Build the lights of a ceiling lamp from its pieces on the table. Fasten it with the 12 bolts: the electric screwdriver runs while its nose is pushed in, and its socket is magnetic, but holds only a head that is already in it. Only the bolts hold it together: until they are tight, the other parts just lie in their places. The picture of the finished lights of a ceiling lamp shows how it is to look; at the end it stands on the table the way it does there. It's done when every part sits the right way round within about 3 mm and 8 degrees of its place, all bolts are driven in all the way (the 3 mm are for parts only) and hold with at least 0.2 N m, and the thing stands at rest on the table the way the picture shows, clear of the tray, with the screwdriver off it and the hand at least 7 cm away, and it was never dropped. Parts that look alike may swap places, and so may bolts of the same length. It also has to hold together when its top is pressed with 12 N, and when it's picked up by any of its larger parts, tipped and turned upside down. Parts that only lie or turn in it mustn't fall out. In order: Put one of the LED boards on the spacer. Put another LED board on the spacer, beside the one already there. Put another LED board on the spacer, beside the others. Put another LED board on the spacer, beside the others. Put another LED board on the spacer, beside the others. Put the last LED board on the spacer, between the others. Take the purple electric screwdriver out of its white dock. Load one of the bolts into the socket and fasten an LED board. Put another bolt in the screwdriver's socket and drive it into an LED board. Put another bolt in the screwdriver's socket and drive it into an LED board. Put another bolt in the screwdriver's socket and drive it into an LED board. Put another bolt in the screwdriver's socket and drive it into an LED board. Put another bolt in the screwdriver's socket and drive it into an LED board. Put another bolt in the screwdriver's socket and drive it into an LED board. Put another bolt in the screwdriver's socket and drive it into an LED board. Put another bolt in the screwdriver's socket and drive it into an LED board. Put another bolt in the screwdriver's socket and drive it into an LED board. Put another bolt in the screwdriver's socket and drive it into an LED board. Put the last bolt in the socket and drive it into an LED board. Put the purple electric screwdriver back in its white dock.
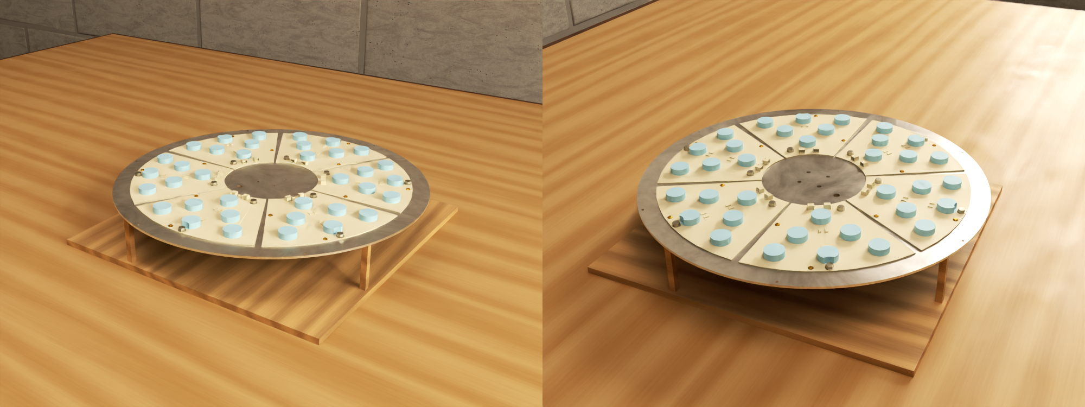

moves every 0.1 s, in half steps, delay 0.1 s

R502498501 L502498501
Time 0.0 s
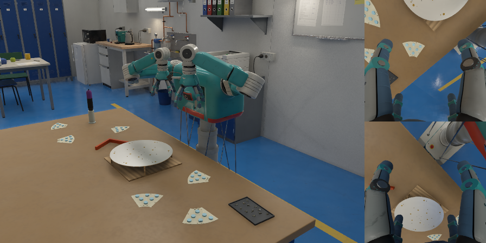C520 R473611686500600500556500417126t500427623i572500623m500572623r428500623e422589726 L508598586500600500444500583126t500573623i573500623m500427623r427500623e571576575

L502496501
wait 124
R502488501e499482506 L502488501
R502472501e498456512 L502472501
R503458504e497438514 L503458504
R503448504e499430513 L503450504e498460503
R500440500500500500500e500426512 L500440500e501444503
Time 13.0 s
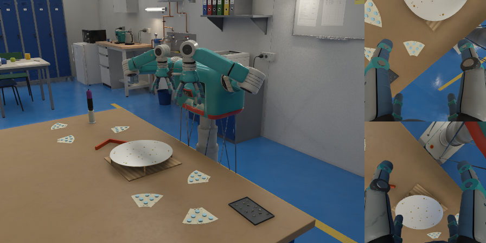C520 R473606686500600500556500417126t500427623i572500623m500572623r428500623e422581728 L508593586500600500444500583126t500573623i573500623m500427623r427500623e572571575

R500436500e500422512 L502434501e503436502
R503444502e500432509 L503444502e501446498
R502452501e501442507 L500452500e502454497
R500466500e499458506 L500466500e500468496
hold
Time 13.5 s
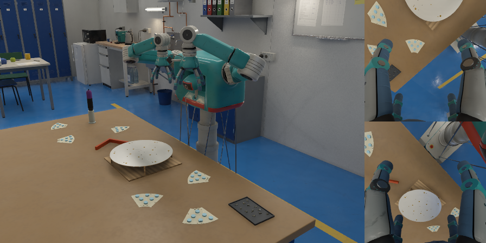C520 R473592686500600500556500417126t500427623i572500623m500572623r428500623e422562731 L508578586500600500444500583126t500573623i573500623m500427623r427500623e572557577

hold
hold
hold
R502494501 L502494501
hold
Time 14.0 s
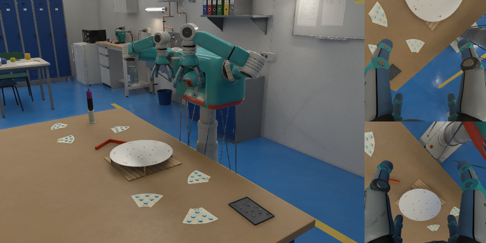C520 R473590686500600500556500417126t500427623i572500623m500572623r428500623e422560732 L508577586500600500444500583126t500573623i573500623m500427623r427500623e572556576

hold
hold
hold
B495500500
B482500500
B471500500
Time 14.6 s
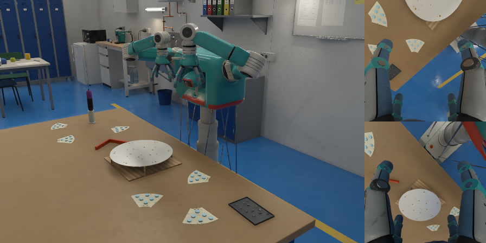C520 R474590686500600500556500417126t500427623i572500623m500572623r428500623e423560732 L508577586500600500444500583126t500573623i573500623m500427623r427500623e572556577

B468500501
B474500501
hold
R492500493 L494502494 B497500504
R496498491501498498500 L503500495500498500500 B499500510
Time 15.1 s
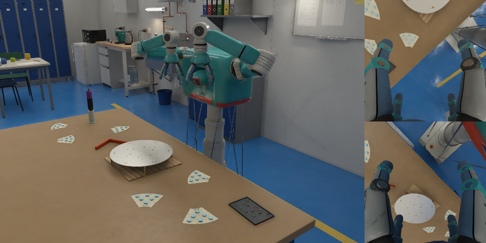C520 R484590694500600500556500417126t500427623i572500623m500572623r428500623e433560739 L519576594500600500444500583126t500573623i573500623m500427623r427500623e583556584

R508496493500496500500 L522494498500496500500 B499500518
R516494493499494502500 L535492499500494500500 B500501524
R510498487500494500500 L531498494500494500500 B500502530
R507500483500494500500 L525500491500494500500 B500502536
R511498485500494500500 L528496495500494500500 B501503543
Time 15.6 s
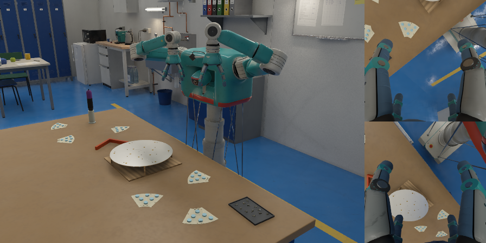C520 R488590686500600500566500425126t500427623i572500623m500572623r428500623e434560730 L535576591500600500434500575126t500573623i573500623m500427623r427500623e597555588

R513496489500496500500 L531496499500494500500 B501504547
R511496488500496500500 L527498497500496500500 B500506551
R511496488500496500500 L524496495500496500500 B500508556
R514496487500496500500 L529496498500496500500 B500510562
R514498487500494500500 L528498500500496500500 B501512565
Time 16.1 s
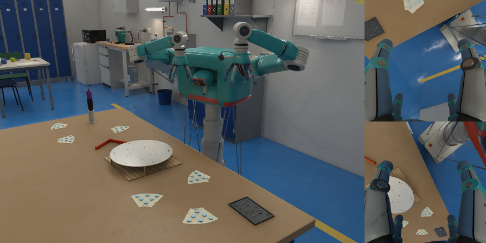C520 R498590673500600500582500442126t500427623i572500623m500572623r428500623e437560707 L567576592500600500418500557126t500573623i573500623m500427623r427500623e627554604

R515498490 L525498500500496500500 B501514570
R517496491500496500500 L527496501500496500500 B502516572
R517496491 L523496499500496500500 B502519574
R516498493500498500500 L521496500 B503520578
R514498496498498499500 L520496502500498500500 B504523579
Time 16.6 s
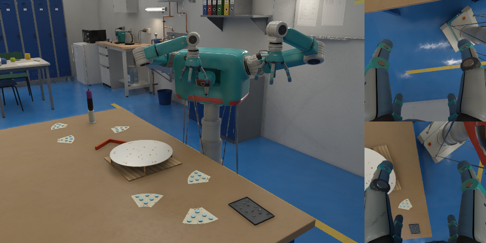C520 R517590661500600500596500470126t500427623i572500623m500572623r428500623e448559677 L606576605500600500404500529126t500573623i573500623m500427623r427500623e659552637

R514498496 L516498500 B505526576
R509496496 L509498496 B505528571
R504496497500502500500 L502496492500502500500e498494499 B504530568
R503496499 L499496493 B503532570
R508498502 L508496498 B503535571
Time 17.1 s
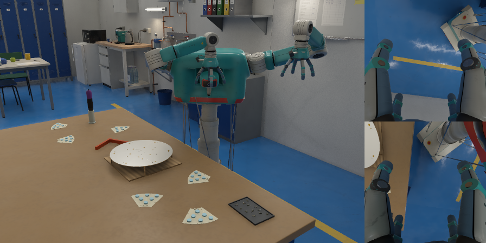C520 R538590653500600500600500503126t500427623i572500623m500572623r428500623e467559647 L641576629500600500400500498126t500573623i573500623m500427623r427500623e679551679

R512498502 L512498500 B503538567
R509498500500502500500 L508498493500502500500 B502540562
R503496502500504500500 L503498490 B502542559
R503496502 L501496489500504500500 B502545555
R504498500500502500500 L504498489 B501548553
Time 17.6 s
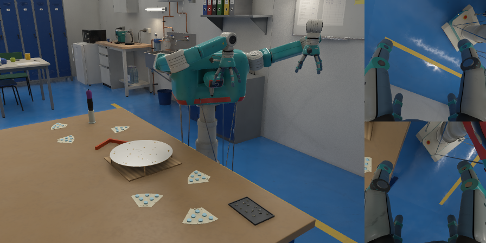C520 R559590653500600500595500532126t500427623i572500623m500572623r428500623e494558624 L665576659500600500405500468126t500573623i573500623m500427623r427500623e684551720

R504498500500504500500 L505498491500504500500 B500549549
L502496492 B500552544
R499496502500504500500 L502496488500504500500 B500554539
R503498499500504500500 L504498484500504500500 B500556535
R500498500500504500500 L503498486500504500500 B499558531
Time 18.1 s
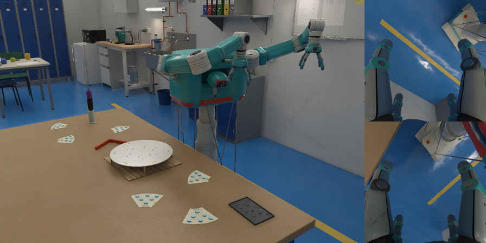C520 R575590656500600500586500551126t500427623i572500623m500572623r428500623e519558613 L677576684499600500414500449126t500573623i573500623m500427623r427500623e679552748

R497498501500504500500 L501496487500504500500 B498560525
R496496500500506500500 L502496485501504498500 B498562518
R495498497500506500500 L503498479501506498500 B497563512
R495498497500504500500 L502498476500506500500 B497564507
R492496498500504500500 L499496481 B496565510
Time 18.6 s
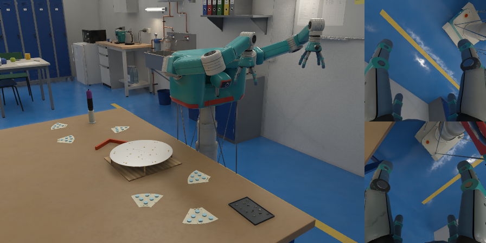C520 R582590657500600500582500557126t500427623i572500623m500572623r428500623e535558607 L681577694500600500418500443126t500573623i573500623m500427623r427500623e675554760

R496494507 L498494503 B496565512
L499498511 B496565514
R503498506500498500500 L499496513
L500496509
R499498502 L500498500
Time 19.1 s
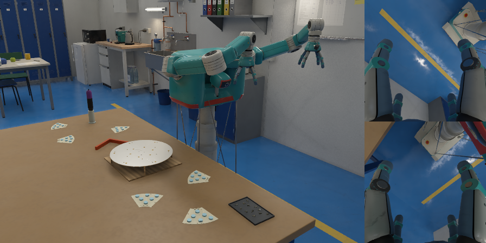C520 R583590659500600500580500559126t500427623i572500623m500572623r428500623e536558608 L681576699500600500419500441126t500573623i573500623m500427623r427500623e674554762

R493498496498504499500 L499498481500504500500
R489498491500506500500 L496496470500506500500
R490496494500504500500 L496496479
R496498503 L498498503
R506498510500496500500 L501498526498496499500
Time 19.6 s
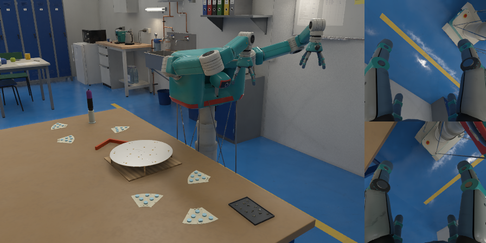C520 R580590657500600500584500555126t500427623i572500623m500572623r428500623e533558607 L680576691500600500416500445126t500573623i573500623m500427623r427500623e676555756

R508496511 L500498528498494499500
R501498503500500500500 L499498502500500500500
R497500494 B499500494
R495498493 L498496487
R497496510 L499492513
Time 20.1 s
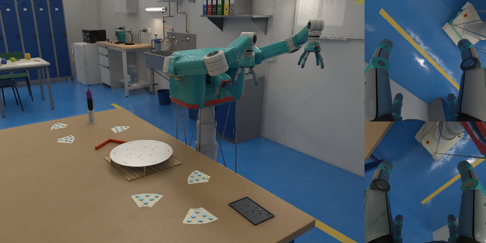C520 R583591659500600501580500561126t500427623i572500623m500572623r428500623e538558607 L681577700500600501420500440126t500573623i573500623m500427623r427500623e673555763

R498494503 L499498502
hold
R498498499 L497496501
R500496509 L497496514
L499496513
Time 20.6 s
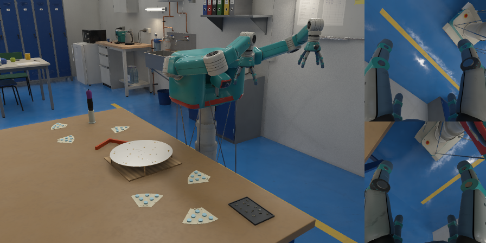C520 R582590659500600500581500559126t500427623i572500623m500572623r428500623e537558607 L681576698500600500419500441126t500573623i573500623m500427623r427500623e673554763

hold
R501498498
hold
R500496504500498500500 L497496505
L498496503
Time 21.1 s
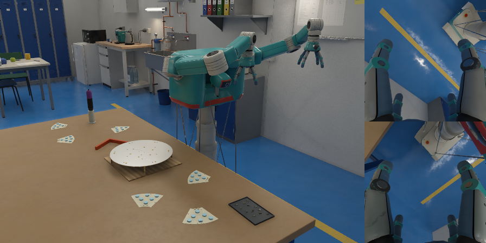C520 R583590660500600500581500559126t500427623i572500623m500572623r428500623e538558607 L681576699500600500419500441126t500573623i573500623m500427623r427500623e673554764

L500496500500498500500
hold
hold
hold
hold
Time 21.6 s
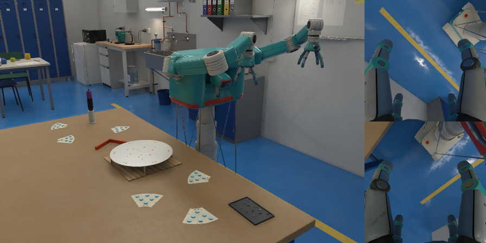C520 R583590660500600500580500560126t500427623i572500623m500572623r428500623e538558607 L681576699500600500420500440126t500573623i573500623m500427623r427500623e673554764

hold
hold
hold
hold
hold
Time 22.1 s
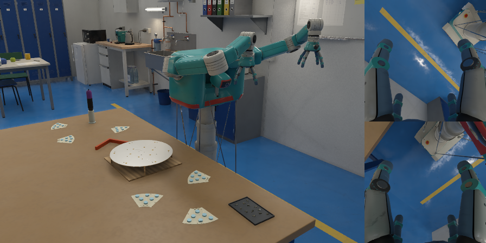C520 R583590660500600500580500560126t500427623i572500623m500572623r428500623e538558607 L681576699500600500420500440126t500573623i573500623m500427623r427500623e673554764

hold
hold
hold
R504498500500502496500
R512502500502502492500
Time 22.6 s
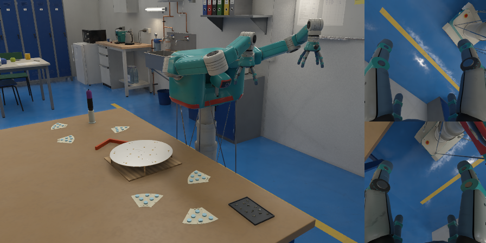C520 R583590660500600500580500560126t500427623i572500623m500572623r428500623e538558607 L681576699500600500420500440126t500573623i573500623m500427623r427500623e673554764

R519504499504502489500e494504494
R527506497504502484500
R535506494506502478500e490504490
R542506494507502474500
R549506491506500469500e485506487
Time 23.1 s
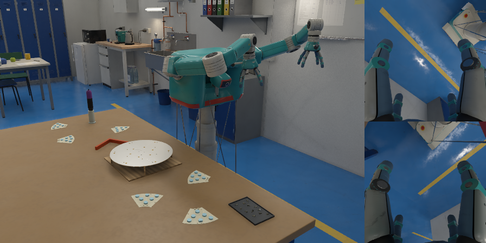C520 R591592659515599505580485558126t500427623i572500623m500572623r428500623e536559606 L681576699500600500420500440126t500573623i573500623m500427623r427500623e673554764

R555506487505500466500
R560498483505498462500e479508484
R562494480504496456500e476508482
R564490476502494455500e474512481
R563486473500492452500e474516481 Le499496502
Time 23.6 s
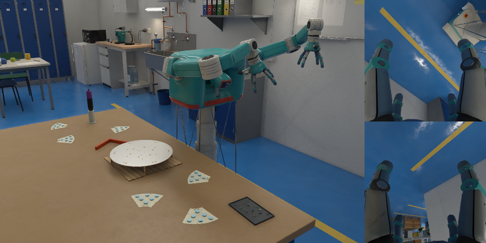C520 R608593654548587510568456558126t500427623i572500623m500572623r428500623e531562602 L681576699500600500420500440126t500573623i573500623m500427623r427500623e673555764

R561478472497488448500e471516479 L499498502
R553472475494484446500e471516479
R544472474489482446500e468520480 Le501498503
R537466479484478443500e465518480
R525468484481474444500e463522479 Le501508498
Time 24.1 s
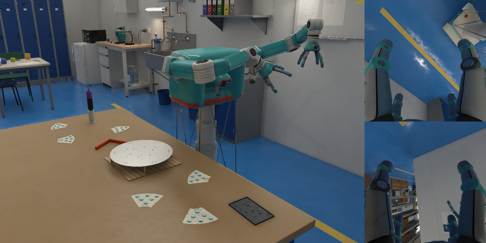C520 R624587647582556515532435569126t500427623i572500623m500572623r428500623e524566596 L681576699500600500420500440126t500573623i573500623m500427623r427500623e673553764

R512460486478470444500e461518480
R497462489474468444500e456516480 Le500490504
R484474491470468447500e455522482
R474470485466468446500
R463484477463468452500
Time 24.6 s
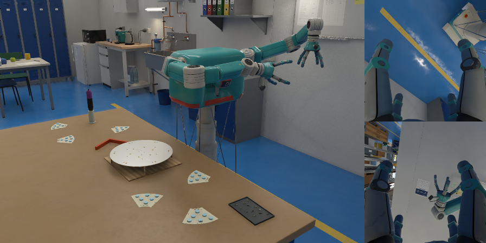C520 R624577644593515532478452585126t500427623i572500623m500572623r428500623e513570591 L681576699500600500420500440126t500573623i573500623m500427623r427500623e673554764

R453486462458468456500
R443500445452472464500e434492486
R437512428446476470500 Le499496502
R430528408442478481500e424490492
R420536389438484493500e421486497 Le499490506
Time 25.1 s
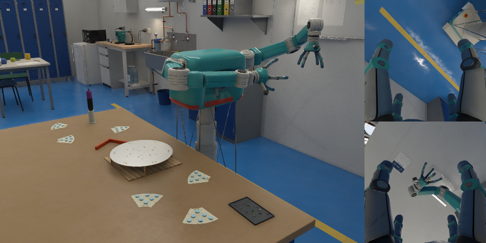C520 R610577629585503553447504584126t500427623i572500623m500572623r428500623e496572587 L681576699500600500420500440126t500573623i573500623m500427623r427500623e673555764

R410556374439490507500e419488501
R400554364438492516500e424478505 Le500492504
R387568359443496528500e426482509
R373560354445502536500e429476513
R356564355452506544500
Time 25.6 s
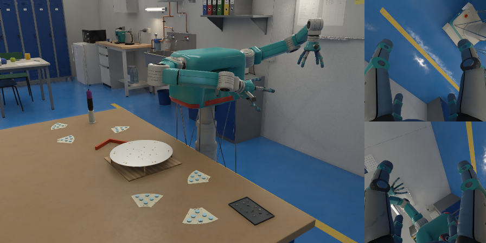C520 R583595592577544547437539567126t500427623i572500623m500572623r428500623e474567588 L681576699500600500420500440126t500573623i573500623m500427623r427500623e673554764

R343550362459510548500e436478519
R333540372466514552500
R326530384471518552500e446482523
R325516402476520551500
R329510420482522549500
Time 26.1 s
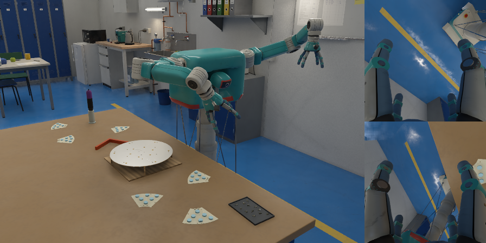C520 R537609556550585518428529563126t500427623i572500623m500572623r428500623e457562593 L681576699500600500420500440126t500573623i573500623m500427623r427500623e673555764

R339498435485522547500e463488521
R351492451490520543500
R364488465493520537500
R383484476496518532500
R405484486497516526500
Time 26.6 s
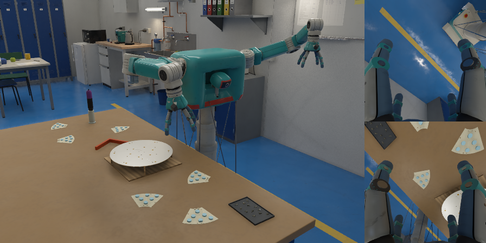C520 R495609541514599502435508575126t500427623i572500623m500572623r428500623e447558600 L681576699500600500420500440126t500573623i573500623m500427623r427500623e673555764

R424486492498514520500
R446488495498510515500
R467490498500506509500
hold
hold
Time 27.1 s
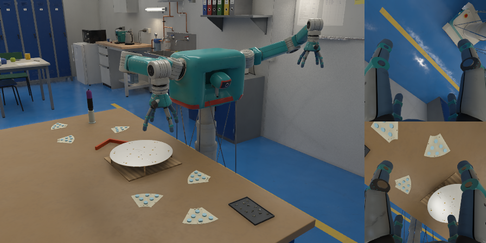C520 R479607539500600500442500582126t500427623i572500623m500572623r428500623e443556602 L681576699500600500420500440126t500573623i573500623m500427623r427500623e673555764

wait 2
R499496502
Ri501500499r499500499
Ri507500497r493500497
Ri512500494r488500494
Ri519500489r481500489
hold
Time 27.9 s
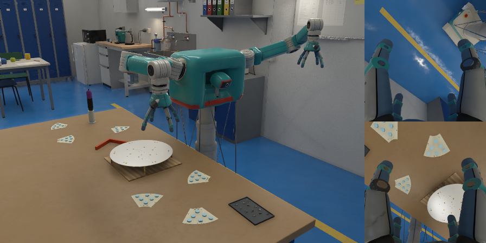C520 R479607539500600500442500581126t500427623i580500620m500572623r420500620e443556602 L681576699500600500420500440126t500573623i573500623m500427623r427500623e673555764

Ri511500492r489500492
Ri508500494r492500494
hold
hold
hold
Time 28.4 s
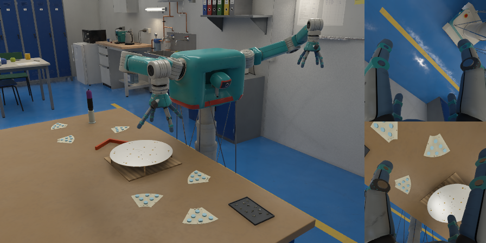C520 R479607539500600500442500581126t500427623i596500609m500572623r404500609e443556602 L681576699500600500420500440126t500573623i573500623m500427623r427500623e673555764

hold
hold
R499502502500496500500
R500516500500488500500
R500532500500480500500
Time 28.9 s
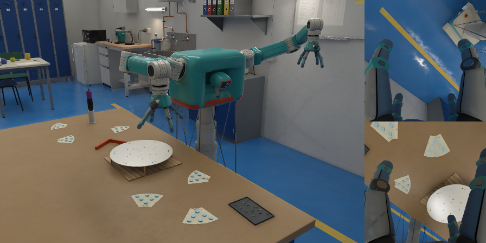C520 R479607539500600500440500580126t500427623i596500608m500572623r404500608e443556602 L681576699500600500420500440126t500573623i573500623m500427623r427500623e673555764

R500550500502468501500
R498566499503456499500
R497582496503446499500
R496588495503442499500t500505500m500495500
R497588498503440499500
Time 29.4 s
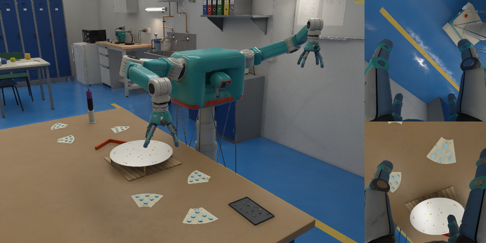C520 R479626539500600503414498551126t500427623i596500608m500572623r404500608e444561601 L681576699500600500420500440126t500573623i573500623m500427623r427500623e673555764

R496582500501444498500t500511500m500489500
R499574502501450498500t500511500m500489500
R502566501501454498500t500510500m500489500
R501558498501460498500t500507500m500490500
R500550500501466498500t500505500m500489500
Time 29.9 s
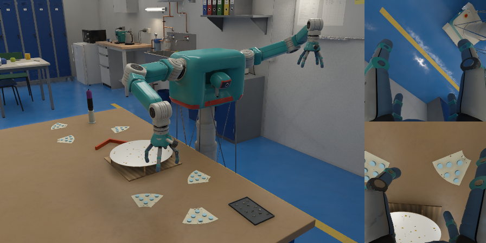C520 R479647539499600504400499505102t500442624i596500608m500558624r404500608e447570598 L681576699500600500420500440126t500573623i573500623m500427623r427500623e673555764

R500542500501472498500t500505500m500489500
R499532502500478500500t500506499m500489499
R501524503500484500500t500507500m500490497
R499516502500490500500t500508500m500495499
Rt500508500m500496498
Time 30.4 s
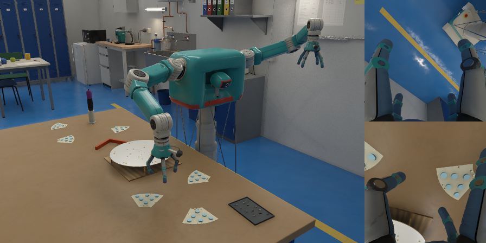C520 R479657538499600505401500484078t500451623i596500608m500542622r404500608e449577596 L681576699500600500420500440126t500573623i573500623m500427623r427500623e673555764

Rt500508497
Rt500503500i499500501m500490497r501500501
Rt500514498i497500503m500476492r503500503
Rt500520495i495500504m500470487r505500504
Rt500499498i501500499m500507501r499500499 B506500500
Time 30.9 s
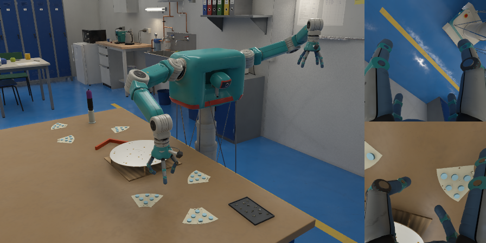C520 R479658538499600505401500483050t500464622i595500610m500527617r405500610e449577596 L681576699500600500420500440126t500573623i573500623m500427623r427500623e673555764

Rt500492499i502500498m500518505r498500498 B518500499
B532500500
R508502493t500495500 L506500494 B543501504
R515500494502498501500 L507500499 B551501504
R510496499 L502498508 B558501504
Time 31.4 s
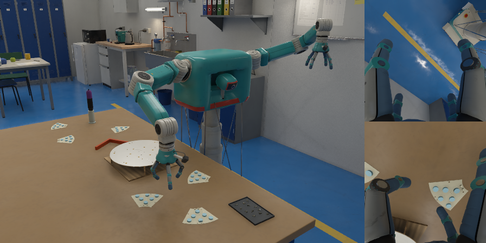C520 R487658526499600505401500484065t500461620i596500609m500539620r404500609e455577586 L690576685500600500419500441126t500573623i573500623m500427623r427500623e681555752

R502496501 B561501503
B560502503
R497498501 L501496498 B555502502
R494494506 L499494502 B547502500
R488492509498502499500 L495494502 B536502498
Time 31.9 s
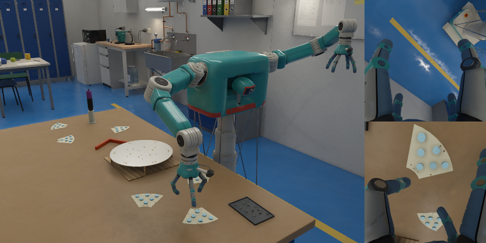C520 R506658500499600506402500483066t500460620i596500609m500539620r404500609e475578560 L709576661500600500419500441126t500573623i573500623m500427623r427500623e698555728

R489496508 L494496499498502499500 B524502498
R492496507 L496496500
R494496506 L497496501
hold
R498498499
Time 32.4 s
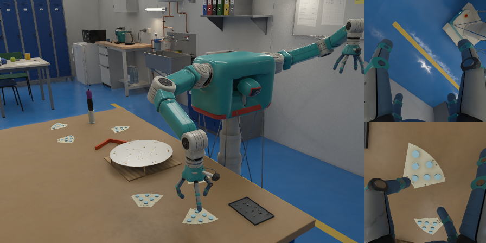C520 R509658495499600505401500483066t500460620i596500609m500539620r404500609e479577552 L713576654500600499419500441126t500573623i573500623m500427623r427500623e705555718

hold
hold
hold
R501496503 L496496507
R505498498 L500498504
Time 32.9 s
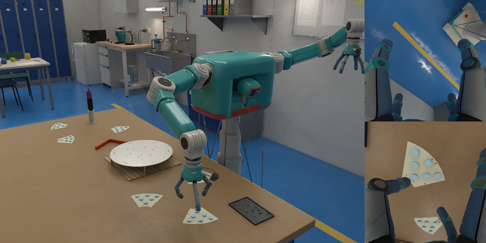C520 R508658495499600505401500484066t500460620i596500609m500539620r404500609e479577552 L713576653500600499419500442126t500573623i573500623m500427623r427500623e705555717

hold
R499498502 L499498502 B500500500
hold
hold
hold
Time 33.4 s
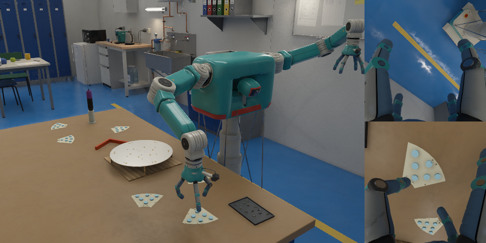C520 R509658495499600505401500484066t500460620i596500609m500539620r404500609e479577552 L713577653500600500419500442126t500573623i573500623m500427623r427500623e705555718

hold
hold
hold
hold
hold
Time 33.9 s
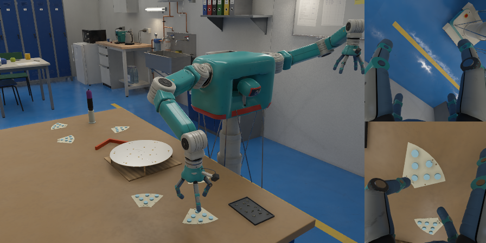C520 R509658495499600505401500484066t500460620i596500609m500539620r404500609e479577552 L713577653500600500419500442126t500573623i573500623m500427623r427500623e705555718

hold
hold
hold
hold
hold
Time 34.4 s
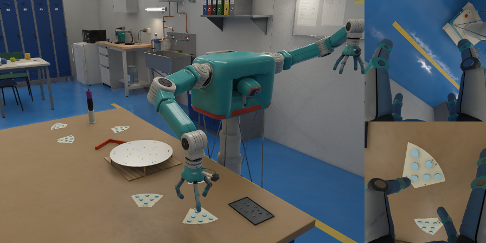C520 R509658495499600505401500484066t500460620i596500609m500539620r404500609e479577552 L713577653500600500419500442126t500573623i573500623m500427623r427500623e705555718

hold
hold
hold
hold
hold
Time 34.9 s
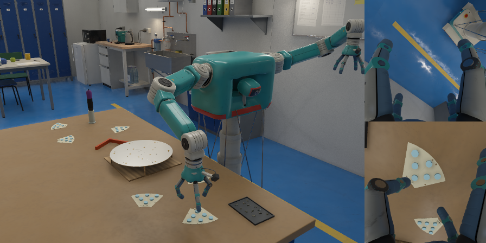C520 R509658495499600505401500484066t500460620i596500609m500539620r404500609e479577552 L713577653500600500419500442126t500573623i573500623m500427623r427500623e705555718

hold
hold
hold
hold
hold
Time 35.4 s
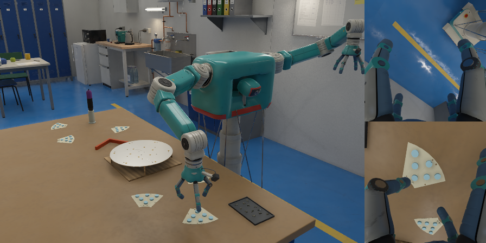C520 R509658495499600505401500484066t500460620i596500609m500539620r404500609e479577552 L713577653500600500419500442126t500573623i573500623m500427623r427500623e705555718

hold
hold
hold
hold
hold
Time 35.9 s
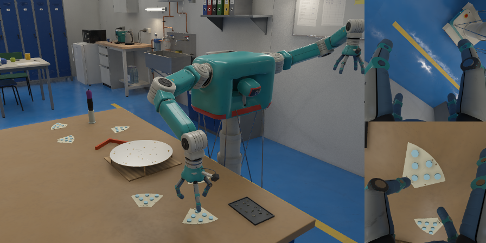C520 R509658495499600505401500484066t500460620i596500609m500539620r404500609e479577552 L713577653500600500419500442126t500573623i573500623m500427623r427500623e705555718

hold
hold
hold
hold
hold
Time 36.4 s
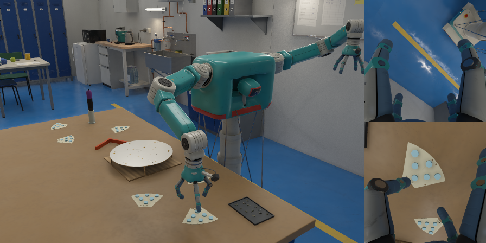C520 R509658495499600505401500484066t500460620i596500609m500539620r404500609e479577552 L713577653500600500419500442126t500573623i573500623m500427623r427500623e705555718

hold
hold
hold
hold
R499498502
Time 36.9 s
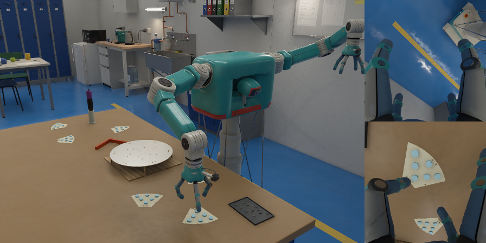C520 R509658495499600505401500484066t500460620i596500609m500539620r404500609e479577552 L713577653500600500419500442126t500573623i573500623m500427623r427500623e705555718

R503508502
R508522502
R517540503
R521550503500502500500
R520552502
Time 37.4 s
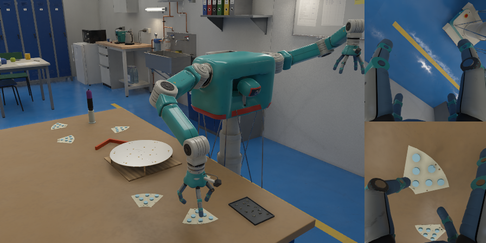C520 R512665495499600505401500484066t500460620i596500609m500539620r404500609e481580551 L713577653500600499419500442126t500573623i573500623m500427623r427500623e705555718

R511546501
R505534498500500500500
R503522499
hold
R499500502
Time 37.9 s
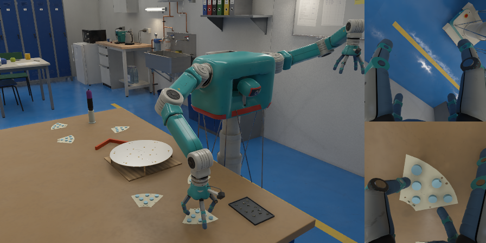C520 R514676495499600506401500485066t500460620i596500609m500539620r404500609e487588550 L713577653500600500419500442126t500573623i573500623m500427623r427500623e705555718

hold
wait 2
R500500500
R499504502
R499506502
R499506502
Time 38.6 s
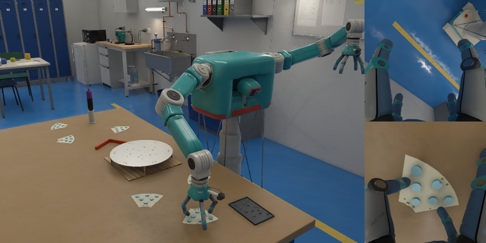C520 R514677495499600505401500485066t500460620i596500609m500539620r404500609e487589550 L713577653500600500419500442126t500573623i573500623m500427623r427500623e705555718

R500506500
R500506500
R499504502
R499498502
hold
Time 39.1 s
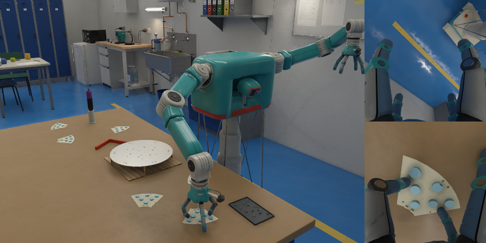C520 R514679495499600505401500485066t500460620i596500609m500539620r404500609e488590550 L713577653500600499419500442126t500573623i573500623m500427623r427500623e705555718

hold
hold
hold
hold
Rt500502498m500498498
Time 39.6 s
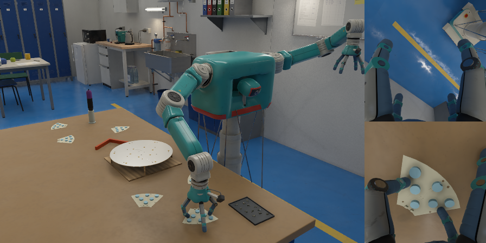C520 R514679495499600505401500485066t500460620i596500609m500539620r404500609e488590550 L713577653500600500419500442126t500573623i573500623m500427623r427500623e705555718

Rt500508498i499500501m500489498r501500501
R501496503t500517494i495500504m500477492r505500504
Rt500521491m500471487
Rt500514494i495500504m500480491r505500504
R500500500i495500504r505500504
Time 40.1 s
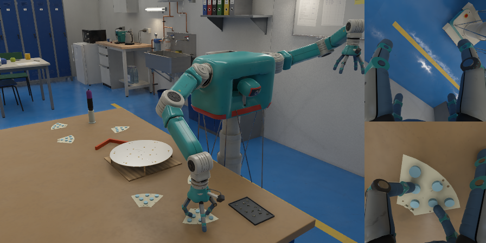C520 R514678495499600505401500485045t500470617i593500611m500529617r407500611e488590550 L713577653500600500419500442126t500573623i573500623m500427623r427500623e705555718

Rt500511494i495500504r505500504
R500502500t500513493i494500504m500482490r506500504
Rt500514492i495500503m500481489r505500503
Rt500516491m500480488
Rt500516490i496500502m500478486r504500502
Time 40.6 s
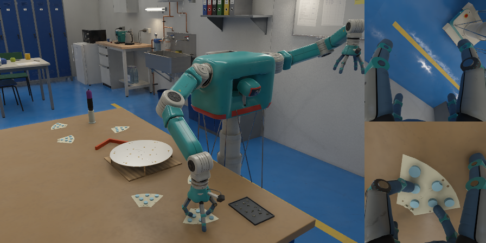C520 R514679495499600505401500485047t500469616i586500617m500529616r414500617e488590550 L713577653500600499419500442126t500573623i573500623m500427623r427500623e705555718

Rt500517490m500477486
Rt500517490i497500502m500476485r503500502
R497500501t500518490m500475485
Rt500518489i497500502m500474484r502500501
Rt500519489r502500501
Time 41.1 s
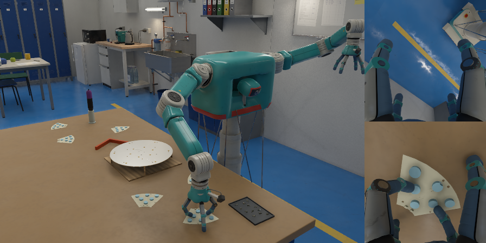C520 R514679495499600505401500485048t500469615i583500618m500530615r418500619e488590550 L713577653500600499419500442126t500573623i573500623m500427623r427500623e705555718

Rt500520489i496500502m500473483
Rt500521488m500472482r501500501
Ri496500502r502500501
R497496501t500522487i495500502m500471481
R497486501i495500503m500470480r502500501
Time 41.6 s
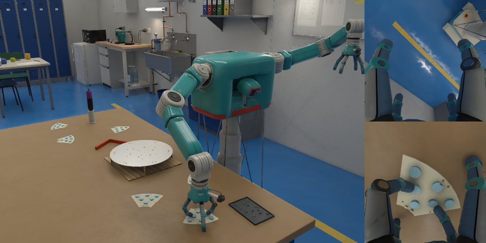C520 R514679495499600505401500485048t500468615i582500618m500530615r420500620e488590550 L713577653500600499419500442126t500573623i573500623m500427623r427500623e705555718

R497468501t500523485m500469478r502500501
R495444504i497500502m500469477
R492430514500496500500t500524484i497500501r502500501
R486430541500484500500
R482438565501474498500
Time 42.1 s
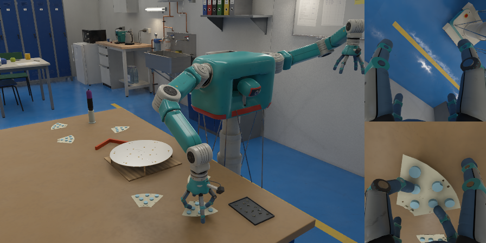C520 R513669496499600505401500483048t500468615i577500621m500530615r423500621e483583551 L713577653500600500419500442126t500573623i573500623m500427623r427500623e705555718

R477452581501468498500
R477468586500468500500r501500500
R480482581502470501500
R483492571503472499500
R486496561503476499500
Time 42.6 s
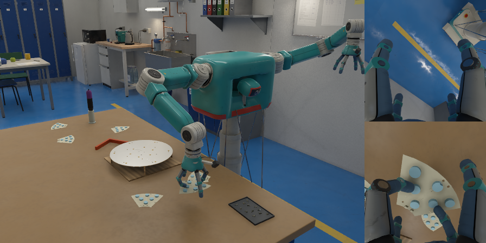C520 R508658516498600504410500457048t500469615i576500622m500530615r425500622e467569561 L713577653500600500419500442126t500573623i573500623m500427623r427500623e705555718

R491496550500480500500
R493496537500486500500
R495496525500492500500
R498496512503496499500
hold
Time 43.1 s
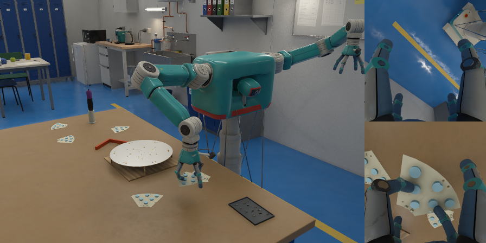C520 R506658528497600504418500443048t500469615i576500622m500530615r425500622e462564566 L713577653500600500419500442126t500573623i573500623m500427623r427500623e705555718

R500498500500500500500
hold
hold
R499496502
B495500500
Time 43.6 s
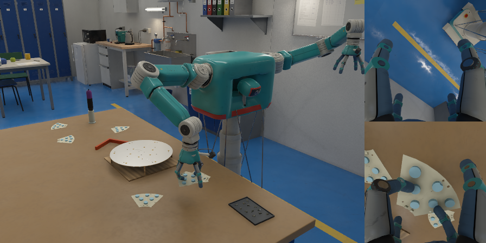C520 R506658529497600505418500443048t500469615i576500622m500530615r425500622e462564566 L713577653500600500419500442126t500573623i573500623m500427623r427500623e705555718

B486500500
B475500500
B464500500
B454500500
B446500501
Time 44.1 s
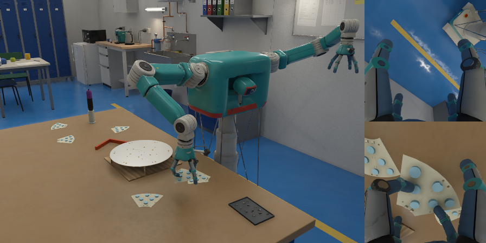C520 R500658537497600505418500443048t500469615i576500622m500530615r425500622e456564575 L707577662500600500419500442126t500573623i573500623m500427623r427500623e699555727

L497498505 B440500501
R501498503 B436500501
B434500501
R500496500 B435500502
B438500502
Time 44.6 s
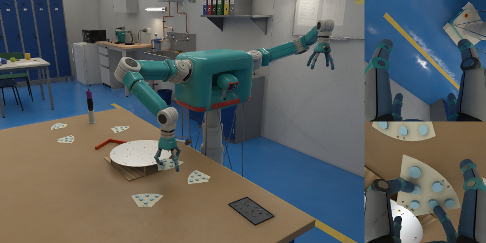C520 R481658564497600505418500443048t500469615i576500622m500530615r425500622e437564601 L688577689500600500419500442126t500573623i573500623m500427623r427500623e680555754

B443500502
L502498501 B451500502
B461499502
R504498497 L502498497 B471499502
R502498497 B483499500
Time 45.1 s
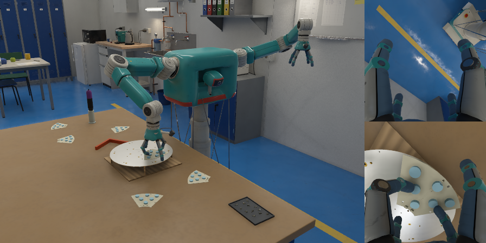C520 R465658587497600505418500442048t500469615i576500622m500530615r425500622e422564623 L671576713500600499419500441126t500573623i573500623m500427623r427500623e663555777

R497498498 L500498491
L501498489
R497498501
hold
hold
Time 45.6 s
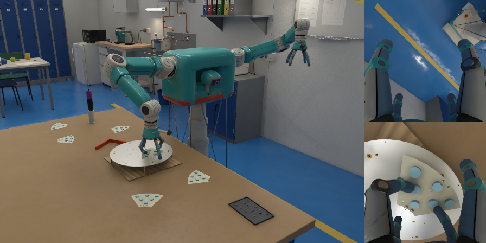C520 R463658590497600505419500442048t500469615i576500622m500530615r425500622e419564627 L669577715500600500419500441126t500573623i573500623m500427623r427500623e661555780

hold
hold
hold
hold
hold
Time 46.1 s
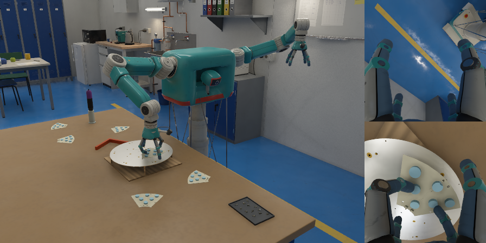C520 R463658590497600505418500442048t500469615i576500622m500530615r425500622e419564627 L669577715500600500419500441126t500573623i573500623m500427623r427500623e661555780

B500500500
hold
hold
hold
hold
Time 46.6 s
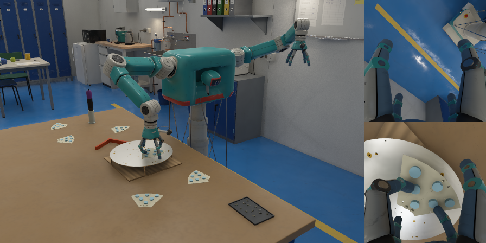C520 R463658590497600505418500442048t500469615i576500622m500530615r425500622e419564627 L669577715500600500419500441126t500573623i573500623m500427623r427500623e661555780

hold
hold
hold
hold
hold
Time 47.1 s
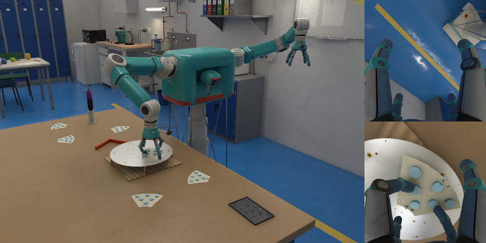C520 R463658590497600505418500442048t500469615i576500622m500530615r425500622e419564627 L669577715500600500419500441126t500573623i573500623m500427623r427500623e661555780

hold
hold
hold
R499500502
R497510501498500499500
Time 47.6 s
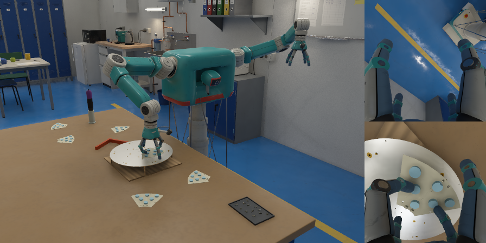C520 R463658590497600505418500442048t500469615i576500622m500530615r425500622e419564627 L669577715500600500419500441126t500573623i573500623m500427623r427500623e661555780

R496520500497502501500
R497522501
R499518502
R499510502
hold
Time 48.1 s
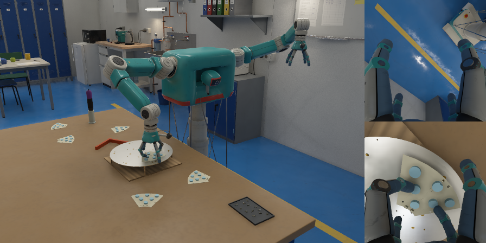C520 R462663590497600504418500443048t500469615i576500622m500530615r425500622e420566626 L669577715500600500419500441126t500573623i573500623m500427623r427500623e661555780

hold
hold
hold
hold
hold
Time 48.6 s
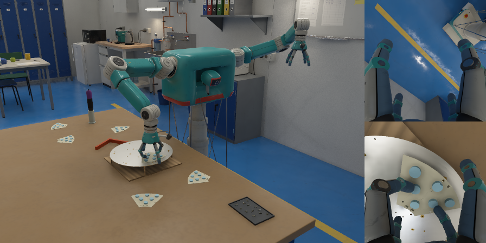C520 R462664590497600504418500443048t500469615i576500622m500530615r425500622e420567626 L669577715500600500419500441126t500573623i573500623m500427623r427500623e661555780

hold
hold
hold
hold
hold
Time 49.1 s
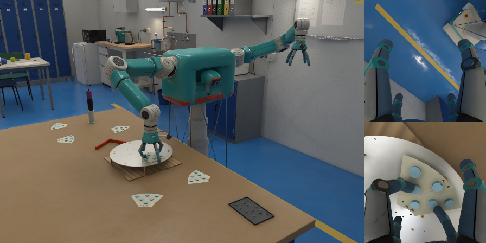C520 R462664590497600504418499443048t500469615i576500622m500530615r425500622e420567626 L669577715500600500419500441126t500573623i573500623m500427623r427500623e661555780

hold
R500496500
hold
R498498499498500499500
R497502498
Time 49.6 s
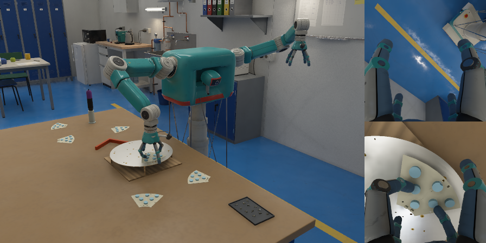C520 R462664590497600504418499443048t500469615i576500622m500530615r425500622e420567626 L669577715500600500419500441126t500573623i573500623m500427623r427500623e661555780

R497506498
R499506497
R500504500
hold
hold
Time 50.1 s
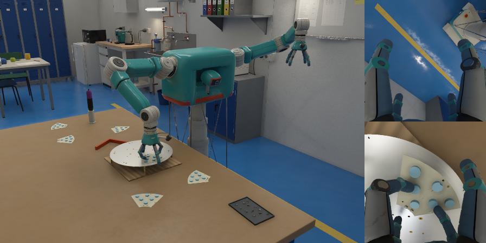C520 R462666589497600503418499443048t500468615i576500622m500530615r425500622e420568625 L669577715500600499419500441126t500573623i573500623m500427623r427500623e661555780

R500498500
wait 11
Rt500522487m500471480
Rt500511495m500485493
Rt500499500m500500501
Rt500498502m500502502
Rm500502503
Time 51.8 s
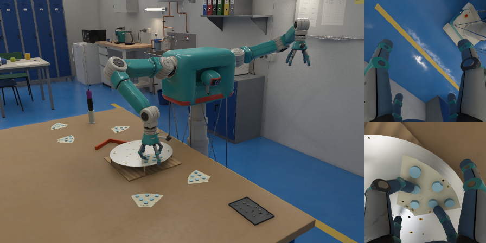C520 R462666589497600503418499443048t500468615i576500622m500530615r425500622e420568625 L669577715500600500419500441126t500573623i573500623m500427623r427500623e661555780

Rm500502502
Rt500499501i501500499r499500499
Rt500499501m500501501
hold
Rt500496502i501500500m500502502r499500500
R500496500t500497501
R500492500m500502502
R500488500t500499501m500500501
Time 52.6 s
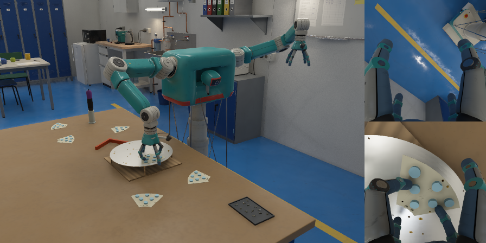C520 R462665589497600503418499443057t500464619i577500621m500534619r423500621e420568625 L669577715500600500419500441126t500573623i573500623m500427623r427500623e661555780

R499484502t500499502i509500495m500503501r491500495
R499480502t500498502i514500492m500504500r486500492
R497476501t500498501i514500492r486500492
R497476501t500498500i511500492m500504500r488500492
R497482501i507500494r493500494
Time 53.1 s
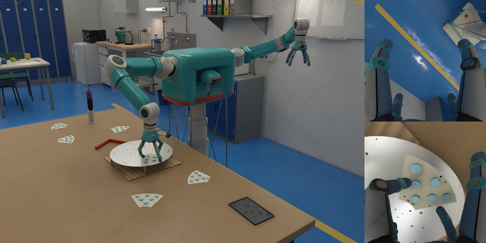C520 R462661589497600503418499443063t500462620i590500613m500538620r410500614e419565626 L669577715500600500419500441126t500573623i573500623m500427623r427500623e661555780

R500488500r496500496
Ri502500498
Ri502500498r497500497
Rr497500497
Ri502500498r494500495
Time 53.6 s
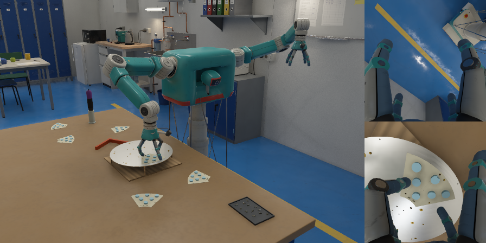C520 R462660589497600503418499443065t500461620i591500613m500539620r408500612e419564627 L669577715500600500419500441126t500573623i573500623m500427623r427500623e661555780

hold
Ri503500497r497500497
Rr498500498
hold
Rr497500497
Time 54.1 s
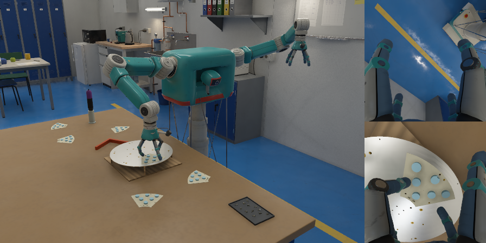C520 R462660589497600503418499443065t500461620i590500614m500539620r406500610e419564627 L669577715500600500419500441126t500573623i573500623m500427623r427500623e661555780

hold
hold
Rr498500498
hold
hold
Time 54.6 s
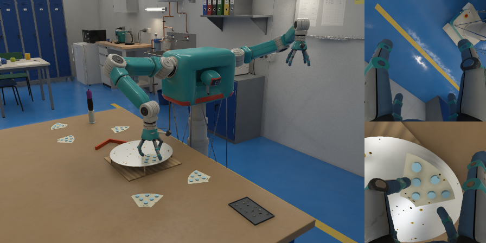C520 R462660589497600503418499443065t500461620i590500614m500539620r406500610e419564627 L669577715500600500419500441126t500573623i573500623m500427623r427500623e661555780

hold
hold
hold
hold
hold
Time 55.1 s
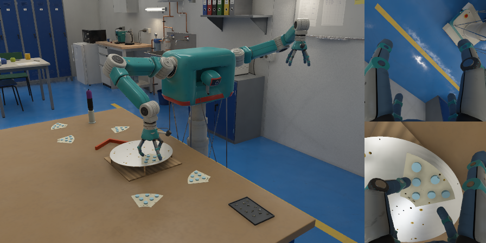C520 R462660589497600503418499443065t500461620i590500614m500539620r406500611e419564627 L669577715500600500419500441126t500573623i573500623m500427623r427500623e661555780

hold
hold
hold
hold
hold
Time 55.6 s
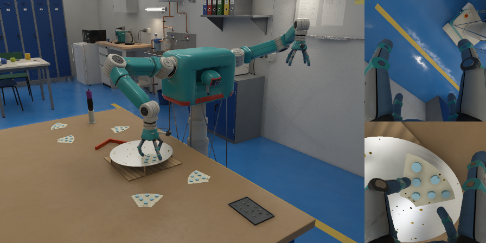C520 R462660589497600503418499443065t500461620i590500614m500539620r406500611e419564627 L669577715500600500419500441126t500573623i573500623m500427623r427500623e661555780

hold
hold
hold
hold
hold
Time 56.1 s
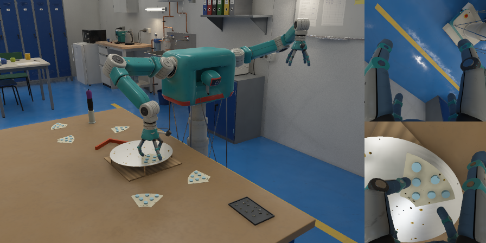C520 R462660589497600503418499443065t500461620i590500614m500539620r406500611e419564627 L669577715500600500419500441126t500573623i573500623m500427623r427500623e661555780

Rr497500497
hold
hold
hold
hold
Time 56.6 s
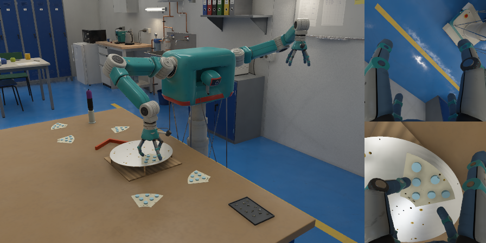C520 R462660589497600503418499443065t500461620i590500614m500539620r406500611e419564627 L669577715500600500419500441126t500573623i573500623m500427623r427500623e661555780

hold
hold
hold
hold
hold
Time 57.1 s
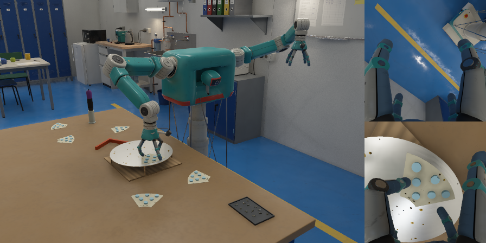C520 R462660589497600503418499443065t500461620i590500614m500539620r406500611e419564627 L669577715500600500419500441126t500573623i573500623m500427623r427500623e661555780

R504494497500506500500
R510490494500514500500
R521490491500526500500
R530492487500538500500
R538492485500548500500
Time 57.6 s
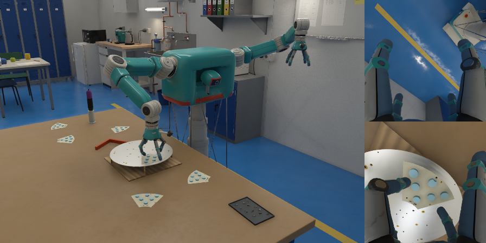C520 R465658587498600504411499455065t500461620i590500614m500539620r406500611e420565626 L669577715500600499419500441126t500573623i573500623m500427623r427500623e661555780

R544494483498558499500
R549496482498564499500
R549498482501564498500
R550498480501564498500
R552498481500566500500
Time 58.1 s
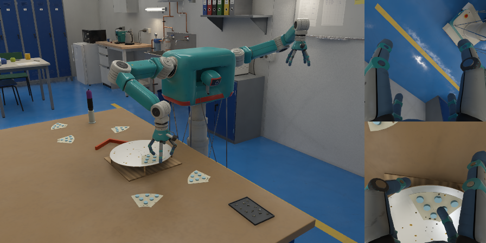C520 R478658582500600504400500510065t500461620i590500614m500539620r406500611e426571620 L669577715500600499419500441126t500573623i573500623m500427623r427500623e661555780

R552498481500566500500e534514476
R549498477498564499500
R549496477498564499500 L499498502
R547496481500564500500
R547494481500566500500
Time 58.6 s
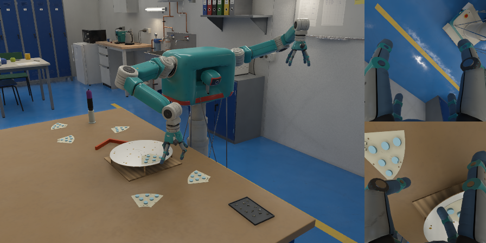C520 R492658576503600503424500565066t500461620i590500614m500539620r406500611e435576614 L669577715500600500419500441126t500573623i573500623m500427623r427500623e661555780

R546494482500566500500
R548494483500564500500
R551494483498564499500
R549496482500566500500
R547496481501566498500
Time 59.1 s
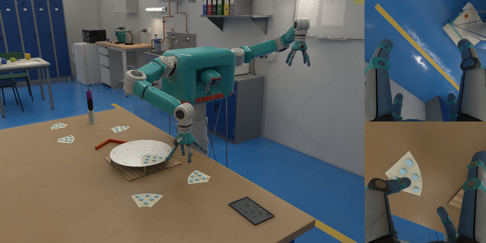C520 R505658571504600501475500597066t500461620i590500614m500539620r406500611e445580609 L669577715500600500419500441126t500573623i573500623m500427623r427500623e661555781

R547498481499564497500r497500497
R546500484498560499500
R536518488500548500500
R523544492500530500500
R510554494500514500500
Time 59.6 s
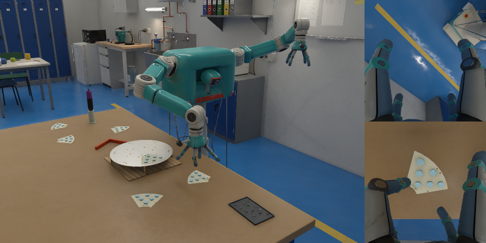C520 R517661566505600499527500596066t500461620i590500614m500539620r406500611e456584606 L669577715500600499419500441126t500573623i573500623m500427623r427500623e661555781

R504548497
R500534500
R499524502
R497512501
hold
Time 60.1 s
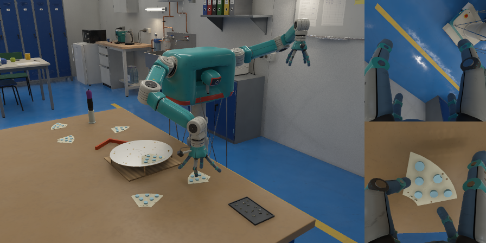C520 R518672566505600499530500595066t500461620i590500614m500539620r406500611e461591607 L669577715500600500419500441126t500573623i573500623m500427623r427500623e661555780

hold
R499496502
hold
hold
hold
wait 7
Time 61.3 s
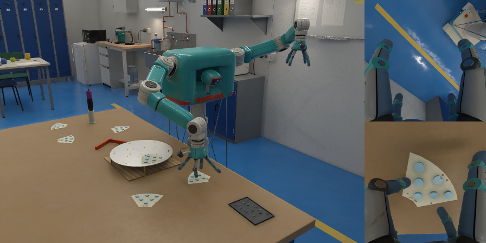C520 R517673566505600498530500595066t500461620i590500613m500539620r406500611e461592607 L669577715500600500419500441126t500573623i573500623m500427623r427500623e661555780

R498506503
R495518504e503504499
R495524504500502500500
R496518503t500502498i506500495m500498497r498500498
R499510502t500503499m500497499
R499504502t500510497i503500497m500486496r500500499
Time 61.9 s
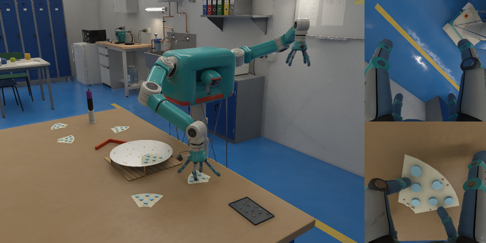C520 R517678566505600499531500595065t500461620i591500613m500539620r406500610e462593607 L669577715500600500419500441126t500573623i573500623m500427623r427500623e661555780

Rt500518493i499500501m500475491r501500501
R497500501t500526487i495500504m500465481r503500502
Rt500522487i495500504m500469481r504500503
Rt500521487i495500504m500470481r505500503
R497502501t500522486i495500504m500469480r506500504
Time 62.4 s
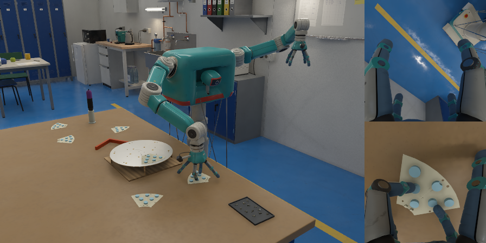C520 R517678566505600498531500595046t500470617i591500613m500529617r410500614e462594607 L669577715500600499419500441126t500573623i573500623m500427623r427500623e661555780

Rt500523485i494500504m500468478r506500504
Rr506500503
Ri497500502r506500503
Ri497500502r505500503
Ri496500502r506500503
Ri498500501
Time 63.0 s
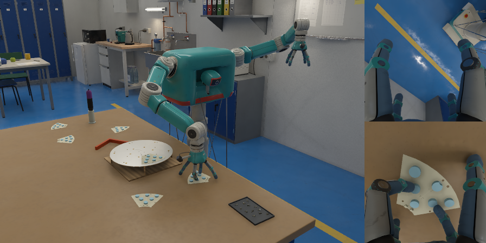C520 R517678566505600498531500595047t500469617i584500618m500529617r420500619e462594607 L669577716500600499419500441126t500573623i573500623m500427623r427500623e661555780

Ri498500501
Ri497500502
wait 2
Ri499500500
hold
R497500501
R496488503i496500502
R496472503i495500502
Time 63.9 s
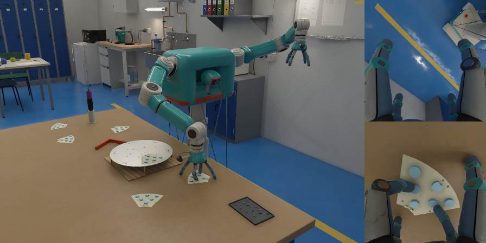C520 R517678566505600498531500595047t500469617i582500619m500529617r424500622e462594607 L669577715500600499419500441126t500573623i573500623m500427623r427500623e661555780

R500446500i495500502
R500426500500498500500i496500502
R487418502500492500500
R467424509500484500500
R439450519501470498500
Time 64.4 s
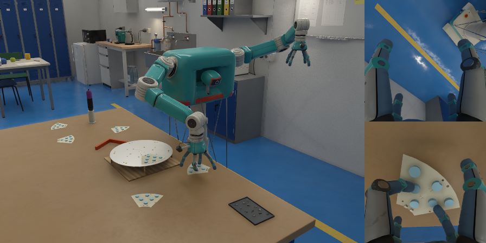C520 R516665566505600498529500596047t500469617i576500622m500529617r424500622e457586606 L669577715500600500419500441126t500573623i573500623m500427623r427500623e661555780

R416478527501456498500
R403494530500450500500
R400496527500448500500
R399496526500448500500
R400498527500450500500
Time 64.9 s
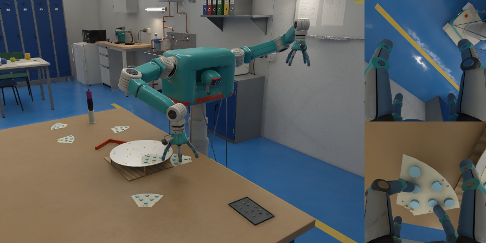C520 R494658573506600500490500599047t500469617i575500622m500529617r424500622e437577613 L669577715500600500419500441126t500573623i573500623m500427623r427500623e661555780

R403500526500450500500
R405500527502448501500
R405500527502448501500
R403498526500450500500
R408496524500450500500
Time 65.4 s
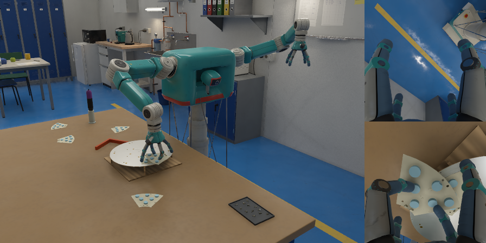C520 R468659580504600503445500584047t500469617i575500622m500529617r424500622e422569623 L669577715500600500419500441126t500573623i573500623m500427623r427500623e661555780

R414494523500452500500
R422494521500456500500
R433496517500462500500
R444504514500470500500
R455510511500476500500
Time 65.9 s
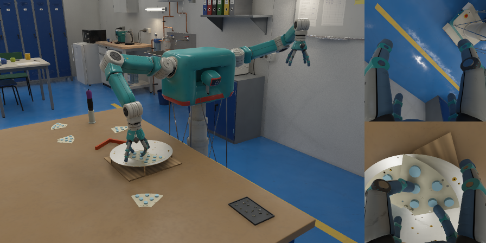C520 R445659586503600505416500554047t500469617i575500622m500529617r424500622e415560632 L669577715500600500419500441126t500573623i573500623m500427623r427500623e661555780

R470514508500484500500
R483516506500492500500
hold
R499500502
hold
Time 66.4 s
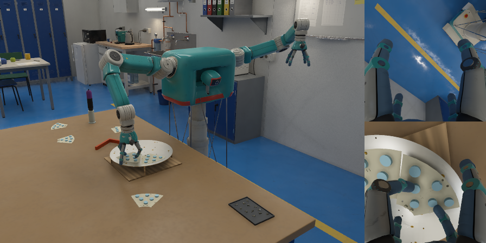C520 R438663588503600505409500543047t500469617i575500622m500529617r424500622e414560633 L669577715500600500419500441126t500573623i573500623m500427623r427500623e661555780

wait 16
R500498500
R500504500499498502500
R501510498498498503500
R498510499
R498508499
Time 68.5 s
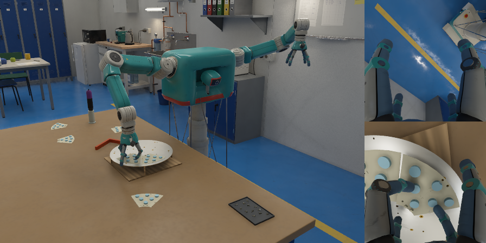C520 R439664587501600504409499542047t500469617i575500622m500529617r424500622e414561633 L669577715500600500419500441126t500573623i573500623m500427623r427500623e661555780

hold
Rm500468479
R500500500
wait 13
R499502502499500497500
R499504502
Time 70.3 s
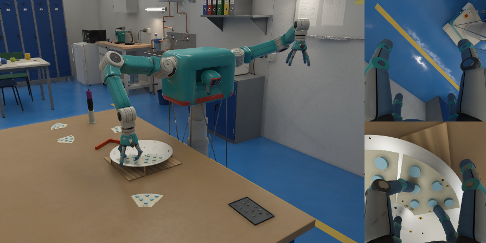C520 R438665587501600504409499542047t500469617i575500622m500529617r424500622e415562632 L669577716500600499419500441126t500573623i573500623m500427623r427500623e661555780

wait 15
Rt500520489m500473484
Rt500516492m500478489
Rt500509496m500487495
Rt500501500m500499500
Rt500499502m500501502
R499500502t500500501
R499498502m500501501
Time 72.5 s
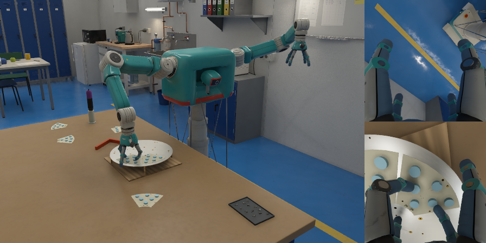C520 R438665587502600504409500542048t500468617i575500622m500529617r424500622e414562633 L669577716500600499419500441126t500573623i573500623m500427623r427500623e661555780

R499496502t500498502m500502503
R501488503t500497503m500504504
R501480503t500497502
R500476500t500498502i505500498m500502501r495500498
R500478500t500497500i512500494m500504499r488500493
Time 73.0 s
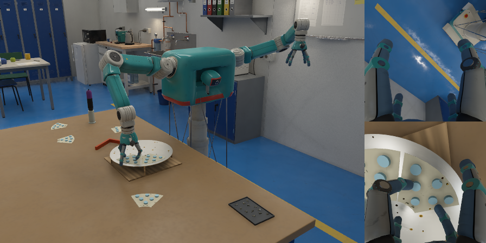C520 R438663588502600504409500542054t500465620i575500622m500533621r424500622e414560633 L669577715500600500419500441126t500573623i573500623m500427623r427500623e661555780

R500482500t500497500i515500491m500505499r486500492
R498486499t500496500i512500491m500505500r488500492
Ri508500494m500504500r490500493
Rt500498500i506500495r493500494
Rm500502500r495500496
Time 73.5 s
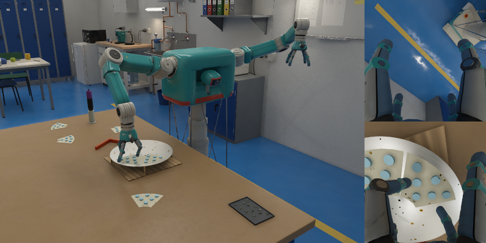C520 R438660587502600504409500542063t500461621i589500614m500538620r409500613e414558634 L669577715500600500419500441126t500573623i573500623m500427623r427500623e661555780

Ri505500495
Ri503500497
Ri503500497r499500499
Ri503500497
Ri506500495
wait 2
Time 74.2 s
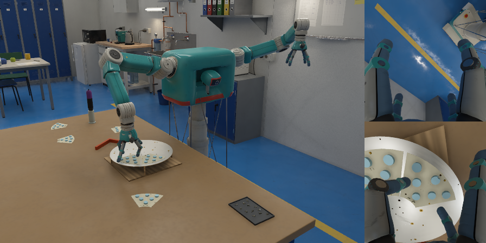C520 R438660587502600504409500542066t500460620i593500611m500539620r404500608e414558634 L669577715500600500419500441126t500573623i573500623m500427623r427500623e661555780

Ri502500498
hold
hold
Ri501500499
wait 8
R500494496500496500500
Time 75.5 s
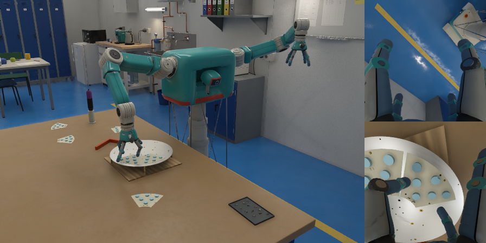C520 R438660587502600504409500542066t500460620i595500610m500539620r404500608e414558634 L669577715500600500419500441126t500573623i573500623m500427623r427500623e661555780

R499490486498492499500
R499490469497486501500
R500492454496480500500
R501494441496476500500
R499494436495472502500
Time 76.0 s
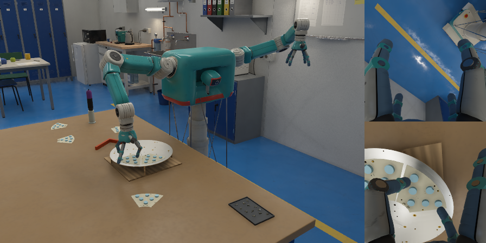C520 R438659579502600502405501530066t500460620i595500610m500539620r404500608e415560632 L669577715500600499419500441126t500573623i573500623m500427623r427500623e661555780

R498494437492472502500
R497494443492474502500
R496496454495478502500
R496498461495482502500e517514482
R497498469496486503500
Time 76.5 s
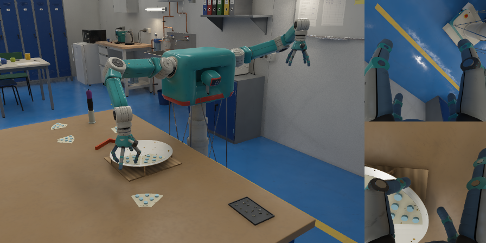C520 R437658564500600497400501507066t500460620i595500610m500539620r404500608e419568627 L669577715500600499419500441126t500573623i573500623m500427623r427500623e661555780

R499496477497490501500
R496498486497494501500
hold
hold
hold
hold
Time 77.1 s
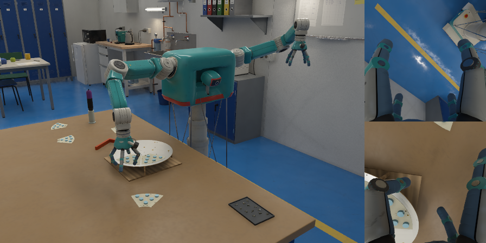C520 R437659559500600495400500500066t500460620i595500610m500539620r404500608e421570624 L669577715500600499419500441126t500573623i573500623m500427623r427500623e661556780

R499496502 B502500500
B511500500
B526500500
B539500499
B548500499
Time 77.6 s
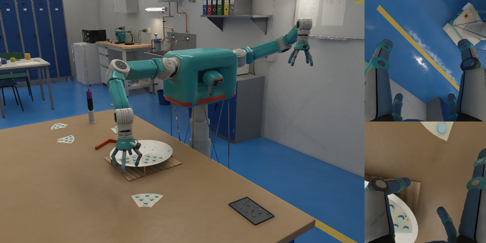C520 R441658554500600494400500501066t500460620i595500610m500539620r404500608e425570619 L673576710500600499419500441126t500573623i573500623m500427623r427500623e664556775

R500498500 L502498497 B555500499
B557500499
B554500499
R497496501 L498496499 B547500498
B535500498
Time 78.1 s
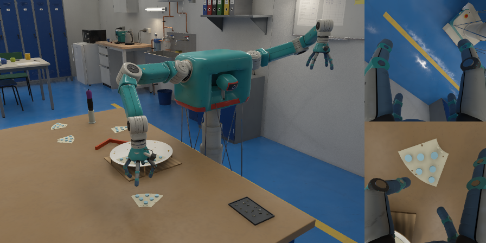C520 R458659530500600495400500501066t500460620i595500610m500539620r404500608e441570597 L691577685500600500419500441126t500573623i573500623m500427623r427500623e681556752

B521500499
R499496506 L493494512
L496496511
hold
R502498497
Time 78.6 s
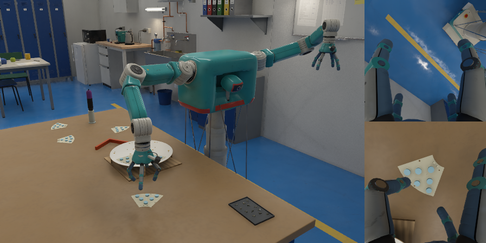C520 R462658525500600495400500501066t500460620i595500610m500539620r404500608e446570589 L694577679500600499419500441126t500573623i573500623m500427623r427500623e687556744

hold
hold
hold
hold
hold
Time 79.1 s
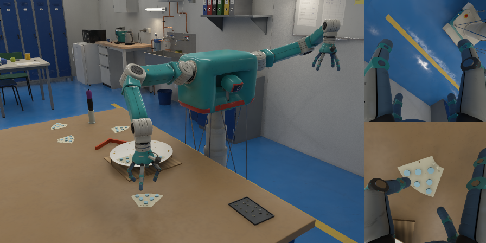C520 R462658524500600495400500501066t500460620i595500610m500539620r404500608e447570589 L695577679500600500419500441126t500573623i573500623m500427623r427500623e687556744

hold
hold
L499498502
hold
hold
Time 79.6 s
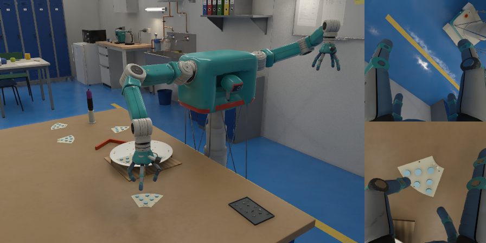C520 R462658524500600495400500501066t500460620i595500610m500539620r404500608e446570589 L695577679500600500419500441126t500573623i573500623m500427623r427500623e687556744

hold
hold
hold
hold
hold
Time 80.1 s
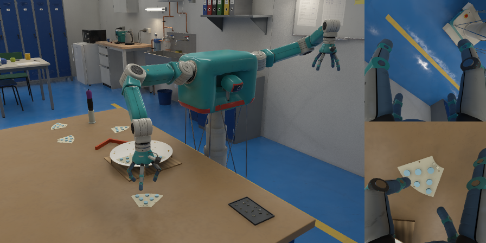C520 R462658524500600495400500501066t500460620i595500610m500539620r404500608e446570589 L695577679500600500419500441126t500573623i573500623m500427623r427500623e687556744

R500504500
R501516498
R501530498
R502540497
R504546497500498500500
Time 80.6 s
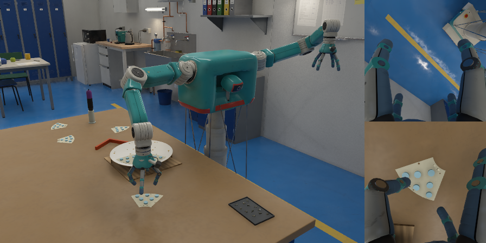C520 R462664524500600495400500501066t500460620i595500610m500539620r404500608e447573588 L695577679500600500419500441126t500573623i573500623m500427623r427500623e687556744

R502548497
R501544498
R503536499
R502526501
R499518502
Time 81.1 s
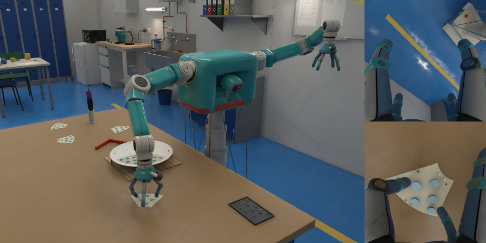C520 R463676523500600495400500500066t500460620i595500610m500539620r404500608e451581585 L695577679500600500419500441126t500573623i573500623m500427623r427500623e687556744

R499510502t500503499i501500499m500499500
R502504501t500508498i499500500m500489498r502500502
R502500501t500516495i498500502m500477493r505500504
R500500500t500524489i496500503m500465483
Rt500525487i496500503m500466480r505500504
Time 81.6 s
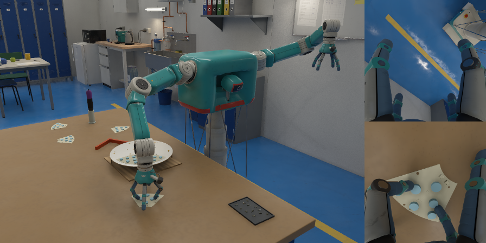C520 R463679523500600495400500500049t500468618i592500612m500531619r406500610e452584585 L695577679500600500419500441126t500573623i573500623m500427623r427500623e687556744

R501502503t500519490i495500503m500473484r505500504
Rt500520488i494500504m500472482r505500504
Ri494500504m500471482r506500504
Rt500521488i494500504m500470481r506500504
Rt500522487i494500503m500469480r506500504
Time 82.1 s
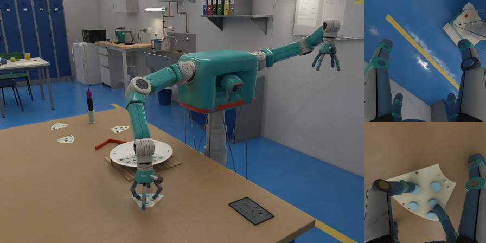C520 R463678523500600494400500500046t500470617i585500617m500529618r413500616e452584585 L695577679500600499419500441126t500573623i573500623m500427623r427500623e687556744

Rt500523487i495500503m500468479r506500503
Rt500523486i496500502m500468478r505500503
Ri495500502r504500502
Ri497500501r505500503
Ri497500501
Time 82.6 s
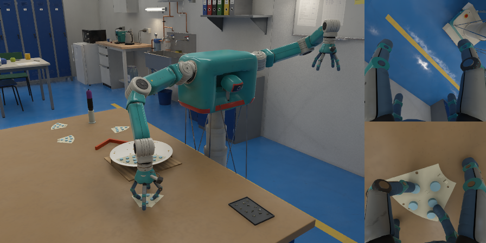C520 R463678523500600494400500500046t500470617i577500621m500529618r418500619e452584585 L695577679500600499419500441126t500573623i573500623m500427623r427500623e687556744

Rr504500502
hold
hold
hold
R502500501r504500502
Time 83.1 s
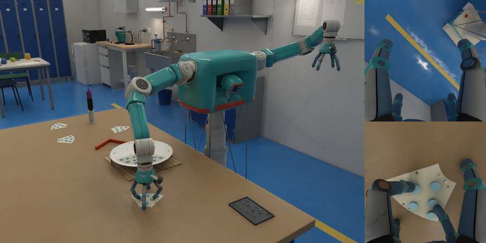C520 R463678523500600495400500500046t500470617i576500621m500529618r419500620e452584585 L695577679500600499419500441126t500573623i573500623m500427623r427500623e687556744

R500490500
R500474500
R501448498500496500500r504500502
R506432501500488500500
R520438497500466500500 L499496502
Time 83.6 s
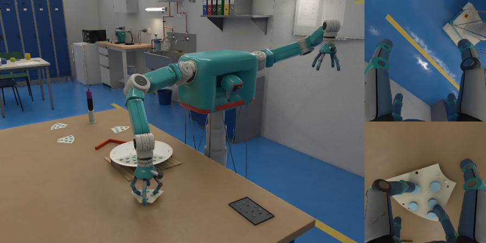C520 R464671523500600495400500498046t500470617i576500621m500529618r423500622e451580585 L695577679500600500419500441126t500573623i573500623m500427623r427500623e687556744

R532454493500444500500
R535466490500434500500
R535470490500432500500
R536474493501432498500
R538478494500432500500
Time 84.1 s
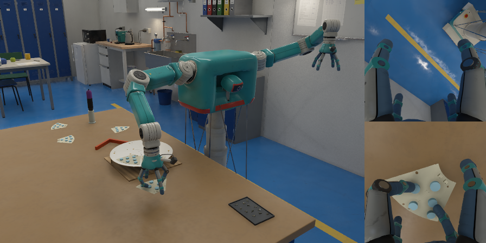C520 R472661521503600496416500446046t500470617i576500621m500529618r424500622e450576585 L695577679500600500419500441126t500573623i573500623m500427623r427500623e687556744

R539484492500432500500
R541490493500432500500
R539496492500434500500
R536496493500436500500
R531498494500442500500
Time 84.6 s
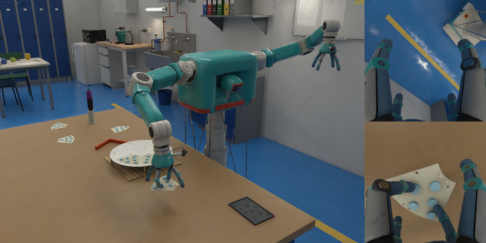C520 R483659518505600498464500407046t500470617i576500621m500529618r424500622e455578582 L695577679500600499419500441126t500573623i573500623m500427623r427500623e687556744

R526498494500450500500e521504487
R522496494500458500500
R518494496500466500500
R513494498500474500500
R508494498500482500500
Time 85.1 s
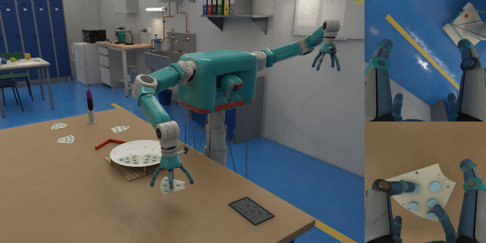C520 R489659517505600501504500400046t500470617i576500621m500529618r424500622e460580579 L695577679500600500419500441126t500573623i573500623m500427623r427500623e687556744

R504494500500490500500
R502496501
hold
hold
hold
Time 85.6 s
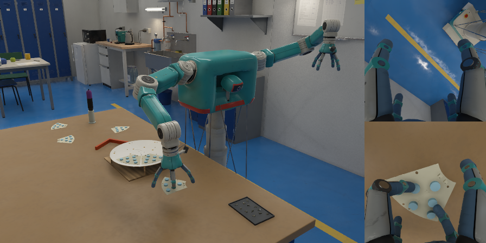C520 R490658517505600501511500401046t500470617i576500621m500529618r424500622e461580579 L695577679500600500419500441126t500573623i573500623m500427623r427500623e687556744

B498500500
B491500499
B482500499
R493492505 L494494506 B473500498
R493494505 B464500498
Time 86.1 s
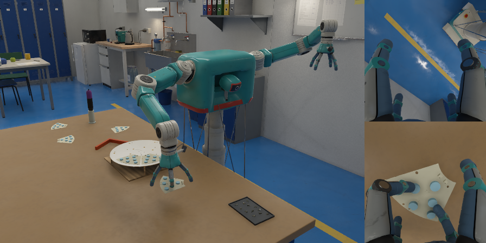C520 R488658521505600501511501401046t500470617i576500621m500529618r424500622e458580582 L692577684500600500419500441126t500573623i573500623m500427623r427500623e684556748

R495496504 L498496499 B456500497
R495498504 B449501497
B443501497
B438500498
R499494502 B434500498
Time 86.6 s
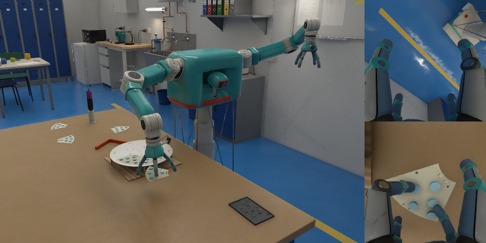C520 R470658543505600501510501401046t500470617i576500621m500529618r424500622e443580603 L676577705500600500419500442126t500573623i573500623m500427623r427500623e670556767

R502496501 B432501498
B431501497
L498498503 B431500499
R499496502 B432500499
B434500499
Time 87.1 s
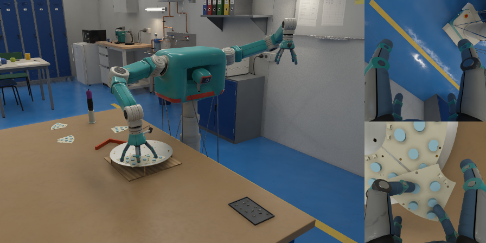C520 R448658574505600501510500400046t500470617i576500621m500529618r424500622e421580633 L654577735500600500419500442126t500573623i573500623m500427623r427500623e649556796

L500498500 B439500499
B445500498
B451500498
L501498498 B458500498
B466500499
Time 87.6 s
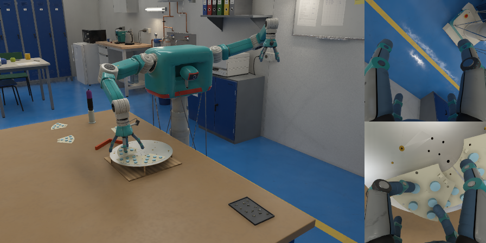C520 R431658599505600501509500400046t500470617i576500621m500529618r424500622e403580659 L637577759500600499418500442126t500573623i573500623m500427623r427500623e631556822

B475500499
B484500499
hold
R503498499
L502498501
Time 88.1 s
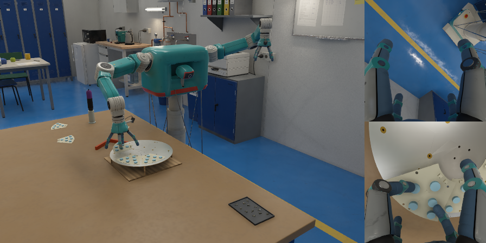C520 R425658607505600501509500400046t500470617i576500621m500529618r424500622e396580669 L631577767500600499418500442126t500573623i573500623m500427623r427500623e625556831

R502496501
R499494502
hold
hold
hold
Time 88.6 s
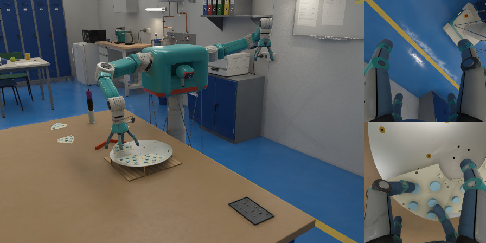C520 R425658606505600501509500400046t500470617i576500621m500529618r424500622e396580669 L632577767500600500418500442126t500573623i573500623m500427623r427500623e625556832

hold
hold
hold
hold
L499498502
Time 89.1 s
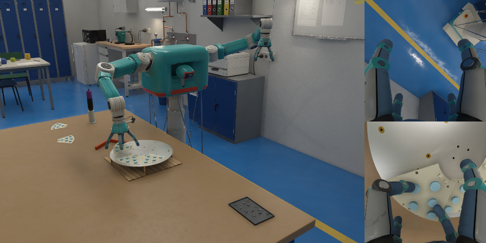C520 R425658606505600501509500400046t500470617i576500621m500529618r424500622e396580669 L632577767500600500418500442126t500573623i573500623m500427623r427500623e625556831

hold
hold
hold
hold
hold
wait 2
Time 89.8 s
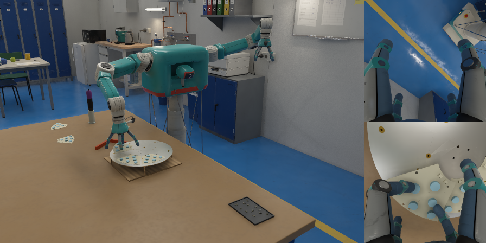C520 R425658606505600501509500400046t500470617i576500621m500529618r424500622e396580669 L632577767500600500418500442126t500573623i573500623m500427623r427500623e625556831

hold
hold
hold
hold
hold
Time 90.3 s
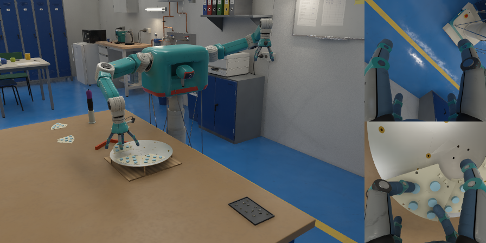C520 R425658606505600501509500400046t500470617i576500621m500529618r424500622e396580669 L632577767500600500418500442126t500573623i573500623m500427623r427500623e625556831

hold
R499498502
R497508501499500497500
R498518499
R498522499499500497500
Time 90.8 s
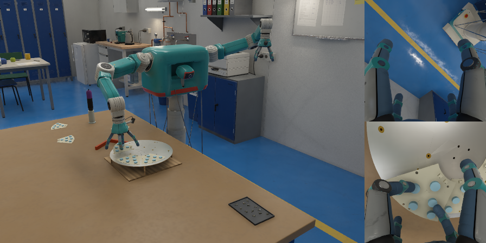C520 R425659606506600501509500400046t500470617i576500621m500529618r424500622e396581669 L632577767500600500418500442126t500573623i573500623m500427623r427500623e625556831

R497518501m500468479
R499510502 L499496502
hold
hold
hold
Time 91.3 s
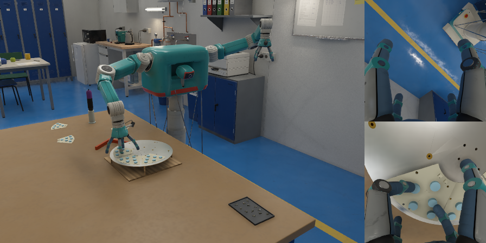C520 R425664606507600501509500400046t500470617i576500621m500529618r424500622e397583669 L632577767500600500418500442126t500573623i573500623m500427623r427500623e625556831

hold
hold
hold
hold
hold
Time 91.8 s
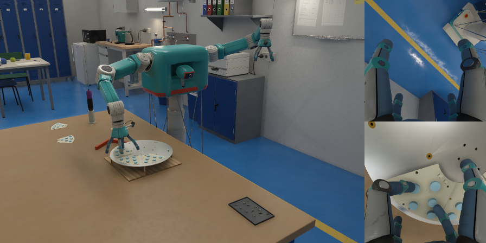C520 R425664606507600500509500400046t500470617i576500621m500529618r424500622e397583669 L632577767500600500418500442126t500573623i573500623m500427623r427500623e625556832

hold
hold
hold
hold
hold
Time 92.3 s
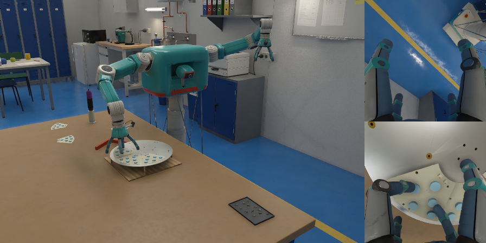C520 R425664606507600500509500400046t500470617i576500621m500529618r424500622e397583669 L632577767500600500418500442126t500573623i573500623m500427623r427500623e625556832

R499496502
hold
R499498502501502498500
R499502502
R500504500
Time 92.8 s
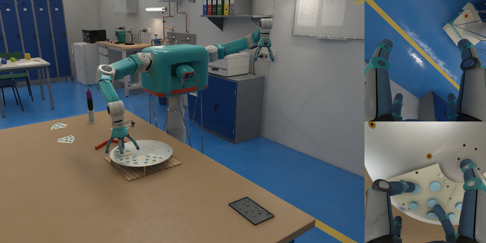C520 R425664606507600501509500400046t500470617i576500621m500529618r424500622e397583669 L632577767500600500418500442126t500573623i573500623m500427623r427500623e625556832

R500502500
hold
hold
hold
hold
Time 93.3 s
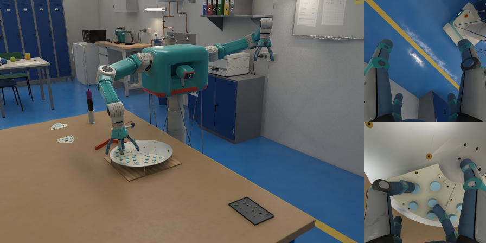C520 R425665606508600501508500400046t500470617i576500621m500529618r424500622e398584668 L632577767500600500418500442126t500573623i573500623m500427623r427500623e625556832

hold
hold
hold
hold
hold
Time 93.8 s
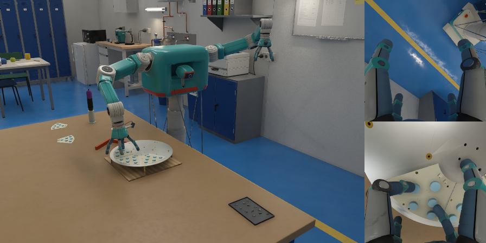C520 R425665606508600501508500400046t500470617i576500621m500529618r424500622e398584668 L632577767500600500418500442126t500573623i573500623m500427623r427500623e625556832

hold
hold
hold
hold
hold
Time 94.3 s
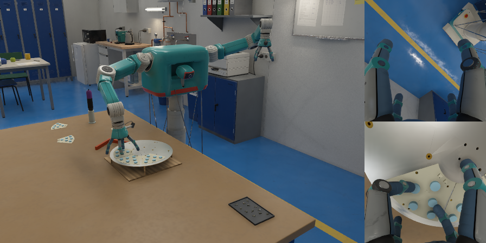C520 R425665606508600501508500400046t500470617i576500621m500529618r424500622e398584668 L632577767500600500418500442126t500573623i573500623m500427623r427500623e625556832

Rm500469480
Rt500521488m500472483
R499496502t500518490i499500501m500475486
Rt500512494m500483492r501500500
Rt500508496m500489495
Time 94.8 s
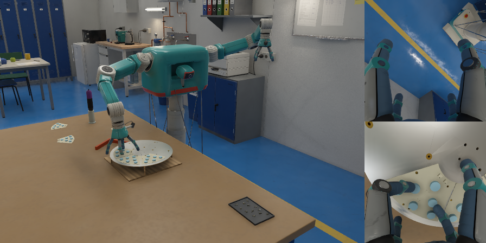C520 R425665606508600501508500400046t500470617i576500622m500529618r424500622e397584669 L632577767500600500418500442126t500573623i573500623m500427623r427500623e625556832

Rt500503499i500500499m500496499
R497494501t500499501m500500501r499500500
R497490501t500498502i501500499m500501502
R499488502t500500501m500500501
R498482499t500497503i504500498m500503502r496500498
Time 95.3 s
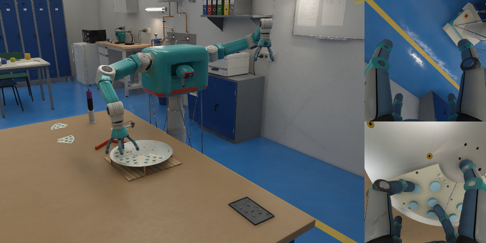C520 R425664606508600501508500400047t500469618i575500621m500529619r424500622e397584669 L632577767500600500418500442126t500573623i573500623m500427623r427500623e625556832

R499478497t500495502i512500494m500506501r489500494
R498478499t500494501i512500493m500507501r488500493
R499482502t500495500i514500491m500507500r489500493
R499486502i511500492m500505500r490500493
R499490502t500498500r491500493
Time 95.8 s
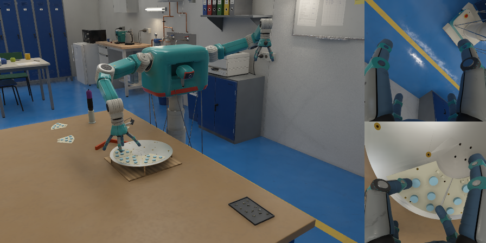C520 R425660606508600501508500400060t500463620i587500615m500536620r413500616e396581669 L632577767500600500418500442126t500573623i573500623m500427623r427500623e625556832

R499492502i505500496m500502500
Rr497500497
Rr497500497
Rm500501500
Ri501500500r498500498
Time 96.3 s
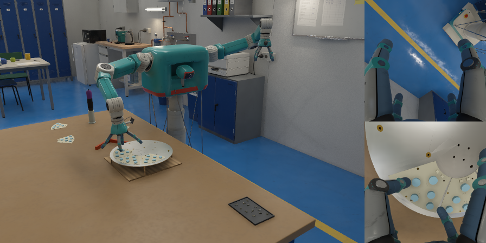C520 R425659606508600501508500400065t500461620i595500609m500539620r407500611e396581669 L632577767500600500418500442126t500573623i573500623m500427623r427500623e625556832

Rr498500498
hold
Rr498500498
hold
Rr498500498
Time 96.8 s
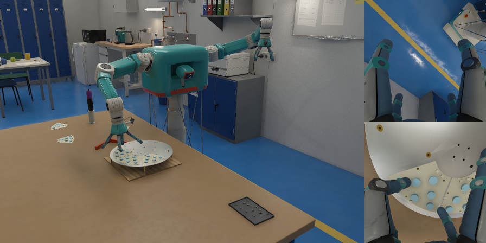C520 R425659606508600501508500400065t500461620i596500608m500539620r407500612e396581669 L632577767500600500418500442126t500573623i573500623m500427623r427500623e625556832

Rr498500498
Rr496500496
hold
hold
hold
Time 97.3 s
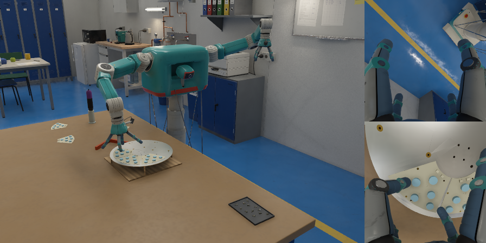C520 R425659606508600501508500400065t500461620i596500608m500539620r408500613e396581669 L632577767500600500418500442126t500573623i573500623m500427623r427500623e625556832

hold
hold
hold
hold
hold
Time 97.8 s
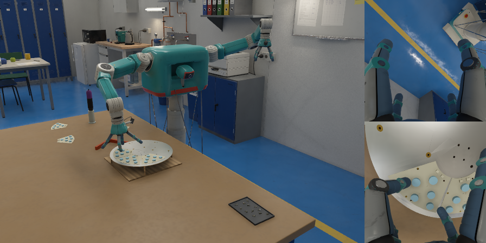C520 R425659606508600501508500400065t500461620i596500608m500539620r408500612e396581669 L632577767500600500418500442126t500573623i573500623m500427623r427500623e625556832

hold
hold
hold
hold
hold
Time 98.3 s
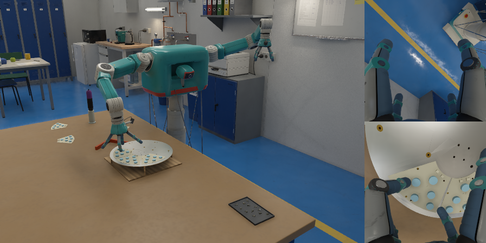C520 R425659606508600501508500400065t500461620i596500608m500539620r408500612e396581669 L632577767500600500418500442126t500573623i573500623m500427623r427500623e625556832

hold
hold
hold
hold
hold
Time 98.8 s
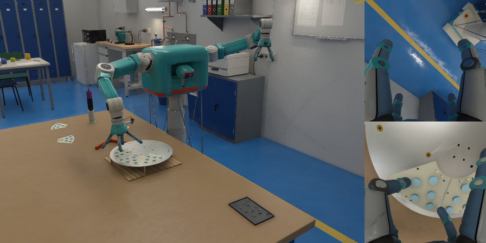C520 R425659606508600501508500400065t500461620i596500608m500539620r408500612e396581669 L632577767500600500418500442126t500573623i573500623m500427623r427500623e625556832

hold
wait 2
R501494503 L500494500
R502486501e495504504 L500488500
R500478500 L497480501e501486498
R499480502e494506506 L497480501
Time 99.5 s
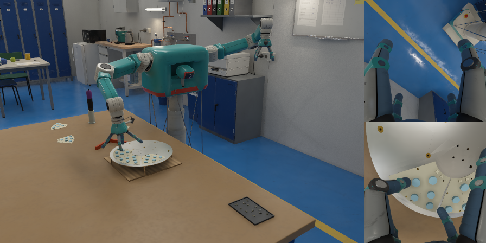C520 R425658606508600501508500400065t500461620i596500608m500539620r408500612e395581669 L632576767500600500418500442126t500573623i573500623m500427623r427500623e625555831

L499488502
hold
hold
hold
hold
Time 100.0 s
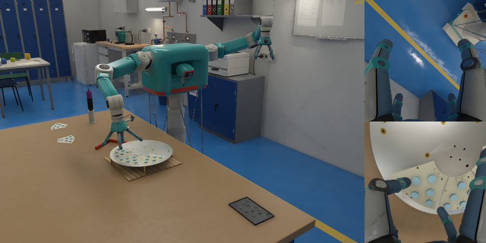C520 R425656606508600501508500400065t500461620i596500608m500539620r408500612e395582670 L632574767500600500418500442126t500573623i573500623m500427623r427500623e625554831

R497496501
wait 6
Rr498500498
hold
hold
Rr498500498
hold
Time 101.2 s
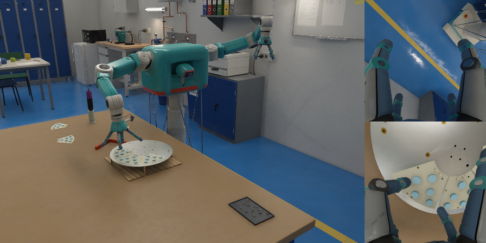C520 R425656606508600501508500400065t500461620i596500608m500539620r409500613e395582670 L632574767500600500418500442126t500573623i573500623m500427623r427500623e625554831

hold
hold
hold
hold
hold
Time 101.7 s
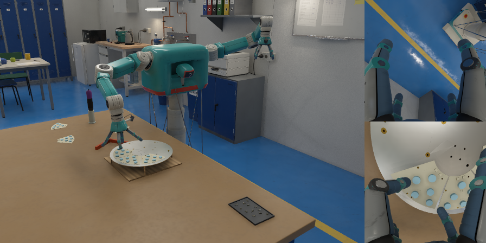C520 R425656606508600501508500400065t500461620i596500608m500539620r410500614e395582670 L632574767500600500418500442126t500573623i573500623m500427623r427500623e625554831

hold
hold
hold
hold
hold
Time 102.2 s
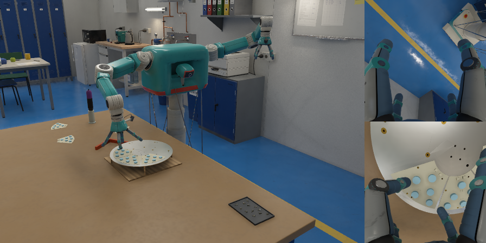C520 R425656606508600501508500400065t500461620i596500608m500539620r410500614e395582670 L632574767500600500418500442126t500573623i573500623m500427623r427500623e625554831

hold
hold
R495496504500508500500
R489496508500518500500
R480496512501532498500
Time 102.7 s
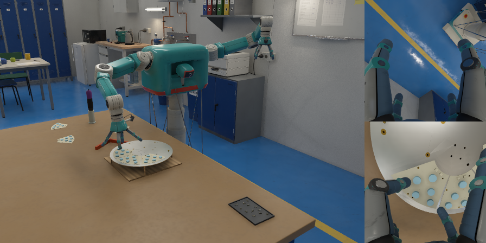C520 R424656607507600501504500400065t500461620i596500608m500539620r410500614e394582670 L632574767500600500418500442126t500573623i573500623m500427623r427500623e625554831

R472496514501544498500
R464498519501554498500
R461500520499562497500
R459500520501566498500
R454498520502568497500
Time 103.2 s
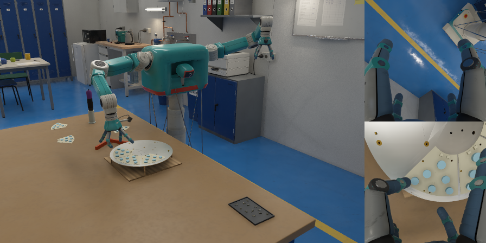C520 R416657611509600497458501409065t500461620i596500608m500539620r410500614e387578675 L632574767500600500418500442126t500573623i573500623m500427623r427500623e625554831

R456498521502568497500
R460498523502568497500
R461498524504566497500
R460498521504566497500
R461500520504568497500
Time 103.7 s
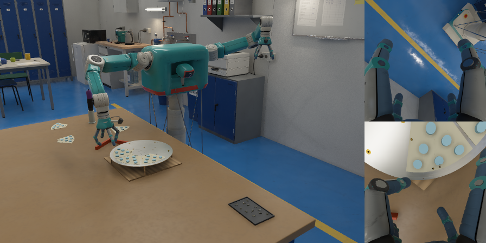C520 R405657616508599494412504452065t500461620i596500608m500539620r410500614e380572681 L632574767500600500418500442126t500573623i573500623m500427623r427500623e625554831

R462500522504568497500
R461498524504568497500
R459496525505568498500
R458496522505566498500
R459496520505566498500
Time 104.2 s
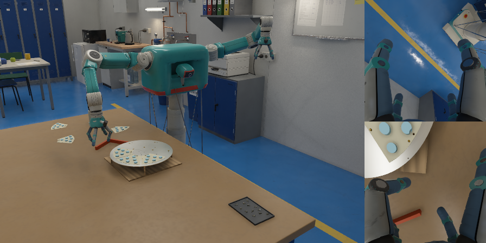C520 R394657622506600493401507514065t500461620i596500608m500539620r410500614e377566685 L632574767500600500418500442126t500573623i573500623m500427623r427500623e625554831

R461496520505568498500
R461498520506568497500
R461500520506566497500
R459500520505566498500
R458498522507566499500
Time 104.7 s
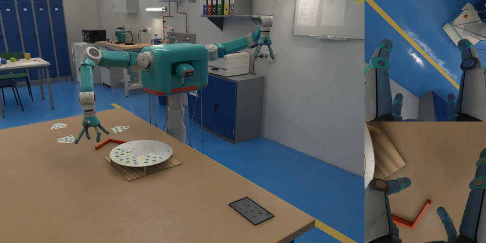C520 R383658627505600496429506570065t500461620i596500608m500539620r410500614e375562688 L632574767500600500418500442126t500573623i573500623m500427623r427500623e625554831

R460498521508564498500
R462498518506558497500
R467498514505550498500
R474496510504542500500
R478498511504534500500
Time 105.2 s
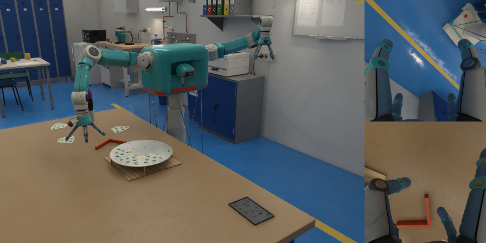C520 R374658632505600499476502597065t500461620i596500608m500539620r410500614e374560690 L632574767500600500418500442126t500573623i573500623m500427623r427500623e625554831

R483500509503526499500
R487500507503520499500
hold
R499496502500504500500
R500496500
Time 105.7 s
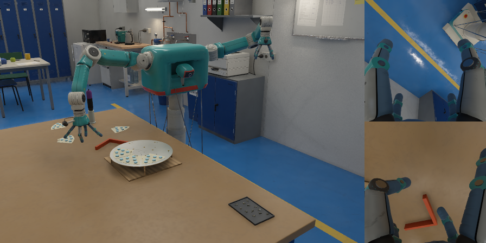C520 R370658634505600501495500600065t500461620i596500608m500539620r410500614e374560690 L632574767500600500418500442126t500573623i573500623m500427623r427500623e625554831

hold
hold
B498500499
B493500499
B485500499
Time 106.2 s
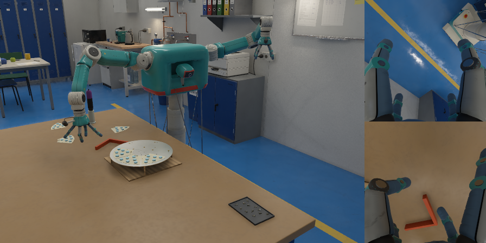C520 R370658634505600501495500600065t500461620i596500608m500539620r410500614e373560691 L631574767500600500418500442126t500573623i573500623m500427623r427500623e625554831

R497496505 B476500499
L495494504 B469500498
L496496503 B462500498
R496498503 B455500497
L497496501e499494502 B448500497
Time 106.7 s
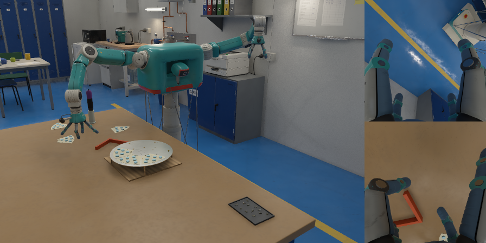C520 R361658648505600501495500600065t500461620i596500608m500539620r410500614e365560702 L622574780500600500418500442126t500573623i573500623m500427623r427500623e617554842

R494496506 B442500497
B438501497
R498498503 L499498502500502500500 B435501496
Rr496500497 L500500500 B432500498
R500496500 L497498505 B430500498
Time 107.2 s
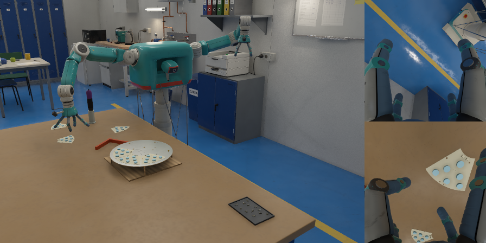C520 R340658676505600500496500600065t500461620i596500608m500539620r410500614e347560729 L603574805500600500417500444126t500573623i573500623m500427623r427500623e599553867

B429500497
Rr497500497 L499496502 B429500497
Rr497500497 B430500497
R499498502r497500497 B433501497
R498498503r498500498 L500496500 B436501496
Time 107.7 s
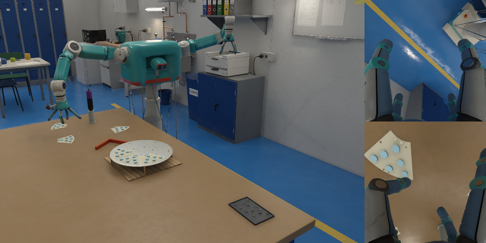C520 R318658708505600500496500600065t500461620i596500608m500539620r407500612e325560761 L581574837500600500417500444126t500573623i573500623m500427623r427500623e578553899

R499498502 B440500498
R500496500 L500496504 B445500498
R504496497r498500498 L501498503500498500500 B451500498
Rr498500498 B458500498
L501498498 B465500498
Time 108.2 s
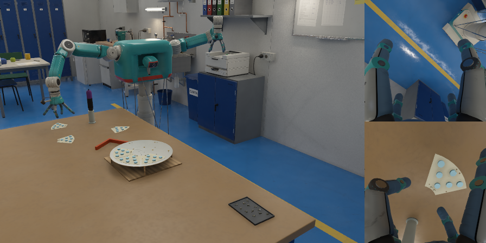C520 R301658734505600500497500600065t500461620i596500608m500539620r408500613e307560788 L565574861500600499417500444126t500573623i573500623m500427623r427500623e560553924

Rr498500498 B472500498
B480500498
Rr497500497 B488500498
hold
hold
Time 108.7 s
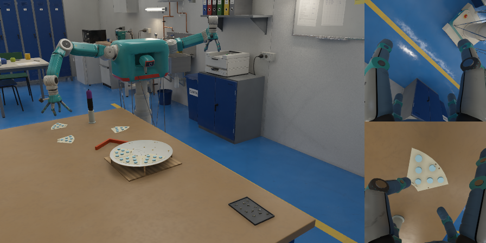C520 R294658743505600500497500600065t500461620i596500608m500539620r410500614e299560799 L558574871500600499417500444126t500573623i573500623m500427623r427500623e553553935

R501498498 L502498501
R501496498
L497496505
L499496502
hold
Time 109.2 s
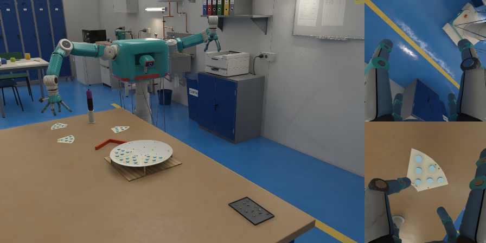C520 R294658743505600500497500600065t500461620i596500608m500539620r410500614e299560800 L558574871500600499417500444126t500573623i573500623m500427623r427500623e553553935

hold
hold
hold
hold
hold
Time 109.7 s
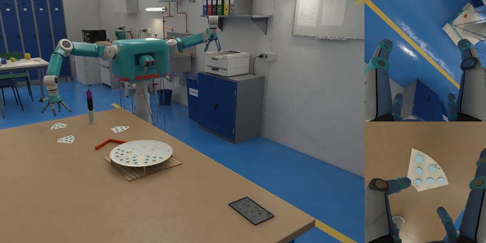C520 R294658743505600500497500600065t500461620i596500608m500539620r410500614e299560800 L558574870500600500417500444126t500573623i573500623m500427623r427500623e553553935

L499498502
hold
hold
hold
hold
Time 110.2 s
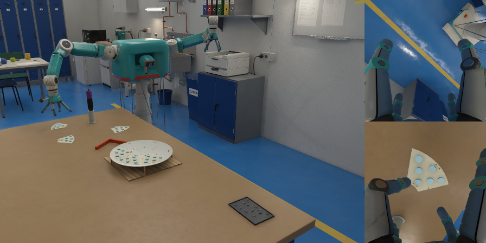C520 R294658743505600500497500600065t500461620i596500608m500539620r410500614e299560800 L558574870500600500417500444126t500573623i573500623m500427623r427500623e553553935

hold
hold
R500498500
R500508500
R503518499
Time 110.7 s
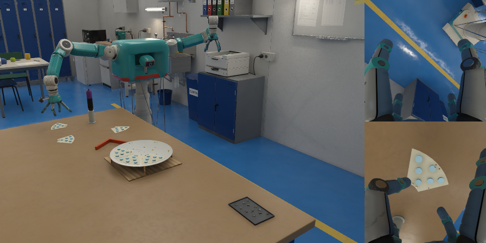C520 R294659743505600500497500600065t500461620i596500608m500539620r410500614e299560800 L558574870500600500417500444126t500573623i573500623m500427623r427500623e553553935

R501532498
R497544496500498500500
R496550495
R497550494
R499544497
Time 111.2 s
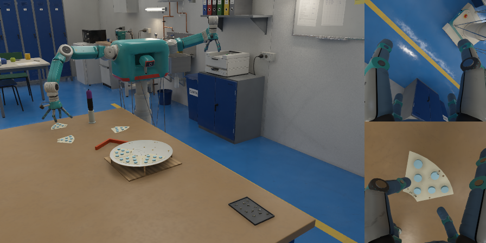C520 R294670742505600501496500600065t500461620i596500608m500539620r410500614e299569797 L558574870500600500417500444126t500573623i573500623m500427623r427500623e553553935

R500534500
R499522502
R499514502t500502498m500497497r494500494
R499508502t500503499m500496499
Rt500510497i498500502m500485496r496500497
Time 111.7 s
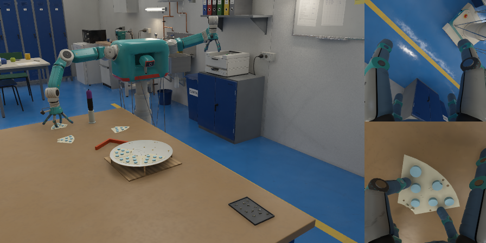C520 R294678742505600500496500600063t500462620i596500608m500538619r409500613e300576795 L558574870500600500417500444126t500573623i573500623m500427623r427500623e553553935

R500500500t500519492i496500504m500474490r499500499
R500500500t500522489i495500504m500470485r503500502
Rt500514493i494500505m500479490r504500503
R502502501t500514493i495500504m500479489r505500504
Rt500515492i495500504m500478488r505500504
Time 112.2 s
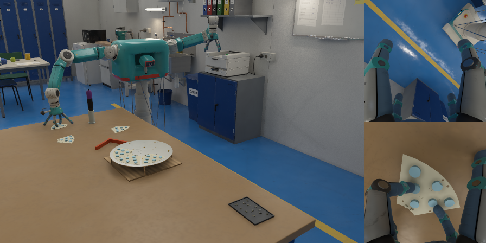C520 R294678742505600500496500600046t500470617i591500613m500529617r410500614e300577795 L558574870500600499417500444126t500573623i573500623m500427623r427500623e553553935

Rt500516491i497500502m500477487r504500502
Rt500518489m500476485r501500500
Rt500519488m500476484
Rm500475483
Rt500520488m500474483
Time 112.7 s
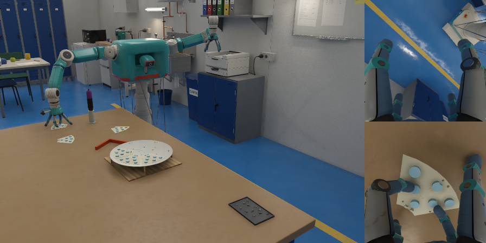C520 R294679742505600500496500600048t500469616i585500618m500530616r417500619e300577795 L558574870500600500417500444126t500573623i573500623m500427623r427500623e553553935

R502500501i502500498m500473483
Rt500521488m500472482r497500498
Rt500521487i502500499m500471481
Rt500522486m500470480
Rt500523486
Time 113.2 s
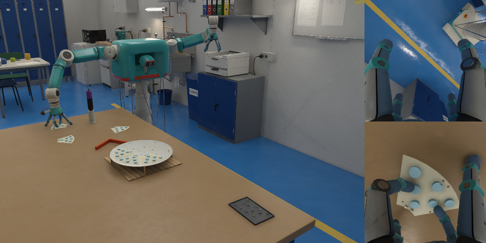C520 R294679742505600500496500600048t500468616i584500618m500530616r417500618e300577795 L558574870500600500417500444126t500573623i573500623m500427623r427500623e553553935

Ri501500499m500469479r498500499
Rt500524485m500468478
R502494501r499500499
R502482501i501500500
R500462500
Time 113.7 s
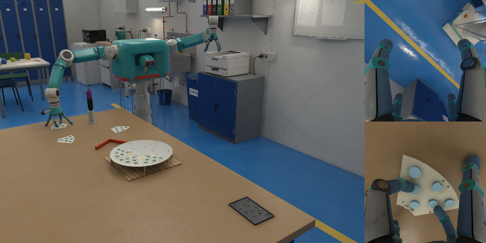C520 R294678742505600501496500600048t500468616i583500619m500530616r415500618e300577795 L558574870500600500417500444126t500573623i573500623m500427623r427500623e553553935

R497442501r503500502
R501428498r504500502
R513420493501504498500i499500501
R533428482501512498500i498500501r502500501
R558456466500522500500r503500501
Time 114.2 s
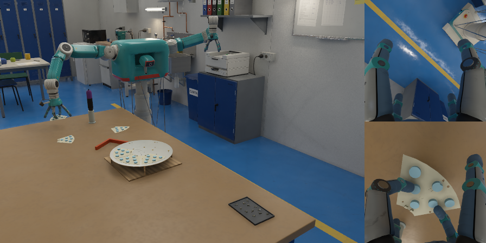C520 R296662740505600500499500600048t500468616i584500618m500530616r419500620e299565798 L558574870500600500417500444126t500573623i573500623m500427623r427500623e553553935

R574480454500528500500i499500500
R581494449500530500500i499500501
R581498449500532500500i497500501r504500501
R584500456500532500500
R586500461500532500500i499500500r502500501
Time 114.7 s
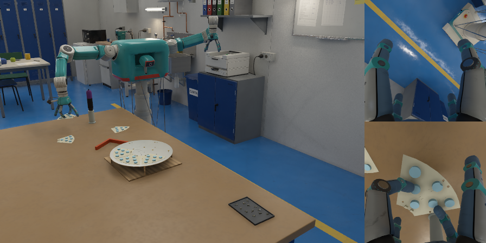C520 R317658728505600499525500597048t500468616i581500620m500530616r424500621e303569792 L558574870500600500417500444126t500573623i573500623m500427623r427500623e553553935

R588498465498532499500i498500501
R588496469498530499500i496500502
R588498474500530500500i496500502
R590498475500530500500
R592498478500532500500i498500501
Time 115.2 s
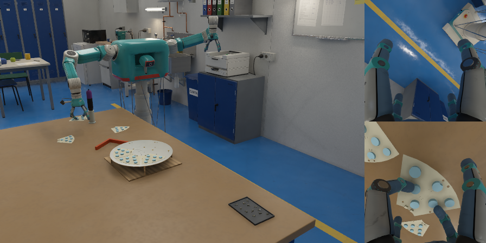C520 R341659719505600497552500585048t500468616i577500622m500530616r425500622e313577783 L558574870500600499417500444126t500573623i573500623m500427623r427500623e553553935

R594496484500530500500
R591494493500528500500i499500500
R581494499500528500500
R569494500498524499500
R558494498498520499500
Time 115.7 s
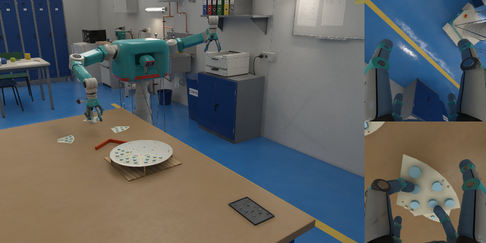C520 R365658716504600496573500568048t500468616i575500622m500530616r425500622e325581776 L559574870500600500417500444126t500573623i573500623m500427623r427500623e553553935

R550496496500516500500
R541498496500514500500e533502486
R531498497500510500500
R519496499500506500500
hold
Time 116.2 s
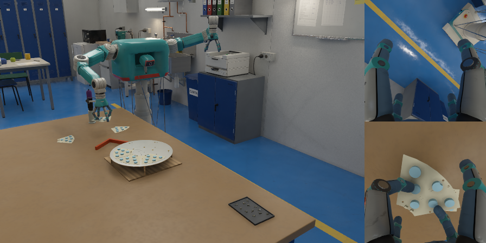C520 R376658714503600496581500558048t500468616i575500622m500530616r425500622e333583772 L559574870500600500417500444126t500573623i573500623m500427623r427500623e553553936

hold
hold
hold
hold
B505500500
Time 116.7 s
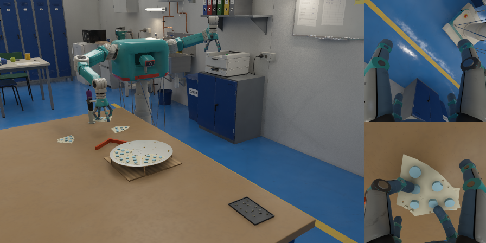C520 R377658714503600496582500558048t500468616i575500622m500530616r425500622e334583772 L558574870500600500417500444126t500573623i573500623m500427623r427500623e553553936

B514500500
B523500499
B532500499
R500498500 L502498497 B541500499
B548500499
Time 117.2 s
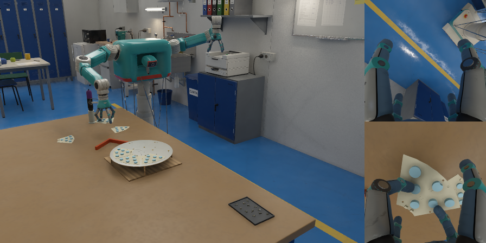C520 R383658705503600496582500558048t500468616i575500622m500530616r425500622e339583764 L565574861500600499417500444126t500573623i573500623m500427623r427500623e558553927

B555500499
R498498499 B561500498
L499498497 B565500498
B568500499
B569500499
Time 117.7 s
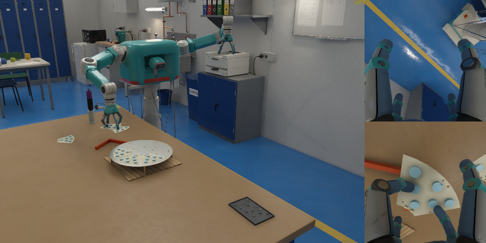C520 R400658678503600496582500557048t500468616i575500622m500530616r425500622e355583739 L583574833500600500417500445126t500573623i573500623m500427623r427500623e575553901

L498496503 B569500499
B567500499
R502496501 L500496504 B563500500
R501496503 B559500500
B553500500
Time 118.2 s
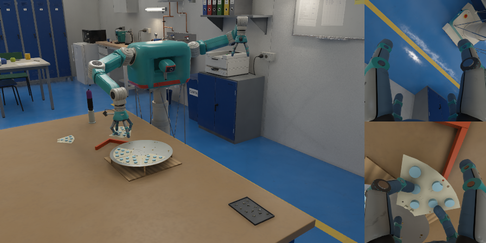C520 R419658648503600496582500557048t500468616i575500622m500530616r425500622e375583709 L602574802500600500417500445126t500573623i573500623m500427623r427500623e595553870

B545500500
B537500500
B529500500
B519500500
B509500500
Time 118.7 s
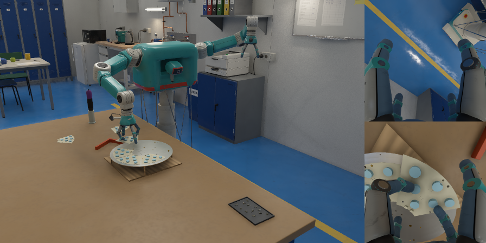C520 R431658631503600496582500557048t500468616i575500622m500530616r425500622e387583690 L614574785500600500417500445126t500573623i573500623m500427623r427500623e608553851

hold
hold
hold
hold
hold
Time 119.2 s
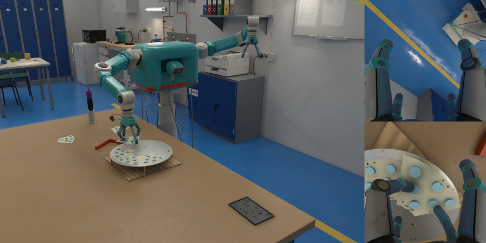C520 R431658630503600496582500557048t500468616i575500622m500530616r425500622e389583688 L614574784500600500417500445126t500573623i573500623m500427623r427500623e609553849

hold
hold
L499496502
hold
L499498502
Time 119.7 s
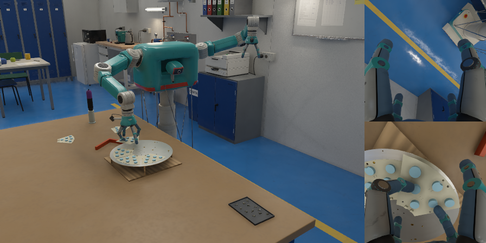C520 R431658630503600496582500557048t500468616i575500622m500530616r425500622e389583688 L614574784500600500417500445126t500573623i573500623m500427623r427500623e609553849

hold
hold
L499496502
hold
hold
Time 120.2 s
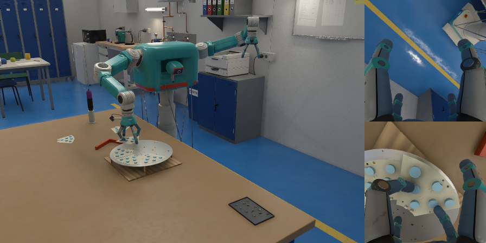C520 R431658630503600496582500557048t500468616i575500622m500530616r425500622e389583688 L614575784500600500417500445126t500573623i573500623m500427623r427500623e609553849

hold
hold
hold
hold
hold
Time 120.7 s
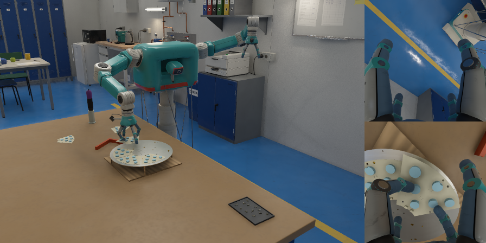C520 R431658630503600496582500557048t500468616i575500622m500530616r425500622e388583688 L614574784500600500417500445126t500573623i573500623m500427623r427500623e609553849

hold
R499498502
hold
hold
hold
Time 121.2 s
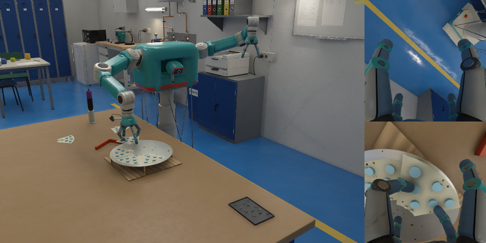C520 R431659630503600496582500557048t500468616i575500622m500530616r425500622e388583688 L614574784500600500417500445126t500573623i573500623m500427623r427500623e609553849

hold
hold
R503498499
R506502497
R512508495502500501500
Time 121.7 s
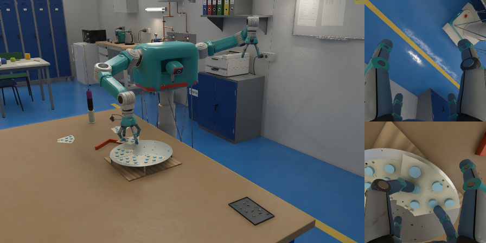C520 R432659630503600496582500557048t500468616i575500622m500530616r425500622e389583688 L614574784500600500417500445126t500573623i573500623m500427623r427500623e609553849

R517514494
R517516494
R509514496
R503510499500500500500m500468477
hold
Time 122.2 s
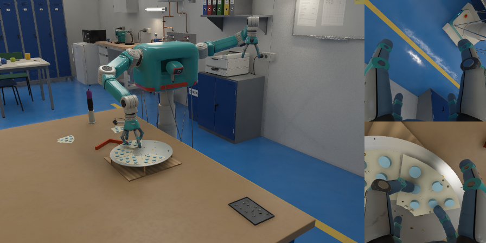C520 R435663628502600497582500557048t500468616i575500622m500530616r425500622e394587687 L614574784500600500417500445126t500573623i573500623m500427623r427500623e609553849

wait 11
R499496502
hold
hold
hold
hold
R499498502
R498502499
R498506499
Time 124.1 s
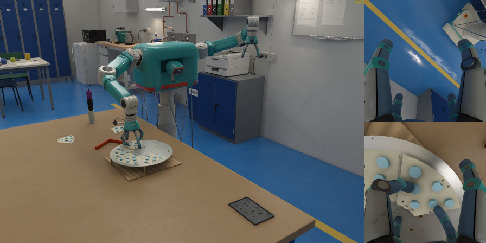C520 R435664628502600497582500557048t500468616i575500622m500530616r425500622e395587687 L614574784500600500417500445126t500573623i573500623m500427623r427500623e609553849

R500506500
hold
hold
hold
hold
hold
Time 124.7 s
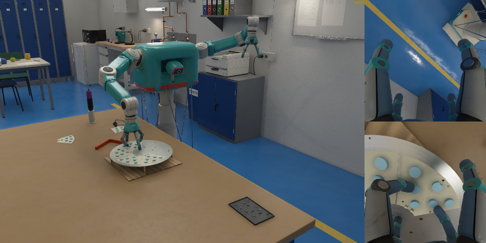C520 R435666628502600497582500557048t500468616i575500622m500530616r425500622e395588687 L614574784500600500417500445126t500573623i573500623m500427623r427500623e609553849

hold
hold
hold
hold
hold
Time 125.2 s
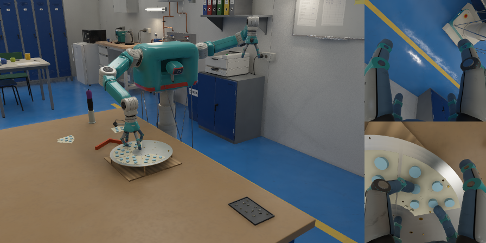C520 R435666628502600497582500557048t500468616i575500622m500530616r425500622e395588687 L614574784500600500417500445126t500573623i573500623m500427623r427500623e609553849

hold
hold
hold
hold
hold
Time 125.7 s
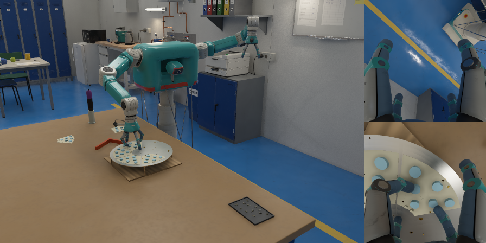C520 R435666628502600497582500557048t500468616i575500622m500530616r425500622e395588687 L614574784500600500417500445126t500573623i573500623m500427623r427500623e609553849

hold
Rt500517491m500477487
Rt500504499m500494498
Rt500499501m500501501
Rt500498502m500502502
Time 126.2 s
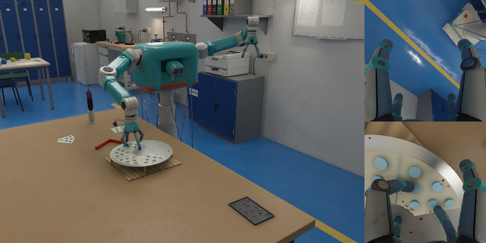C520 R435666628502600497582500557048t500468616i575500622m500530616r425500622e395588687 L614574784500600500417500445126t500573623i573500623m500427623r427500623e609553849

hold
hold
Rt500498501m500501502
hold
R499496502t500496502m500502503
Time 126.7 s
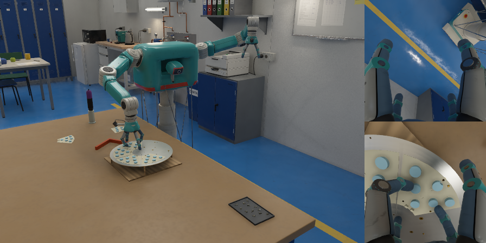C520 R435665628502600497582500557052t500466618i575500622m500532618r425500622e395588687 L614574784500600500417500445126t500573623i573500623m500427623r427500623e609553849

R499490502
R497484501t500498501m500502503
R499480502t500498502i507500497m500502500r493500497
R499478502t500498501i512500494m500503499r487500493
R502478501t500498501i512500493m500504499r486500492
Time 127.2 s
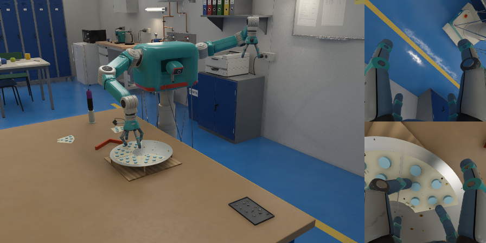C520 R435663628502600497582500557059t500462620i578500621m500535621r422500621e395587687 L614574784500600500417500445126t500573623i573500623m500427623r427500623e609553849

R502480501i513500491r489500493
R500484500t500499500i510500493m500503500r491500493
R497488501i508500494r493500494
Ri505500496
Rm500501500
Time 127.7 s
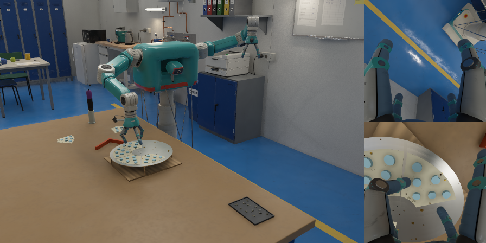C520 R435660628502600497582500557065t500461621i595500610m500539620r408500612e394585687 L614574784500600500417500445126t500573623i573500623m500427623r427500623e609553849

Ri502500498
hold
hold
hold
hold
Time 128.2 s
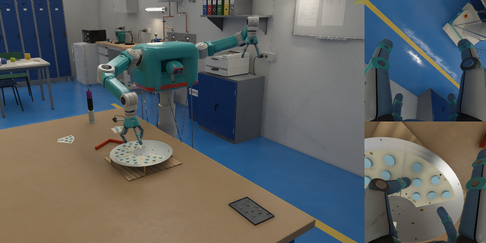C520 R435660628502600497582500557065t500461621i594500610m500539620r407500612e394585687 L614574784500600500417500445126t500573623i573500623m500427623r427500623e609553849

Ri503500497
hold
hold
hold
hold
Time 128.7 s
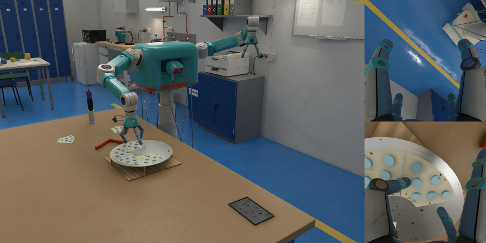C520 R435660628502600497582500557065t500461621i594500610m500539620r407500612e394585687 L614574784500600500417500445126t500573623i573500623m500427623r427500623e609553849

hold
hold
hold
hold
hold
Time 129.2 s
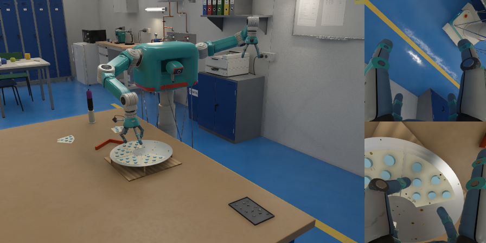C520 R435660628502600497582500557065t500461621i594500610m500539620r407500612e394585687 L614574784500600500417500445126t500573623i573500623m500427623r427500623e609553849

hold
hold
hold
hold
hold
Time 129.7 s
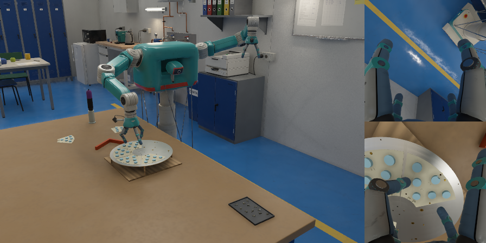C520 R435660628502600497582500557065t500461621i594500610m500539620r407500612e394585687 L614574784500600500417500445126t500573623i573500623m500427623r427500623e609553849

R501496503
R498492512500498500500
R495488525502494501500
R494490543502490501500
R493494558501488503500
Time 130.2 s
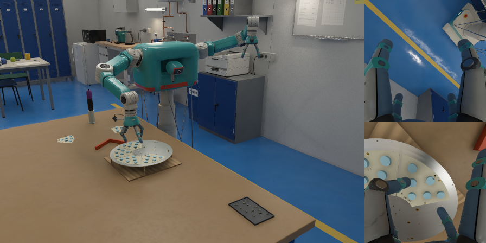C520 R435658632502600498580500560066t500461621i594500610m500539620r407500612e391584687 L614574784500600500417500445126t500573623i573500623m500427623r427500623e609553849

R489496572503484504500
R487498584503480504500
R486496591503480502500
R484496590505480503500
R485496588505480503500
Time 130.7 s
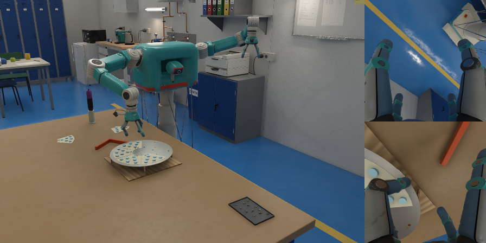C520 R432658653500600499570501572066t500461621i594500610m500539620r407500612e379578692 L614574784500600500417500445126t500573623i573500623m500427623r427500623e609553849

R486496586503482504500
R488496576503484504500
R492498564503484502500
R493498553503488502500
R492498543503490502500
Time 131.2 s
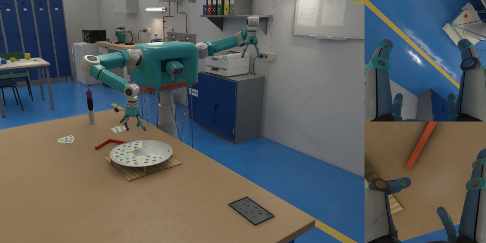C520 R428658673496600502557501582066t500461621i594500610m500539620r407500612e370574697 L614574784500600500417500445126t500573623i573500623m500427623r427500623e609553849

R493498533502492501500
R496498523502494501500
R498496512
hold
hold
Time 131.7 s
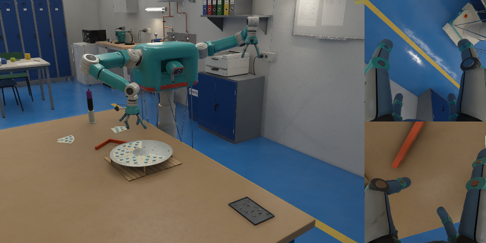C520 R427658680495600503553500585066t500461621i594500610m500539620r407500612e368573699 L614574784500600500417500445126t500573623i573500623m500427623r427500623e609553849

hold
hold
B496500500
B486500500
B473500500
B460500499
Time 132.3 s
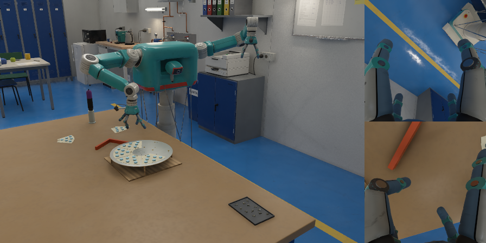C520 R425659683495600503553500585066t500461621i594500610m500539620r407500612e367573701 L612575787500600500417500445126t500573623i573500623m500427623r427500623e608553852

L494494506 B450500499
B444500498
R497498501 L498498499 B440500498
B440500498
R496496503 L497496501 B444500498
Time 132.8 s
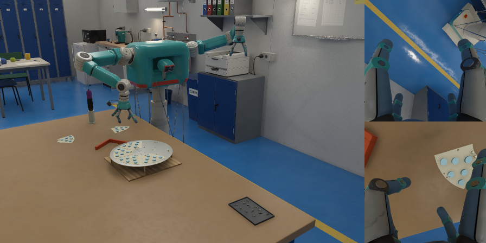C520 R409659707495600503553500585066t500461621i594500610m500539620r407500612e352573724 L596575811500600500417500445126t500573623i573500623m500427623r427500623e593553874

B452500497
R500498500500502500500 B462500497
B474500498
R504498497 L504500497
R506498497 L504498500
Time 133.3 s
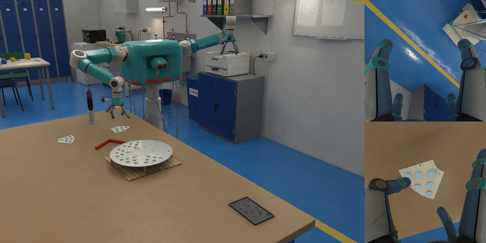C520 R397658725496600502554500584066t500461621i594500610m500539620r407500612e339572744 L584574828500600499416500445126t500573623i573500623m500427623r427500623e581553892

hold
R500498500500498500500
R498496503 L495494509
R499496502 L497496505
R503496499 L502498501
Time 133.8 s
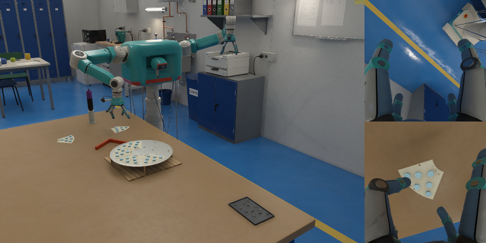C520 R397659725495600503553500585066t500461621i594500610m500539620r407500612e338573745 L585574828500600499416500446126t500573623i573500623m500427623r427500623e580553893

L502498501
hold
hold
B500500500
R500498500 L500498500
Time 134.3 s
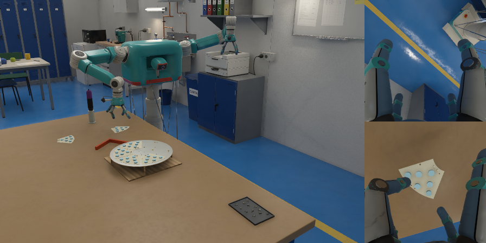C520 R398658725495600503553500585066t500461621i594500610m500539620r407500612e339573744 L585574828500600500416500446126t500573623i573500623m500427623r427500623e580553893

hold
hold
hold
hold
hold
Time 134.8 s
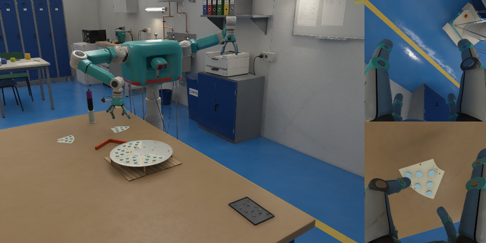C520 R398659725495600503553500585066t500461621i594500610m500539620r407500612e339573744 L585575828500600500416500446126t500573623i573500623m500427623r427500623e580553893

hold
hold
hold
R500506500
R500520500
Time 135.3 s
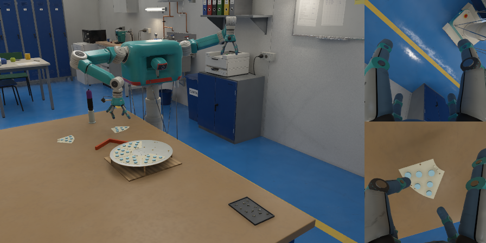C520 R398659725495600503553500585066t500461621i594500610m500539620r407500612e339573744 L585575828500600500416500446126t500573623i573500623m500427623r427500623e580553893

R499534502
R498542503
R498546503
R500548500
R499542502
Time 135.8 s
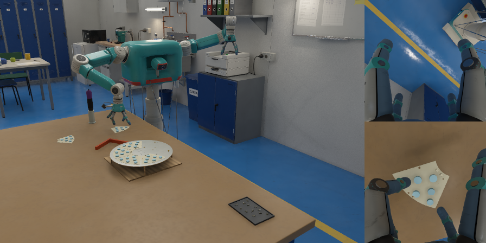C520 R398670725495600503553500585066t500461621i594500610m500539620r407500612e340579743 L585575828500600500416500446126t500573623i573500623m500427623r427500623e580553893

R501534503
R500524504
R497514505500502500500t500502498i502500498m500498497
R499506502t500502499m500497499
R500502500t500510497i499500500m500486496r498500498
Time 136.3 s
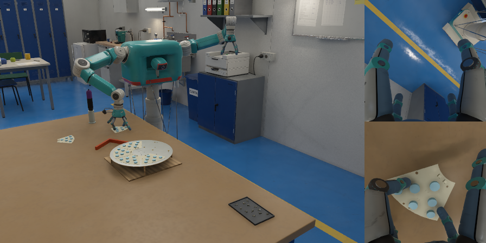C520 R397678726495600503554500584063t500462620i594500610m500538619r407500612e342585743 L585575828500600500416500446126t500573623i573500623m500427623r427500623e580553893

R500500500t500519493i498500502m500475491r501500500
R497500501t500527486i496500503m500465480r503500502
R497500501t500523486i496500503m500468480r504500503
Rt500522486i496500503m500468479r503500502
Ri494500504m500468478
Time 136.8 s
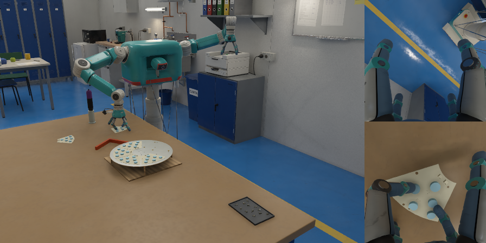C520 R398678725495600503554500584046t500470617i589500614m500529617r413500616e342585743 L585575828500600499416500446126t500573623i573500623m500427623r427500623e580553893

Rt500523485r501500500
hold
R500502500i496500502
Rt500524486i496500502r498500499
Ri496500502
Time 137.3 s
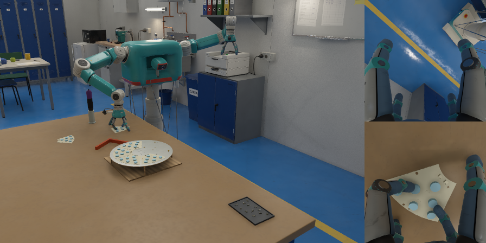C520 R398678725495600503554500584047t500469617i583500618m500529617r417500619e342585743 L585575828500600499416500446126t500573623i573500623m500427623r427500623e580553893

Ri496500502
Ri496500502
Ri496500502
hold
Ri497500501
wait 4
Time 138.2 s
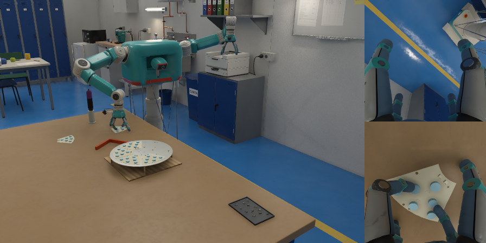C520 R398678725495600503554500584047t500469617i575500622m500529617r415500618e342585743 L585575828500600499416500446126t500573623i573500623m500427623r427500623e580553893

R497500501
R498490499
R498476499
R501450498
R501432498
R509426484500494500500
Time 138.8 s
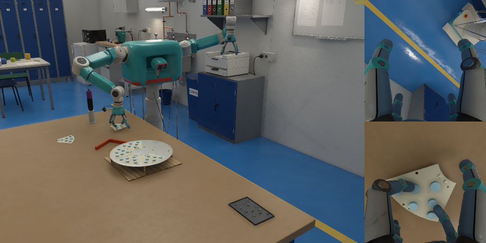C520 R398672725495600503554500584047t500469617i575500622m500529617r415500618e341582743 L585575828500600500416500446126t500573623i573500623m500427623r427500623e580553893

R519430467500486500500
R533448445500476500500t500524485m500468477
R544468426500470500500t500524483e544504470
R548482419500466500500
R546488418500466500500
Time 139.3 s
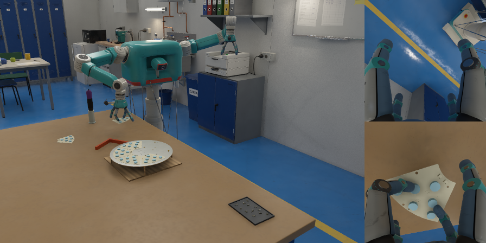C520 R406659711495600502537500593047t500469617i575500622m500529617r415500618e346577740 L585575828500600500416500446126t500573623i573500623m500427623r427500623e580553893

R542494420500466500500
R540498420500466500500t500524484m500468476
R541500427498470499500
R540498437498474499500
R531496449498478499500
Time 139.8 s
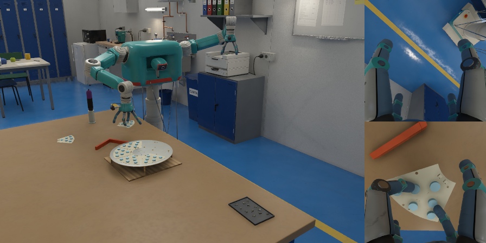C520 R417658690495600501508499600047t500469617i575500622m500529617r415500618e363583732 L585575828500600499416500446126t500573623i573500623m500427623r427500623e580553893

R523496458497482501500
R518496469497486501500
R513496480500490500500
R506494490500494500500
R502494497
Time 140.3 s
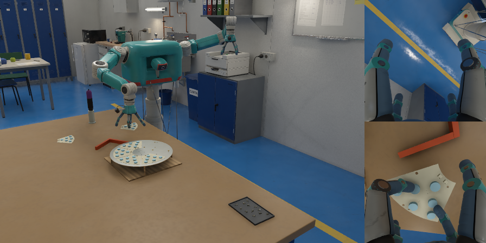C520 R423658681495600501494499600047t500469616i575500622m500529617r415500618e375586729 L585575828500600500416500446126t500573623i573500623m500427623r427500623e580553893

hold
hold
hold
B502500500
B510500500
R500498500 B521500501
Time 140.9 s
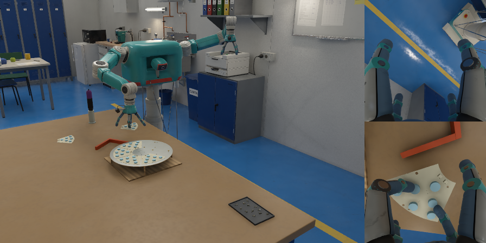C520 R423658680495600500493500600047t500469616i575500622m500529617r415500618e375586729 L585574828500600499416500446126t500573623i573500623m500427623r427500623e581553893

R505500496 L504500497 B531500501
R506500497 B540500502
Rt500524485 L501496503 B549500503
R504498500 L500496504 B556500504
L502498501500498500500 B561501505
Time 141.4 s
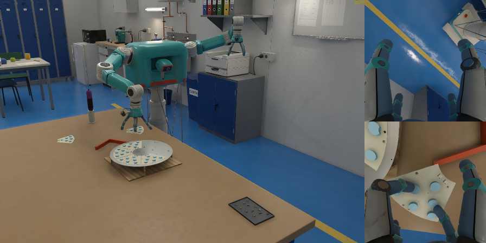C520 R435658662495600500493500600047t500469617i575500622m500529617r415500618e386586713 L597574811500600499416500445126t500573623i573500623m500427623r427500623e591553878

R504498500500498500500 L501498503 B565501504
L500496504 B567501501
R494496503500500500500 L498496499500502500500 B567501500
R495498502500502500500 L498498495 B564501501
B560501500
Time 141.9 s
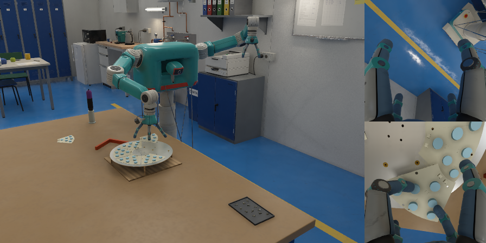C520 R458658632495600500491500600047t500469617i575500622m500529616r415500618e407586683 L617574783500600500417500444126t500573623i573500623m500427623r427500623e609553851

R495494504 L497496505 B554501499
R493494505 L496496503 B546501499
R494496503 B537501498
R494496503 L497496501 B527501498
B516501497
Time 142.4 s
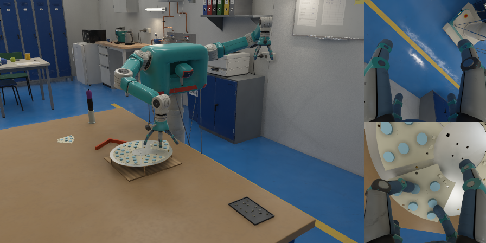C520 R472658611495600500491500600047t500469617i575500622m500529616r415500618e422586660 L631575762500600500418500443126t500573623i573500623m500427623r427500623e623553829

R494496503 L496496503
R496496503
R501494503 L496496507
R506496501 L501498507
R505498498
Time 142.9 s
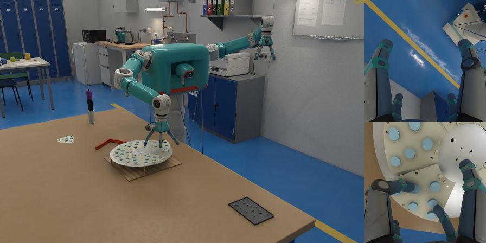C520 R473658609495600500491500600047t500469617i575500622m500529616r415500618e424586657 L632574760500600499417500444126t500573623i573500623m500427623r427500623e626553824

hold
hold
hold
hold
L499496502
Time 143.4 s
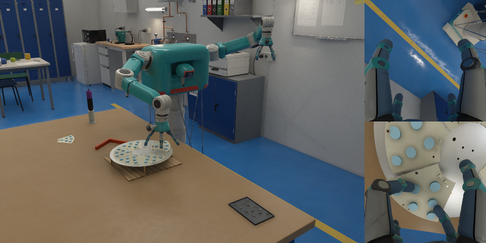C520 R473658609495600500491500600047t500469617i575500622m500529616r415500618e424586657 L632575760500600500417500444126t500573623i573500623m500427623r427500623e626553825

L499498502
hold
hold
hold
hold
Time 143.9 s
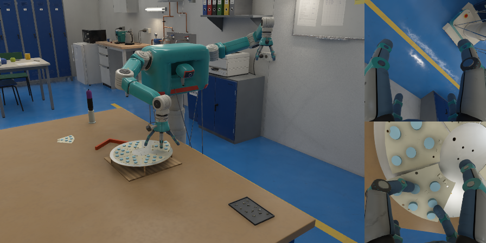C520 R473658609495600500491500600047t500469617i575500622m500529616r415500618e424586657 L632575760500600500417500444126t500573623i573500623m500427623r427500623e626553825

hold
hold
hold
hold
hold
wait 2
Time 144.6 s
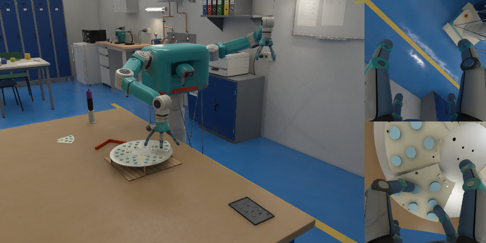C520 R473658609495600500491500600047t500469617i575500622m500529616r415500618e424586657 L632575760500600500417500444126t500573623i573500623m500427623r427500623e626553825

hold
hold
hold
hold
hold
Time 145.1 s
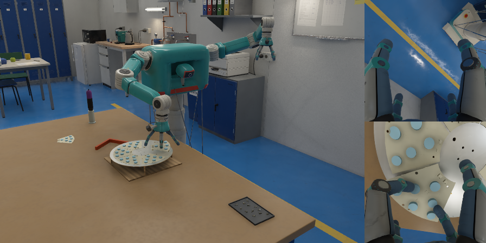C520 R473658609495600500491500600047t500469617i575500622m500529616r415500618e424586657 L632575760500600500417500444126t500573623i573500623m500427623r427500623e626553825

hold
hold
hold
R499498502
R496504507499500502500
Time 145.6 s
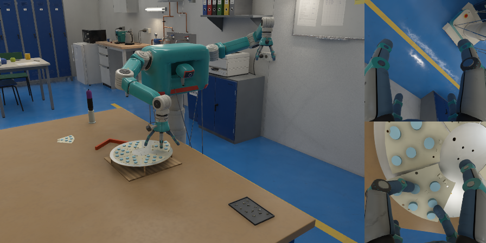C520 R473658609495600500491500600047t500469617i575500622m500529616r415500618e424586657 L632575760500600500417500444126t500573623i573500623m500427623r427500623e626553825

R494510510500500504500
R492514509500500504500
R495516509500502504500
R497514505
R499508502
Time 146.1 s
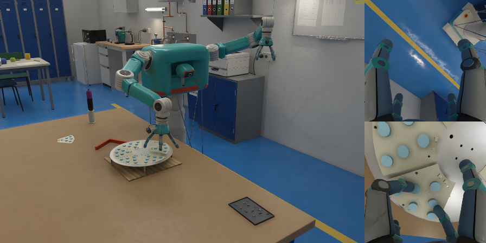C520 R472662611491600500492500600047t500469617i575500622m500529616r415500618e424587657 L632575760500600500417500444126t500573623i573500623m500427623r427500623e626553825

R499502502
hold
hold
hold
hold
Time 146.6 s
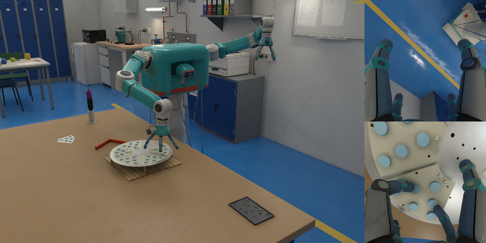C520 R472664611491600500492500600047t500469617i575500622m500529616r415500618e424588657 L632575760500600500417500444126t500573623i573500623m500427623r427500623e626553825

hold
hold
hold
hold
hold
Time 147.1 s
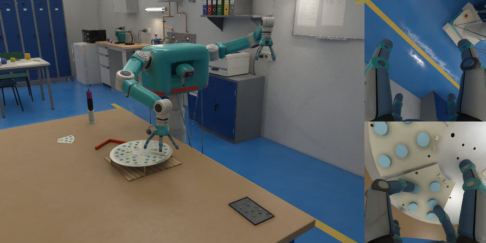C520 R472664611491600500492500600047t500469617i575500622m500529616r415500618e425588657 L632575760500600500417500444126t500573623i573500623m500427623r427500623e626553825

hold
hold
hold
hold
hold
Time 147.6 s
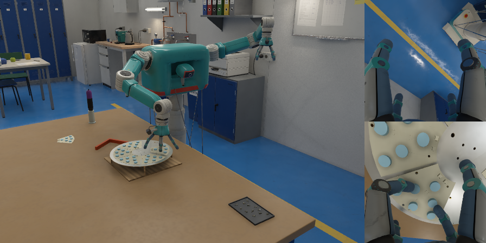C520 R472664611491600500492500600047t500469617i575500622m500529616r415500618e425588657 L632575760500600500417500444126t500573623i573500623m500427623r427500623e626553825

hold
R499498502
R499502502
R497506501500498500500
R497506501
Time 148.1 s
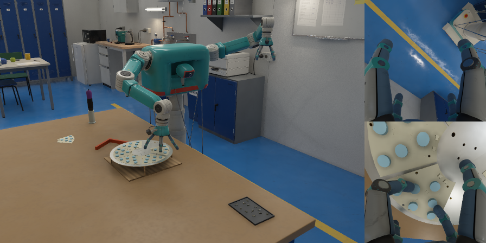C520 R472664611491600500492500600047t500469617i575500622m500529616r415500618e425589657 L632575760500600500417500444126t500573623i573500623m500427623r427500623e626553825

R500504500
R500502500
hold
hold
hold
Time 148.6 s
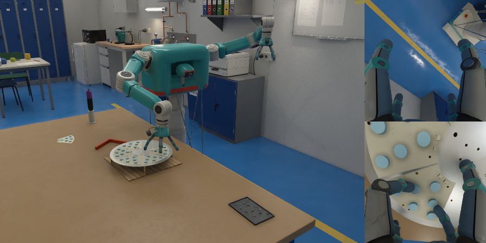C520 R472665611491600499491500600047t500469616i575500622m500530616r415500618e425589657 L632575760500600499417500444126t500573623i573500623m500427623r427500623e626553825

Rm500468476
hold
hold
Rt500523486
hold
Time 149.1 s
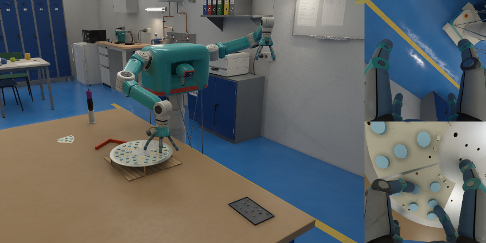C520 R472665611491600500491500600048t500469616i575500622m500530616r415500618e425589657 L632575760500600499417500444126t500573623i573500623m500427623r427500623e626553825

hold
hold
hold
hold
hold
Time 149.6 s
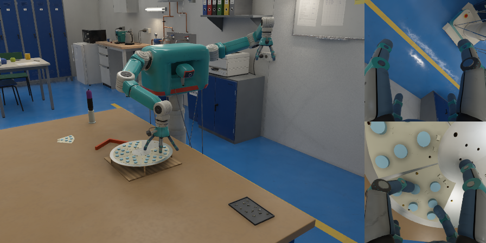C520 R472665611491600499491500600048t500469616i575500622m500530616r415500618e425589657 L632575760500600499417500444126t500573623i573500623m500427623r427500623e626553825

hold
hold
Rt500518490m500474483
Rt500513494i499500500m500481489r501500500
Rt500506498m500490496
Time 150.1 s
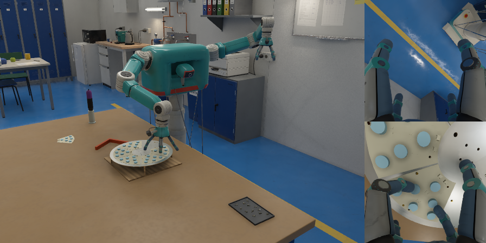C520 R472666611491600499491500600048t500469616i575500622m500530616r415500618e425589657 L632575760500600499417500444126t500573623i573500623m500427623r427500623e626553825

Rt500500501i501500500m500500501r499500500
R499496502t500498502i501500500m500501503
Rt500499502m500499500
R501494503t500499501m500501501
R501490503t500499501m500501501r501500501
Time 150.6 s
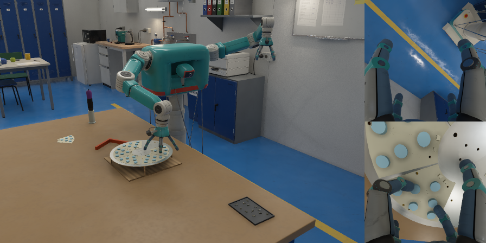C520 R472665611491600499491500600049t500468617i575500622m500530617r415500617e425589657 L632575760500600500417500444126t500573623i573500623m500427623r427500623e626553825

R499484502t500496502m500503503
R500478500t500496503i506500497m500504503r497500498
R500478500t500496502i512500494m500506502r493500495
R499478502t500497501i514500492m500506501r492500494
R499482502i511500493r495500496
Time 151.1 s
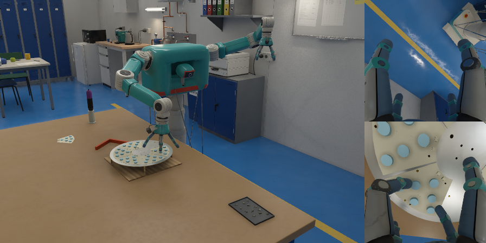C520 R472662611491600500491500600058t500463621i582500619m500535620r412500615e424588657 L632575760500600500417500444126t500573623i573500623m500427623r427500623e626553825

R498488499t500498500i509500493m500504500r496500497
R498492499i508500494r496500496
Ri506500495r495500496
Ri504500497
hold
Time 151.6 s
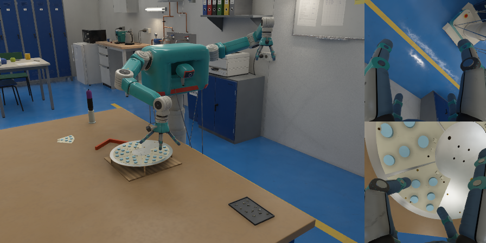C520 R472660611491600500491500600065t500461621i595500609m500539620r406500611e424586657 L632575760500600500417500444126t500573623i573500623m500427623r427500623e626553825

Ri502500498
Ri501500499
hold
Ri502500499
hold
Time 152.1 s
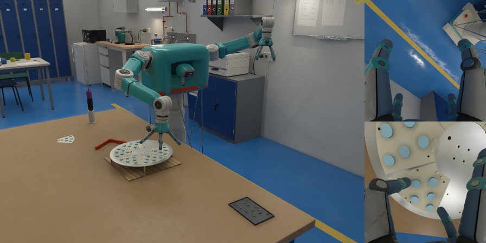C520 R472660611491600500491500600065t500461621i595500610m500540620r405500609e424586657 L632575760500600500417500444126t500573623i573500623m500427623r427500623e626553825

Ri501500499
hold
hold
hold
hold
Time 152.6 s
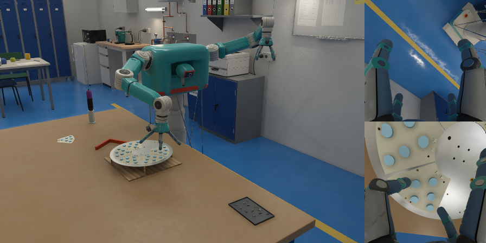C520 R472660611491600500491500600065t500461621i596500609m500540620r405500609e424586657 L632575760500600500417500444126t500573623i573500623m500427623r427500623e626553825

hold
hold
hold
hold
hold
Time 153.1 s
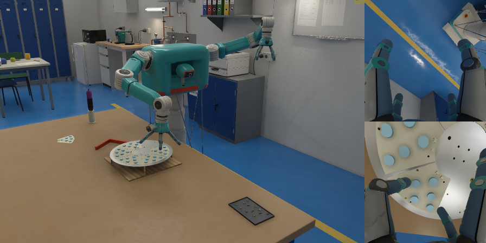C520 R472660611491600500491500600065t500461621i596500609m500540620r405500609e424586657 L632575760500600500417500444126t500573623i573500623m500427623r427500623e626553825

hold
R497496501
hold
L497496501
R499496502
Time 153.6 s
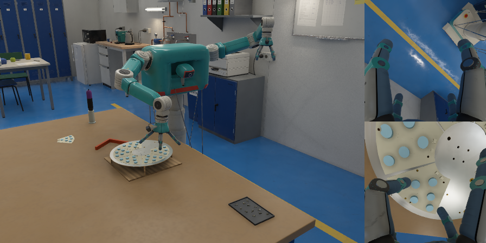C520 R471660611491600500491500600065t500461621i596500609m500540620r405500609e423586657 L632575760500600500417500444126t500573623i573500623m500427623r427500623e626553825

hold
hold
hold
hold
R488492505
R473488508
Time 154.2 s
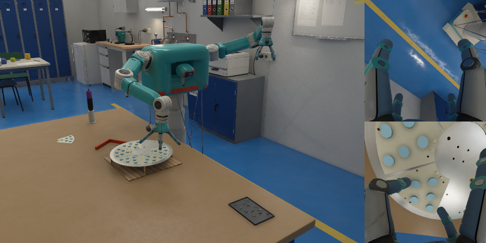C520 R471660611491600500491500600065t500461621i596500609m500540620r405500609e423586657 L632575760500600500417500444126t500573623i573500623m500427623r427500623e626553825

R452486512498498499500 L499496502
R434490516500496500500
R417494518501494498500 L498496503
R405498518501494498500
R400498519501494498500
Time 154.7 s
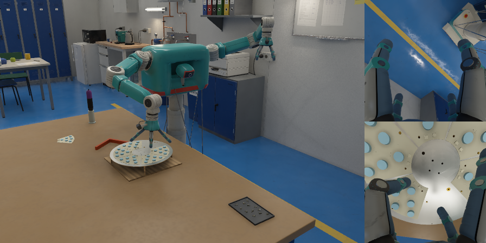C520 R457658614492600499488500599065t500461621i596500609m500540620r405500609e409583660 L632575760500600500417500444126t500573623i573500623m500427623r427500623e626553825

R401496520500494500500 L499496502
R402494519500494500500
R404494520501494498500
R406496521501494498500
R406500521501494498500
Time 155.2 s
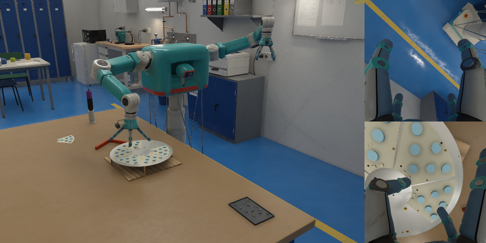C520 R431658619493600499483500598065t500461621i596500609m500540620r405500609e390575669 L632575760500600500417500444126t500573623i573500623m500427623r427500623e626553825

R405500518500494500500
R402498516500494500500
R402498519501494498500
R404498520501496498500
R403496521500496500500
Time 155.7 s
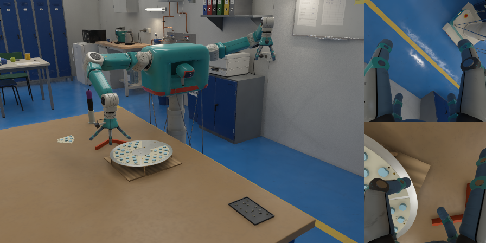C520 R405659624494600499477500597065t500461621i596500609m500540620r405500609e379567679 L632575760500600500417500444126t500573623i573500623m500427623r427500623e626553825

R402494523500494500500
R402494523500494500500
R406496521500494500500
R413498516501496498500
R424498513501496498500
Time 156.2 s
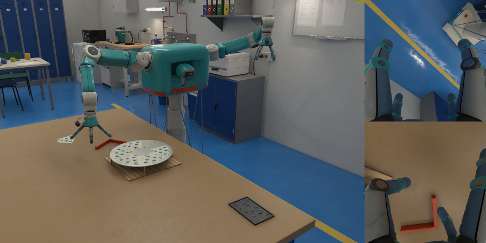C520 R379658630494600498472500596065t500461621i596500609m500540620r404500609e374559687 L632575760500600500417500444126t500573623i573500623m500427623r427500623e626553825

R437498510500496500500
R451498509500496500500
R461496508
R469496506 L500496500
R482496504
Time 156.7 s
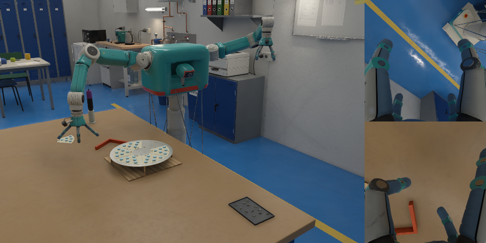C520 R363659633495600499469500595065t500461621i596500609m500540620r405500609e373558688 L632575760500600500417500444126t500573623i573500623m500427623r427500623e626553825

hold
hold
hold
hold
B498500499
B489500499
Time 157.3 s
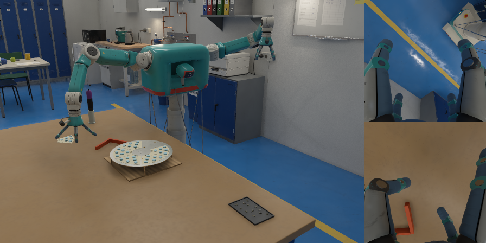C520 R361658633495600499469500595065t500461621i596500609m500540620r404500609e373558689 L632575760500600500417500444126t500573623i573500623m500427623r427500623e626553825

B476500499
R497494505498498499500 L493494512 B464499505
R504496497 L494494519498498499500 B453498507
R509498491 L499496513 B445498507
R505498496500498500500 L499498506 B441498506
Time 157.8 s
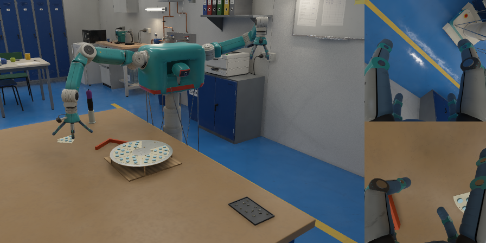C520 R351658647495600499469500595066t500461621i596500609m500540620r404500609e363558703 L624575772500600500417500444126t500573623i573500623m500427623r427500623e618553837

R497498501 L496498503 B439498504
R495498504 L497498498 B440498503
R494498506500502500500 L497496496 B444498502
R496498503 L498498495 B452498502
R496498503 L501498494 B462498501
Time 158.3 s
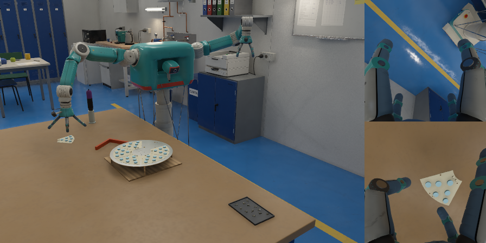C520 R335658672495600498469500595066t500461621i596500609m500540620r404500609e346559728 L606575800500600499417500444126t500573623i573500623m500427623r427500623e600553865

R496498503 L503498490500502500500 B474498499
R496498503500502500500 L502500488
R496498500 L502500488
R498498499
R496496503
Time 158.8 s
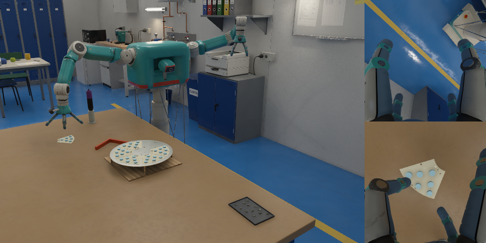C520 R328659682495600498469500595066t500461621i596500609m500540620r405500609e341558737 L600575808500600499417500444126t500573623i573500623m500427623r427500623e594553873

L495494504
hold
L500498500
R503496499
R503496499 L499496506
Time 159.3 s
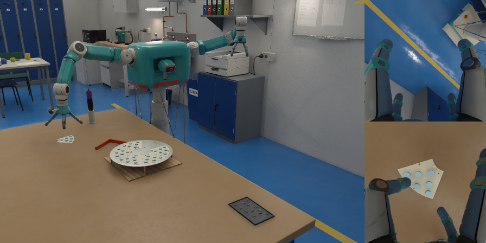C520 R327659682495600498470500595066t500461621i596500609m500540620r405500609e340558738 L600575807500600499417500444126t500573623i573500623m500427623r427500623e595553873

L499496506
R500498500 L500498500 B500500500
hold
hold
hold
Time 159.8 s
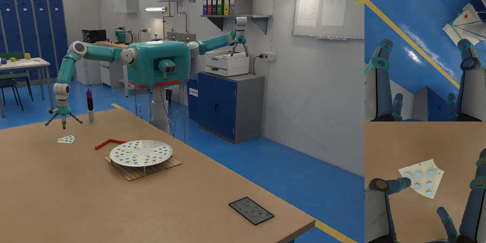C520 R328658682495600498470500595066t500461621i596500609m500540620r405500609e340558738 L600575807500600499417500444126t500573623i573500623m500427623r427500623e595553873

hold
hold
hold
hold
hold
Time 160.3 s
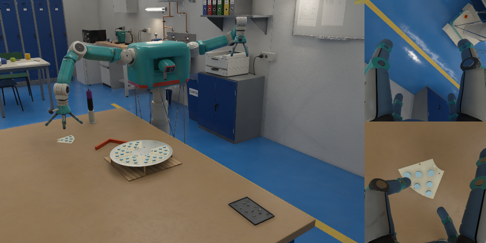C520 R327658682495600498470500595066t500461621i596500609m500540620r404500609e340558738 L600575807500600499417500444126t500573623i573500623m500427623r427500623e595553873

R499498502
R497506501
R497520501
R498536499
R500546500
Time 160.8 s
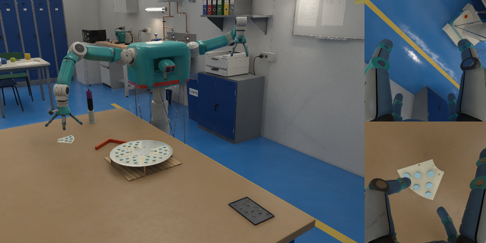C520 R327661682495600498470500595066t500461621i596500609m500540620r405500609e340560737 L600575807500600499417500444126t500573623i573500623m500427623r427500623e595553873

R497550501
R496548500
R499540502
R503532504
R501522503
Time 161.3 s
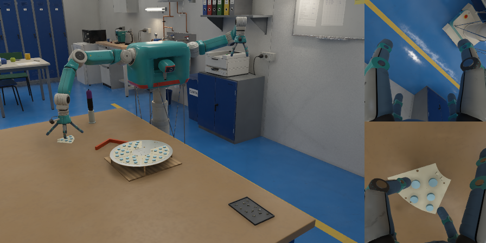C520 R327674682496600499470500595066t500461621i596500609m500540620r404500609e341571735 L600575807500600499417500444126t500573623i573500623m500427623r427500623e595553873

R501516503t500502498m500497497
R500508500t500503499m500495499
R500504500t500510497i497500503m500485496r501500501
R500500500t500519492i495500504m500474489r503500503
R500500500t500527485i495500504m500465479r506500505
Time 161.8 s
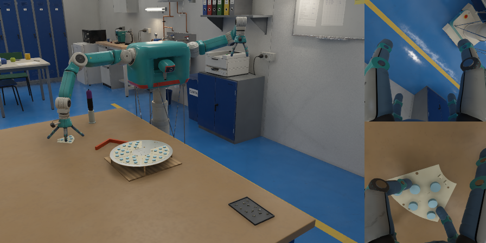C520 R327679682495600498470500595057t500464619i596500609m500534618r405500609e341574734 L600575807500600499417500444126t500573623i573500623m500427623r427500623e595553873

Rt500521489i495500504m500472485r506500505
Rt500519489i495500504m500473484r506500504
Rt500520488i495500504m500472483r504500503
Ri494500504m500471482r503500502
Rt500522487i496500502m500471481r505500503
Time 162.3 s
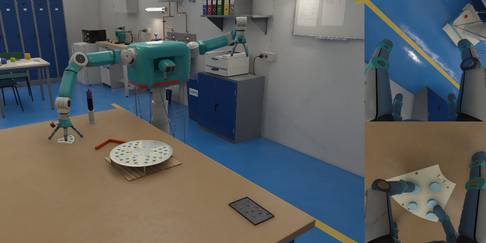C520 R327678682495600498470500595046t500469617i588500615m500529616r412500615e341574734 L600575808500600499417500444126t500573623i573500623m500427623r427500623e595553873

Rm500470481r504500503
Rt500524484i496500502m500470477r504500503
Ri494500503m500469477r504500502
Rr501500500
Rt500524484i494500503m500469477r499500499
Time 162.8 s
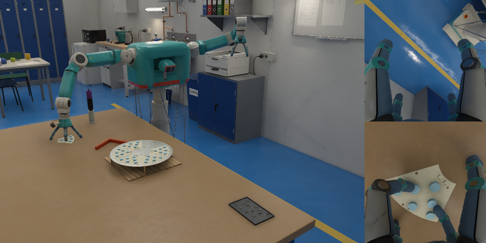C520 R327679682495600498470500595047t500469617i582500619m500529616r416500618e341574734 L600575807500600499417500444126t500573623i573500623m500427623r427500623e595553873

Ri496500502r503500501
Rr505500503
Ri498500501
Rr505500503
Rr504500502
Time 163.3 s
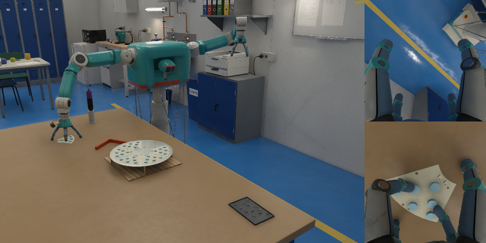C520 R327679682495600498470500595047t500469617i576500622m500529616r418500619e341574734 L600575807500600499417500444126t500573623i573500623m500427623r427500623e595553873

Rr503500502
R501496503
R501484503
R502464501r501500501
R502442501r499500499
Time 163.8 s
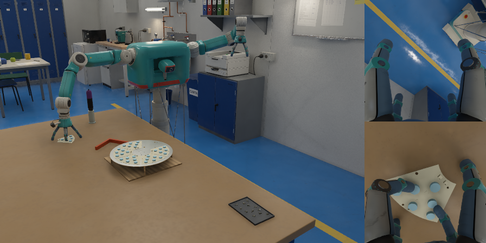C520 R327678683496600499470500595047t500469616i576500622m500529616r420500620e341573734 L600575807500600499417500444126t500573623i573500623m500427623r427500623e595553873

R504426500
R517418498500498500500r497500498
R540426495500492500500
R570456489502486501500
R592486483500482500500
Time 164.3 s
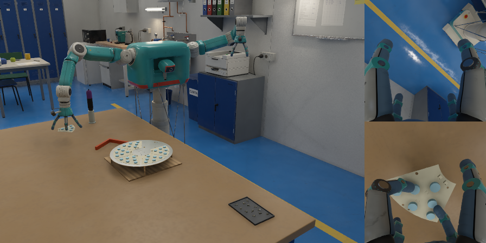C520 R332660682495600498467500594047t500469616i576500622m500529616r420500621e340559738 L600575807500600499417500444126t500573623i573500623m500427623r427500623e595553873

R598498481501480498500
R596498480501480498500
R594496479500480500500
R594498479500480500500
R592496478500480500500
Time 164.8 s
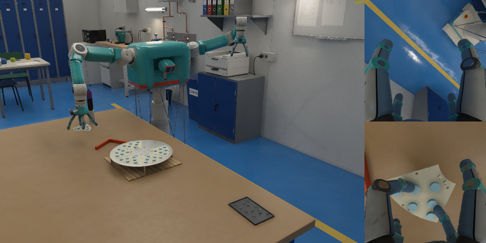C520 R357658677495600498451500587047t500469616i576500622m500529616r418500620e343562734 L600575807500600499417500444126t500573623i573500623m500427623r427500623e595553873

R591496480500480500500m500468476
R594498479500480500500
R594498479500478500500
R595496478498480499500
R597494479498480499500e545528461
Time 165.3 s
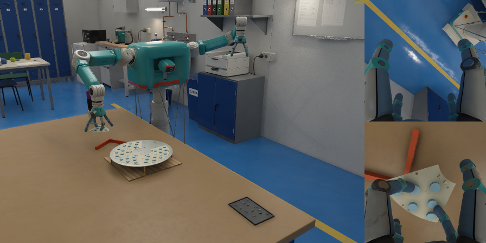C520 R383659671496600497435499576047t500469616i576500622m500529616r418500619e349571726 L600575807500600499417500444126t500573623i573500623m500427623r427500623e595553873

R599494480500480500500
R599494480500480500500
R596496480500480500500
R591496480500480500500
R590494482500480500500
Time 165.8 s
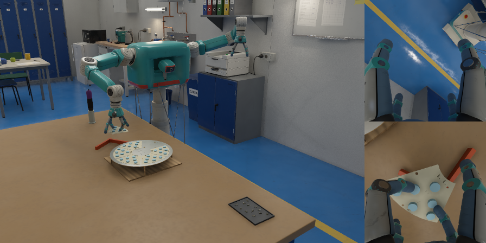C520 R409658665497600496422500562047t500469616i576500622m500529616r418500619e363579715 L600575807500600499417500444126t500573623i573500623m500427623r427500623e595553873

R585494483498480499500
R577494486498482499500
R565494486500486500500
R555496487500488500500
R546496491500490500500
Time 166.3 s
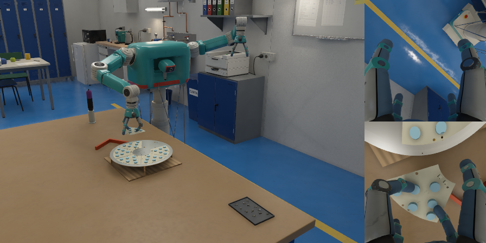C520 R432657660497600496412500548047t500469616i576500622m500529616r418500619e380585708 L600575807500600499417500444126t500573623i573500623m500427623r427500623e595553873

R533498494500492500500
R521498496
R507498499498498499500t500523485
hold
hold
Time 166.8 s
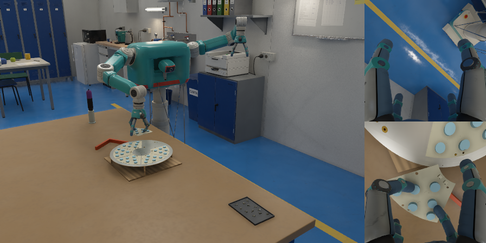C520 R440658658498600495409500542047t500469616i576500622m500529616r418500619e388587707 L600575807500600499417500444126t500573623i573500623m500427623r427500623e595553873

hold
hold
B507500500
B521500500
R503498495502500501500 B535500500
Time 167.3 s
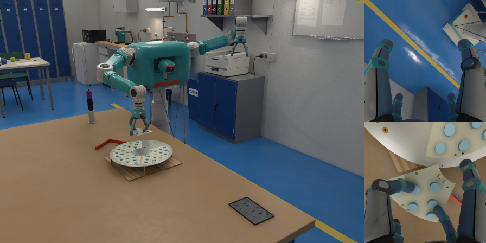C520 R440657657498600495409500542047t500469616i576500622m500529616r418500619e388587706 L600575807500600499417500444126t500573623i573500623m500427623r427500623e595553872

B545500499
B551500499
R496496503 B550500499
R498496503 B543500500
B531500500
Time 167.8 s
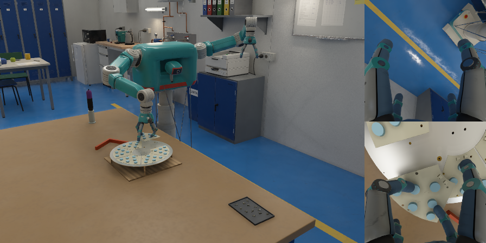C520 R453658637497600496409499542047t500469616i576500622m500529616r418500619e401587686 L614575786500600499417500445126t500573623i573500623m500427623r427500623e608553852

B516500500
hold
hold
hold
hold
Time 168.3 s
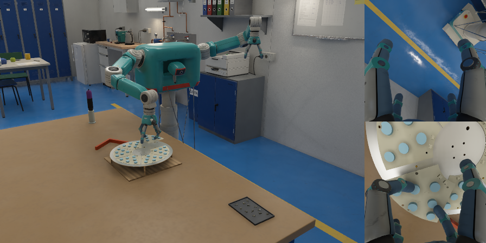C520 R457657631498600495410500543047t500469616i576500622m500529616r418500619e405587679 L618575780500600499417500445126t500573623i573500623m500427623r427500623e613553845

hold
hold
hold
hold
hold
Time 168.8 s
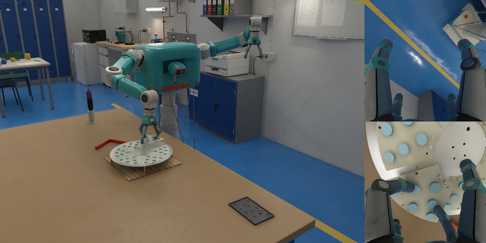C520 R457658631498600496410500543047t500469616i576500622m500529616r418500619e406587679 L618575779500600499417500445126t500573623i573500623m500427623r427500623e613553845

hold
R499496502
hold
hold
hold
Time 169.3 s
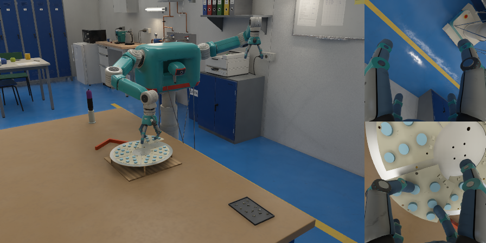C520 R457658630498600496410500543047t500469616i576500622m500529616r418500619e406587680 L618575779500600499417500445126t500573623i573500623m500427623r427500623e613553845

hold
hold
hold
hold
hold
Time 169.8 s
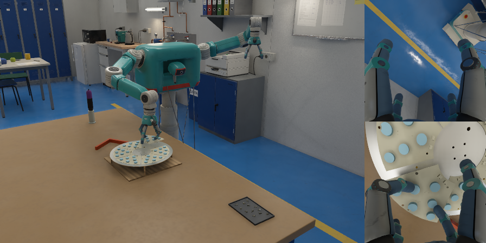C520 R457658630498600496410500543047t500469616i576500622m500529616r418500619e406587680 L618575779500600499417500445126t500573623i573500623m500427623r427500623e613553845

hold
hold
hold
hold
hold
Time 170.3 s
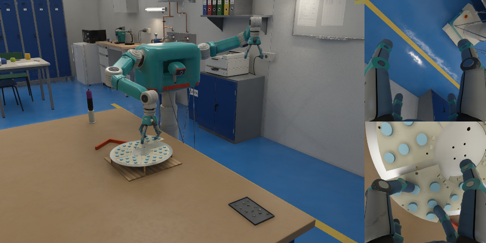C520 R457658630498600496410500543047t500469616i576500622m500529616r418500619e406587680 L618575779500600499417500445126t500573623i573500623m500427623r427500623e613553845

Rm500468475
hold
hold
Rm500468476
hold
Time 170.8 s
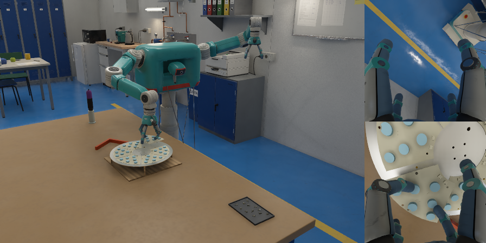C520 R457658630498600496410500543047t500469616i576500622m500529616r418500619e406587680 L618575779500600499417500445126t500573623i573500623m500427623r427500623e613553845

hold
hold
R499498502
R502504501497500501500
R503512499495498502500
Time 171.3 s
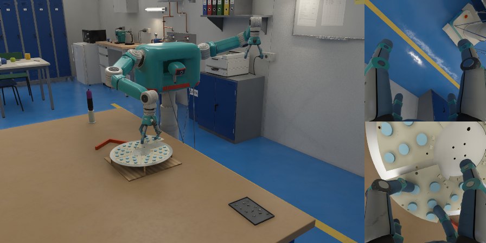C520 R457658630498600496410500543047t500469616i576500622m500529616r418500619e406587680 L618575779500600499417500445126t500573623i573500623m500427623r427500623e613553845

R503516499494498503500
R502518501495498502500
R502516501
R500510500t500524485
R500502500
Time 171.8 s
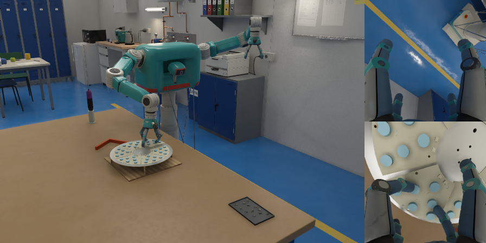C520 R458663630496600491409500541047t500469616i576500622m500529616r418500619e407589680 L618575779500600499417500445126t500573623i573500623m500427623r427500623e613553845

hold
hold
hold
hold
hold
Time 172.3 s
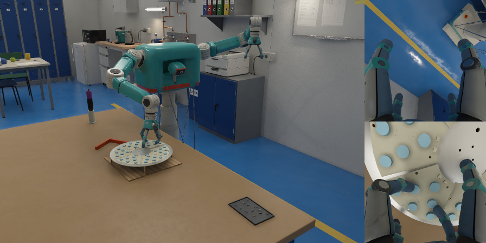C520 R458664630496600491409500541047t500468617i576500622m500529616r418500619e407590680 L618575779500600499417500445126t500573623i573500623m500427623r427500623e613553845

hold
hold
hold
hold
hold
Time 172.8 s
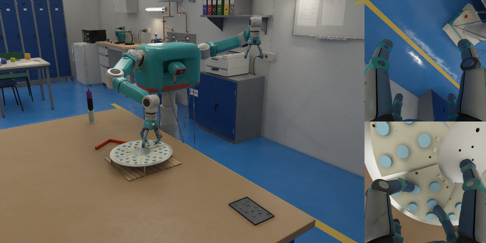C520 R458664630496600491409500541047t500468617i576500622m500529616r418500619e407590680 L618575779500600499417500445126t500573623i573500623m500427623r427500623e613553845

hold
hold
hold
hold
hold
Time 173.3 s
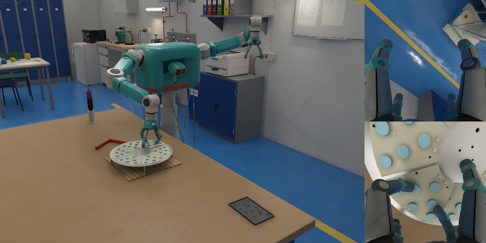C520 R458664630496600491409500541047t500468617i576500622m500529616r418500619e407590680 L618575779500600499417500445126t500573623i573500623m500427623r427500623e613553845

hold
hold
R497500501
R496506500
R497508501
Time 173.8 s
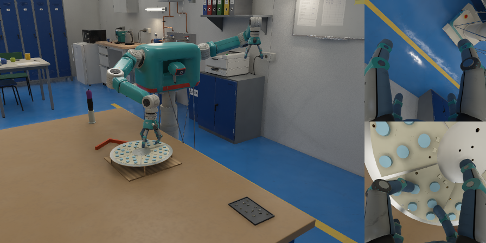C520 R458664630496600491409500541047t500468617i576500622m500529616r418500619e407590680 L618575779500600499417500445126t500573623i573500623m500427623r427500623e613553845

R499504502
hold
R499500502
hold
R499498502500502500500
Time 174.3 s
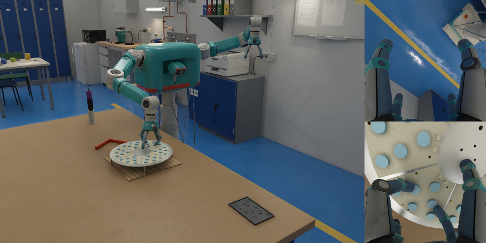C520 R458665630497600491409500541047t500469616i576500622m500529616r418500619e407590680 L618575779500600499417500445126t500573623i573500623m500427623r427500623e613553845

hold
hold
hold
hold
hold
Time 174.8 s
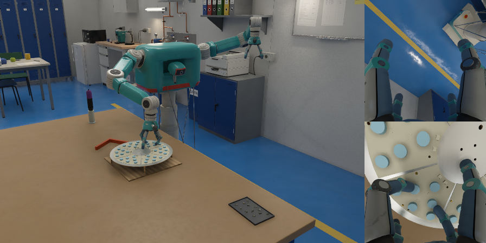C520 R458665630497600491409501542047t500468616i576500622m500529616r418500619e407590680 L618575779500600499417500445126t500573623i573500623m500427623r427500623e613553845

hold
hold
hold
hold
hold
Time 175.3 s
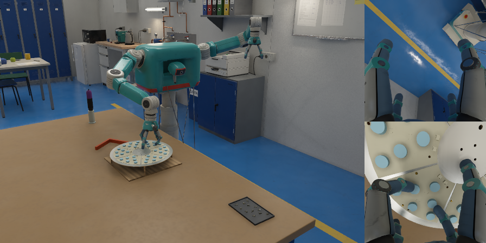C520 R458665630497600491409501542047t500468616i576500622m500529616r418500619e407590680 L618575779500600499417500445126t500573623i573500623m500427623r427500623e613553845

hold
hold
hold
hold
hold
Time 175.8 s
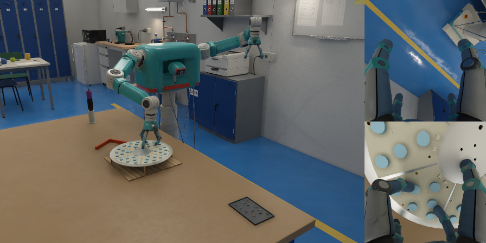C520 R458665630497600491409501542047t500468616i576500622m500529616r418500619e407590680 L618575779500600499417500445126t500573623i573500623m500427623r427500623e613553845

hold
Rt500513494m500481490r499500499
Rt500501500m500499500r499500500
Rt500498502m500501502
Rr499500499
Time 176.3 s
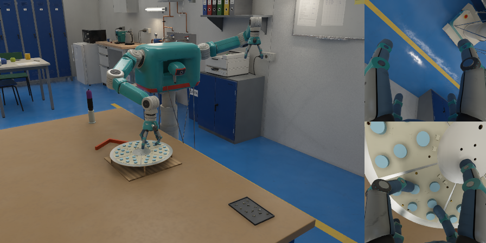C520 R458665630497600491409501542048t500468617i576500622m500529616r419500620e407590680 L618575779500600499417500445126t500573623i573500623m500427623r427500623e613553845

Rt500500501
R497496501t500498501i501500499m500503502
R497494501t500494504m500504504r499500499
R498490499t500494503
R500484500i501500500m500501502
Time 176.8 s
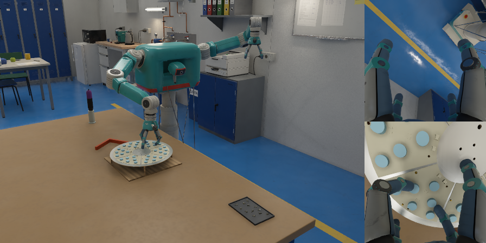C520 R457665630496600491409500542051t500467618i576500621m500531619r418500619e407590680 L618575779500600499417500445126t500573623i573500623m500427623r427500623e613553845

R500480500i503500499m500501500r497500499
R500476500t500499500i509500495m500503499r492500495
R500476500t500499500i512500493m500505500r490500493
R500482500i511500493m500505500
R499488502i510500494m500504500r495500496
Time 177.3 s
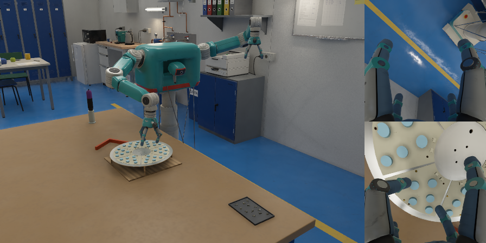C520 R458661630496600491409500542060t500461621i583500618m500535620r411500615e406588680 L618575779500600499417500445126t500573623i573500623m500427623r427500623e613553845

Ri508500494
Ri507500495m500502500r497500497
Rt500499499r497500497
Rr497500497
Rr498500498
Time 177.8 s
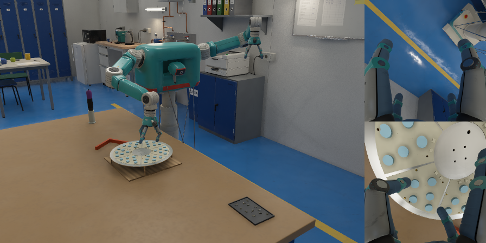C520 R457660630496600491409500542065t500461621i595500609m500539620r407500612e406587680 L618575779500600499417500445126t500573623i573500623m500427623r427500623e613553845

hold
hold
Rr496500496
hold
hold
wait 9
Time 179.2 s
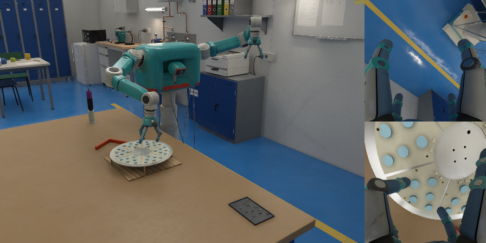C520 R457660630496600491409500542066t500460620i596500609m500539620r408500612e406587680 L618575779500600499417500445126t500573623i573500623m500427623r427500623e613553845

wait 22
Rr498500498
hold
hold
Rr498500498
hold
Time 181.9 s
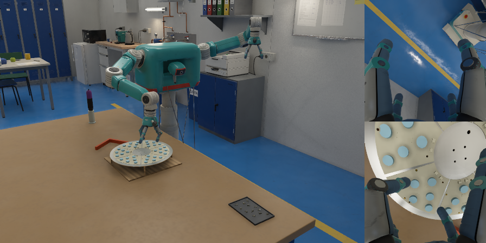C520 R457660630496600491409500542066t500460620i596500609m500539620r409500613e406587680 L618575779500600499417500445126t500573623i573500623m500427623r427500623e613553845

hold
hold
hold
hold
hold
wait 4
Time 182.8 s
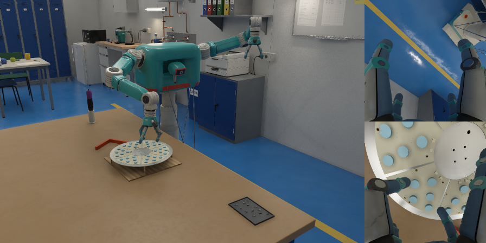C520 R457660630496600491409500542066t500460620i596500609m500539620r410500614e406587680 L618575779500600499417500445126t500573623i573500623m500427623r427500623e613553845

hold
hold
hold
hold
hold
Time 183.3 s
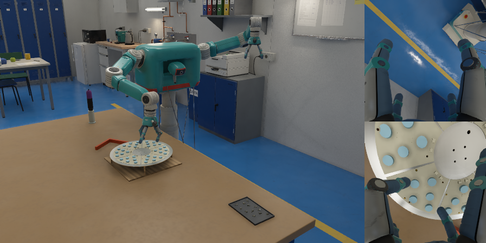C520 R457660630496600491409500542066t500460620i596500609m500539620r410500614e406587680 L618575779500600499417500445126t500573623i573500623m500427623r427500623e613553845

hold
hold
hold
hold
hold
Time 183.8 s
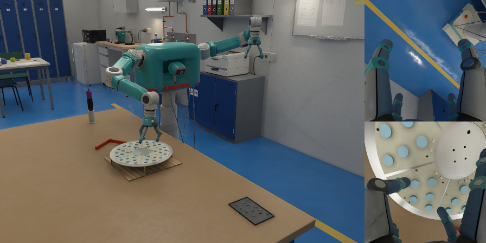C520 R457660630496600491409500542066t500460620i596500609m500539620r410500614e406587680 L618575779500600499417500445126t500573623i573500623m500427623r427500623e613553845

hold
hold
hold
hold
hold
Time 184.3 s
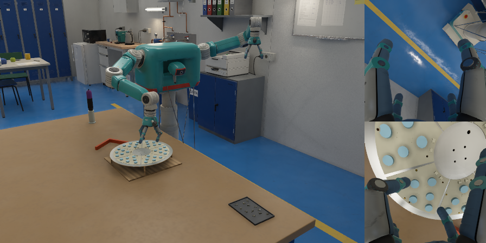C520 R457660630496600491409500542066t500460620i596500609m500539620r410500614e406587680 L618575779500600499417500445126t500573623i573500623m500427623r427500623e613553845

hold
hold
hold
hold
hold
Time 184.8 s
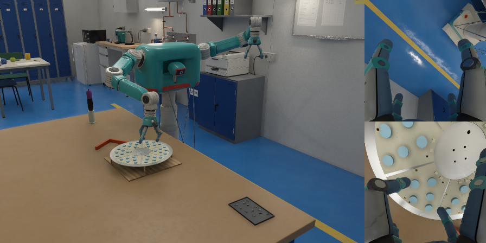C520 R457660630496600491409500542066t500460620i596500609m500539620r410500614e406587680 L618575779500600499417500445126t500573623i573500623m500427623r427500623e613553845

hold
hold
hold
hold
hold
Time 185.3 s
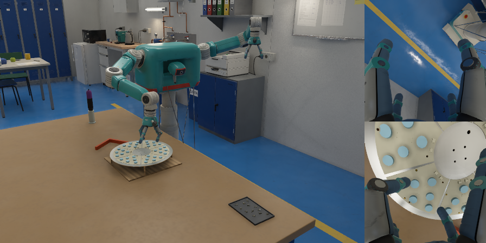C520 R457660630496600491409500542066t500460620i596500609m500539620r410500614e406587680 L618575779500600499417500445126t500573623i573500623m500427623r427500623e613553845

hold
hold
hold
hold
hold
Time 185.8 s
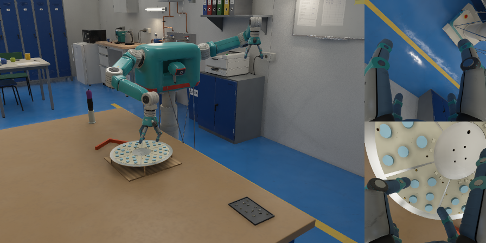C520 R457660630496600491409500542066t500460620i596500609m500539620r410500614e406587680 L618575779500600499417500445126t500573623i573500623m500427623r427500623e613553845

hold
hold
hold
hold
hold
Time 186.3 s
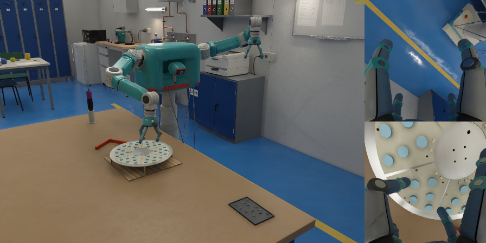C520 R457660630496600491409500542066t500460620i596500609m500539620r410500614e406587680 L618575779500600499417500445126t500573623i573500623m500427623r427500623e613553845

hold
hold
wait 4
Rt500498501i498500501m500503501r498500498
Rt500488505i492500506m500512504r503500502
Rt500480505i484500511m500523504r511500506
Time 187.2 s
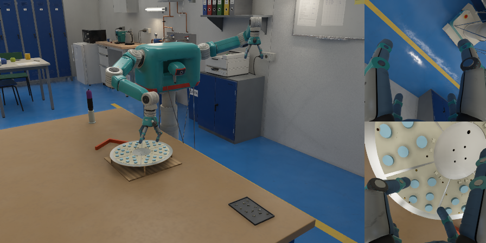C520 R457660630496600491409500542067t500460620i596500609m500540620r410500614e406587680 L618575779500600499417500445126t500573623i573500623m500427623r427500623e613553845

Rt500474503i480500512m500528502r515500508
Rt500478499i483500509m500523499r512500505
Ri489500505r506500502
hold
hold
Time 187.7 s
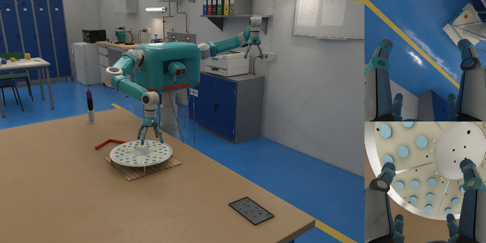C520 R457660630496600491409500542126t500429624i574500622m500571623r428500624e406587680 L618575779500600499417500445126t500573623i573500623m500427623r427500623e613553845

hold
hold
Rt500501500i499500501m500499500r501500500
R492488502
R481478505t500503500i496500500m500497500r502500500
R462470511t500503501i494500502m500495502r504500501
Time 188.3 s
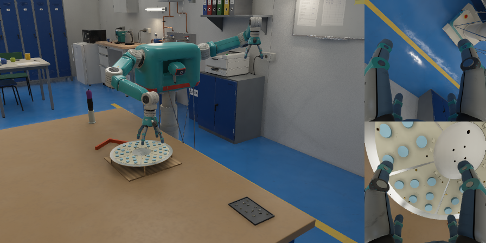C520 R457659630496600491409500542126t500428623i572500623m500572623r428500624e405587680 L618575779500600499417500445126t500573623i573500623m500427623r427500623e613553845

R445464517t500514504i479500505m500479505r520500505
R427460523503500499500t500525504i463500503m500462503r538500504
R416460527t500533502i451500498m500451498r549500499
R412460526503500499500t500528498i458500492m500458492r543500493
R413458525t500524494i466500487m500467487r534500487
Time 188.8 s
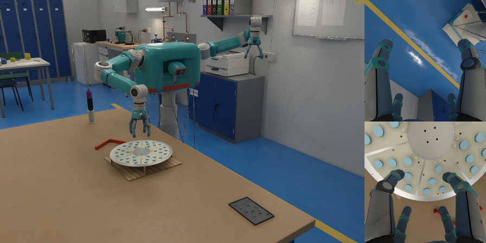C520 R441651635497600492409500542073t500452627i539500628m500539627r460500628e389579684 L618575779500600499417500445126t500573623i573500623m500427623r427500623e613553845

R415458526503500499500t500510496i488500493m500488493r513500493
R415460526t500497498i511500501m500511501r490500500
R415460526503500499500t500481501i535500506m500534506r466500505
R416458524504500497500t500490501i524500506m500524506r475500505
R413456525t500498500i513500502m500513502r486500502
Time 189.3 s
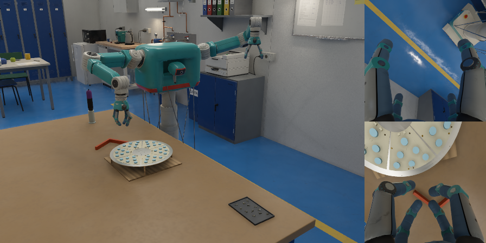C520 R418640641497600494409500542044t500466623i523500621m500523621r478500622e371567695 L618575779500600499417500445126t500573623i573500623m500427623r427500623e613553845

R410456525503500499500t500496500i510500500m500510500r489500500
R412456526t500495499m500509499
R413454525503500499500
R413454525
R416458524503500499500t500499500
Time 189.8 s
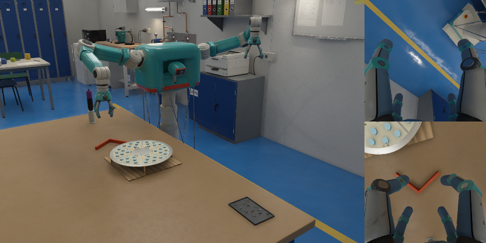C520 R394629648499600496409501542074t500456623i543500624m500543623r457500624e361552710 L618575779500600499417500445126t500573623i573500623m500427623r427500623e613553845

R416458524
R415456526504500500500
R416454527
R421456527503500499500
R427460523e494482536
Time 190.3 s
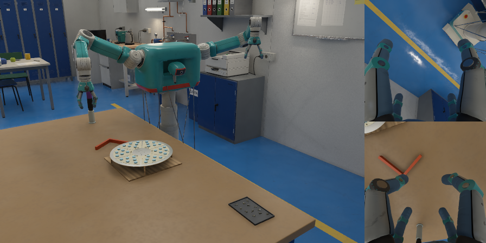C520 R371618655499600498409500542077t500455623i544500624m500545623r456500623e358540723 L618575779500600499417500445126t500573623i573500623m500427623r427500623e613553845

R436464519503500499500
R447470516
R457476515
R468482512
R476486507
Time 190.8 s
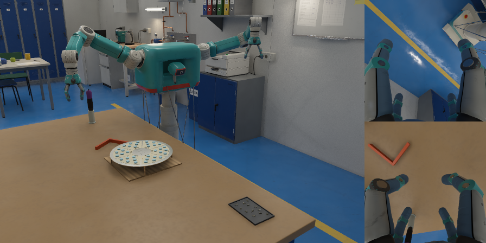C520 R355610660500600500409500542077t500455623i544500624m500545623r456500623e357536730 L618575779500600499417500445126t500573623i573500623m500427623r427500623e613554845

R485490503
hold
hold
hold
hold
B499500500
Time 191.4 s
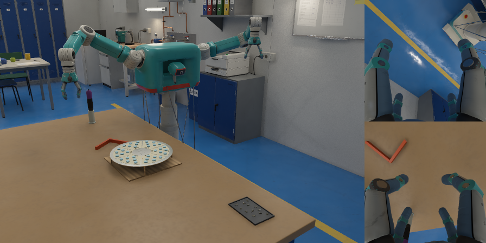C520 R352608661500600500409500542077t500455623i544500624m500545623r456500623e357535731 L618575779500600499417500445126t500573623i573500623m500427623r427500623e613554845

B493500500
B485500500
B478500500
B470500500
B461500500
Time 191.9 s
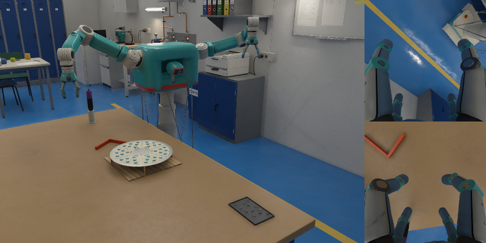C520 R348608667500600500409500542077t500455623i544500624m500545623r456500623e354535736 L614575786500600499417500445126t500573623i573500623m500427623r427500623e610554850

B454500500
B448500500
B443500500
B438500500
B434500500
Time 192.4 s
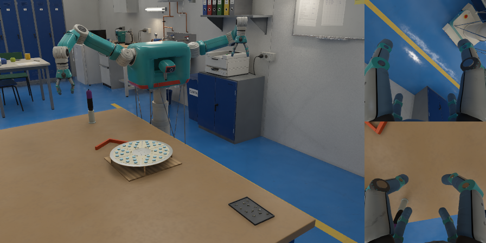C520 R333608690500600500409500542077t500455623i544500624m500545623r456500623e340535757 L599575809500600499417500445126t500573623i573500623m500427623r427500623e595554871

B431500500
B430500500
B429500500
L500498500 B429500500
B431500500
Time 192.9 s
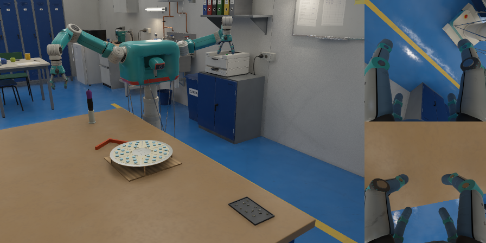C520 R312608722500600500409500542077t500455623i544500624m500545623r456500623e320535788 L578575840500600499417500445126t500573623i573500623m500427623r427500623e575554902

B433500500
B436500501
B441500501
B446500501
B452500501
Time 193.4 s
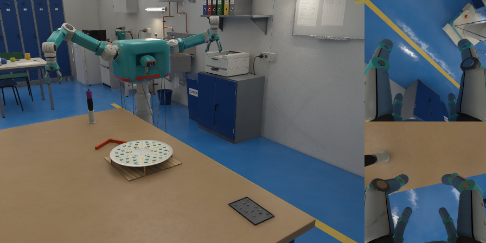C520 R293608751500600500409500542077t500455623i544500624m500545623r456500623e300535818 L559575869500600499417500445126t500573623i573500623m500427623r427500623e556554932

B459500501
B467500501
B474500501
R501498498 B482500500
B491500500
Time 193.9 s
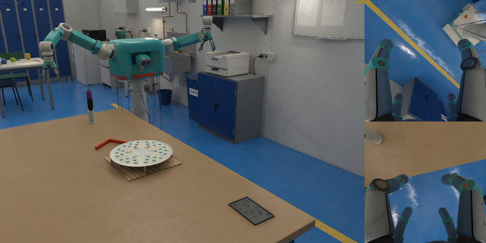C520 R283608766500600500409500542077t500455623i544500624m500545623r456500623e289535835 L548575885500600499417500445126t500573623i573500623m500427623r427500623e544554949

hold
hold
hold
hold
hold
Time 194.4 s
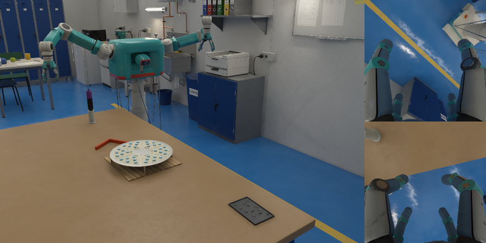C520 R282608767500600500409500542077t500455623i544500624m500545623r456500623e287535837 L548575886500600499417500445126t500573623i573500623m500427623r427500623e543554951

hold
hold
hold
hold
hold
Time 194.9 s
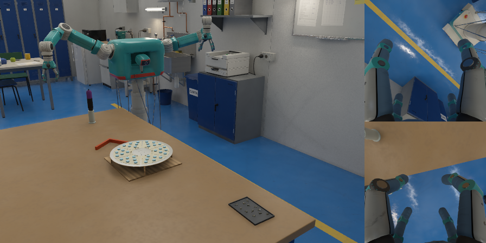C520 R282608767500600500409500542077t500455623i544500624m500545623r456500623e287535837 L548575886500600499417500445126t500573623i573500623m500427623r427500623e543554951

hold
R504498500
R515496497
R532496495
R549496495
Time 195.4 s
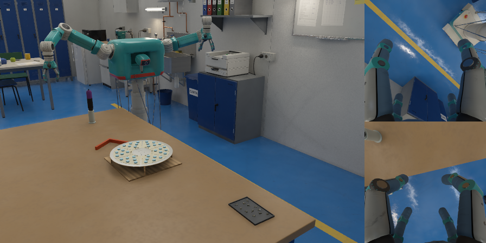C520 R284608767500600500409500542077t500455623i544500624m500545623r456500623e288535837 L548575886500600499417500445126t500573623i573500623m500427623r427500623e543554951

R566498493
R582500489
R591502485
R593500481
R592498483
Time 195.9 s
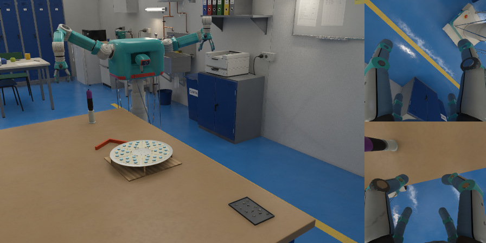C520 R305609763500600500409500542077t500455623i544500624m500545623r456500623e288537833 L548575886500600499417500445126t500573623i573500623m500427623r427500623e543554951

R588496485
R586496486
R585496488
R578496491
R570496493
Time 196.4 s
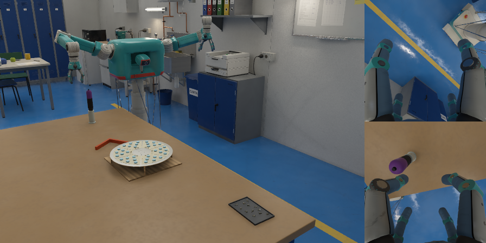C520 R329609759500600500409500542077t500455623i544500624m500545623r456500623e290545821 L548575886500600499417500445126t500573623i573500623m500427623r427500623e543554951

R558496494
R548496492
R538496494
R530496496
R519496499
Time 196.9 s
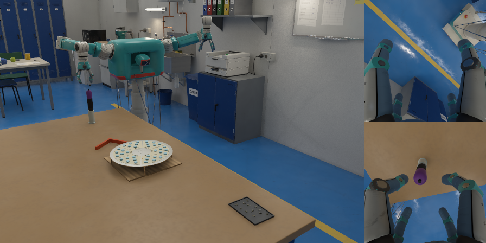C520 R343608757500600500409500542077t500455623i544500624m500545623r456500623e294554812 L548575886500600499417500445126t500573623i573500623m500427623r427500623e543554951

hold
hold
hold
hold
hold
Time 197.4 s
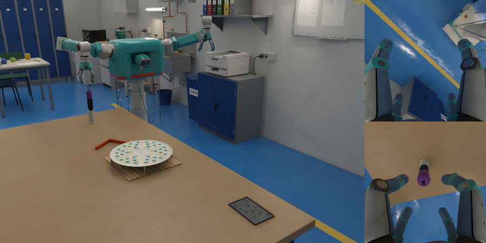C520 R344608757500600500409500542077t500455623i544500624m500545623r456500623e295555810 L548575886500600499417500445126t500573623i573500623m500427623r427500623e543554951

R500496500
hold
hold
hold
hold
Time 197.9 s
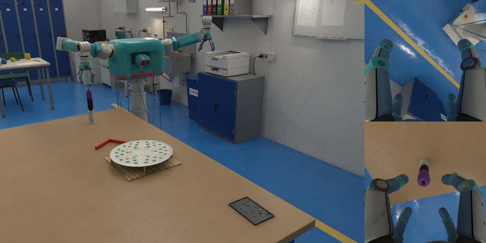C520 R344608757500600500409500542077t500455623i544500624m500545623r456500623e295555810 L548575886500600499417500445126t500573623i573500623m500427623r427500623e543554951

hold
hold
hold
hold
hold
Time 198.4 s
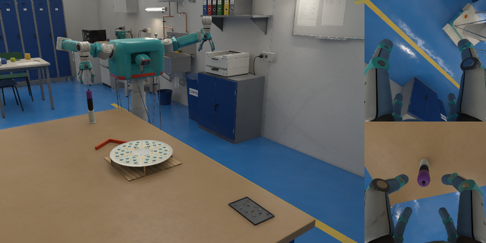C520 R345608757500600500409500542077t500455623i544500624m500545623r456500623e295555810 L548575886500600499417500445126t500573623i573500623m500427623r427500623e543554951

hold
hold
hold
hold
hold
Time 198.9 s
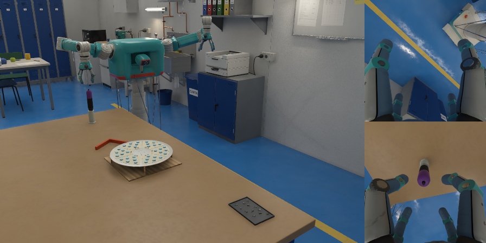C520 R345608757500600500409500542077t500455623i544500624m500545623r456500623e295555810 L548575886500600499417500445126t500573623i573500623m500427623r427500623e543554951

hold
hold
hold
hold
hold
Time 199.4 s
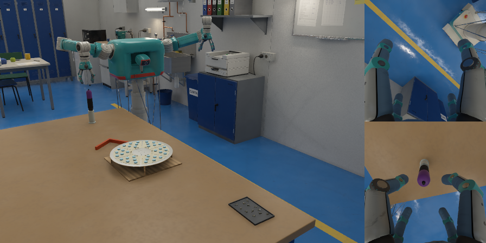C520 R345608757500600500409500542077t500455623i544500624m500545623r456500623e295555810 L548575886500600499417500445126t500573623i573500623m500427623r427500623e543554951

hold
hold
hold
hold
hold
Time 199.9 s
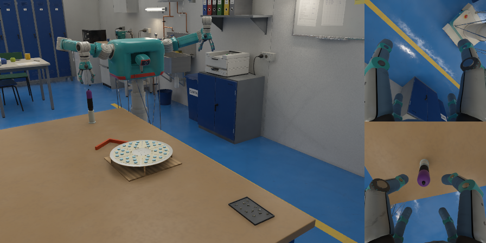C520 R345608757500600500409500542077t500455623i544500624m500545623r456500623e295555810 L548575886500600499417500445126t500573623i573500623m500427623r427500623e543554951

hold
hold
hold
hold
R499498502
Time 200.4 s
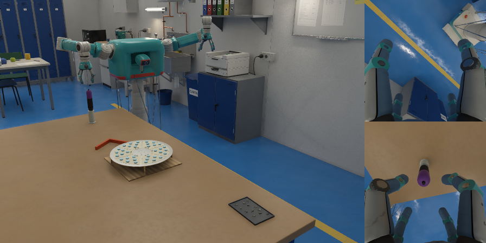C520 R344608757500600500409500542077t500455623i544500624m500545623r456500623e295555810 L548575886500600499417500445126t500573623i573500623m500427623r427500623e543554951

R501508503
R503522504501500498500m500499500
R503540504
R503554502t500503500i497500499m500497500r503500499
R502560501t500507499i491500498m500491499r510500498
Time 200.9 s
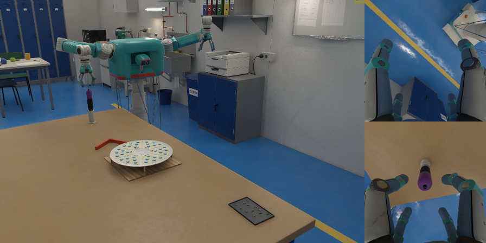C520 R345615757500600500409500542076t500455623i544500624m500545623r456500623e295556810 L548575886500600499417500445126t500573623i573500623m500427623r427500623e543554951

R499562502t500518497i474500494m500475495r526500494
R498564503t500528492i462500486m500462486r538500486
R498562503t500533486i458500478m500457478r542500478
R500554500t500494502i511500504m500510504r489500504
R499560502t500488505i515500507m500515507r485500507e506520490
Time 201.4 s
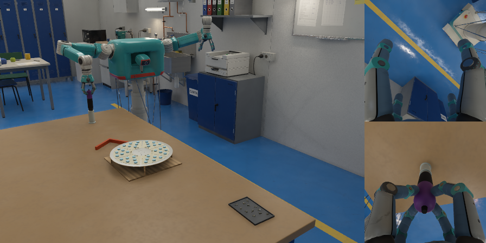C520 R346630757501600499409501542029t500478618i521500616m500520616r479500616e295561808 L548575886500600499417500445126t500573623i573500623m500427623r427500623e543554951

R497570501t500486506i517500508m500518509r483500509
R500534496t500494503i510500504m500510504r490500504
R502508505t500499500i501500500m500501500r499500500
Rt500502499i497500499r503500499
Rm500497499
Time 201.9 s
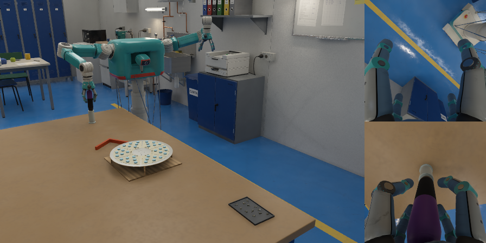C520 R346640758501600500409500542056t500466624i535500624m500535624r465500624e296565806 L548575886500600499417500445126t500573623i573500623m500427623r427500623e543554951

hold
hold
hold
R499500502
R499504502
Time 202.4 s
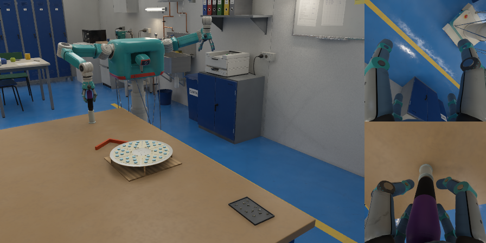C520 R346641758501600500409500542053t500467623i533500623m500533623r467500624e296565806 L548575886500600499417500445126t500573623i573500623m500427623r427500623e543554951

R499506502
R499506502
R498508499
R500498500
R499496502
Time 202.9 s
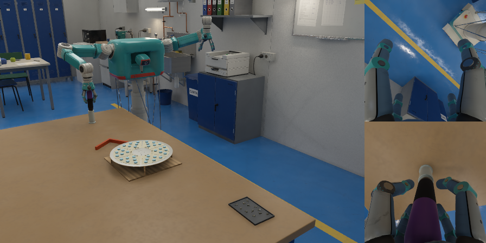C520 R346642758501600500409501542053t500467623i533500623m500533623r467500624e296566806 L548575886500600499417500445126t500573623i573500623m500427623r427500623e543554951

hold
hold
hold
hold
Ri499500500m500499500r502500500
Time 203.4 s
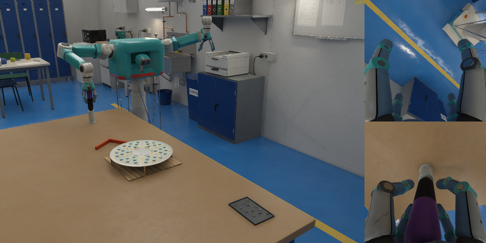C520 R346642758501600500409500542053t500467623i533500623m500533623r467500624e296566806 L548575886500600499417500445126t500573623i573500623m500427623r427500623e543554951

Rt500505500i495500500m500495500r506500500
hold
Ri495500500m500495500r506500500
Rt500505500i495500500m500495500r505500500
Rt500504499i493500498m500493498r508500498
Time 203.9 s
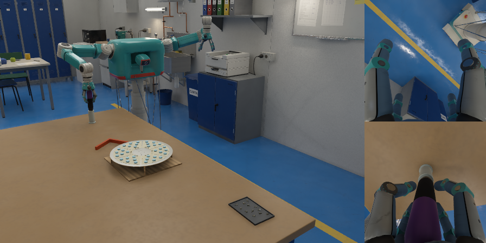C520 R346642758501600500409500542043t500472623i528500623m500528623r473500624e296566806 L548575886500600499417500445126t500573623i573500623m500427623r427500623e543554951

Rt500515494i478500491m500478491r522500490
Rt500524488i467500481m500467481r533500480
R500500500t500519491i473500485m500472484r529500483
Rt500527482i462500470m500462469r540500468
Rt500527482
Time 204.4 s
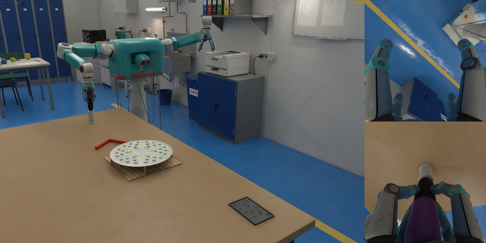C520 R346642758500600500409500542029t500479621i521500621m500521621r479500622e296566806 L548575886500600499417500445126t500573623i573500623m500427623r427500623e543554951

hold
Rm500462470
R498500499
hold
hold
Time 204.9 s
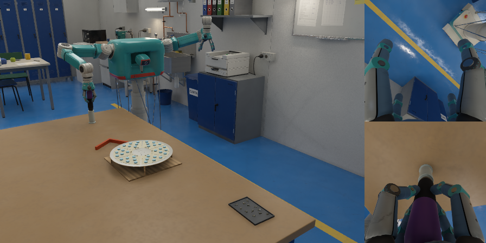C520 R346642758500600501409500542028t500479621i520500621m500521621r479500622e296566806 L548575886500600499417500445126t500573623i573500623m500427623r427500623e543554951

hold
hold
hold
hold
hold
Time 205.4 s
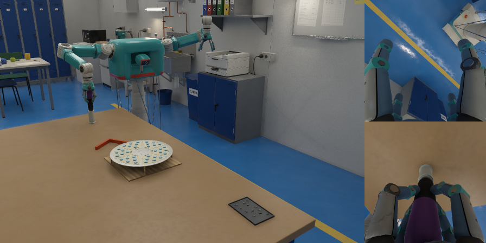C520 R346642758501600501409500542028t500479621i520500621m500521621r479500622e296566806 L548575886500600499417500445126t500573623i573500623m500427623r427500623e543554951

Rt500526483
Re495518502
R500494500
R498480499
R500460500i463501471
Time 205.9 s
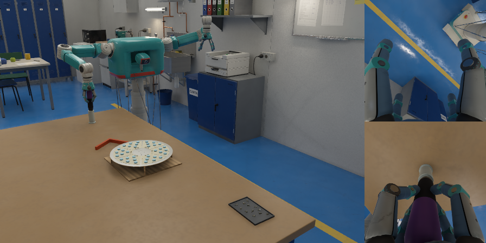C520 R345642758501600501409500542028t500479621i520500621m500521621r479500622e296568806 L548575886500600499417500445126t500573623i573500623m500427623r427500623e543552952

R500434500
R499416502
R497404501
R497400501r539501469
R503398499i463501471r539501469
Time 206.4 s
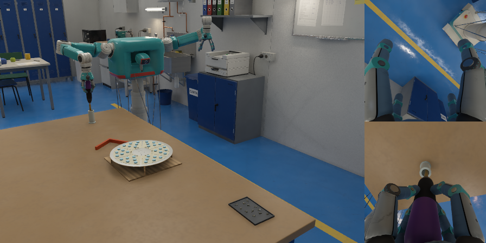C520 R345623757501600500409500542028t500479621i520500621m500521621r479500622e295561808 L548575886500600499417500445126t500573623i573500623m500427623r427500623e543552952

R514410499499500502500i463501471r539501469
R532434500i463501471r539501469
R555464501i463501471r539501469
R575492501i463501471r539501469
R586510502i463501471r539501469
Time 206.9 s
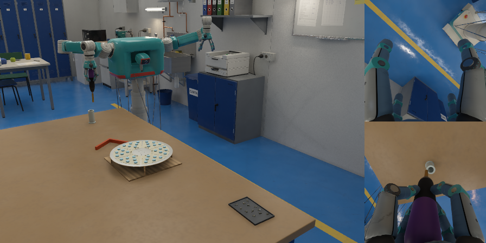C520 R354607757500600500409500542028t500479621i520500621m500521621r479500622e298559805 L548575886500600499417500445126t500573623i573500623m500427623r427500623e543552952

R587514505i463501471r539501469
R581512506i463501471r539501469
R577510506i463501471r539501469
R569510504i462501470r539501468
R558508503i463501470r539501468
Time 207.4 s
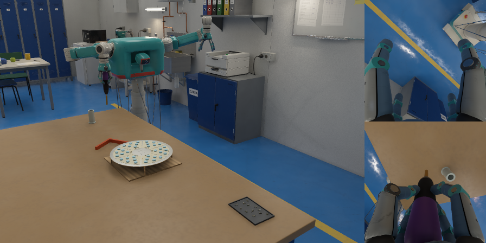C520 R376612758499600500409500542028t500479621i520500621m500521621r479500622e313570793 L548575886500600499417500445126t500573623i573500623m500427623r427500623e543552952

R544508504i463501470r539501468
R530504503i463501471r539501469
R517500503i463501471r539501469
R508496502i463501470r539501468
Ri462501470r539501468
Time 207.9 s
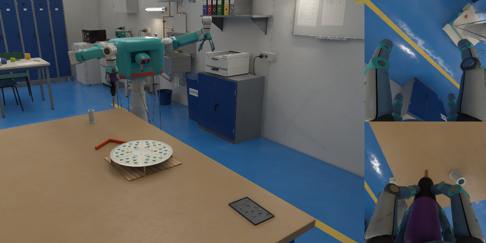C520 R386615758500600500409500542028t500479621i520500621m500521621r479500622e322574789 L548575886500600499417500445126t500573623i573500623m500427623r427500623e543552952

Ri462501470r539501468
Ri463501470r539501468
Ri463501470r539501469
Ri463501470r539501469
Ri462501470r539501468
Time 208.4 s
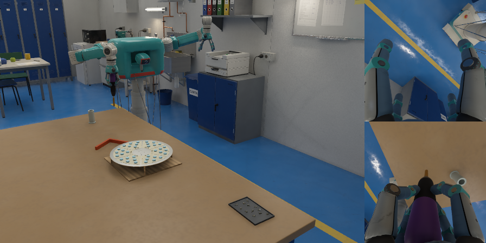C520 R386615758500600500409500542028t500479621i520500621m500521621r479500622e322574789 L548575886500600499417500445126t500573623i573500623m500427623r427500623e543552952

Ri463501470r539501468
Ri463501470r539501468
Ri462501470r539501469
Ri462502470r539501469
Ri462502470r539502469
Ri463502470m499462470r539502468
Ri463502470m499462470r539502468
Ri462502470m499462470r539502469
Ri462502470m499462470r539502469
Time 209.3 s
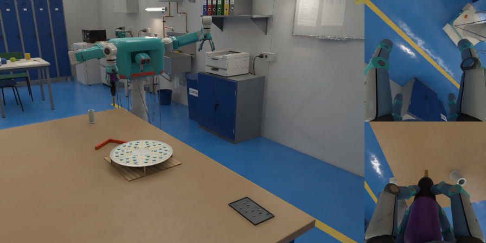C520 R386615758500600500409500542028t500479621i520500621m500521621r479500622e322574789 L548575886500600499417500445126t500573623i573500623m500427623r427500623e543552952

Ri462502470m499462470r539502469
Ri462502470m499462470r539502468
Ri462502470m499462470r539502468
Ri462502470m499462470r539502469
Ri462502470m499462470r539502469
Ri462502470m499462470r539502469
Ri462502470m499462470r539502468
Ri462502470m499462470r539502468
Ri462502470m499462470r539502468
Ri462502470m499462470r539502469
Ri462502470m499462470r539502468
Ri462502470m499462470r539502468
Ri462502470m499462470r539502468
Ri462502470m499462470r539502469
Ri462502470m499462470r539502469
Ri462502470m499462470r539502469
Ri462502470m499462470r539502469
Ri462502470m499462470r539502469
Ri462502470m499462470r539502469
Ri462502470m499462470r539502469
Ri462502470m499462470r539502469
Ri462502470m499462470r539502469
Ri462502470m499462470r539502469
Ri462502470m499462470r539502469
Ri462502470m499462470r539502469
Ri462502470m499462470r539502469
Ri462502470m499462470r539502469
Ri462502470m499462470r539502469
Ri462502470m499462470r539502469
Rt500526484i462502470m499462470r539502469
Ri462502470m499462470r539502469
Ri462502470m499462470r539502469
Ri462503470m499462470r539502469
Ri462503470m499462470r539502469
Ri462503470m499462469r539503468
Ri462503470m499462469r539503468
Ri462503470m499462469r539503468
Ri462503470m499462469r539503468
Ri462503470m499462469r539503468
Ri462503470m499462469r539503468
Ri462503470m499462469r539503468
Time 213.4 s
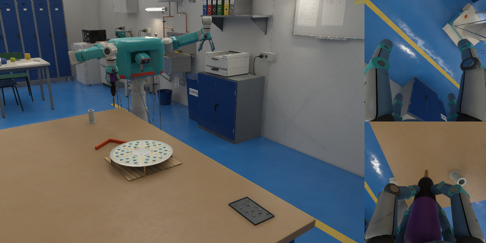C520 R386615758500600500409500542028t500479621i520500621m500520621r479500622e322574789 L548575886500600499417500445126t500573623i573500623m500427623r427500623e543552952

Ri462503470m499462469r539503468
Ri462503470m499462469r539503468
Ri462503470m499462469r539503468
Ri462503470m499462469r539503468
Ri462503470m499462469r539503468
Ri462503470m499462469r539503468
Ri462503470m499462469r539503468
Ri462503470m499462469r539503468
Ri462503470m499462469r539503468
Ri462503470m499462469r539503468
Ri462503470m499462469r539503468
Ri463503470m499462469r539503468
Ri463503470m499462469r539503468
Ri462503470m499462469r539503468
Ri462503470m499462469r539503468
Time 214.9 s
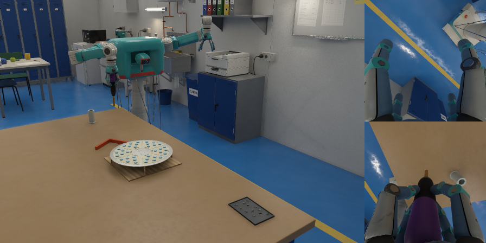C520 R386615758500600500409500542028t500479621i520500621m500520621r479500622e322574789 L548575886500600499417500445126t500573623i573500623m500427623r427500623e543552952

Ri463503470m499461469r539503468 B501500500
Rt500525484i463503470m499461469r539503468 B504500500
Ri463503470m499461469r539503468 B508500500
Ri463503470m499462469r539503468 B512500500
Ri463503470m499462469r539503468 B516500500
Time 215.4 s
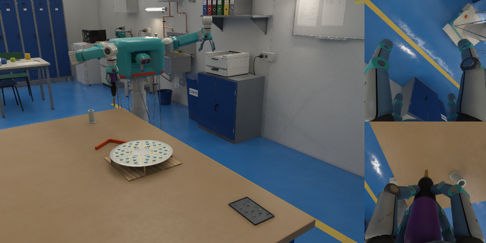C520 R387614756500600500409500542028t500479621i520500621m500520621r479500622e323574787 L549575884500600499417500445126t500573623i573500623m500427623r427500623e544552950

Ri463503470m499462469r539503468 B519500501
Ri463503470m499462469r539503468 L501498503 B523500501
Ri463503470m499461469r539503468 B527500501
R503496499i463503470m499461469r539503468 B531500501
Ri463503470m499461469r539503468 B534500501
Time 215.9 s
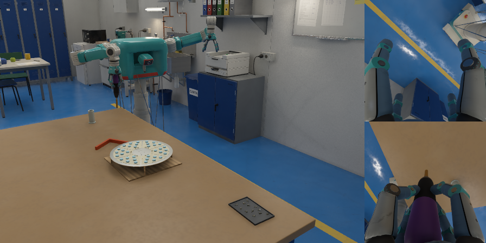C520 R394614746500600500409500542028t500479621i520500621m500520621r479500622e329574778 L556575874500600499417500445126t500573623i573500623m500427623r427500623e550552941

R502494501i463503470m499461468r539503468 L499496502 B538500502
Ri463503470m499461468r539503468 B541500502
R502494501i463503470m499461468r539503468 B544500502
Ri463503470m499461469r539503468 L501498503 B548500502
Ri463503470m499461469r539503468 B551500502
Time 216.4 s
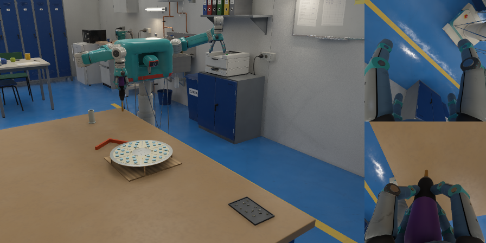C520 R407615727500600500409500542028t500479621i520500621m500520621r479500622e341574760 L568575856500600499417500444126t500573623i573500623m500427623r427500623e562552924

Ri463503470m499461468r539503468 B553501502
Ri463503470m499461468r539503468 L499496502 B556501501
R497494505i463503470m499461469r539503468 B559501499
R494494503i463503470m499461469r539503468 L499496497 B561501498
Ri463503470m499461469r539503468 L498498495 B563500498
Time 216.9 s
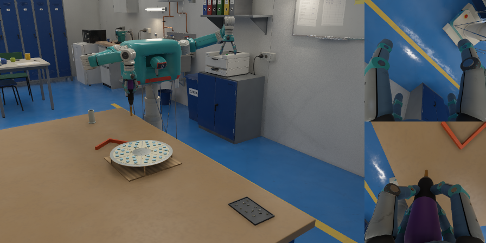C520 R425614702500600500409500541028t500479621i520500621m500520621r479500622e359574735 L585575832500600499417500444126t500573623i573500623m500427623r427500623e577552901

Ri463503470m499461468r539503468 B566500499
Ri463503470m499461468r539503468 B568500499
R500494500i463503470m499461469r539503468 B569500500
R500494500i463503470m499461469r539503468 B570500500
Ri463503470m499461469r539503468 B572500501
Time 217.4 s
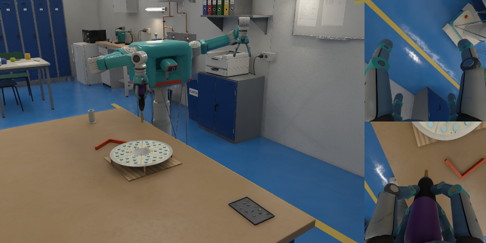C520 R445615671500600500409500541028t500479621i520500621m500520621r479500622e378574705 L606575801500600499417500444126t500573623i573500623m500427623r427500623e598552870

R502494501i463503470m499461469r539503468 L500496504 B573500501
R504494500i463503470m499461468r539503468 L502498505 B574501502
Ri463503470m499461468r539503468 B575501502
Ri463503470m499461468r539503468 B576501500
R495494504i463503470m499461468r539503468 L497496501 B576501499
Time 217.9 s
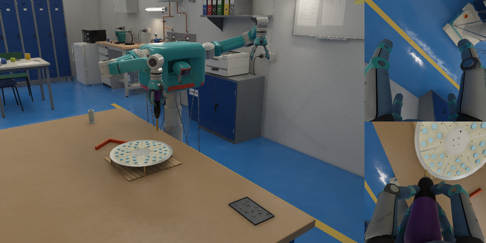C520 R469614638500600500408500540028t500479621i520500621m500520621r479500622e402574671 L629575769500600499418500443126t500573623i573500623m500427623r427500623e620552839

Rt500525485i463503470m499461468r539503468 B576501500
Ri463503470m499461468r539503468 B576501500
Ri463503470m499461468r539503468 B576500499
R495494504i463503470m499461468r539503468 L498496503 B576500499
Ri463503470m499461468r539503468 B575500499
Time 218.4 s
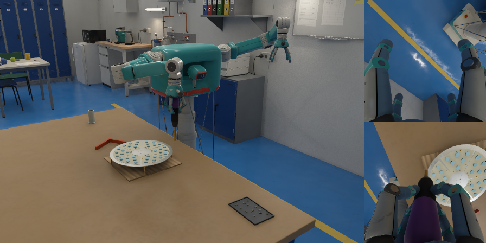C520 R493614604500600500408500540028t500479621i520500621m500520621r479500622e426574636 L652575735500600499418500443126t500573623i573500623m500427623r427500623e643552805

Ri463503470m499461468r539503468 B574500500
R500494500i463503470m499461468r539503468 L498498503 B573500500
Ri463503470m499461468r539503468 B572500500
Ri463503470m499461468r539503468 B570500501
Ri463503470m499461468r539503468 B569500501
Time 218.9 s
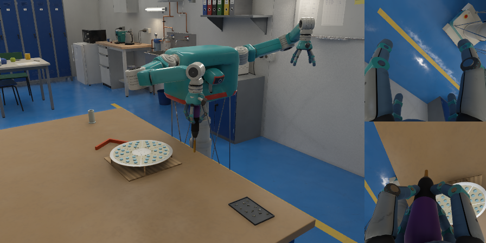C520 R516615571500600500408500540028t500479621i520500621m500520621r479500622e449574603 L675575702500600499418500443126t500573623i573500623m500427623r427500623e666552772

R503494504i463503470m499461468r539503468 L499496506 B567500501
Ri463503470m499461468r539503468 L500496504 B565500501
Ri463503470m499461468r539503468 B563500501
Ri463503470m499461468r539503468 B561501501
R498494503i463503470m499461468r539503468 B558501501
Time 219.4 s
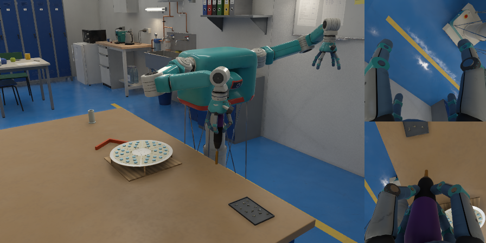C520 R538615541500600500408500539028t500479621i520500621m500520621r479500622e470574573 L695575674500600499418500442126t500573623i573500623m500427623r427500623e686552743

Ri463503470m499461468r539503468 B555501499
R493492505i463503470m499461468r539503468 L496496503 B553501498
R492494502i463503470m499461468r539503468 L498498499 B550500498
Ri463503470m499461468r539503468 L499498497 B547500498
Ri463503470m499461468r539503468 B544500498
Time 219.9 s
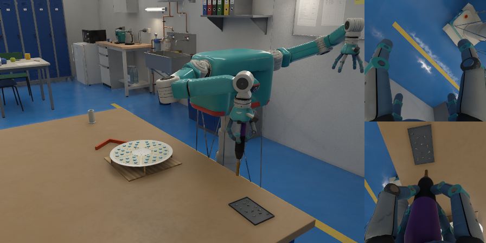C520 R555615517500600500408500538028t500479621i520500621m500520621r479500622e488574548 L712575651500600499419500442126t500573623i573500623m500427623r427500623e703552719

Ri463503470m499461468r539503468 B541500498
Ri463503470m499461468r539503468 B537500498
Ri463503470m499461468r539503468 B534500498
Ri463503470m499461468r539503468 B531500498
Ri463503470m499461468r539503468 B527500498
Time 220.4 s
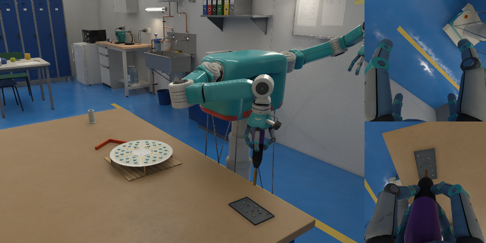C520 R567615501500600500408500538028t500479621i520500621m500520621r479500622e500574531 L724575634500600499419500441126t500573623i573500623m500427623r427500623e716552701

Ri463503470m499461468r539503468 B523500498
Ri463503470m499461468r539503468 B519500498
Ri463503470m499461468r539503468 B515500499
Ri463503470m499461468r539503468 B511500499
Ri463503470m499461468r539503468 B507500499
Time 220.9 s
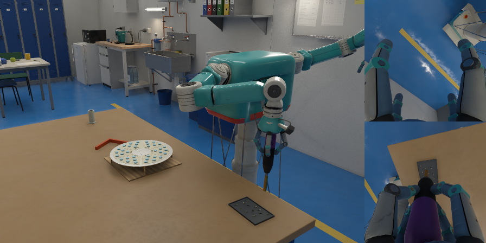C520 R573615492500600500408500538028t500479621i520500621m500520621r479500622e507574521 L731575625500600499419500441126t500573623i573500623m500427623r427500623e723552692

Ri463503470m499461468r539503468 B504500499
Ri463503470m499461468r539503468 L497498505
R499494502i463503470m499461468r539503468 L497498505
R502494501i463503470m499461468r539503468 L499496506
Ri463503470m499461468r539503468
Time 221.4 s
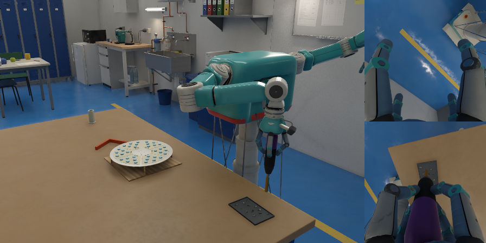C520 R574614491500600500408500539028t500479621i520500621m500520621r479500622e508574520 L731575624500600499419500442126t500573623i573500623m500427623r427500623e724552690

Ri463504470m499461468r539503468
Ri463504470m499461468r539503468
Ri463504470m499461468r539503468
Ri463504470m499461468r539503468
Ri463504470m499461468r539503468
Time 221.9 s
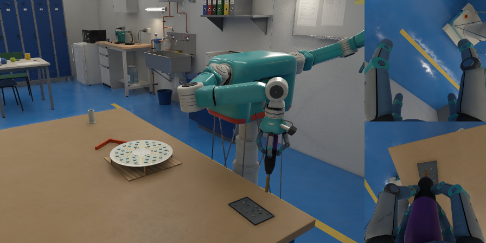C520 R574615491500600500408500539028t500479621i520500621m500520621r479500622e509574519 L731575624500600499419500442126t500573623i573500623m500427623r427500623e724552690

Ri463504470m499461468r539503468
R499494502i463504470m499461468r540503468
Ri463504470m499461468r540503468 B500500500
R496494503i463504470m499461468r539503468 L498498499 B500500497
R491494504500502500500i463504470m499461468r539503468 L498498495500502500500 B500500491
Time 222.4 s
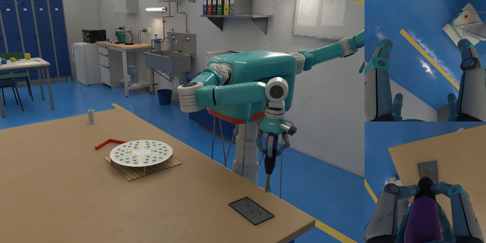C520 R574615491500600500408500539028t500479621i520500621m500520621r479500622e509574520 L731575624500600499419500442126t500573623i573500623m500427623r427500623e724552690

R480494503500504500500i463504470m499461468r539503468 L496496486500504500500 B500500484
R470494504500504500500i463504470m499461468r539503468 L494496478500504500500 B500499478
R468494505500506500500i463504470m499461468r539504468 L491498475500506500500 B500499472
R469496506500506500500i463504470m499461468r539504468 L491498472500506500500 B500498466
R469496506500506500500i463504470m499461468r539504468 L491498472500506500500 B500497461
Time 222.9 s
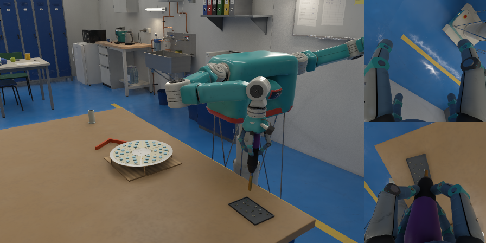C520 R557615494499600500413500549028t500479621i520500621m500520621r479500622e497573527 L729575609500600499413500451126t500573623i573500623m500427623r427500623e728553677

R468494505i463504470m499461468r539504468 L490496474500504500500 B500496456
R469494506500504500500i463504470m499461468r539504468 L489496475500504500500 B500494450
R471494507500506500500i463504470m499461468r539504468 L486496476498506499500 B500493445
R471494507500506500500i463504470m499461468r539504468 L483498477 B500491441
R473494508500504500500i463504470m499461468r539504468 L482498479500504500500 B500489437
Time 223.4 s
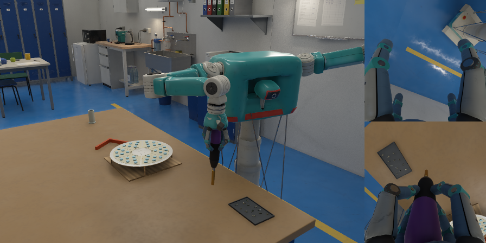C520 R525615505500600500426500568028t500479621i520500621m500520621r479500622e474570550 L718575577500600499404500473126t500573623i573500623m500427623r427500623e733554644

R472494509500504500500i463504470m499461468r539504468 L483496481500504500500 B501487432
R475494509i463504470m499461468r539504468 L482496483500504500500 B501485429
R476496510500502500500i463504470m499461468r539504468 L480498487500504500500 B502483427
R480494512500504500500i463504470m499461468r539504468 L483498490 B503480423
R478494511i463504470m499461468r539504468 L482496492500502500500 B504478422
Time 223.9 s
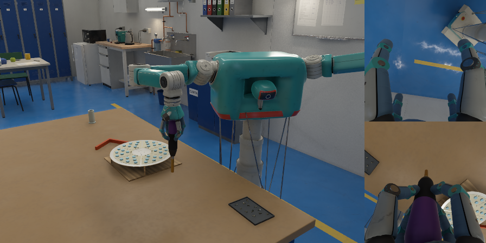C520 R487615531500600501450499587028t500479621i520500621m500520621r479500622e454567589 L693575542500600499400500503126t500573623i573500623m500427623r427500623e728555602

R482494504i463504470m499461468r539504468 L482496495500502500500 B504475426
R491494500i463504470m499461468r539504468 L490498501 B504473426
R493494501i463504470m499461467r539504468 L494498506 B504470427
R491494500i463504470m499461467r539504468 L494496506 B504467429
R492494498499498502500i463504470m499461467r539504468 L493496505500498500500 B504465430
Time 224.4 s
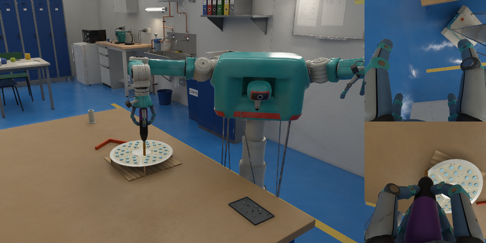C520 R456615570500600501481499598028t500479621i520500621m500520621r480500622e447566637 L655575512499600499407500536126t500573623i573500623m500427623r427500623e709555556

R493494496i463504470m499461468r539504468 L496498507 B504462434
R495494493500498500500i463504470m499461468r539504468 L501498510500498500500 B503459438
R495494493500498500500i463504470m499461467r539504468 L503498511500496500500 B502457440
R494496494i463504470m499461467r539504468 L501496510 B502454442
R491496495500498500500i463504470m499461468r539504468 L501496510 B502451444
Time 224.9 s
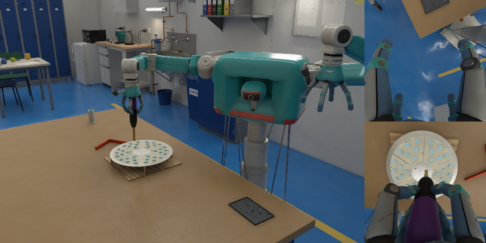C520 R441615611500600500511500599028t500479621i520500621m500520621r480500622e455567678 L613575498500600500421500561126t500573623i573500623m500427623r427500623e678555520

R491494495500496500500i463504470m499461468r539504468 L501496510500498500500 B501449447
R493494496i463504470m499461468r539504468 L502498508 B500447450
R495494493500498500500i463504470m499461468r539504468 L509496509499496502500 B500444455
R492494489500496500500i463504470m499461468r539504468 L511496509 B500441459
R491496488i463504470m499461468r539504468 L510498506500496500500 B500439463
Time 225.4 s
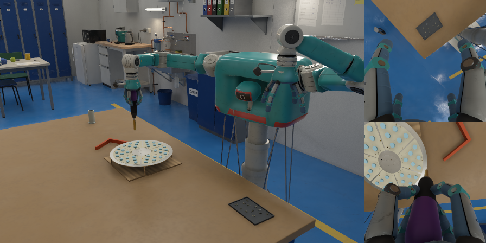C520 R436615646500600500534500594028t500479621i520500621m500520621r480500621e470568707 L578575495499600499438500578126t500573623i573500623m500427623r427500623e646554497

R494494490500496500500i463504470m499461468r539504468 L510498506 B499437467
R493494487499496502500i463504470m499461468r539504468 L515498506500496500500 B498435473
R493494484499496502500i463504469m499461467r539504468 L519498504500496500500 B498433479
R492494482500496500500i463504469m499461467r539504468 L520496502500494500500 B498432484
R489494478500494500500i463504470m499461468r539504468 L520496502500494500500 B497430489
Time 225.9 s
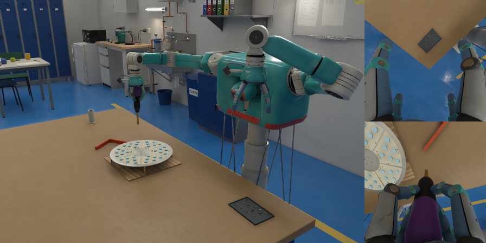C520 R438615668500600500548500588028t500479621i520500621m500520621r480500621e483570722 L555575498499600500450500587126t500573623i573500623m500427623r427500623e621554486

R492494477500494500500i463504470m499461468r539504468 L522496501 B497429492
R504490493i463504470m499461468r539504468 L517496503 B496430479
R511490534502506501500i463504470m499461468r539504468 L487496511500504500500 B497431465
R511496545500508500500i463504470m499461468r539504468 L469496515500506500500 B499431466
R500500521500504500500i463504470m499461468r539504468 L483498509
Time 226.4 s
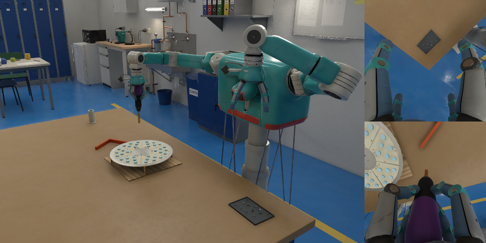C520 R440614676500600501551499586028t500479621i520500621m500520621r480500621e485570724 L551575501499600500454499589126t500573623i573500623m500427623r427500623e619554486

R487496454500492500500i463504470m499461468r539504468 L534498485500492500500
R482488417499484502500i463504470m499461468r539504468 L571498471502484501500e573486497
R497488448499490502500i463504470m499461468r538504469 L546496487
R508494534500506500500i463504470m499461468r539504469 L480496512500506500500
R511500561500512500500i463504470m499461468r539504469 L452496517498512499500
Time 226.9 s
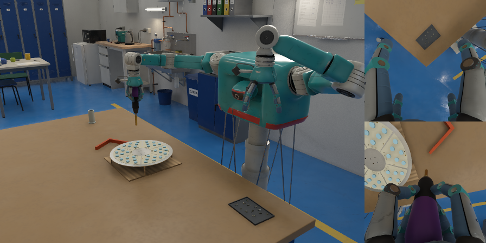C520 R437614663499600500543500590028t500479621i520500621m500520621r480500621e480572717 L562575499498600500446499584126t500573623i573500623m500427623r427500623e629552487

R506496526500506500500i463504470m499461468r538504469 L476498505
R494492467500494500500i463504470m499461468r538504469 L526496487500494500500
R485490432500488500500i463504470m499461468r538504469 L557498477500488500500
R493490448500490500500i463504470m499461468r538504469 L548494488499490502500
R513494551502508501500t500525485i463504470m499461468r538504469 L468498512500508500500 B502502476
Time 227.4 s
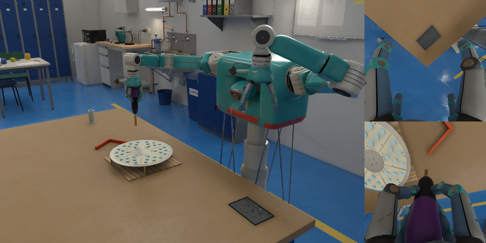C520 R436615659500600500541500591028t500479621i520500621m500520621r480500621e480572718 L565575498499600499444500583126t500573623i573500623m500427623r427500623e627553487

R518498590499516502500i463504470m499461468r538504469 L430496523501516498500
Ri463504470m499461468r538504469 L456498517
R502492480498498499500i463504470m499461468r538504469 L515498490499496502500
R498488458500494500500i463504470m499461468r538504469 L537498484499492502500
R494494474500494500500i463504470m499461468r538504469 L525496496
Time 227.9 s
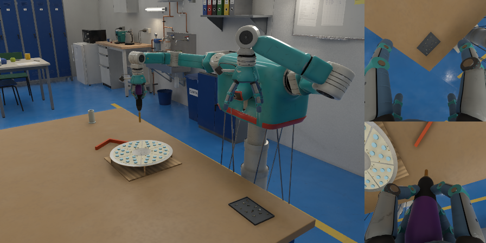C520 R439614674500600500550500586028t500479621i520500621m500520621r480500621e488570729 L552576500499600500452500588126t500573623i573500623m500427623r427500623e615554486

R493498492i463504470m499461468r538504469 L510496503500498500500
Ri463504470m499461468r538504469
R505492496i463504470m499461468r538504469 B501501502
Ri463504470m499461468r538504469 L504496500 B510501502
Ri463504470m499461468r538504469 B524501502
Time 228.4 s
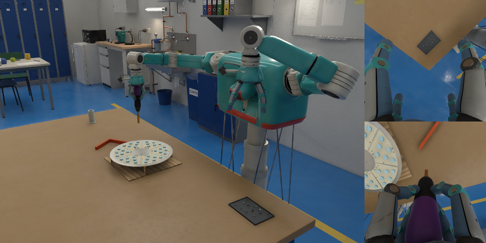C520 R438615671500600500549500587028t500479621i520500621m500520621r480500621e485572725 L554575500499600499450500587126t500573623i573500623m500427623r427500623e618553485

Ri463504470m499461468r538504469 B533501502
Ri463504470m499461468r538504469 B533501502
Ri463504470m499461468r538504469 B524501502
Ri463504470m499461468r538504469
Ri463504470m499461468r538504469 L512492507
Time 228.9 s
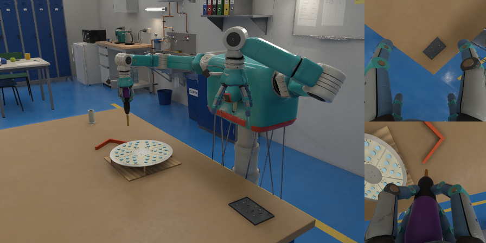C520 R424615663500600500548500587028t500479621i520500621m500520621r480500621e473572718 L540576492500600500450500587126t500573623i573500623m500427623r427500623e606553478

R508492507i463504470m499461468r538504469 L506496506
R500496504i463504470m499461468r538504469 L496498500
Ri463504470m499461468r538504469 L494500499
Ri463504470m499461468r538504469 L502496501
Ri463504469m499461468r538504469
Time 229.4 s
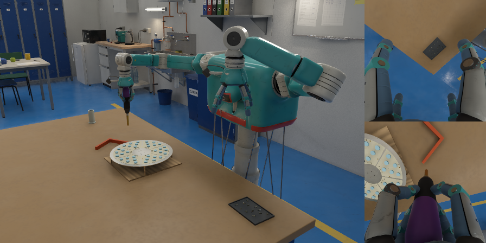C520 R424615664500600500548500588028t500479621i520500621m500520621r480500621e472571718 L540576493500600500450500587126t500573623i573500623m500427623r427500623e605553478

Ri463504469m499461468r538504469
Ri463504469m499461468r538504469
Ri463504469m499461468r538504469
Ri463504469m499461468r538504469 B500500500
Ri463504469m499461468r538504469
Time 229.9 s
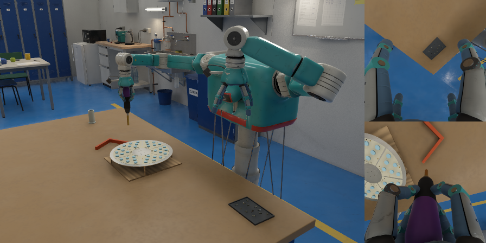C520 R425615664500600500548500588028t500479621i520500621m500520621r480500621e472571718 L541575493499600500450500587126t500573623i573500623m500427623r427500623e605553478

Ri463504469m499461468r538504469
Ri463504469m499461468r538504469
Ri463504469m499461468r538504469
Ri463504469m499461468r538504469
R502494501i463504469m499461468r538504469
Ri463504469m499461468r538504469
Ri463504469m499461468r538504469
Ri463504469m499461468r538504469
Ri463504469m499461468r538504469
Ri462504469m499461468r538504469
Ri462504469m499461468r538504469
Ri462504469m499461468r538504469
Ri462504469m499461468r538504469
Ri462504469m499461468r538504469
Rt500525484i462504469m499461468r538504469
Ri462504469m499461468r538504469
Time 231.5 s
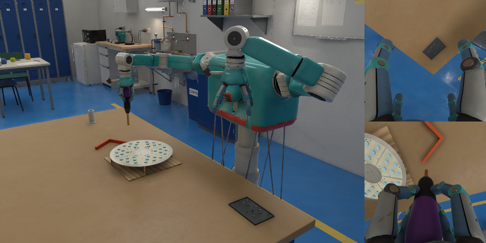C520 R425615664500600500548500588028t500479621i520500621m500520621r480500621e472571718 L541575493499600500450500587126t500573623i573500623m500427623r427500623e605553478

Ri462504469m499461468r538504469
Ri462504469m499461468r538504469
Ri462504469m499461468r538504469
Ri462504469m499461468r538504469
Ri462504469m499461468r538504469
Ri462504469m499461468r538504469 Li503500499r497500499
Ri462504469m499461468r538504469 Li510500495r490500495
Ri462504469m499461468r538504469 Li515500492r485500492
Ri462504469r538504469 Li514500492r486500492
Ri462504469r538504470 Li511500493r489500493
Ri462504469r538504470 Li510500492r490500492
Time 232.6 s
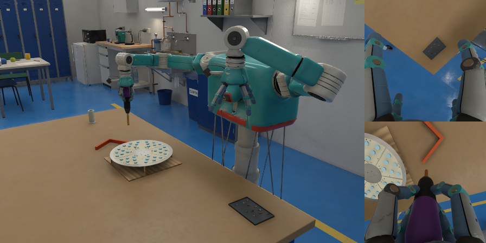C520 R425615664500600500548500588028t500479621i520500621m500520621r480500621e472571718 L541575493499600500450500587126t500573623i587500616m500427623r413500616e605553478

Ri462504469r538504470 Li508500493r492500493
Ri462504469r538504470 Li506500495r494500495
Ri462504469r538504470
Ri462504469r538504470
Ri462504469r538504470 L502498501
Ri462504469r538504470 L505506503500502500500
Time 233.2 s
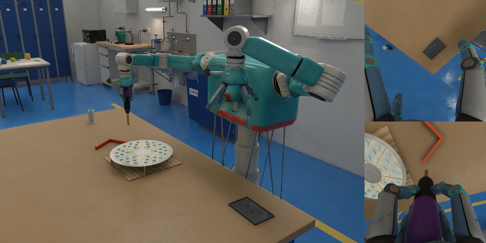C520 R425615664500600500548500588028t500479621i520500621m500520621r480500621e472571718 L541575493499600500450500587126t500573623i597500608m500427623r403500608e605553478

Ri462504469r538504470 L509520505500506500500e520492502
Ri462504469r538504470 L514538508500512500500e533486502
Ri462504469r538504470 L518556512500516500500e539494504
Ri462504469r538504470 L524574514500520500500
Ri462504469r538504470 L527586513500524500500t500498500m500502500
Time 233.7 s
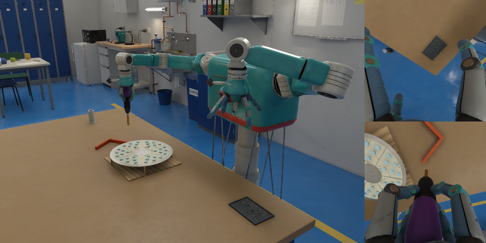C520 R425615664500600500548500588028t500479621i520500621m500520621r480500621e472572718 L544587495500600499459500591126t500573623i596500608m500427623r404500608e611552478

Ri462504469r538504470 L527590513502526501500t500495500m500505500
Ri462504469r538504470 L528592516502526501500t500493500m500506500
Ri462504469r538504470 L527586517500524500500t500488500m500511500
Ri462504469r538504470 L524580518500522500500t500489500m500511500
Ri462504469r538504470 L522578517500522500500t500492500m500511500
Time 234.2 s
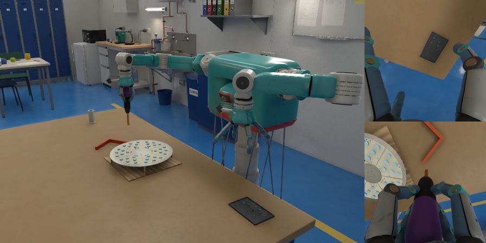C520 R425615664500600500548500588028t500479621i520500621m500520621r480500621e472572718 L551611499500600500481500598112t500562624i596500608m500437624r404500608e620558478

Ri462504469r538504470 L522578517500522500500t500494500m500511500
Ri462504469r538504470 L528582516500524500500t500496500m500511500
Ri462504469r538504470 L533586514500524500500t500495500m500511500
Ri462504469r538504470 L533588514500524500500t500494500m500511498
Ri462504469r538504470 L530590517500526500500t500493500e505530498
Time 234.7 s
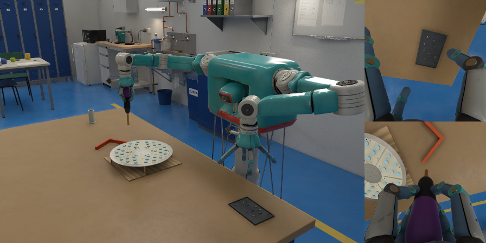C520 R425615664500600500548500588028t500479621i520500621m500520621r480500621e472572718 L558635503500600500503500600087t500553624i596500608m500452623r404500608e624565478

Ri462504469r538504470e500496500 L525584516500524500500t500492499
Ri462504469r538504470 L518572512500518500500t500492499m500503498
Ri462504469r538504470 L512560507502512501500t500492497
Ri462504468r538504470 L508554502501508503500t500497500i499500501m500510497r501500501
Ri462504468r538504470 L501540503499504502500t500487498i496500504m500522493r504500504
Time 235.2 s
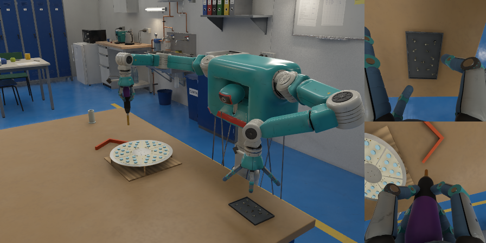C520 R425615664500600500548500588028t500479621i520500621m500520621r480500621e472572718 L563656506500600501520499598068t500541622i596500608m500460620r404500608e624574478

Ri462504468r538504470 L497526505t500499499i499500500m500499500r501500500
Ri462504468r538504470 L499512502i501500499r499500499
Ri462504468r538504470 L502502501t500505499i502500498r498500498
Ri462504468r538504470 L502498501
Ri462504468r538504470
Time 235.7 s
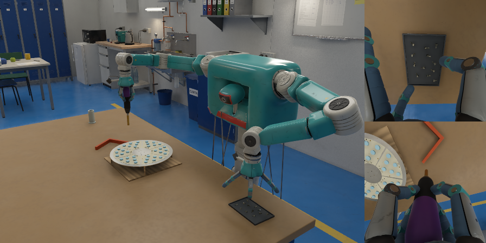C520 R425615664500600500548500588028t500479621i520500621m500520621r480500621e472572718 L562662507500600500522500598064t500539620i596500609m500462620r404500609e622579478

Ri462504468r538504470
Ri462504468r538504470
Ri462504468r538504470
Ri462504468r538504470
Ri462504468r538504470
Ri462504468r538504470
Ri462504468r538504470
Ri462504468r538504470
Ri462504468r538504470
Ri462504468r538504470
Ri462504468r538504470
Ri462504468r538504470
Ri462504468r538504470
Ri462504468r538504470
Ri462504468r538504470
Ri462504468r538504470
Ri462504468r538504470
Ri462504468r538504470
Ri462504468r537504470
Ri462504468r537504470
Ri462504469r537504471
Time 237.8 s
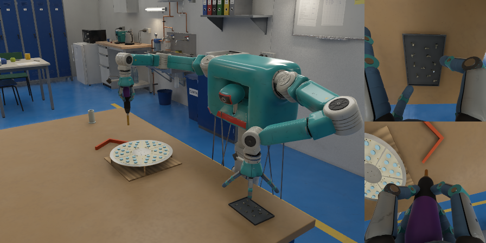C520 R425615664500600500548500588028t500479621i520500621m500520621r480500621e472572718 L562662507500600500521500598066t500540620i596500609m500461620r404500609e622579478

Ri462504469r537504471
Ri462504469r537504471
Ri462504468r537504470
Ri462504469r537504471
Ri462504469r537504471
Ri462504469r537504471
Ri462504469r537504471
Ri462504469r537504471
Ri462504468r537504471
Ri462504468r537504471
Ri462504468r537504471
Ri462504469r537504471
Ri462504469m500462469r537504471
Ri462504468r537504471
Ri462504468r537504471
Ri462504468r537504471
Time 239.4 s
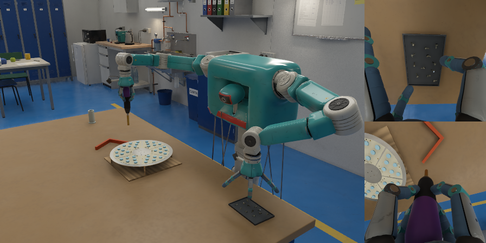C520 R425615664500600500548500588028t500479621i520500621m500520621r480500621e472572718 L562662507500600500521500598066t500540620i596500609m500461620r404500609e622579478

Ri462504468r537504471
Ri462504468r537504471
Ri462504468r537504471
Ri462504468r537504471
Ri462504468r537504471
Ri462504468r537504471
Ri462504468r537504471
Ri462504468r537504471
Ri462504468r537504471
Ri462504468r537504471
Ri462504468r537504471
Ri462504468r537504471
Ri462504468r537504471
Ri462504468r537504471
Ri462504468r537504471
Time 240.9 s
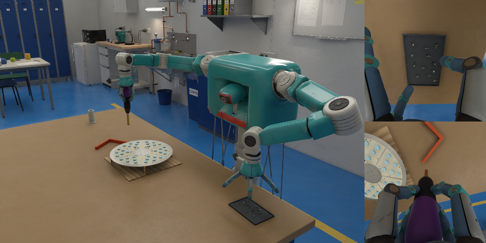C520 R425615664500600500548500588028t500479621i520500621m500520621r480500621e472572718 L562662507500600500521500598066t500540620i596500609m500461620r404500609e622579478

Ri462504468r537504471
Ri462504468r537504471
Ri462504468r537504471
Ri462504468r537504471
Ri462504468r537504471
Ri462504468r537504471
Ri462504468r537504471
Ri462504468r537504471 L502498501t500498498m500502498
Rt500526484i462504468r537504471 L503506502500502500500t500495498i499500501m500506499r501500501
Ri462504468r537504471 L504516505500506500500t500489496i496500503m500514497r504500503
Ri462504468r537504471 L506520506500506500500t500481493i495500504m500526491r505500504
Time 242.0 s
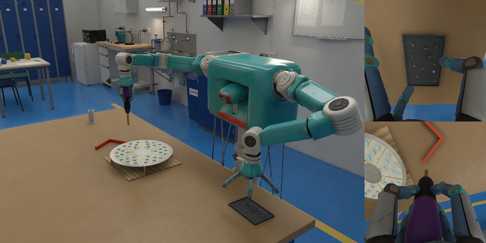C520 R425615664500600500548500588028t500479621i520500621m500520621r480500621e472572718 L562663507500600500522500598062t500538619i596500609m500462619r404500609e622579478

Ri462504468r537504471 L505522507500506500500t500480491i495500504m500527488r505500504
Ri462504468r537504471 L505520507500506500500t500481488i495500504m500527483r505500504
Ri462504468r537504471 L506518506500504500500t500486488i495500504m500518479r505500504
Ri462504468r537504471 L507520504500504500500t500490489i494500504m500511486r506500504
Ri462504468r537504471 L506520506500506500500t500495495i494500504m500503496r506500504
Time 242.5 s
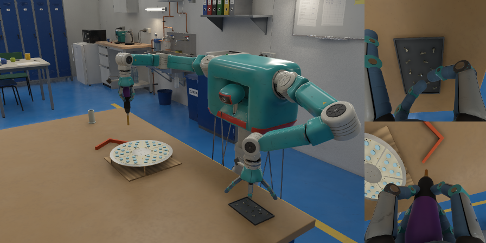C520 R425615664500600500548500588028t500479621i520500621m500520621r480500621e472572718 L563669508500600500527500596002t500511606i589500614m500496602r411500614e621584478

Ri462504468r537504471 L504516505t500491499i494500504m500505504r506500504
Ri462504468r537504471 L503512502500504500500t500491501i494500503m500504506r506500503
Ri462504468r537504471 L503506502i494500503m500505503r506500503
Ri462504468r537504471 Lt500505504i514500490m500490509r486500490
Ri462504468r537504471 Li515500490r485500490
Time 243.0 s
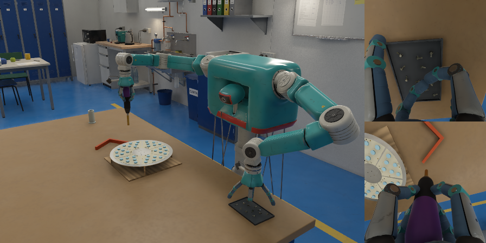C520 R425615664500600500548500588028t500479621i520500621m500520621r480500621e472572718 L564674509500600501531499595000t500507608i580500619m500497604r420500619e621587478

Ri462504468r537504472 Lt500505502
Ri462504468r537504472 Li506500495r494500495
Ri462504468r537504472
Ri462504468r537504472
Ri462504468r537504472
Ri462504468r537504472
Ri462504468r537504472
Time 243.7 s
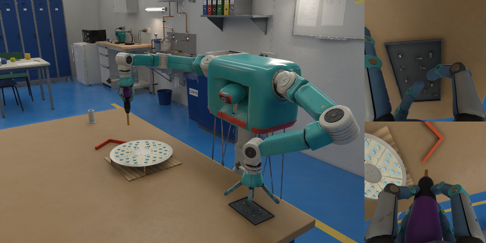C520 R425615664500600500548500588028t500479621i520500621m500520621r480500621e472572718 L564674509500600501531499595012t500513611i597500608m500488611r403500608e621587478

Ri462504468r537504472
Ri462504468r537504472
Ri462504468r537504472
Ri462504468r537504472
Ri462504468r537504472
Ri462504468r537504472
Ri462504468r537504472
Ri462504468r537504472
Ri462504468r537504472
Ri462504468r537504472
Ri462504468r537504472
Ri462504468r537504472
Ri462504468r537504472
Ri462504468r537504472
Ri462504468r537504472
Ri462504468r537504472
Ri462504468m501462469r537504472
Ri462504468m501462469r537504472
Ri462504468m501462469r537504472
Ri462504468m501462469r537504472
Ri462504468m501462469r537504472
Ri462504468m501462469r537504472
Ri462504468m501462469r537504472
Ri462504468m501462469r537504472
Ri462504468m501462469r537504472
Ri462504468m501462469r537504472
Rt500526483i462504468m501462469r537504472
Ri462504468m501462469r537504472 L500500500
Ri462504468m501462469r537504472 L499504502
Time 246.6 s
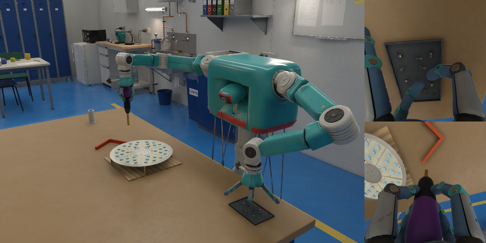C520 R425615664500600500548500588028t500479621i520500621m500520621r480500621e472572718 L564674509500600501531499595012t500513611i597500608m500488611r403500608e621587478

Ri462504468m501462469r537504472 L499508502
Ri462504468m501462469r537504472 L499508502
Ri462504468m501462469r537504472 L500508500
Ri462504468m501462469r537504472 L500508500
Ri462504468m501462469r537504472 L499508502499500502500
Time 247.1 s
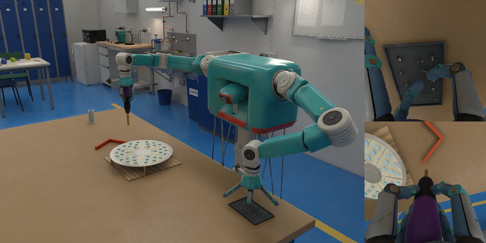C520 R425615664500600500548500588028t500479621i520500621m500520621r480500621e472572718 L564676509500600501531499595012t500513611i597500608m500488611r403500608e620589478

Ri462504468m501462469r537504472 L500508500
Ri462504468m501462469r537504472 L503508499
Ri462504468m501462469r537504472 L503506499
Ri462504468m501462469r537504472 L503506499
Ri462504468m501462469r537504472 L502506501
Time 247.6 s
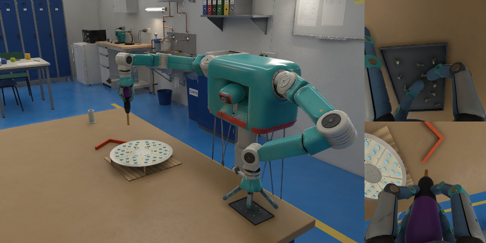C520 R425615664500600500548500588028t500479621i520500621m500520621r480500621e472572718 L563679509500600500531500595012t500513611i597500608m500488611r403500608e620591479

Ri462504468m501462469r537504472 L502508501
Ri462504468m501462469r537504472 L502508501
Ri462504467m501462469r537504472 L502498501
Ri462504467m501462469r537504472
Ri462504467m501462469r537504472 Lm500499501
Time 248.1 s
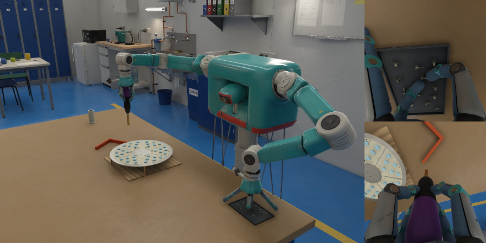C520 R425615664500600500548500588028t500479621i520500621m500520621r480500621e472572718 L564681509500600500531500595011t500512611i597500608m500488611r403500608e619592479

R502494501i462504468m501462469r537504472
Ri462504467m501462469r537504472 Lt500501501
Ri462504467m501462469r537504472
Ri462504467m501462469r537504472 Lm500498501
Ri462504467m501462469r537504472
Ri462504467m501462469r537504472 L500500500t500501502m500498502
Ri462504467m501462469r537504472 L501504498
Ri462504467m501462469r537504472
Ri462504467m501462469r537504472
Ri462504467m501462469r537504472
Ri462504467m501462469r537504472 Lt500498501m500502501
Ri462504467m501462469r537504472 Lt500496501m500504501
Ri462504467m501462469r537504472
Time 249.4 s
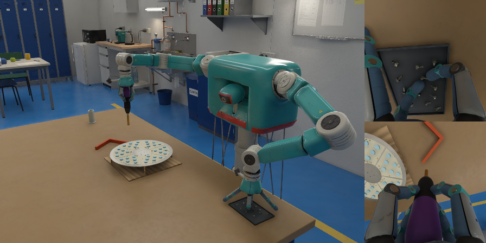C520 R425615664500600500548500588028t500479621i520500621m500520621r480500621e472572718 L563681509500600500531500595010t500512611i597500608m500488611r403500608e619592479

Ri462504467m501462469r537504472 L502504501t500496501m500504501
Ri462504467m501462469r537504472 Lt500496501m500504501
Ri462504467m501462469r537504472 Lt500496501m500504501
Ri462504467m501462469r537504472 Lt500501500m500500501
Ri462504467m501462469r537504472 Lt500499499i498500502m500503498r502500502
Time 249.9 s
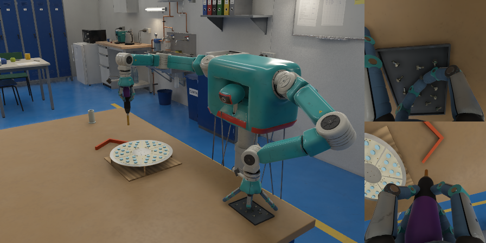C520 R425615664500600500548500588028t500479621i520500621m500520621r480500621e472572718 L563681509499600500531500595000t500505611i597500608m500494611r403500608e619592479

Ri462504467m501462469r537504472 L503502499t500499498i496500504m500503497r504500504
Ri462504467m501462469r537504472 L503498499t500498499i494500505m500503498r506500505
Ri462504467m501462469r537504472 L503492499
Ri462504467m501462469r537504472 L503484499i496500503r504500503
Ri462504467m501462469r537504472 L502476501i496500503r504500503
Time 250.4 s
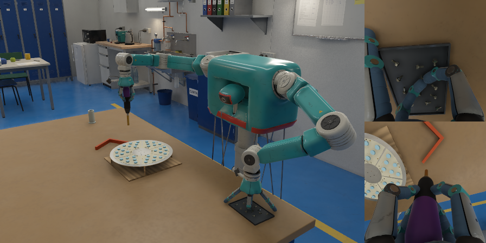C520 R425615664500600500548500588028t500479621i520500621m500520621r480500621e472572718 L563681509500600500531500595000t500506610i592500613m500494610r408500613e620592479

Ri462504467m501462469r537504472 L502472501i496500503r504500503
Ri462504467m501462469r537504472 L502472501
Ri462504467m501462469r537504472 L502476501
Ri462504467m501462469r537504472 L502484501
Ri462504467m501462469r537504472
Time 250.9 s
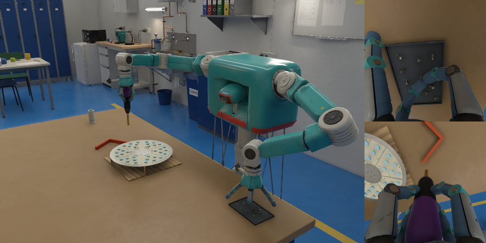C520 R425615664500600500548500588028t500479621i520500621m500520621r480500621e472572718 L564675509500600500531500595000t500505610i587500616m500494610r413500616e621588478

Ri462504467m501462469r537504472
Ri462504467m501462469r537504472
Ri462504467m501462469r537504472
Ri462504467m501462469r537504472
Ri462504467m501462469r537504472
Ri462504467m501462469r537504472
Ri462504467m501462469r537504472
Ri462504467m501462469r537504472
Ri462504467m501462469r537504472 L502496501
Ri462504467m501462469r537504472
Ri462504467m501462469r537504472
Ri462504467m501462469r537504472
Ri462504467m501462469r537504472
Ri462504467m501462469r537504472
Ri462504467m501462469r537504472
Ri462504467m501462469r537504472
Ri462504467m501462469r537504472
Ri462504467m501462469r537504472
Ri462504467m501462469r537504472
Ri462504467m501462469r537504472
R504494497i462504467m501462469r537504472 L502496501
R508492486498498499500i462504467m501462469r537504472 L502486501
R511490472496496495500i462504467m501462469r537504472 L499476502
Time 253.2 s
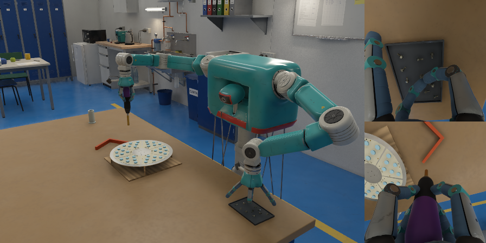C520 R425615664500600500548500588028t500479621i520500621m500520621r480500621e472572718 L564674509500600500531500595000t500505610i587500616m500494610r413500616e621587478

R519486453495494493500i462504467m501462469r537504472 L489470508503504504500
R526484437492492489500i462504467m501462469r537504472 L478468515504508509500
R528486417492490486500i462504467m501462469r537504472 L460470526507512516500
R530488405490490485500i462504467m501462469r537504472 L445474536511516522500
R532490399488490484500i462504467m501462469r537504472 L435478539511518525500
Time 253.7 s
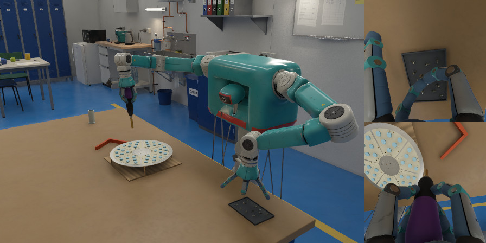C520 R431613647510599494542501591028t500479621i520500621m500520621r480500621e467574709 L557667514491600505537499593000t500505610i587500616m500494610r413500616e620585478

R534488402489488482500i462504467m501462469r537504472e476506432 L432480540512520527500
R535486405488488484500i462504467m501462469r537504472e480496434 L434478541511520529500
R535482405487490486500i462504467m501462469r537504472 L436478540508518530500
R537484406485490485500i462504467m501462469r537504472 L434480544508518530500
R537486406485490485500i462504467m501462469r537504472 L433480543508518530500
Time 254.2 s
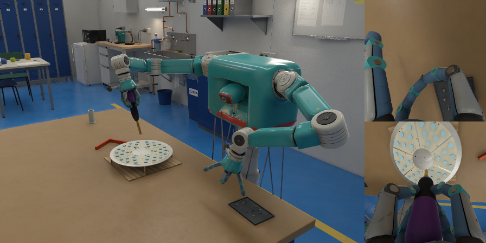C520 R440611620526596485533506594028t500479621i520500621m500520621r480500621e461576691 L538662525468593518553502585000t500505610i587500616m500494610r413500616e614590478

R535486405485490485500i462504467m501462469r536504472 L433480543507518529500
R536484403485488485500i462504467m501462469r536504472 L434478544506518531500
R539486402485488485500i462504467m501462469r536504472 L435478542505516532500
R542488404485490487500i462504467m501462469r536504473 L437480538504514530500
R543486407485492487500i462504467m501462469r536504473 L445482533503514527500
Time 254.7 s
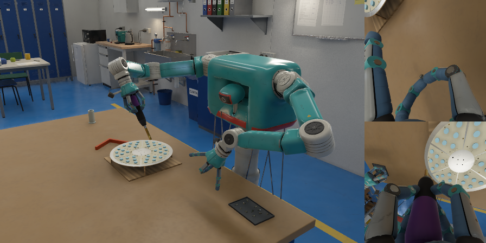C520 R450609593541588477524514596028t500479621i520500621m500520621r480500621e460579670 L519657537448580530564514575000t500505610i587500616m500494610r413500616e606598480

R538484411486492488500i462504467m501462469r536504473 L452484528503512527500
R532484422488492489500i462504467m501462469r536504473 L459490525502510522500
R526488432489494491500i462504467m501462469r536504473 L464496523502508517500e475516509
R521494445489494491500i462504467m501462469r536504473 L469502522
R520496456491496492500i462504467m501462469r536504473 L477510517500502504500
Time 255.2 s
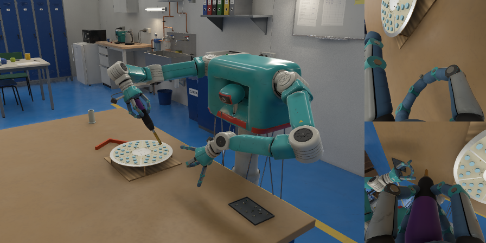C520 R459606571552580470519523595028t500479621i520500621m500520621r480500621e464579651 L506655544436568537568526569000t500505610i587500616m500494610r413500616e599604483

R516494468493496496500i462504467m501462469r536504473 L484512512
R511494476497498498500i462504467m501462469r536504473 L491510509
R507494488i462504467m501462469r536504473
R504494497498500499500i462504467m501462469r536504473
Ri462504467m501462469r536504473
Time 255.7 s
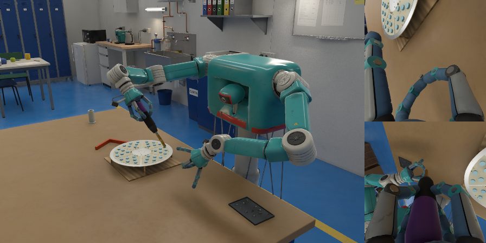C520 R462606564555577468518526595028t500479621i520500621m500520621r480500621e467579643 L502657546436567537568526569000t500505610i587500616m500494610r413500616e595608485

Ri462504467m501462469r536504473
Ri462504467m501462469r536504473 L502498501
Ri462504467m501462469r536504473
Ri462504467m501462469r536504473
Ri462504467m501462469r536504473
Ri462504467m501462469r536504473
Ri462504467m501462469r536504473
Ri462504467m502462469r536504473
Ri462504467m502462469r536504473
Ri462504467m502462469r536504473
Ri462504467m502462469r536504473
R504498500503504499500i462504467m502462469r536504473
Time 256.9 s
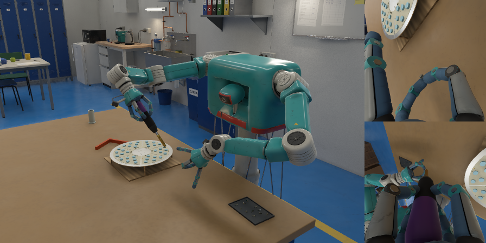C520 R462606564556577468518527595028t500479621i520500621m500520621r480500621e467579643 L502658546436567537568526569000t500505610i587500616m500494610r413500616e595608485

R510506499507512495500i462504467m502462469r536504473
R517518498514520492500i462504467m502462469r536504473
R528530495521532487500i462504467m502462469r536504473
R538536494524536486500i462504467m502462469r536504473
R547532494518526489500i462504467m502462469r536504473
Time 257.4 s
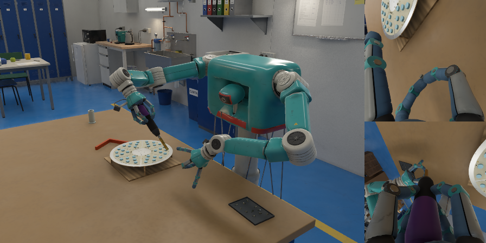C520 R465611563555577467534515593028t500479621i520500621m500520621r480500621e466583645 L502658546436567537568526569000t500505610i587500616m500494610r413500616e595608485

R550526496510516494500i462504467m502462469r536504473
R549522498i462504467m502462469r536504473
R544516499i462504467m502462469r536504473
R532510500i462504467m502462469r536504473
R521502500i461504467m502462469r536504473
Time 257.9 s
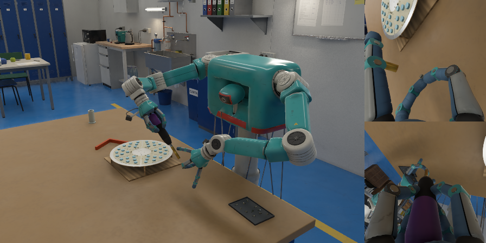C520 R477619561555577467547505588028t500479621i520500621m500520621r480500621e466590648 L502658546436567537568526569000t500505610i587500616m500494610r413500616e595608485

R511498501i462504467m502462469r536504473
Ri462504467m502462469r536504473
Ri462504467m502462469r536504473
Ri461504467m502462469r536504473
R502494501i461504467m502462469r536504473
Ri461504467m502462469r536504473
Ri461504467m502462469r536504473
Ri461504467m502462469r536504473
Ri461504467m502462469r536504473
Ri461504467m502462469r536504473
Ri461504467m502462469r536504473
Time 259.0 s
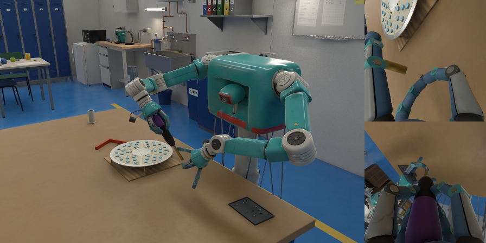C520 R480621561555577467547505588028t500479621i520500621m500520621r480500621e467591649 L502658546436567537568526569000t500505610i587500616m500494610r413500616e595608485

Ri461504467m502462469r536504473
Ri461504467m502462469r536504473
Ri461504467m502462469r536504473
Ri461504467m502462469r536504473
Ri461504467m502462469r536504473
Ri461504467m502462469r536504473
Ri461504467m502462469r536504473
Ri461504467m502462469r536504473
Ri461504467m502462469r536504473
Ri461504467m502462469r536504473
Ri461504467m502462469r536504473
Ri461504467m502462469r536504473
Ri461504467m502462470r536504474
Ri461504467m502462470r536504474 L500490504t500497498i499500501m500505497r501500501
Ri461504467m502462470r536504474 L498480508498498499500i497500502r503500502
Ri461504467m502462469r536504473 L497476510
Ri461504467m502462469r536504473 L497478510498500499500i499500501m500506496r501500501
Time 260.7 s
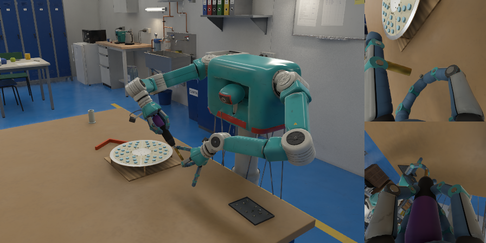C520 R480621561555577467547505588028t500479621i520500621m500520621r480500622e467591649 L502655547436567537567526569000t500505610i586500617m500494610r414500617e594608485

Ri461504467m502462469r536504473 L496484507i498500501r502500501
Ri461504466m502462469r536504473 L496488507
Ri461504466m502462469r536504473 Li499500501r501500501
Ri461504467m502462470r536504474 L501490503i498500501r502500501
Ri461504467m502462470r536504474
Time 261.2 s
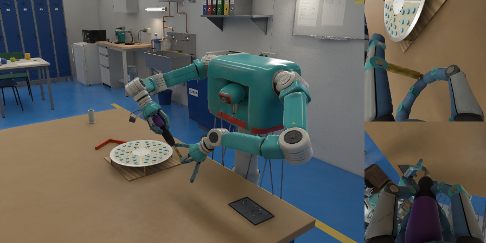C520 R480621561555577467547505588028t500479621i520500621m500520621r480500622e467591649 L501653548436568536568527569000t500505610i584500618m500494610r416500618e592607485

Ri461504466m502462469r536504473 Li499500500r501500500
Ri461504466m502462469r536504473 Li499500501r501500501
Ri461504466m502462469r536504473 L500496500i498500501r502500501
Ri461504467m502462470r536504474 L500496500501498498500
Ri461504467m502462470r536504474 L500498500503496499500i500500499r500500499
Ri461504466m502462469r536504473 L500498500504496497500i499500500r501500500
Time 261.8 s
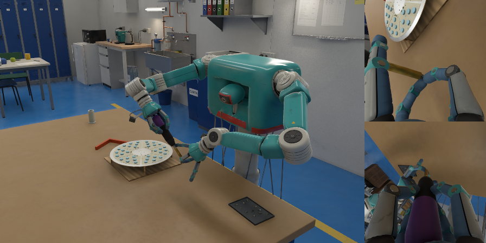C520 R480620561555577467547505588028t500479621i520500621m500520621r480500622e467591649 L501652548437568536567526569000t500505610i580500620m500494610r420500620e592607485

Ri461504466m502462469r536504473 L503496499506496497500i498500501r502500501
Ri461504466m502462469r536504473 L502494501506494497500i496500502r504500502
Ri461504467m502462470r536504474 L502496501506494497500
Ri461504467m502462470r536504474 L501496503506494497500
Ri461504466m502462469r536504473 L501496503505494496500i498500501r502500501
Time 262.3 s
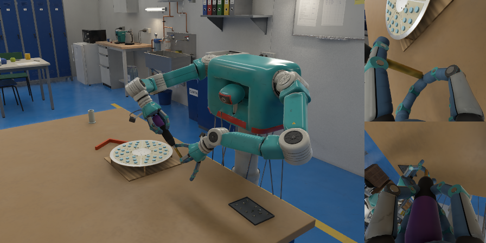C520 R480620561555577467547505588028t500479621i520500621m500520621r480500622e467591649 L500652548437568537565520574000t500505610i577500621m500494610r423500621e592607486

Ri461504466m502462469r536504473 L501496503504496497500
Ri461504466m502462469r536504473 L501496503504498497500i499500500r501500500
Ri461504467m502462470r536504474 L503496504
Ri461504467m502462470r536504474 L503498502
Ri461504467m502462470r536504474 L503500502499500502500
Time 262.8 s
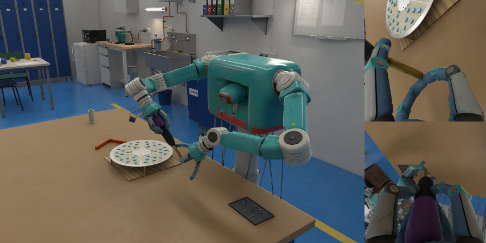C520 R480620561555577467547505588028t500479621i520500621m500520621r480500622e467591649 L500652549437569537563516576000t500505610i575500622m500494610r425500622e592608486

Ri461504466m502462469r536504473 L504500500
Ri461504466m502462469r536504473 L507500499
Ri461504466m502462469r536504473 L507502499
Ri461504466m502462469r536504473 L508506498497502501500
Ri461504467m502462470r536504474 L509508496496504503500
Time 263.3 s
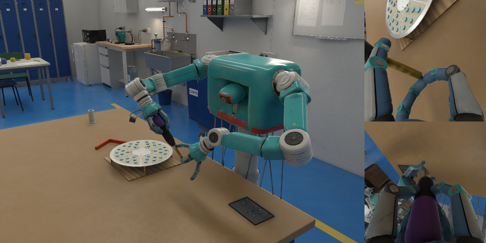C520 R480621561555577467547505588028t500479621i520500621m500520621r480500622e467591648 L501653548437568537562516576000t500505610i575500622m500495610r425500622e593608486

Ri461504466m502462469r536504473 L509512496494506503500i502500499m500504497r498500499
Ri461504466m502462469r536504473 L511512497493506505500t500497498
Ri461504466m502462469r536504473 L509508496493506505500i501500500r499500500
Ri461504467m502462470r536504474 Lm500505497
Ri461504467m502462470r536504474 Li499500501r501500501
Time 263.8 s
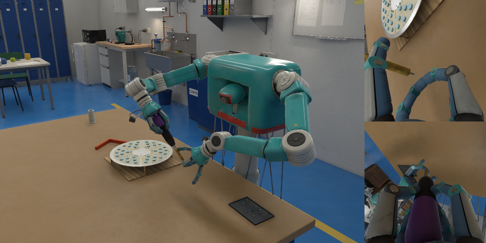C520 R480620561555577467547505588028t500479621i520500621m500520621r480500622e467591649 L503656547437568536566522572000t500504610i577500621m500495610r423500621e595609486

Ri461504466m502462469r536504473
Ri461504466m502462469r536504473
Ri461504466m502462469r536504473 Li499500500r501500500
Ri461504467m502462470r536504474
Ri461504467m502462470r536504474
Ri461504466m502462469r536504473
Ri461504466m502462469r536504473
Ri461504466m502462469r536504473
Ri461504467m502462470r536504474
Ri461504467m502462470r536504474
Ri461504466m502462469r536504473
Ri461504466m502462469r536504473
Ri461504466m502462469r536504473
Ri461504467m502462470r536504474
Ri461504467m502462470r536504474
Rt500526482i461504466m502462469r536504473
Ri461504466m502462469r536504473
Ri461504466m502462469r536504473
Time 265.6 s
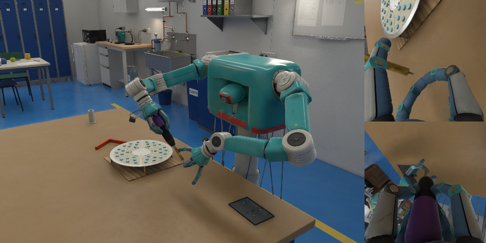C520 R480621561555577467547505588028t500479621i520500621m500520621r480500622e467591649 L503656547437568536566523572000t500505610i575500622m500496610r425500622e595609486

Ri461504467m502462470r536504474
R499492502i461504467m502462470r536504474 L504496500t500494496i502500499m500508493r498500499
R487490502i461504467m502462470r536504474 L512492500t500488490i505500498m500517484r495500498
R474484506i461504467m502462470r536504474 L521490496t500484485i504500498m500522476r496500498
R458478513502500501500i461504467m502462470r536504474 L532488493501498498500i502500499r498500499
R449476526503500504500i461504467m502462470r536504474 L541490488501496494500t500485485m500523475
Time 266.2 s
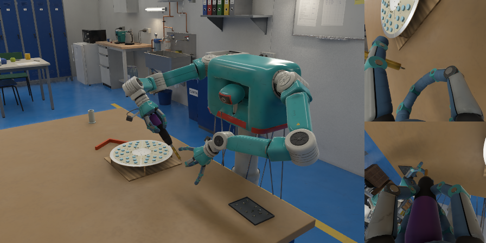C520 R476619562555577467547505588028t500479621i520500621m500520621r480500622e466590648 L506656546437568536566523572000t500503609i579500620m500496610r421500620e597608485

R448480551506500510500i461504467m502462470r536504474 L549496482502488485500t500485484i499500501r501500501
R450488573509500517500i461504467m502462470r536504474 L556506474505480475500t500484484i498500501m500524474r502500501
R453494584510500519500i461504467m502462470r536504474 L561510468505474466500t500483483m500524472
R454496586511500518500i461504467m502462470r536504474 L564512463504472463500t500484485i496500502m500523475r504500502
R454498586511500518500i461504467m502462470r536504474 L564514463504470463500t500484484
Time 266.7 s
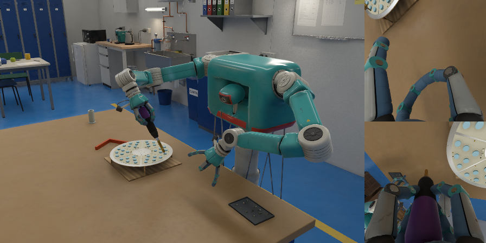C520 R461617578545585473546504589028t500479621i520500621m500520621r480500622e462584658 L521657539447580529556507583000t500502610i577500621m500496610r423500621e606603482

R454496586512500520500i461504467m502462470r536504474 L564514463502468464500t500484483i498500501m500524473r502500501
R456496587512500520500i461504467m502462470r536504474 L567512462499468465500t500490489i505500497m500518482r495500497
R457496588512500520500i461504467m502462470r536504474 L566512459499466465500t500499496i513500493m500505494r487500493
R460494588513500518500i461504467m502462470r536504474 L566514456498466467500t500509500i520500487m500493500r480500487
R459492585513500518500i461504467m502462470r536504474 L563514457497466469500t500509501m500492501
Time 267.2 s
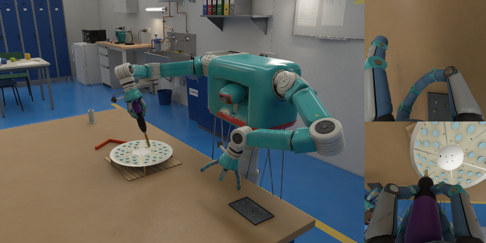C520 R448618602528594482546503589027t500479621i520500621m500520621r480500622e460580676 L539662528469594517528492596000t500503610i582500619m500497610r418500619e614597480

R458490584510500519500i461504466m503462469r536504473 L561512461493466471500i510500492m500492502r490500492
R455490585510500519500i461504466m503462469r536504473 L559510464492466473500i505500496r495500496
R453490584511500518500t500526483i461504467m503462470r536504474 L553510468491470475500
R454490578511500518500i461504467m503462470r536504474 L544512470492474477500
R461492565509500517500i461504467m503462470r536504474 L537516475494478483500
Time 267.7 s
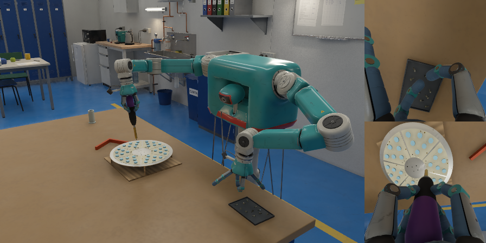C520 R435617625511599492546502589027t500479621i520500621m500520621r480500622e462575692 L554666517491599505496495600009t500512611i596500609m500489611r404500608e619593479

R471498552507500513500i461504466m503462469r536504473 L531518481494482485500
R481512538505500507500i461504466m503462469r536504473 L521522487496488491500
R489522524504500505500i461504467m503462470r536504474 L510524494497494496500
R497522510i461504467m503462470r536504474 L505518498
R499514502i461504467m503462470r536504474 L502510501e494502499
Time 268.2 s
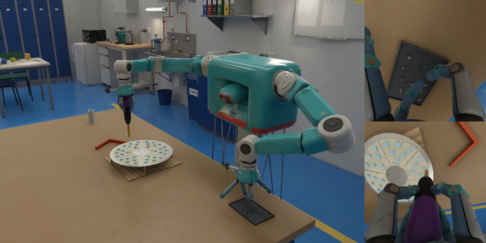C520 R429621636502600498545501589027t500479621i520500621m500520621r480500622e464574700 L560673513500600501483499599010t500512611i596500609m500489611r404500609e620595480

R502504501i461504466m503462469r536504473 L502504501500500500500
Ri461504466m503462469r536504473
Ri461504466m503462469r536504473
Ri461504467m503462470r536504474
Ri461504467m503462470r536504474
Ri461504466m503462469r536504473
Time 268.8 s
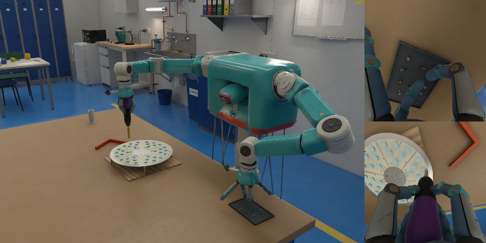C520 R429623636502600498545501589027t500479621i520500621m500520621r480500622e464575700 L560674513500600500483500599010t500512611i596500609m500489611r404500609e620595480

Ri461504466m503462469r536504473
Ri461504466m503462469r536504473
Ri461504466m503462469r536504473
Ri461504466m503462469r536504473
Ri461504466m503462469r536504473
Ri461504466m503462469r536504473
Ri461504466m503462469r536504473
Ri461504466m503462469r536504473
Ri461504466m503462469r536504473
Ri461504466m503462469r536504473
Ri461504466m503462469r536504473
R502498501i461504466m503462469r536504473
R500506500i461504466m503462469r536504473
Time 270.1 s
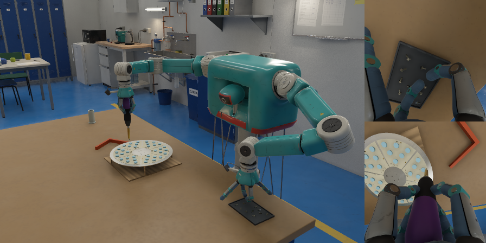C520 R429623636502600498545501589027t500479621i520500621m500520621r480500622e464575700 L560674513500600501483499599010t500512611i596500609m500489611r404500609e620595480

R503510499i461504466m503462469r536504473
R503510499i461504466m503462469r536504473
R504506500i461504466m503462469r536504473
Ri461504466m503462469r536504473
R502496501i461504466m503462469r536504473
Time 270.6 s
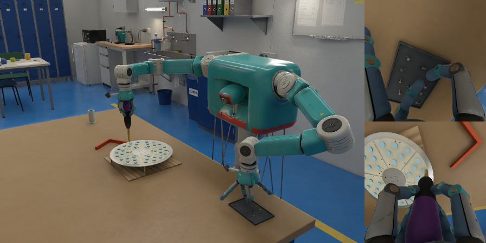C520 R429627636502600498545501589027t500479621i520500621m500520621r480500622e464577700 L560674513500600501483499599010t500512611i596500609m500489611r404500609e620595480

Ri461504466m503462469r536504473
Ri461504466m503462469r536504473
Ri461504466m503462469r536504473
Ri461504466m503462469r536504473
Ri461504466m503462469r536504473
Ri461504466m503462469r536504473
Ri461504466m503462469r536504473
Ri461504466m503462469r536504473
Ri461504466m503462469r536504473
Ri461504466m503462469r536504473
Ri461504466m503462469r536504473
Ri461504466m503462469r536504473
R501496503i461504466m503462469r536504473
R501498503i461504466m503462469r536504473
R501500503i461504466m503462469r536504473
R502502501i461504466m503462469r536504473
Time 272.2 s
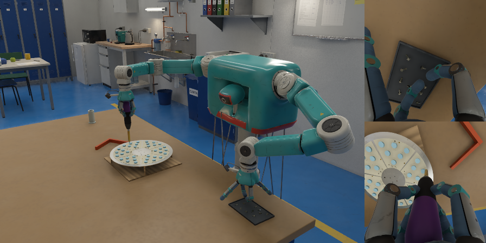C520 R429627636502600498545501589027t500479621i520500621m500520621r480500622e464577700 L560674513500600501483499599010t500512611i596500609m500489611r404500609e620595480

R502502501i461504466m503462469r536504473
R502502501i461504466m503462469r536504473
R502502501i461504466m503462469r536504473
R502494501i461504466m503462469r536504473
Ri461504466m503462469r536504473
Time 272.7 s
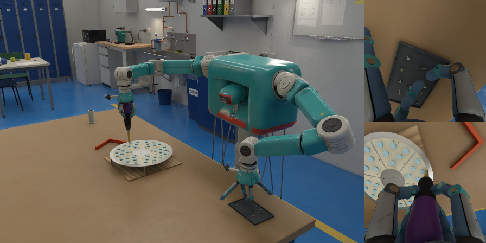C520 R429629636502600497545501589027t500479621i520500621m500520621r480500622e464578700 L561674513500600501483499599010t500512611i596500609m500489611r404500609e620595480

Ri461504466m503462469r536504473
Ri461504466m503462469r536504473
Ri461504466m503462469r536504473
Ri461504466m503462469r536504473
Ri461504466m503462469r536504473
Ri461504466m503462469r536504473
Ri461504466m503462469r536504473
Ri461504466m503462469r536504473
Ri461504466m503462469r536504473
Ri461504466m503462469r536504473
Ri461504466m503462469r536504473
Ri461504466m503462469r536504473
Ri461504466m503462469r536504473
Ri461504466m503462469r536504473
Ri461504466m503462469r536504473
Ri461504466m503462469r536504473
Ri461504466m503462469r536504473
Ri461504466m503462469r536504473
Ri461504466m503462469r536504473
Ri461504466m503462469r536504473
R502498501i461504466m503462469r536504473
R503504502i461504466m503462469r536504473
R503508502i461504466m503462469r536504473
R502508501i461504466m503462469r536504473
R502508501500500500500i461504466m503462469r536504473
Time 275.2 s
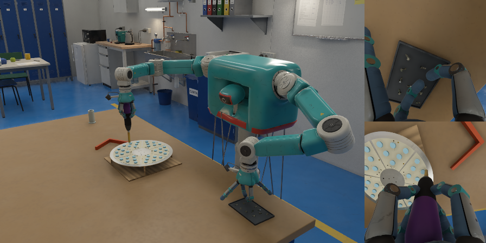C520 R429629636502600497545501589027t500479621i520500621m500520621r480500622e464578701 L561674513500600501483499599010t500512611i596500609m500489611r404500609e620595480

R502508501i461504466m503462469r536504473
Ri461504466m503462469r536504473
Ri461504466m503462469r536504473
R502508501i461504466m503462469r536504473
Ri461504466m503462469r536504473
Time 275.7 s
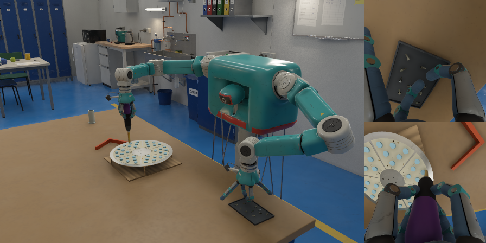C520 R429630636502600497545502589027t500479621i520500621m500520621r480500622e464578701 L561674513500600501483499599010t500512611i596500609m500489611r404500609e620595480

Ri461504466m503462469r536504473
R502508501i461504466m503462469r536504473
Ri461504466m503462469r536504473
R501508503i461504466m503462469r536504473
R501508503i461504466m503462469r536504473
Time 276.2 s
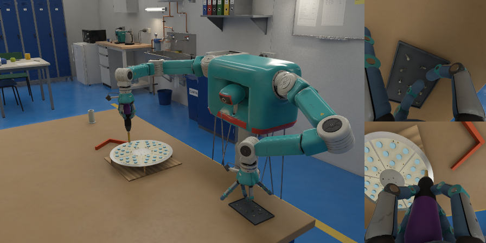C520 R429630636502600497545502589027t500479621i520500621m500520621r480500622e464579700 L561674513500600501483499599010t500512611i596500609m500489611r404500609e620595480

Ri461504466m503462469r536504473
R502508501i461504466m503462469r536504473
Ri461504466m503462469r536504473
R502510501i461504466m503462469r536504473
Ri461504466m503462469r536504473
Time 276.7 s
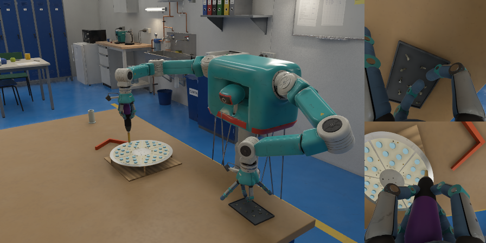C520 R429631636502600497545502589027t500479621i520500621m500520621r480500622e464579700 L561674513500600501483499599010t500512611i596500609m500489611r404500609e620595480

Ri461504466m503462469r536504473
Ri461504466m503462469r536504473
Ri461504466m503462469r536504473
Ri461504466m503462469r536504473
Ri461504466m503462469r536504473
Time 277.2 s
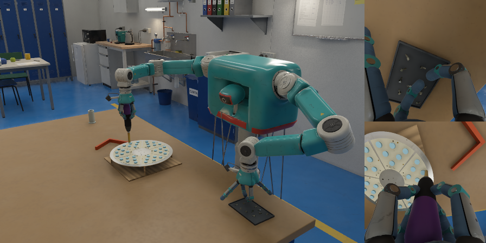C520 R429631636502600497545502589027t500479621i520500621m500520621r480500622e464579700 L561674513500600501483499599010t500512611i596500609m500489611r404500609e620595480

Ri461504466m503462469r536504473
Ri461504466m503462469r536504473
Ri461504467m503462470r536504473
Ri461504467m503462470r536504473
Ri462504468m503462471r536504473
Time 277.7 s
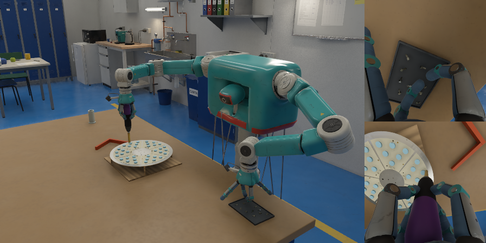C520 R429631636502600497545502589028t500479621i520500621m500520621r480500622e464579700 L561674513500600501483499599010t500512611i596500609m500489611r404500609e620595480

Ri461504466m503462469r536504473 L500498500
R502508501i461504466m503462469r536504473
Ri461504466m503462469r536504473
R502510501i461504467m503462470r536504473
Ri461504467m503462470r536504473
Ri461504467m503462470r536504473
Ri461504467m503462470r536504473
Ri461504467m503462470r536504473
Ri461504467m503462470r536504473
Ri461504467m503462470r536504473
Ri461504467m503462470r536504473
Ri461504467m503462470r536504473
Ri461504467m503462470r536504473e502514501
R501504503i461504467m503462470r536504473
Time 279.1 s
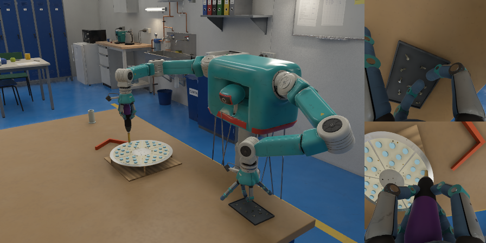C520 R429631636502600498545501589027t500479621i520500621m500520621r480500622e464579700 L561674513500600501483499599010t500512611i596500609m500489611r404500609e620595480

R501494503i461504467m503462470r536504473
R503482502i461504466m503462470r536504473
R503470502i461504466m503462470r536504473
R505458503i461504466m503462470r536504473
R507456504i461504466m503462470r536504473
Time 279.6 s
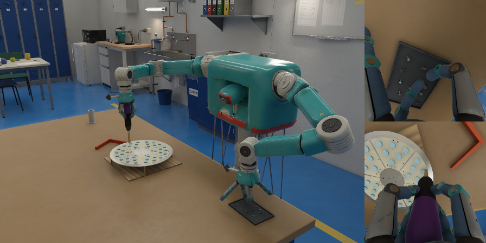C520 R429628636502600498545501589027t500479621i520500621m500520621r480500622e464579701 L560674513500600501483499599010t500512611i596500609m500489611r404500609e620595480

R508466502i461504466m503462470r536504473
R506474501i461504466m503462470r536504473
R505480503i461504466m503462470r536504473
Ri461504466m503462470r536504473
Ri461504466m503462470r536504473
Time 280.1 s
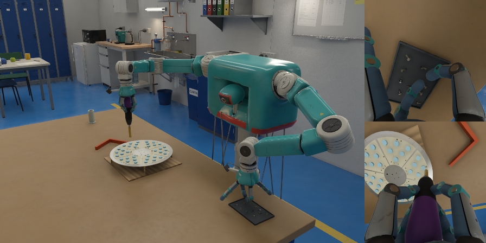C520 R430621637502600497545501589027t500479621i520500621m500520621r480500622e464575702 L560674513500600501483499599010t500512611i596500609m500489611r404500609e620595480

Ri461504466m503462470r536504473
Ri461504466m503462470r536504473
Ri461504466m503462470r536504473
Ri461504466m503462470r536504473
Ri461504466m503462470r536504473
Ri461504466m503462470r536504473
Ri461504466m503462470r536504473
Ri461504466m503462470r536504473
Ri461504466m503462470r536504473
Ri461504466m503462470r536504473
Ri461504466m503462470r536504473
Ri461504466m503462470r536504473
Ri461504466m503462470r536504473
Ri461504466m503462470r536504473
Ri461504466m503462470r536504473
Ri461504466m503462470r536504473
Ri461504466m503462470r536504473
Ri461504466m503462470r536504473
Ri461504466m503462470r536504473
Ri461504466m503462470r536504473
Ri461504466m503462470r536504473
Ri461504466m503462470r536504473
Ri461504466m503462470r536504473
Ri461504466m503462470r536504473
Ri461504466m503462470r536504473
Ri461504466m503462470r536504473
Ri461504466m503462470r536504473
Ri461504466m503462470r536504473
Ri461504466m503462470r536504473
Rt501526483i461504466m503462470r536504473
Rt501526483i461504466m503462470r536504473
Rt501526483i461504466m503462470r536504473
Rt501526483i461504466m503462470r536504473
Rt501526483i461504466m503462470r536504473
Rt501526483i461504466m503462470r536504473
Rt501526483i461504466m503462470r536504473
Rt501526483i461504466m503462470r536504473
Rt501526483i461504466m503462470r536504473
Rt501526483i461504466m503462470r536504473
Rt501526483i461504466m503462470r536504473
Rt501526483i461504466m503462470r536504473
Rt501526483i461504466m503462470r536504473
Rt501526483i461504466m503462470r536504473
Rt501526483i461504466m503462470r536504473
Rt501526483i461504466m503462470r536504473
Rt501526483i461504466m503462470r536504473
Rt501526483i461504466m503462470r536504473
Rt501526483i461504466m503462470r536504473
Rt501526483i461504466m503462470r536504473
Rt501526483i461504466m503462470r536504473
Rt501526483i461504466m503462470r536504473
Rt501526483i461504466m503462470r536504473
Rt501526483i461504466m503462470r536504473
Rt501526483i461504466m503462470r536504473
Rt501526483i461504466m503462470r536504473
Rt501526483i461504466m503462470r536504473
Rt501526483i461504466m503462470r536504473
Rt501526483i461504466m503462470r536504473
Rt501526483i461504466m503462470r536504473
Rt501526483i461504466m503462470r536504473
Rt501526483i461504466m503462470r536504473
Rt501526483i461504466m503462470r536504473
Rt501526483i461504466m503462470r536504473 L500502500
Rt501526483i461504466m503462470r536504473 L497512501
Rt501526483i461504466m503462470r536504473 L497518501
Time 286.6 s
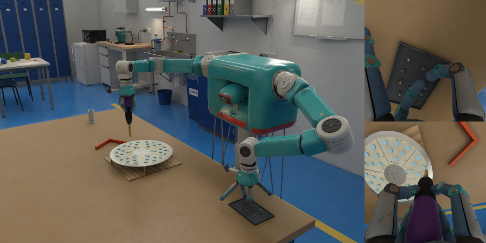C520 R430621637502600497545501589027t500479621i520500621m500520621r480500622e464575702 L560675513500600501483499599010t500512611i596500609m500489611r404500609e620595480

Rt501526483i461504466m503462470r536504473 L498522499
Rt501526483i461504466m503462470r536504473 L500520500
Rt501526483i461504466m503462470r536504473 L500514500
Rt501526483i461504466m503462470r536504473 L500508500
Rt501526483i461504466m503462470r536504473 L502504501
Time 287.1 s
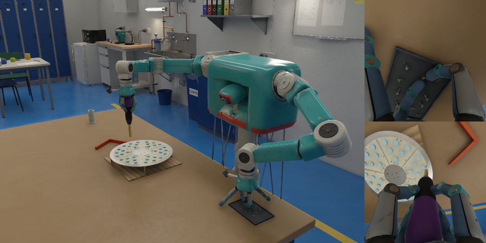C520 R430621637502600497545501589027t500479621i520500621m500520621r480500622e464575702 L559681513500600500483500599009t500511611i596500609m500489611r404500609e619599481

Rt501526483i461504466m503462470r536504473 L504504500
Rt501526483i461504466m503462470r536504473 Lm500499501
Rt501526483i461504466m503462470r536504473
Rt501526483i461504466m503462470r536504473
Rt501526483i461504466m503462470r536504473 Lt500496501m500504501
Rt501526483i461504466m503462470r536504473
Rt501526483i461504466m503462470r536504473
Rt501526483i461504466m503462470r536504473 Lt500496501m500504501
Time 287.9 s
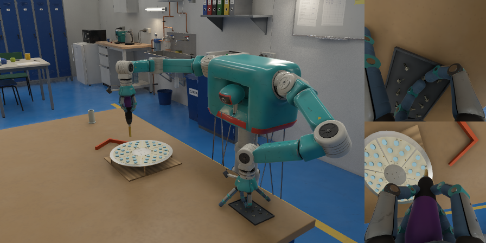C520 R430621637502600497545501589027t500479621i520500621m500520621r480500622e464575702 L559681513500600501483499599003t500508610i596500609m500492610r404500609e619599481

Rt501526483i461504466m503462470r536504473 Lt500499500i499500501m500501500r501500501
Rt501526483i461504466m503462470r536504473 Lt500499499i496500504m500503498r504500503
Rt501526483i461504466m503462470r536504473 Li495500504r505500504
Rt501526483i461504466m503462470r536504473 Lt500498499i494500505m500504498r505500504
Rt501526483i461503466m503462470r536504473 L503500502t500498500m500503499r505500504
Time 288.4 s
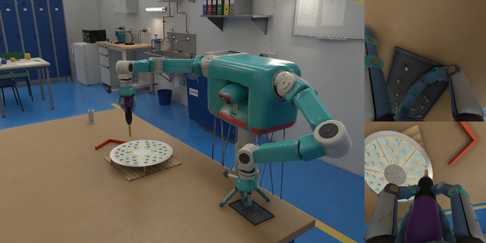C520 R430621637502600497545501589027t500479621i520500621m500520621r480500622e464575702 L560681513500600500483500599000t500506609i593500611m500494609r407500611e619599481

Rt501526483i461503466m503462470r536504473 L503496502r505500504
Rt501526483i461503466m503462470r536504473 L502490501i498500501r505500504
Rt501526483i461503466m503462470r536504473 L502484501r505500503
Rt501526483i461503465m503462470r536504472 L502474501r503500502
Rt501526483i461503465m503462470r536504472 L503468499
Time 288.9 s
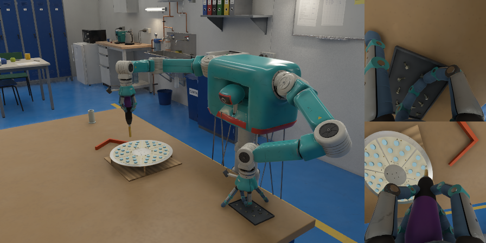C520 R430621637502600497545501589027t500479621i520500621m500520621r480500622e464575702 L560680513500600501483500599000t500506610i587500616m500494610r413500616e619599481

Rt501526483i461503466m504462470r536504473 L503470499r502500501
Rt501526483i461503466m504462470r536504473 L501478503i504500497
Rt501526483i461503465m504462470r536504472 L502486501
Rt501526483i461503465m504462470r536504472
Rt501526483i461503465m504462470r536504472 L502496501
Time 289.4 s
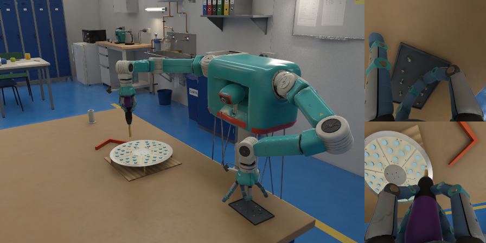C520 R430621637502600497545501589027t500479621i520500621m500520621r480500622e464575702 L560674513500600500483500599000t500506610i585500617m500494610r416500618e619595480

Rt501526483i461503465m504462470r536504472
Rt501526483i461503465m504462470r536504472
Rt501526483i461503465m504462470r536504472
Rt501526483i461503465m504462470r536504472
Rt501526483i461503465m504462470r536504472
Rt501526483i461503465m504462470r536504473
Rt501526483i461503465m504462470r536504473
Rt501526483i461503465m504462470r536504472
Rt501526483i461503465m504462470r536504472
Rt501526483i461503465m504462470r536504472
Rt501526483i461503465m504462470r536504473
Rt501526483i461503465m504462470r536504473
Rt501526483i461503465m504462470r536504472
Rt501526483i461503465m504462470r536504472
Rt501526483i461503465m504462470r536504472
Rt501526483i461503465m504462470r536504473
Rt501526483i461503465m504462470r536504473
Rt501526483i461503465m504462470r536504472
Rt501526483i461503465m504462470r536504472
R505494496t501526483i461503465m504462470r536504472 L502494501
R511492485497498496500t501526483i461503465m504462470r536504473 L500484500
R517490473497496494500t501526483i461503465m504462470r536504473 L497474501501502503500
R524488456493494492500t501526483i461503465m504462470r536504472 L488468505502508505500
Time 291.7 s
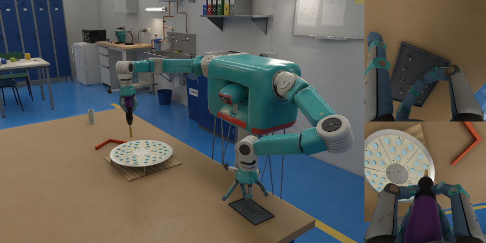C520 R432621635504600496545501590027t500479621i520500621m500520621r480500622e464576701 L560672513500600501483499599000t500506610i586500617m500494610r416500618e619595480

R532490442491492488500t501526483i461503465m504462470r536504472 L476468514503514511500
R539490430490490485500t501526483i461503465m504462470r536504472 L461474524506524517500
R542490420488488484500t501526483i461503465m504462470r536504473 L449480533510532524500
R544488413486488483500t501526483i461503465m504462470r536504473 L441480536509536528500
R541488411486488483500t501526483i461503465m504462470r536504472 L437478538508536530500
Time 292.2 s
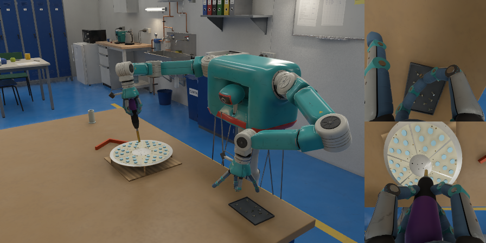C520 R441620616517598488537504593027t500479621i520500621m500520621r480500622e461579690 L549666519485599508505493600000t500506610i586500617m500494610r416500618e618593479

R539488414486488483500t501526483i461503465m504462470r536504472 L437478536507536532500
R540488417486488483500t501526483i461503465m504462470r536504472 L437478536505536532500
R543488419485488482500t501526483i461503465m504462470r536504472 L437478536502536533500
R546490418485488482500t501526483i461503465m504462470r536504472 L437478538501534535500
R542490416484490484500t501526483i461503465m504462470r536504472 L440480537501534535500
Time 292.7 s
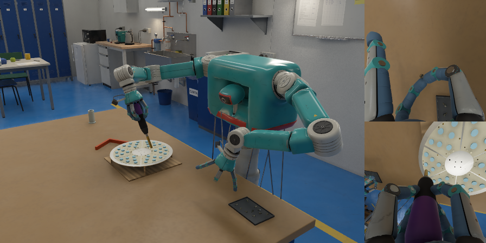C520 R453618593535591479527511596027t500479621i520500621m500520621r480500622e460582672 L531661529462590521540495592000t500506610i586500617m500494610r416500618e612597480

R542488413484490484500t501526483i461503465m504462470r536504472 L440480537498532536500
R544486417484490484500t501526483i461503465m504462470r536504472 L440480537496530537500
R546486422483490486500t501526483i461503465m504462470r536504472 L443482537495526534500
R545488429485490487500t501526483i461503465m504462470r536504472 L449486533494524531500
R545494440486492488500t501526483i461503465m504462470r536504472 L454488529496520528500
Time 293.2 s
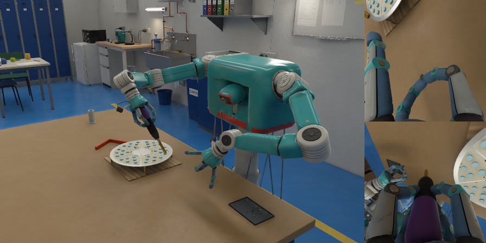C520 R465616570551581471520522595027t500479621i520500621m500520621r480500622e464585654 L514656539443575532563514577000t500506610i587500616m500494610r416500618e605603482

R549502458491496492500i461503466m504462471r536504473 L459492525497516521500
R549510477495498497500i461503466m504462471r536504473 L464498523498512515500
R547514490t501526483i461503465m504462470r536504472 L474506518500506509500
R540514495t501526483i461503465m504462470r536504473 L482510511500502504500
R529510498t501526483i461503465m504462470r536504473 L489510508
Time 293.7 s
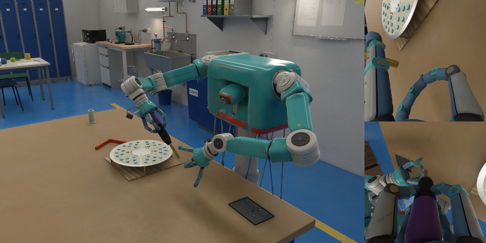C520 R477619561555577468518526595027t500479621i520500621m500520621r480500622e467590647 L504656545436567538568526569000t500506610i587500616m500494610r416500618e598608485

R518504501t501526483i461503465m504462470r536504473 L493506505
Rt501526483i461503465m504462470r536504473
Rt501526483i461503465m504462470r536504472
Rt501526483i461503465m504462470r536504472
Rt501526483i461503465m504462470r536504472
Rt501526483i461503465m504462470r536504473 L502498501
Rt501526483i461503465m504462470r536504473
Ri461503466m504462471r536504473
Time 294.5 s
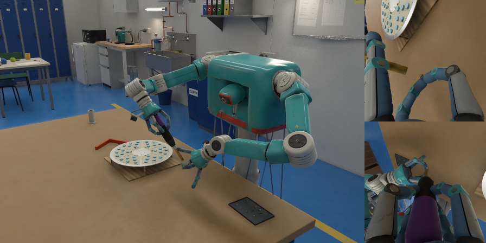C520 R480621561555577468518527595027t500479621i520500621m500520621r480500622e467592648 L502658546436567538568526569000t500506610i587500616m500494610r416500618e596610486

Rt501526483i461503465m504462470r536504472
Rt501526483i461503465m504462470r536504473
Rt501526483i461503465m504462470r536504473
Rt501526483i461503465m504462470r536504473
Rt501526483i461503465m504462470r536504472
Rt501526483i461503465m504462470r536504472
Ri461503466m504462471r536504473
Ri461503466m504462471r535504473
Rt501526483i461503465m504462470r535504473
Rt501526483i460503465m504462470r536504473
Rt501526483i461503465m504462470r536504473
Rt501526483i461503465m504462470r536504473
Ri461503466m504462471r536504473
Rt501526483i461503465m504462470r535504473
Rt501526483i461503465m504462470r535504473
Rt501525483i460503465m504462470r535504473
Rt501525483i461503465m504462470r536504473
Rt501526483i461503465m504462470r536504473
Ri461503466m504462471r535504473 L500490504497498501500t500497498i501500499m500505497r502500501
Rt501526483i461503465m504462470r535504473 L498482508495494502500i499500500m500506496r504500502
Rt501526483i460503465m504462470r535504473 L497476510495492502500r505500503e494506503
Rt501526483i460503465m504462470r535504473 L498478508496494503500t500496497i499500500r505500503
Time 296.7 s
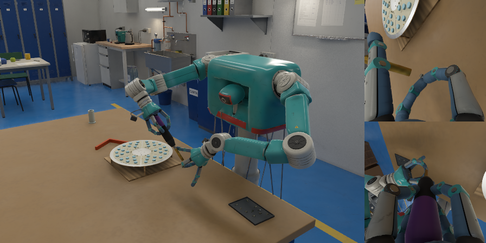C520 R480621561555577468518527595027t500479621i520500621m500520621r480500622e467592648 L502656547434567535566528570000t500506611i585500618m500494610r419500619e596611487

Rt501526483i461503465m504462470r535504473 L497484505r504500502
Ri461503466m504462471r535504473 L497488505r504500502
Rt501526483i461503465m504462470r535504473 L498490503i503500498
Rt501526483i460503465m504462470r535504473 L501492503
Rt501526483i460503465m504462470r535504473 L500494500
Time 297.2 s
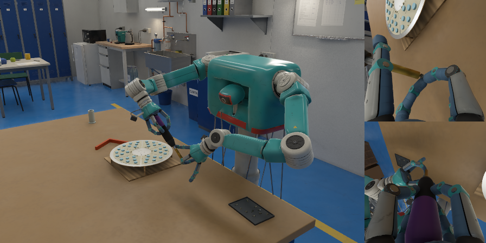C520 R480621561555577468518527595027t500479621i520500621m500520621r480500622e467592647 L501653548433567533564529571000t500506611i581500620m500494610r424500622e594612487

Rt501526483i461503465m504462470r535504473 L500494500
Ri461503466m504462471r535504473
Rt501526483i461503465m504462470r535504473 L502494501
Rt501526483i460503465m504462470r535504473 L502494501500498500500
Rt501525483i460503465m504462470r535504473 L500496500501496498500
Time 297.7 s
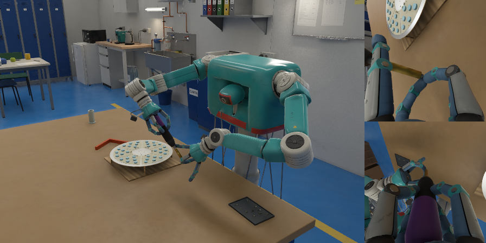C520 R480621561555577468518527595027t500479621i520500621m500520621r480500622e467592648 L500653548433567533564529571000t500506611i582500620m500494610r424500622e594611487

Rt501526483i461503465m504462470r535504473 L502496501504496497500
Rt501526483i461503466m504462470r535504473 L500494500506496497500
Rt501526483i461503465m504462470r535504473 L500494500506494497500
Rt501525483i461503465m504462470r535504473 L500496500506494497500
Rt501525483i461503465m504462470r535504473 L501496503506494497500
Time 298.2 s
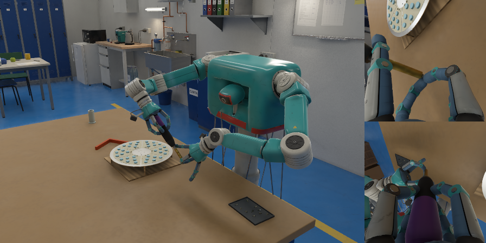C520 R480621561555577468518527595027t500479621i520500621m500520621r480500622e467592648 L500653548434567532562524575000t500506611i582500619m500494610r424500622e594612487

Rt501526483i461503466m504462470r535504473 L501496503506494497500
Rt501526483i461503466m504462470r535504473 L501494503505496498500
Rt501525483i461503465m504462470r535504473 L501494503503496499500
Rt501525483i461503466m504462470r535504473 L503496502503498499500
Rt501525483i461503466m504462470r535504473 L503498502
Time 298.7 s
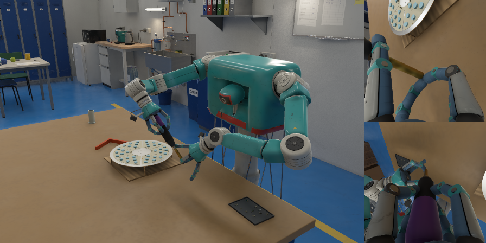C520 R480621561555577468518527595027t500479621i520500621m500520621r480500622e467592648 L500652548434567533559519579000t500506611i582500619m500494610r424500622e594613488

Ri461503465m504462470r535504473
Rt501525484i461503466m504462470r535504473 L503502502497502501500
Rt501525484i461503466m504462470r535504473 L504504500
Rt501525484i461503466m504462470r535504473 L508504498
Ri461503465m504462470r535504473 L511504497
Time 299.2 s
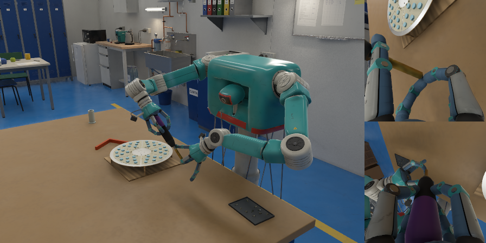C520 R480621561555577468518527595027t500479621i520500621m500520621r480500622e467592648 L501653548434567533559520578000t500506611i582500619m500494611r424500622e594613488

Rt501525484i460503465m504462470r535504473 L508506498496502503500t500497498
Rt501525484i460503465m504462470r535504473 L509510496494506503500
Rt501525484i461503466m504462470r535504473 L502496501500500500500
Rt501525484i461503466m504462470r535504473
Ri461503465m504462470r535504473
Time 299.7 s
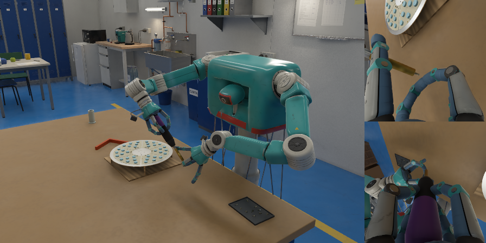C520 R480621561555577468518527595027t500479621i520500621m500520621r480500622e467592648 L502655547434567533560521577000t500504609i583500619m500496609r424500622e596613488

Rt501525484i460503465m504462470r535504473
Rt501525484i461503465m504462470r535504473
Rt501525484i461503466m504462470r535504473
Rt501525484i461503466m504462470r535504473
Rt501525484i461503465m504462470r535504473
Rt501525484i460503465m504462470r535504473
Rt501525484i461503465m504462470r535504473
Rt501525484i461503466m504462470r535504473
Rt501525484i461503466m504462470r535504473
Rt501525484i461503465m504462470r535504473
Rt501525484i460503465m504462470r535504473
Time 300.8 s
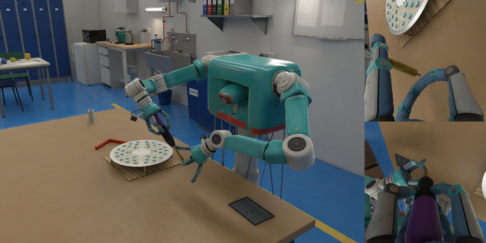C520 R480621561555577468518527595027t500479621i520500621m500520621r480500622e467592648 L502655547434567533560521577000t500504609i583500619m500496609r424500622e596613488

Rt501525484i461503465m504462470r535504473
Rt501525484i461503466m504462470r535504473
Rt501525484i461503466m504462470r535504473
Rt501525484i461503465m504462470r535504473
Rt501525484i460503465m504462470r535504473
Rt501525484i461503465m504462470r535504473
Rt501525484i461503466m504462470r535504473
Rt501525484i461503466m504462470r535504473
Rt501525484i461503465m504462470r535504473 Lt500496498i502500498m500506496r499500499
R495492502t501525484i460503465m504462470r535504473 L513492498t500491493i504500497m500514488r496500498
R485488503t501525484i461503465m504462470r535504473 L526486494t500485486m500522477
R476484505t501525484i461503466m504462470r535504473 L540486486503492495500t500483483i504500498m500524472r498500499
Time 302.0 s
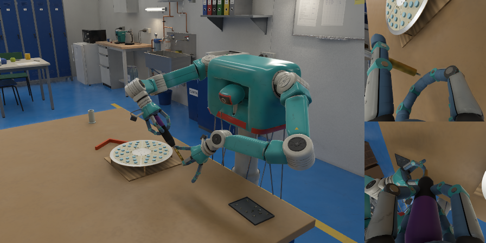C520 R479621561555577468518527595027t500479621i520500621m500520621r480500622e467592647 L503654547434567533560521577000t500503610i582500619m500496610r424500621e597613487

R467484509t501525484i461503466m504462470r535504473 L549492482510482487500i503500498m500524472r501500501
R458484522503500504500t501525484i461503465m504462470r535504473 L551500474515472477500m500525471r502500501
R453484535504500509500t501525484i460503465m504462470r535504473 L550508468520462468500t500483482r503500501
R455488548507500516500t501525484i461503465m504462470r535504473 L547508465525454464500i499500501r502500501
R462494559511500518500t501525484i461503466m504462470r535504473 L546506464525452464500t500483483i497500502m500524472r503500501
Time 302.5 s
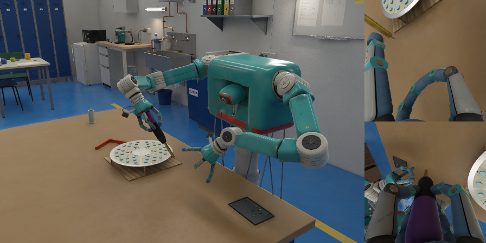C520 R469618565553579469517525595027t500479621i520500621m500520621r480500622e466588649 L515654541439575527545503589000t500503610i585500617m500497610r423500621e607611485

R465496563512500520500t501525484i461503466m504462470r535504473 L546508464522452464500t500484484m500523474r503500501
R464496565512500520500t501525484i460503465m504462470r535504473 L546512464521452463500t500484483i499500501m500524473r502500501
R461494565512500520500t501525484i460503465m504462470r535504473 L546514464517448466500t500488487i503500498m500520479r496500498
R460494567512500520500t501525484i460503465m504462470r535504473 L545512461513446468500t500496495i508500494m500509492r488500494
R462494568512500520500t501525484i461503465m504462470r535504473 L547510462513444468500t500507500m500495500r485500492
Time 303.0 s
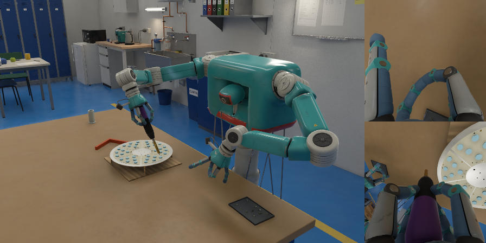C520 R458619582537590478513518597027t500479621i520500621m500520621r480500622e461583661 L527658530456588520496476597000t500502611i584500618m500497611r426500622e614609484

R462494568511500518500t501525484i461503465m504462470r535504473 L547508462513444468500t500504501i512500491m500496501r487500492
R462494568512500520500t501525484i460503465m504462470r535504473 L544510463510444469500t500508501i511500491m500491501r489500492
R463494566512500520500t501525484i460503465m504462470r535504473 L542514462508444470500t500506501r491500493
R465494563511500518500t501525484i460503465m504462470r535504473 L545516461503442474500i505500495
R465494558511500518500t501525484i460503465m504462470r535504473 L547514462499442477500t500502500i502500498
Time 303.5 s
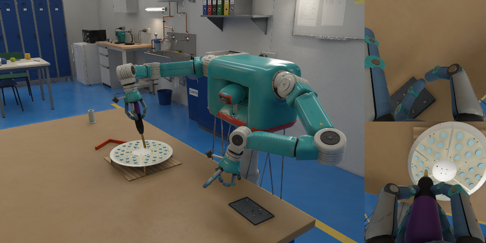C520 R447619600520597488511510599027t500479621i520500621m500520621r480500622e460578674 L539662519475596511441476577006t500510611i595500610m500491611r408500612e619607484

R468496553509500517500t501525484i460503465m504462470r535504473 L545510465498444476500r499500499
R471498548508500514500t501525484i460503465m504462470r535504473 L541508468498446478500
R476502539507500513500t501525484i460503465m504462470r535504473 L536508472497452480500
R483506530506500510500t501525484i460503465m504462470r535504473 L532510476498458483500
R492512518505500507500t501525484i460503465m504462470r535504473 L521516482498468487500
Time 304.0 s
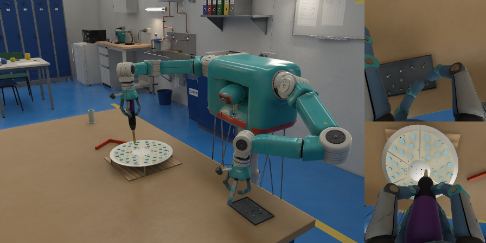C520 R438620614505600496510503599027t500479621i520500621m500520621r480500622e460576683 L551666510493600502408493537010t500512611i597500608m500488611r404500609e623607484

R501518507t501525484i460503465m504462470r535504473 L515524485498478492500
R502516501t501525484i460503465m504462470r535504473 L508526493498488495500
R502512501t501525484i460503465m504462470r535504473 L505520498
Rt501525484i460503465m504462470r535504473 L503510502
Rt501525484i460503465m504462470r535504473
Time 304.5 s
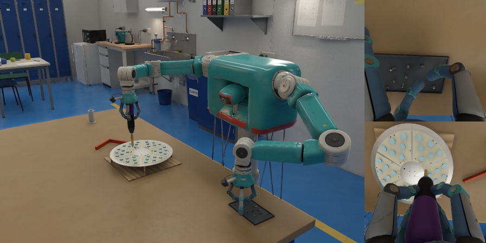C520 R436625617502600499510501599027t500479621i520500621m500520621r480500622e460578685 L555673506501600500402501520010t500512611i597500608m500488611r404500609e623609485

Rt501525484i460503465m504462470r535504473
Rt501525484i460503465m504462470r535504473
Rt501525484i460503465m504462470r535504473
Rt501525484i460503465m504462470r535504473
Rt501525484i460503465m504462470r535504473
Rt501525484i460503465m504462470r535504473
Rt501525484i460503465m504462470r535504473
R502494501t501525484i460503465m504462470r535504473
Rt501525484i460503465m504462470r535504473
Rt501525484i460503465m504462470r535504473
Rt501525484i460503465m504462470r535504473
Rt501525484i460503465m504462470r535504473
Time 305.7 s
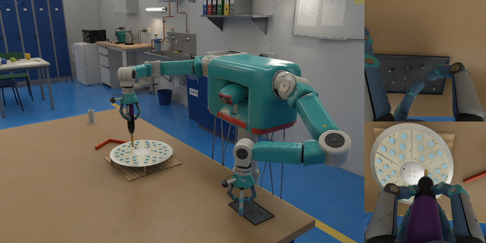C520 R436626617502600499510501599027t500479621i520500621m500520621r480500622e460578685 L555673506501600500402501520010t500512611i597500608m500488611r404500609e623609486

Rt501525484i460503465m504462470r535504473
Rt501525484i460503465m504462470r535504473
Rt501525484i460503465m504462470r535504473
Rt501525484i460503465m504462470r535504473
Rt501525484i460503465m504462470r535504473
Rt501525484i460503465m504462470r535504473
Rt501525484i460503465m504462470r535504473
R503496502t501525484i460503465m504462470r535504473
R504500505t501525484i460503465m504462470r535504473
R503502506t501525484i460503465m504462470r535504473
Rt501525484i460503465m504462470r535504473
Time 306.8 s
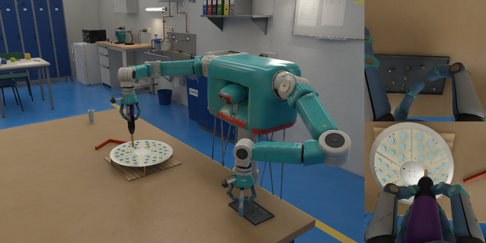C520 R437626617502600499510501600027t500479621i520500621m500520621r480500622e460578686 L555673506501600500402501520010t500512611i597500608m500488611r404500609e623609486

Rt501525484i460503465m504462470r535504473
Rt501525484i460503465m504462470r535504473
Rt501525484i460503465m504462470r535504473
Rt501525484i460503465m504462470r535504473
Rt501525484i460503465m504462470r535504473
Rt501525484i460503465m504462470r535504473
Rt501525484i460503465m504462470r535504473
Rt501525484i460503465m504462470r535504473
Rt501525484i460503465m504462470r535504473
Rt501525484i460503465m504462470r535504473
Rt501525484i460503465m504462470r535504473
Rt501525484i460503465m504462470r535504473
Rt501525484i460503465m504462470r535504473
R502496501t501525484i460503465m504462470r535504473
Rt501525484i460503465m504462470r535504473
R502496501t501525484i460503465m504462470r535504473
R502496501t501525484i460503465m504462470r536504473
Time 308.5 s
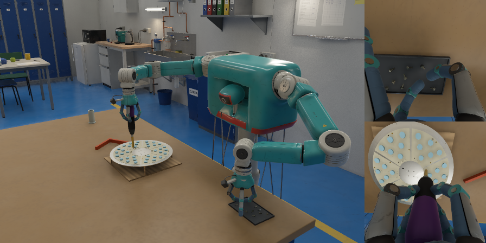C520 R437627617502600499510501599027t500479621i520500621m500520621r480500622e461579686 L555673506501600500402501520010t500512611i597500608m500488611r404500609e623609486

Rt501525484i460503465m504462471r536504473
R503496502t501525484i460503465m504462471r535504473
R503496502t501525484i460503465m504462471r535504473
R502498501t501525484i461503465m504462470r535504473
R502500501t501525484i461503465m504462470r536504473
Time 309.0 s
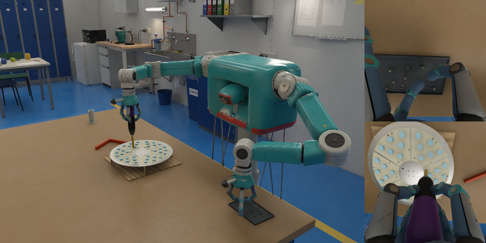C520 R437628617502600498510501599027t500479621i520500621m500520621r480500622e461579686 L555673506501600500402501520010t500512611i597500608m500488611r404500609e623609486

R502494501t501525484i461503465m504462470r536504473
Rt501525484i461503465m504462470r535504473
Rt501525484i460503465m504462470r535504473
Rt501525484i460503465m504462470r535503473
Rt501525484i460503465m504462470r535503473
Rt501525484i460503465m504462470r536503473
Rt501525484i460503465m504462470r536503473
Rt501525484i460503465m504462470r536503473
Rt501525484i460503465m504462470r535503473
Rt501525484i460503465m504462470r535503473
Rt501525484i460503465m504462470r536503473
Rt501525484i460503465m504462470r536503473
Rt501525484i460503465m504462470r536503473
Rt501525484i460503465m504462470r536503473
Rt501525484i460503465m504462470r536503473
Rt501525484i460503465m504462470r536503473
Rt501525484i460503465m504462470r536503473
R501492503t501525484i460503465m504462470r536503473
R501490503t501525484i460503465m504462470r536503473
Rt501525484i460503465m504462470r536503473
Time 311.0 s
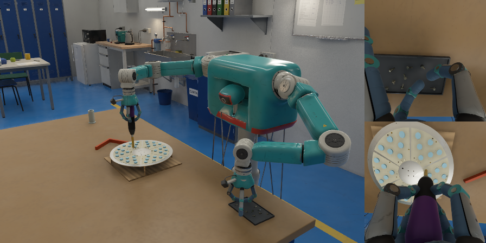C520 R437628618502600499510501599027t500479621i520500621m500520621r480500622e461579686 L555673506501600500402501520010t500512611i597500608m500488611r404500609e623609486

R503490499t501525484i460503465m504462470r536503473
Rt501525484i460503465m504462470r536503473
R503494499t501525484i460503465m504462470r536503473
R502496501t501525484i460503465m504462470r536503473
Rt501525484i460503465m504462470r536503473
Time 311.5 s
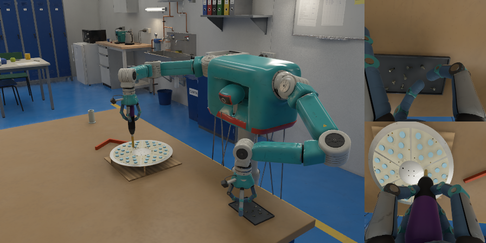C520 R437627617502600499510501599027t500479621i520500621m500520621r480500622e461579686 L555673506501600500402501520010t500512611i597500608m500488611r404500609e623609486

R502496501t501525484i460503465m504462470r536503473
R502496501t501525484i460503465m504462470r536503473
R502498501t501525484i460503465m504462470r536503473
R502498501t501525484i460503465m504462470r536503473
R502498501t501525484i460503465m505462470r536503472
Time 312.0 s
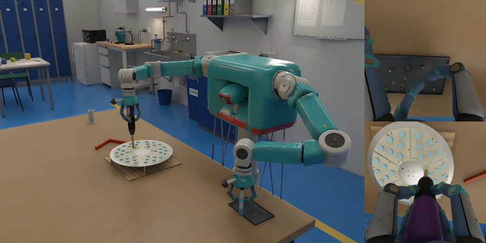C520 R437628617502600499510501599027t500479621i520500621m500520621r480500622e461579686 L555673506501600500402501520010t500512611i597500608m500488611r404500609e623609486

R502498501t501525484i460503465m505462470r536503472
R503498499t501525484i460503465m505462470r536503472
Rt501525484i460503465m505462470r535503473
R502496501t501525484i461503465m505462470r535503472
R502498501t501525484i461503465m505462470r536503472
Rt501525484i461503465m505462470r536503472
R502494501t501525484i461503465m505462470r535503472
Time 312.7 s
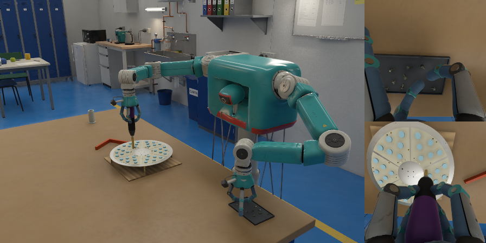C520 R437629617502600499510501599027t500479621i520500621m500520621r480500621e461579686 L555673506501600500402501520010t500512611i597500608m500488611r404500609e623609486

Rt501525484i461503466m505462470r535503473
Rt501525484i461503465m505462470r535503472
Rt501525484i460503465m505462470r535503473
Rt501525484i460503465m505462470r535503473
Rt501525484i461503465m505462470r535503473
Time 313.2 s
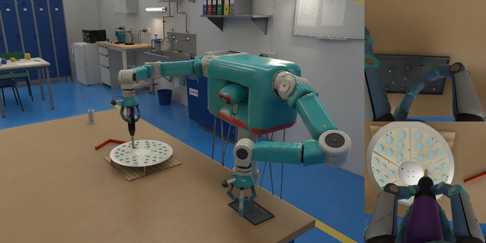C520 R437629617502600499510501599027t500479621i520500621m500520621r480500621e461579686 L555673506501600500402501520010t500512611i597500608m500488611r404500609e623609486

Rt501525484i461503465m505462470r535503472
Rt501525484i461503465m505462470r535503473
Rt501525484i460503465m505462470r535503473
Rt501525484i460503465m505462470r535503473
Rt501525484i460503465m505462470r535503473
Rt501525484i461503465m505462470r535503472
Rt501525484i461503465m505462470r535503472
Rt501525484i460503465m505462470r535503473
Rt501525484i460503465m505462470r535503473
Rt501525484i461503465m505462470r535503473
R502498501t501525484i461503465m505462470r535503473
R502504501t501525484i461503465m505462470r535503473
R502508501t501525484i461503465m505462470r535503473
R502510501t501525484i461503466m505462470r535503473
R502508501t501525484i461503466m505462470r535503473
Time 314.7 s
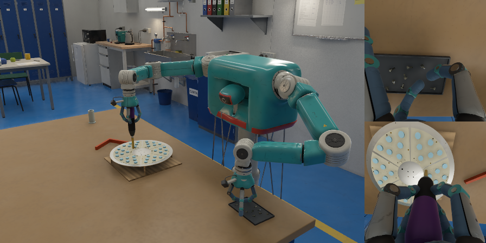C520 R437629617502600499510501599027t500479621i520500621m500520621r480500621e461580686 L555673506500600500402500520010t500512611i597500608m500488611r404500609e623609486

Rt501525484i461503467m505462470r535503473
R502508501t501525484i461503466m505462470r535503473
Rt501525484i461503466m505462470r535503473
Rt501525484i461503466m505462470r535503473
R502508501t501525484i461503466m505462470r535503473
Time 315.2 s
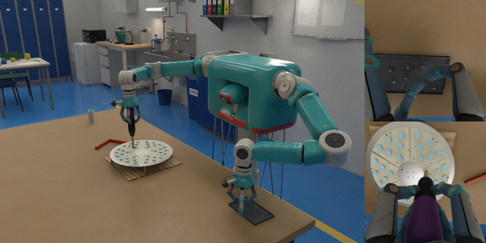C520 R437630617502600499510501599027t500479621i520500621m500520621r480500621e461580686 L555673506500600500402500520010t500512611i597500608m500488611r404500609e623609486

Rt501525484i461503466m505462470r535503473
Rt501525484i461503466m505462470r535503473
R502508501t501525484i461503466m505462470r535503473
Rt501525484i461503466m505462470r535503473
Rt501525484i461503466m505462470r535503473
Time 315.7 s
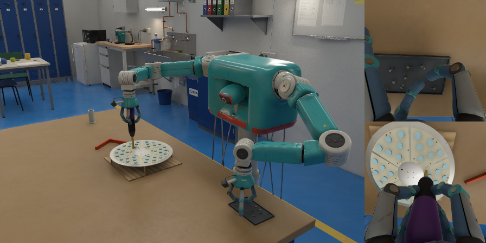C520 R437630617502600499510501599027t500479621i520500621m500520621r480500621e461580686 L555673506500600500402500520010t500512611i597500608m500488611r404500609e623609486

R502508501t501525484i461503466m505462470r535503473
Rt501525484i461503466m505462470r535503473
R502508501t501525484i461503466m505462470r535503473
Rt501525484i461503466m505462470r535503473
R502510501t501525484i461503466m505462470r535503473
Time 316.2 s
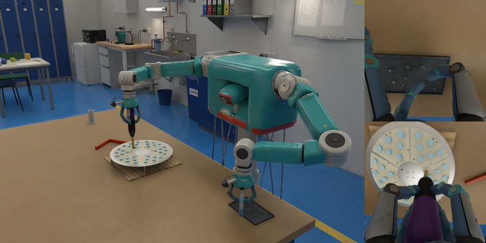C520 R437630617502600499510501599027t500479621i520500621m500520621r480500621e461580686 L555673506500600500402500520010t500512611i597500608m500488611r404500609e623609486

Rt501525484i461503466m505462470r535503473
Rt501525484i461503466m505462470r535503473
Rt501525484i461503466m505462470r535503473 L500498500
Rt501525484i461503467m505462470r535503473
Rt501525484i461503466m505462470r535503473
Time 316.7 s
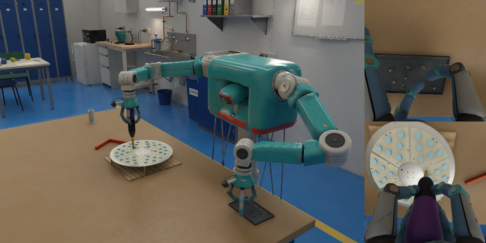C520 R437631617502600499510501599027t500479621i520500621m500520621r480500621e461580686 L555673506500600500402500520010t500512611i597500608m500488611r404500609e623609486

Rt501525484i461503466m505462470r535503473
Rt501525484i461503466m505462470r535503473
Rt501525484i461503466m505462470r535503473
Rt501525484i462503468m505462470r535503473
Rt501525484i461503467m505462470r535503473
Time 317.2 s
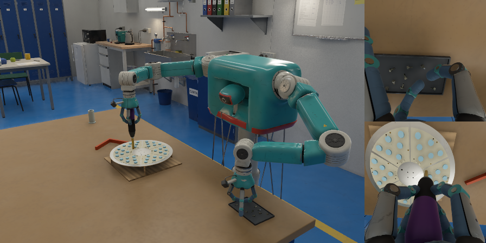C520 R437631617502600499509501600027t500479621i520500621m500520621r480500621e461580686 L555674506500600500402500520010t500512611i597500608m500488611r404500609e623610486

Rt501525484i461503466m505462470r535503473
R502508501t501525484i461503466m505462470r535503473
Rt501525484i461503466m505462470r535503473
Rt501525484i461503467m505462470r535503473
R502510501t501525484i461503467m505462470r535503473
Rt501525484i461503466m505462470r535503473
Rt501525484i461503466m505462470r535503473
Rt501525484i461503467m505462470r535503473
Rt501525484i461503467m505462470r535503473
Rt501525484i461503467m505462470r535503473
Rt501525484i461503466m505462470r535503473
Rt501525484i461503466m505462470r535503473
Rt501525484i461503467m505462470r535503473
R502502501t501525484i461503467m505462470r535503473
R503494502t501525484i461503467m505462470r535503473
R503480502t501525484i461503466m505462470r535503473
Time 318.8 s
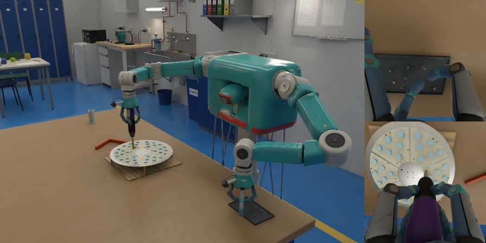C520 R437631617502600499510501599027t500479621i520500621m500520621r480500621e461580686 L555674506500600500402500520010t500512611i597500608m500488611r404500609e623610486

R503466504t501525484i461503466m505462470r535503473
R503456502t501525484i460502464m505462470r535503473
R509456505t501525484i460502464m505462470r535503473
R509466505t501525484i460502464m505462470r535503473
R507474504t501525484i460502465m505462470r535503473
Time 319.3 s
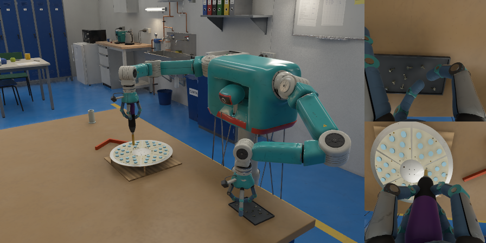C520 R438624618502600499510501600027t500479621i520500621m500520621r480500621e461577687 L555673506501600500402501520010t500512611i597500608m500488611r404500609e623609486

R506482501t501525484i460502465m505462470r535503473
Rt501525484i460502465m505462470r535503473
Rt501525484i460502464m505462470r535503473
Rt501525484i460502464m505462470r535503473
Rt501525484i460502465m505462470r535503473
Rt501525484i460502465m505462470r535503473
Rt501525484i460502465m505462470r535503473
Rt501525484i460502464m505462470r535503473
Rt501525484i460502464m505462470r535503473
Rt501525484i460502465m505462470r535503473
Rt501525484i460502465m505462470r535503473
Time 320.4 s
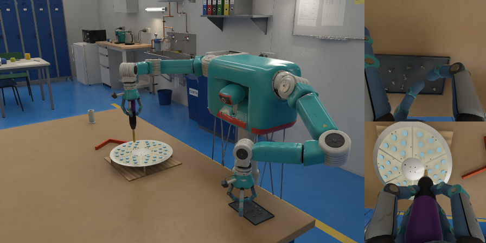C520 R438621618502600499510501599027t500479621i520500621m500520621r480500621e461576687 L555674506501600500402501520010t500512611i597500608m500488611r404500609e623609486

Rt501525484i460502465m505462470r535503473
Rt501525484i460502464m505462470r535503473
Rt501525484i460502464m505462470r535503473
Rt501525484i460502464m505462470r535503473
Rt501525484i460502465m505462470r535503473
Rt501525484i460502465m505462470r535503473
Rt501525484i460502464m505462470r535503473
Rt501525484i460502464m505462470r535503473
Rt501525484i460502464m505462470r535503473
Rt501525484i460502465m505462470r535503473
Rt501525484i460502465m505462470r535503473
Rt501525484i460502464m505462470r535503473
Rt501525484i460502464m505462470r535503473
Rt501525484i460502464m505462470r535503473
Rt501525484i460502465m505462470r535503473
Rt501525484i460502465m505462470r535503473
Rt501525484i460502464m505462470r535503473
Rt501525484i460502464m505462470r535503473
Rt501525484i460502464m505462470r535503473
Rt501525484i460502464m505462470r535503473
Rt501525484i460502464m505462470r535503473
Rt501525484i460502464m505462470r535503473
Rt501525484i460502464m505462470r535503473
Rt501525484i460502464m505462470r535503473
Rt501525484i460502464m505462470r535503473
Rt501525484i460502464m505462470r535503473
Rt501525484i460502464m505462470r535503473
Rt501525484i460502464m505462470r535503473
Rt501525484i460502464m505462470r535503473
Rt501525484i460502464m505462470r535503473
Rt501525484i460502464m505462470r535503473
Rt501525484i460502464m505462470r535503473
Rt501525484i460502464m505462470r535503473
Rt501525484i460502464m505462470r535503473 L502498501
Rt501525484i460502464m505462470r535503473 L502508501
Rt501525484i460502464m505462470r535503473 L503518499
Rt501525484i460502464m505463470r535503473 L503522499
Rt501525484i460502464m505463470r535503473 L501522498
Rt501525484i460502464m505463470r535503473 L500518500
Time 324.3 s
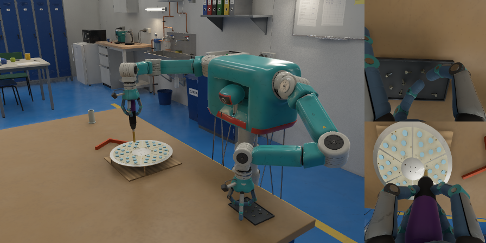C520 R438621618502600499510501599027t500479621i520500621m500520621r480500621e461576687 L555678506501600500402501520010t500512611i597500608m500488611r404500609e623611486

Rt501525484i460502464m505462470r535503473 L502512501
Rt501525484i460502464m505463470r535503473 L503506499
Rt501525484i460502464m505463470r535502473 L503502499
Rt501525484i460502464m505463470r535502473
Rt501525484i460502464m505463470r535502473
Rt501525484i460502464m505463470r535502473 Lt500500501m500500501
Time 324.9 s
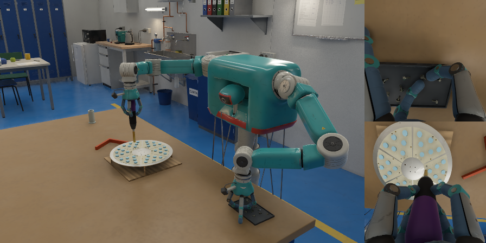C520 R438621618502600499510501599027t500479621i520500621m500520621r480500621e461576687 L555681506500600500402500520010t500512610i597500608m500488611r404500609e623613487

Rt501525484i460502464m505463470r535502473 Lt500496501m500504501
Rt501525484i460502464m505463470r535502473
Rt501525484i460502464m505463470r535502473 Lt500496500m500505500
Rt501525484i460502464m505463470r535502473 Lt500496500m500505500
Rt501525484i460502464m505463470r535502473 Lt500496501m500504501
Rt501525484i460502464m505463470r535502473 L502500501t500500501i499500501m500501500
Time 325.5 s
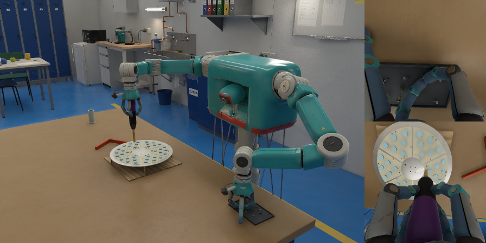C520 R439621618502600499510501599027t500479621i520500621m500520621r480500621e461576687 L555681506500600500402500520000t500506610i597500608m500494610r404500609e623613487

Rt501525484i460502464m505463470r535502473 Lt500499498i497500503m500503497r503500502
Rt501525484i460502464m505463470r535502473 Li495500504m500504496r505500504
Rt501525484i460502464m505463470r535502473 L502500501t500497498i495500504m500505497r505500504
Rt501525484i460502464m505463470r535502473 L502496501t500497499i495500504m500504498r505500504
Rt501525484i460502464m505463470r535502473 L502490501i495500504r505500504
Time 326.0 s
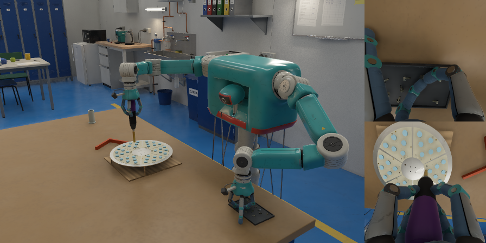C520 R439621618502600499510501599027t500479621i520500621m500520621r480500621e461576687 L555681506501600500402501520000t500506610i592500612m500494610r408500612e623613487

Rt501525484i460502464m505463470r535502473 L502484501i495500504r505500504
Rt501525484i460502464m505463470r535502473 L500476500t500498499i495500504r506500504
Rt501525484i460502464m505463470r535502473 L501470498i497500502
Rt501525484i460502464m505463470r535502473 L502470501i499500500r502500501
Rt501525484i460502464m505463470r535502473 L502476501i502500499r502500501
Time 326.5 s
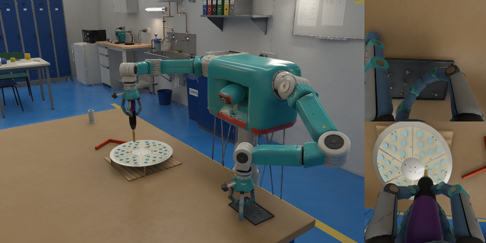C520 R438621618502600499510501599027t500479621i520500621m500520621r480500621e461576687 L555676506501600500402501520000t500505611i586500617m500494611r415500617e623611486

Rt501525484i460502464m505463470r535502473 L502484501
Rt501525484i460502464m505463470r535502473
Rt501525484i460502464m505463470r535502473
Rt501525484i460502464m505463470r535502473
Rt501525484i460502464m505463470r535502474
Rt501525484i460502464m505463470r535502474
Rt501525484i460502464m505463470r535502474
Rt501525484i460502464m505463470r535502474
Rt501525484i460502464m505463470r535502474
Rt501525484i460502464m505463470r535502474
Rt501525484i460502464m505463470r535502474
Rt501525484i460502464m505463470r535502474
Rt501525484i460502464m505463470r535502474
Rt501525484i460502464m505463470r535502474
Rt501525484i460502464m505463470r535502474
Rt501525484i460502464m505463470r535502474
Rt501525484i460502464m505463470r535502474
Rt501525484i460502464m505463470r535502474
Rt501525484i460502464m505463470r535502474
Rt501525484i460502464m505463470r535502474 L502494501
R504494493498500499500t501525484i460502464m505463470r535502474 L501482498
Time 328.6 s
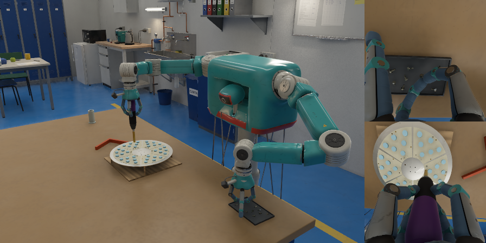C520 R438621618502600499510501599027t500479621i520500621m500520621r480500621e461576687 L555674506501600500402501520000t500505611i587500616m500494611r417500618e623609486

R507492483497500496500t501525484i460502464m505463470r535502474 L498470499501504503500
R512492475495502493500t501525484i460502464m505463470r535502474 L488466509501518507500
R519492467494502490500t501525484i460502464m505463470r535502474 L477468521502534513500
R525492459492504486500t501525484i460502464m505463470r535502474 L467474530504548518500
R527490451491504483500t501525484i460502464m505463470r535502474 L460478535503558523500
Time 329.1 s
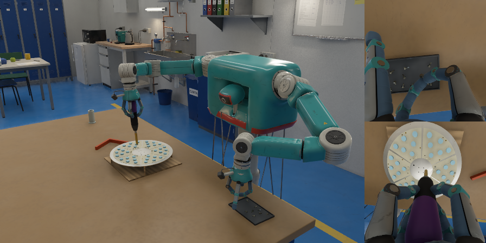C520 R441621612509599495511504599027t500479621i520500621m500520621r480500621e460577683 L551667509494600502407494537000t500505611i587500616m500494611r417500618e623607484

R531490444491504483500t501525484i460502464m505463470r535502474 L458484538502562524500
R536490440489504482500t501525484i460502464m505463470r535502474 L458486538502562524500
R537488438490506481500t501525484i460502464m505463470r535502474 L457486536501562526500
R535488437490506481500t501525484i460502464m505463470r535502474 L457484536498560529500
R535486437488504480500t501525484i460502464m505463470r535502474 L456482537492560530500
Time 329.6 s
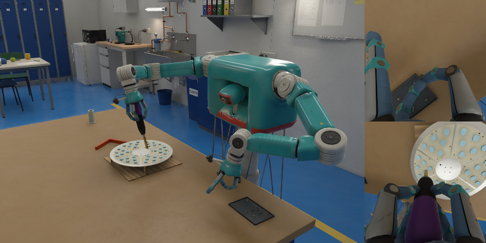C520 R450619595525596485517510598027t500479621i520500621m500520621r480500621e460580672 L539664519475596513446475581000t500505611i587500616m500494611r417500618e619607484

R535486437488504480500t501525484i460502464m505463470r535502474 L453482538490558531500
R537484438490504481500t501525484i460502464m505463470r535502474 L453482538489558533500
R537486438490504481500t501525484i460502464m505463470r535502474 L456482537489558533500
R538486436490504481500t501525484i460502465m505463470r535502474 L459482537488556534500
R538486436491504479500t501525484i460502465m505463470r535502474 L457480536485554535500
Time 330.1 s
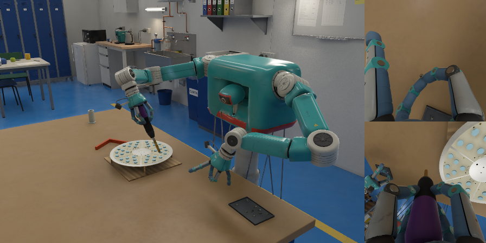C520 R460617578542587475523516596027t500479621i520500621m500520621r480500621e462583660 L525660529457587522504477597000t500505611i587500616m500494611r417500618e613608484

R533488441490504481500t501525484i460502464m505463470r535502474 L456478537479552537500
R531492449491504483500t501525484i460502464m505463470r535502474 L457478536477550537500
R533498461493504487500t501525484i460502464m505463470r535502474 L460480535479546538500
R538504473496502491500t501525484i461502465m505463470r535502474 L459482532479544537500
R541510484t501525484i461502465m505463470r535502474 L466486529480538532500
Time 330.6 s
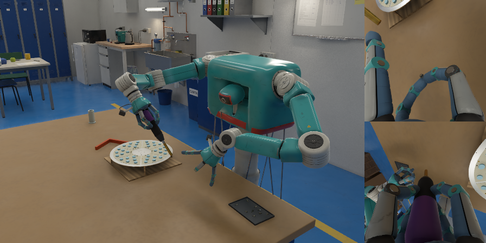C520 R469616563554578468529518594027t500479621i520500621m500520621r480500621e465586648 L513655539441575531552505585000t500505611i587500616m500494611r417500618e607610485

R539514492t501525484i460502465m505463470r535502474 L469490526483532527500
R535510499t501525484i460502464m505463470r535502474 L469500522488524521500
R529506502t501525484i460502464m505463470r535502474 L470510520492516514500
R520504502t501525484i460502465m505463470r535502474 L478514515
R515502502t501525484i461502465m505463470r535502474 L487512511
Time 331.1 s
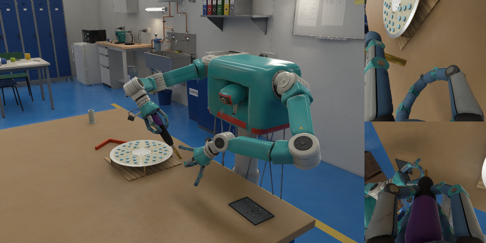C520 R478621562555577468530519594027t500479621i520500621m500520621r480500621e466590648 L504655545435567537567527569000t500505611i587500616m500494611r417500618e600612486

Rt501525484i461502465m505463470r535502474 L494506506
Rt501525484i460502464m505463470r535502474
Rt501525484i460502464m505463470r535502474
Rt501525484i460502464m505463470r535502474
Rt501525484i461502465m505463470r535502474
Rt501525484i461502465m505463470r535502474
Rt501525484i460502464m505463470r535502474
Rt501525484i460502464m505463470r535502474
Rt501525484i460502464m505463470r535502474
Rt501525484i461502465m505463470r535502474
Rt501525484i461502465m505463470r535502474
Rt501525484i460502464m505463470r535502474
Rt501525484i460502464m505463470r535502474
Rt501525484i460502464m505463470r535502474
Rt501525484i461502465m505463470r535502474
Rt501525484i461502465m505463470r535502474
Rt501525484i460501464m505463470r535502474
Rt501525484i460501464m505463470r535502474
Rt501525484i460501464m505463470r535502474
Rt501525484i461501465m505463470r535502474
Rt501525484i461501465m505463470r535502474 L501494503503504499500t500496497i501500499m500506496r502500501
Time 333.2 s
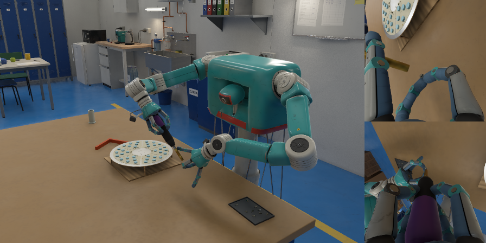C520 R480621562555577468529518594027t500479621i520500621m500520621r480500621e466591649 L503657546435567537567526569000t500505611i587500616m500494611r417500618e598614488

Rt501525484i460501464m505463470r535502474 L499490506505510496500i499500500r504500502
R502494501t501525484i460501464m505463470r535502474 L496488507507514495500i499500501r505500503
Rt501525484i460501464m505463470r535502474 L495486509507514495500r505500503
Rt501525484i461501465m505463470r535502474 L498486508506510497500i501500499r504500502
Rt501525484i461501465m505463470r535502474 L496486507504506497500
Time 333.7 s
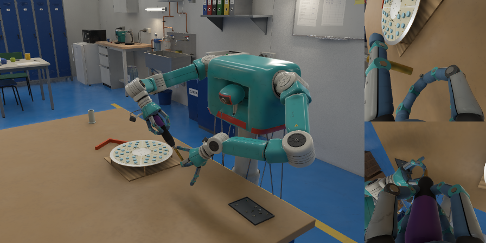C520 R480621562555577468529518594027t500479621i520500621m500520621r480500621e466591649 L502656548441567546574521564000t500505611i584500618m500494611r421500620e594609486

Rt501525484i460501464m505463470r535502474 L497490505r502500501
Rt501525484i460501464m505463470r535502474 L498490503i501500499
Rt501525484i460501464m505463470r535502474 L498490503
Rt501525484i461501465m505463470r535502474 Lr501500500
Rt501525484i461501465m505463470r535502474
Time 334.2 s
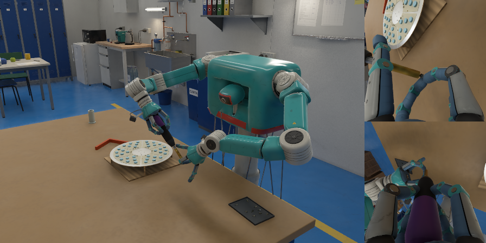C520 R480621562555577468529518594027t500479621i520500621m500520621r480500621e466591649 L501653549443567548576519563000t500505611i581500620m500494611r424500622e592607485

Rt501525484i460501464m505463470r535502474 L499496502
Rt501525484i460501464m505463470r535502474
Rt501525484i460501464m505463470r535502474 L500496500
Rt501525484i461501465m505463470r535502474 L500496500503500499500
Rt501525484i461501465m505463470r535502474 L500496500504498497500
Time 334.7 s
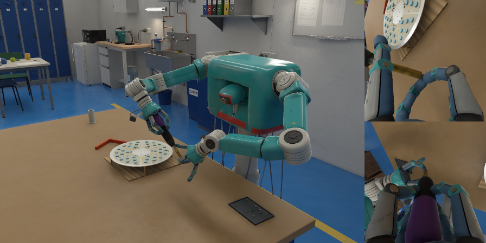C520 R480621562555577468529518594027t500479621i520500621m500520621r480500621e466591649 L500653549443566549576519563000t500505611i580500620m500494611r425500622e592607485

Rt501525484i461501464m505463470r535502474 L502498501504496497500
Rt501525484i460501464m505463470r534502474 L502496501505494496500
Rt501525484i460501464m505463470r534502474 L502496501505494496500
Rt501525484i461501464m505463470r534502474 L501496503505494496500
Rt501525484i461501465m505463470r535502474 L501496503505494496500
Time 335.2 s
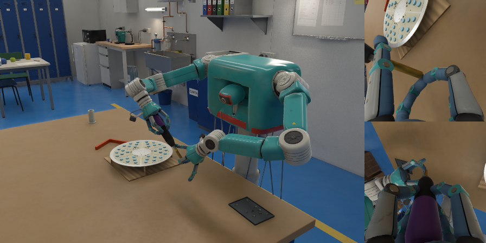C520 R480621562555577467530519594027t500479621i520500621m500520621r480500621e466591649 L500653549443566549573513567000t500505611i580500620m500494611r425500622e592607485

Rt501525484i461501465m505463470r534502474 L501496503505494496500
Rt501525484i461501464m505463470r534502474 L501496503505496496500
Rt501525484i461501464m506463470r534502474 L501494503504498497500
Rt501525484i461501464m506463470r534502474 L502494501
Rt501525484i461501465m506463470r534502474 L503496502
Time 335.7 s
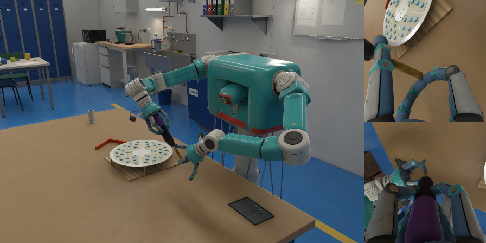C520 R479621562554577467530519594027t500479621i520500621m500520621r480500621e466591649 L500653549444567549571508570000t500505611i580500620m500494611r425500622e592608486

Rt501525484i461501464m506463470r534502474
Rt501525484i460501464m506463470r534502474 L504498500
Rt501525484i460501464m506463470r534502474 L507500499
Rt501525484i460501464m506463470r534502474 L507504499
Rt501525484i460501463m506463470r534502474 L508506498497502501500
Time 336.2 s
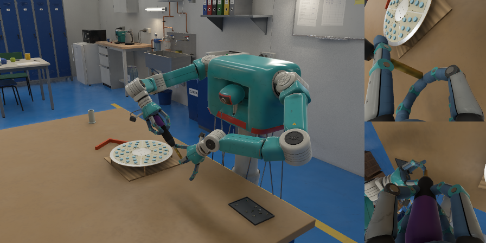C520 R480621562555577468529519594027t500479621i520500621m500520621r480500621e466591649 L501653549444566549571508570000t500505611i580500620m500494611r425500622e592608486

Rt501525484i460501464m506463470r534502474 L509508496496504503500
Rt501525484i461501465m506463470r534502474 L510510494494506506500t500497498i505500497r499500500
Rt501525484i461501465m506463470r534502474 L512516495493506508500m500505496
Rt501525484i460501464m506463470r534502474 L509512496494504506500
Rt501525484i460501464m506463470r534502474
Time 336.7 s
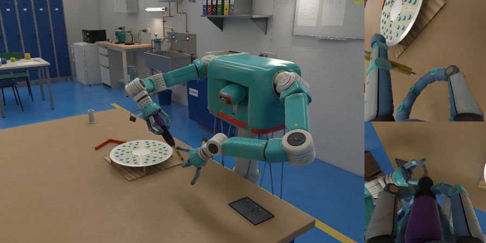C520 R480621562555577468529518594027t500479621i520500621m500520621r480500621e466591649 L503657548443566549573514566000t500504610i583500619m500496610r424500621e595609485

Rt501525484i460501464m506463470r534502474 L502498501r501500500
Rt501525484i461501464m506463470r534502474
Rt501525484i461501464m506463470r534502474
Rt501525484i460501464m506463470r534502474
Rt501525484i460501464m506463470r534502474
Rt501525484i460501464m506463470r534502474
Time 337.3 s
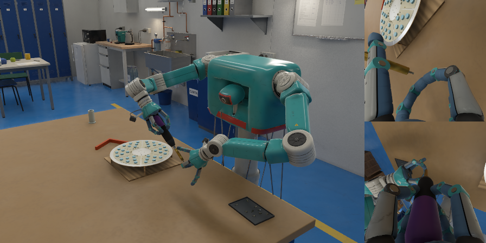C520 R480621562555577468529518594027t500479621i520500621m500520621r480500621e466591649 L503657548443566549574515566000t500504610i585500618m500496610r425500622e595609485

Rt501525484i461501464m506463470r534502474
Rt501525484i461501464m506463470r534502474
Rt501525484i460501464m506463470r534502474
Rt501525484i460501464m506463470r534502474
Rt501525484i460501464m506463470r534502474
Rt501525484i461501464m506463470r534502474
Rt501525484i461501464m506463470r534502474
Rt501525484i460501464m506463470r534501474
Rt501525484i460501464m506463470r534501474
Rt501525484i460501464m506463470r534501474
Rt501525484i461501464m506463470r534501474
Rt501525484i461501464m506463470r534501474 Lm500506496
R494492503t501525484i460501464m506463470r534501474 L511494497t500491493i502500499m500514488r496500498
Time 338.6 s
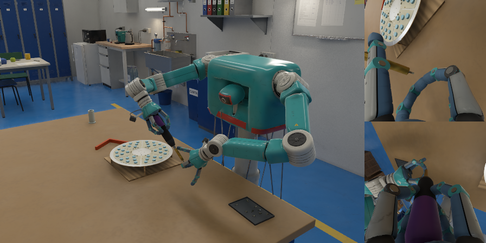C520 R480621562555577468529518594027t500479621i520500621m500520621r480500621e466591649 L503657548443566549574515566000t500504610i585500618m500496610r425500622e595609485

R481490505t501525484i460501464m506463470r534501474 L523488492t500486487m500521479
R464486512t501525484i460501464m506463470r534501474 L539488483501496494500t500485486m500521478
R449482517t501525484i461501464m506463470r534501474 L554490473503488486500m500521478
R438482529505500507500t501525484i461501464m506463470r534501474 L566496464506474473500t500486486m500522477
R433486543509500517500t501525484i460501464m506463470r534501474 L575506452508462461500t500485485i501500499m500522476r500500501
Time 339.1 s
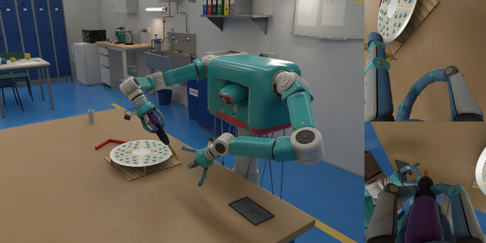C520 R472619564555577468529518594027t500479621i520500621m500520621r480500621e466588649 L511655544444569547571510569000t500503610i586500617m500497610r421500620e602605483

R430490555511500522500t501525484i460501464m506463470r534501474 L579512445509456455500m500523475r501500501
R428494558512500523500t501525484i460501464m506463470r534501474 L580514444510454453500t500484484m500523474
R428496558512500523500t501525485i461501465m506463471r534501475 L577512444508450454500t500487487m500520479r499500499
R427494557512500523500t501525485i461501465m506463471r534501475 L574508445503448458500t500493494i506500496m500511490r490500494e539458492
R426494559514500524500t501525484i460501464m506463470r534501475 L575510448502446460500t500506500i512500491m500496499r484500489
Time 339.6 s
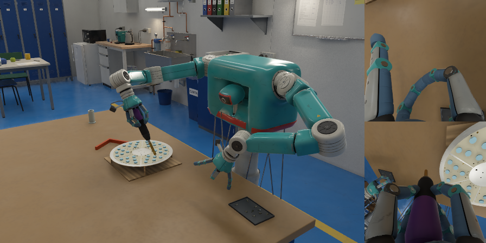C520 R452619577539589476526514595027t500479621i520500621m500520621r480500621e463581655 L531659529459585533535481592000t500503610i583500619m500497610r422500621e616597480

R425496561514500524500t501526484i460501463m506463470r534501475 L578512447499444461500t500505501i511500492m500496501r486500491
R427496557512500523500t501526484i460501464m506463470r534501475 L580514446498442462500t500509501i507500495m500491501r490500492
R426494555512500523500t501526484i460501464m506463470r534501475 L584516444494442465500i504500497
R430492552513500521500t501525484i460501464m506463470r534501475 L581516445493444468500i503500497
R435492551513500521500t501526484i460501464m506463470r534501475 L576514446490444474500r497500497
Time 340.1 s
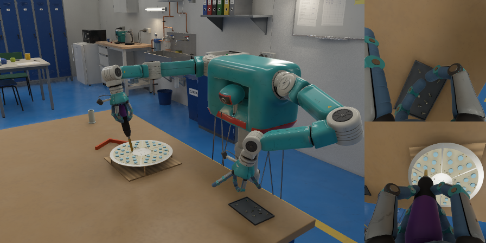C520 R431619593519597488524507597027t500479621i520500621m500520621r480500621e461575660 L553664513480597515477480595007t500511611i593500611m500491610r406500610e627587479

R442494546510502519500t501526484i460501464m506463470r534501475 L569512451489448475500r497500497
R450496541509502517500t501526484i460501464m506463470r534501475 L562510459489454478500
R465506531507500513500t501526484i460501464m506463470r534501475 L548514467491466483500r497500497
R481518522505498507500t501526484i460501464m506463470r534501475 L533522477494476490500
R493524512503500504500t501526484i460501463m506463470r534501474 L518524487497486494500
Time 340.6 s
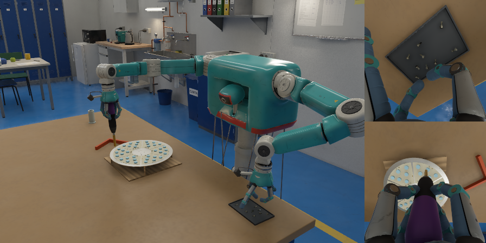C520 R416620605503600497524502597027t500479621i520500621m500520621r480500621e461572662 L571669500497600501435497576011t500512611i596500609m500488611r407500611e634582481

R500518504t501526484i460501463m506463470r534501474 L507522495
R504508500t501526484i460501464m506463470r534501475 L501514498
Rt501526484i460501464m506463470r534501475 L500504500500500500500
Rt501526484i460501464m506463470r534501475
R502494501t501526484i460501463m506463470r534501475
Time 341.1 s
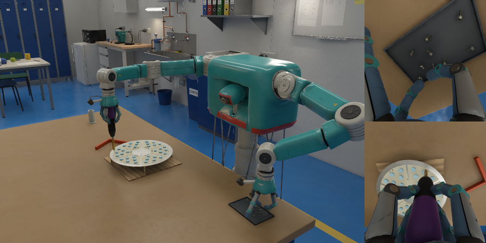C520 R415626606502600499524501597027t500479621i520500621m500520621r480500621e460574663 L573674498500600500430500572011t500512611i596500608m500488611r407500611e634585481

Rt501526484i460501463m506463470r534501475
Rt501526484i460501464m506463470r534501475
Rt501526484i460501464m506463470r534501475
Rt501526484i460501464m506463470r534501475
Rt501526484i460501463m506463470r534501475
Rt501526484i460501463m506463470r534501475
Rt501526484i460501464m506463470r534501475
Rt501526484i460501464m506463470r534501475
Rt501526484i460501464m506463470r534501475
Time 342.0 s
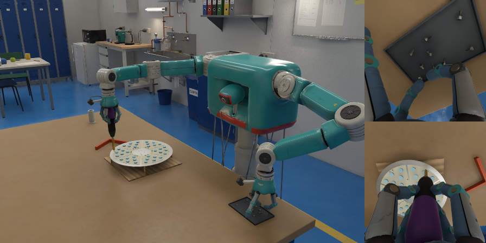C520 R415626606502600499524501597027t500479621i520500621m500520621r480500621e460574663 L573674498500600500430500572011t500512611i596500608m500488611r407500611e633585481

Rt501526484i460501463m506463470r534501475
Rt501526484i460501463m506463470r534501475
Rt501526484i460501464m506463470r534501475
Rt501526484i460501464m506463470r534501475
Rt501526484i460501464m506463470r534501475
R503494499t501526484i460501463m506463470r534501475
R504498497t501526484i460501463m506463470r534501475
R503502495t501526484i460501464m506463470r534501475 L502496501
Rt501526484i460501464m506463470r534501475
Rt501526484i460501464m506463470r534501475
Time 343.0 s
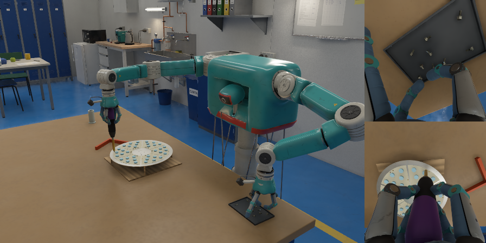C520 R415627606502600499524501597027t500479621i520500621m500520621r480500621e461575662 L573674498500600500430500572011t500512611i596500608m500488611r407500611e634585481

Rt501526484i460501463m506463470r534501475
Rt501526484i460501463m506463470r534501475
R502494501t501526484i460501464m506463471r534501475
Rt501526484i460501464m506463470r534501475
Rt501526484i460501464m506463471r534501475
Rt501526484i460501463m506463470r534501475
Rt501526484i460501463m506463470r534501475
Rt501526484i460501464m506463471r534501475
Rt501526484i460501464m506463470r534501475
Rt501526484i460501464m506463471r534501475
Rt501526484i460501463m506463470r534501475
Rt501526484i460501463m506463470r534501475
R502496501t501526484i460501464m506463471r534501475
R503498502t501526484i460501464m506463471r534501475
R503498502t501526484i460501464m506463471r534501475
R502496501t501526484i460501463m506463470r534501475
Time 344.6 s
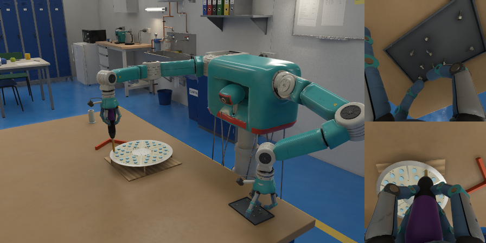C520 R415628605502600499524501597027t500479621i520500621m500520621r480500621e461575662 L573674498500600500430500572011t500512611i596500608m500488611r407500611e634585481

R502498501t501526484i460501463m506463470r534501475
Rt501526484i460501464m506463471r534501475
R502494501t501526484i461501465m506463471r534501475
Rt501526484i461501465m506463471r534501475
Rt501526484i460501463m506463470r534501475
Rt501526484i460501463m506463470r534501475
Rt501526484i460501464m506463471r534501475
Rt501526484m506463470r534501475
Rt501526484i460501464m506463471r534501475
Rt501526484i460501464m506463471r534501475
Rt501526484i460501464m506463471r534501475
Rt501526484i460501464m506463471r534501475
Rt501526484i460501464m506463471r534501475
Rt501526484i460501464m506463471r534501475
Rt501526484i460501464m506463471r534501475
Rt501526484i460501464m506463471r534501475
Rt501526484i460501464m506463471r534501475
Rt501526484i460501464m506463471r534501475
Rt501526484m506463471r534501475
Rt501526484m506463471r534501475
R503492502t501526484m506463471r534501475
R503490502t501526484m506463471r534501475
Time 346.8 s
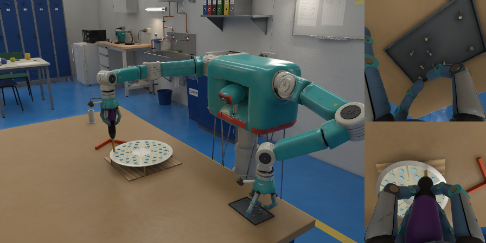C520 R415628605502600499524501597027t500479621i520500621m500520621r480500621e461575662 L573674498500600500430500572011t500512611i596500608m500488611r407500611e634585481

R501490503t501526484m506463471r534501475
Rt501526484m506463471r534501475
R502494501t501526484m506463471r534501475
R502496501t501526484m506463471r534501475
Rt501526484m506463471r534501475
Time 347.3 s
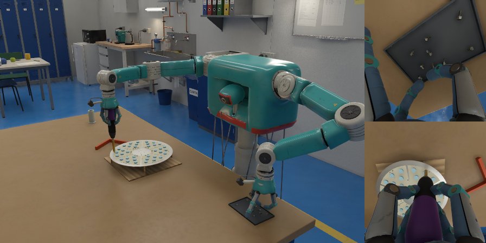C520 R415627606502600499524501597027t500479621i520500621m500520621r480500621e461575662 L573674498500600500430500572011t500512611i596500608m500488611r407500611e634585481

R502496501t501526484m506463471r534501475
Rt501526484m506463471r534501475
R502496501t501526484m506463471r534501475
R500496500t501526484m506463471r534501475
R502498501t501526484m506463471r534501475
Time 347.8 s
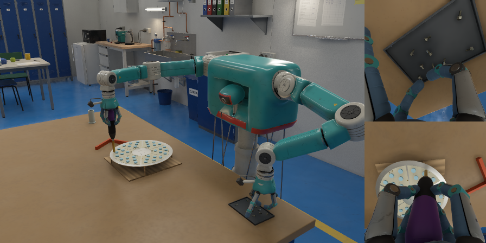C520 R415628606502600499524501597027t500479621i520500621m500520621r480500621e461576662 L573674498500600500430500572011t500512611i596500608m500488611r407500611e634585481

Rt501526484m506463471r534501475
R501498503t501526484m506463471r534501475
R502498501t501526484m506463471r534501475
R502498501t501526484i460500463m506463471r534501475
R502494501t501526484i461500464m506463471r534501475
Rt501526484i461500465m506463471r534501475
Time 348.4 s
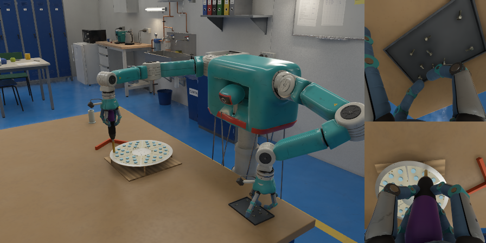C520 R415629606502600498524501597027t500479621i520500621m500520621r480500621e461576662 L573674498500600500430500572011t500512611i596500608m500488611r407500611e634585481

Rt501526484i460500464m506463471
Rt501526484m506463471
Rt501526484m506463471
Rt501526484m506463471
Rt501526484m506463471
Rt501526484m506463471
Rt501526484m506463471
Rt501526484m506463471
Rt501526484m506463471
Rt501526484m506463471
Rt501526484m506463471
Rt501526484m506463471
Rt501526484m506463471
R502496501t501526484m506463471
R502502501t501526484m506463471
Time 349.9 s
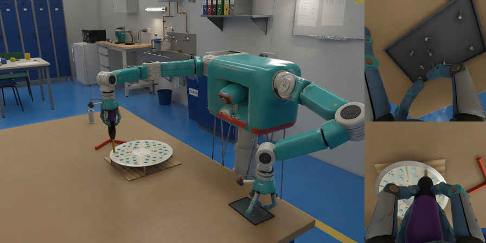C520 R415629606502600499524501597027t500479621i520500621m500520621r480500621e461576662 L573674498500600500430500572011t500512611i596500608m500488611r407500611e634585481

R502506501t501526484m506463471
R502510501t501526484i461500465m506463471
R502510501t501526483m506463470
Rt501526484m506463471
R502508501t501526484i461500466m506463471
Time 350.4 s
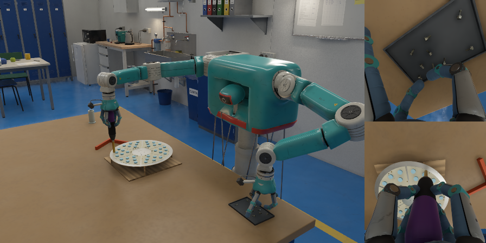C520 R415630606501600498524501597027t500479621i520500621m500520621r480500621e461577662 L573674498500600500430500572011t500512611i596500608m500488611r407500611e634585481

Rt501526484m506463471
Rt501526484m506463471
R501508503t501526484m506463471
Rt501526484m506463471
Rt501526484m506463471
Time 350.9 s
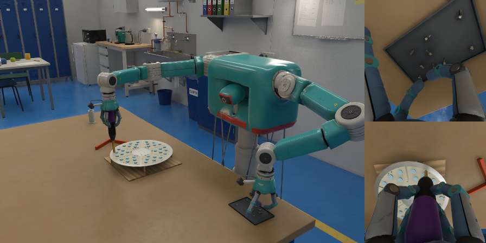C520 R415630606501600498524501597027t500479621i520500621m500520621r480500621e461577662 L573674499500600500430500572011t500512611i596500608m500488611r407500611e634585481

R502508501t501526484m506463471
Rt501526484m506463471
Rt501526484m506463471
R501510503t501526484m506463471
Rt501526483m506463471
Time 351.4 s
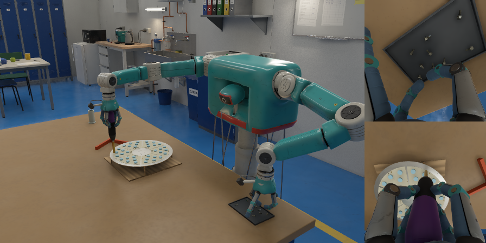C520 R415630606501600498524501597027t500479621i520500621m500520621r480500621e461577662 L573674499500600500430500572011t500512611i596500608m500488611r407500611e634585481

Rt501526483m506463471
Rt501526484m506463471
Rt501526484m506463471
Rt501526484m506463471
Rt501526484m506463471
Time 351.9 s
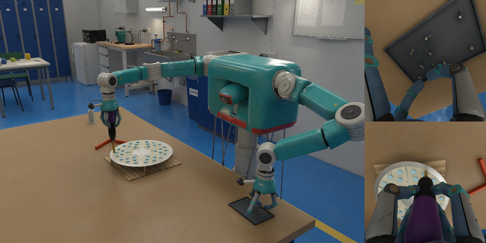C520 R415631606501600498524501597027t500479621i520500621m500520621r480500621e461577662 L573674499500600500430500572011t500512611i596500608m500488611r407500611e634585481

Rt501526484m506463471
Rt501526484m506463471
R502508501t501526484m506463471
Rt501526484m506463471
Rt501526483m506463471
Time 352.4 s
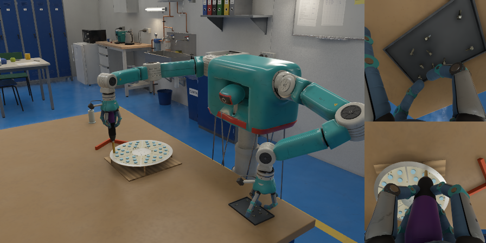C520 R415631606501600498524501597027t500479621i520500621m500520621r480500621e461577662 L573674499500600500430500572011t500512611i596500608m500488611r407500611e634585481

R501508503t501526483m506463471
Rt501526483m506463471
Rt501526484i462500468m506463471
Rt501526483i461500466m506464471
Rt501526483i461500465m506463471
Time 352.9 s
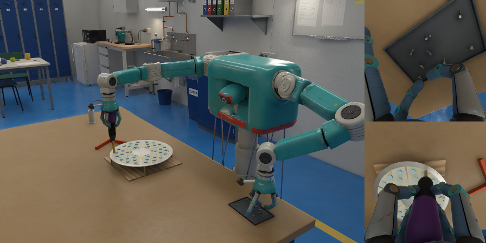C520 R415631606501600498524501597027t500479621i520500621m500519621r480500621e461577662 L573674499500600500430500572011t500512611i596500608m500488611r407500611e634585481

R502508501t501526483m506464471
Rt501526483i461500466m506464471
Rt501526483m506464471
Rt501526483m506464471
R502510501t501526483m506464471
Rt501526483m506464471
Rt501526484i461500467m506464472
Rt501526483m506464471
Rt501526483m506464471
Rt501526483m506464471
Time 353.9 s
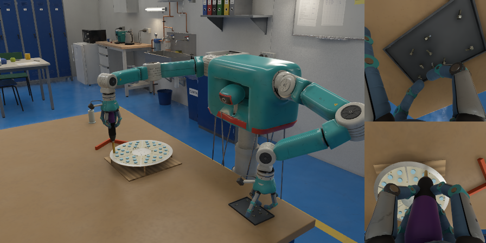C520 R415631606501600498524501597027t500479621i520500621m500519621r480500621e461577662 L573674499500600500430500572011t500512611i596500608m500488611r407500611e634585481

Rt501526483m506464471
R501508503t501526483m506464471e499492502
R501498503t501526483m506464471
R501488503t501526484i461500466m506464472
R501476503t501526483i461500465m506464471
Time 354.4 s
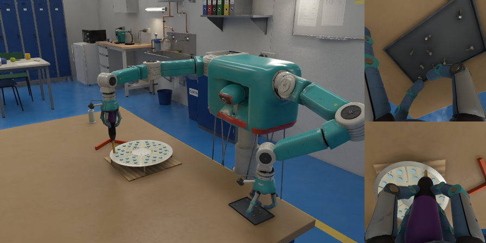C520 R415630606501600499524501597027t500479621i520500621m500519621r480500621e461575662 L573674498500600500430500572011t500512611i596500608m500488611r407500611e634585481

R503464504t501526483i460500463m506464471
R505452503t501526483m506464471
R508454502t501526483m506464471
R507464504t501526483m506464471
R507476504t501526483i461500465m506464471
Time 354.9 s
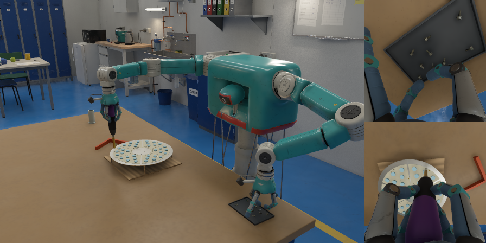C520 R416622606502600498524501597027t500479621i520500621m500519621r480500621e460572663 L573674498500600500430500572011t500512611i596500608m500488611r407500611e634585481

Rt501526483m506464471
Rt501526483m506464472 L502498501
Rt501526483i460500464m506464472
Rt501526483m506464472
Rt501526483m506464471
Rt501526483i461500465m506464472
Rt501527483m506464472
Rt501527483m506464472
Rt501527483i460500464m506464472
Rt501527483m506464472
Rt501527483m506464472
Rt501527483i461500465m506464472
Rt501527483m506464472
Rt501527483i460500464m506464472
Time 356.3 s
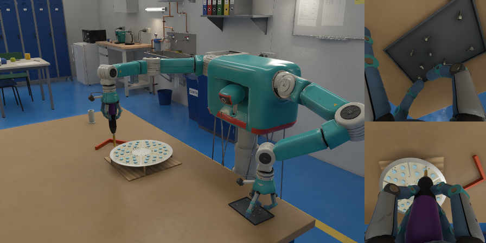C520 R416621607502600499524501597027t500479621i520500621m500520621r480500621e460570664 L573674498500600500430500572011t500512611i596500608m500488611r407500611e634585481

Rt501527483m506464472
Rt501527483m506464472
Rt501527483m506464472
Rt501527483i461500465m506464472
Rt501527483m506464472
Rt501527483i460500464m506464472
Rt501527483m506464472
Rt501527483m506464472
Rt501527483m506464472
Rt501527483i461500465m506464472
Rt501527483m506464472
Rt501527483i460500464m506464472
Rt501527483m506464472
Rt501527483m506464472
Rt501527483m506464472
Rt501527483m506464472
Rt501527483m506464472
Rt501527483m506464472
Rt501527483m506464472
Rt501527483m506464472
Rt501527483m506464472
Rt501527483m506464472
Rt501527483m506464472
Rt501527483m506464472
Rt501527483m506464472
Rt501527483m506464472
Rt501527483m506464473
Rt501527483m506464473
Rt501527483m506464473
Rt501527483m506464472 L500500500
Rt501527483m506464472 L499508497
Rt501527482m506464472 L497516496
Rt501527482m506464472 L497522496
Rt501527482m506464472 L499520497
Rt501527483m506464472 L503514499
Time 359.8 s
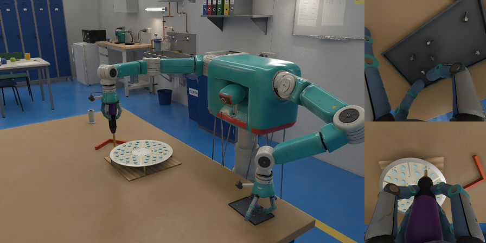C520 R416621607502600499524501597027t500479621i520500621m500520621r480500621e460570664 L572678498500600500430500572011t500512611i596500608m500488611r407500611e633588481

Rt501527483m506464472r534499475 L504510500
Rt501527482m506464472r534499475 L503506499
Rt501527482m506464472r534499475 L502504501
Rt501527482m506464472r534499475 Lt500500501
Rt501527483m506464473r534499475 Lm500499501
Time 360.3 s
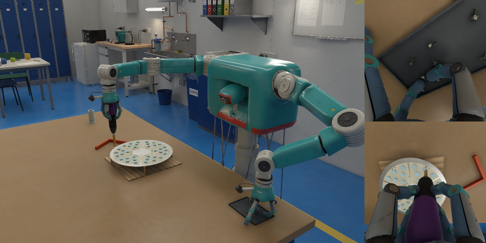C520 R416621607502600499524501597027t500479621i520500621m500520621r480500621e460570664 L572681498500600500430500572010t500512610i596500608m500488610r407500611e632590481

Rt501527483m506464473r534499475 L502500501t500500501m500500501r497500497
Rt501527482m506464472r534499475 Lt500499499i497500503m500504498r499500499
Rt501527482m506464472r534499475 Li495500504r501500501
Rt501527482m506464472r534499475 Lt500499499i495500504r502500502
R502492501t501527483m506464473r534499475 Lt500499500i495500504r503500502
Rt501527483m506464473r534499475 Li495500504m500501500
Rt501527483m506464473r534499475 Li495500504r503500502
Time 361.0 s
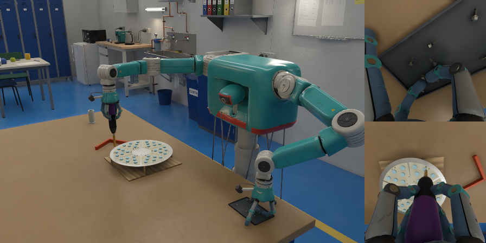C520 R416621607502600499524501597027t500479621i520500621m500520621r480500621e460570664 L572681498500600500430500572005t500510609i592500612m500492608r408500613e632591481

R502494501t501527482m506464472r534499475 Lt500499501i495500504r505500504
Rt501527482m506464472r534499475 Li495500504m500501500
Rt501527482m506464472r534499475
Rt501527483m506464473r534499475 Lt500499500i497500502m500501500r503500502
Rt501527483m506464473r534499475 Lm500501500
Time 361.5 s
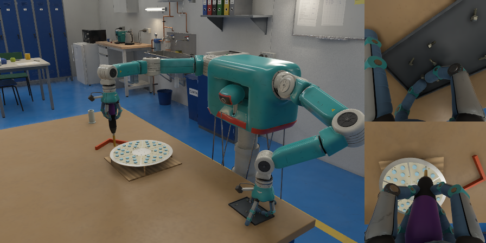C520 R416621607502600499524501597027t500479621i520500621m500520621r480500621e460570664 L572681498500600500430500572002t500509609i590500614m500493608r410500614e632590481

Rt501527483m506464473r534499475 Lt500499500i499500500m500501500r500500501
Rt501527482m506464472r534499475
Rt501527482m506464472r534499475 L503498499502500501500t500502501i502500499m500498501r497500498
Rt501527482m506464472r534499475 L504498497t500504502i505500496m500495503r496500496
Rt501527483m506464473r534499475 Lt500504502m500494503r495500496
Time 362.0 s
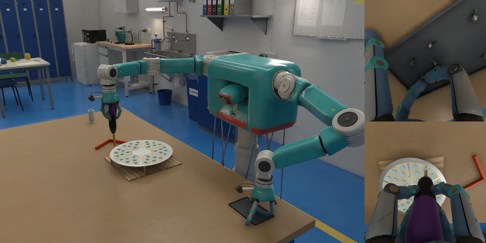C520 R416621607502600499524501597027t500479621i520500621m500520621r480500621e460571664 L572681497500600500430500572002t500509609i590500614m500493609r408500612e632590481

Rt501527483m506464473r534499475
Rt501527482i461499464m506464472r534499475 Lt500503502i504500497m500496502
Rt501527482i461499464m506464472r534499475 Lt500502502i504500497m500498502
Rt501527482m506464472r534499475 Lt500497502m500503502
Rt501527482i460499464m506464472r534499475
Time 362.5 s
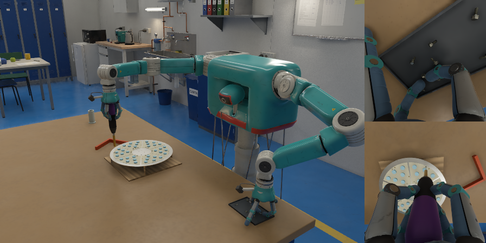C520 R416621607502600499524501597027t500479621i520500621m500520621r480500621e460570664 L572681497500600500430500572007t500510610i595500609m500490610r404500609e633590481

Rt501527483i460499464m506464473r534499475 L502500501t500496501m500504501
Rt501527482i460499464m506464472r534499475 Lt500496501m500504501
Rt501527483m506464473r534499475 Lt500499500m500501500
Rt501527483m506464473r534499475 Lt500499499i500500499m500503498r501500501
Rt501527483m506464473r534499475 Lt500498498i497500502m500504497r504500503
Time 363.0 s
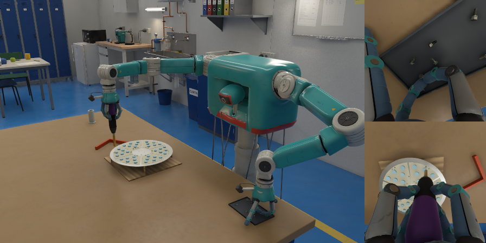C520 R416621607502600499524501597027t500479621i520500621m500520621r480500621e460570664 L572681497500600500430500572000t500506611i595500610m500494611r404500609e633590481

Rt501527482i461499464m506464472r534499475 L502500501i495500504r506500505
Rt501527482i461499464m506464472r534499475 L502498501i496500503r506500505
Rt501527482i460499464m506464472r534499475 L501494503r505500504
Rt501527483i460499464m506464473r534499475 L501488503i499500501r505500504
Rt501527482i460499464m506464472r534499475 L502478501t500498499r502500502
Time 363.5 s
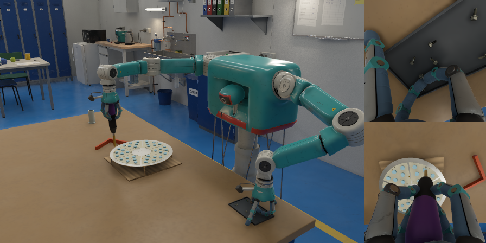C520 R416621607502600499524501597027t500479621i520500621m500520621r480500621e460571664 L572680497500600500430500572000t500506610i588500615m500494610r411500614e633590481

Rt501527483m506464473r534499475 L502470501
Rt501527483m506464473r534499475 L500468500r499500499
Rt501527483m506464473r534499475 L501474498
Rt501527483m506464473r534499475 L503482499
Rt501527483m506464473r534499475
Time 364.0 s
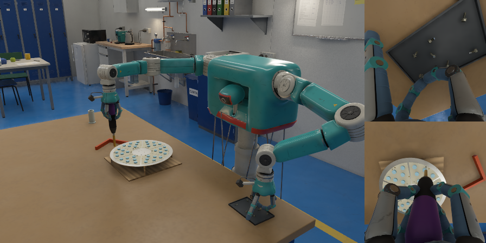C520 R416621607502600499524501597027t500479621i520500621m500520621r480500621e460570664 L572674497500600500430500572000t500506610i589500615m500494610r414500617e633585481

Rt501527482i461499464m506464473r534499475
Rt501527482i461499464m506464473r534499475
Rt501527482i460499464m506464473r534499475
Rt501527482i460499464m506464473r534499475
Rt501527482i460499464m506464473r534499475
Rt501527483i461499465m506464473r534499475
Rt501527483i461499465m506464473r534499475
Rt501527482i460499464m506464473r534499475
Rt501527482i460499464m506464473r534499475
Rt501527482i460499464m506464473r534499475
Rt501527482i461499464m506464473r534499475
Rt501527482i461499464m506464473r534499475
Rt501527482i460499464m506464473r534499475
Rt501527482i460499464m506464473r534499475
Rt501527482i460499464m506464473r534499475
Rt501527482i461499464m506464473r534499475
Rt501527482i461499464m506464473r534499475
Rt501527482i460499464m506464473r534499475 L499496502
Rt501527482i460499464m506464473r534499475 L491496511
Rt501527482i460499464m506464473r534499475 L482498524
Rt501527482i461499464m506464473r534499475 L471498536
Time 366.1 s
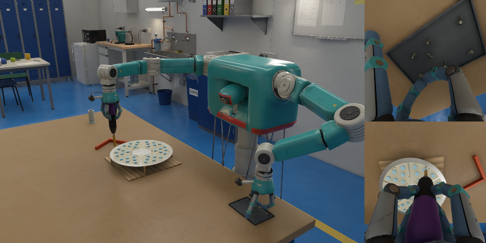C520 R416621607502600499524501597027t500479621i520500621m500520621r480500621e460570664 L571674499500600500430500572000t500506610i589500615m500494610r414500617e633586481

Rt501527482i461499464m506464473r534499475 L463498541
Rt501527482i460499464m506464473r534499475 L464504540
Rt501527482i460499464m506464473r534499475 L471510532
Rt501527482i460499464m506464473r534499475 L481514517
Rt501527482i461499464m506464473r534499475 L492512507
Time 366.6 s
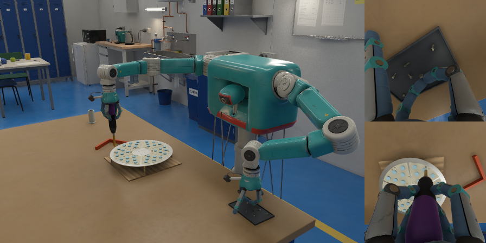C520 R416621607502600499524501597027t500479621i520500621m500520621r480500621e460570664 L562676508500600501430499572000t500506610i589500615m500494610r414500617e625596481

Rt501527482i461499464m506464473r534499475 L498506503
Rt501527482i460499464m506464473r534499475
Rt501527482i460499464m506465473r534499475
Rt501527482i460499464m506465473r534499475
Rt501527482i461499464m506465473r534499475
Rt501527482i461499464m506465473r534499475 L503498499
Rt501527482i460499464m506465473r534499475 L501502498
Rt501527482i460499464m506465473r534499475 L501506498
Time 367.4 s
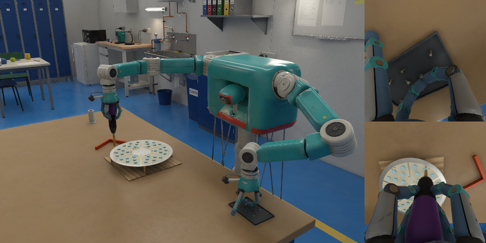C520 R416621607502600499524501597027t500479621i520500621m500520621r480500621e460570664 L561678508500600501430500572000t500506610i589500615m500494610r413500616e623599481

Rt501527482i460499464m506465473r534499475 L500506500
Rt501527482i461499464m506465473r534499475 L500506500
Rt501527482i461499464m506465473r534499475 L502506501
Rt501527482i460499464m506465473r534499475
R502494501t501527482i460499464m506465473r534499475 L502496501
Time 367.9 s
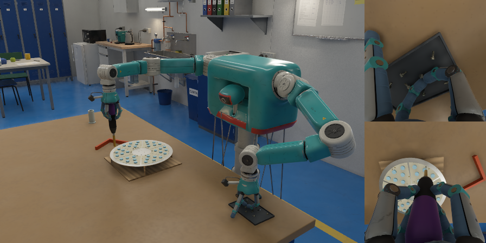C520 R416621607502600499524501597027t500479621i520500621m500520621r480500621e460570664 L561680508500600500430500572000t500506610i589500615m500494610r413500616e623600482

Rt501527482i460499464m506465473r534499475
Rt501527482i461499464m506465473r534499475
Rt501527482i461499464m506465473r534499475
Rt501527482i460499464m506465473r534499475
Rt501527482i460499464m506465473r534499475
Rt501527482i460499464m506465473r534499475 Lm500503498r501500501
Rt501527482i461499464m506465473r534499475 Lt500499499m500501499r499500499
Rt501527482i461499464m506465473r534499475 Lt500501500m500499500r499500500
Rt501527482i460499464m506465473r534499475 Lt500502500m500498500
Rt501527482i460499464m506465473r534499475 Lt500503500m500497500
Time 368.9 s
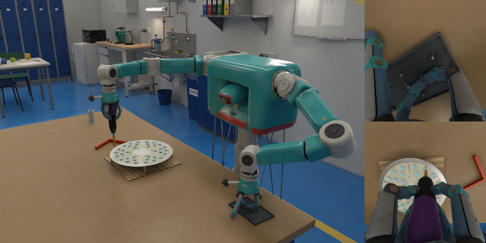C520 R416621607502600499524501597027t500479621i520500621m500520621r480500621e460571664 L561680508500600501430500572000t500506610i589500615m500494610r412500615e623600482

Rt501527482i460499464m506465473r534499475
Rt501527482i461499464m506465473r534498475
Rt501527482i461499464m506465473r534498475 Lt500503500m500497500
Rt501527482i460499464m506465473r534498475 Lm500497500
Rt501527482i460499464m506465473r534498475
Rt501527482i460499464m506465473r534498475
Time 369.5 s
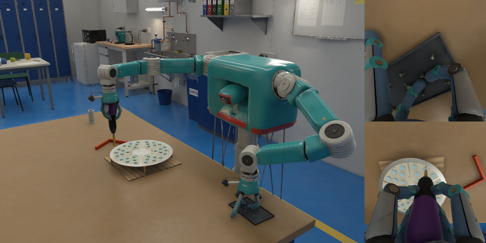C520 R416621607502600499524501597027t500479621i520500621m500520621r480500621e460571664 L561680508500600501430500572007t500510610i589500615m500490610r413500616e623600482

Rt501527482i461499464m506465473r534498475 L502492501
Rt501527482i461499464m506465473r534498475 L502484501
Rt501527482i460499464m506465473r534498475 L502476501i501500499r498500499
Rt501527482i460499464m506465473r534498475 L503472504498500499500t500501500i504500497r495500496
Rt501527482i460499464m506465473r534498475 L504472505r493500494
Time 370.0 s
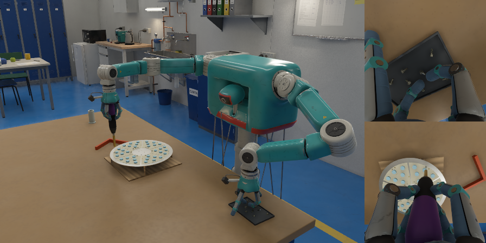C520 R416621607502600499524501597027t500479621i520500621m500520621r480500621e460571664 L561677508500600500430500572009t500511610i589500615m500489610r413500616e623599481

Rt501527482i461499464m506465473r534498475 L503476504t500501501i506500495m500499501r493500494
Rt501527482i461499464m506465473r534498475 L503486502i504500497r494500495
Rt501527482i460499464m506465473r534498475 Li503500497
Rt501527482i460499464m506465473r534498475 Li503500497
Rt501527482i460499464m506465473r534498475 L502496501r499500499
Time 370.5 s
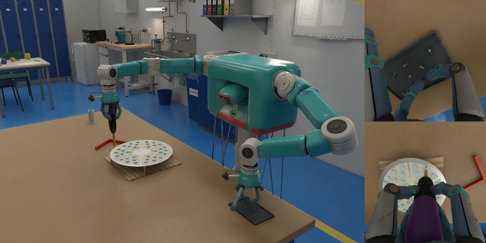C520 R416621607502600499524501597027t500479621i520500621m500520621r480500621e460571664 L561674509500600500430500572011t500512611i594500611m500488611r405500609e624596481

Rt501527482i461499464m506465473r534498475
Rt501527482i461499464m506465473r534498475
Rt501527482i460499464m506465473r534498475
Rt501527482i460499464m506465473r534498475
Rt501527482i460499464m506465473r534498475
Rt501527482i461499464m506465473r534498475
Rt501527482i461499464m506465473r534498475
Rt501527482i460499464m506465473r534498475
Rt501527482i460499464m506465473r534498475
Rt501527482i460499464m506465473r534498475
Rt501527482i461499464m506465473r534498475
Rt501527482i461499464m506465473r534498475
Rt501527482i460499464m506465473r534498475
Rt501527482i460499464m506465473r534498475
Rt501527482i460499464m506465473r534498475
Rt501527482i461499464m506465473r534498475
Rt501527482i461499464m506465473r534498475
Rt501527482i460499464m506465473r534498475
Rt501527482i460499464m506465473r534498475
Rt501527482i460499464m506465473r534498475
Rt501527482i461499464m506465473r534498475
Rt501527482i461499464m506465473r534498475
Rt501527482i460499464m506465473r534498475
Rt501527482i460499464m506465473r534498475
Rt501527482i460499464m506465473r534498475
Rt501527482i461499464m506465473r534498475
Rt501527482i461499464m506465473r534498475
Rt501527482i460499464m506465473r534498475
Rt501527482i460499464m506465474r534498475
Rt501528482i460499464m506465473r534498475
Rt501528482i461499464m506465473r534498475 L502496501500496500500
Rt501527482i461499464m506465473r534498475 L502496501500490500500
Rt501527482i460499464m506465473r534498475 L502496501500484500500
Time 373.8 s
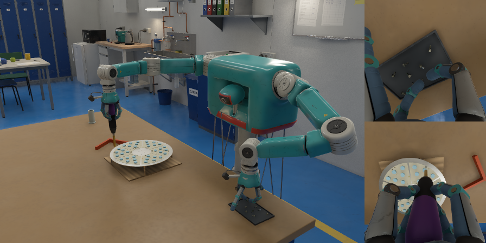C520 R416621607502600499524501597027t500479621i520500621m500520621r480500621e460571664 L561674509501600500429501570011t500512611i596500609m500488611r404500609e623596481

Rt501528482i460499464m506465474r534498475 L500498500500480500500
Rt501528482i460498464m506465474r534498475 L501498498500480500500
Rt501528482i461498464m506465473r534498475 L501496498499484502500
Rt501528482i461498464m506465473r534498475
Rt501528482i460498464m506465474r534498475 L502496501500498500500
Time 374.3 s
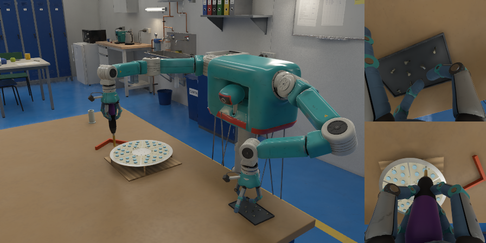C520 R416621607502600499524501597027t500479621i520500621m500520621r480500621e460571664 L561674508500600500419500558011t500512611i596500609m500488611r404500609e624597481

Rt501528482i460498464m506465474r534498475
Rt501528482i460498464m506465474r534498475
Rt501528482i460498464m506465473r534498475
Rt501528482i461498465m506465474r534498475
Rt501528482i461498465m506465474r534498475
Rt501528482i460498464m506465474r534498475
Rt501528482i460498464m506465474r534498475
Rt501528482i460498464m506465474r534498475
Rt501528482i460498464m506465474r534498475
Rt501528482i460498464m506465474r534498475
Rt501528482i460498464m506465474r534498475
Rt501528482i460498464m506465474r534498475
Rt501528482i460498464m506465474r534498475
Rt501528482i460498464m506465474r534498475
Rt501528482i460498464m506465474r534498475
Rt501528482i460498464m506465474r534498475
Rt501528482i460498464m506465474r534498475
Rt501528482i460498464m506465474r534498475
Rt501528482i460498464m506465474r534498475
Rt501528482i460498464m506465474r534498475
Rt501528482i460498464m506465474r534498475
Rt501528482i460498464m506465474r534498475
Rt501528482i460498464m506465474r534498475
Rt501528482i460498464m506465474r534498475
Rt501528482i460498464m506465474r534498475
Rt501528482i460498464m506465474r534498475
Rt501528482i460498464m506465474r534498475
Rt501528482i460498464m506465474r534498475
Rt501528482i460498464m506465474r534498475
Rt501528482i460498464m506465474r534498475
Rt501528482i460498464m506465474r534498475
Rt501528482i460498464m506465474r534498475
Rt501528482i460498464m506465474r534498475
Rt501528482i460498464m506465474r534498475
Rt501528482i460498464m506465474r534498475
Rt501528482i460498464m506465474r534498475 L500504500
Rt501528482i460498464m506465474r534498475 L499514497
Rt501528482i461498464m506465474r534498475 L500520496
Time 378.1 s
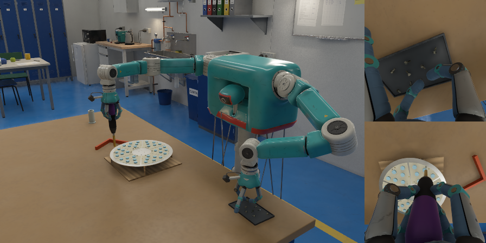C520 R416621607502600499524501597027t500479621i520500621m500520621r480500621e460571664 L561674508501600500419501558011t500512611i596500609m500488611r404500609e624598481

Rt501528482i461498464m506465474r534498475 L501522498
Rt501528482i460498464m506465474r534498475 L502518501
Rt501528482i460498464m506465474r534498475 L502514501
Rt501528482i460498464m506465474r534498475 L502510501
Rt501528482i460498464m506465474r534498475 L502506501
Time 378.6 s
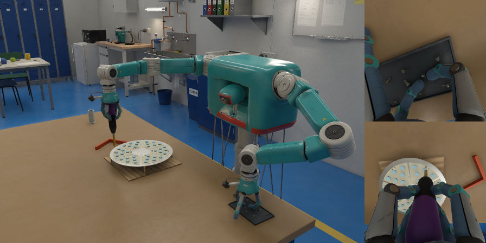C520 R416621607502600499524501597027t500479621i520500621m500520621r480500621e460571664 L561680508501600500419501558011t500512611i596500609m500488611r404500609e623601482

Rt501528482i461498464m506465474r534498475 L503504499500498500500
Rt501528482i460498464m506465474r534498475
Rt501528482i460498464m506465474r534498475
Rt501528482i460498464m506465474r534498475 Lm500500501
Rt501528482i460498464m506465474r534498475 Lt500496501m500504501
Rt501528482i461498465m506465474r534498475
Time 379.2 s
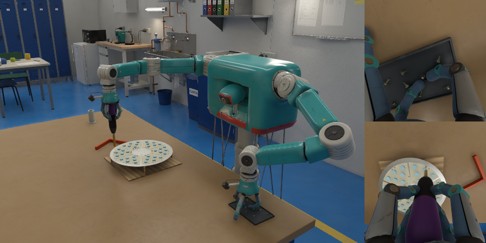C520 R416621607502600499524501597027t500479621i520500621m500520621r480500621e460571664 L560681508500600500418500558010t500511610i596500609m500489610r404500609e623602482

Rt501528482i460498465m506465474r534498475 Lm500504501
Rt501528482i460498464m506465474r534498475 Lt500496501m500504501
Rt501528482i460498464m506465474r534498475 Lt500496501m500504501
Rt501528482i460498464m506465474r534498475 Lt500500501m500501501
Rt501528481i460498464m506465474r534498475 Lt500500499i499500501m500502499r501500501
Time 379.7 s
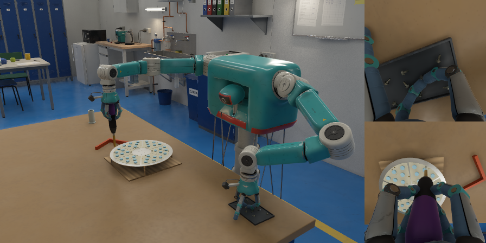C520 R416621607502600499524501597027t500479621i520500621m500520621r480500621e460571664 L560681508500600500418500558000t500505611i596500609m500494611r404500609e623602482

Rt501528481i460498464m506465474r534498475 Lt500499498i496500503m500504497r505500504
Rt501528482i461498465m506465474r534498475 L502500501i495500504
Rt501528482i461498465m506465474r534498475 L502496501i495500504r505500504
Rt501528482i460498464m506465474r534498475 L502490501i495500504r505500504
Rt501528482i460498464m506465474r534498475 L502482501i495500504r505500504
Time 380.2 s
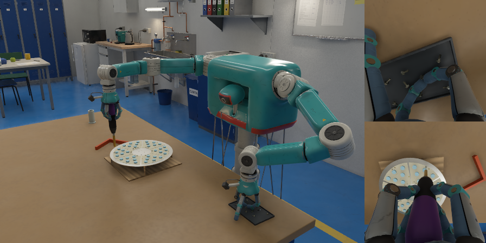C520 R416621607502600499524501597027t500479621i520500621m500520621r480500621e460571664 L561681508501600500418501557000t500506610i591500612m500494610r409500613e623602482

Rt501528482i460498464m506465474r534498475 L502472501i495500504r506500504
Rt501528481i460498464m506465474r534498475 L503468502t500498499i495500504m500503498
Rt501528481i460498464m506465474r534498475 L503472502i496500502
Rt501528481i461498464m506465474r534498475 L502478501i499500501r502500501
Rt501528482i461498465m506465474r534498475 Li501500499
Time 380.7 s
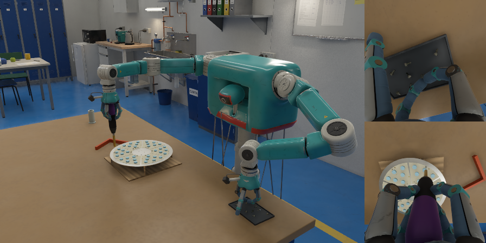C520 R416621607502600499524501597027t500479621i520500621m500520621r480500621e460571664 L561675508501600500418501557000t500506610i584500618m500494610r415500617e624598481

Rt501528482i460498464m506465474r534498475 Li499500500
Rt501528482i460498464m506465474r534498475 Li503500498
Rt501528482i460498464m506465474r534498475
Rt501528481i460498464m506465474r534498475
Rt501528481i460498464m506465474r534498475
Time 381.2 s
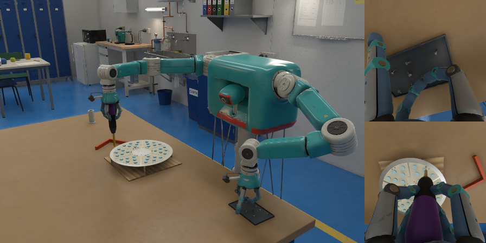C520 R416621607502600499524501597027t500479621i520500621m500520621r480500621e460571664 L561674508501600500418501557000t500506610i587500616m500494610r416500618e624598481

Rt501528481i461498464m506465474r534498475
Rt501528481i461498464m506465474r534498475
Rt501528482i460498464m506465474r534498475
Rt501528482i460498464m506465474r534498475
Rt501528481i460498464m506465474r534498475
Rt501528481i460498464m506465474r534498475
Rt501528481i461498464m506465474r534498475
Rt501528481i461498464m506465474r534497475
Rt501528481i460498464m506465474r534497475 L503496499
Rt501528482i460498464m506465474r534497475
Rt501528482i460498464m506465474r534497475 L502496501
Rt501528481i461498464m506465474r534497475
Rt501528481i461498464m506465474r534497475
Rt501528481i460498464m506465474r534497475
Rt501528482i460498464m506465474r534497475
R504494500t501528481i460498464m506465474r534497475 L502494501
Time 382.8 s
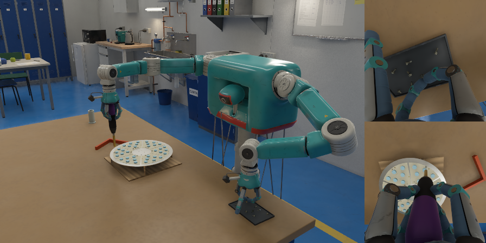C520 R416621607502600499524501597027t500479621i520500621m500520621r480500621e460571664 L561674508501600500418501557000t500506610i589500615m500494610r416500618e624598481

R510492494498498499500t501528481i461498464m506465474r534497475 L500482500501502503500
R518492487496494495500t501528481i460498464m506465474r534497475 L496470503501504503500
R531492478493492492500t501528481i460498464m506465474r534497475 L485466510501516507500
R540492470492490489500t501528481i460498464m506465474r534497475 L473468519502530513500
R549488461490486485500t501528481i460498464m506465474r534497475 L461476529505542519500
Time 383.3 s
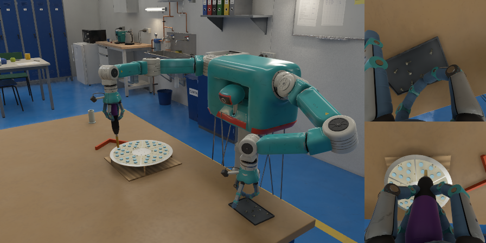C520 R421621603506600495520503598027t500479621i520500621m500520621r480500621e460571664 L558669509496600501424497564000t500506610i589500615m500494610r416500618e624595480

R557484456488482484500t501528481i460498464m506465474r534497475 L452482537507552524500
R562484455486480483500t501528481i460498464m506465474r534497475 L447482541505558528500
R566486452485480482500t501528481i461498464m506465474r534497475 L444480542505558528500
R567490450483482481500t501528481i461498464m506465474r534497475 L444480539500556530500
R567490446483482481500t501528481i461498464m506465474r534497475 L445480538496556532500
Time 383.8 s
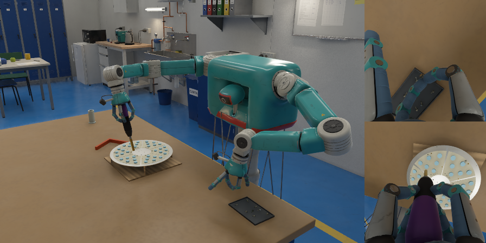C520 R437619590523596486504514599027t500479621i520500621m500520621r480500621e461573661 L543664519476596512467480592000t500506610i589500615m500494610r416500618e620597480

R564490447483482481500t501528481i460498464m506465474r534497475 L446480539495554534500
R562490450482482483500t501528481i460498464m506465474r534497475 L446480539492554535500
R562486450481482485500t501528482i461498465m506465474r534497475 L444480539492554535500
R563484448479482484500t501528482i461498465m506465474r534497475 L439480539489552535500
R563486448479484484500t501528481i461498464m506465474r534497475 L439480539486548538500e464512503
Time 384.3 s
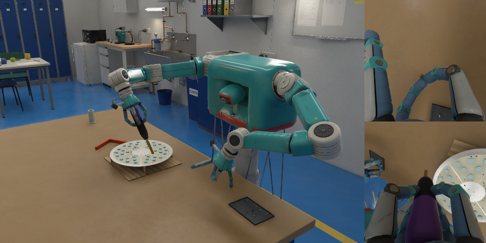C520 R454617575541588476491530595027t500479621i520500621m500520621r480500621e462578654 L527659530456587524522485596000t500506610i589500615m500494610r416500618e613600481

R562490450481484485500t501528481i460498464m506465474r534497475 L443480541482546540500
R560492458484486488500t501528481i460498464m506465474r534497475 L447482537482544540500
R557498468487490490500t501528482i461498465m506465474r534497475 L454484534484540537500
R552504481491494495500t501528482i461498465m506465474r534497475 L457488531484534532500
R549512491495498497500t501528482i461498465m506465474r534497475 L460492530486530529500
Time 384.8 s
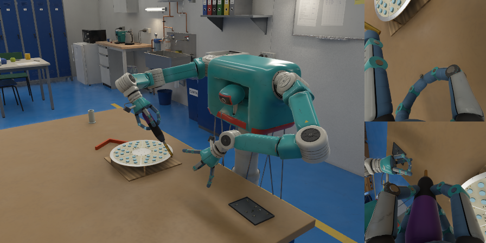C520 R470617564554578469484545588027t500479621i520500621m500520621r480500621e465583648 L512655540439572533560514579000t500506610i589500615m500494610r416500618e604604482

R543512497498500499500t501528481i460498464m506465474r534497475 L466502524491522520500
R535508499t501528481i460498464m506465474r534497475 L471508518494512510500
R526504499t501528482i461498465m506465474r534497475 L479510513
R519504499t501528482i461498465m506465474r534497475 L485510510499500502500
R511500501t501528482i461498465m506465474r534497475
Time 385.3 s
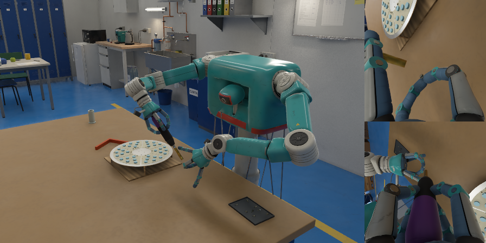C520 R480621562555578469484546587027t500479621i520500621m500520621r480500621e465588649 L503657546436567537568527569000t500506610i589500615m500494610r416500618e597608485

Rt501528481i460498464m506465474r534497475
Rt501528481i460498464m506465474r534497475 L502496501
Rt501528481i461498464m506465474r534497475
Rt501528481i461498465m506465474r534497475
R502494501t501528482i461498465m506465474r534497475
Rt501528481i461498464m506465474r534497475
Rt501528481i460498464m506465474r534497475
Rt501528481i461498464m506465474r534497475
Rt501528482i461498465m506465474r534497475
Rt501528482i461498465m506465474r534497475
Rt501528481i461498464m506465474r534497475
Rt501528481i460498464m506465474r534497475
Rt501528481i461498464m506465474r534497475
Rt501528482i461498465m506465474r534497475
Rt501528482i461498465m506465474r534497475
Rt501528481i461498464m506465474r534497475
Rt501528481i460498464m506465474r534497475
Rt501528481i461498464m506465474r534497475
Rt501528482i461498465m506465474r534497475
Rt501528482i461498465m506465474r534497475 L501494503t500497499m500505497r501500501
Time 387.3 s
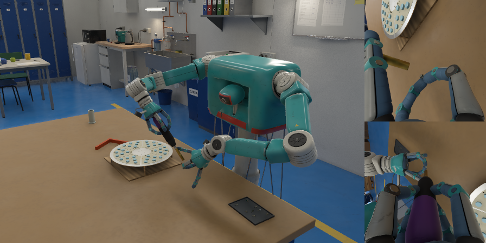C520 R480621562555578469484546587027t500479621i520500621m500520621r480500621e465588649 L503658546435566537567527569000t500506610i589500615m500494610r416500618e596609485

Rt501528481i461498464m506465474r534497475 L500490509500502496500t500497498i498500501m500505496r504500502
Rt501528481i460498464m506465474r534497475 L499486513501502494500i497500502r505500503
Rt501528481i461498464m506465474r534497475 L500482516499502493500t500497498m500506496r505500503
Rt501528482i461498465m506465474r534497475 L498482515498502495500i495500503r505500502
Rt501528482i461498465m506465474r534497475 L496484511499502497500r504500502
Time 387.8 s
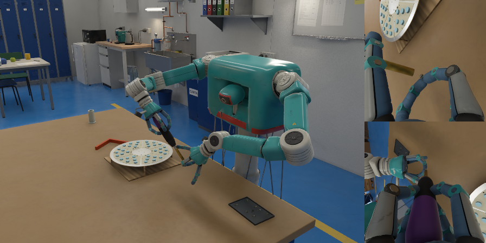C520 R480621562555578469484546587027t500479621i520500621m500520621r480500621e465588649 L502655549439569538569524568000t500506610i586500616m500494610r421500620e593608485

Rt501528481i461498464m506465474r534497475 L497488505
Rt501528481i460498464m506465474r534497475 L498490503i496500502
Rt501528481i461498464m506465474r534497475 L501492503i496500502
Rt501528482i461498465m506465474r534497475 L501494503
Rt501528482i461498465m506465474r534497475 Li496500502
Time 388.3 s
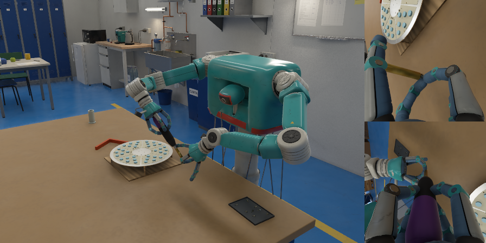C520 R480621562555578469484546587027t500479621i520500621m500520621r480500621e465588649 L501654550440570538570523568000t500506610i580500620m500495611r424500622e591607485

Rt501528481i461498464m506465474r534497475 L499496502
Rt501528481i460498464m506465474r534497475
Rt501528481i461498465m506465474r534497475 L500496500i498500501
Rt501528481i461498465m506465474r534497475
Rt501528481i461498465m506465474r534497475 L499496497503498499500
Rt501528481i460498464m506465474r534497475 L499496497505496498500
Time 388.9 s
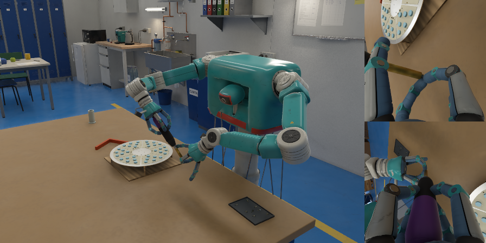C520 R480621562555578469484546587027t500479621i520500621m500520621r480500621e465588649 L501653550440570538570523568000t500506610i576500622m500495611r424500622e590606485

Rt501528481i461498464m506465474r534497475 L501496498506494497500
Rt501528481i461498465m506465474r534497475 L500496500506494494500
Rt501528482i461498466m506465474r534497475 L502494501505494496500
Rt501528481i461498466m506465474r534497475 L501494503506494497500
Rt501528481i461498465m506465474r534497475 L503496504506494497500t500496497
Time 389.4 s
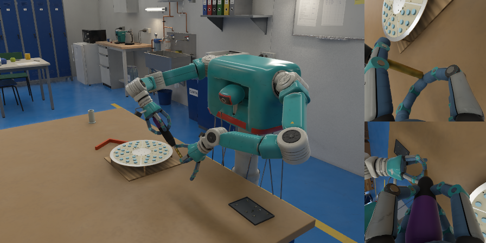C520 R480621562555578469484547587027t500479621i520500621m500520621r480500621e465588650 L501653549440570539567517572000t500506611i576500622m500495611r424500622e590607485

Rt501528481i461498465m506465474r534497475 L503496504505496496500
Rt501528481i461498465m506465474r534497475 L503496504504498497500
Rt501528482i461498465m506465474r534497475 L501496503503498499500
Rt501528482i461498465m506465474r534497475
Rt501528481i461498465m506465474r534497475 L503500502
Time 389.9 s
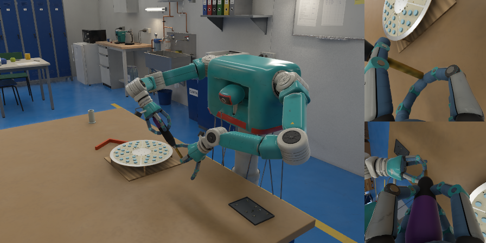C520 R480621562555578469484546587027t500479621i520500621m500520621r480500621e465588650 L501653550441570540565512575000t500506611i576500622m500495611r424500622e591607486

Rt501528481i461498465m506465474r534497475 L504500500497500501500
Rt501528481i461498464m506465474r534497475 L506502501497502501500
Rt501528481i460498464m506465474r534497475 L507502499
Rt501528481i460498464m506465474r534497475 L508504498
Rt501528481i460498464m506465474r534497475 L510508499497502501500
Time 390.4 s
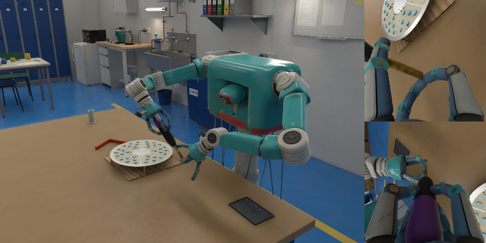C520 R480621562555578469484546587027t500479621i520500621m500520621r480500621e466588649 L502653550441570540565513574000t500506611i576500622m500494611r424500622e591608486

Rt501528481i461498465m506465474r534497475 L510510499495504504500
Rt501528481i461498465m506465474r534497475 L509512496493506505500t500497498i501500499r499500499
Rt501528482i461498465m506465474r534497475 L509510496493506505500i500500499
Rt501528481i460498464m506465474r534497475 L505504498i500500499r500500499
Rt501528481i460498464m506465474r534497475 L503498499499502502500i499500500r501500500
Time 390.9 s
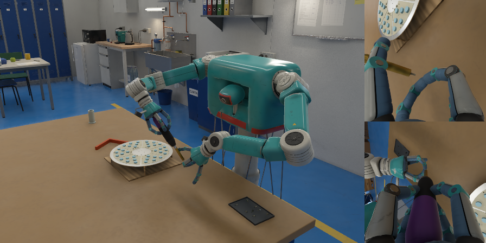C520 R480621562555578469484546587027t500479621i520500621m500520621r480500621e465588649 L504657549440570539568519571000t500505610i576500621m500496610r424500621e593608485

Rt501528481i461498464m506465474r534497475 L502498501
Rt501528481i461498465m506465474r534497475
Rt501528481i461498465m506465474r534497475
Rt501528481i461498464m506465474r534497475
Rt501528481i460498464m506465474r534497475
Rt501528481i461498464m506465474r534497475
Rt501528482i461498465m506465474r534497475 L502496501
Rt501528481i461498465m506465474r534497475
Rt501528481i461498464m506465474r534497475
Rt501528481i460498464m506465474r534497475
Rt501528481i461498464m506465474r534497475
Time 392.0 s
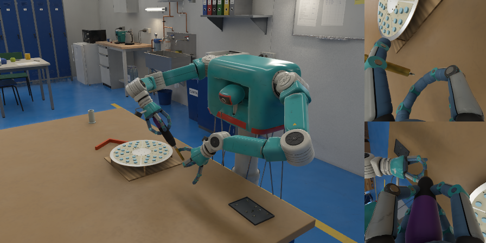C520 R480621562555578469484546587027t500479621i520500621m500520621r480500621e465588649 L504657549440570539568519571000t500505610i575500621m500496610r425500621e593608485

Rt501528481i461498465m506465474r534497475
Rt501528481i461498465m506465474r534497475
Rt501528481i461498464m506465474r534497475
Rt501528481i460498464m506465474r534497475
Rt501528481i461498464m506465474r534497475
Rt501528481i461498465m506465474r534497475
Rt501528481i461498465m506465474r534497475
Rt501528481i461498464m506465474r534497475
Rt501528481i460498464m506465474r534497475 Lt500496497i502500500m500507495r498500500
R497494501t501528481i461498464m506465474r534497475 L513494498t500490492i504500498m500515487r496500499
R492492502t501528481i461498465m506465474r534497475 L524488493500498500500t500485486m500522477
R486490504t501528481i461498465m506465474r534497475 L538486485504490493500i502500499
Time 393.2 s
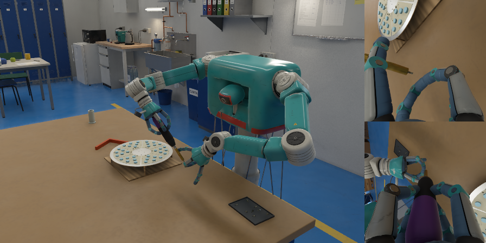C520 R480621562555578469484546587027t500479621i520500621m500520621r480500621e465588649 L505657548440570539568519571000t500504609i578500621m500497610r422500621e594608485

R484488505t501528481i461498464m506465474r534497475 L547488478511482485500t500485486m500522476r501500500
R476486505t501528481i460498464m506465474r534497475 L547494474517468478500t500485485i499500501m500523475
R471486507t501528481i461498464m506465474r534497475 L540500470524456470500t500484484m500523474
R466488511501500503500t501528481i461498465m506465474r534497475 L536506468527452467500t500484483i498500501m500524472r501500501
R462490518503500506500t501528482i461498465m506465474r534497475 L535508467527450465500t500483482i498500501m500524471
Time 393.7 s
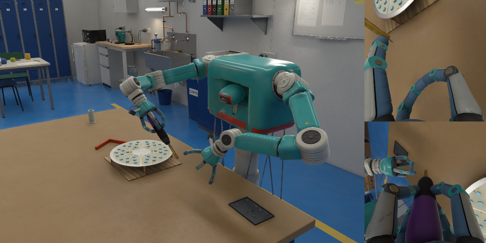C520 R473619563555578469484546587027t500479621i520500621m500520621r480500621e465586649 L516656541444576534547495588000t500503610i578500621m500497610r422500621e605606483

R462492527506500510500t501528482i461498465m506465474r534497475 L537506466527450465500i498500501m500525471r502500501e525488496
R464492535508500514500t501528481i460498464m506465474r534497475 L538504464526448466500t500484483i496500502m500524472r503500501
R465492538509500517500t501528481i460498464m506465474r534497475 L538504464522446469500t500484484m500523474
R467492539509500517500t501528481i461498464m506465474r534497475 L537506466519444470500t500483483m500524472r502500501
R469492540509500517500t501528481i461498465m506465474r534497475 L535504467519444470500t500487487i504500498m500520479r496500498
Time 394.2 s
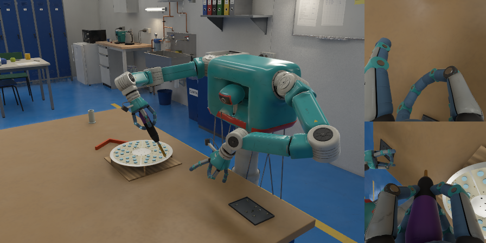C520 R463619572545585475479538590027t500479621i520500621m500520621r480500621e464582652 L526659531455585527494467594000t500503610i575500622m500497610r425500622e613604482

R468494541509500517500t501528482i461498465m506465474r534497475 L536502465518444471500t500496495i512500494m500509492r488500494
R468494541509500517500t501528481i460498464m506465474r534497475 L537506466517442470500t500505500i520500488m500496500r481500489
R469492540509500517500t501528481i460498464m506465474r534497475 L536508468517442470500t500504501m500496501r485500490
R470492538509500517500t501528481i460498464m506465474r534497475 L537508466515442474500t500506501i511500491m500493501r490500492
R469494540509500517500t501528482i461498465m506465474r534497475 L538506464512440475500r494500495
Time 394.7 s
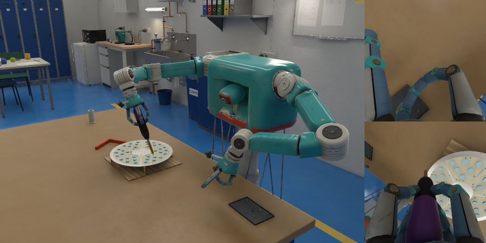C520 R453619582531593482474526593027t500479621i520500621m500520621r480500621e461578659 L536661521466592521438462569000t500506611i592500612m500494611r409500613e619602482

R469494540509500517500t501528482i461498465m506465474r534497475 L540506465511438476500t500504500i503500497m500496500
R469496540509500517500t501528481i460498464m506465474r534497475 L537504466508438477500i502500498m500497500r497500498e519486499
R470494538509500517500t501528481i460498464m506465474r534497475 L535506467508438477500i502500498
R471492536509500517500t501528481i460498464m506465474r534497475 L535506467506438476500t500501500
R474492534508500514500t501528481i461498464m506465474r534497475 L536506468506436478500i502500498
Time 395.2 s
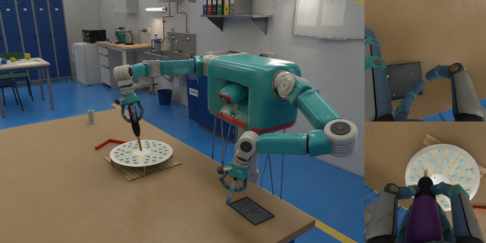C520 R444619593516598491471514595027t500479621i520500621m500520621r480500621e460574665 L546664511478597513405476518008t500511611i592500612m500489611r403500608e625599482

R478492531507500513500t501528481i460498464m506465474r534497475 L536504465504436481500i502500498
R480494528507500513500t501528481i460498464m506465474r534497475 L536502465501436482500i502500498
R482496524508500511500t501528481i460498464m506465474r534497475 L536502468498436483500
R484502521507500508500t501528481i460498464m506465474r534497475 L535504469497438485500i504500497
R488506518505500507500t501528481i460498464m506465474r534497475 L533506470497440485500
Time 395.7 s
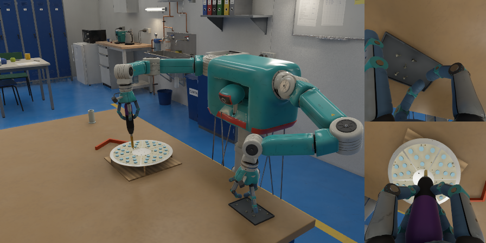C520 R437620600505600498470504595027t500479621i520500621m500520621r480500621e460571670 L556666502490599505409493460009t500511611i590500614m500489611r404500608e630597482

R492512514502500505500t501528481i460498464m506465474r534497475 L529506473498446487500i504500497
R496514507t501528481i460498464m506465474r534497475 L527506476497454489500i503500497
R498512503t501528481i460498464m506465474r534497475 L522512480498464492500i503500497
R502508501t501528481i460498464m506465474r534497475 L515520485498474495500i503500497
R502506501t501528481i460498464m506465474r534497475 L509522491500486496500i502500498
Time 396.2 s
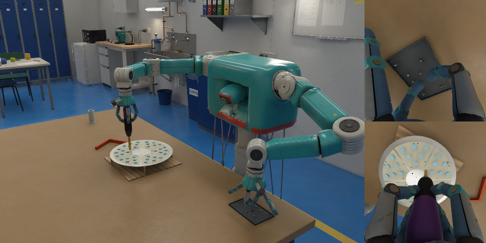C520 R435624603502600499470502595027t500479621i520500621m500520621r480500621e460573671 L563670495499600500434500425009t500511611i593500612m500489611r404500608e632597483

R502504501t501528481i460498464m506465474r534497475 L506520497
R502500501t501528481i460498464m506465474r534497475 L503510499
Rt501528481i460498464m506465474r534497475 Li502500498
Rt501528482i460498464m506465474r534497475 Li502500498
Rt501528482i460498464m506465474r534497475 Li502500498
Rt501528481i460498464m506465474r534497475
Rt501528481i460498464m506465474r534497475
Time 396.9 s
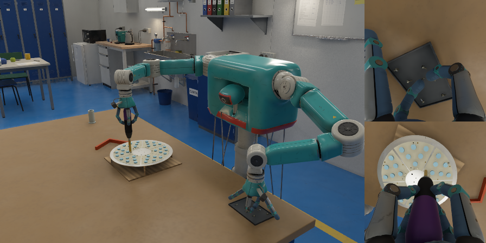C520 R435626603502600499470502595027t500479621i520500621m500520621r480500621e460574671 L563674494501600501437501423009t500511611i590500614m500489611r404500608e632600484

Rt501528481i460498464m506465474r534497475
Rt501528481i460498464m506465474r534497475
Rt501528482i460498464m506465474r534497475
Rt501528482i460498464m506465474r534497475
Rt501528481i460498464m506465474r534497475
Rt501528481i460498464m506465474r534497475
Rt501528481i460498464m506465474r534497475
Rt501528481i460498464m506465474r534497475
Rt501528482i460498464m506465474r534497475
Rt501528482i460498464m506465474r534497475
Rt501528481i460498464m506465474r534497475
Rt501528481i460498464m506465474r534497475
Rt501528481i460498464m506465474r534497475
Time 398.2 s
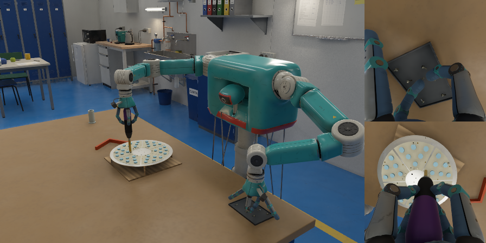C520 R435626603502600499470502595027t500479621i520500621m500520621r480500621e460574671 L563674494501600501437501423009t500511611i590500614m500489611r404500608e632600484

R501498503t501528481i460498464m506465474r534497475
R499500506t501528482i460498464m506465474r534497475
R499500506t501528481i460498464m506465474r534497475
Rt501528481i460498464m506465474r534497475
Rt501528481i460498464m506465474r534497475
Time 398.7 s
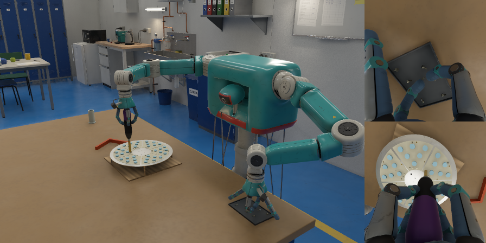C520 R435627604502600499470502595027t500479621i520500621m500520621r480500621e460574672 L563674494501600501437501423009t500511611i590500614m500489611r404500608e632600484

Rt501528482i460498464m506465474r534497475
Rt501528482i460498464m506465474r534497475
Rt501528481i460498464m506465474r534497475
Rt501528481i460498464m506465474r534497475
Rt501528481i460498464m506465474r534497475
Rt501528481i460498464m506465474r534497475
Rt501528482i460498464m506465474r534497475
Rt501528482i460498464m506465474r534497475
Rt501528481i460498464m506465474r534497475
Rt501528481i460498464m506465474r534497475
Rt501528481i460498464m506465474r534497475
Rt501528481i460498464m506465474r534497475
R503494502t501528482i460498464m506465474r534497475
Rt501528482i460498464m506465474r534497475
Rt501528481i460498464m506465474r534497475
R503494502t501528481i460498464m506465474r534497475
R503496502t501528481i460498464m506465474r534497475
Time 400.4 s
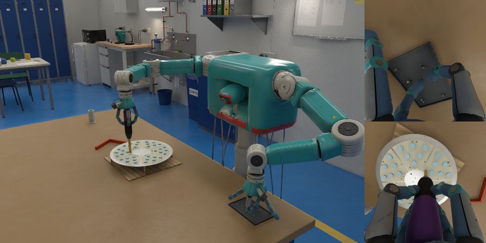C520 R435627604502600499470502595027t500479621i520500621m500520621r480500621e460575672 L563674494501600501437501423009t500511611i590500614m500489611r404500608e632600484

Rt501528481i460498464m506465474r534497475
R503496499t501528481i460498464m506465474r534497475
R503498499t501528481i460498464m506465474r534497475
R502500501t501528482i461498465m506465474r534497475
R502502501t501528482i461498465m506465474r534497475
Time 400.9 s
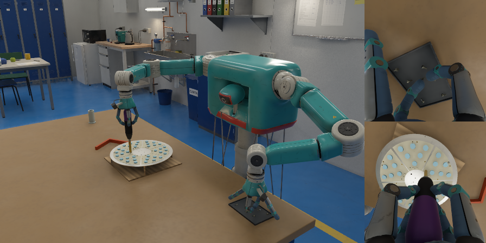C520 R435628604502600499470502595027t500479621i520500621m500520621r480500621e460575672 L564673494501600501437501423009t500511611i590500614m500489611r404500608e632600484

R502494501t501528481i461498464m506465474r534497475
Rt501528481i461498464m506465474r534497475
Rt501528481i460498464m506465474r534497475
Rt501528481i460498464m506465474r534497475
Rt501528481i461498464m506465474r534497475
Rt501528482i461498465m506465474r534497475
Rt501528482i461498465m506465474r534497475
Rt501528482i460498464m506465474r534497475
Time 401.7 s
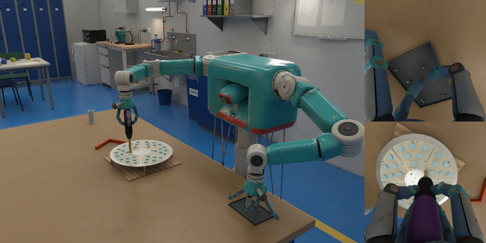C520 R435628604502600499470502595027t500479621i520500621m500520621r480500621e460575672 L563674494501600501437501423009t500511611i590500614m500489611r404500608e632600484

Rt501528481i460498464m506465474r534497475
Rt501528481i460498464m506465474r534497475
Rt501528482i461498465m506465474r534497475
Rt501528482i461498465m506465474r534497475
Rt501528481i460498464m506465474r534497475
Rt501528482i460498464m506465474r534497475
Rt501528481i460498464m506465474r534497475
Rt501528482i461498465m506465474r534497475
Rt501528482i461498465m506465474r534497475
R501494503t501528481i460498464m506465474r534497475
R499492502t501528482i460498464m506465474r534497475
Rt501528481i460498464m506465474r534497475
Rt501528482i461498465m506465474r534497475
R502494501t501528482i461498465m506465474r534497475
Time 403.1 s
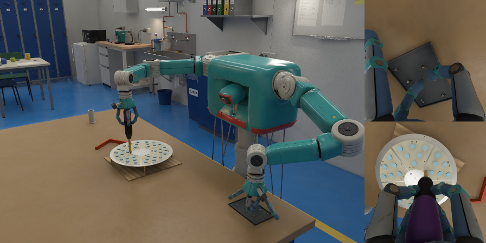C520 R435628604502600499470502595027t500479621i520500621m500520621r480500621e460575672 L563674494501600501437501423009t500511611i590500614m500489611r404500608e632600484

Rt501528481i460498464m506465474r534497475
R502496501t501528481i460498464m506465474r534497475
R502498501t501528481i460498464m506465474r534497475
Rt501528482i461498465m506465474r534497475
R502500501t501528482i461498465m506465474r534497475
Rt501528482i461498465m506465474r534497475
R502494501t501528481i461498464m506465474r534497475
Rt501528481i461498464m506465474r534497475
Rt501528482i461498465m506465474r534497475
Rt501528482i461498465m506465474r534497475
Rt501528481i460498464m506465474r534497475
Rt501528481i460498464m506465474r534497475
Rt501528482i461498465m506465474r534497475
Rt501528482i461498465m506465474r534497475
Rt501528482i461498465m506465474r534497475
Rt501528481i460498464m506465474r534497475
Rt501528481i460498464m506465474r534497475
Rt501528481i460498464m505465474r534497475
Rt501528482i461498465m505465474r534497475
Rt501528482i461498465m505465474r534497475
Rt501528482i460498465m505465474r534497475
Rt501528481i460498464m505465474r534497475
R500494500t501528481i460498464m505465474r534497475
R500492500t501528482i461498465m505465474r534497475
R501492498t501528481i460498464m505465474r534497475
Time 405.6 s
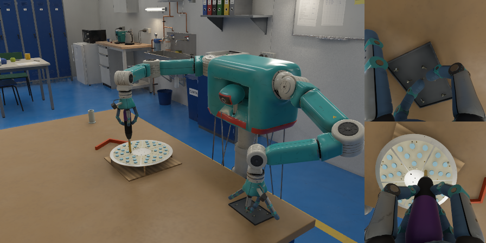C520 R435628604502600499470502595027t500479621i520500621m500520621r480500621e460575672 L564674494501600501437501423009t500511611i590500614m500489611r404500608e632600484

Rt501528481i460498464m505465474r534497475
Rt501528481i460498464m505465474r534497475
R502494501t501528482i461498465m505465474r534497475
R502496501t501528482i461498465m505465474r534497475
Rt501528481i460498464m505465474r534497475
R502496501t501528482i460498464m505465474r534497475
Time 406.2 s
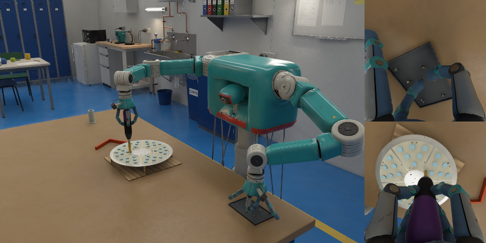C520 R435628603502600499470502595027t500479621i520500621m500520621r480500621e460575672 L563674494501600501437501423009t500511611i590500614m500489611r404500608e632600484

R502496501t501528482i460498464m505465474r534497475
R502498501t501528481i460498464m505465474r534497475
Rt501528481i460498464m505465474r534497475
R503498502t501528481i460498464m505465474r534497475
R502498501t501528481i460498464m505465474r534497475
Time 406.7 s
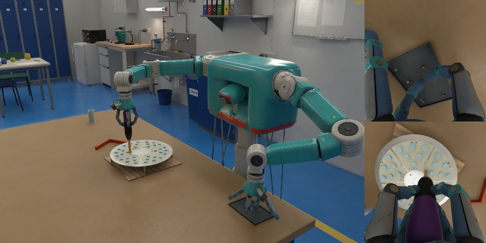C520 R435629603502600499470502595027t500479621i520500621m500520621r480500621e460575672 L563674494501600501437501423009t500511611i590500614m500489611r404500608e632600484

R502498501t501528482i461497465m505465474r534497475
R502500501t501528482i461498465m505465474r535497475
R502502501t501528482i461498465m505465474r535497475
R502494501t501528481i460498464m505465474r534497475
Rt501528482i461498465m505465474r534497475
Rt501528482i461497465m505465474r534497475
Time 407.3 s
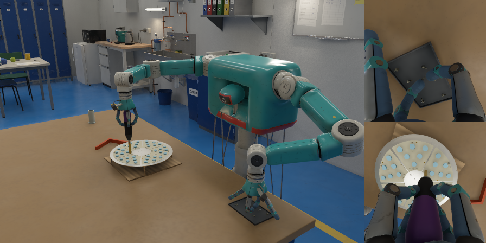C520 R435629603502600499470502595027t500479621i520500621m500520621r480500621e460575672 L564674494501600501437501423009t500511611i590500614m500489611r404500608e632600484

Rt501528482i461497465m505465474r535497475
Rt501528481i460498464m505465474r534497475
Rt501528481i460498464m505465474r534497475
Rt501528482i461497465m505465474r534497475
Rt501528482i461497465m505465474r535497475
Rt501528482i461497465m505465474r535497475
Rt501528481i460498464m505465474r534497475
Rt501528481i460498464m505465474r534497475
Rt501528482i460497465m505465474r535497475
Rt501528482i461497465m505465474r535497475
Rt501528482i461497465m505465474r535497475
Rt501528481i460497464m505465474r535497475
Rt501528481i460498464m505465474r535497475
Rt501528482i460497465m505465474r535497475
Rt501528482i461497465m505465474r535497475
Rt501528482i461497465m505465474r535497475
Rt501528481i460497464m505465474r535497475
R502496501t501528481i460497464m505465474r535497475
R502502501t501528482i460497465m505465474r535497475
R502506501t501528481i461497465m505465474r535497475
R502510501t501528481i461497465m505465474r535497475
R502510501t501528481i461497465m505465474r535497475
Rt501528481i461497465m505465474r535497475
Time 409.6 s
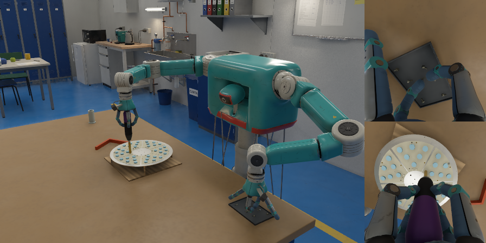C520 R435630603502600499470502595027t500479621i520500621m500520621r480500621e460576672 L564673494501600501437501423009t500511611i590500614m500489611r404500608e632600484

Rt501528482i461497466m505465474r535497475
R501508503t501528482i461497466m505465474r535497475
R501508503500500500500t501528482i461497466m505465474r535497475
Rt501528481i461497465m505465474r535497475
R502508501t501528481i461497465m505465474r535497475
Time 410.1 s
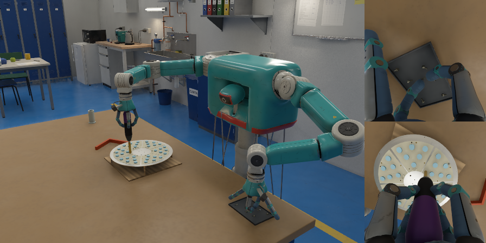C520 R435630603502600499470502595027t500479621i520500621m500520621r480500621e460576672 L564674494501600501437501423009t500511611i590500614m500489611r404500608e632600484

Rt501528481i461497465m505465474r535497475
Rt501528482i461497466m505465474r535497475
R501508503t501528482i461497466m505465474r535497475
Rt501528482i461497466m505465474r535497475
R501508503t501528482i461497466m505465474r535497475
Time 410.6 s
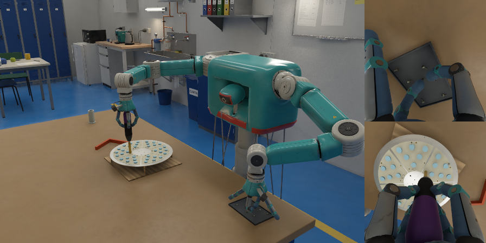C520 R435630603502600499470502595027t500479621i520500621m500520621r480500621e460576672 L564673494501600501437501423009t500511611i590500614m500489611r404500608e632600484

Rt501528482i461497466m505465474r535497475
Rt501528482i461497466m505465474r535497475
R502508501t501528481i461497465m505465474r535497475
Rt501528481i461497465m505465474r535497475
R501508503t501528482i461497466m505465474r535497475
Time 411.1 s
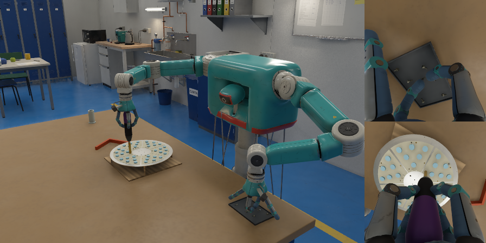C520 R435630603502600499470502595027t500479621i520500621m500520621r480500621e460576672 L564673494501600501437501423009t500511611i590500614m500489611r404500608e632600484

R501508503t501528482i461497466m505465474r535497475
Rt501528482i461497466m505465474r535497475
R502508501t501528482i461497466m505465474r535497475
Rt501528482i461497466m505465474r535497475
Rt501528482i461497466m505465474r535497475
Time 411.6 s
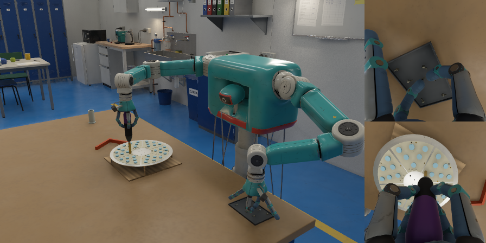C520 R435631603502600499470502595027t500479621i520500621m500520621r480500621e460576672 L564673494501600501437501423009t500511611i590500614m500489611r404500608e632600484

R501508503t501528482i461497466m505465474r535497475
Rt501528482i461497466m505465474r535497475
Rt501528482i461497466m505465474r535497475
Rt501528481i462497467m505465473r535497474
Rt501528482i461497466m505465474r535497475
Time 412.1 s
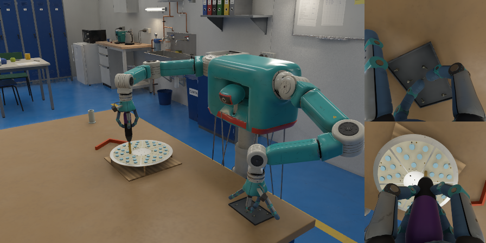C520 R435631603501600499469502595027t500479621i520500621m500520621r480500621e460576672 L564673494501600501437501423009t500511611i590500614m500489611r404500608e632600484

R502508501t501527482i461497466m505465474r535497475 L500498500
Rt501527482i461497466m505465474r535497475
Rt501528482i461497466m505465474r535497475
Rt501528481i461497466m505465474r535497475
Rt501528481i461497466m505465474r535497474
Rt501528482i461497466m505465474r535497475
Rt501527482i461497466m505465474r535497475
Rt501527482i461497466m505465474r535497475
Rt501528481i461497466m505465474r535497474
Rt501528481i461497466m505465474r535497475
Rt501528481i461497466m505465474r535497474
Rt501527482i461497466m505465474r535497475
R502506501t501527482i461497466m505465474r535497475
R502496501t501528482i461497467m505465474r535497475
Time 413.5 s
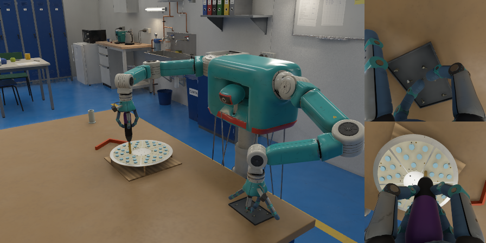C520 R435631603501600499470502595027t500479621i520500621m500520621r480500621e460576672 L564674494501600501437501423009t500511611i590500614m500489611r404500608e632600484

R503484502t501528481i461497466m505465474r535497474
R503472504t501528481i461497466m505465474r535497475
R503460506t501528481i460497464m505465473r535497474
R505454507t501528481i460497464m505465473r535497474
R505462507t501528481i460497464m505465473r535497474
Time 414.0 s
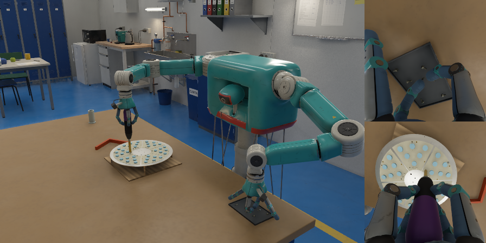C520 R435626604502600499470502595027t500479621i520500621m500520621r480500621e460574673 L563674494501600501437501423009t500511611i590500614m500489611r404500608e632600484

R503470506t501528481i461497465m505465473r535497474
R502478505t501528481i461497465m505465473r535497474
Rt501528481i461497465m505465474r535497474
Rt501528481i460497464m505465473r535497474
Rt501528481i460497464m505465473r535497474
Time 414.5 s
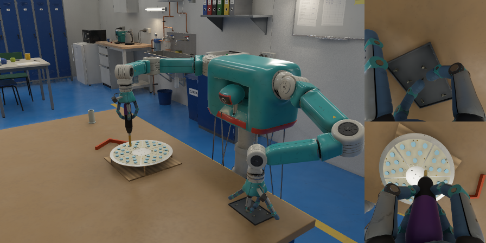C520 R436621605502600499470502595027t500479621i520500621m500520621r480500621e460571674 L564674494501600501437501423009t500511611i590500614m500489611r404500608e632600484

Rt501528481i461497465m505465474r535497474
Rt501528481i461497465m505465473r535497474
Rt501528481i461497465m505465474r535497474
Rt501528481i460497464m505465473r535497474
Rt501528481i460497464m505465473r535497474
Rt501528481i461497465m505465474r535497474
Rt501528481i461497465m505465473r535497474
Rt501528481i461497465m505465474r535497474
Rt501528481i460497464m505465473r535497474
Rt501528481i460497464m505465473r535497474
Rt501528481i461497465m505465474r535497474
Rt501528481i461497465m505465473r535497474
Rt501528481i461497465m505465474r535497474
Rt501528481i460497464m505465473r535497474
Rt501528481i460497464m505465473r535497474
Rt501528481i461497465m505465474r535497474
Rt501528481i461497465m505465473r535497474
Rt501528481i461497465m505465474r535497474
Rt501528481i460497464m505465473r535497474
Rt501528481i460497464m505465473r535497474
Rt501528481i461497465m505465474r535497474
Rt501528481i461497465m505465473r535497474
Rt501528481i461497465m505465474r535497474
Rt501528481i460497464m505465473r535497474
Rt501528481i460497464m505465473r535497474
Rt501528481i461497465m505465474r535497474
Rt501528481i461497465m505465473r535497474
Rt501528481i461497465m505465474r535497474
Rt501528481i460497464m505465473r535497474
Rt501528481i460497464m505465473r535497474
Rt501528481i461497465m505465474r535497474
Rt501528481i461497465m505465473r535497474
Rt501528481i461497465m505465474r535497474
Rt501528481i460497464m505465473r535497474
Rt501528481i460497464m505465473r535497474
Rt501528481i461497465m505465474r535497474
Rt501528481i461497465m505465473r535497474
Rt501528481i461497465m505465474r535497474
Rt501528481i460497464m505465473r535497474
Rt501528481i460497464m505465473r535497474
Rt501528481i461497465m505465474r535497474
Rt501528481i461497465m505465473r535497474
Rt501528481i461497465m505465474r535497474
Rt501528481i460497464m505465473r535497474
Rt501528481i460497464m505465473r535497474
Rt501528481i461497464m505465473r535497474
Rt501528481i461497465m505465473r535497474
Rt501528481i461497465m505465474r535497474
Rt501528481i460497464m505465473r535497474
Rt501528481i460497464m505465473r535497474
Rt501528481i461497465m505465474r535497474
Rt501528481i461497465m505465473r535497474
Rt501528481i461497465m505465474r535497474
Rt501528481i460497464m505465473r535497474
Rt501528481i460497464m505465473r535497474
Rt501528481i461497464m505465473r535497474
Rt501528481i461497465m505465473r535497474
Rt501528481i461497465m505465474r535497474
Rt501528481i460497464m505465473r535497474
Rt501528481i460497464m505465473r535497474
Rt501528481i461497465m505465474r535497474
Rt501528481i461497465m505465473r535497474
Rt501528481i461497465m505465474r535497474
Rt501528481i460497464m505465473r535497474
Rt501528481i460497464m505465473r535497474
Rt501528481i461497464m505465473r535497474
Rt501528481i461497465m505465473r535497474 L502500501
Rt501528481i461497465m505465474r535497474 L501510503
Rt501528481i460497464m505465473r535497474 L501520503
Rt501528481i460497464m505465473r535497474 L502522501
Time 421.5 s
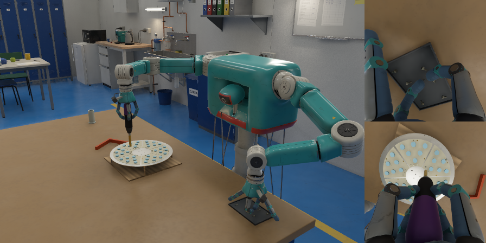C520 R436621605502600499470502595027t500479621i520500621m500520621r480500621e460571674 L563676494501600500437501423009t500511611i590500614m500489611r404500608e632601484

Rt501528481i461497465m505465474r535497474 L503520499
Rt501528481i461497465m505465473r535497474 L504516497
Rt501528481i461497465m505465474r535497474 L503510499
Rt501528481i460497464m505465473r535497474 L502504501
Rt501528481i460497464m505465473r535497474 L502502501r501500501
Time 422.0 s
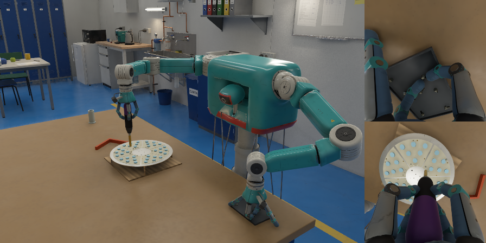C520 R436621605502600499470502595027t500479621i520500621m500520621r480500621e460571674 L564681494501600501437501423009t500511611i590500614m500489611r403500608e632604485

Rt501528481i461497464m505465473r535497474
Rt501528481i461497465m505465473r535497474 Lt500501501
Rt501528481i461497465m505465474r535497474 Lm500499501
Rt501528481i460497464m505465473r535497474 Lt500496501i506500495m500504501r501500500
Rt501528481i460497464m505465473r535497474
Rt501528481i461497464m505465473r535497474 Lt500495500m500505500
Rt501528481i461497465m505465473r535497474 Lt500495500m500505500
Rt501528481i461497465m505465474r535497474 Lt500499500m500501500
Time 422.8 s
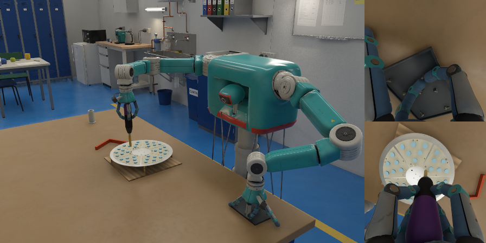C520 R436621605502600499470502595027t500479621i520500621m500520621r480500621e460571674 L563681494500600501437501423001t500507611i595500610m500493611r405500609e632604485

R502492501t501528481i460497464m505465473r535497474 Lt500498499i499500500m500503498r500500501
Rt501528481i460497464m505465473r535497474 Lt500498498i496500503m500504497r503500502
Rt501528481i461497464m505465473r535497474 Lt500497498i495500504m500505497r505500504
Rt501528481i461497465m505465473r535497474 L502498501i496500503
Rt501528481i461497465m505465474r535497474 L502494501
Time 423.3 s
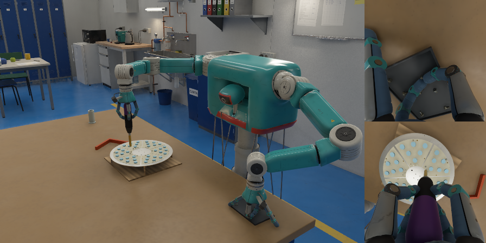C520 R436621605502600499470502595027t500479621i520500621m500520621r480500621e460571674 L563681494500600501437501423000t500505610i590500614m500494611r405500609e632604485

Rt501528481i460497464m505465473r535497474 L502488501t500498499m500504498
Rt501528481i460497464m505465473r535497474 L502482501m500504497r505500504
Rt501528481i461497465m505465474r535497474 L502476501r505500504
Rt501528481i461497465m505465474r535497474 L503472499r505500504
Rt501528481i461497465m505465474r535497474 L503474499r505500503
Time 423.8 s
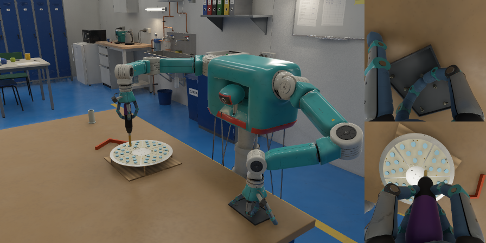C520 R436621605502600499470502595027t500479621i520500621m500520621r480500621e460571674 L563678494501600501437501423000t500506611i586500617m500494611r410500613e632603485

Rt501528481i460497464m505465473r535497474 L502478501r503500502
Rt501528481i460497464m505465473r535497474 L502486501
Rt501528481i461497464m505465473r535497474 Lr502500501
Rt501528481i461497465m505465473r535497474 L502496501
Rt501528481i461497465m505465474r535497474
Rt501528481i460497464m505465473r535497474
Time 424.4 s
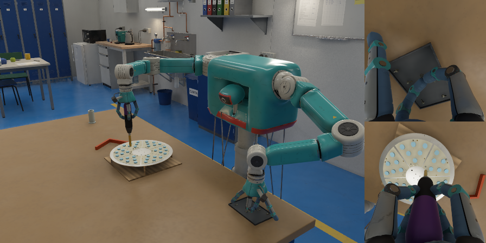C520 R436621605502600499470502595027t500479621i520500621m500520621r480500621e460571674 L564674494501600501437501423000t500506611i586500617m500494611r416500618e632600484

Rt501528481i460497464m505465473r535497474
Rt501528481i461497465m505465474r535497474
Rt501528481i461497465m505465474r535497474
Rt501528481i461497465m505465474r535497474
Rt501528481i460497464m505465473r535497474
Rt501528481i460497464m505465473r535497474
Rt501528481i461497464m505465473r535497474
Rt501528481i461497465m505465473r535497474
Rt501528481i461497465m505465474r535497474
Rt501528481i460497464m505465473r535497474
Rt501528481i460497464m505465473r535497474
Rt501528481i461497465m505465474r535497474
Rt501528481i461497465m505465474r535497474
Rt501528481i461497465m505465474r535497474
Rt501528481i460497464m505465473r535496474
Rt501528481i460497464m505465473r535496474
Rt501528481i461497464m505465473r535496474
Rt501528481i461497465m505465473r535496474
R505494498t501528481i461497465m505465474r535496474 L502488501
R507492495499502497500t501528481i460497464m505465473r535496474 L501474503499502502500
R510492490498506495500t501528481i460497464m505465473r535496474 L493468508500512504500
R512490486498508495500t501528481i460497464m505465473r535496474 L486470517501530507500
R517490482497508494500t501528481i461497465m505465473r535496474 L477476524500546512500
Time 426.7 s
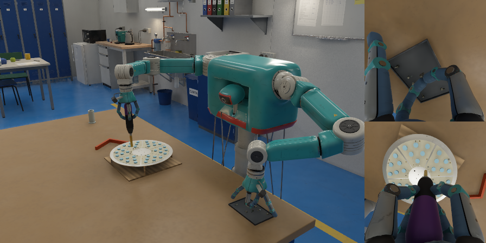C520 R437620603504600498473503596027t500479621i520500621m500520621r480500621e460571673 L562669495499600500432499427000t500506611i586500617m500494611r416500618e633598483

R518490476496510491500t501528481i461497465m505465473r535496474 L470484529501556514500
R523490472494512490500t501528481i461497465m505465474r535496474 L468486533503562515500
R527490469493514487500t501528481i460497464m505465473r535496474 L467486534502566517500
R530490466494516485500t501528481i460497464m505465473r535496474 L465484533501566519500
R532490463493518484500t501528481i461497465m505465474r535496474 L463484534501564519500
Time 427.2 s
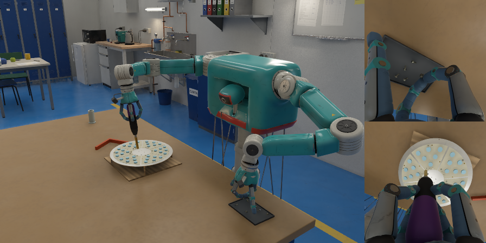C520 R443619596514599493484509598027t500479621i520500621m500520621r480500621e460573668 L553666503486599506404488474000t500506611i586500617m500494611r416500618e630597483

R531490460493518484500t501528481i461497465m505465473r535496474 L463486534496564519500
R531490460494518483500t501528481i461497465m505465474r535496474 L464488535493564521500
R531488460496518482500t501528481i460497464m505465473r535496474 L464488535491562525500
R531486460496518482500t501528481i460497464m505465473r535496474 L465488533491562525500
R533486461496518482500t501528481i461497465m505465473r535496474 L465488533491562525500
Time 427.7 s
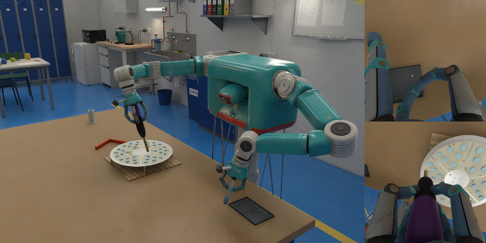C520 R451618585528595485503515599027t500479621i520500621m500520621r480500621e461575662 L543663513473595513411470533000t500506611i586500617m500494611r416500618e625600482

R533486461495518481500t501528481i461497465m505465473r535496474 L465488533489562524500
R533488461496516482500t501528481i461497465m505465473r535496474 L465488533486560524500
R533490461497516480500t501528481i461497465m505465474r535496474 L464486532484558528500
R534490460497516480500t501528481i461497465m505465473r535496474 L465484533481558530500
R533492461497516480500t501528481i461497465m505465473r535496474 L467484534479558529500
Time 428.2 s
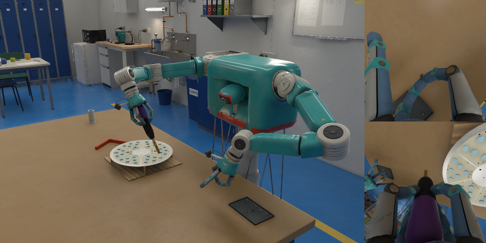C520 R460616573541588476522516596027t500479621i520500621m500520621r480500621e462577655 L532660521460589521452460578000t500506611i586500617m500494611r416500618e620602482

R532490463499516481500t501528481i461497465m505465473r535496474 L467486534479556529500
R527490465499514481500t501528481i461497465m505465473r535496474 L464486532481556530500
R527492467500512484500t501528481i461497465m505465473r535496474 L463484534478556531500
R528496474499512486500t501528481i461497465m505465473r535496474 L463484534475554532500e467498498
R529500484499508490500t501528481i461497465m505465473r535496474 L464486535473552533500
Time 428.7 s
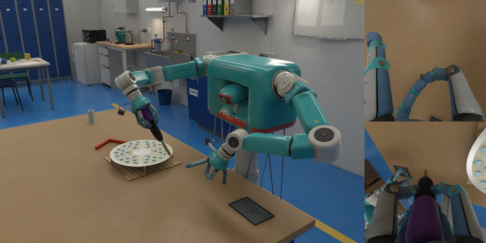C520 R468615563552580470537512592027t500479621i520500621m500520621r480500621e465580648 L522657531449581528510473596000t500506611i587500616m500494611r416500618e614604482

R532504493t501528481i461497465m505465473r535496474 L463486534472550534500
R530506496t501528481i461497465m505465473r535496474 L465488533472548534500
R528506500t501528481i461497465m505465473r535496474 L467488530472544534500
R525506500t501528481i461497465m505465473r535496474 L469490526473540531500t500498498
R524504502t501528481i461497465m505465473r535496474 L472490526476536526500
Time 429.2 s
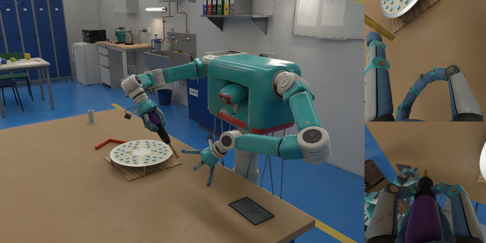C520 R476618561553578468539511591027t500479621i520500621m500520621r480500621e465584648 L512655540438571533554509583000t500505611i587500616m500494611r416500618e605605482

R521504503t501528481i461497465m505465473r535496474 L473496524481528522500
R517502503t501528481i461497465m505465473r535496474 L471508523488520514500
R513500501t501528481i461497465m505465473r535496474 L476514519493512508500
R511498501t501528481i461497465m505465473r535496474 L483512514
R508498502t501528481i461497465m505465473r535496474 L491508509
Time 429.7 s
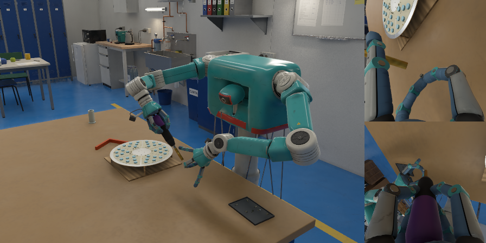C520 R480620561553578468539511591027t500479621i520500621m500520621r480500621e465585649 L504656545435566537567527569000t500506611i587500616m500494611r416500618e598607484

Rt501528481i461497465m505465473r535496474
Rt501528481i461497465m505465473r535496474
Rt501528481i461497465m505465473r535496474
Rt501528481i461497465m505465473r535496474
Rt501528481i461497465m505465473r535496474
Rt501528481i461497465m505465473r535496474
Rt501528481i461497465m505465473r535496474
Rt501528481i461497465m505465473r535496474
Rt501528481i461497465m505465473r535496474
Rt501528481i461497465m505465473r535496474
Rt501528481i461497465m505465473r535496474
Rt501528481i461497465m505465473r535496474
Rt501528481i461497465m505465473r535496474
Rt501528481i461497465m505465473r535496474
Rt501528481i461497465m505465473r535496474
Rt501528481i461497465m505465473r535496474
Rt501528481i461497465m505465473r535496474
Rt501528481i461497465m505465473r535496474
Rt501528481i461497465m505465473r535496474
Rt501528481i461497465m505465473r535496474 L500492504t500496497i501500499m500505496r502500501
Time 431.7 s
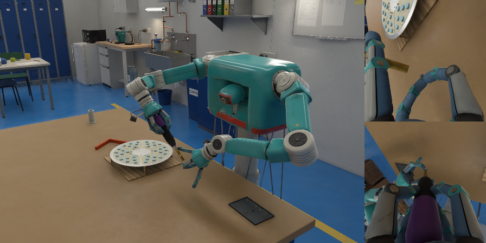C520 R480621561553578468539511591027t500479621i520500621m500520621r480500621e465586649 L503657546435566537567527569000t500506611i588500616m500494611r416500618e596609485

Rt501528481i461497465m505465473r535496474 L500484509i499500500m500506496r504500502
Rt501528481i461497465m505465473r535496474 L498478512502500501500i499500501r506500503
Rt501528481i461497465m505465473r535496474 L494480510i499500500
Rt501528481i461497465m505465473r535496474 L495484509r504500502
R502494501t501528481i461497465m505465473r535496474 L497486505r503500502
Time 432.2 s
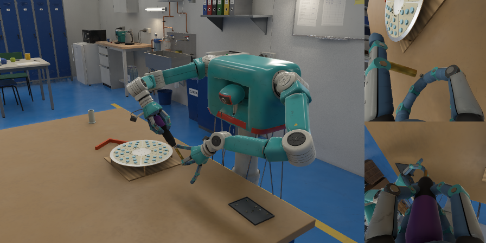C520 R480621561553578468539511591027t500479621i520500621m500520621r480500621e465586649 L502654548435566538567527569000t500506611i584500618m500494611r421500620e595609485

Rt501528481i461497465m505465473r535496474 L501488503i502500499
Rt501528481i461497465m505465473r535496474 Lr502500501
Rt501528481i461497465m505465473r535496474 L501496503i503500498
Rt501528481i461497465m505465473r535496474 L499496502
Rt501528481i461497465m505465473r535496474
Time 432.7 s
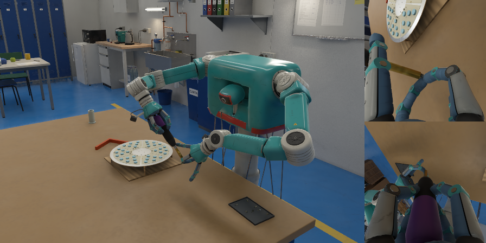C520 R480621561553578468539511591027t500479621i520500621m500520621r480500621e465586649 L501653549435566538567527569000t500506611i584500618m500494611r425500622e594608485

Rt501528481i461497465m505465473r535496474
Rt501528481i461497465m505465473r535496474 L501494498500498500500
Rt501528481i461497465m505465473r535496474 L501496498503496499500
R502494501500502500500t501528481i461497464m505465473r535496474 L500496500505496498500
Rt501528481i461497465m505465473r535496474 L500496500506496497500
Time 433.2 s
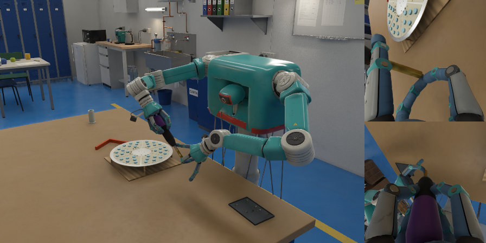C520 R481621561553578468539511591027t500479621i520500621m500520621r480500621e465586649 L501653548435566538566525571000t500506611i583500619m500494611r425500622e594608485

R501496503500500500500t501528481i461497465m505465473r535496474 L500494500505494496500
Rt501528481i461497465m505465473r535496474 L501496503505494496500
Rt501528481i461497465m505465473r535496474 L501496503506494497500
Rt501528481i461497465m505465473r535496474 L501496503506494497500
Rt501528481i461497465m505465473r535496474 L503494504505496498500
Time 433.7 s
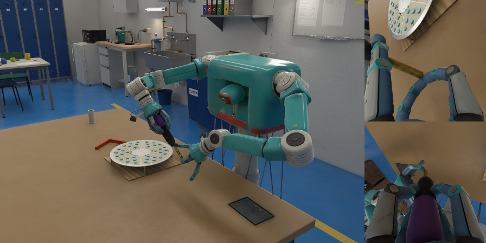C520 R480621561553578468540511591027t500479621i520500621m500520621r480500621e465586649 L501652548435566538563519575000t500506611i583500619m500495611r425500622e594609486

Rt501528481i461497466m505465473r535496474 L503494504504498497500
Rt501528481i461497465m505465473r535497474 L503496504503498499500
Rt501528481i461497465m505465473r535497474
Rt501528481i461497465m505465473r535497474 L503498502
Rt501528481i461497465m505465473r535497474 L504498500497502501500m500506495
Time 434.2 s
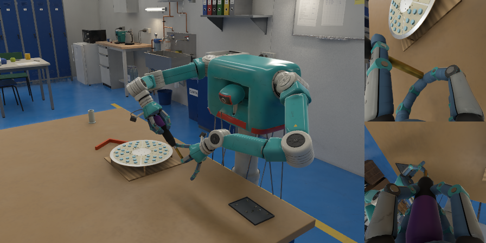C520 R480621561553578468540510591027t500479621i520500621m500520621r480500621e465586649 L501652549435566538562516577000t500506611i583500619m500494611r425500622e594610486

Rt501528481i461497465m505465473r535497474 L504500500
Rt501528481i460497465m505465473r535497474 L505502498
Rt501528481i460497464m505465473r535497474 L508506498
Rt501528481i460497464m505465473r535497474 L511510497497502501500
Rt501528481i461497465m505465473r535497474 L512512495494506503500
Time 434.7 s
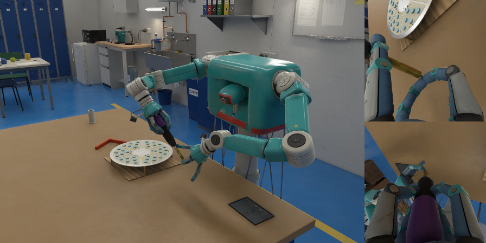C520 R481621561553578468540510591027t500479621i520500621m500520621r480500621e465586649 L502654548435566538563517576000t500504610i583500619m500496610r425500622e595610486

R502494501t501528481i461497466m505465473r535497474 L511512492493508505500m500504497r499500499
Rt501528481i461497466m505465473r535497474 L508508493493506505500r499500500
Rt501528481i461497465m505465473r535497474
Rt501528481i461497465m505465473r535497474 L503496502r501500500
Rt501528481i461497465m505465473r535497474 Lr501500500
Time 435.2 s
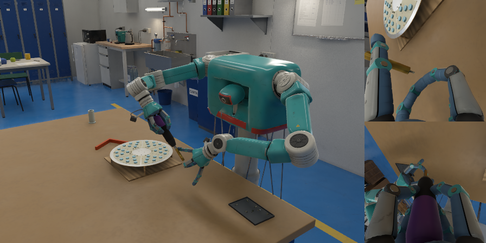C520 R480621561553578468540510591027t500479621i520500621m500520621r480500621e465586649 L504657547435566538565523572000t500504610i583500619m500496610r423500622e597610485

Rt501528481i461497465m505465473r535497474 L502496501r501500500
Rt501528481i461497465m505465473r535497474
Rt501528481i461497465m505465473r535497474
Rt501528481i461497465m505465473r535497474
Rt501528481i461497465m505465473r535497474
Rt501528481i461497465m505465473r535497474
Rt501528481i461497465m505465473r535497474
Rt501528481i461497465m505465473r535497474
Rt501528481i461497465m505465473r535497474
Rt501528481i461497465m505465473r535497474
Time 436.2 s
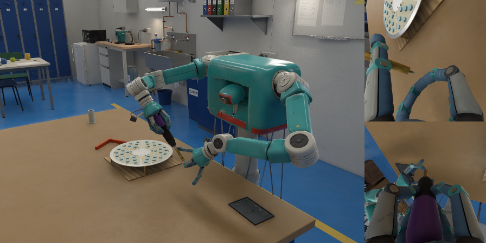C520 R481621561553578468540510591027t500479621i520500621m500520621r480500621e465586649 L504657547435566538565523572000t500504610i583500619m500496610r425500622e597610485

Rt501528481i461497465m505465473r535497474
Rt501528481i461497465m505465473r535497474
Rt501528481i461497465m505465473r535497474
Rt501528481i461497465m505465473r535497474
R499494502t501528481i461497465m505465473r535497474 L507494499t500494495i503500498m500510492r497500499
R494492503t501528481i461497465m505465473r535497474 L521490496t500488489i504500497m500519482r495500498
R486488504t501528481i461497465m505465473r535497474 L534486489504496497500t500487489
R480486507t501528481i461497465m505465473r535497474 L544488483510486490500t500487488m500519480
R474486510t501528481i461497465m505465473r535497474 L546494482518472480500t500486487m500520479
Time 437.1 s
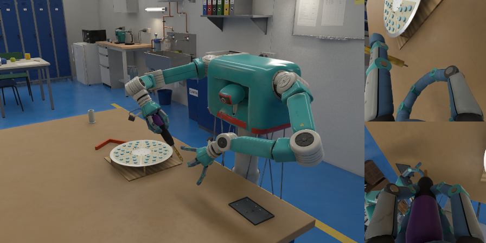C520 R478620561553578468540511591027t500479621i520500621m500520621r480500621e465585649 L509655545435566538564520574000t500503610i584500618m500497610r421500620e601608484

R468486512t501528481i461497465m505465473r535497474 L540500481526460471500m500521478r501500500
R470486517501500503500t501528481i461497465m505465473r535497474 L536504481532454467500t500485486i503500498m500522477r501500500
R475488532503500506500t501528481i461497465m505465473r535497474 L535504483533452466500t500485485m500522476
R484488546504500509500t501528481i461497465m505465473r535497474 L534504480533452466500m500523475r501500500e522498501
R493488553506500510500t501528481i461497465m505465473r535497474 L532502479531450465500t500484483m500524473r501500501
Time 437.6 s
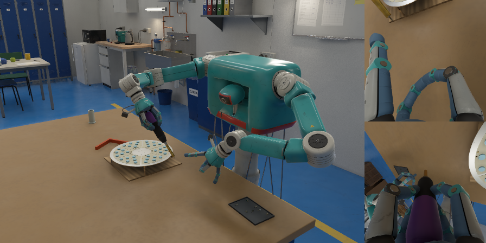C520 R470618567551580469539510591027t500479621i520500621m500520621r480500621e464583652 L519656540442575532530483594000t500503610i584500618m500497610r421500620e611609484

R496490557508500511500t501528481i461497465m505465473r535497474 L532504479530448466500t500486486i500500499m500521478r504500502
R494494556509500512500t501528481i461497465m505465473r535497474 L535504478527446469500t500483483m500524472r503500502
R493496558508500514500t501528481i461497465m505465473r535497474 L537504479526444471500t500485486i499500501m500521477r505500502
R495496559507500513500t501528481i461497465m505465473r535497474 L535504478527444469500t500483483i501500499m500524473r502500501
R496496560507500513500t501528481i461497465m505465473r535497474 L535504478525444468500t500485484i504500498m500523475r499500500
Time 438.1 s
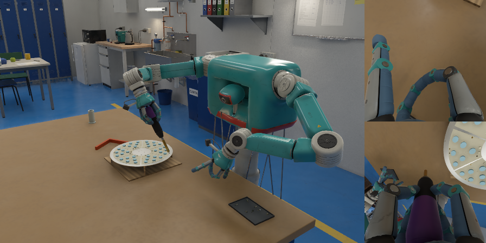C520 R468618582541588475538508592027t500479621i520500621m500520621r480500621e461580665 L528659533451583527474457586000t500502611i582500620m500497611r426500622e618610485

R497498558508500511500t501528481i461497465m505465473r535497474 L532506479524442470500t500492491i507500495m500514486r490500495
R498498556508500511500t501528481i461497465m505465473r535497474 L533506482523442472500t500502498i511500492m500501497r485500491
R498496556507500513500t501528481i461497465m505465473r535497474 L534504480519440474500t500506500i510500492m500494500r484500490
R497494558507500513500t501528481i461497465m505465473r535497474 L534504480516438475500t500506501r487500491
R496494560509500512500t501528481i461497465m505465473r535497474 L534506480516438472500i505500495m500494502r492500494
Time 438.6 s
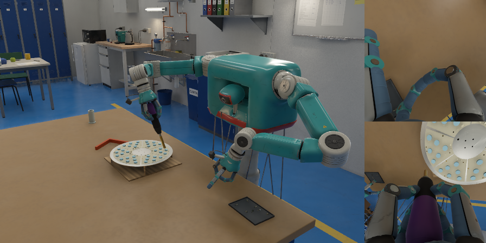C520 R467619598530593481538507592027t500479621i520500621m500520621r480500621e460577679 L537661527462590521423457547000t500506610i592500612m500495610r411500614e623611486

R496494560509500512500t501528481i460497464m505465473r535497474 L534506480517438473500t500503501m500496501r494500495
R497494558507500513500t501528481i460497464m505465473r535497474 L532504479516438475500
R497494558507500513500t501528481i461497465m505465473r535497474 L533502477513438477500i501500499
R499494559508500511500t501528481i461497465m505465473r535497474 L533502477510436478500
R499494559508500511500t501528481i461497465m505465473r535497474 L531502478507436479500t500501500i500500501m500499500
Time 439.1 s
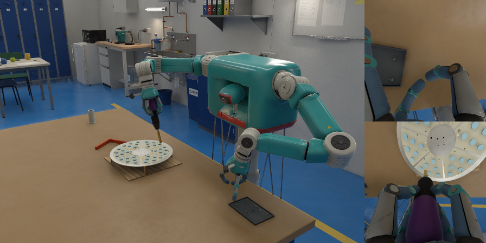C520 R465619614519597488537505593027t500479621i520500621m500520621r480500621e461573691 L547663521473595515404475489007t500510611i596500608m500490611r404500608e628612488

R497496555508500514500t501528481i460497464m505465473r535497474 L532504479507434479500e511500504
R496496553507500513500t501528481i460497464m505465473r535497474 L532504479506434481500t500501500i501500500
R497496551508500511500t501528481i461497464m505465473r535497474 L531506478506434481500
R499494547506500510500t501528481i461497465m505465473r535497474 L530506480505434482500
R499494543507498508500t501528481i461497465m505465473r535497474 L533506482503434483500
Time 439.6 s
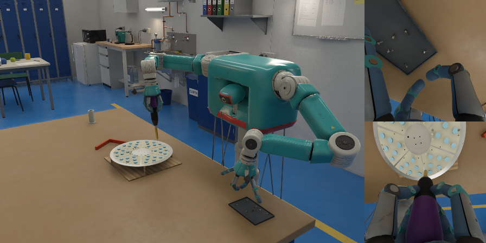C520 R464619629507600494537503593027t500479621i520500621m500520621r480500621e465569703 L555665515485598509426494433008t500511611i596500609m500489611r404500608e632613490

R499494538505498507500t501528481i460497464m505465473r535497474 L534504480500434484500
R498498533505500507500t501528481i460497464m505465473r535497474 L533504482497436485500
R497504526503502506500t501528481i460497464m505465473r535497474 L532504484496440486500
R499512518503500504500t501528481i461497464m505465473r535497474 L528502483497446489500
R501516510t501528481i460497464m505465473r535497474 L522508485499456490500
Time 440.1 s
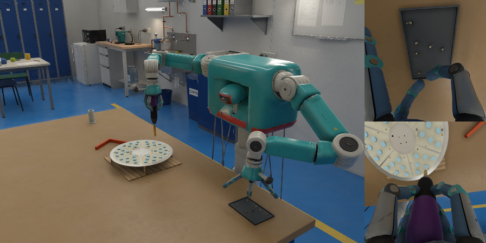C520 R463621638501600498537501593027t500479621i520500621m500520621r480500621e468567710 L564667510496600502475501403008t500511611i596500609m500489611r404500608e637615493

R502514505t501528481i460497464m505465473r535497474 L516516488499468493500
R501510503t501528481i460497464m505465473r535497474 L511522492500478496500
R502506501t501528481i460497464m505465473r535497474 L508522498
R502502501t501528481i460497464m505465473r535497474 L504516500
R502498501t501528481i460497464m505465473r535497474
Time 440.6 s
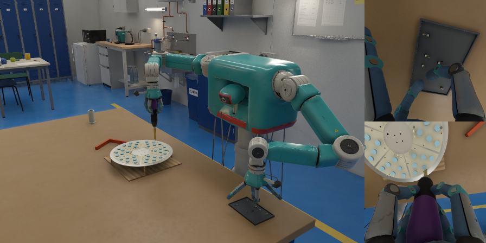C520 R463625639501600499536501593027t500479621i520500621m500520621r480500621e469569712 L567673508500600501497501400008t500511611i596500609m500489611r404500608e639618496

Rt501528481i460497464m505465473r535497474 L500500500
Rt501528481i460497464m505465473r535497474
Rt501528481i460497464m505465473r535497474
Rt501528481i460497464m505465473r535497474
Rt501528481i460497464m505465473r535497474
Rt501528481i460497464m505465473r535497474 L502496501
Rt501528481i460497464m505465473r535497474
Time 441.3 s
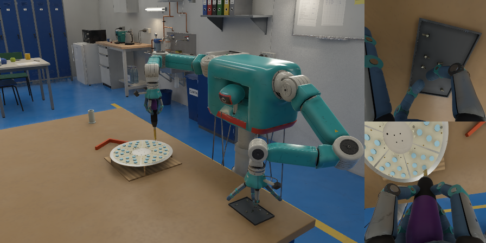C520 R463625639501600499536501593027t500479621i520500621m500520621r480500621e469569712 L567674507500600501497501400008t500511611i596500609m500489611r404500608e639619496

Rt501528481i460497464m505465473r535497474
Rt501528481i460497464m505465473r535497474
Rt501528481i460497464m505465473r535497474
Rt501528482i460497465m505465473r535497474
Rt501528482i460497465m505465473r535497474
Rt501528481i460497464m505465473r535497474
Rt501528481i460497464m505465473r535497474
Rt501528481i461497464m505465473r535497474
Rt501528482i461497465m505465473r535497474
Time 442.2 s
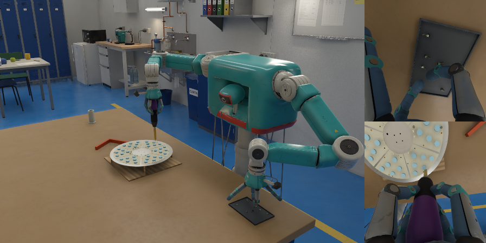C520 R463625639501600499536501593027t500479621i520500621m500520621r480500621e469569712 L567674507500600501497501400008t500511611i596500609m500489611r404500608e639618496

Rt501528482i461497465m505465473r535497474
Rt501528482i460497465m505465473r535497474
Rt501528482i460497465m505465473r535497474
R499500502t501528482i461497465m505465473r535497474
R498508503t501528482i461497465m505465473r535497474
R500506504t501528482i461497465m505465473r535497474
Rt501528482i461497465m505465473r535497474
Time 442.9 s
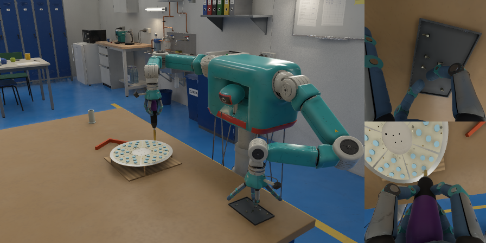C520 R463627639501600499536501593027t500479621i520500621m500520621r480500621e469569712 L567674507500600501497501400008t500511611i596500609m500489611r404500608e639618496

Rt501528482i461497465m505465473r535497474
Rt501528482i461497465m505465473r535497474
Rt501528482i461497465m505465473r535497474
Rt501528482i461497465m505465473r535497474
Rt501528482i461497465m505465473r535497474
Rt501528482i461497465m505465473r535497474
Rt501528482i461497465m505465473r535497474
Rt501528482i461497465m505465473r535497474
Rt501528482i461497465m505465473r535497474
Rt501528482i461497465m505465473r535497474
Rt501528482i461497465m505465473r535497474
Rt501528482i461497465m505465473r535497474
Rt501528482i461497465m505465473r535497474
Rt501528482i461497465m505465473r535497474
Rt501528482i461497465m505465473r535497474
R502496501t501528482i461497465m505465473r535497474
R502498501t501528482i461497465m505465473r535497474
R503498499t501528482i461497465m505465473r535497474
R501498498t501528482i461497465m505465473r535497474
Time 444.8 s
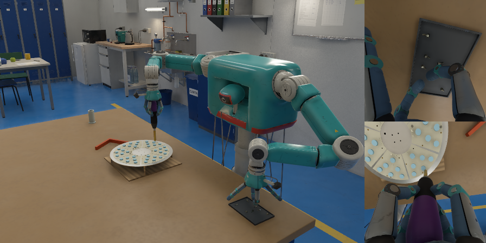C520 R463628639501600499536501593027t500479621i520500621m500520621r480500621e469570712 L567674507500600501497501400008t500511611i596500609m500489611r404500608e639618496

Rt501528482i461497465m505465473r535497474
R500496500t501528482i461497465m505465473r535497474
R501498503t501528481i461497465m505465473r535497474
R501500503499500502500t501528481i461497465m505465473r535497474
R502500501t501528482i461497465m505465473r535497474
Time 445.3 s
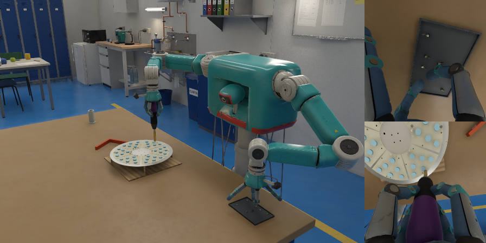C520 R462629639501600499536501593027t500479621i520500621m500520621r480500621e469570712 L567674507500600501497501400008t500511611i596500609m500489611r404500608e639618496

Rt501528482i461497465m505465473r535497474
R502496501t501528481i461497465m505465473r535497474
Rt501528481i461497465m505465473r535497474
Rt501528481i461497465m505465473r535497474
Rt501528482i461497465m505465473r535497474
Rt501528482i461497465m505465473r535497474
Rt501528482i461497465m505465473r535497474
Rt501528481i461497465m505465473r535497474
Rt501528481i461497465m505465473r535497474
Rt501528481i461497465m505465473r535497474
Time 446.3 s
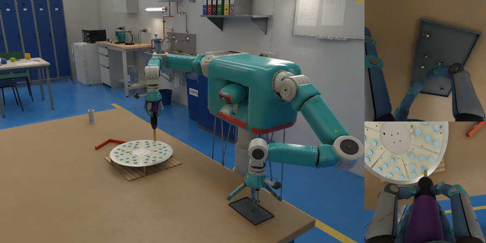C520 R463629639500600499536501593027t500479621i520500621m500520621r480500621e469570712 L567674507500600501497501400008t500511611i596500609m500489611r404500608e639618496

Rt501528482i461497465m505465473r535497474
Rt501528482i461497465m505465473r535497474
Rt501528482i461497465m505465473r535497474
Rt501528481i461497465m505465473r535497474
Rt501528481i461497465m505465473r535497474
Rt501528481i461497465m505465473r535497474
R502500501t501528482i461497465m505465473r535497474
R502504501t501528482i461497465m505465473r535497474
R502508501t501528481i461497465m505465473r535497474
Rt501528481i461497465m505465473r535497474
R500504500t501528482i461497466m505465473r535497474
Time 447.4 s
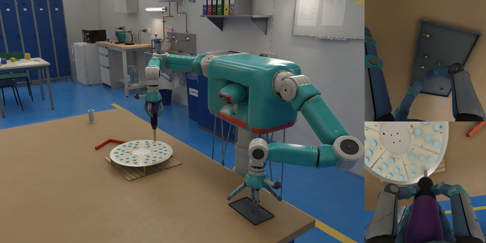C520 R463630639500600498536502593027t500479621i520500621m500520621r480500621e469571712 L567674507500600501497501400008t500511611i596500609m500489611r404500608e639618496

R500504500t501528481i461497466m505465473r535497474
R502506501t501528482i461497466m505465473r535497474
Rt501528482i461497466m505465473r535497474
Rt501528482i461497466m505465473r535497474
Rt501528481i461497466m505465473r535497474
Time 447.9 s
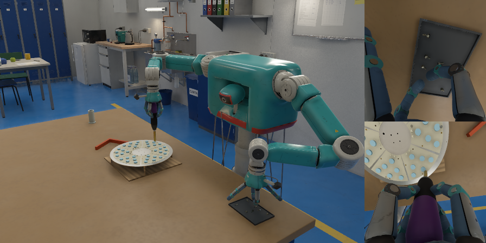C520 R463630639500600499536501593027t500479621i520500621m500520621r480500621e469571712 L567674507500600501497501400008t500511611i596500609m500489611r404500608e639618496

Rt501528481i461497466m505465473r535497474
Rt501528481i461497466m505465473r535497474
R502506501t501528482i461497466m505465473r535497474
Rt501528482i461497466m505465473r535497474
Rt501528481i461497466m505465473r535497474
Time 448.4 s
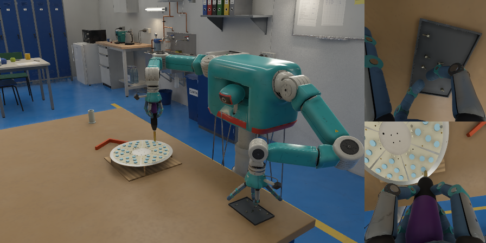C520 R463630639500600499536501593027t500479621i520500621m500520621r480500621e469571712 L567674507500600501497501400008t500511611i596500609m500489611r404500608e639618496

Rt501528481i461497466m505465473r535497474
Rt501528481i461497466m505465473r535497474
Rt501528481i461497466m505465473r535497474
R500506500t501528481i461497466m505465473r535497474
Rt501528481i461497466m505465473r535497474
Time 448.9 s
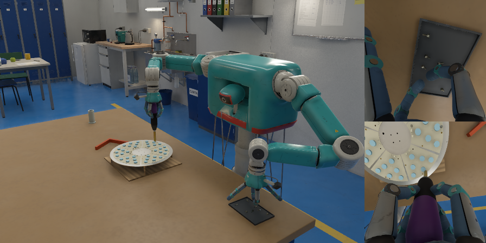C520 R463630639500600499536501593027t500479621i520500621m500520621r480500621e469571712 L567674507500600501497501400008t500511611i596500609m500489611r404500608e639618496

Rt501528482i461497467m505465473r535497474
R501504503t501528481i461497466m505465473r535497474
Rt501528481i461497466m505465473r535497474
R502506501t501528482i461497466m505465473r535497474
Rt501528482i461497466m505465473r535497474
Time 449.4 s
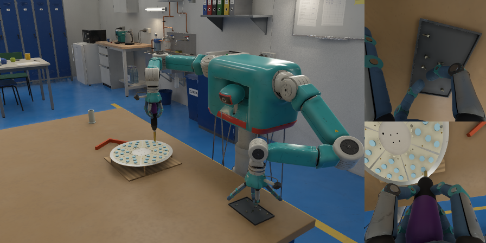C520 R463631639500600499536501593027t500479621i520500621m500520621r480500621e469571712 L567674507500600501497501400008t500511611i596500609m500489611r404500608e639618496

Rt501528482i461497467m505465473r535497474
Rt501528482i461497467m505465473r535497474
Rt501528481i461497466m505465473r535497474
Rt501527482i462497468m505464473r535497474e502556501
Rt501527482i461497467m505465473r535497474
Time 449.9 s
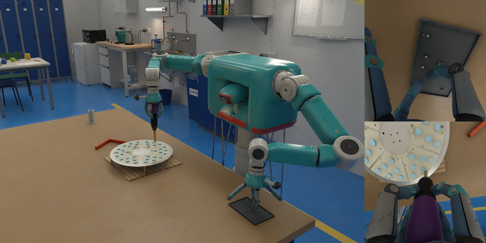C520 R463631639499600499536501593027t500479621i520500621m500520621r480500621e469571712 L567674507500600501497501400008t500511611i596500609m500489611r404500608e639618496

Rt501528482i461497467m505465473r535497474
Rt501528482i461497466m505465473r535497474
Rt501528482i461497466m505465473r535497474 L500498500
R501506503t501527482i461497467m505465473r535497474
Rt501527482i461497467m505465473r535497474
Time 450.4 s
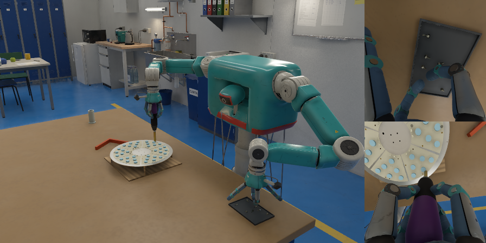C520 R463631639500600499536501593027t500479621i520500621m500520621r480500621e469578712 L567674507500600501497501400008t500511611i596500609m500489611r404500608e639619496

Rt501528482i461497467m505465473r535497474
Rt501528482i461497467m505465473r535497474
Rt501528482i461497467m505465473r535497474
Rt501527482i461497467m505465473r535497474
Rt501527482i461497467m505465473r535497474
Rt501528482i461497467m505465473r535497474
Rt501528482i461497467m505465473r535497474
R499504502t501528482i461497467m505465473r535497474e501516498
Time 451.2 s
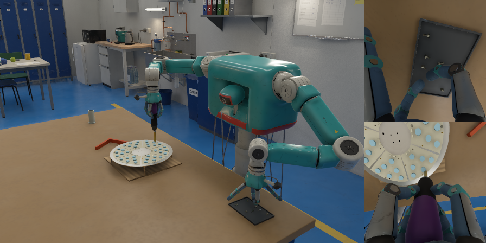C520 R463631639500600498536502593027t500479621i520500621m500520621r480500621e469578712 L567674507500600501497501400008t500511611i596500609m500489611r404500608e639619496

R501496503t501527482i461497467m505465473r535497474
R501486503t501527482i461497466m505465473r535497474
R502472501t501528482i461497466m505465473r535497474
R502460501t501528481i461497465m505465473r535497474
R506452501t501528481i461497465m505465473r535497474
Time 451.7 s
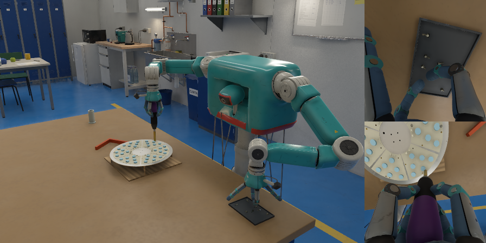C520 R463628640500600499536501593027t500479621i520500621m500520621r480500621e469578712 L567674507500600501497501400008t500511611i596500609m500489611r404500608e639619496

R510458503t501528481i461497465m505465472r535497473
R510466503t501528481i461497465m505465472r535497473
R507476504t501528482i461497466m505465473r535497474
Rt501528482i461497466m505465473r535497474
R503492502t501528482i461497466m505465473r535497474
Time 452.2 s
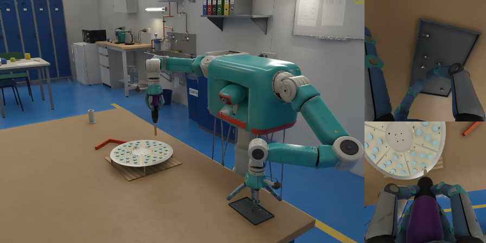C520 R464620640500600498536502593027t500479621i520500621m500520621r480500621e469574713 L567674507500600501497501400008t500511611i596500609m500489611r404500608e639619496

Rt501528481i461497465m505465472r535497473
Rt501528481i461497465m505465472r535497473
Rt501528482i461497466m505465473r535497474
Rt501528482i461497466m505465473r535497474
Rt501528482i461497466m505465473r535497474
Rt501528481i461497465m505465472r535497473
Rt501528481i461497465m505465472r535497473
Rt501528482i461497466m505465473r535497474
Rt501528482i461497466m505465473r535497474
Rt501528482i461497466m505465473r535497474
Rt501528481i461497465m505465472r535497473
Rt501528481i461497465m505465472r535497473
Rt501528482i461497466m505465473r535497474
Rt501528482i461497466m505465473r535497474
Rt501528482i461497466m505464473r535497474
Rt501528481i461497465m505464472r535497473
Rt501528481i461497465m505464472r535497473
Rt501528481i461497465m505464472r535497473
Rt501528482i461497466m505464473r535497474
Rt501528482i461497466m505464473r535497474
Rt501528481i461497465m505464472r535497473
Rt501528481i461497465m505464472r535497473
Rt501528481i461497465m505464472r535497473
Ri461497465m505464472r535497473
Ri461497465m505464472r535497473
Ri461497465m505464472r535497473
Rt501527482i461497465m505464472r535497474
Rt501527482i461497465m505464472r535497474
Rt501527482i461497465m505464472r535497474
Ri461497465m505464472r535497473
Ri461497465m504464472r535497473
Rt501527482i461497466m504464472r535497474
Rt501527482i461497465m504464472r535497474
Rt501527482i461497466m504464472r535497474
Rt501527482i461497466m504464472r535497474
Rt501527482i461497466m504464472r535497474
Rt501527482i461497466m504464472r535497474
Rt501527482i461497466m504464472r535497474
Rt501527482i461497466m504464472r535497474
Rt501527482i461497466m504464472r535497474
Rt501527482i461497466m504464472r535497474
Rt501527482i461497466m504464472r535497474
Rt501527482i461497466m504464472r535497474
Rt501527482i461497466m504464472r535497474
Rt501527482i461497466m504464472r535497474
Rt501527482i461498466m504464472r535497474
Rt501527482i461498466m504464472r535497474 L502502501
Rt501527482i461498466m504464472r535497474 L503512502
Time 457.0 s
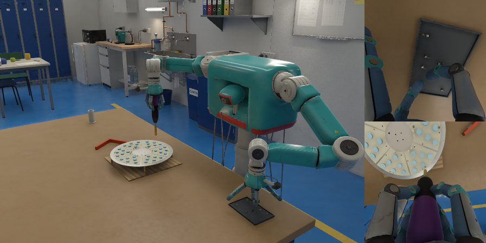C520 R464620640500600499536501593027t500479621i520500621m500520621r480500621e469574713 L567674507500600501497501400008t500511611i596500609m500489611r404500608e639619496

Rt501527482i461498466m504464472r535497474 L506520501
Rt501527482i461498466m504464472r535497474 L507522499
Rt501527482i461498466m504464472r535497474 L503520499
Rt501527482i461498466m504464472r535497474 L500514500
Rt501527482i461498466m504464472r535497474 L500510500
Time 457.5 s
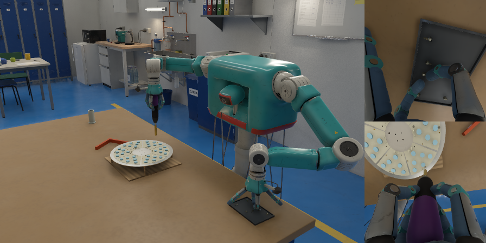C520 R464620640500600499536501593027t500479621i520500621m500520621r480500621e469574713 L568679507500600501497501400008t500511611i596500609m500489611r404500608e640621497

Rt501527482i461498466m504464472r535497474 L502506501
Rt501527482i461498466m504464472r535497474 L501502503
Rt501527482i461498466m504464472r535497474
Rt501527482i461498466m504464472r535497474 L502502501t500501501m500499501
Rt501527482i461498466m504464472r535497474
Rt501527482i461498466m504464472r535497474 Lt500496501m500504501
Rt501527482i461498466m504464472r535497474
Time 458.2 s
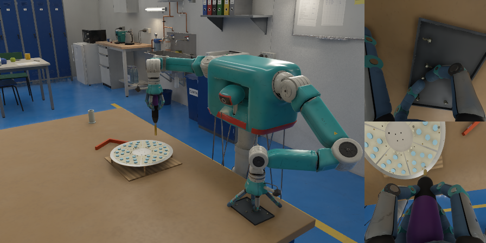C520 R464620640500600498536501593027t500479621i520500621m500520621r480500621e469574713 L568681507500600501497501400007t500510610i596500609m500490610r404500608e640621498

Rt501527482i461498466m504464472r535497474
Rt501527482i461498466m504464472r535497474 Lt500496501m500504501
Rt501527482i461498466m504464472r535497474 Lt500500501m500500501
Rt501527482i461498466m504464472r535497474 Lt500499499i499500500m500502498r502500501
Rt501527482i461498466m504464472r535497474 Lt500499498i497500503m500504497r505500504
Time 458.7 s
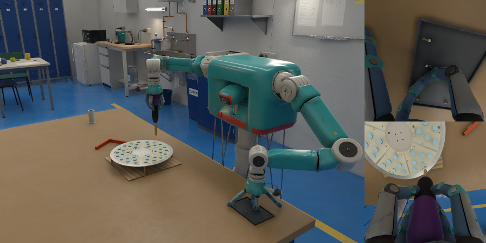C520 R464620640500600498536501593027t500479621i520500621m500520621r480500621e469574713 L568681507500600501497501400000t500505611i596500609m500494611r404500608e640621498

Rt501527482i461498466m504464472r535497474 Li495500504r505500504
Rt501527482i461498466m504464472r535497474 L502498501i496500503r504500504
Rt501527482i461498466m504464472r535497474 L502494501t500498500i497500503r505500504
Rt501527482i461498466m504464472r535497474 L502488501i496500503
Rt501527482i461498465m504464471r535497473 L502480501m500503498r505500504
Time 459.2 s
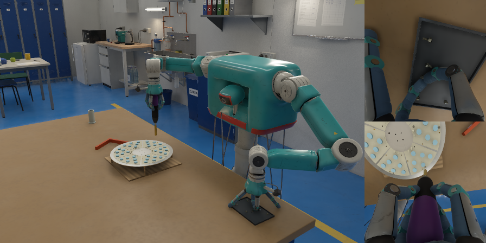C520 R464620640500600499536501593027t500479621i520500621m500520621r480500621e469574713 L568681507500600501497501400000t500506610i591500613m500494610r408500612e640621498

Rt501527482i461498465m504464471r535497473 L502472501i499500501r505500504
Rt501527482i461498466m504464472r535497474 L502468501r505500503
Rt501527482i461498466m504464472r535497474 L502474501r501500501
Rt501527482i461498465m504464471r535497473 L500480500
Rt501527482i461498465m504464471r535497473 Lr501500500
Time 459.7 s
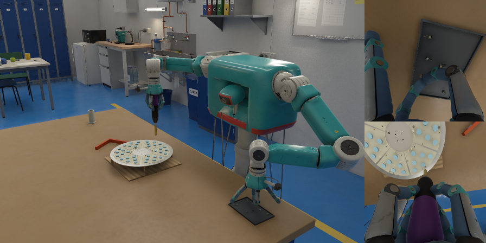C520 R464620640500600499536501593027t500479621i520500621m500520621r480500621e469574713 L568675508500600501497501400000t500505611i588500615m500494610r413500616e640619496

Rt501527482i461498465m504464471r535497473 Lr499500499
Rt501527482i461498465m504464471r535497473
Rt501527482i461498465m504464471r535497473 Lr502500501
Rt501527482i461498465m504464471r535497473 Lm500503498
Rt501527482i461498465m504464471r535497473 Lr503500502
Rt501527482i461498465m504464471r535497473 Lr502500501
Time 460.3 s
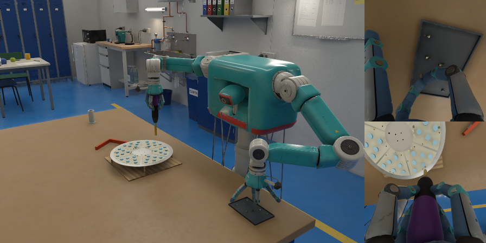C520 R464620640500600499536501593027t500479621i520500621m500520621r480500621e469574713 L568674508500600501497501400000t500505611i589500615m500494610r415500617e639619496

Rt501527482i461498465m504464471r535497473 Lt500498498
Rt501527482i461498465m504464471r535497473
Rt501527482i461498465m504464471r535497473
Rt501527482i461498465m504464471r535497473
Rt501527482i461498465m504464471r535497473
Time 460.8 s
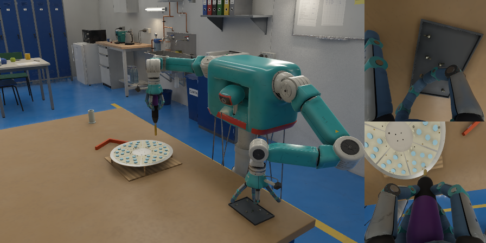C520 R464620640500600499536501593027t500479621i520500621m500520621r480500621e469574713 L568674508500600501497501400000t500505610i589500615m500494610r417500618e639619496

Rt501527482i461498465m504464471r535497473
Rt501527482i461498465m504464471r535497473
Rt501527482i461498465m504464471r535497473
Rt501527482i461498465m504464471r535497473
Rt501527482i461498465m504464471r535497473
Rt501527482i461498465m504464471r535497473
Rt501527482i461498465m504464471r535497473
Rt501527482i461498465m504464471r535497473
Rt501527482i461498465m504464471r535497473
Rt501527482i461498465m504464471r535497473 L502494501
R500494496t501527482i461498465m504464471r535497473 L502482501
R501494489499498497500t501527482i461498465m504464471r535497473 L500470500499504502500
R503494483497498496500t501527482i461498465m504464471r535497473 L491468504500518504500
R503494479496496495500t501527482i461498465m504464471r535497473 L483472509501534507500
R501492473496494495500t501527482i461498465m504464471r535497473 L476480514501550510500
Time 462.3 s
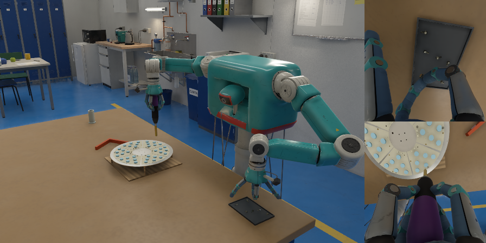C520 R465620637502600497535502594027t500479621i520500621m500520621r480500621e468575711 L566669508498600501488501401000t500505610i589500615m500494610r417500618e639617494

R500490468497494494500t501527482i461498465m504464471r535497473 L472486517502560513500
R501490462495494493500t501527482i461498465m504464471r535497473 L470490517502562513500
R501492457493492492500t501527482i461498465m504464471r535497473 L469490519501564514500
R502492451492492489500t501527482i461498465m504464471r535497473 L468490521500564516500
R503490446492492489500t501527482i461498465m504464471r535497473 L468490521498564515500
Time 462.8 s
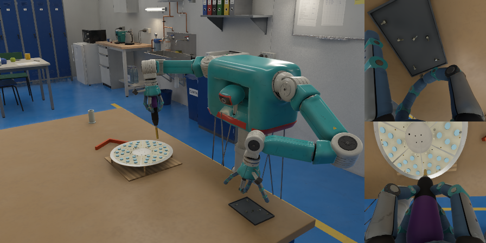C520 R465620627510599493529504596027t500479621i520500621m500520621r480500621e465578703 L558666513488599506437497423000t500505610i589500615m500494610r417500618e635614491

R503488445491492491500t501527482i461498465m504464471r535497473 L469488519496564516500
R503490445491490491500t501527482i461498465m504464471r535497473 L470488520495562518500
R505492446490490490500t501527482i461498465m504464471r535497473 L471488523494562519500
R505494446490490490500t501527482i461498465m504464471r535497473 L468488524493562521500
R503492446491492491500t501527482i461498466m504464471r535497474 L467488523493562521500
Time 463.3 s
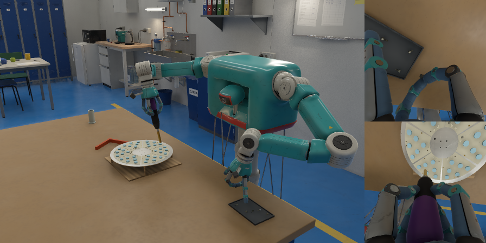C520 R466619612521597487521509597027t500479621i520500621m500520621r480500621e462582691 L549664519478597512406482472000t500505610i589500615m500494610r417500618e630612488

R503492446491492491500t501527482i461498466m504464471r535497474 L466490520491562520500
R503492446490492490500i461498466m504464471r535497474 L467490518488562521500
R503490449490492490500i461498466m504464471r535497474 L470488517486560522500
R503490449490490490500t501527483i461498466m504464471r535497474 L470490517485558523500
R503492449490490490500t501527483i461498466m504464471r535497474 L469490519484558525500
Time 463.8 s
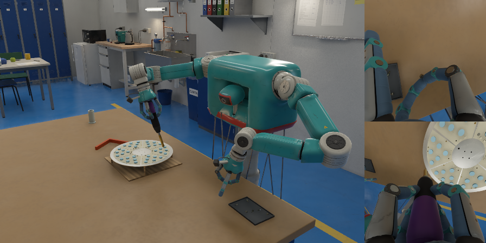C520 R466618597531593481515515598027t500479621i520500621m500520621r480500621e460585678 L539662524467593518412464529000t500505610i589500615m500494610r417500618e624611486

R506492448489492491500i461498466m504464471r535497474 L470488520484560525500
R506492448489492491500i461498466m504464471r535497474 L469486522484560525500
R506490448489492491500i461498466m504464471r535497474 L469486522481556526500
R504490447489492491500i461498466m504464471r535497474 L468488524478554527500
R502490448489492491500i461498466m504464471r535497474 L468488521477554528500
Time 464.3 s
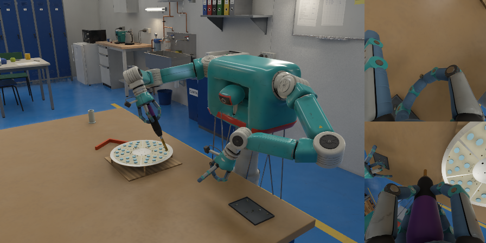C520 R467617582541587475508524597027t500479621i520500621m500520621r480500621e461587666 L530659530457587523451456575000t500505610i589500615m500494610r417500618e619611485

R502492448489494491500i461498466m504464471r535497474 L469488519476554530500
R504492452489494491500i461498466m504464471r535497474 L469488519476554530500
R505492455491492492500i461498466m504464471r535497474 L469486519474554529500
R507492456491494492500i461498466m504464471r535497474 L468486521473552531500e473486494
R510494457492494493500i461498466m504464471r535497474 L468488521472552530500
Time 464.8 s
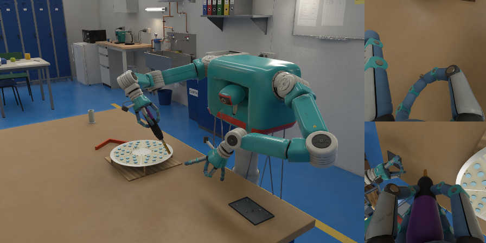C520 R468616568550581470504532595027t500479621i520500621m500520621r480500621e464587653 L521657535447580529506470595000t500505610i589500615m500494610r417500618e613610484

R518500471493496496500i461498466m504464471r535497474 L468488521469550531500
R527504485i461498466m504464471r535497474 L468488521470546534500
R531508494498500499500t501527483i461498466m504464471r535497474 L469488522471544532500t500498499
R531508499t501527483i461498466m504464471r535497474 L472490521472542530500
R525508500t501527483i461498466m504464471r535497474 L474492518474538527500
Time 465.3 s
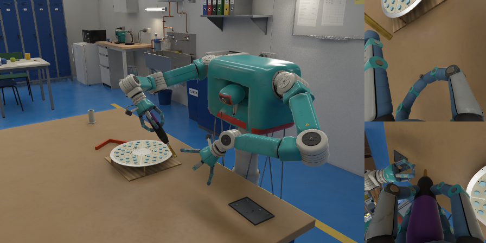C520 R474618562554578468502536593027t500479621i520500621m500520621r480500621e467589647 L511654541438571533552505585000t500505610i589500615m500494610r417500618e605608484

R521502500t501527483i461498466m504464471r535497474 L475492516477532524500m500504498
R518502501t501527483i461498466m504464471r535497474 L477502517484522516500
R516502500t501527483i461498466m504464471r535497474 L477512517490514510500
R514500499t501527483i461498466m504464471r535497474 L482514513
R512498500t501527483i461498466m504464471r535497474 L488510509499502502500
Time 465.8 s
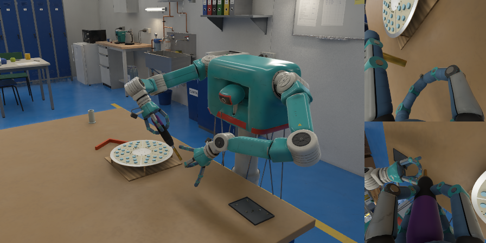C520 R479621562554578468502536593027t500479621i520500621m500520621r480500621e467592648 L504656545435567536567527569000t500505611i589500615m500494611r417500618e598608485

Rt501527483i461498466m504464471r535497474 L493504505
R503496502t501527483i461498466m504464471r535497474
Rt501527483i461498466m504464471r535497474 L502498501
Rt501527483i461498466m504464471r535497474
Rt501527483i461498466m504464471r535497474
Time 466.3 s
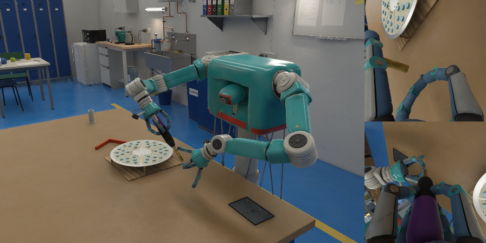C520 R480621562554578468503536593027t500479621i520500621m500520621r480500621e467592648 L503658546435566537567528569000t500505611i589500615m500494611r417500618e596610486

Rt501527483i461498466m504464471r535497474
Rt501527483i461498466m504464471r535497474
Rt501527483i461498466m504464471r535497474
Rt501527483i461498466m504464471r535497474
Rt501527483i461498466m504464471r535497474
Rt501527483i461498466m504464471r535497474
Rt501527483i461498466m504464471r535497474
Rt501527483i461498466m504464471r535497474
Rt501527483i461498466m504464471r535497474
Rt501527483i461498466m504464471r535497474
Rt501527483i461498466m504464471r535497474
Rt501527483i461498466m504464471r535497474
Rt501527483i461498466m504464471r535497474
Rt501527483i461498466m504464471r535497474
Rt501527483i461498466m504464471r535497474
Rt501527483i461498466m504464471r535497474
Rt501527483i461498466m504464471r535497474
Rt501527483i461498466m504464471r535497474
Rt501527483i461498466m504464471r535497474 L498492503500502500500t500497497m500505496r501500501
Rt501527483i461498466m504464471r535497474 L493484508500504496500t500496497i498500501m500506496r503500502
Rt501527483i461498466m504464471r535497474 L491480511499504493500i497500502r505500503
Rt501527483i461498466m504464471r535497474 L493482512498504495500
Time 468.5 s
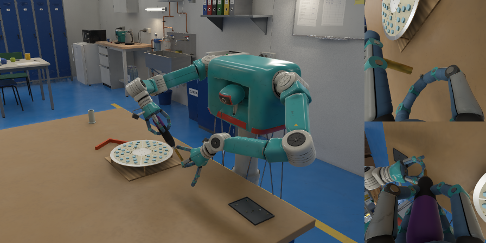C520 R480621562554578468502536593027t500479621i520500621m500520621r480500621e467592648 L502656547437568538569526568000t500505611i588500616m500494611r418500619e595609485

Rt501527483i461498466m504464471r535497474 L495484509i495500503r504500502
Rt501527483i461498466m504464471r535497474 L498486503
Rt501527483i461498466m504464471r535497474 L499492502r503500501
Rt501527483i461498466m504464471r535497474 Li496500502
Rt501527483i461498466m504464471r535497474 L502496501r502500501
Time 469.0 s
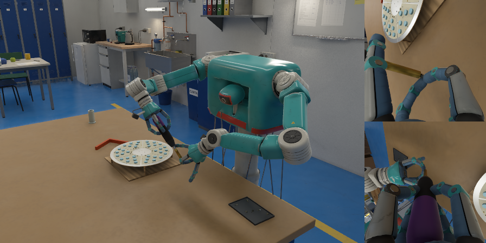C520 R480621562554578468502536593027t500479621i520500621m500520621r480500621e467592648 L500653548439569538570525567000t500505611i582500619m500494611r423500621e591607485

Rt501527483i461498466m504464471r535497474 Li496500502
Rt501527483i461498466m504464471r535497474 L502496501i496500502
Rt501527483i461498466m504464471r535497474
Rt501527483i461498466m504464471r535497474 L500496500i497500501
Rt501527483i461498466m504464471r535497474 L500498500503498499500m500506495
Rt501527483i461498466m504464471r535497474 L500498500505496496500i498500501
Rt501527483i461498466m504464471r535498474 L500496500505494496500
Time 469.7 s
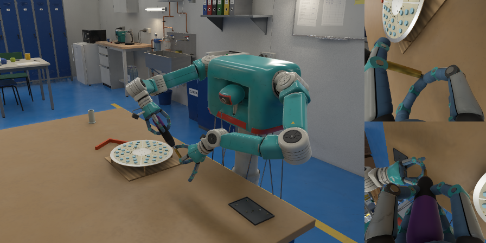C520 R480621562554578468503536593027t500479621i520500621m500520621r480500621e467592648 L500653548439569539570524568000t500505611i576500622m500494611r424500622e591607485

Rt501527483i461498466m504464471r535498474 L500494500506494497500
Rt501527483i461498466m504464471r535498474 L502496501506494497500
Rt501527483i461498466m504464471r535498474 L502496501505494496500
Rt501527483i461498466m504464471r535498474 L501496503505496496500
Rt501527483i461498466m504464471r535498474 L501494503506496497500
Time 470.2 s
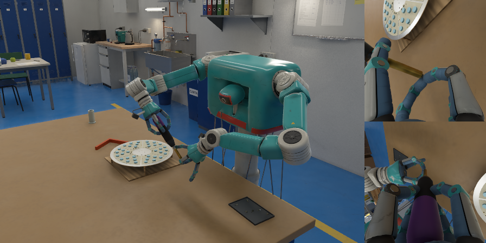C520 R480621562553578468503536593027t500479621i520500621m500520621r480500621e467592648 L500653548440570539567517573000t500505611i575500622m500494611r424500622e591607485

Rt501527483i461498466m504464471r535498474 L501496503
Rt501527483i461498466m504464471r535498474 L503498504503498499500
Rt501527483i461498466m504464471r535498474 L503498504500498500500
Rt501527483i461498466m504464471r535498474 L503498502
Rt501527483i461498466m504464471r535498474 L504500500
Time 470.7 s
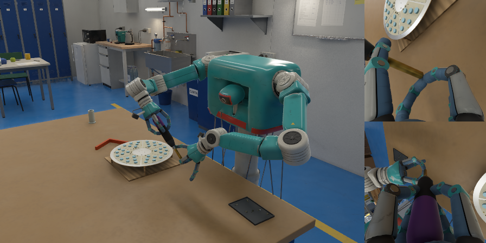C520 R480621562554578468503536593027t500479621i520500621m500520621r480500621e467592648 L500653549440569539565515574000t500505611i575500622m500494611r424500622e591608486

Rt501527483i461498466m504464471r535498474 L505502498499502502500
Rt501527483i461498466m504464471r535498474 L507504499
Rt501527483i461498466m504464471r535498474 L507506499
Rt501527483i461498466m504464470r535498474 L508504498496502503500
Rt501527483i461498466m504464470r535498474 L509508496494504503500m500505497
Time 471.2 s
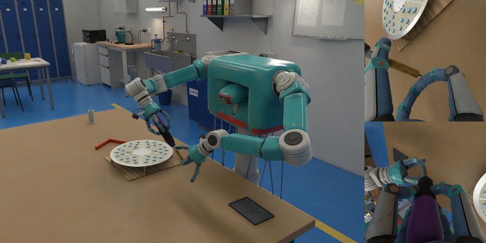C520 R480621562554578468503536593027t500479621i520500621m500520621r480500621e467592648 L501655548439569539566516574000t500504610i575500622m500496610r424500622e592608486

Rt501527483i461498466m504464471r535498474 L509510496493508505500
Rt501527483i461498466m504464471r535498474 L507508495493508505500
Rt501527483i461498466m504464471r535498474 L505502498
Rt501527483i461498466m504464470r535498474
Rt501527483i461498466m504464470r535498474
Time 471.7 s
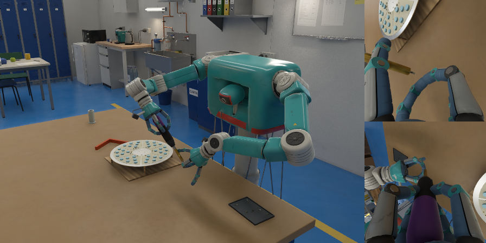C520 R480621562554578468503536593027t500479621i520500621m500520621r480500621e467592648 L503657547439569539569522569000t500504610i575500622m500496610r424500622e594608485

Rt501527483i461498466m504464471r535498474 L502498501
Rt501527483i461498466m504464471r535498474
Rt501527483i461498466m504464470r535498474
Rt501527483i461498466m504464470r535498474
Rt501527483i461498466m504464470r535498474
Rt501527483i461498466m504464470r535498474
Rt501527483i461498466m504464470r535498474
Rt501527483i461498466m504464470r535498474
Rt501527483i461498466m504464470r535498474
Rt501527483i461498466m504464470r535498474
Rt501527483i461498466m504464470r535498474
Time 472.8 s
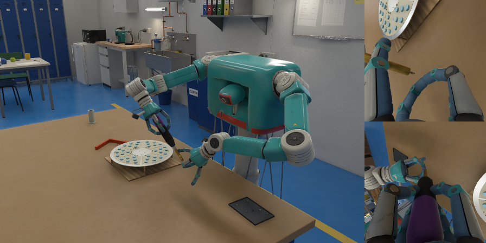C520 R480621562554578468502536593027t500479621i520500621m500520621r480500621e467592648 L503657547439569539569522570000t500504610i575500622m500496610r424500622e594608485

Rt501527483i461498466m504464470r535498474
Rt501527483i461498466m504464470r535498474
Rt501527483i461498466m504464470r535498474
Rt501527483i461498466m504464470r535498474
Rt501527483i461498466m504464470r535498474
Rt501527483i461498466m504464470r535498474 L504496500t500495497i502500499m500507495r498500499
R498492503t501527483i461498466m504464470r535498474 L515492497t500490491i505500497m500516486r496500498
R494492503t501527483i461498466m504464470r535498474 L527488492501498498500t500484485i504500498m500523475
R486490504t501527483i461498466m504464470r535498474 L538486485507488492500t500483483i501500499m500524472r499500499
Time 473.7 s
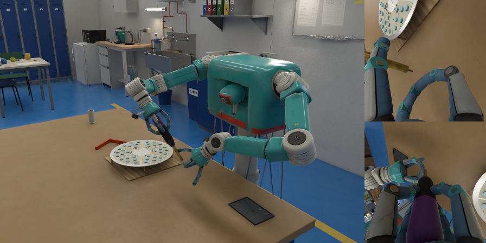C520 R479621562554578468502536593027t500479621i520500621m500520621r480500621e467592648 L505656546439569539568521570000t500503610i577500621m500497610r422500621e595608485

R482490504t501527483i461498466m504464470r535498474 L546488480515478485500t500483482i498500501m500524471r501500501
R476488505t501527483i461498466m504464470r535498474 L543494481523464476500t500483482m500525471r502500501
R475486509t501527483i461498466m504464470r535498474 L538500482527454469500t500483482i498500501r502500501
R472486514t501527483i461498466m504464470r535498474 L533504482530450466500
R472486521501500503500t501527483i461498466m504463470r535498474 L534504480530450466500t500482481m500525470r502500500
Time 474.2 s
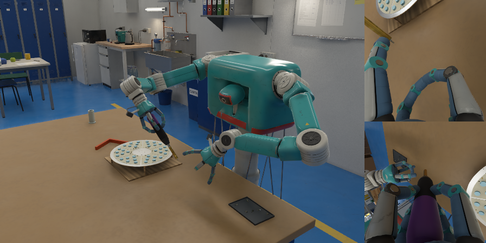C520 R473619563554578468502536593027t500479621i520500621m500520621r480500621e466590648 L515656541443575534546495589000t500503610i576500621m500497610r423500622e605607483

R477488528503500506500t501527483i461498466m504463470r535498474 L535504478530450466500r501500500
R483490539506500510500t501527483i461498466m504463470r535498474 L538504478530448466500t500484484i497500501m500523474r503500501
R485494544507500513500t501527483i461498466m504464470r535498474 L535504478527446467500t500486486i498500501m500521478r501500501e525496500
R485494547508500514500t501527483i461498466m504464470r535498474 L532504479524444470500t500486487m500520480
R485492547508500514500t501527483i461498466m504463470r535498474 L533502477523442472500i501500500m500521479r498500500
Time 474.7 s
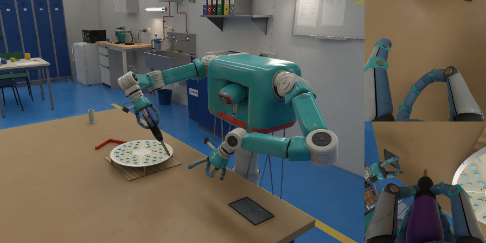C520 R467618573547584472500532595027t500479621i520500621m500520621r480500621e464588654 L524658535452583529493463592000t500502611i574500622m500497611r426500622e613608484

R487492548507500513500t501527483i461498466m504463470r535498474 L536504477524442470500t500486486i502500499m500521478r498500499
R487494548507500513500t501527483i461498466m504463470r535498474 L535502478524444470500t500490490i507500497m500516484r493500496
R485496547509500512500t501527483i461498466m504463470r535498474 L532502479523444472500t500498496i513500493m500506494r486500491
R486494545509498512500t501527483i461498466m504463470r535498474 L533502477520440472500t500505500i515500491m500496500r485500491
R488494546508498514500t501527483i461498466m504463470r535498474 L534504476516438475500r486500491
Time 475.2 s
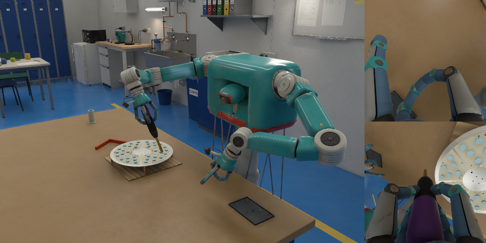C520 R462619585536591479496524597027t500479621i520500621m500520621r480500621e461585664 L533660528462589525437455563000t500503610i583500618m500497610r417500618e619608484

R487496548507500513500t501527483i461498466m504463470r535498474 L536506477515438477500t500506501i509500493m500494501r490500492
R487496548507500513500t501527483i461498466m504463470r535498474 L534506476515438477500i507500494m500495501r494500495
R487494548508500514500t501527483i461498466m504463470r535498474 L532504476516438475500
R488494546508500514500t501527483i461498466m504463470r535498474 L531502478516438475500
R490492547507500513500t501527483i461498466m504463470r535498474 L533504477513438477500t500501500
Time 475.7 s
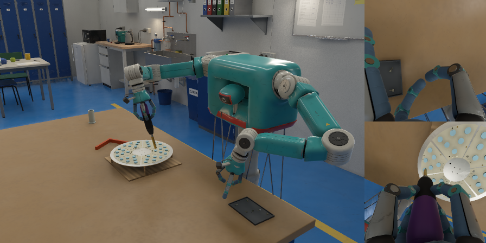C520 R458619598524596486493516598027t500479621i520500621m500520621r480500621e460582674 L543662521471594519405469509005t500509611i595500609m500491611r404500609e626608486

R489490549507500513500t501527483i461498466m504463470r535498474 L534506476510436478500m500499500e520494502
R487490548509500512500t501527483i461498466m504463470r535498474 L535506478509434480500
R485492542508500511500t501527483i461498466m504463470r535498474 L532504479508434482500t500501500m500499500
R489494540507500513500t501527483i461498466m504463470r535498474 L535504478506436481500
R492496539508500511500t501527483i461498466m504463470r535498474 L536504477506436481500
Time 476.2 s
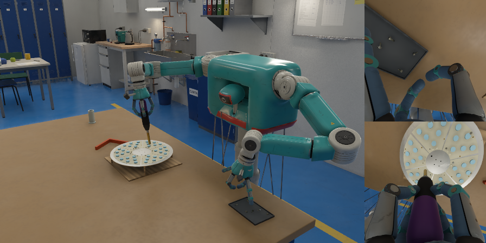C520 R454618610513599492492509599027t500479621i520500621m500520621r480500621e460579684 L552665515480597512414489450008t500510611i596500609m500490611r404500608e631608487

R491496536506500510500t501527483i461498466m504463470r535498474 L536504477505434482500
R489496533504500509500t501527483i461498466m504463470r535498474 L533502477504434484500
R490496531504500509500t501527483i461498466m504463470r535498474 L533502477502432485500
R492498530505500507500t501527483i461498466m504463470r535498474 L533504477499432486500
R495502525503500506500t501527483i461498466m504463470r535498474 L532504479498436487500
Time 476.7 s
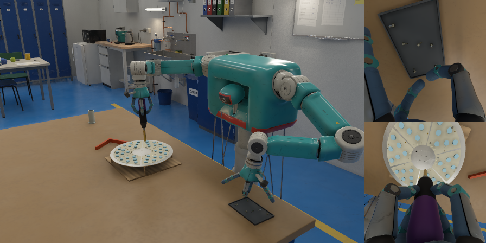C520 R451619620503600497491503600027t500479621i520500621m500520621r480500621e461577691 L561666508490599507459502409008t500511611i596500609m500489611r404500608e637608489

R496508519503500506500t501527483i461498466m504463470r535498474 L530504480498438487500
R500512509t501527483i461498466m504463470r535498474 L528504483497444489500
R501512503t501527483i461498466m504463470r535498474 L525506484499452490500
R502512501t501527483i461498466m504463470r535498474 L519514486499464493500
R501510503t501527483i461498466m504463470r535498474 L515524490498474495500
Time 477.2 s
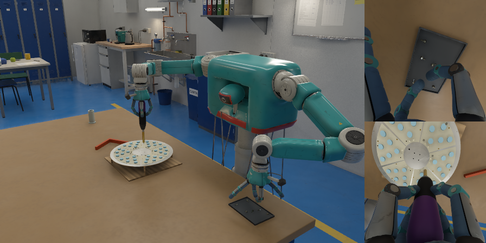C520 R450623623500600499491501600027t500479621i520500621m500520621r480500621e462578694 L568669503498600502510502401008t500511611i596500609m500489611r404500608e641609491

R501506503t501527483i461498466m504463470r535498474 L509526496499486497500
R500500500t501527483i461498466m504463470r535498474 L504520500
Rt501527483i461498466m504463470r535498474 L500510500500500500500
Rt501527483i461498466m504463470r535498474
R502494501t501527483i461498466m504463470r535498474
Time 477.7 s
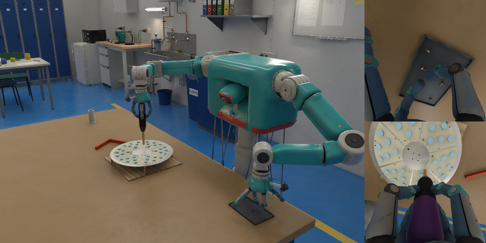C520 R450626623500600499491501600027t500479621i520500621m500520621r480500621e462579694 L570675502500600501519501402008t500511611i596500609m500489611r404500608e642613493

Rt501527483i461498466m504463470r535498474
Rt501527483i461498466m504463470r535498474 L502496501
Rt501527483i461498466m504463470r535498474
Rt501527483i461498466m504463470r535498474
Rt501527483i461498466m504463470r535498474
Rt501527483i461498466m504463470r535498474
Rt501527483i461498466m504463470r535498474
Rt501527483i461498466m504463470r535498474
Rt501527483i461498466m504463470r535498474
Rt501527483i461498466m504463470r535498474
Rt501527483i461498466m504463470r535498474
Rt501527483i461498466m504463470r535498474
Rt501527483i461498466m504463470r535498474
Rt501527483i461498466m504463470r535498474
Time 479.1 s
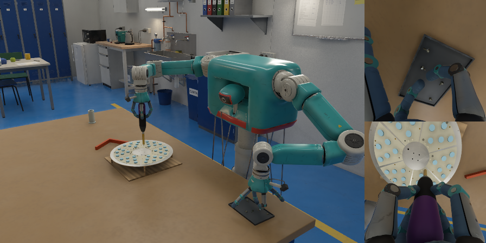C520 R450626623500600499491501600027t500479621i520500621m500520621r480500621e462579694 L570674502500600501519501402008t500511611i596500609m500489611r404500608e641613493

Rt501527483i461498466m504463470r535498474
Rt501527483i461498466m504463470r535498474
R503496502t501527483i461498466m504463470r535498474
R508502502t501527483i461498466m504463470r535498474
R510502503t501527483i461498466m504463470r535498474
Rt501527483i461498466m504463470r535498474
Rt501527483i461498466m504463470r535498474
Rt501527483i461498466m504463470r535498474
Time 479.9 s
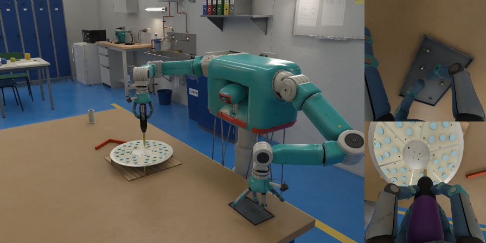C520 R451627623500600499491501600027t500479621i520500621m500520621r480500621e462580695 L570674502500600501519501402008t500511611i596500609m500489611r404500608e641613493

Rt501527483i461498466m504463470r535498474
Rt501527483i461498466m504463470r535498474
Rt501527483i461498466m504463470r535498474
Rt501527483i461498466m504463470r535498474
Rt501527483i461498466m504463470r535498474
R502494501t501527483i461498466m504463470r535498474
Rt501527483i461498466m504463470r535498474
Rt501527483i461498466m504463470r535498474
Rt501527483i461498466m504463470r535498474
Rt501527483i461498466m504463470r535498474
R502496501t501527483i461498466m504463470r535498474
R501496503t501527483i461498466m504463470r535498474
R501498503t501527483i461498466m504463470r535498474
R502498501t501527483i461498466m504463470r535498474
Rt501527483i461498466m504463470r535498474
Rt501527483i461498466m504463470r535498474
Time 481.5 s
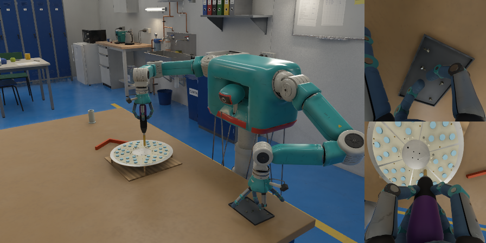C520 R451628624500600499491501600027t500479621i520500621m500520621r480500621e463580695 L570674502500600501519501402008t500511611i596500609m500489611r404500608e641613493

R502496501t501527483i461498466m504463470r535498474
R502498501t501527483i461498466m504463470r535498474
R502500501t501527483i461498466m504463470r535498474
R502500501t501527483i461498466m504463470r535498474
R502498501t501527483i461498466m504463470r535498474
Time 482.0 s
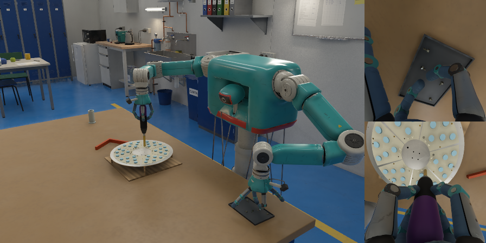C520 R451629624500600499491501600027t500479621i520500621m500520621r480500621e463580695 L570674502500600501519501402008t500511611i596500609m500489611r404500608e641613493

R502498501t501527483i461498466m504463470r535498474
Rt501527483i461498466m504463470r535498474
R502496501t501527483i461498466m504463470r535498474
Rt501527483i461498466m504463470r535498474
Rt501527483i461498466m504463470r535498474
Rt501527483i461498466m504463470r535498474
Rt501527483i461498466m504463470r535498474
Rt501527483i461498466m504463470r535498474
Rt501527483i461498466m504463470r535498474
Rt501527483i461498466m504463470r535498474
Rt501527483i461498467m504463470r535498474
Rt501527483i461498467m504463470r535498474
Rt501527483i461498467m504463470r535498474
Rt501527483i461498466m504463470r535498474
Rt501527483i461498467m504463470r535498474
Rt501527483i461498467m504463470r535498474
Rt501527483i461498467m504463470r535498474
Rt501527483i461498467m504463470r535498474
R502500501t501527483i461498467m504463470r535498474
R502504501t501527483i461498467m504463470r535498474
R502508501t501527483i461498467m504463470r535498474
R502508501t501527483i461498467m504463470r535498474
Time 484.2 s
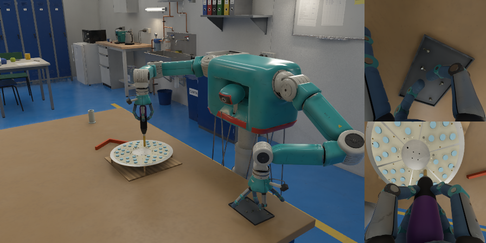C520 R451629624500600499491501600027t500479621i520500621m500520621r480500621e463581695 L570674502500600501519501402008t500511611i596500609m500489611r404500608e641613493

Rt501527483i461498467m504463470r536498474
R502506501t501527483i461498467m504463470r536498474
Rt501527483i461498467m504463470r536498474
R502506501t501527483i461498467m504463470r536498474
R502506501t501527483i461498467m504463470r536498474
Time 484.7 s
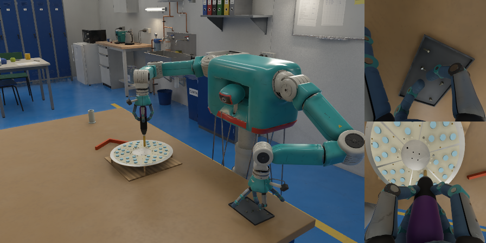C520 R451630624499600499491501600027t500479621i520500621m500520621r480500621e463581695 L570674502500600501519501402008t500511611i596500609m500489611r404500608e641613493

Rt501527483i461498467m504463470r536498474
Rt501527483i461498467m504463470r536498474
R502508501t501527483i461498467m504463470r536498474
Rt501527483i461498467m504463470r536498474
Rt501527483i461498467m504463470r536498474
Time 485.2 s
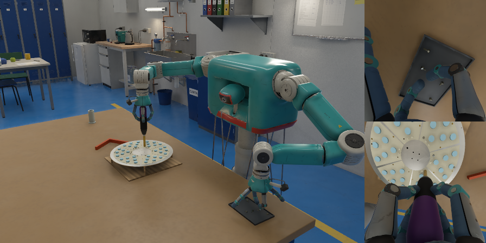C520 R451630623499600499491501600027t500479621i520500621m500520621r480500621e463581695 L570674502500600501519501402008t500511611i596500609m500489611r404500608e641613493

Rt501527483i461498467m504463470r536498474
Rt501527483i461498467m504463470r536498474
Rt501527483i461498467m504463470r536498474
R501508503t501527483i461498467m504463470r536498474
Rt501527483i461498467m504463470r536498474
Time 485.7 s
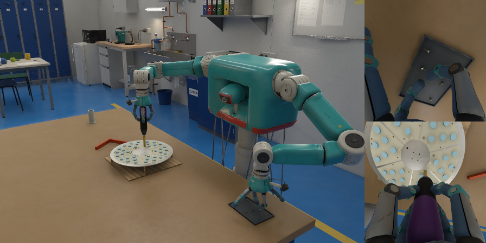C520 R451630623499600499491501600027t500479621i520500621m500520621r480500621e463581695 L570674502500600501519501402008t500511611i596500609m500489611r404500608e641613493

Rt501527483i461498467m504463470r536498474
Rt501527483i461498467m504463470r536498474
Rt501527483i461498467m504463470r536498474
Rt501527483i461498467m504463470r536498474
Rt501527483i461498467m504463470r536498474
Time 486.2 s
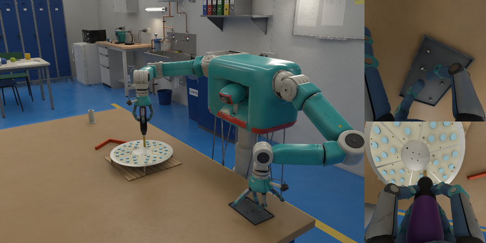C520 R451630624500600499491501600027t500479621i520500621m500520621r480500621e463581695 L570674502500600501519501402008t500511611i596500609m500489611r404500608e641613493

Rt501527483i461498467m504463470r536498474
R503506502t501527483i461498467m504463470r536498474
Rt501527483i461498467m504463470r536498474
Rt501527483i461498467m504463470r536498474
Rt501526483i461498467m504463470r536498474
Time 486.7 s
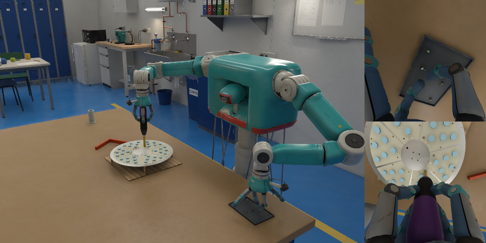C520 R451631623499600499491501600027t500479621i520500621m500520621r480500621e463581695 L570674502500600501519501402008t500511611i596500609m500489611r404500608e641613493

R501506503t501526483i461498467m504463470r536498474
Rt501527483i461498467m504463470r536498474
R502508501t501527483i461498467m504463470r536498474 L500498500
Rt501527483i461498467m504463470r536498474
Rt501527483i461498467m504463470r536498474
Rt501527483i461498467m504463470r536498474
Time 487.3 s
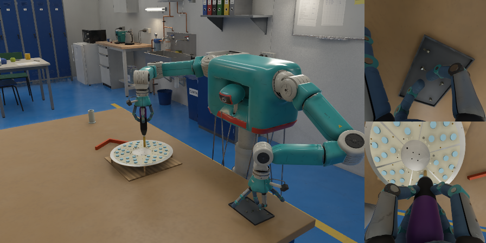C520 R451631623499600499491501600027t500479621i520500621m500520621r480500621e463581695 L570675502500600501519501402008t500511611i596500609m500489611r404500608e641613493

Rt501527483i461498467m504463470r536498474
Rt501527483i461498467m504463470r536498474
Rt501527483i461498467m504463470r536498474
Rt501527483i461498467m504463470r536498474
Rt501527483i461498467m504463470r536498474
Rt501527483i461498467m504463470r536498474
Rt501527483i461498467m504463470r536498474
Rt501527483i461498467m504463470r536498474e502514501
R503500504t501527483i461498467m504463470r536498474
R503492504t501527483i461498467m504463470r536498474
R502478501t501527483i461498467m504463470r536498474
R502466501t501527483i461498467m504463470r536498474
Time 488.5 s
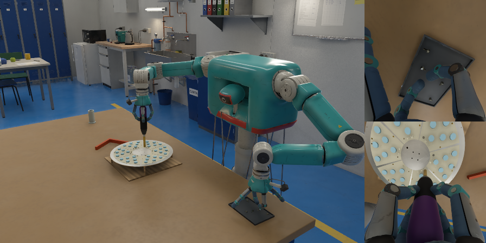C520 R451630624500600499491501600027t500479621i520500621m500520621r480500622e463582695 L570675502500600501519501402008t500511611i596500609m500489611r404500608e641613493

R502454501t501527483i461498466m504463470r536498473
R507456504t501527483i461498467m504463470r536498474
R508464507t501527483i461498467m504463470r536498474
R506474506t501527483i461498467m504463470r536498474
R505482503t501527483i461498466m504463470r536498473
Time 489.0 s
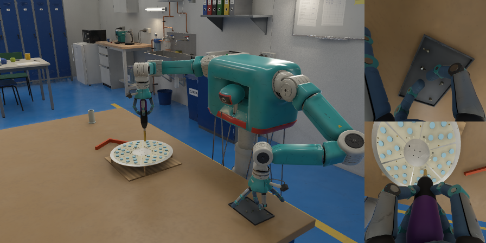C520 R452621625500600499491501600027t500479621i520500621m500520621r480500622e463578696 L570675502500600501519501402008t500511611i596500609m500489611r404500608e641613493

Rt501527483i461498466m504463470r536498473
Rt501527483i461498466m504463470r536498473
Rt501527483i461498466m504463470r536498473
Rt501527483i461498466m504463470r536498473
Rt501527483i461498466m504463470r536498473
Rt501527483i461498466m504463470r536498473
Rt501527483i461498466m504463470r536498473
Rt501527483i461498466m504463470r536498473
Rt501527483i461498466m504463470r536498473
Rt501527483i461498466m504463470r536498473
Rt501527483i461498466m504463470r536498473
Rt501527483i461498466m504463470r536498473
Rt501527483i461498466m504463470r536498473
Rt501527483i461498466m504463470r536498473
Rt501527483i461498466m504463470r536498473
Rt501527483i461498466m504463470r536498473
Rt501527483i461498466m504463470r536498473
Rt501527483i461498466m504463470r536498473
Rt501527483i461498466m504463470r536498473
Rt501527483i461498466m504463470r536498473
Rt501527483i461498466m504463470r536498473
Ri461498466m504464470r536498473
Ri461498466m504464470r536498473
Ri461498466m504464470r536498473
Ri461498466m504464470r536498473
Ri461498466m504464470r536498473
Ri461498466m504464470r536498473
Ri461498466m504464470r536498473
Ri461498466m504464470r536498473
Ri461498466m504464470r536498473
Ri461498466m504464470r536498473
Ri461498466m504464470r536498473
Ri461498466m504464470r536498473
Ri461498466m504464470r536498473
Ri461498466m504464470r536498473
Ri461498466m504464470r536498473
Ri461498466m504464470r536498473
Ri461498466m504464470r536498473
Ri461498466m504464470r536498473
Ri461498466m504464470r536498473
Ri461498466m504464470r536498473
Ri461498466m504464470r536498473
Ri461498466m504464470r536498473
Ri461498466m504464470r536498473
Ri461498466m504464470r536498473
Ri461498466m504464470r536498473
Ri461498466m504464470r536498473
Ri461498466m504464470r536498473 L502500501
Ri461498466m504464470r536498473 L503510502
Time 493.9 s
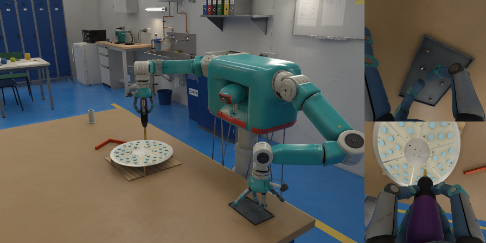C520 R452620625500600499491501600027t500479621i520500621m500520621r480500622e463577696 L570675502500600501519501402008t500511611i596500609m500489611r404500608e641613493

Ri461498466m504464470r536498473 L505518503
Ri461498466m504464470r536498473 L506522501
Ri461498466m504464470r536498473 L503520502
Ri461498466m504464470r536498473 L502514501
Rt501527483i461498466m504464471r536498473 L500508500
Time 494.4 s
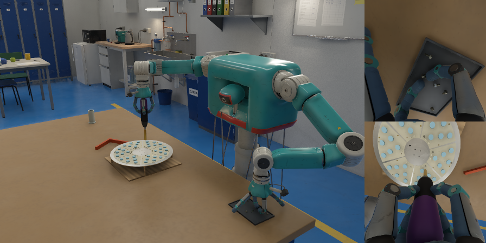C520 R452620625500600499491501600027t500479621i520500621m500520621r480500622e463577696 L570680502500600501519501402008t500511611i596500609m500489611r404500608e642615495

Rt501527483i461498466m504464471r536498473 L500506500498498499500
Rt501527483i461498466m504464471r536498473 L502504501
Rt501527483i461498466m504464471r536498473 L502504501500500500500m500499501
Rt501527483i461498466m504464471r536498473 Lt500501502
Rt501527483i461498466m504464471r536498473 Lm500498502
Rt501527483i461498466m504464471r536498473 Lt500497502m500503502
Rt501527483i461498466m504464471r536498473
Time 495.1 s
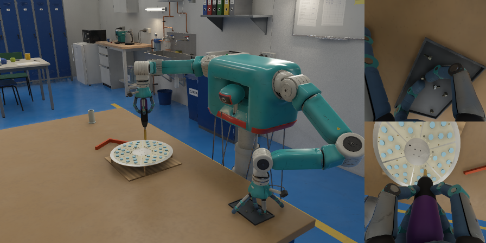C520 R452620625500600499491501600027t500479621i520500621m500520621r480500622e463577696 L570681502500600500519500402007t500510610i596500609m500490610r404500608e642616495

Rt501527483i461498466m504464471r536498473 Lt500497501
Rt501527483i461498466m504464471r536498473 Lt500496501m500504501
Rt501527483i461498466m504464471r536498473 Lm500504501
Rt501527483i461498466m504464471r536498473 Lt500501500m500501499r501500501
Rt501527483i461498466m504464471r536498473 Lt500499498i497500503m500504497r505500504
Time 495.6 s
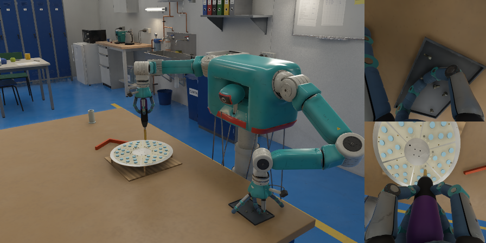C520 R452620625500600499491501600027t500479621i520500621m500520621r480500622e463577696 L570681502500600500519500402000t500505611i596500609m500494611r404500608e642616495

Rt501527483i461498466m504464471r536498473 Li495500504
Rt501527483i461498466m504464471r536498473 L503502499i495500504m500503499r505500504
Rt501527483i461498466m504464471r536498473 L503498499t500499500i495500504m500502499r505500504
Rt501527483i461498466m504464471r536498473 L504490500i495500504r505500504
Rt501527483i461498466m504464471r536498473 L504482500i495500504r506500504
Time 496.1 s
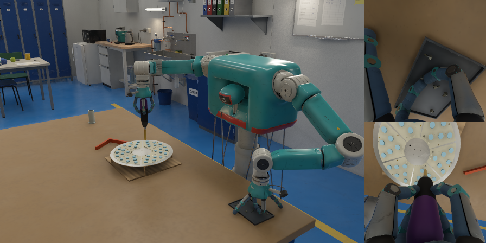C520 R452620625500600499491501600027t500479621i520500621m500520621r480500622e463577696 L570681502500600501519501402000t500506609i591500613m500494610r409500613e641616495

Rt501527483i461498466m504464471r536498473 L503476502i494500504r505500504
Rt501527483i461498466m504464471r536498473 L502472501i496500502
Rt501527483i461498466m504464471r536498473 L500474500r503500502
Rt501527483i461498466m504464471r536498473 L498478499i498500501r498500499
Rt501527483i461498466m504464471r536498473 L500486500r497500497
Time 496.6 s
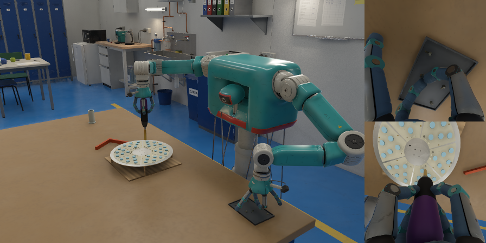C520 R452620625500600499491501600027t500479621i520500621m500520621r480500622e463577696 L571676502500600501520501402000t500506610i584500617m500494610r415500617e642613494

Rt501527483i461498466m504464471r536498473 Lr498500498
Rt501527483i461498466m504464471r536498473
Rt501527483i461498466m504464471r536498473 Lr503500502
Rt501527483i461498466m504464471r536498473
Rt501527483i461498466m504464471r536498473
Rt501527483i461498466m504464471r536498473
Rt501527483i461498466m504464471r536498473 Lt500498499m500502499
Rt501527483i461498466m504464471r536498473
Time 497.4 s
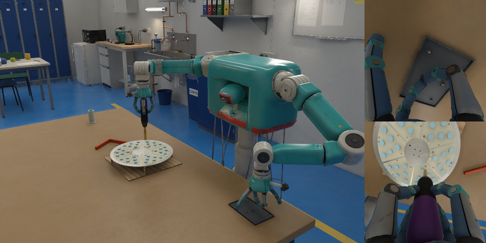C520 R452620625500600499491501600027t500479621i520500621m500520621r480500622e463577696 L570675502500600501519501402000t500506610i583500618m500494610r416500618e642613494

Rt501527483i461498466m504464471r536498473
Rt501527483i461498466m504464471r536498473
Rt501527483i461498466m504464471r536498473 Lm500503499
Rt501527483i461498466m504464471r536498473
Rt501527483i461498466m504464471r536498473
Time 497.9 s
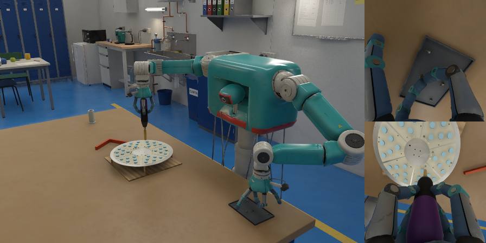C520 R452620625500600499491501600027t500479621i520500621m500520621r480500622e463577696 L570675502500600501519501402000t500506610i583500618m500494610r416500618e642613494

Rt501527483i461498466m504464471r536498473 Lm500503498
Rt501527483i461498466m504464471r536498473
Rt501527483i461498466m504464471r536498473
Rt501527483i461498466m504464471r536498473
Rt501527483i461498466m504464471r536498473
Rt501527483i461498466m504464471r536498473
Rt501527483i461498466m504464471r536498473
Rt501527483i461498466m504464471r536498473
Rt501527483i461498466m504464471r536498473
R501494498t501527483i461498466m504464471r536498473 L502488501
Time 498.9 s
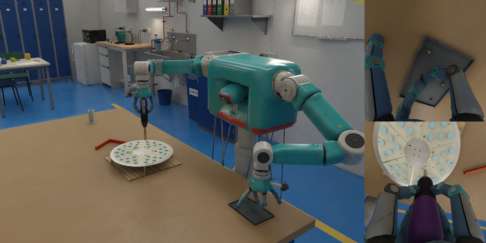C520 R452620625500600499491501600027t500479621i520500621m500520621r480500622e463577696 L570675502500600501519501402000t500506610i583500618m500494611r416500618e642613494

R503494495498502499500t501527483i461498466m504464471r536498473 L502474501500502500500
R504492489497502496500t501527483i461498466m504464471r536498473 L494466506501512503500
R505492482498502495500t501527483i461498466m504464471r536498473 L485468515501530507500t500498499
R506492478498502495500t501527483i461498466m504464471r536498473 L477476517501546510500
R506492476497502494500t501527483i461498466m504464471r536498473 L471486518503558511500
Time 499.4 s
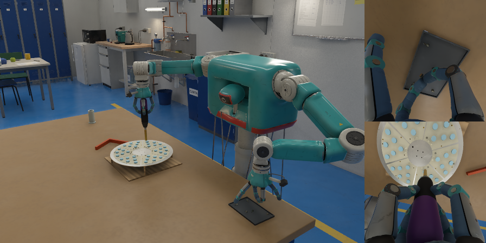C520 R453620622502600498492502600027t500479621i520500621m500520621r480500622e462578694 L569669503498600501509501400000t500506610i583500618m500494611r416500618e641610492

R510492474495504493500t501527483i461498466m504464471r536498473 L469490519502566513500
R510490469495504493500t501527483i461498466m504464471r536498473 L468488521501568514500
R512490463494504490500t501527483i461498466m504464471r536498473 L466486520501566514500
R513490461493506487500t501527483i461498466m504464471r536498473 L467488518498566515500t500497498
R514490459493506487500t501527483i461498466m504464471r536498473 L469490519497566517500
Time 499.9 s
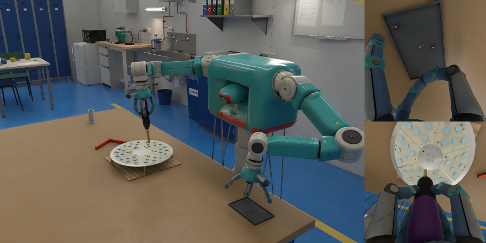C520 R455619614510599494496506600027t500479621i520500621m500520621r480500622e461579687 L560666509488599507451500413000t500506611i583500618m500494611r416500618e636608489

R513490457492504489500t501527483i461498466m504464471r536498473 L469490522495566518500
R514490455493504487500t501527483i461498466m504464471r536498473 L468490524492566518500
R511490456493506487500t501527483i461498466m504464471r536498473 L468488524491566520500t500498498
R511490456493506487500t501527483i461498466m504464471r536498473 L468486524493566521500
R514490455495506488500t501527483i461498466m504464471r536498473 L468486524491566520500
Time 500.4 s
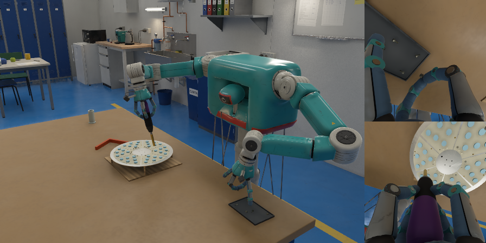C520 R458618602522597488502512599027t500479621i520500621m500520621r480500622e460582678 L550664514478597512411485458000t500506611i583500618m500494611r416500618e631608487

R516492454495506488500t501527483i461498466m504464471r536498473 L468488524488564521500m500504498
R515492456493506487500t501527483i461498466m504464471r536498473 L469490522487562523500
R514490455493506487500t501527483i461498466m504464471r536498473 L469490522484562525500
R512490454494504485500t501527483i461498466m504464471r536498473 L467490523484562525500
R513490452494504485500t501527483i461498466m504464471r536498473 L466490524484562525500
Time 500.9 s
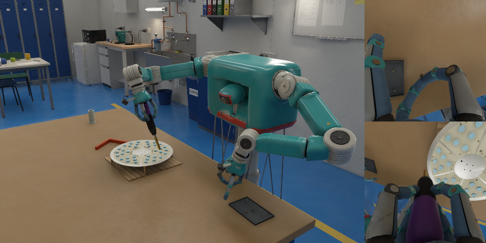C520 R462617589532593481509516598027t500479621i520500621m500520621r480500622e461584668 L541662521467593517408464518000t500506611i583500618m500494611r416500618e626607485

R513492452493506487500t501527483i461498466m504464471r536498473 L466490524482562524500
R514492455493506487500t501527483i461498466m504464471r536498473 L466490524481560526500
R515490458494504485500t501527483i461498466m504464471r536498473 L468488524478558527500
R515490458496504486500t501527483i461498466m504464471r536498473 L469488522474558529500
R513490457496504486500t501527483i461498466m504464471r536498473 L469488522473558531500
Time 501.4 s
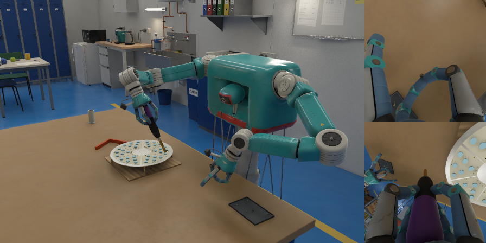C520 R465616576544586475516520597027t500479621i520500621m500520621r480500622e463585657 L531660527458588523444454569000t500506611i583500618m500494611r416500618e620608484

R514492459495504488500t501527483i461498466m504464472r536498473 L468488524474556529500
R513494461495504488500t501527483i461498466m504464472r536498473 L467488525474556529500
R516496468496504491500t501527483i461498466m504464472r536498473 L467488527473556531500
R521500475497504494500t501527483i461498466m504464471r536498473 L467488525472554530500e471492495
R522502485498502495500t501527483i461498466m504464472r536498473 L467488525471552532500
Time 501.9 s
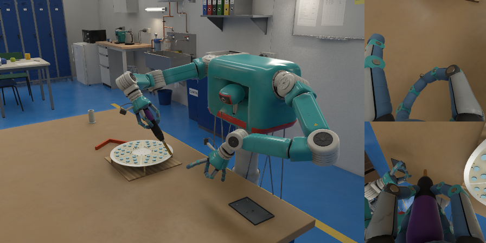C520 R469616565552580471522521595027t500479621i520500621m500520621r480500622e466586648 L522658534447580528501467595000t500506611i583500618m500495611r416500618e613608484

R524504493t501527483i461498466m504464472r536498473 L467488525467550534500
R525506496t501527483i461498466m504464472r536498473 L469490526467548534500
R524506498t501527483i461498466m504464472r536498473 L470490525468548533500
R521504500t501527483i461498466m504464472r536498473 L472490521470544529500
R520502502t501527483i461498466m504464472r536498473 L476490519474538527500
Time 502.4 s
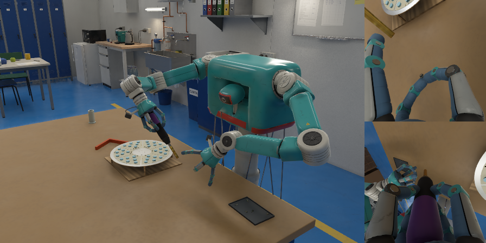C520 R475619562554579470523521595027t500479621i520500621m500520621r480500622e467589647 L512656540438572533550504587000t500506611i583500618m500495611r416500618e605607483

R518500501t501527483i461498466m504464472r536498473 L477496517479530521500
R516498500t501527483i461498466m504464472r536498473 L475506516485520515500m500504497
R513498501t501527483i461498466m504464472r536498473 L475512516492512509500
R511498501t501527483i461498466m504464472r536498473 L479514513
R509496500t501527483i461498466m504464472r536498473 L486508508
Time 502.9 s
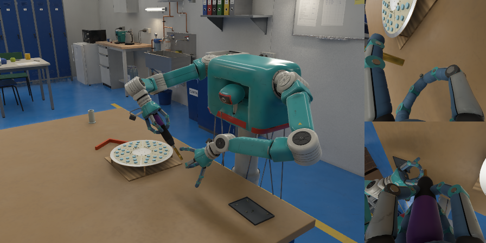C520 R479620562554579470523521595027t500479621i520500621m500520621r480500622e467591647 L505657545435566537567527569000t500506611i583500618m500495611r416500618e598608484

Rt501527483i461498466m504464472r536498473
Rt501527483i461498466m504464472r536498473
Rt501527483i461498466m504464472r536498473
Rt501527483i461498466m504464472r536498473
Rt501527483i461498466m504464472r536498473 Lt500498499
Rt501527483i461498466m504464472r536498473
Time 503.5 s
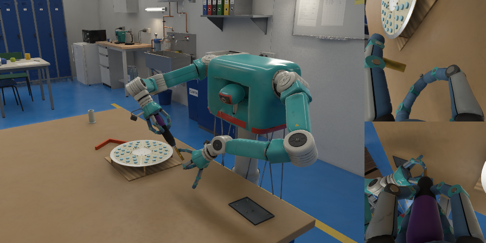C520 R480621562554579470523521595027t500479621i520500621m500520621r480500622e467591647 L503658546435566537567527569000t500506611i583500618m500495611r416500618e596609485

Rt501527483i461498466m504464472r536498473
Rt501527483i461498466m504464472r536498473
Rt501527483i461498466m504464472r536498473
Rt501527483i461498466m504464472r536498473
Rt501527483i461498466m504464472r536498473
Rt501527483i461498466m504464472r536498473
Rt501527483i461498466m504464472r536498473
Rt501527483i461498466m504464472r536498473
Rt501527483i461498466m504464472r536498473
Rt501527483i461498466m504464472r536498473
Rt501527483i461498466m504464472r536498473
Rt501527483i461498466m504464472r536498473
Rt501527483i461498466m504464472r536498473
Rt501527483i461498466m504464472r536498473
Rt501527483i461498466m504464472r536498473
Rt501527483i461498466m504464472r536498473
Rt501527483i461498466m504464472r536498473 L503494502497500501500t500497498m500505496
Rt501527483i461498466m504464472r536498473 L502490505495496502500t500496497i497500501m500506495r502500501
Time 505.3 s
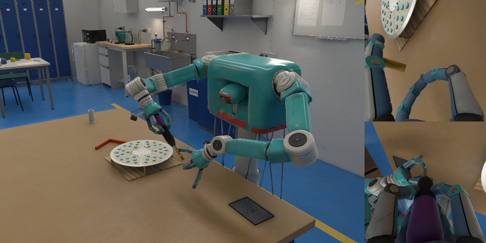C520 R480621562554579470523521595027t500479621i520500621m500520621r480500622e467591647 L503658546435566537567528569000t500506611i583500618m500495611r416500618e596609485

Rt501527483i461498466m504464472r536498473 L499484511493490501500i496500502r504500502
Rt501527483i461498466m504464472r536498473 L498480512492486502500i495500503
Rt501527483i461498466m504464472r536498473 L497480510492486502500r505500502
Rt501527483i461498466m504464472r536498473 L495482509495492502500i496500502r505500502
Rt501527483i461498466m504464472r536498473 L496484507
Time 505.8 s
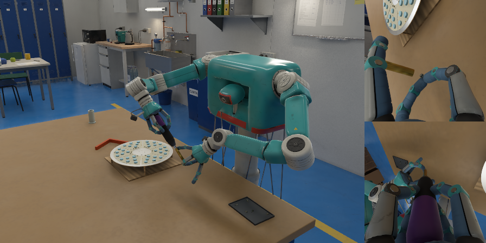C520 R480621562554579470523521595027t500479621i520500621m500520621r480500622e467591647 L502655548431567526560533573000t500506611i578500621m500495611r421500620e596614488

Rt501527483i461498466m504464472r536498473 L497488505
Rt501527483i461498466m504464472r536498473 L498490503
Rt501527483i461498466m504464472r536498473 L499492502r501500501
Rt501527483i461498466m504464472r536498473
Rt501527483i461498466m504464472r536498473 L501494503
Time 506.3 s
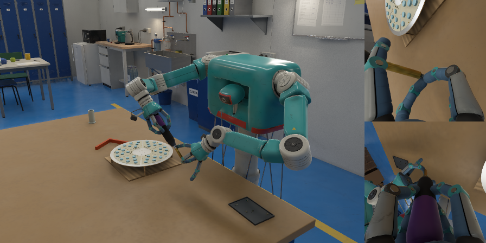C520 R480621562554579470523521595027t500479621i520500621m500520621r480500622e467591647 L501653549431567526560533573000t500506611i576500622m500495611r424500621e594614489

Rt501527483i461498466m504464472r536498473
Rt501527483i461498466m504464472r536498473 L500496500
Rt501527483i461498466m504464472r536498473 L501496498500498500500
Rt501527483i461498466m504464472r536498473 L501496498503496499500
Rt501527483i461498466m504464472r536498473 L502496501504496497500
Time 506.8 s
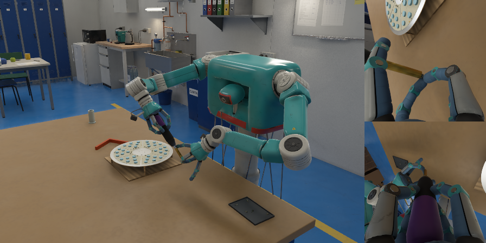C520 R480621562554579470523521595027t500479621i520500621m500520621r480500622e467591647 L501653548431568525559533574000t500506611i576500622m500495611r425500622e594614489

Rt501527483i461498466m504464472r536498473 L503496499505496498500
Rt501527483i461498466m504464472r536498473 L501494498505496498500
Rt501527483i461498466m504464472r536498473 L502494501506494497500
Rt501527483i461498466m504464472r536498473 L501494503506494497500
R501496503t501527483i461498466m504464472r536498473 L501494503506494497500
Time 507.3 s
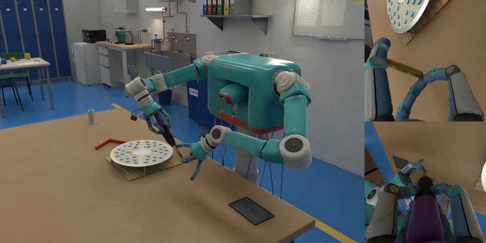C520 R480621561554579470523521595027t500479621i520500621m500520621r480500622e467591648 L501653548431568526556527578000t500506611i576500622m500495611r425500622e594615489

Rt501527483i461498466m504464472r536498473 L500494500505496498500
Rt501527483i461498466m504464472r536498473 L501496503505496498500
Rt501527483i461498466m504464472r536498473
Rt501527483i461498466m504464472r536498473
Rt501527483i461498466m504464472r536498473
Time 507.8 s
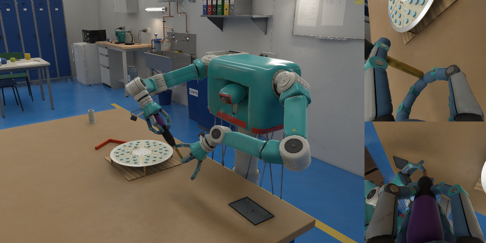C520 R480621562554579469523521595027t500479621i520500621m500520621r480500622e467591648 L501652549432568526554523581000t500506611i576500622m500495611r425500622e594615490

Rt501527483i461498466m504464472r536498473 L503498502
Rt501527483i461498466m504464472r536498473 L506500501
Rt501527483i461498466m504464472r536498473 L507502499499502502500
Rt501527483i461498466m504464472r536498473 L508504498
Rt501527483i461498466m504464472r536498473 L509506496497502501500
Rt501527483i461498466m504464472r536498473 L509506496495504502500m500504497
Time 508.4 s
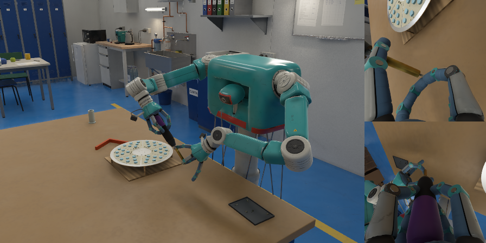C520 R480621562554579470523521595027t500479621i520500621m500520621r480500622e467591648 L502654548431568527555524580000t500504610i576500622m500496609r425500622e595616489

Rt501527483i461498466m504464472r536498473 L512510495492506502500
Rt501527483i461498466m504464472r536498473 L512510495491506504500
Rt501527483i461498466m504464472r536498473
Rt501527483i461498466m504464472r536498473
Rt501527483i461498466m504464472r536498473
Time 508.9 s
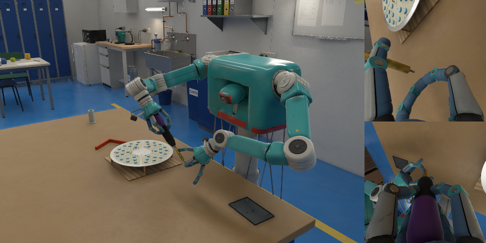C520 R480621562554579470523521595027t500479621i520500621m500520621r480500622e467591648 L504656547431568525557530576000t500504610i576500622m500496609r425500622e598616489

Rt501527483i461498466m504464472r536498473
Rt501527483i461498466m504464472r536498473
Rt501527483i461498466m504464472r536498473
Rt501527483i461498466m504464472r536498473 L502498501
Rt501527483i461498466m504464472r536498473
Rt501527483i461498466m504464472r536498473
Rt501527483i461498466m504464472r536498473
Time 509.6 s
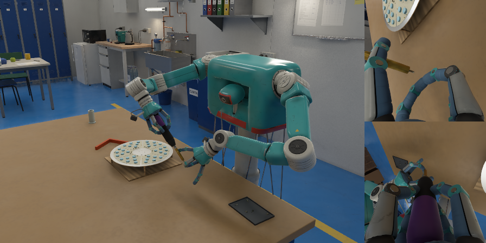C520 R480621562554579470523521595027t500479621i520500621m500520621r480500622e467591648 L504657547431568525557530576000t500504610i576500622m500496609r425500622e598616489

Rt501527483i461498466m504464472r536498473
Rt501527483i461498466m504464472r536498473
Rt501527483i461498466m504464472r536498473
Rt501527483i461498466m504464472r536498473
Rt501527483i461498466m504464472r536498473
Rt501527483i461498466m504464472r536498473
Rt501527483i461498466m504464472r536498473
Rt501527483i461498466m504464472r536498473
Rt501527483i461498466m504464472r536498473 Lt500497498m500505496
R499494502t501527483i461498466m504464472r536498473 L512492500t500492494i504500498m500513490r496500498
R496492503t501527483i461498466m504464472r536498473 L524488498t500486488m500520480
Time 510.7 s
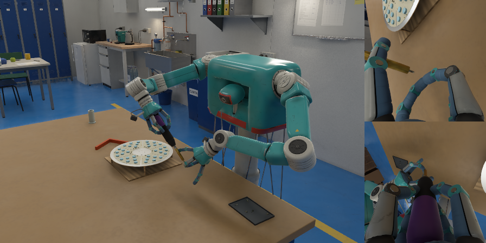C520 R480621562554579470523521595027t500479621i520500621m500520621r480500622e467591648 L504657547431568526557530576000t500504609i576500622m500496609r425500622e598616489

R493492501t501527483i461498466m504464472r536498473 L534486492505494496500t500486487m500521479
R490490501t501527483i461498466m504464472r536498473 L541486484515482490500t500485486i501500500m500521477
R487492502t501527483i461498466m504464472r536498473 L540492474523468483500m500522476r500500499
R482490504t501527483i461498466m504464472r536498473 L531496465532458476500t500485485i499500501m500523475r501500500e532494495
R479488504t501527483i461498466m504464472r536498473 L528502463538452473500t500484484i498500501m500523474
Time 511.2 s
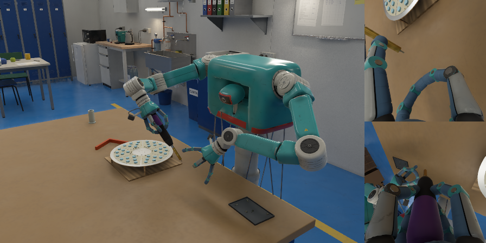C520 R477620562554579470523521595027t500479621i520500621m500520621r480500622e467590647 L513655542434571523545514588000t500503610i579500620m500497610r422500620e606614487

R479486504t501527483i461498466m504464472r536498473 L528506463538450473500t500484483m500524473r501500501
R477486503t501527483i461498466m504464472r536498473 L527506465536450472500t500483483m500524472
R474486506501500503500t501527483i461498465m504464472r536498473 L525502464536450472500t500483482i498500501r502500501
R471490511503500506500t501527483i461498465m504464472r536498473 L527502465535448474500t500485485i496500501m500522476r504500502
R470492513506500510500t501527483i461498466m504464472r536498473 L529504468532446476500t500483483i497500501m500525472
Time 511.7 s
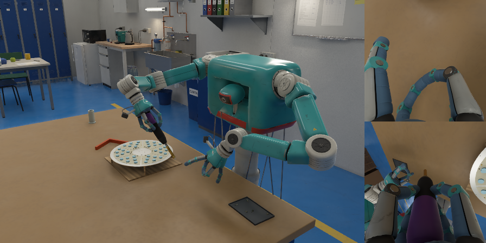C520 R470618563553579470523520595027t500479621i520500621m500520621r480500622e467587646 L520657532443580520498474597000t500502610i577500621m500497610r423500621e614614487

R470492513508500514500t501527483i461498466m504464472r536498473 L528504470528444474500t500486486i501500499m500522477r499500500
R469494515509500517500t501527483i461498465m504464472r536498473 L528502470528444474500t500493493i510500495m500513489r489500494
R468494516509500517500t501527483i461498465m504464472r536498473 L527504469530444475500t500504499i518500489m500498498r481500488
R468494516509500517500t501527483i461498465m504464472r536498473 L525504468529442477500t500503500i515500491m500498500r483500489
R468494516509500517500t501527483i461498466m504464472r536498473 L527504469527442476500t500506501i511500493m500494501r487500491
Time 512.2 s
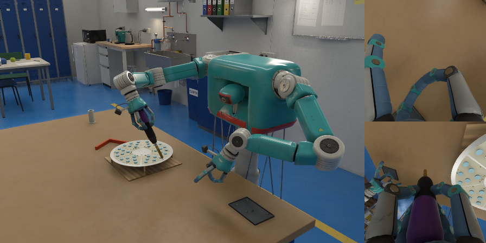C520 R461618567542588477520516597027t500479621i520500621m500520621r480500622e466582646 L527659523454587517444456570000t500504610i586500616m500497610r413500616e620615488

R468494516509500517500t501527483i461498466m504464472r536498473 L527506472524440477500t500503501i506500495m500496501
R468496516509500517500t501527483i461498465m504464472r536498473 L528506474522440478500t500504501i505500496m500495501
R469494515509500517500t501527483i461498465m504464472r536498473 L529504477519438478500t500502500m500498500
R468494516509500517500t501527483i461498465m504464472r536498473 L529504477519438478500t500502500m500497500
R468494516509500517500t501527483i461498466m504464472r536498473 L529506477521438479500m500498500
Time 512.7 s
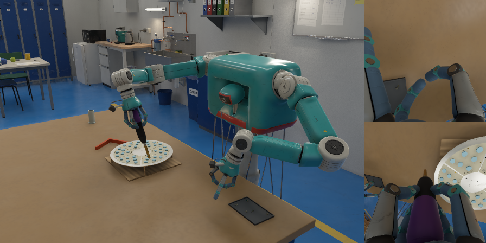C520 R451619571528595485518510598027t500479621i520500621m500520621r480500622e466577645 L535661515464593512409462518005t500509611i596500609m500491611r404500609e624617490

R469494515507500516500t501527483i461498466m504464472r536498473 L531506478518438480500t500502500
R472494514507500516500t501527483i461498466m504464472r536498473 L532506479515438481500m500498500
R473494515508500514500t501527483i461498465m504464472r536498473 L533504482512436482500
R474494513508500514500i461498465m504464472r536498472 L532502484512434482500t500501500m500498500
R477494512507500513500i461498465m504464472r536498472 L533502482512434482500t500501500
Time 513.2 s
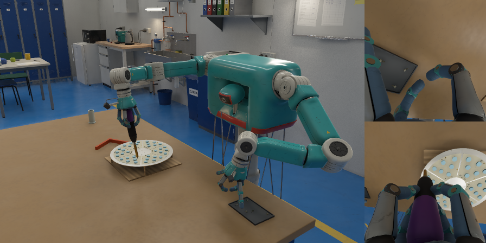C520 R442619575514599493517505598027t500479621i520500621m500520621r480500622e466574644 L543664509475596509412481457010t500512611i596500608m500489611r404500609e628619493

R478494511505500512500i461498465m504464472r536498472 L534504480510436483500t500501500
R478494511506500510500i461498465m504464472r536498472 L534504480510436483500
R482494508506500510500i461498465m504464472r536498472 L533504482509434484500
R487498507506500510500i461498465m504464472r536498472 L532506484506432485500
R489504508505500507500i461498465m504464472r536498472 L533508486502434485500
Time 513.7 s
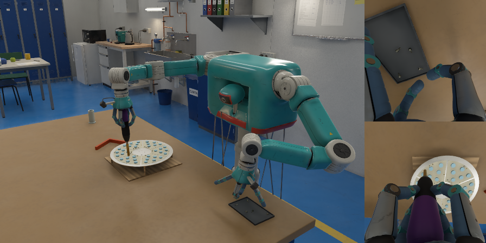C520 R436620577504600499517501599027t500479621i520500621m500520621r480500622e466572643 L552666504486599506452499412012t500513611i596500608m500487611r404500609e631622496

R493508505503500504500i461498465m504464472r536498472 L535508487501436487500
R496510503501500503500i461498465m504464472r536498472 L533504486500436488500
R499508502i461498465m504464472r536498472 L529502489500442488500
R501506503i461498465m504464472r536498472 L524500493500450488500e506494497
R499504502i461498465m504464472r536498472 L521508496500460491500
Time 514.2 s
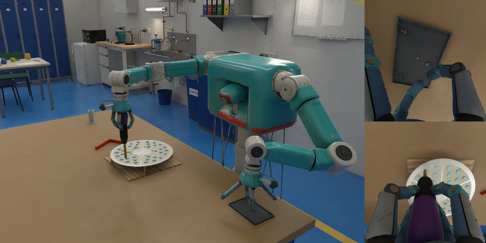C520 R434623578501600501517499599027t500479621i520500621m500520621r480500622e466573643 L561668500496600502508502400012t500513611i596500608m500487611r404500609e635625500

R499502502i461498465m504464472r536498472 L516520495501470494500
R502502501i461498465m504464472r536498472 L512524500500482496500
R503500502i461498465m504464472r536498472 L506520501
Ri461498465m504464472r536498472 L502512501
R501494503i461498465m504464472r536498472 L502504501
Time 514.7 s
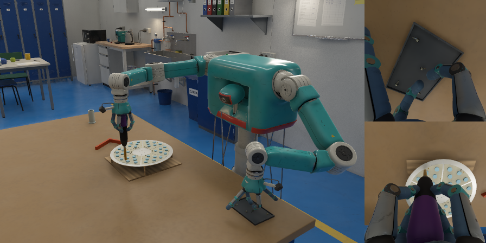C520 R434626579501600500517499599027t500479621i520500621m500520621r480500622e466574643 L564674500500600501527501404012t500513611i596500608m500487611r404500609e636626501

Ri461498465m504464472r536498472
Ri461498465m504464472r536498472
Ri461498465m504464472r536498472
Ri461498465m504464472r536498472
Ri461498465m504464472r536498472
Ri461498465m504464472r536498472
Ri461498465m504464472r536498472
Ri461498465m504464472r536498472
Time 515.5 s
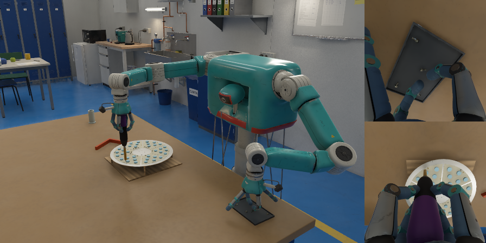C520 R434626579501600500517499599027t500479621i520500621m500520621r480500622e466574643 L564674500500600501527501404012t500513611i596500608m500487611r404500609e636626501

Ri461498465m504464472r536498472
Ri461498465m504464472r536498472
Ri461498465m504464472r536498472
Ri461498465m504464472r536498472
Ri461498465m504464472r536498472
Ri461498465m504464472r536498472
Ri461498465m504464472r536498472
Ri461498465m504464472r536498472
Ri461498465m504464472r536498472
Ri461498465m504464472r536498472
Ri461498465m504464472r536498472
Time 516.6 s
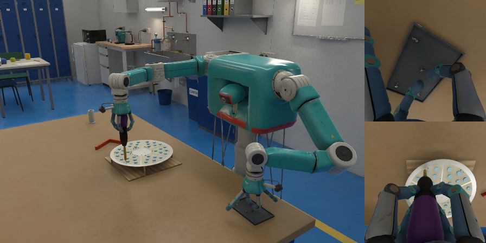C520 R434626579501600500517499599027t500479621i520500621m500520621r480500622e466574643 L564674500500600501527501404012t500513611i596500608m500487611r404500609e636626501

R504498500i461498465m504464472r536498472
R505504498i461498465m504464472r536498472
Ri461498465m504464472r536498472
Ri461498465m504464472r536498472
R502494501i461498465m504464472r536498472
Ri461498465m504464472r536498472
Ri461498465m504464472r536498472
Ri461498465m504464472r536498472
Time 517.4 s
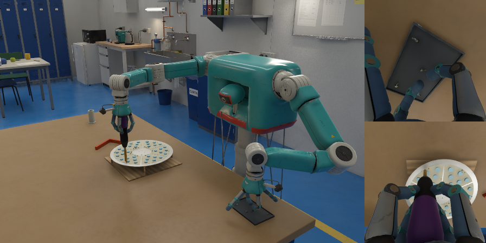C520 R434627578501600500517499599027t500479621i520500621m500520621r480500622e466575643 L564674500500600501527501404012t500513611i596500608m500487611r404500609e636626501

Ri461498465m504464472r536498472
Ri461498465m504464472r536498472
Ri461498465m503464472r536498472
Ri461498465m503464472r536498472
Ri461498465m503464472r536498472
Ri461498465m503464472r536498472
Ri461498465m503464472r536498472
Ri461498465m503464472r536498472
Ri461498465m503464472r536498472
R503494502i461498465m503464472r536498472
Ri461498465m503464472r536498472
R503496502i461498465m503464472r536498472
Ri461498465m503464472r536498472
R502496501i461498465m503464472r536498472
R502496501i461498465m503464472r536498472
R502498501i461498465m503464472r536498472
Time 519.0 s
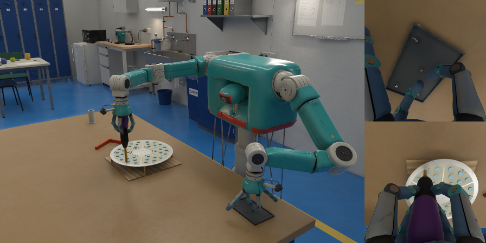C520 R435628578501600500517500599027t500479621i520500621m500520621r480500621e466575643 L564674500500600501527501404012t500513611i596500608m500487611r404500609e636626501

R502500501i461498465m503464472r536498472
R502494501i461498465m503464472r536498472
Ri461498465m503464472r536498472
Ri461498465m503464472r536498472
Ri461498465m503464472r536498472
Ri461498465m503464472r536498472
Ri461498465m503464472r536498472
Ri461498465m503464472r536498472
Ri461498465m503464472r536498472
Ri461498465m503464472r536498472
Ri461498465m503464472r536498472
Ri461498465m503464472r536498472
Ri461498465m503464472r536498472
Ri461498465m503464472r536498472
Ri461498465m503464472r536498472
Ri461498465m503464472r536498472
Ri461498465m503464472r536498472
Ri461498465m503464472r536498472
Ri461498465m503464472r536498472
R502492501i461498465m503464472r536498472
Ri461498465m503464472r536498472
Ri461498465m503464472r536498472
Ri461498465m503464472r536498472
Ri461498465m503464472r536498472
Ri461498465m503464472r536498472
R500494500i461498465m503464472r536498472
Ri461498465m503464472r536498472
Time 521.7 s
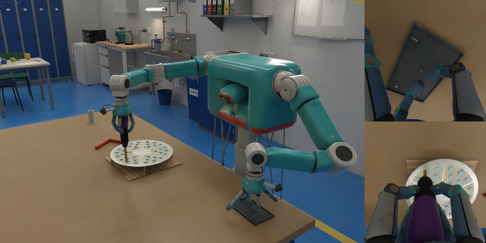C520 R435627578501600500517499599027t500479621i520500621m500520621r480500622e466575643 L564674500500600501527501404012t500513611i596500608m500487611r404500609e636626501

R502496501i461498465m503464472r536498472
R502498501i461498465m503464472r536498472
R502498501i461498465m503464472r536498472
R502498501i461498465m503464472r536498472
R503498502i461498465m503464472r536498472
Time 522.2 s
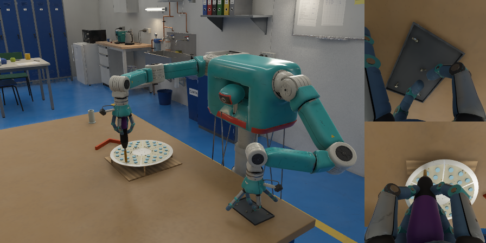C520 R434628578501600500517499599027t500479621i520500621m500520621r480500622e466576643 L564674500500600501527501404012t500513611i596500608m500487611r404500609e636626501

R503498502i461498465m503464472r536498472
R503498502i461498465m503464472r536498472
R503500502i461498465m503464472r536498472
R502494501i461498465m503464472r536498472
Ri461498465m503464472r536498472
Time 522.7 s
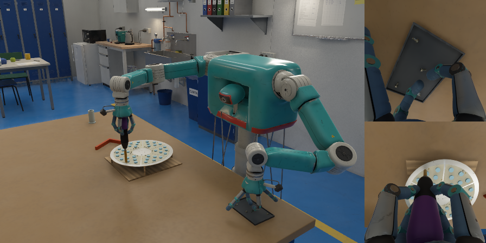C520 R435629578500600500517500599027t500479621i520500621m500520621r480500622e466576644 L564674500500600501527501404012t500513611i596500608m500487611r404500609e636626501

Ri461498465m503464472r536498472
Ri461498465m503464472r536498472
Ri461498465m503464472r536498472
Ri461498465m503464472r536498472
Ri461498465m503464472r536498472
Ri461498465m503464472r536498472
Ri461498465m503464472r536498472
Ri461498465m503464472r536498472
Ri461498465m503464472r536498472
Ri461498465m503464472r536498472
Ri461498465m503464472r536498472
Ri461498465m503464472r536498472
Ri461498465m503464472r536498472
Ri461498465m503464472r536498472
R503498502i461498465m503464472r536498472
R503502502i461498465m503464472r536498472
R503508502i461498465m503464472r536498472
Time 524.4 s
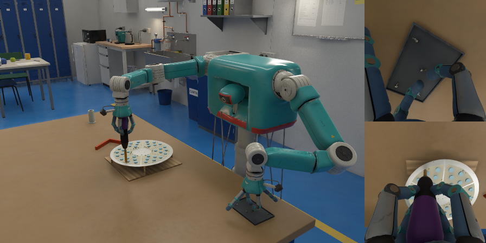C520 R435629578500600500517500599027t500479621i520500621m500520621r480500622e466576644 L564674500500600501527501404012t500513611i596500608m500487611r404500609e636626501

R502510501i461498465m503464472r536498472
R502508501i461498465m503464472r536498472
Rt501527483i461498466m503464473r536498473
R501508503t501527483i461498466m503464473r536498473
Rt501527483i461498466m503464472r536498472
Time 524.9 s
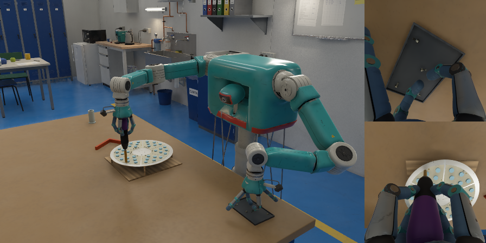C520 R435630578500600500517500599027t500479621i520500621m500520621r480500622e466577644 L564674500500600501527501404012t500513611i596500608m500487611r404500609e636626501

R502508501t501527483i462498466m503464472r536498472
Rt501527483i462498466m503464472r536498472
R503508502t501527483i461498466m503464473r536498473
Ri462498466m503464472r536498472
R501508503i462498466m503464472r536498472
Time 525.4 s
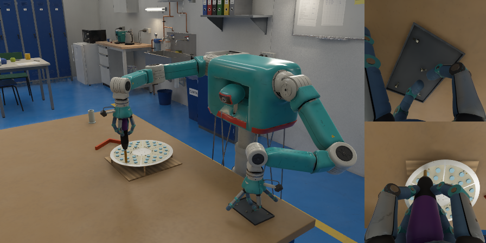C520 R435630578500600500517500599027t500479621i520500621m500520621r480500621e466577644 L564674500500600501527501404012t500513611i596500608m500487611r404500609e636626501

Ri462498466m503464472r536498472
R502508501i462498466m503464472r536498472
Ri462498466m503464472r536498472
R502508501i462498466m503464472r536498472
Ri462498466m503464472r536498472
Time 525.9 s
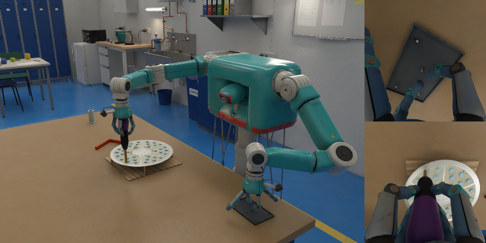C520 R435630578500600500517500599027t500479621i520500621m500520621r480500621e466577644 L564674500500600501527501404012t500513611i596500608m500487611r404500609e636626501

R503508502i462498466m503464472r536498472
Ri462498466m503464472r536498472
R501510503i462498467m503464472r536498472
Ri462498467m503464472r536498472
Ri462498466m503464472r536498472
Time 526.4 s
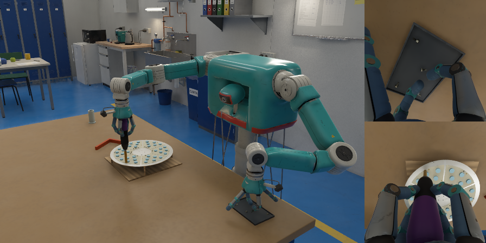C520 R435630578500600500517500599027t500479621i520500621m500520621r480500621e466577644 L564674500500600501527501404012t500513611i596500608m500487611r404500609e636626501

Ri462498466m503464472r536498472 L500498500
Ri462498466m503464472r536498472
Ri462498466m503464472r536498472
Ri462498466m503464472r536498472
Ri462498466m503464472r536498472
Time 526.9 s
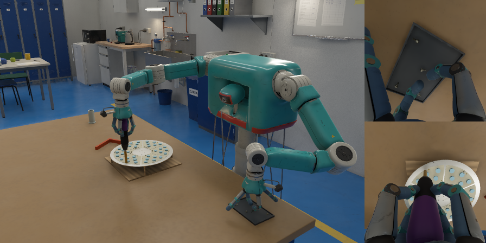C520 R435631579500600500517500599027t500479621i520500621m500520621r480500621e466577644 L564674500500600501527501404012t500513611i596500608m500487611r404500609e636626501

Ri462498466m503464472r536498472
Ri462498468m503464472r537498472
Ri462498466m503464472r536498472
Ri462498466m503464472r536498472
R502510501i462498466m503464472r536498472
Ri462498466m503464472r536498472
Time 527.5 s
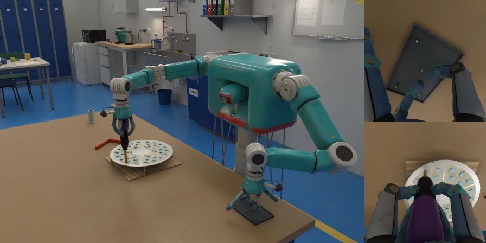C520 R435631579500600500517500599027t500479621i520500621m500520621r480500621e466577644 L564674500500600501527501404012t500513611i596500608m500487611r404500609e636626501

Ri462498467m503464472r536498472
Ri462498467m503464472r536498472
R503508502i462498467m503464473r536498473
Ri462498466m503464472r536498472
Ri462498466m503464472r536498472
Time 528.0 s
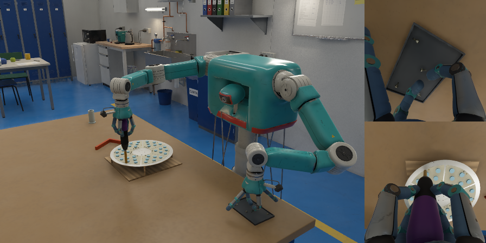C520 R435631578500600500517500599027t500479621i520500621m500520621r480500621e466577644 L564674500500600501527501404012t500513611i596500608m500487611r404500609e636626501

Ri462498467m503464472r536498472
Ri462498467m503464472r536498472
Ri462498467m503464472r536498472
Ri462498467m503464472r536498472e500484500
R502504501i462498467m503464472r536498472
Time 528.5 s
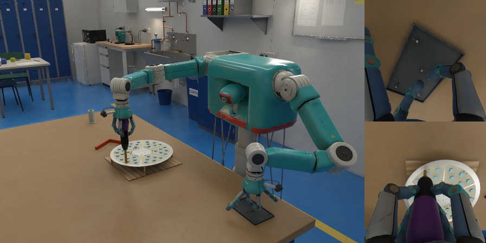C520 R435631578500600500517500599027t500479621i520500621m500520621r480500621e466577644 L564674500500600501527501404012t500513611i596500608m500487611r404500609e636626501

R501496503i462498466m503464472r536498472
R503484504t501527482i462498466m503464472r536498472
R503468504i462498466m503464472r536498472
R505458503i462498466m503464472r536498472
R508450502i462498466m503464472r537498472
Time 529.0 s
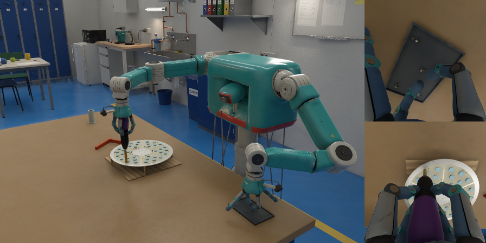C520 R435629579501600501517499599027t500479621i520500621m500520621r480500621e466573644 L564675500500600501527501404012t500513611i596500608m500487611r404500609e636626501

R509462505i462498466m503464472r537498472
R504472505i462498466m503464472r537498472
R503480502i462498466m503464472r537498472
Ri462498466m503464472r536498472
Ri462498466m503464472r537498472
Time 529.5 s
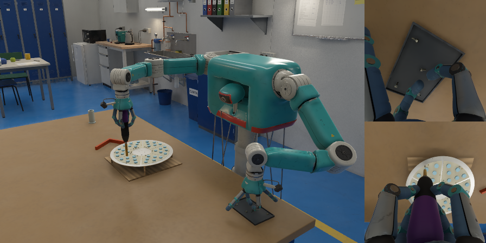C520 R436621579501600500517499599027t500479621i520500621m500520621r480500621e465569645 L564674500500600501527501404012t500513611i596500608m500487611r404500609e636626501

Ri462498466m503464472r537498472
Ri462498466m503464472r537498472
Ri462498466m503464472r537498472
Ri462498466m503464472r537498472
Ri462498466m503464472r537498472
Ri462498466m503464472r537498472
Ri462498466m503464472r537498472
Ri462498466m503464472r537498472
Ri462498466m503464472r537498472
Ri462498466m503464472r537498472
Ri462498466m503464472r537498472
Ri462498466m503464472r537498472
Ri462498466m503464472r537498472
Ri462498466m503464472r537498472
Ri462498466m503464472r537498472
Ri462498466m503464472r537498472
Ri462498466m503464472r537498472
Ri462498466m503464472r537498472
Ri462498466m503464472r537498472
Ri462498466m503464472r537498472
Ri462498466m503464472r537498472
Ri462498466m503464472r537498472
Ri462498466m503464472r537498472
Ri462498466m503464472r537498472
Ri462498466m503464472r537498472
Ri462498466m503464472r537498472
Ri462498466m503464472r537498472
Ri462498466m503464472r537498472
Ri462498466m503464472r537498472
Ri462498466m503464472r537498472
Ri462498466m503464472r537498472
Ri462498466m503464472r537498472
Ri462498466m503464472r537498472
Ri462498466m503464472r537498472
Ri462498466m503464472r537498472
Ri462498466m503464472r537498472
Ri462498466m503464472r537498472
Ri462498466m503464472r537498472
Ri462498466m503464472r537498472
Ri462498466m503464472r537498472
Ri462498466m503464472r537498472
Ri462498466m503464472r537498472
Ri462498466m503464472r537498472 L502498501
Ri462498466m503464472r537498472 L503506504
Ri462498466m503464472r537498472 L502516505500498500500
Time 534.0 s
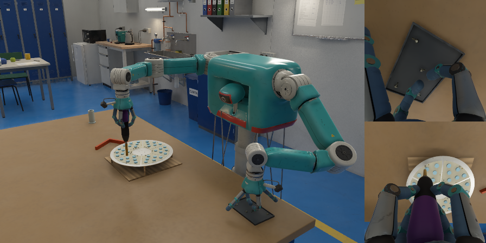C520 R436621579501600500517499599027t500479621i520500621m500520621r480500621e465569645 L564675500500600501527501404012t500513611i596500608m500487611r404500609e636626501

Ri462498466m503464472r537498472 L503520504
Ri462498466m503464472r537498472 L502520501
Ri462498466m503464472r537498472 L502516501
Ri462498466m503464472r537498472 L501510503
Ri462498466m503464472r537498472 L501504503
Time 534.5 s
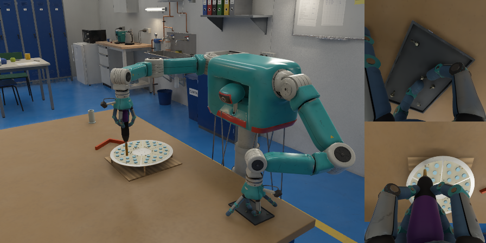C520 R436621579501600500517499599027t500479621i520500621m500520621r480500621e465569645 L564681500500600501528501404012t500512611i596500608m500487611r404500609e636627503

Ri462498466m503464472r537498472 L501504503
Ri462498466m503464472r537498472 Lt500501501
Ri462498466m503464472r537498472 Lm500499501
Ri462498466m503464472r537498472 L502502501500500500500t500502502m500499502
Ri462498466m503464472r537498472 Lt500498502m500502502
Ri462498466m503464472r537498472 Lt500497501m500503501
Ri462498466m503464472r537498472 Lm500504501
Ri462498466m503464472r537498472 L502504501t500496501m500504501
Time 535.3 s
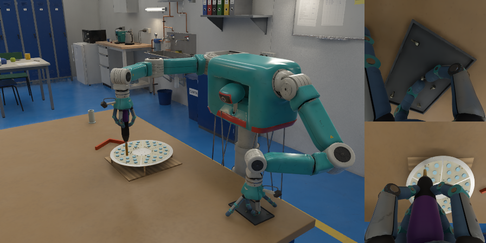C520 R436621579501600500517499599027t500479621i520500621m500520621r480500621e465569645 L564681500500600501527501404006t500509610i596500608m500490610r404500609e636628503

Ri462498466m503464472r537498472 Lt500497501m500504501
Ri462498466m503464472r537498472 Lt500497502
Ri462498466m503464472r537498472 Lt500502501m500499501
Ri462498466m503464472r537498472 Lt500500499i498500501m500502499r501500501
Ri462498466m503464472r537498472 L502502501t500499499i495500504m500503498r504500503
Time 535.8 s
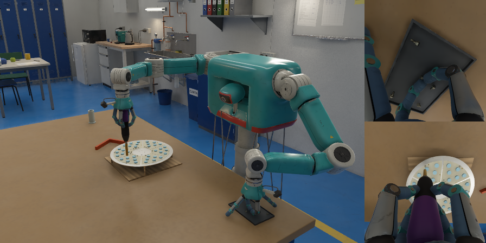C520 R436621579501600500517499599027t500479621i520500621m500520621r480500621e465569645 L564681500500600501527501404000t500506610i596500608m500494610r404500609e636628503

Ri462498466m503464472r537498472 L504498500i495500504r505500504
Ri462498466m503464472r537498472 L504494500t500499500i495500504m500502499r505500504
Ri462498466m503464472r537498472 L503486499i495500504r505500504
Ri462498466m503464472r537498472 L500476500i495500504r505500504
Ri462498466m503464472r537498472 L500468500i494500504r505500503
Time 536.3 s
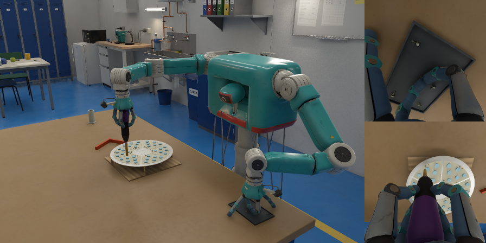C520 R436621579501600500517499599027t500479621i520500621m500520621r480500621e465569645 L564680500500600501527501404000t500506610i590500614m500494610r410500614e636627503

Ri462498466m503464472r537498472 L502470501r503500502
Ri462498466m503464472r537498472 L502476501
Ri462498466m503464472r537498472 L502484501i498500501r503500502
Ri462498466m503464472r537498472 L502490501m500502499
Ri462498466m503464472r537498472 Lr502500501
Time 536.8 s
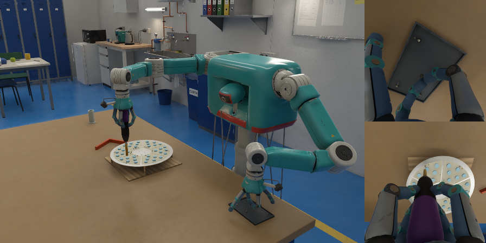C520 R436621579501600500517499599027t500479621i520500621m500520621r480500621e465569645 L564674500500600501527501404000t500506610i584500617m500494610r415500617e636626502

Ri462498466m503464472r537498472
Ri462498466m503464472r537498472
Ri462498466m503464472r537498472 Lt500498499
Ri462498466m503464472r537498472
Ri462498466m503464472r537498472
Ri462498466m503464472r537498472
Ri462498466m503464472r537498472
Ri462498466m503464472r537498472
Ri462498466m503464472r537498472
Ri462498466m503464472r537498472
Ri462498466m503464472r537498472
Ri462498466m503464472r537498472
Ri462498466m503464472r537498472
Ri462498466m503464472r537498472
Ri462498466m503464472r537498472
Ri462498466m503464472r537498472
Ri462498466m503464472r537498472
Ri462498466m503464472r537498472
Ri462498466m503464472r537498472
Ri462498466m503464472r537498472
Ri462498466m503464472r537498472 L502494501
R504492500i462498466m503464472r537498472 L502482501
R507492499499502497500i462498466m503464472r537498472 L499472502499506502500
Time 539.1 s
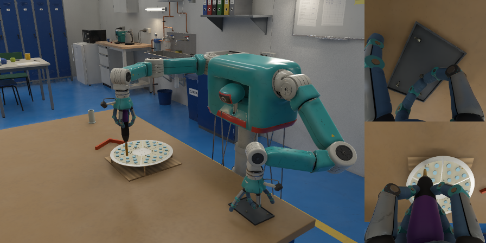C520 R436621579501600500517499599027t500479621i520500621m500520621r480500621e465569645 L564674500500600501527501404000t500506610i584500617m500494610r416500618e636626501

R510492499497504496500i462498466m503464472r537498472 L493470508500520504500
R511492497496504495500i462498466m503464472r537498472 L486472513501538507500
R514490496497504494500i462498466m503464472r537498472 L480478519501552510500
R516490495497504494500i462498466m503464472r537498472 L476486523502560513500
R517492494495504493500i462498466m503464472r537498472 L474488522502564513500
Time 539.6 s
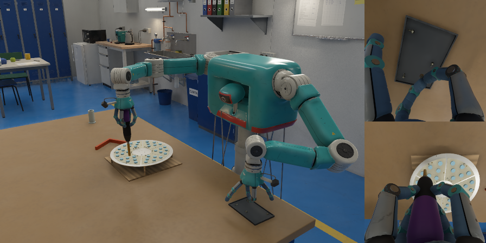C520 R438620578505600498520501598027t500479621i520500621m500520621r480500621e465569646 L561668503495600502502502400000t500506610i584500617m500494610r416500618e635622498

R518492492494504490500i462498466m503464472r537498472 L473488524501566514500
R519492490495506488500i462498466m503464472r537498472 L472488521499564513500e485496487
R524490490495508488500i462498466m503464472r537498472 L472490521499564513500
R525490489494508490500i462498466m503464472r537498472 L471490523496564516500
R526488490493508487500i462498467m503464472r537498472 L471488523494564519500
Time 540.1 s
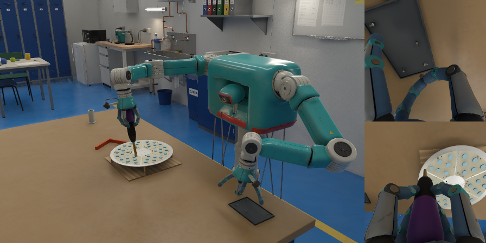C520 R443619576514599493525503597027t500479621i520500621m500520621r480500621e465571646 L553666509486599508444499417000t500506610i584500617m500494610r416500618e631620494

R530490487493508484500i462498467m503464472r537498472 L473488524492564518500
R531490485493508484500i462498467m503464472r537498472 L474488522492564518500
R531490485493508484500i462498467m503464472r537498472 L472490521492562518500
R531488485494508483500i462498467m503464472r537498472 L473490519491562520500
R533488486494508483500i462498467m503464472r537498472 L472490521490562522500
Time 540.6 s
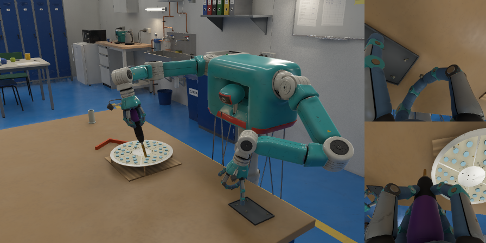C520 R451618572526595486533505594027t500479621i520500621m500520621r480500621e465573646 L544664515476596513409482463000t500506610i584500617m500494610r416500618e628617491

R533488486494510483500i462498467m503464472r537498472 L471488523488562521500
R528486486494510483500i462498467m503464472r537498472 L472488526486560522500
R527488485494508483500i462498467m503464472r537498472 L472488526482560524500
R528490486495508484500i462498467m503464472r537498472 L475488525482560524500
R530490487495508484500i462498467m503464472r537498472 L476488523482560524500
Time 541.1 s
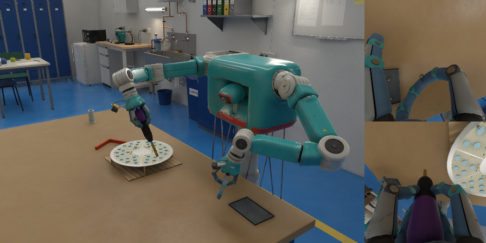C520 R459616567540589478542504591027t500479621i520500621m500520621r480500621e465576646 L536662521466592518410462521000t500506610i584500617m500494610r416500618e623616489

R530492487495506484500i462498467m503464472r537498472 L474488522482558524500
R529492489495506484500i462498467m503464472r537498472 L471488523482558524500
R526492490496506486500i462498467m503464472r537498472 L473490524478558527500
R524492493497506489500i462498467m503464472r537498472 L475490525475556528500
R525494496498504492500i462498467m503464472r537498472 L475488525474554529500
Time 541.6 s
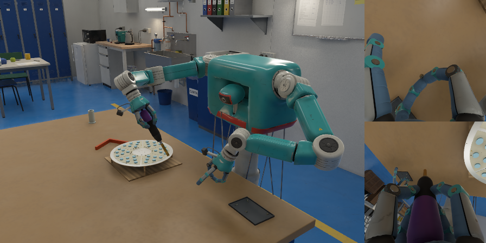C520 R467616563551581471548501588027t500479621i520500621m500520621r480500621e466580646 L528660527456587523446454571000t500506610i584500617m500494610r416500618e619614487

R525498496498502495500i462498467m503464472r537498472 L474488522474554529500
R524500498i462498467m503464472r537498472 L474490522475554528500
R523502499498500499500i462498467m503464472r537498472 L472490521474554529500
R521502500i462498467m503464472r537498472 L471490523472552530500
R520502502i462498467m503464472r537498472 L473490524469550531500
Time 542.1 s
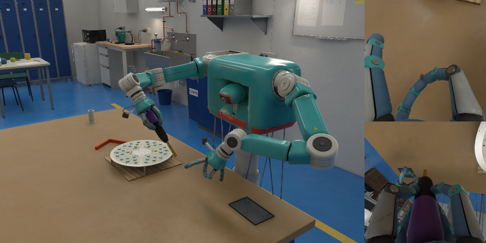C520 R473617562554579469550500587027t500479621i520500621m500520621r480500621e465583647 L520657534447580529501467594000t500506610i584500617m500494610r416500618e613612486

R518504501i462498467m503464472r537498472 L473490524469550531500
R516504500i462498467m503464472r537498472 L474488522468548533500
R514502499i462498467m503464472r537498472 L476488523469546531500
R513500501i462498467m503464472r537498472 L477490521472542530500
R511500501i462498467m503464472r537498472 L479490518474538527500
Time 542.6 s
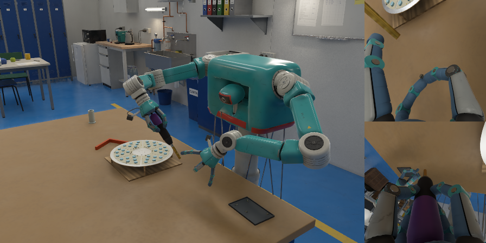C520 R477619562554579469550500587027t500479621i520500621m500520621r480500621e465585648 L512655540439572533549502587000t500506610i584500617m500494610r416500618e607611485

R510500503i462498467m503464472r537498472 L481494517478532522500
R510498503i462498467m503464472r537498472 L477504517484522516500
R508496502i462498467m503464472r537498472 L477512517490514510500
R507496499i462498467m503464472r537498472 L481514514
Ri462499467m503464472r537498472 L487512511
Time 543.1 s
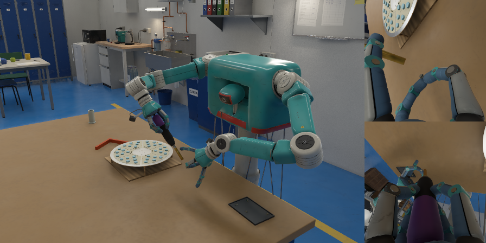C520 R480620562554579469550500587027t500479621i520500621m500520621r480500621e465586649 L506656545435566537567527569000t500506610i584500617m500494610r416500618e601611486

R504496500i462499467m503464472r537498472
Ri462499467m503464472r537498472
Ri462499467m503464472r537498472 L502496501
Ri462499467m503464472r537498472
Ri462499467m503464472r537498472
Ri462499467m503464472r537498472
Ri462499467m503464472r537498472
Ri462499467m503464472r537498472
Ri462499467m503464472r537498472
Ri462499467m503464472r537498472
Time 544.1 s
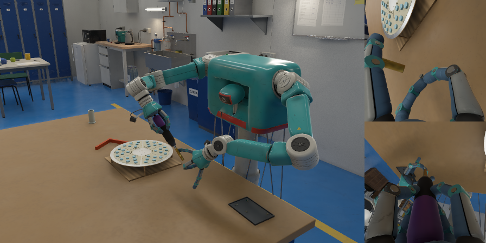C520 R480621561554579469550500587027t500479621i520500621m500520621r480500621e465586649 L504658546435566537567527569000t500506610i584500617m500494610r416500618e599613487

Ri462499467m503464472r537498472
Ri462499467m503464472r537498472
Ri462499467m503464472r537498472
Ri462499467m503464472r537498472
Ri462499467m503464472r537498472
Ri462499467m503464472r537498472
Ri462499467m503464472r537498472
Ri462499467m503464472r537498472
Ri462499467m503464472r537498472
Ri462499467m503464472r537498472
Ri462499467m503464472r537498472
Ri462499467m503464472r537498472
Ri462499467m503464472r537498472
Ri462499467m503464472r537498472 L501492503497500501500t500497498i498500501m500504497r502500501
Ri462499467m503464472r537498472 L497486505496498500500i496500502m500505497r504500502
Ri462499467m503464472r537498472 L494482510497496498500i495500503r505500503
Ri462499467m503464472r537498472 L493480512495496497500r506500503
Ri462499467m503464472r537498472 L494480510i496500502
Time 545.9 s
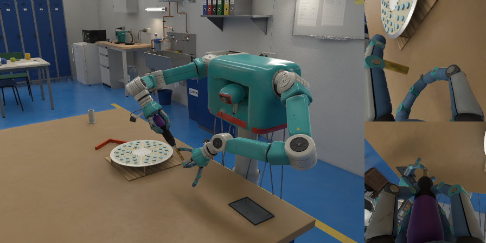C520 R480621561554579469550500587027t500479621i520500621m500520621r480500621e465586649 L503657547435567535566529569000t500506610i581500619m500494610r419500619e597614488

Ri462499467m503464472r537498472 L495484509497498501500i496500502r504500502
Ri462499467m503464472r537498472 L497488505
Ri462499467m503464472r537498472 L499490502
Ri462499467m503464472r537498472 L497492501
Ri462499467m503464472r537498472 L500492500
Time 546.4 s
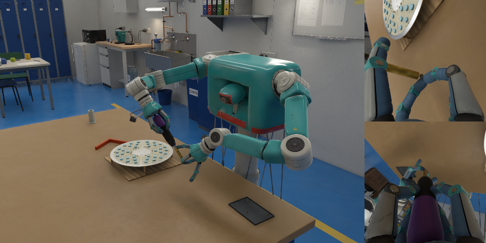C520 R480621561554579469550500587027t500479621i520500621m500520621r480500621e465586649 L501654548435568532565530570000t500506610i576500622m500494610r424500622e595614489

Ri462499467m503464472r537498472 L499492502
Ri462499467m503464472r537498472
Ri462499467m503464472r537498472
Ri462499467m503464472r537498472 L501496498
Ri462499467m503464472r537498472 L501496498503498499500
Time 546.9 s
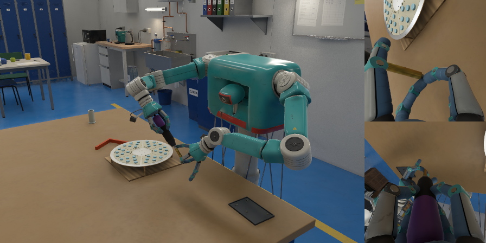C520 R480621561554579469550500587027t500479621i520500621m500520621r480500621e465586649 L501653548435568532565530570000t500506610i576500622m500494610r424500622e594614489

Ri462499467m503464472r537498472 L500496500504498497500
Ri462499467m503464472r537498472 L500496500504496497500
Ri462499467m503464472r537498472 L500494500505494498500
Ri462499467m503464472r537498472 L502494501506494497500
Ri462499467m503464472r537498472 L502494501506494497500
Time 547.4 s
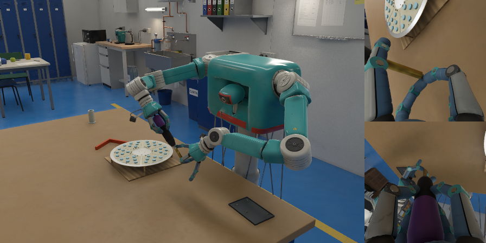C520 R480620561553579469550500587027t500479621i520500621m500520621r480500621e465586649 L500653548435568533563525573000t500506610i576500622m500494610r424500622e594614489

Ri462499467m503464472r537498472 L502496501506494497500
Ri462499467m503464472r537498472 L501496503506496497500
Ri462499467m503464472r537498472 L501496503504496497500
Ri462499467m503464472r537498472 L501496503503496499500
Ri462499467m503464472r537498472 L503496504503498499500
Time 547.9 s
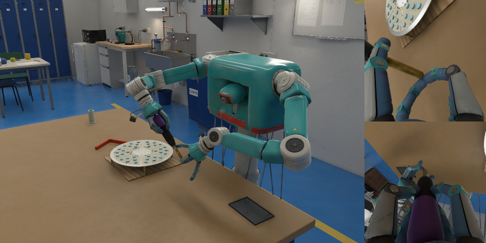C520 R480620561553579469550500587027t500479621i520500621m500520621r480500621e465586649 L500653548436569533561520577000t500506610i576500622m500494610r424500622e594615489

Ri462499467m503464472r537498472 L503496504
Ri462499467m503464472r537498472
Ri462499467m503464472r537498472 L503498502497502501500
Ri462499467m503464472r537498472 L504500500
Ri462499467m503464472r537498472 L505504498
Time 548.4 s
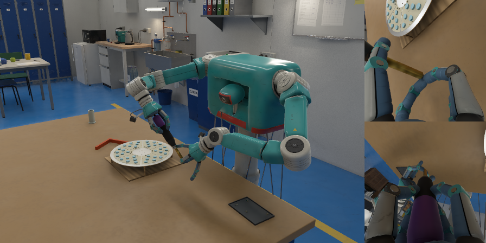C520 R480621561554579469550500587027t500479621i520500621m500520621r480500621e465586649 L501653549436569533561520577000t500506610i576500622m500494610r424500622e594615489

Ri462499467m503464472r537498472 L508506498
Ri462499467m503464472r537498472 L509506496496502503500
Ri462499467m503464472r537498472 L512506495494506503500
Ri462499467m503464472r537498472 L512508495493508505500
Ri462499467m503464472r537498472 L508508498494506503500
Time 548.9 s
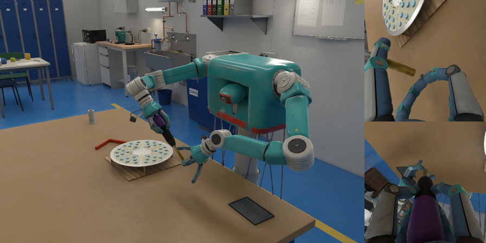C520 R480621561554579469550500587027t500479621i520500621m500520621r480500621e465586649 L502655547435569533563523574000t500506610i576500622m500494610r424500622e596615489

Ri462499467m503464472r537498472 L505504498
Ri462499467m503464472r537498472
Ri462499467m503464472r537498472 L502496501
Ri462499467m503464472r537498472
Ri462499467m503464472r537498472
Ri462499467m503464472r537498472
Ri462499467m503464472r537498472
Ri462499467m503464472r537498472
Ri462499467m503464472r537498472
Ri462499467m503464472r537498472
Ri462499467m503464472r537498472
Ri462499467m503464472r537499472
Ri462499467m503464472r537499472
Ri462499467m503464472r537499472
Ri462499467m503464472r537499472
Ri462499467m503464472r537499472
Ri462499467m503464472r537499472
Ri462499467m503464472r537499472
R502494501497496501500i462499467m503464472r537499472
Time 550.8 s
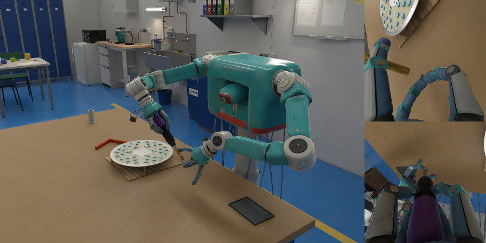C520 R480621561554579469550500587027t500479621i520500621m500520621r480500621e465586649 L503657547435569533564525573000t500506610i576500622m500494610r424500622e597615489

R501494503493488505500i462499467m503464472r537499472 L502498501499502502500
R501494503486480508500i462499467m503464472r537499473 L503498499
R501494503480472512500i462499466m503464471r537499472 L503500499501502503500
R501496503477466512500i462499467m503464472r537499472 L503500499501504503500
R501496503476466514500i462499467m503464472r537499472
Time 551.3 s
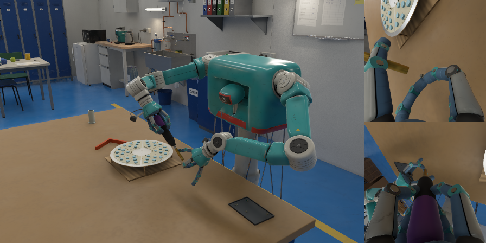C520 R480621562554579469533514593027t500479621i520500621m500520621r480500622e465587649 L503657547435568534564526572000t500506610i576500622m500494610r424500622e598615488

R501496503476466514500i462499467m503464472r537499472 L503496499499502502500
R501496503477466512500i462499467m503464472r537499472 L503498499501504503500
R499496502477466512500i462499467m503464472r537499472
R499496502476466514500i462499467m503464472r537499472 L504500497499502502500
R501494503479466513500i462499467m503464472r537499472 L503498499499502502500
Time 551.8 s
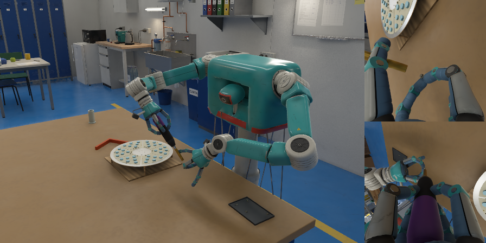C520 R480621562554579469499537593027t500479621i520500621m500520621r480500622e466588649 L503658546435567536566527570000t500506610i576500622m500494610r424500622e599614488

R500494504480470512500i462499467m503464472r537499472 L503498499
R501494503483476509500i462499467m503464472r537499472 L501498498500502500500
R501496503487482507500i462499467m503464472r537499472
R502494501493488505500i462499467m503464472r537499472 L500496500501502503500
Ri462499467m503464472r537499472
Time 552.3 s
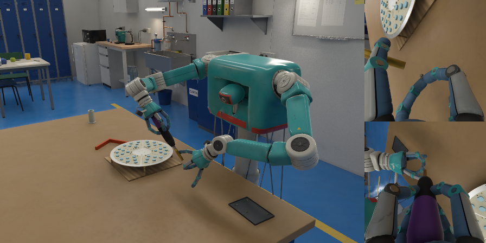C520 R479621562553579470475549583027t500479621i520500621m500520621r480500622e466589649 L503658546435567537567528569000t500506610i576500622m500494610r424500622e599613487

Ri462499467m503464472r537499472
Ri462499467m503464472r537499472
Ri462499467m503464472r537499472
Ri462499467m503464472r537499472
Ri462499467m503464472r537499472
Ri462499467m503464472r537499472
Ri462499467m503464472r537499472
Ri462499467m503464472r537499472
Ri462499467m503464472r537499472
Ri462499467m503464472r537499472
Ri462499467m503464472r537499472
Ri462499467m503464472r537499472
Ri462499467m503464472r537499472
Ri462499467m503464472r537499472
Ri462499467m503464472r537499472
Ri462499467m503464472r537499472
Ri462499467m503464472r537499472
Ri462499467m503464472r537499472
Ri462499467m503464472r537499472
Ri462499467m503464472r537499472
Ri462499467m503464472r537499472 L501494503499500497500
Ri462499467m503464472r537499472 L498490508500502496500
Ri462499467m503464472r537499472 L495484513501502494500
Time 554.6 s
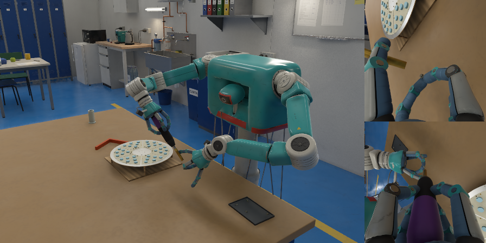C520 R480621562553579470473549583027t500479621i520500621m500520621r480500622e466589649 L503658546436567537568527569000t500506610i576500622m500494610r424500622e599613487

Ri462499467m503464472r537499472 L491482516501502494500
Ri462499467m503464472r537499472 L491484516499504493500
Ri462499467m503464472r537499472 L494486510
Ri462499467m503464472r537499472 L494486506
Ri462499467m503464472r537499472 L495488504
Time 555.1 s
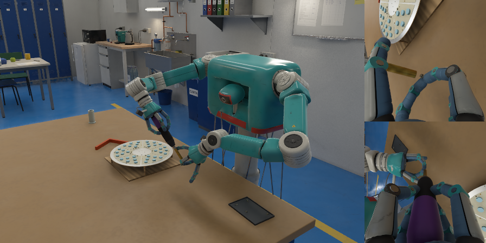C520 R479621562553579470474549583027t500479621i520500621m500520621r480500622e466589649 L501655549440570539571523567000t500506610i576500622m500494610r424500622e593611487

Ri462499467m503464472r537499472 L498490503
Ri462499467m503464472r537499472
Ri462499467m503464472r537499472
Ri462499467m503464472r537499472 L501496503
Ri462499467m503464472r537499472 L499496502
Ri462499467m503464472r537499472
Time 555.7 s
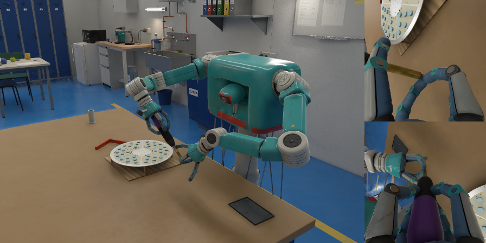C520 R480621562553579470473549583027t500479621i520500621m500520621r480500622e466589649 L500654550440570539570523567000t500506610i576500622m500494610r424500622e591610487

Ri462499467m503464472r537499472 L500494500502498501500
Ri462499467m503464472r537499472 L501496498503498499500
Ri462499467m503464472r537499472 L501496498504496497500
Ri462499467m503464472r537499472 L500496500505494496500
Ri462499467m503464472r537499472 L500496500507494495500
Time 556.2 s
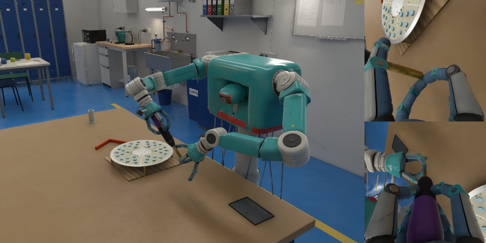C520 R479621562553579470474549583027t500479621i520500621m500520621r480500622e466589649 L500653549440570539569522569000t500506610i576500622m500494610r424500622e591610487

Ri462499467m503464472r537499472 L500496500506494497500
Rt501526483i462499467m503464472r537499472 L500496500505494496500
Ri462499467m503464472r537499472 L501496503505496496500t500496497
Ri462499467m503464472r537499472 L499496502504496497500
Ri462499467m503464472r537499472 L499496502504496497500
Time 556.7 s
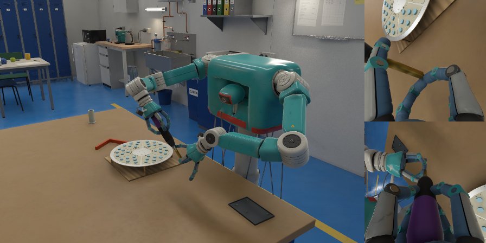C520 R479621562553579470474549583027t500479621i520500621m500520621r480500622e466589649 L500653549441570540567515573000t500506610i576500622m500494610r424500622e591611488

R503496502i462499467m503464472r537499472
Ri462499467m503464472r537499472 L503496502
Ri462499467m503464472r537499472
Ri462499467m503464472r537499472 L504500500
Ri462499467m503464472r537499472 L506502501
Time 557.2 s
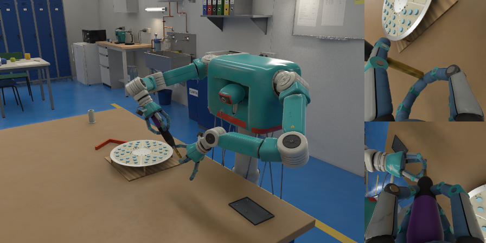C520 R479621562553579470474549583027t500479621i520500621m500520621r480500622e466589649 L500653550441570540566513574000t500506610i576500622m500494610r424500622e591611488

Ri462499467m503464472r537499472 L507504499499500502500
Ri462499467m503464472r537499472 L507504499499502502500
Ri462499467m503464472r537499472 L510506499497502501500
Ri462499467m503464472r537499472 L511508497495504504500
Ri462499467m503464472r537499472 L511510497493506505500
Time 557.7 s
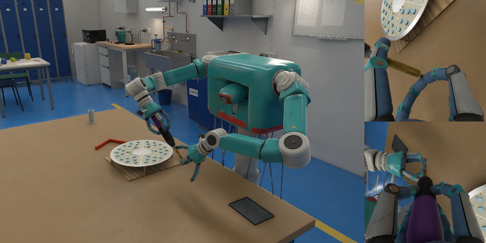C520 R480621562553579470474549583027t500479621i520500621m500520621r480500622e466589649 L501655549441570540566514574000t500506610i576500622m500494610r424500622e593612488

Ri462499467m503464472r537499472 L511510497493508505500
Ri462499467m503464472r537499472 L507506499
Ri462499467m503464472r537499472
Ri462499467m503464472r537499472
Ri462499467m503464472r537499472
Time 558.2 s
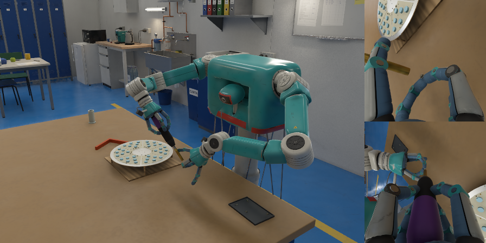C520 R480621562553579470473549583027t500479621i520500621m500520621r480500622e466589649 L503658548440570539569519570000t500506610i576500622m500494610r424500622e595612487

Ri462499467m503464472r537499472
Ri462499467m503464472r537499472
Ri462499467m503464472r537499472
Ri462499467m503464472r537499472
Ri462499467m503464472r537499472
Ri462499467m503464472r537499472
Ri462499467m503464472r537499472
Ri462499467m503464472r537499472
Ri462499467m503464472r537499472
Ri462499467m503464472r537499472
Ri462499467m503464472r537499472
Ri462499467m503464472r537499472
Ri462499467m503464472r537499472
Ri462499467m503464472r537499472
R496492503i462499467m503464472r537499472
R485486503i462499467m503464472r537499472 L503498499499500502500
R470478504i462499467m503464472r537499472 L502498497497500505500
R459472504i462499467m503464472r537499472 L503498495497500505500
R452464503i462499467m503464472r537499472 L505498496497500505500
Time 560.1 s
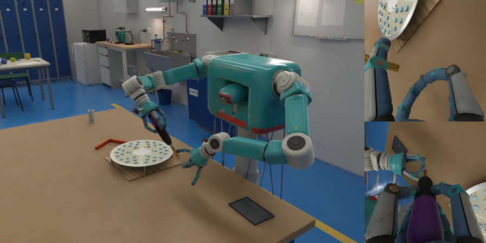C520 R475619563553579470474549583027t500479621i520500621m500520621r480500622e466587648 L503658548439569539568522570000t500506610i576500622m500494610r424500622e595612487

R451456502i462499467m503464472r537499472 L504496497497500505500
R459454504i462499467m503464472r537499472 L504496497497500505500
R469456506i462499467m503464472r537499472 L503498495497502505500
R480460507i462499467m503464472r537499472 L502500497497502505500
R487468507i462499467m503464472r537499472 L504500497498500503500
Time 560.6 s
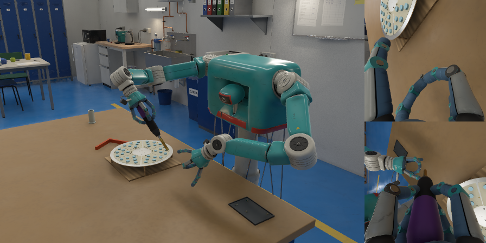C520 R464609564553579470474549583027t500479621i520500621m500520621r480500622e466579644 L503658546436567537568526569000t500506610i576500622m500494610r424500622e598613487

R492478507i462499467m503464472r537499472
Ri462499467m503464472r537499472 L502496501501500503500
Ri462499467m503464472r537499472
Ri462499467m503464472r537499472
Ri462499467m503464472r537499472
Ri462499467m503464472r537499472 L502498501
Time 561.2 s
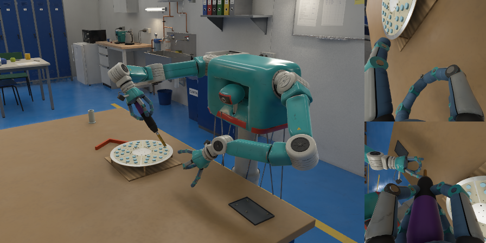C520 R462606565553579470473549583027t500479621i520500621m500520621r480500622e466577644 L503658546435566537567528569000t500506610i576500622m500494610r424500622e599613487

Ri462499467m503464472r537499472
Ri462499467m503464472r537499472
R502494501498502499500i462499467m503464472r537499472
Ri462499467m503464472r537499472
R501494503500500500500i462499467m503464472r537499472
Ri462499467m503464472r537499472
Ri462499467m503464472r537499472
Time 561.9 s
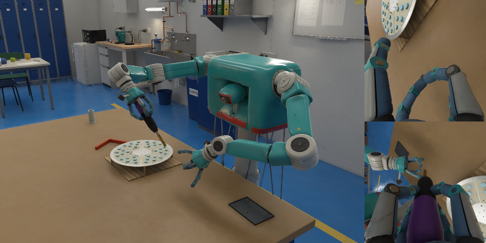C520 R462606565553579470474549583027t500479621i520500621m500520621r480500622e466577644 L503658546435566537567528569000t500506610i576500622m500494610r424500622e599613487

Ri462499467m503464472r537499472
Ri462499467m503464472r537499472
R504496500501504498500i462499467m503464472r537499472
R507500499506510497500i462499467m503464472r537499472
R507504499513520493500i462499467m503464472r537499472
R510508499518528489500i462499467m503464472r537499472
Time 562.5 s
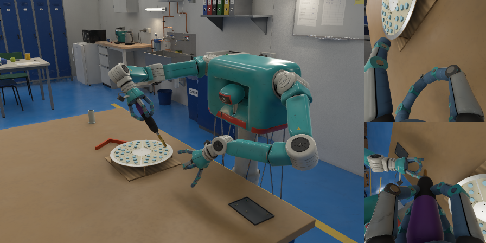C520 R462607564553579470479547586027t500479621i520500621m500520621r480500622e466577644 L503658546435566537567528569000t500506610i576500622m500494610r424500622e599614488

R514510499521532487500i462499467m503464472r537499472
R513510498524534486500i462499467m503464472r537499472
R514508496524536486500i462499467m503464472r537499472
R514508496524536486500i462499467m503464472r537499472
R513508501524536486500i462499467m503464472r537499472
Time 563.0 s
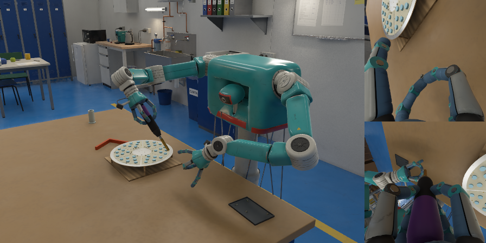C520 R466611563553579470513528595027t500479621i520500621m500520621r480500622e466579645 L503658546435566537567528569000t500506610i576500622m500494610r424500622e599613487

R513508498524536486500i462499467m503464472r537499472
R513508498523534488500i462499467m503464472r537499472
R514508496523534488500i462499467m503464472r537499472
R520510497520532488500i462499467m503464472r537499472
R535514499514520492500i462499467m503464472r537499472
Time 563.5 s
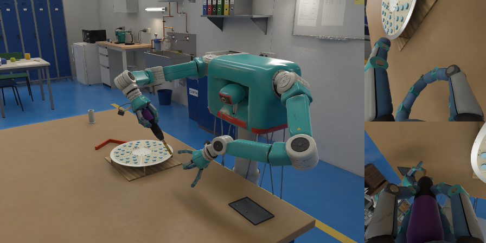C520 R469614562553579470546503589027t500479621i520500621m500520621r480500622e466580646 L503658546435566537567528569000t500506610i576500622m500494610r424500622e599613487

R543518501507510495500i462499467m503464472r537499472
R543518501i462499467m503464472r537499472
R537514500i462499467m503464472r537499472
R531510499i462499467m503464472r537499472 Lm500506496
R521502500i462499467m503464472r537499472
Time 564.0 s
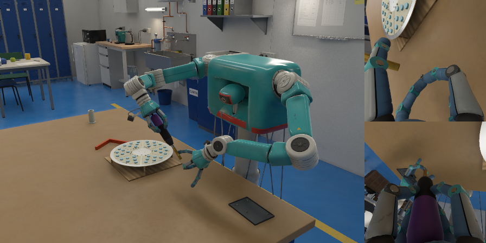C520 R479620562553579470552497585027t500479621i520500621m500520621r480500622e465584648 L503658546435566537567528569000t500506610i576500622m500494610r424500622e599614488

R511496501i462499467m503464472r537499472
Ri462499467m503464472r537499472
R502494501i462499467m503464472r537499472
Ri462499467m503464472r537499472
Ri462499467m503464472r537499472
Ri462499467m503464472r537499472
Ri462499467m503464472r537499472
Ri462499467m503464472r537499472
Ri462499467m503464472r537499472
Ri462499467m503464472r537499472
Ri462499467m503464472r537499472
Ri462499467m503464472r537499472
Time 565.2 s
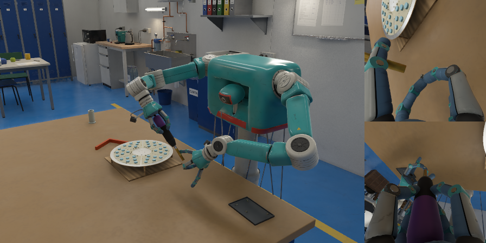C520 R481621561554579470552497585027t500479621i520500621m500520621r480500622e465585648 L503659546435566537567528569000t500506610i576500622m500494610r424500622e599614488

Ri462499467m503464472r537499472
Ri462499467m503464472r537499472
Ri462499467m503464472r537499472
Ri462499467m503464472r537499472
Ri462499467m503464472r537499472 Lt500497498
Ri462499467m503464472r537499472
Ri462499467m503464472r537499472
Ri462499467m503464472r537499472
Ri462499467m503464472r537499472
Ri462499467m503464472r537499472
Ri462499467m503464472r537499472
Ri462499467m503464472r537499472
Ri462499467m503464472r537499472 L500490504499500497500
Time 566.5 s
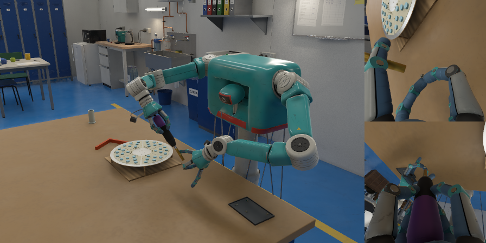C520 R481621561554579470552497585027t500479621i520500621m500520621r480500622e465585648 L503659546435566537567528569000t500506610i576500622m500495610r424500622e599614488

Ri462499467m503464472r537499472 L499484511
Ri462499467m503464472r537499472 L497478514501502498500
Ri462499467m503464472r537499472 L497478510502502497500
Ri462499467m503464472r537499472 L496482507
Ri462499467m503464472r537499472 L495484504t500496497
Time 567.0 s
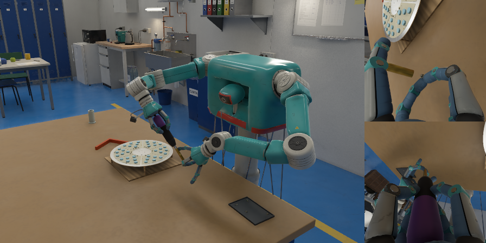C520 R481621561554579470552497585027t500479621i520500621m500520621r480500622e465585648 L502655548437567538569526568000t500506610i576500622m500495610r424500622e596612487

Ri462499467m503464472r537499472 L496486503
Ri462499467m503464472r537499472 L499488502
Ri462499467m503464472r537499472 L499492502
Ri462499467m503464472r537499472
Rm503464472r537499472 L501496503
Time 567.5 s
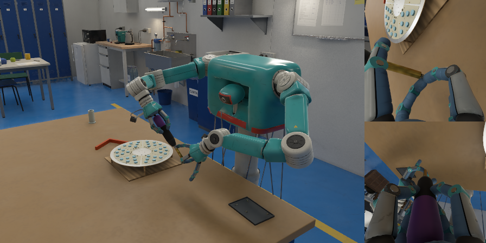C520 R481621561554579470552497585027t500479621i520500621m500520621r480500622e465585648 L501653549437568538569525568000t500506610i576500622m500495610r424500622e594611487

Rm503464472r537499472 L501494503
Rm503464472r537499472
Rm503464472r537499472 L500494500
Ri462499467m503464472r537499472 L501496498501498498500
Rm503464472r537499472 L501496498504496497500
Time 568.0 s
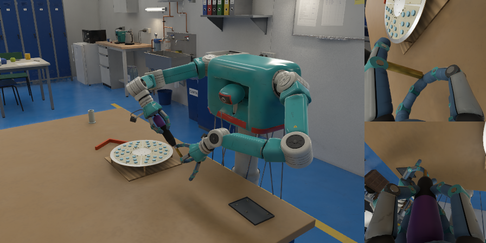C520 R481621561554579470552497585027t500479621i520500621m500520621r480500621e465585648 L501653549437568538569525568000t500506610i576500622m500495611r424500622e594611487

Ri462499467m503464472r537499472 L500496500505494496500
Rm503464472r537499472 L500496500505494496500
Rm503464472r537499472 L500496500506494497500
Rm503464472r537499472 L500496500506496497500
Ri462499467m503464472r537499472 L502496501506496497500
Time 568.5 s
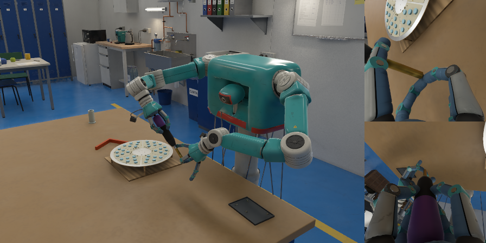C520 R480621561553579470552497585027t500479621i520500621m500520621r480500621e465585649 L501653549438568538566520572000t500506610i576500622m500495611r424500622e594612487

Rm503464472r537499472 L502496501505494496500
R502496501500500500500i462499467m503464472r537499472 L502496501504496497500
Ri462499467m503464472r537499472 L502498501503498499500
Ri462499467m503464472r537499472 L503498502
Ri462499467m503464472r537499472
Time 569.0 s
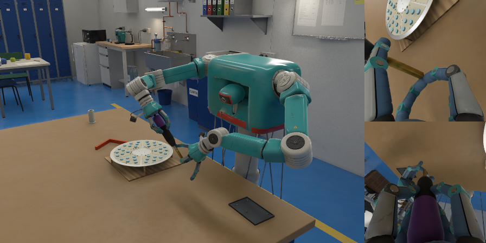C520 R480621561553579469552498585027t500479621i520500621m500520621r480500621e465585649 L501652549438568539564515575000t500506610i576500622m500495611r424500622e594612488

Ri462499467m503464472r537499472 L505498503
Ri462499467m503464472r537499472 L505500503
Ri462499467m503464472r537499472 L505504498497500501500
R501494503i462499467m503464472r537499472 L508506498
Ri462499467m503464472r537499472 L510506499497502501500
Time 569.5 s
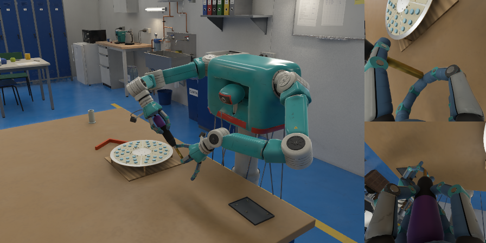C520 R481621561554579470552497585027t500479621i520500621m500520621r480500621e465585648 L501653549438568539564515576000t500506610i576500622m500494611r424500622e595613488

Ri462499467m503464472r537499472 L508504498496504503500t500497499
Ri462499467m503464472r537499472 L511508497494506506500
Ri462499467m503464472r537499472 L512510495493508505500
Ri462499467m503464472r537499472 L509506496495506504500m500505497
Ri462499467m503464472r537499472
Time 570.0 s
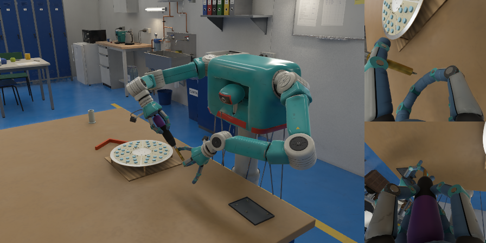C520 R480621561553579470552497585027t500479621i520500621m500520621r480500621e465585649 L504656548438568539566520572000t500504610i576500622m500496610r424500622e597613487

Ri462499467m503464472r537499472
Ri462499467m503464472r537499472 Lt500497498
Ri462499467m503464472r537499472
Ri462499467m503464472r537499472 Lm500505496
Ri462499467m503464472r537499472
Ri462499467m503464472r537499472
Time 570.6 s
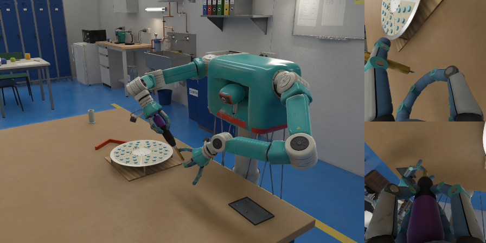C520 R480621561553579470552497585027t500479621i520500621m500520621r480500621e465585649 L504657547437568539567521571000t500504610i576500622m500496610r424500622e598612487

Ri462499467m503464472r537499472
Ri462499467m503464472r537499472
Ri462499467m503464472r537499472
Ri462499467m503464472r537499472
Ri462499467m503464472r537499472
Ri462499467m503464472r537499472
Ri462499467m503464472r537499472
Ri462499467m503464472r537499472
Ri462499467m503464472r537499472
Ri462499467m503464472r537499472
R499492502i462499467m503464472r537499472 L510492499t500492493i503500498m500513489r496500498
R494490503i462499467m503464472r537499472 L521488496t500486487i504500498m500521479
R486488504i462499467m503464472r537499472 L535488487501494494500t500483482i502500499m500525471r498500499
R481486505i462499467m503464472r537499472 L546492480505484487500t500483482i500500501r501500500
R473484508i462499467m503464472r537499472 L551498471513472477500t500483482i498500501r502500501
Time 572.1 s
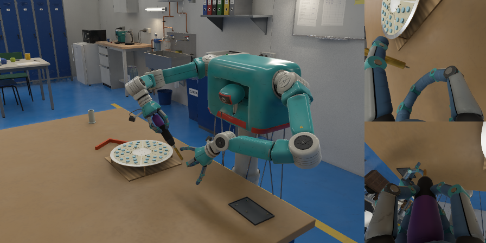C520 R479620562553579470552497585027t500479621i520500621m500520621r480500621e465584649 L508655546438569538566520572000t500503610i579500620m500497610r422500621e601611486

R467482509i462499467m503464472r537499472 L550504464520460468500i497500501m500525470r502500501
R465484517503500506500i462499467m503464472r537499472 L548508460521452462500i498500500
R466490529507500513500i462499467m503464472r537499472 L548512460522450460500t500482481i499500500r501500501
R464494540510500519500i462499467m503464472r537499472 L548512460521450462500t500486487i497500501m500520479r503500501
R466496545512500523500i462499467m503464472r537499472 L548510460519448462500t500485485i499500501m500522476r502500501
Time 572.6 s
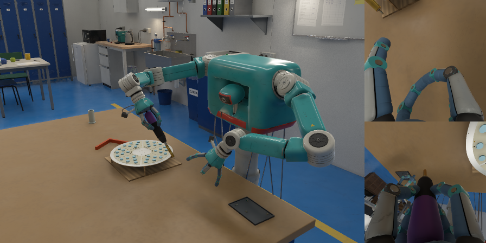C520 R470618566550582472552498585027t500479621i520500621m500520621r480500621e464581650 L521658536448580529536490593000t500503610i576500621m500497610r424500622e612609484

R464496548515500527500i462499467m503464472r537499472 L548508460516446463500t500487487i502500499m500520479r499500499
R466496548515500527500i462499467m503464472r537499472 L546510459512444466500t500493493i512500494m500512489r489500494
R467494546514500524500i462499467m503464472r537499472 L543508460510442469500t500506499i515500491m500496498r488500494
R468494544514500524500i462499467m503464472r537499472 L543508460510440469500t500507501i516500490m500493501r484500490
R471496543514500524500i462499467m503464472r537499472 L545508461509440468500t500509501i513500491m500490501r487500491
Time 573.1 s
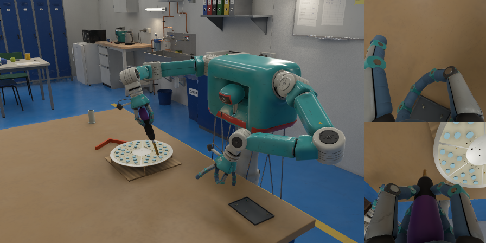C520 R460618578529594483553499585027t500479621i520500621m500520621r480500621e462574657 L534662524464591519479473594000t500503610i583500618m500497610r418500619e618606483

R473494540512500523500i462499467m503464472r537499472 L548508460509440468500t500507502m500491502r490500492
R474494538512500520500i462499467m503464472r537499472 L549510458504440472500t500504500
R477494537513500518500i462499467m503464472r537499472 L549514458499438474500t500502500
R480496532511500518500i462499467m503464472r537499472 L547514462495438476500
R480498528507500516500m503464472r537499472 L541512463496442479500
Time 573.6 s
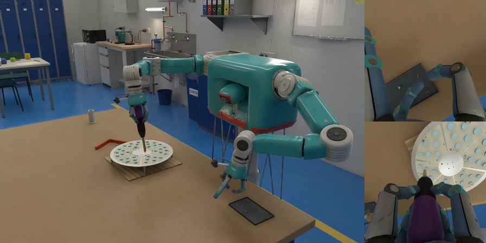C520 R451619589510599495553499585027t500479621i520500621m500520621r480500621e460570663 L546666512483598508426481564012t500513611i596500609m500487611r405500609e623604483

R486504522506500510500m503464472r537499472 L537510466497446480500
R492512514505500507500m503464472r537499472 L535508469496452482500
R498516508m503464472r537499472 L530514475496462486500
R500514504m503464472r537499472 L522524480497472489500
R503510502m503464472r537499472 L513526489499484493500
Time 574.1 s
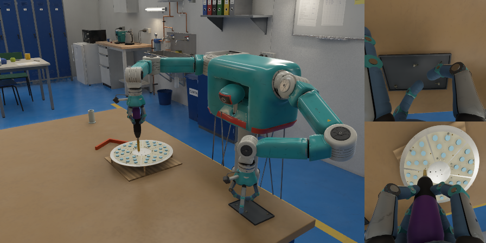C520 R447623594500600501553499585027t500479621i520500621m500520621r480500621e460569665 L557670503498600500403498523013t500513611i596500609m500487611r404500609e627604484

R504506500m503464472r537499472 L507522495499494497500
R504502500m503464472r537499472 L503514499
Rm503464472r537499472
Rm503464472r537499472 L502498501
Rm503464472r537499472
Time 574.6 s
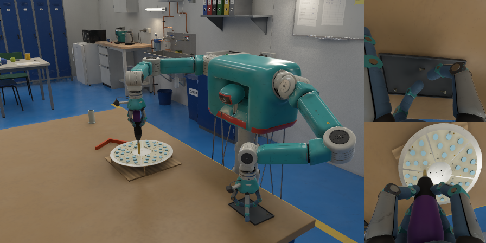C520 R448626594500600501553499585027t500479621i520500621m500520621r480500621e460571666 L558675502501600500401501516013t500513611i596500609m500487611r404500609e627606485

Rm503464472r537499472
Rm503464472r537499472
Rm503464472r537499472
Rm503464472r537499472
Rm503464472r537499472
Rm503464472r537499472
Rm503464472r537499472
Rm503464472r537499472
Rm503464472r537499472
Rm503464472
Rm503464472
Rm503464472
Rm503464472
Rm503464472
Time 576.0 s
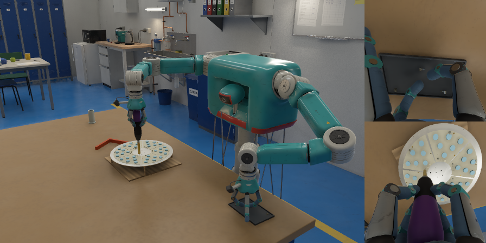C520 R448625594500600500553499585027t500479621i520500621m500520621r480500621e460571666 L558675501501600500401501516013t500513611i596500609m500487611r404500609e627606485

Rm503464472
Rm503464472
Rm503464472
R499498502m503464472
R496506503m503464472
R498506503m503464472
Rm503464472
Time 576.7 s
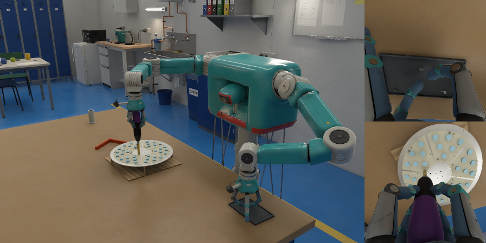C520 R447627595500600501553499585027t500479621i520500621m500520621r480500621e460571666 L558675501501600500401501516013t500513611i596500609m500487611r404500609e627606485

R502494501m503464472
Rm503464472
Rm503464472
Rm503464472
Rm503464472
Rm503464472
Rm503464472
Rm503464472
Rm503464472
Rm503464472
Rm503464472
Rm503464472
Rm503464472
Rm503464472
R502494501m503464472
R500496500m503464472
Rm503464472
R502496501m503464472
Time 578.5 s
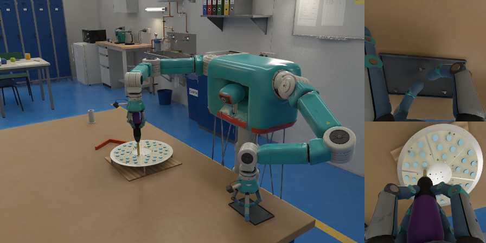C520 R447628595500600500553499585027t500479621i520500621m500520621r480500621e460572666 L558675501501600500401501516013t500513611i596500609m500487611r404500609e627606485

R502496501m503464472
Rm503464472
R502496501m503464472
R501496503m503464472
R502498501m503464472
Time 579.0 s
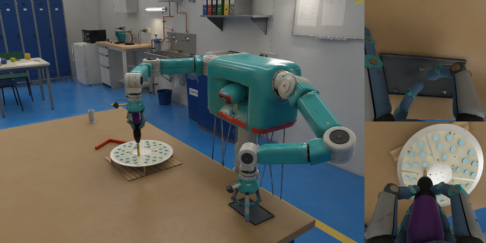C520 R447628595500600500553499585027t500479621i520500621m500520621r480500621e460572666 L558675501501600500401501516013t500513611i596500609m500487611r404500609e627606485

R502498501m503464472
R502498501m503464472
R502498501m503464472
R503500502m503464472
R502494501i462499468m503464472
Ri462499468m503464472
Rm503464472
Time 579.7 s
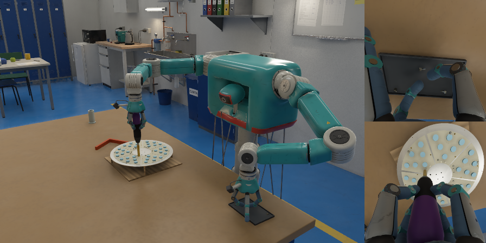C520 R447629595500600501553499585027t500479621i520500621m500520621r480500621e460573666 L558675502501600500401501516013t500513611i596500609m500487611r404500609e627606485

Rm503464472
Rm503464472
Rm503464472
Rm503464472
Rm503464472
Rm503464472
Rm503464472
Rm503464472
Rm503464472
Rm503464472
Rm503464472
Rm503464472
Rm503464472
Rm503464472
Rm503464472
Rm503464472
Rm503464472
Rm503464472
Rm503464472
R502498501m503464472
R502504501m503464472
R502510501i462499468m503464472r537499471
R502510501i462499468m503464472r537499471
R502508501i462499468m503464472r537499471
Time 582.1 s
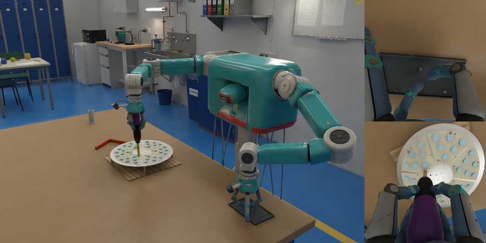C520 R447630594500600500553500585027t500479621i520500621m500520621r480500621e460573665 L558675502501600500401501516013t500513611i596500609m500487611r404500609e627606485

Ri462499468m503464472
Ri462499468m503464472
R501508503500500500500i462499468m503464472
Ri462499468m503464472
Ri462499468m503464472
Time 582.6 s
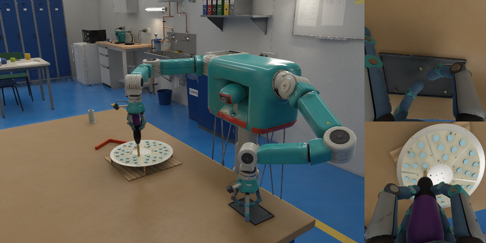C520 R447630594500600500553500585027t500479621i520500621m500520621r480500621e460573665 L558675502501600500401501516013t500513611i596500609m500487611r404500609e627606485

Ri462499468m503464472
R502508501i462499468m503464472
Ri462499468m503464472
Ri462499468m503464472
Rm503464472 L500498500
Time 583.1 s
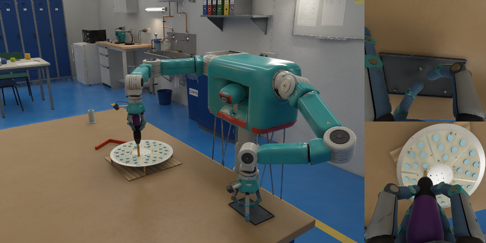C520 R447630594500600500553500585027t500479621i520500621m500520621r480500621e460573665 L558675502501600500401501516013t500513611i596500609m500487611r404500609e627606485

R503508504m503464472
Rm503464472
R501508503m503464472
Rm503464472
Rm503464472
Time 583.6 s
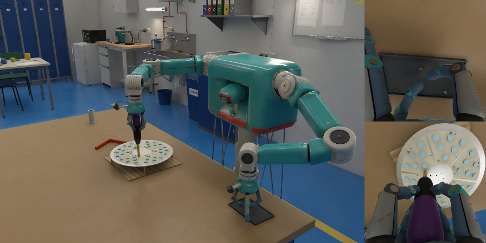C520 R447630594500600500553500585027t500479621i520500621m500520621r480500621e460573666 L558676502501600500401501516013t500513611i596500609m500487611r404500609e627606485

Rm503464472r537499472
R502508501m503464472r537499472
Rm503464472
R501508503m503464472
R501508503m503464472
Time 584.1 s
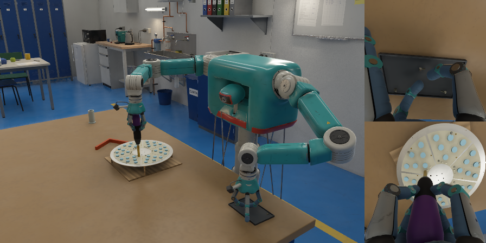C520 R447631594500600500553500585027t500479621i520500621m500520621r480500621e460574665 L558675502501600500401501516013t500513611i596500609m500487611r404500609e627606485

Rm503463472
Rm503464472
Rm503464472
Rm503464472r537499472
R501506503m503464472r537499472e500514500
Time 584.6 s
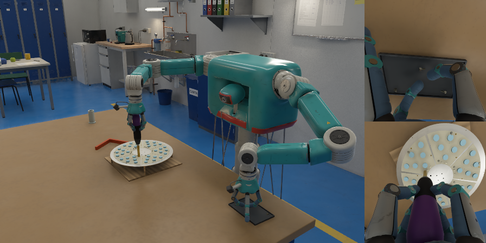C520 R447631594500600500553500585027t500479621i520500621m500520621r480500621e460574665 L558675502501600500401501516013t500513611i596500609m500487611r404500609e627606485

R501498503m503464472r537499472
R502488501m503464472r537499472
R503476502m503464472r537499472
R506464501m503464472
R509452500m503464471r537499471
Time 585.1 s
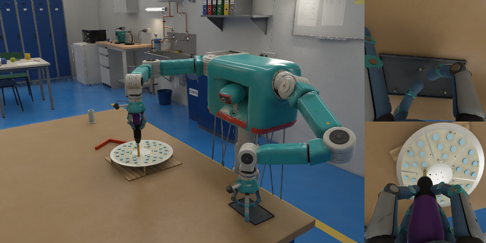C520 R447628595500600501553499585027t500479621i520500621m500520621r480500621e460574666 L558676501501600500401501516013t500513611i596500609m500487611r404500609e627607485

R512458502m503464472r537499471
R510468503m503464472
R505476503m503464472
R503484502m503464472
Rm503464472
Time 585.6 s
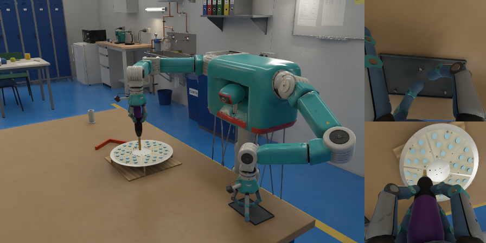C520 R449621595500600500553500585027t500479621i520500621m500520621r480500621e460570666 L558676501501600500401501516013t500513611i596500609m500487611r404500609e627606485

Rm503464472
Rm503464472
Rm503464472
Rm503464472
Rm503464472
Rm503464472
Rm503464472r537499472
Rm503464472r537499472 L502496501
Ri462499467m503464472r537499472
Rm503464472
Rm503464472
Rm503464472
Rm503464472r537499472
Rm503464472r537499472
Rm503464472r537499472
Rm503464472r537499472
Rm503464472r537499472
Rm503464472r537499472
Rm503464472r537499472
Rm503464472r537499472
Rm503464472r537499472
Rm503464472r537499472
Rm503464472r537499472
Rm503464472r537499472
Rm503464472r537499472
Rm503464472r537499472
Rm503464472r537499472
Rm503464472r537499472
Rm503464472r537499472
Rm503464472r537499472
Rm503464472r537499472
Rm503464472r537499472
Rm503464472r537499472
Rm503464472r537499472
Rm503464472r537499472
Rm503464472r537499472
Rm503464472r537499472
Rm503464472r537499472
Rm503464472r537499472
Rm503464472r537499472
Rm503464472r537499472
Rm503464472r537499472
Rm503464472r537499472
Rm503464472r537499472
Rm503464472r537499472
Rm503464472r537499472
Rm503464472r537499472
Rm503464472r537499472
Rm503464472r537499472
Rm503464472r537499472
Rm503464472r537499472
Rm503464472r537499472
Rm503464472r537499472
Rm503464472r537499472
Rm503464472r537499472
Rm503464472r537499472
Rm503464472r537499472
Rm503464472r537499472
Rm503464472r537499472
Rm503464472r537499472
Rm503464472r537499472
Rm503464472r537499472
Rm503464472r537499472
Rm503464472r537499472
Rm503464472r537499472
Rm503464472r537499472
Rm503464472r537499472
Rm503464472r537499472
Rm503464472r537499472 L503500499
Ri462499466m503464472r537499472 L503506495501500503500
Rm503464472r537499472 L501512494
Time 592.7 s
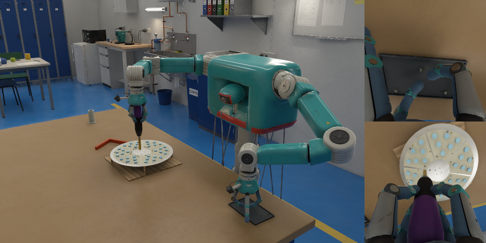C520 R449620595500600500553500585027t500479621i520500621m500520621r480500621e460570666 L558676501501600500401501516013t500513611i596500609m500487611r404500609e627606485

Rm503464472r537499472 L501514494
Rm503464472r537499472 L502514497
Rm503464472r537499472 L503512499
Rm503464472r537499472 L502508501
Rm503464472r537499472 L502504501
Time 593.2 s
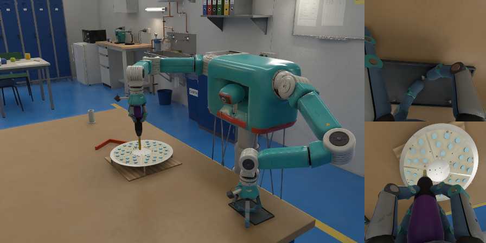C520 R449620595500600500553500585027t500479621i520500621m500520621r480500621e460570666 L558680500500600500401500516013t500513611i596500609m500487611r404500608e627608486

Rm503464472r537499472 L502502501r501500501
Rm503464472r537499472
Rm503464472r537499472
Rm503464472r537499472
Rm503464472r537499472 Lt500496501m500504501r501500501
Rm503464472r537499472
Rm503464472r537499472 Lt500496500m500505500
Rm503464472r537499472 Lt500495500m500505500
Rm503464472r537499472 Lt500495500m500505500
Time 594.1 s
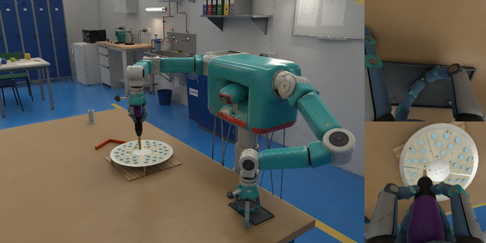C520 R449620595500600500553500585027t500479621i520500621m500520621r480500621e460570666 L558681500500600500401500516005t500509611i596500609m500491611r403500608e627608486

Rm503464472r537499472
Rm503464472r537499472 Lt500501500m500500501r501500501
Rm503464472r537499472 Lt500499498i499500501m500503497r503500503
Rm503464472r537499472 L502500501i496500503m500504497r505500504
Rm503464472r537499472 L501496503t500497499i495500504
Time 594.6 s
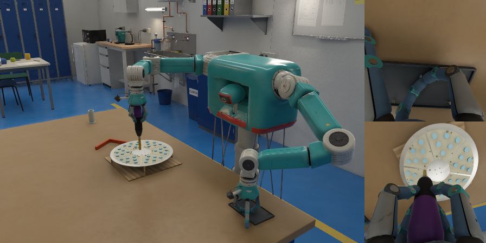C520 R449620595500600500553500585027t500479621i520500621m500520621r480500621e460570666 L558681500500600500401500516000t500506610i596500609m500494610r403500608e627608486

Rm503464472r537499472 L502490501i495500504
Rm503464472r537499472 L502484501i495500504r505500504
Rm503464472r537499472 L503478499i495500504r505500504
Rm503464472r537499472 L502470501i495500503r505500504
Rm503464472r537499472 L502470501t500498498i497500502r505500504
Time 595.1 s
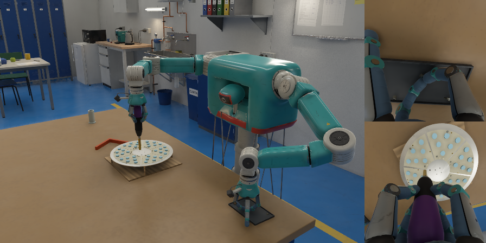C520 R449620595500600500553500585027t500479621i520500621m500520621r480500621e460570666 L558678500500600500401500516000t500505611i589500615m500494611r408500612e627607486

Rm503464472r537499472 L502476501r506500504
Rm503464472r537499472 L501484503i497500501r505500503
Rm503464472r537499472 Li498500501
Rm503464472r537499472 L500494500i498500501r502500501
Rm503464472r537499472
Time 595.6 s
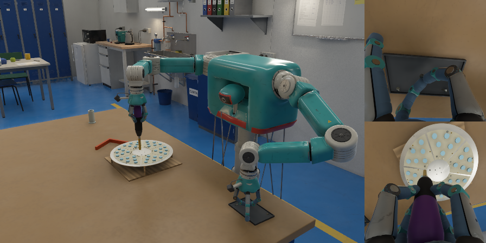C520 R449620595500600500553500585027t500479621i520500621m500520621r480500621e460570666 L558674500500600500401500516000t500505611i584500617m500494611r416500617e628605485

Rm503464472r537499472
Rm503464472r537499472
Rm503464472r537499472
Rm503464472r537499472
Rm503464472r537499472
Rm503464472r537499472
Rm503464472r537499472
Rm503464472r537499472
Rm503464472r537499472
Rm503464472r537499472
Rm503464472r537499472
Rm503464472r537499472
Rm503464472r537499472
Rm503464472r537499472
Rm503464472r537499472
Rm503464472r537499472
Rm503464472r537499472
Rm503464472r537499472
Rm503464473
Rm503464473
Rm503464473
Rm503464472r537499472
Rm503464472r537499472
Rm503464473
Rm503464473
Rm503464473
R503494499m503464473 L502490501
R505492496499500497500m503464473 L501478503
R506490490497500494500m503464473 L493468508500510504500
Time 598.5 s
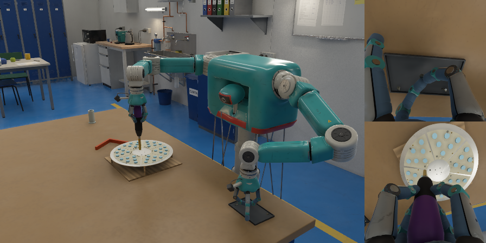C520 R449621595500600500553499585027t500479621i520500621m500520621r480500621e460570666 L558673500500600500401500516000t500505611i584500618m500494611r416500618e628605485

R509490484493498492500m503464473 L481468517501526510500
R514492478492498489500m503464473 L471474527503542515500
R517490473492500486500m503464473 L463478537503554520500
R520488468491500483500m503464473r537499473 L458480543503560523500
R522488464487498482500m503464473r537499473 L453482543505562524500
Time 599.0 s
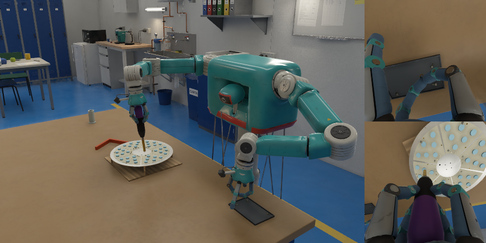C520 R452619589511599494552499585027t500479621i520500621m500520621r480500621e460571663 L551666507488599504413488548000t500505611i584500618m500494611r416500618e626602483

R524488461487498479500m503464473 L452484540502564524500
R526488457486498476500m503464472r537499472 L452484540499562527500
R528488454486498476500m503464472r537499472 L454482541495560529500
R531488453485498478500m503464472r537499472 L456482542491560532500
R530486455485498478500m503464472r537499472 L455482544489560533500
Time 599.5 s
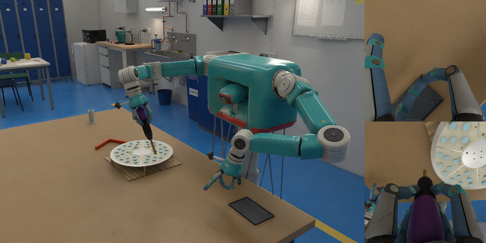C520 R459618577532593483551499586027t500479621i520500621m500520621r480500621e462575656 L537662518470594515459473587000t500505611i584500618m500494611r416500618e621604483

R529486457486498476500m503464472r537499472 L453482543489558533500
R528484458485500478500m503464472r537499472 L454482541489558533500
R529486461486500481500m503464473 L456482542486556533500
R529490468488498484500m503464472 L458484543482554536500
R535500478492498489500m503464472 L454484541479552538500
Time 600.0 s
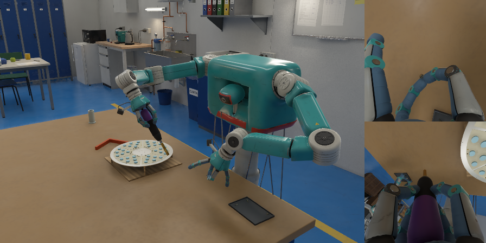C520 R467615565550582471549500587027t500479621i520500621m500520621r480500621e465580649 L524658530453584526519481596000t500505611i584500618m500494611r416500618e614607484

R535506487497500494500m503464472 L456484537476550539500
R532506495m503464473 L459482537477546537500
R529506498498500499500m503464472 L461484533478542536500
R525506500m503464472 L463486530482538531500
R522506501m503464472 L466492529486530524500
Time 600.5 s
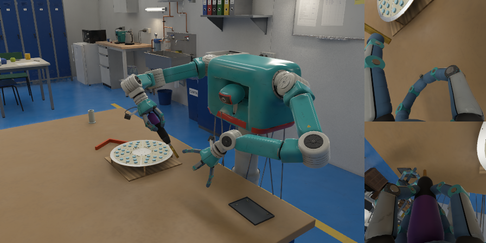C520 R475618562553579469549501587027t500479621i520500621m500520621r480500621e465584647 L512655540438571533559514579000t500505611i584500618m500494611r416500618e607610485

R518502501m503464472 L465504526490520517500
R516502500m503464473r537499473 L469512522494512510500
R513502501m503464472 L478512515497506505500
R511500501m503464472 L488508509
Rm503464472 L495502504t500499499
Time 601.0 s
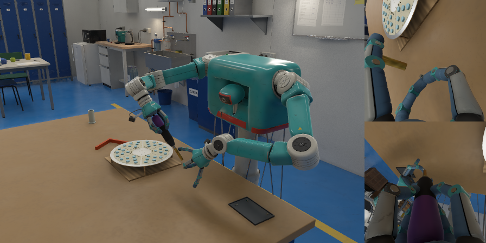C520 R480621561553579469549501587027t500479621i520500621m500520621r480500622e465586648 L503657546436566538568526569000t500505611i584500618m500494611r416500618e599613487

Rm503464472
R502494501m503464472 L502498501
Rm503464472 Lt500498499
Rm503464472
Rm503464472
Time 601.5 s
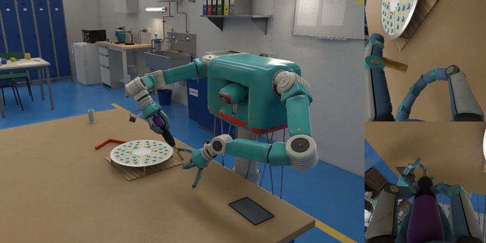C520 R480621561553579469549501587027t500479621i520500621m500520621r480500622e465586649 L503658546436566538568526569000t500505611i584500618m500494611r416500618e599614488

Rm503464472
Rm503464472
Rm503464472
Rm503464472
Rm503464472
Rm503464472
Rm503464472
Rm503464472
Rm503464472
Rm503464472
Rm503464472
Rm503464472
Rm503464472
Rm503464472
Rm503464472
Rm503464472
Rm503464472
Rm503464472
Rm503464472
Rm503464472
Rm503464472
Rm503464472
Rm503464472
Ri462499465m503464472
Rm503464472
Rm503464472
Rm503464472
Rm503464472 L501494503498500499500t500497497i499500501m500506496r501500501
Rm503464472 L499488506i496500502r504500502
Rm503464472 L496484511498500499500t500496497i495500503r505500503
Rm503464472 L495480513498502499500r506500503
Rm503464472 L494480510499502497500i495500502
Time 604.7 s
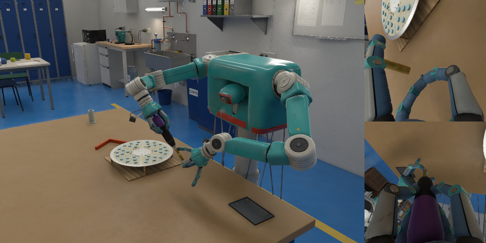C520 R480621561553579469549501587027t500479621i520500621m500520621r480500622e465586649 L502656547436567537568526569000t500505611i581500619m500494611r419500619e597614488

Rm503464472 L496484507499500497500r504500502
Rm503464472 L497488505i497500501
Rm503464472 L498488503
Rm503464472 L498490503
Rm503464472
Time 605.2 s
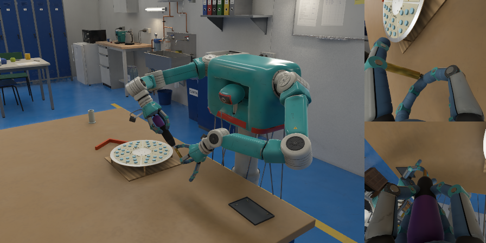C520 R480621561553579469549501587027t500479621i520500621m500520621r480500622e465586648 L501653549437568537569526568000t500505611i576500621m500494611r424500622e594613488

Rm503464472
Rm503464472
Rm503464473 L500496500
Rm503464472 L500496500
Rm503464472
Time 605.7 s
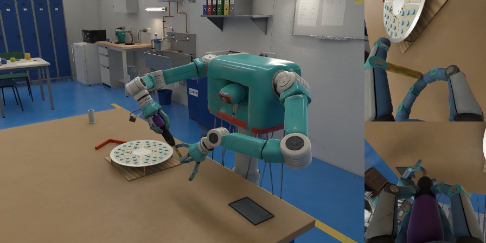C520 R480620561553579470549501587027t500479621i520500621m500520621r480500622e465586648 L501653549437568537569526568000t500505611i576500621m500494611r424500622e594613488

Rm503464472 L500496500503498499500
Rm503464472 L500496500504496497500
Rm503464472 L502496501505494496500
Rm503464472 L502496501506494497500
Rm503464472 L502496501506494497500
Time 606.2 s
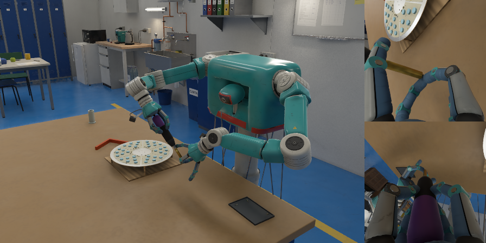C520 R480621561553579469549501587027t500479621i520500621m500520621r480500622e465586648 L500653549438569537567523571000t500505611i576500621m500494611r424500622e594613488

Rm503464472 L500496500506494497500
Rm503464472 L501494503505496496500
Rm503464472 L501494503504496497500
Rm503464472 L501492503504496497500
Rm503464472 L503492504
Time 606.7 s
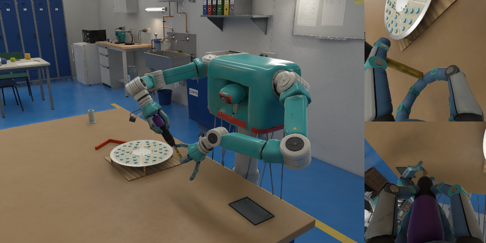C520 R480621561553579469549501587027t500479621i520500621m500520621r480500622e465586649 L500653549438569538564517575000t500505611i576500621m500494611r424500622e594614489

Rm503464472 L500496504
Rm503464473 L501498503
Rm503464472 L504498500499500502500
Rm503464472 L507498499
Rm503464472 L507502499
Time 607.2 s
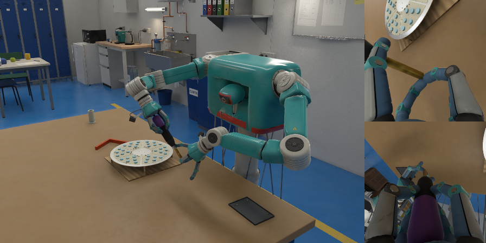C520 R480621561553579469549501587027t500479621i520500621m500520621r480500622e465586649 L500652549438569538564516576000t500505611i576500621m500494611r424500622e594614489

Rm503464472 L506506497500502500500
Rm503464472 L507510495497504501500
Rm503464472 L510510494494504503500
Rm503464472 L513512493493506505500r499500500
Rm503464472 L512514495493508505500m500505497
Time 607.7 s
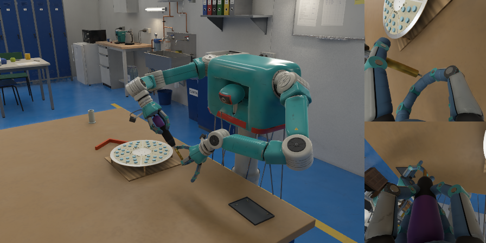C520 R480621561553579469549501587027t500479621i520500621m500520621r480500622e465586649 L502655548438569538565518574000t500504610i576500621m500496610r424500622e596614488

Rm503464472 Lr500500499
Rm503464472 Lr501500500
Rm503464472 Lt500497498
Rm503464472
Rm503464472
Rm503464472 L502496501
Rm503464472
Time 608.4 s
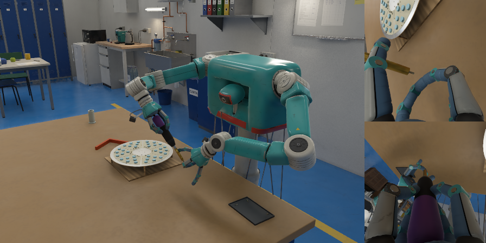C520 R480621561553579469549501587027t500479621i520500621m500520621r480500622e465586649 L503657547438569538567522571000t500504610i576500621m500496610r424500622e597614488

Rm503464472
Rm503464472
Rm503464472
Rm503464472
Rm503464472
Rm503464472
Rm503464472
Rm503464472
Rm503464472
Rm503464472
Rm503464472
Rm503464472
R499492502m503464472 L504494500t500494496i502500499m500508493r498500499
R490490506m503464472 L514490496t500489491i504500498m500517485r496500498
R477486508m503464472 L525488491t500486487m500520479
R466482508m503464472 L542488487497500496500t500486486m500521478
R464482514503500504500m503464472 L554492482491502491500t500485486i501500500m500522477r499500500
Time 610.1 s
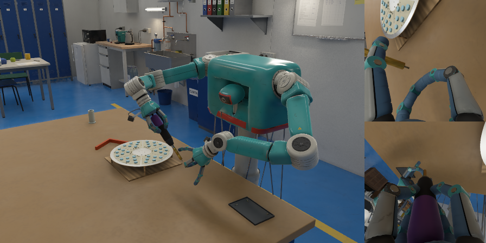C520 R477620562553579469549501587027t500479621i520500621m500520621r480500622e465585649 L506656546438569538567522571000t500503610i578500620m500496610r422500620e600613487

R479484537508500511500m503464472 L567502471484506484500t500485485i500500501m500522476
R498486561512500520500m503464472 L577510465479508477500t500486487i496500502m500521479r503500502
R514490577515500527500m503464472 L583514462476510473500t500484484m500523474
R523496582516500529500m503464472 L584518460476510473500i498500501r502500501
R525498583516500529500m503464472 L582520461477510471500t500490489i506500497m500517482r495500497
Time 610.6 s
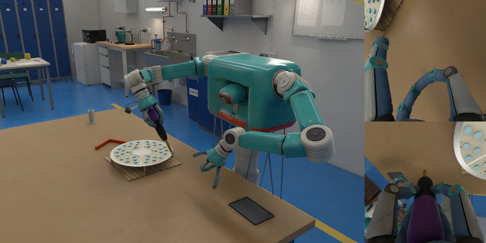C520 R473617574542588476549500587027t500479621i520500621m500520621r480500622e462580658 L524658538452583529574521564000t500502610i577500621m500497611r422500621e609602481

R526496585518500529500m503464472 L580518464477512471500t500499497i512500493m500505495r486500491
R523494586517500528500m503464472 L581518463477512471500t500509500i511500493m500493500
R525496583517500528500m503464472 L585518458479510472500t500509501i511500493m500492501r489500493
R522496574516500525500m503464472 L581516458482510471500i510500493r491500493
R520498566513500521500m503464472 L574514461483510472500i508500494
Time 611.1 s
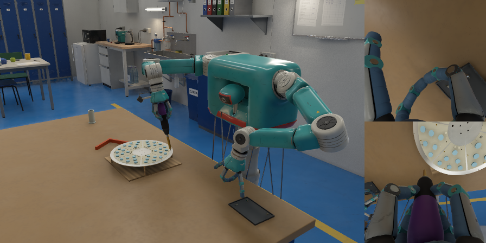C520 R479619597516598490549500587027t500479621i520500621m500520621r480500622e460572673 L547664526478597513584512552001t500508610i588500615m500493610r410500613e616592479

R517502555513500518500m503464472 L562512463483510477500i505500496
R516506546510498515500m503464472 L552512469486508481500r497500497
R509514528507498508500m503464472 L538520478490504485500r498500498
R505520512504500505500m503464472 L523528488496502491500
R503520504m503464472 L511526497497502496500
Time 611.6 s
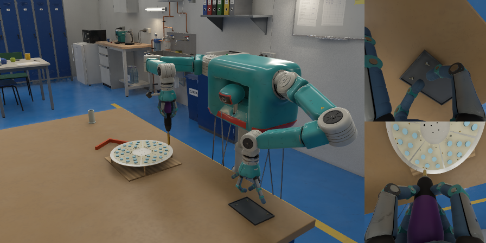C520 R482621611500600500549500587027t500479621i520500621m500520621r480500622e460569679 L563669517498600501589501545009t500511611i596500609m500489611r407500611e620589478

R501514503m503464472 L503518499r498500498
Rm503464472
R500496500m503464472 L502500501r498500498
Rm503464472
Rm503464472 Lr498500498
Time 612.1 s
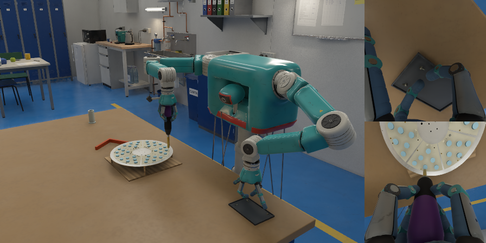C520 R482626611500600501549499587027t500479621i520500621m500520621r480500622e460571679 L564674516500600500590500544009t500511611i596500608m500489611r408500612e619591479

Rm503464472 Lr498500498
Rm503464472 Lr498500498
Rm503464472
Rm503464472 Lr496500497
Rm503464472
Rm503464472r537500472
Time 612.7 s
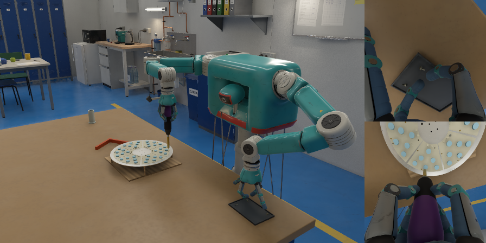C520 R482626611500600501549499587027t500479621i520500621m500520621r480500622e460571679 L564674516500600500590500544009t500511611i596500608m500489611r409500613e619591479

Rm503464472 Lr497500497
Rm503464472 Lr497500497
Rm503464472
Rm503464472 Lr498500498
Rm503464472
Rm503464472
Rm503464472 Lr498500498
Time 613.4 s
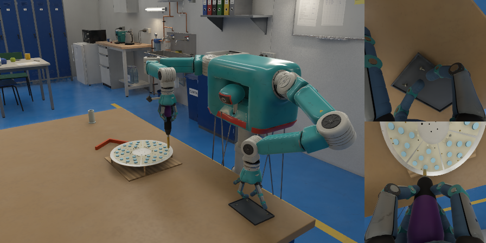C520 R482626611500600501549499587027t500479621i520500621m500520621r480500622e460571679 L564674516500600500590500544009t500511611i596500608m500489611r408500612e619591479

Rm503464472 Lr498500498
Rm503464472 Lr498500498
Rm503464472
Rm503464472
Rm503464472
Rm503464472
Rm503464472
Rm503464472
R503498502m503464472
R503504502m503464472
R503506502m503464472
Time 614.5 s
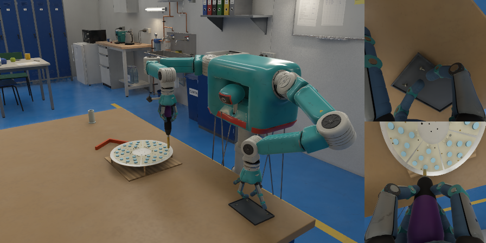C520 R482626611500600501549499587027t500479621i520500621m500520621r480500622e460572679 L564674516500600500590500544009t500511611i596500608m500489611r410500614e619591479

Rm503464472
Rm503464472
Rm503464472
Rm503464472
Rm503464472
Rm503464472
Rm503464472
Rm503464472
Rm503464472
Rm503464472
Rm503464472
Rm503464473
Rm503464473
Rm503464473
Rm503464473
Rm503464473
Rm503464473
Rm503464473
Rm503464473
Rm503464473
Rm503464473
R501494503m503464473
Rm503464473
R501494503m503464473
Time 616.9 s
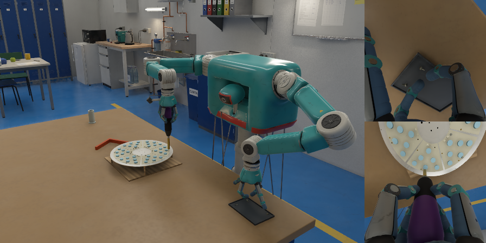C520 R482627612500600501549499587027t500479621i520500621m500520621r480500622e460572680 L564674516500600500590500544009t500511611i596500608m500489611r410500614e619591479

R501496503m503464473
R502498501m503464473
Rm503464473
R502498501m503464473
R502500501m503464473
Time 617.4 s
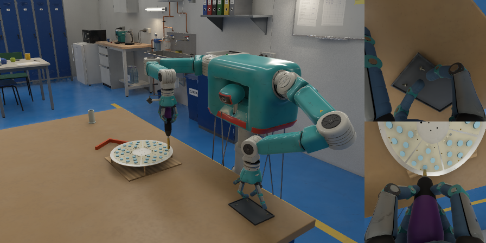C520 R482628612499600501549499587027t500479621i520500621m500520621r480500622e460573680 L564674516500600500590500544009t500511611i596500608m500489611r410500614e619591479

R502496501i462500466m503464473
Rm503464473
Rm503464473
Rm503464473
Rm503464473
Rm503464473
Rm503464473
Rm503464473
Rm503464473
Rm503464473
Rm503464473
Rm503464473
Rm503464473
Rm503464473
Rm503464473
Rm503464473
Rm503464473
Rm503464473
R500494500m503464473
R501494498m503464473
R503492499m503464473
R503492499m503464473
Rm503464473
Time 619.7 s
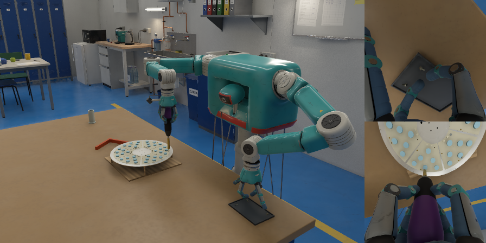C520 R482627612500600501549499587027t500479621i520500621m500520621r480500622e460573680 L564674516500600500590500544009t500511611i596500608m500489611r410500614e619591479

Rm503464473
R503496499m503464473
R502498501m503464473
R502498501m503464473
Rm503464473
R502496501m503464473
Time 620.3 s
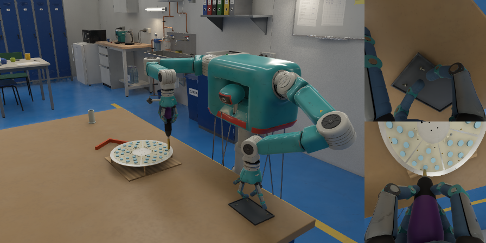C520 R482628611500600501549499587027t500479621i520500621m500520621r480500622e460573679 L564674516500600500590500544009t500511611i596500608m500489611r410500614e619591479

R502498501m503464473
R502500501m503464473
R502498501m503464473
R502496501m503464473
R501498503m503464473
Rm503464473
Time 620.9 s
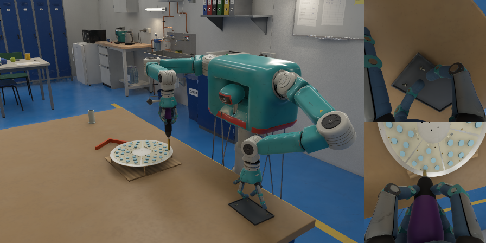C520 R482629611500600501549499587027t500479621i520500621m500520621r480500622e460573679 L564674516500600500590500544009t500511611i596500608m500489611r410500614e619591479

R502496501m503464473
Rm503464473
Rm503464473
Rm503464473
Rm503464473
Rm503464473
Rm503464473
Rm503464473
Rm503464473
Rm503464473
Rm503464473
Rm503464473
Rm503464472
Rm503464472
Rm503464473
Rm503464473
Rm503464473
Rm503464473
Rm503464473
R502498501m503464473
R502502501m503464473
R502506501m503464473
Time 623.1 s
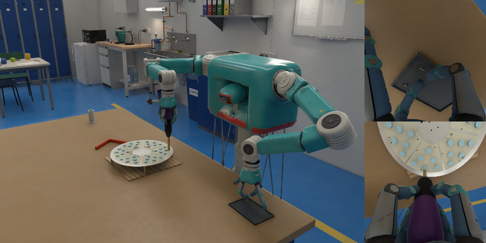C520 R482629612499600501549499587027t500479621i520500621m500520621r480500621e460573680 L564674516500600500590500544009t500511611i596500608m500489611r410500614e619591479

R501508503m503464473
Rm503464473
Rm503464473
R502504501m503464473
Rm503464473
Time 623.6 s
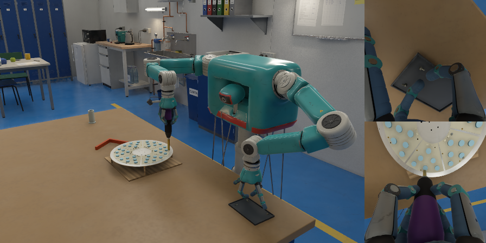C520 R482630612499600501549500587027t500479621i520500621m500520621r480500621e460574680 L564674516500600500590500544009t500511611i596500608m500489611r410500614e619591479

R502506501m503464473
Rm502464473
Rm502464473
Rm502464473
R499506502m502464473
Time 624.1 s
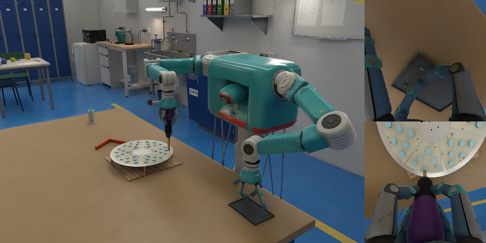C520 R482630612499600501549500587027t500479621i520500621m500520621r480500621e460574680 L564674516500600500590500544009t500511611i596500608m500489611r410500614e619591479

Rm502464473
Ri462500467m502464473
Rm502464473
R502506501m502464473
Rm502464473
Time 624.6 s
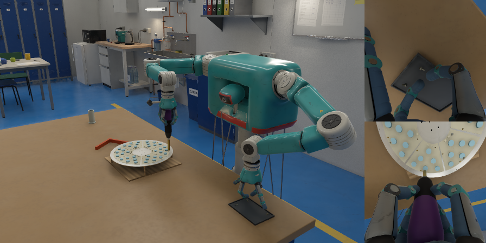C520 R482630611499600501549499587027t500479621i520500621m500520621r480500621e460574680 L564674516500600500590500544009t500511611i596500608m500489611r410500614e619591479

Rm502464473
Rm502464473
Rm502464473
R501506503m502464473
Rm502464473
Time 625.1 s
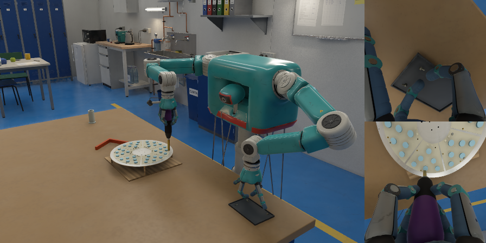C520 R482630611499600501549499587027t500479621i520500621m500520621r480500621e460574679 L564674516500600500590500544009t500511611i596500608m500489611r410500614e619591479

Rm502464473
Rm502464473
Rm502464473
Rm502463472
Rm502464473
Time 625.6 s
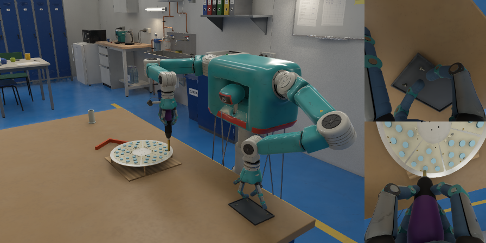C520 R482631612499600501549500587027t500479621i520500621m500520621r480500621e460575680 L564674516500600500590500544009t500511611i596500608m500489611r410500614e619591479

Rm502464473
Rm502464473e503548502
R502496501m502464473
R502488501m502464473
R503476499m502464473
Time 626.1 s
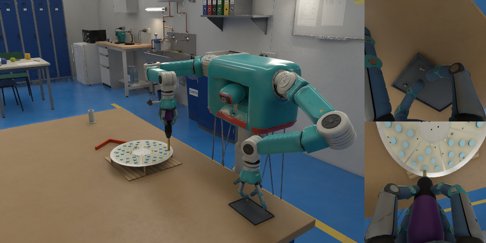C520 R482630612499600501549499587027t500479621i520500621m500520621r480500621e460580680 L564674516500600500590500544009t500511611i596500608m500489611r410500614e619591479

R503464499m502464473
R504454500m502464472r537500471
R508456502m502464472
R508464502m502463472
R505474503m502464472 L502498501
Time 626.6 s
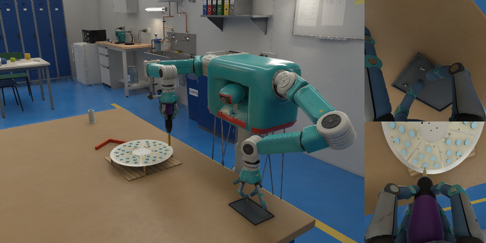C520 R483622612499600501549499587027t500479621i520500621m500520621r480500622e460576679 L564674516500600500590500544009t500511611i596500608m500489611r410500614e619591479

R503484502m502464472
Rm502464472
Rm502464472
Rm502464472
Rm502464472
Rm502464472
Rm502464472
Rm502464472
Rm502464472
Rm502464472
Rm502464472
Rm502464472
Rm502464472
Rm502464472
Rm502464472
Rm502464472
Rm502464472
Rm502464472
Rm502464472
Rm502464472
Rm502464472
Rm502464472
Rm502464472
Rm502464472
Rm502464472
Rm502464472
Rm502464472
Rm502464472
Rm502464472
Rm502464472
Rm502464472
Rm502464472
Rm502464472
Rm502464472
Rm502464472
Rm502464472
Rm502464472
Rm502464472
Rm502464472
Rm502464472
Rm502464472
Rm502464472
Rm502464472
Rm502464472
Rm502464472
Rm502464472
Rm502464472
Rm502464472
Rm502464472
Rm502464472
Rm502464472
Rm502464472
Rm502464472
Rm502464472 L500498500501500498500
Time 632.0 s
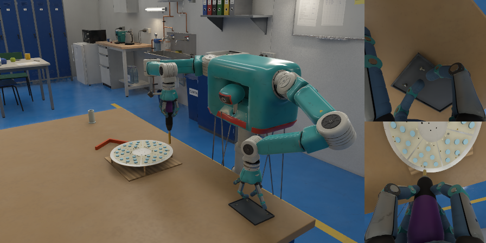C520 R484620612500600501549499587027t500479621i520500621m500520621r480500622e460574679 L564674516500600500590500544009t500511611i596500608m500489611r410500614e619591479

Rm502464472 L497508498504500493500
Rm502463471 L494518499506500490500
Rm502463471 L496522500504500489500
Rm502464471 L498522499502500492500
Rm502464472 L498516499
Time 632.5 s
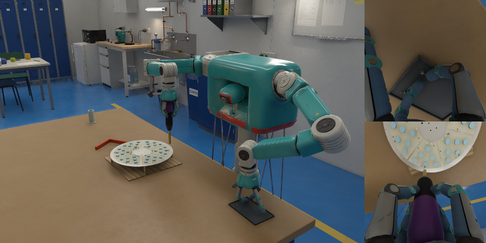C520 R484620612500600501549499587027t500479621i520500621m500520621r480500622e460574679 L563679516508600504590492544009t500511611i596500608m500489611r410500614e616594479

Rm502464472 L502510501
Rm502464472 L503506499r496500497
Rm502463471 L503506499r495500496
Rm502463471 Lm500498501
Rm502464471 L504504500m500498502r496500497
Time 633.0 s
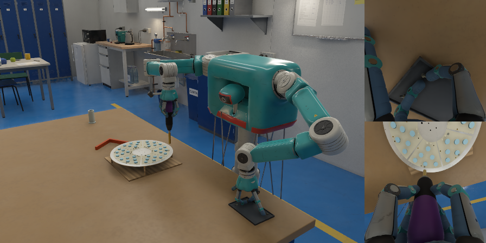C520 R484620612500600501549499587027t500479621i520500621m500520621r480500622e460574679 L563681516508600503589491544007t500511611i596500608m500490609r406500611e615596480

Rm502464471 Lm500497503r497500497
Rm502464471 Lt500496501m500502503r499500499
Rm502464472 Lm500502502
Rm502464472 Lt500496501m500503502
Rm502464472 Lt500496501m500503502
Rm502464471 Lt500496501m500503502
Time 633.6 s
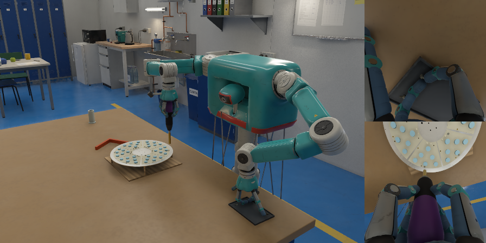C520 R484620612500600501549499587027t500479621i520500621m500520621r480500622e460574679 L563681516508600504590491544000t500507610i596500608m500493609r405500610e615596480

Rm502464471 Lt500501500m500500501
Rm502464472 Lt500499498i498500502m500503497r501500501
Rm502464472 Li495500504r503500503
Rm502464472 Lt500497498i494500505m500503498r505500504
Rm502464471 L504498500t500497499i494500505m500503499r505500504
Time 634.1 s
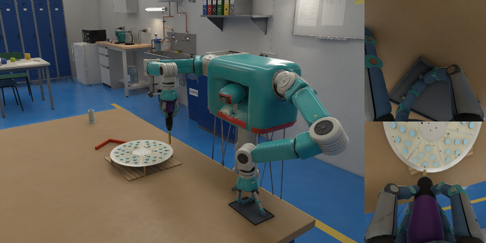C520 R484620612500600501549499587027t500479621i520500621m500520621r480500622e460574679 L563681516508600504590492544000t500506610i595500610m500494609r406500610e615596480

Rm502464471 L504494500i495500504r505500504
Rm502464472 L503488502m500503499r505500504
Rm502464472 L502480501t500498499i498500501
Rm502464472 L500472500
Rm502463471 L498470499
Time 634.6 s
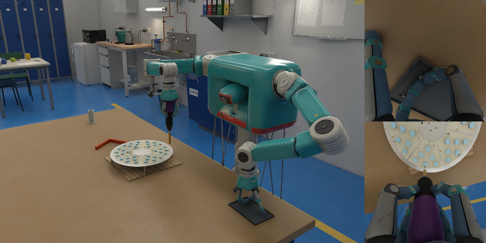C520 R484620612500600501549499587027t500479621i520500621m500520621r480500622e460574679 L563679516508600504589491544000t500505610i588500615m500494610r411500614e615595479

Rm502463471 L500476500i497500502
Rm502464471 L502482501i496500503r499500499
Rm502464471 Lm500504497
Rm502464472
Rm502464472 Lr502500501
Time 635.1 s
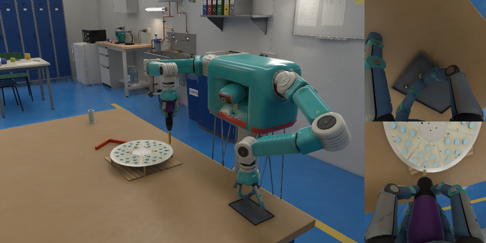C520 R484620612500600501549499587027t500479621i520500621m500520621r480500622e460574679 L563674516508600504589491544000t500505611i585500617m500494610r411500615e616592479

Rm502464472 L502496501i501500499r503500502
Rm502463471 Lr503500502
Rm502463471 Li501500499r503500502
Rm502463471 Li499500500
Rm502464471 Lr502500501
Rm502464471 Lr502500501
Rm502464471
Rm502464472
Rm502464472
Rm502463471
Rm502463471
Rm502463471
Rm502464471 Lt500499499
Rm502464471
Rm502464471
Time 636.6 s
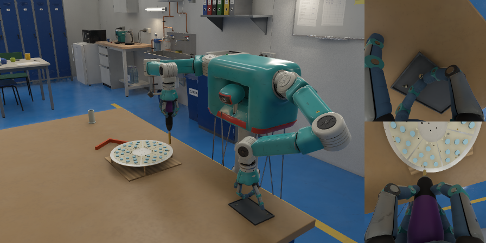C520 R484620612500600501549499587027t500479621i520500621m500520621r480500622e460574679 L563674516508600504589491544000t500505611i584500617m500494610r417500618e616592479

Rm502463472
Rm502463472
Rm502463471 Lt500498499
Rm502463471 L501496498
Rm502463471 L500496488498500503500
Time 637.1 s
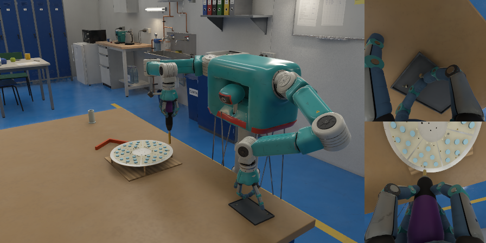C520 R484620612500600501549499587027t500479621i520500621m500520621r480500622e460574679 L563674516508600504589491544000t500506611i584500617m500494610r417500618e616592479

Rm502463471 L497496477497500510500
Rm502463471 L494502474496500511500
Rm502463471 L491510475494500510500
Rm502463471 L493516487
Rm502463471 L498516499
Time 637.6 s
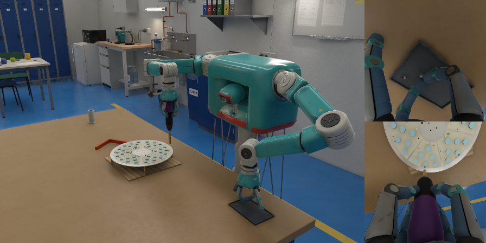C520 R484620612500600501549499587027t500479621i520500621m500520621r480500622e460574679 L561676510501600501590499544000t500506611i584500617m500494610r417500618e618591479

Rm502463471 L501510503499500502500
Rm502463471
Rm502463471
Rm502463471
Rm502463471
Rm502463471 L502498501
Rm502463471 L502502501
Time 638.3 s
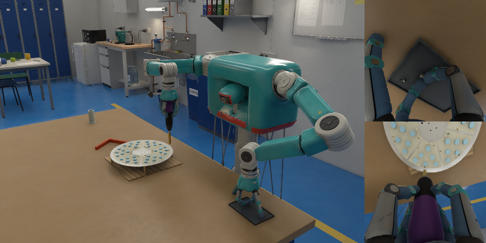C520 R484620612500600501549499587027t500479621i520500621m500520621r480500622e460574679 L561678510500600500590500544000t500506611i584500617m500494610r417500618e618593479

Rm502463471 L501506503
Rm502463471 L501506503
Rm502463471 L502496501
Rm502463471
Rm502463471
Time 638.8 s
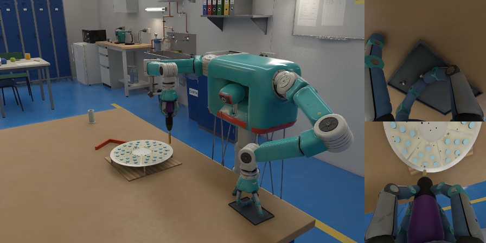C520 R484620612500600501549499587027t500479621i520500621m500520621r480500622e460574679 L561679510500600499590500544000t500506611i584500617m500494610r415500617e618594479

Rm502463471
Rm502463471
Rm502463471
Rm502463471
Rm502463471 Lt500499499m500502499
Rm502463471 Lt500501500m500499500r500500501
Rm502463471 Lt500502500m500498500r500500501
Rm502463471 Lt500503500m500497500r501500500
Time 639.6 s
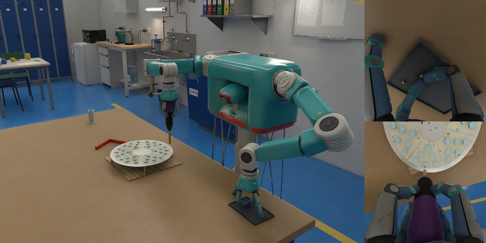C520 R484620612500600501549499587027t500479621i520500621m500520621r480500622e460574679 L561679510500600500590500544000t500506611i584500617m500494610r415500617e618593479

Rm502463471 Lm500498500r504500502
Rm502463471 Lt500501500r504500502
Rm502463471 Lt500503500m500497500r499500499
Rm502463471 Lr500500499
Rm502463471
Rm502463471
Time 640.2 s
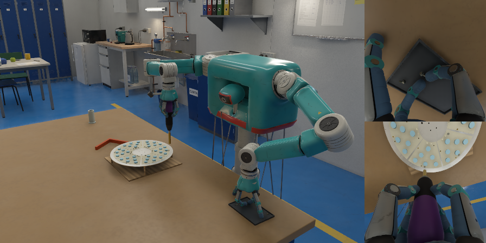C520 R484620612500600501549499587027t500479621i520500621m500520621r480500622e460574679 L561679510500600500590500544006t500510611i584500617m500491610r416500617e618593479

Rm502463471 L502492501
Rm502463471 L502486501
Rm502463471 L503480499t500501500i504500498r497500499
Rm501463471 L504476497i507500495m500499501r495500497
Rm501463471 L502476497i508500494r491500494
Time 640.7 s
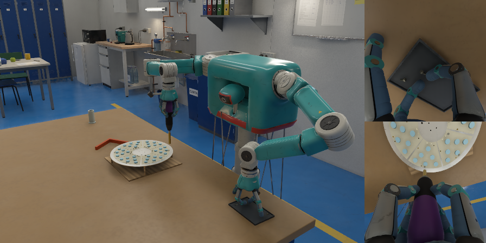C520 R484620612500600501549499587027t500479621i520500621m500520621r480500622e460574679 L561677510500600500590500544009t500511611i584500617m500489610r416500617e619592479

Rm501463471 L501478498503500499500i508500494r491500494
Rm501463471 L501484498m500499501r494500495
Rm501463471 L501492498500500500500r496500497
Rm501463471 Li503500498r498500498
Rm501463471
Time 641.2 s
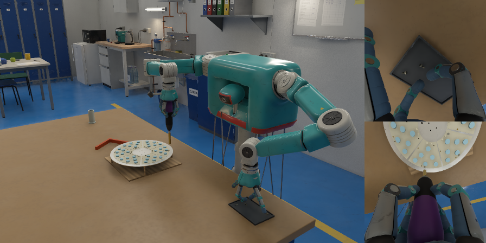C520 R484620612500600501549499587027t500479621i520500621m500520621r480500622e460574679 L561673509500600501590499544010t500512611i594500610m500488611r406500610e619589478

Rm501463471
Rm501463471
Rm501463471
Rm501463471
Rm501463471
Rm501463471
Rm501463471
Rm501463471
Rm501463471
Rm501463471
Rm501463471
Rm501463471
Rm501463471
Rm501463471
Rm501463471
Rm501463471
Rm501463471
Rm501463471
Rm501463471
Rm501463471
Rm501463471
Rm501463471
Rm501463471
Rm501463471
Rm501463471
Rm501463471
Rm501463471
Rm501463471
Rm501463471
Rm501463471
Rm501463471
Rm501463471 L502496501500504500500
Rm501463471 L500496500500512500500
Rm501463471 L499496502500516500500
Rm501463471 L499496502500518500500
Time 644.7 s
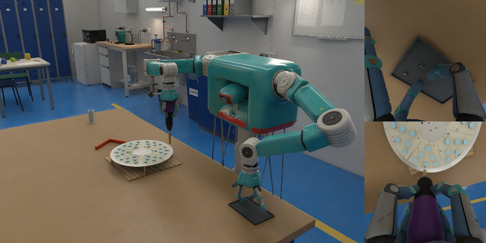C520 R484620612500600501549499587027t500479621i520500621m500520621r480500622e460574679 L561673509500600501592499540011t500512611i596500608m500488611r404500609e619589478

Rm501463471 L500496500500514500500
Rm501463471
Rm501463471 L502498501500502500500
Rm501463471
Rm501463471
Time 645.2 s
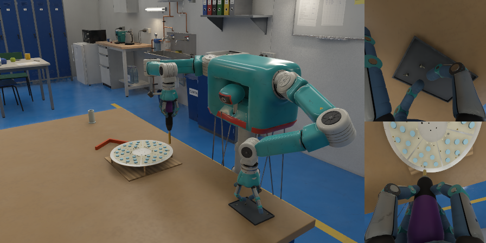C520 R484620612500600501549499587027t500479621i520500621m500520621r480500622e460574679 L561674509501600501595499531011t500512611i596500608m500488611r404500609e619589478

Rm501463471
Rm501463471
Rm501463471
Rm501463471
Rm501463471
Rm501463471
Rm501463471
Rm501463471
Rm501463471
Rm501463471
Rm501463471
Rm501463471
Rm501463471r537500472
Rm501463471
Rm501463471
Rm501463471
Rm501463471
Rm501463471
Rm501463471
Rm501463471
Rm501463471
Rm501463471
Rm501463471
Rm501463471
Rm501463471
Rm501463471
Rm501463471
Rm501463471
Rm501463471
Rm501463471
Rm501463471
Rm501463471
Rm501463471
Rm501463471
Rm501463471
Rm501463471 L501502503
Rm501463471 L500512504
Rm501463471 L500520504
Rm501463471 L500524504499500502500
Rm501463471 L500522504
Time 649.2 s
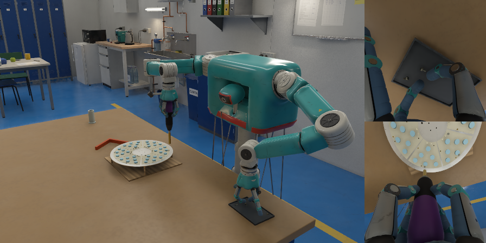C520 R484620612500600501549499587027t500479621i520500621m500520621r480500622e460574679 L561676510501600501595499531011t500512611i596500608m500488611r404500609e618591479

Rm501463471 L499516502
Rm501463471 L499508502
Rm501463471 L500504500
Rm501463471
Rm501463471 Lt500500501
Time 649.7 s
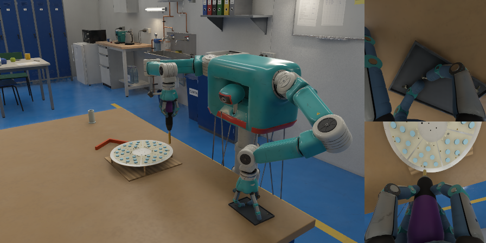C520 R484620612500600501549499587027t500479621i520500621m500520621r480500622e460574679 L560681511500600500595500531010t500512610i596500608m500489610r404500609e617594479

Rm501463471
Rm501463471
Rm501463471 Lt500496501m500504501
Rm501463471
Rm501463471 Lt500496501m500504501
Rm501463471 Lt500496501m500504501
Rm501463471 Lt500496501m500504501
Rm501463471 Lt500499500m500501500
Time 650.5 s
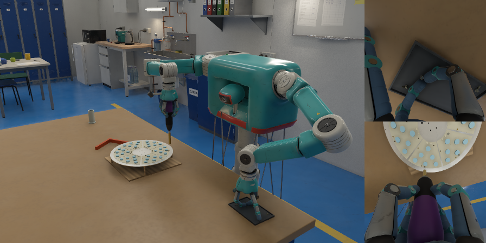C520 R484620612500600501549499587027t500479621i520500621m500520621r480500622e460574679 L560681511500600500595500531000t500506610i596500608m500493611r404500609e617594479

Rm501463471 Lt500499498i498500502m500504497r502500502
Rm501463471 Li495500504m500504496r504500503
Rm501463471 Lt500497498i494500505m500505497r505500504
Rm501463471 L504496500t500497499i495500504m500504498r505500504
Rm501463471 L504490500i495500504r505500504
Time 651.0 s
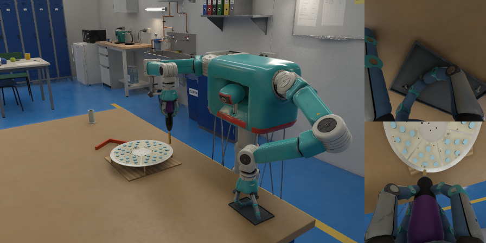C520 R484620612500600501549499587027t500479621i520500621m500520621r480500622e460574679 L560681510500600500595500531000t500506610i592500612m500494610r407500611e617594479

Rm501463471 L503484502i495500503r505500504
Rm501463471 L501478503r505500504
Rt500526484m501463471 L502472501i498500501r505500504
Rm501463471 L500472500i497500502r505500503
Rm501463471 L500476500r503500502
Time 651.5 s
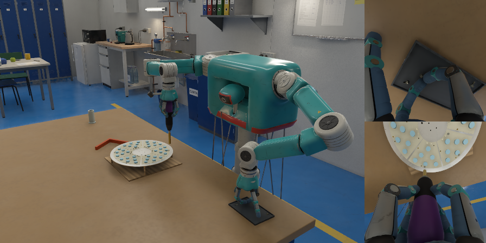C520 R484620612500600501549499587027t500479621i520500621m500520621r480500622e460574679 L561677511500600500595500531000t500505611i586500616m500494611r413500616e618592479

Rm501463471 L500484500
Rm501463471 Lr501500500
Rm501463471
Rm501463471 L502496501
Rm501463471
Rm501463471
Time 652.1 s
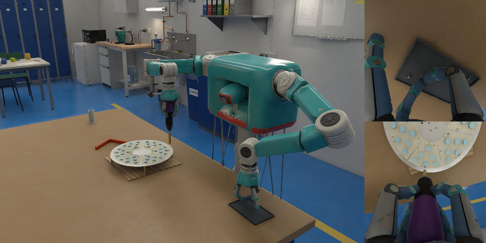C520 R484620612500600501549499587027t500479621i520500621m500520621r480500622e460574679 L560674511500600500595500531000t500505611i584500618m500494611r417500618e618590478

Rm501463471
Rm501463471
Rm501463471
Rm501463471
Rm501463471
Rm501463471
Rm501463471
Rm501463471
Rm501463471
Rm501463471
Rm501463471
Rm501463471
Rm501463471
Rm501463471
Rm501463471
Rm501463471
Rm501463471
Rm501463471
Rm501463471
R500494496498498499500m501463471 L500490500
R496494486496492495500m501463471 L500478500
R490494474493486492500m501463471 L492468507503498504500
R487494461491480488500m501463471 L477462517508494511500
R483492449486474483500m501463471 L457464528513490518500
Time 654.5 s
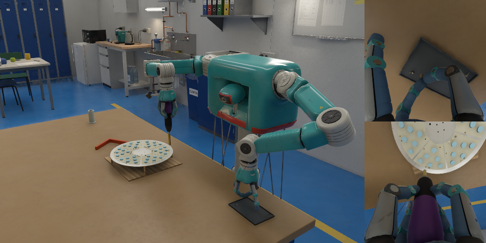C520 R482620607504600498542500591027t500479621i520500621m500520621r480500622e460575678 L559670512498600502595502532000t500505611i584500618m500494611r417500618e618588478

R478490437483468481500m501463471 L440472537516488525500
R477488427479464479500 L428474547519486527500
R476486420475462479500 L421472552521484528500
R477488418472460480500t500526483 L418474553523484529500
R475488422471460482500 L422478550525486530500
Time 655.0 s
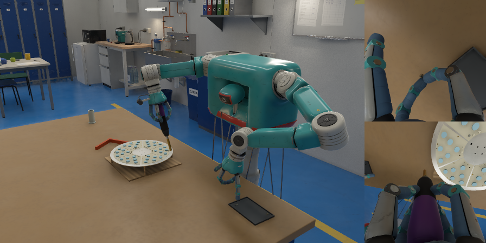C520 R476619588526595485513512598027t500479621i520500621m500520621r480500622e460580669 L540662523474595517588516546000t500505611i584500618m500494611r417500618e614591478

R475488426470462483500 L427478549525486530500
R476486429468466484500 L429478550525486530500
R482490435469468485500 L430478548524488527500
R489494439471470486500 L433476545523488524500
R505502450478478490500 L438476541521490523500
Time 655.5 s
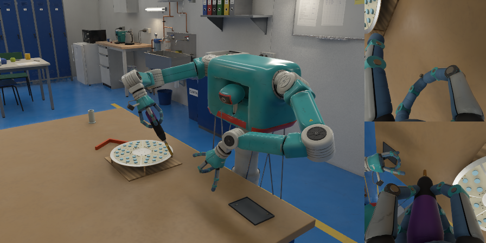C520 R470617568548583472485539591027t500479621i520500621m500520621r480500622e464585653 L518657537448579532575525561000t500505611i584500618m500494611r417500618e608603482

R526508471489490496500 L444482535519492520500
R535510490496498500500 L451490530515494515500
R535512499 L461506524509496509500
R529508502 L472514517
R522504501 L482514511
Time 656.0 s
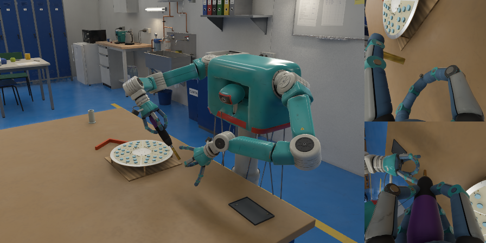C520 R477621562553579470480547586027t500479621i520500621m500520621r480500622e467589648 L504655545436567538568526569000t500505611i584500618m500494611r417500618e601613487

R515498502 L489506508
hold
L501498503
hold
hold
Lm500505497
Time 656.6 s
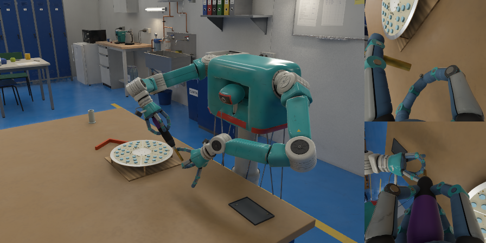C520 R479622562553579469480547586027t500479621i520500621m500520621r480500622e467591648 L502657546436567538568526569000t500505611i584500618m500494611r417500618e599616489

hold
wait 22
L501496503499498502500i499500500m500506495
L501490510495492502500t500497498i497500501m500507495r503500502
L500484516491488500500t500496497i496500502
L498482515493490501500i495500503r504500502
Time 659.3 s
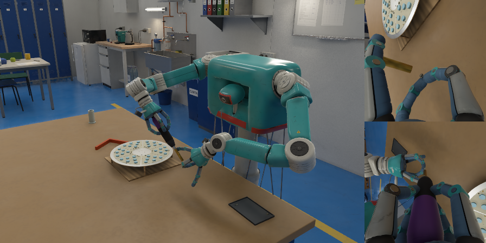C520 R479622562553579470480547586027t500479621i520500621m500520621r480500622e467591648 L502657547434567534565528570000t500505611i582500619m500494611r418500618e599618490

L495482509495494502500r505500503
L497486505i496500502
L498490503r504500502
L501494503i498500501m500507494
L501494503
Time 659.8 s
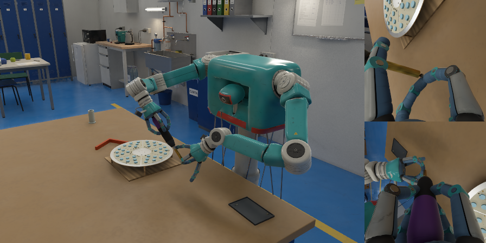C520 R479622562553579469480547586027t500479621i520500621m500520621r480500622e467591648 L501654549433568529562531572000t500505611i576500621m500495611r423500621e596620492

L501494503
L501494503i499500500
hold
L500494500
L500496500503498499500
L500496500505496498500
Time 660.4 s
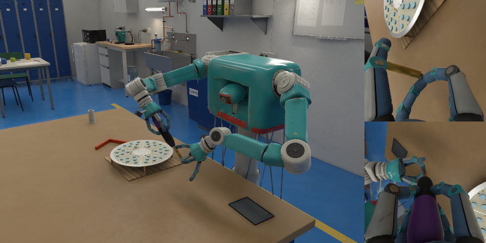C520 R479621562553579469480547586027t500479621i520500621m500520621r480500622e467591648 L501654549433568529562531572000t500505611i575500622m500495611r425500622e596620492

L502496501506496497500
L503496499506494497500
L502494501506494497500
L501494503506494497500
L501492503505494498500
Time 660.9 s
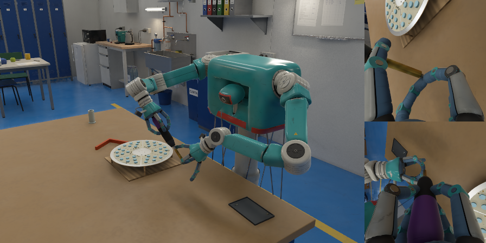C520 R479622562553579469480547586027t500479621i520500621m500520621r480500622e467591648 L501654549434568530560525576000t500505611i575500622m500495611r425500622e596621493

L502492501505496498500
L501492503504496497500
L499496502
L501498503
L503498502
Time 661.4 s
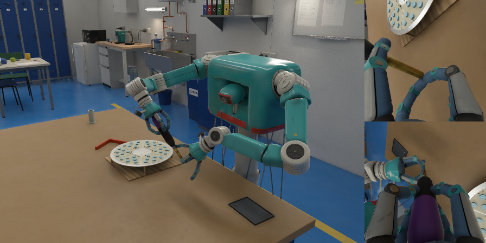C520 R479621562553579469480547586027t500479621i520500621m500520621r480500622e467591648 L500653549434569530557520580000t500505611i575500622m500494611r425500622e596621493

L504500500
L505502498499502502500
L508502498
L508504498
L508506498497502501500
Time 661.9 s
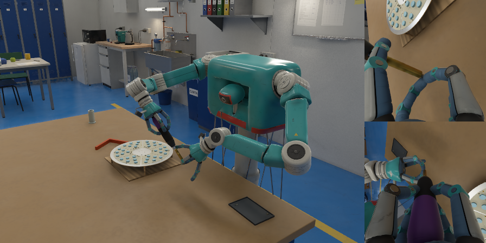C520 R480622562553579469480547586027t500479621i520500621m500520621r480500622e467591648 L501654549434568530558521579000t500505611i575500622m500494611r425500622e597621493

L509508496496504503500
L510510494494506503500
L510510494491506504500
L505506498
hold
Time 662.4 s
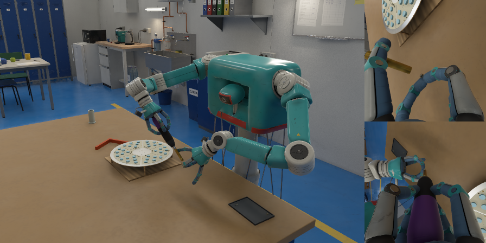C520 R479622562553579470480547586027t500479621i520500621m500520621r480500622e467591648 L503657547433568530560526576000t500505611i575500622m500494611r425500622e600621492

L502498501500502500500
hold
L502496501
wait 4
Rr537499472
Rr537499472
Rr537499472
Rr537499472
Rr537499472
Rr537499472
Rr537499472
Rr537499472
Rr537499472
Rr537499472
hold
hold
hold
R502494501501502498500
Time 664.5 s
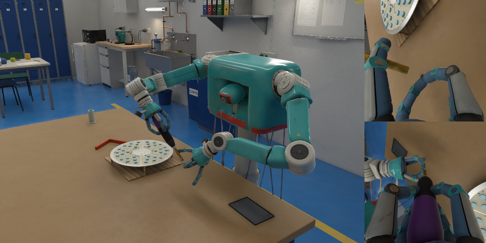C520 R479622562553579469480547586027t500479621i520500621m500520621r480500622e467591648 L503658548433568530561527575000t500505611i575500622m500494611r425500622e600621492

R503494499506510497500
R503494499511518492500 L502496501500502500500
R503492499518526489500 L501496498502504501500
R503492499523532488500 L499494497502504501500
R503492499523534488500 L499494497501506503500
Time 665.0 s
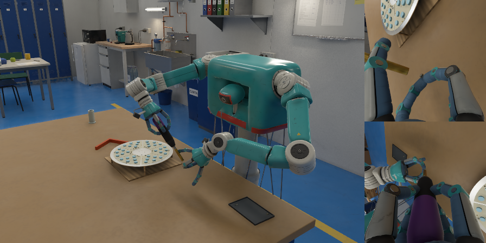C520 R480621562553579470497538593027t500479621i520500621m500520621r480500622e467590648 L503658547434568532562526574000t500505611i575500622m500494611r425500622e600620492

R502492501523536488500 L499496497499506502500
R502492501524536486500 L501496498500504500500
R503492499524534486500 L501496498502504501500
R503494499524534486500 L501496498502506501500
R503492499521534487500i462499467
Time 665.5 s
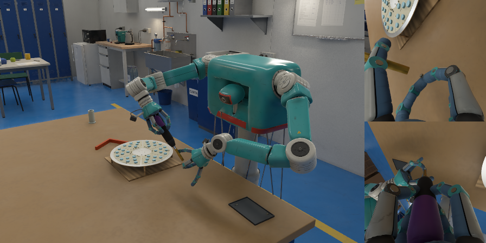C520 R480621561553579470531514594027t500479621i520500621m500520621r480500622e466588648 L503658547435567535565526571000t500505611i575500622m500494611r425500622e600618490

R502492501520532488500i462499467 L500496500500504500500
R502492501517528491500i462499467
R502492501513520493500i462499467 L503496499502502501500
R503492502510512494500i462499467 L504494500502502501500
R503494502505506496500i462499467
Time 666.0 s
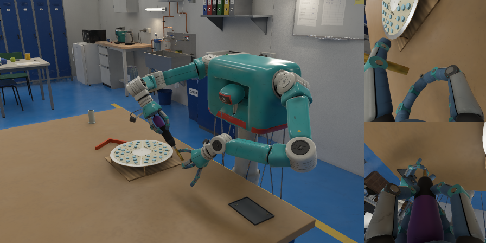C520 R480621561553579470554496584027t500479621i520500621m500520621r480500622e466587648 L503658546435566538567526569000t500505611i575500622m500494611r425500622e599616489

Ri462499467
R501494503i462499467
Ri462499467
Ri462499467
Ri462499467
Ri462499467
Ri462499467
Ri462499467
Ri462499467
Ri462499467
Ri462499467
Ri462499467
Ri462499467
Ri462499467
Ri462499467
Ri462499467
Ri462499467
Ri462499467
Ri462499467
Ri462499467
Ri462499467
Ri462499467
Ri462499467
Ri462499467
Ri462499467
Ri462499467r537499471 L500492504498500499500
Ri462499467r537499471 L498482508495500497500
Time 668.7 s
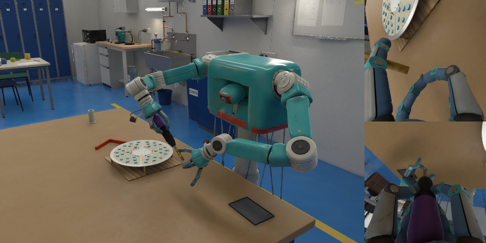C520 R480621561553579470556494583027t500479621i520500621m500520621r480500622e466587648 L503657546436566538568526569000t500505611i575500622m500494611r425500622e599616489

Ri462499467 L497476510496500495500
Ri462499467 L497478510497500496500
Ri462499467 L498484508
Ri462499467 L498486503
Ri462499467 L499490502
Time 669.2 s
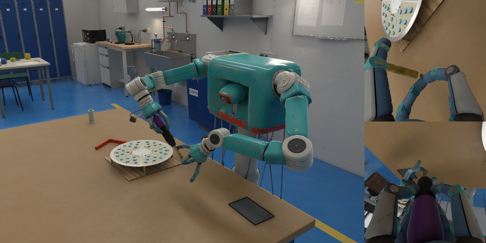C520 R480621561553579470556494583027t500479621i520500621m500520621r480500622e466587648 L502654548438569536568526568000t500505611i575500622m500494611r425500622e596615489

Ri462499467 L499492502
Ri462499467 L498494503
Rr537499472
Rr537499472 L499496502
Ri462499467r537499471 L500494500
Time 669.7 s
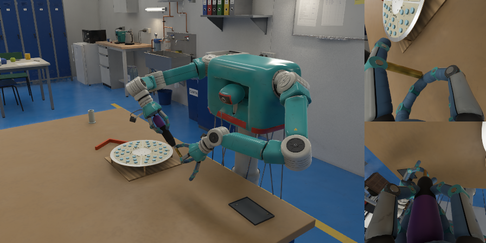C520 R480620561553579470556494583027t500479621i520500621m500520621r480500622e466587648 L501653548438569536568526568000t500505611i575500622m500494611r425500622e595615489

Ri462499467r537499471
Ri462499467r537499471 L500496500503498499500
Ri462499468r537499472 L500496500505496496500
Ri462499467r537499471 L503494499505494496500
Ri462499467r537499471 L502494501506494497500
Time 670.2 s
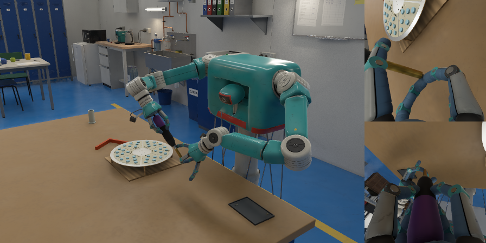C520 R480620561553579470556494583027t500479621i520500621m500520621r480500622e466587648 L501653548438569537568523570000t500505611i575500622m500494611r425500622e594615489

Ri462499467r537499471 L502494501506494497500
Ri462499468r537499472 L500496500506494497500m500507495
Ri462499467r537499471 L501496503506494497500
Ri462499467r537499471
Ri462499467r537499471 L501494503503498499500
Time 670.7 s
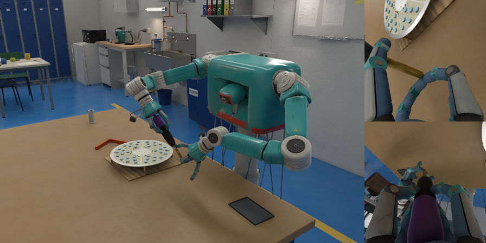C520 R480620561553579470556494583027t500479621i520500621m500520621r480500622e466587648 L501652548439569537564517575000t500506611i575500622m500494611r425500622e595616489

Ri462499467r537499471 L501496503503498499500
Ri462499467r537499471
Ri462499467r537499471 L503498502
Ri462499467r537499471 L504498500497500501500
Ri462499467r537499471 L506500501
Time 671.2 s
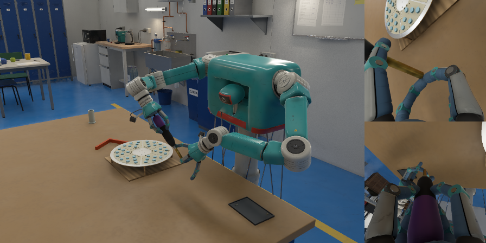C520 R480620561553579470556494583027t500479621i520500621m500520621r480500622e466587648 L501652549438569538563515576000t500506611i575500622m500494611r425500622e595616490

Ri462499467r537499471 L507504499
Ri462499467r537499471 L510504499499502502500
Ri462499467r537499471 L509504496496504503500
Ri462499467r537499471 L509508496494506503500
Ri462499467r537499471 L510512494493508505500
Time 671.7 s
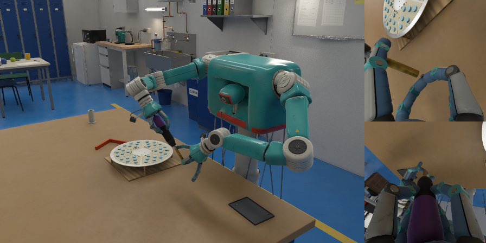C520 R480621561553579470556494583027t500479621i520500621m500520621r480500622e466587648 L502654548438569537564517575000t500506611i575500622m500494611r425500622e597616489

Ri462499467r537499471 L510508494494506503500
Ri462499467r537499471 L506502497
Ri462499467r537499471
Ri462499467r537499471
Ri462499467r537499471
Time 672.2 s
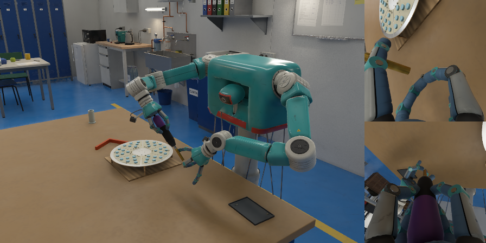C520 R480621561553579470556494583027t500479621i520500621m500520621r480500622e466587648 L504656547438570537567522571000t500506611i575500622m500494611r425500622e598616489

Ri462499467r537499471
Ri462499467r537499471
Ri462499467r537499471
Ri462499467r537499471
Ri462499467r537499471
Ri462499467r537499471
Ri462499467r537499471
Ri462499467r537499471
Ri462499467r537499471
Ri462499467r537499471
Ri462499467r537499471
Ri462499467r537499471
Ri462499467r537499471
Ri462499467r537499471
Ri462499467r537499471
R499494502499498502500i462499467r537499471
R496492503493490505500i462499467r537499471 L500498500499500502500
R492488502483478509500i462499467r537499471
R486486504477468512500i462499467r537499471 L502498501501502503500
R482486504473462515500i462499467r537499471 L502498501
R482486504472458517500i462499467r537499471 L502498501499502502500
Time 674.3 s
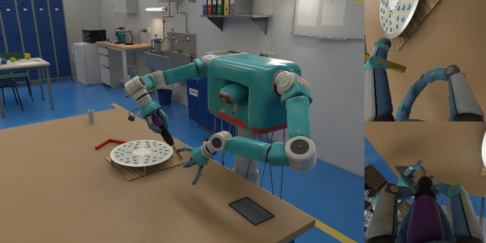C520 R478620561553579470543506590027t500479621i520500621m500520621r480500622e466587648 L503657547438569537567523571000t500506611i575500622m500494611r425500622e598616489

R480486503472458517500i462499467r537499471 L500498500
R480484503472458517500i462499467r537499471 L500498500498500503500
R482484504471458516500i462499467r537499471
R481486505471458516500i462499467r537499471 L501496503501502503500
R477484508472460517500i462499467r537499471 L500498500
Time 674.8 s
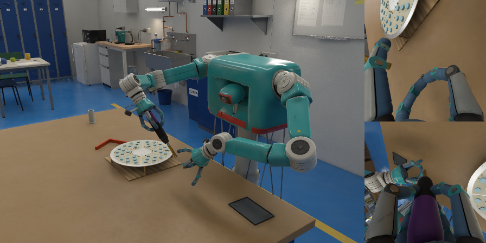C520 R472617562553579470502534594027t500479621i520500621m500520621r480500622e466586647 L503657547437568537567524570000t500506611i575500622m500494611r425500622e599616489

R473474508476466514500i462499467r537499471 L498500499499502502500
R473462508482474511500i462499467r537499471
R476456507490486506500i462499467r537499471 L499494502
R478458506i462499467r537499471 L500496500501500503500
R481466505i462499467r537499471
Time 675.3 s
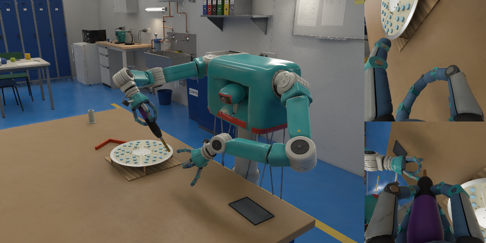C520 R465611564553579469473550583027t500479621i520500621m500520621r480500622e466581645 L503657546436567538568525569000t500506611i575500622m500494611r425500622e599616489

R488476505i462499467r537499471
Ri462499468r537499472
Ri462499468r537499472
R502496501i462499467r537499471
Ri462499467r537499471
Ri462499467r537499471
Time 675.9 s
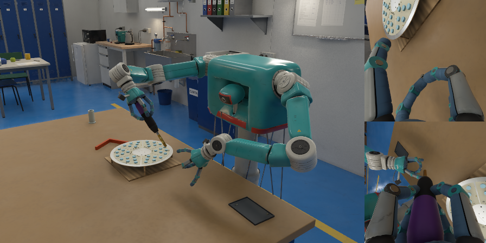C520 R462606564553579469473550582027t500479621i520500621m500520621r480500622e466578644 L502657546436566538567526569000t500506611i575500622m500494611r425500622e599616489

Ri462499468r537499472
Ri462499468r537499472
Ri462499467r537499471
Ri462499467r537499471
Ri462499467r537499471
Ri462499468r537499472
Ri462499468r537499472
Ri462499467r537499471
Ri462499467r537499471
Ri462499467r537499471
Ri462499468r537499472
R507502499501502498500i462499468r537499472
R515514497504506497500i462499467r537499471
R525528496507510495500i462499467r537499471
R532534493510514494500i462499467r537499471
R540536495507512495500i462499468r537499472
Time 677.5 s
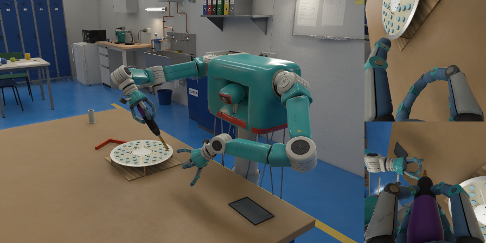C520 R465610563553579469478548585027t500479621i520500621m500520621r480500622e466581645 L502657546436566538567526569000t500506611i575500622m500494611r425500622e599616489

R547530499504508497500i462499468r537499472
R546524500i462499468r537499472
R545516498i462499467r537499471
R538512498i462499467m500463470r537499471
R527510501i462499468r537499472
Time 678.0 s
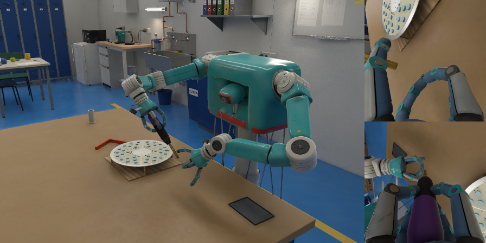C520 R476619562553579469485545588027t500479621i520500621m500520621r480500622e466588648 L502657546436566538567526569000t500506611i575500622m500494611r425500622e599616489

R515502502i462499468r537499472
R508496502i462499468r537499472
Ri462499468r537499472
Ri462499468r537499472
Ri462499468r537499472
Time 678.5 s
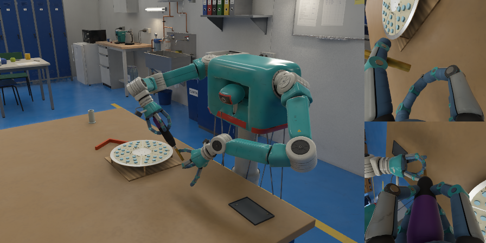C520 R480621562553579469484545588027t500479621i520500621m500520621r480500622e466590649 L502657546436566538567526569000t500506611i575500622m500494611r425500622e599616489

Ri462499468r537499472
Ri462499468r537499472
Ri462499468r537499472
Ri462499468r537499472
Ri462499468r537499472
Ri462499468r537499472
Ri462499468r537499472
Ri462499468r537499472
Ri462499468r537499472
Ri462499468r537499472
Ri462499468r537499472
Ri462499468r537499472
Ri462499468r537499472
Ri462499468r537499472
Ri462499468r537499472
Ri462499468r537499472
Ri462499468r537499472
Ri462499468r537499472
Ri462499468r537499472
Ri462499468r537499472
Ri462499468r537499472
Ri462499468r537499472
Ri462499468r537499472
Ri462499468r537499472
Ri462499468r537499472
Ri462499468r537499472
Ri462499468r537499472 L502492505499500502500
Ri462499468r537499472 L501486510498498503500
Ri462499468r537499472 L500482512498498503500
Ri462499468r537499472 L499482511498498503500
Ri462499468r537499472 L498484508
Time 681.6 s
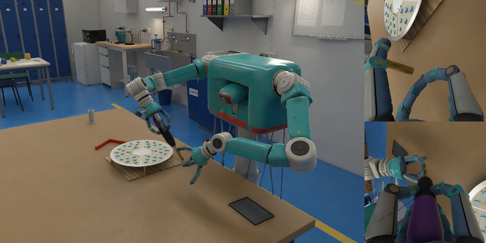C520 R480621562553579469484545588027t500479621i520500621m500520621r480500622e466590649 L502656548434566537566528570000t500506611i575500622m500494611r425500622e599617490

Ri462499468r537499472 L499486506
Ri462499468r537499472 L498486503
Ri462499468r537499472 L498490503
Ri462499468r537499472 L498492503
Ri462499468r537499472 L499494502
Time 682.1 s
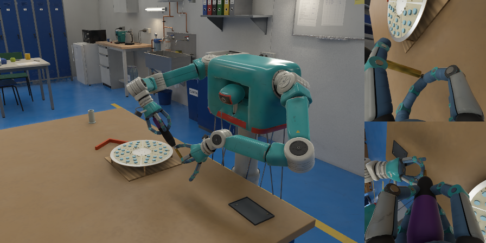C520 R480621562553579469484545588027t500479621i520500621m500520621r480500622e466590649 L501653549433565536566529570000t500506611i575500622m500494611r425500622e598617490

Ri463499468r537499472 L499494502
Ri463499468r537499472
Ri463499468r537499472 L500494500
Ri463499468r537499472
Ri463499468r537499472 L500496500502498501500
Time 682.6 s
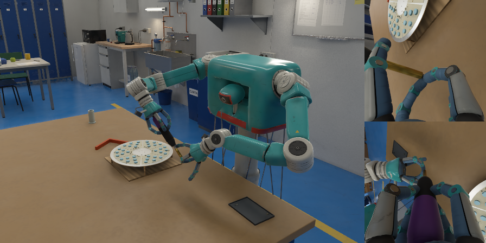C520 R480621562553579469485545588027t500479621i520500621m500520621r480500621e466590649 L501653549433565536566529570000t500506611i575500622m500494611r425500622e597617490

Ri463499468r537499472 L500496500504496497500
Ri462499468r537499472 L502494501505494496500
Ri462499468r537499472 L502494501506494497500
Ri462499468r537499472 L501494503506496497500t500495496
Ri463499468r537499472 L499496502506494497500
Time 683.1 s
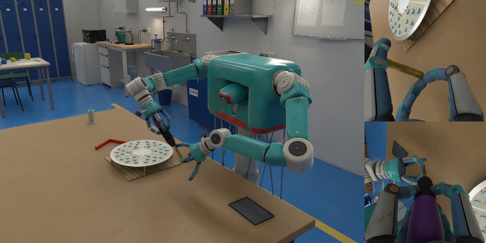C520 R480621562553579469485545588027t500479621i520500621m500520621r480500622e466590649 L501652549433565536564525573000t500506611i575500622m500494611r425500622e597618491

Ri463499468r537499472 L499496502505494498500
Ri462499468r537499472 L501494503505496498500
Ri462499468r537499472 L503494504504496497500
Ri462499468r537499472 L503494504504496497500
Ri463499468r537499472 L503496504
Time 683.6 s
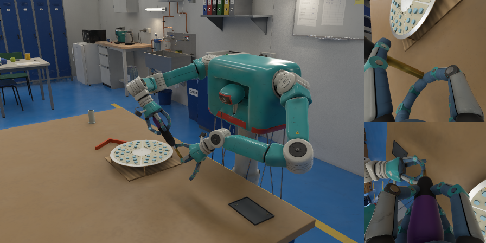C520 R480621562553579469485545588027t500479621i520500621m500520621r480500622e466590649 L500652549434565536561519577000t500506611i575500622m500494611r425500622e597619491

R502496501i463499468r537499472
Ri463499468r537499472 L503498502499502502500
Ri463499468r537499472 L504500500
Ri463499468r537499472 L507500499
Ri463499468r537499472 L508502498497500501500
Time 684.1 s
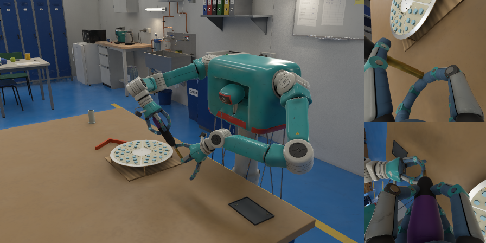C520 R480621562553579469484545588027t500479621i520500621m500520621r480500622e466590649 L501653549433565537561519577000t500506611i575500622m500494611r425500622e598619491

Ri463499468r537499472 L509506496497502501500
Ri462499468r537499472 L509510496496504503500
Ri462499468r537499472 L510512494494506503500
Ri462499468r537499472 L513510493491508504500
Ri463499468r537499472 L509506496
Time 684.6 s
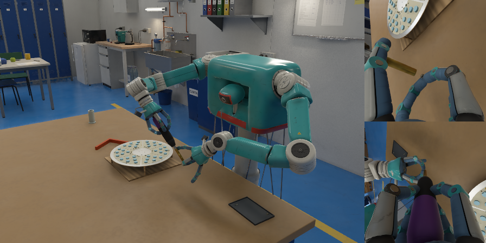C520 R480621562553579469485545588027t500479621i520500621m500520621r480500622e466590649 L503655548433565536563522575000t500505611i575500622m500494611r425500622e600619491

Ri463499468r537499472
Ri463499468r537499472
Ri462499468r537499472
Ri462499468r537499472
Ri463499468r537499472
Ri463499468r537499472
Ri463499468r537499472
Ri462499468r537499472
Ri462499468r537499472
Ri463499468r537499472
Ri463499468r537499472
Ri463499468r537499472
Ri463499468r537499472
Ri463499468r537499472
Ri463499468r537499472
Ri463499468r537499472
Ri463499468r537499472
Ri463499468r537499472
Ri463499468r537499472
Ri463499468r537499472
Ri463499468r537499472
Ri463499468r537499472
Ri463499468r537499472
Ri463499468r537498472
Ri463499468r537498472
Ri463499468r537498472
R495490502i463499468r537498472
R486488504i463499468r537498472
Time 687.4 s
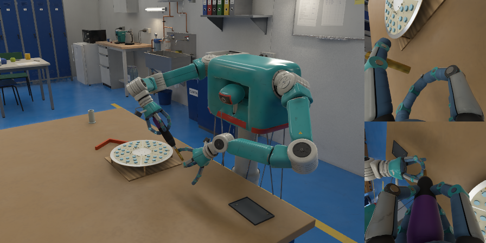C520 R480621562553579469484545588027t500479621i520500621m500520621r480500622e466590649 L504657548433565536564525573000t500505611i575500622m500494611r425500622e601619491

R476486505i463499468r537498472
R470486508i463499468r537498472
R464482519504502505500i463499468r537498472 L512492500
R463480530509504512500i463499468r537498472 L525488496
R473480544515508522500i463499468r537498472 L531492494501492489500
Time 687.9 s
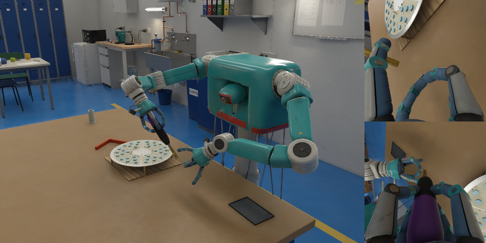C520 R473619564552580470484543589027t500479621i520500621m500520621r480500622e466587649 L504656548434565536564524573000t500505611i575500622m500494611r425500622e602619490

R485484556523510529500i463499468r537498472e485474535 L527500497505480475500
R486488561525510533500i463499468r537498472 L510508499509470464500
R488490558524510532500i463499468r537498472 L493518501510462453500
R490490551520508530500i463499468r537498472 L485522503510456449500
R492492546518508526500i463499468r537498472 L485524506507454451500
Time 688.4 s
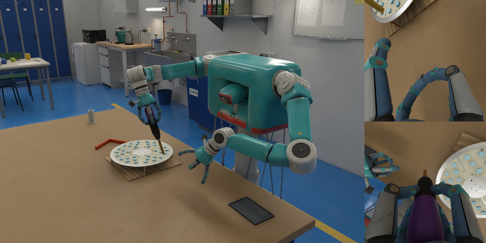C520 R467617578527595484484521596027t500479621i520500621m500520621r480500622e462579658 L508659546446579528551505586000t500505611i575500622m500494611r425500622e598620492

R495492538515508522500i463499468r537498472 L486524504502452451500
R496490532513506518500i463499468r537498472 L486524504500450452500
R496492528511506518500i463499468r537498472 L485522506497450457500
R497492526510506515500i463499468r537498472 L485522506492450461500
R500492521508504511500i463499468r537498472 L488520505491454467500
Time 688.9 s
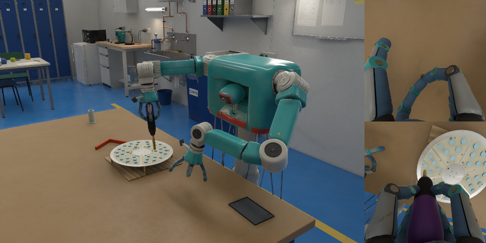C520 R464617589506600496488505599027t500479621i520500621m500520621r480500622e461574662 L505667547477597512506489599000t500505611i575500622m500494611r425500622e578623501

R501492514505502507500i463499468r537498472 L489520503491462472500
R501494507503500504500i463499468r537498472 L493526501493472480500
Ri463499468r537498472 L496534503494480485500
Ri463499468r537498472 L499532502
Ri463499468r537498472 L501522503
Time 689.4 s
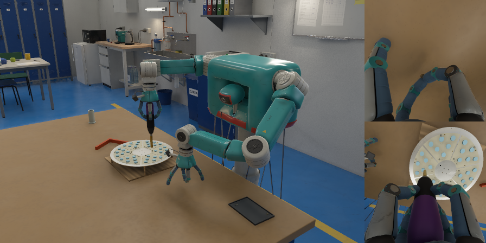C520 R463616592499600500490500599027t500479621i520500621m500520621r480500622e460572663 L502675547499600501472499596000t500505611i575500622m500495611r425500622e566623511

Ri463499468r537498472 L502512501500500500500
Ri463499468r537498472
Ri463499468r537498472
Ri463499468r537498472 L501496503
Ri463499468r537498472
Ri463499468r537498472 L502498501
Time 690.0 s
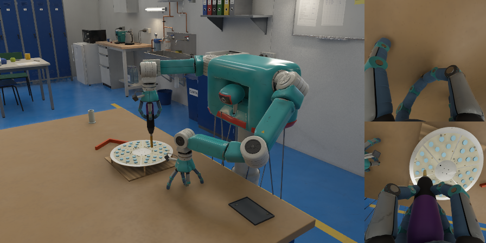C520 R463616592500600500490500599027t500479621i520500621m500520621r480500622e460572663 L502678547500600500471500596000t500505611i575500622m500495611r425500622e566624512

Ri463499468r537498472 L502502501
Ri463499468r537498472 L503506499
Ri463499468r537498472 L502508501
Ri463499468r537498472 L502496501
Ri463499468r537498472
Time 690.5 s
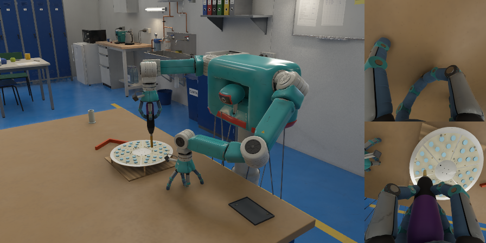C520 R463616592500600500490500599027t500479621i520500621m500520621r480500622e460572663 L502679547500600500471500596000t500505611i576500621m500495611r424500621e566625512

Ri463498468r537498472
Ri463498468r537498472
Ri463498468r537498472
Ri463498468r537498472
Ri463498468r537498472
Ri463498468r537498472 Lt500498498m500503498
Ri463498468r537498472 Lt500501500m500501500
Ri463498468r537498472 Lt500502500m500498500
Ri463498468r537498472 Lt500503500m500497500
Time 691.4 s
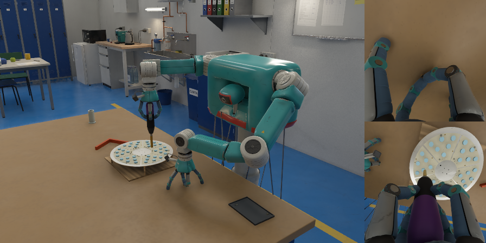C520 R463616592500600500490500599027t500479621i520500621m500520621r480500622e460572663 L502679547500600500471500596000t500506611i576500621m500495611r424500622e566624512

Ri463498468r537498472 Lt500503500m500496500
Ri463498468r537498472 Li501500499r499500499
Ri463498468r537498472 Li502500499m500498500r498500499
Ri463498468r537498472 Lt500501500
Ri463498468r537498472 Lt500503500i507500497m500497500r493500496
Ri463498468r537498472 Li510500495m500497500r487500493
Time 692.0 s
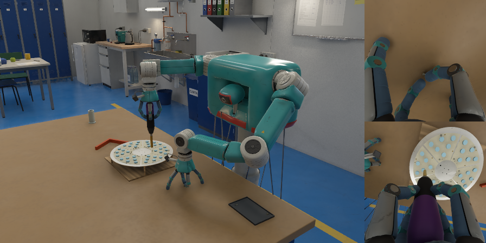C520 R463616592500600500490500599027t500479621i520500621m500520621r480500622e460572663 L502679547500600500471500596005t500509611i577500621m500491611r423500621e566624512

Ri463498468r537498472 Li514500491r486500492
Ri463498468r537498472 Li513500491
Ri463498468r537498472 L502492501r492500494
Ri463498468r537498472 L501482498
Ri463498468r537498472 L504474497i504500497
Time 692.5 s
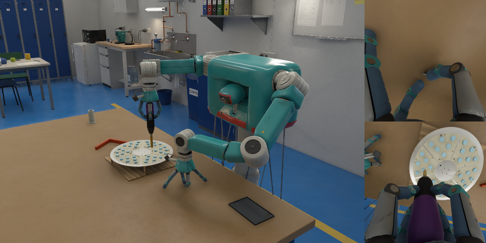C520 R463616592500600500490500599027t500479621i520500621m500520621r480500622e460572663 L502679547500600500471500596011t500512611i592500611m500488611r408500612e566624512

Ri463498468r537498472 L507474499r498500498
Ri463498468r537498472 L507482499
Ri463498468r537498472 L504490500
Ri463498468r537498472 L503496499500498500500r498500498
Ri463498468r537498472 Lr497500497
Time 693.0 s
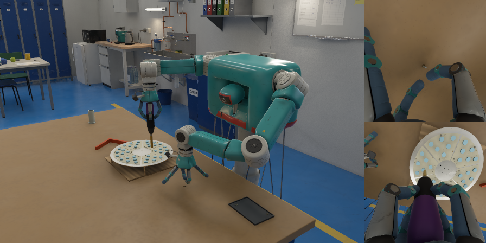C520 R463616592500600500490500599027t500479621i520500621m500520621r480500622e460572663 L503674547500600500471500596011t500512611i597500608m500488611r406500610e566623510

Ri463498469r537498472 L502498501
Ri463498469r537498472
Ri463498468r537498472
Ri463498468r537498472
Ri463498468r537498472
Ri463498469r537498472
Ri463498469r537498472
Ri463498469r537498472
Ri463498469r537498472
Ri463498469r537498472
Ri463498469r537498472
Ri463498469r537498472
Ri463498469r537498472
Ri463498469r537498472
Ri463498469r537498472
Ri463498469r537498472
Ri463498469r537498472
Ri463498469r537498472
Ri463498469r537498472
Ri463498469r537498472
Ri463498469r537498472
Ri463498469r537498472
Ri463498469r537498472
Ri463498469r537498472
Ri463498469r537498472
Ri463498469r537498472
Ri463498469r537498472
Ri463498469r537498472
Ri463498469r537498472 L502496501500508500500
Ri463498469r537498472 L503496502500516500500
Ri463498469r537498472 L504498500499524502500
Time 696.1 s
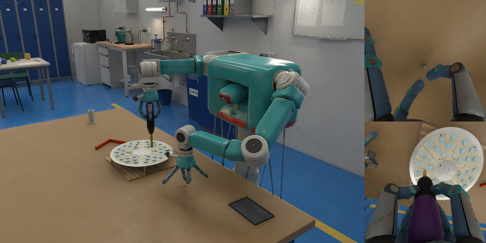C520 R463616592500600500490500599027t500479621i520500621m500520621r480500622e460572663 L503674547500600500472500596011t500512611i597500608m500488611r406500610e566623510

Ri463498469r537498472 L504498500499528502500
Ri463498469r537498472 L504496500500526500500
Ri463498469r537498472 L503496502500520500500
Ri463498469r537498472 L502496501500512500500
Ri463498469r537498472
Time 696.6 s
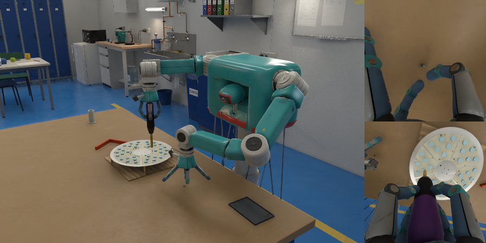C520 R463616592500600500490500599027t500479621i520500621m500520621r480500622e460572663 L504674547500600500494500600011t500512611i597500608m500488611r406500610e566621508

Ri463498469r537498472
Ri463498469r537498472
Ri463498469r537498472
Ri463498469r537498472
Ri463498469r537498472
Ri463498469r537498472
Ri463498469r537498472
Ri463498469r537498472
Ri463498469m499463471r537498472
Ri463498469m499463471r537498472
Ri463498469r537498472
Ri463498469r537498472
Ri463498469r537498472
Ri463498469r537498472
Ri463498469r537498472
Ri463498469r537498472
Ri463498469r537498472
Ri463498469r537498472
Ri463498469r537498472
Ri463498469r537498472
Ri463498469r537498472
Ri463498469r537498472
Ri463498469r537498472
Ri463498469r537498472
Ri463498469r537498472
Ri463498469r537498472
Ri463498469r537498472
Ri463498469r537498472
Ri463498469r537498472
Ri463498469r537498472
Ri463498469r537498472
Ri463498469r537498472
Ri463498469r537498472
Ri463498469r537498472 L502500501
Ri463498469r537498472 L499510502
Ri463498469r537498472 L497518501500502500500
Ri463498469r537498472 L497524501
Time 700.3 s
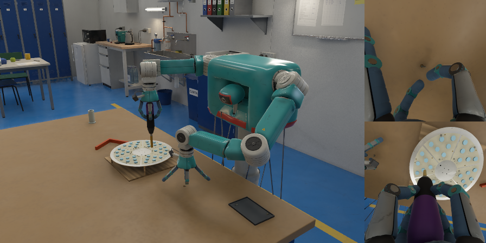C520 R463616592500600500490500599027t500479621i520500621m500520621r480500622e460572663 L503675547500600500496500600011t500512611i597500608m500488611r406500610e565621509

Ri463498469m499463471r537498472 L500526500
Ri463498469m499463471r537498472 L502522501
Ri463498469m499463471r537498472 L499512502
Ri463498469m499463471r537498472 L499506502
Ri463498469m499463471r537498472 L502504501
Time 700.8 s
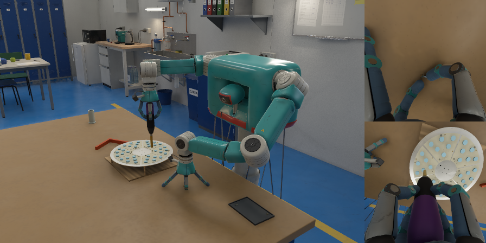C520 R463616592500600500490500599027t500479621i520500621m500520621r480500622e460572663 L503681547500600500496500600010t500512611i597500608m500488611r406500610e565622510

Ri463498469m499463471r537498472
Ri463498469m499463471r537498472 L502502501r498500498
Ri463498469m499463471r537498472 Lt500501502m500500502
Ri463498469m499463471r537498472 Lt500497501m500504501
Ri463498469m499463471r537498472 Lt500496501
Ri463498469m499463471r537498472 Lm500504501
Ri463498469m499463471r537498472 Lt500496501m500504501
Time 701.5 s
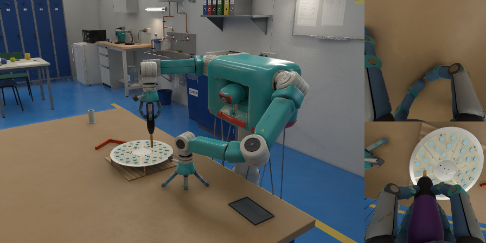C520 R463616592500600500490500599027t500479621i520500621m500520621r480500622e460572663 L502682547500600500497500600005t500509610i597500608m500491610r406500610e565622511

Ri463498469m499463471r537498472 Lt500496501m500504501
Ri463498469m499463471r537498472 Lt500496501m500504501
Ri463498469m499463471r537498472 Lt500501500m500501500
Ri463498469m499463471r537498472 Lt500499498i498500502m500504497r501500500
Ri463498469m499463471r537498472 Li495500504r502500502
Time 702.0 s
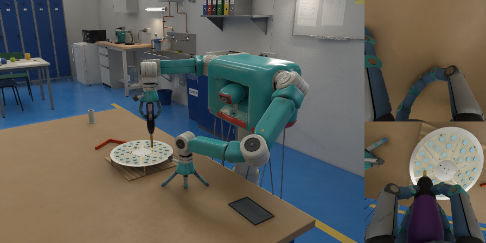C520 R463616592500600500490500599027t500479621i520500621m500520621r480500622e460572663 L502681547500600500497500600000t500505611i597500608m500494611r406500611e565622511

Ri463498469m499463471r537498472 L503500502t500497499i494500505r504500503e504508505
Ri463498469m499463471r537498472 L503494502i495500504r504500503
Ri463498469m499463471r537498472 L504486500i495500504
Ri463498469m499463471r537498472 L504478500i495500504r505500504
Ri463498469m499463471r537498472 L502470501i495500503r505500504
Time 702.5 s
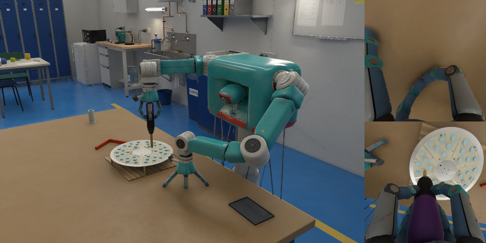C520 R463616592500600500490500599027t500479621i520500621m500520621r480500622e460572663 L503681547500600500497500600000t500505611i591500613m500494611r409500613e566623511

Ri463498469m499463471r537498472 L500470500i497500502
Ri463498469m499463471r537498472 L500476500r501500500
Ri463498469m499463471r537498472 L502484501i497500502r499500499
Ri463498469m499463471r537498472 Lr498500498
Ri463498469m499463471r537498472
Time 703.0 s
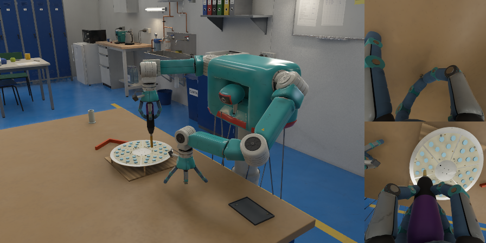C520 R463616592500600500490500599027t500479621i520500621m500520621r480500622e460572663 L503675547500600500497500600000t500505611i586500616m500494611r414500617e565621509

Ri463498469m499463471r537498472
Ri463498469m499463471r537498472
Ri463498469m499463471r537498472
Ri463498469m499463471r537498472
Ri463498469m499463471r537498472
Ri463498469m499463471r537498472
Ri463498469m499463471r537498472 L502496501
Ri463498469m499463471r537498472
Ri463498469m499463471r537498472
Ri463498469m499463471r537498472
Ri463498469m499463471r537498472 Lt500498498
Ri463498469m499463471r537498472
Ri463498469m499463471r537498472
Ri463498469m499463471r537498472
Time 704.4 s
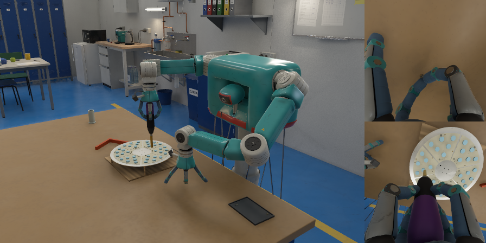C520 R463616592500600500490500599027t500479621i520500621m500520621r480500622e460572663 L503675547500600500497500600000t500505611i584500618m500494611r415500618e565621509

Ri463498469m499463471r537498472
Ri463498469m499463471r537498472
Ri463498469m499463471r537498472 L502502501
Ri463498469m499463471r537498472 L502508501
Ri463498469m499463471r537498472 L502514501
Ri463498469m499463471r537498472 L499514502
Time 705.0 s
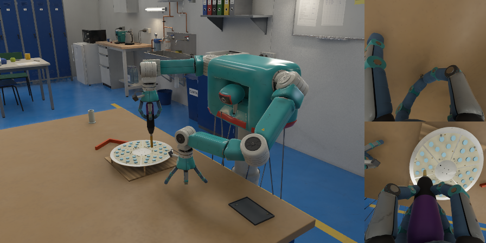C520 R463616592500600500490500599027t500479621i520500621m500520621r480500622e460572663 L503676547500600500496500600000t500505611i584500618m500494611r415500618e565621509

Ri463498469m499463471r537498472 L499510502
Ri463498469m499463471r537498472
Ri463498469m499463471r537498472
Ri463498469m499463471r537498472
Ri463498469m499463471r537498472
Ri463498469m499463471r537498472
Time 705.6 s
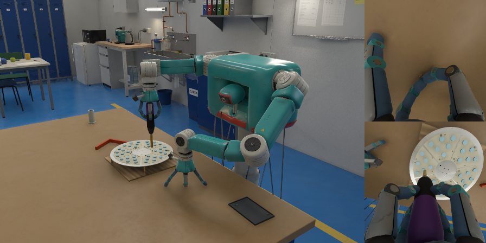C520 R463616592500600500490500599027t500479621i520500621m500520621r480500622e460572663 L502679547500600500496500600000t500505611i584500618m500494611r415500618e565622510

Ri463498469m499463471r537498472 L502500501
Ri463498469m499463471r537498472 L503504499
Ri463498469m499463471r537498472 L503508499
Ri463498469m499463471r537498472 L502508501
Ri463498469m499463471r537498472 L502506501
Ri463498469m499463471r537498472 L502496501
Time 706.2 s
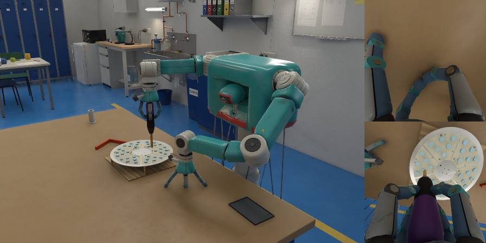C520 R463616592500600500490500599027t500479621i520500621m500520621r480500622e460572663 L502680547500600500496500600000t500505611i584500617m500494611r414500617e565622510

Ri463498469m499463471r537498472
Ri463498469m499463471r537498472
Ri463498469m499463471r537498472
Ri463498469m499463471r537498472
Ri463498469m499463471r537498472
Ri463498469m499463471r537498472 Lm500503498r497500498
Ri463498469m499463471r537498472 Lt500499499m500501499r499500499
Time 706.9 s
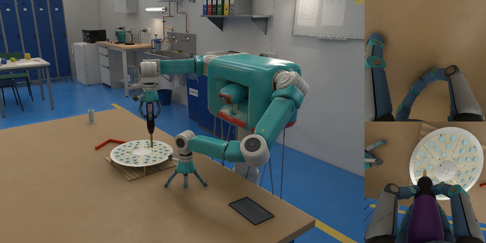C520 R463616592500600500490500599027t500479621i520500621m500520621r480500622e460572663 L502680547500600500496500600000t500505611i584500617m500494611r414500617e565622510

Ri463498469m499463471r537498472 Lt500501500m500499500r499500500
Ri463498469m499463471r537498472 Lt500502500m500498500
Ri463498469m499463471r537498472 Lt500503500m500497500r502500501
Ri463498469m499463471r537498472 Lt500503500r501500501
Ri463498469m499463471r537498472
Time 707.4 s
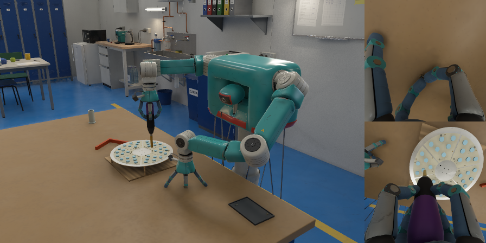C520 R463616592500600500490500599027t500479621i520500621m500520621r480500622e460572663 L502680547500600500496500600002t500507611i584500617m500492611r415500617e565622510

Ri463498469m499463471r537498472
Ri463498469m499463471r537498472 Lt500503500i501500500m500497500r498500499
Ri463498469m499463471r537498472 Lt500503500i505500497r495500496
Ri463498469m499463471r537498472 Li509500493r490500492
Ri463498469m499463471r537498472 Li510500492r491500493
Ri463498469m499463471r537498472 L502496501i507500494
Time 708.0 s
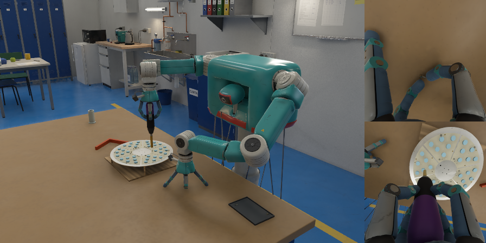C520 R463616592500600500490500599027t500479621i520500621m500520621r480500622e460572663 L502680547500600500496500600010t500512611i590500614m500489611r409500613e565622510

Ri463498469m499463471r537498472 L502490501i506500495r497500497
Ri463498469m499463471r537498472 L502482501
Ri463498469m499463471r537498472 L503476502500498500500
Ri463498469m499463471r537498472 L506474501
Ri463498469m499463471r537498472 L506476501r498500498
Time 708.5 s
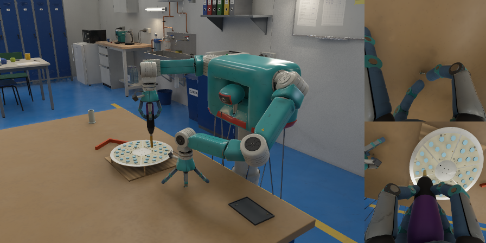C520 R463616592500600500490500599027t500479621i520500621m500520621r480500622e460572663 L503677547500600500496500600010t500512611i596500609m500488611r407500611e565621509

Ri463498469m499463471r537498472 L505480503r498500498
Ri463498469m499463471r537498472
Ri463498469m499463471r537498472 L503494502r498500498
Ri463498469m499463471r537498472 Lr498500498
Ri463498469m499463471r537498472 Lr496500496
Ri463498469m499463471r537498472
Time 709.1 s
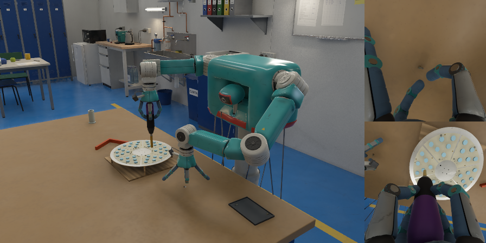C520 R463616592500600500490500599027t500479621i520500621m500520621r480500622e460572663 L504674547500600500496500600010t500512611i596500608m500488611r408500612e565620508

Ri463498469m499463471r537498472
Ri463498469m499463471r537498472
Ri463498469m499463471r537498472
Ri463498469m499463471r537498472
Ri463498469m499463471r537498472
Ri463498469m499463471r537498472
Ri463498469m499463471r537498472
Ri463498469m499463471r537498472
Ri463498469m499463471r537498472
Ri463498469m499463471r537498472
Ri463498469m499463471r537498472
Ri463498469m499463471r537498472
Ri463498469m499463471r537498472
Ri463498469m499463471r537498472
Ri463498469m499463471r537498472
Ri463498469m499463471r537498472
Ri463498469m499463471r537498472
Ri463498469m499463471r537498472
Ri463498469m499463471r537498472
Ri463498469m499463471r537498472
Ri463498469m499463471r537498472
Rt500527482i463498469m499463470r537498471
Ri463498469m499463470r537498471
Ri463498469m499463471r537498472
Ri463498469m499463471r537498472
Ri463498469m499463471r537498472
Ri463498469m499463470r537498471 L503498499
Ri463498469m499463470r537498471 L502498497500506500500
Ri463498469m499463470r537498471 L501498494500510500500
Ri463498469m499463471r537498472 L500498496500510500500
Ri463498469m499463471r537498472 L502498497500508500500
Ri463498469m499463470r537498471
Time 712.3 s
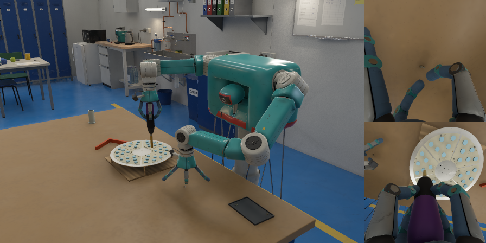C520 R463616592500600500490500599027t500479621i520500621m500520621r480500622e460572663 L503674546500600500502500600010t500512611i596500608m500488611r408500612e565620508

Ri463498469m499463470r537498471
Ri463498469m499463470r537498471
Ri463498469m499463470r537498471
Ri463498469m499463470r537498471
Ri463498469m499463470r537498471
Ri463498469m499463470r537498471
Ri463498469m499463470r537498471
Ri463498469m499463470r537498471
Ri463498469m499463470r537498471
Ri463498469m499463470r537498471
Ri463498469m499463470r537498471
Ri463498469m499463470r537498471
Ri463498469m499463470r537498471
Ri463498469m499463470r537498471
Ri463498469m499463470r537498471
Ri463498469m499463470r537498471
Ri463498469m499463470r537498471
Ri463498469m499463470r537498471
Ri463498469m499463470r537498471
Ri463498469m499463470r537498471
Ri463498469m499463470r537498471
Ri463498469m499463470r537498471
Ri463498469m499463470r537498471
Ri463498469m499463470r537498471
Ri463498469m499463470r537498471
Ri463498469m499463470r537498471
Ri463498469m499463470r537498471
Ri463498469m499463470r537498471
Ri463498469m499463470r537498471
Ri463498469m499463470r537498471
Ri463498469m499463470r537498471
Ri463498469m499463470r537498471
Ri463498469m499463470r537498471
Ri463498469m499463470r537498471 L500504500
Ri463498469m499463470r537498471 L497514501
Ri463498469m499463470r537498471 L497522501
Ri463498469m499463470r537498471 L497526501
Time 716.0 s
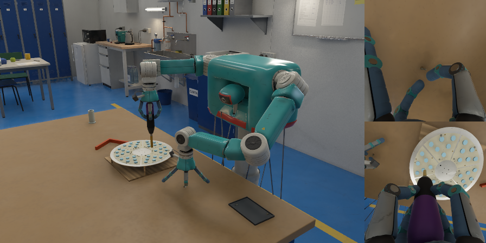C520 R463616592500600500490500599027t500479621i520500621m500520621r480500621e460572663 L503676546500600500503500600010t500512611i596500608m500488611r408500612e565620508

Ri463498469m499463470r537498471 L500524500
Ri463498469m499463470r537498471 L502518501
Ri463498469m499463470r537498471 L502510501
Ri463498469m499463470r537498471 L502504501
Ri463498469m499463470r537498471 Lt500500501m500500501r496500496
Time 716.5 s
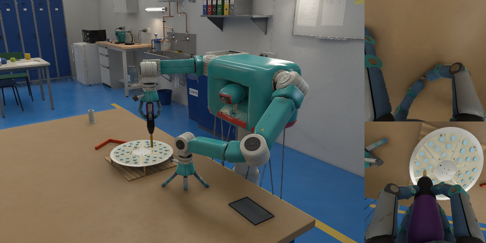C520 R463616592500600500490500599027t500479621i520500621m500520621r480500621e460572663 L503682546500600500503500600010t500511610i596500608m500489610r407500612e565622510

Ri463498469m499463470r537498471
Ri463498469m499463470r537498471 Lt500501501r495500495
Ri463498469m499463470r537498471 Lt500500501
Ri463498469m499463470r537498471 Lt500496501m500504501r496500497
Ri463498469m499463470r537498471
Ri463498469m499463470r537498471 Lt500496501m500504501r498500498
Ri463498469m499463470r537498471 Lt500496501m500504501
Ri463498469m499463470r537498471 Lt500496501m500504501
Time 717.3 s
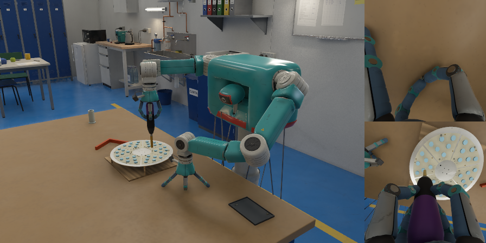C520 R463616592500600500490500599027t500479621i520500621m500520621r480500621e460572663 L502682546500600500503500600001t500507610i596500608m500493610r404500609e565622510

Ri463498469m499463470r537498471 Lt500498501m500502501
Ri463498469m499463470r537498471 Lt500499499i499500501m500503498r501500501
Ri463498469m499463470r537498471 Lt500499497i496500503m500504496r505500504
Ri463498469m499463470r537498471 L503500499i495500505
Ri463498469m499463470r537498471 L504496500t500499499i495500504m500503498r505500504
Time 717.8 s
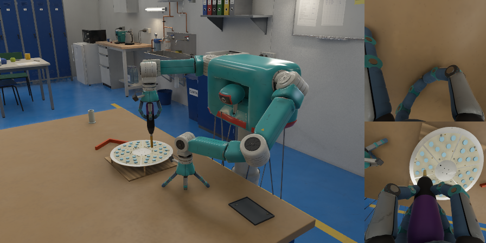C520 R463616592500600500490500599027t500479621i520500621m500520621r480500621e460572663 L502682546500600500503500600000t500506610i594500610m500494610r406500610e565622510

Ri463498469m499463470r537498471 L504488500i495500504r505500504
Ri463498469m499463470r537498471 L503480499i495500504r505500504
Ri463498469m499463470r537498471 L500472500t500498499i495500504r505500504
Ri463498469m499463470r537498471 L502468501i496500503r505500504
Ri463498469m499463470r537498471 L502472501e498496499
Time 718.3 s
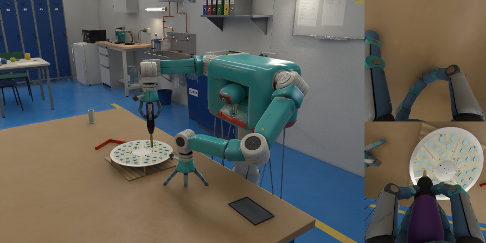C520 R463616592500600500490500599027t500479621i520500621m500520621r480500621e460572663 L503678546500600500503500600000t500506610i589500615m500494610r412500615e565620508

Ri463498469m499463470r537498471 L500480500i499500500r501500501
Ri463498469m499463470r537498471 Lr498500498
Ri463498469m499463470r537498471 L502494501i499500500
Ri463498469m499463470r537498471 L502496501i497500502
Ri463498469m499463470r537497471 Li497500502
Ri463498469m499463470r537497471 Lr496500497
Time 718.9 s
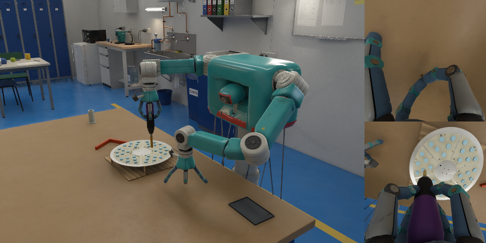C520 R463616592500600500490500599027t500479621i520500621m500520621r480500621e460572663 L503674545500600500503500600000t500506610i585500617m500494610r415500618e565619508

Ri463498469m499463470r537497471
Ri463498469m499463470r537497471
Ri463498469m499463470r537497471
Ri463498469m499463470r537497471
Ri463498469m499463470r537497471
Ri463498469m499463470r537497471
Ri463498469m499463470r537497471
Ri463498469m499463470r537497471
Ri463498469m499463470r537497471
Ri463498469m499463470r537497471
Ri463498469m499463470r537497471
Ri463498469m499463470r537497471
Ri463498469m499463470r537497471
Ri463498469m499463470r537497471
Ri463498469m499463470r537497471
Ri463498469m499463470r537497471
Ri463498469m499463470r537497471
Ri463498469m499463470r537497471
R503494499i463498469m499463470r537497471 L502494501
R501492494497502496500i463498469m499463470r537497471 L502482501499502502500
R499488486494504490500i463498469m499463470r537497471 L502468501500504504500
R498486478493504484500i463498469m499463470r537497471 L504460500506516515500
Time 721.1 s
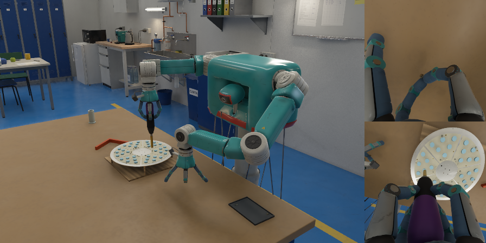C520 R463616590502600499491501600027t500479621i520500621m500520621r480500621e460572663 L503672545499600500504500600000t500506610i583500618m500494610r414500617e565619508

R500484472490506481500i463498469m499463470r537497471 L508460498510528526500
R500482463486508476500i463498469m499463470r537497471 L512464495513538537500
R497480457485510473500i463498469m499463470r537497471 L514466496515544543500
R497480452484510471500i463498469m499463470r537497471 L514468496512546548500
R498478451485510469500i463498469m499463470r537497471 L513470493508546551500e585504463
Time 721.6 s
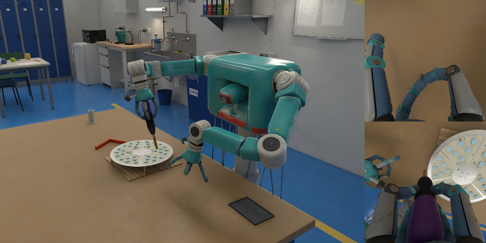C520 R462612581523596487499514599027t500479621i520500621m500520621r480500621e461575659 L504663545472595515536496593000t500506610i583500618m500494610r413500616e577617497

R499476453486508472500i463498469m499463470r537497471 L513470493504542550500
R500476459487508474500i463498469m499463470r537497471 L512470495500538548500
R500480463490506476500i463498469m499463470r537497471 L511472497500532546500
R500484468493506480500i463498469m499463470r537497471 L505480498498526540500
R500486475493506484500i463498469m499463470r537497471 L496494503499520531500
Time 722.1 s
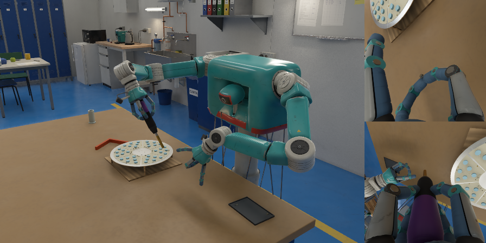C520 R462608568545586475511523597027t500479621i520500621m500520621r480500621e464577649 L506655544442574533564517575000t500505610i583500618m500494610r413500616e598616489

R498488483493504487500i463498469m499463470r537497471 L490506510500514521500
R498490487495502488500i463498469m499463470r537497471 L487512511
R500490491496502491500i463498469m499463470r537497471 L488512509501502503500
R502492497i463498469m499463470r537497471 L493504505499500502500
Ri463498469m499463470r537497471 L498498503
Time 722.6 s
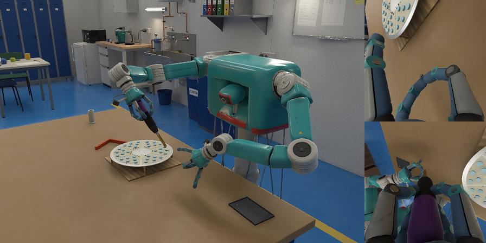C520 R462606564553579469517526595027t500479621i520500621m500520621r480500621e466578644 L503657546436566538567526569000t500505610i583500618m500494610r413500616e601618490

Ri463498469m499463470r537497471
R502494501i463498469m499463470r537497471
Ri463498469m499463470r537497471
Ri463498469m499463470r537497471
Ri463498469m499463470r537497471
Ri463498469m499463470r537497471
Ri463498469m499463470r537497471
Ri463498469m499463470r537497471
Ri463498469m499463470r537497471
Ri463498469m499463470r537497471
Ri463498469m499463470r537497471
Ri463498469m499463470r537497471
Ri463498469m499463470r537497471
Ri463498469m499463470r537497471
R504500500497498501500i463498469m499463470r537497471
R514510496496496503500i463498469m499463470r537497471
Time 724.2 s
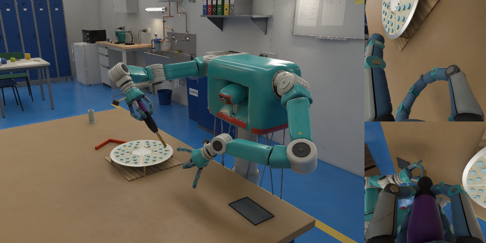C520 R462606564553579469517526595027t500479621i520500621m500520621r480500621e466577644 L503657546435566537567526569000t500505610i583500618m500494610r413500616e600619490

R525524496494492503500i463498469m499463470r537497471
R535538494491488504500i463498469m499463470r537497471
R541542496493488505500i463498469m499463470r537497471
R549534495495492504500i463498469m499463470r537497471
R548524497497496501500i463498469m499463470r537497471
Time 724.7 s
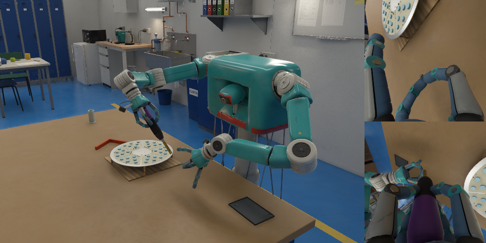C520 R469614562553579469508531595027t500479621i520500621m500520621r480500621e466584646 L503657546435566537567526569000t500505610i583500618m500494610r413500616e600619490

R543516501i463498469m499463470r537497471
R535510503i463498469m499463470r537497471
R529506502i463498469m499463470r537497471
R520502502i463498469m499463470r537497471
Ri463498469m499463470r537497471
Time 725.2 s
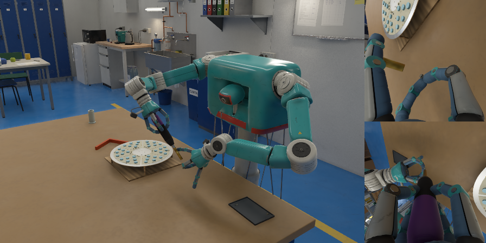C520 R479620562553579469506532594027t500479621i520500621m500520621r480500621e466589648 L503658546435566537567526569000t500505610i583500618m500494610r413500616e600619490

Ri463498469m499463470r537497471
Ri463498469m499463470r537497471
Ri463498469m499463470r537497471
Ri463498469m499463470r537497471
Ri463498469m499463470r537497471
Ri463498469m499463470r537497471
Ri463498469m499463470r537497471
Ri463498469m499463470r537497471
Ri463498469m499463470r537497471
Ri463498470m499463471r537497472
Ri463498470m499463471r537497472
Ri463498469m499463470r537497471
Ri463498469m499463470r537497471
Ri463498469m499463470r537497471
Ri463498470m499463471r537497472
Ri463498470m499463471r537497472
Ri463498469m499463470r537497471
Ri463498469m499463470r537497471
Ri463498469m499463470r537497471
Ri463498470m499463471r537497472
Ri463498470m499463471r537497472
Ri463498469m499463470r537497471
Ri463498469m499463470r537497471
Ri463498469m499463470r537497471
Ri463498470m499463471r537497472
Ri463498470m499463471r537497472 Lt500497498m500504497
Ri463498469m499463470r537497471 L502488505501504498500i498500501m500505497r500500499
Ri463498469m499463470r537497471 L499480511504506497500i496500502m500506496r501500501
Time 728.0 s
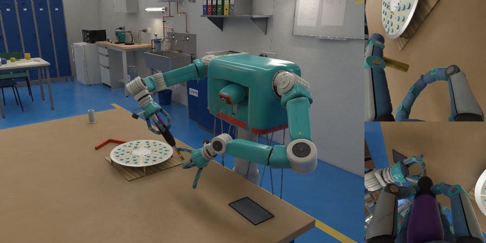C520 R480621562553579469506532594027t500479621i520500621m500520621r480500622e466590648 L503657546436567538567526569000t500505610i583500618m500494610r413500616e600619490

Ri463498469m499463470r537497471 L496478511503506499500i495500503
Ri463498470m499463471r537497472 L497482510503504499500t500496498i495500503r501500500
Ri463498470m499463471r537497472 L498484508i496500502
Ri463498469m499463470r537497471 Lr501500500
Ri463498469m499463470r537497471 L498492503r504500502
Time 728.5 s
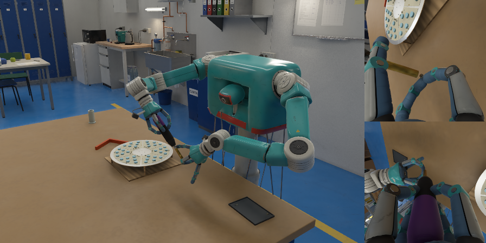C520 R480621562553579469506532594027t500479621i520500621m500520621r480500622e466590648 L502653549438566542570523567000t500505611i577500621m500494611r416500618e597616489

Ri463498469m499463470r537497471 L499494502i499500500r506500503
Ri463498470m499463471r537497472 L499494502
Ri463498470m499463471r537497472 Li499500500r505500503
Ri463498469m499463470r537497471 Lr504500502
Ri463498469m499463470r537497471 L501496498
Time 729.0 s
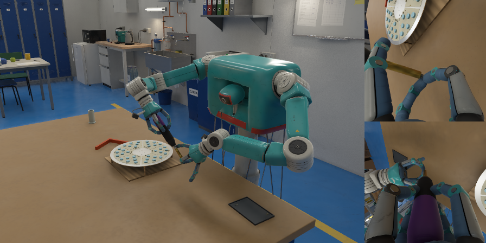C520 R480621562553579469506532594027t500479621i520500621m500520621r480500622e466590648 L501653549438566542570523567000t500505611i575500622m500494611r422500621e596616489

Ri463498469m499463470r537497471 L501496498501498498500
Ri463498470m499463471r537497472 L500496500504496497500
Ri463498470m499463471r537497472 L499496502504496497500r501500500
Ri463498469m499463470r537497471 L500496500505494496500
Ri463498469m499463470r537497471 L502494501506494497500
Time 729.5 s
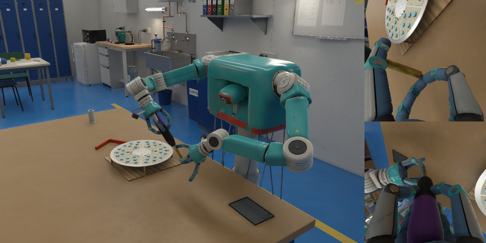C520 R480621562553579469507532594027t500479621i520500621m500520621r480500622e466590648 L501653548438567542569520570000t500505611i575500622m500494611r425500622e596617489

Ri463498469m499463470r537497471 L501496503506494497500
Ri463498469m499463470r537497471 L501496503506494497500
Ri463498469m499463470r537497471 L501494503505496496500
Ri463498469m499463470r537497471 L501494503504496497500
Ri463498469m499463470r537497471 L501494503503496499500
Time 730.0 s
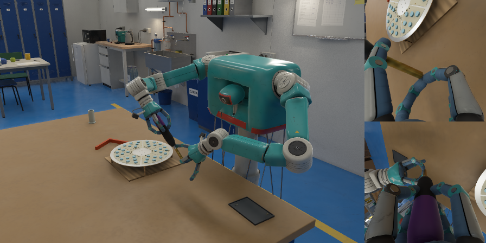C520 R480621562553579469507533594027t500479621i520500621m500520621r480500622e466590648 L501653549439567542566514574000t500505611i575500622m500494611r425500622e596617490

Ri463498469m499463470r537497471
Ri463498469m499463470r537497471 L503496502
Ri463498469m499463470r537497471 L503498502
Ri463498469m499463470r537497471 L503500499497502501500
Ri463498469m499463470r537497471 L505502498
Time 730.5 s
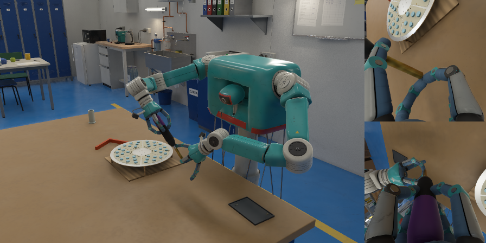C520 R480621562553579469507532594027t500479621i520500621m500520621r480500622e466590648 L501653549438566542565513575000t500505611i575500622m500494611r425500622e597618490

Ri463498469m499463470r537497471 L507504499
Ri463498469m499463470r537497471 L510506499499502502500
Ri463498470m499463471r537497472 L509508496496504503500i501500500m500504497r499500500
Ri463498470m499463471r537497472 L510512494494506503500i502500500m500505497r498500499
Ri463498470m499463471r537497472 L510512494493506505500t500497498i501500500r499500500
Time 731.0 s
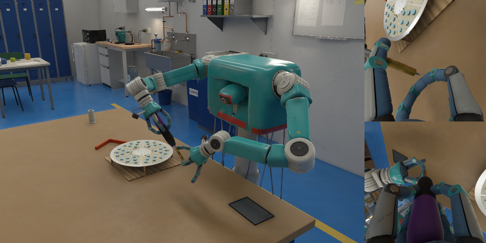C520 R480621562553579469506532594027t500479621i520500621m500520621r480500622e466590648 L502655548438567542567516573000t500503610i576500621m500496610r424500622e598618490

Ri463498469m499463470r537497471 L508506498495506504500
Ri463498469m499463470r537497471 L504500500i499500500
Ri463498469m499463470r537497471 Li499500500r501500500
Ri463498470m499463471r537497472
Ri463498470m499463471r537497472 Lr501500500
Ri463498470m499463471r537497472
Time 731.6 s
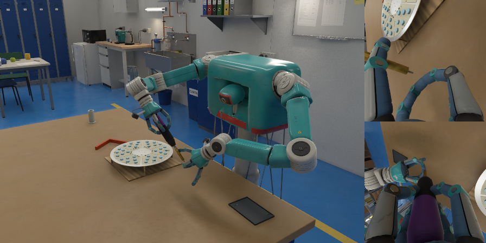C520 R480621562553579469507532594027t500479621i520500621m500520621r480500622e466590648 L503657547438567542569519570000t500503610i576500622m500496610r425500622e600618490

Ri463498469m499463470r537497471
Ri463498469m499463470r537497471
Ri463498470m499463471r537497472
Ri463498470m499463471r537497472
Ri463498470m499463471r537497472
Ri463498469m499463470r537497471
Ri463498469m499463470r537497471
Ri463498470m499463471r537497472
Ri463498470m499463471r537497472
Ri463498470m499463471r537497472
Ri463498469m499463470r537497471
Ri463498469m499463470r537497471
Ri463498470m499463471r537497472
Ri463498470m499463471r537497472
Ri463498470m499463471r537497472
Ri463498469m499463470r537497471
Ri463498469m499463470r537497471 Lm500506496r499500500
R499494502i463498470m499463471r537497472 L510492499t500491493i504500498m500514489r496500498
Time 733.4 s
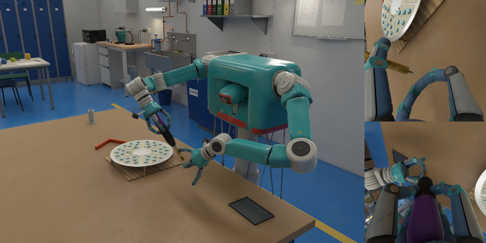C520 R480621562553579469506532594027t500479621i520500621m500520621r480500621e466590648 L503657547438567542569519570000t500503610i576500622m500496610r425500622e600618490

R494492503i463498470m499463471r537497472 L521488496t500485486m500521478r496500498
R489490503i463498470m499463471r537497472 L535486487505492496500t500484484i503500499m500523475r498500499
R485488503i463498470m499463471r537497472 L542484478511482488500t500484484i501500500m500523474
R482488504i463498470m499463471r537497472 L539490471517470478500t500484483i499500501m500524473r501500501
R479486504i463498470m499463471r537497472 L528498466525460468500t500483483i498500501m500525472r502500501
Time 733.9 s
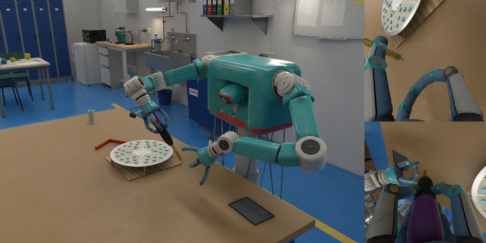C520 R477620562553579469506532594027t500479621i520500621m500520621r480500622e466589648 L511655543439568540563511577000t500502610i579500620m500496610r421500620e606616488

R476484507i463498470m499463471r537497472 L521502466529454464500t500483482i497500501m500525471
R474484510501500503500i463498469m499463470r537497471 L521506466530452462500t500482481m500525470r502500501
R477486521503500506500i463498470m499463471r537497472 L520506468529450464500t500485485i499500500m500522477r501500500
R483488534504500509500i463498470m499463471r537497472 L519504470528448466500t500486486i501500500m500521478r499500500
R490492543507500513500i463498470m499463471r537497472 L520502472527448467500t500488489i501500500m500518483r499500500
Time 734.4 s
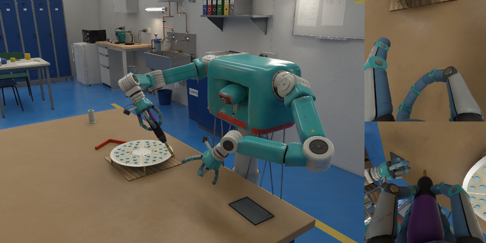C520 R470617566551581471505531595027t500479621i520500621m500520621r480500622e465586649 L516657534447578534521472594000t500502611i576500621m500497611r424500621e611615487

R492496546508500514500i463498469m499463470r537497471 L523502476525446468500t500487488i502500499m500519481
R494496547508500514500i463498470m499463471r537497472 L523504476522444469500t500489490m500517484
R496494548508500514500i463498470m499463471r537497472 L523506476522444469500t500487488i502500499m500519481r499500499
R497494546510500515500i463498470m499463471r537497472 L523506476522444469500t500490490i504500498m500516485r496500498
R495496545510500515500i463498470m499463471r537497472 L523506476522444469500t500495495i510500494m500509492r489500494
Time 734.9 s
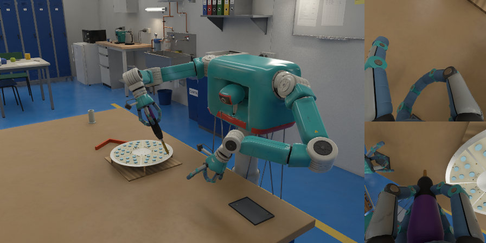C520 R468618578539589477502524597027t500479621i520500621m500520621r480500622e462584659 L522659527456585528462454581000t500502611i579500620m500497611r422500621e614617488

R495494545507500516500i463498469m499463470r537497471 L523504479518442471500t500505499i511500493m500497499r489500493
R495492545507500516500i463498469m499463470r537497471 L525502484516440472500t500503500i511500493m500499500r489500492
R497492546508500514500i463498470m499463471r537497472 L525500484515440474500t500506501i509500493m500494501
R496494548510500515500i463498470m499463471r537497472 L523502479515440474500t500503501i507500494m500496501r494500495
R494496547510500515500i463498470m499463471r537497472 L522504478515438474500t500504501i505500496m500495501
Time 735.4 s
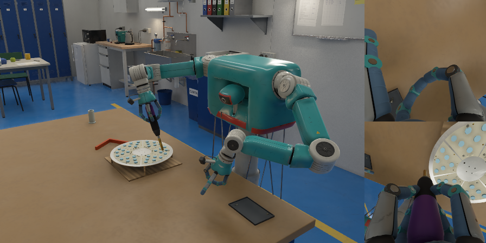C520 R466618590526595484499516599027t500479621i520500621m500520621r480500622e460580669 L529661521466592521417460538000t500507611i592500612m500494611r412500615e616618490

R496494544508498514500i463498469m499463470r537497471 L522504480514438476500t500501500m500498500r495500496e503514511
R497496542508500514500i463498469m499463470r537497471 L521504482511438476500t500502500m500498500
R495496541508500514500i463498470m499463471r537497472 L522506485508436477500m500498500
R494496540508500514500i463498470m499463471r537497472 L523506488507436479500t500502500r497500497
R497494537508500511500i463498470m499463471r537497472 L524504490506436481500m500498500r497500497
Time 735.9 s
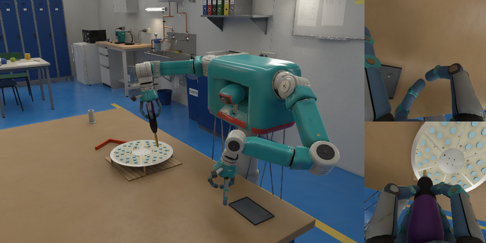C520 R464618602513599493497508600027t500479621i520500621m500520621r480500622e460577677 L535664515477596514404480480006t500510611i596500609m500490611r408500612e617621492

R497494535508500511500i463498469m499463470r537497471 L524504490505436480500r497500497
R496496532506500510500i463498469m499463470r537497471 L524504490505436480500r495500496
R497498530506500510500i463498470m499463471r537497472 L525506491503434483500
R499500527505500507500i463498470m499463471r537497472 L529506493500434484500e507522520
R500504521503500506500i463498470m499463471r537497472 L529506493497436485500e506516515
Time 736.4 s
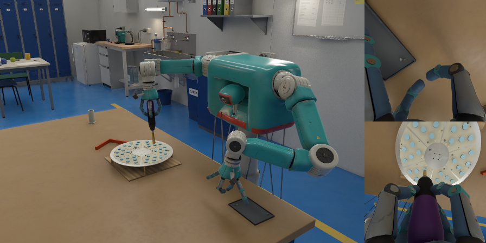C520 R462619611503600499497501600027t500479621i520500621m500520621r480500622e460575683 L541666512488599507432497427009t500511611i596500609m500489611r406500610e618625495

R498508515503500506500i463498469m499463470r537497471 L526506494496438486500e503498499
R499510511i463498469m499463470r537497471 L522504494496444486500e502484488
R500510504i463498470m499463471r537497472 L518502496497450489500e499478481
R501508503i463498470m499463471r537497472 L515508497498460492500e501478482
R502508501i463498470m499463471r537497472 L513518498499470493500
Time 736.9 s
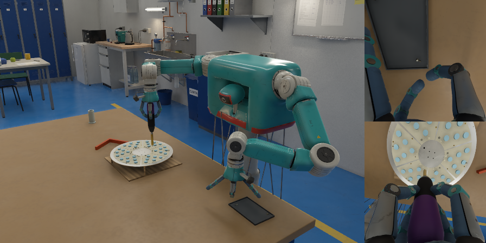C520 R462623614500600501497499600027t500479621i520500621m500520621r480500622e460575686 L548668511498600500477500403009t500511611i596500609m500489611r404500609e619624495

R501506498i463498469m499463470r537497471 L510522499500482496500
R502504501i463498469m499463470r537497471 L506520501
R502498501i463498470m499463471r537497472 L502512501
Ri463498470m499463471r537497472
Ri463498470m499463471r537497472
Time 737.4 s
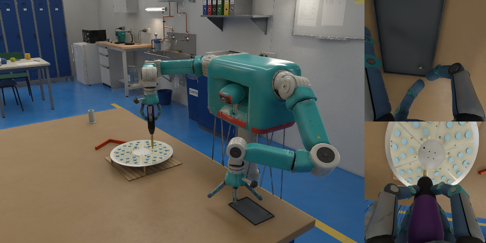C520 R462626614500600501497499600027t500479621i520500621m500520621r480500622e460577686 L549674510501600500488500401009t500511611i596500609m500489611r404500609e620625495

Ri463498469m499463470r537497471 L502496501
R502494501i463498469m499463470r537497471
Ri463498470m499463471r537497472
Ri463498470m499463471r537497472
Ri463498470m499463471r537497472
Ri463498469m499463470r537497471
Ri463498469m499463470r537497471
Ri463498470m499463471r537497472
Ri463498470m499463471r537497472
Ri463498470m499463471r537497472
Ri463498469m499463470r537497471
Ri463498469m499463470r537497471
Ri463498470m499463471r537497472
Ri463498470m499463471r537497472
Ri463498470m499463471r537497472
Ri463498469m499463470r537497471
Ri463498469m499463470r537497471
Ri463498470m499463471r537497472
Ri463498470m499463471r537497472
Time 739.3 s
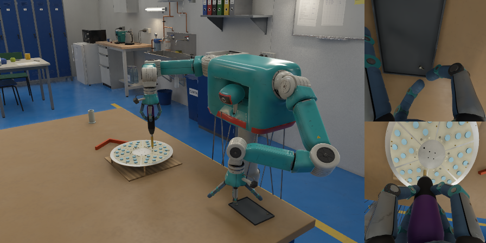C520 R462626614500600501497499600027t500479621i520500621m500520621r480500621e460577686 L549674510500600500488500401009t500511611i596500609m500489611r404500609e620625495

Ri463498470m499463471r537497472
Ri463498469m499463470r537497471
Ri463498469m499463470r537497471
R502496501i463498470m499463471r537497472
R503502502i463498470m499463471r537497472
R505504503i463498470m499463471r537497472
Ri463498469m499463470r537497471
Ri463498469m499463470r537497471
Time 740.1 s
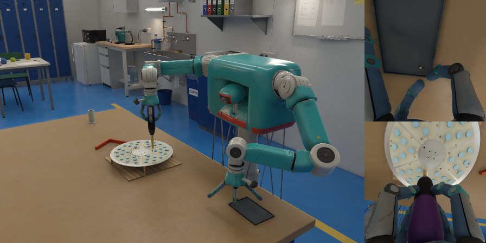C520 R462627614500600501497499600027t500479621i520500621m500520621r480500622e461578686 L549674510500600500488500401009t500511611i596500609m500489611r404500609e620625495

Ri463498470m499463471r537497472
Ri463498470m499463471r537497472
Ri463498470m499463471r537497472
Ri463498469m499463470r537497471
Ri463498469m499463470r537497471
Ri463498470m499463471r537497472
Ri463498470m499463471r537497472
Ri463498470m499463471r537497472
Ri463498469m499463470r537497471
Ri463498469m499463470r537497471
Ri463498470m499463471r537497472
Ri463498470m499463471r537497472
Ri463498470m499463471r537497472
Ri463498469m499463470r537497471
Ri463498469m499463470r537497471
Ri463498470m499463471r537497472
R502496501i463498470m499463471r537497472
Ri463498470m499463471r537497472
R503496502i463498470m499463470r537497472
R503496502i463498470m499463470r537497472
R501496503i463498470m499463471r537497472
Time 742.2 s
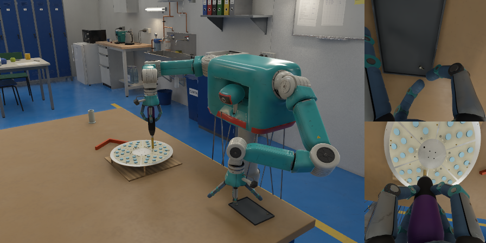C520 R462627614500600500497500600027t500479621i520500621m500520621r480500622e461578686 L549674510500600500488500401009t500511611i596500609m500489611r404500609e620625495

Ri463498470m499463471r537497472
R500498500i463498470m499463471r537497472
R500500500i463498470m499463470r537497472
R502494501i463498470m499463470r537497472
Ri463498470m499463471r537497472
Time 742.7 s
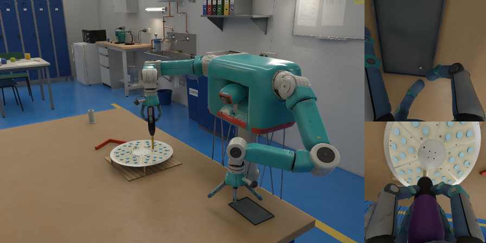C520 R462627614500600500497500600027t500479621i520500621m500520621r480500621e461578687 L549674510500600500488500401009t500511611i596500609m500489611r404500609e620625495

Ri463498470m499463471r537497472
Ri463498470m499463471r537497472
Ri463498470m499463470r537497472
Ri463498470m499463470r537497472
Ri463498470m499463471r537497472
Ri463498470m499463471r537497472
Ri463498470m499463471r537497472
Ri463498470m499463470r537497472
Ri463498470m499463470r537497472
Ri463498470m499463471r537497472
Ri463498470m499463471r537497472
Ri463498470m499463471r537497472
Ri463498470m499463470r537497472
Ri463498470m499463470r537497472
Ri463498470m499463471r537497472
Ri463498470m499463471r537497472
Ri463498470m499463471r537497472
Ri463498470m499463470r537497472
R502492501i463498470m499463470r537497472
Ri463498470m499463471r537497472
Ri463498470m499463471r537497472
R502494501i463498470m499463471r537497472
R502496501i463498470m499463470r537497472
Ri463498470m499463470r537497472
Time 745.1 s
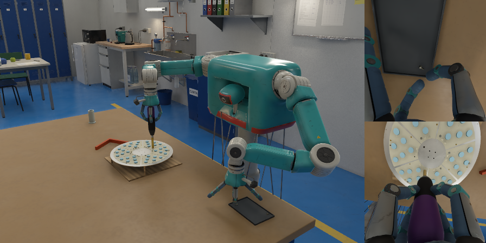C520 R462627615500600501497499600027t500479621i520500621m500520621r480500622e461578687 L549674510500600500488500401009t500511611i596500609m500489611r404500609e620625495

R501498498i463498470m499463471r537497472
Ri463498470m499463471r537497472
R502498501i463498470m499463471r537497472
R503500504i463498470m499463471r537497472
R502496501i463498470m499463471r537497472
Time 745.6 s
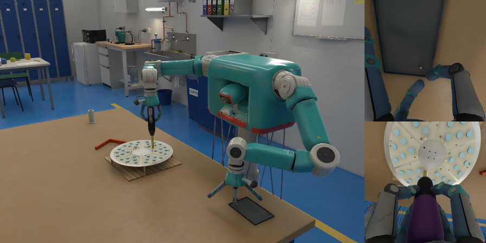C520 R462627614500600500497499600027t500479621i520500621m500520621r480500621e461578686 L549674510500600500488500401009t500511611i596500609m500489611r404500609e620625495

Ri463498470m499463471r537497472
Ri463498470m499463471r537497472
Ri463498470m499463471r537497472
Ri463498470m499463471r537497472
Ri463498470m499463471r537497472
Ri463498470m499463471r537497472
Ri463498470m499463471r537497472
Ri463498470m499463471r537497472
Ri463498470m499463471r537497472
Ri463498470m499463471r537497472
Ri463498470m499463471r537497472
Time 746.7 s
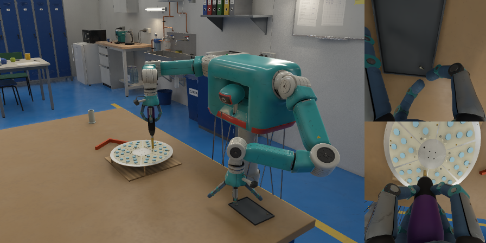C520 R462627614500600501497499600027t500479621i520500621m500520621r480500622e461578686 L549674510500600500488500401009t500511611i596500609m500489611r404500609e620625495

Ri463498470m499463471r537497472
R502492501i463498470m499463471r537497472
Ri463498470m499463471r537497472
Ri463498470m499463471r537497472
Ri463498470m499463471r537497472
Ri463498470m499463471r537497472
R501492503i463498470m499463471r537497472
R501490503i463498470m499463471r537497472
R502490501i463498470m499463471r537497472
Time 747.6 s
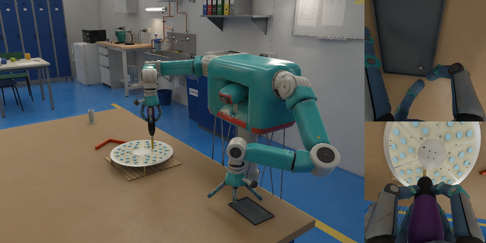C520 R462627615500600501497499600027t500479621i520500621m500520621r480500622e461578687 L549674510500600500488500401009t500511611i596500609m500489611r404500609e620625495

Ri463498470m499463471r537497472
Ri463498470m499463470r537497472
R500496500i463498470m499463470r537497472
Ri463498470m499463471r537497472
Ri463498470m499463471r537497472
R502496501i463498470m499463471r537497472
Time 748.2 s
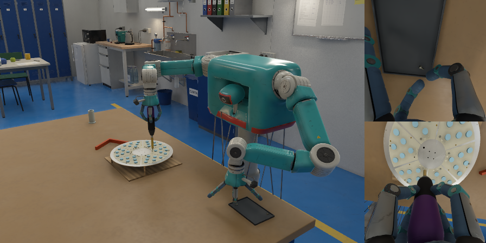C520 R462627614500600500497499600027t500479621i520500621m500520621r480500622e461578686 L549674510500600500488500401009t500511611i596500609m500489611r404500609e620625495

Ri463498470m499463471r537497472
R502496501i463498470m499463471r537497472
R503498499i463498470m499463471r537497472
R503500499i463498470m499463471r537497472
R502494501i463498470m499463471r537497472
Ri463498470m499463471r537497472
Ri463498470m499463470r537497472
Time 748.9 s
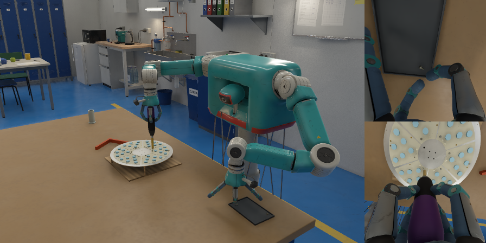C520 R462627614500600501497499600027t500479621i520500621m500520621r480500622e461578686 L549674510500600500488500401009t500511611i596500609m500489611r404500609e620625495

R502494501i463498470m499463470r537497472
Ri463498470m499463471r537497472
Ri463498470m499463471r537497472
Ri463498470m499463471r537497472
Ri463498470m499463471r537497472
Ri463498470m499463470r537497472
Ri463498470m499463470r537497472
Ri463498470m499463471r537497472
Ri463498470m499463471r537497472
Ri463498470m499463471r537497472
Ri463498470m499463471r537497472
Ri463498470m499463470r537497472
Ri463498470m499463470r537497472
Ri463498470m499463471r537497472
Ri463498470m499463471r537497472
Ri463498470m499463471r537497472
R502492501i463498470m499463470r537497472
Ri463498470m499463470r537497472
R502492501i463498470m499463471r537497472
Ri463498470m499463471r537497472
Ri463498470m499463471r537497472
Ri463498470m499463470r537497472
Ri463498470m499463470r537497472
Ri463498470m499463471r537497472
Ri463498470m499463471r537497472
Ri463498470m499463471r537497472
Ri463498470m499463470r537497472
Ri463498470m499463470r537497472
Ri463498470m499463471r537497472
Ri463498470m499463471r537497472
Ri463498470m499463471r537497472
Ri463498470m499463470r537497472
Ri463498470m499463470r537497472
Ri463498470m499463471r537497472
Ri463498470m499463471r537497472
Ri463498470m499463471r537497472
Ri463498470m499463470r537497472
R502496501i463498470m499463470r537497472
Ri463498470m499463471r537497472
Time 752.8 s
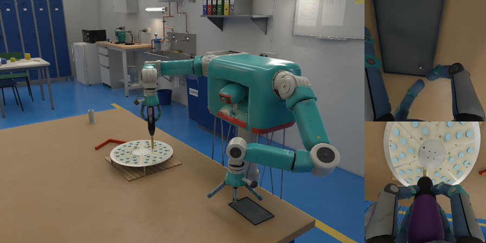C520 R462627614500600501497499600027t500479621i520500621m500520621r480500622e461578686 L549674510500600500488500401009t500511611i596500609m500489611r404500609e620625495

R502496501i463498470m499463471r537497472
R502498501i463498470m499463471r537497472
R502500501i463498470m499463470r537497472
R502500501i463498470m499463470r537497472
R502498501i463498470m499463471r537497472
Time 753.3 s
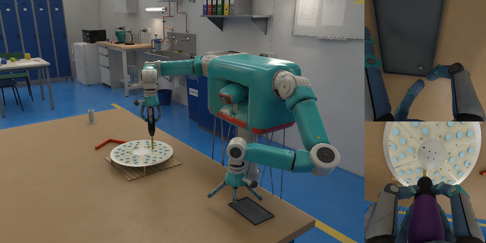C520 R462628614500600500497500600027t500479621i520500621m500520621r480500622e461578686 L549674510500600500488500401009t500511611i596500609m500489611r404500609e620625495

R502498501i463498470m499463471r537497472
R503500502i463498470m499463471r537497472
R502494501i463498470m499463471r537497472
Ri463498470m499463471r537497472
Ri463498470m499463470r537497472
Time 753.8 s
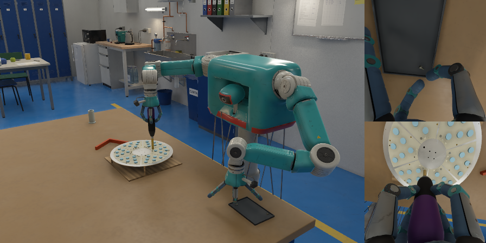C520 R462629614500600501497499600027t500479621i520500621m500520621r480500622e461579687 L549674510500600500488500401009t500511611i596500609m500489611r404500609e620625495

Ri463498470m499463470r537497472
Ri463498470m499463471r537497472
Ri463498470m499463471r537497472
Ri463498470m499463471r537497472
Ri463498470m499463470r537497472
Ri463498470m499463470r537497472
Ri463498470m499463471r537497472
Ri463498470m499463471r537497472
Ri463498470m499463471r537497472
Ri463498470m499463470r537497472
Ri463498470m499463470r537497472
Ri463498470m499463471r537497472
Ri463498470m499463471r537497472
Ri463498470m499463471r537497472
Ri463498470m499463470r537497472
Ri463498470m499463470r537497472
Ri463498470m499463471r537497472
Ri463498470m499463471r537497472
Ri463498470m499463471r537497472
Ri463498470m499463470r537497472
Ri463498470m499463470r537497472
R502496501i463498470m499463471r537497472
R502502501i463498470m499463471r537497472
R502510501i463498470m499463471r537497472
R501512503i463498470m499463471r537497472
R501508503i463498470m499463471r537497472
Ri463498470m499463471r537497472
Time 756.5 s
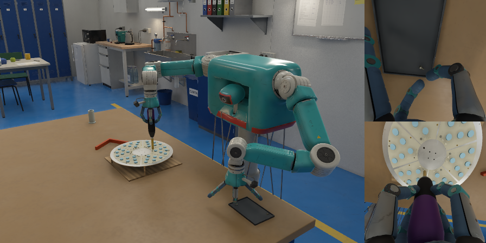C520 R462630614499600500497500600027t500479621i520500621m500520621r480500621e461579687 L549674510500600500488500401009t500511611i596500609m500489611r404500609e620625495

R503506502i463498470m499463470r537497472
Ri463498470m499463470r537497472
R501508503i463498470m499463471r537497472
Ri463498470m499463471r537497472
Ri463498470m499463471r537497472
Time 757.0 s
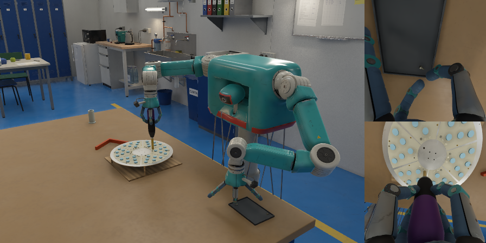C520 R462630614499600500497500600027t500479621i520500621m500520621r480500621e461579687 L549674510500600500488500401009t500511611i596500609m500489611r404500609e620625495

Ri463498470m499463471r537497472
Ri463498470m499463471r537497472
Ri463498470m499463471r537497472
Ri463498470m499463471r537497472
R503508502i463498470m499463471r537497472
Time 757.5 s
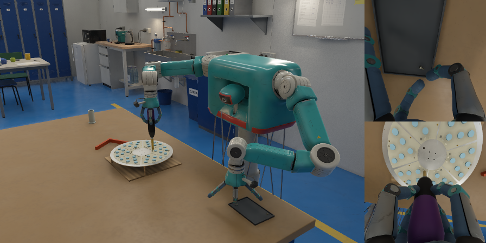C520 R462630614499600500497500600027t500479621i520500621m500520621r480500621e461579687 L549674510500600500488500401009t500511611i596500609m500489611r404500609e620625495

Ri463498470m499463471r537497472
Ri463498470m499463471r537497472
R501506503i463498470m499463471r537497472
Ri463498470m499463471r537497472
R501508503i463498470m499463471r537497472
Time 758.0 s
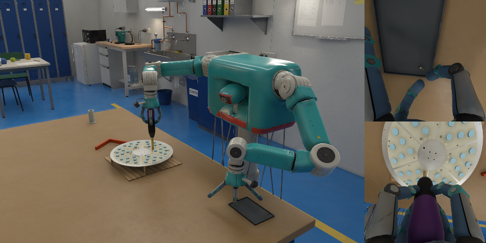C520 R462630614499600500497500600027t500479621i520500621m500520621r480500621e461579687 L549674510500600500488500401009t500511611i596500609m500489611r404500609e620625495

Ri463498470m499464471r537497472
Ri463498470m499464471r537497472
Ri463498470m499464471r537497472
Ri463498470m499464471r537497472
Ri463498470m499464471r537497472
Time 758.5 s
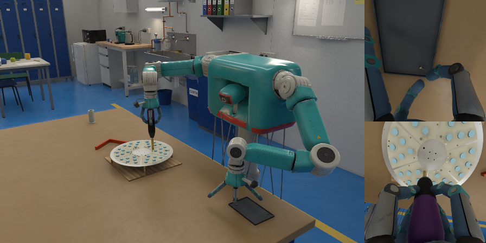C520 R462630614499600500497500600027t500479621i520500621m500519621r480500621e461580687 L549674510500600500488500401009t500511611i596500609m500489611r404500609e620625495

Ri463498470m499464471r537497472
Ri463498470m499464471r537497472
Ri463498470m499463471r537497472
Ri463498470m499464471r537497472e503520499
R502500501i463498470m499464471r537497472
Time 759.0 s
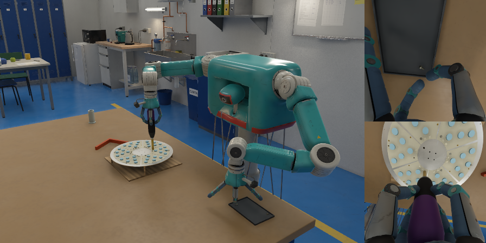C520 R462630614499600500497500600027t500479621i520500621m500519621r480500621e461580687 L549674510500600500488500401009t500511611i596500609m500489611r404500609e620625495

R503492504i463498470m499464471r537497472
R503480504i463498470m499464471r537497472
R503468502i463498470m499464471r537497472
R503456502i463498469m499464471r537497472
R506458506i463498469m499464471r537497472
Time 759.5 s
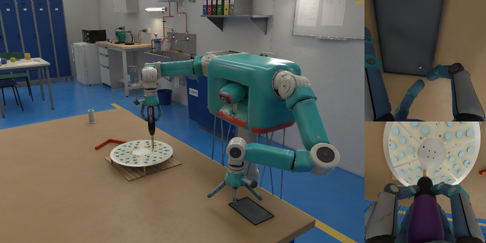C520 R462626615500600500497500600027t500479621i520500621m500519621r480500621e461580687 L549674510500600500488500401009t500511611i596500609m500489611r404500609e620625495

R506466506i463498469m499464471r537497472
R505472503i463498469m499464471r537497472
R506478501i463498469m499464471r537497472
Ri463497469m499464471r537497472
Ri463497469m499464471r537497472
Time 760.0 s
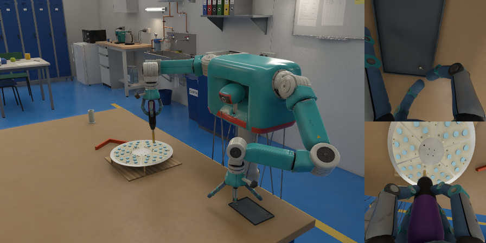C520 R463620616500600500497500600027t500479621i520500621m500519621r480500621e461576687 L549674510500600500488500401009t500511611i596500609m500489611r404500609e620624495

Ri463497469m499464471r537497472
Ri463497469m499464471r537497472
Ri463497469m499464471r537497472
Ri463497469m499464471r537497472
Ri463497469m499464471r537497472
Ri463497469m499464471r537497472
Ri463497469m499464471r537497472
Ri463497469m499464471r537497472
Ri463497469m499464471r537497472
Ri463497469m499464471r537497472
Ri463497469m499464471r537497472
Ri463497469m499464471r537497472
Ri463497469m499464471r537497472
Ri463497469m499464471r537497472
Ri463497469m499464471r537497472
Ri463497469m499464471r537497472
Ri463497469m499464471r537497472
Ri463497469m499464472r537497472
Ri463497469m499464472r537497472
Ri463497469m499464472r537497472
Ri463497469m499464472r537497472
Ri463497469m499464472r537497472
Ri463497469m499464472r537497472
Ri463497469m499464472r537497472
Ri463497469m499464472r537497472
Ri463497469m499464472r537497472
Ri463497469m499464472r537497472
Ri463497469m499464472r537497472
Ri463497469m499464472r537497472
Ri463497469m499464472r537497472
Ri463497469m499464472r537497472
Ri463497469m499464472r537497472
Ri463497469m499464472r537497472
Ri463497469m499464472r537497472
Ri463497469m499464472r537497472
Ri463497469m499464472r537497472
Ri463497469m499464472r537497472
Ri463497469m499464472r537497472
Ri463497469m499464472r537497472
Ri463497469m499464472r537497472
Ri463497469m499464472r537497472
Ri463497469m499464472r537497472
Ri463497469m499464472r537497472
Ri463497469m499464472r537497472
Ri463497469m499464472r537497472
Ri463497469m499464472r537497472
Ri463497469m499464472r537497472
Ri463497469m499464472r537497472
Ri463497469m499464472r537497472 L502498501
Ri463497469m499464472r537497472 L503504502500504500500
Ri463497469m499464472r537497472 L505514503500512500500
Ri463497469m499464472r537497472 L507520504500514500500
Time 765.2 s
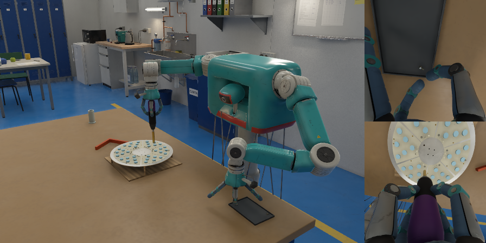C520 R463620616500600501497499600027t500479621i520500621m500519621r480500621e461576687 L549674511500600500487500401009t500511611i596500609m500489611r404500609e620625495

Ri463497469m499464472r537497472 L507524504500510500500
Ri463497468m499464472r537497472 L505520503
Ri463497468m499464472r537497472 L502512501
Ri463497468m499464472r537497472 L502508501
Ri463497468m499464472r537497472 L502506501
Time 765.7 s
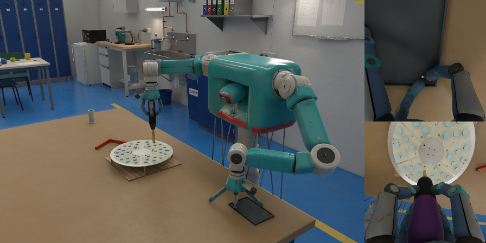C520 R463620616500600501497499600027t500479621i520500621m500519621r480500621e461576687 L550680511501600500480500402009t500511611i596500609m500489611r404500609e621625496

R500494500i463497468m499464472r537497472
R500494500i463497468m499464472r537497472 Lm500499502
Ri463497468m499464472r537497472
Ri463497468m499464472r537497472 Lt500499501m500499503
Ri463497468m499464472r537497472 Lt500496501m500503502
Ri463497468m499464472r537497472
Ri463497468m499464472r537497472 Lt500495500m500503501
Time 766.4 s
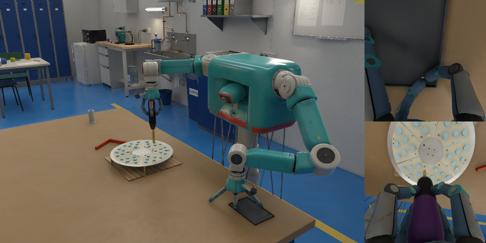C520 R463620616500600500497500600027t500479621i520500621m500519621r480500621e461576687 L550681511500600500479500402005t500509611i596500609m500491610r404500609e621626496

Ri463497468m499464472r537497472 Lt500495500m500503501
Ri463497468m499464472r537497472 Lm500503501
Ri463497468m499464472r537497472 Lt500499499i499500501m500502499
Ri463497468m499464472r537497472 Lt500498497i496500503m500504496r503500502
Ri463497468m499464472r537497472 Li495500504m500504496r505500504
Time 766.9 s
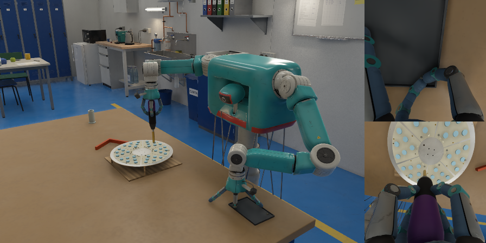C520 R463620616500600500497500600027t500479621i520500621m500519621r480500621e461576687 L550680511500600500479500402000t500505612i596500609m500494611r404500609e621626496

Ri463497468m499464472r537497472 L502498501t500498498i495500504m500503497r505500504
Ri463497468m499464472r537497472 L502492501i495500504m500503498r503500502
Ri463497468m499464472r537497472 L502486501i495500504
Ri463497468m499464472r537497472 L500478500i495500504
Ri463497468m499464472r537497472 L500470500i495500503
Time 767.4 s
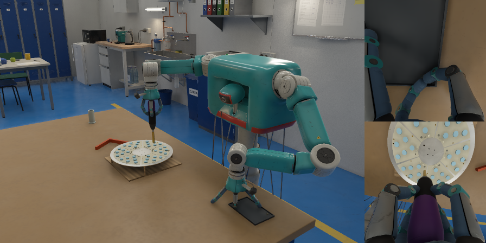C520 R463620616500600501497499600027t500479621i520500621m500519621r480500621e461576687 L550680511501600500480500402000t500505610i590500614m500494610r413500616e621625496

Ri463497468m499464472r537497472 L500468500i497500502
Ri463497468m499464472r537497472 L501472498
Ri463497468m499464472r537497472 L503480499t500499499i498500501
Ri463497468m499464472r537497472
Ri463497468m499464472r537497472
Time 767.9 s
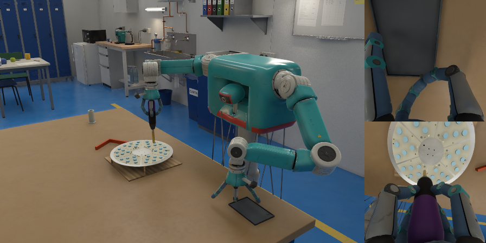C520 R463620616500600500497499600027t500479621i520500621m500519621r480500621e461576687 L550673511501600500480500402000t500505610i585500617m500494610r415500617e620623494

Ri463497468m499464472r537497472 Lt500498499
Ri463497468m499464472r537497472
Ri463497468m499464472r537497472 L502496501
Ri463497468m499464472r537497472
Ri463497468m499464472r537497472
Ri463497468m499464472r537497472
Ri463497468m499464472r537497472
Ri463497468m499464472r537497472
Ri463497468m499464472r537497472
Ri463497468m499464472r537497472
Ri463497468m499464472r537497472
Ri463497468m499464472r537497472
Rt500527481i463497468m499464472r537497472
Ri463497468m499464472r537497472
Ri463497468m499464472r537497472
Ri463497468m499464472r537497472
Ri463497468m499464473r537497472
Ri463497468m499464473r537497473
Ri463497467m499464472r537497472
Ri463497468m499464472r537497472
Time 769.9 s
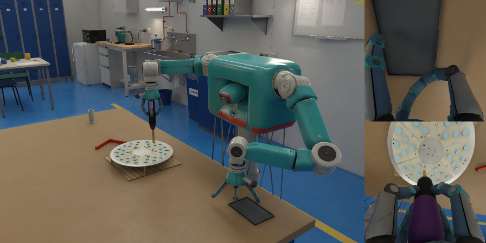C520 R463620616500600501497499600027t500479621i520500621m500520621r480500621e461576687 L550673511501600500480500402000t500505611i583500618m500494610r415500617e620623494

Ri463497468m499464472r537497472
Ri463497468m499464472r537497472
Ri463497468m499464472r537497472
Ri463497468m499464472r537497472 L502494501
R502494497t500527482i463497468m499464472r537497472 L501482503499502502500
R502492492498500499500i463497468m499464472r537497472 L500470504499504502500
R504492489497500496500i463497467m499464472r537497472 L496468507500518504500
R503492486497500494500i463497467m499464472r537497472 L490472510502534508500
R504492481497500494500i463497467m499464472r537497472 L482480515503548511500
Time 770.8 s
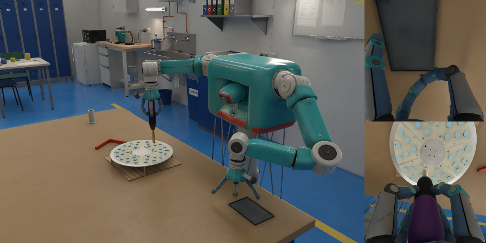C520 R463620614501600500497500600027t500479621i520500621m500520621r480500621e460576686 L550669512499600500474500404000t500505611i583500618m500494610r415500617e620622493

R504492477495500493500i463497467m499464472r537497472 L480488516502558513500
R504492472493502492500i463497467m499464472r537497472 L479490518501564514500
R505490471494502490500i463497467m499464472r537497472 L477488517503566515500
R505490466494500490500i463497467m499464472r537497472 L477486517500564516500t500499499
R505490462492500489500i463497467m499464472r537497472 L477488517497564517500m500504498
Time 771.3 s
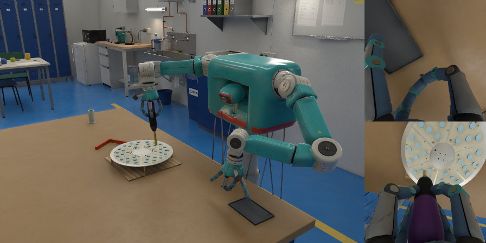C520 R464619607509599495498505600027t500479621i520500621m500520621r480500621e460578681 L544666516488599506428496431000t500505611i583500618m500494610r415500617e618617490

R506490460491502488500i463497467m499464472r537497472 L476490519496564519500
R505490459492502486500i463497467m499464472r537497472 L476490519494564519500t500498499
R504490456492502486500i462497467m499464472r537497472 L477488521493562521500
R504490456492502486500i462497467m499464472r537497472 L478488522493562521500
R504490456492500486500i462497467m499464472r537497472 L478488522490562522500
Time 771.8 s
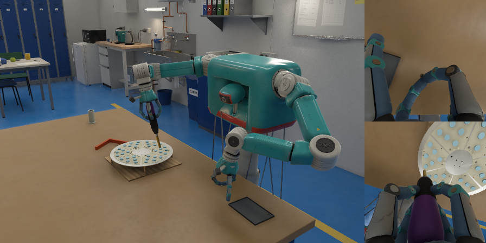C520 R465618596521597488500512599027t500479621i520500621m500520621r480500621e460580673 L536664521477596512404479483000t500506611i583500618m500494610r415500617e616614488

R504490456492500486500i463497467m499464472r537497472 L479488521490562522500
R505488455492502486500i462497467m499464472r537497472 L478490520487562523500
R504488456492502486500i462497467m499464472r537497472 L475490520484560525500
R506490457492502486500i462497467m499464472r537497472 L475490520484560525500
R506492457492502486500i462497467m499464472r537497472 L476488519484560525500
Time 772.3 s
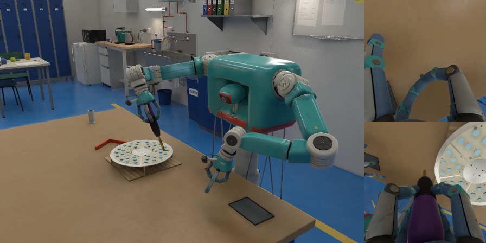C520 R466617583534592481503519598027t500479621i520500621m500520621r480500621e461582663 L529662527465592518418461541000t500506611i583500618m500494610r415500617e613612486

R506492457492502486500i462497467m499464472r537497472 L479488518483558527500
R506492457492500486500i462497467m499464472r537497472 L479488518483558527500
R506492460491500488500i462497467m499464472r537497472 L478488520480556528500
R506492460492502489500i462497467m499464472r537497472 L478488520476554530500
R507492463492502489500i462497467m499464472r537497472 L478486520475554532500
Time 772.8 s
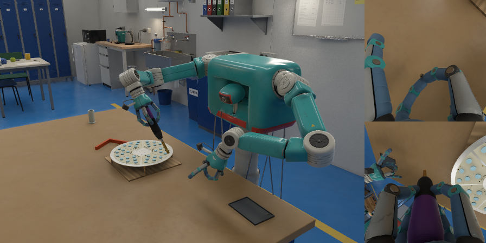C520 R467616571545585474507526596027t500479621i520500621m500520621r480500621e464584653 L522659532455586525463457582000t500506611i583500618m500494610r414500617e610609485

R510494466494500490500i462497467m499464472r537497472 L476488519474554529500
R516498475496500491500i462497467m499464472r537497472 L474488518473554531500
R522502480i462497467m499464472r537497472 L476488519473554531500
R526504490497502498500i462497467m499464472r537497472 L478488520471550532500
R529504498i462497467m499464472r537497472 L478488520470548534500
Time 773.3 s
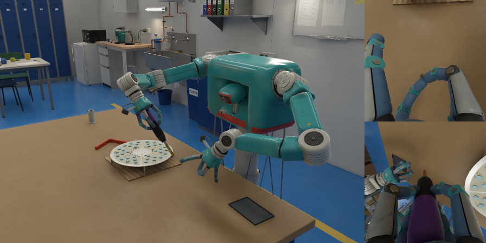C520 R471617562552580470510529595027t500479621i520500621m500520621r480500621e466586646 L515657537445578531520476595000t500506611i583500618m500494610r414500617e606607484

R523504504500500500500i462497467m499464472r537497472 L478488520470546534500
R520506505i462497467m499464472r537497472 L480488519471542532500
R520504502i462497467m499464472r537497472 L484488516473538528500
R518500501i462497467m499464472r537497472 L485490515477534524500
R514498499i462497467m499464472r537497472 L479498513483526518500
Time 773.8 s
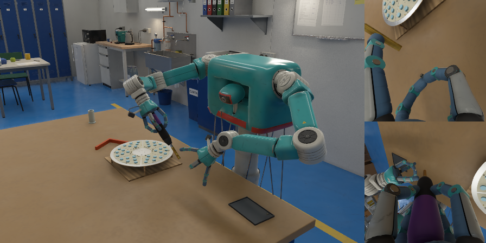C520 R477619562552580469511530595027t500479621i520500621m500520621r480500621e466589648 L509654542437569535559513580000t500506611i583500618m500494610r414500617e602605483

R513500498i462497467m499464472r537497472 L475510516490516510500
R510500499i462497467m499464472r537497472 L478516515494508506500
R509498500i462497467m499464472r537497472 L485514510
Ri462497467m499464472r537497472 L493506505
Ri462497467m499464472r537497472 L499500502
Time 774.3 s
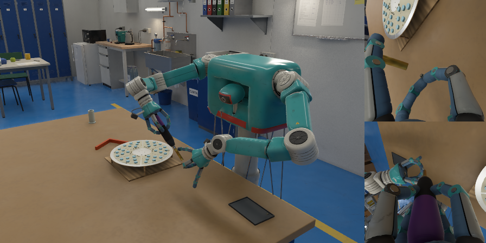C520 R480621562552580469511530595027t500479621i520500621m500520621r480500621e467590648 L503657546435566538568526569000t500506611i583500618m500494610r414500617e596607485

Ri462497467m499464472r537497472
Ri462497467m499464472r537497472
Ri462497467m499464472r537497472
Ri462497467m499464472r537497472
Ri462497467m499464472r537497472
Ri462497467m499464472r537497472
Ri462497467m499464472r537497472
Ri462497467m499464472r537497472
Ri462497467m499464472r537497472
Ri462497467m499464472r537497472 Lm500504497
Ri462497467m499464472r537497472
Ri462497467m499464472r537497472
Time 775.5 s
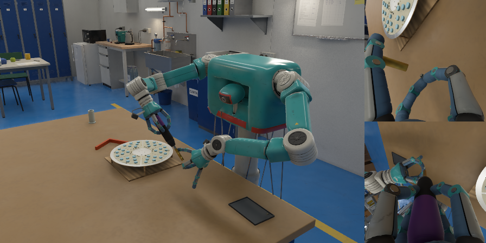C520 R480621562552580469511530595027t500479621i520500621m500520621r480500621e467590648 L503658546435566538567526569000t500506611i583500618m500494610r414500617e596608485

Ri462497467m499464472r537497472
Ri462497467m499464472r537497472
Ri462497467m499464472r537497472
Ri462497467m499464472r537497472
Ri462497467m499464472r537497472
Ri462497467m499464472r537497472
Ri462497467m499464472r537497472
Ri462497467m499464472r537497473
Ri462497467m499464472r537497473
Ri462497467m499464472r537497472
Ri462497467m499464472r537497472
Ri462497467m499464472r537497473
Ri462497467m499464472r537497473
Ri462497467m499464472r537497473
Ri462497467m499464472r537497473 L500494504501502498500t500497498i499500501m500505496r498500499
Ri462497467m499464472r537497473 L498488508503504499500i496500502m500506495r499500500
Ri462497466m499464472r537497472 L495484509503506499500t500496497i495500503r501500500
Ri462497466m499464472r537497472 L496484511504506497500
Ri462497467m499464472r537497473 L497484510504506497500i496500502r501500501
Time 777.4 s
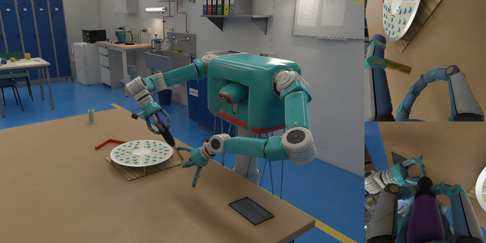C520 R480621562552580469511530595027t500479621i520500621m500520621r480500621e467590648 L502656547437566540569525568000t500505611i581500619m500495610r414500617e594606485

Ri462497467m499464472r537497473 L496486507
Ri462497466m499464472r537497472 L498490503
Ri462497466m499464472r537497472 L500490504i498500501
Ri462497466m499464472r537497472 L500490504r499500499
Ri462497466m499464472r537497472
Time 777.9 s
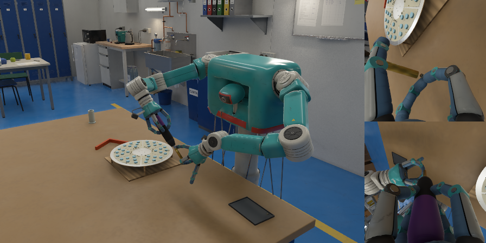C520 R480621562552580469510530595027t500479621i520500621m500520621r480500621e467590648 L501654549439566543571523566000t500505611i577500621m500495610r416500618e591604484

Ri462497466m499464472r537497472 L501494503
Ri462497466m499464472r537497472
Ri462497466m499464472r537497472 Lr497500498
Ri462497466m499464472r537497472 L502496501
Ri462497466m499464472r537497472 L500496500
Ri462497466m499464472r537497472 L500496500504498497500
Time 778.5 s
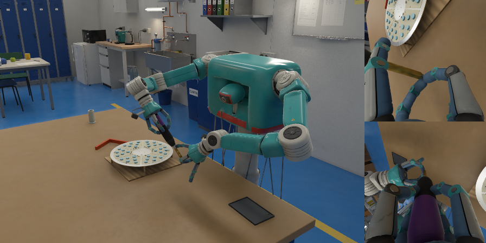C520 R480621562552580469510530595027t500479621i520500621m500520621r480500621e467590648 L501653549439566543571523566000t500505611i576500622m500495610r418500620e591603484

Ri462497466m499464472r537497472 L500496500505496496500
Ri462497466m499464472r537497472 L500496500505494496500
Ri462497466m499464472r537497472 L500496500505494496500
Ri462497466m499464472r537497472 L500496500506494497500
Ri462497466m499464472r537497472 L501496503506494497500
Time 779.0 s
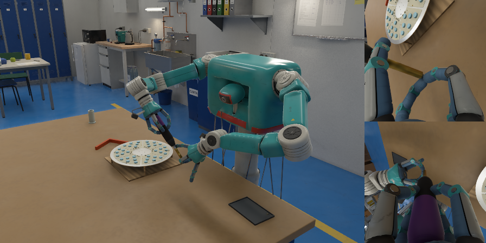C520 R480620562552580469511530595027t500479621i520500621m500520621r480500621e467590648 L500653549440567543569517570000t500505611i576500622m500495610r418500619e591603484

Ri462497466m499464472r537497472 L501496503505494496500
Ri462497466m499464472r537497472 L501494503504496497500
Ri462497466m499464472r537497472 L503494502504496497500
Ri462497466m499464472r537497472
Ri462497466m499464472r537497472 L503496502
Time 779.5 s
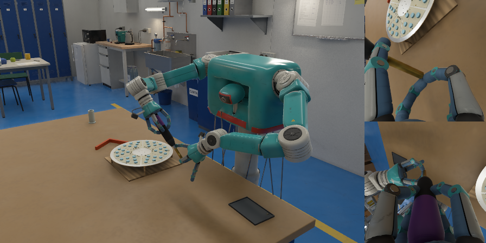C520 R480620562552580469511530595027t500479621i520500621m500520621r480500621e467590648 L500652549440567544566512574000t500506611i576500622m500494610r418500619e591604485

Ri462497466m499464472r537497472 L503500502
Ri462497466m499464472r537497473 L503500502499502502500
Ri462497466m499464472r537497473 L504500500
Ri462497466m499464472r537497473 L505502498
Ri462497466m499464472r537497472 L508506498499502502500
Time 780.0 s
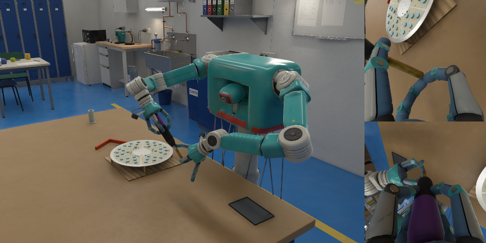C520 R480621561552580469510530595027t500479621i520500621m500520621r480500621e467590648 L501653549440566544567512573000t500505611i576500622m500494610r418500619e591605485

R501494503i462497466m499464472r537497473 L511510497496502503500
Ri462497466m499464472r537497473 L512510495494504503500
Ri462497466m499464472r537497472 L512512495493508505500t500497498m500504497
Ri462497466m499464472r537497472 L509510496494506506500
Ri462497466m499464472r537497472 L505504498496502503500
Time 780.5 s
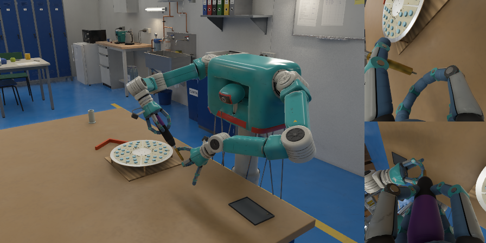C520 R480621562552580469510530595027t500479621i520500621m500520621r480500621e467590648 L503656548439566544570518570000t500504610i576500622m500495609r417500619e594605484

Ri462497466m499464472r537497473 L503498499
Ri462497466m499464472r537497473
Ri462497466m499464472r537497473
Ri462497466m499464472r537497472
Ri462497466m499464472r537497472
Ri462497466m499464472r537497473
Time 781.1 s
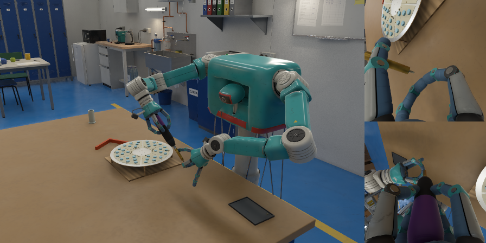C520 R480621562552580469511530595027t500479621i520500621m500520621r480500621e467590648 L503657547439567543570519569000t500504610i576500622m500495609r417500619e594605484

Ri462497466m499464472r537497473
Ri462497466m499464472r537497473
Ri462497466m499464472r537497473
Ri462497466m499464472r537497473
Ri462497466m499464472r537497473
Ri462497466m499464472r537497473
Ri462497466m499464472r537497473
Ri462497466m499464472r537497473
Ri462497466m499464472r537497473
Ri462497466m499464472r537497473
Ri462497466m499464472r537497473
Ri462497466m499464472r537497473 Lt500497498m500505497
R496494503i462497466m499464472r537497473 L510494499t500491493i504500498m500513490r496500497
R488490505i462497466m499464472r537497473 L523490492t500486487m500520480
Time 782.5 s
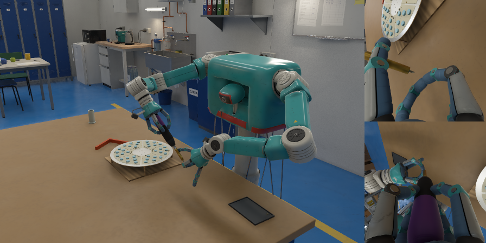C520 R480621562552580469510530595027t500479621i520500621m500520621r480500621e467590648 L503657547439567543570519569000t500504610i576500622m500495609r417500619e594605484

R480488507i462497466m499464472r537497473 L539488483500498496500t500486487m500521479
R476486510i462497466m499464472r537497473 L555488476499494490500t500486486i501500499m500521478r497500498
R469486515503500504500i462497466m499464472r537497473 L568494460497488477500t500485486m500522478
R462484518505500507500i462497466m499464472r537497473 L578500447494482465500i499500500m500522477r498500498
R470486525511500518500i462497466m499464472r537497473 L577502444492480461500t500488488i502500499m500519481r496500497
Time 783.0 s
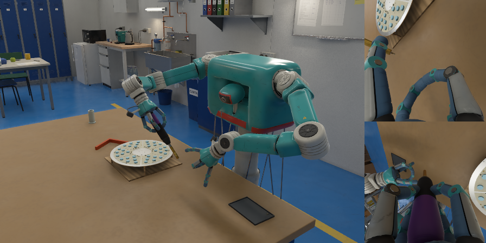C520 R474619564551580470510529595027t500479621i520500621m500520621r480500621e466588649 L515655541443573539568513573000t500503610i579500620m500496610r416500618e604599481

R485492535517500530500i462497466m499464472r537497473 L571502446492478461500t500495494i510500494m500511491r493500495e528448486
R496494539519500536500i462497466m499464472r537497473 L566502452494480467500t500510501i513500492m500493500r487500490
R501496539521500537500i462497466m499464472r537497473 L556502461492482473500t500514502i512500492m500487502
R501496535520500534500i462497466m499464472r537497473 L554502466491484475500t500511502i509500494m500489502r493500494
R500496530517500530500i462497466m499464472r537497473 L554502466491484475500t500508501i506500495m500491502r497500497
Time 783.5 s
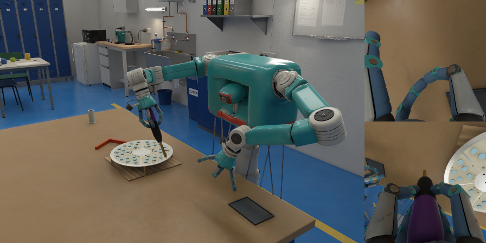C520 R469619573528594483504516599027t500479621i520500621m500520621r480500621e463580652 L534657527464590525554499584004t500509610i589500614m500492609r407500612e612587477

R500496528517500528500i462497466m499464472r537497472 L559504460490480474500t500506500i504500496m500493501r498500498
R501496526515500527500i462497466m499464472r537497472 L566506452488478473500t500513501m500486500
R502502522513500521500i462497466m499464472r537497473 L564508451488478473500t500517503i503500497m500479506r499500499
R502510517510500515500i462497466m499464472r537497473 L557506456487480474500t500518508i503500497m500479509
R501516510506500510500i462497466m499464472r537497473 L547504465488482477500t500513507
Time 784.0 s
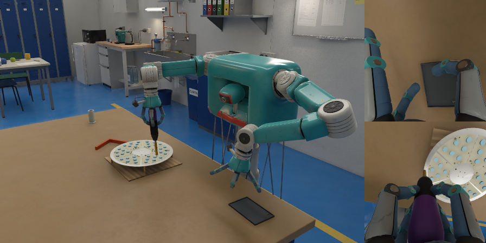C520 R468620580503600498502502600027t500479621i520500621m500520621r480500621e463574653 L550660515484598511537496593038t500526613i593500611m500475612r404500608e618580477

R503518504i462497466m499464472r537497473 L542504471489484482500m500493504
R502516501i462497466m499464472r537497473 L536502477492488486500
R502508501i462497466m499464472r537497473 L527500485494492490500
R502502501i462497466m499464472r537497473 L514498492
Ri462497466m499464472r537497473 L506496497498498499500t500501500
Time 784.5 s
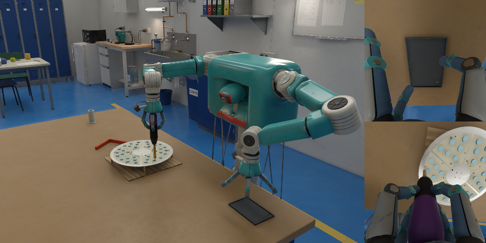C520 R468625581499600501502500600027t500479621i520500621m500520621r480500621e463576653 L561661507499600501524499597065t500539620i593500612m500461620r404500608e621578477

Ri462497466m499464472r537497473
Ri462497466m499464472r537497473
Ri462497466m499464472r537497473
Ri462497466m499464472r537497473
Ri462497466m499464472r537497473
Ri462497466m499464472r537497473
Ri462497466m499464472r537497473
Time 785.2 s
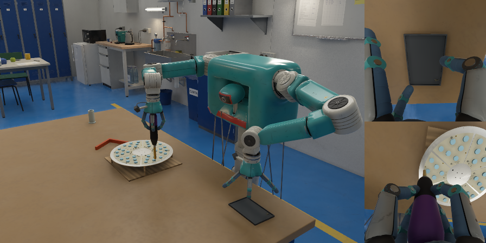C520 R468626581499600500502500600027t500479621i520500621m500520621r480500621e463577653 L561661506500600500523500597066t500540620i593500612m500461620r404500608e621578477

Ri462497466m499464472r537497473
Ri462497466m499464472r537497473
Rt500527483i462497466m499464472r537497473
Ri462497466m499464472r537497473
Ri462497466m499464472r537497473
Ri462497466r537497473
Ri462497466r537497473
Ri462497466r537497473
Ri462497466r537497473
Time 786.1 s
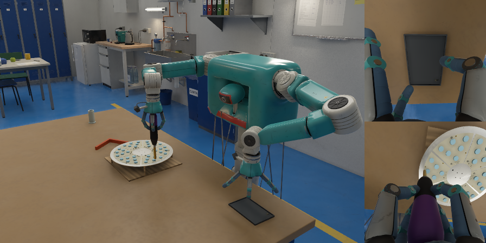C520 R468626581499600500502500600027t500479621i520500621m500520621r480500621e463577653 L561661506500600500523500597066t500540620i593500612m500461620r404500608e621578477

Ri462497466r537497473
Ri462497466r537497473
Ri462497466r537497473
Ri462497466r537497473
Ri462497466r537497473
Ri462497466r537497473
Ri462497466r537497473
Ri462497466r537497473
R502496501i462497466r537497473
R504500500i462497466r537497473
R506502501i462497466r537497473
Ri462497466r537497473
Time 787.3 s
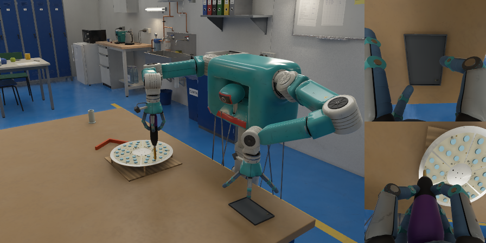C520 R468627581499600500502500600027t500479621i520500621m500520621r480500621e463577653 L561661506500600500523500597066t500540620i593500612m500461620r404500608e621578477

Ri462497466r537497473
Ri462497466r537497473
Ri462497466r537497473
Ri462497466r537497473
Ri462497466r537497473
Ri462497466r537497473
Ri462497466r537497473
Ri462497466r537497473
Ri462497466r537497473
Ri462497466r537497473
Ri462497466r537497473
Ri462497466r537497473
Ri462497466r537497473
Ri462497466r537497473
Ri462497466r537497473
Ri462497466r537497473
R500496500i462497466r537497473
Ri462497466r537497473
R502496501i462497466m499464473r537497473
R502496501i462497466m499464473r537497473
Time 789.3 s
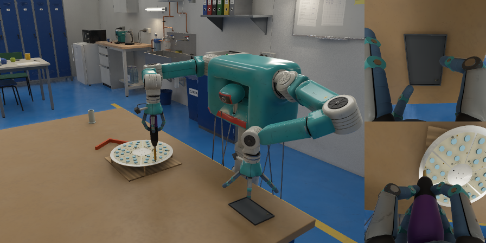C520 R468627581499600500502500600027t500479621i520500621m500520621r480500621e463577653 L561661506500600500523500597066t500540620i593500612m500461620r404500608e621578477

Ri462497466r537497473
R502496501i462497466r537497473
R502498501i462497466r537497473
Ri462497466r537497473
R502498501i462497466r537497473
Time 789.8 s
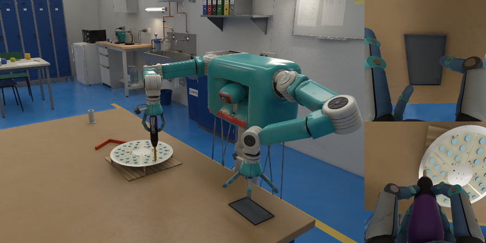C520 R468628581499600500502500600027t500479621i520500621m500520621r480500622e463578653 L561661506500600500523500597066t500540620i593500611m500461620r404500608e621578477

R503498502i462497466r537497473
Ri462497466m499464473r537497473
R502496501i462497466m499464473r537497473
R502498501t500527482i462497465m499464472r537497472
R502500501i462497466m499464473r537497473
R502494501i462497466m499464473r537497473
Ri462497466m499464473r537497473
Ri462497466m499464473r537497473
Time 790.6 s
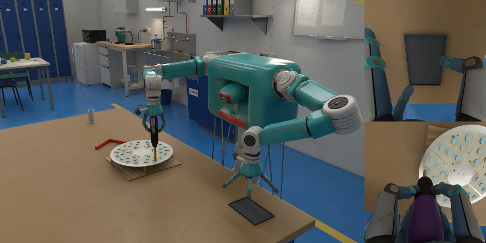C520 R468629581499600501502499600027t500479621i520500621m500520621r480500622e463578653 L561661506500600500523500597066t500540620i593500611m500461620r404500608e621578477

Ri462497466m499464473r537497473
Ri462497466m499464473r537497473
Ri462497466m499464473r537497473
Ri462497466m499464473r537497473
Ri462497466m499464473r537497473
Ri462497466m499464473r537497473
Ri462497466m499464473r537497473
Ri462497466m499464473r537497473
Ri462497466m499464473r537497473
Ri462497466m499464473r537497473
Ri462497466m499464473r537497473
Ri462497466m499464473r537497473
Ri462497466m499464473r537497473
Ri462497466m499464473r537497473
Ri462497466m499464473r537497473
Ri462497466m499464473r537497473
Ri462497466m499464473r537497473
Ri462497466m499464473r537497473
Ri462497466m499464473r537497473 Li503500497
Ri462497466m499464473r537497473
Ri462497466m499464473r537497473
Ri462497466m499464473r537497473
Ri462497466m499464473r537497473
Ri462497466m499464473r537497473
Ri462497466m499464473r537497473
Ri462497466m499464473r537497473
Ri462497466m499464473r537497473
R502498501i462497466m499464473r537497473
R502506501i462497466m499464473r537497473
R502510501i462497466m499464473r537497473
R501510503i462497466m499464473r537497473
R501508503i462497466m499464473r537497473
Ri462497466m499464473r537497472
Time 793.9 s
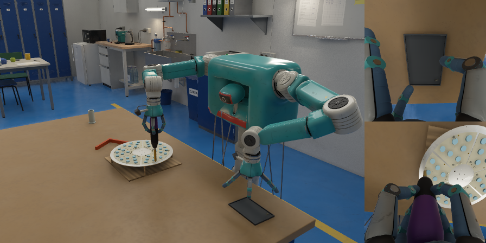C520 R468629581498600500502500600027t500479621i520500621m500520621r480500621e463579653 L562661506499600500523500597066t500540620i593500611m500461620r404500608e621578477

R502508501i462497466m499464473r537497472
Ri462497466m499464473r537497472
Ri462497466m499464473r537497472
Ri462497466m499464473r537497472
Ri462497466m499464473r537497472
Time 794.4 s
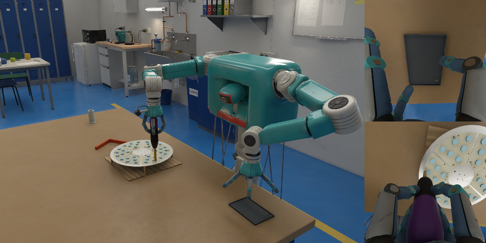C520 R468630581498600500502500600027t500479621i520500621m500520621r480500621e463579653 L562661506499600500523500597066t500540620i593500611m500461620r404500608e621578477

R503508504i462497466m499464473r537497472
Ri462497466m499464473r537497472
Ri462497466m499464473r537497472
Ri462497466m499464473r537497472
Ri462497466m499464473r537497472
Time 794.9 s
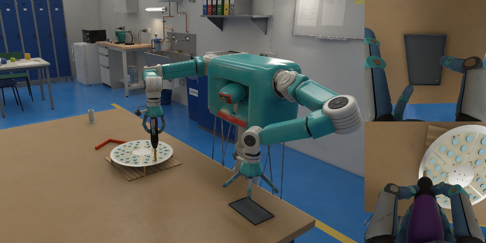C520 R468630581498600500502500600027t500479621i520500621m500520621r480500621e463579653 L562661506499600500523500597066t500540620i593500611m500461620r404500608e621578477

R501508503i462497466m499464473r537497472
Ri462497466m499464473r537497472
Ri462497466m499464473r537497472
R502508501i462497466m499464473r537497472
Ri462497466m499464473r537497472
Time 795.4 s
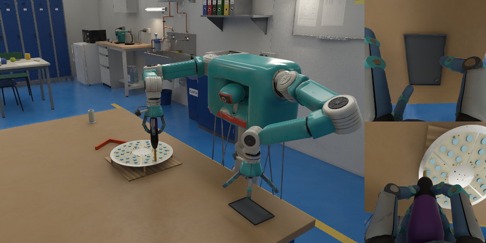C520 R468630581498600500502500600027t500479621i520500621m500520621r480500621e463579653 L562661506499600500523500597066t500540620i593500611m500461620r404500608e621578477

Ri462497466m499464473r537497472
R501508503i462497466m499464473r537497472
Ri462497466m499464473r537497472
Ri462497466m499464473r537497472
Ri462497466m499464473r537497472
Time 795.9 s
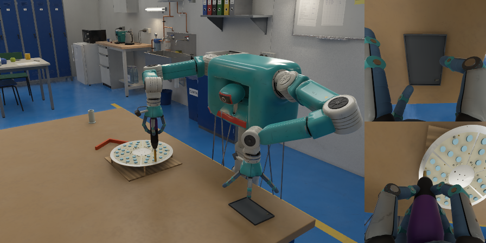C520 R468630581498600500502500600027t500479621i520500621m500520621r480500621e463579653 L562661506499600500523500597066t500540620i593500611m500461620r404500608e621578477

Ri462497466m499464473r537497472
Ri462497466m499464473r537497472
Ri462497466m499464472r537497472
Ri462497466m499464473r537497472
R502508501i462497466m499464473r537497472 L500498500
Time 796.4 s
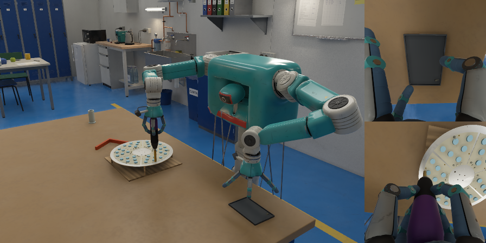C520 R468630581498600500502500600027t500479621i520500621m500520621r480500621e463579653 L562661506499600500523500597066t500540620i593500611m500461620r404500608e621578477

Ri462497466m499464473r537497472
Ri462497466m499464473r537497472
R501508503i462497466m499464473r537497472
Ri462497466m499464473r537497472
Ri462497466m499464473r537497472
Ri462497466m499464473r537497472
Ri462497466m499464473r537497472
Ri462497466m499464473r537497472
Ri462497466m499464473r537497472
Ri462497466m499464473r537497472
Ri462497466m499464473r537497472
Ri462497466m499464473r537497472e499488502
R503502504i462497466m499464473r537497472
R503492504i462497466m499464473r537497472 Li503500497
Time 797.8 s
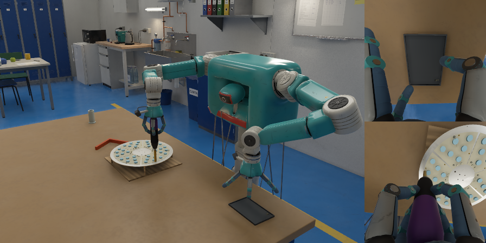C520 R468630581498600500502500600027t500479621i520500621m500520621r480500621e463578653 L561661506499600500523500597066t500540620i594500611m500461620r404500608e621578477

R503480502i462497466m499464473r537497472
R503466502i462497466m499464473r537497472
R505454503i462497466m499464472r537497472
R508458507i462497466m499464473r537497472
R506468506i462497466m499464473r537497472
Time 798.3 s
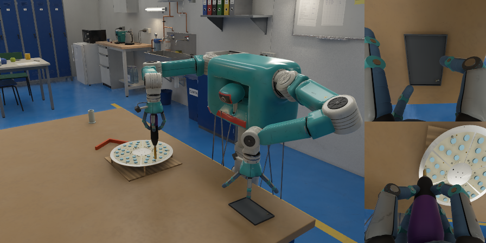C520 R469625582499600500502500600027t500479621i520500621m500520621r480500622e463574653 L561661506500600500523500597066t500540620i593500611m500461620r404500608e621578477

R503474504i462497466m499464473r537497472
R503482502i462497466m499464472r537497472
Ri462497466m499464472r537497472
Ri462497466m499464473r537497472
R502494501i462497466m499464473r537497472
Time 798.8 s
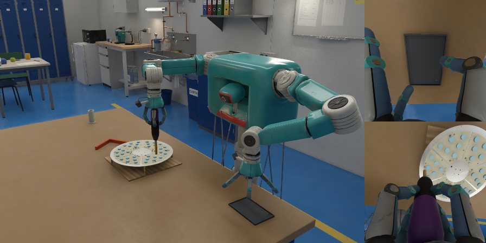C520 R469620582499600500502500600027t500479621i520500621m500520621r480500622e462571654 L561661506500600500523500597066t500540620i594500611m500461620r404500608e621578477

Ri462497466m499464473r537497472
Ri462497466m499464472r537497472
Ri462497466m499464472r537497472
Ri462497466m499464473r537497472
Ri462497466m499464473r537497472
Ri462497466m499464473r537497472
Ri462497466m499464472r537497472
Ri462497466m499464472r537497472
Ri462497466m499464473r537497472
Ri462497466m499464473r537497472
Ri462497466m499464473r537497472
Ri462497466m499464472r537497472
Ri462497466m499464472r537497472
Ri462497466m499464472r537497472
Ri462497466m499464473r537497472
Ri462497466m499464473r537497472
Ri462497466m499464473r537497472
Ri462497466m499464472r537497472
Ri462497466m499464472r537497472
Ri462497466m499464472r537497472
Ri462497466m499464473r537497472
Ri462497466m499464473r537497472 L503498499500496500500
Ri462497466m499464472r537497472 L506500497500488500500
Ri462497466m499464472r537497472 L513502493500476500500
Ri462497466m499464472r537497472 L519506490500464500500
Ri462497467m499464473r537497472 L527510485500452500500
Ri462497467m499464473r537497472 L529512482500442500500
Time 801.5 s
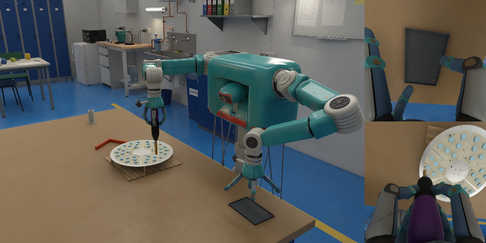C520 R469620582499600500502500600027t500479621i520500621m500520621r480500622e462571654 L564663505500600500506500600066t500540620i594500611m500461620r404500608e623577478

Ri462497467m499464473r537497472 L532512479500436500500
Ri462497466m499464472r537497472 L534512480500434500500
Ri462497466m499464472r537497472 L533512482499434502500
Ri462497466m499464472r537497472 L530512483499436502500
Ri462497467m499464473r537497472 L530510483500440500500
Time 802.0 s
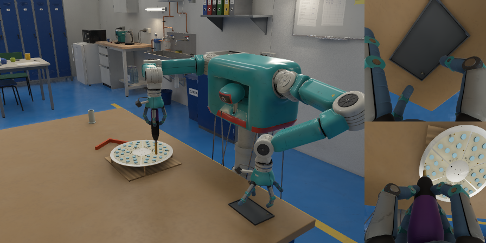C520 R469620582499600500502500600027t500479621i520500621m500520621r480500622e462571654 L572667499499600500450500586066t500540620i594500611m500461620r404500608e631575479

Ri462497467m499464473r537497472 L528510483500446500500i503500497
Ri462497467m499464473r537497472 L523508488500454500500
Ri462497466m499464472r537497472 L519506490500462500500
Ri462497466m499464472r537497472 L517504491500470500500
Ri462497467m499464473r537497472 L513500493498478499500
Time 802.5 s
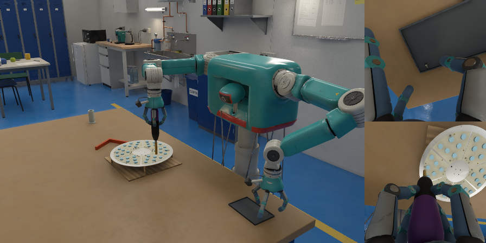C520 R469620582499600500502500600027t500479621i520500621m500520621r480500622e462571654 L578670495500600500416500554066t500540620i594500611m500461620r404500608e635574481

Ri462497467m499464473r537497472 L509498496500486500500
Ri462497467m499464473r537497472 L504498500500494500500
Ri462497467m499464473r537497472 L502498501500498500500
Ri462497467m499464473r537497472
Ri462497467m499464473r537497472
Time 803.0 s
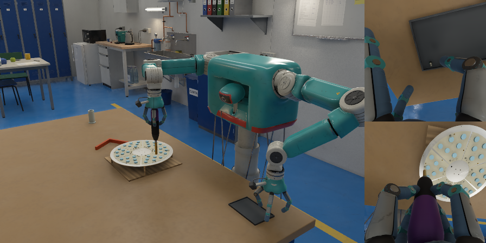C520 R469620582499600500502500600027t500479621i520500621m500520621r480500622e462571654 L580671494500600500410500543066t500540620i594500611m500461620r404500608e636573481

Ri462497467m499464473r537497472 L502496501
Ri462497467m499464473r537497472
Ri462497467m499464473r537497472
Ri462497467m499464473r537497472
Ri462497467m499464473r537497472
Ri462497467m499464473r537497472
Ri462497467m499464473r537497472
Ri462497467m499464473r537497472
Ri462497467m499464473r537497472
Ri462497467m499464473r537497472
Ri462497467m499464473r537497472
Ri462497467m499464473r537497472
Ri462497467m499464473r537497472
Ri462497467m499464473r537497472
Ri462497467m499464473r537497472
Ri462497467m499464473r537497472
Ri462497467m499464473r537497472
Ri462497467m499464473r537497472
Ri462497467m499464473r537497472
Ri462498467m499464473r537497472
Ri462498467m499464473r537497472
Ri462498467m499464473r537497472
Ri462498467m499464473r537497472
Ri462498467m499464473r537497472
Ri462498467m499464473r537497472
Ri462498467m499464473r537497472
Ri462498467m499464473r537497472 Li503500497
Ri462498467m499464473r537497472
Ri462498467m499464473r537497472
Ri462498467m499464473r537497472
Ri462498467m499464473r537497472 L502498501500504500500
Ri462498467m499464473r537497472 L503500504500514500500
Ri462498467m499464473r537497472 L502502505500524500500t500495496i502500498m500505495
Ri462498467m499464473r537497472 L501502507500532500500t500495495
Ri462498467m499464473r537497472 L501502507500534500500t500488492m500511492
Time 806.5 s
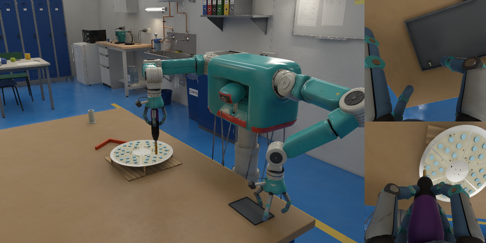C520 R469620582499600500502500600027t500479621i520500621m500520621r480500622e462571654 L580672494500600500414500552064t500539619i594500611m500462620r404500608e636574481

Ri462498467m499464473r537497472 L499500506500530500500m500511494
Ri462498467m499464473r537497472 L499500506500528500500t500493496m500511496
Ri462498467m499464473r537497472 L499502506500528500500t500497498m500509498
Ri462498467m499464473r537497472 L499502506499530502500t500497499m500513499
Ri462498467m499464473r537497472 L502502505499530502500t500497500m500512500
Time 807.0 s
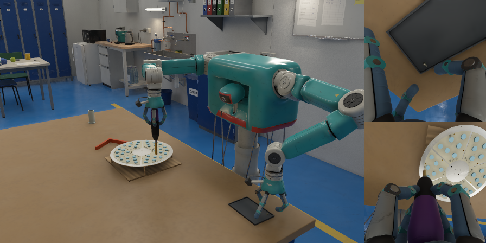C520 R469620582499600500502500600027t500479621i520500621m500520621r480500622e462571654 L579673496500600500433500574037t500527611i593500611m500476611r404500608e635575481

Ri462498467m499464473r537497472 L502502505500528500500t500496500m500505500
Ri462498467m499464473r537497472 L500502504500522500500t500496501m500505500e490500497
Ri462498467m499464473r537497472 L499500502500514500500t500488500
Ri462498467m499464473r537497472 Lt500498499m500505498r501500501
Ri462498467m499464473r537497472 Lt500492494i501500499m500515490r503500503
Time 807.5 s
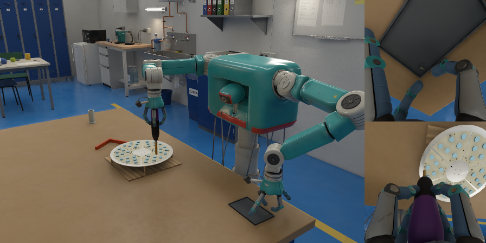C520 R469621582499600500502500600027t500479621i520500621m500520621r480500622e462572654 L579674497499600500451500587020t500520612i593500611m500486611r404500608e634576480

Ri462498467m499464473r537497472 Lt500487489i498500501m500523480r505500504
Ri462498467m499464473r537497472 Lt500483487i496500503m500524477r505500504
Ri462498467m499464473r537497472 Lt500488493i495500504m500514488r505500504
Ri462498467m499464473r537497472 Lt500492497i496500503m500508495r505500504
Ri462498467m499464473r537497472 Lt500502506i505500496m500488508r495500496
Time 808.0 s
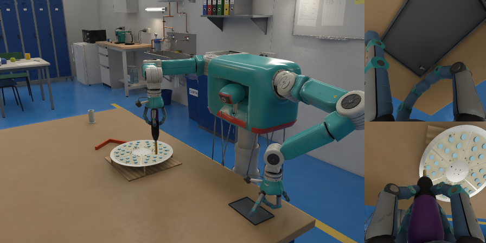C520 R469620582499600500502500600027t500479621i520500621m500520621r480500622e462572654 L579674497500600500451500587000t500510605i588500616m500500603r409500613e634576480

Ri462498467m499464473r537497472 Li505500496
Ri462498467m499464473r537497472 L502496501
Ri462498467m499464473r537497472 Li506500495
Ri462498467m499464473r537497472 Li506500495
Ri462498467m499464473r537497472 Lm500499501r499500499
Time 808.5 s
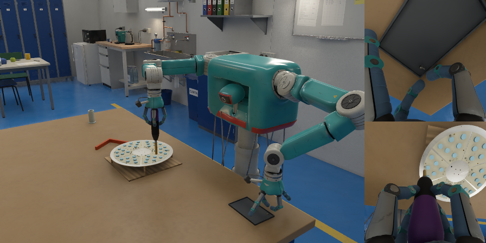C520 R469620582499600500502500600027t500479621i520500621m500520621r480500622e462572654 L579674497500600500451500587009t500512611i592500613m500489610r405500609e634576480

Ri462498467m499464473r537497472
Ri462498467m499464473r537497472
Ri462498467m499464473r537497472
Ri462498467m498464473r537497472
Ri462498467m498464473r537497472
Ri462498467m498464473r537497472
Ri462498467m498464473r537497472
Ri462498467m498464473r537497472
Ri462498467m498464473r537497472
Ri462498467m498464473r537497472
Ri462498467m498464473r537497472
Ri462498467m498464473r537497472
Ri462498467m498464473r537497472
Ri462498466m498464472r537497471
Ri462498466m498464472r537497471
Ri462498467m498464473r537497472
Ri462498467m498464473r537497472
Ri462498467m498464473r537497472
Ri462498467m498464473r537497472
Ri462498466m498464472r537497471
Ri462498466m498464472r537497471
Ri462498467m498464473r537497472
Ri462498467m498464473r537497472
Ri462498467m498464473r537497472
Ri462498467m498464472r537497472
Ri462498467m498464472r537497472
Ri462498467m498464473r537497472 L502498501
Ri462498467m498464473r537497472 L500506500495500497500
Ri462498467m498464473r537497472 L499514497490500494500
Ri462498467m498464472r537497472 L496518495490500494500
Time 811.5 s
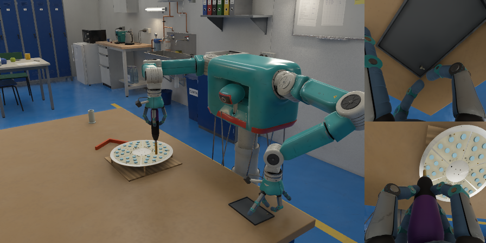C520 R469620582499600500502500600027t500479621i520500621m500520621r480500622e462572654 L579675497501600498451502587010t500512611i596500609m500488611r404500608e633577480

Ri462498467m498464472r537497472 L496520495491500495500
Ri462498467m498464472r537497472 L498518499
Ri462498467m498464473r537497472 L502512501
Ri462498467m498464473r537497472 L502506501
Ri462498467m498464472r537497472 L502504501
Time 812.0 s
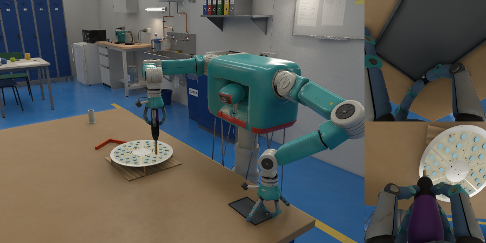C520 R469620582499600500502500600027t500479621i520500621m500520621r480500622e462572654 L578680496504600492452509587010t500512611i596500609m500489610r404500608e630583480

Ri462498467m498464472r537497472
Ri462498467m498464472r537497472 L502502501m500499502
Rt500527483i462498467m498464473r537497472
Ri462498467m498464473r537497472 Lt500498501m500501502
Ri462498466m498464472r537497471 Lt500496501m500503501
Ri462498466m498464472r537497471
Ri462498466m498464472r537497471 Lt500496501m500503501
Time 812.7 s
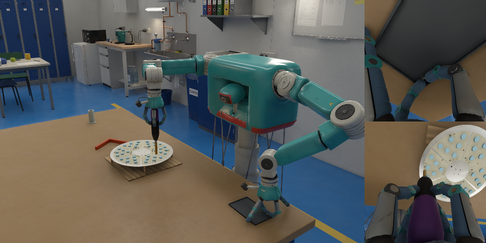C520 R469620582499600500502500600027t500479621i520500621m500520621r480500621e462572654 L578681496504600492452509587003t500508610i596500609m500492610r404500608e630583480

Ri462498467m498464473r537497472 Lt500496501m500503501
Ri462498467m498464473r537497472 Lm500503501
Ri462498466m498464472r537497471 Lt500501500m500501500
Ri462498466m498464472r537497471 Lt500499498i498500502m500504497r503500503
Ri462498466m498464472r537497471 Li495500504m500504496r505500504
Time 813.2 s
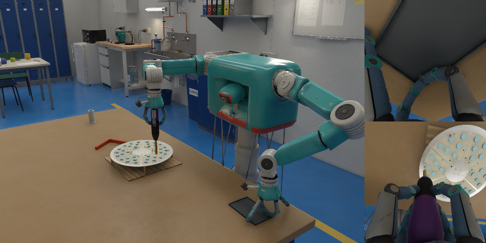C520 R469620582499600500502500600027t500479621i520500621m500520621r480500621e462572654 L578681496504600492452509587000t500505611i596500609m500494611r404500608e630583480

Ri462498467m498464473r537497472 L503500502t500497499i494500505r505500504
Ri462498467m498464473r537497472 L503496504i495500504m500504498r505500504
Ri462498466m498464472r537497471 L503488504i495500504r505500504
Ri462498466m498464472r537497471 L503482502t500498499m500504498r505500504
Ri462498466m498464472r537497471 L502474501r505500503
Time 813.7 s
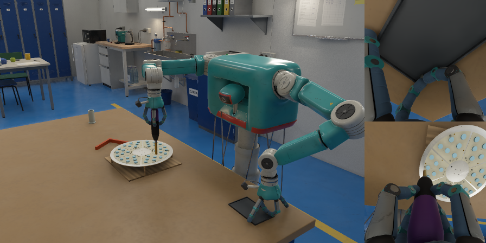C520 R469621582499600500502500600027t500479621i520500621m500520621r480500621e462572654 L578680496504600492452509587000t500505611i591500613m500494611r411500614e630583480

Ri462498467m498464473r537497472 L500470500i499500501r502500501
Ri462498467m498464473r537497472 L500474500
Ri462498466m498464472r537497471 L502480501r502500501
Ri462498466m498464472r537497471
Ri462498466m498464472r537497471
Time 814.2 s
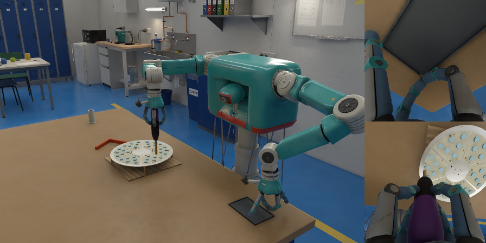C520 R469620582499600500502500600027t500479621i520500621m500520621r480500621e462572654 L578674496504600492452509587000t500505611i589500615m500494611r415500617e632579480

Ri463498467m498464473r537497472 L500496500
Ri463498467m498464473r537497472
Ri462498466m498464472r537497471
Ri462498466m498464472r537497471
Ri462498466m498464472r537497471
Ri463498467m498464473r537497472
Ri463498467m498464473r537497472
Ri463498466m498464472r537497471
Ri462498467m498464472r537497471
Ri463498467m498464472r537497471
Ri463498467m498464473r537497472
Ri463498467m498464473r537497472
Ri463498467m498464472r537497471
Ri463498467m498464472r537497471
Ri463498467m498464472r537497471
Ri463498467m498464472r537497471
Ri463498467m498464472r537497471
Ri463498467m498464472r537497471
Ri463498467m498464472r537497471 Lm500504497
Ri463498467m498464472r537497471
Ri463498467m498464472r537497471
R503492499498502499500i463498467m498464472r537497471 L502488501
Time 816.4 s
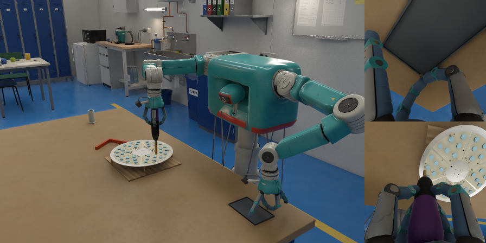C520 R469620582499600500502500600027t500479621i520500621m500520621r480500621e462572654 L578674496504600492452509587000t500505611i589500615m500494611r416500617e631578480

R502492497497504496500i463498467m498464472r537497471 L501476503500502500500
R499490493498506492500i463498467m498464472r537497471 L490468510502508505500
R499490490495510488500i463498467m498464472r537497471 L472468521504518509500
R499488486492512486500i463498467m498464472r537497471 L451470534507528516500
R501488482491514483500i463498467m498464472r537497471 L434472544511538522500
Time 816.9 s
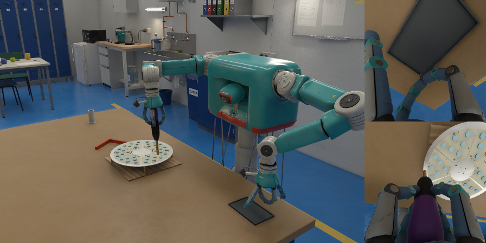C520 R469620580506600497508502600027t500479621i520500621m500520621r480500621e462573654 L574668499499600494460505591000t500505611i589500615m500494611r416500617e632576480

R501486478491518479500i463498467m498464472r537497471 L427474549511544525500
R500486472490520476500i463498467m498464472r537497471 L423478551511544525500
R498486471490520474500i463498467m498464472r537497471 L420480554510544526500
R499488469491522472500i463498467m498464472r537497471 L420482556507544529500
R499488469492522470500i463498467m498464472r537497471 L421480555503544531500e461526496
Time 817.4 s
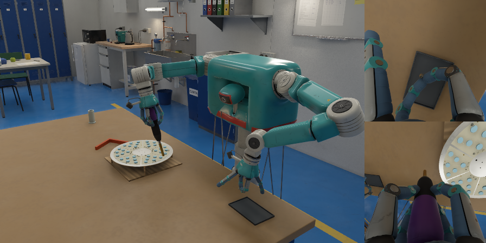C520 R469617573526596486526507596027t500479621i520500621m500520621r480500621e463576652 L552663513476597509500490600000t500505611i589500615m500494611r416500617e625580478

R499486469493522468500i462498467m498464472r537497471 L425480552500542532500
R499486469493520471500i462498467m498464472r537497471 L426480550500542532500
R501486473495518472500i462498467m498464472r537497471 L427482553499542534500
R506490476496516475500i462498467m498464472r537497471 L427480553498540536500
R515498481497512480500i462498467m498464472r537497471 L427478553496536537500
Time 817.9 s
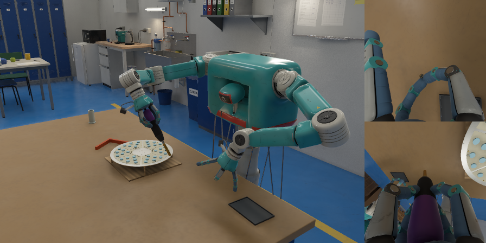C520 R469615564547584474546502589027t500479621i520500621m500520621r480500621e465580647 L531658528455586524541497591000t500505611i589500615m500494611r416500617e614588478

R523504488498508487500i462498467m498464472r537497471 L426480550491534536500
R531506494i462498467m498464472r537497471 L427484544491532536500e451530509
R531508499t500527482i462498467m498464472r537497471 L436488540493528533500
R527506501i462498467m498464472r537497471 L445492538493524528500
R525502500i462498467m498464472r537497471 L456498533495518520500
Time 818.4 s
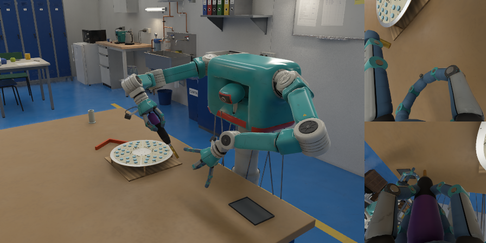C520 R476618561552580470550499587027t500479621i520500621m500520621r480500621e466584647 L511655540438571535564519574000t500505611i589500615m500494611r416500617e602597480

R521504500i462498467m498464472r537497471 L466508524498510512500
R518502501i462498467m498464472r537497471 L474512518
R515500502i462498467m498464472r537497471 L482512511
Ri462498467m498464472r537497471 L492506507500500500500
R503496502i462498467m498464472r537497471
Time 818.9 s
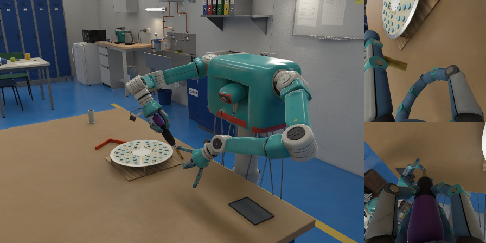C520 R480620561552580470550499587027t500479621i520500621m500520621r480500621e466586648 L503657545435566538567526570000t500505611i589500615m500494611r416500617e594603484

Ri462498467m498464472r537497471
Ri462498467m498464472r537497471
Ri462498467m498464472r537497471
Ri462498467m498464472r537497471
Ri462498467m498464472r537497471
Ri462498467m498464472r537497471
Ri462498467m498464472r537497471
Ri462498467m498464472r537497471
Ri462498467m498464472r537497471
Ri462498467m498464472r537497471
Ri462498467m498464472r537497471
Ri462498467m498464472r537497471
Ri463498467m498464472r537497471
Ri463498467m498464472r537497471
Ri462498467m498464472r537497471
Ri462498467m498464472r537497471
Ri462498467m498464472r537497471
Ri463498467m498464472r537497471
Ri463498467m498464472r537497471
Ri462498467m498464472r537497471
Ri462498467m498464472r537497471
Ri462498467m498464472r537497471 Lt500498498
Ri463498467m498464472r537497471
Ri463498467m498464472r537497471
Ri463498467m498464472r537497471 L501496503500502500500t500497497m500505496r502500501
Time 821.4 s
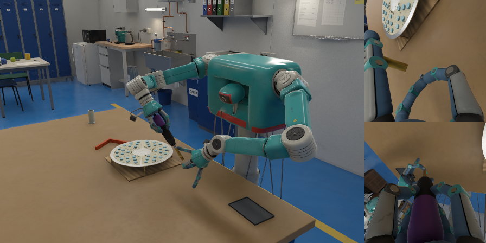C520 R480620561552580470550499587027t500479621i520500621m500520621r480500621e466586648 L503657546435566538567526570000t500505611i589500615m500494611r416500617e594604484

Ri462498467m498464472r537497471 L499490506503506499500t500496497i498500501r504500502
Ri462498467m498464472r537497471 L497484510505510498500i497500502m500506496r505500503
Ri463498467m498464472r537497471 L499482511506512497500r505500503
Ri463498467m498464472r537497471 L499482511505510496500i496500503r505500503
Ri463498467m498464472r537497471 L496484507i496500503
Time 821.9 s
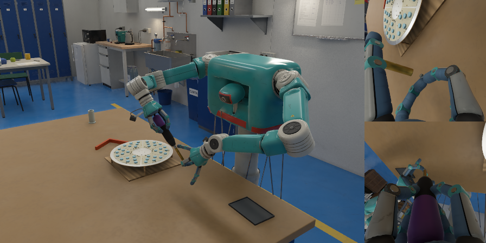C520 R480620561552580470550499587027t500479621i520500621m500520621r480500621e466586648 L502655548440566545572522565000t500505611i586500617m500494610r421500620e591599483

Ri462498467m498464472r537497471 L497488505i497500502r503500501
Ri462498467m498464472r537497471 L500490504i500500499
Ri463498467m498464472r537497471 L501492503i501500499
Ri463498467m498464472r537497471 L499494502
Ri463498467m498464472r537497471 L499496502
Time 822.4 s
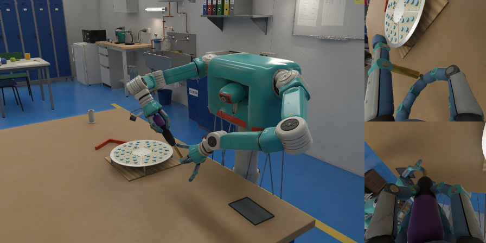C520 R480620561552580470550499587027t500479621i520500621m500520621r480500621e466586648 L501653549441566546573521565000t500505611i581500620m500494610r425500622e589596482

Ri463498467m498464472r537497471 L499496502
Ri463498467m498464472r537497471 L499496502
Ri463498467m498464472r537497471 L500494500
Ri463498467m498464472r537497471 L501496498502500501500
Ri463498467m498464472r537497471 L500496500503498499500
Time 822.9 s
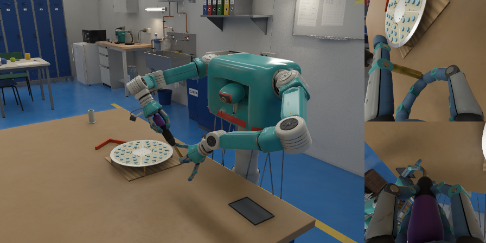C520 R480620561552580470550499587027t500479621i520500621m500520621r480500621e466586648 L501652549441566546573521565000t500505611i581500620m500494611r425500622e588596482

R502496501i463498467m498464472r537497471 L500498500504496497500
Ri463498467m498464472r537497471 L500496500505496496500
Ri463498467m498464472r537497471 L500496500506494494500
Ri463498467m498464472r537497471 L500496500505494496500
Ri463498467m498464472r537497471 L501496503506494497500
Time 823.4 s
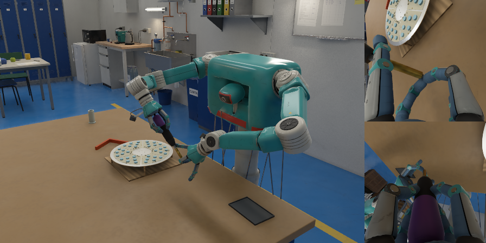C520 R480620561552580470550500587027t500479621i520500621m500520621r480500621e466586648 L500652548441566546571516568000t500505611i581500620m500494611r425500622e588596482

Ri463498467m498464472r537497471 L503496504506494497500
Ri463498467m498464472r537497471 L503496504505496496500
Ri463498467m498464472r537497471 L501494503504498497500
Ri463498467m498464472r537497471 L501494503501498498500
Ri463498467m498464472r537497471 L503496502
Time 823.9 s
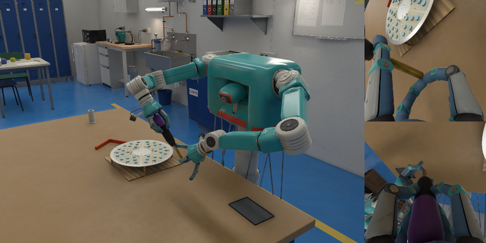C520 R480620561552580470550500587027t500479621i520500621m500520621r480500621e466586648 L500652549441566547569510572000t500505611i581500620m500494611r425500622e588597483

Ri463498467m498464472r537497471 L505498503
Ri463498467m498464472r537497471 L504500500499502502500
Ri463498467m498464472r537497471 L504502500
Ri463498467m498464472r537497471 L507504499
Ri463498467m498464472r537497471 L509506500
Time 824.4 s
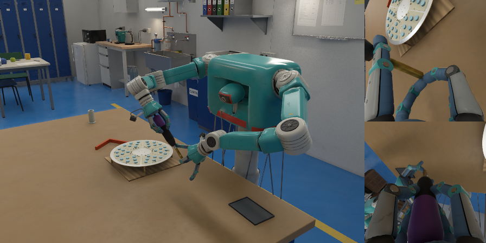C520 R480620561552580470550499587027t500479621i520500621m500520621r480500621e466586648 L501653549441566547569511571000t500505611i581500620m500494611r425500622e588597483

Ri463498467m498464472r537497471 L511508497496502503500
Ri463498467m498464472r537497471 L511508497495504504500t500497498r499500500
Ri463498467m498464472r537497471 L512514495493506505500
Ri463498467m498464472r537497471 L509512496493506505500
Ri463498467m498464472r537497471 Lr501500500
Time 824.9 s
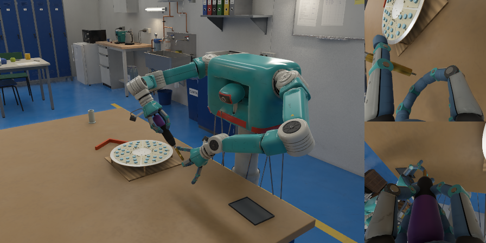C520 R480620561552580470550499587027t500479621i520500621m500520621r480500621e466586648 L503656548441566546571516568000t500504610i581500620m500495610r424500622e590598482

Ri463498467m498464472r537497471 L502498501499502502500
Ri463498467m498464472r537497471
Ri463498467m498464472r537497471
Ri463498467m498464472r537497471
Ri463498467m498464472r537497471
Ri463498467m498464472r537497471
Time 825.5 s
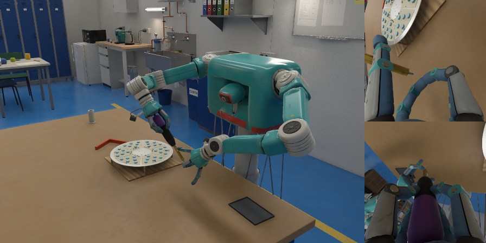C520 R480620561552580470550499587027t500479621i520500621m500520621r480500621e466586648 L504657548441566547572517567000t500504610i581500620m500495610r425500622e591598482

Ri463498467m498464472r537497471
Ri463498467m498464472r537497471
Ri463498467m498464472r537497471
Ri463498467m498464472r537497471
Ri463498467m498464472r537497471
Ri463498467m498464472r537497471
Ri463498467m498464472r537497471
Ri463498467m498464472r537497471
Ri463498467m498464472r537497471
Ri463498467m498464472r537497471
Ri463498467m498464472r537497471 L503496499t500496497i504500497m500507495r499500500
R496492503i463498467m498464472r537497471 L511494497t500491492i506500496m500515487r496500498
R488490505i463498467m498464472r537497471 L523488492t500486488m500520480r496500498
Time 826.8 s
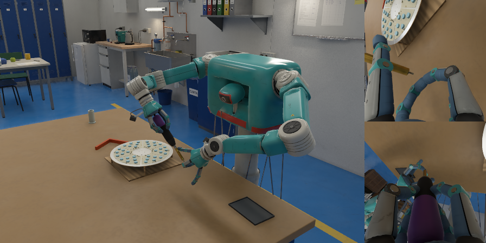C520 R480620561552580470550499587027t500479621i520500621m500520621r480500621e466586648 L504656547441566547572517567000t500504610i581500620m500495610r424500621e591598482

R478488511i463498467m498464472r537497471 L535480478498498495500t500486487m500520479
R469486515i463498467m498464472r537497471 L544474463497494489500m500520479e532446479
R466484524503500504500i463498467m498464472r537497471 L547466441491492479500t500486487i503500498m500521478
R463484537507500513500i463498467m498464472r537497471 L546464422488488468500t500486486i503500498m500522477
R468492553512500523500i463498467m498464472r537497471 L542466420487486463500t500490490i504500497m500517483r497500499
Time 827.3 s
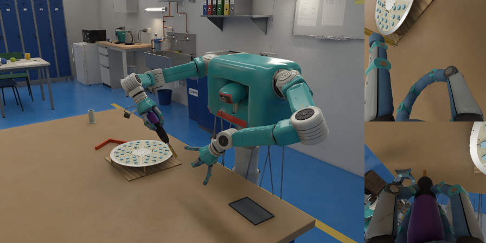C520 R472618565550582472550499587027t500479621i520500621m500520621r480500621e465584649 L514651536447575540570512570000t500502610i585500618m500496610r421500620e598587478

R474498568516500529500i463498467m498464472r537497471 L541468427487486465500t500496496i506500495m500509493r490500494
R481498574519500531500i463498467m498464472r537497471 L536470435487486470500t500511501i510500492m500491500r488500492
R484496574520500534500i463498467m498464472r537497471 L530474441488488473500t500512502i510500491m500489502r489500492
R484496569518500533500i463498467m498464472r537497471 L526476446489488475500t500512502m500488502r492500494
R485496563517500530500i463498467m498464472r537497471 L523476446489488478500t500505501m500493502
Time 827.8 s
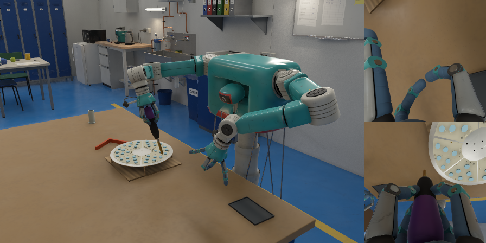C520 R465618584524596486550500587027t500479621i520500621m500520621r480500621e461577661 L524644517467591525562501578009t500512611i592500612m500490610r409500612e603571476

R487494557515500527500i463498467m498464472r537497471 L524474440488486477500t500507500i503500497m500491500r497500498
R489494553514500524500i463498467m498464472r537497471 L528472433483484472500t500514500m500485500r498500498
R491502545513500518500i463498467m498464472r537497471 L530472434482484474500t500518504m500478507r498500498
R494508536510500515500i463498467m498464472r537497471 L530474439483486477500t500519508m500479509
R496516523506500510500i463498467m498464472r537497471 L526478446487488479500t500514508r499500500
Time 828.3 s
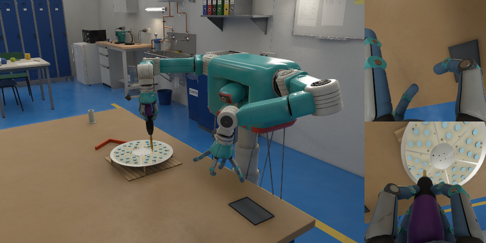C520 R461620598502600499550500586027t500479621i520500621m500520621r480500621e460571670 L531638500487599509551499586045t500529613i592500612m500471615r405500609e605564477

R499518511503500506500i463498467m498464472r537497471 L520478456489490482500t500508505
R502518505i463498467m498464472r537497471 L516484468491494488500
R502514501i463498467m498464472r537497471 L514488478493494492500
R503506499i463498467m498464472r537497471 L511492488
Ri463498467m498464472r537497471 L504494497
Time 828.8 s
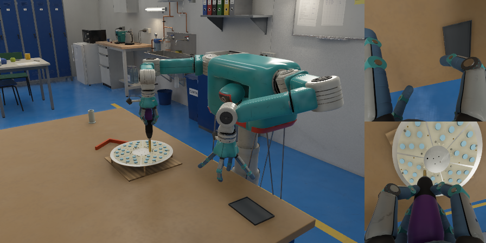C520 R460626600498600501550500586027t500479621i520500621m500520621r480500621e460573672 L536634490499600501544500590066t500540620i592500612m500460620r404500609e605561477

Ri463498467m498464472r537497471 L502496501
Ri463498468m498464472r537497472 Lr500500499
Ri463498468m498464472r537497472
Ri463498468m498464472r537497472
Ri463498468m498464472r537497472
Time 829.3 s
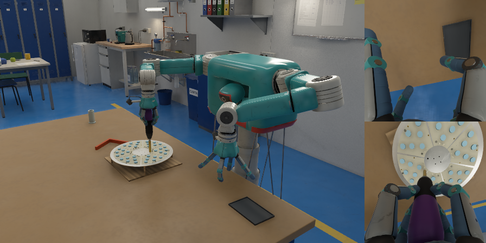C520 R460626600499600501550500586027t500479621i520500621m500520621r480500622e460573672 L536634490499600501544500590066t500540620i592500612m500460620r406500611e606561477

Ri463498468m498464472r537497472 Lr498500498
Ri463498468m498464472r537497472 Lr498500498
Ri463498468m498464472r537497472 Lr498500498
Ri463498468m498464472r537497472 Lr498500498
Ri463498468m498464472r537497472 Lr498500498
Ri463498468m498464472r537497472 Lr498500498
Ri463498468m498464472r537497472
Ri463498468m498464472r537497472
Ri463498468m498464472r537497472 Lr496500497
Ri463498468m498464472r537497472
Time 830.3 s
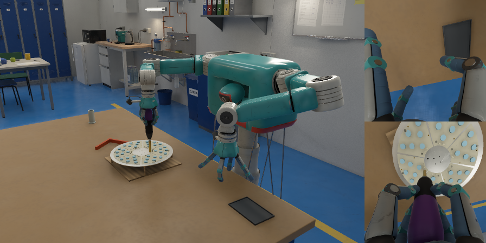C520 R460626600499600501550500586027t500479621i520500621m500520621r480500622e460573672 L536634490499600501544500590066t500540620i592500612m500460620r410500614e606561477

Ri463498468m498464472r537497472
Ri463498468m498464472r537497472 Lr497500497
Ri463498468m498464472r537497472 Lr497500497
Ri463498468m498464472r537497472 Lr497500497
Ri463498468m498464472r537497472 Lr498500498
Ri463498468m498464472r537497472
R503496502i463498468m498464472r537497472
R503500502i463498468m498464472r537497472 Lr496500496
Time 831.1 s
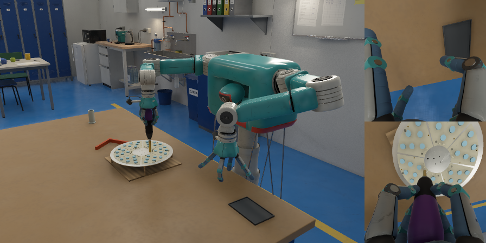C520 R460626600499600501550500586027t500479621i520500621m500520621r480500622e460573672 L536634490499600501544500590066t500540620i592500612m500460620r408500612e606561477

Ri463498468m498464472r537497472
R503496499i463498468m498464472r537497472
Ri463498468m498464472r537497472
Ri463498468m498464472r538497472
Ri463498468m498464472r538497472
Ri463498468m498464472r538497472
Ri463498468m498464472r538497471
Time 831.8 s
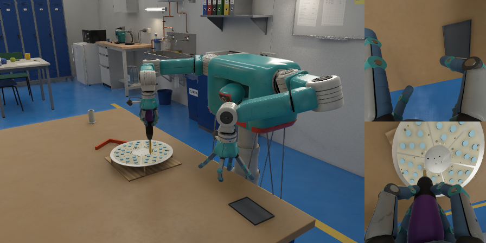C520 R461627600499600501550500586027t500479621i520500621m500520621r480500622e460574672 L536634490499600501544500590066t500540620i592500612m500460620r408500612e606561477

Ri463498468m498464472r538497471
Ri463498468m498464472r538497471
Ri463498468m498464472r538497471
Ri463498468m498464472r538497471
Ri463498468m498464472r538497471
Ri463498468m498464472r538497471
Ri463498468m498464472r538497471
Ri463498468m498464472r538497471
Ri463498468m498464472r538497471
Ri463498468m498464472r538497471
Ri463498468m498464472r538497471
R503494502i463498468m498464472r538497471
R502496501i463498468m498464472r538497471
Ri463498468m498464472r538497471
R502496501i463498468m498464472r538497471
R502496501i463498468m498464472r538497471
R502498501i463498468m498464472r538497471
R502498501i463498468m498464472r538497471
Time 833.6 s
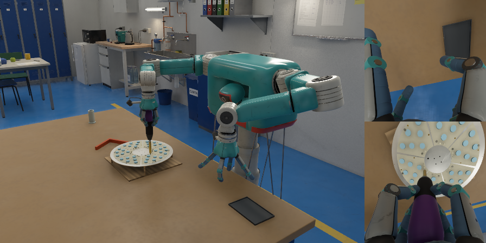C520 R461627600499600501550500586027t500479621i520500621m500520621r480500622e460574672 L536634490499600501544500590066t500540620i592500612m500460620r408500612e606561477

R502498501i463498468m498464472r538497471 Lr498500498
R502498501i463498468m498464472r538497471
R500498500i463498468m498464472r538497471
R500498500i463498468m498464472r538497471 Lr498500498
R501498503i463498468m498464472r538497471
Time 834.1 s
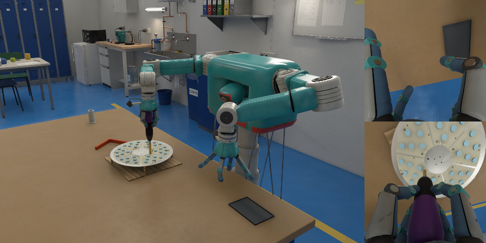C520 R460629600499600501550500586027t500479621i520500621m500520621r480500622e460575672 L536634490499600501544500590066t500540620i592500612m500460620r409500613e606561477

Ri463498468m498464472r538497471
R502494501i463498468m498464472r538497471
Ri463498468m498464472r538497471
Ri463498468m498464472r538497471
Ri463498468m498464472r538497471
Ri463498468m498464472r538497471
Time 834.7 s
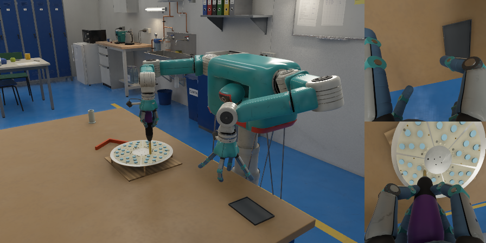C520 R460629600499600501550500586027t500479621i520500621m500520621r480500622e460575672 L536634490499600501544500590066t500540620i592500612m500460620r410500614e606561477

Ri463498468m498464472r538497471
Ri463498468m498464472r538497471
Ri463498468m498464472r538497471
Ri463498468m498464472r538497471
Ri463498468m498464472r538497471
Ri463498468m498464472r538497471
Ri463498468m498464472r538497471
Ri463498468m498464472r538497471
Ri463498468m498464472r538497471
Ri463498468m498464472r538497471
Ri463498468m498464472r538497471
Ri463498468m498464472r538497471
Ri463498468m498464472r538497471
R502498501i463498468m498464472r538497471
R502504501i463498468m498464472r538497471
R502508501i463498468m498464472r538497471
R501510503i463498468m498464472r538497471
Ri463498468m498464472r538497471
Ri463498468m498464472r538497471
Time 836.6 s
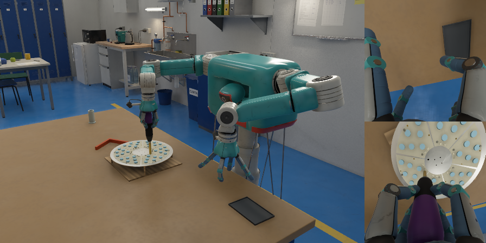C520 R460629600498600501550500586027t500479621i520500621m500520621r480500621e460575672 L536634490499600501544500590066t500540620i593500612m500460620r410500614e606561477

R502506501i463498468m498464472r538497471
Ri463498468m498464472r538497471
Ri463498468m498464472r538497471
R503508504i463498468m498464472r538497471
Ri463498468m498464472r538497471
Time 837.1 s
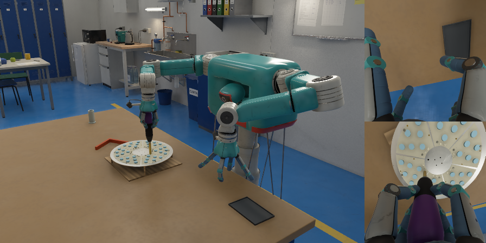C520 R460630600498600501550500586027t500479621i520500621m500520621r480500621e460576672 L536634490499600501544500590066t500540620i593500612m500460620r410500614e606561477

Ri463498468m498464472r538497471
R502506501i463498468m498464472r538497471 Li503500497
Ri463498468m498464472r538497471
R502508501i463498468m498464472r538497471
Ri463498468m498464472r538497471
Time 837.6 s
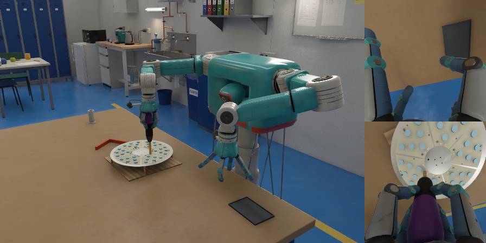C520 R460630600498600501550500586027t500479621i520500621m500520621r480500621e460576672 L536634490499600501544500590066t500540620i593500612m500460620r410500614e606561477

Ri463498468m498464472r538497471
Ri463498468m498464472r538497471
Ri463498468m498464472r538497471
Ri463498468m498464472r538497471
Ri463498468m498464472r538497471
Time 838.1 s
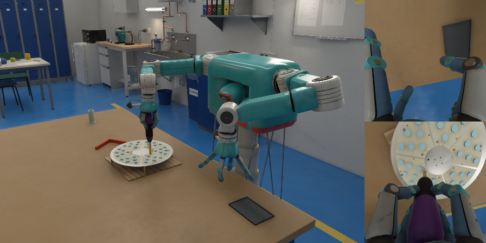C520 R460630600498600501550500586027t500479621i520500621m500520621r480500621e460576672 L536634490499600501544500590066t500540620i592500612m500460620r410500614e606561477

R501508503i463498468m498464472r538497471
Ri463498468m498464472r538497471
Ri463498468m498464472r538497471
Ri463498468m498464472r538497471
Ri463498468m498464472r538497471
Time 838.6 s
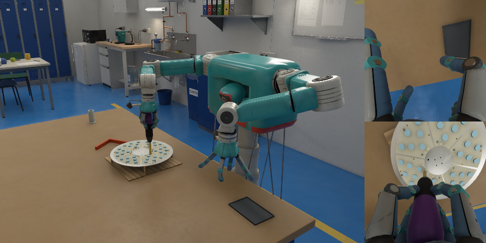C520 R460630600498600501550500586027t500479621i520500621m500520621r480500621e460576672 L536634490499600501544500590066t500540620i592500612m500460620r410500614e606561477

Ri463498468m498464472r538497471
Ri463498468m498464472r538497471
Ri463498468m498464472r538497470
Ri463498468m498464472r538498471
Ri463498468m498464472r538497471
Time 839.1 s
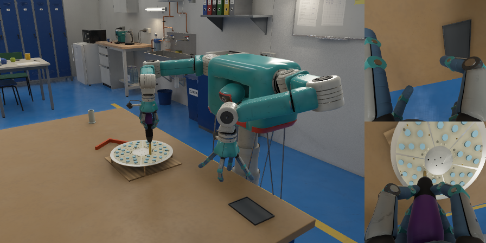C520 R460630600498600501550500587027t500479621i520500621m500520621r480500621e460576672 L536634490499600501544500590066t500540620i592500612m500460620r410500614e606561477

R502508501i463498468m498464472r538497471
Ri463498468m498464472r538497471
Ri463498468m498464472r538497471
Ri463498468m498464472r538497471
Ri463498468m498464472r538497471
Ri463498468m498464472r538497471
Ri463498468m498464472r538497471
Ri463498468m498464472r538497471
Ri463498468m498464472r538497471 Lr496500497
Ri463498468m498464472r538497471
Ri463498468m498464472r538497471
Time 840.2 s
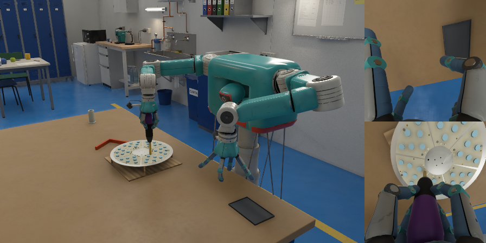C520 R460630600498600501550500586027t500479621i520500621m500519621r480500621e460576672 L536634490499600501544500590066t500540620i592500612m500460620r409500613e606561477

Ri463498468m498464472r538497471e501522503 Lr497500497
R501502503i463498468m498464472r538497471 Lr497500497
R503492502i463498469m498464473r538497471 Lr497500497
R503480502i463498469m498464473r538497471 Lr498500498
R505468503i463498468m498464472r538497470
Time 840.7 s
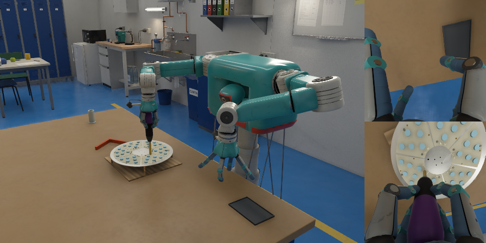C520 R461629600498600501550500586027t500479621i520500621m500520621r480500621e460578672 L536634490499600501544500590066t500540620i592500612m500460620r407500611e606562477

R505456503i463498468m498464472r538497471
R508456502i463498468m498464472r538497471 Lr498500498
R508464502i463498468m498464472r538497471 Lr498500498
R505472503i463498468m498464472r538497471 L502498501
R503480502i463498468m498464472r538497471 Lr498500498
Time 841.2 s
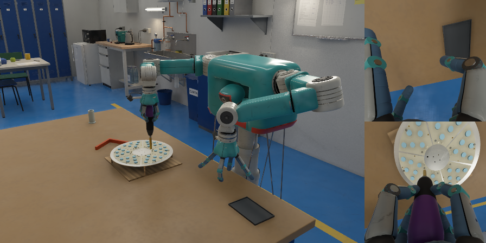C520 R462621600498600501550500586027t500479621i520500621m500520621r480500621e460574672 L536634490499600501544500590066t500540620i592500612m500460620r409500613e606561477

Ri463498468m498464472r538497471
Ri463498468m498464472r538497471 Lr497500497
Ri463498468m498464472r538497471
Ri463498468m498464472r538497471
Ri463498468m498464472r538497471
Ri463498468m498464472r538497470
Ri463498468m498464472r538497470
Ri463498468m498464472r538497471
Ri463498468m498464472r538497471
Ri463498468m498464472r538497471
Ri463498468m498464472r538497471
Ri463498468m498464472r538497470
Ri463498468m498464472r538497470
Ri463498468m498464472r538497471
Ri463498468m498464472r538497471
Ri463498468m498464472r538497471
Ri463498468m498464472r538497470
Ri463498468m498464472r538497470
Ri463498468m498464472r538497471
Ri463498468m498464472r538497471
Ri463498468m498464472r538497471
Ri463498468m498464472r538497470
Ri463498468m498464472r538497470
Ri463498468m498464472r538497471
Ri463498468m498464472r538497471
Ri463498468m498464472r538497471
Ri463498468m498464472r538497470
Ri463498468m498464472r538497470
Ri463498468m498464472r538497471
Ri463498468m498464472r538497471
Ri463498468m498464472r538497471
Ri463498468m498464472r538497470
Ri463498468m498464472r538497470
Ri463498468m498464472r538497471
Ri463498468m498464472r538497471
Ri463498468m498464472r538497471
Ri463498468m498464472r538497470
Ri463498468m498464472r538497470
Ri463498468m498464472r538497471
Ri463498468m498464472r538497471
Ri463498468m498464472r538497471
Ri463498468m498464472r538497470 Li503500497
Ri463498468m498464472r538497470
Ri463498468m498464472r538497471
Ri463498468m498464472r538497471
Ri463498468m498464472r538497471
Ri463498468m498464472r538497470
Ri463498468m498464472r538497470
Ri463498468m498464472r538497471
Ri463498468m498464472r538497471
Ri463498468m498464472r538497471
Ri463498468m498464472r538497470
Ri463498468m498464472r538497470
Ri463498468m498464472r538497471
Ri463498468m498464472r538497471
Ri463498468m498464472r538497471
Ri463498468m498464472r538497470
Ri463498468m498464472r538497470
Ri463498468m498464472r538497471
Ri463498468m498464472r538497471
Ri463498468m498464472r538497471
Ri463498468m498464472r538497470
Ri463498468m498464472r538497470
Ri463498468m498464472r538497471
Ri463498468m498464472r538497471
Ri463498468m498464472r538497471
Ri463498468m498464472r538497470
Ri463498468m498464472r538497470
Ri463498468m498464472r538497471
Ri463498468m498464472r538497471
Ri463498468m498464472r538497471
Ri463498468m498464472r538497470
Ri463498468m498464472r538497470
Ri463498468m498464472r538497471
Ri463498468m498464472r538497471
Ri463498468m498464472r538497471
Ri463498468m498464472r538497470
Ri463498468m498464472r538497470
Ri463498468m498464472r538497471
R502486501i463498468m498464472r538497471
R503476502i463498468m498464472r538497471
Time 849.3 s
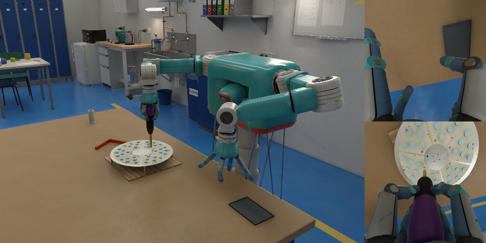C520 R462620601499600501550500586027t500479621i520500621m500520621r480500621e460573672 L536634490499600501544500590066t500540620i593500612m500460620r409500613e606562477

R502464501i463498468m498464472r538497470
R502458501i463498468m498464472r538497470
R502456501i463498468m498464472r538497471
R502460501i463498468m498464472r538497471
R502466501i463498468m498464472r538497471
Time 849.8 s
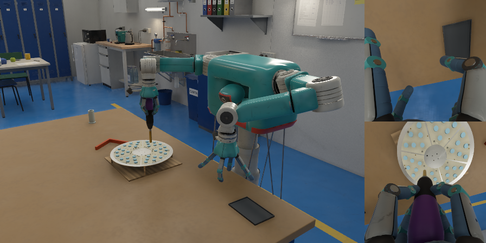C520 R462612600498600501550500586027t500479621i520500621m500520621r480500621e460569672 L536634490499600501544500590066t500540620i593500612m500460620r409500613e606562477

R502474501i463498468m498464472r538497470
R502484501i463498468m498464472r538497470
Ri463498468m498464472r538497471
Ri463498468m498464472r538497471
Ri463498468m498464472r538497471
Ri463498468m498464472r538497470
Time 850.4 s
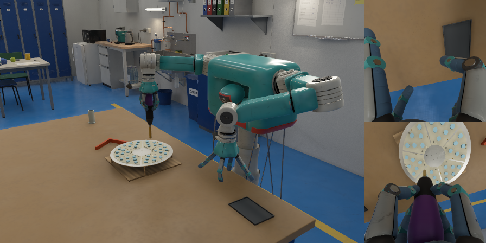C520 R462608600498600501550500586027t500479621i520500621m500520621r480500621e460566671 L536634490499600501544500590066t500540620i593500611m500460620r409500613e606562477

Ri463498468m498464472r538497470
Ri463498468m498464472r538497471
Ri463498468m498464472r538497471
Ri463498468m498464472r538497471
Ri463498468m498464472r538497470 B492500500
Ri463498468m498464472r538497470 B478500500
Ri463498468m498464472r538497471 B464500501
R513488505i463498468m498464472r538497471 B454500501
R506492501i463498468m498464472r538497471 L506496501 B450500501
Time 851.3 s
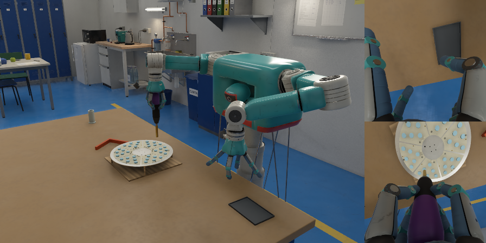C520 R472608606499600501550500586027t500479621i520500621m500520621r480500621e468566676 L546634496499600501544500590066t500540620i593500611m500460620r409500613e614561481

Ri463498468m498464472r538497470 B452500502
Ri463498468m498464472r538497470 B460500502
Ri463498468m498464472r538497471 L502498501 B473500502
Ri463498468m498464472r538497471
R497496494i463498468m498464472r538497471 L499498497 B497500506
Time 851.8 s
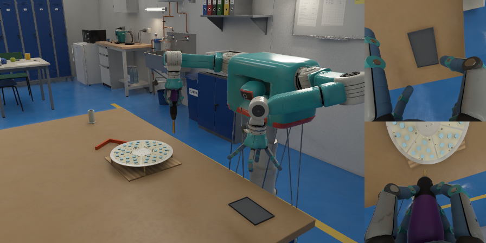C520 R490608616498600501550500586027t500479621i520500621m500520621r480500621e486566686 L564634506499600500544500590066t500540620i593500611m500460620r409500613e633562492

R497498489500498500500i463498468m498464472r538497470 L503498495500498500500 B499500511
R507494488500496500500i463498468m498464472r538497470 L519496495500496500500r497500497 B500500517
R513490485500494500500i463498468m498464472r538497471 L528494495500494500500 B501501522
R507494479500494500500i463498468m498464472r538497471 L524498493500494500500i503500497 B501502528
R505496475500496500500i463498468m498464472r538497471 L524500490500496500500r496500497 B500502534
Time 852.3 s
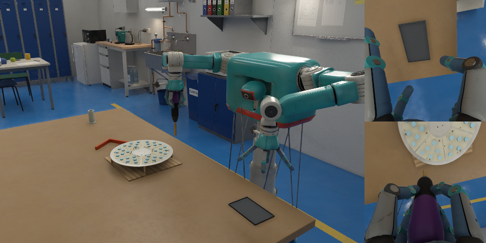C520 R491608607499600501542500591027t500479621i520500621m500520621r480500621e485566679 L575634503499600500536500593066t500540620i593500611m500460620r409500613e643561495

R509494475500494500500i463498468m498464472r538497470 L529496493500496500500 B500503540
R514492478499494502500i463498468m498464472r538497470 L532494495500494500500 B501505545
R514494478499496502500i463498468m498464472r538497471 L531496494500494500500r497500497 B501506550
R511496476500496500500i463498468m498464472r538497471 L525500491500496500500r497500497 B500508554
R514494478500496500500i463498468m498464472r538497471 L526498494500496500500 B500510559
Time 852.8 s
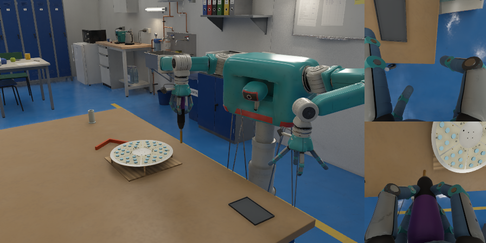C520 R500608582498600501522500598027t500479621i520500621m500520621r480500621e481566654 L604634499499600500515500599066t500540620i593500611m500460620r406500611e670559505

R517492482500496500500i463498468m498464472r538497471 L529496498500496500500r498500498 B500512563
R517494482500496500500i463498468m498464472r538497471 L527496497500496500500 B501514566
R517496482498496499500i463498468m498464472r538497471 L524496498500496500500 B501517571
R520496481498496499500i463498468m498464472r538497471 L526498499500496500500r498500498 B502519574
R518494487i463498468m498464472r538497471 L523498499 B503522575
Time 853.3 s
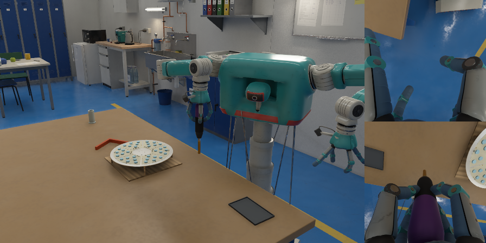C520 R520608554499600500493500600027t500479621i520500621m500520621r480500621e482566618 L643634505499600500486500599066t500540620i593500611m500460620r408500612e703558531

R519494490499498502500i463498468m498464472r538497471 L522496498500498500500r498500498 B504524577
R516494493499498502500i463498468m498464472r538497471 L519496499r498500498 B504527576
R513494498i463498468m498464472r538497471 L513496498r498500498 B505529573
R506494501i463498468m498464472r538497471 L507496495 B505532571
R507494499500502500500i463498468m498464472r538497471 L505498491 B504535568
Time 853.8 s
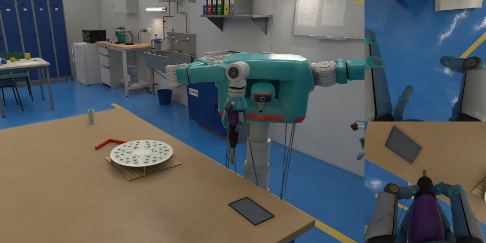C520 R553608530498600499459500591027t500479621i520500621m500519621r480500621e495566578 L686634524499600499453500588066t500540620i593500611m500460620r410500614e731557571

Ri463498468m498464472r538497471 L502498492500502500500r496500497e497494494 B504538566
R505494503500502500500i463498468m498464472r538497471 L505496496 B504541565
R505496503i463498468m498464472r538497471 L508498493500502500500 B503543562
R505498503500502500500i463498468m498464472r537497471 L507500495500502500500r497500497 B502546561
R504494505i463498468m498464472r537497471 L506496497r497500497 B503549558
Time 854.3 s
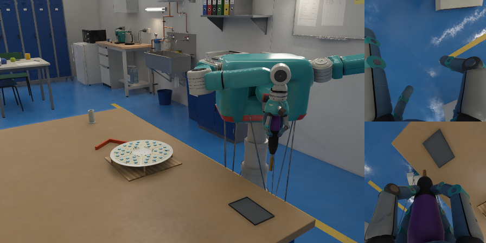C520 R587608517498600499434500575027t500479621i520500621m500519621r480500621e517565544 L716635551499600499429500571066t500540620i593500611m500460620r407500611e742556611

R504492505500502500500i463498468m498464472r537497471 L506496494500502500500r497500497 B503552554
R501494503500504500500i463498468m498464472r537497471 L506496490500504500500r498500498 B501554552
R503494504i463498468m498464472r537497471 L504496493 B501556550
R499494506500502500500i463498468m498464472r537497471 L505496496500502500500 B501559544
R496494503500504500500i463498468m498464472r537497471 L505498487500504500500r498500498 B500562540
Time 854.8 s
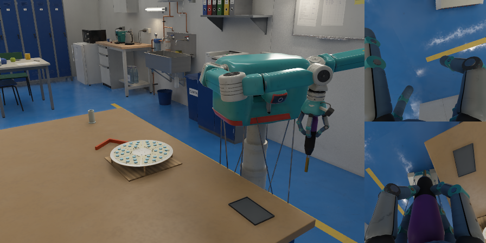C520 R618608515499600498417500556027t500479621i520500621m500519621r480500621e545565521 L734634581499600499414500550066t500540620i593500611m500460620r408500612e741556646

R495496502i463498468m498464472r537497471 L505498487r496500496 B500563537
R494494503500504500500i463498468m498464472r537497471 L503496490500504500500 B500566532
R492494502500504500500i463498468m498464472r537497471 L503496486500504500500 B499568526
R490494501501504498500i463498468m498464472r537497471 L501496482500504500500 B498570521
R488494500501504498500i463498468m498464472r537497471 L501496482500504500500 B498572515
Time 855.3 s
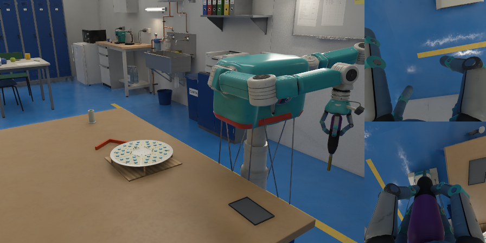C520 R639608517499600498409500542027t500479621i520500621m500519621r480500621e567565507 L742634601499600499407500536066t500540620i593500611m500460620r408500612e735558669

R487494499500506500500i463498468m498464472r537497471 L503496483500506500500 B497573510
R485494498i463498468m498464472r537497471 L502496480500506500500 B497575504
R485494498500504500500i463498468m498464472r537497471 L498494483 B496575510
R502494508498500499500i463498468m498464472r537497471 L500496512499498497500 B496574522
R517494514498496499500i463498468m498464472r537497471 L503498531498496499500 B497573525
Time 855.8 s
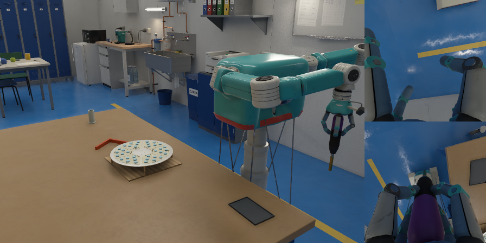C520 R638608517499600499410500544027t500479621i520500621m500519621r480500621e569566504 L743634599499600499407500537066t500540620i593500611m500460620r408500612e735559669

R517494514i463498468m498464472r537497471 L502500529500496500500
R492496498500502500500i463498468m498464472r537497471 L500500488500502500500
R464496478500510500500i463498468m498464472r537497471 L495496447500510500500
R459494479500510500500i463498468m498464472r537497471 L492492445500510500500
R495492504500500500500i463498468m498464472r537497471 L497494505501500498500
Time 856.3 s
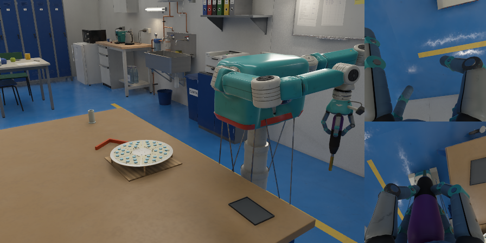C520 R636608516499600498411500546027t500479621i520500621m500519621r480500621e569566504 L743634596499600499408500539066t500540620i593500611m500460620r408500612e734559669

R535490524500490500500i463498468m498464472r537497471 L508498555500492500500
R535494520500490500500i463498468m498464472r537497471 L507500552500490500500
R503496499500500500500i463498468m498464472r537497471 L500498500500500500500
R464498475500510500500i463498468m498464472r537497471 L494496442500510500500
R453494478500512500500i463498468m498464472r537497471 L490494437500512500500
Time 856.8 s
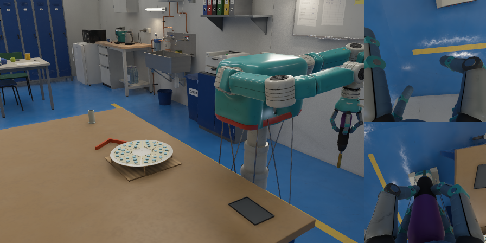C520 R646608520499600499407500538027t500479621i520500621m500519621r480500621e580565503 L745635609500600499405500531066t500540620i593500611m500460620r408500612e730559681

R523492515500492500500i463498468m498464472r537497471 L500494546501492498500 B501498526
R572492540500480500500i463498468m498464472r537497471 L514496613500480500500
R561492539497484501500i463498468m498464472r537497471 L514504586497484501500
R499496497498500499500i463498468m498464472r537497471 L496498500500500500500
R457496471501508498500i463498468m498464472r537497471 L490490453501508498500
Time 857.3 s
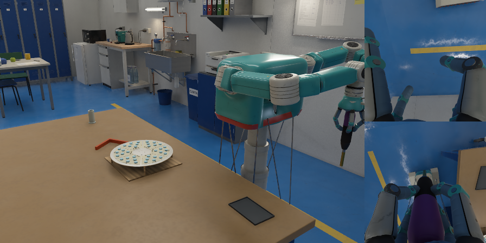C520 R653608525499600498405500531027t500479621i520500621m500519621r480500621e583565505 L745635620500600498403500524066t500540620i593500611m500460620r408500612e728557687

R452496475501508498500i463498468m498464472r537497471 L497496460500508500500
R454492484500504500500i463498468m498464472r537497471 L504500484500504500500
R441494474i463498468m498464472r537497471 L499496493500502500500
R427496459i463498468m498464472r537497471 L496494495
R425496454i463498468m498464472r537497471 Li503500497
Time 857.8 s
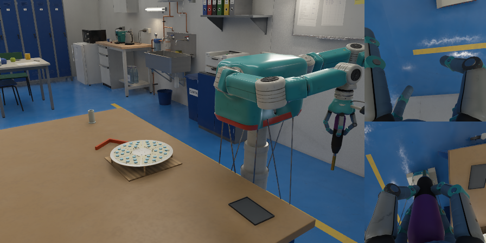C520 R639608516500600499406500535027t500479621i520500621m500519621r481500621e572566500 L745634612500600499404500529066t500540620i594500611m500460620r408500612e730559681

R424496451i463498468m498464472r537497471 L499498502
R418498450i463497468m498464472r537497471
R412498448i463497468m498464472r537497471
R415494448i463497468m498464472r537497471 L499496502
R416494449i463497468m498464472r537497471
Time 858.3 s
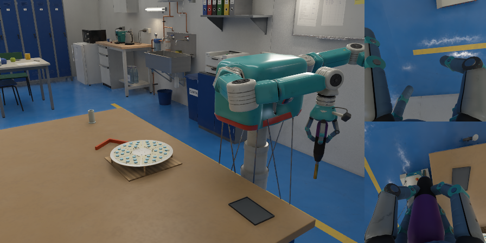C520 R617609502500600499406500535027t500479621i520500621m500519621r481500621e548566495 L745635612500600499404500529066t500540620i593500611m500460620r408500612e730560680

R414496452i463497468m498464472r537497471
R412496453i463497468m498464472r537497471
R409496454i463497468m498464472r537497471
R410496452i463497468m498465472r537497471
R413496451i463497468m498465472r537497471
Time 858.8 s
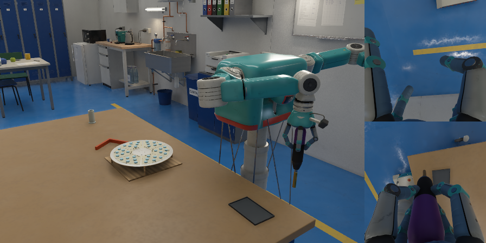C520 R593609488500600499406500535027t500479621i520500621m500519621r481500621e524564499 L745635612500600499404500529066t500540620i593500611m500460620r408500612e730560680

R415496450i463497468m498465472r537497471
R414494452i463497468m498465472r537497471
R420496458i463497468m498465472r537497471
R431498464i463497468m498465472r537497471
R444496469i463497468m498465472r537497471 Lr498500498
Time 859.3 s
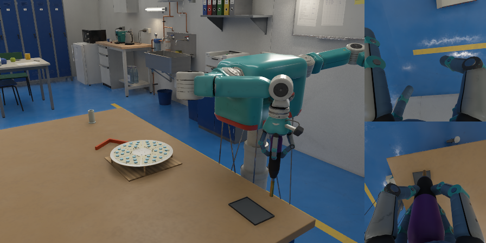C520 R571610475500600499406500535026t500479621i520500621m500519621r481500621e507560507 L745635612500600499404500529066t500540620i593500611m500460620r408500612e730560680

R455496477i463497468m498465472r537497471
R466496483i463497468m498465472r537497471
R473496487i463497468m498465472r537497471 Lr498500498
R482494492i463497468m498465472r537497471
Ri463497468m498465472r537497471
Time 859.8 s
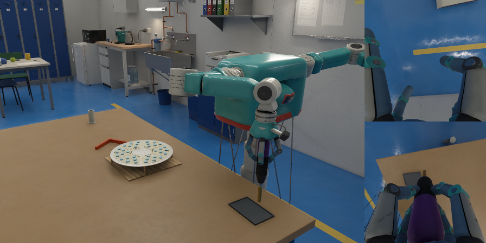C520 R561611470500600499406500535026t500479621i520500621m500519621r481500621e501558511 L745635612500600499404500529066t500540620i593500611m500460620r409500613e730560680

Ri463497468m498465472r537497471
Ri463497468m498465472r537497471
Ri463497468m498465472r537497471
Ri463497468m498465472r537497471
Ri463497468m498465472r537497471 B498499500
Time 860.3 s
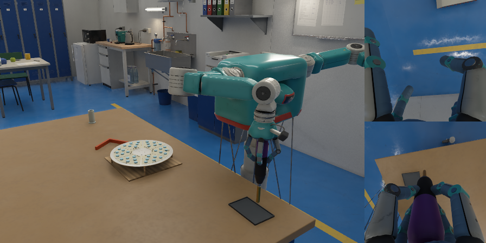C520 R560611470499600499406500535026t500479621i520500621m500519621r481500621e500558511 L745635612500600499404500529066t500540620i593500611m500460620r410500614e731560680

Ri463497468m498465473r537497472 B494499499
Ri463497468m498465473r537497472 B491499500
Ri463497468m498465473r537497472 L497496505 B488499500
R499494502500500500500i463497468m498465472r537497471 B484499500
Ri463497467m498465472r537497471 B480499500
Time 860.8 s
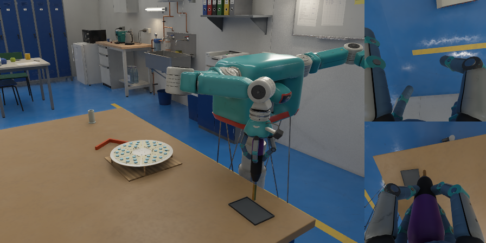C520 R557611473499600499407500536026t500479621i520500621m500519621r481500621e498558515 L742635615500600499404500530066t500540620i593500611m500460620r410500614e728559683

Ri463497468m498465473r537497472 L498496503 B477499499
R495492504i463497468m498465473r537497472 B473499499
Ri463497468m498465473r537497472 L497496501 B470499498
R495494504i463497467m498465472r537497471 L498496499 B467499497
R496494503i463497467m498465472r537497471 L499496497500502500500 B463499497
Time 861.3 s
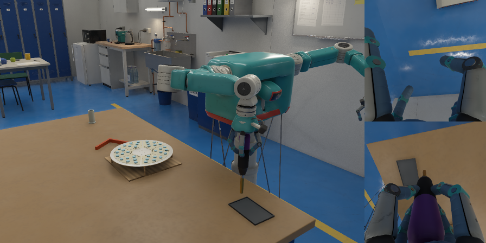C520 R548611485499600499407500536026t500479621i520500621m500519621r481500621e490558525 L733635626500600499404500530066t500540620i594500611m500460620r410500614e720560693

R495494504i463497468m498465473r537497472 B459500496
R493492505500502500500i463497468m498465473r537497471 L497496501 B457500495
Ri463497468m498465473r537497472 L497496501 B454500496
Ri463497468m498465473r537497472 B451500495
Ri463497468m498465473r537497472 B448500495
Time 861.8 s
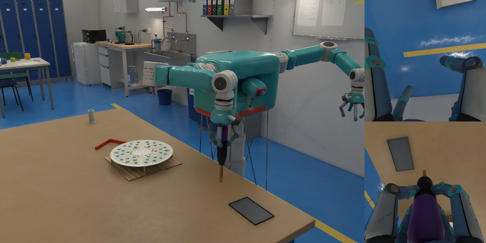C520 R532611503499600499407500537026t500479621i520500621m500519621r481500621e475558544 L719635643500600499405500531066t500540620i594500611m500460620r410500614e707560710

R498494503i463497468m498465473r537497472 L499496502 B446500495
R495494504i463497467m498465472r537497471 B443500494
Ri463497468m498465473r537497471 L498498499 B441500494
R497494505i463497468m498465473r537497471 B439500494
Ri463497468m498465473r537497471 Li503500497 B436500493
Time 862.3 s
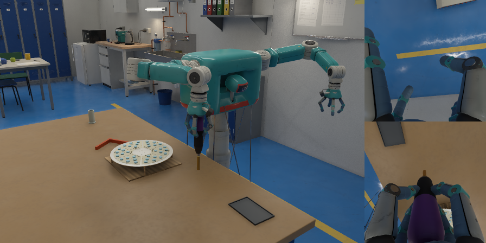C520 R513611528499600499407500537026t500479621i520500621m500519621r481500621e456558569 L700635666500600499405500531066t500540620i594500611m500460620r410500614e690560733

R496494503i463497468m498465473r537497472 L499496502 B434501493
Ri463497468m498465473r537497472 B432501493
R498494503i463497468m498465473r537497472 B431500494
R501494503i463497468m498465473r537497471 L500498504 B430500494
Ri463497468m498465473r537497471 L501498503 B428501493
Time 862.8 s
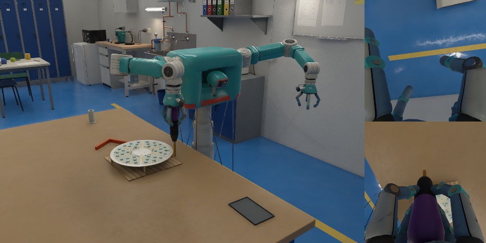C520 R489611559499600499408500539026t500479621i520500621m500519621r481500621e433558599 L678634694500600499405500532066t500540620i594500611m500460620r410500614e669560760

Ri463497468m498465473r537497471 B427501493
Ri463497468m498465473r537497472 B426501494
R500494504i463497468m498465473r537497472 B425501494
Ri463497468m498465473r537497471 B424500495
R502494501i463497468m498465473r537497471 L500498504 B424500495
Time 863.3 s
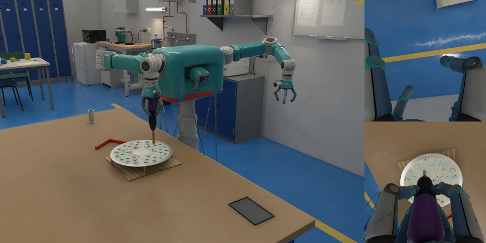C520 R463611592499600499408500540026t500479621i520500621m500519621r481500621e408558633 L655634724500600499406500534066t500540620i594500611m500460620r410500614e646560791

Ri463497468m498465473r537497471 B424501494
R499496502i463497468m498465473r537497472 L500498500 B423501494
Ri463497468m498465473r537497472 B423500495
R498494503i463497468m498465473r537497471 L497496505 B424500495
R500494500i463497468m498465473r537497471 L499498502 B424501494
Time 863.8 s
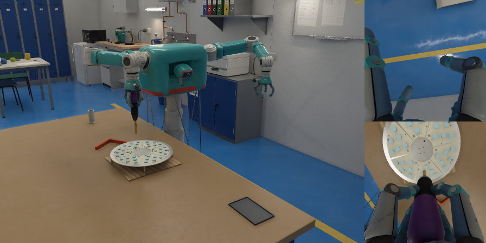C520 R438611627499600499409500541026t500479621i520500621m500519621r481500621e384558668 L631634758500600499406500535066t500540620i594500611m500460620r410500614e623560823

Ri463497468m498465473r537497471 B425501493
Ri463497467m498465473r537497471 B426500495
Ri463497467m498465473r537497471 B426500495
R501494503i463497467m498465473r537497471 L501496503 B427500494
Ri463497467m498465473r537497471 B429501494
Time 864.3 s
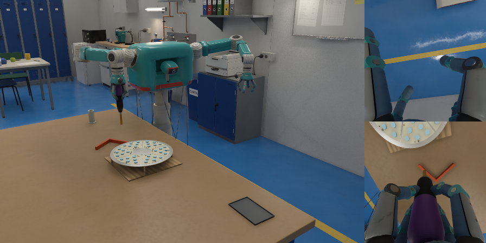C520 R413611661499600499409500542026t500479621i520500621m500519621r481500621e359558703 L608635789500600499407500536066t500540620i594500611m500460620r410500614e600560855

Ri463497467m498465473r537497471 B430501494
Ri463497467m498465473r537497471 B431500496
R501494503i463497467m498465473r537497471 L498498503 B434500496
Ri463497467m498465473r537497471 B436500495
R501496498i463497467m498465473r537497471 B437501494
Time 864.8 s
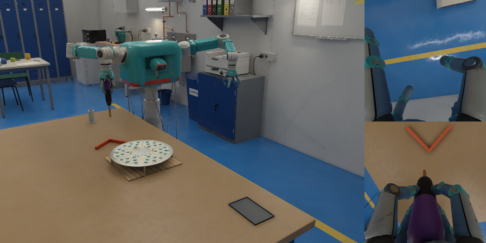C520 R391611693499600499410500543026t500479621i520500621m500519621r481500621e337558736 L587634819500600499407500537066t500540620i594500611m500460620r410500614e580560886

R496494503i463497467m498465473r537497471 L499496502 B439501494
Ri463497467m498465473r537497471 B442500496
R502494501i463497467m498465473r537497471 L500496504 B444500496
Ri463497467m498465473r537497471 B447500495
Ri463497467m498465473r537497471 L500498500 B450500495
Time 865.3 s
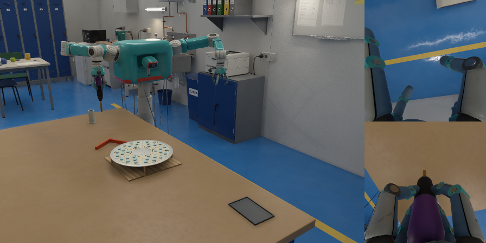C520 R372611720499600499410500544026t500479621i520500621m500519621r481500621e319558764 L569635844500600499408500538066t500540620i594500611m500460620r410500614e563560912

Ri463497467m498465473r537497471 B452500496
Ri463497467m498465473r537497471 B455500495
Ri463497467m499465473r537497471 Lr496500497 B458500495
Ri463497467m499465473r537497471 B461500495
Ri463497467m499465473r537497471 B465500495
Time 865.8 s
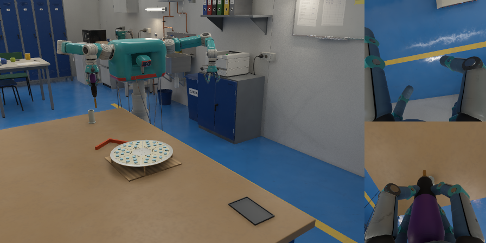C520 R358611741499600499410500544026t500479621i520500621m500519621r481500621e304558786 L556635864500600499408500539066t500540620i594500611m500460620r409500613e549560932

Ri463497467m499465473r537497471 Lr497500497 B468500495
Ri463497467m499465473r537497471 Li503500497r497500497 B471500495
Ri463497467m499465473r537497471 L501496503r497500497 B475500496
R501494503i463497467m499465473r537497471 Lr498500498 B478500496
Ri463497467m499465473r537497471 B482500496
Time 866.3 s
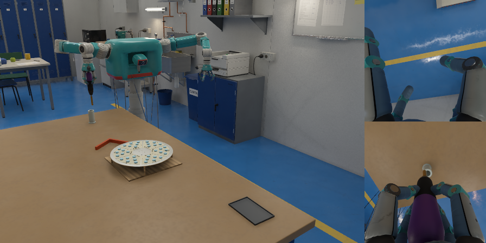C520 R349611754499600499411500545026t500479621i520500621m500519621r481500621e295558801 L547634877500600499408500539066t500540620i594500611m500460620r407500611e540560946

Ri463497467m499465473r537497471 B486500496
Ri463497467m499465473r537497471 L501498503r498500498 B489500497
R502494501i463497467m499465473r537497471 Lr496500496 B492500498
R503494502i463497467m499465473r537497471 L499496506
R503494499500498500500i463497467m499465473r537497471
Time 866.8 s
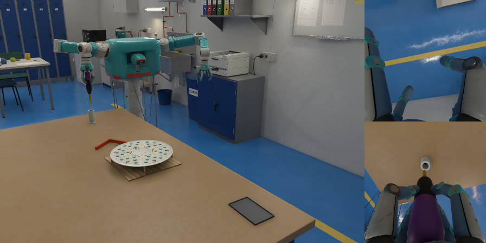C520 R345611760499600499411500545026t500479621i520500621m500519621r481500621e290558808 L544635882500600499408500540066t500540620i594500611m500460620r408500612e537560951

R504494497i463497467m499465473r537497471 L502498501
Ri463497467m499465473r537497471 L501496503500498500500
R501492503i463497467m499465473r537497471 L499496506
Ri463497467m499465473r537497471
Ri463497467m499465473r537497471
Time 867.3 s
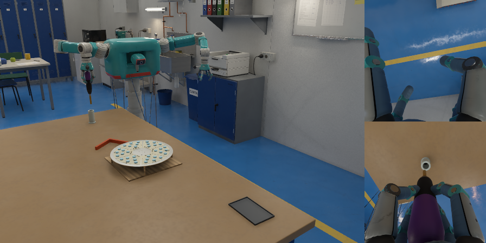C520 R346611760499600499411500545026t500479621i520500621m500519621r481500621e291558807 L544635883500600499408500539066t500540620i594500611m500460620r408500612e537560952

Ri463497467m499465473r537497471
Ri463497467m499465473r537497471
Ri463497467m499465473r537497471
Ri463497467m499465473r537497471 L499496502
Ri463497467m499465473r537497471 L499498502
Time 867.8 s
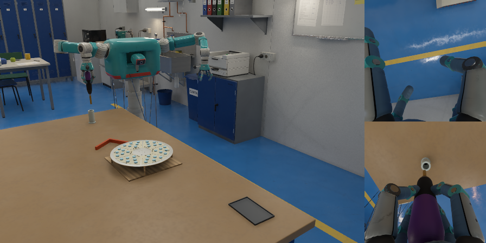C520 R346611760499600499411500545026t500479621i520500621m500519621r481500621e291559807 L544635882500600499408500539066t500540620i594500611m500460620r408500612e537560952

Ri463497467m499465473r537497471
Ri463497467m499465473r537497471
Ri463497467m499465473r537497471
Ri463497467m499465473r537497471
Ri463497467m499465473r537497471
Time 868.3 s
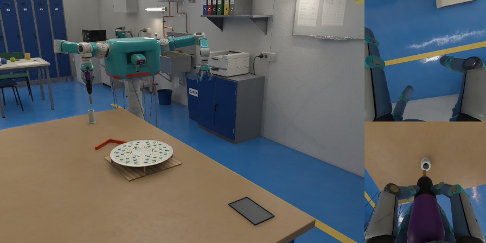C520 R346611760499600499411500545026t500479621i520500621m500519621r481500621e291559807 L544635883500600499408500539066t500540620i594500610m500460620r408500612e537560952

Ri463497467m499465473r537496471
Ri463497467m499465473r537496471
R499496502i463497467m499465473r537496471
R497506498i463497467m499465473r537496471
R495518493497500501500i463497467m499465473r537496471
R495532493i463497467m499465473r537496471 Li503500497
R497542494i463497467m499465473r537496471
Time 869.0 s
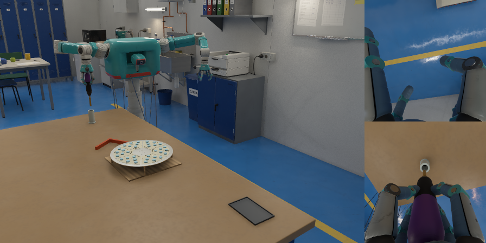C520 R345614759499600498411500545026t500479621i520500621m500519621r481500621e291559807 L544635883500600499408500539066t500540620i594500610m500460620r408500612e537560952

R498548499i463497467m499465473r537496471
R501548503i463497467m499465473r537496471
R500548504i463497467m499465473r537496471
R500546504i463497467m499465473r537496471
R501544503i463497467m499465473r537496471
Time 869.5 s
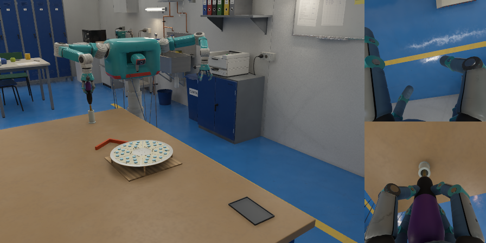C520 R345629758499600498411500545026t500479621i520500621m500519621r481500621e291564806 L544635883500600499408500539066t500540620i594500610m500460620r408500612e537560952

R501540503i463497467m499465473r537496471
R500532500i463497467m499465473r537496471 Lr498500498
R500522500i463497467m499465473r537496471
R500510500i463497467m499465473r537496471
Ri463497467m499465473r537496471 Lr498500498
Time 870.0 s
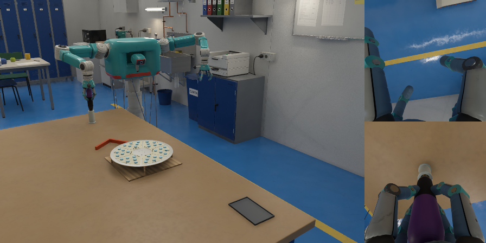C520 R345639758499600498411500545026t500479621i520500621m500519621r481500621e292569805 L544635883500600499408500539066t500540620i594500610m500460620r409500613e537560952

Ri463497467m499465473r537496471
Ri463497467m499465474r537496472
Ri463497467m499465474r537496472
R499494502i463497467m499465473r537496471
R499498502i463497467m499465473r537496471
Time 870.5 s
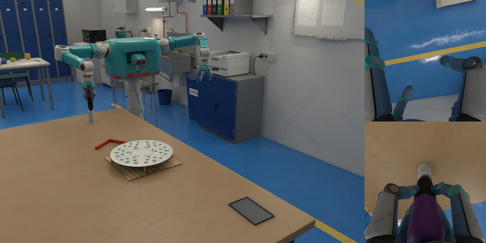C520 R345640758499600498411500545026t500479621i520500621m500519621r481500621e292569805 L544635883500600499408500539066t500540620i594500610m500460620r410500614e537560952

R498502503i463497467m499465473r537496471
R499502502i463497467m499465474r537496472
R499502502i463497467m499465474r537496472
R499502502i463497467m499465474r537496472
R499502502i463497468m499465474r537496472
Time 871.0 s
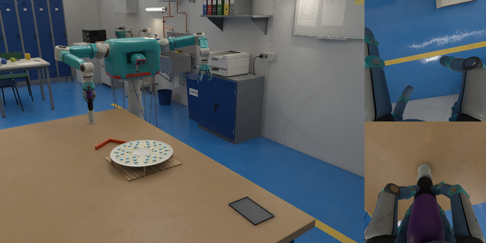C520 R345641758499600498411500545026t500479621i520500621m500519621r481500621e292570805 L544635883500600499408500539066t500540620i594500610m500460620r410500614e537560952

R499494502i463497468m499465474r537496472
Ri463497468m499465474r537496472
Ri463497468m499465474r537496472
Ri463497468m499465474r537496472
Ri463497468m499465474r537496472
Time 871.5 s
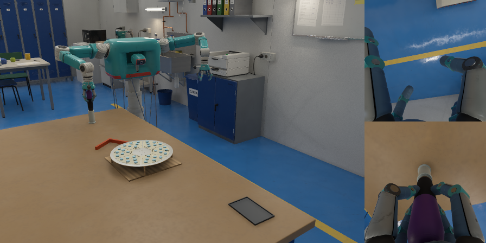C520 R345641758499600498411500545026t500479621i520500621m500519621r481500621e292570805 L544635883500600499408500539066t500540620i595500610m500460620r410500614e537560952

Ri463497468m499465474r537496472
R502498501t500523487i468498476m499470481r532498479
Rt500509496i486498493m500487494r514498494
R499496502t500499500i501500500m500501500r499500500
Rt500498500i502500500m500502500r498500500
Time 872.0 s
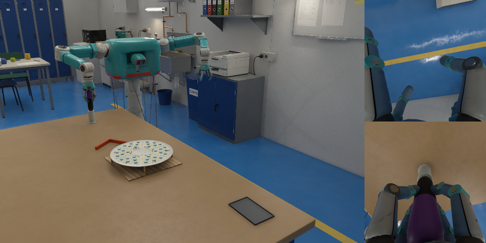C520 R345641758499600498411500545028t500479621i520500621m500520621r480500622e292570804 L544635883500600499408500539066t500540620i595500610m500460620r410500614e537560952

Rt500497500i503500500m500503500r497500500
hold
hold
Ri501500500m500501500r499500500
Rt500496501i505500501m500506501r494500501
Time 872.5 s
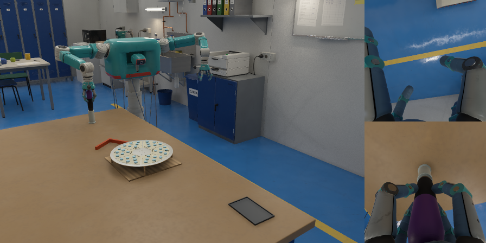C520 R345641758499600498411500545034t500475621i523500621m500523621r477500622e292570805 L544635883500600499408500539066t500540620i595500610m500460620r410500614e537560952

Rt500489502i512500502m500512502r487500501
Ri512500502m500512502
Rt500492501m500509501
Rm500505500
Rr498500500
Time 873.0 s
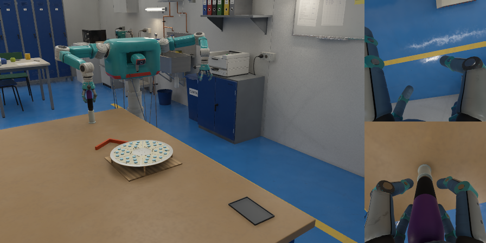C520 R345641758499600498411500545057t500465623i535500623m500535623r465500623e292570805 L544635883500600499408500539066t500540620i595500610m500460620r410500614e537560952

Rt500497500i503500500m500503500r497500500
R499486502t500495500i506500500m500505500r494500500
R499474502t500497500i503500500m500503500r497500500
R500454500t500493500i507500500m500507500r493500500
R497438501t500495500
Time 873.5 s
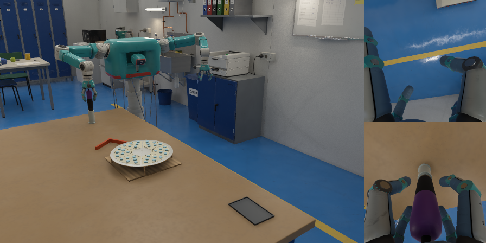C520 R345638758499600498411500545066t500460623i539500623m500539623r460500623e292569805 L544635883500600499408500539066t500540620i595500610m500460620r410500614e537560952

R497428501i505500500
R498426499
R499424497
R501426498
R502436501
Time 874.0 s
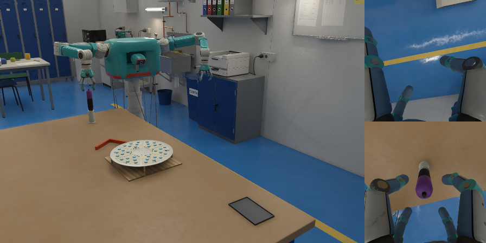C520 R345619758499600498411500545075t500456623i544500623m500544623r456500623e291562806 L544635883500600499408500539066t500540620i595500609m500460620r410500614e537560952

R502446501
R499458502
R499470502
R499482502
hold
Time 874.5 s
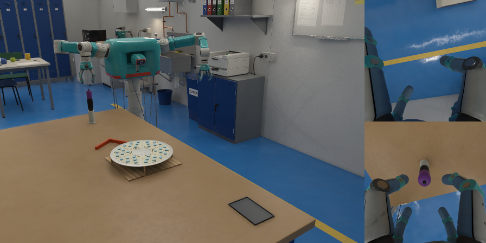C520 R345608758499600498411500545075t500456623i544500623m500544623r456500623e291559807 L544635883500600499408500539066t500540620i596500609m500460620r410500614e537560952

hold
hold
hold
Li501500499
hold
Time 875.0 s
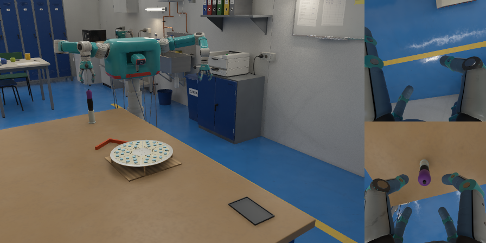C520 R345608758499600498411500545075t500456623i544500623m500544623r456500623e291559807 L544635883500600499408500539066t500540620i596500609m500460620r410500614e537560952

hold
hold
hold
hold
hold
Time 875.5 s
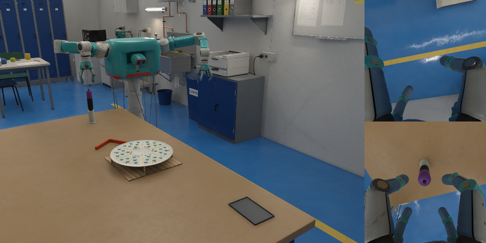C520 R345608758499600498411500545075t500456623i544500623m500544623r456500623e292559807 L544635883500600499408500539066t500540620i595500609m500460620r410500614e537560952

hold
hold
hold
hold
Lr496500497
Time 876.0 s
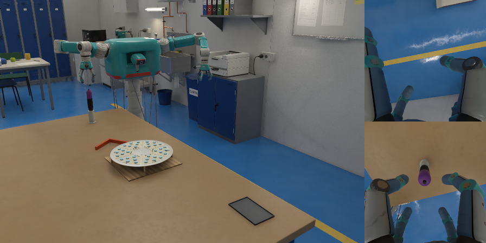C520 R345608758499600498411500545075t500456623i544500623m500544623r456500623e292559807 L544635883500600499408500539066t500540620i595500610m500460620r410500614e537560952

hold
hold
Lr497500497
Lr497500497
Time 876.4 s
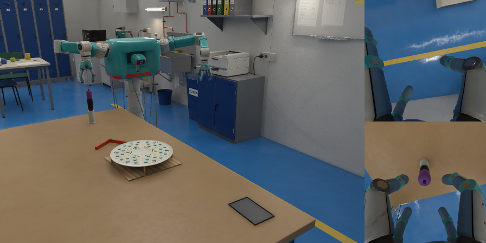C520 R345608758499600498411500545075t500456623i544500623m500544623r456500623e292559807 L544635883500600499408500539066t500540620i595500610m500460620r407500611e537560952

Lr497500497
Lr498500498
hold
hold
Lr498500498
Lr498500498
hold
Lr498500498
hold
Lr497500497
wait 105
Lr497500497
hold
hold
Lr496500497
hold
hold
Lr497500497
Lr497500497
hold
Lr498500498
hold
hold
Lr498500498
hold
Lr498500498
Lr498500498
Lr498500498
hold
hold
Lr496500497
hold
hold
Lr497500497
done
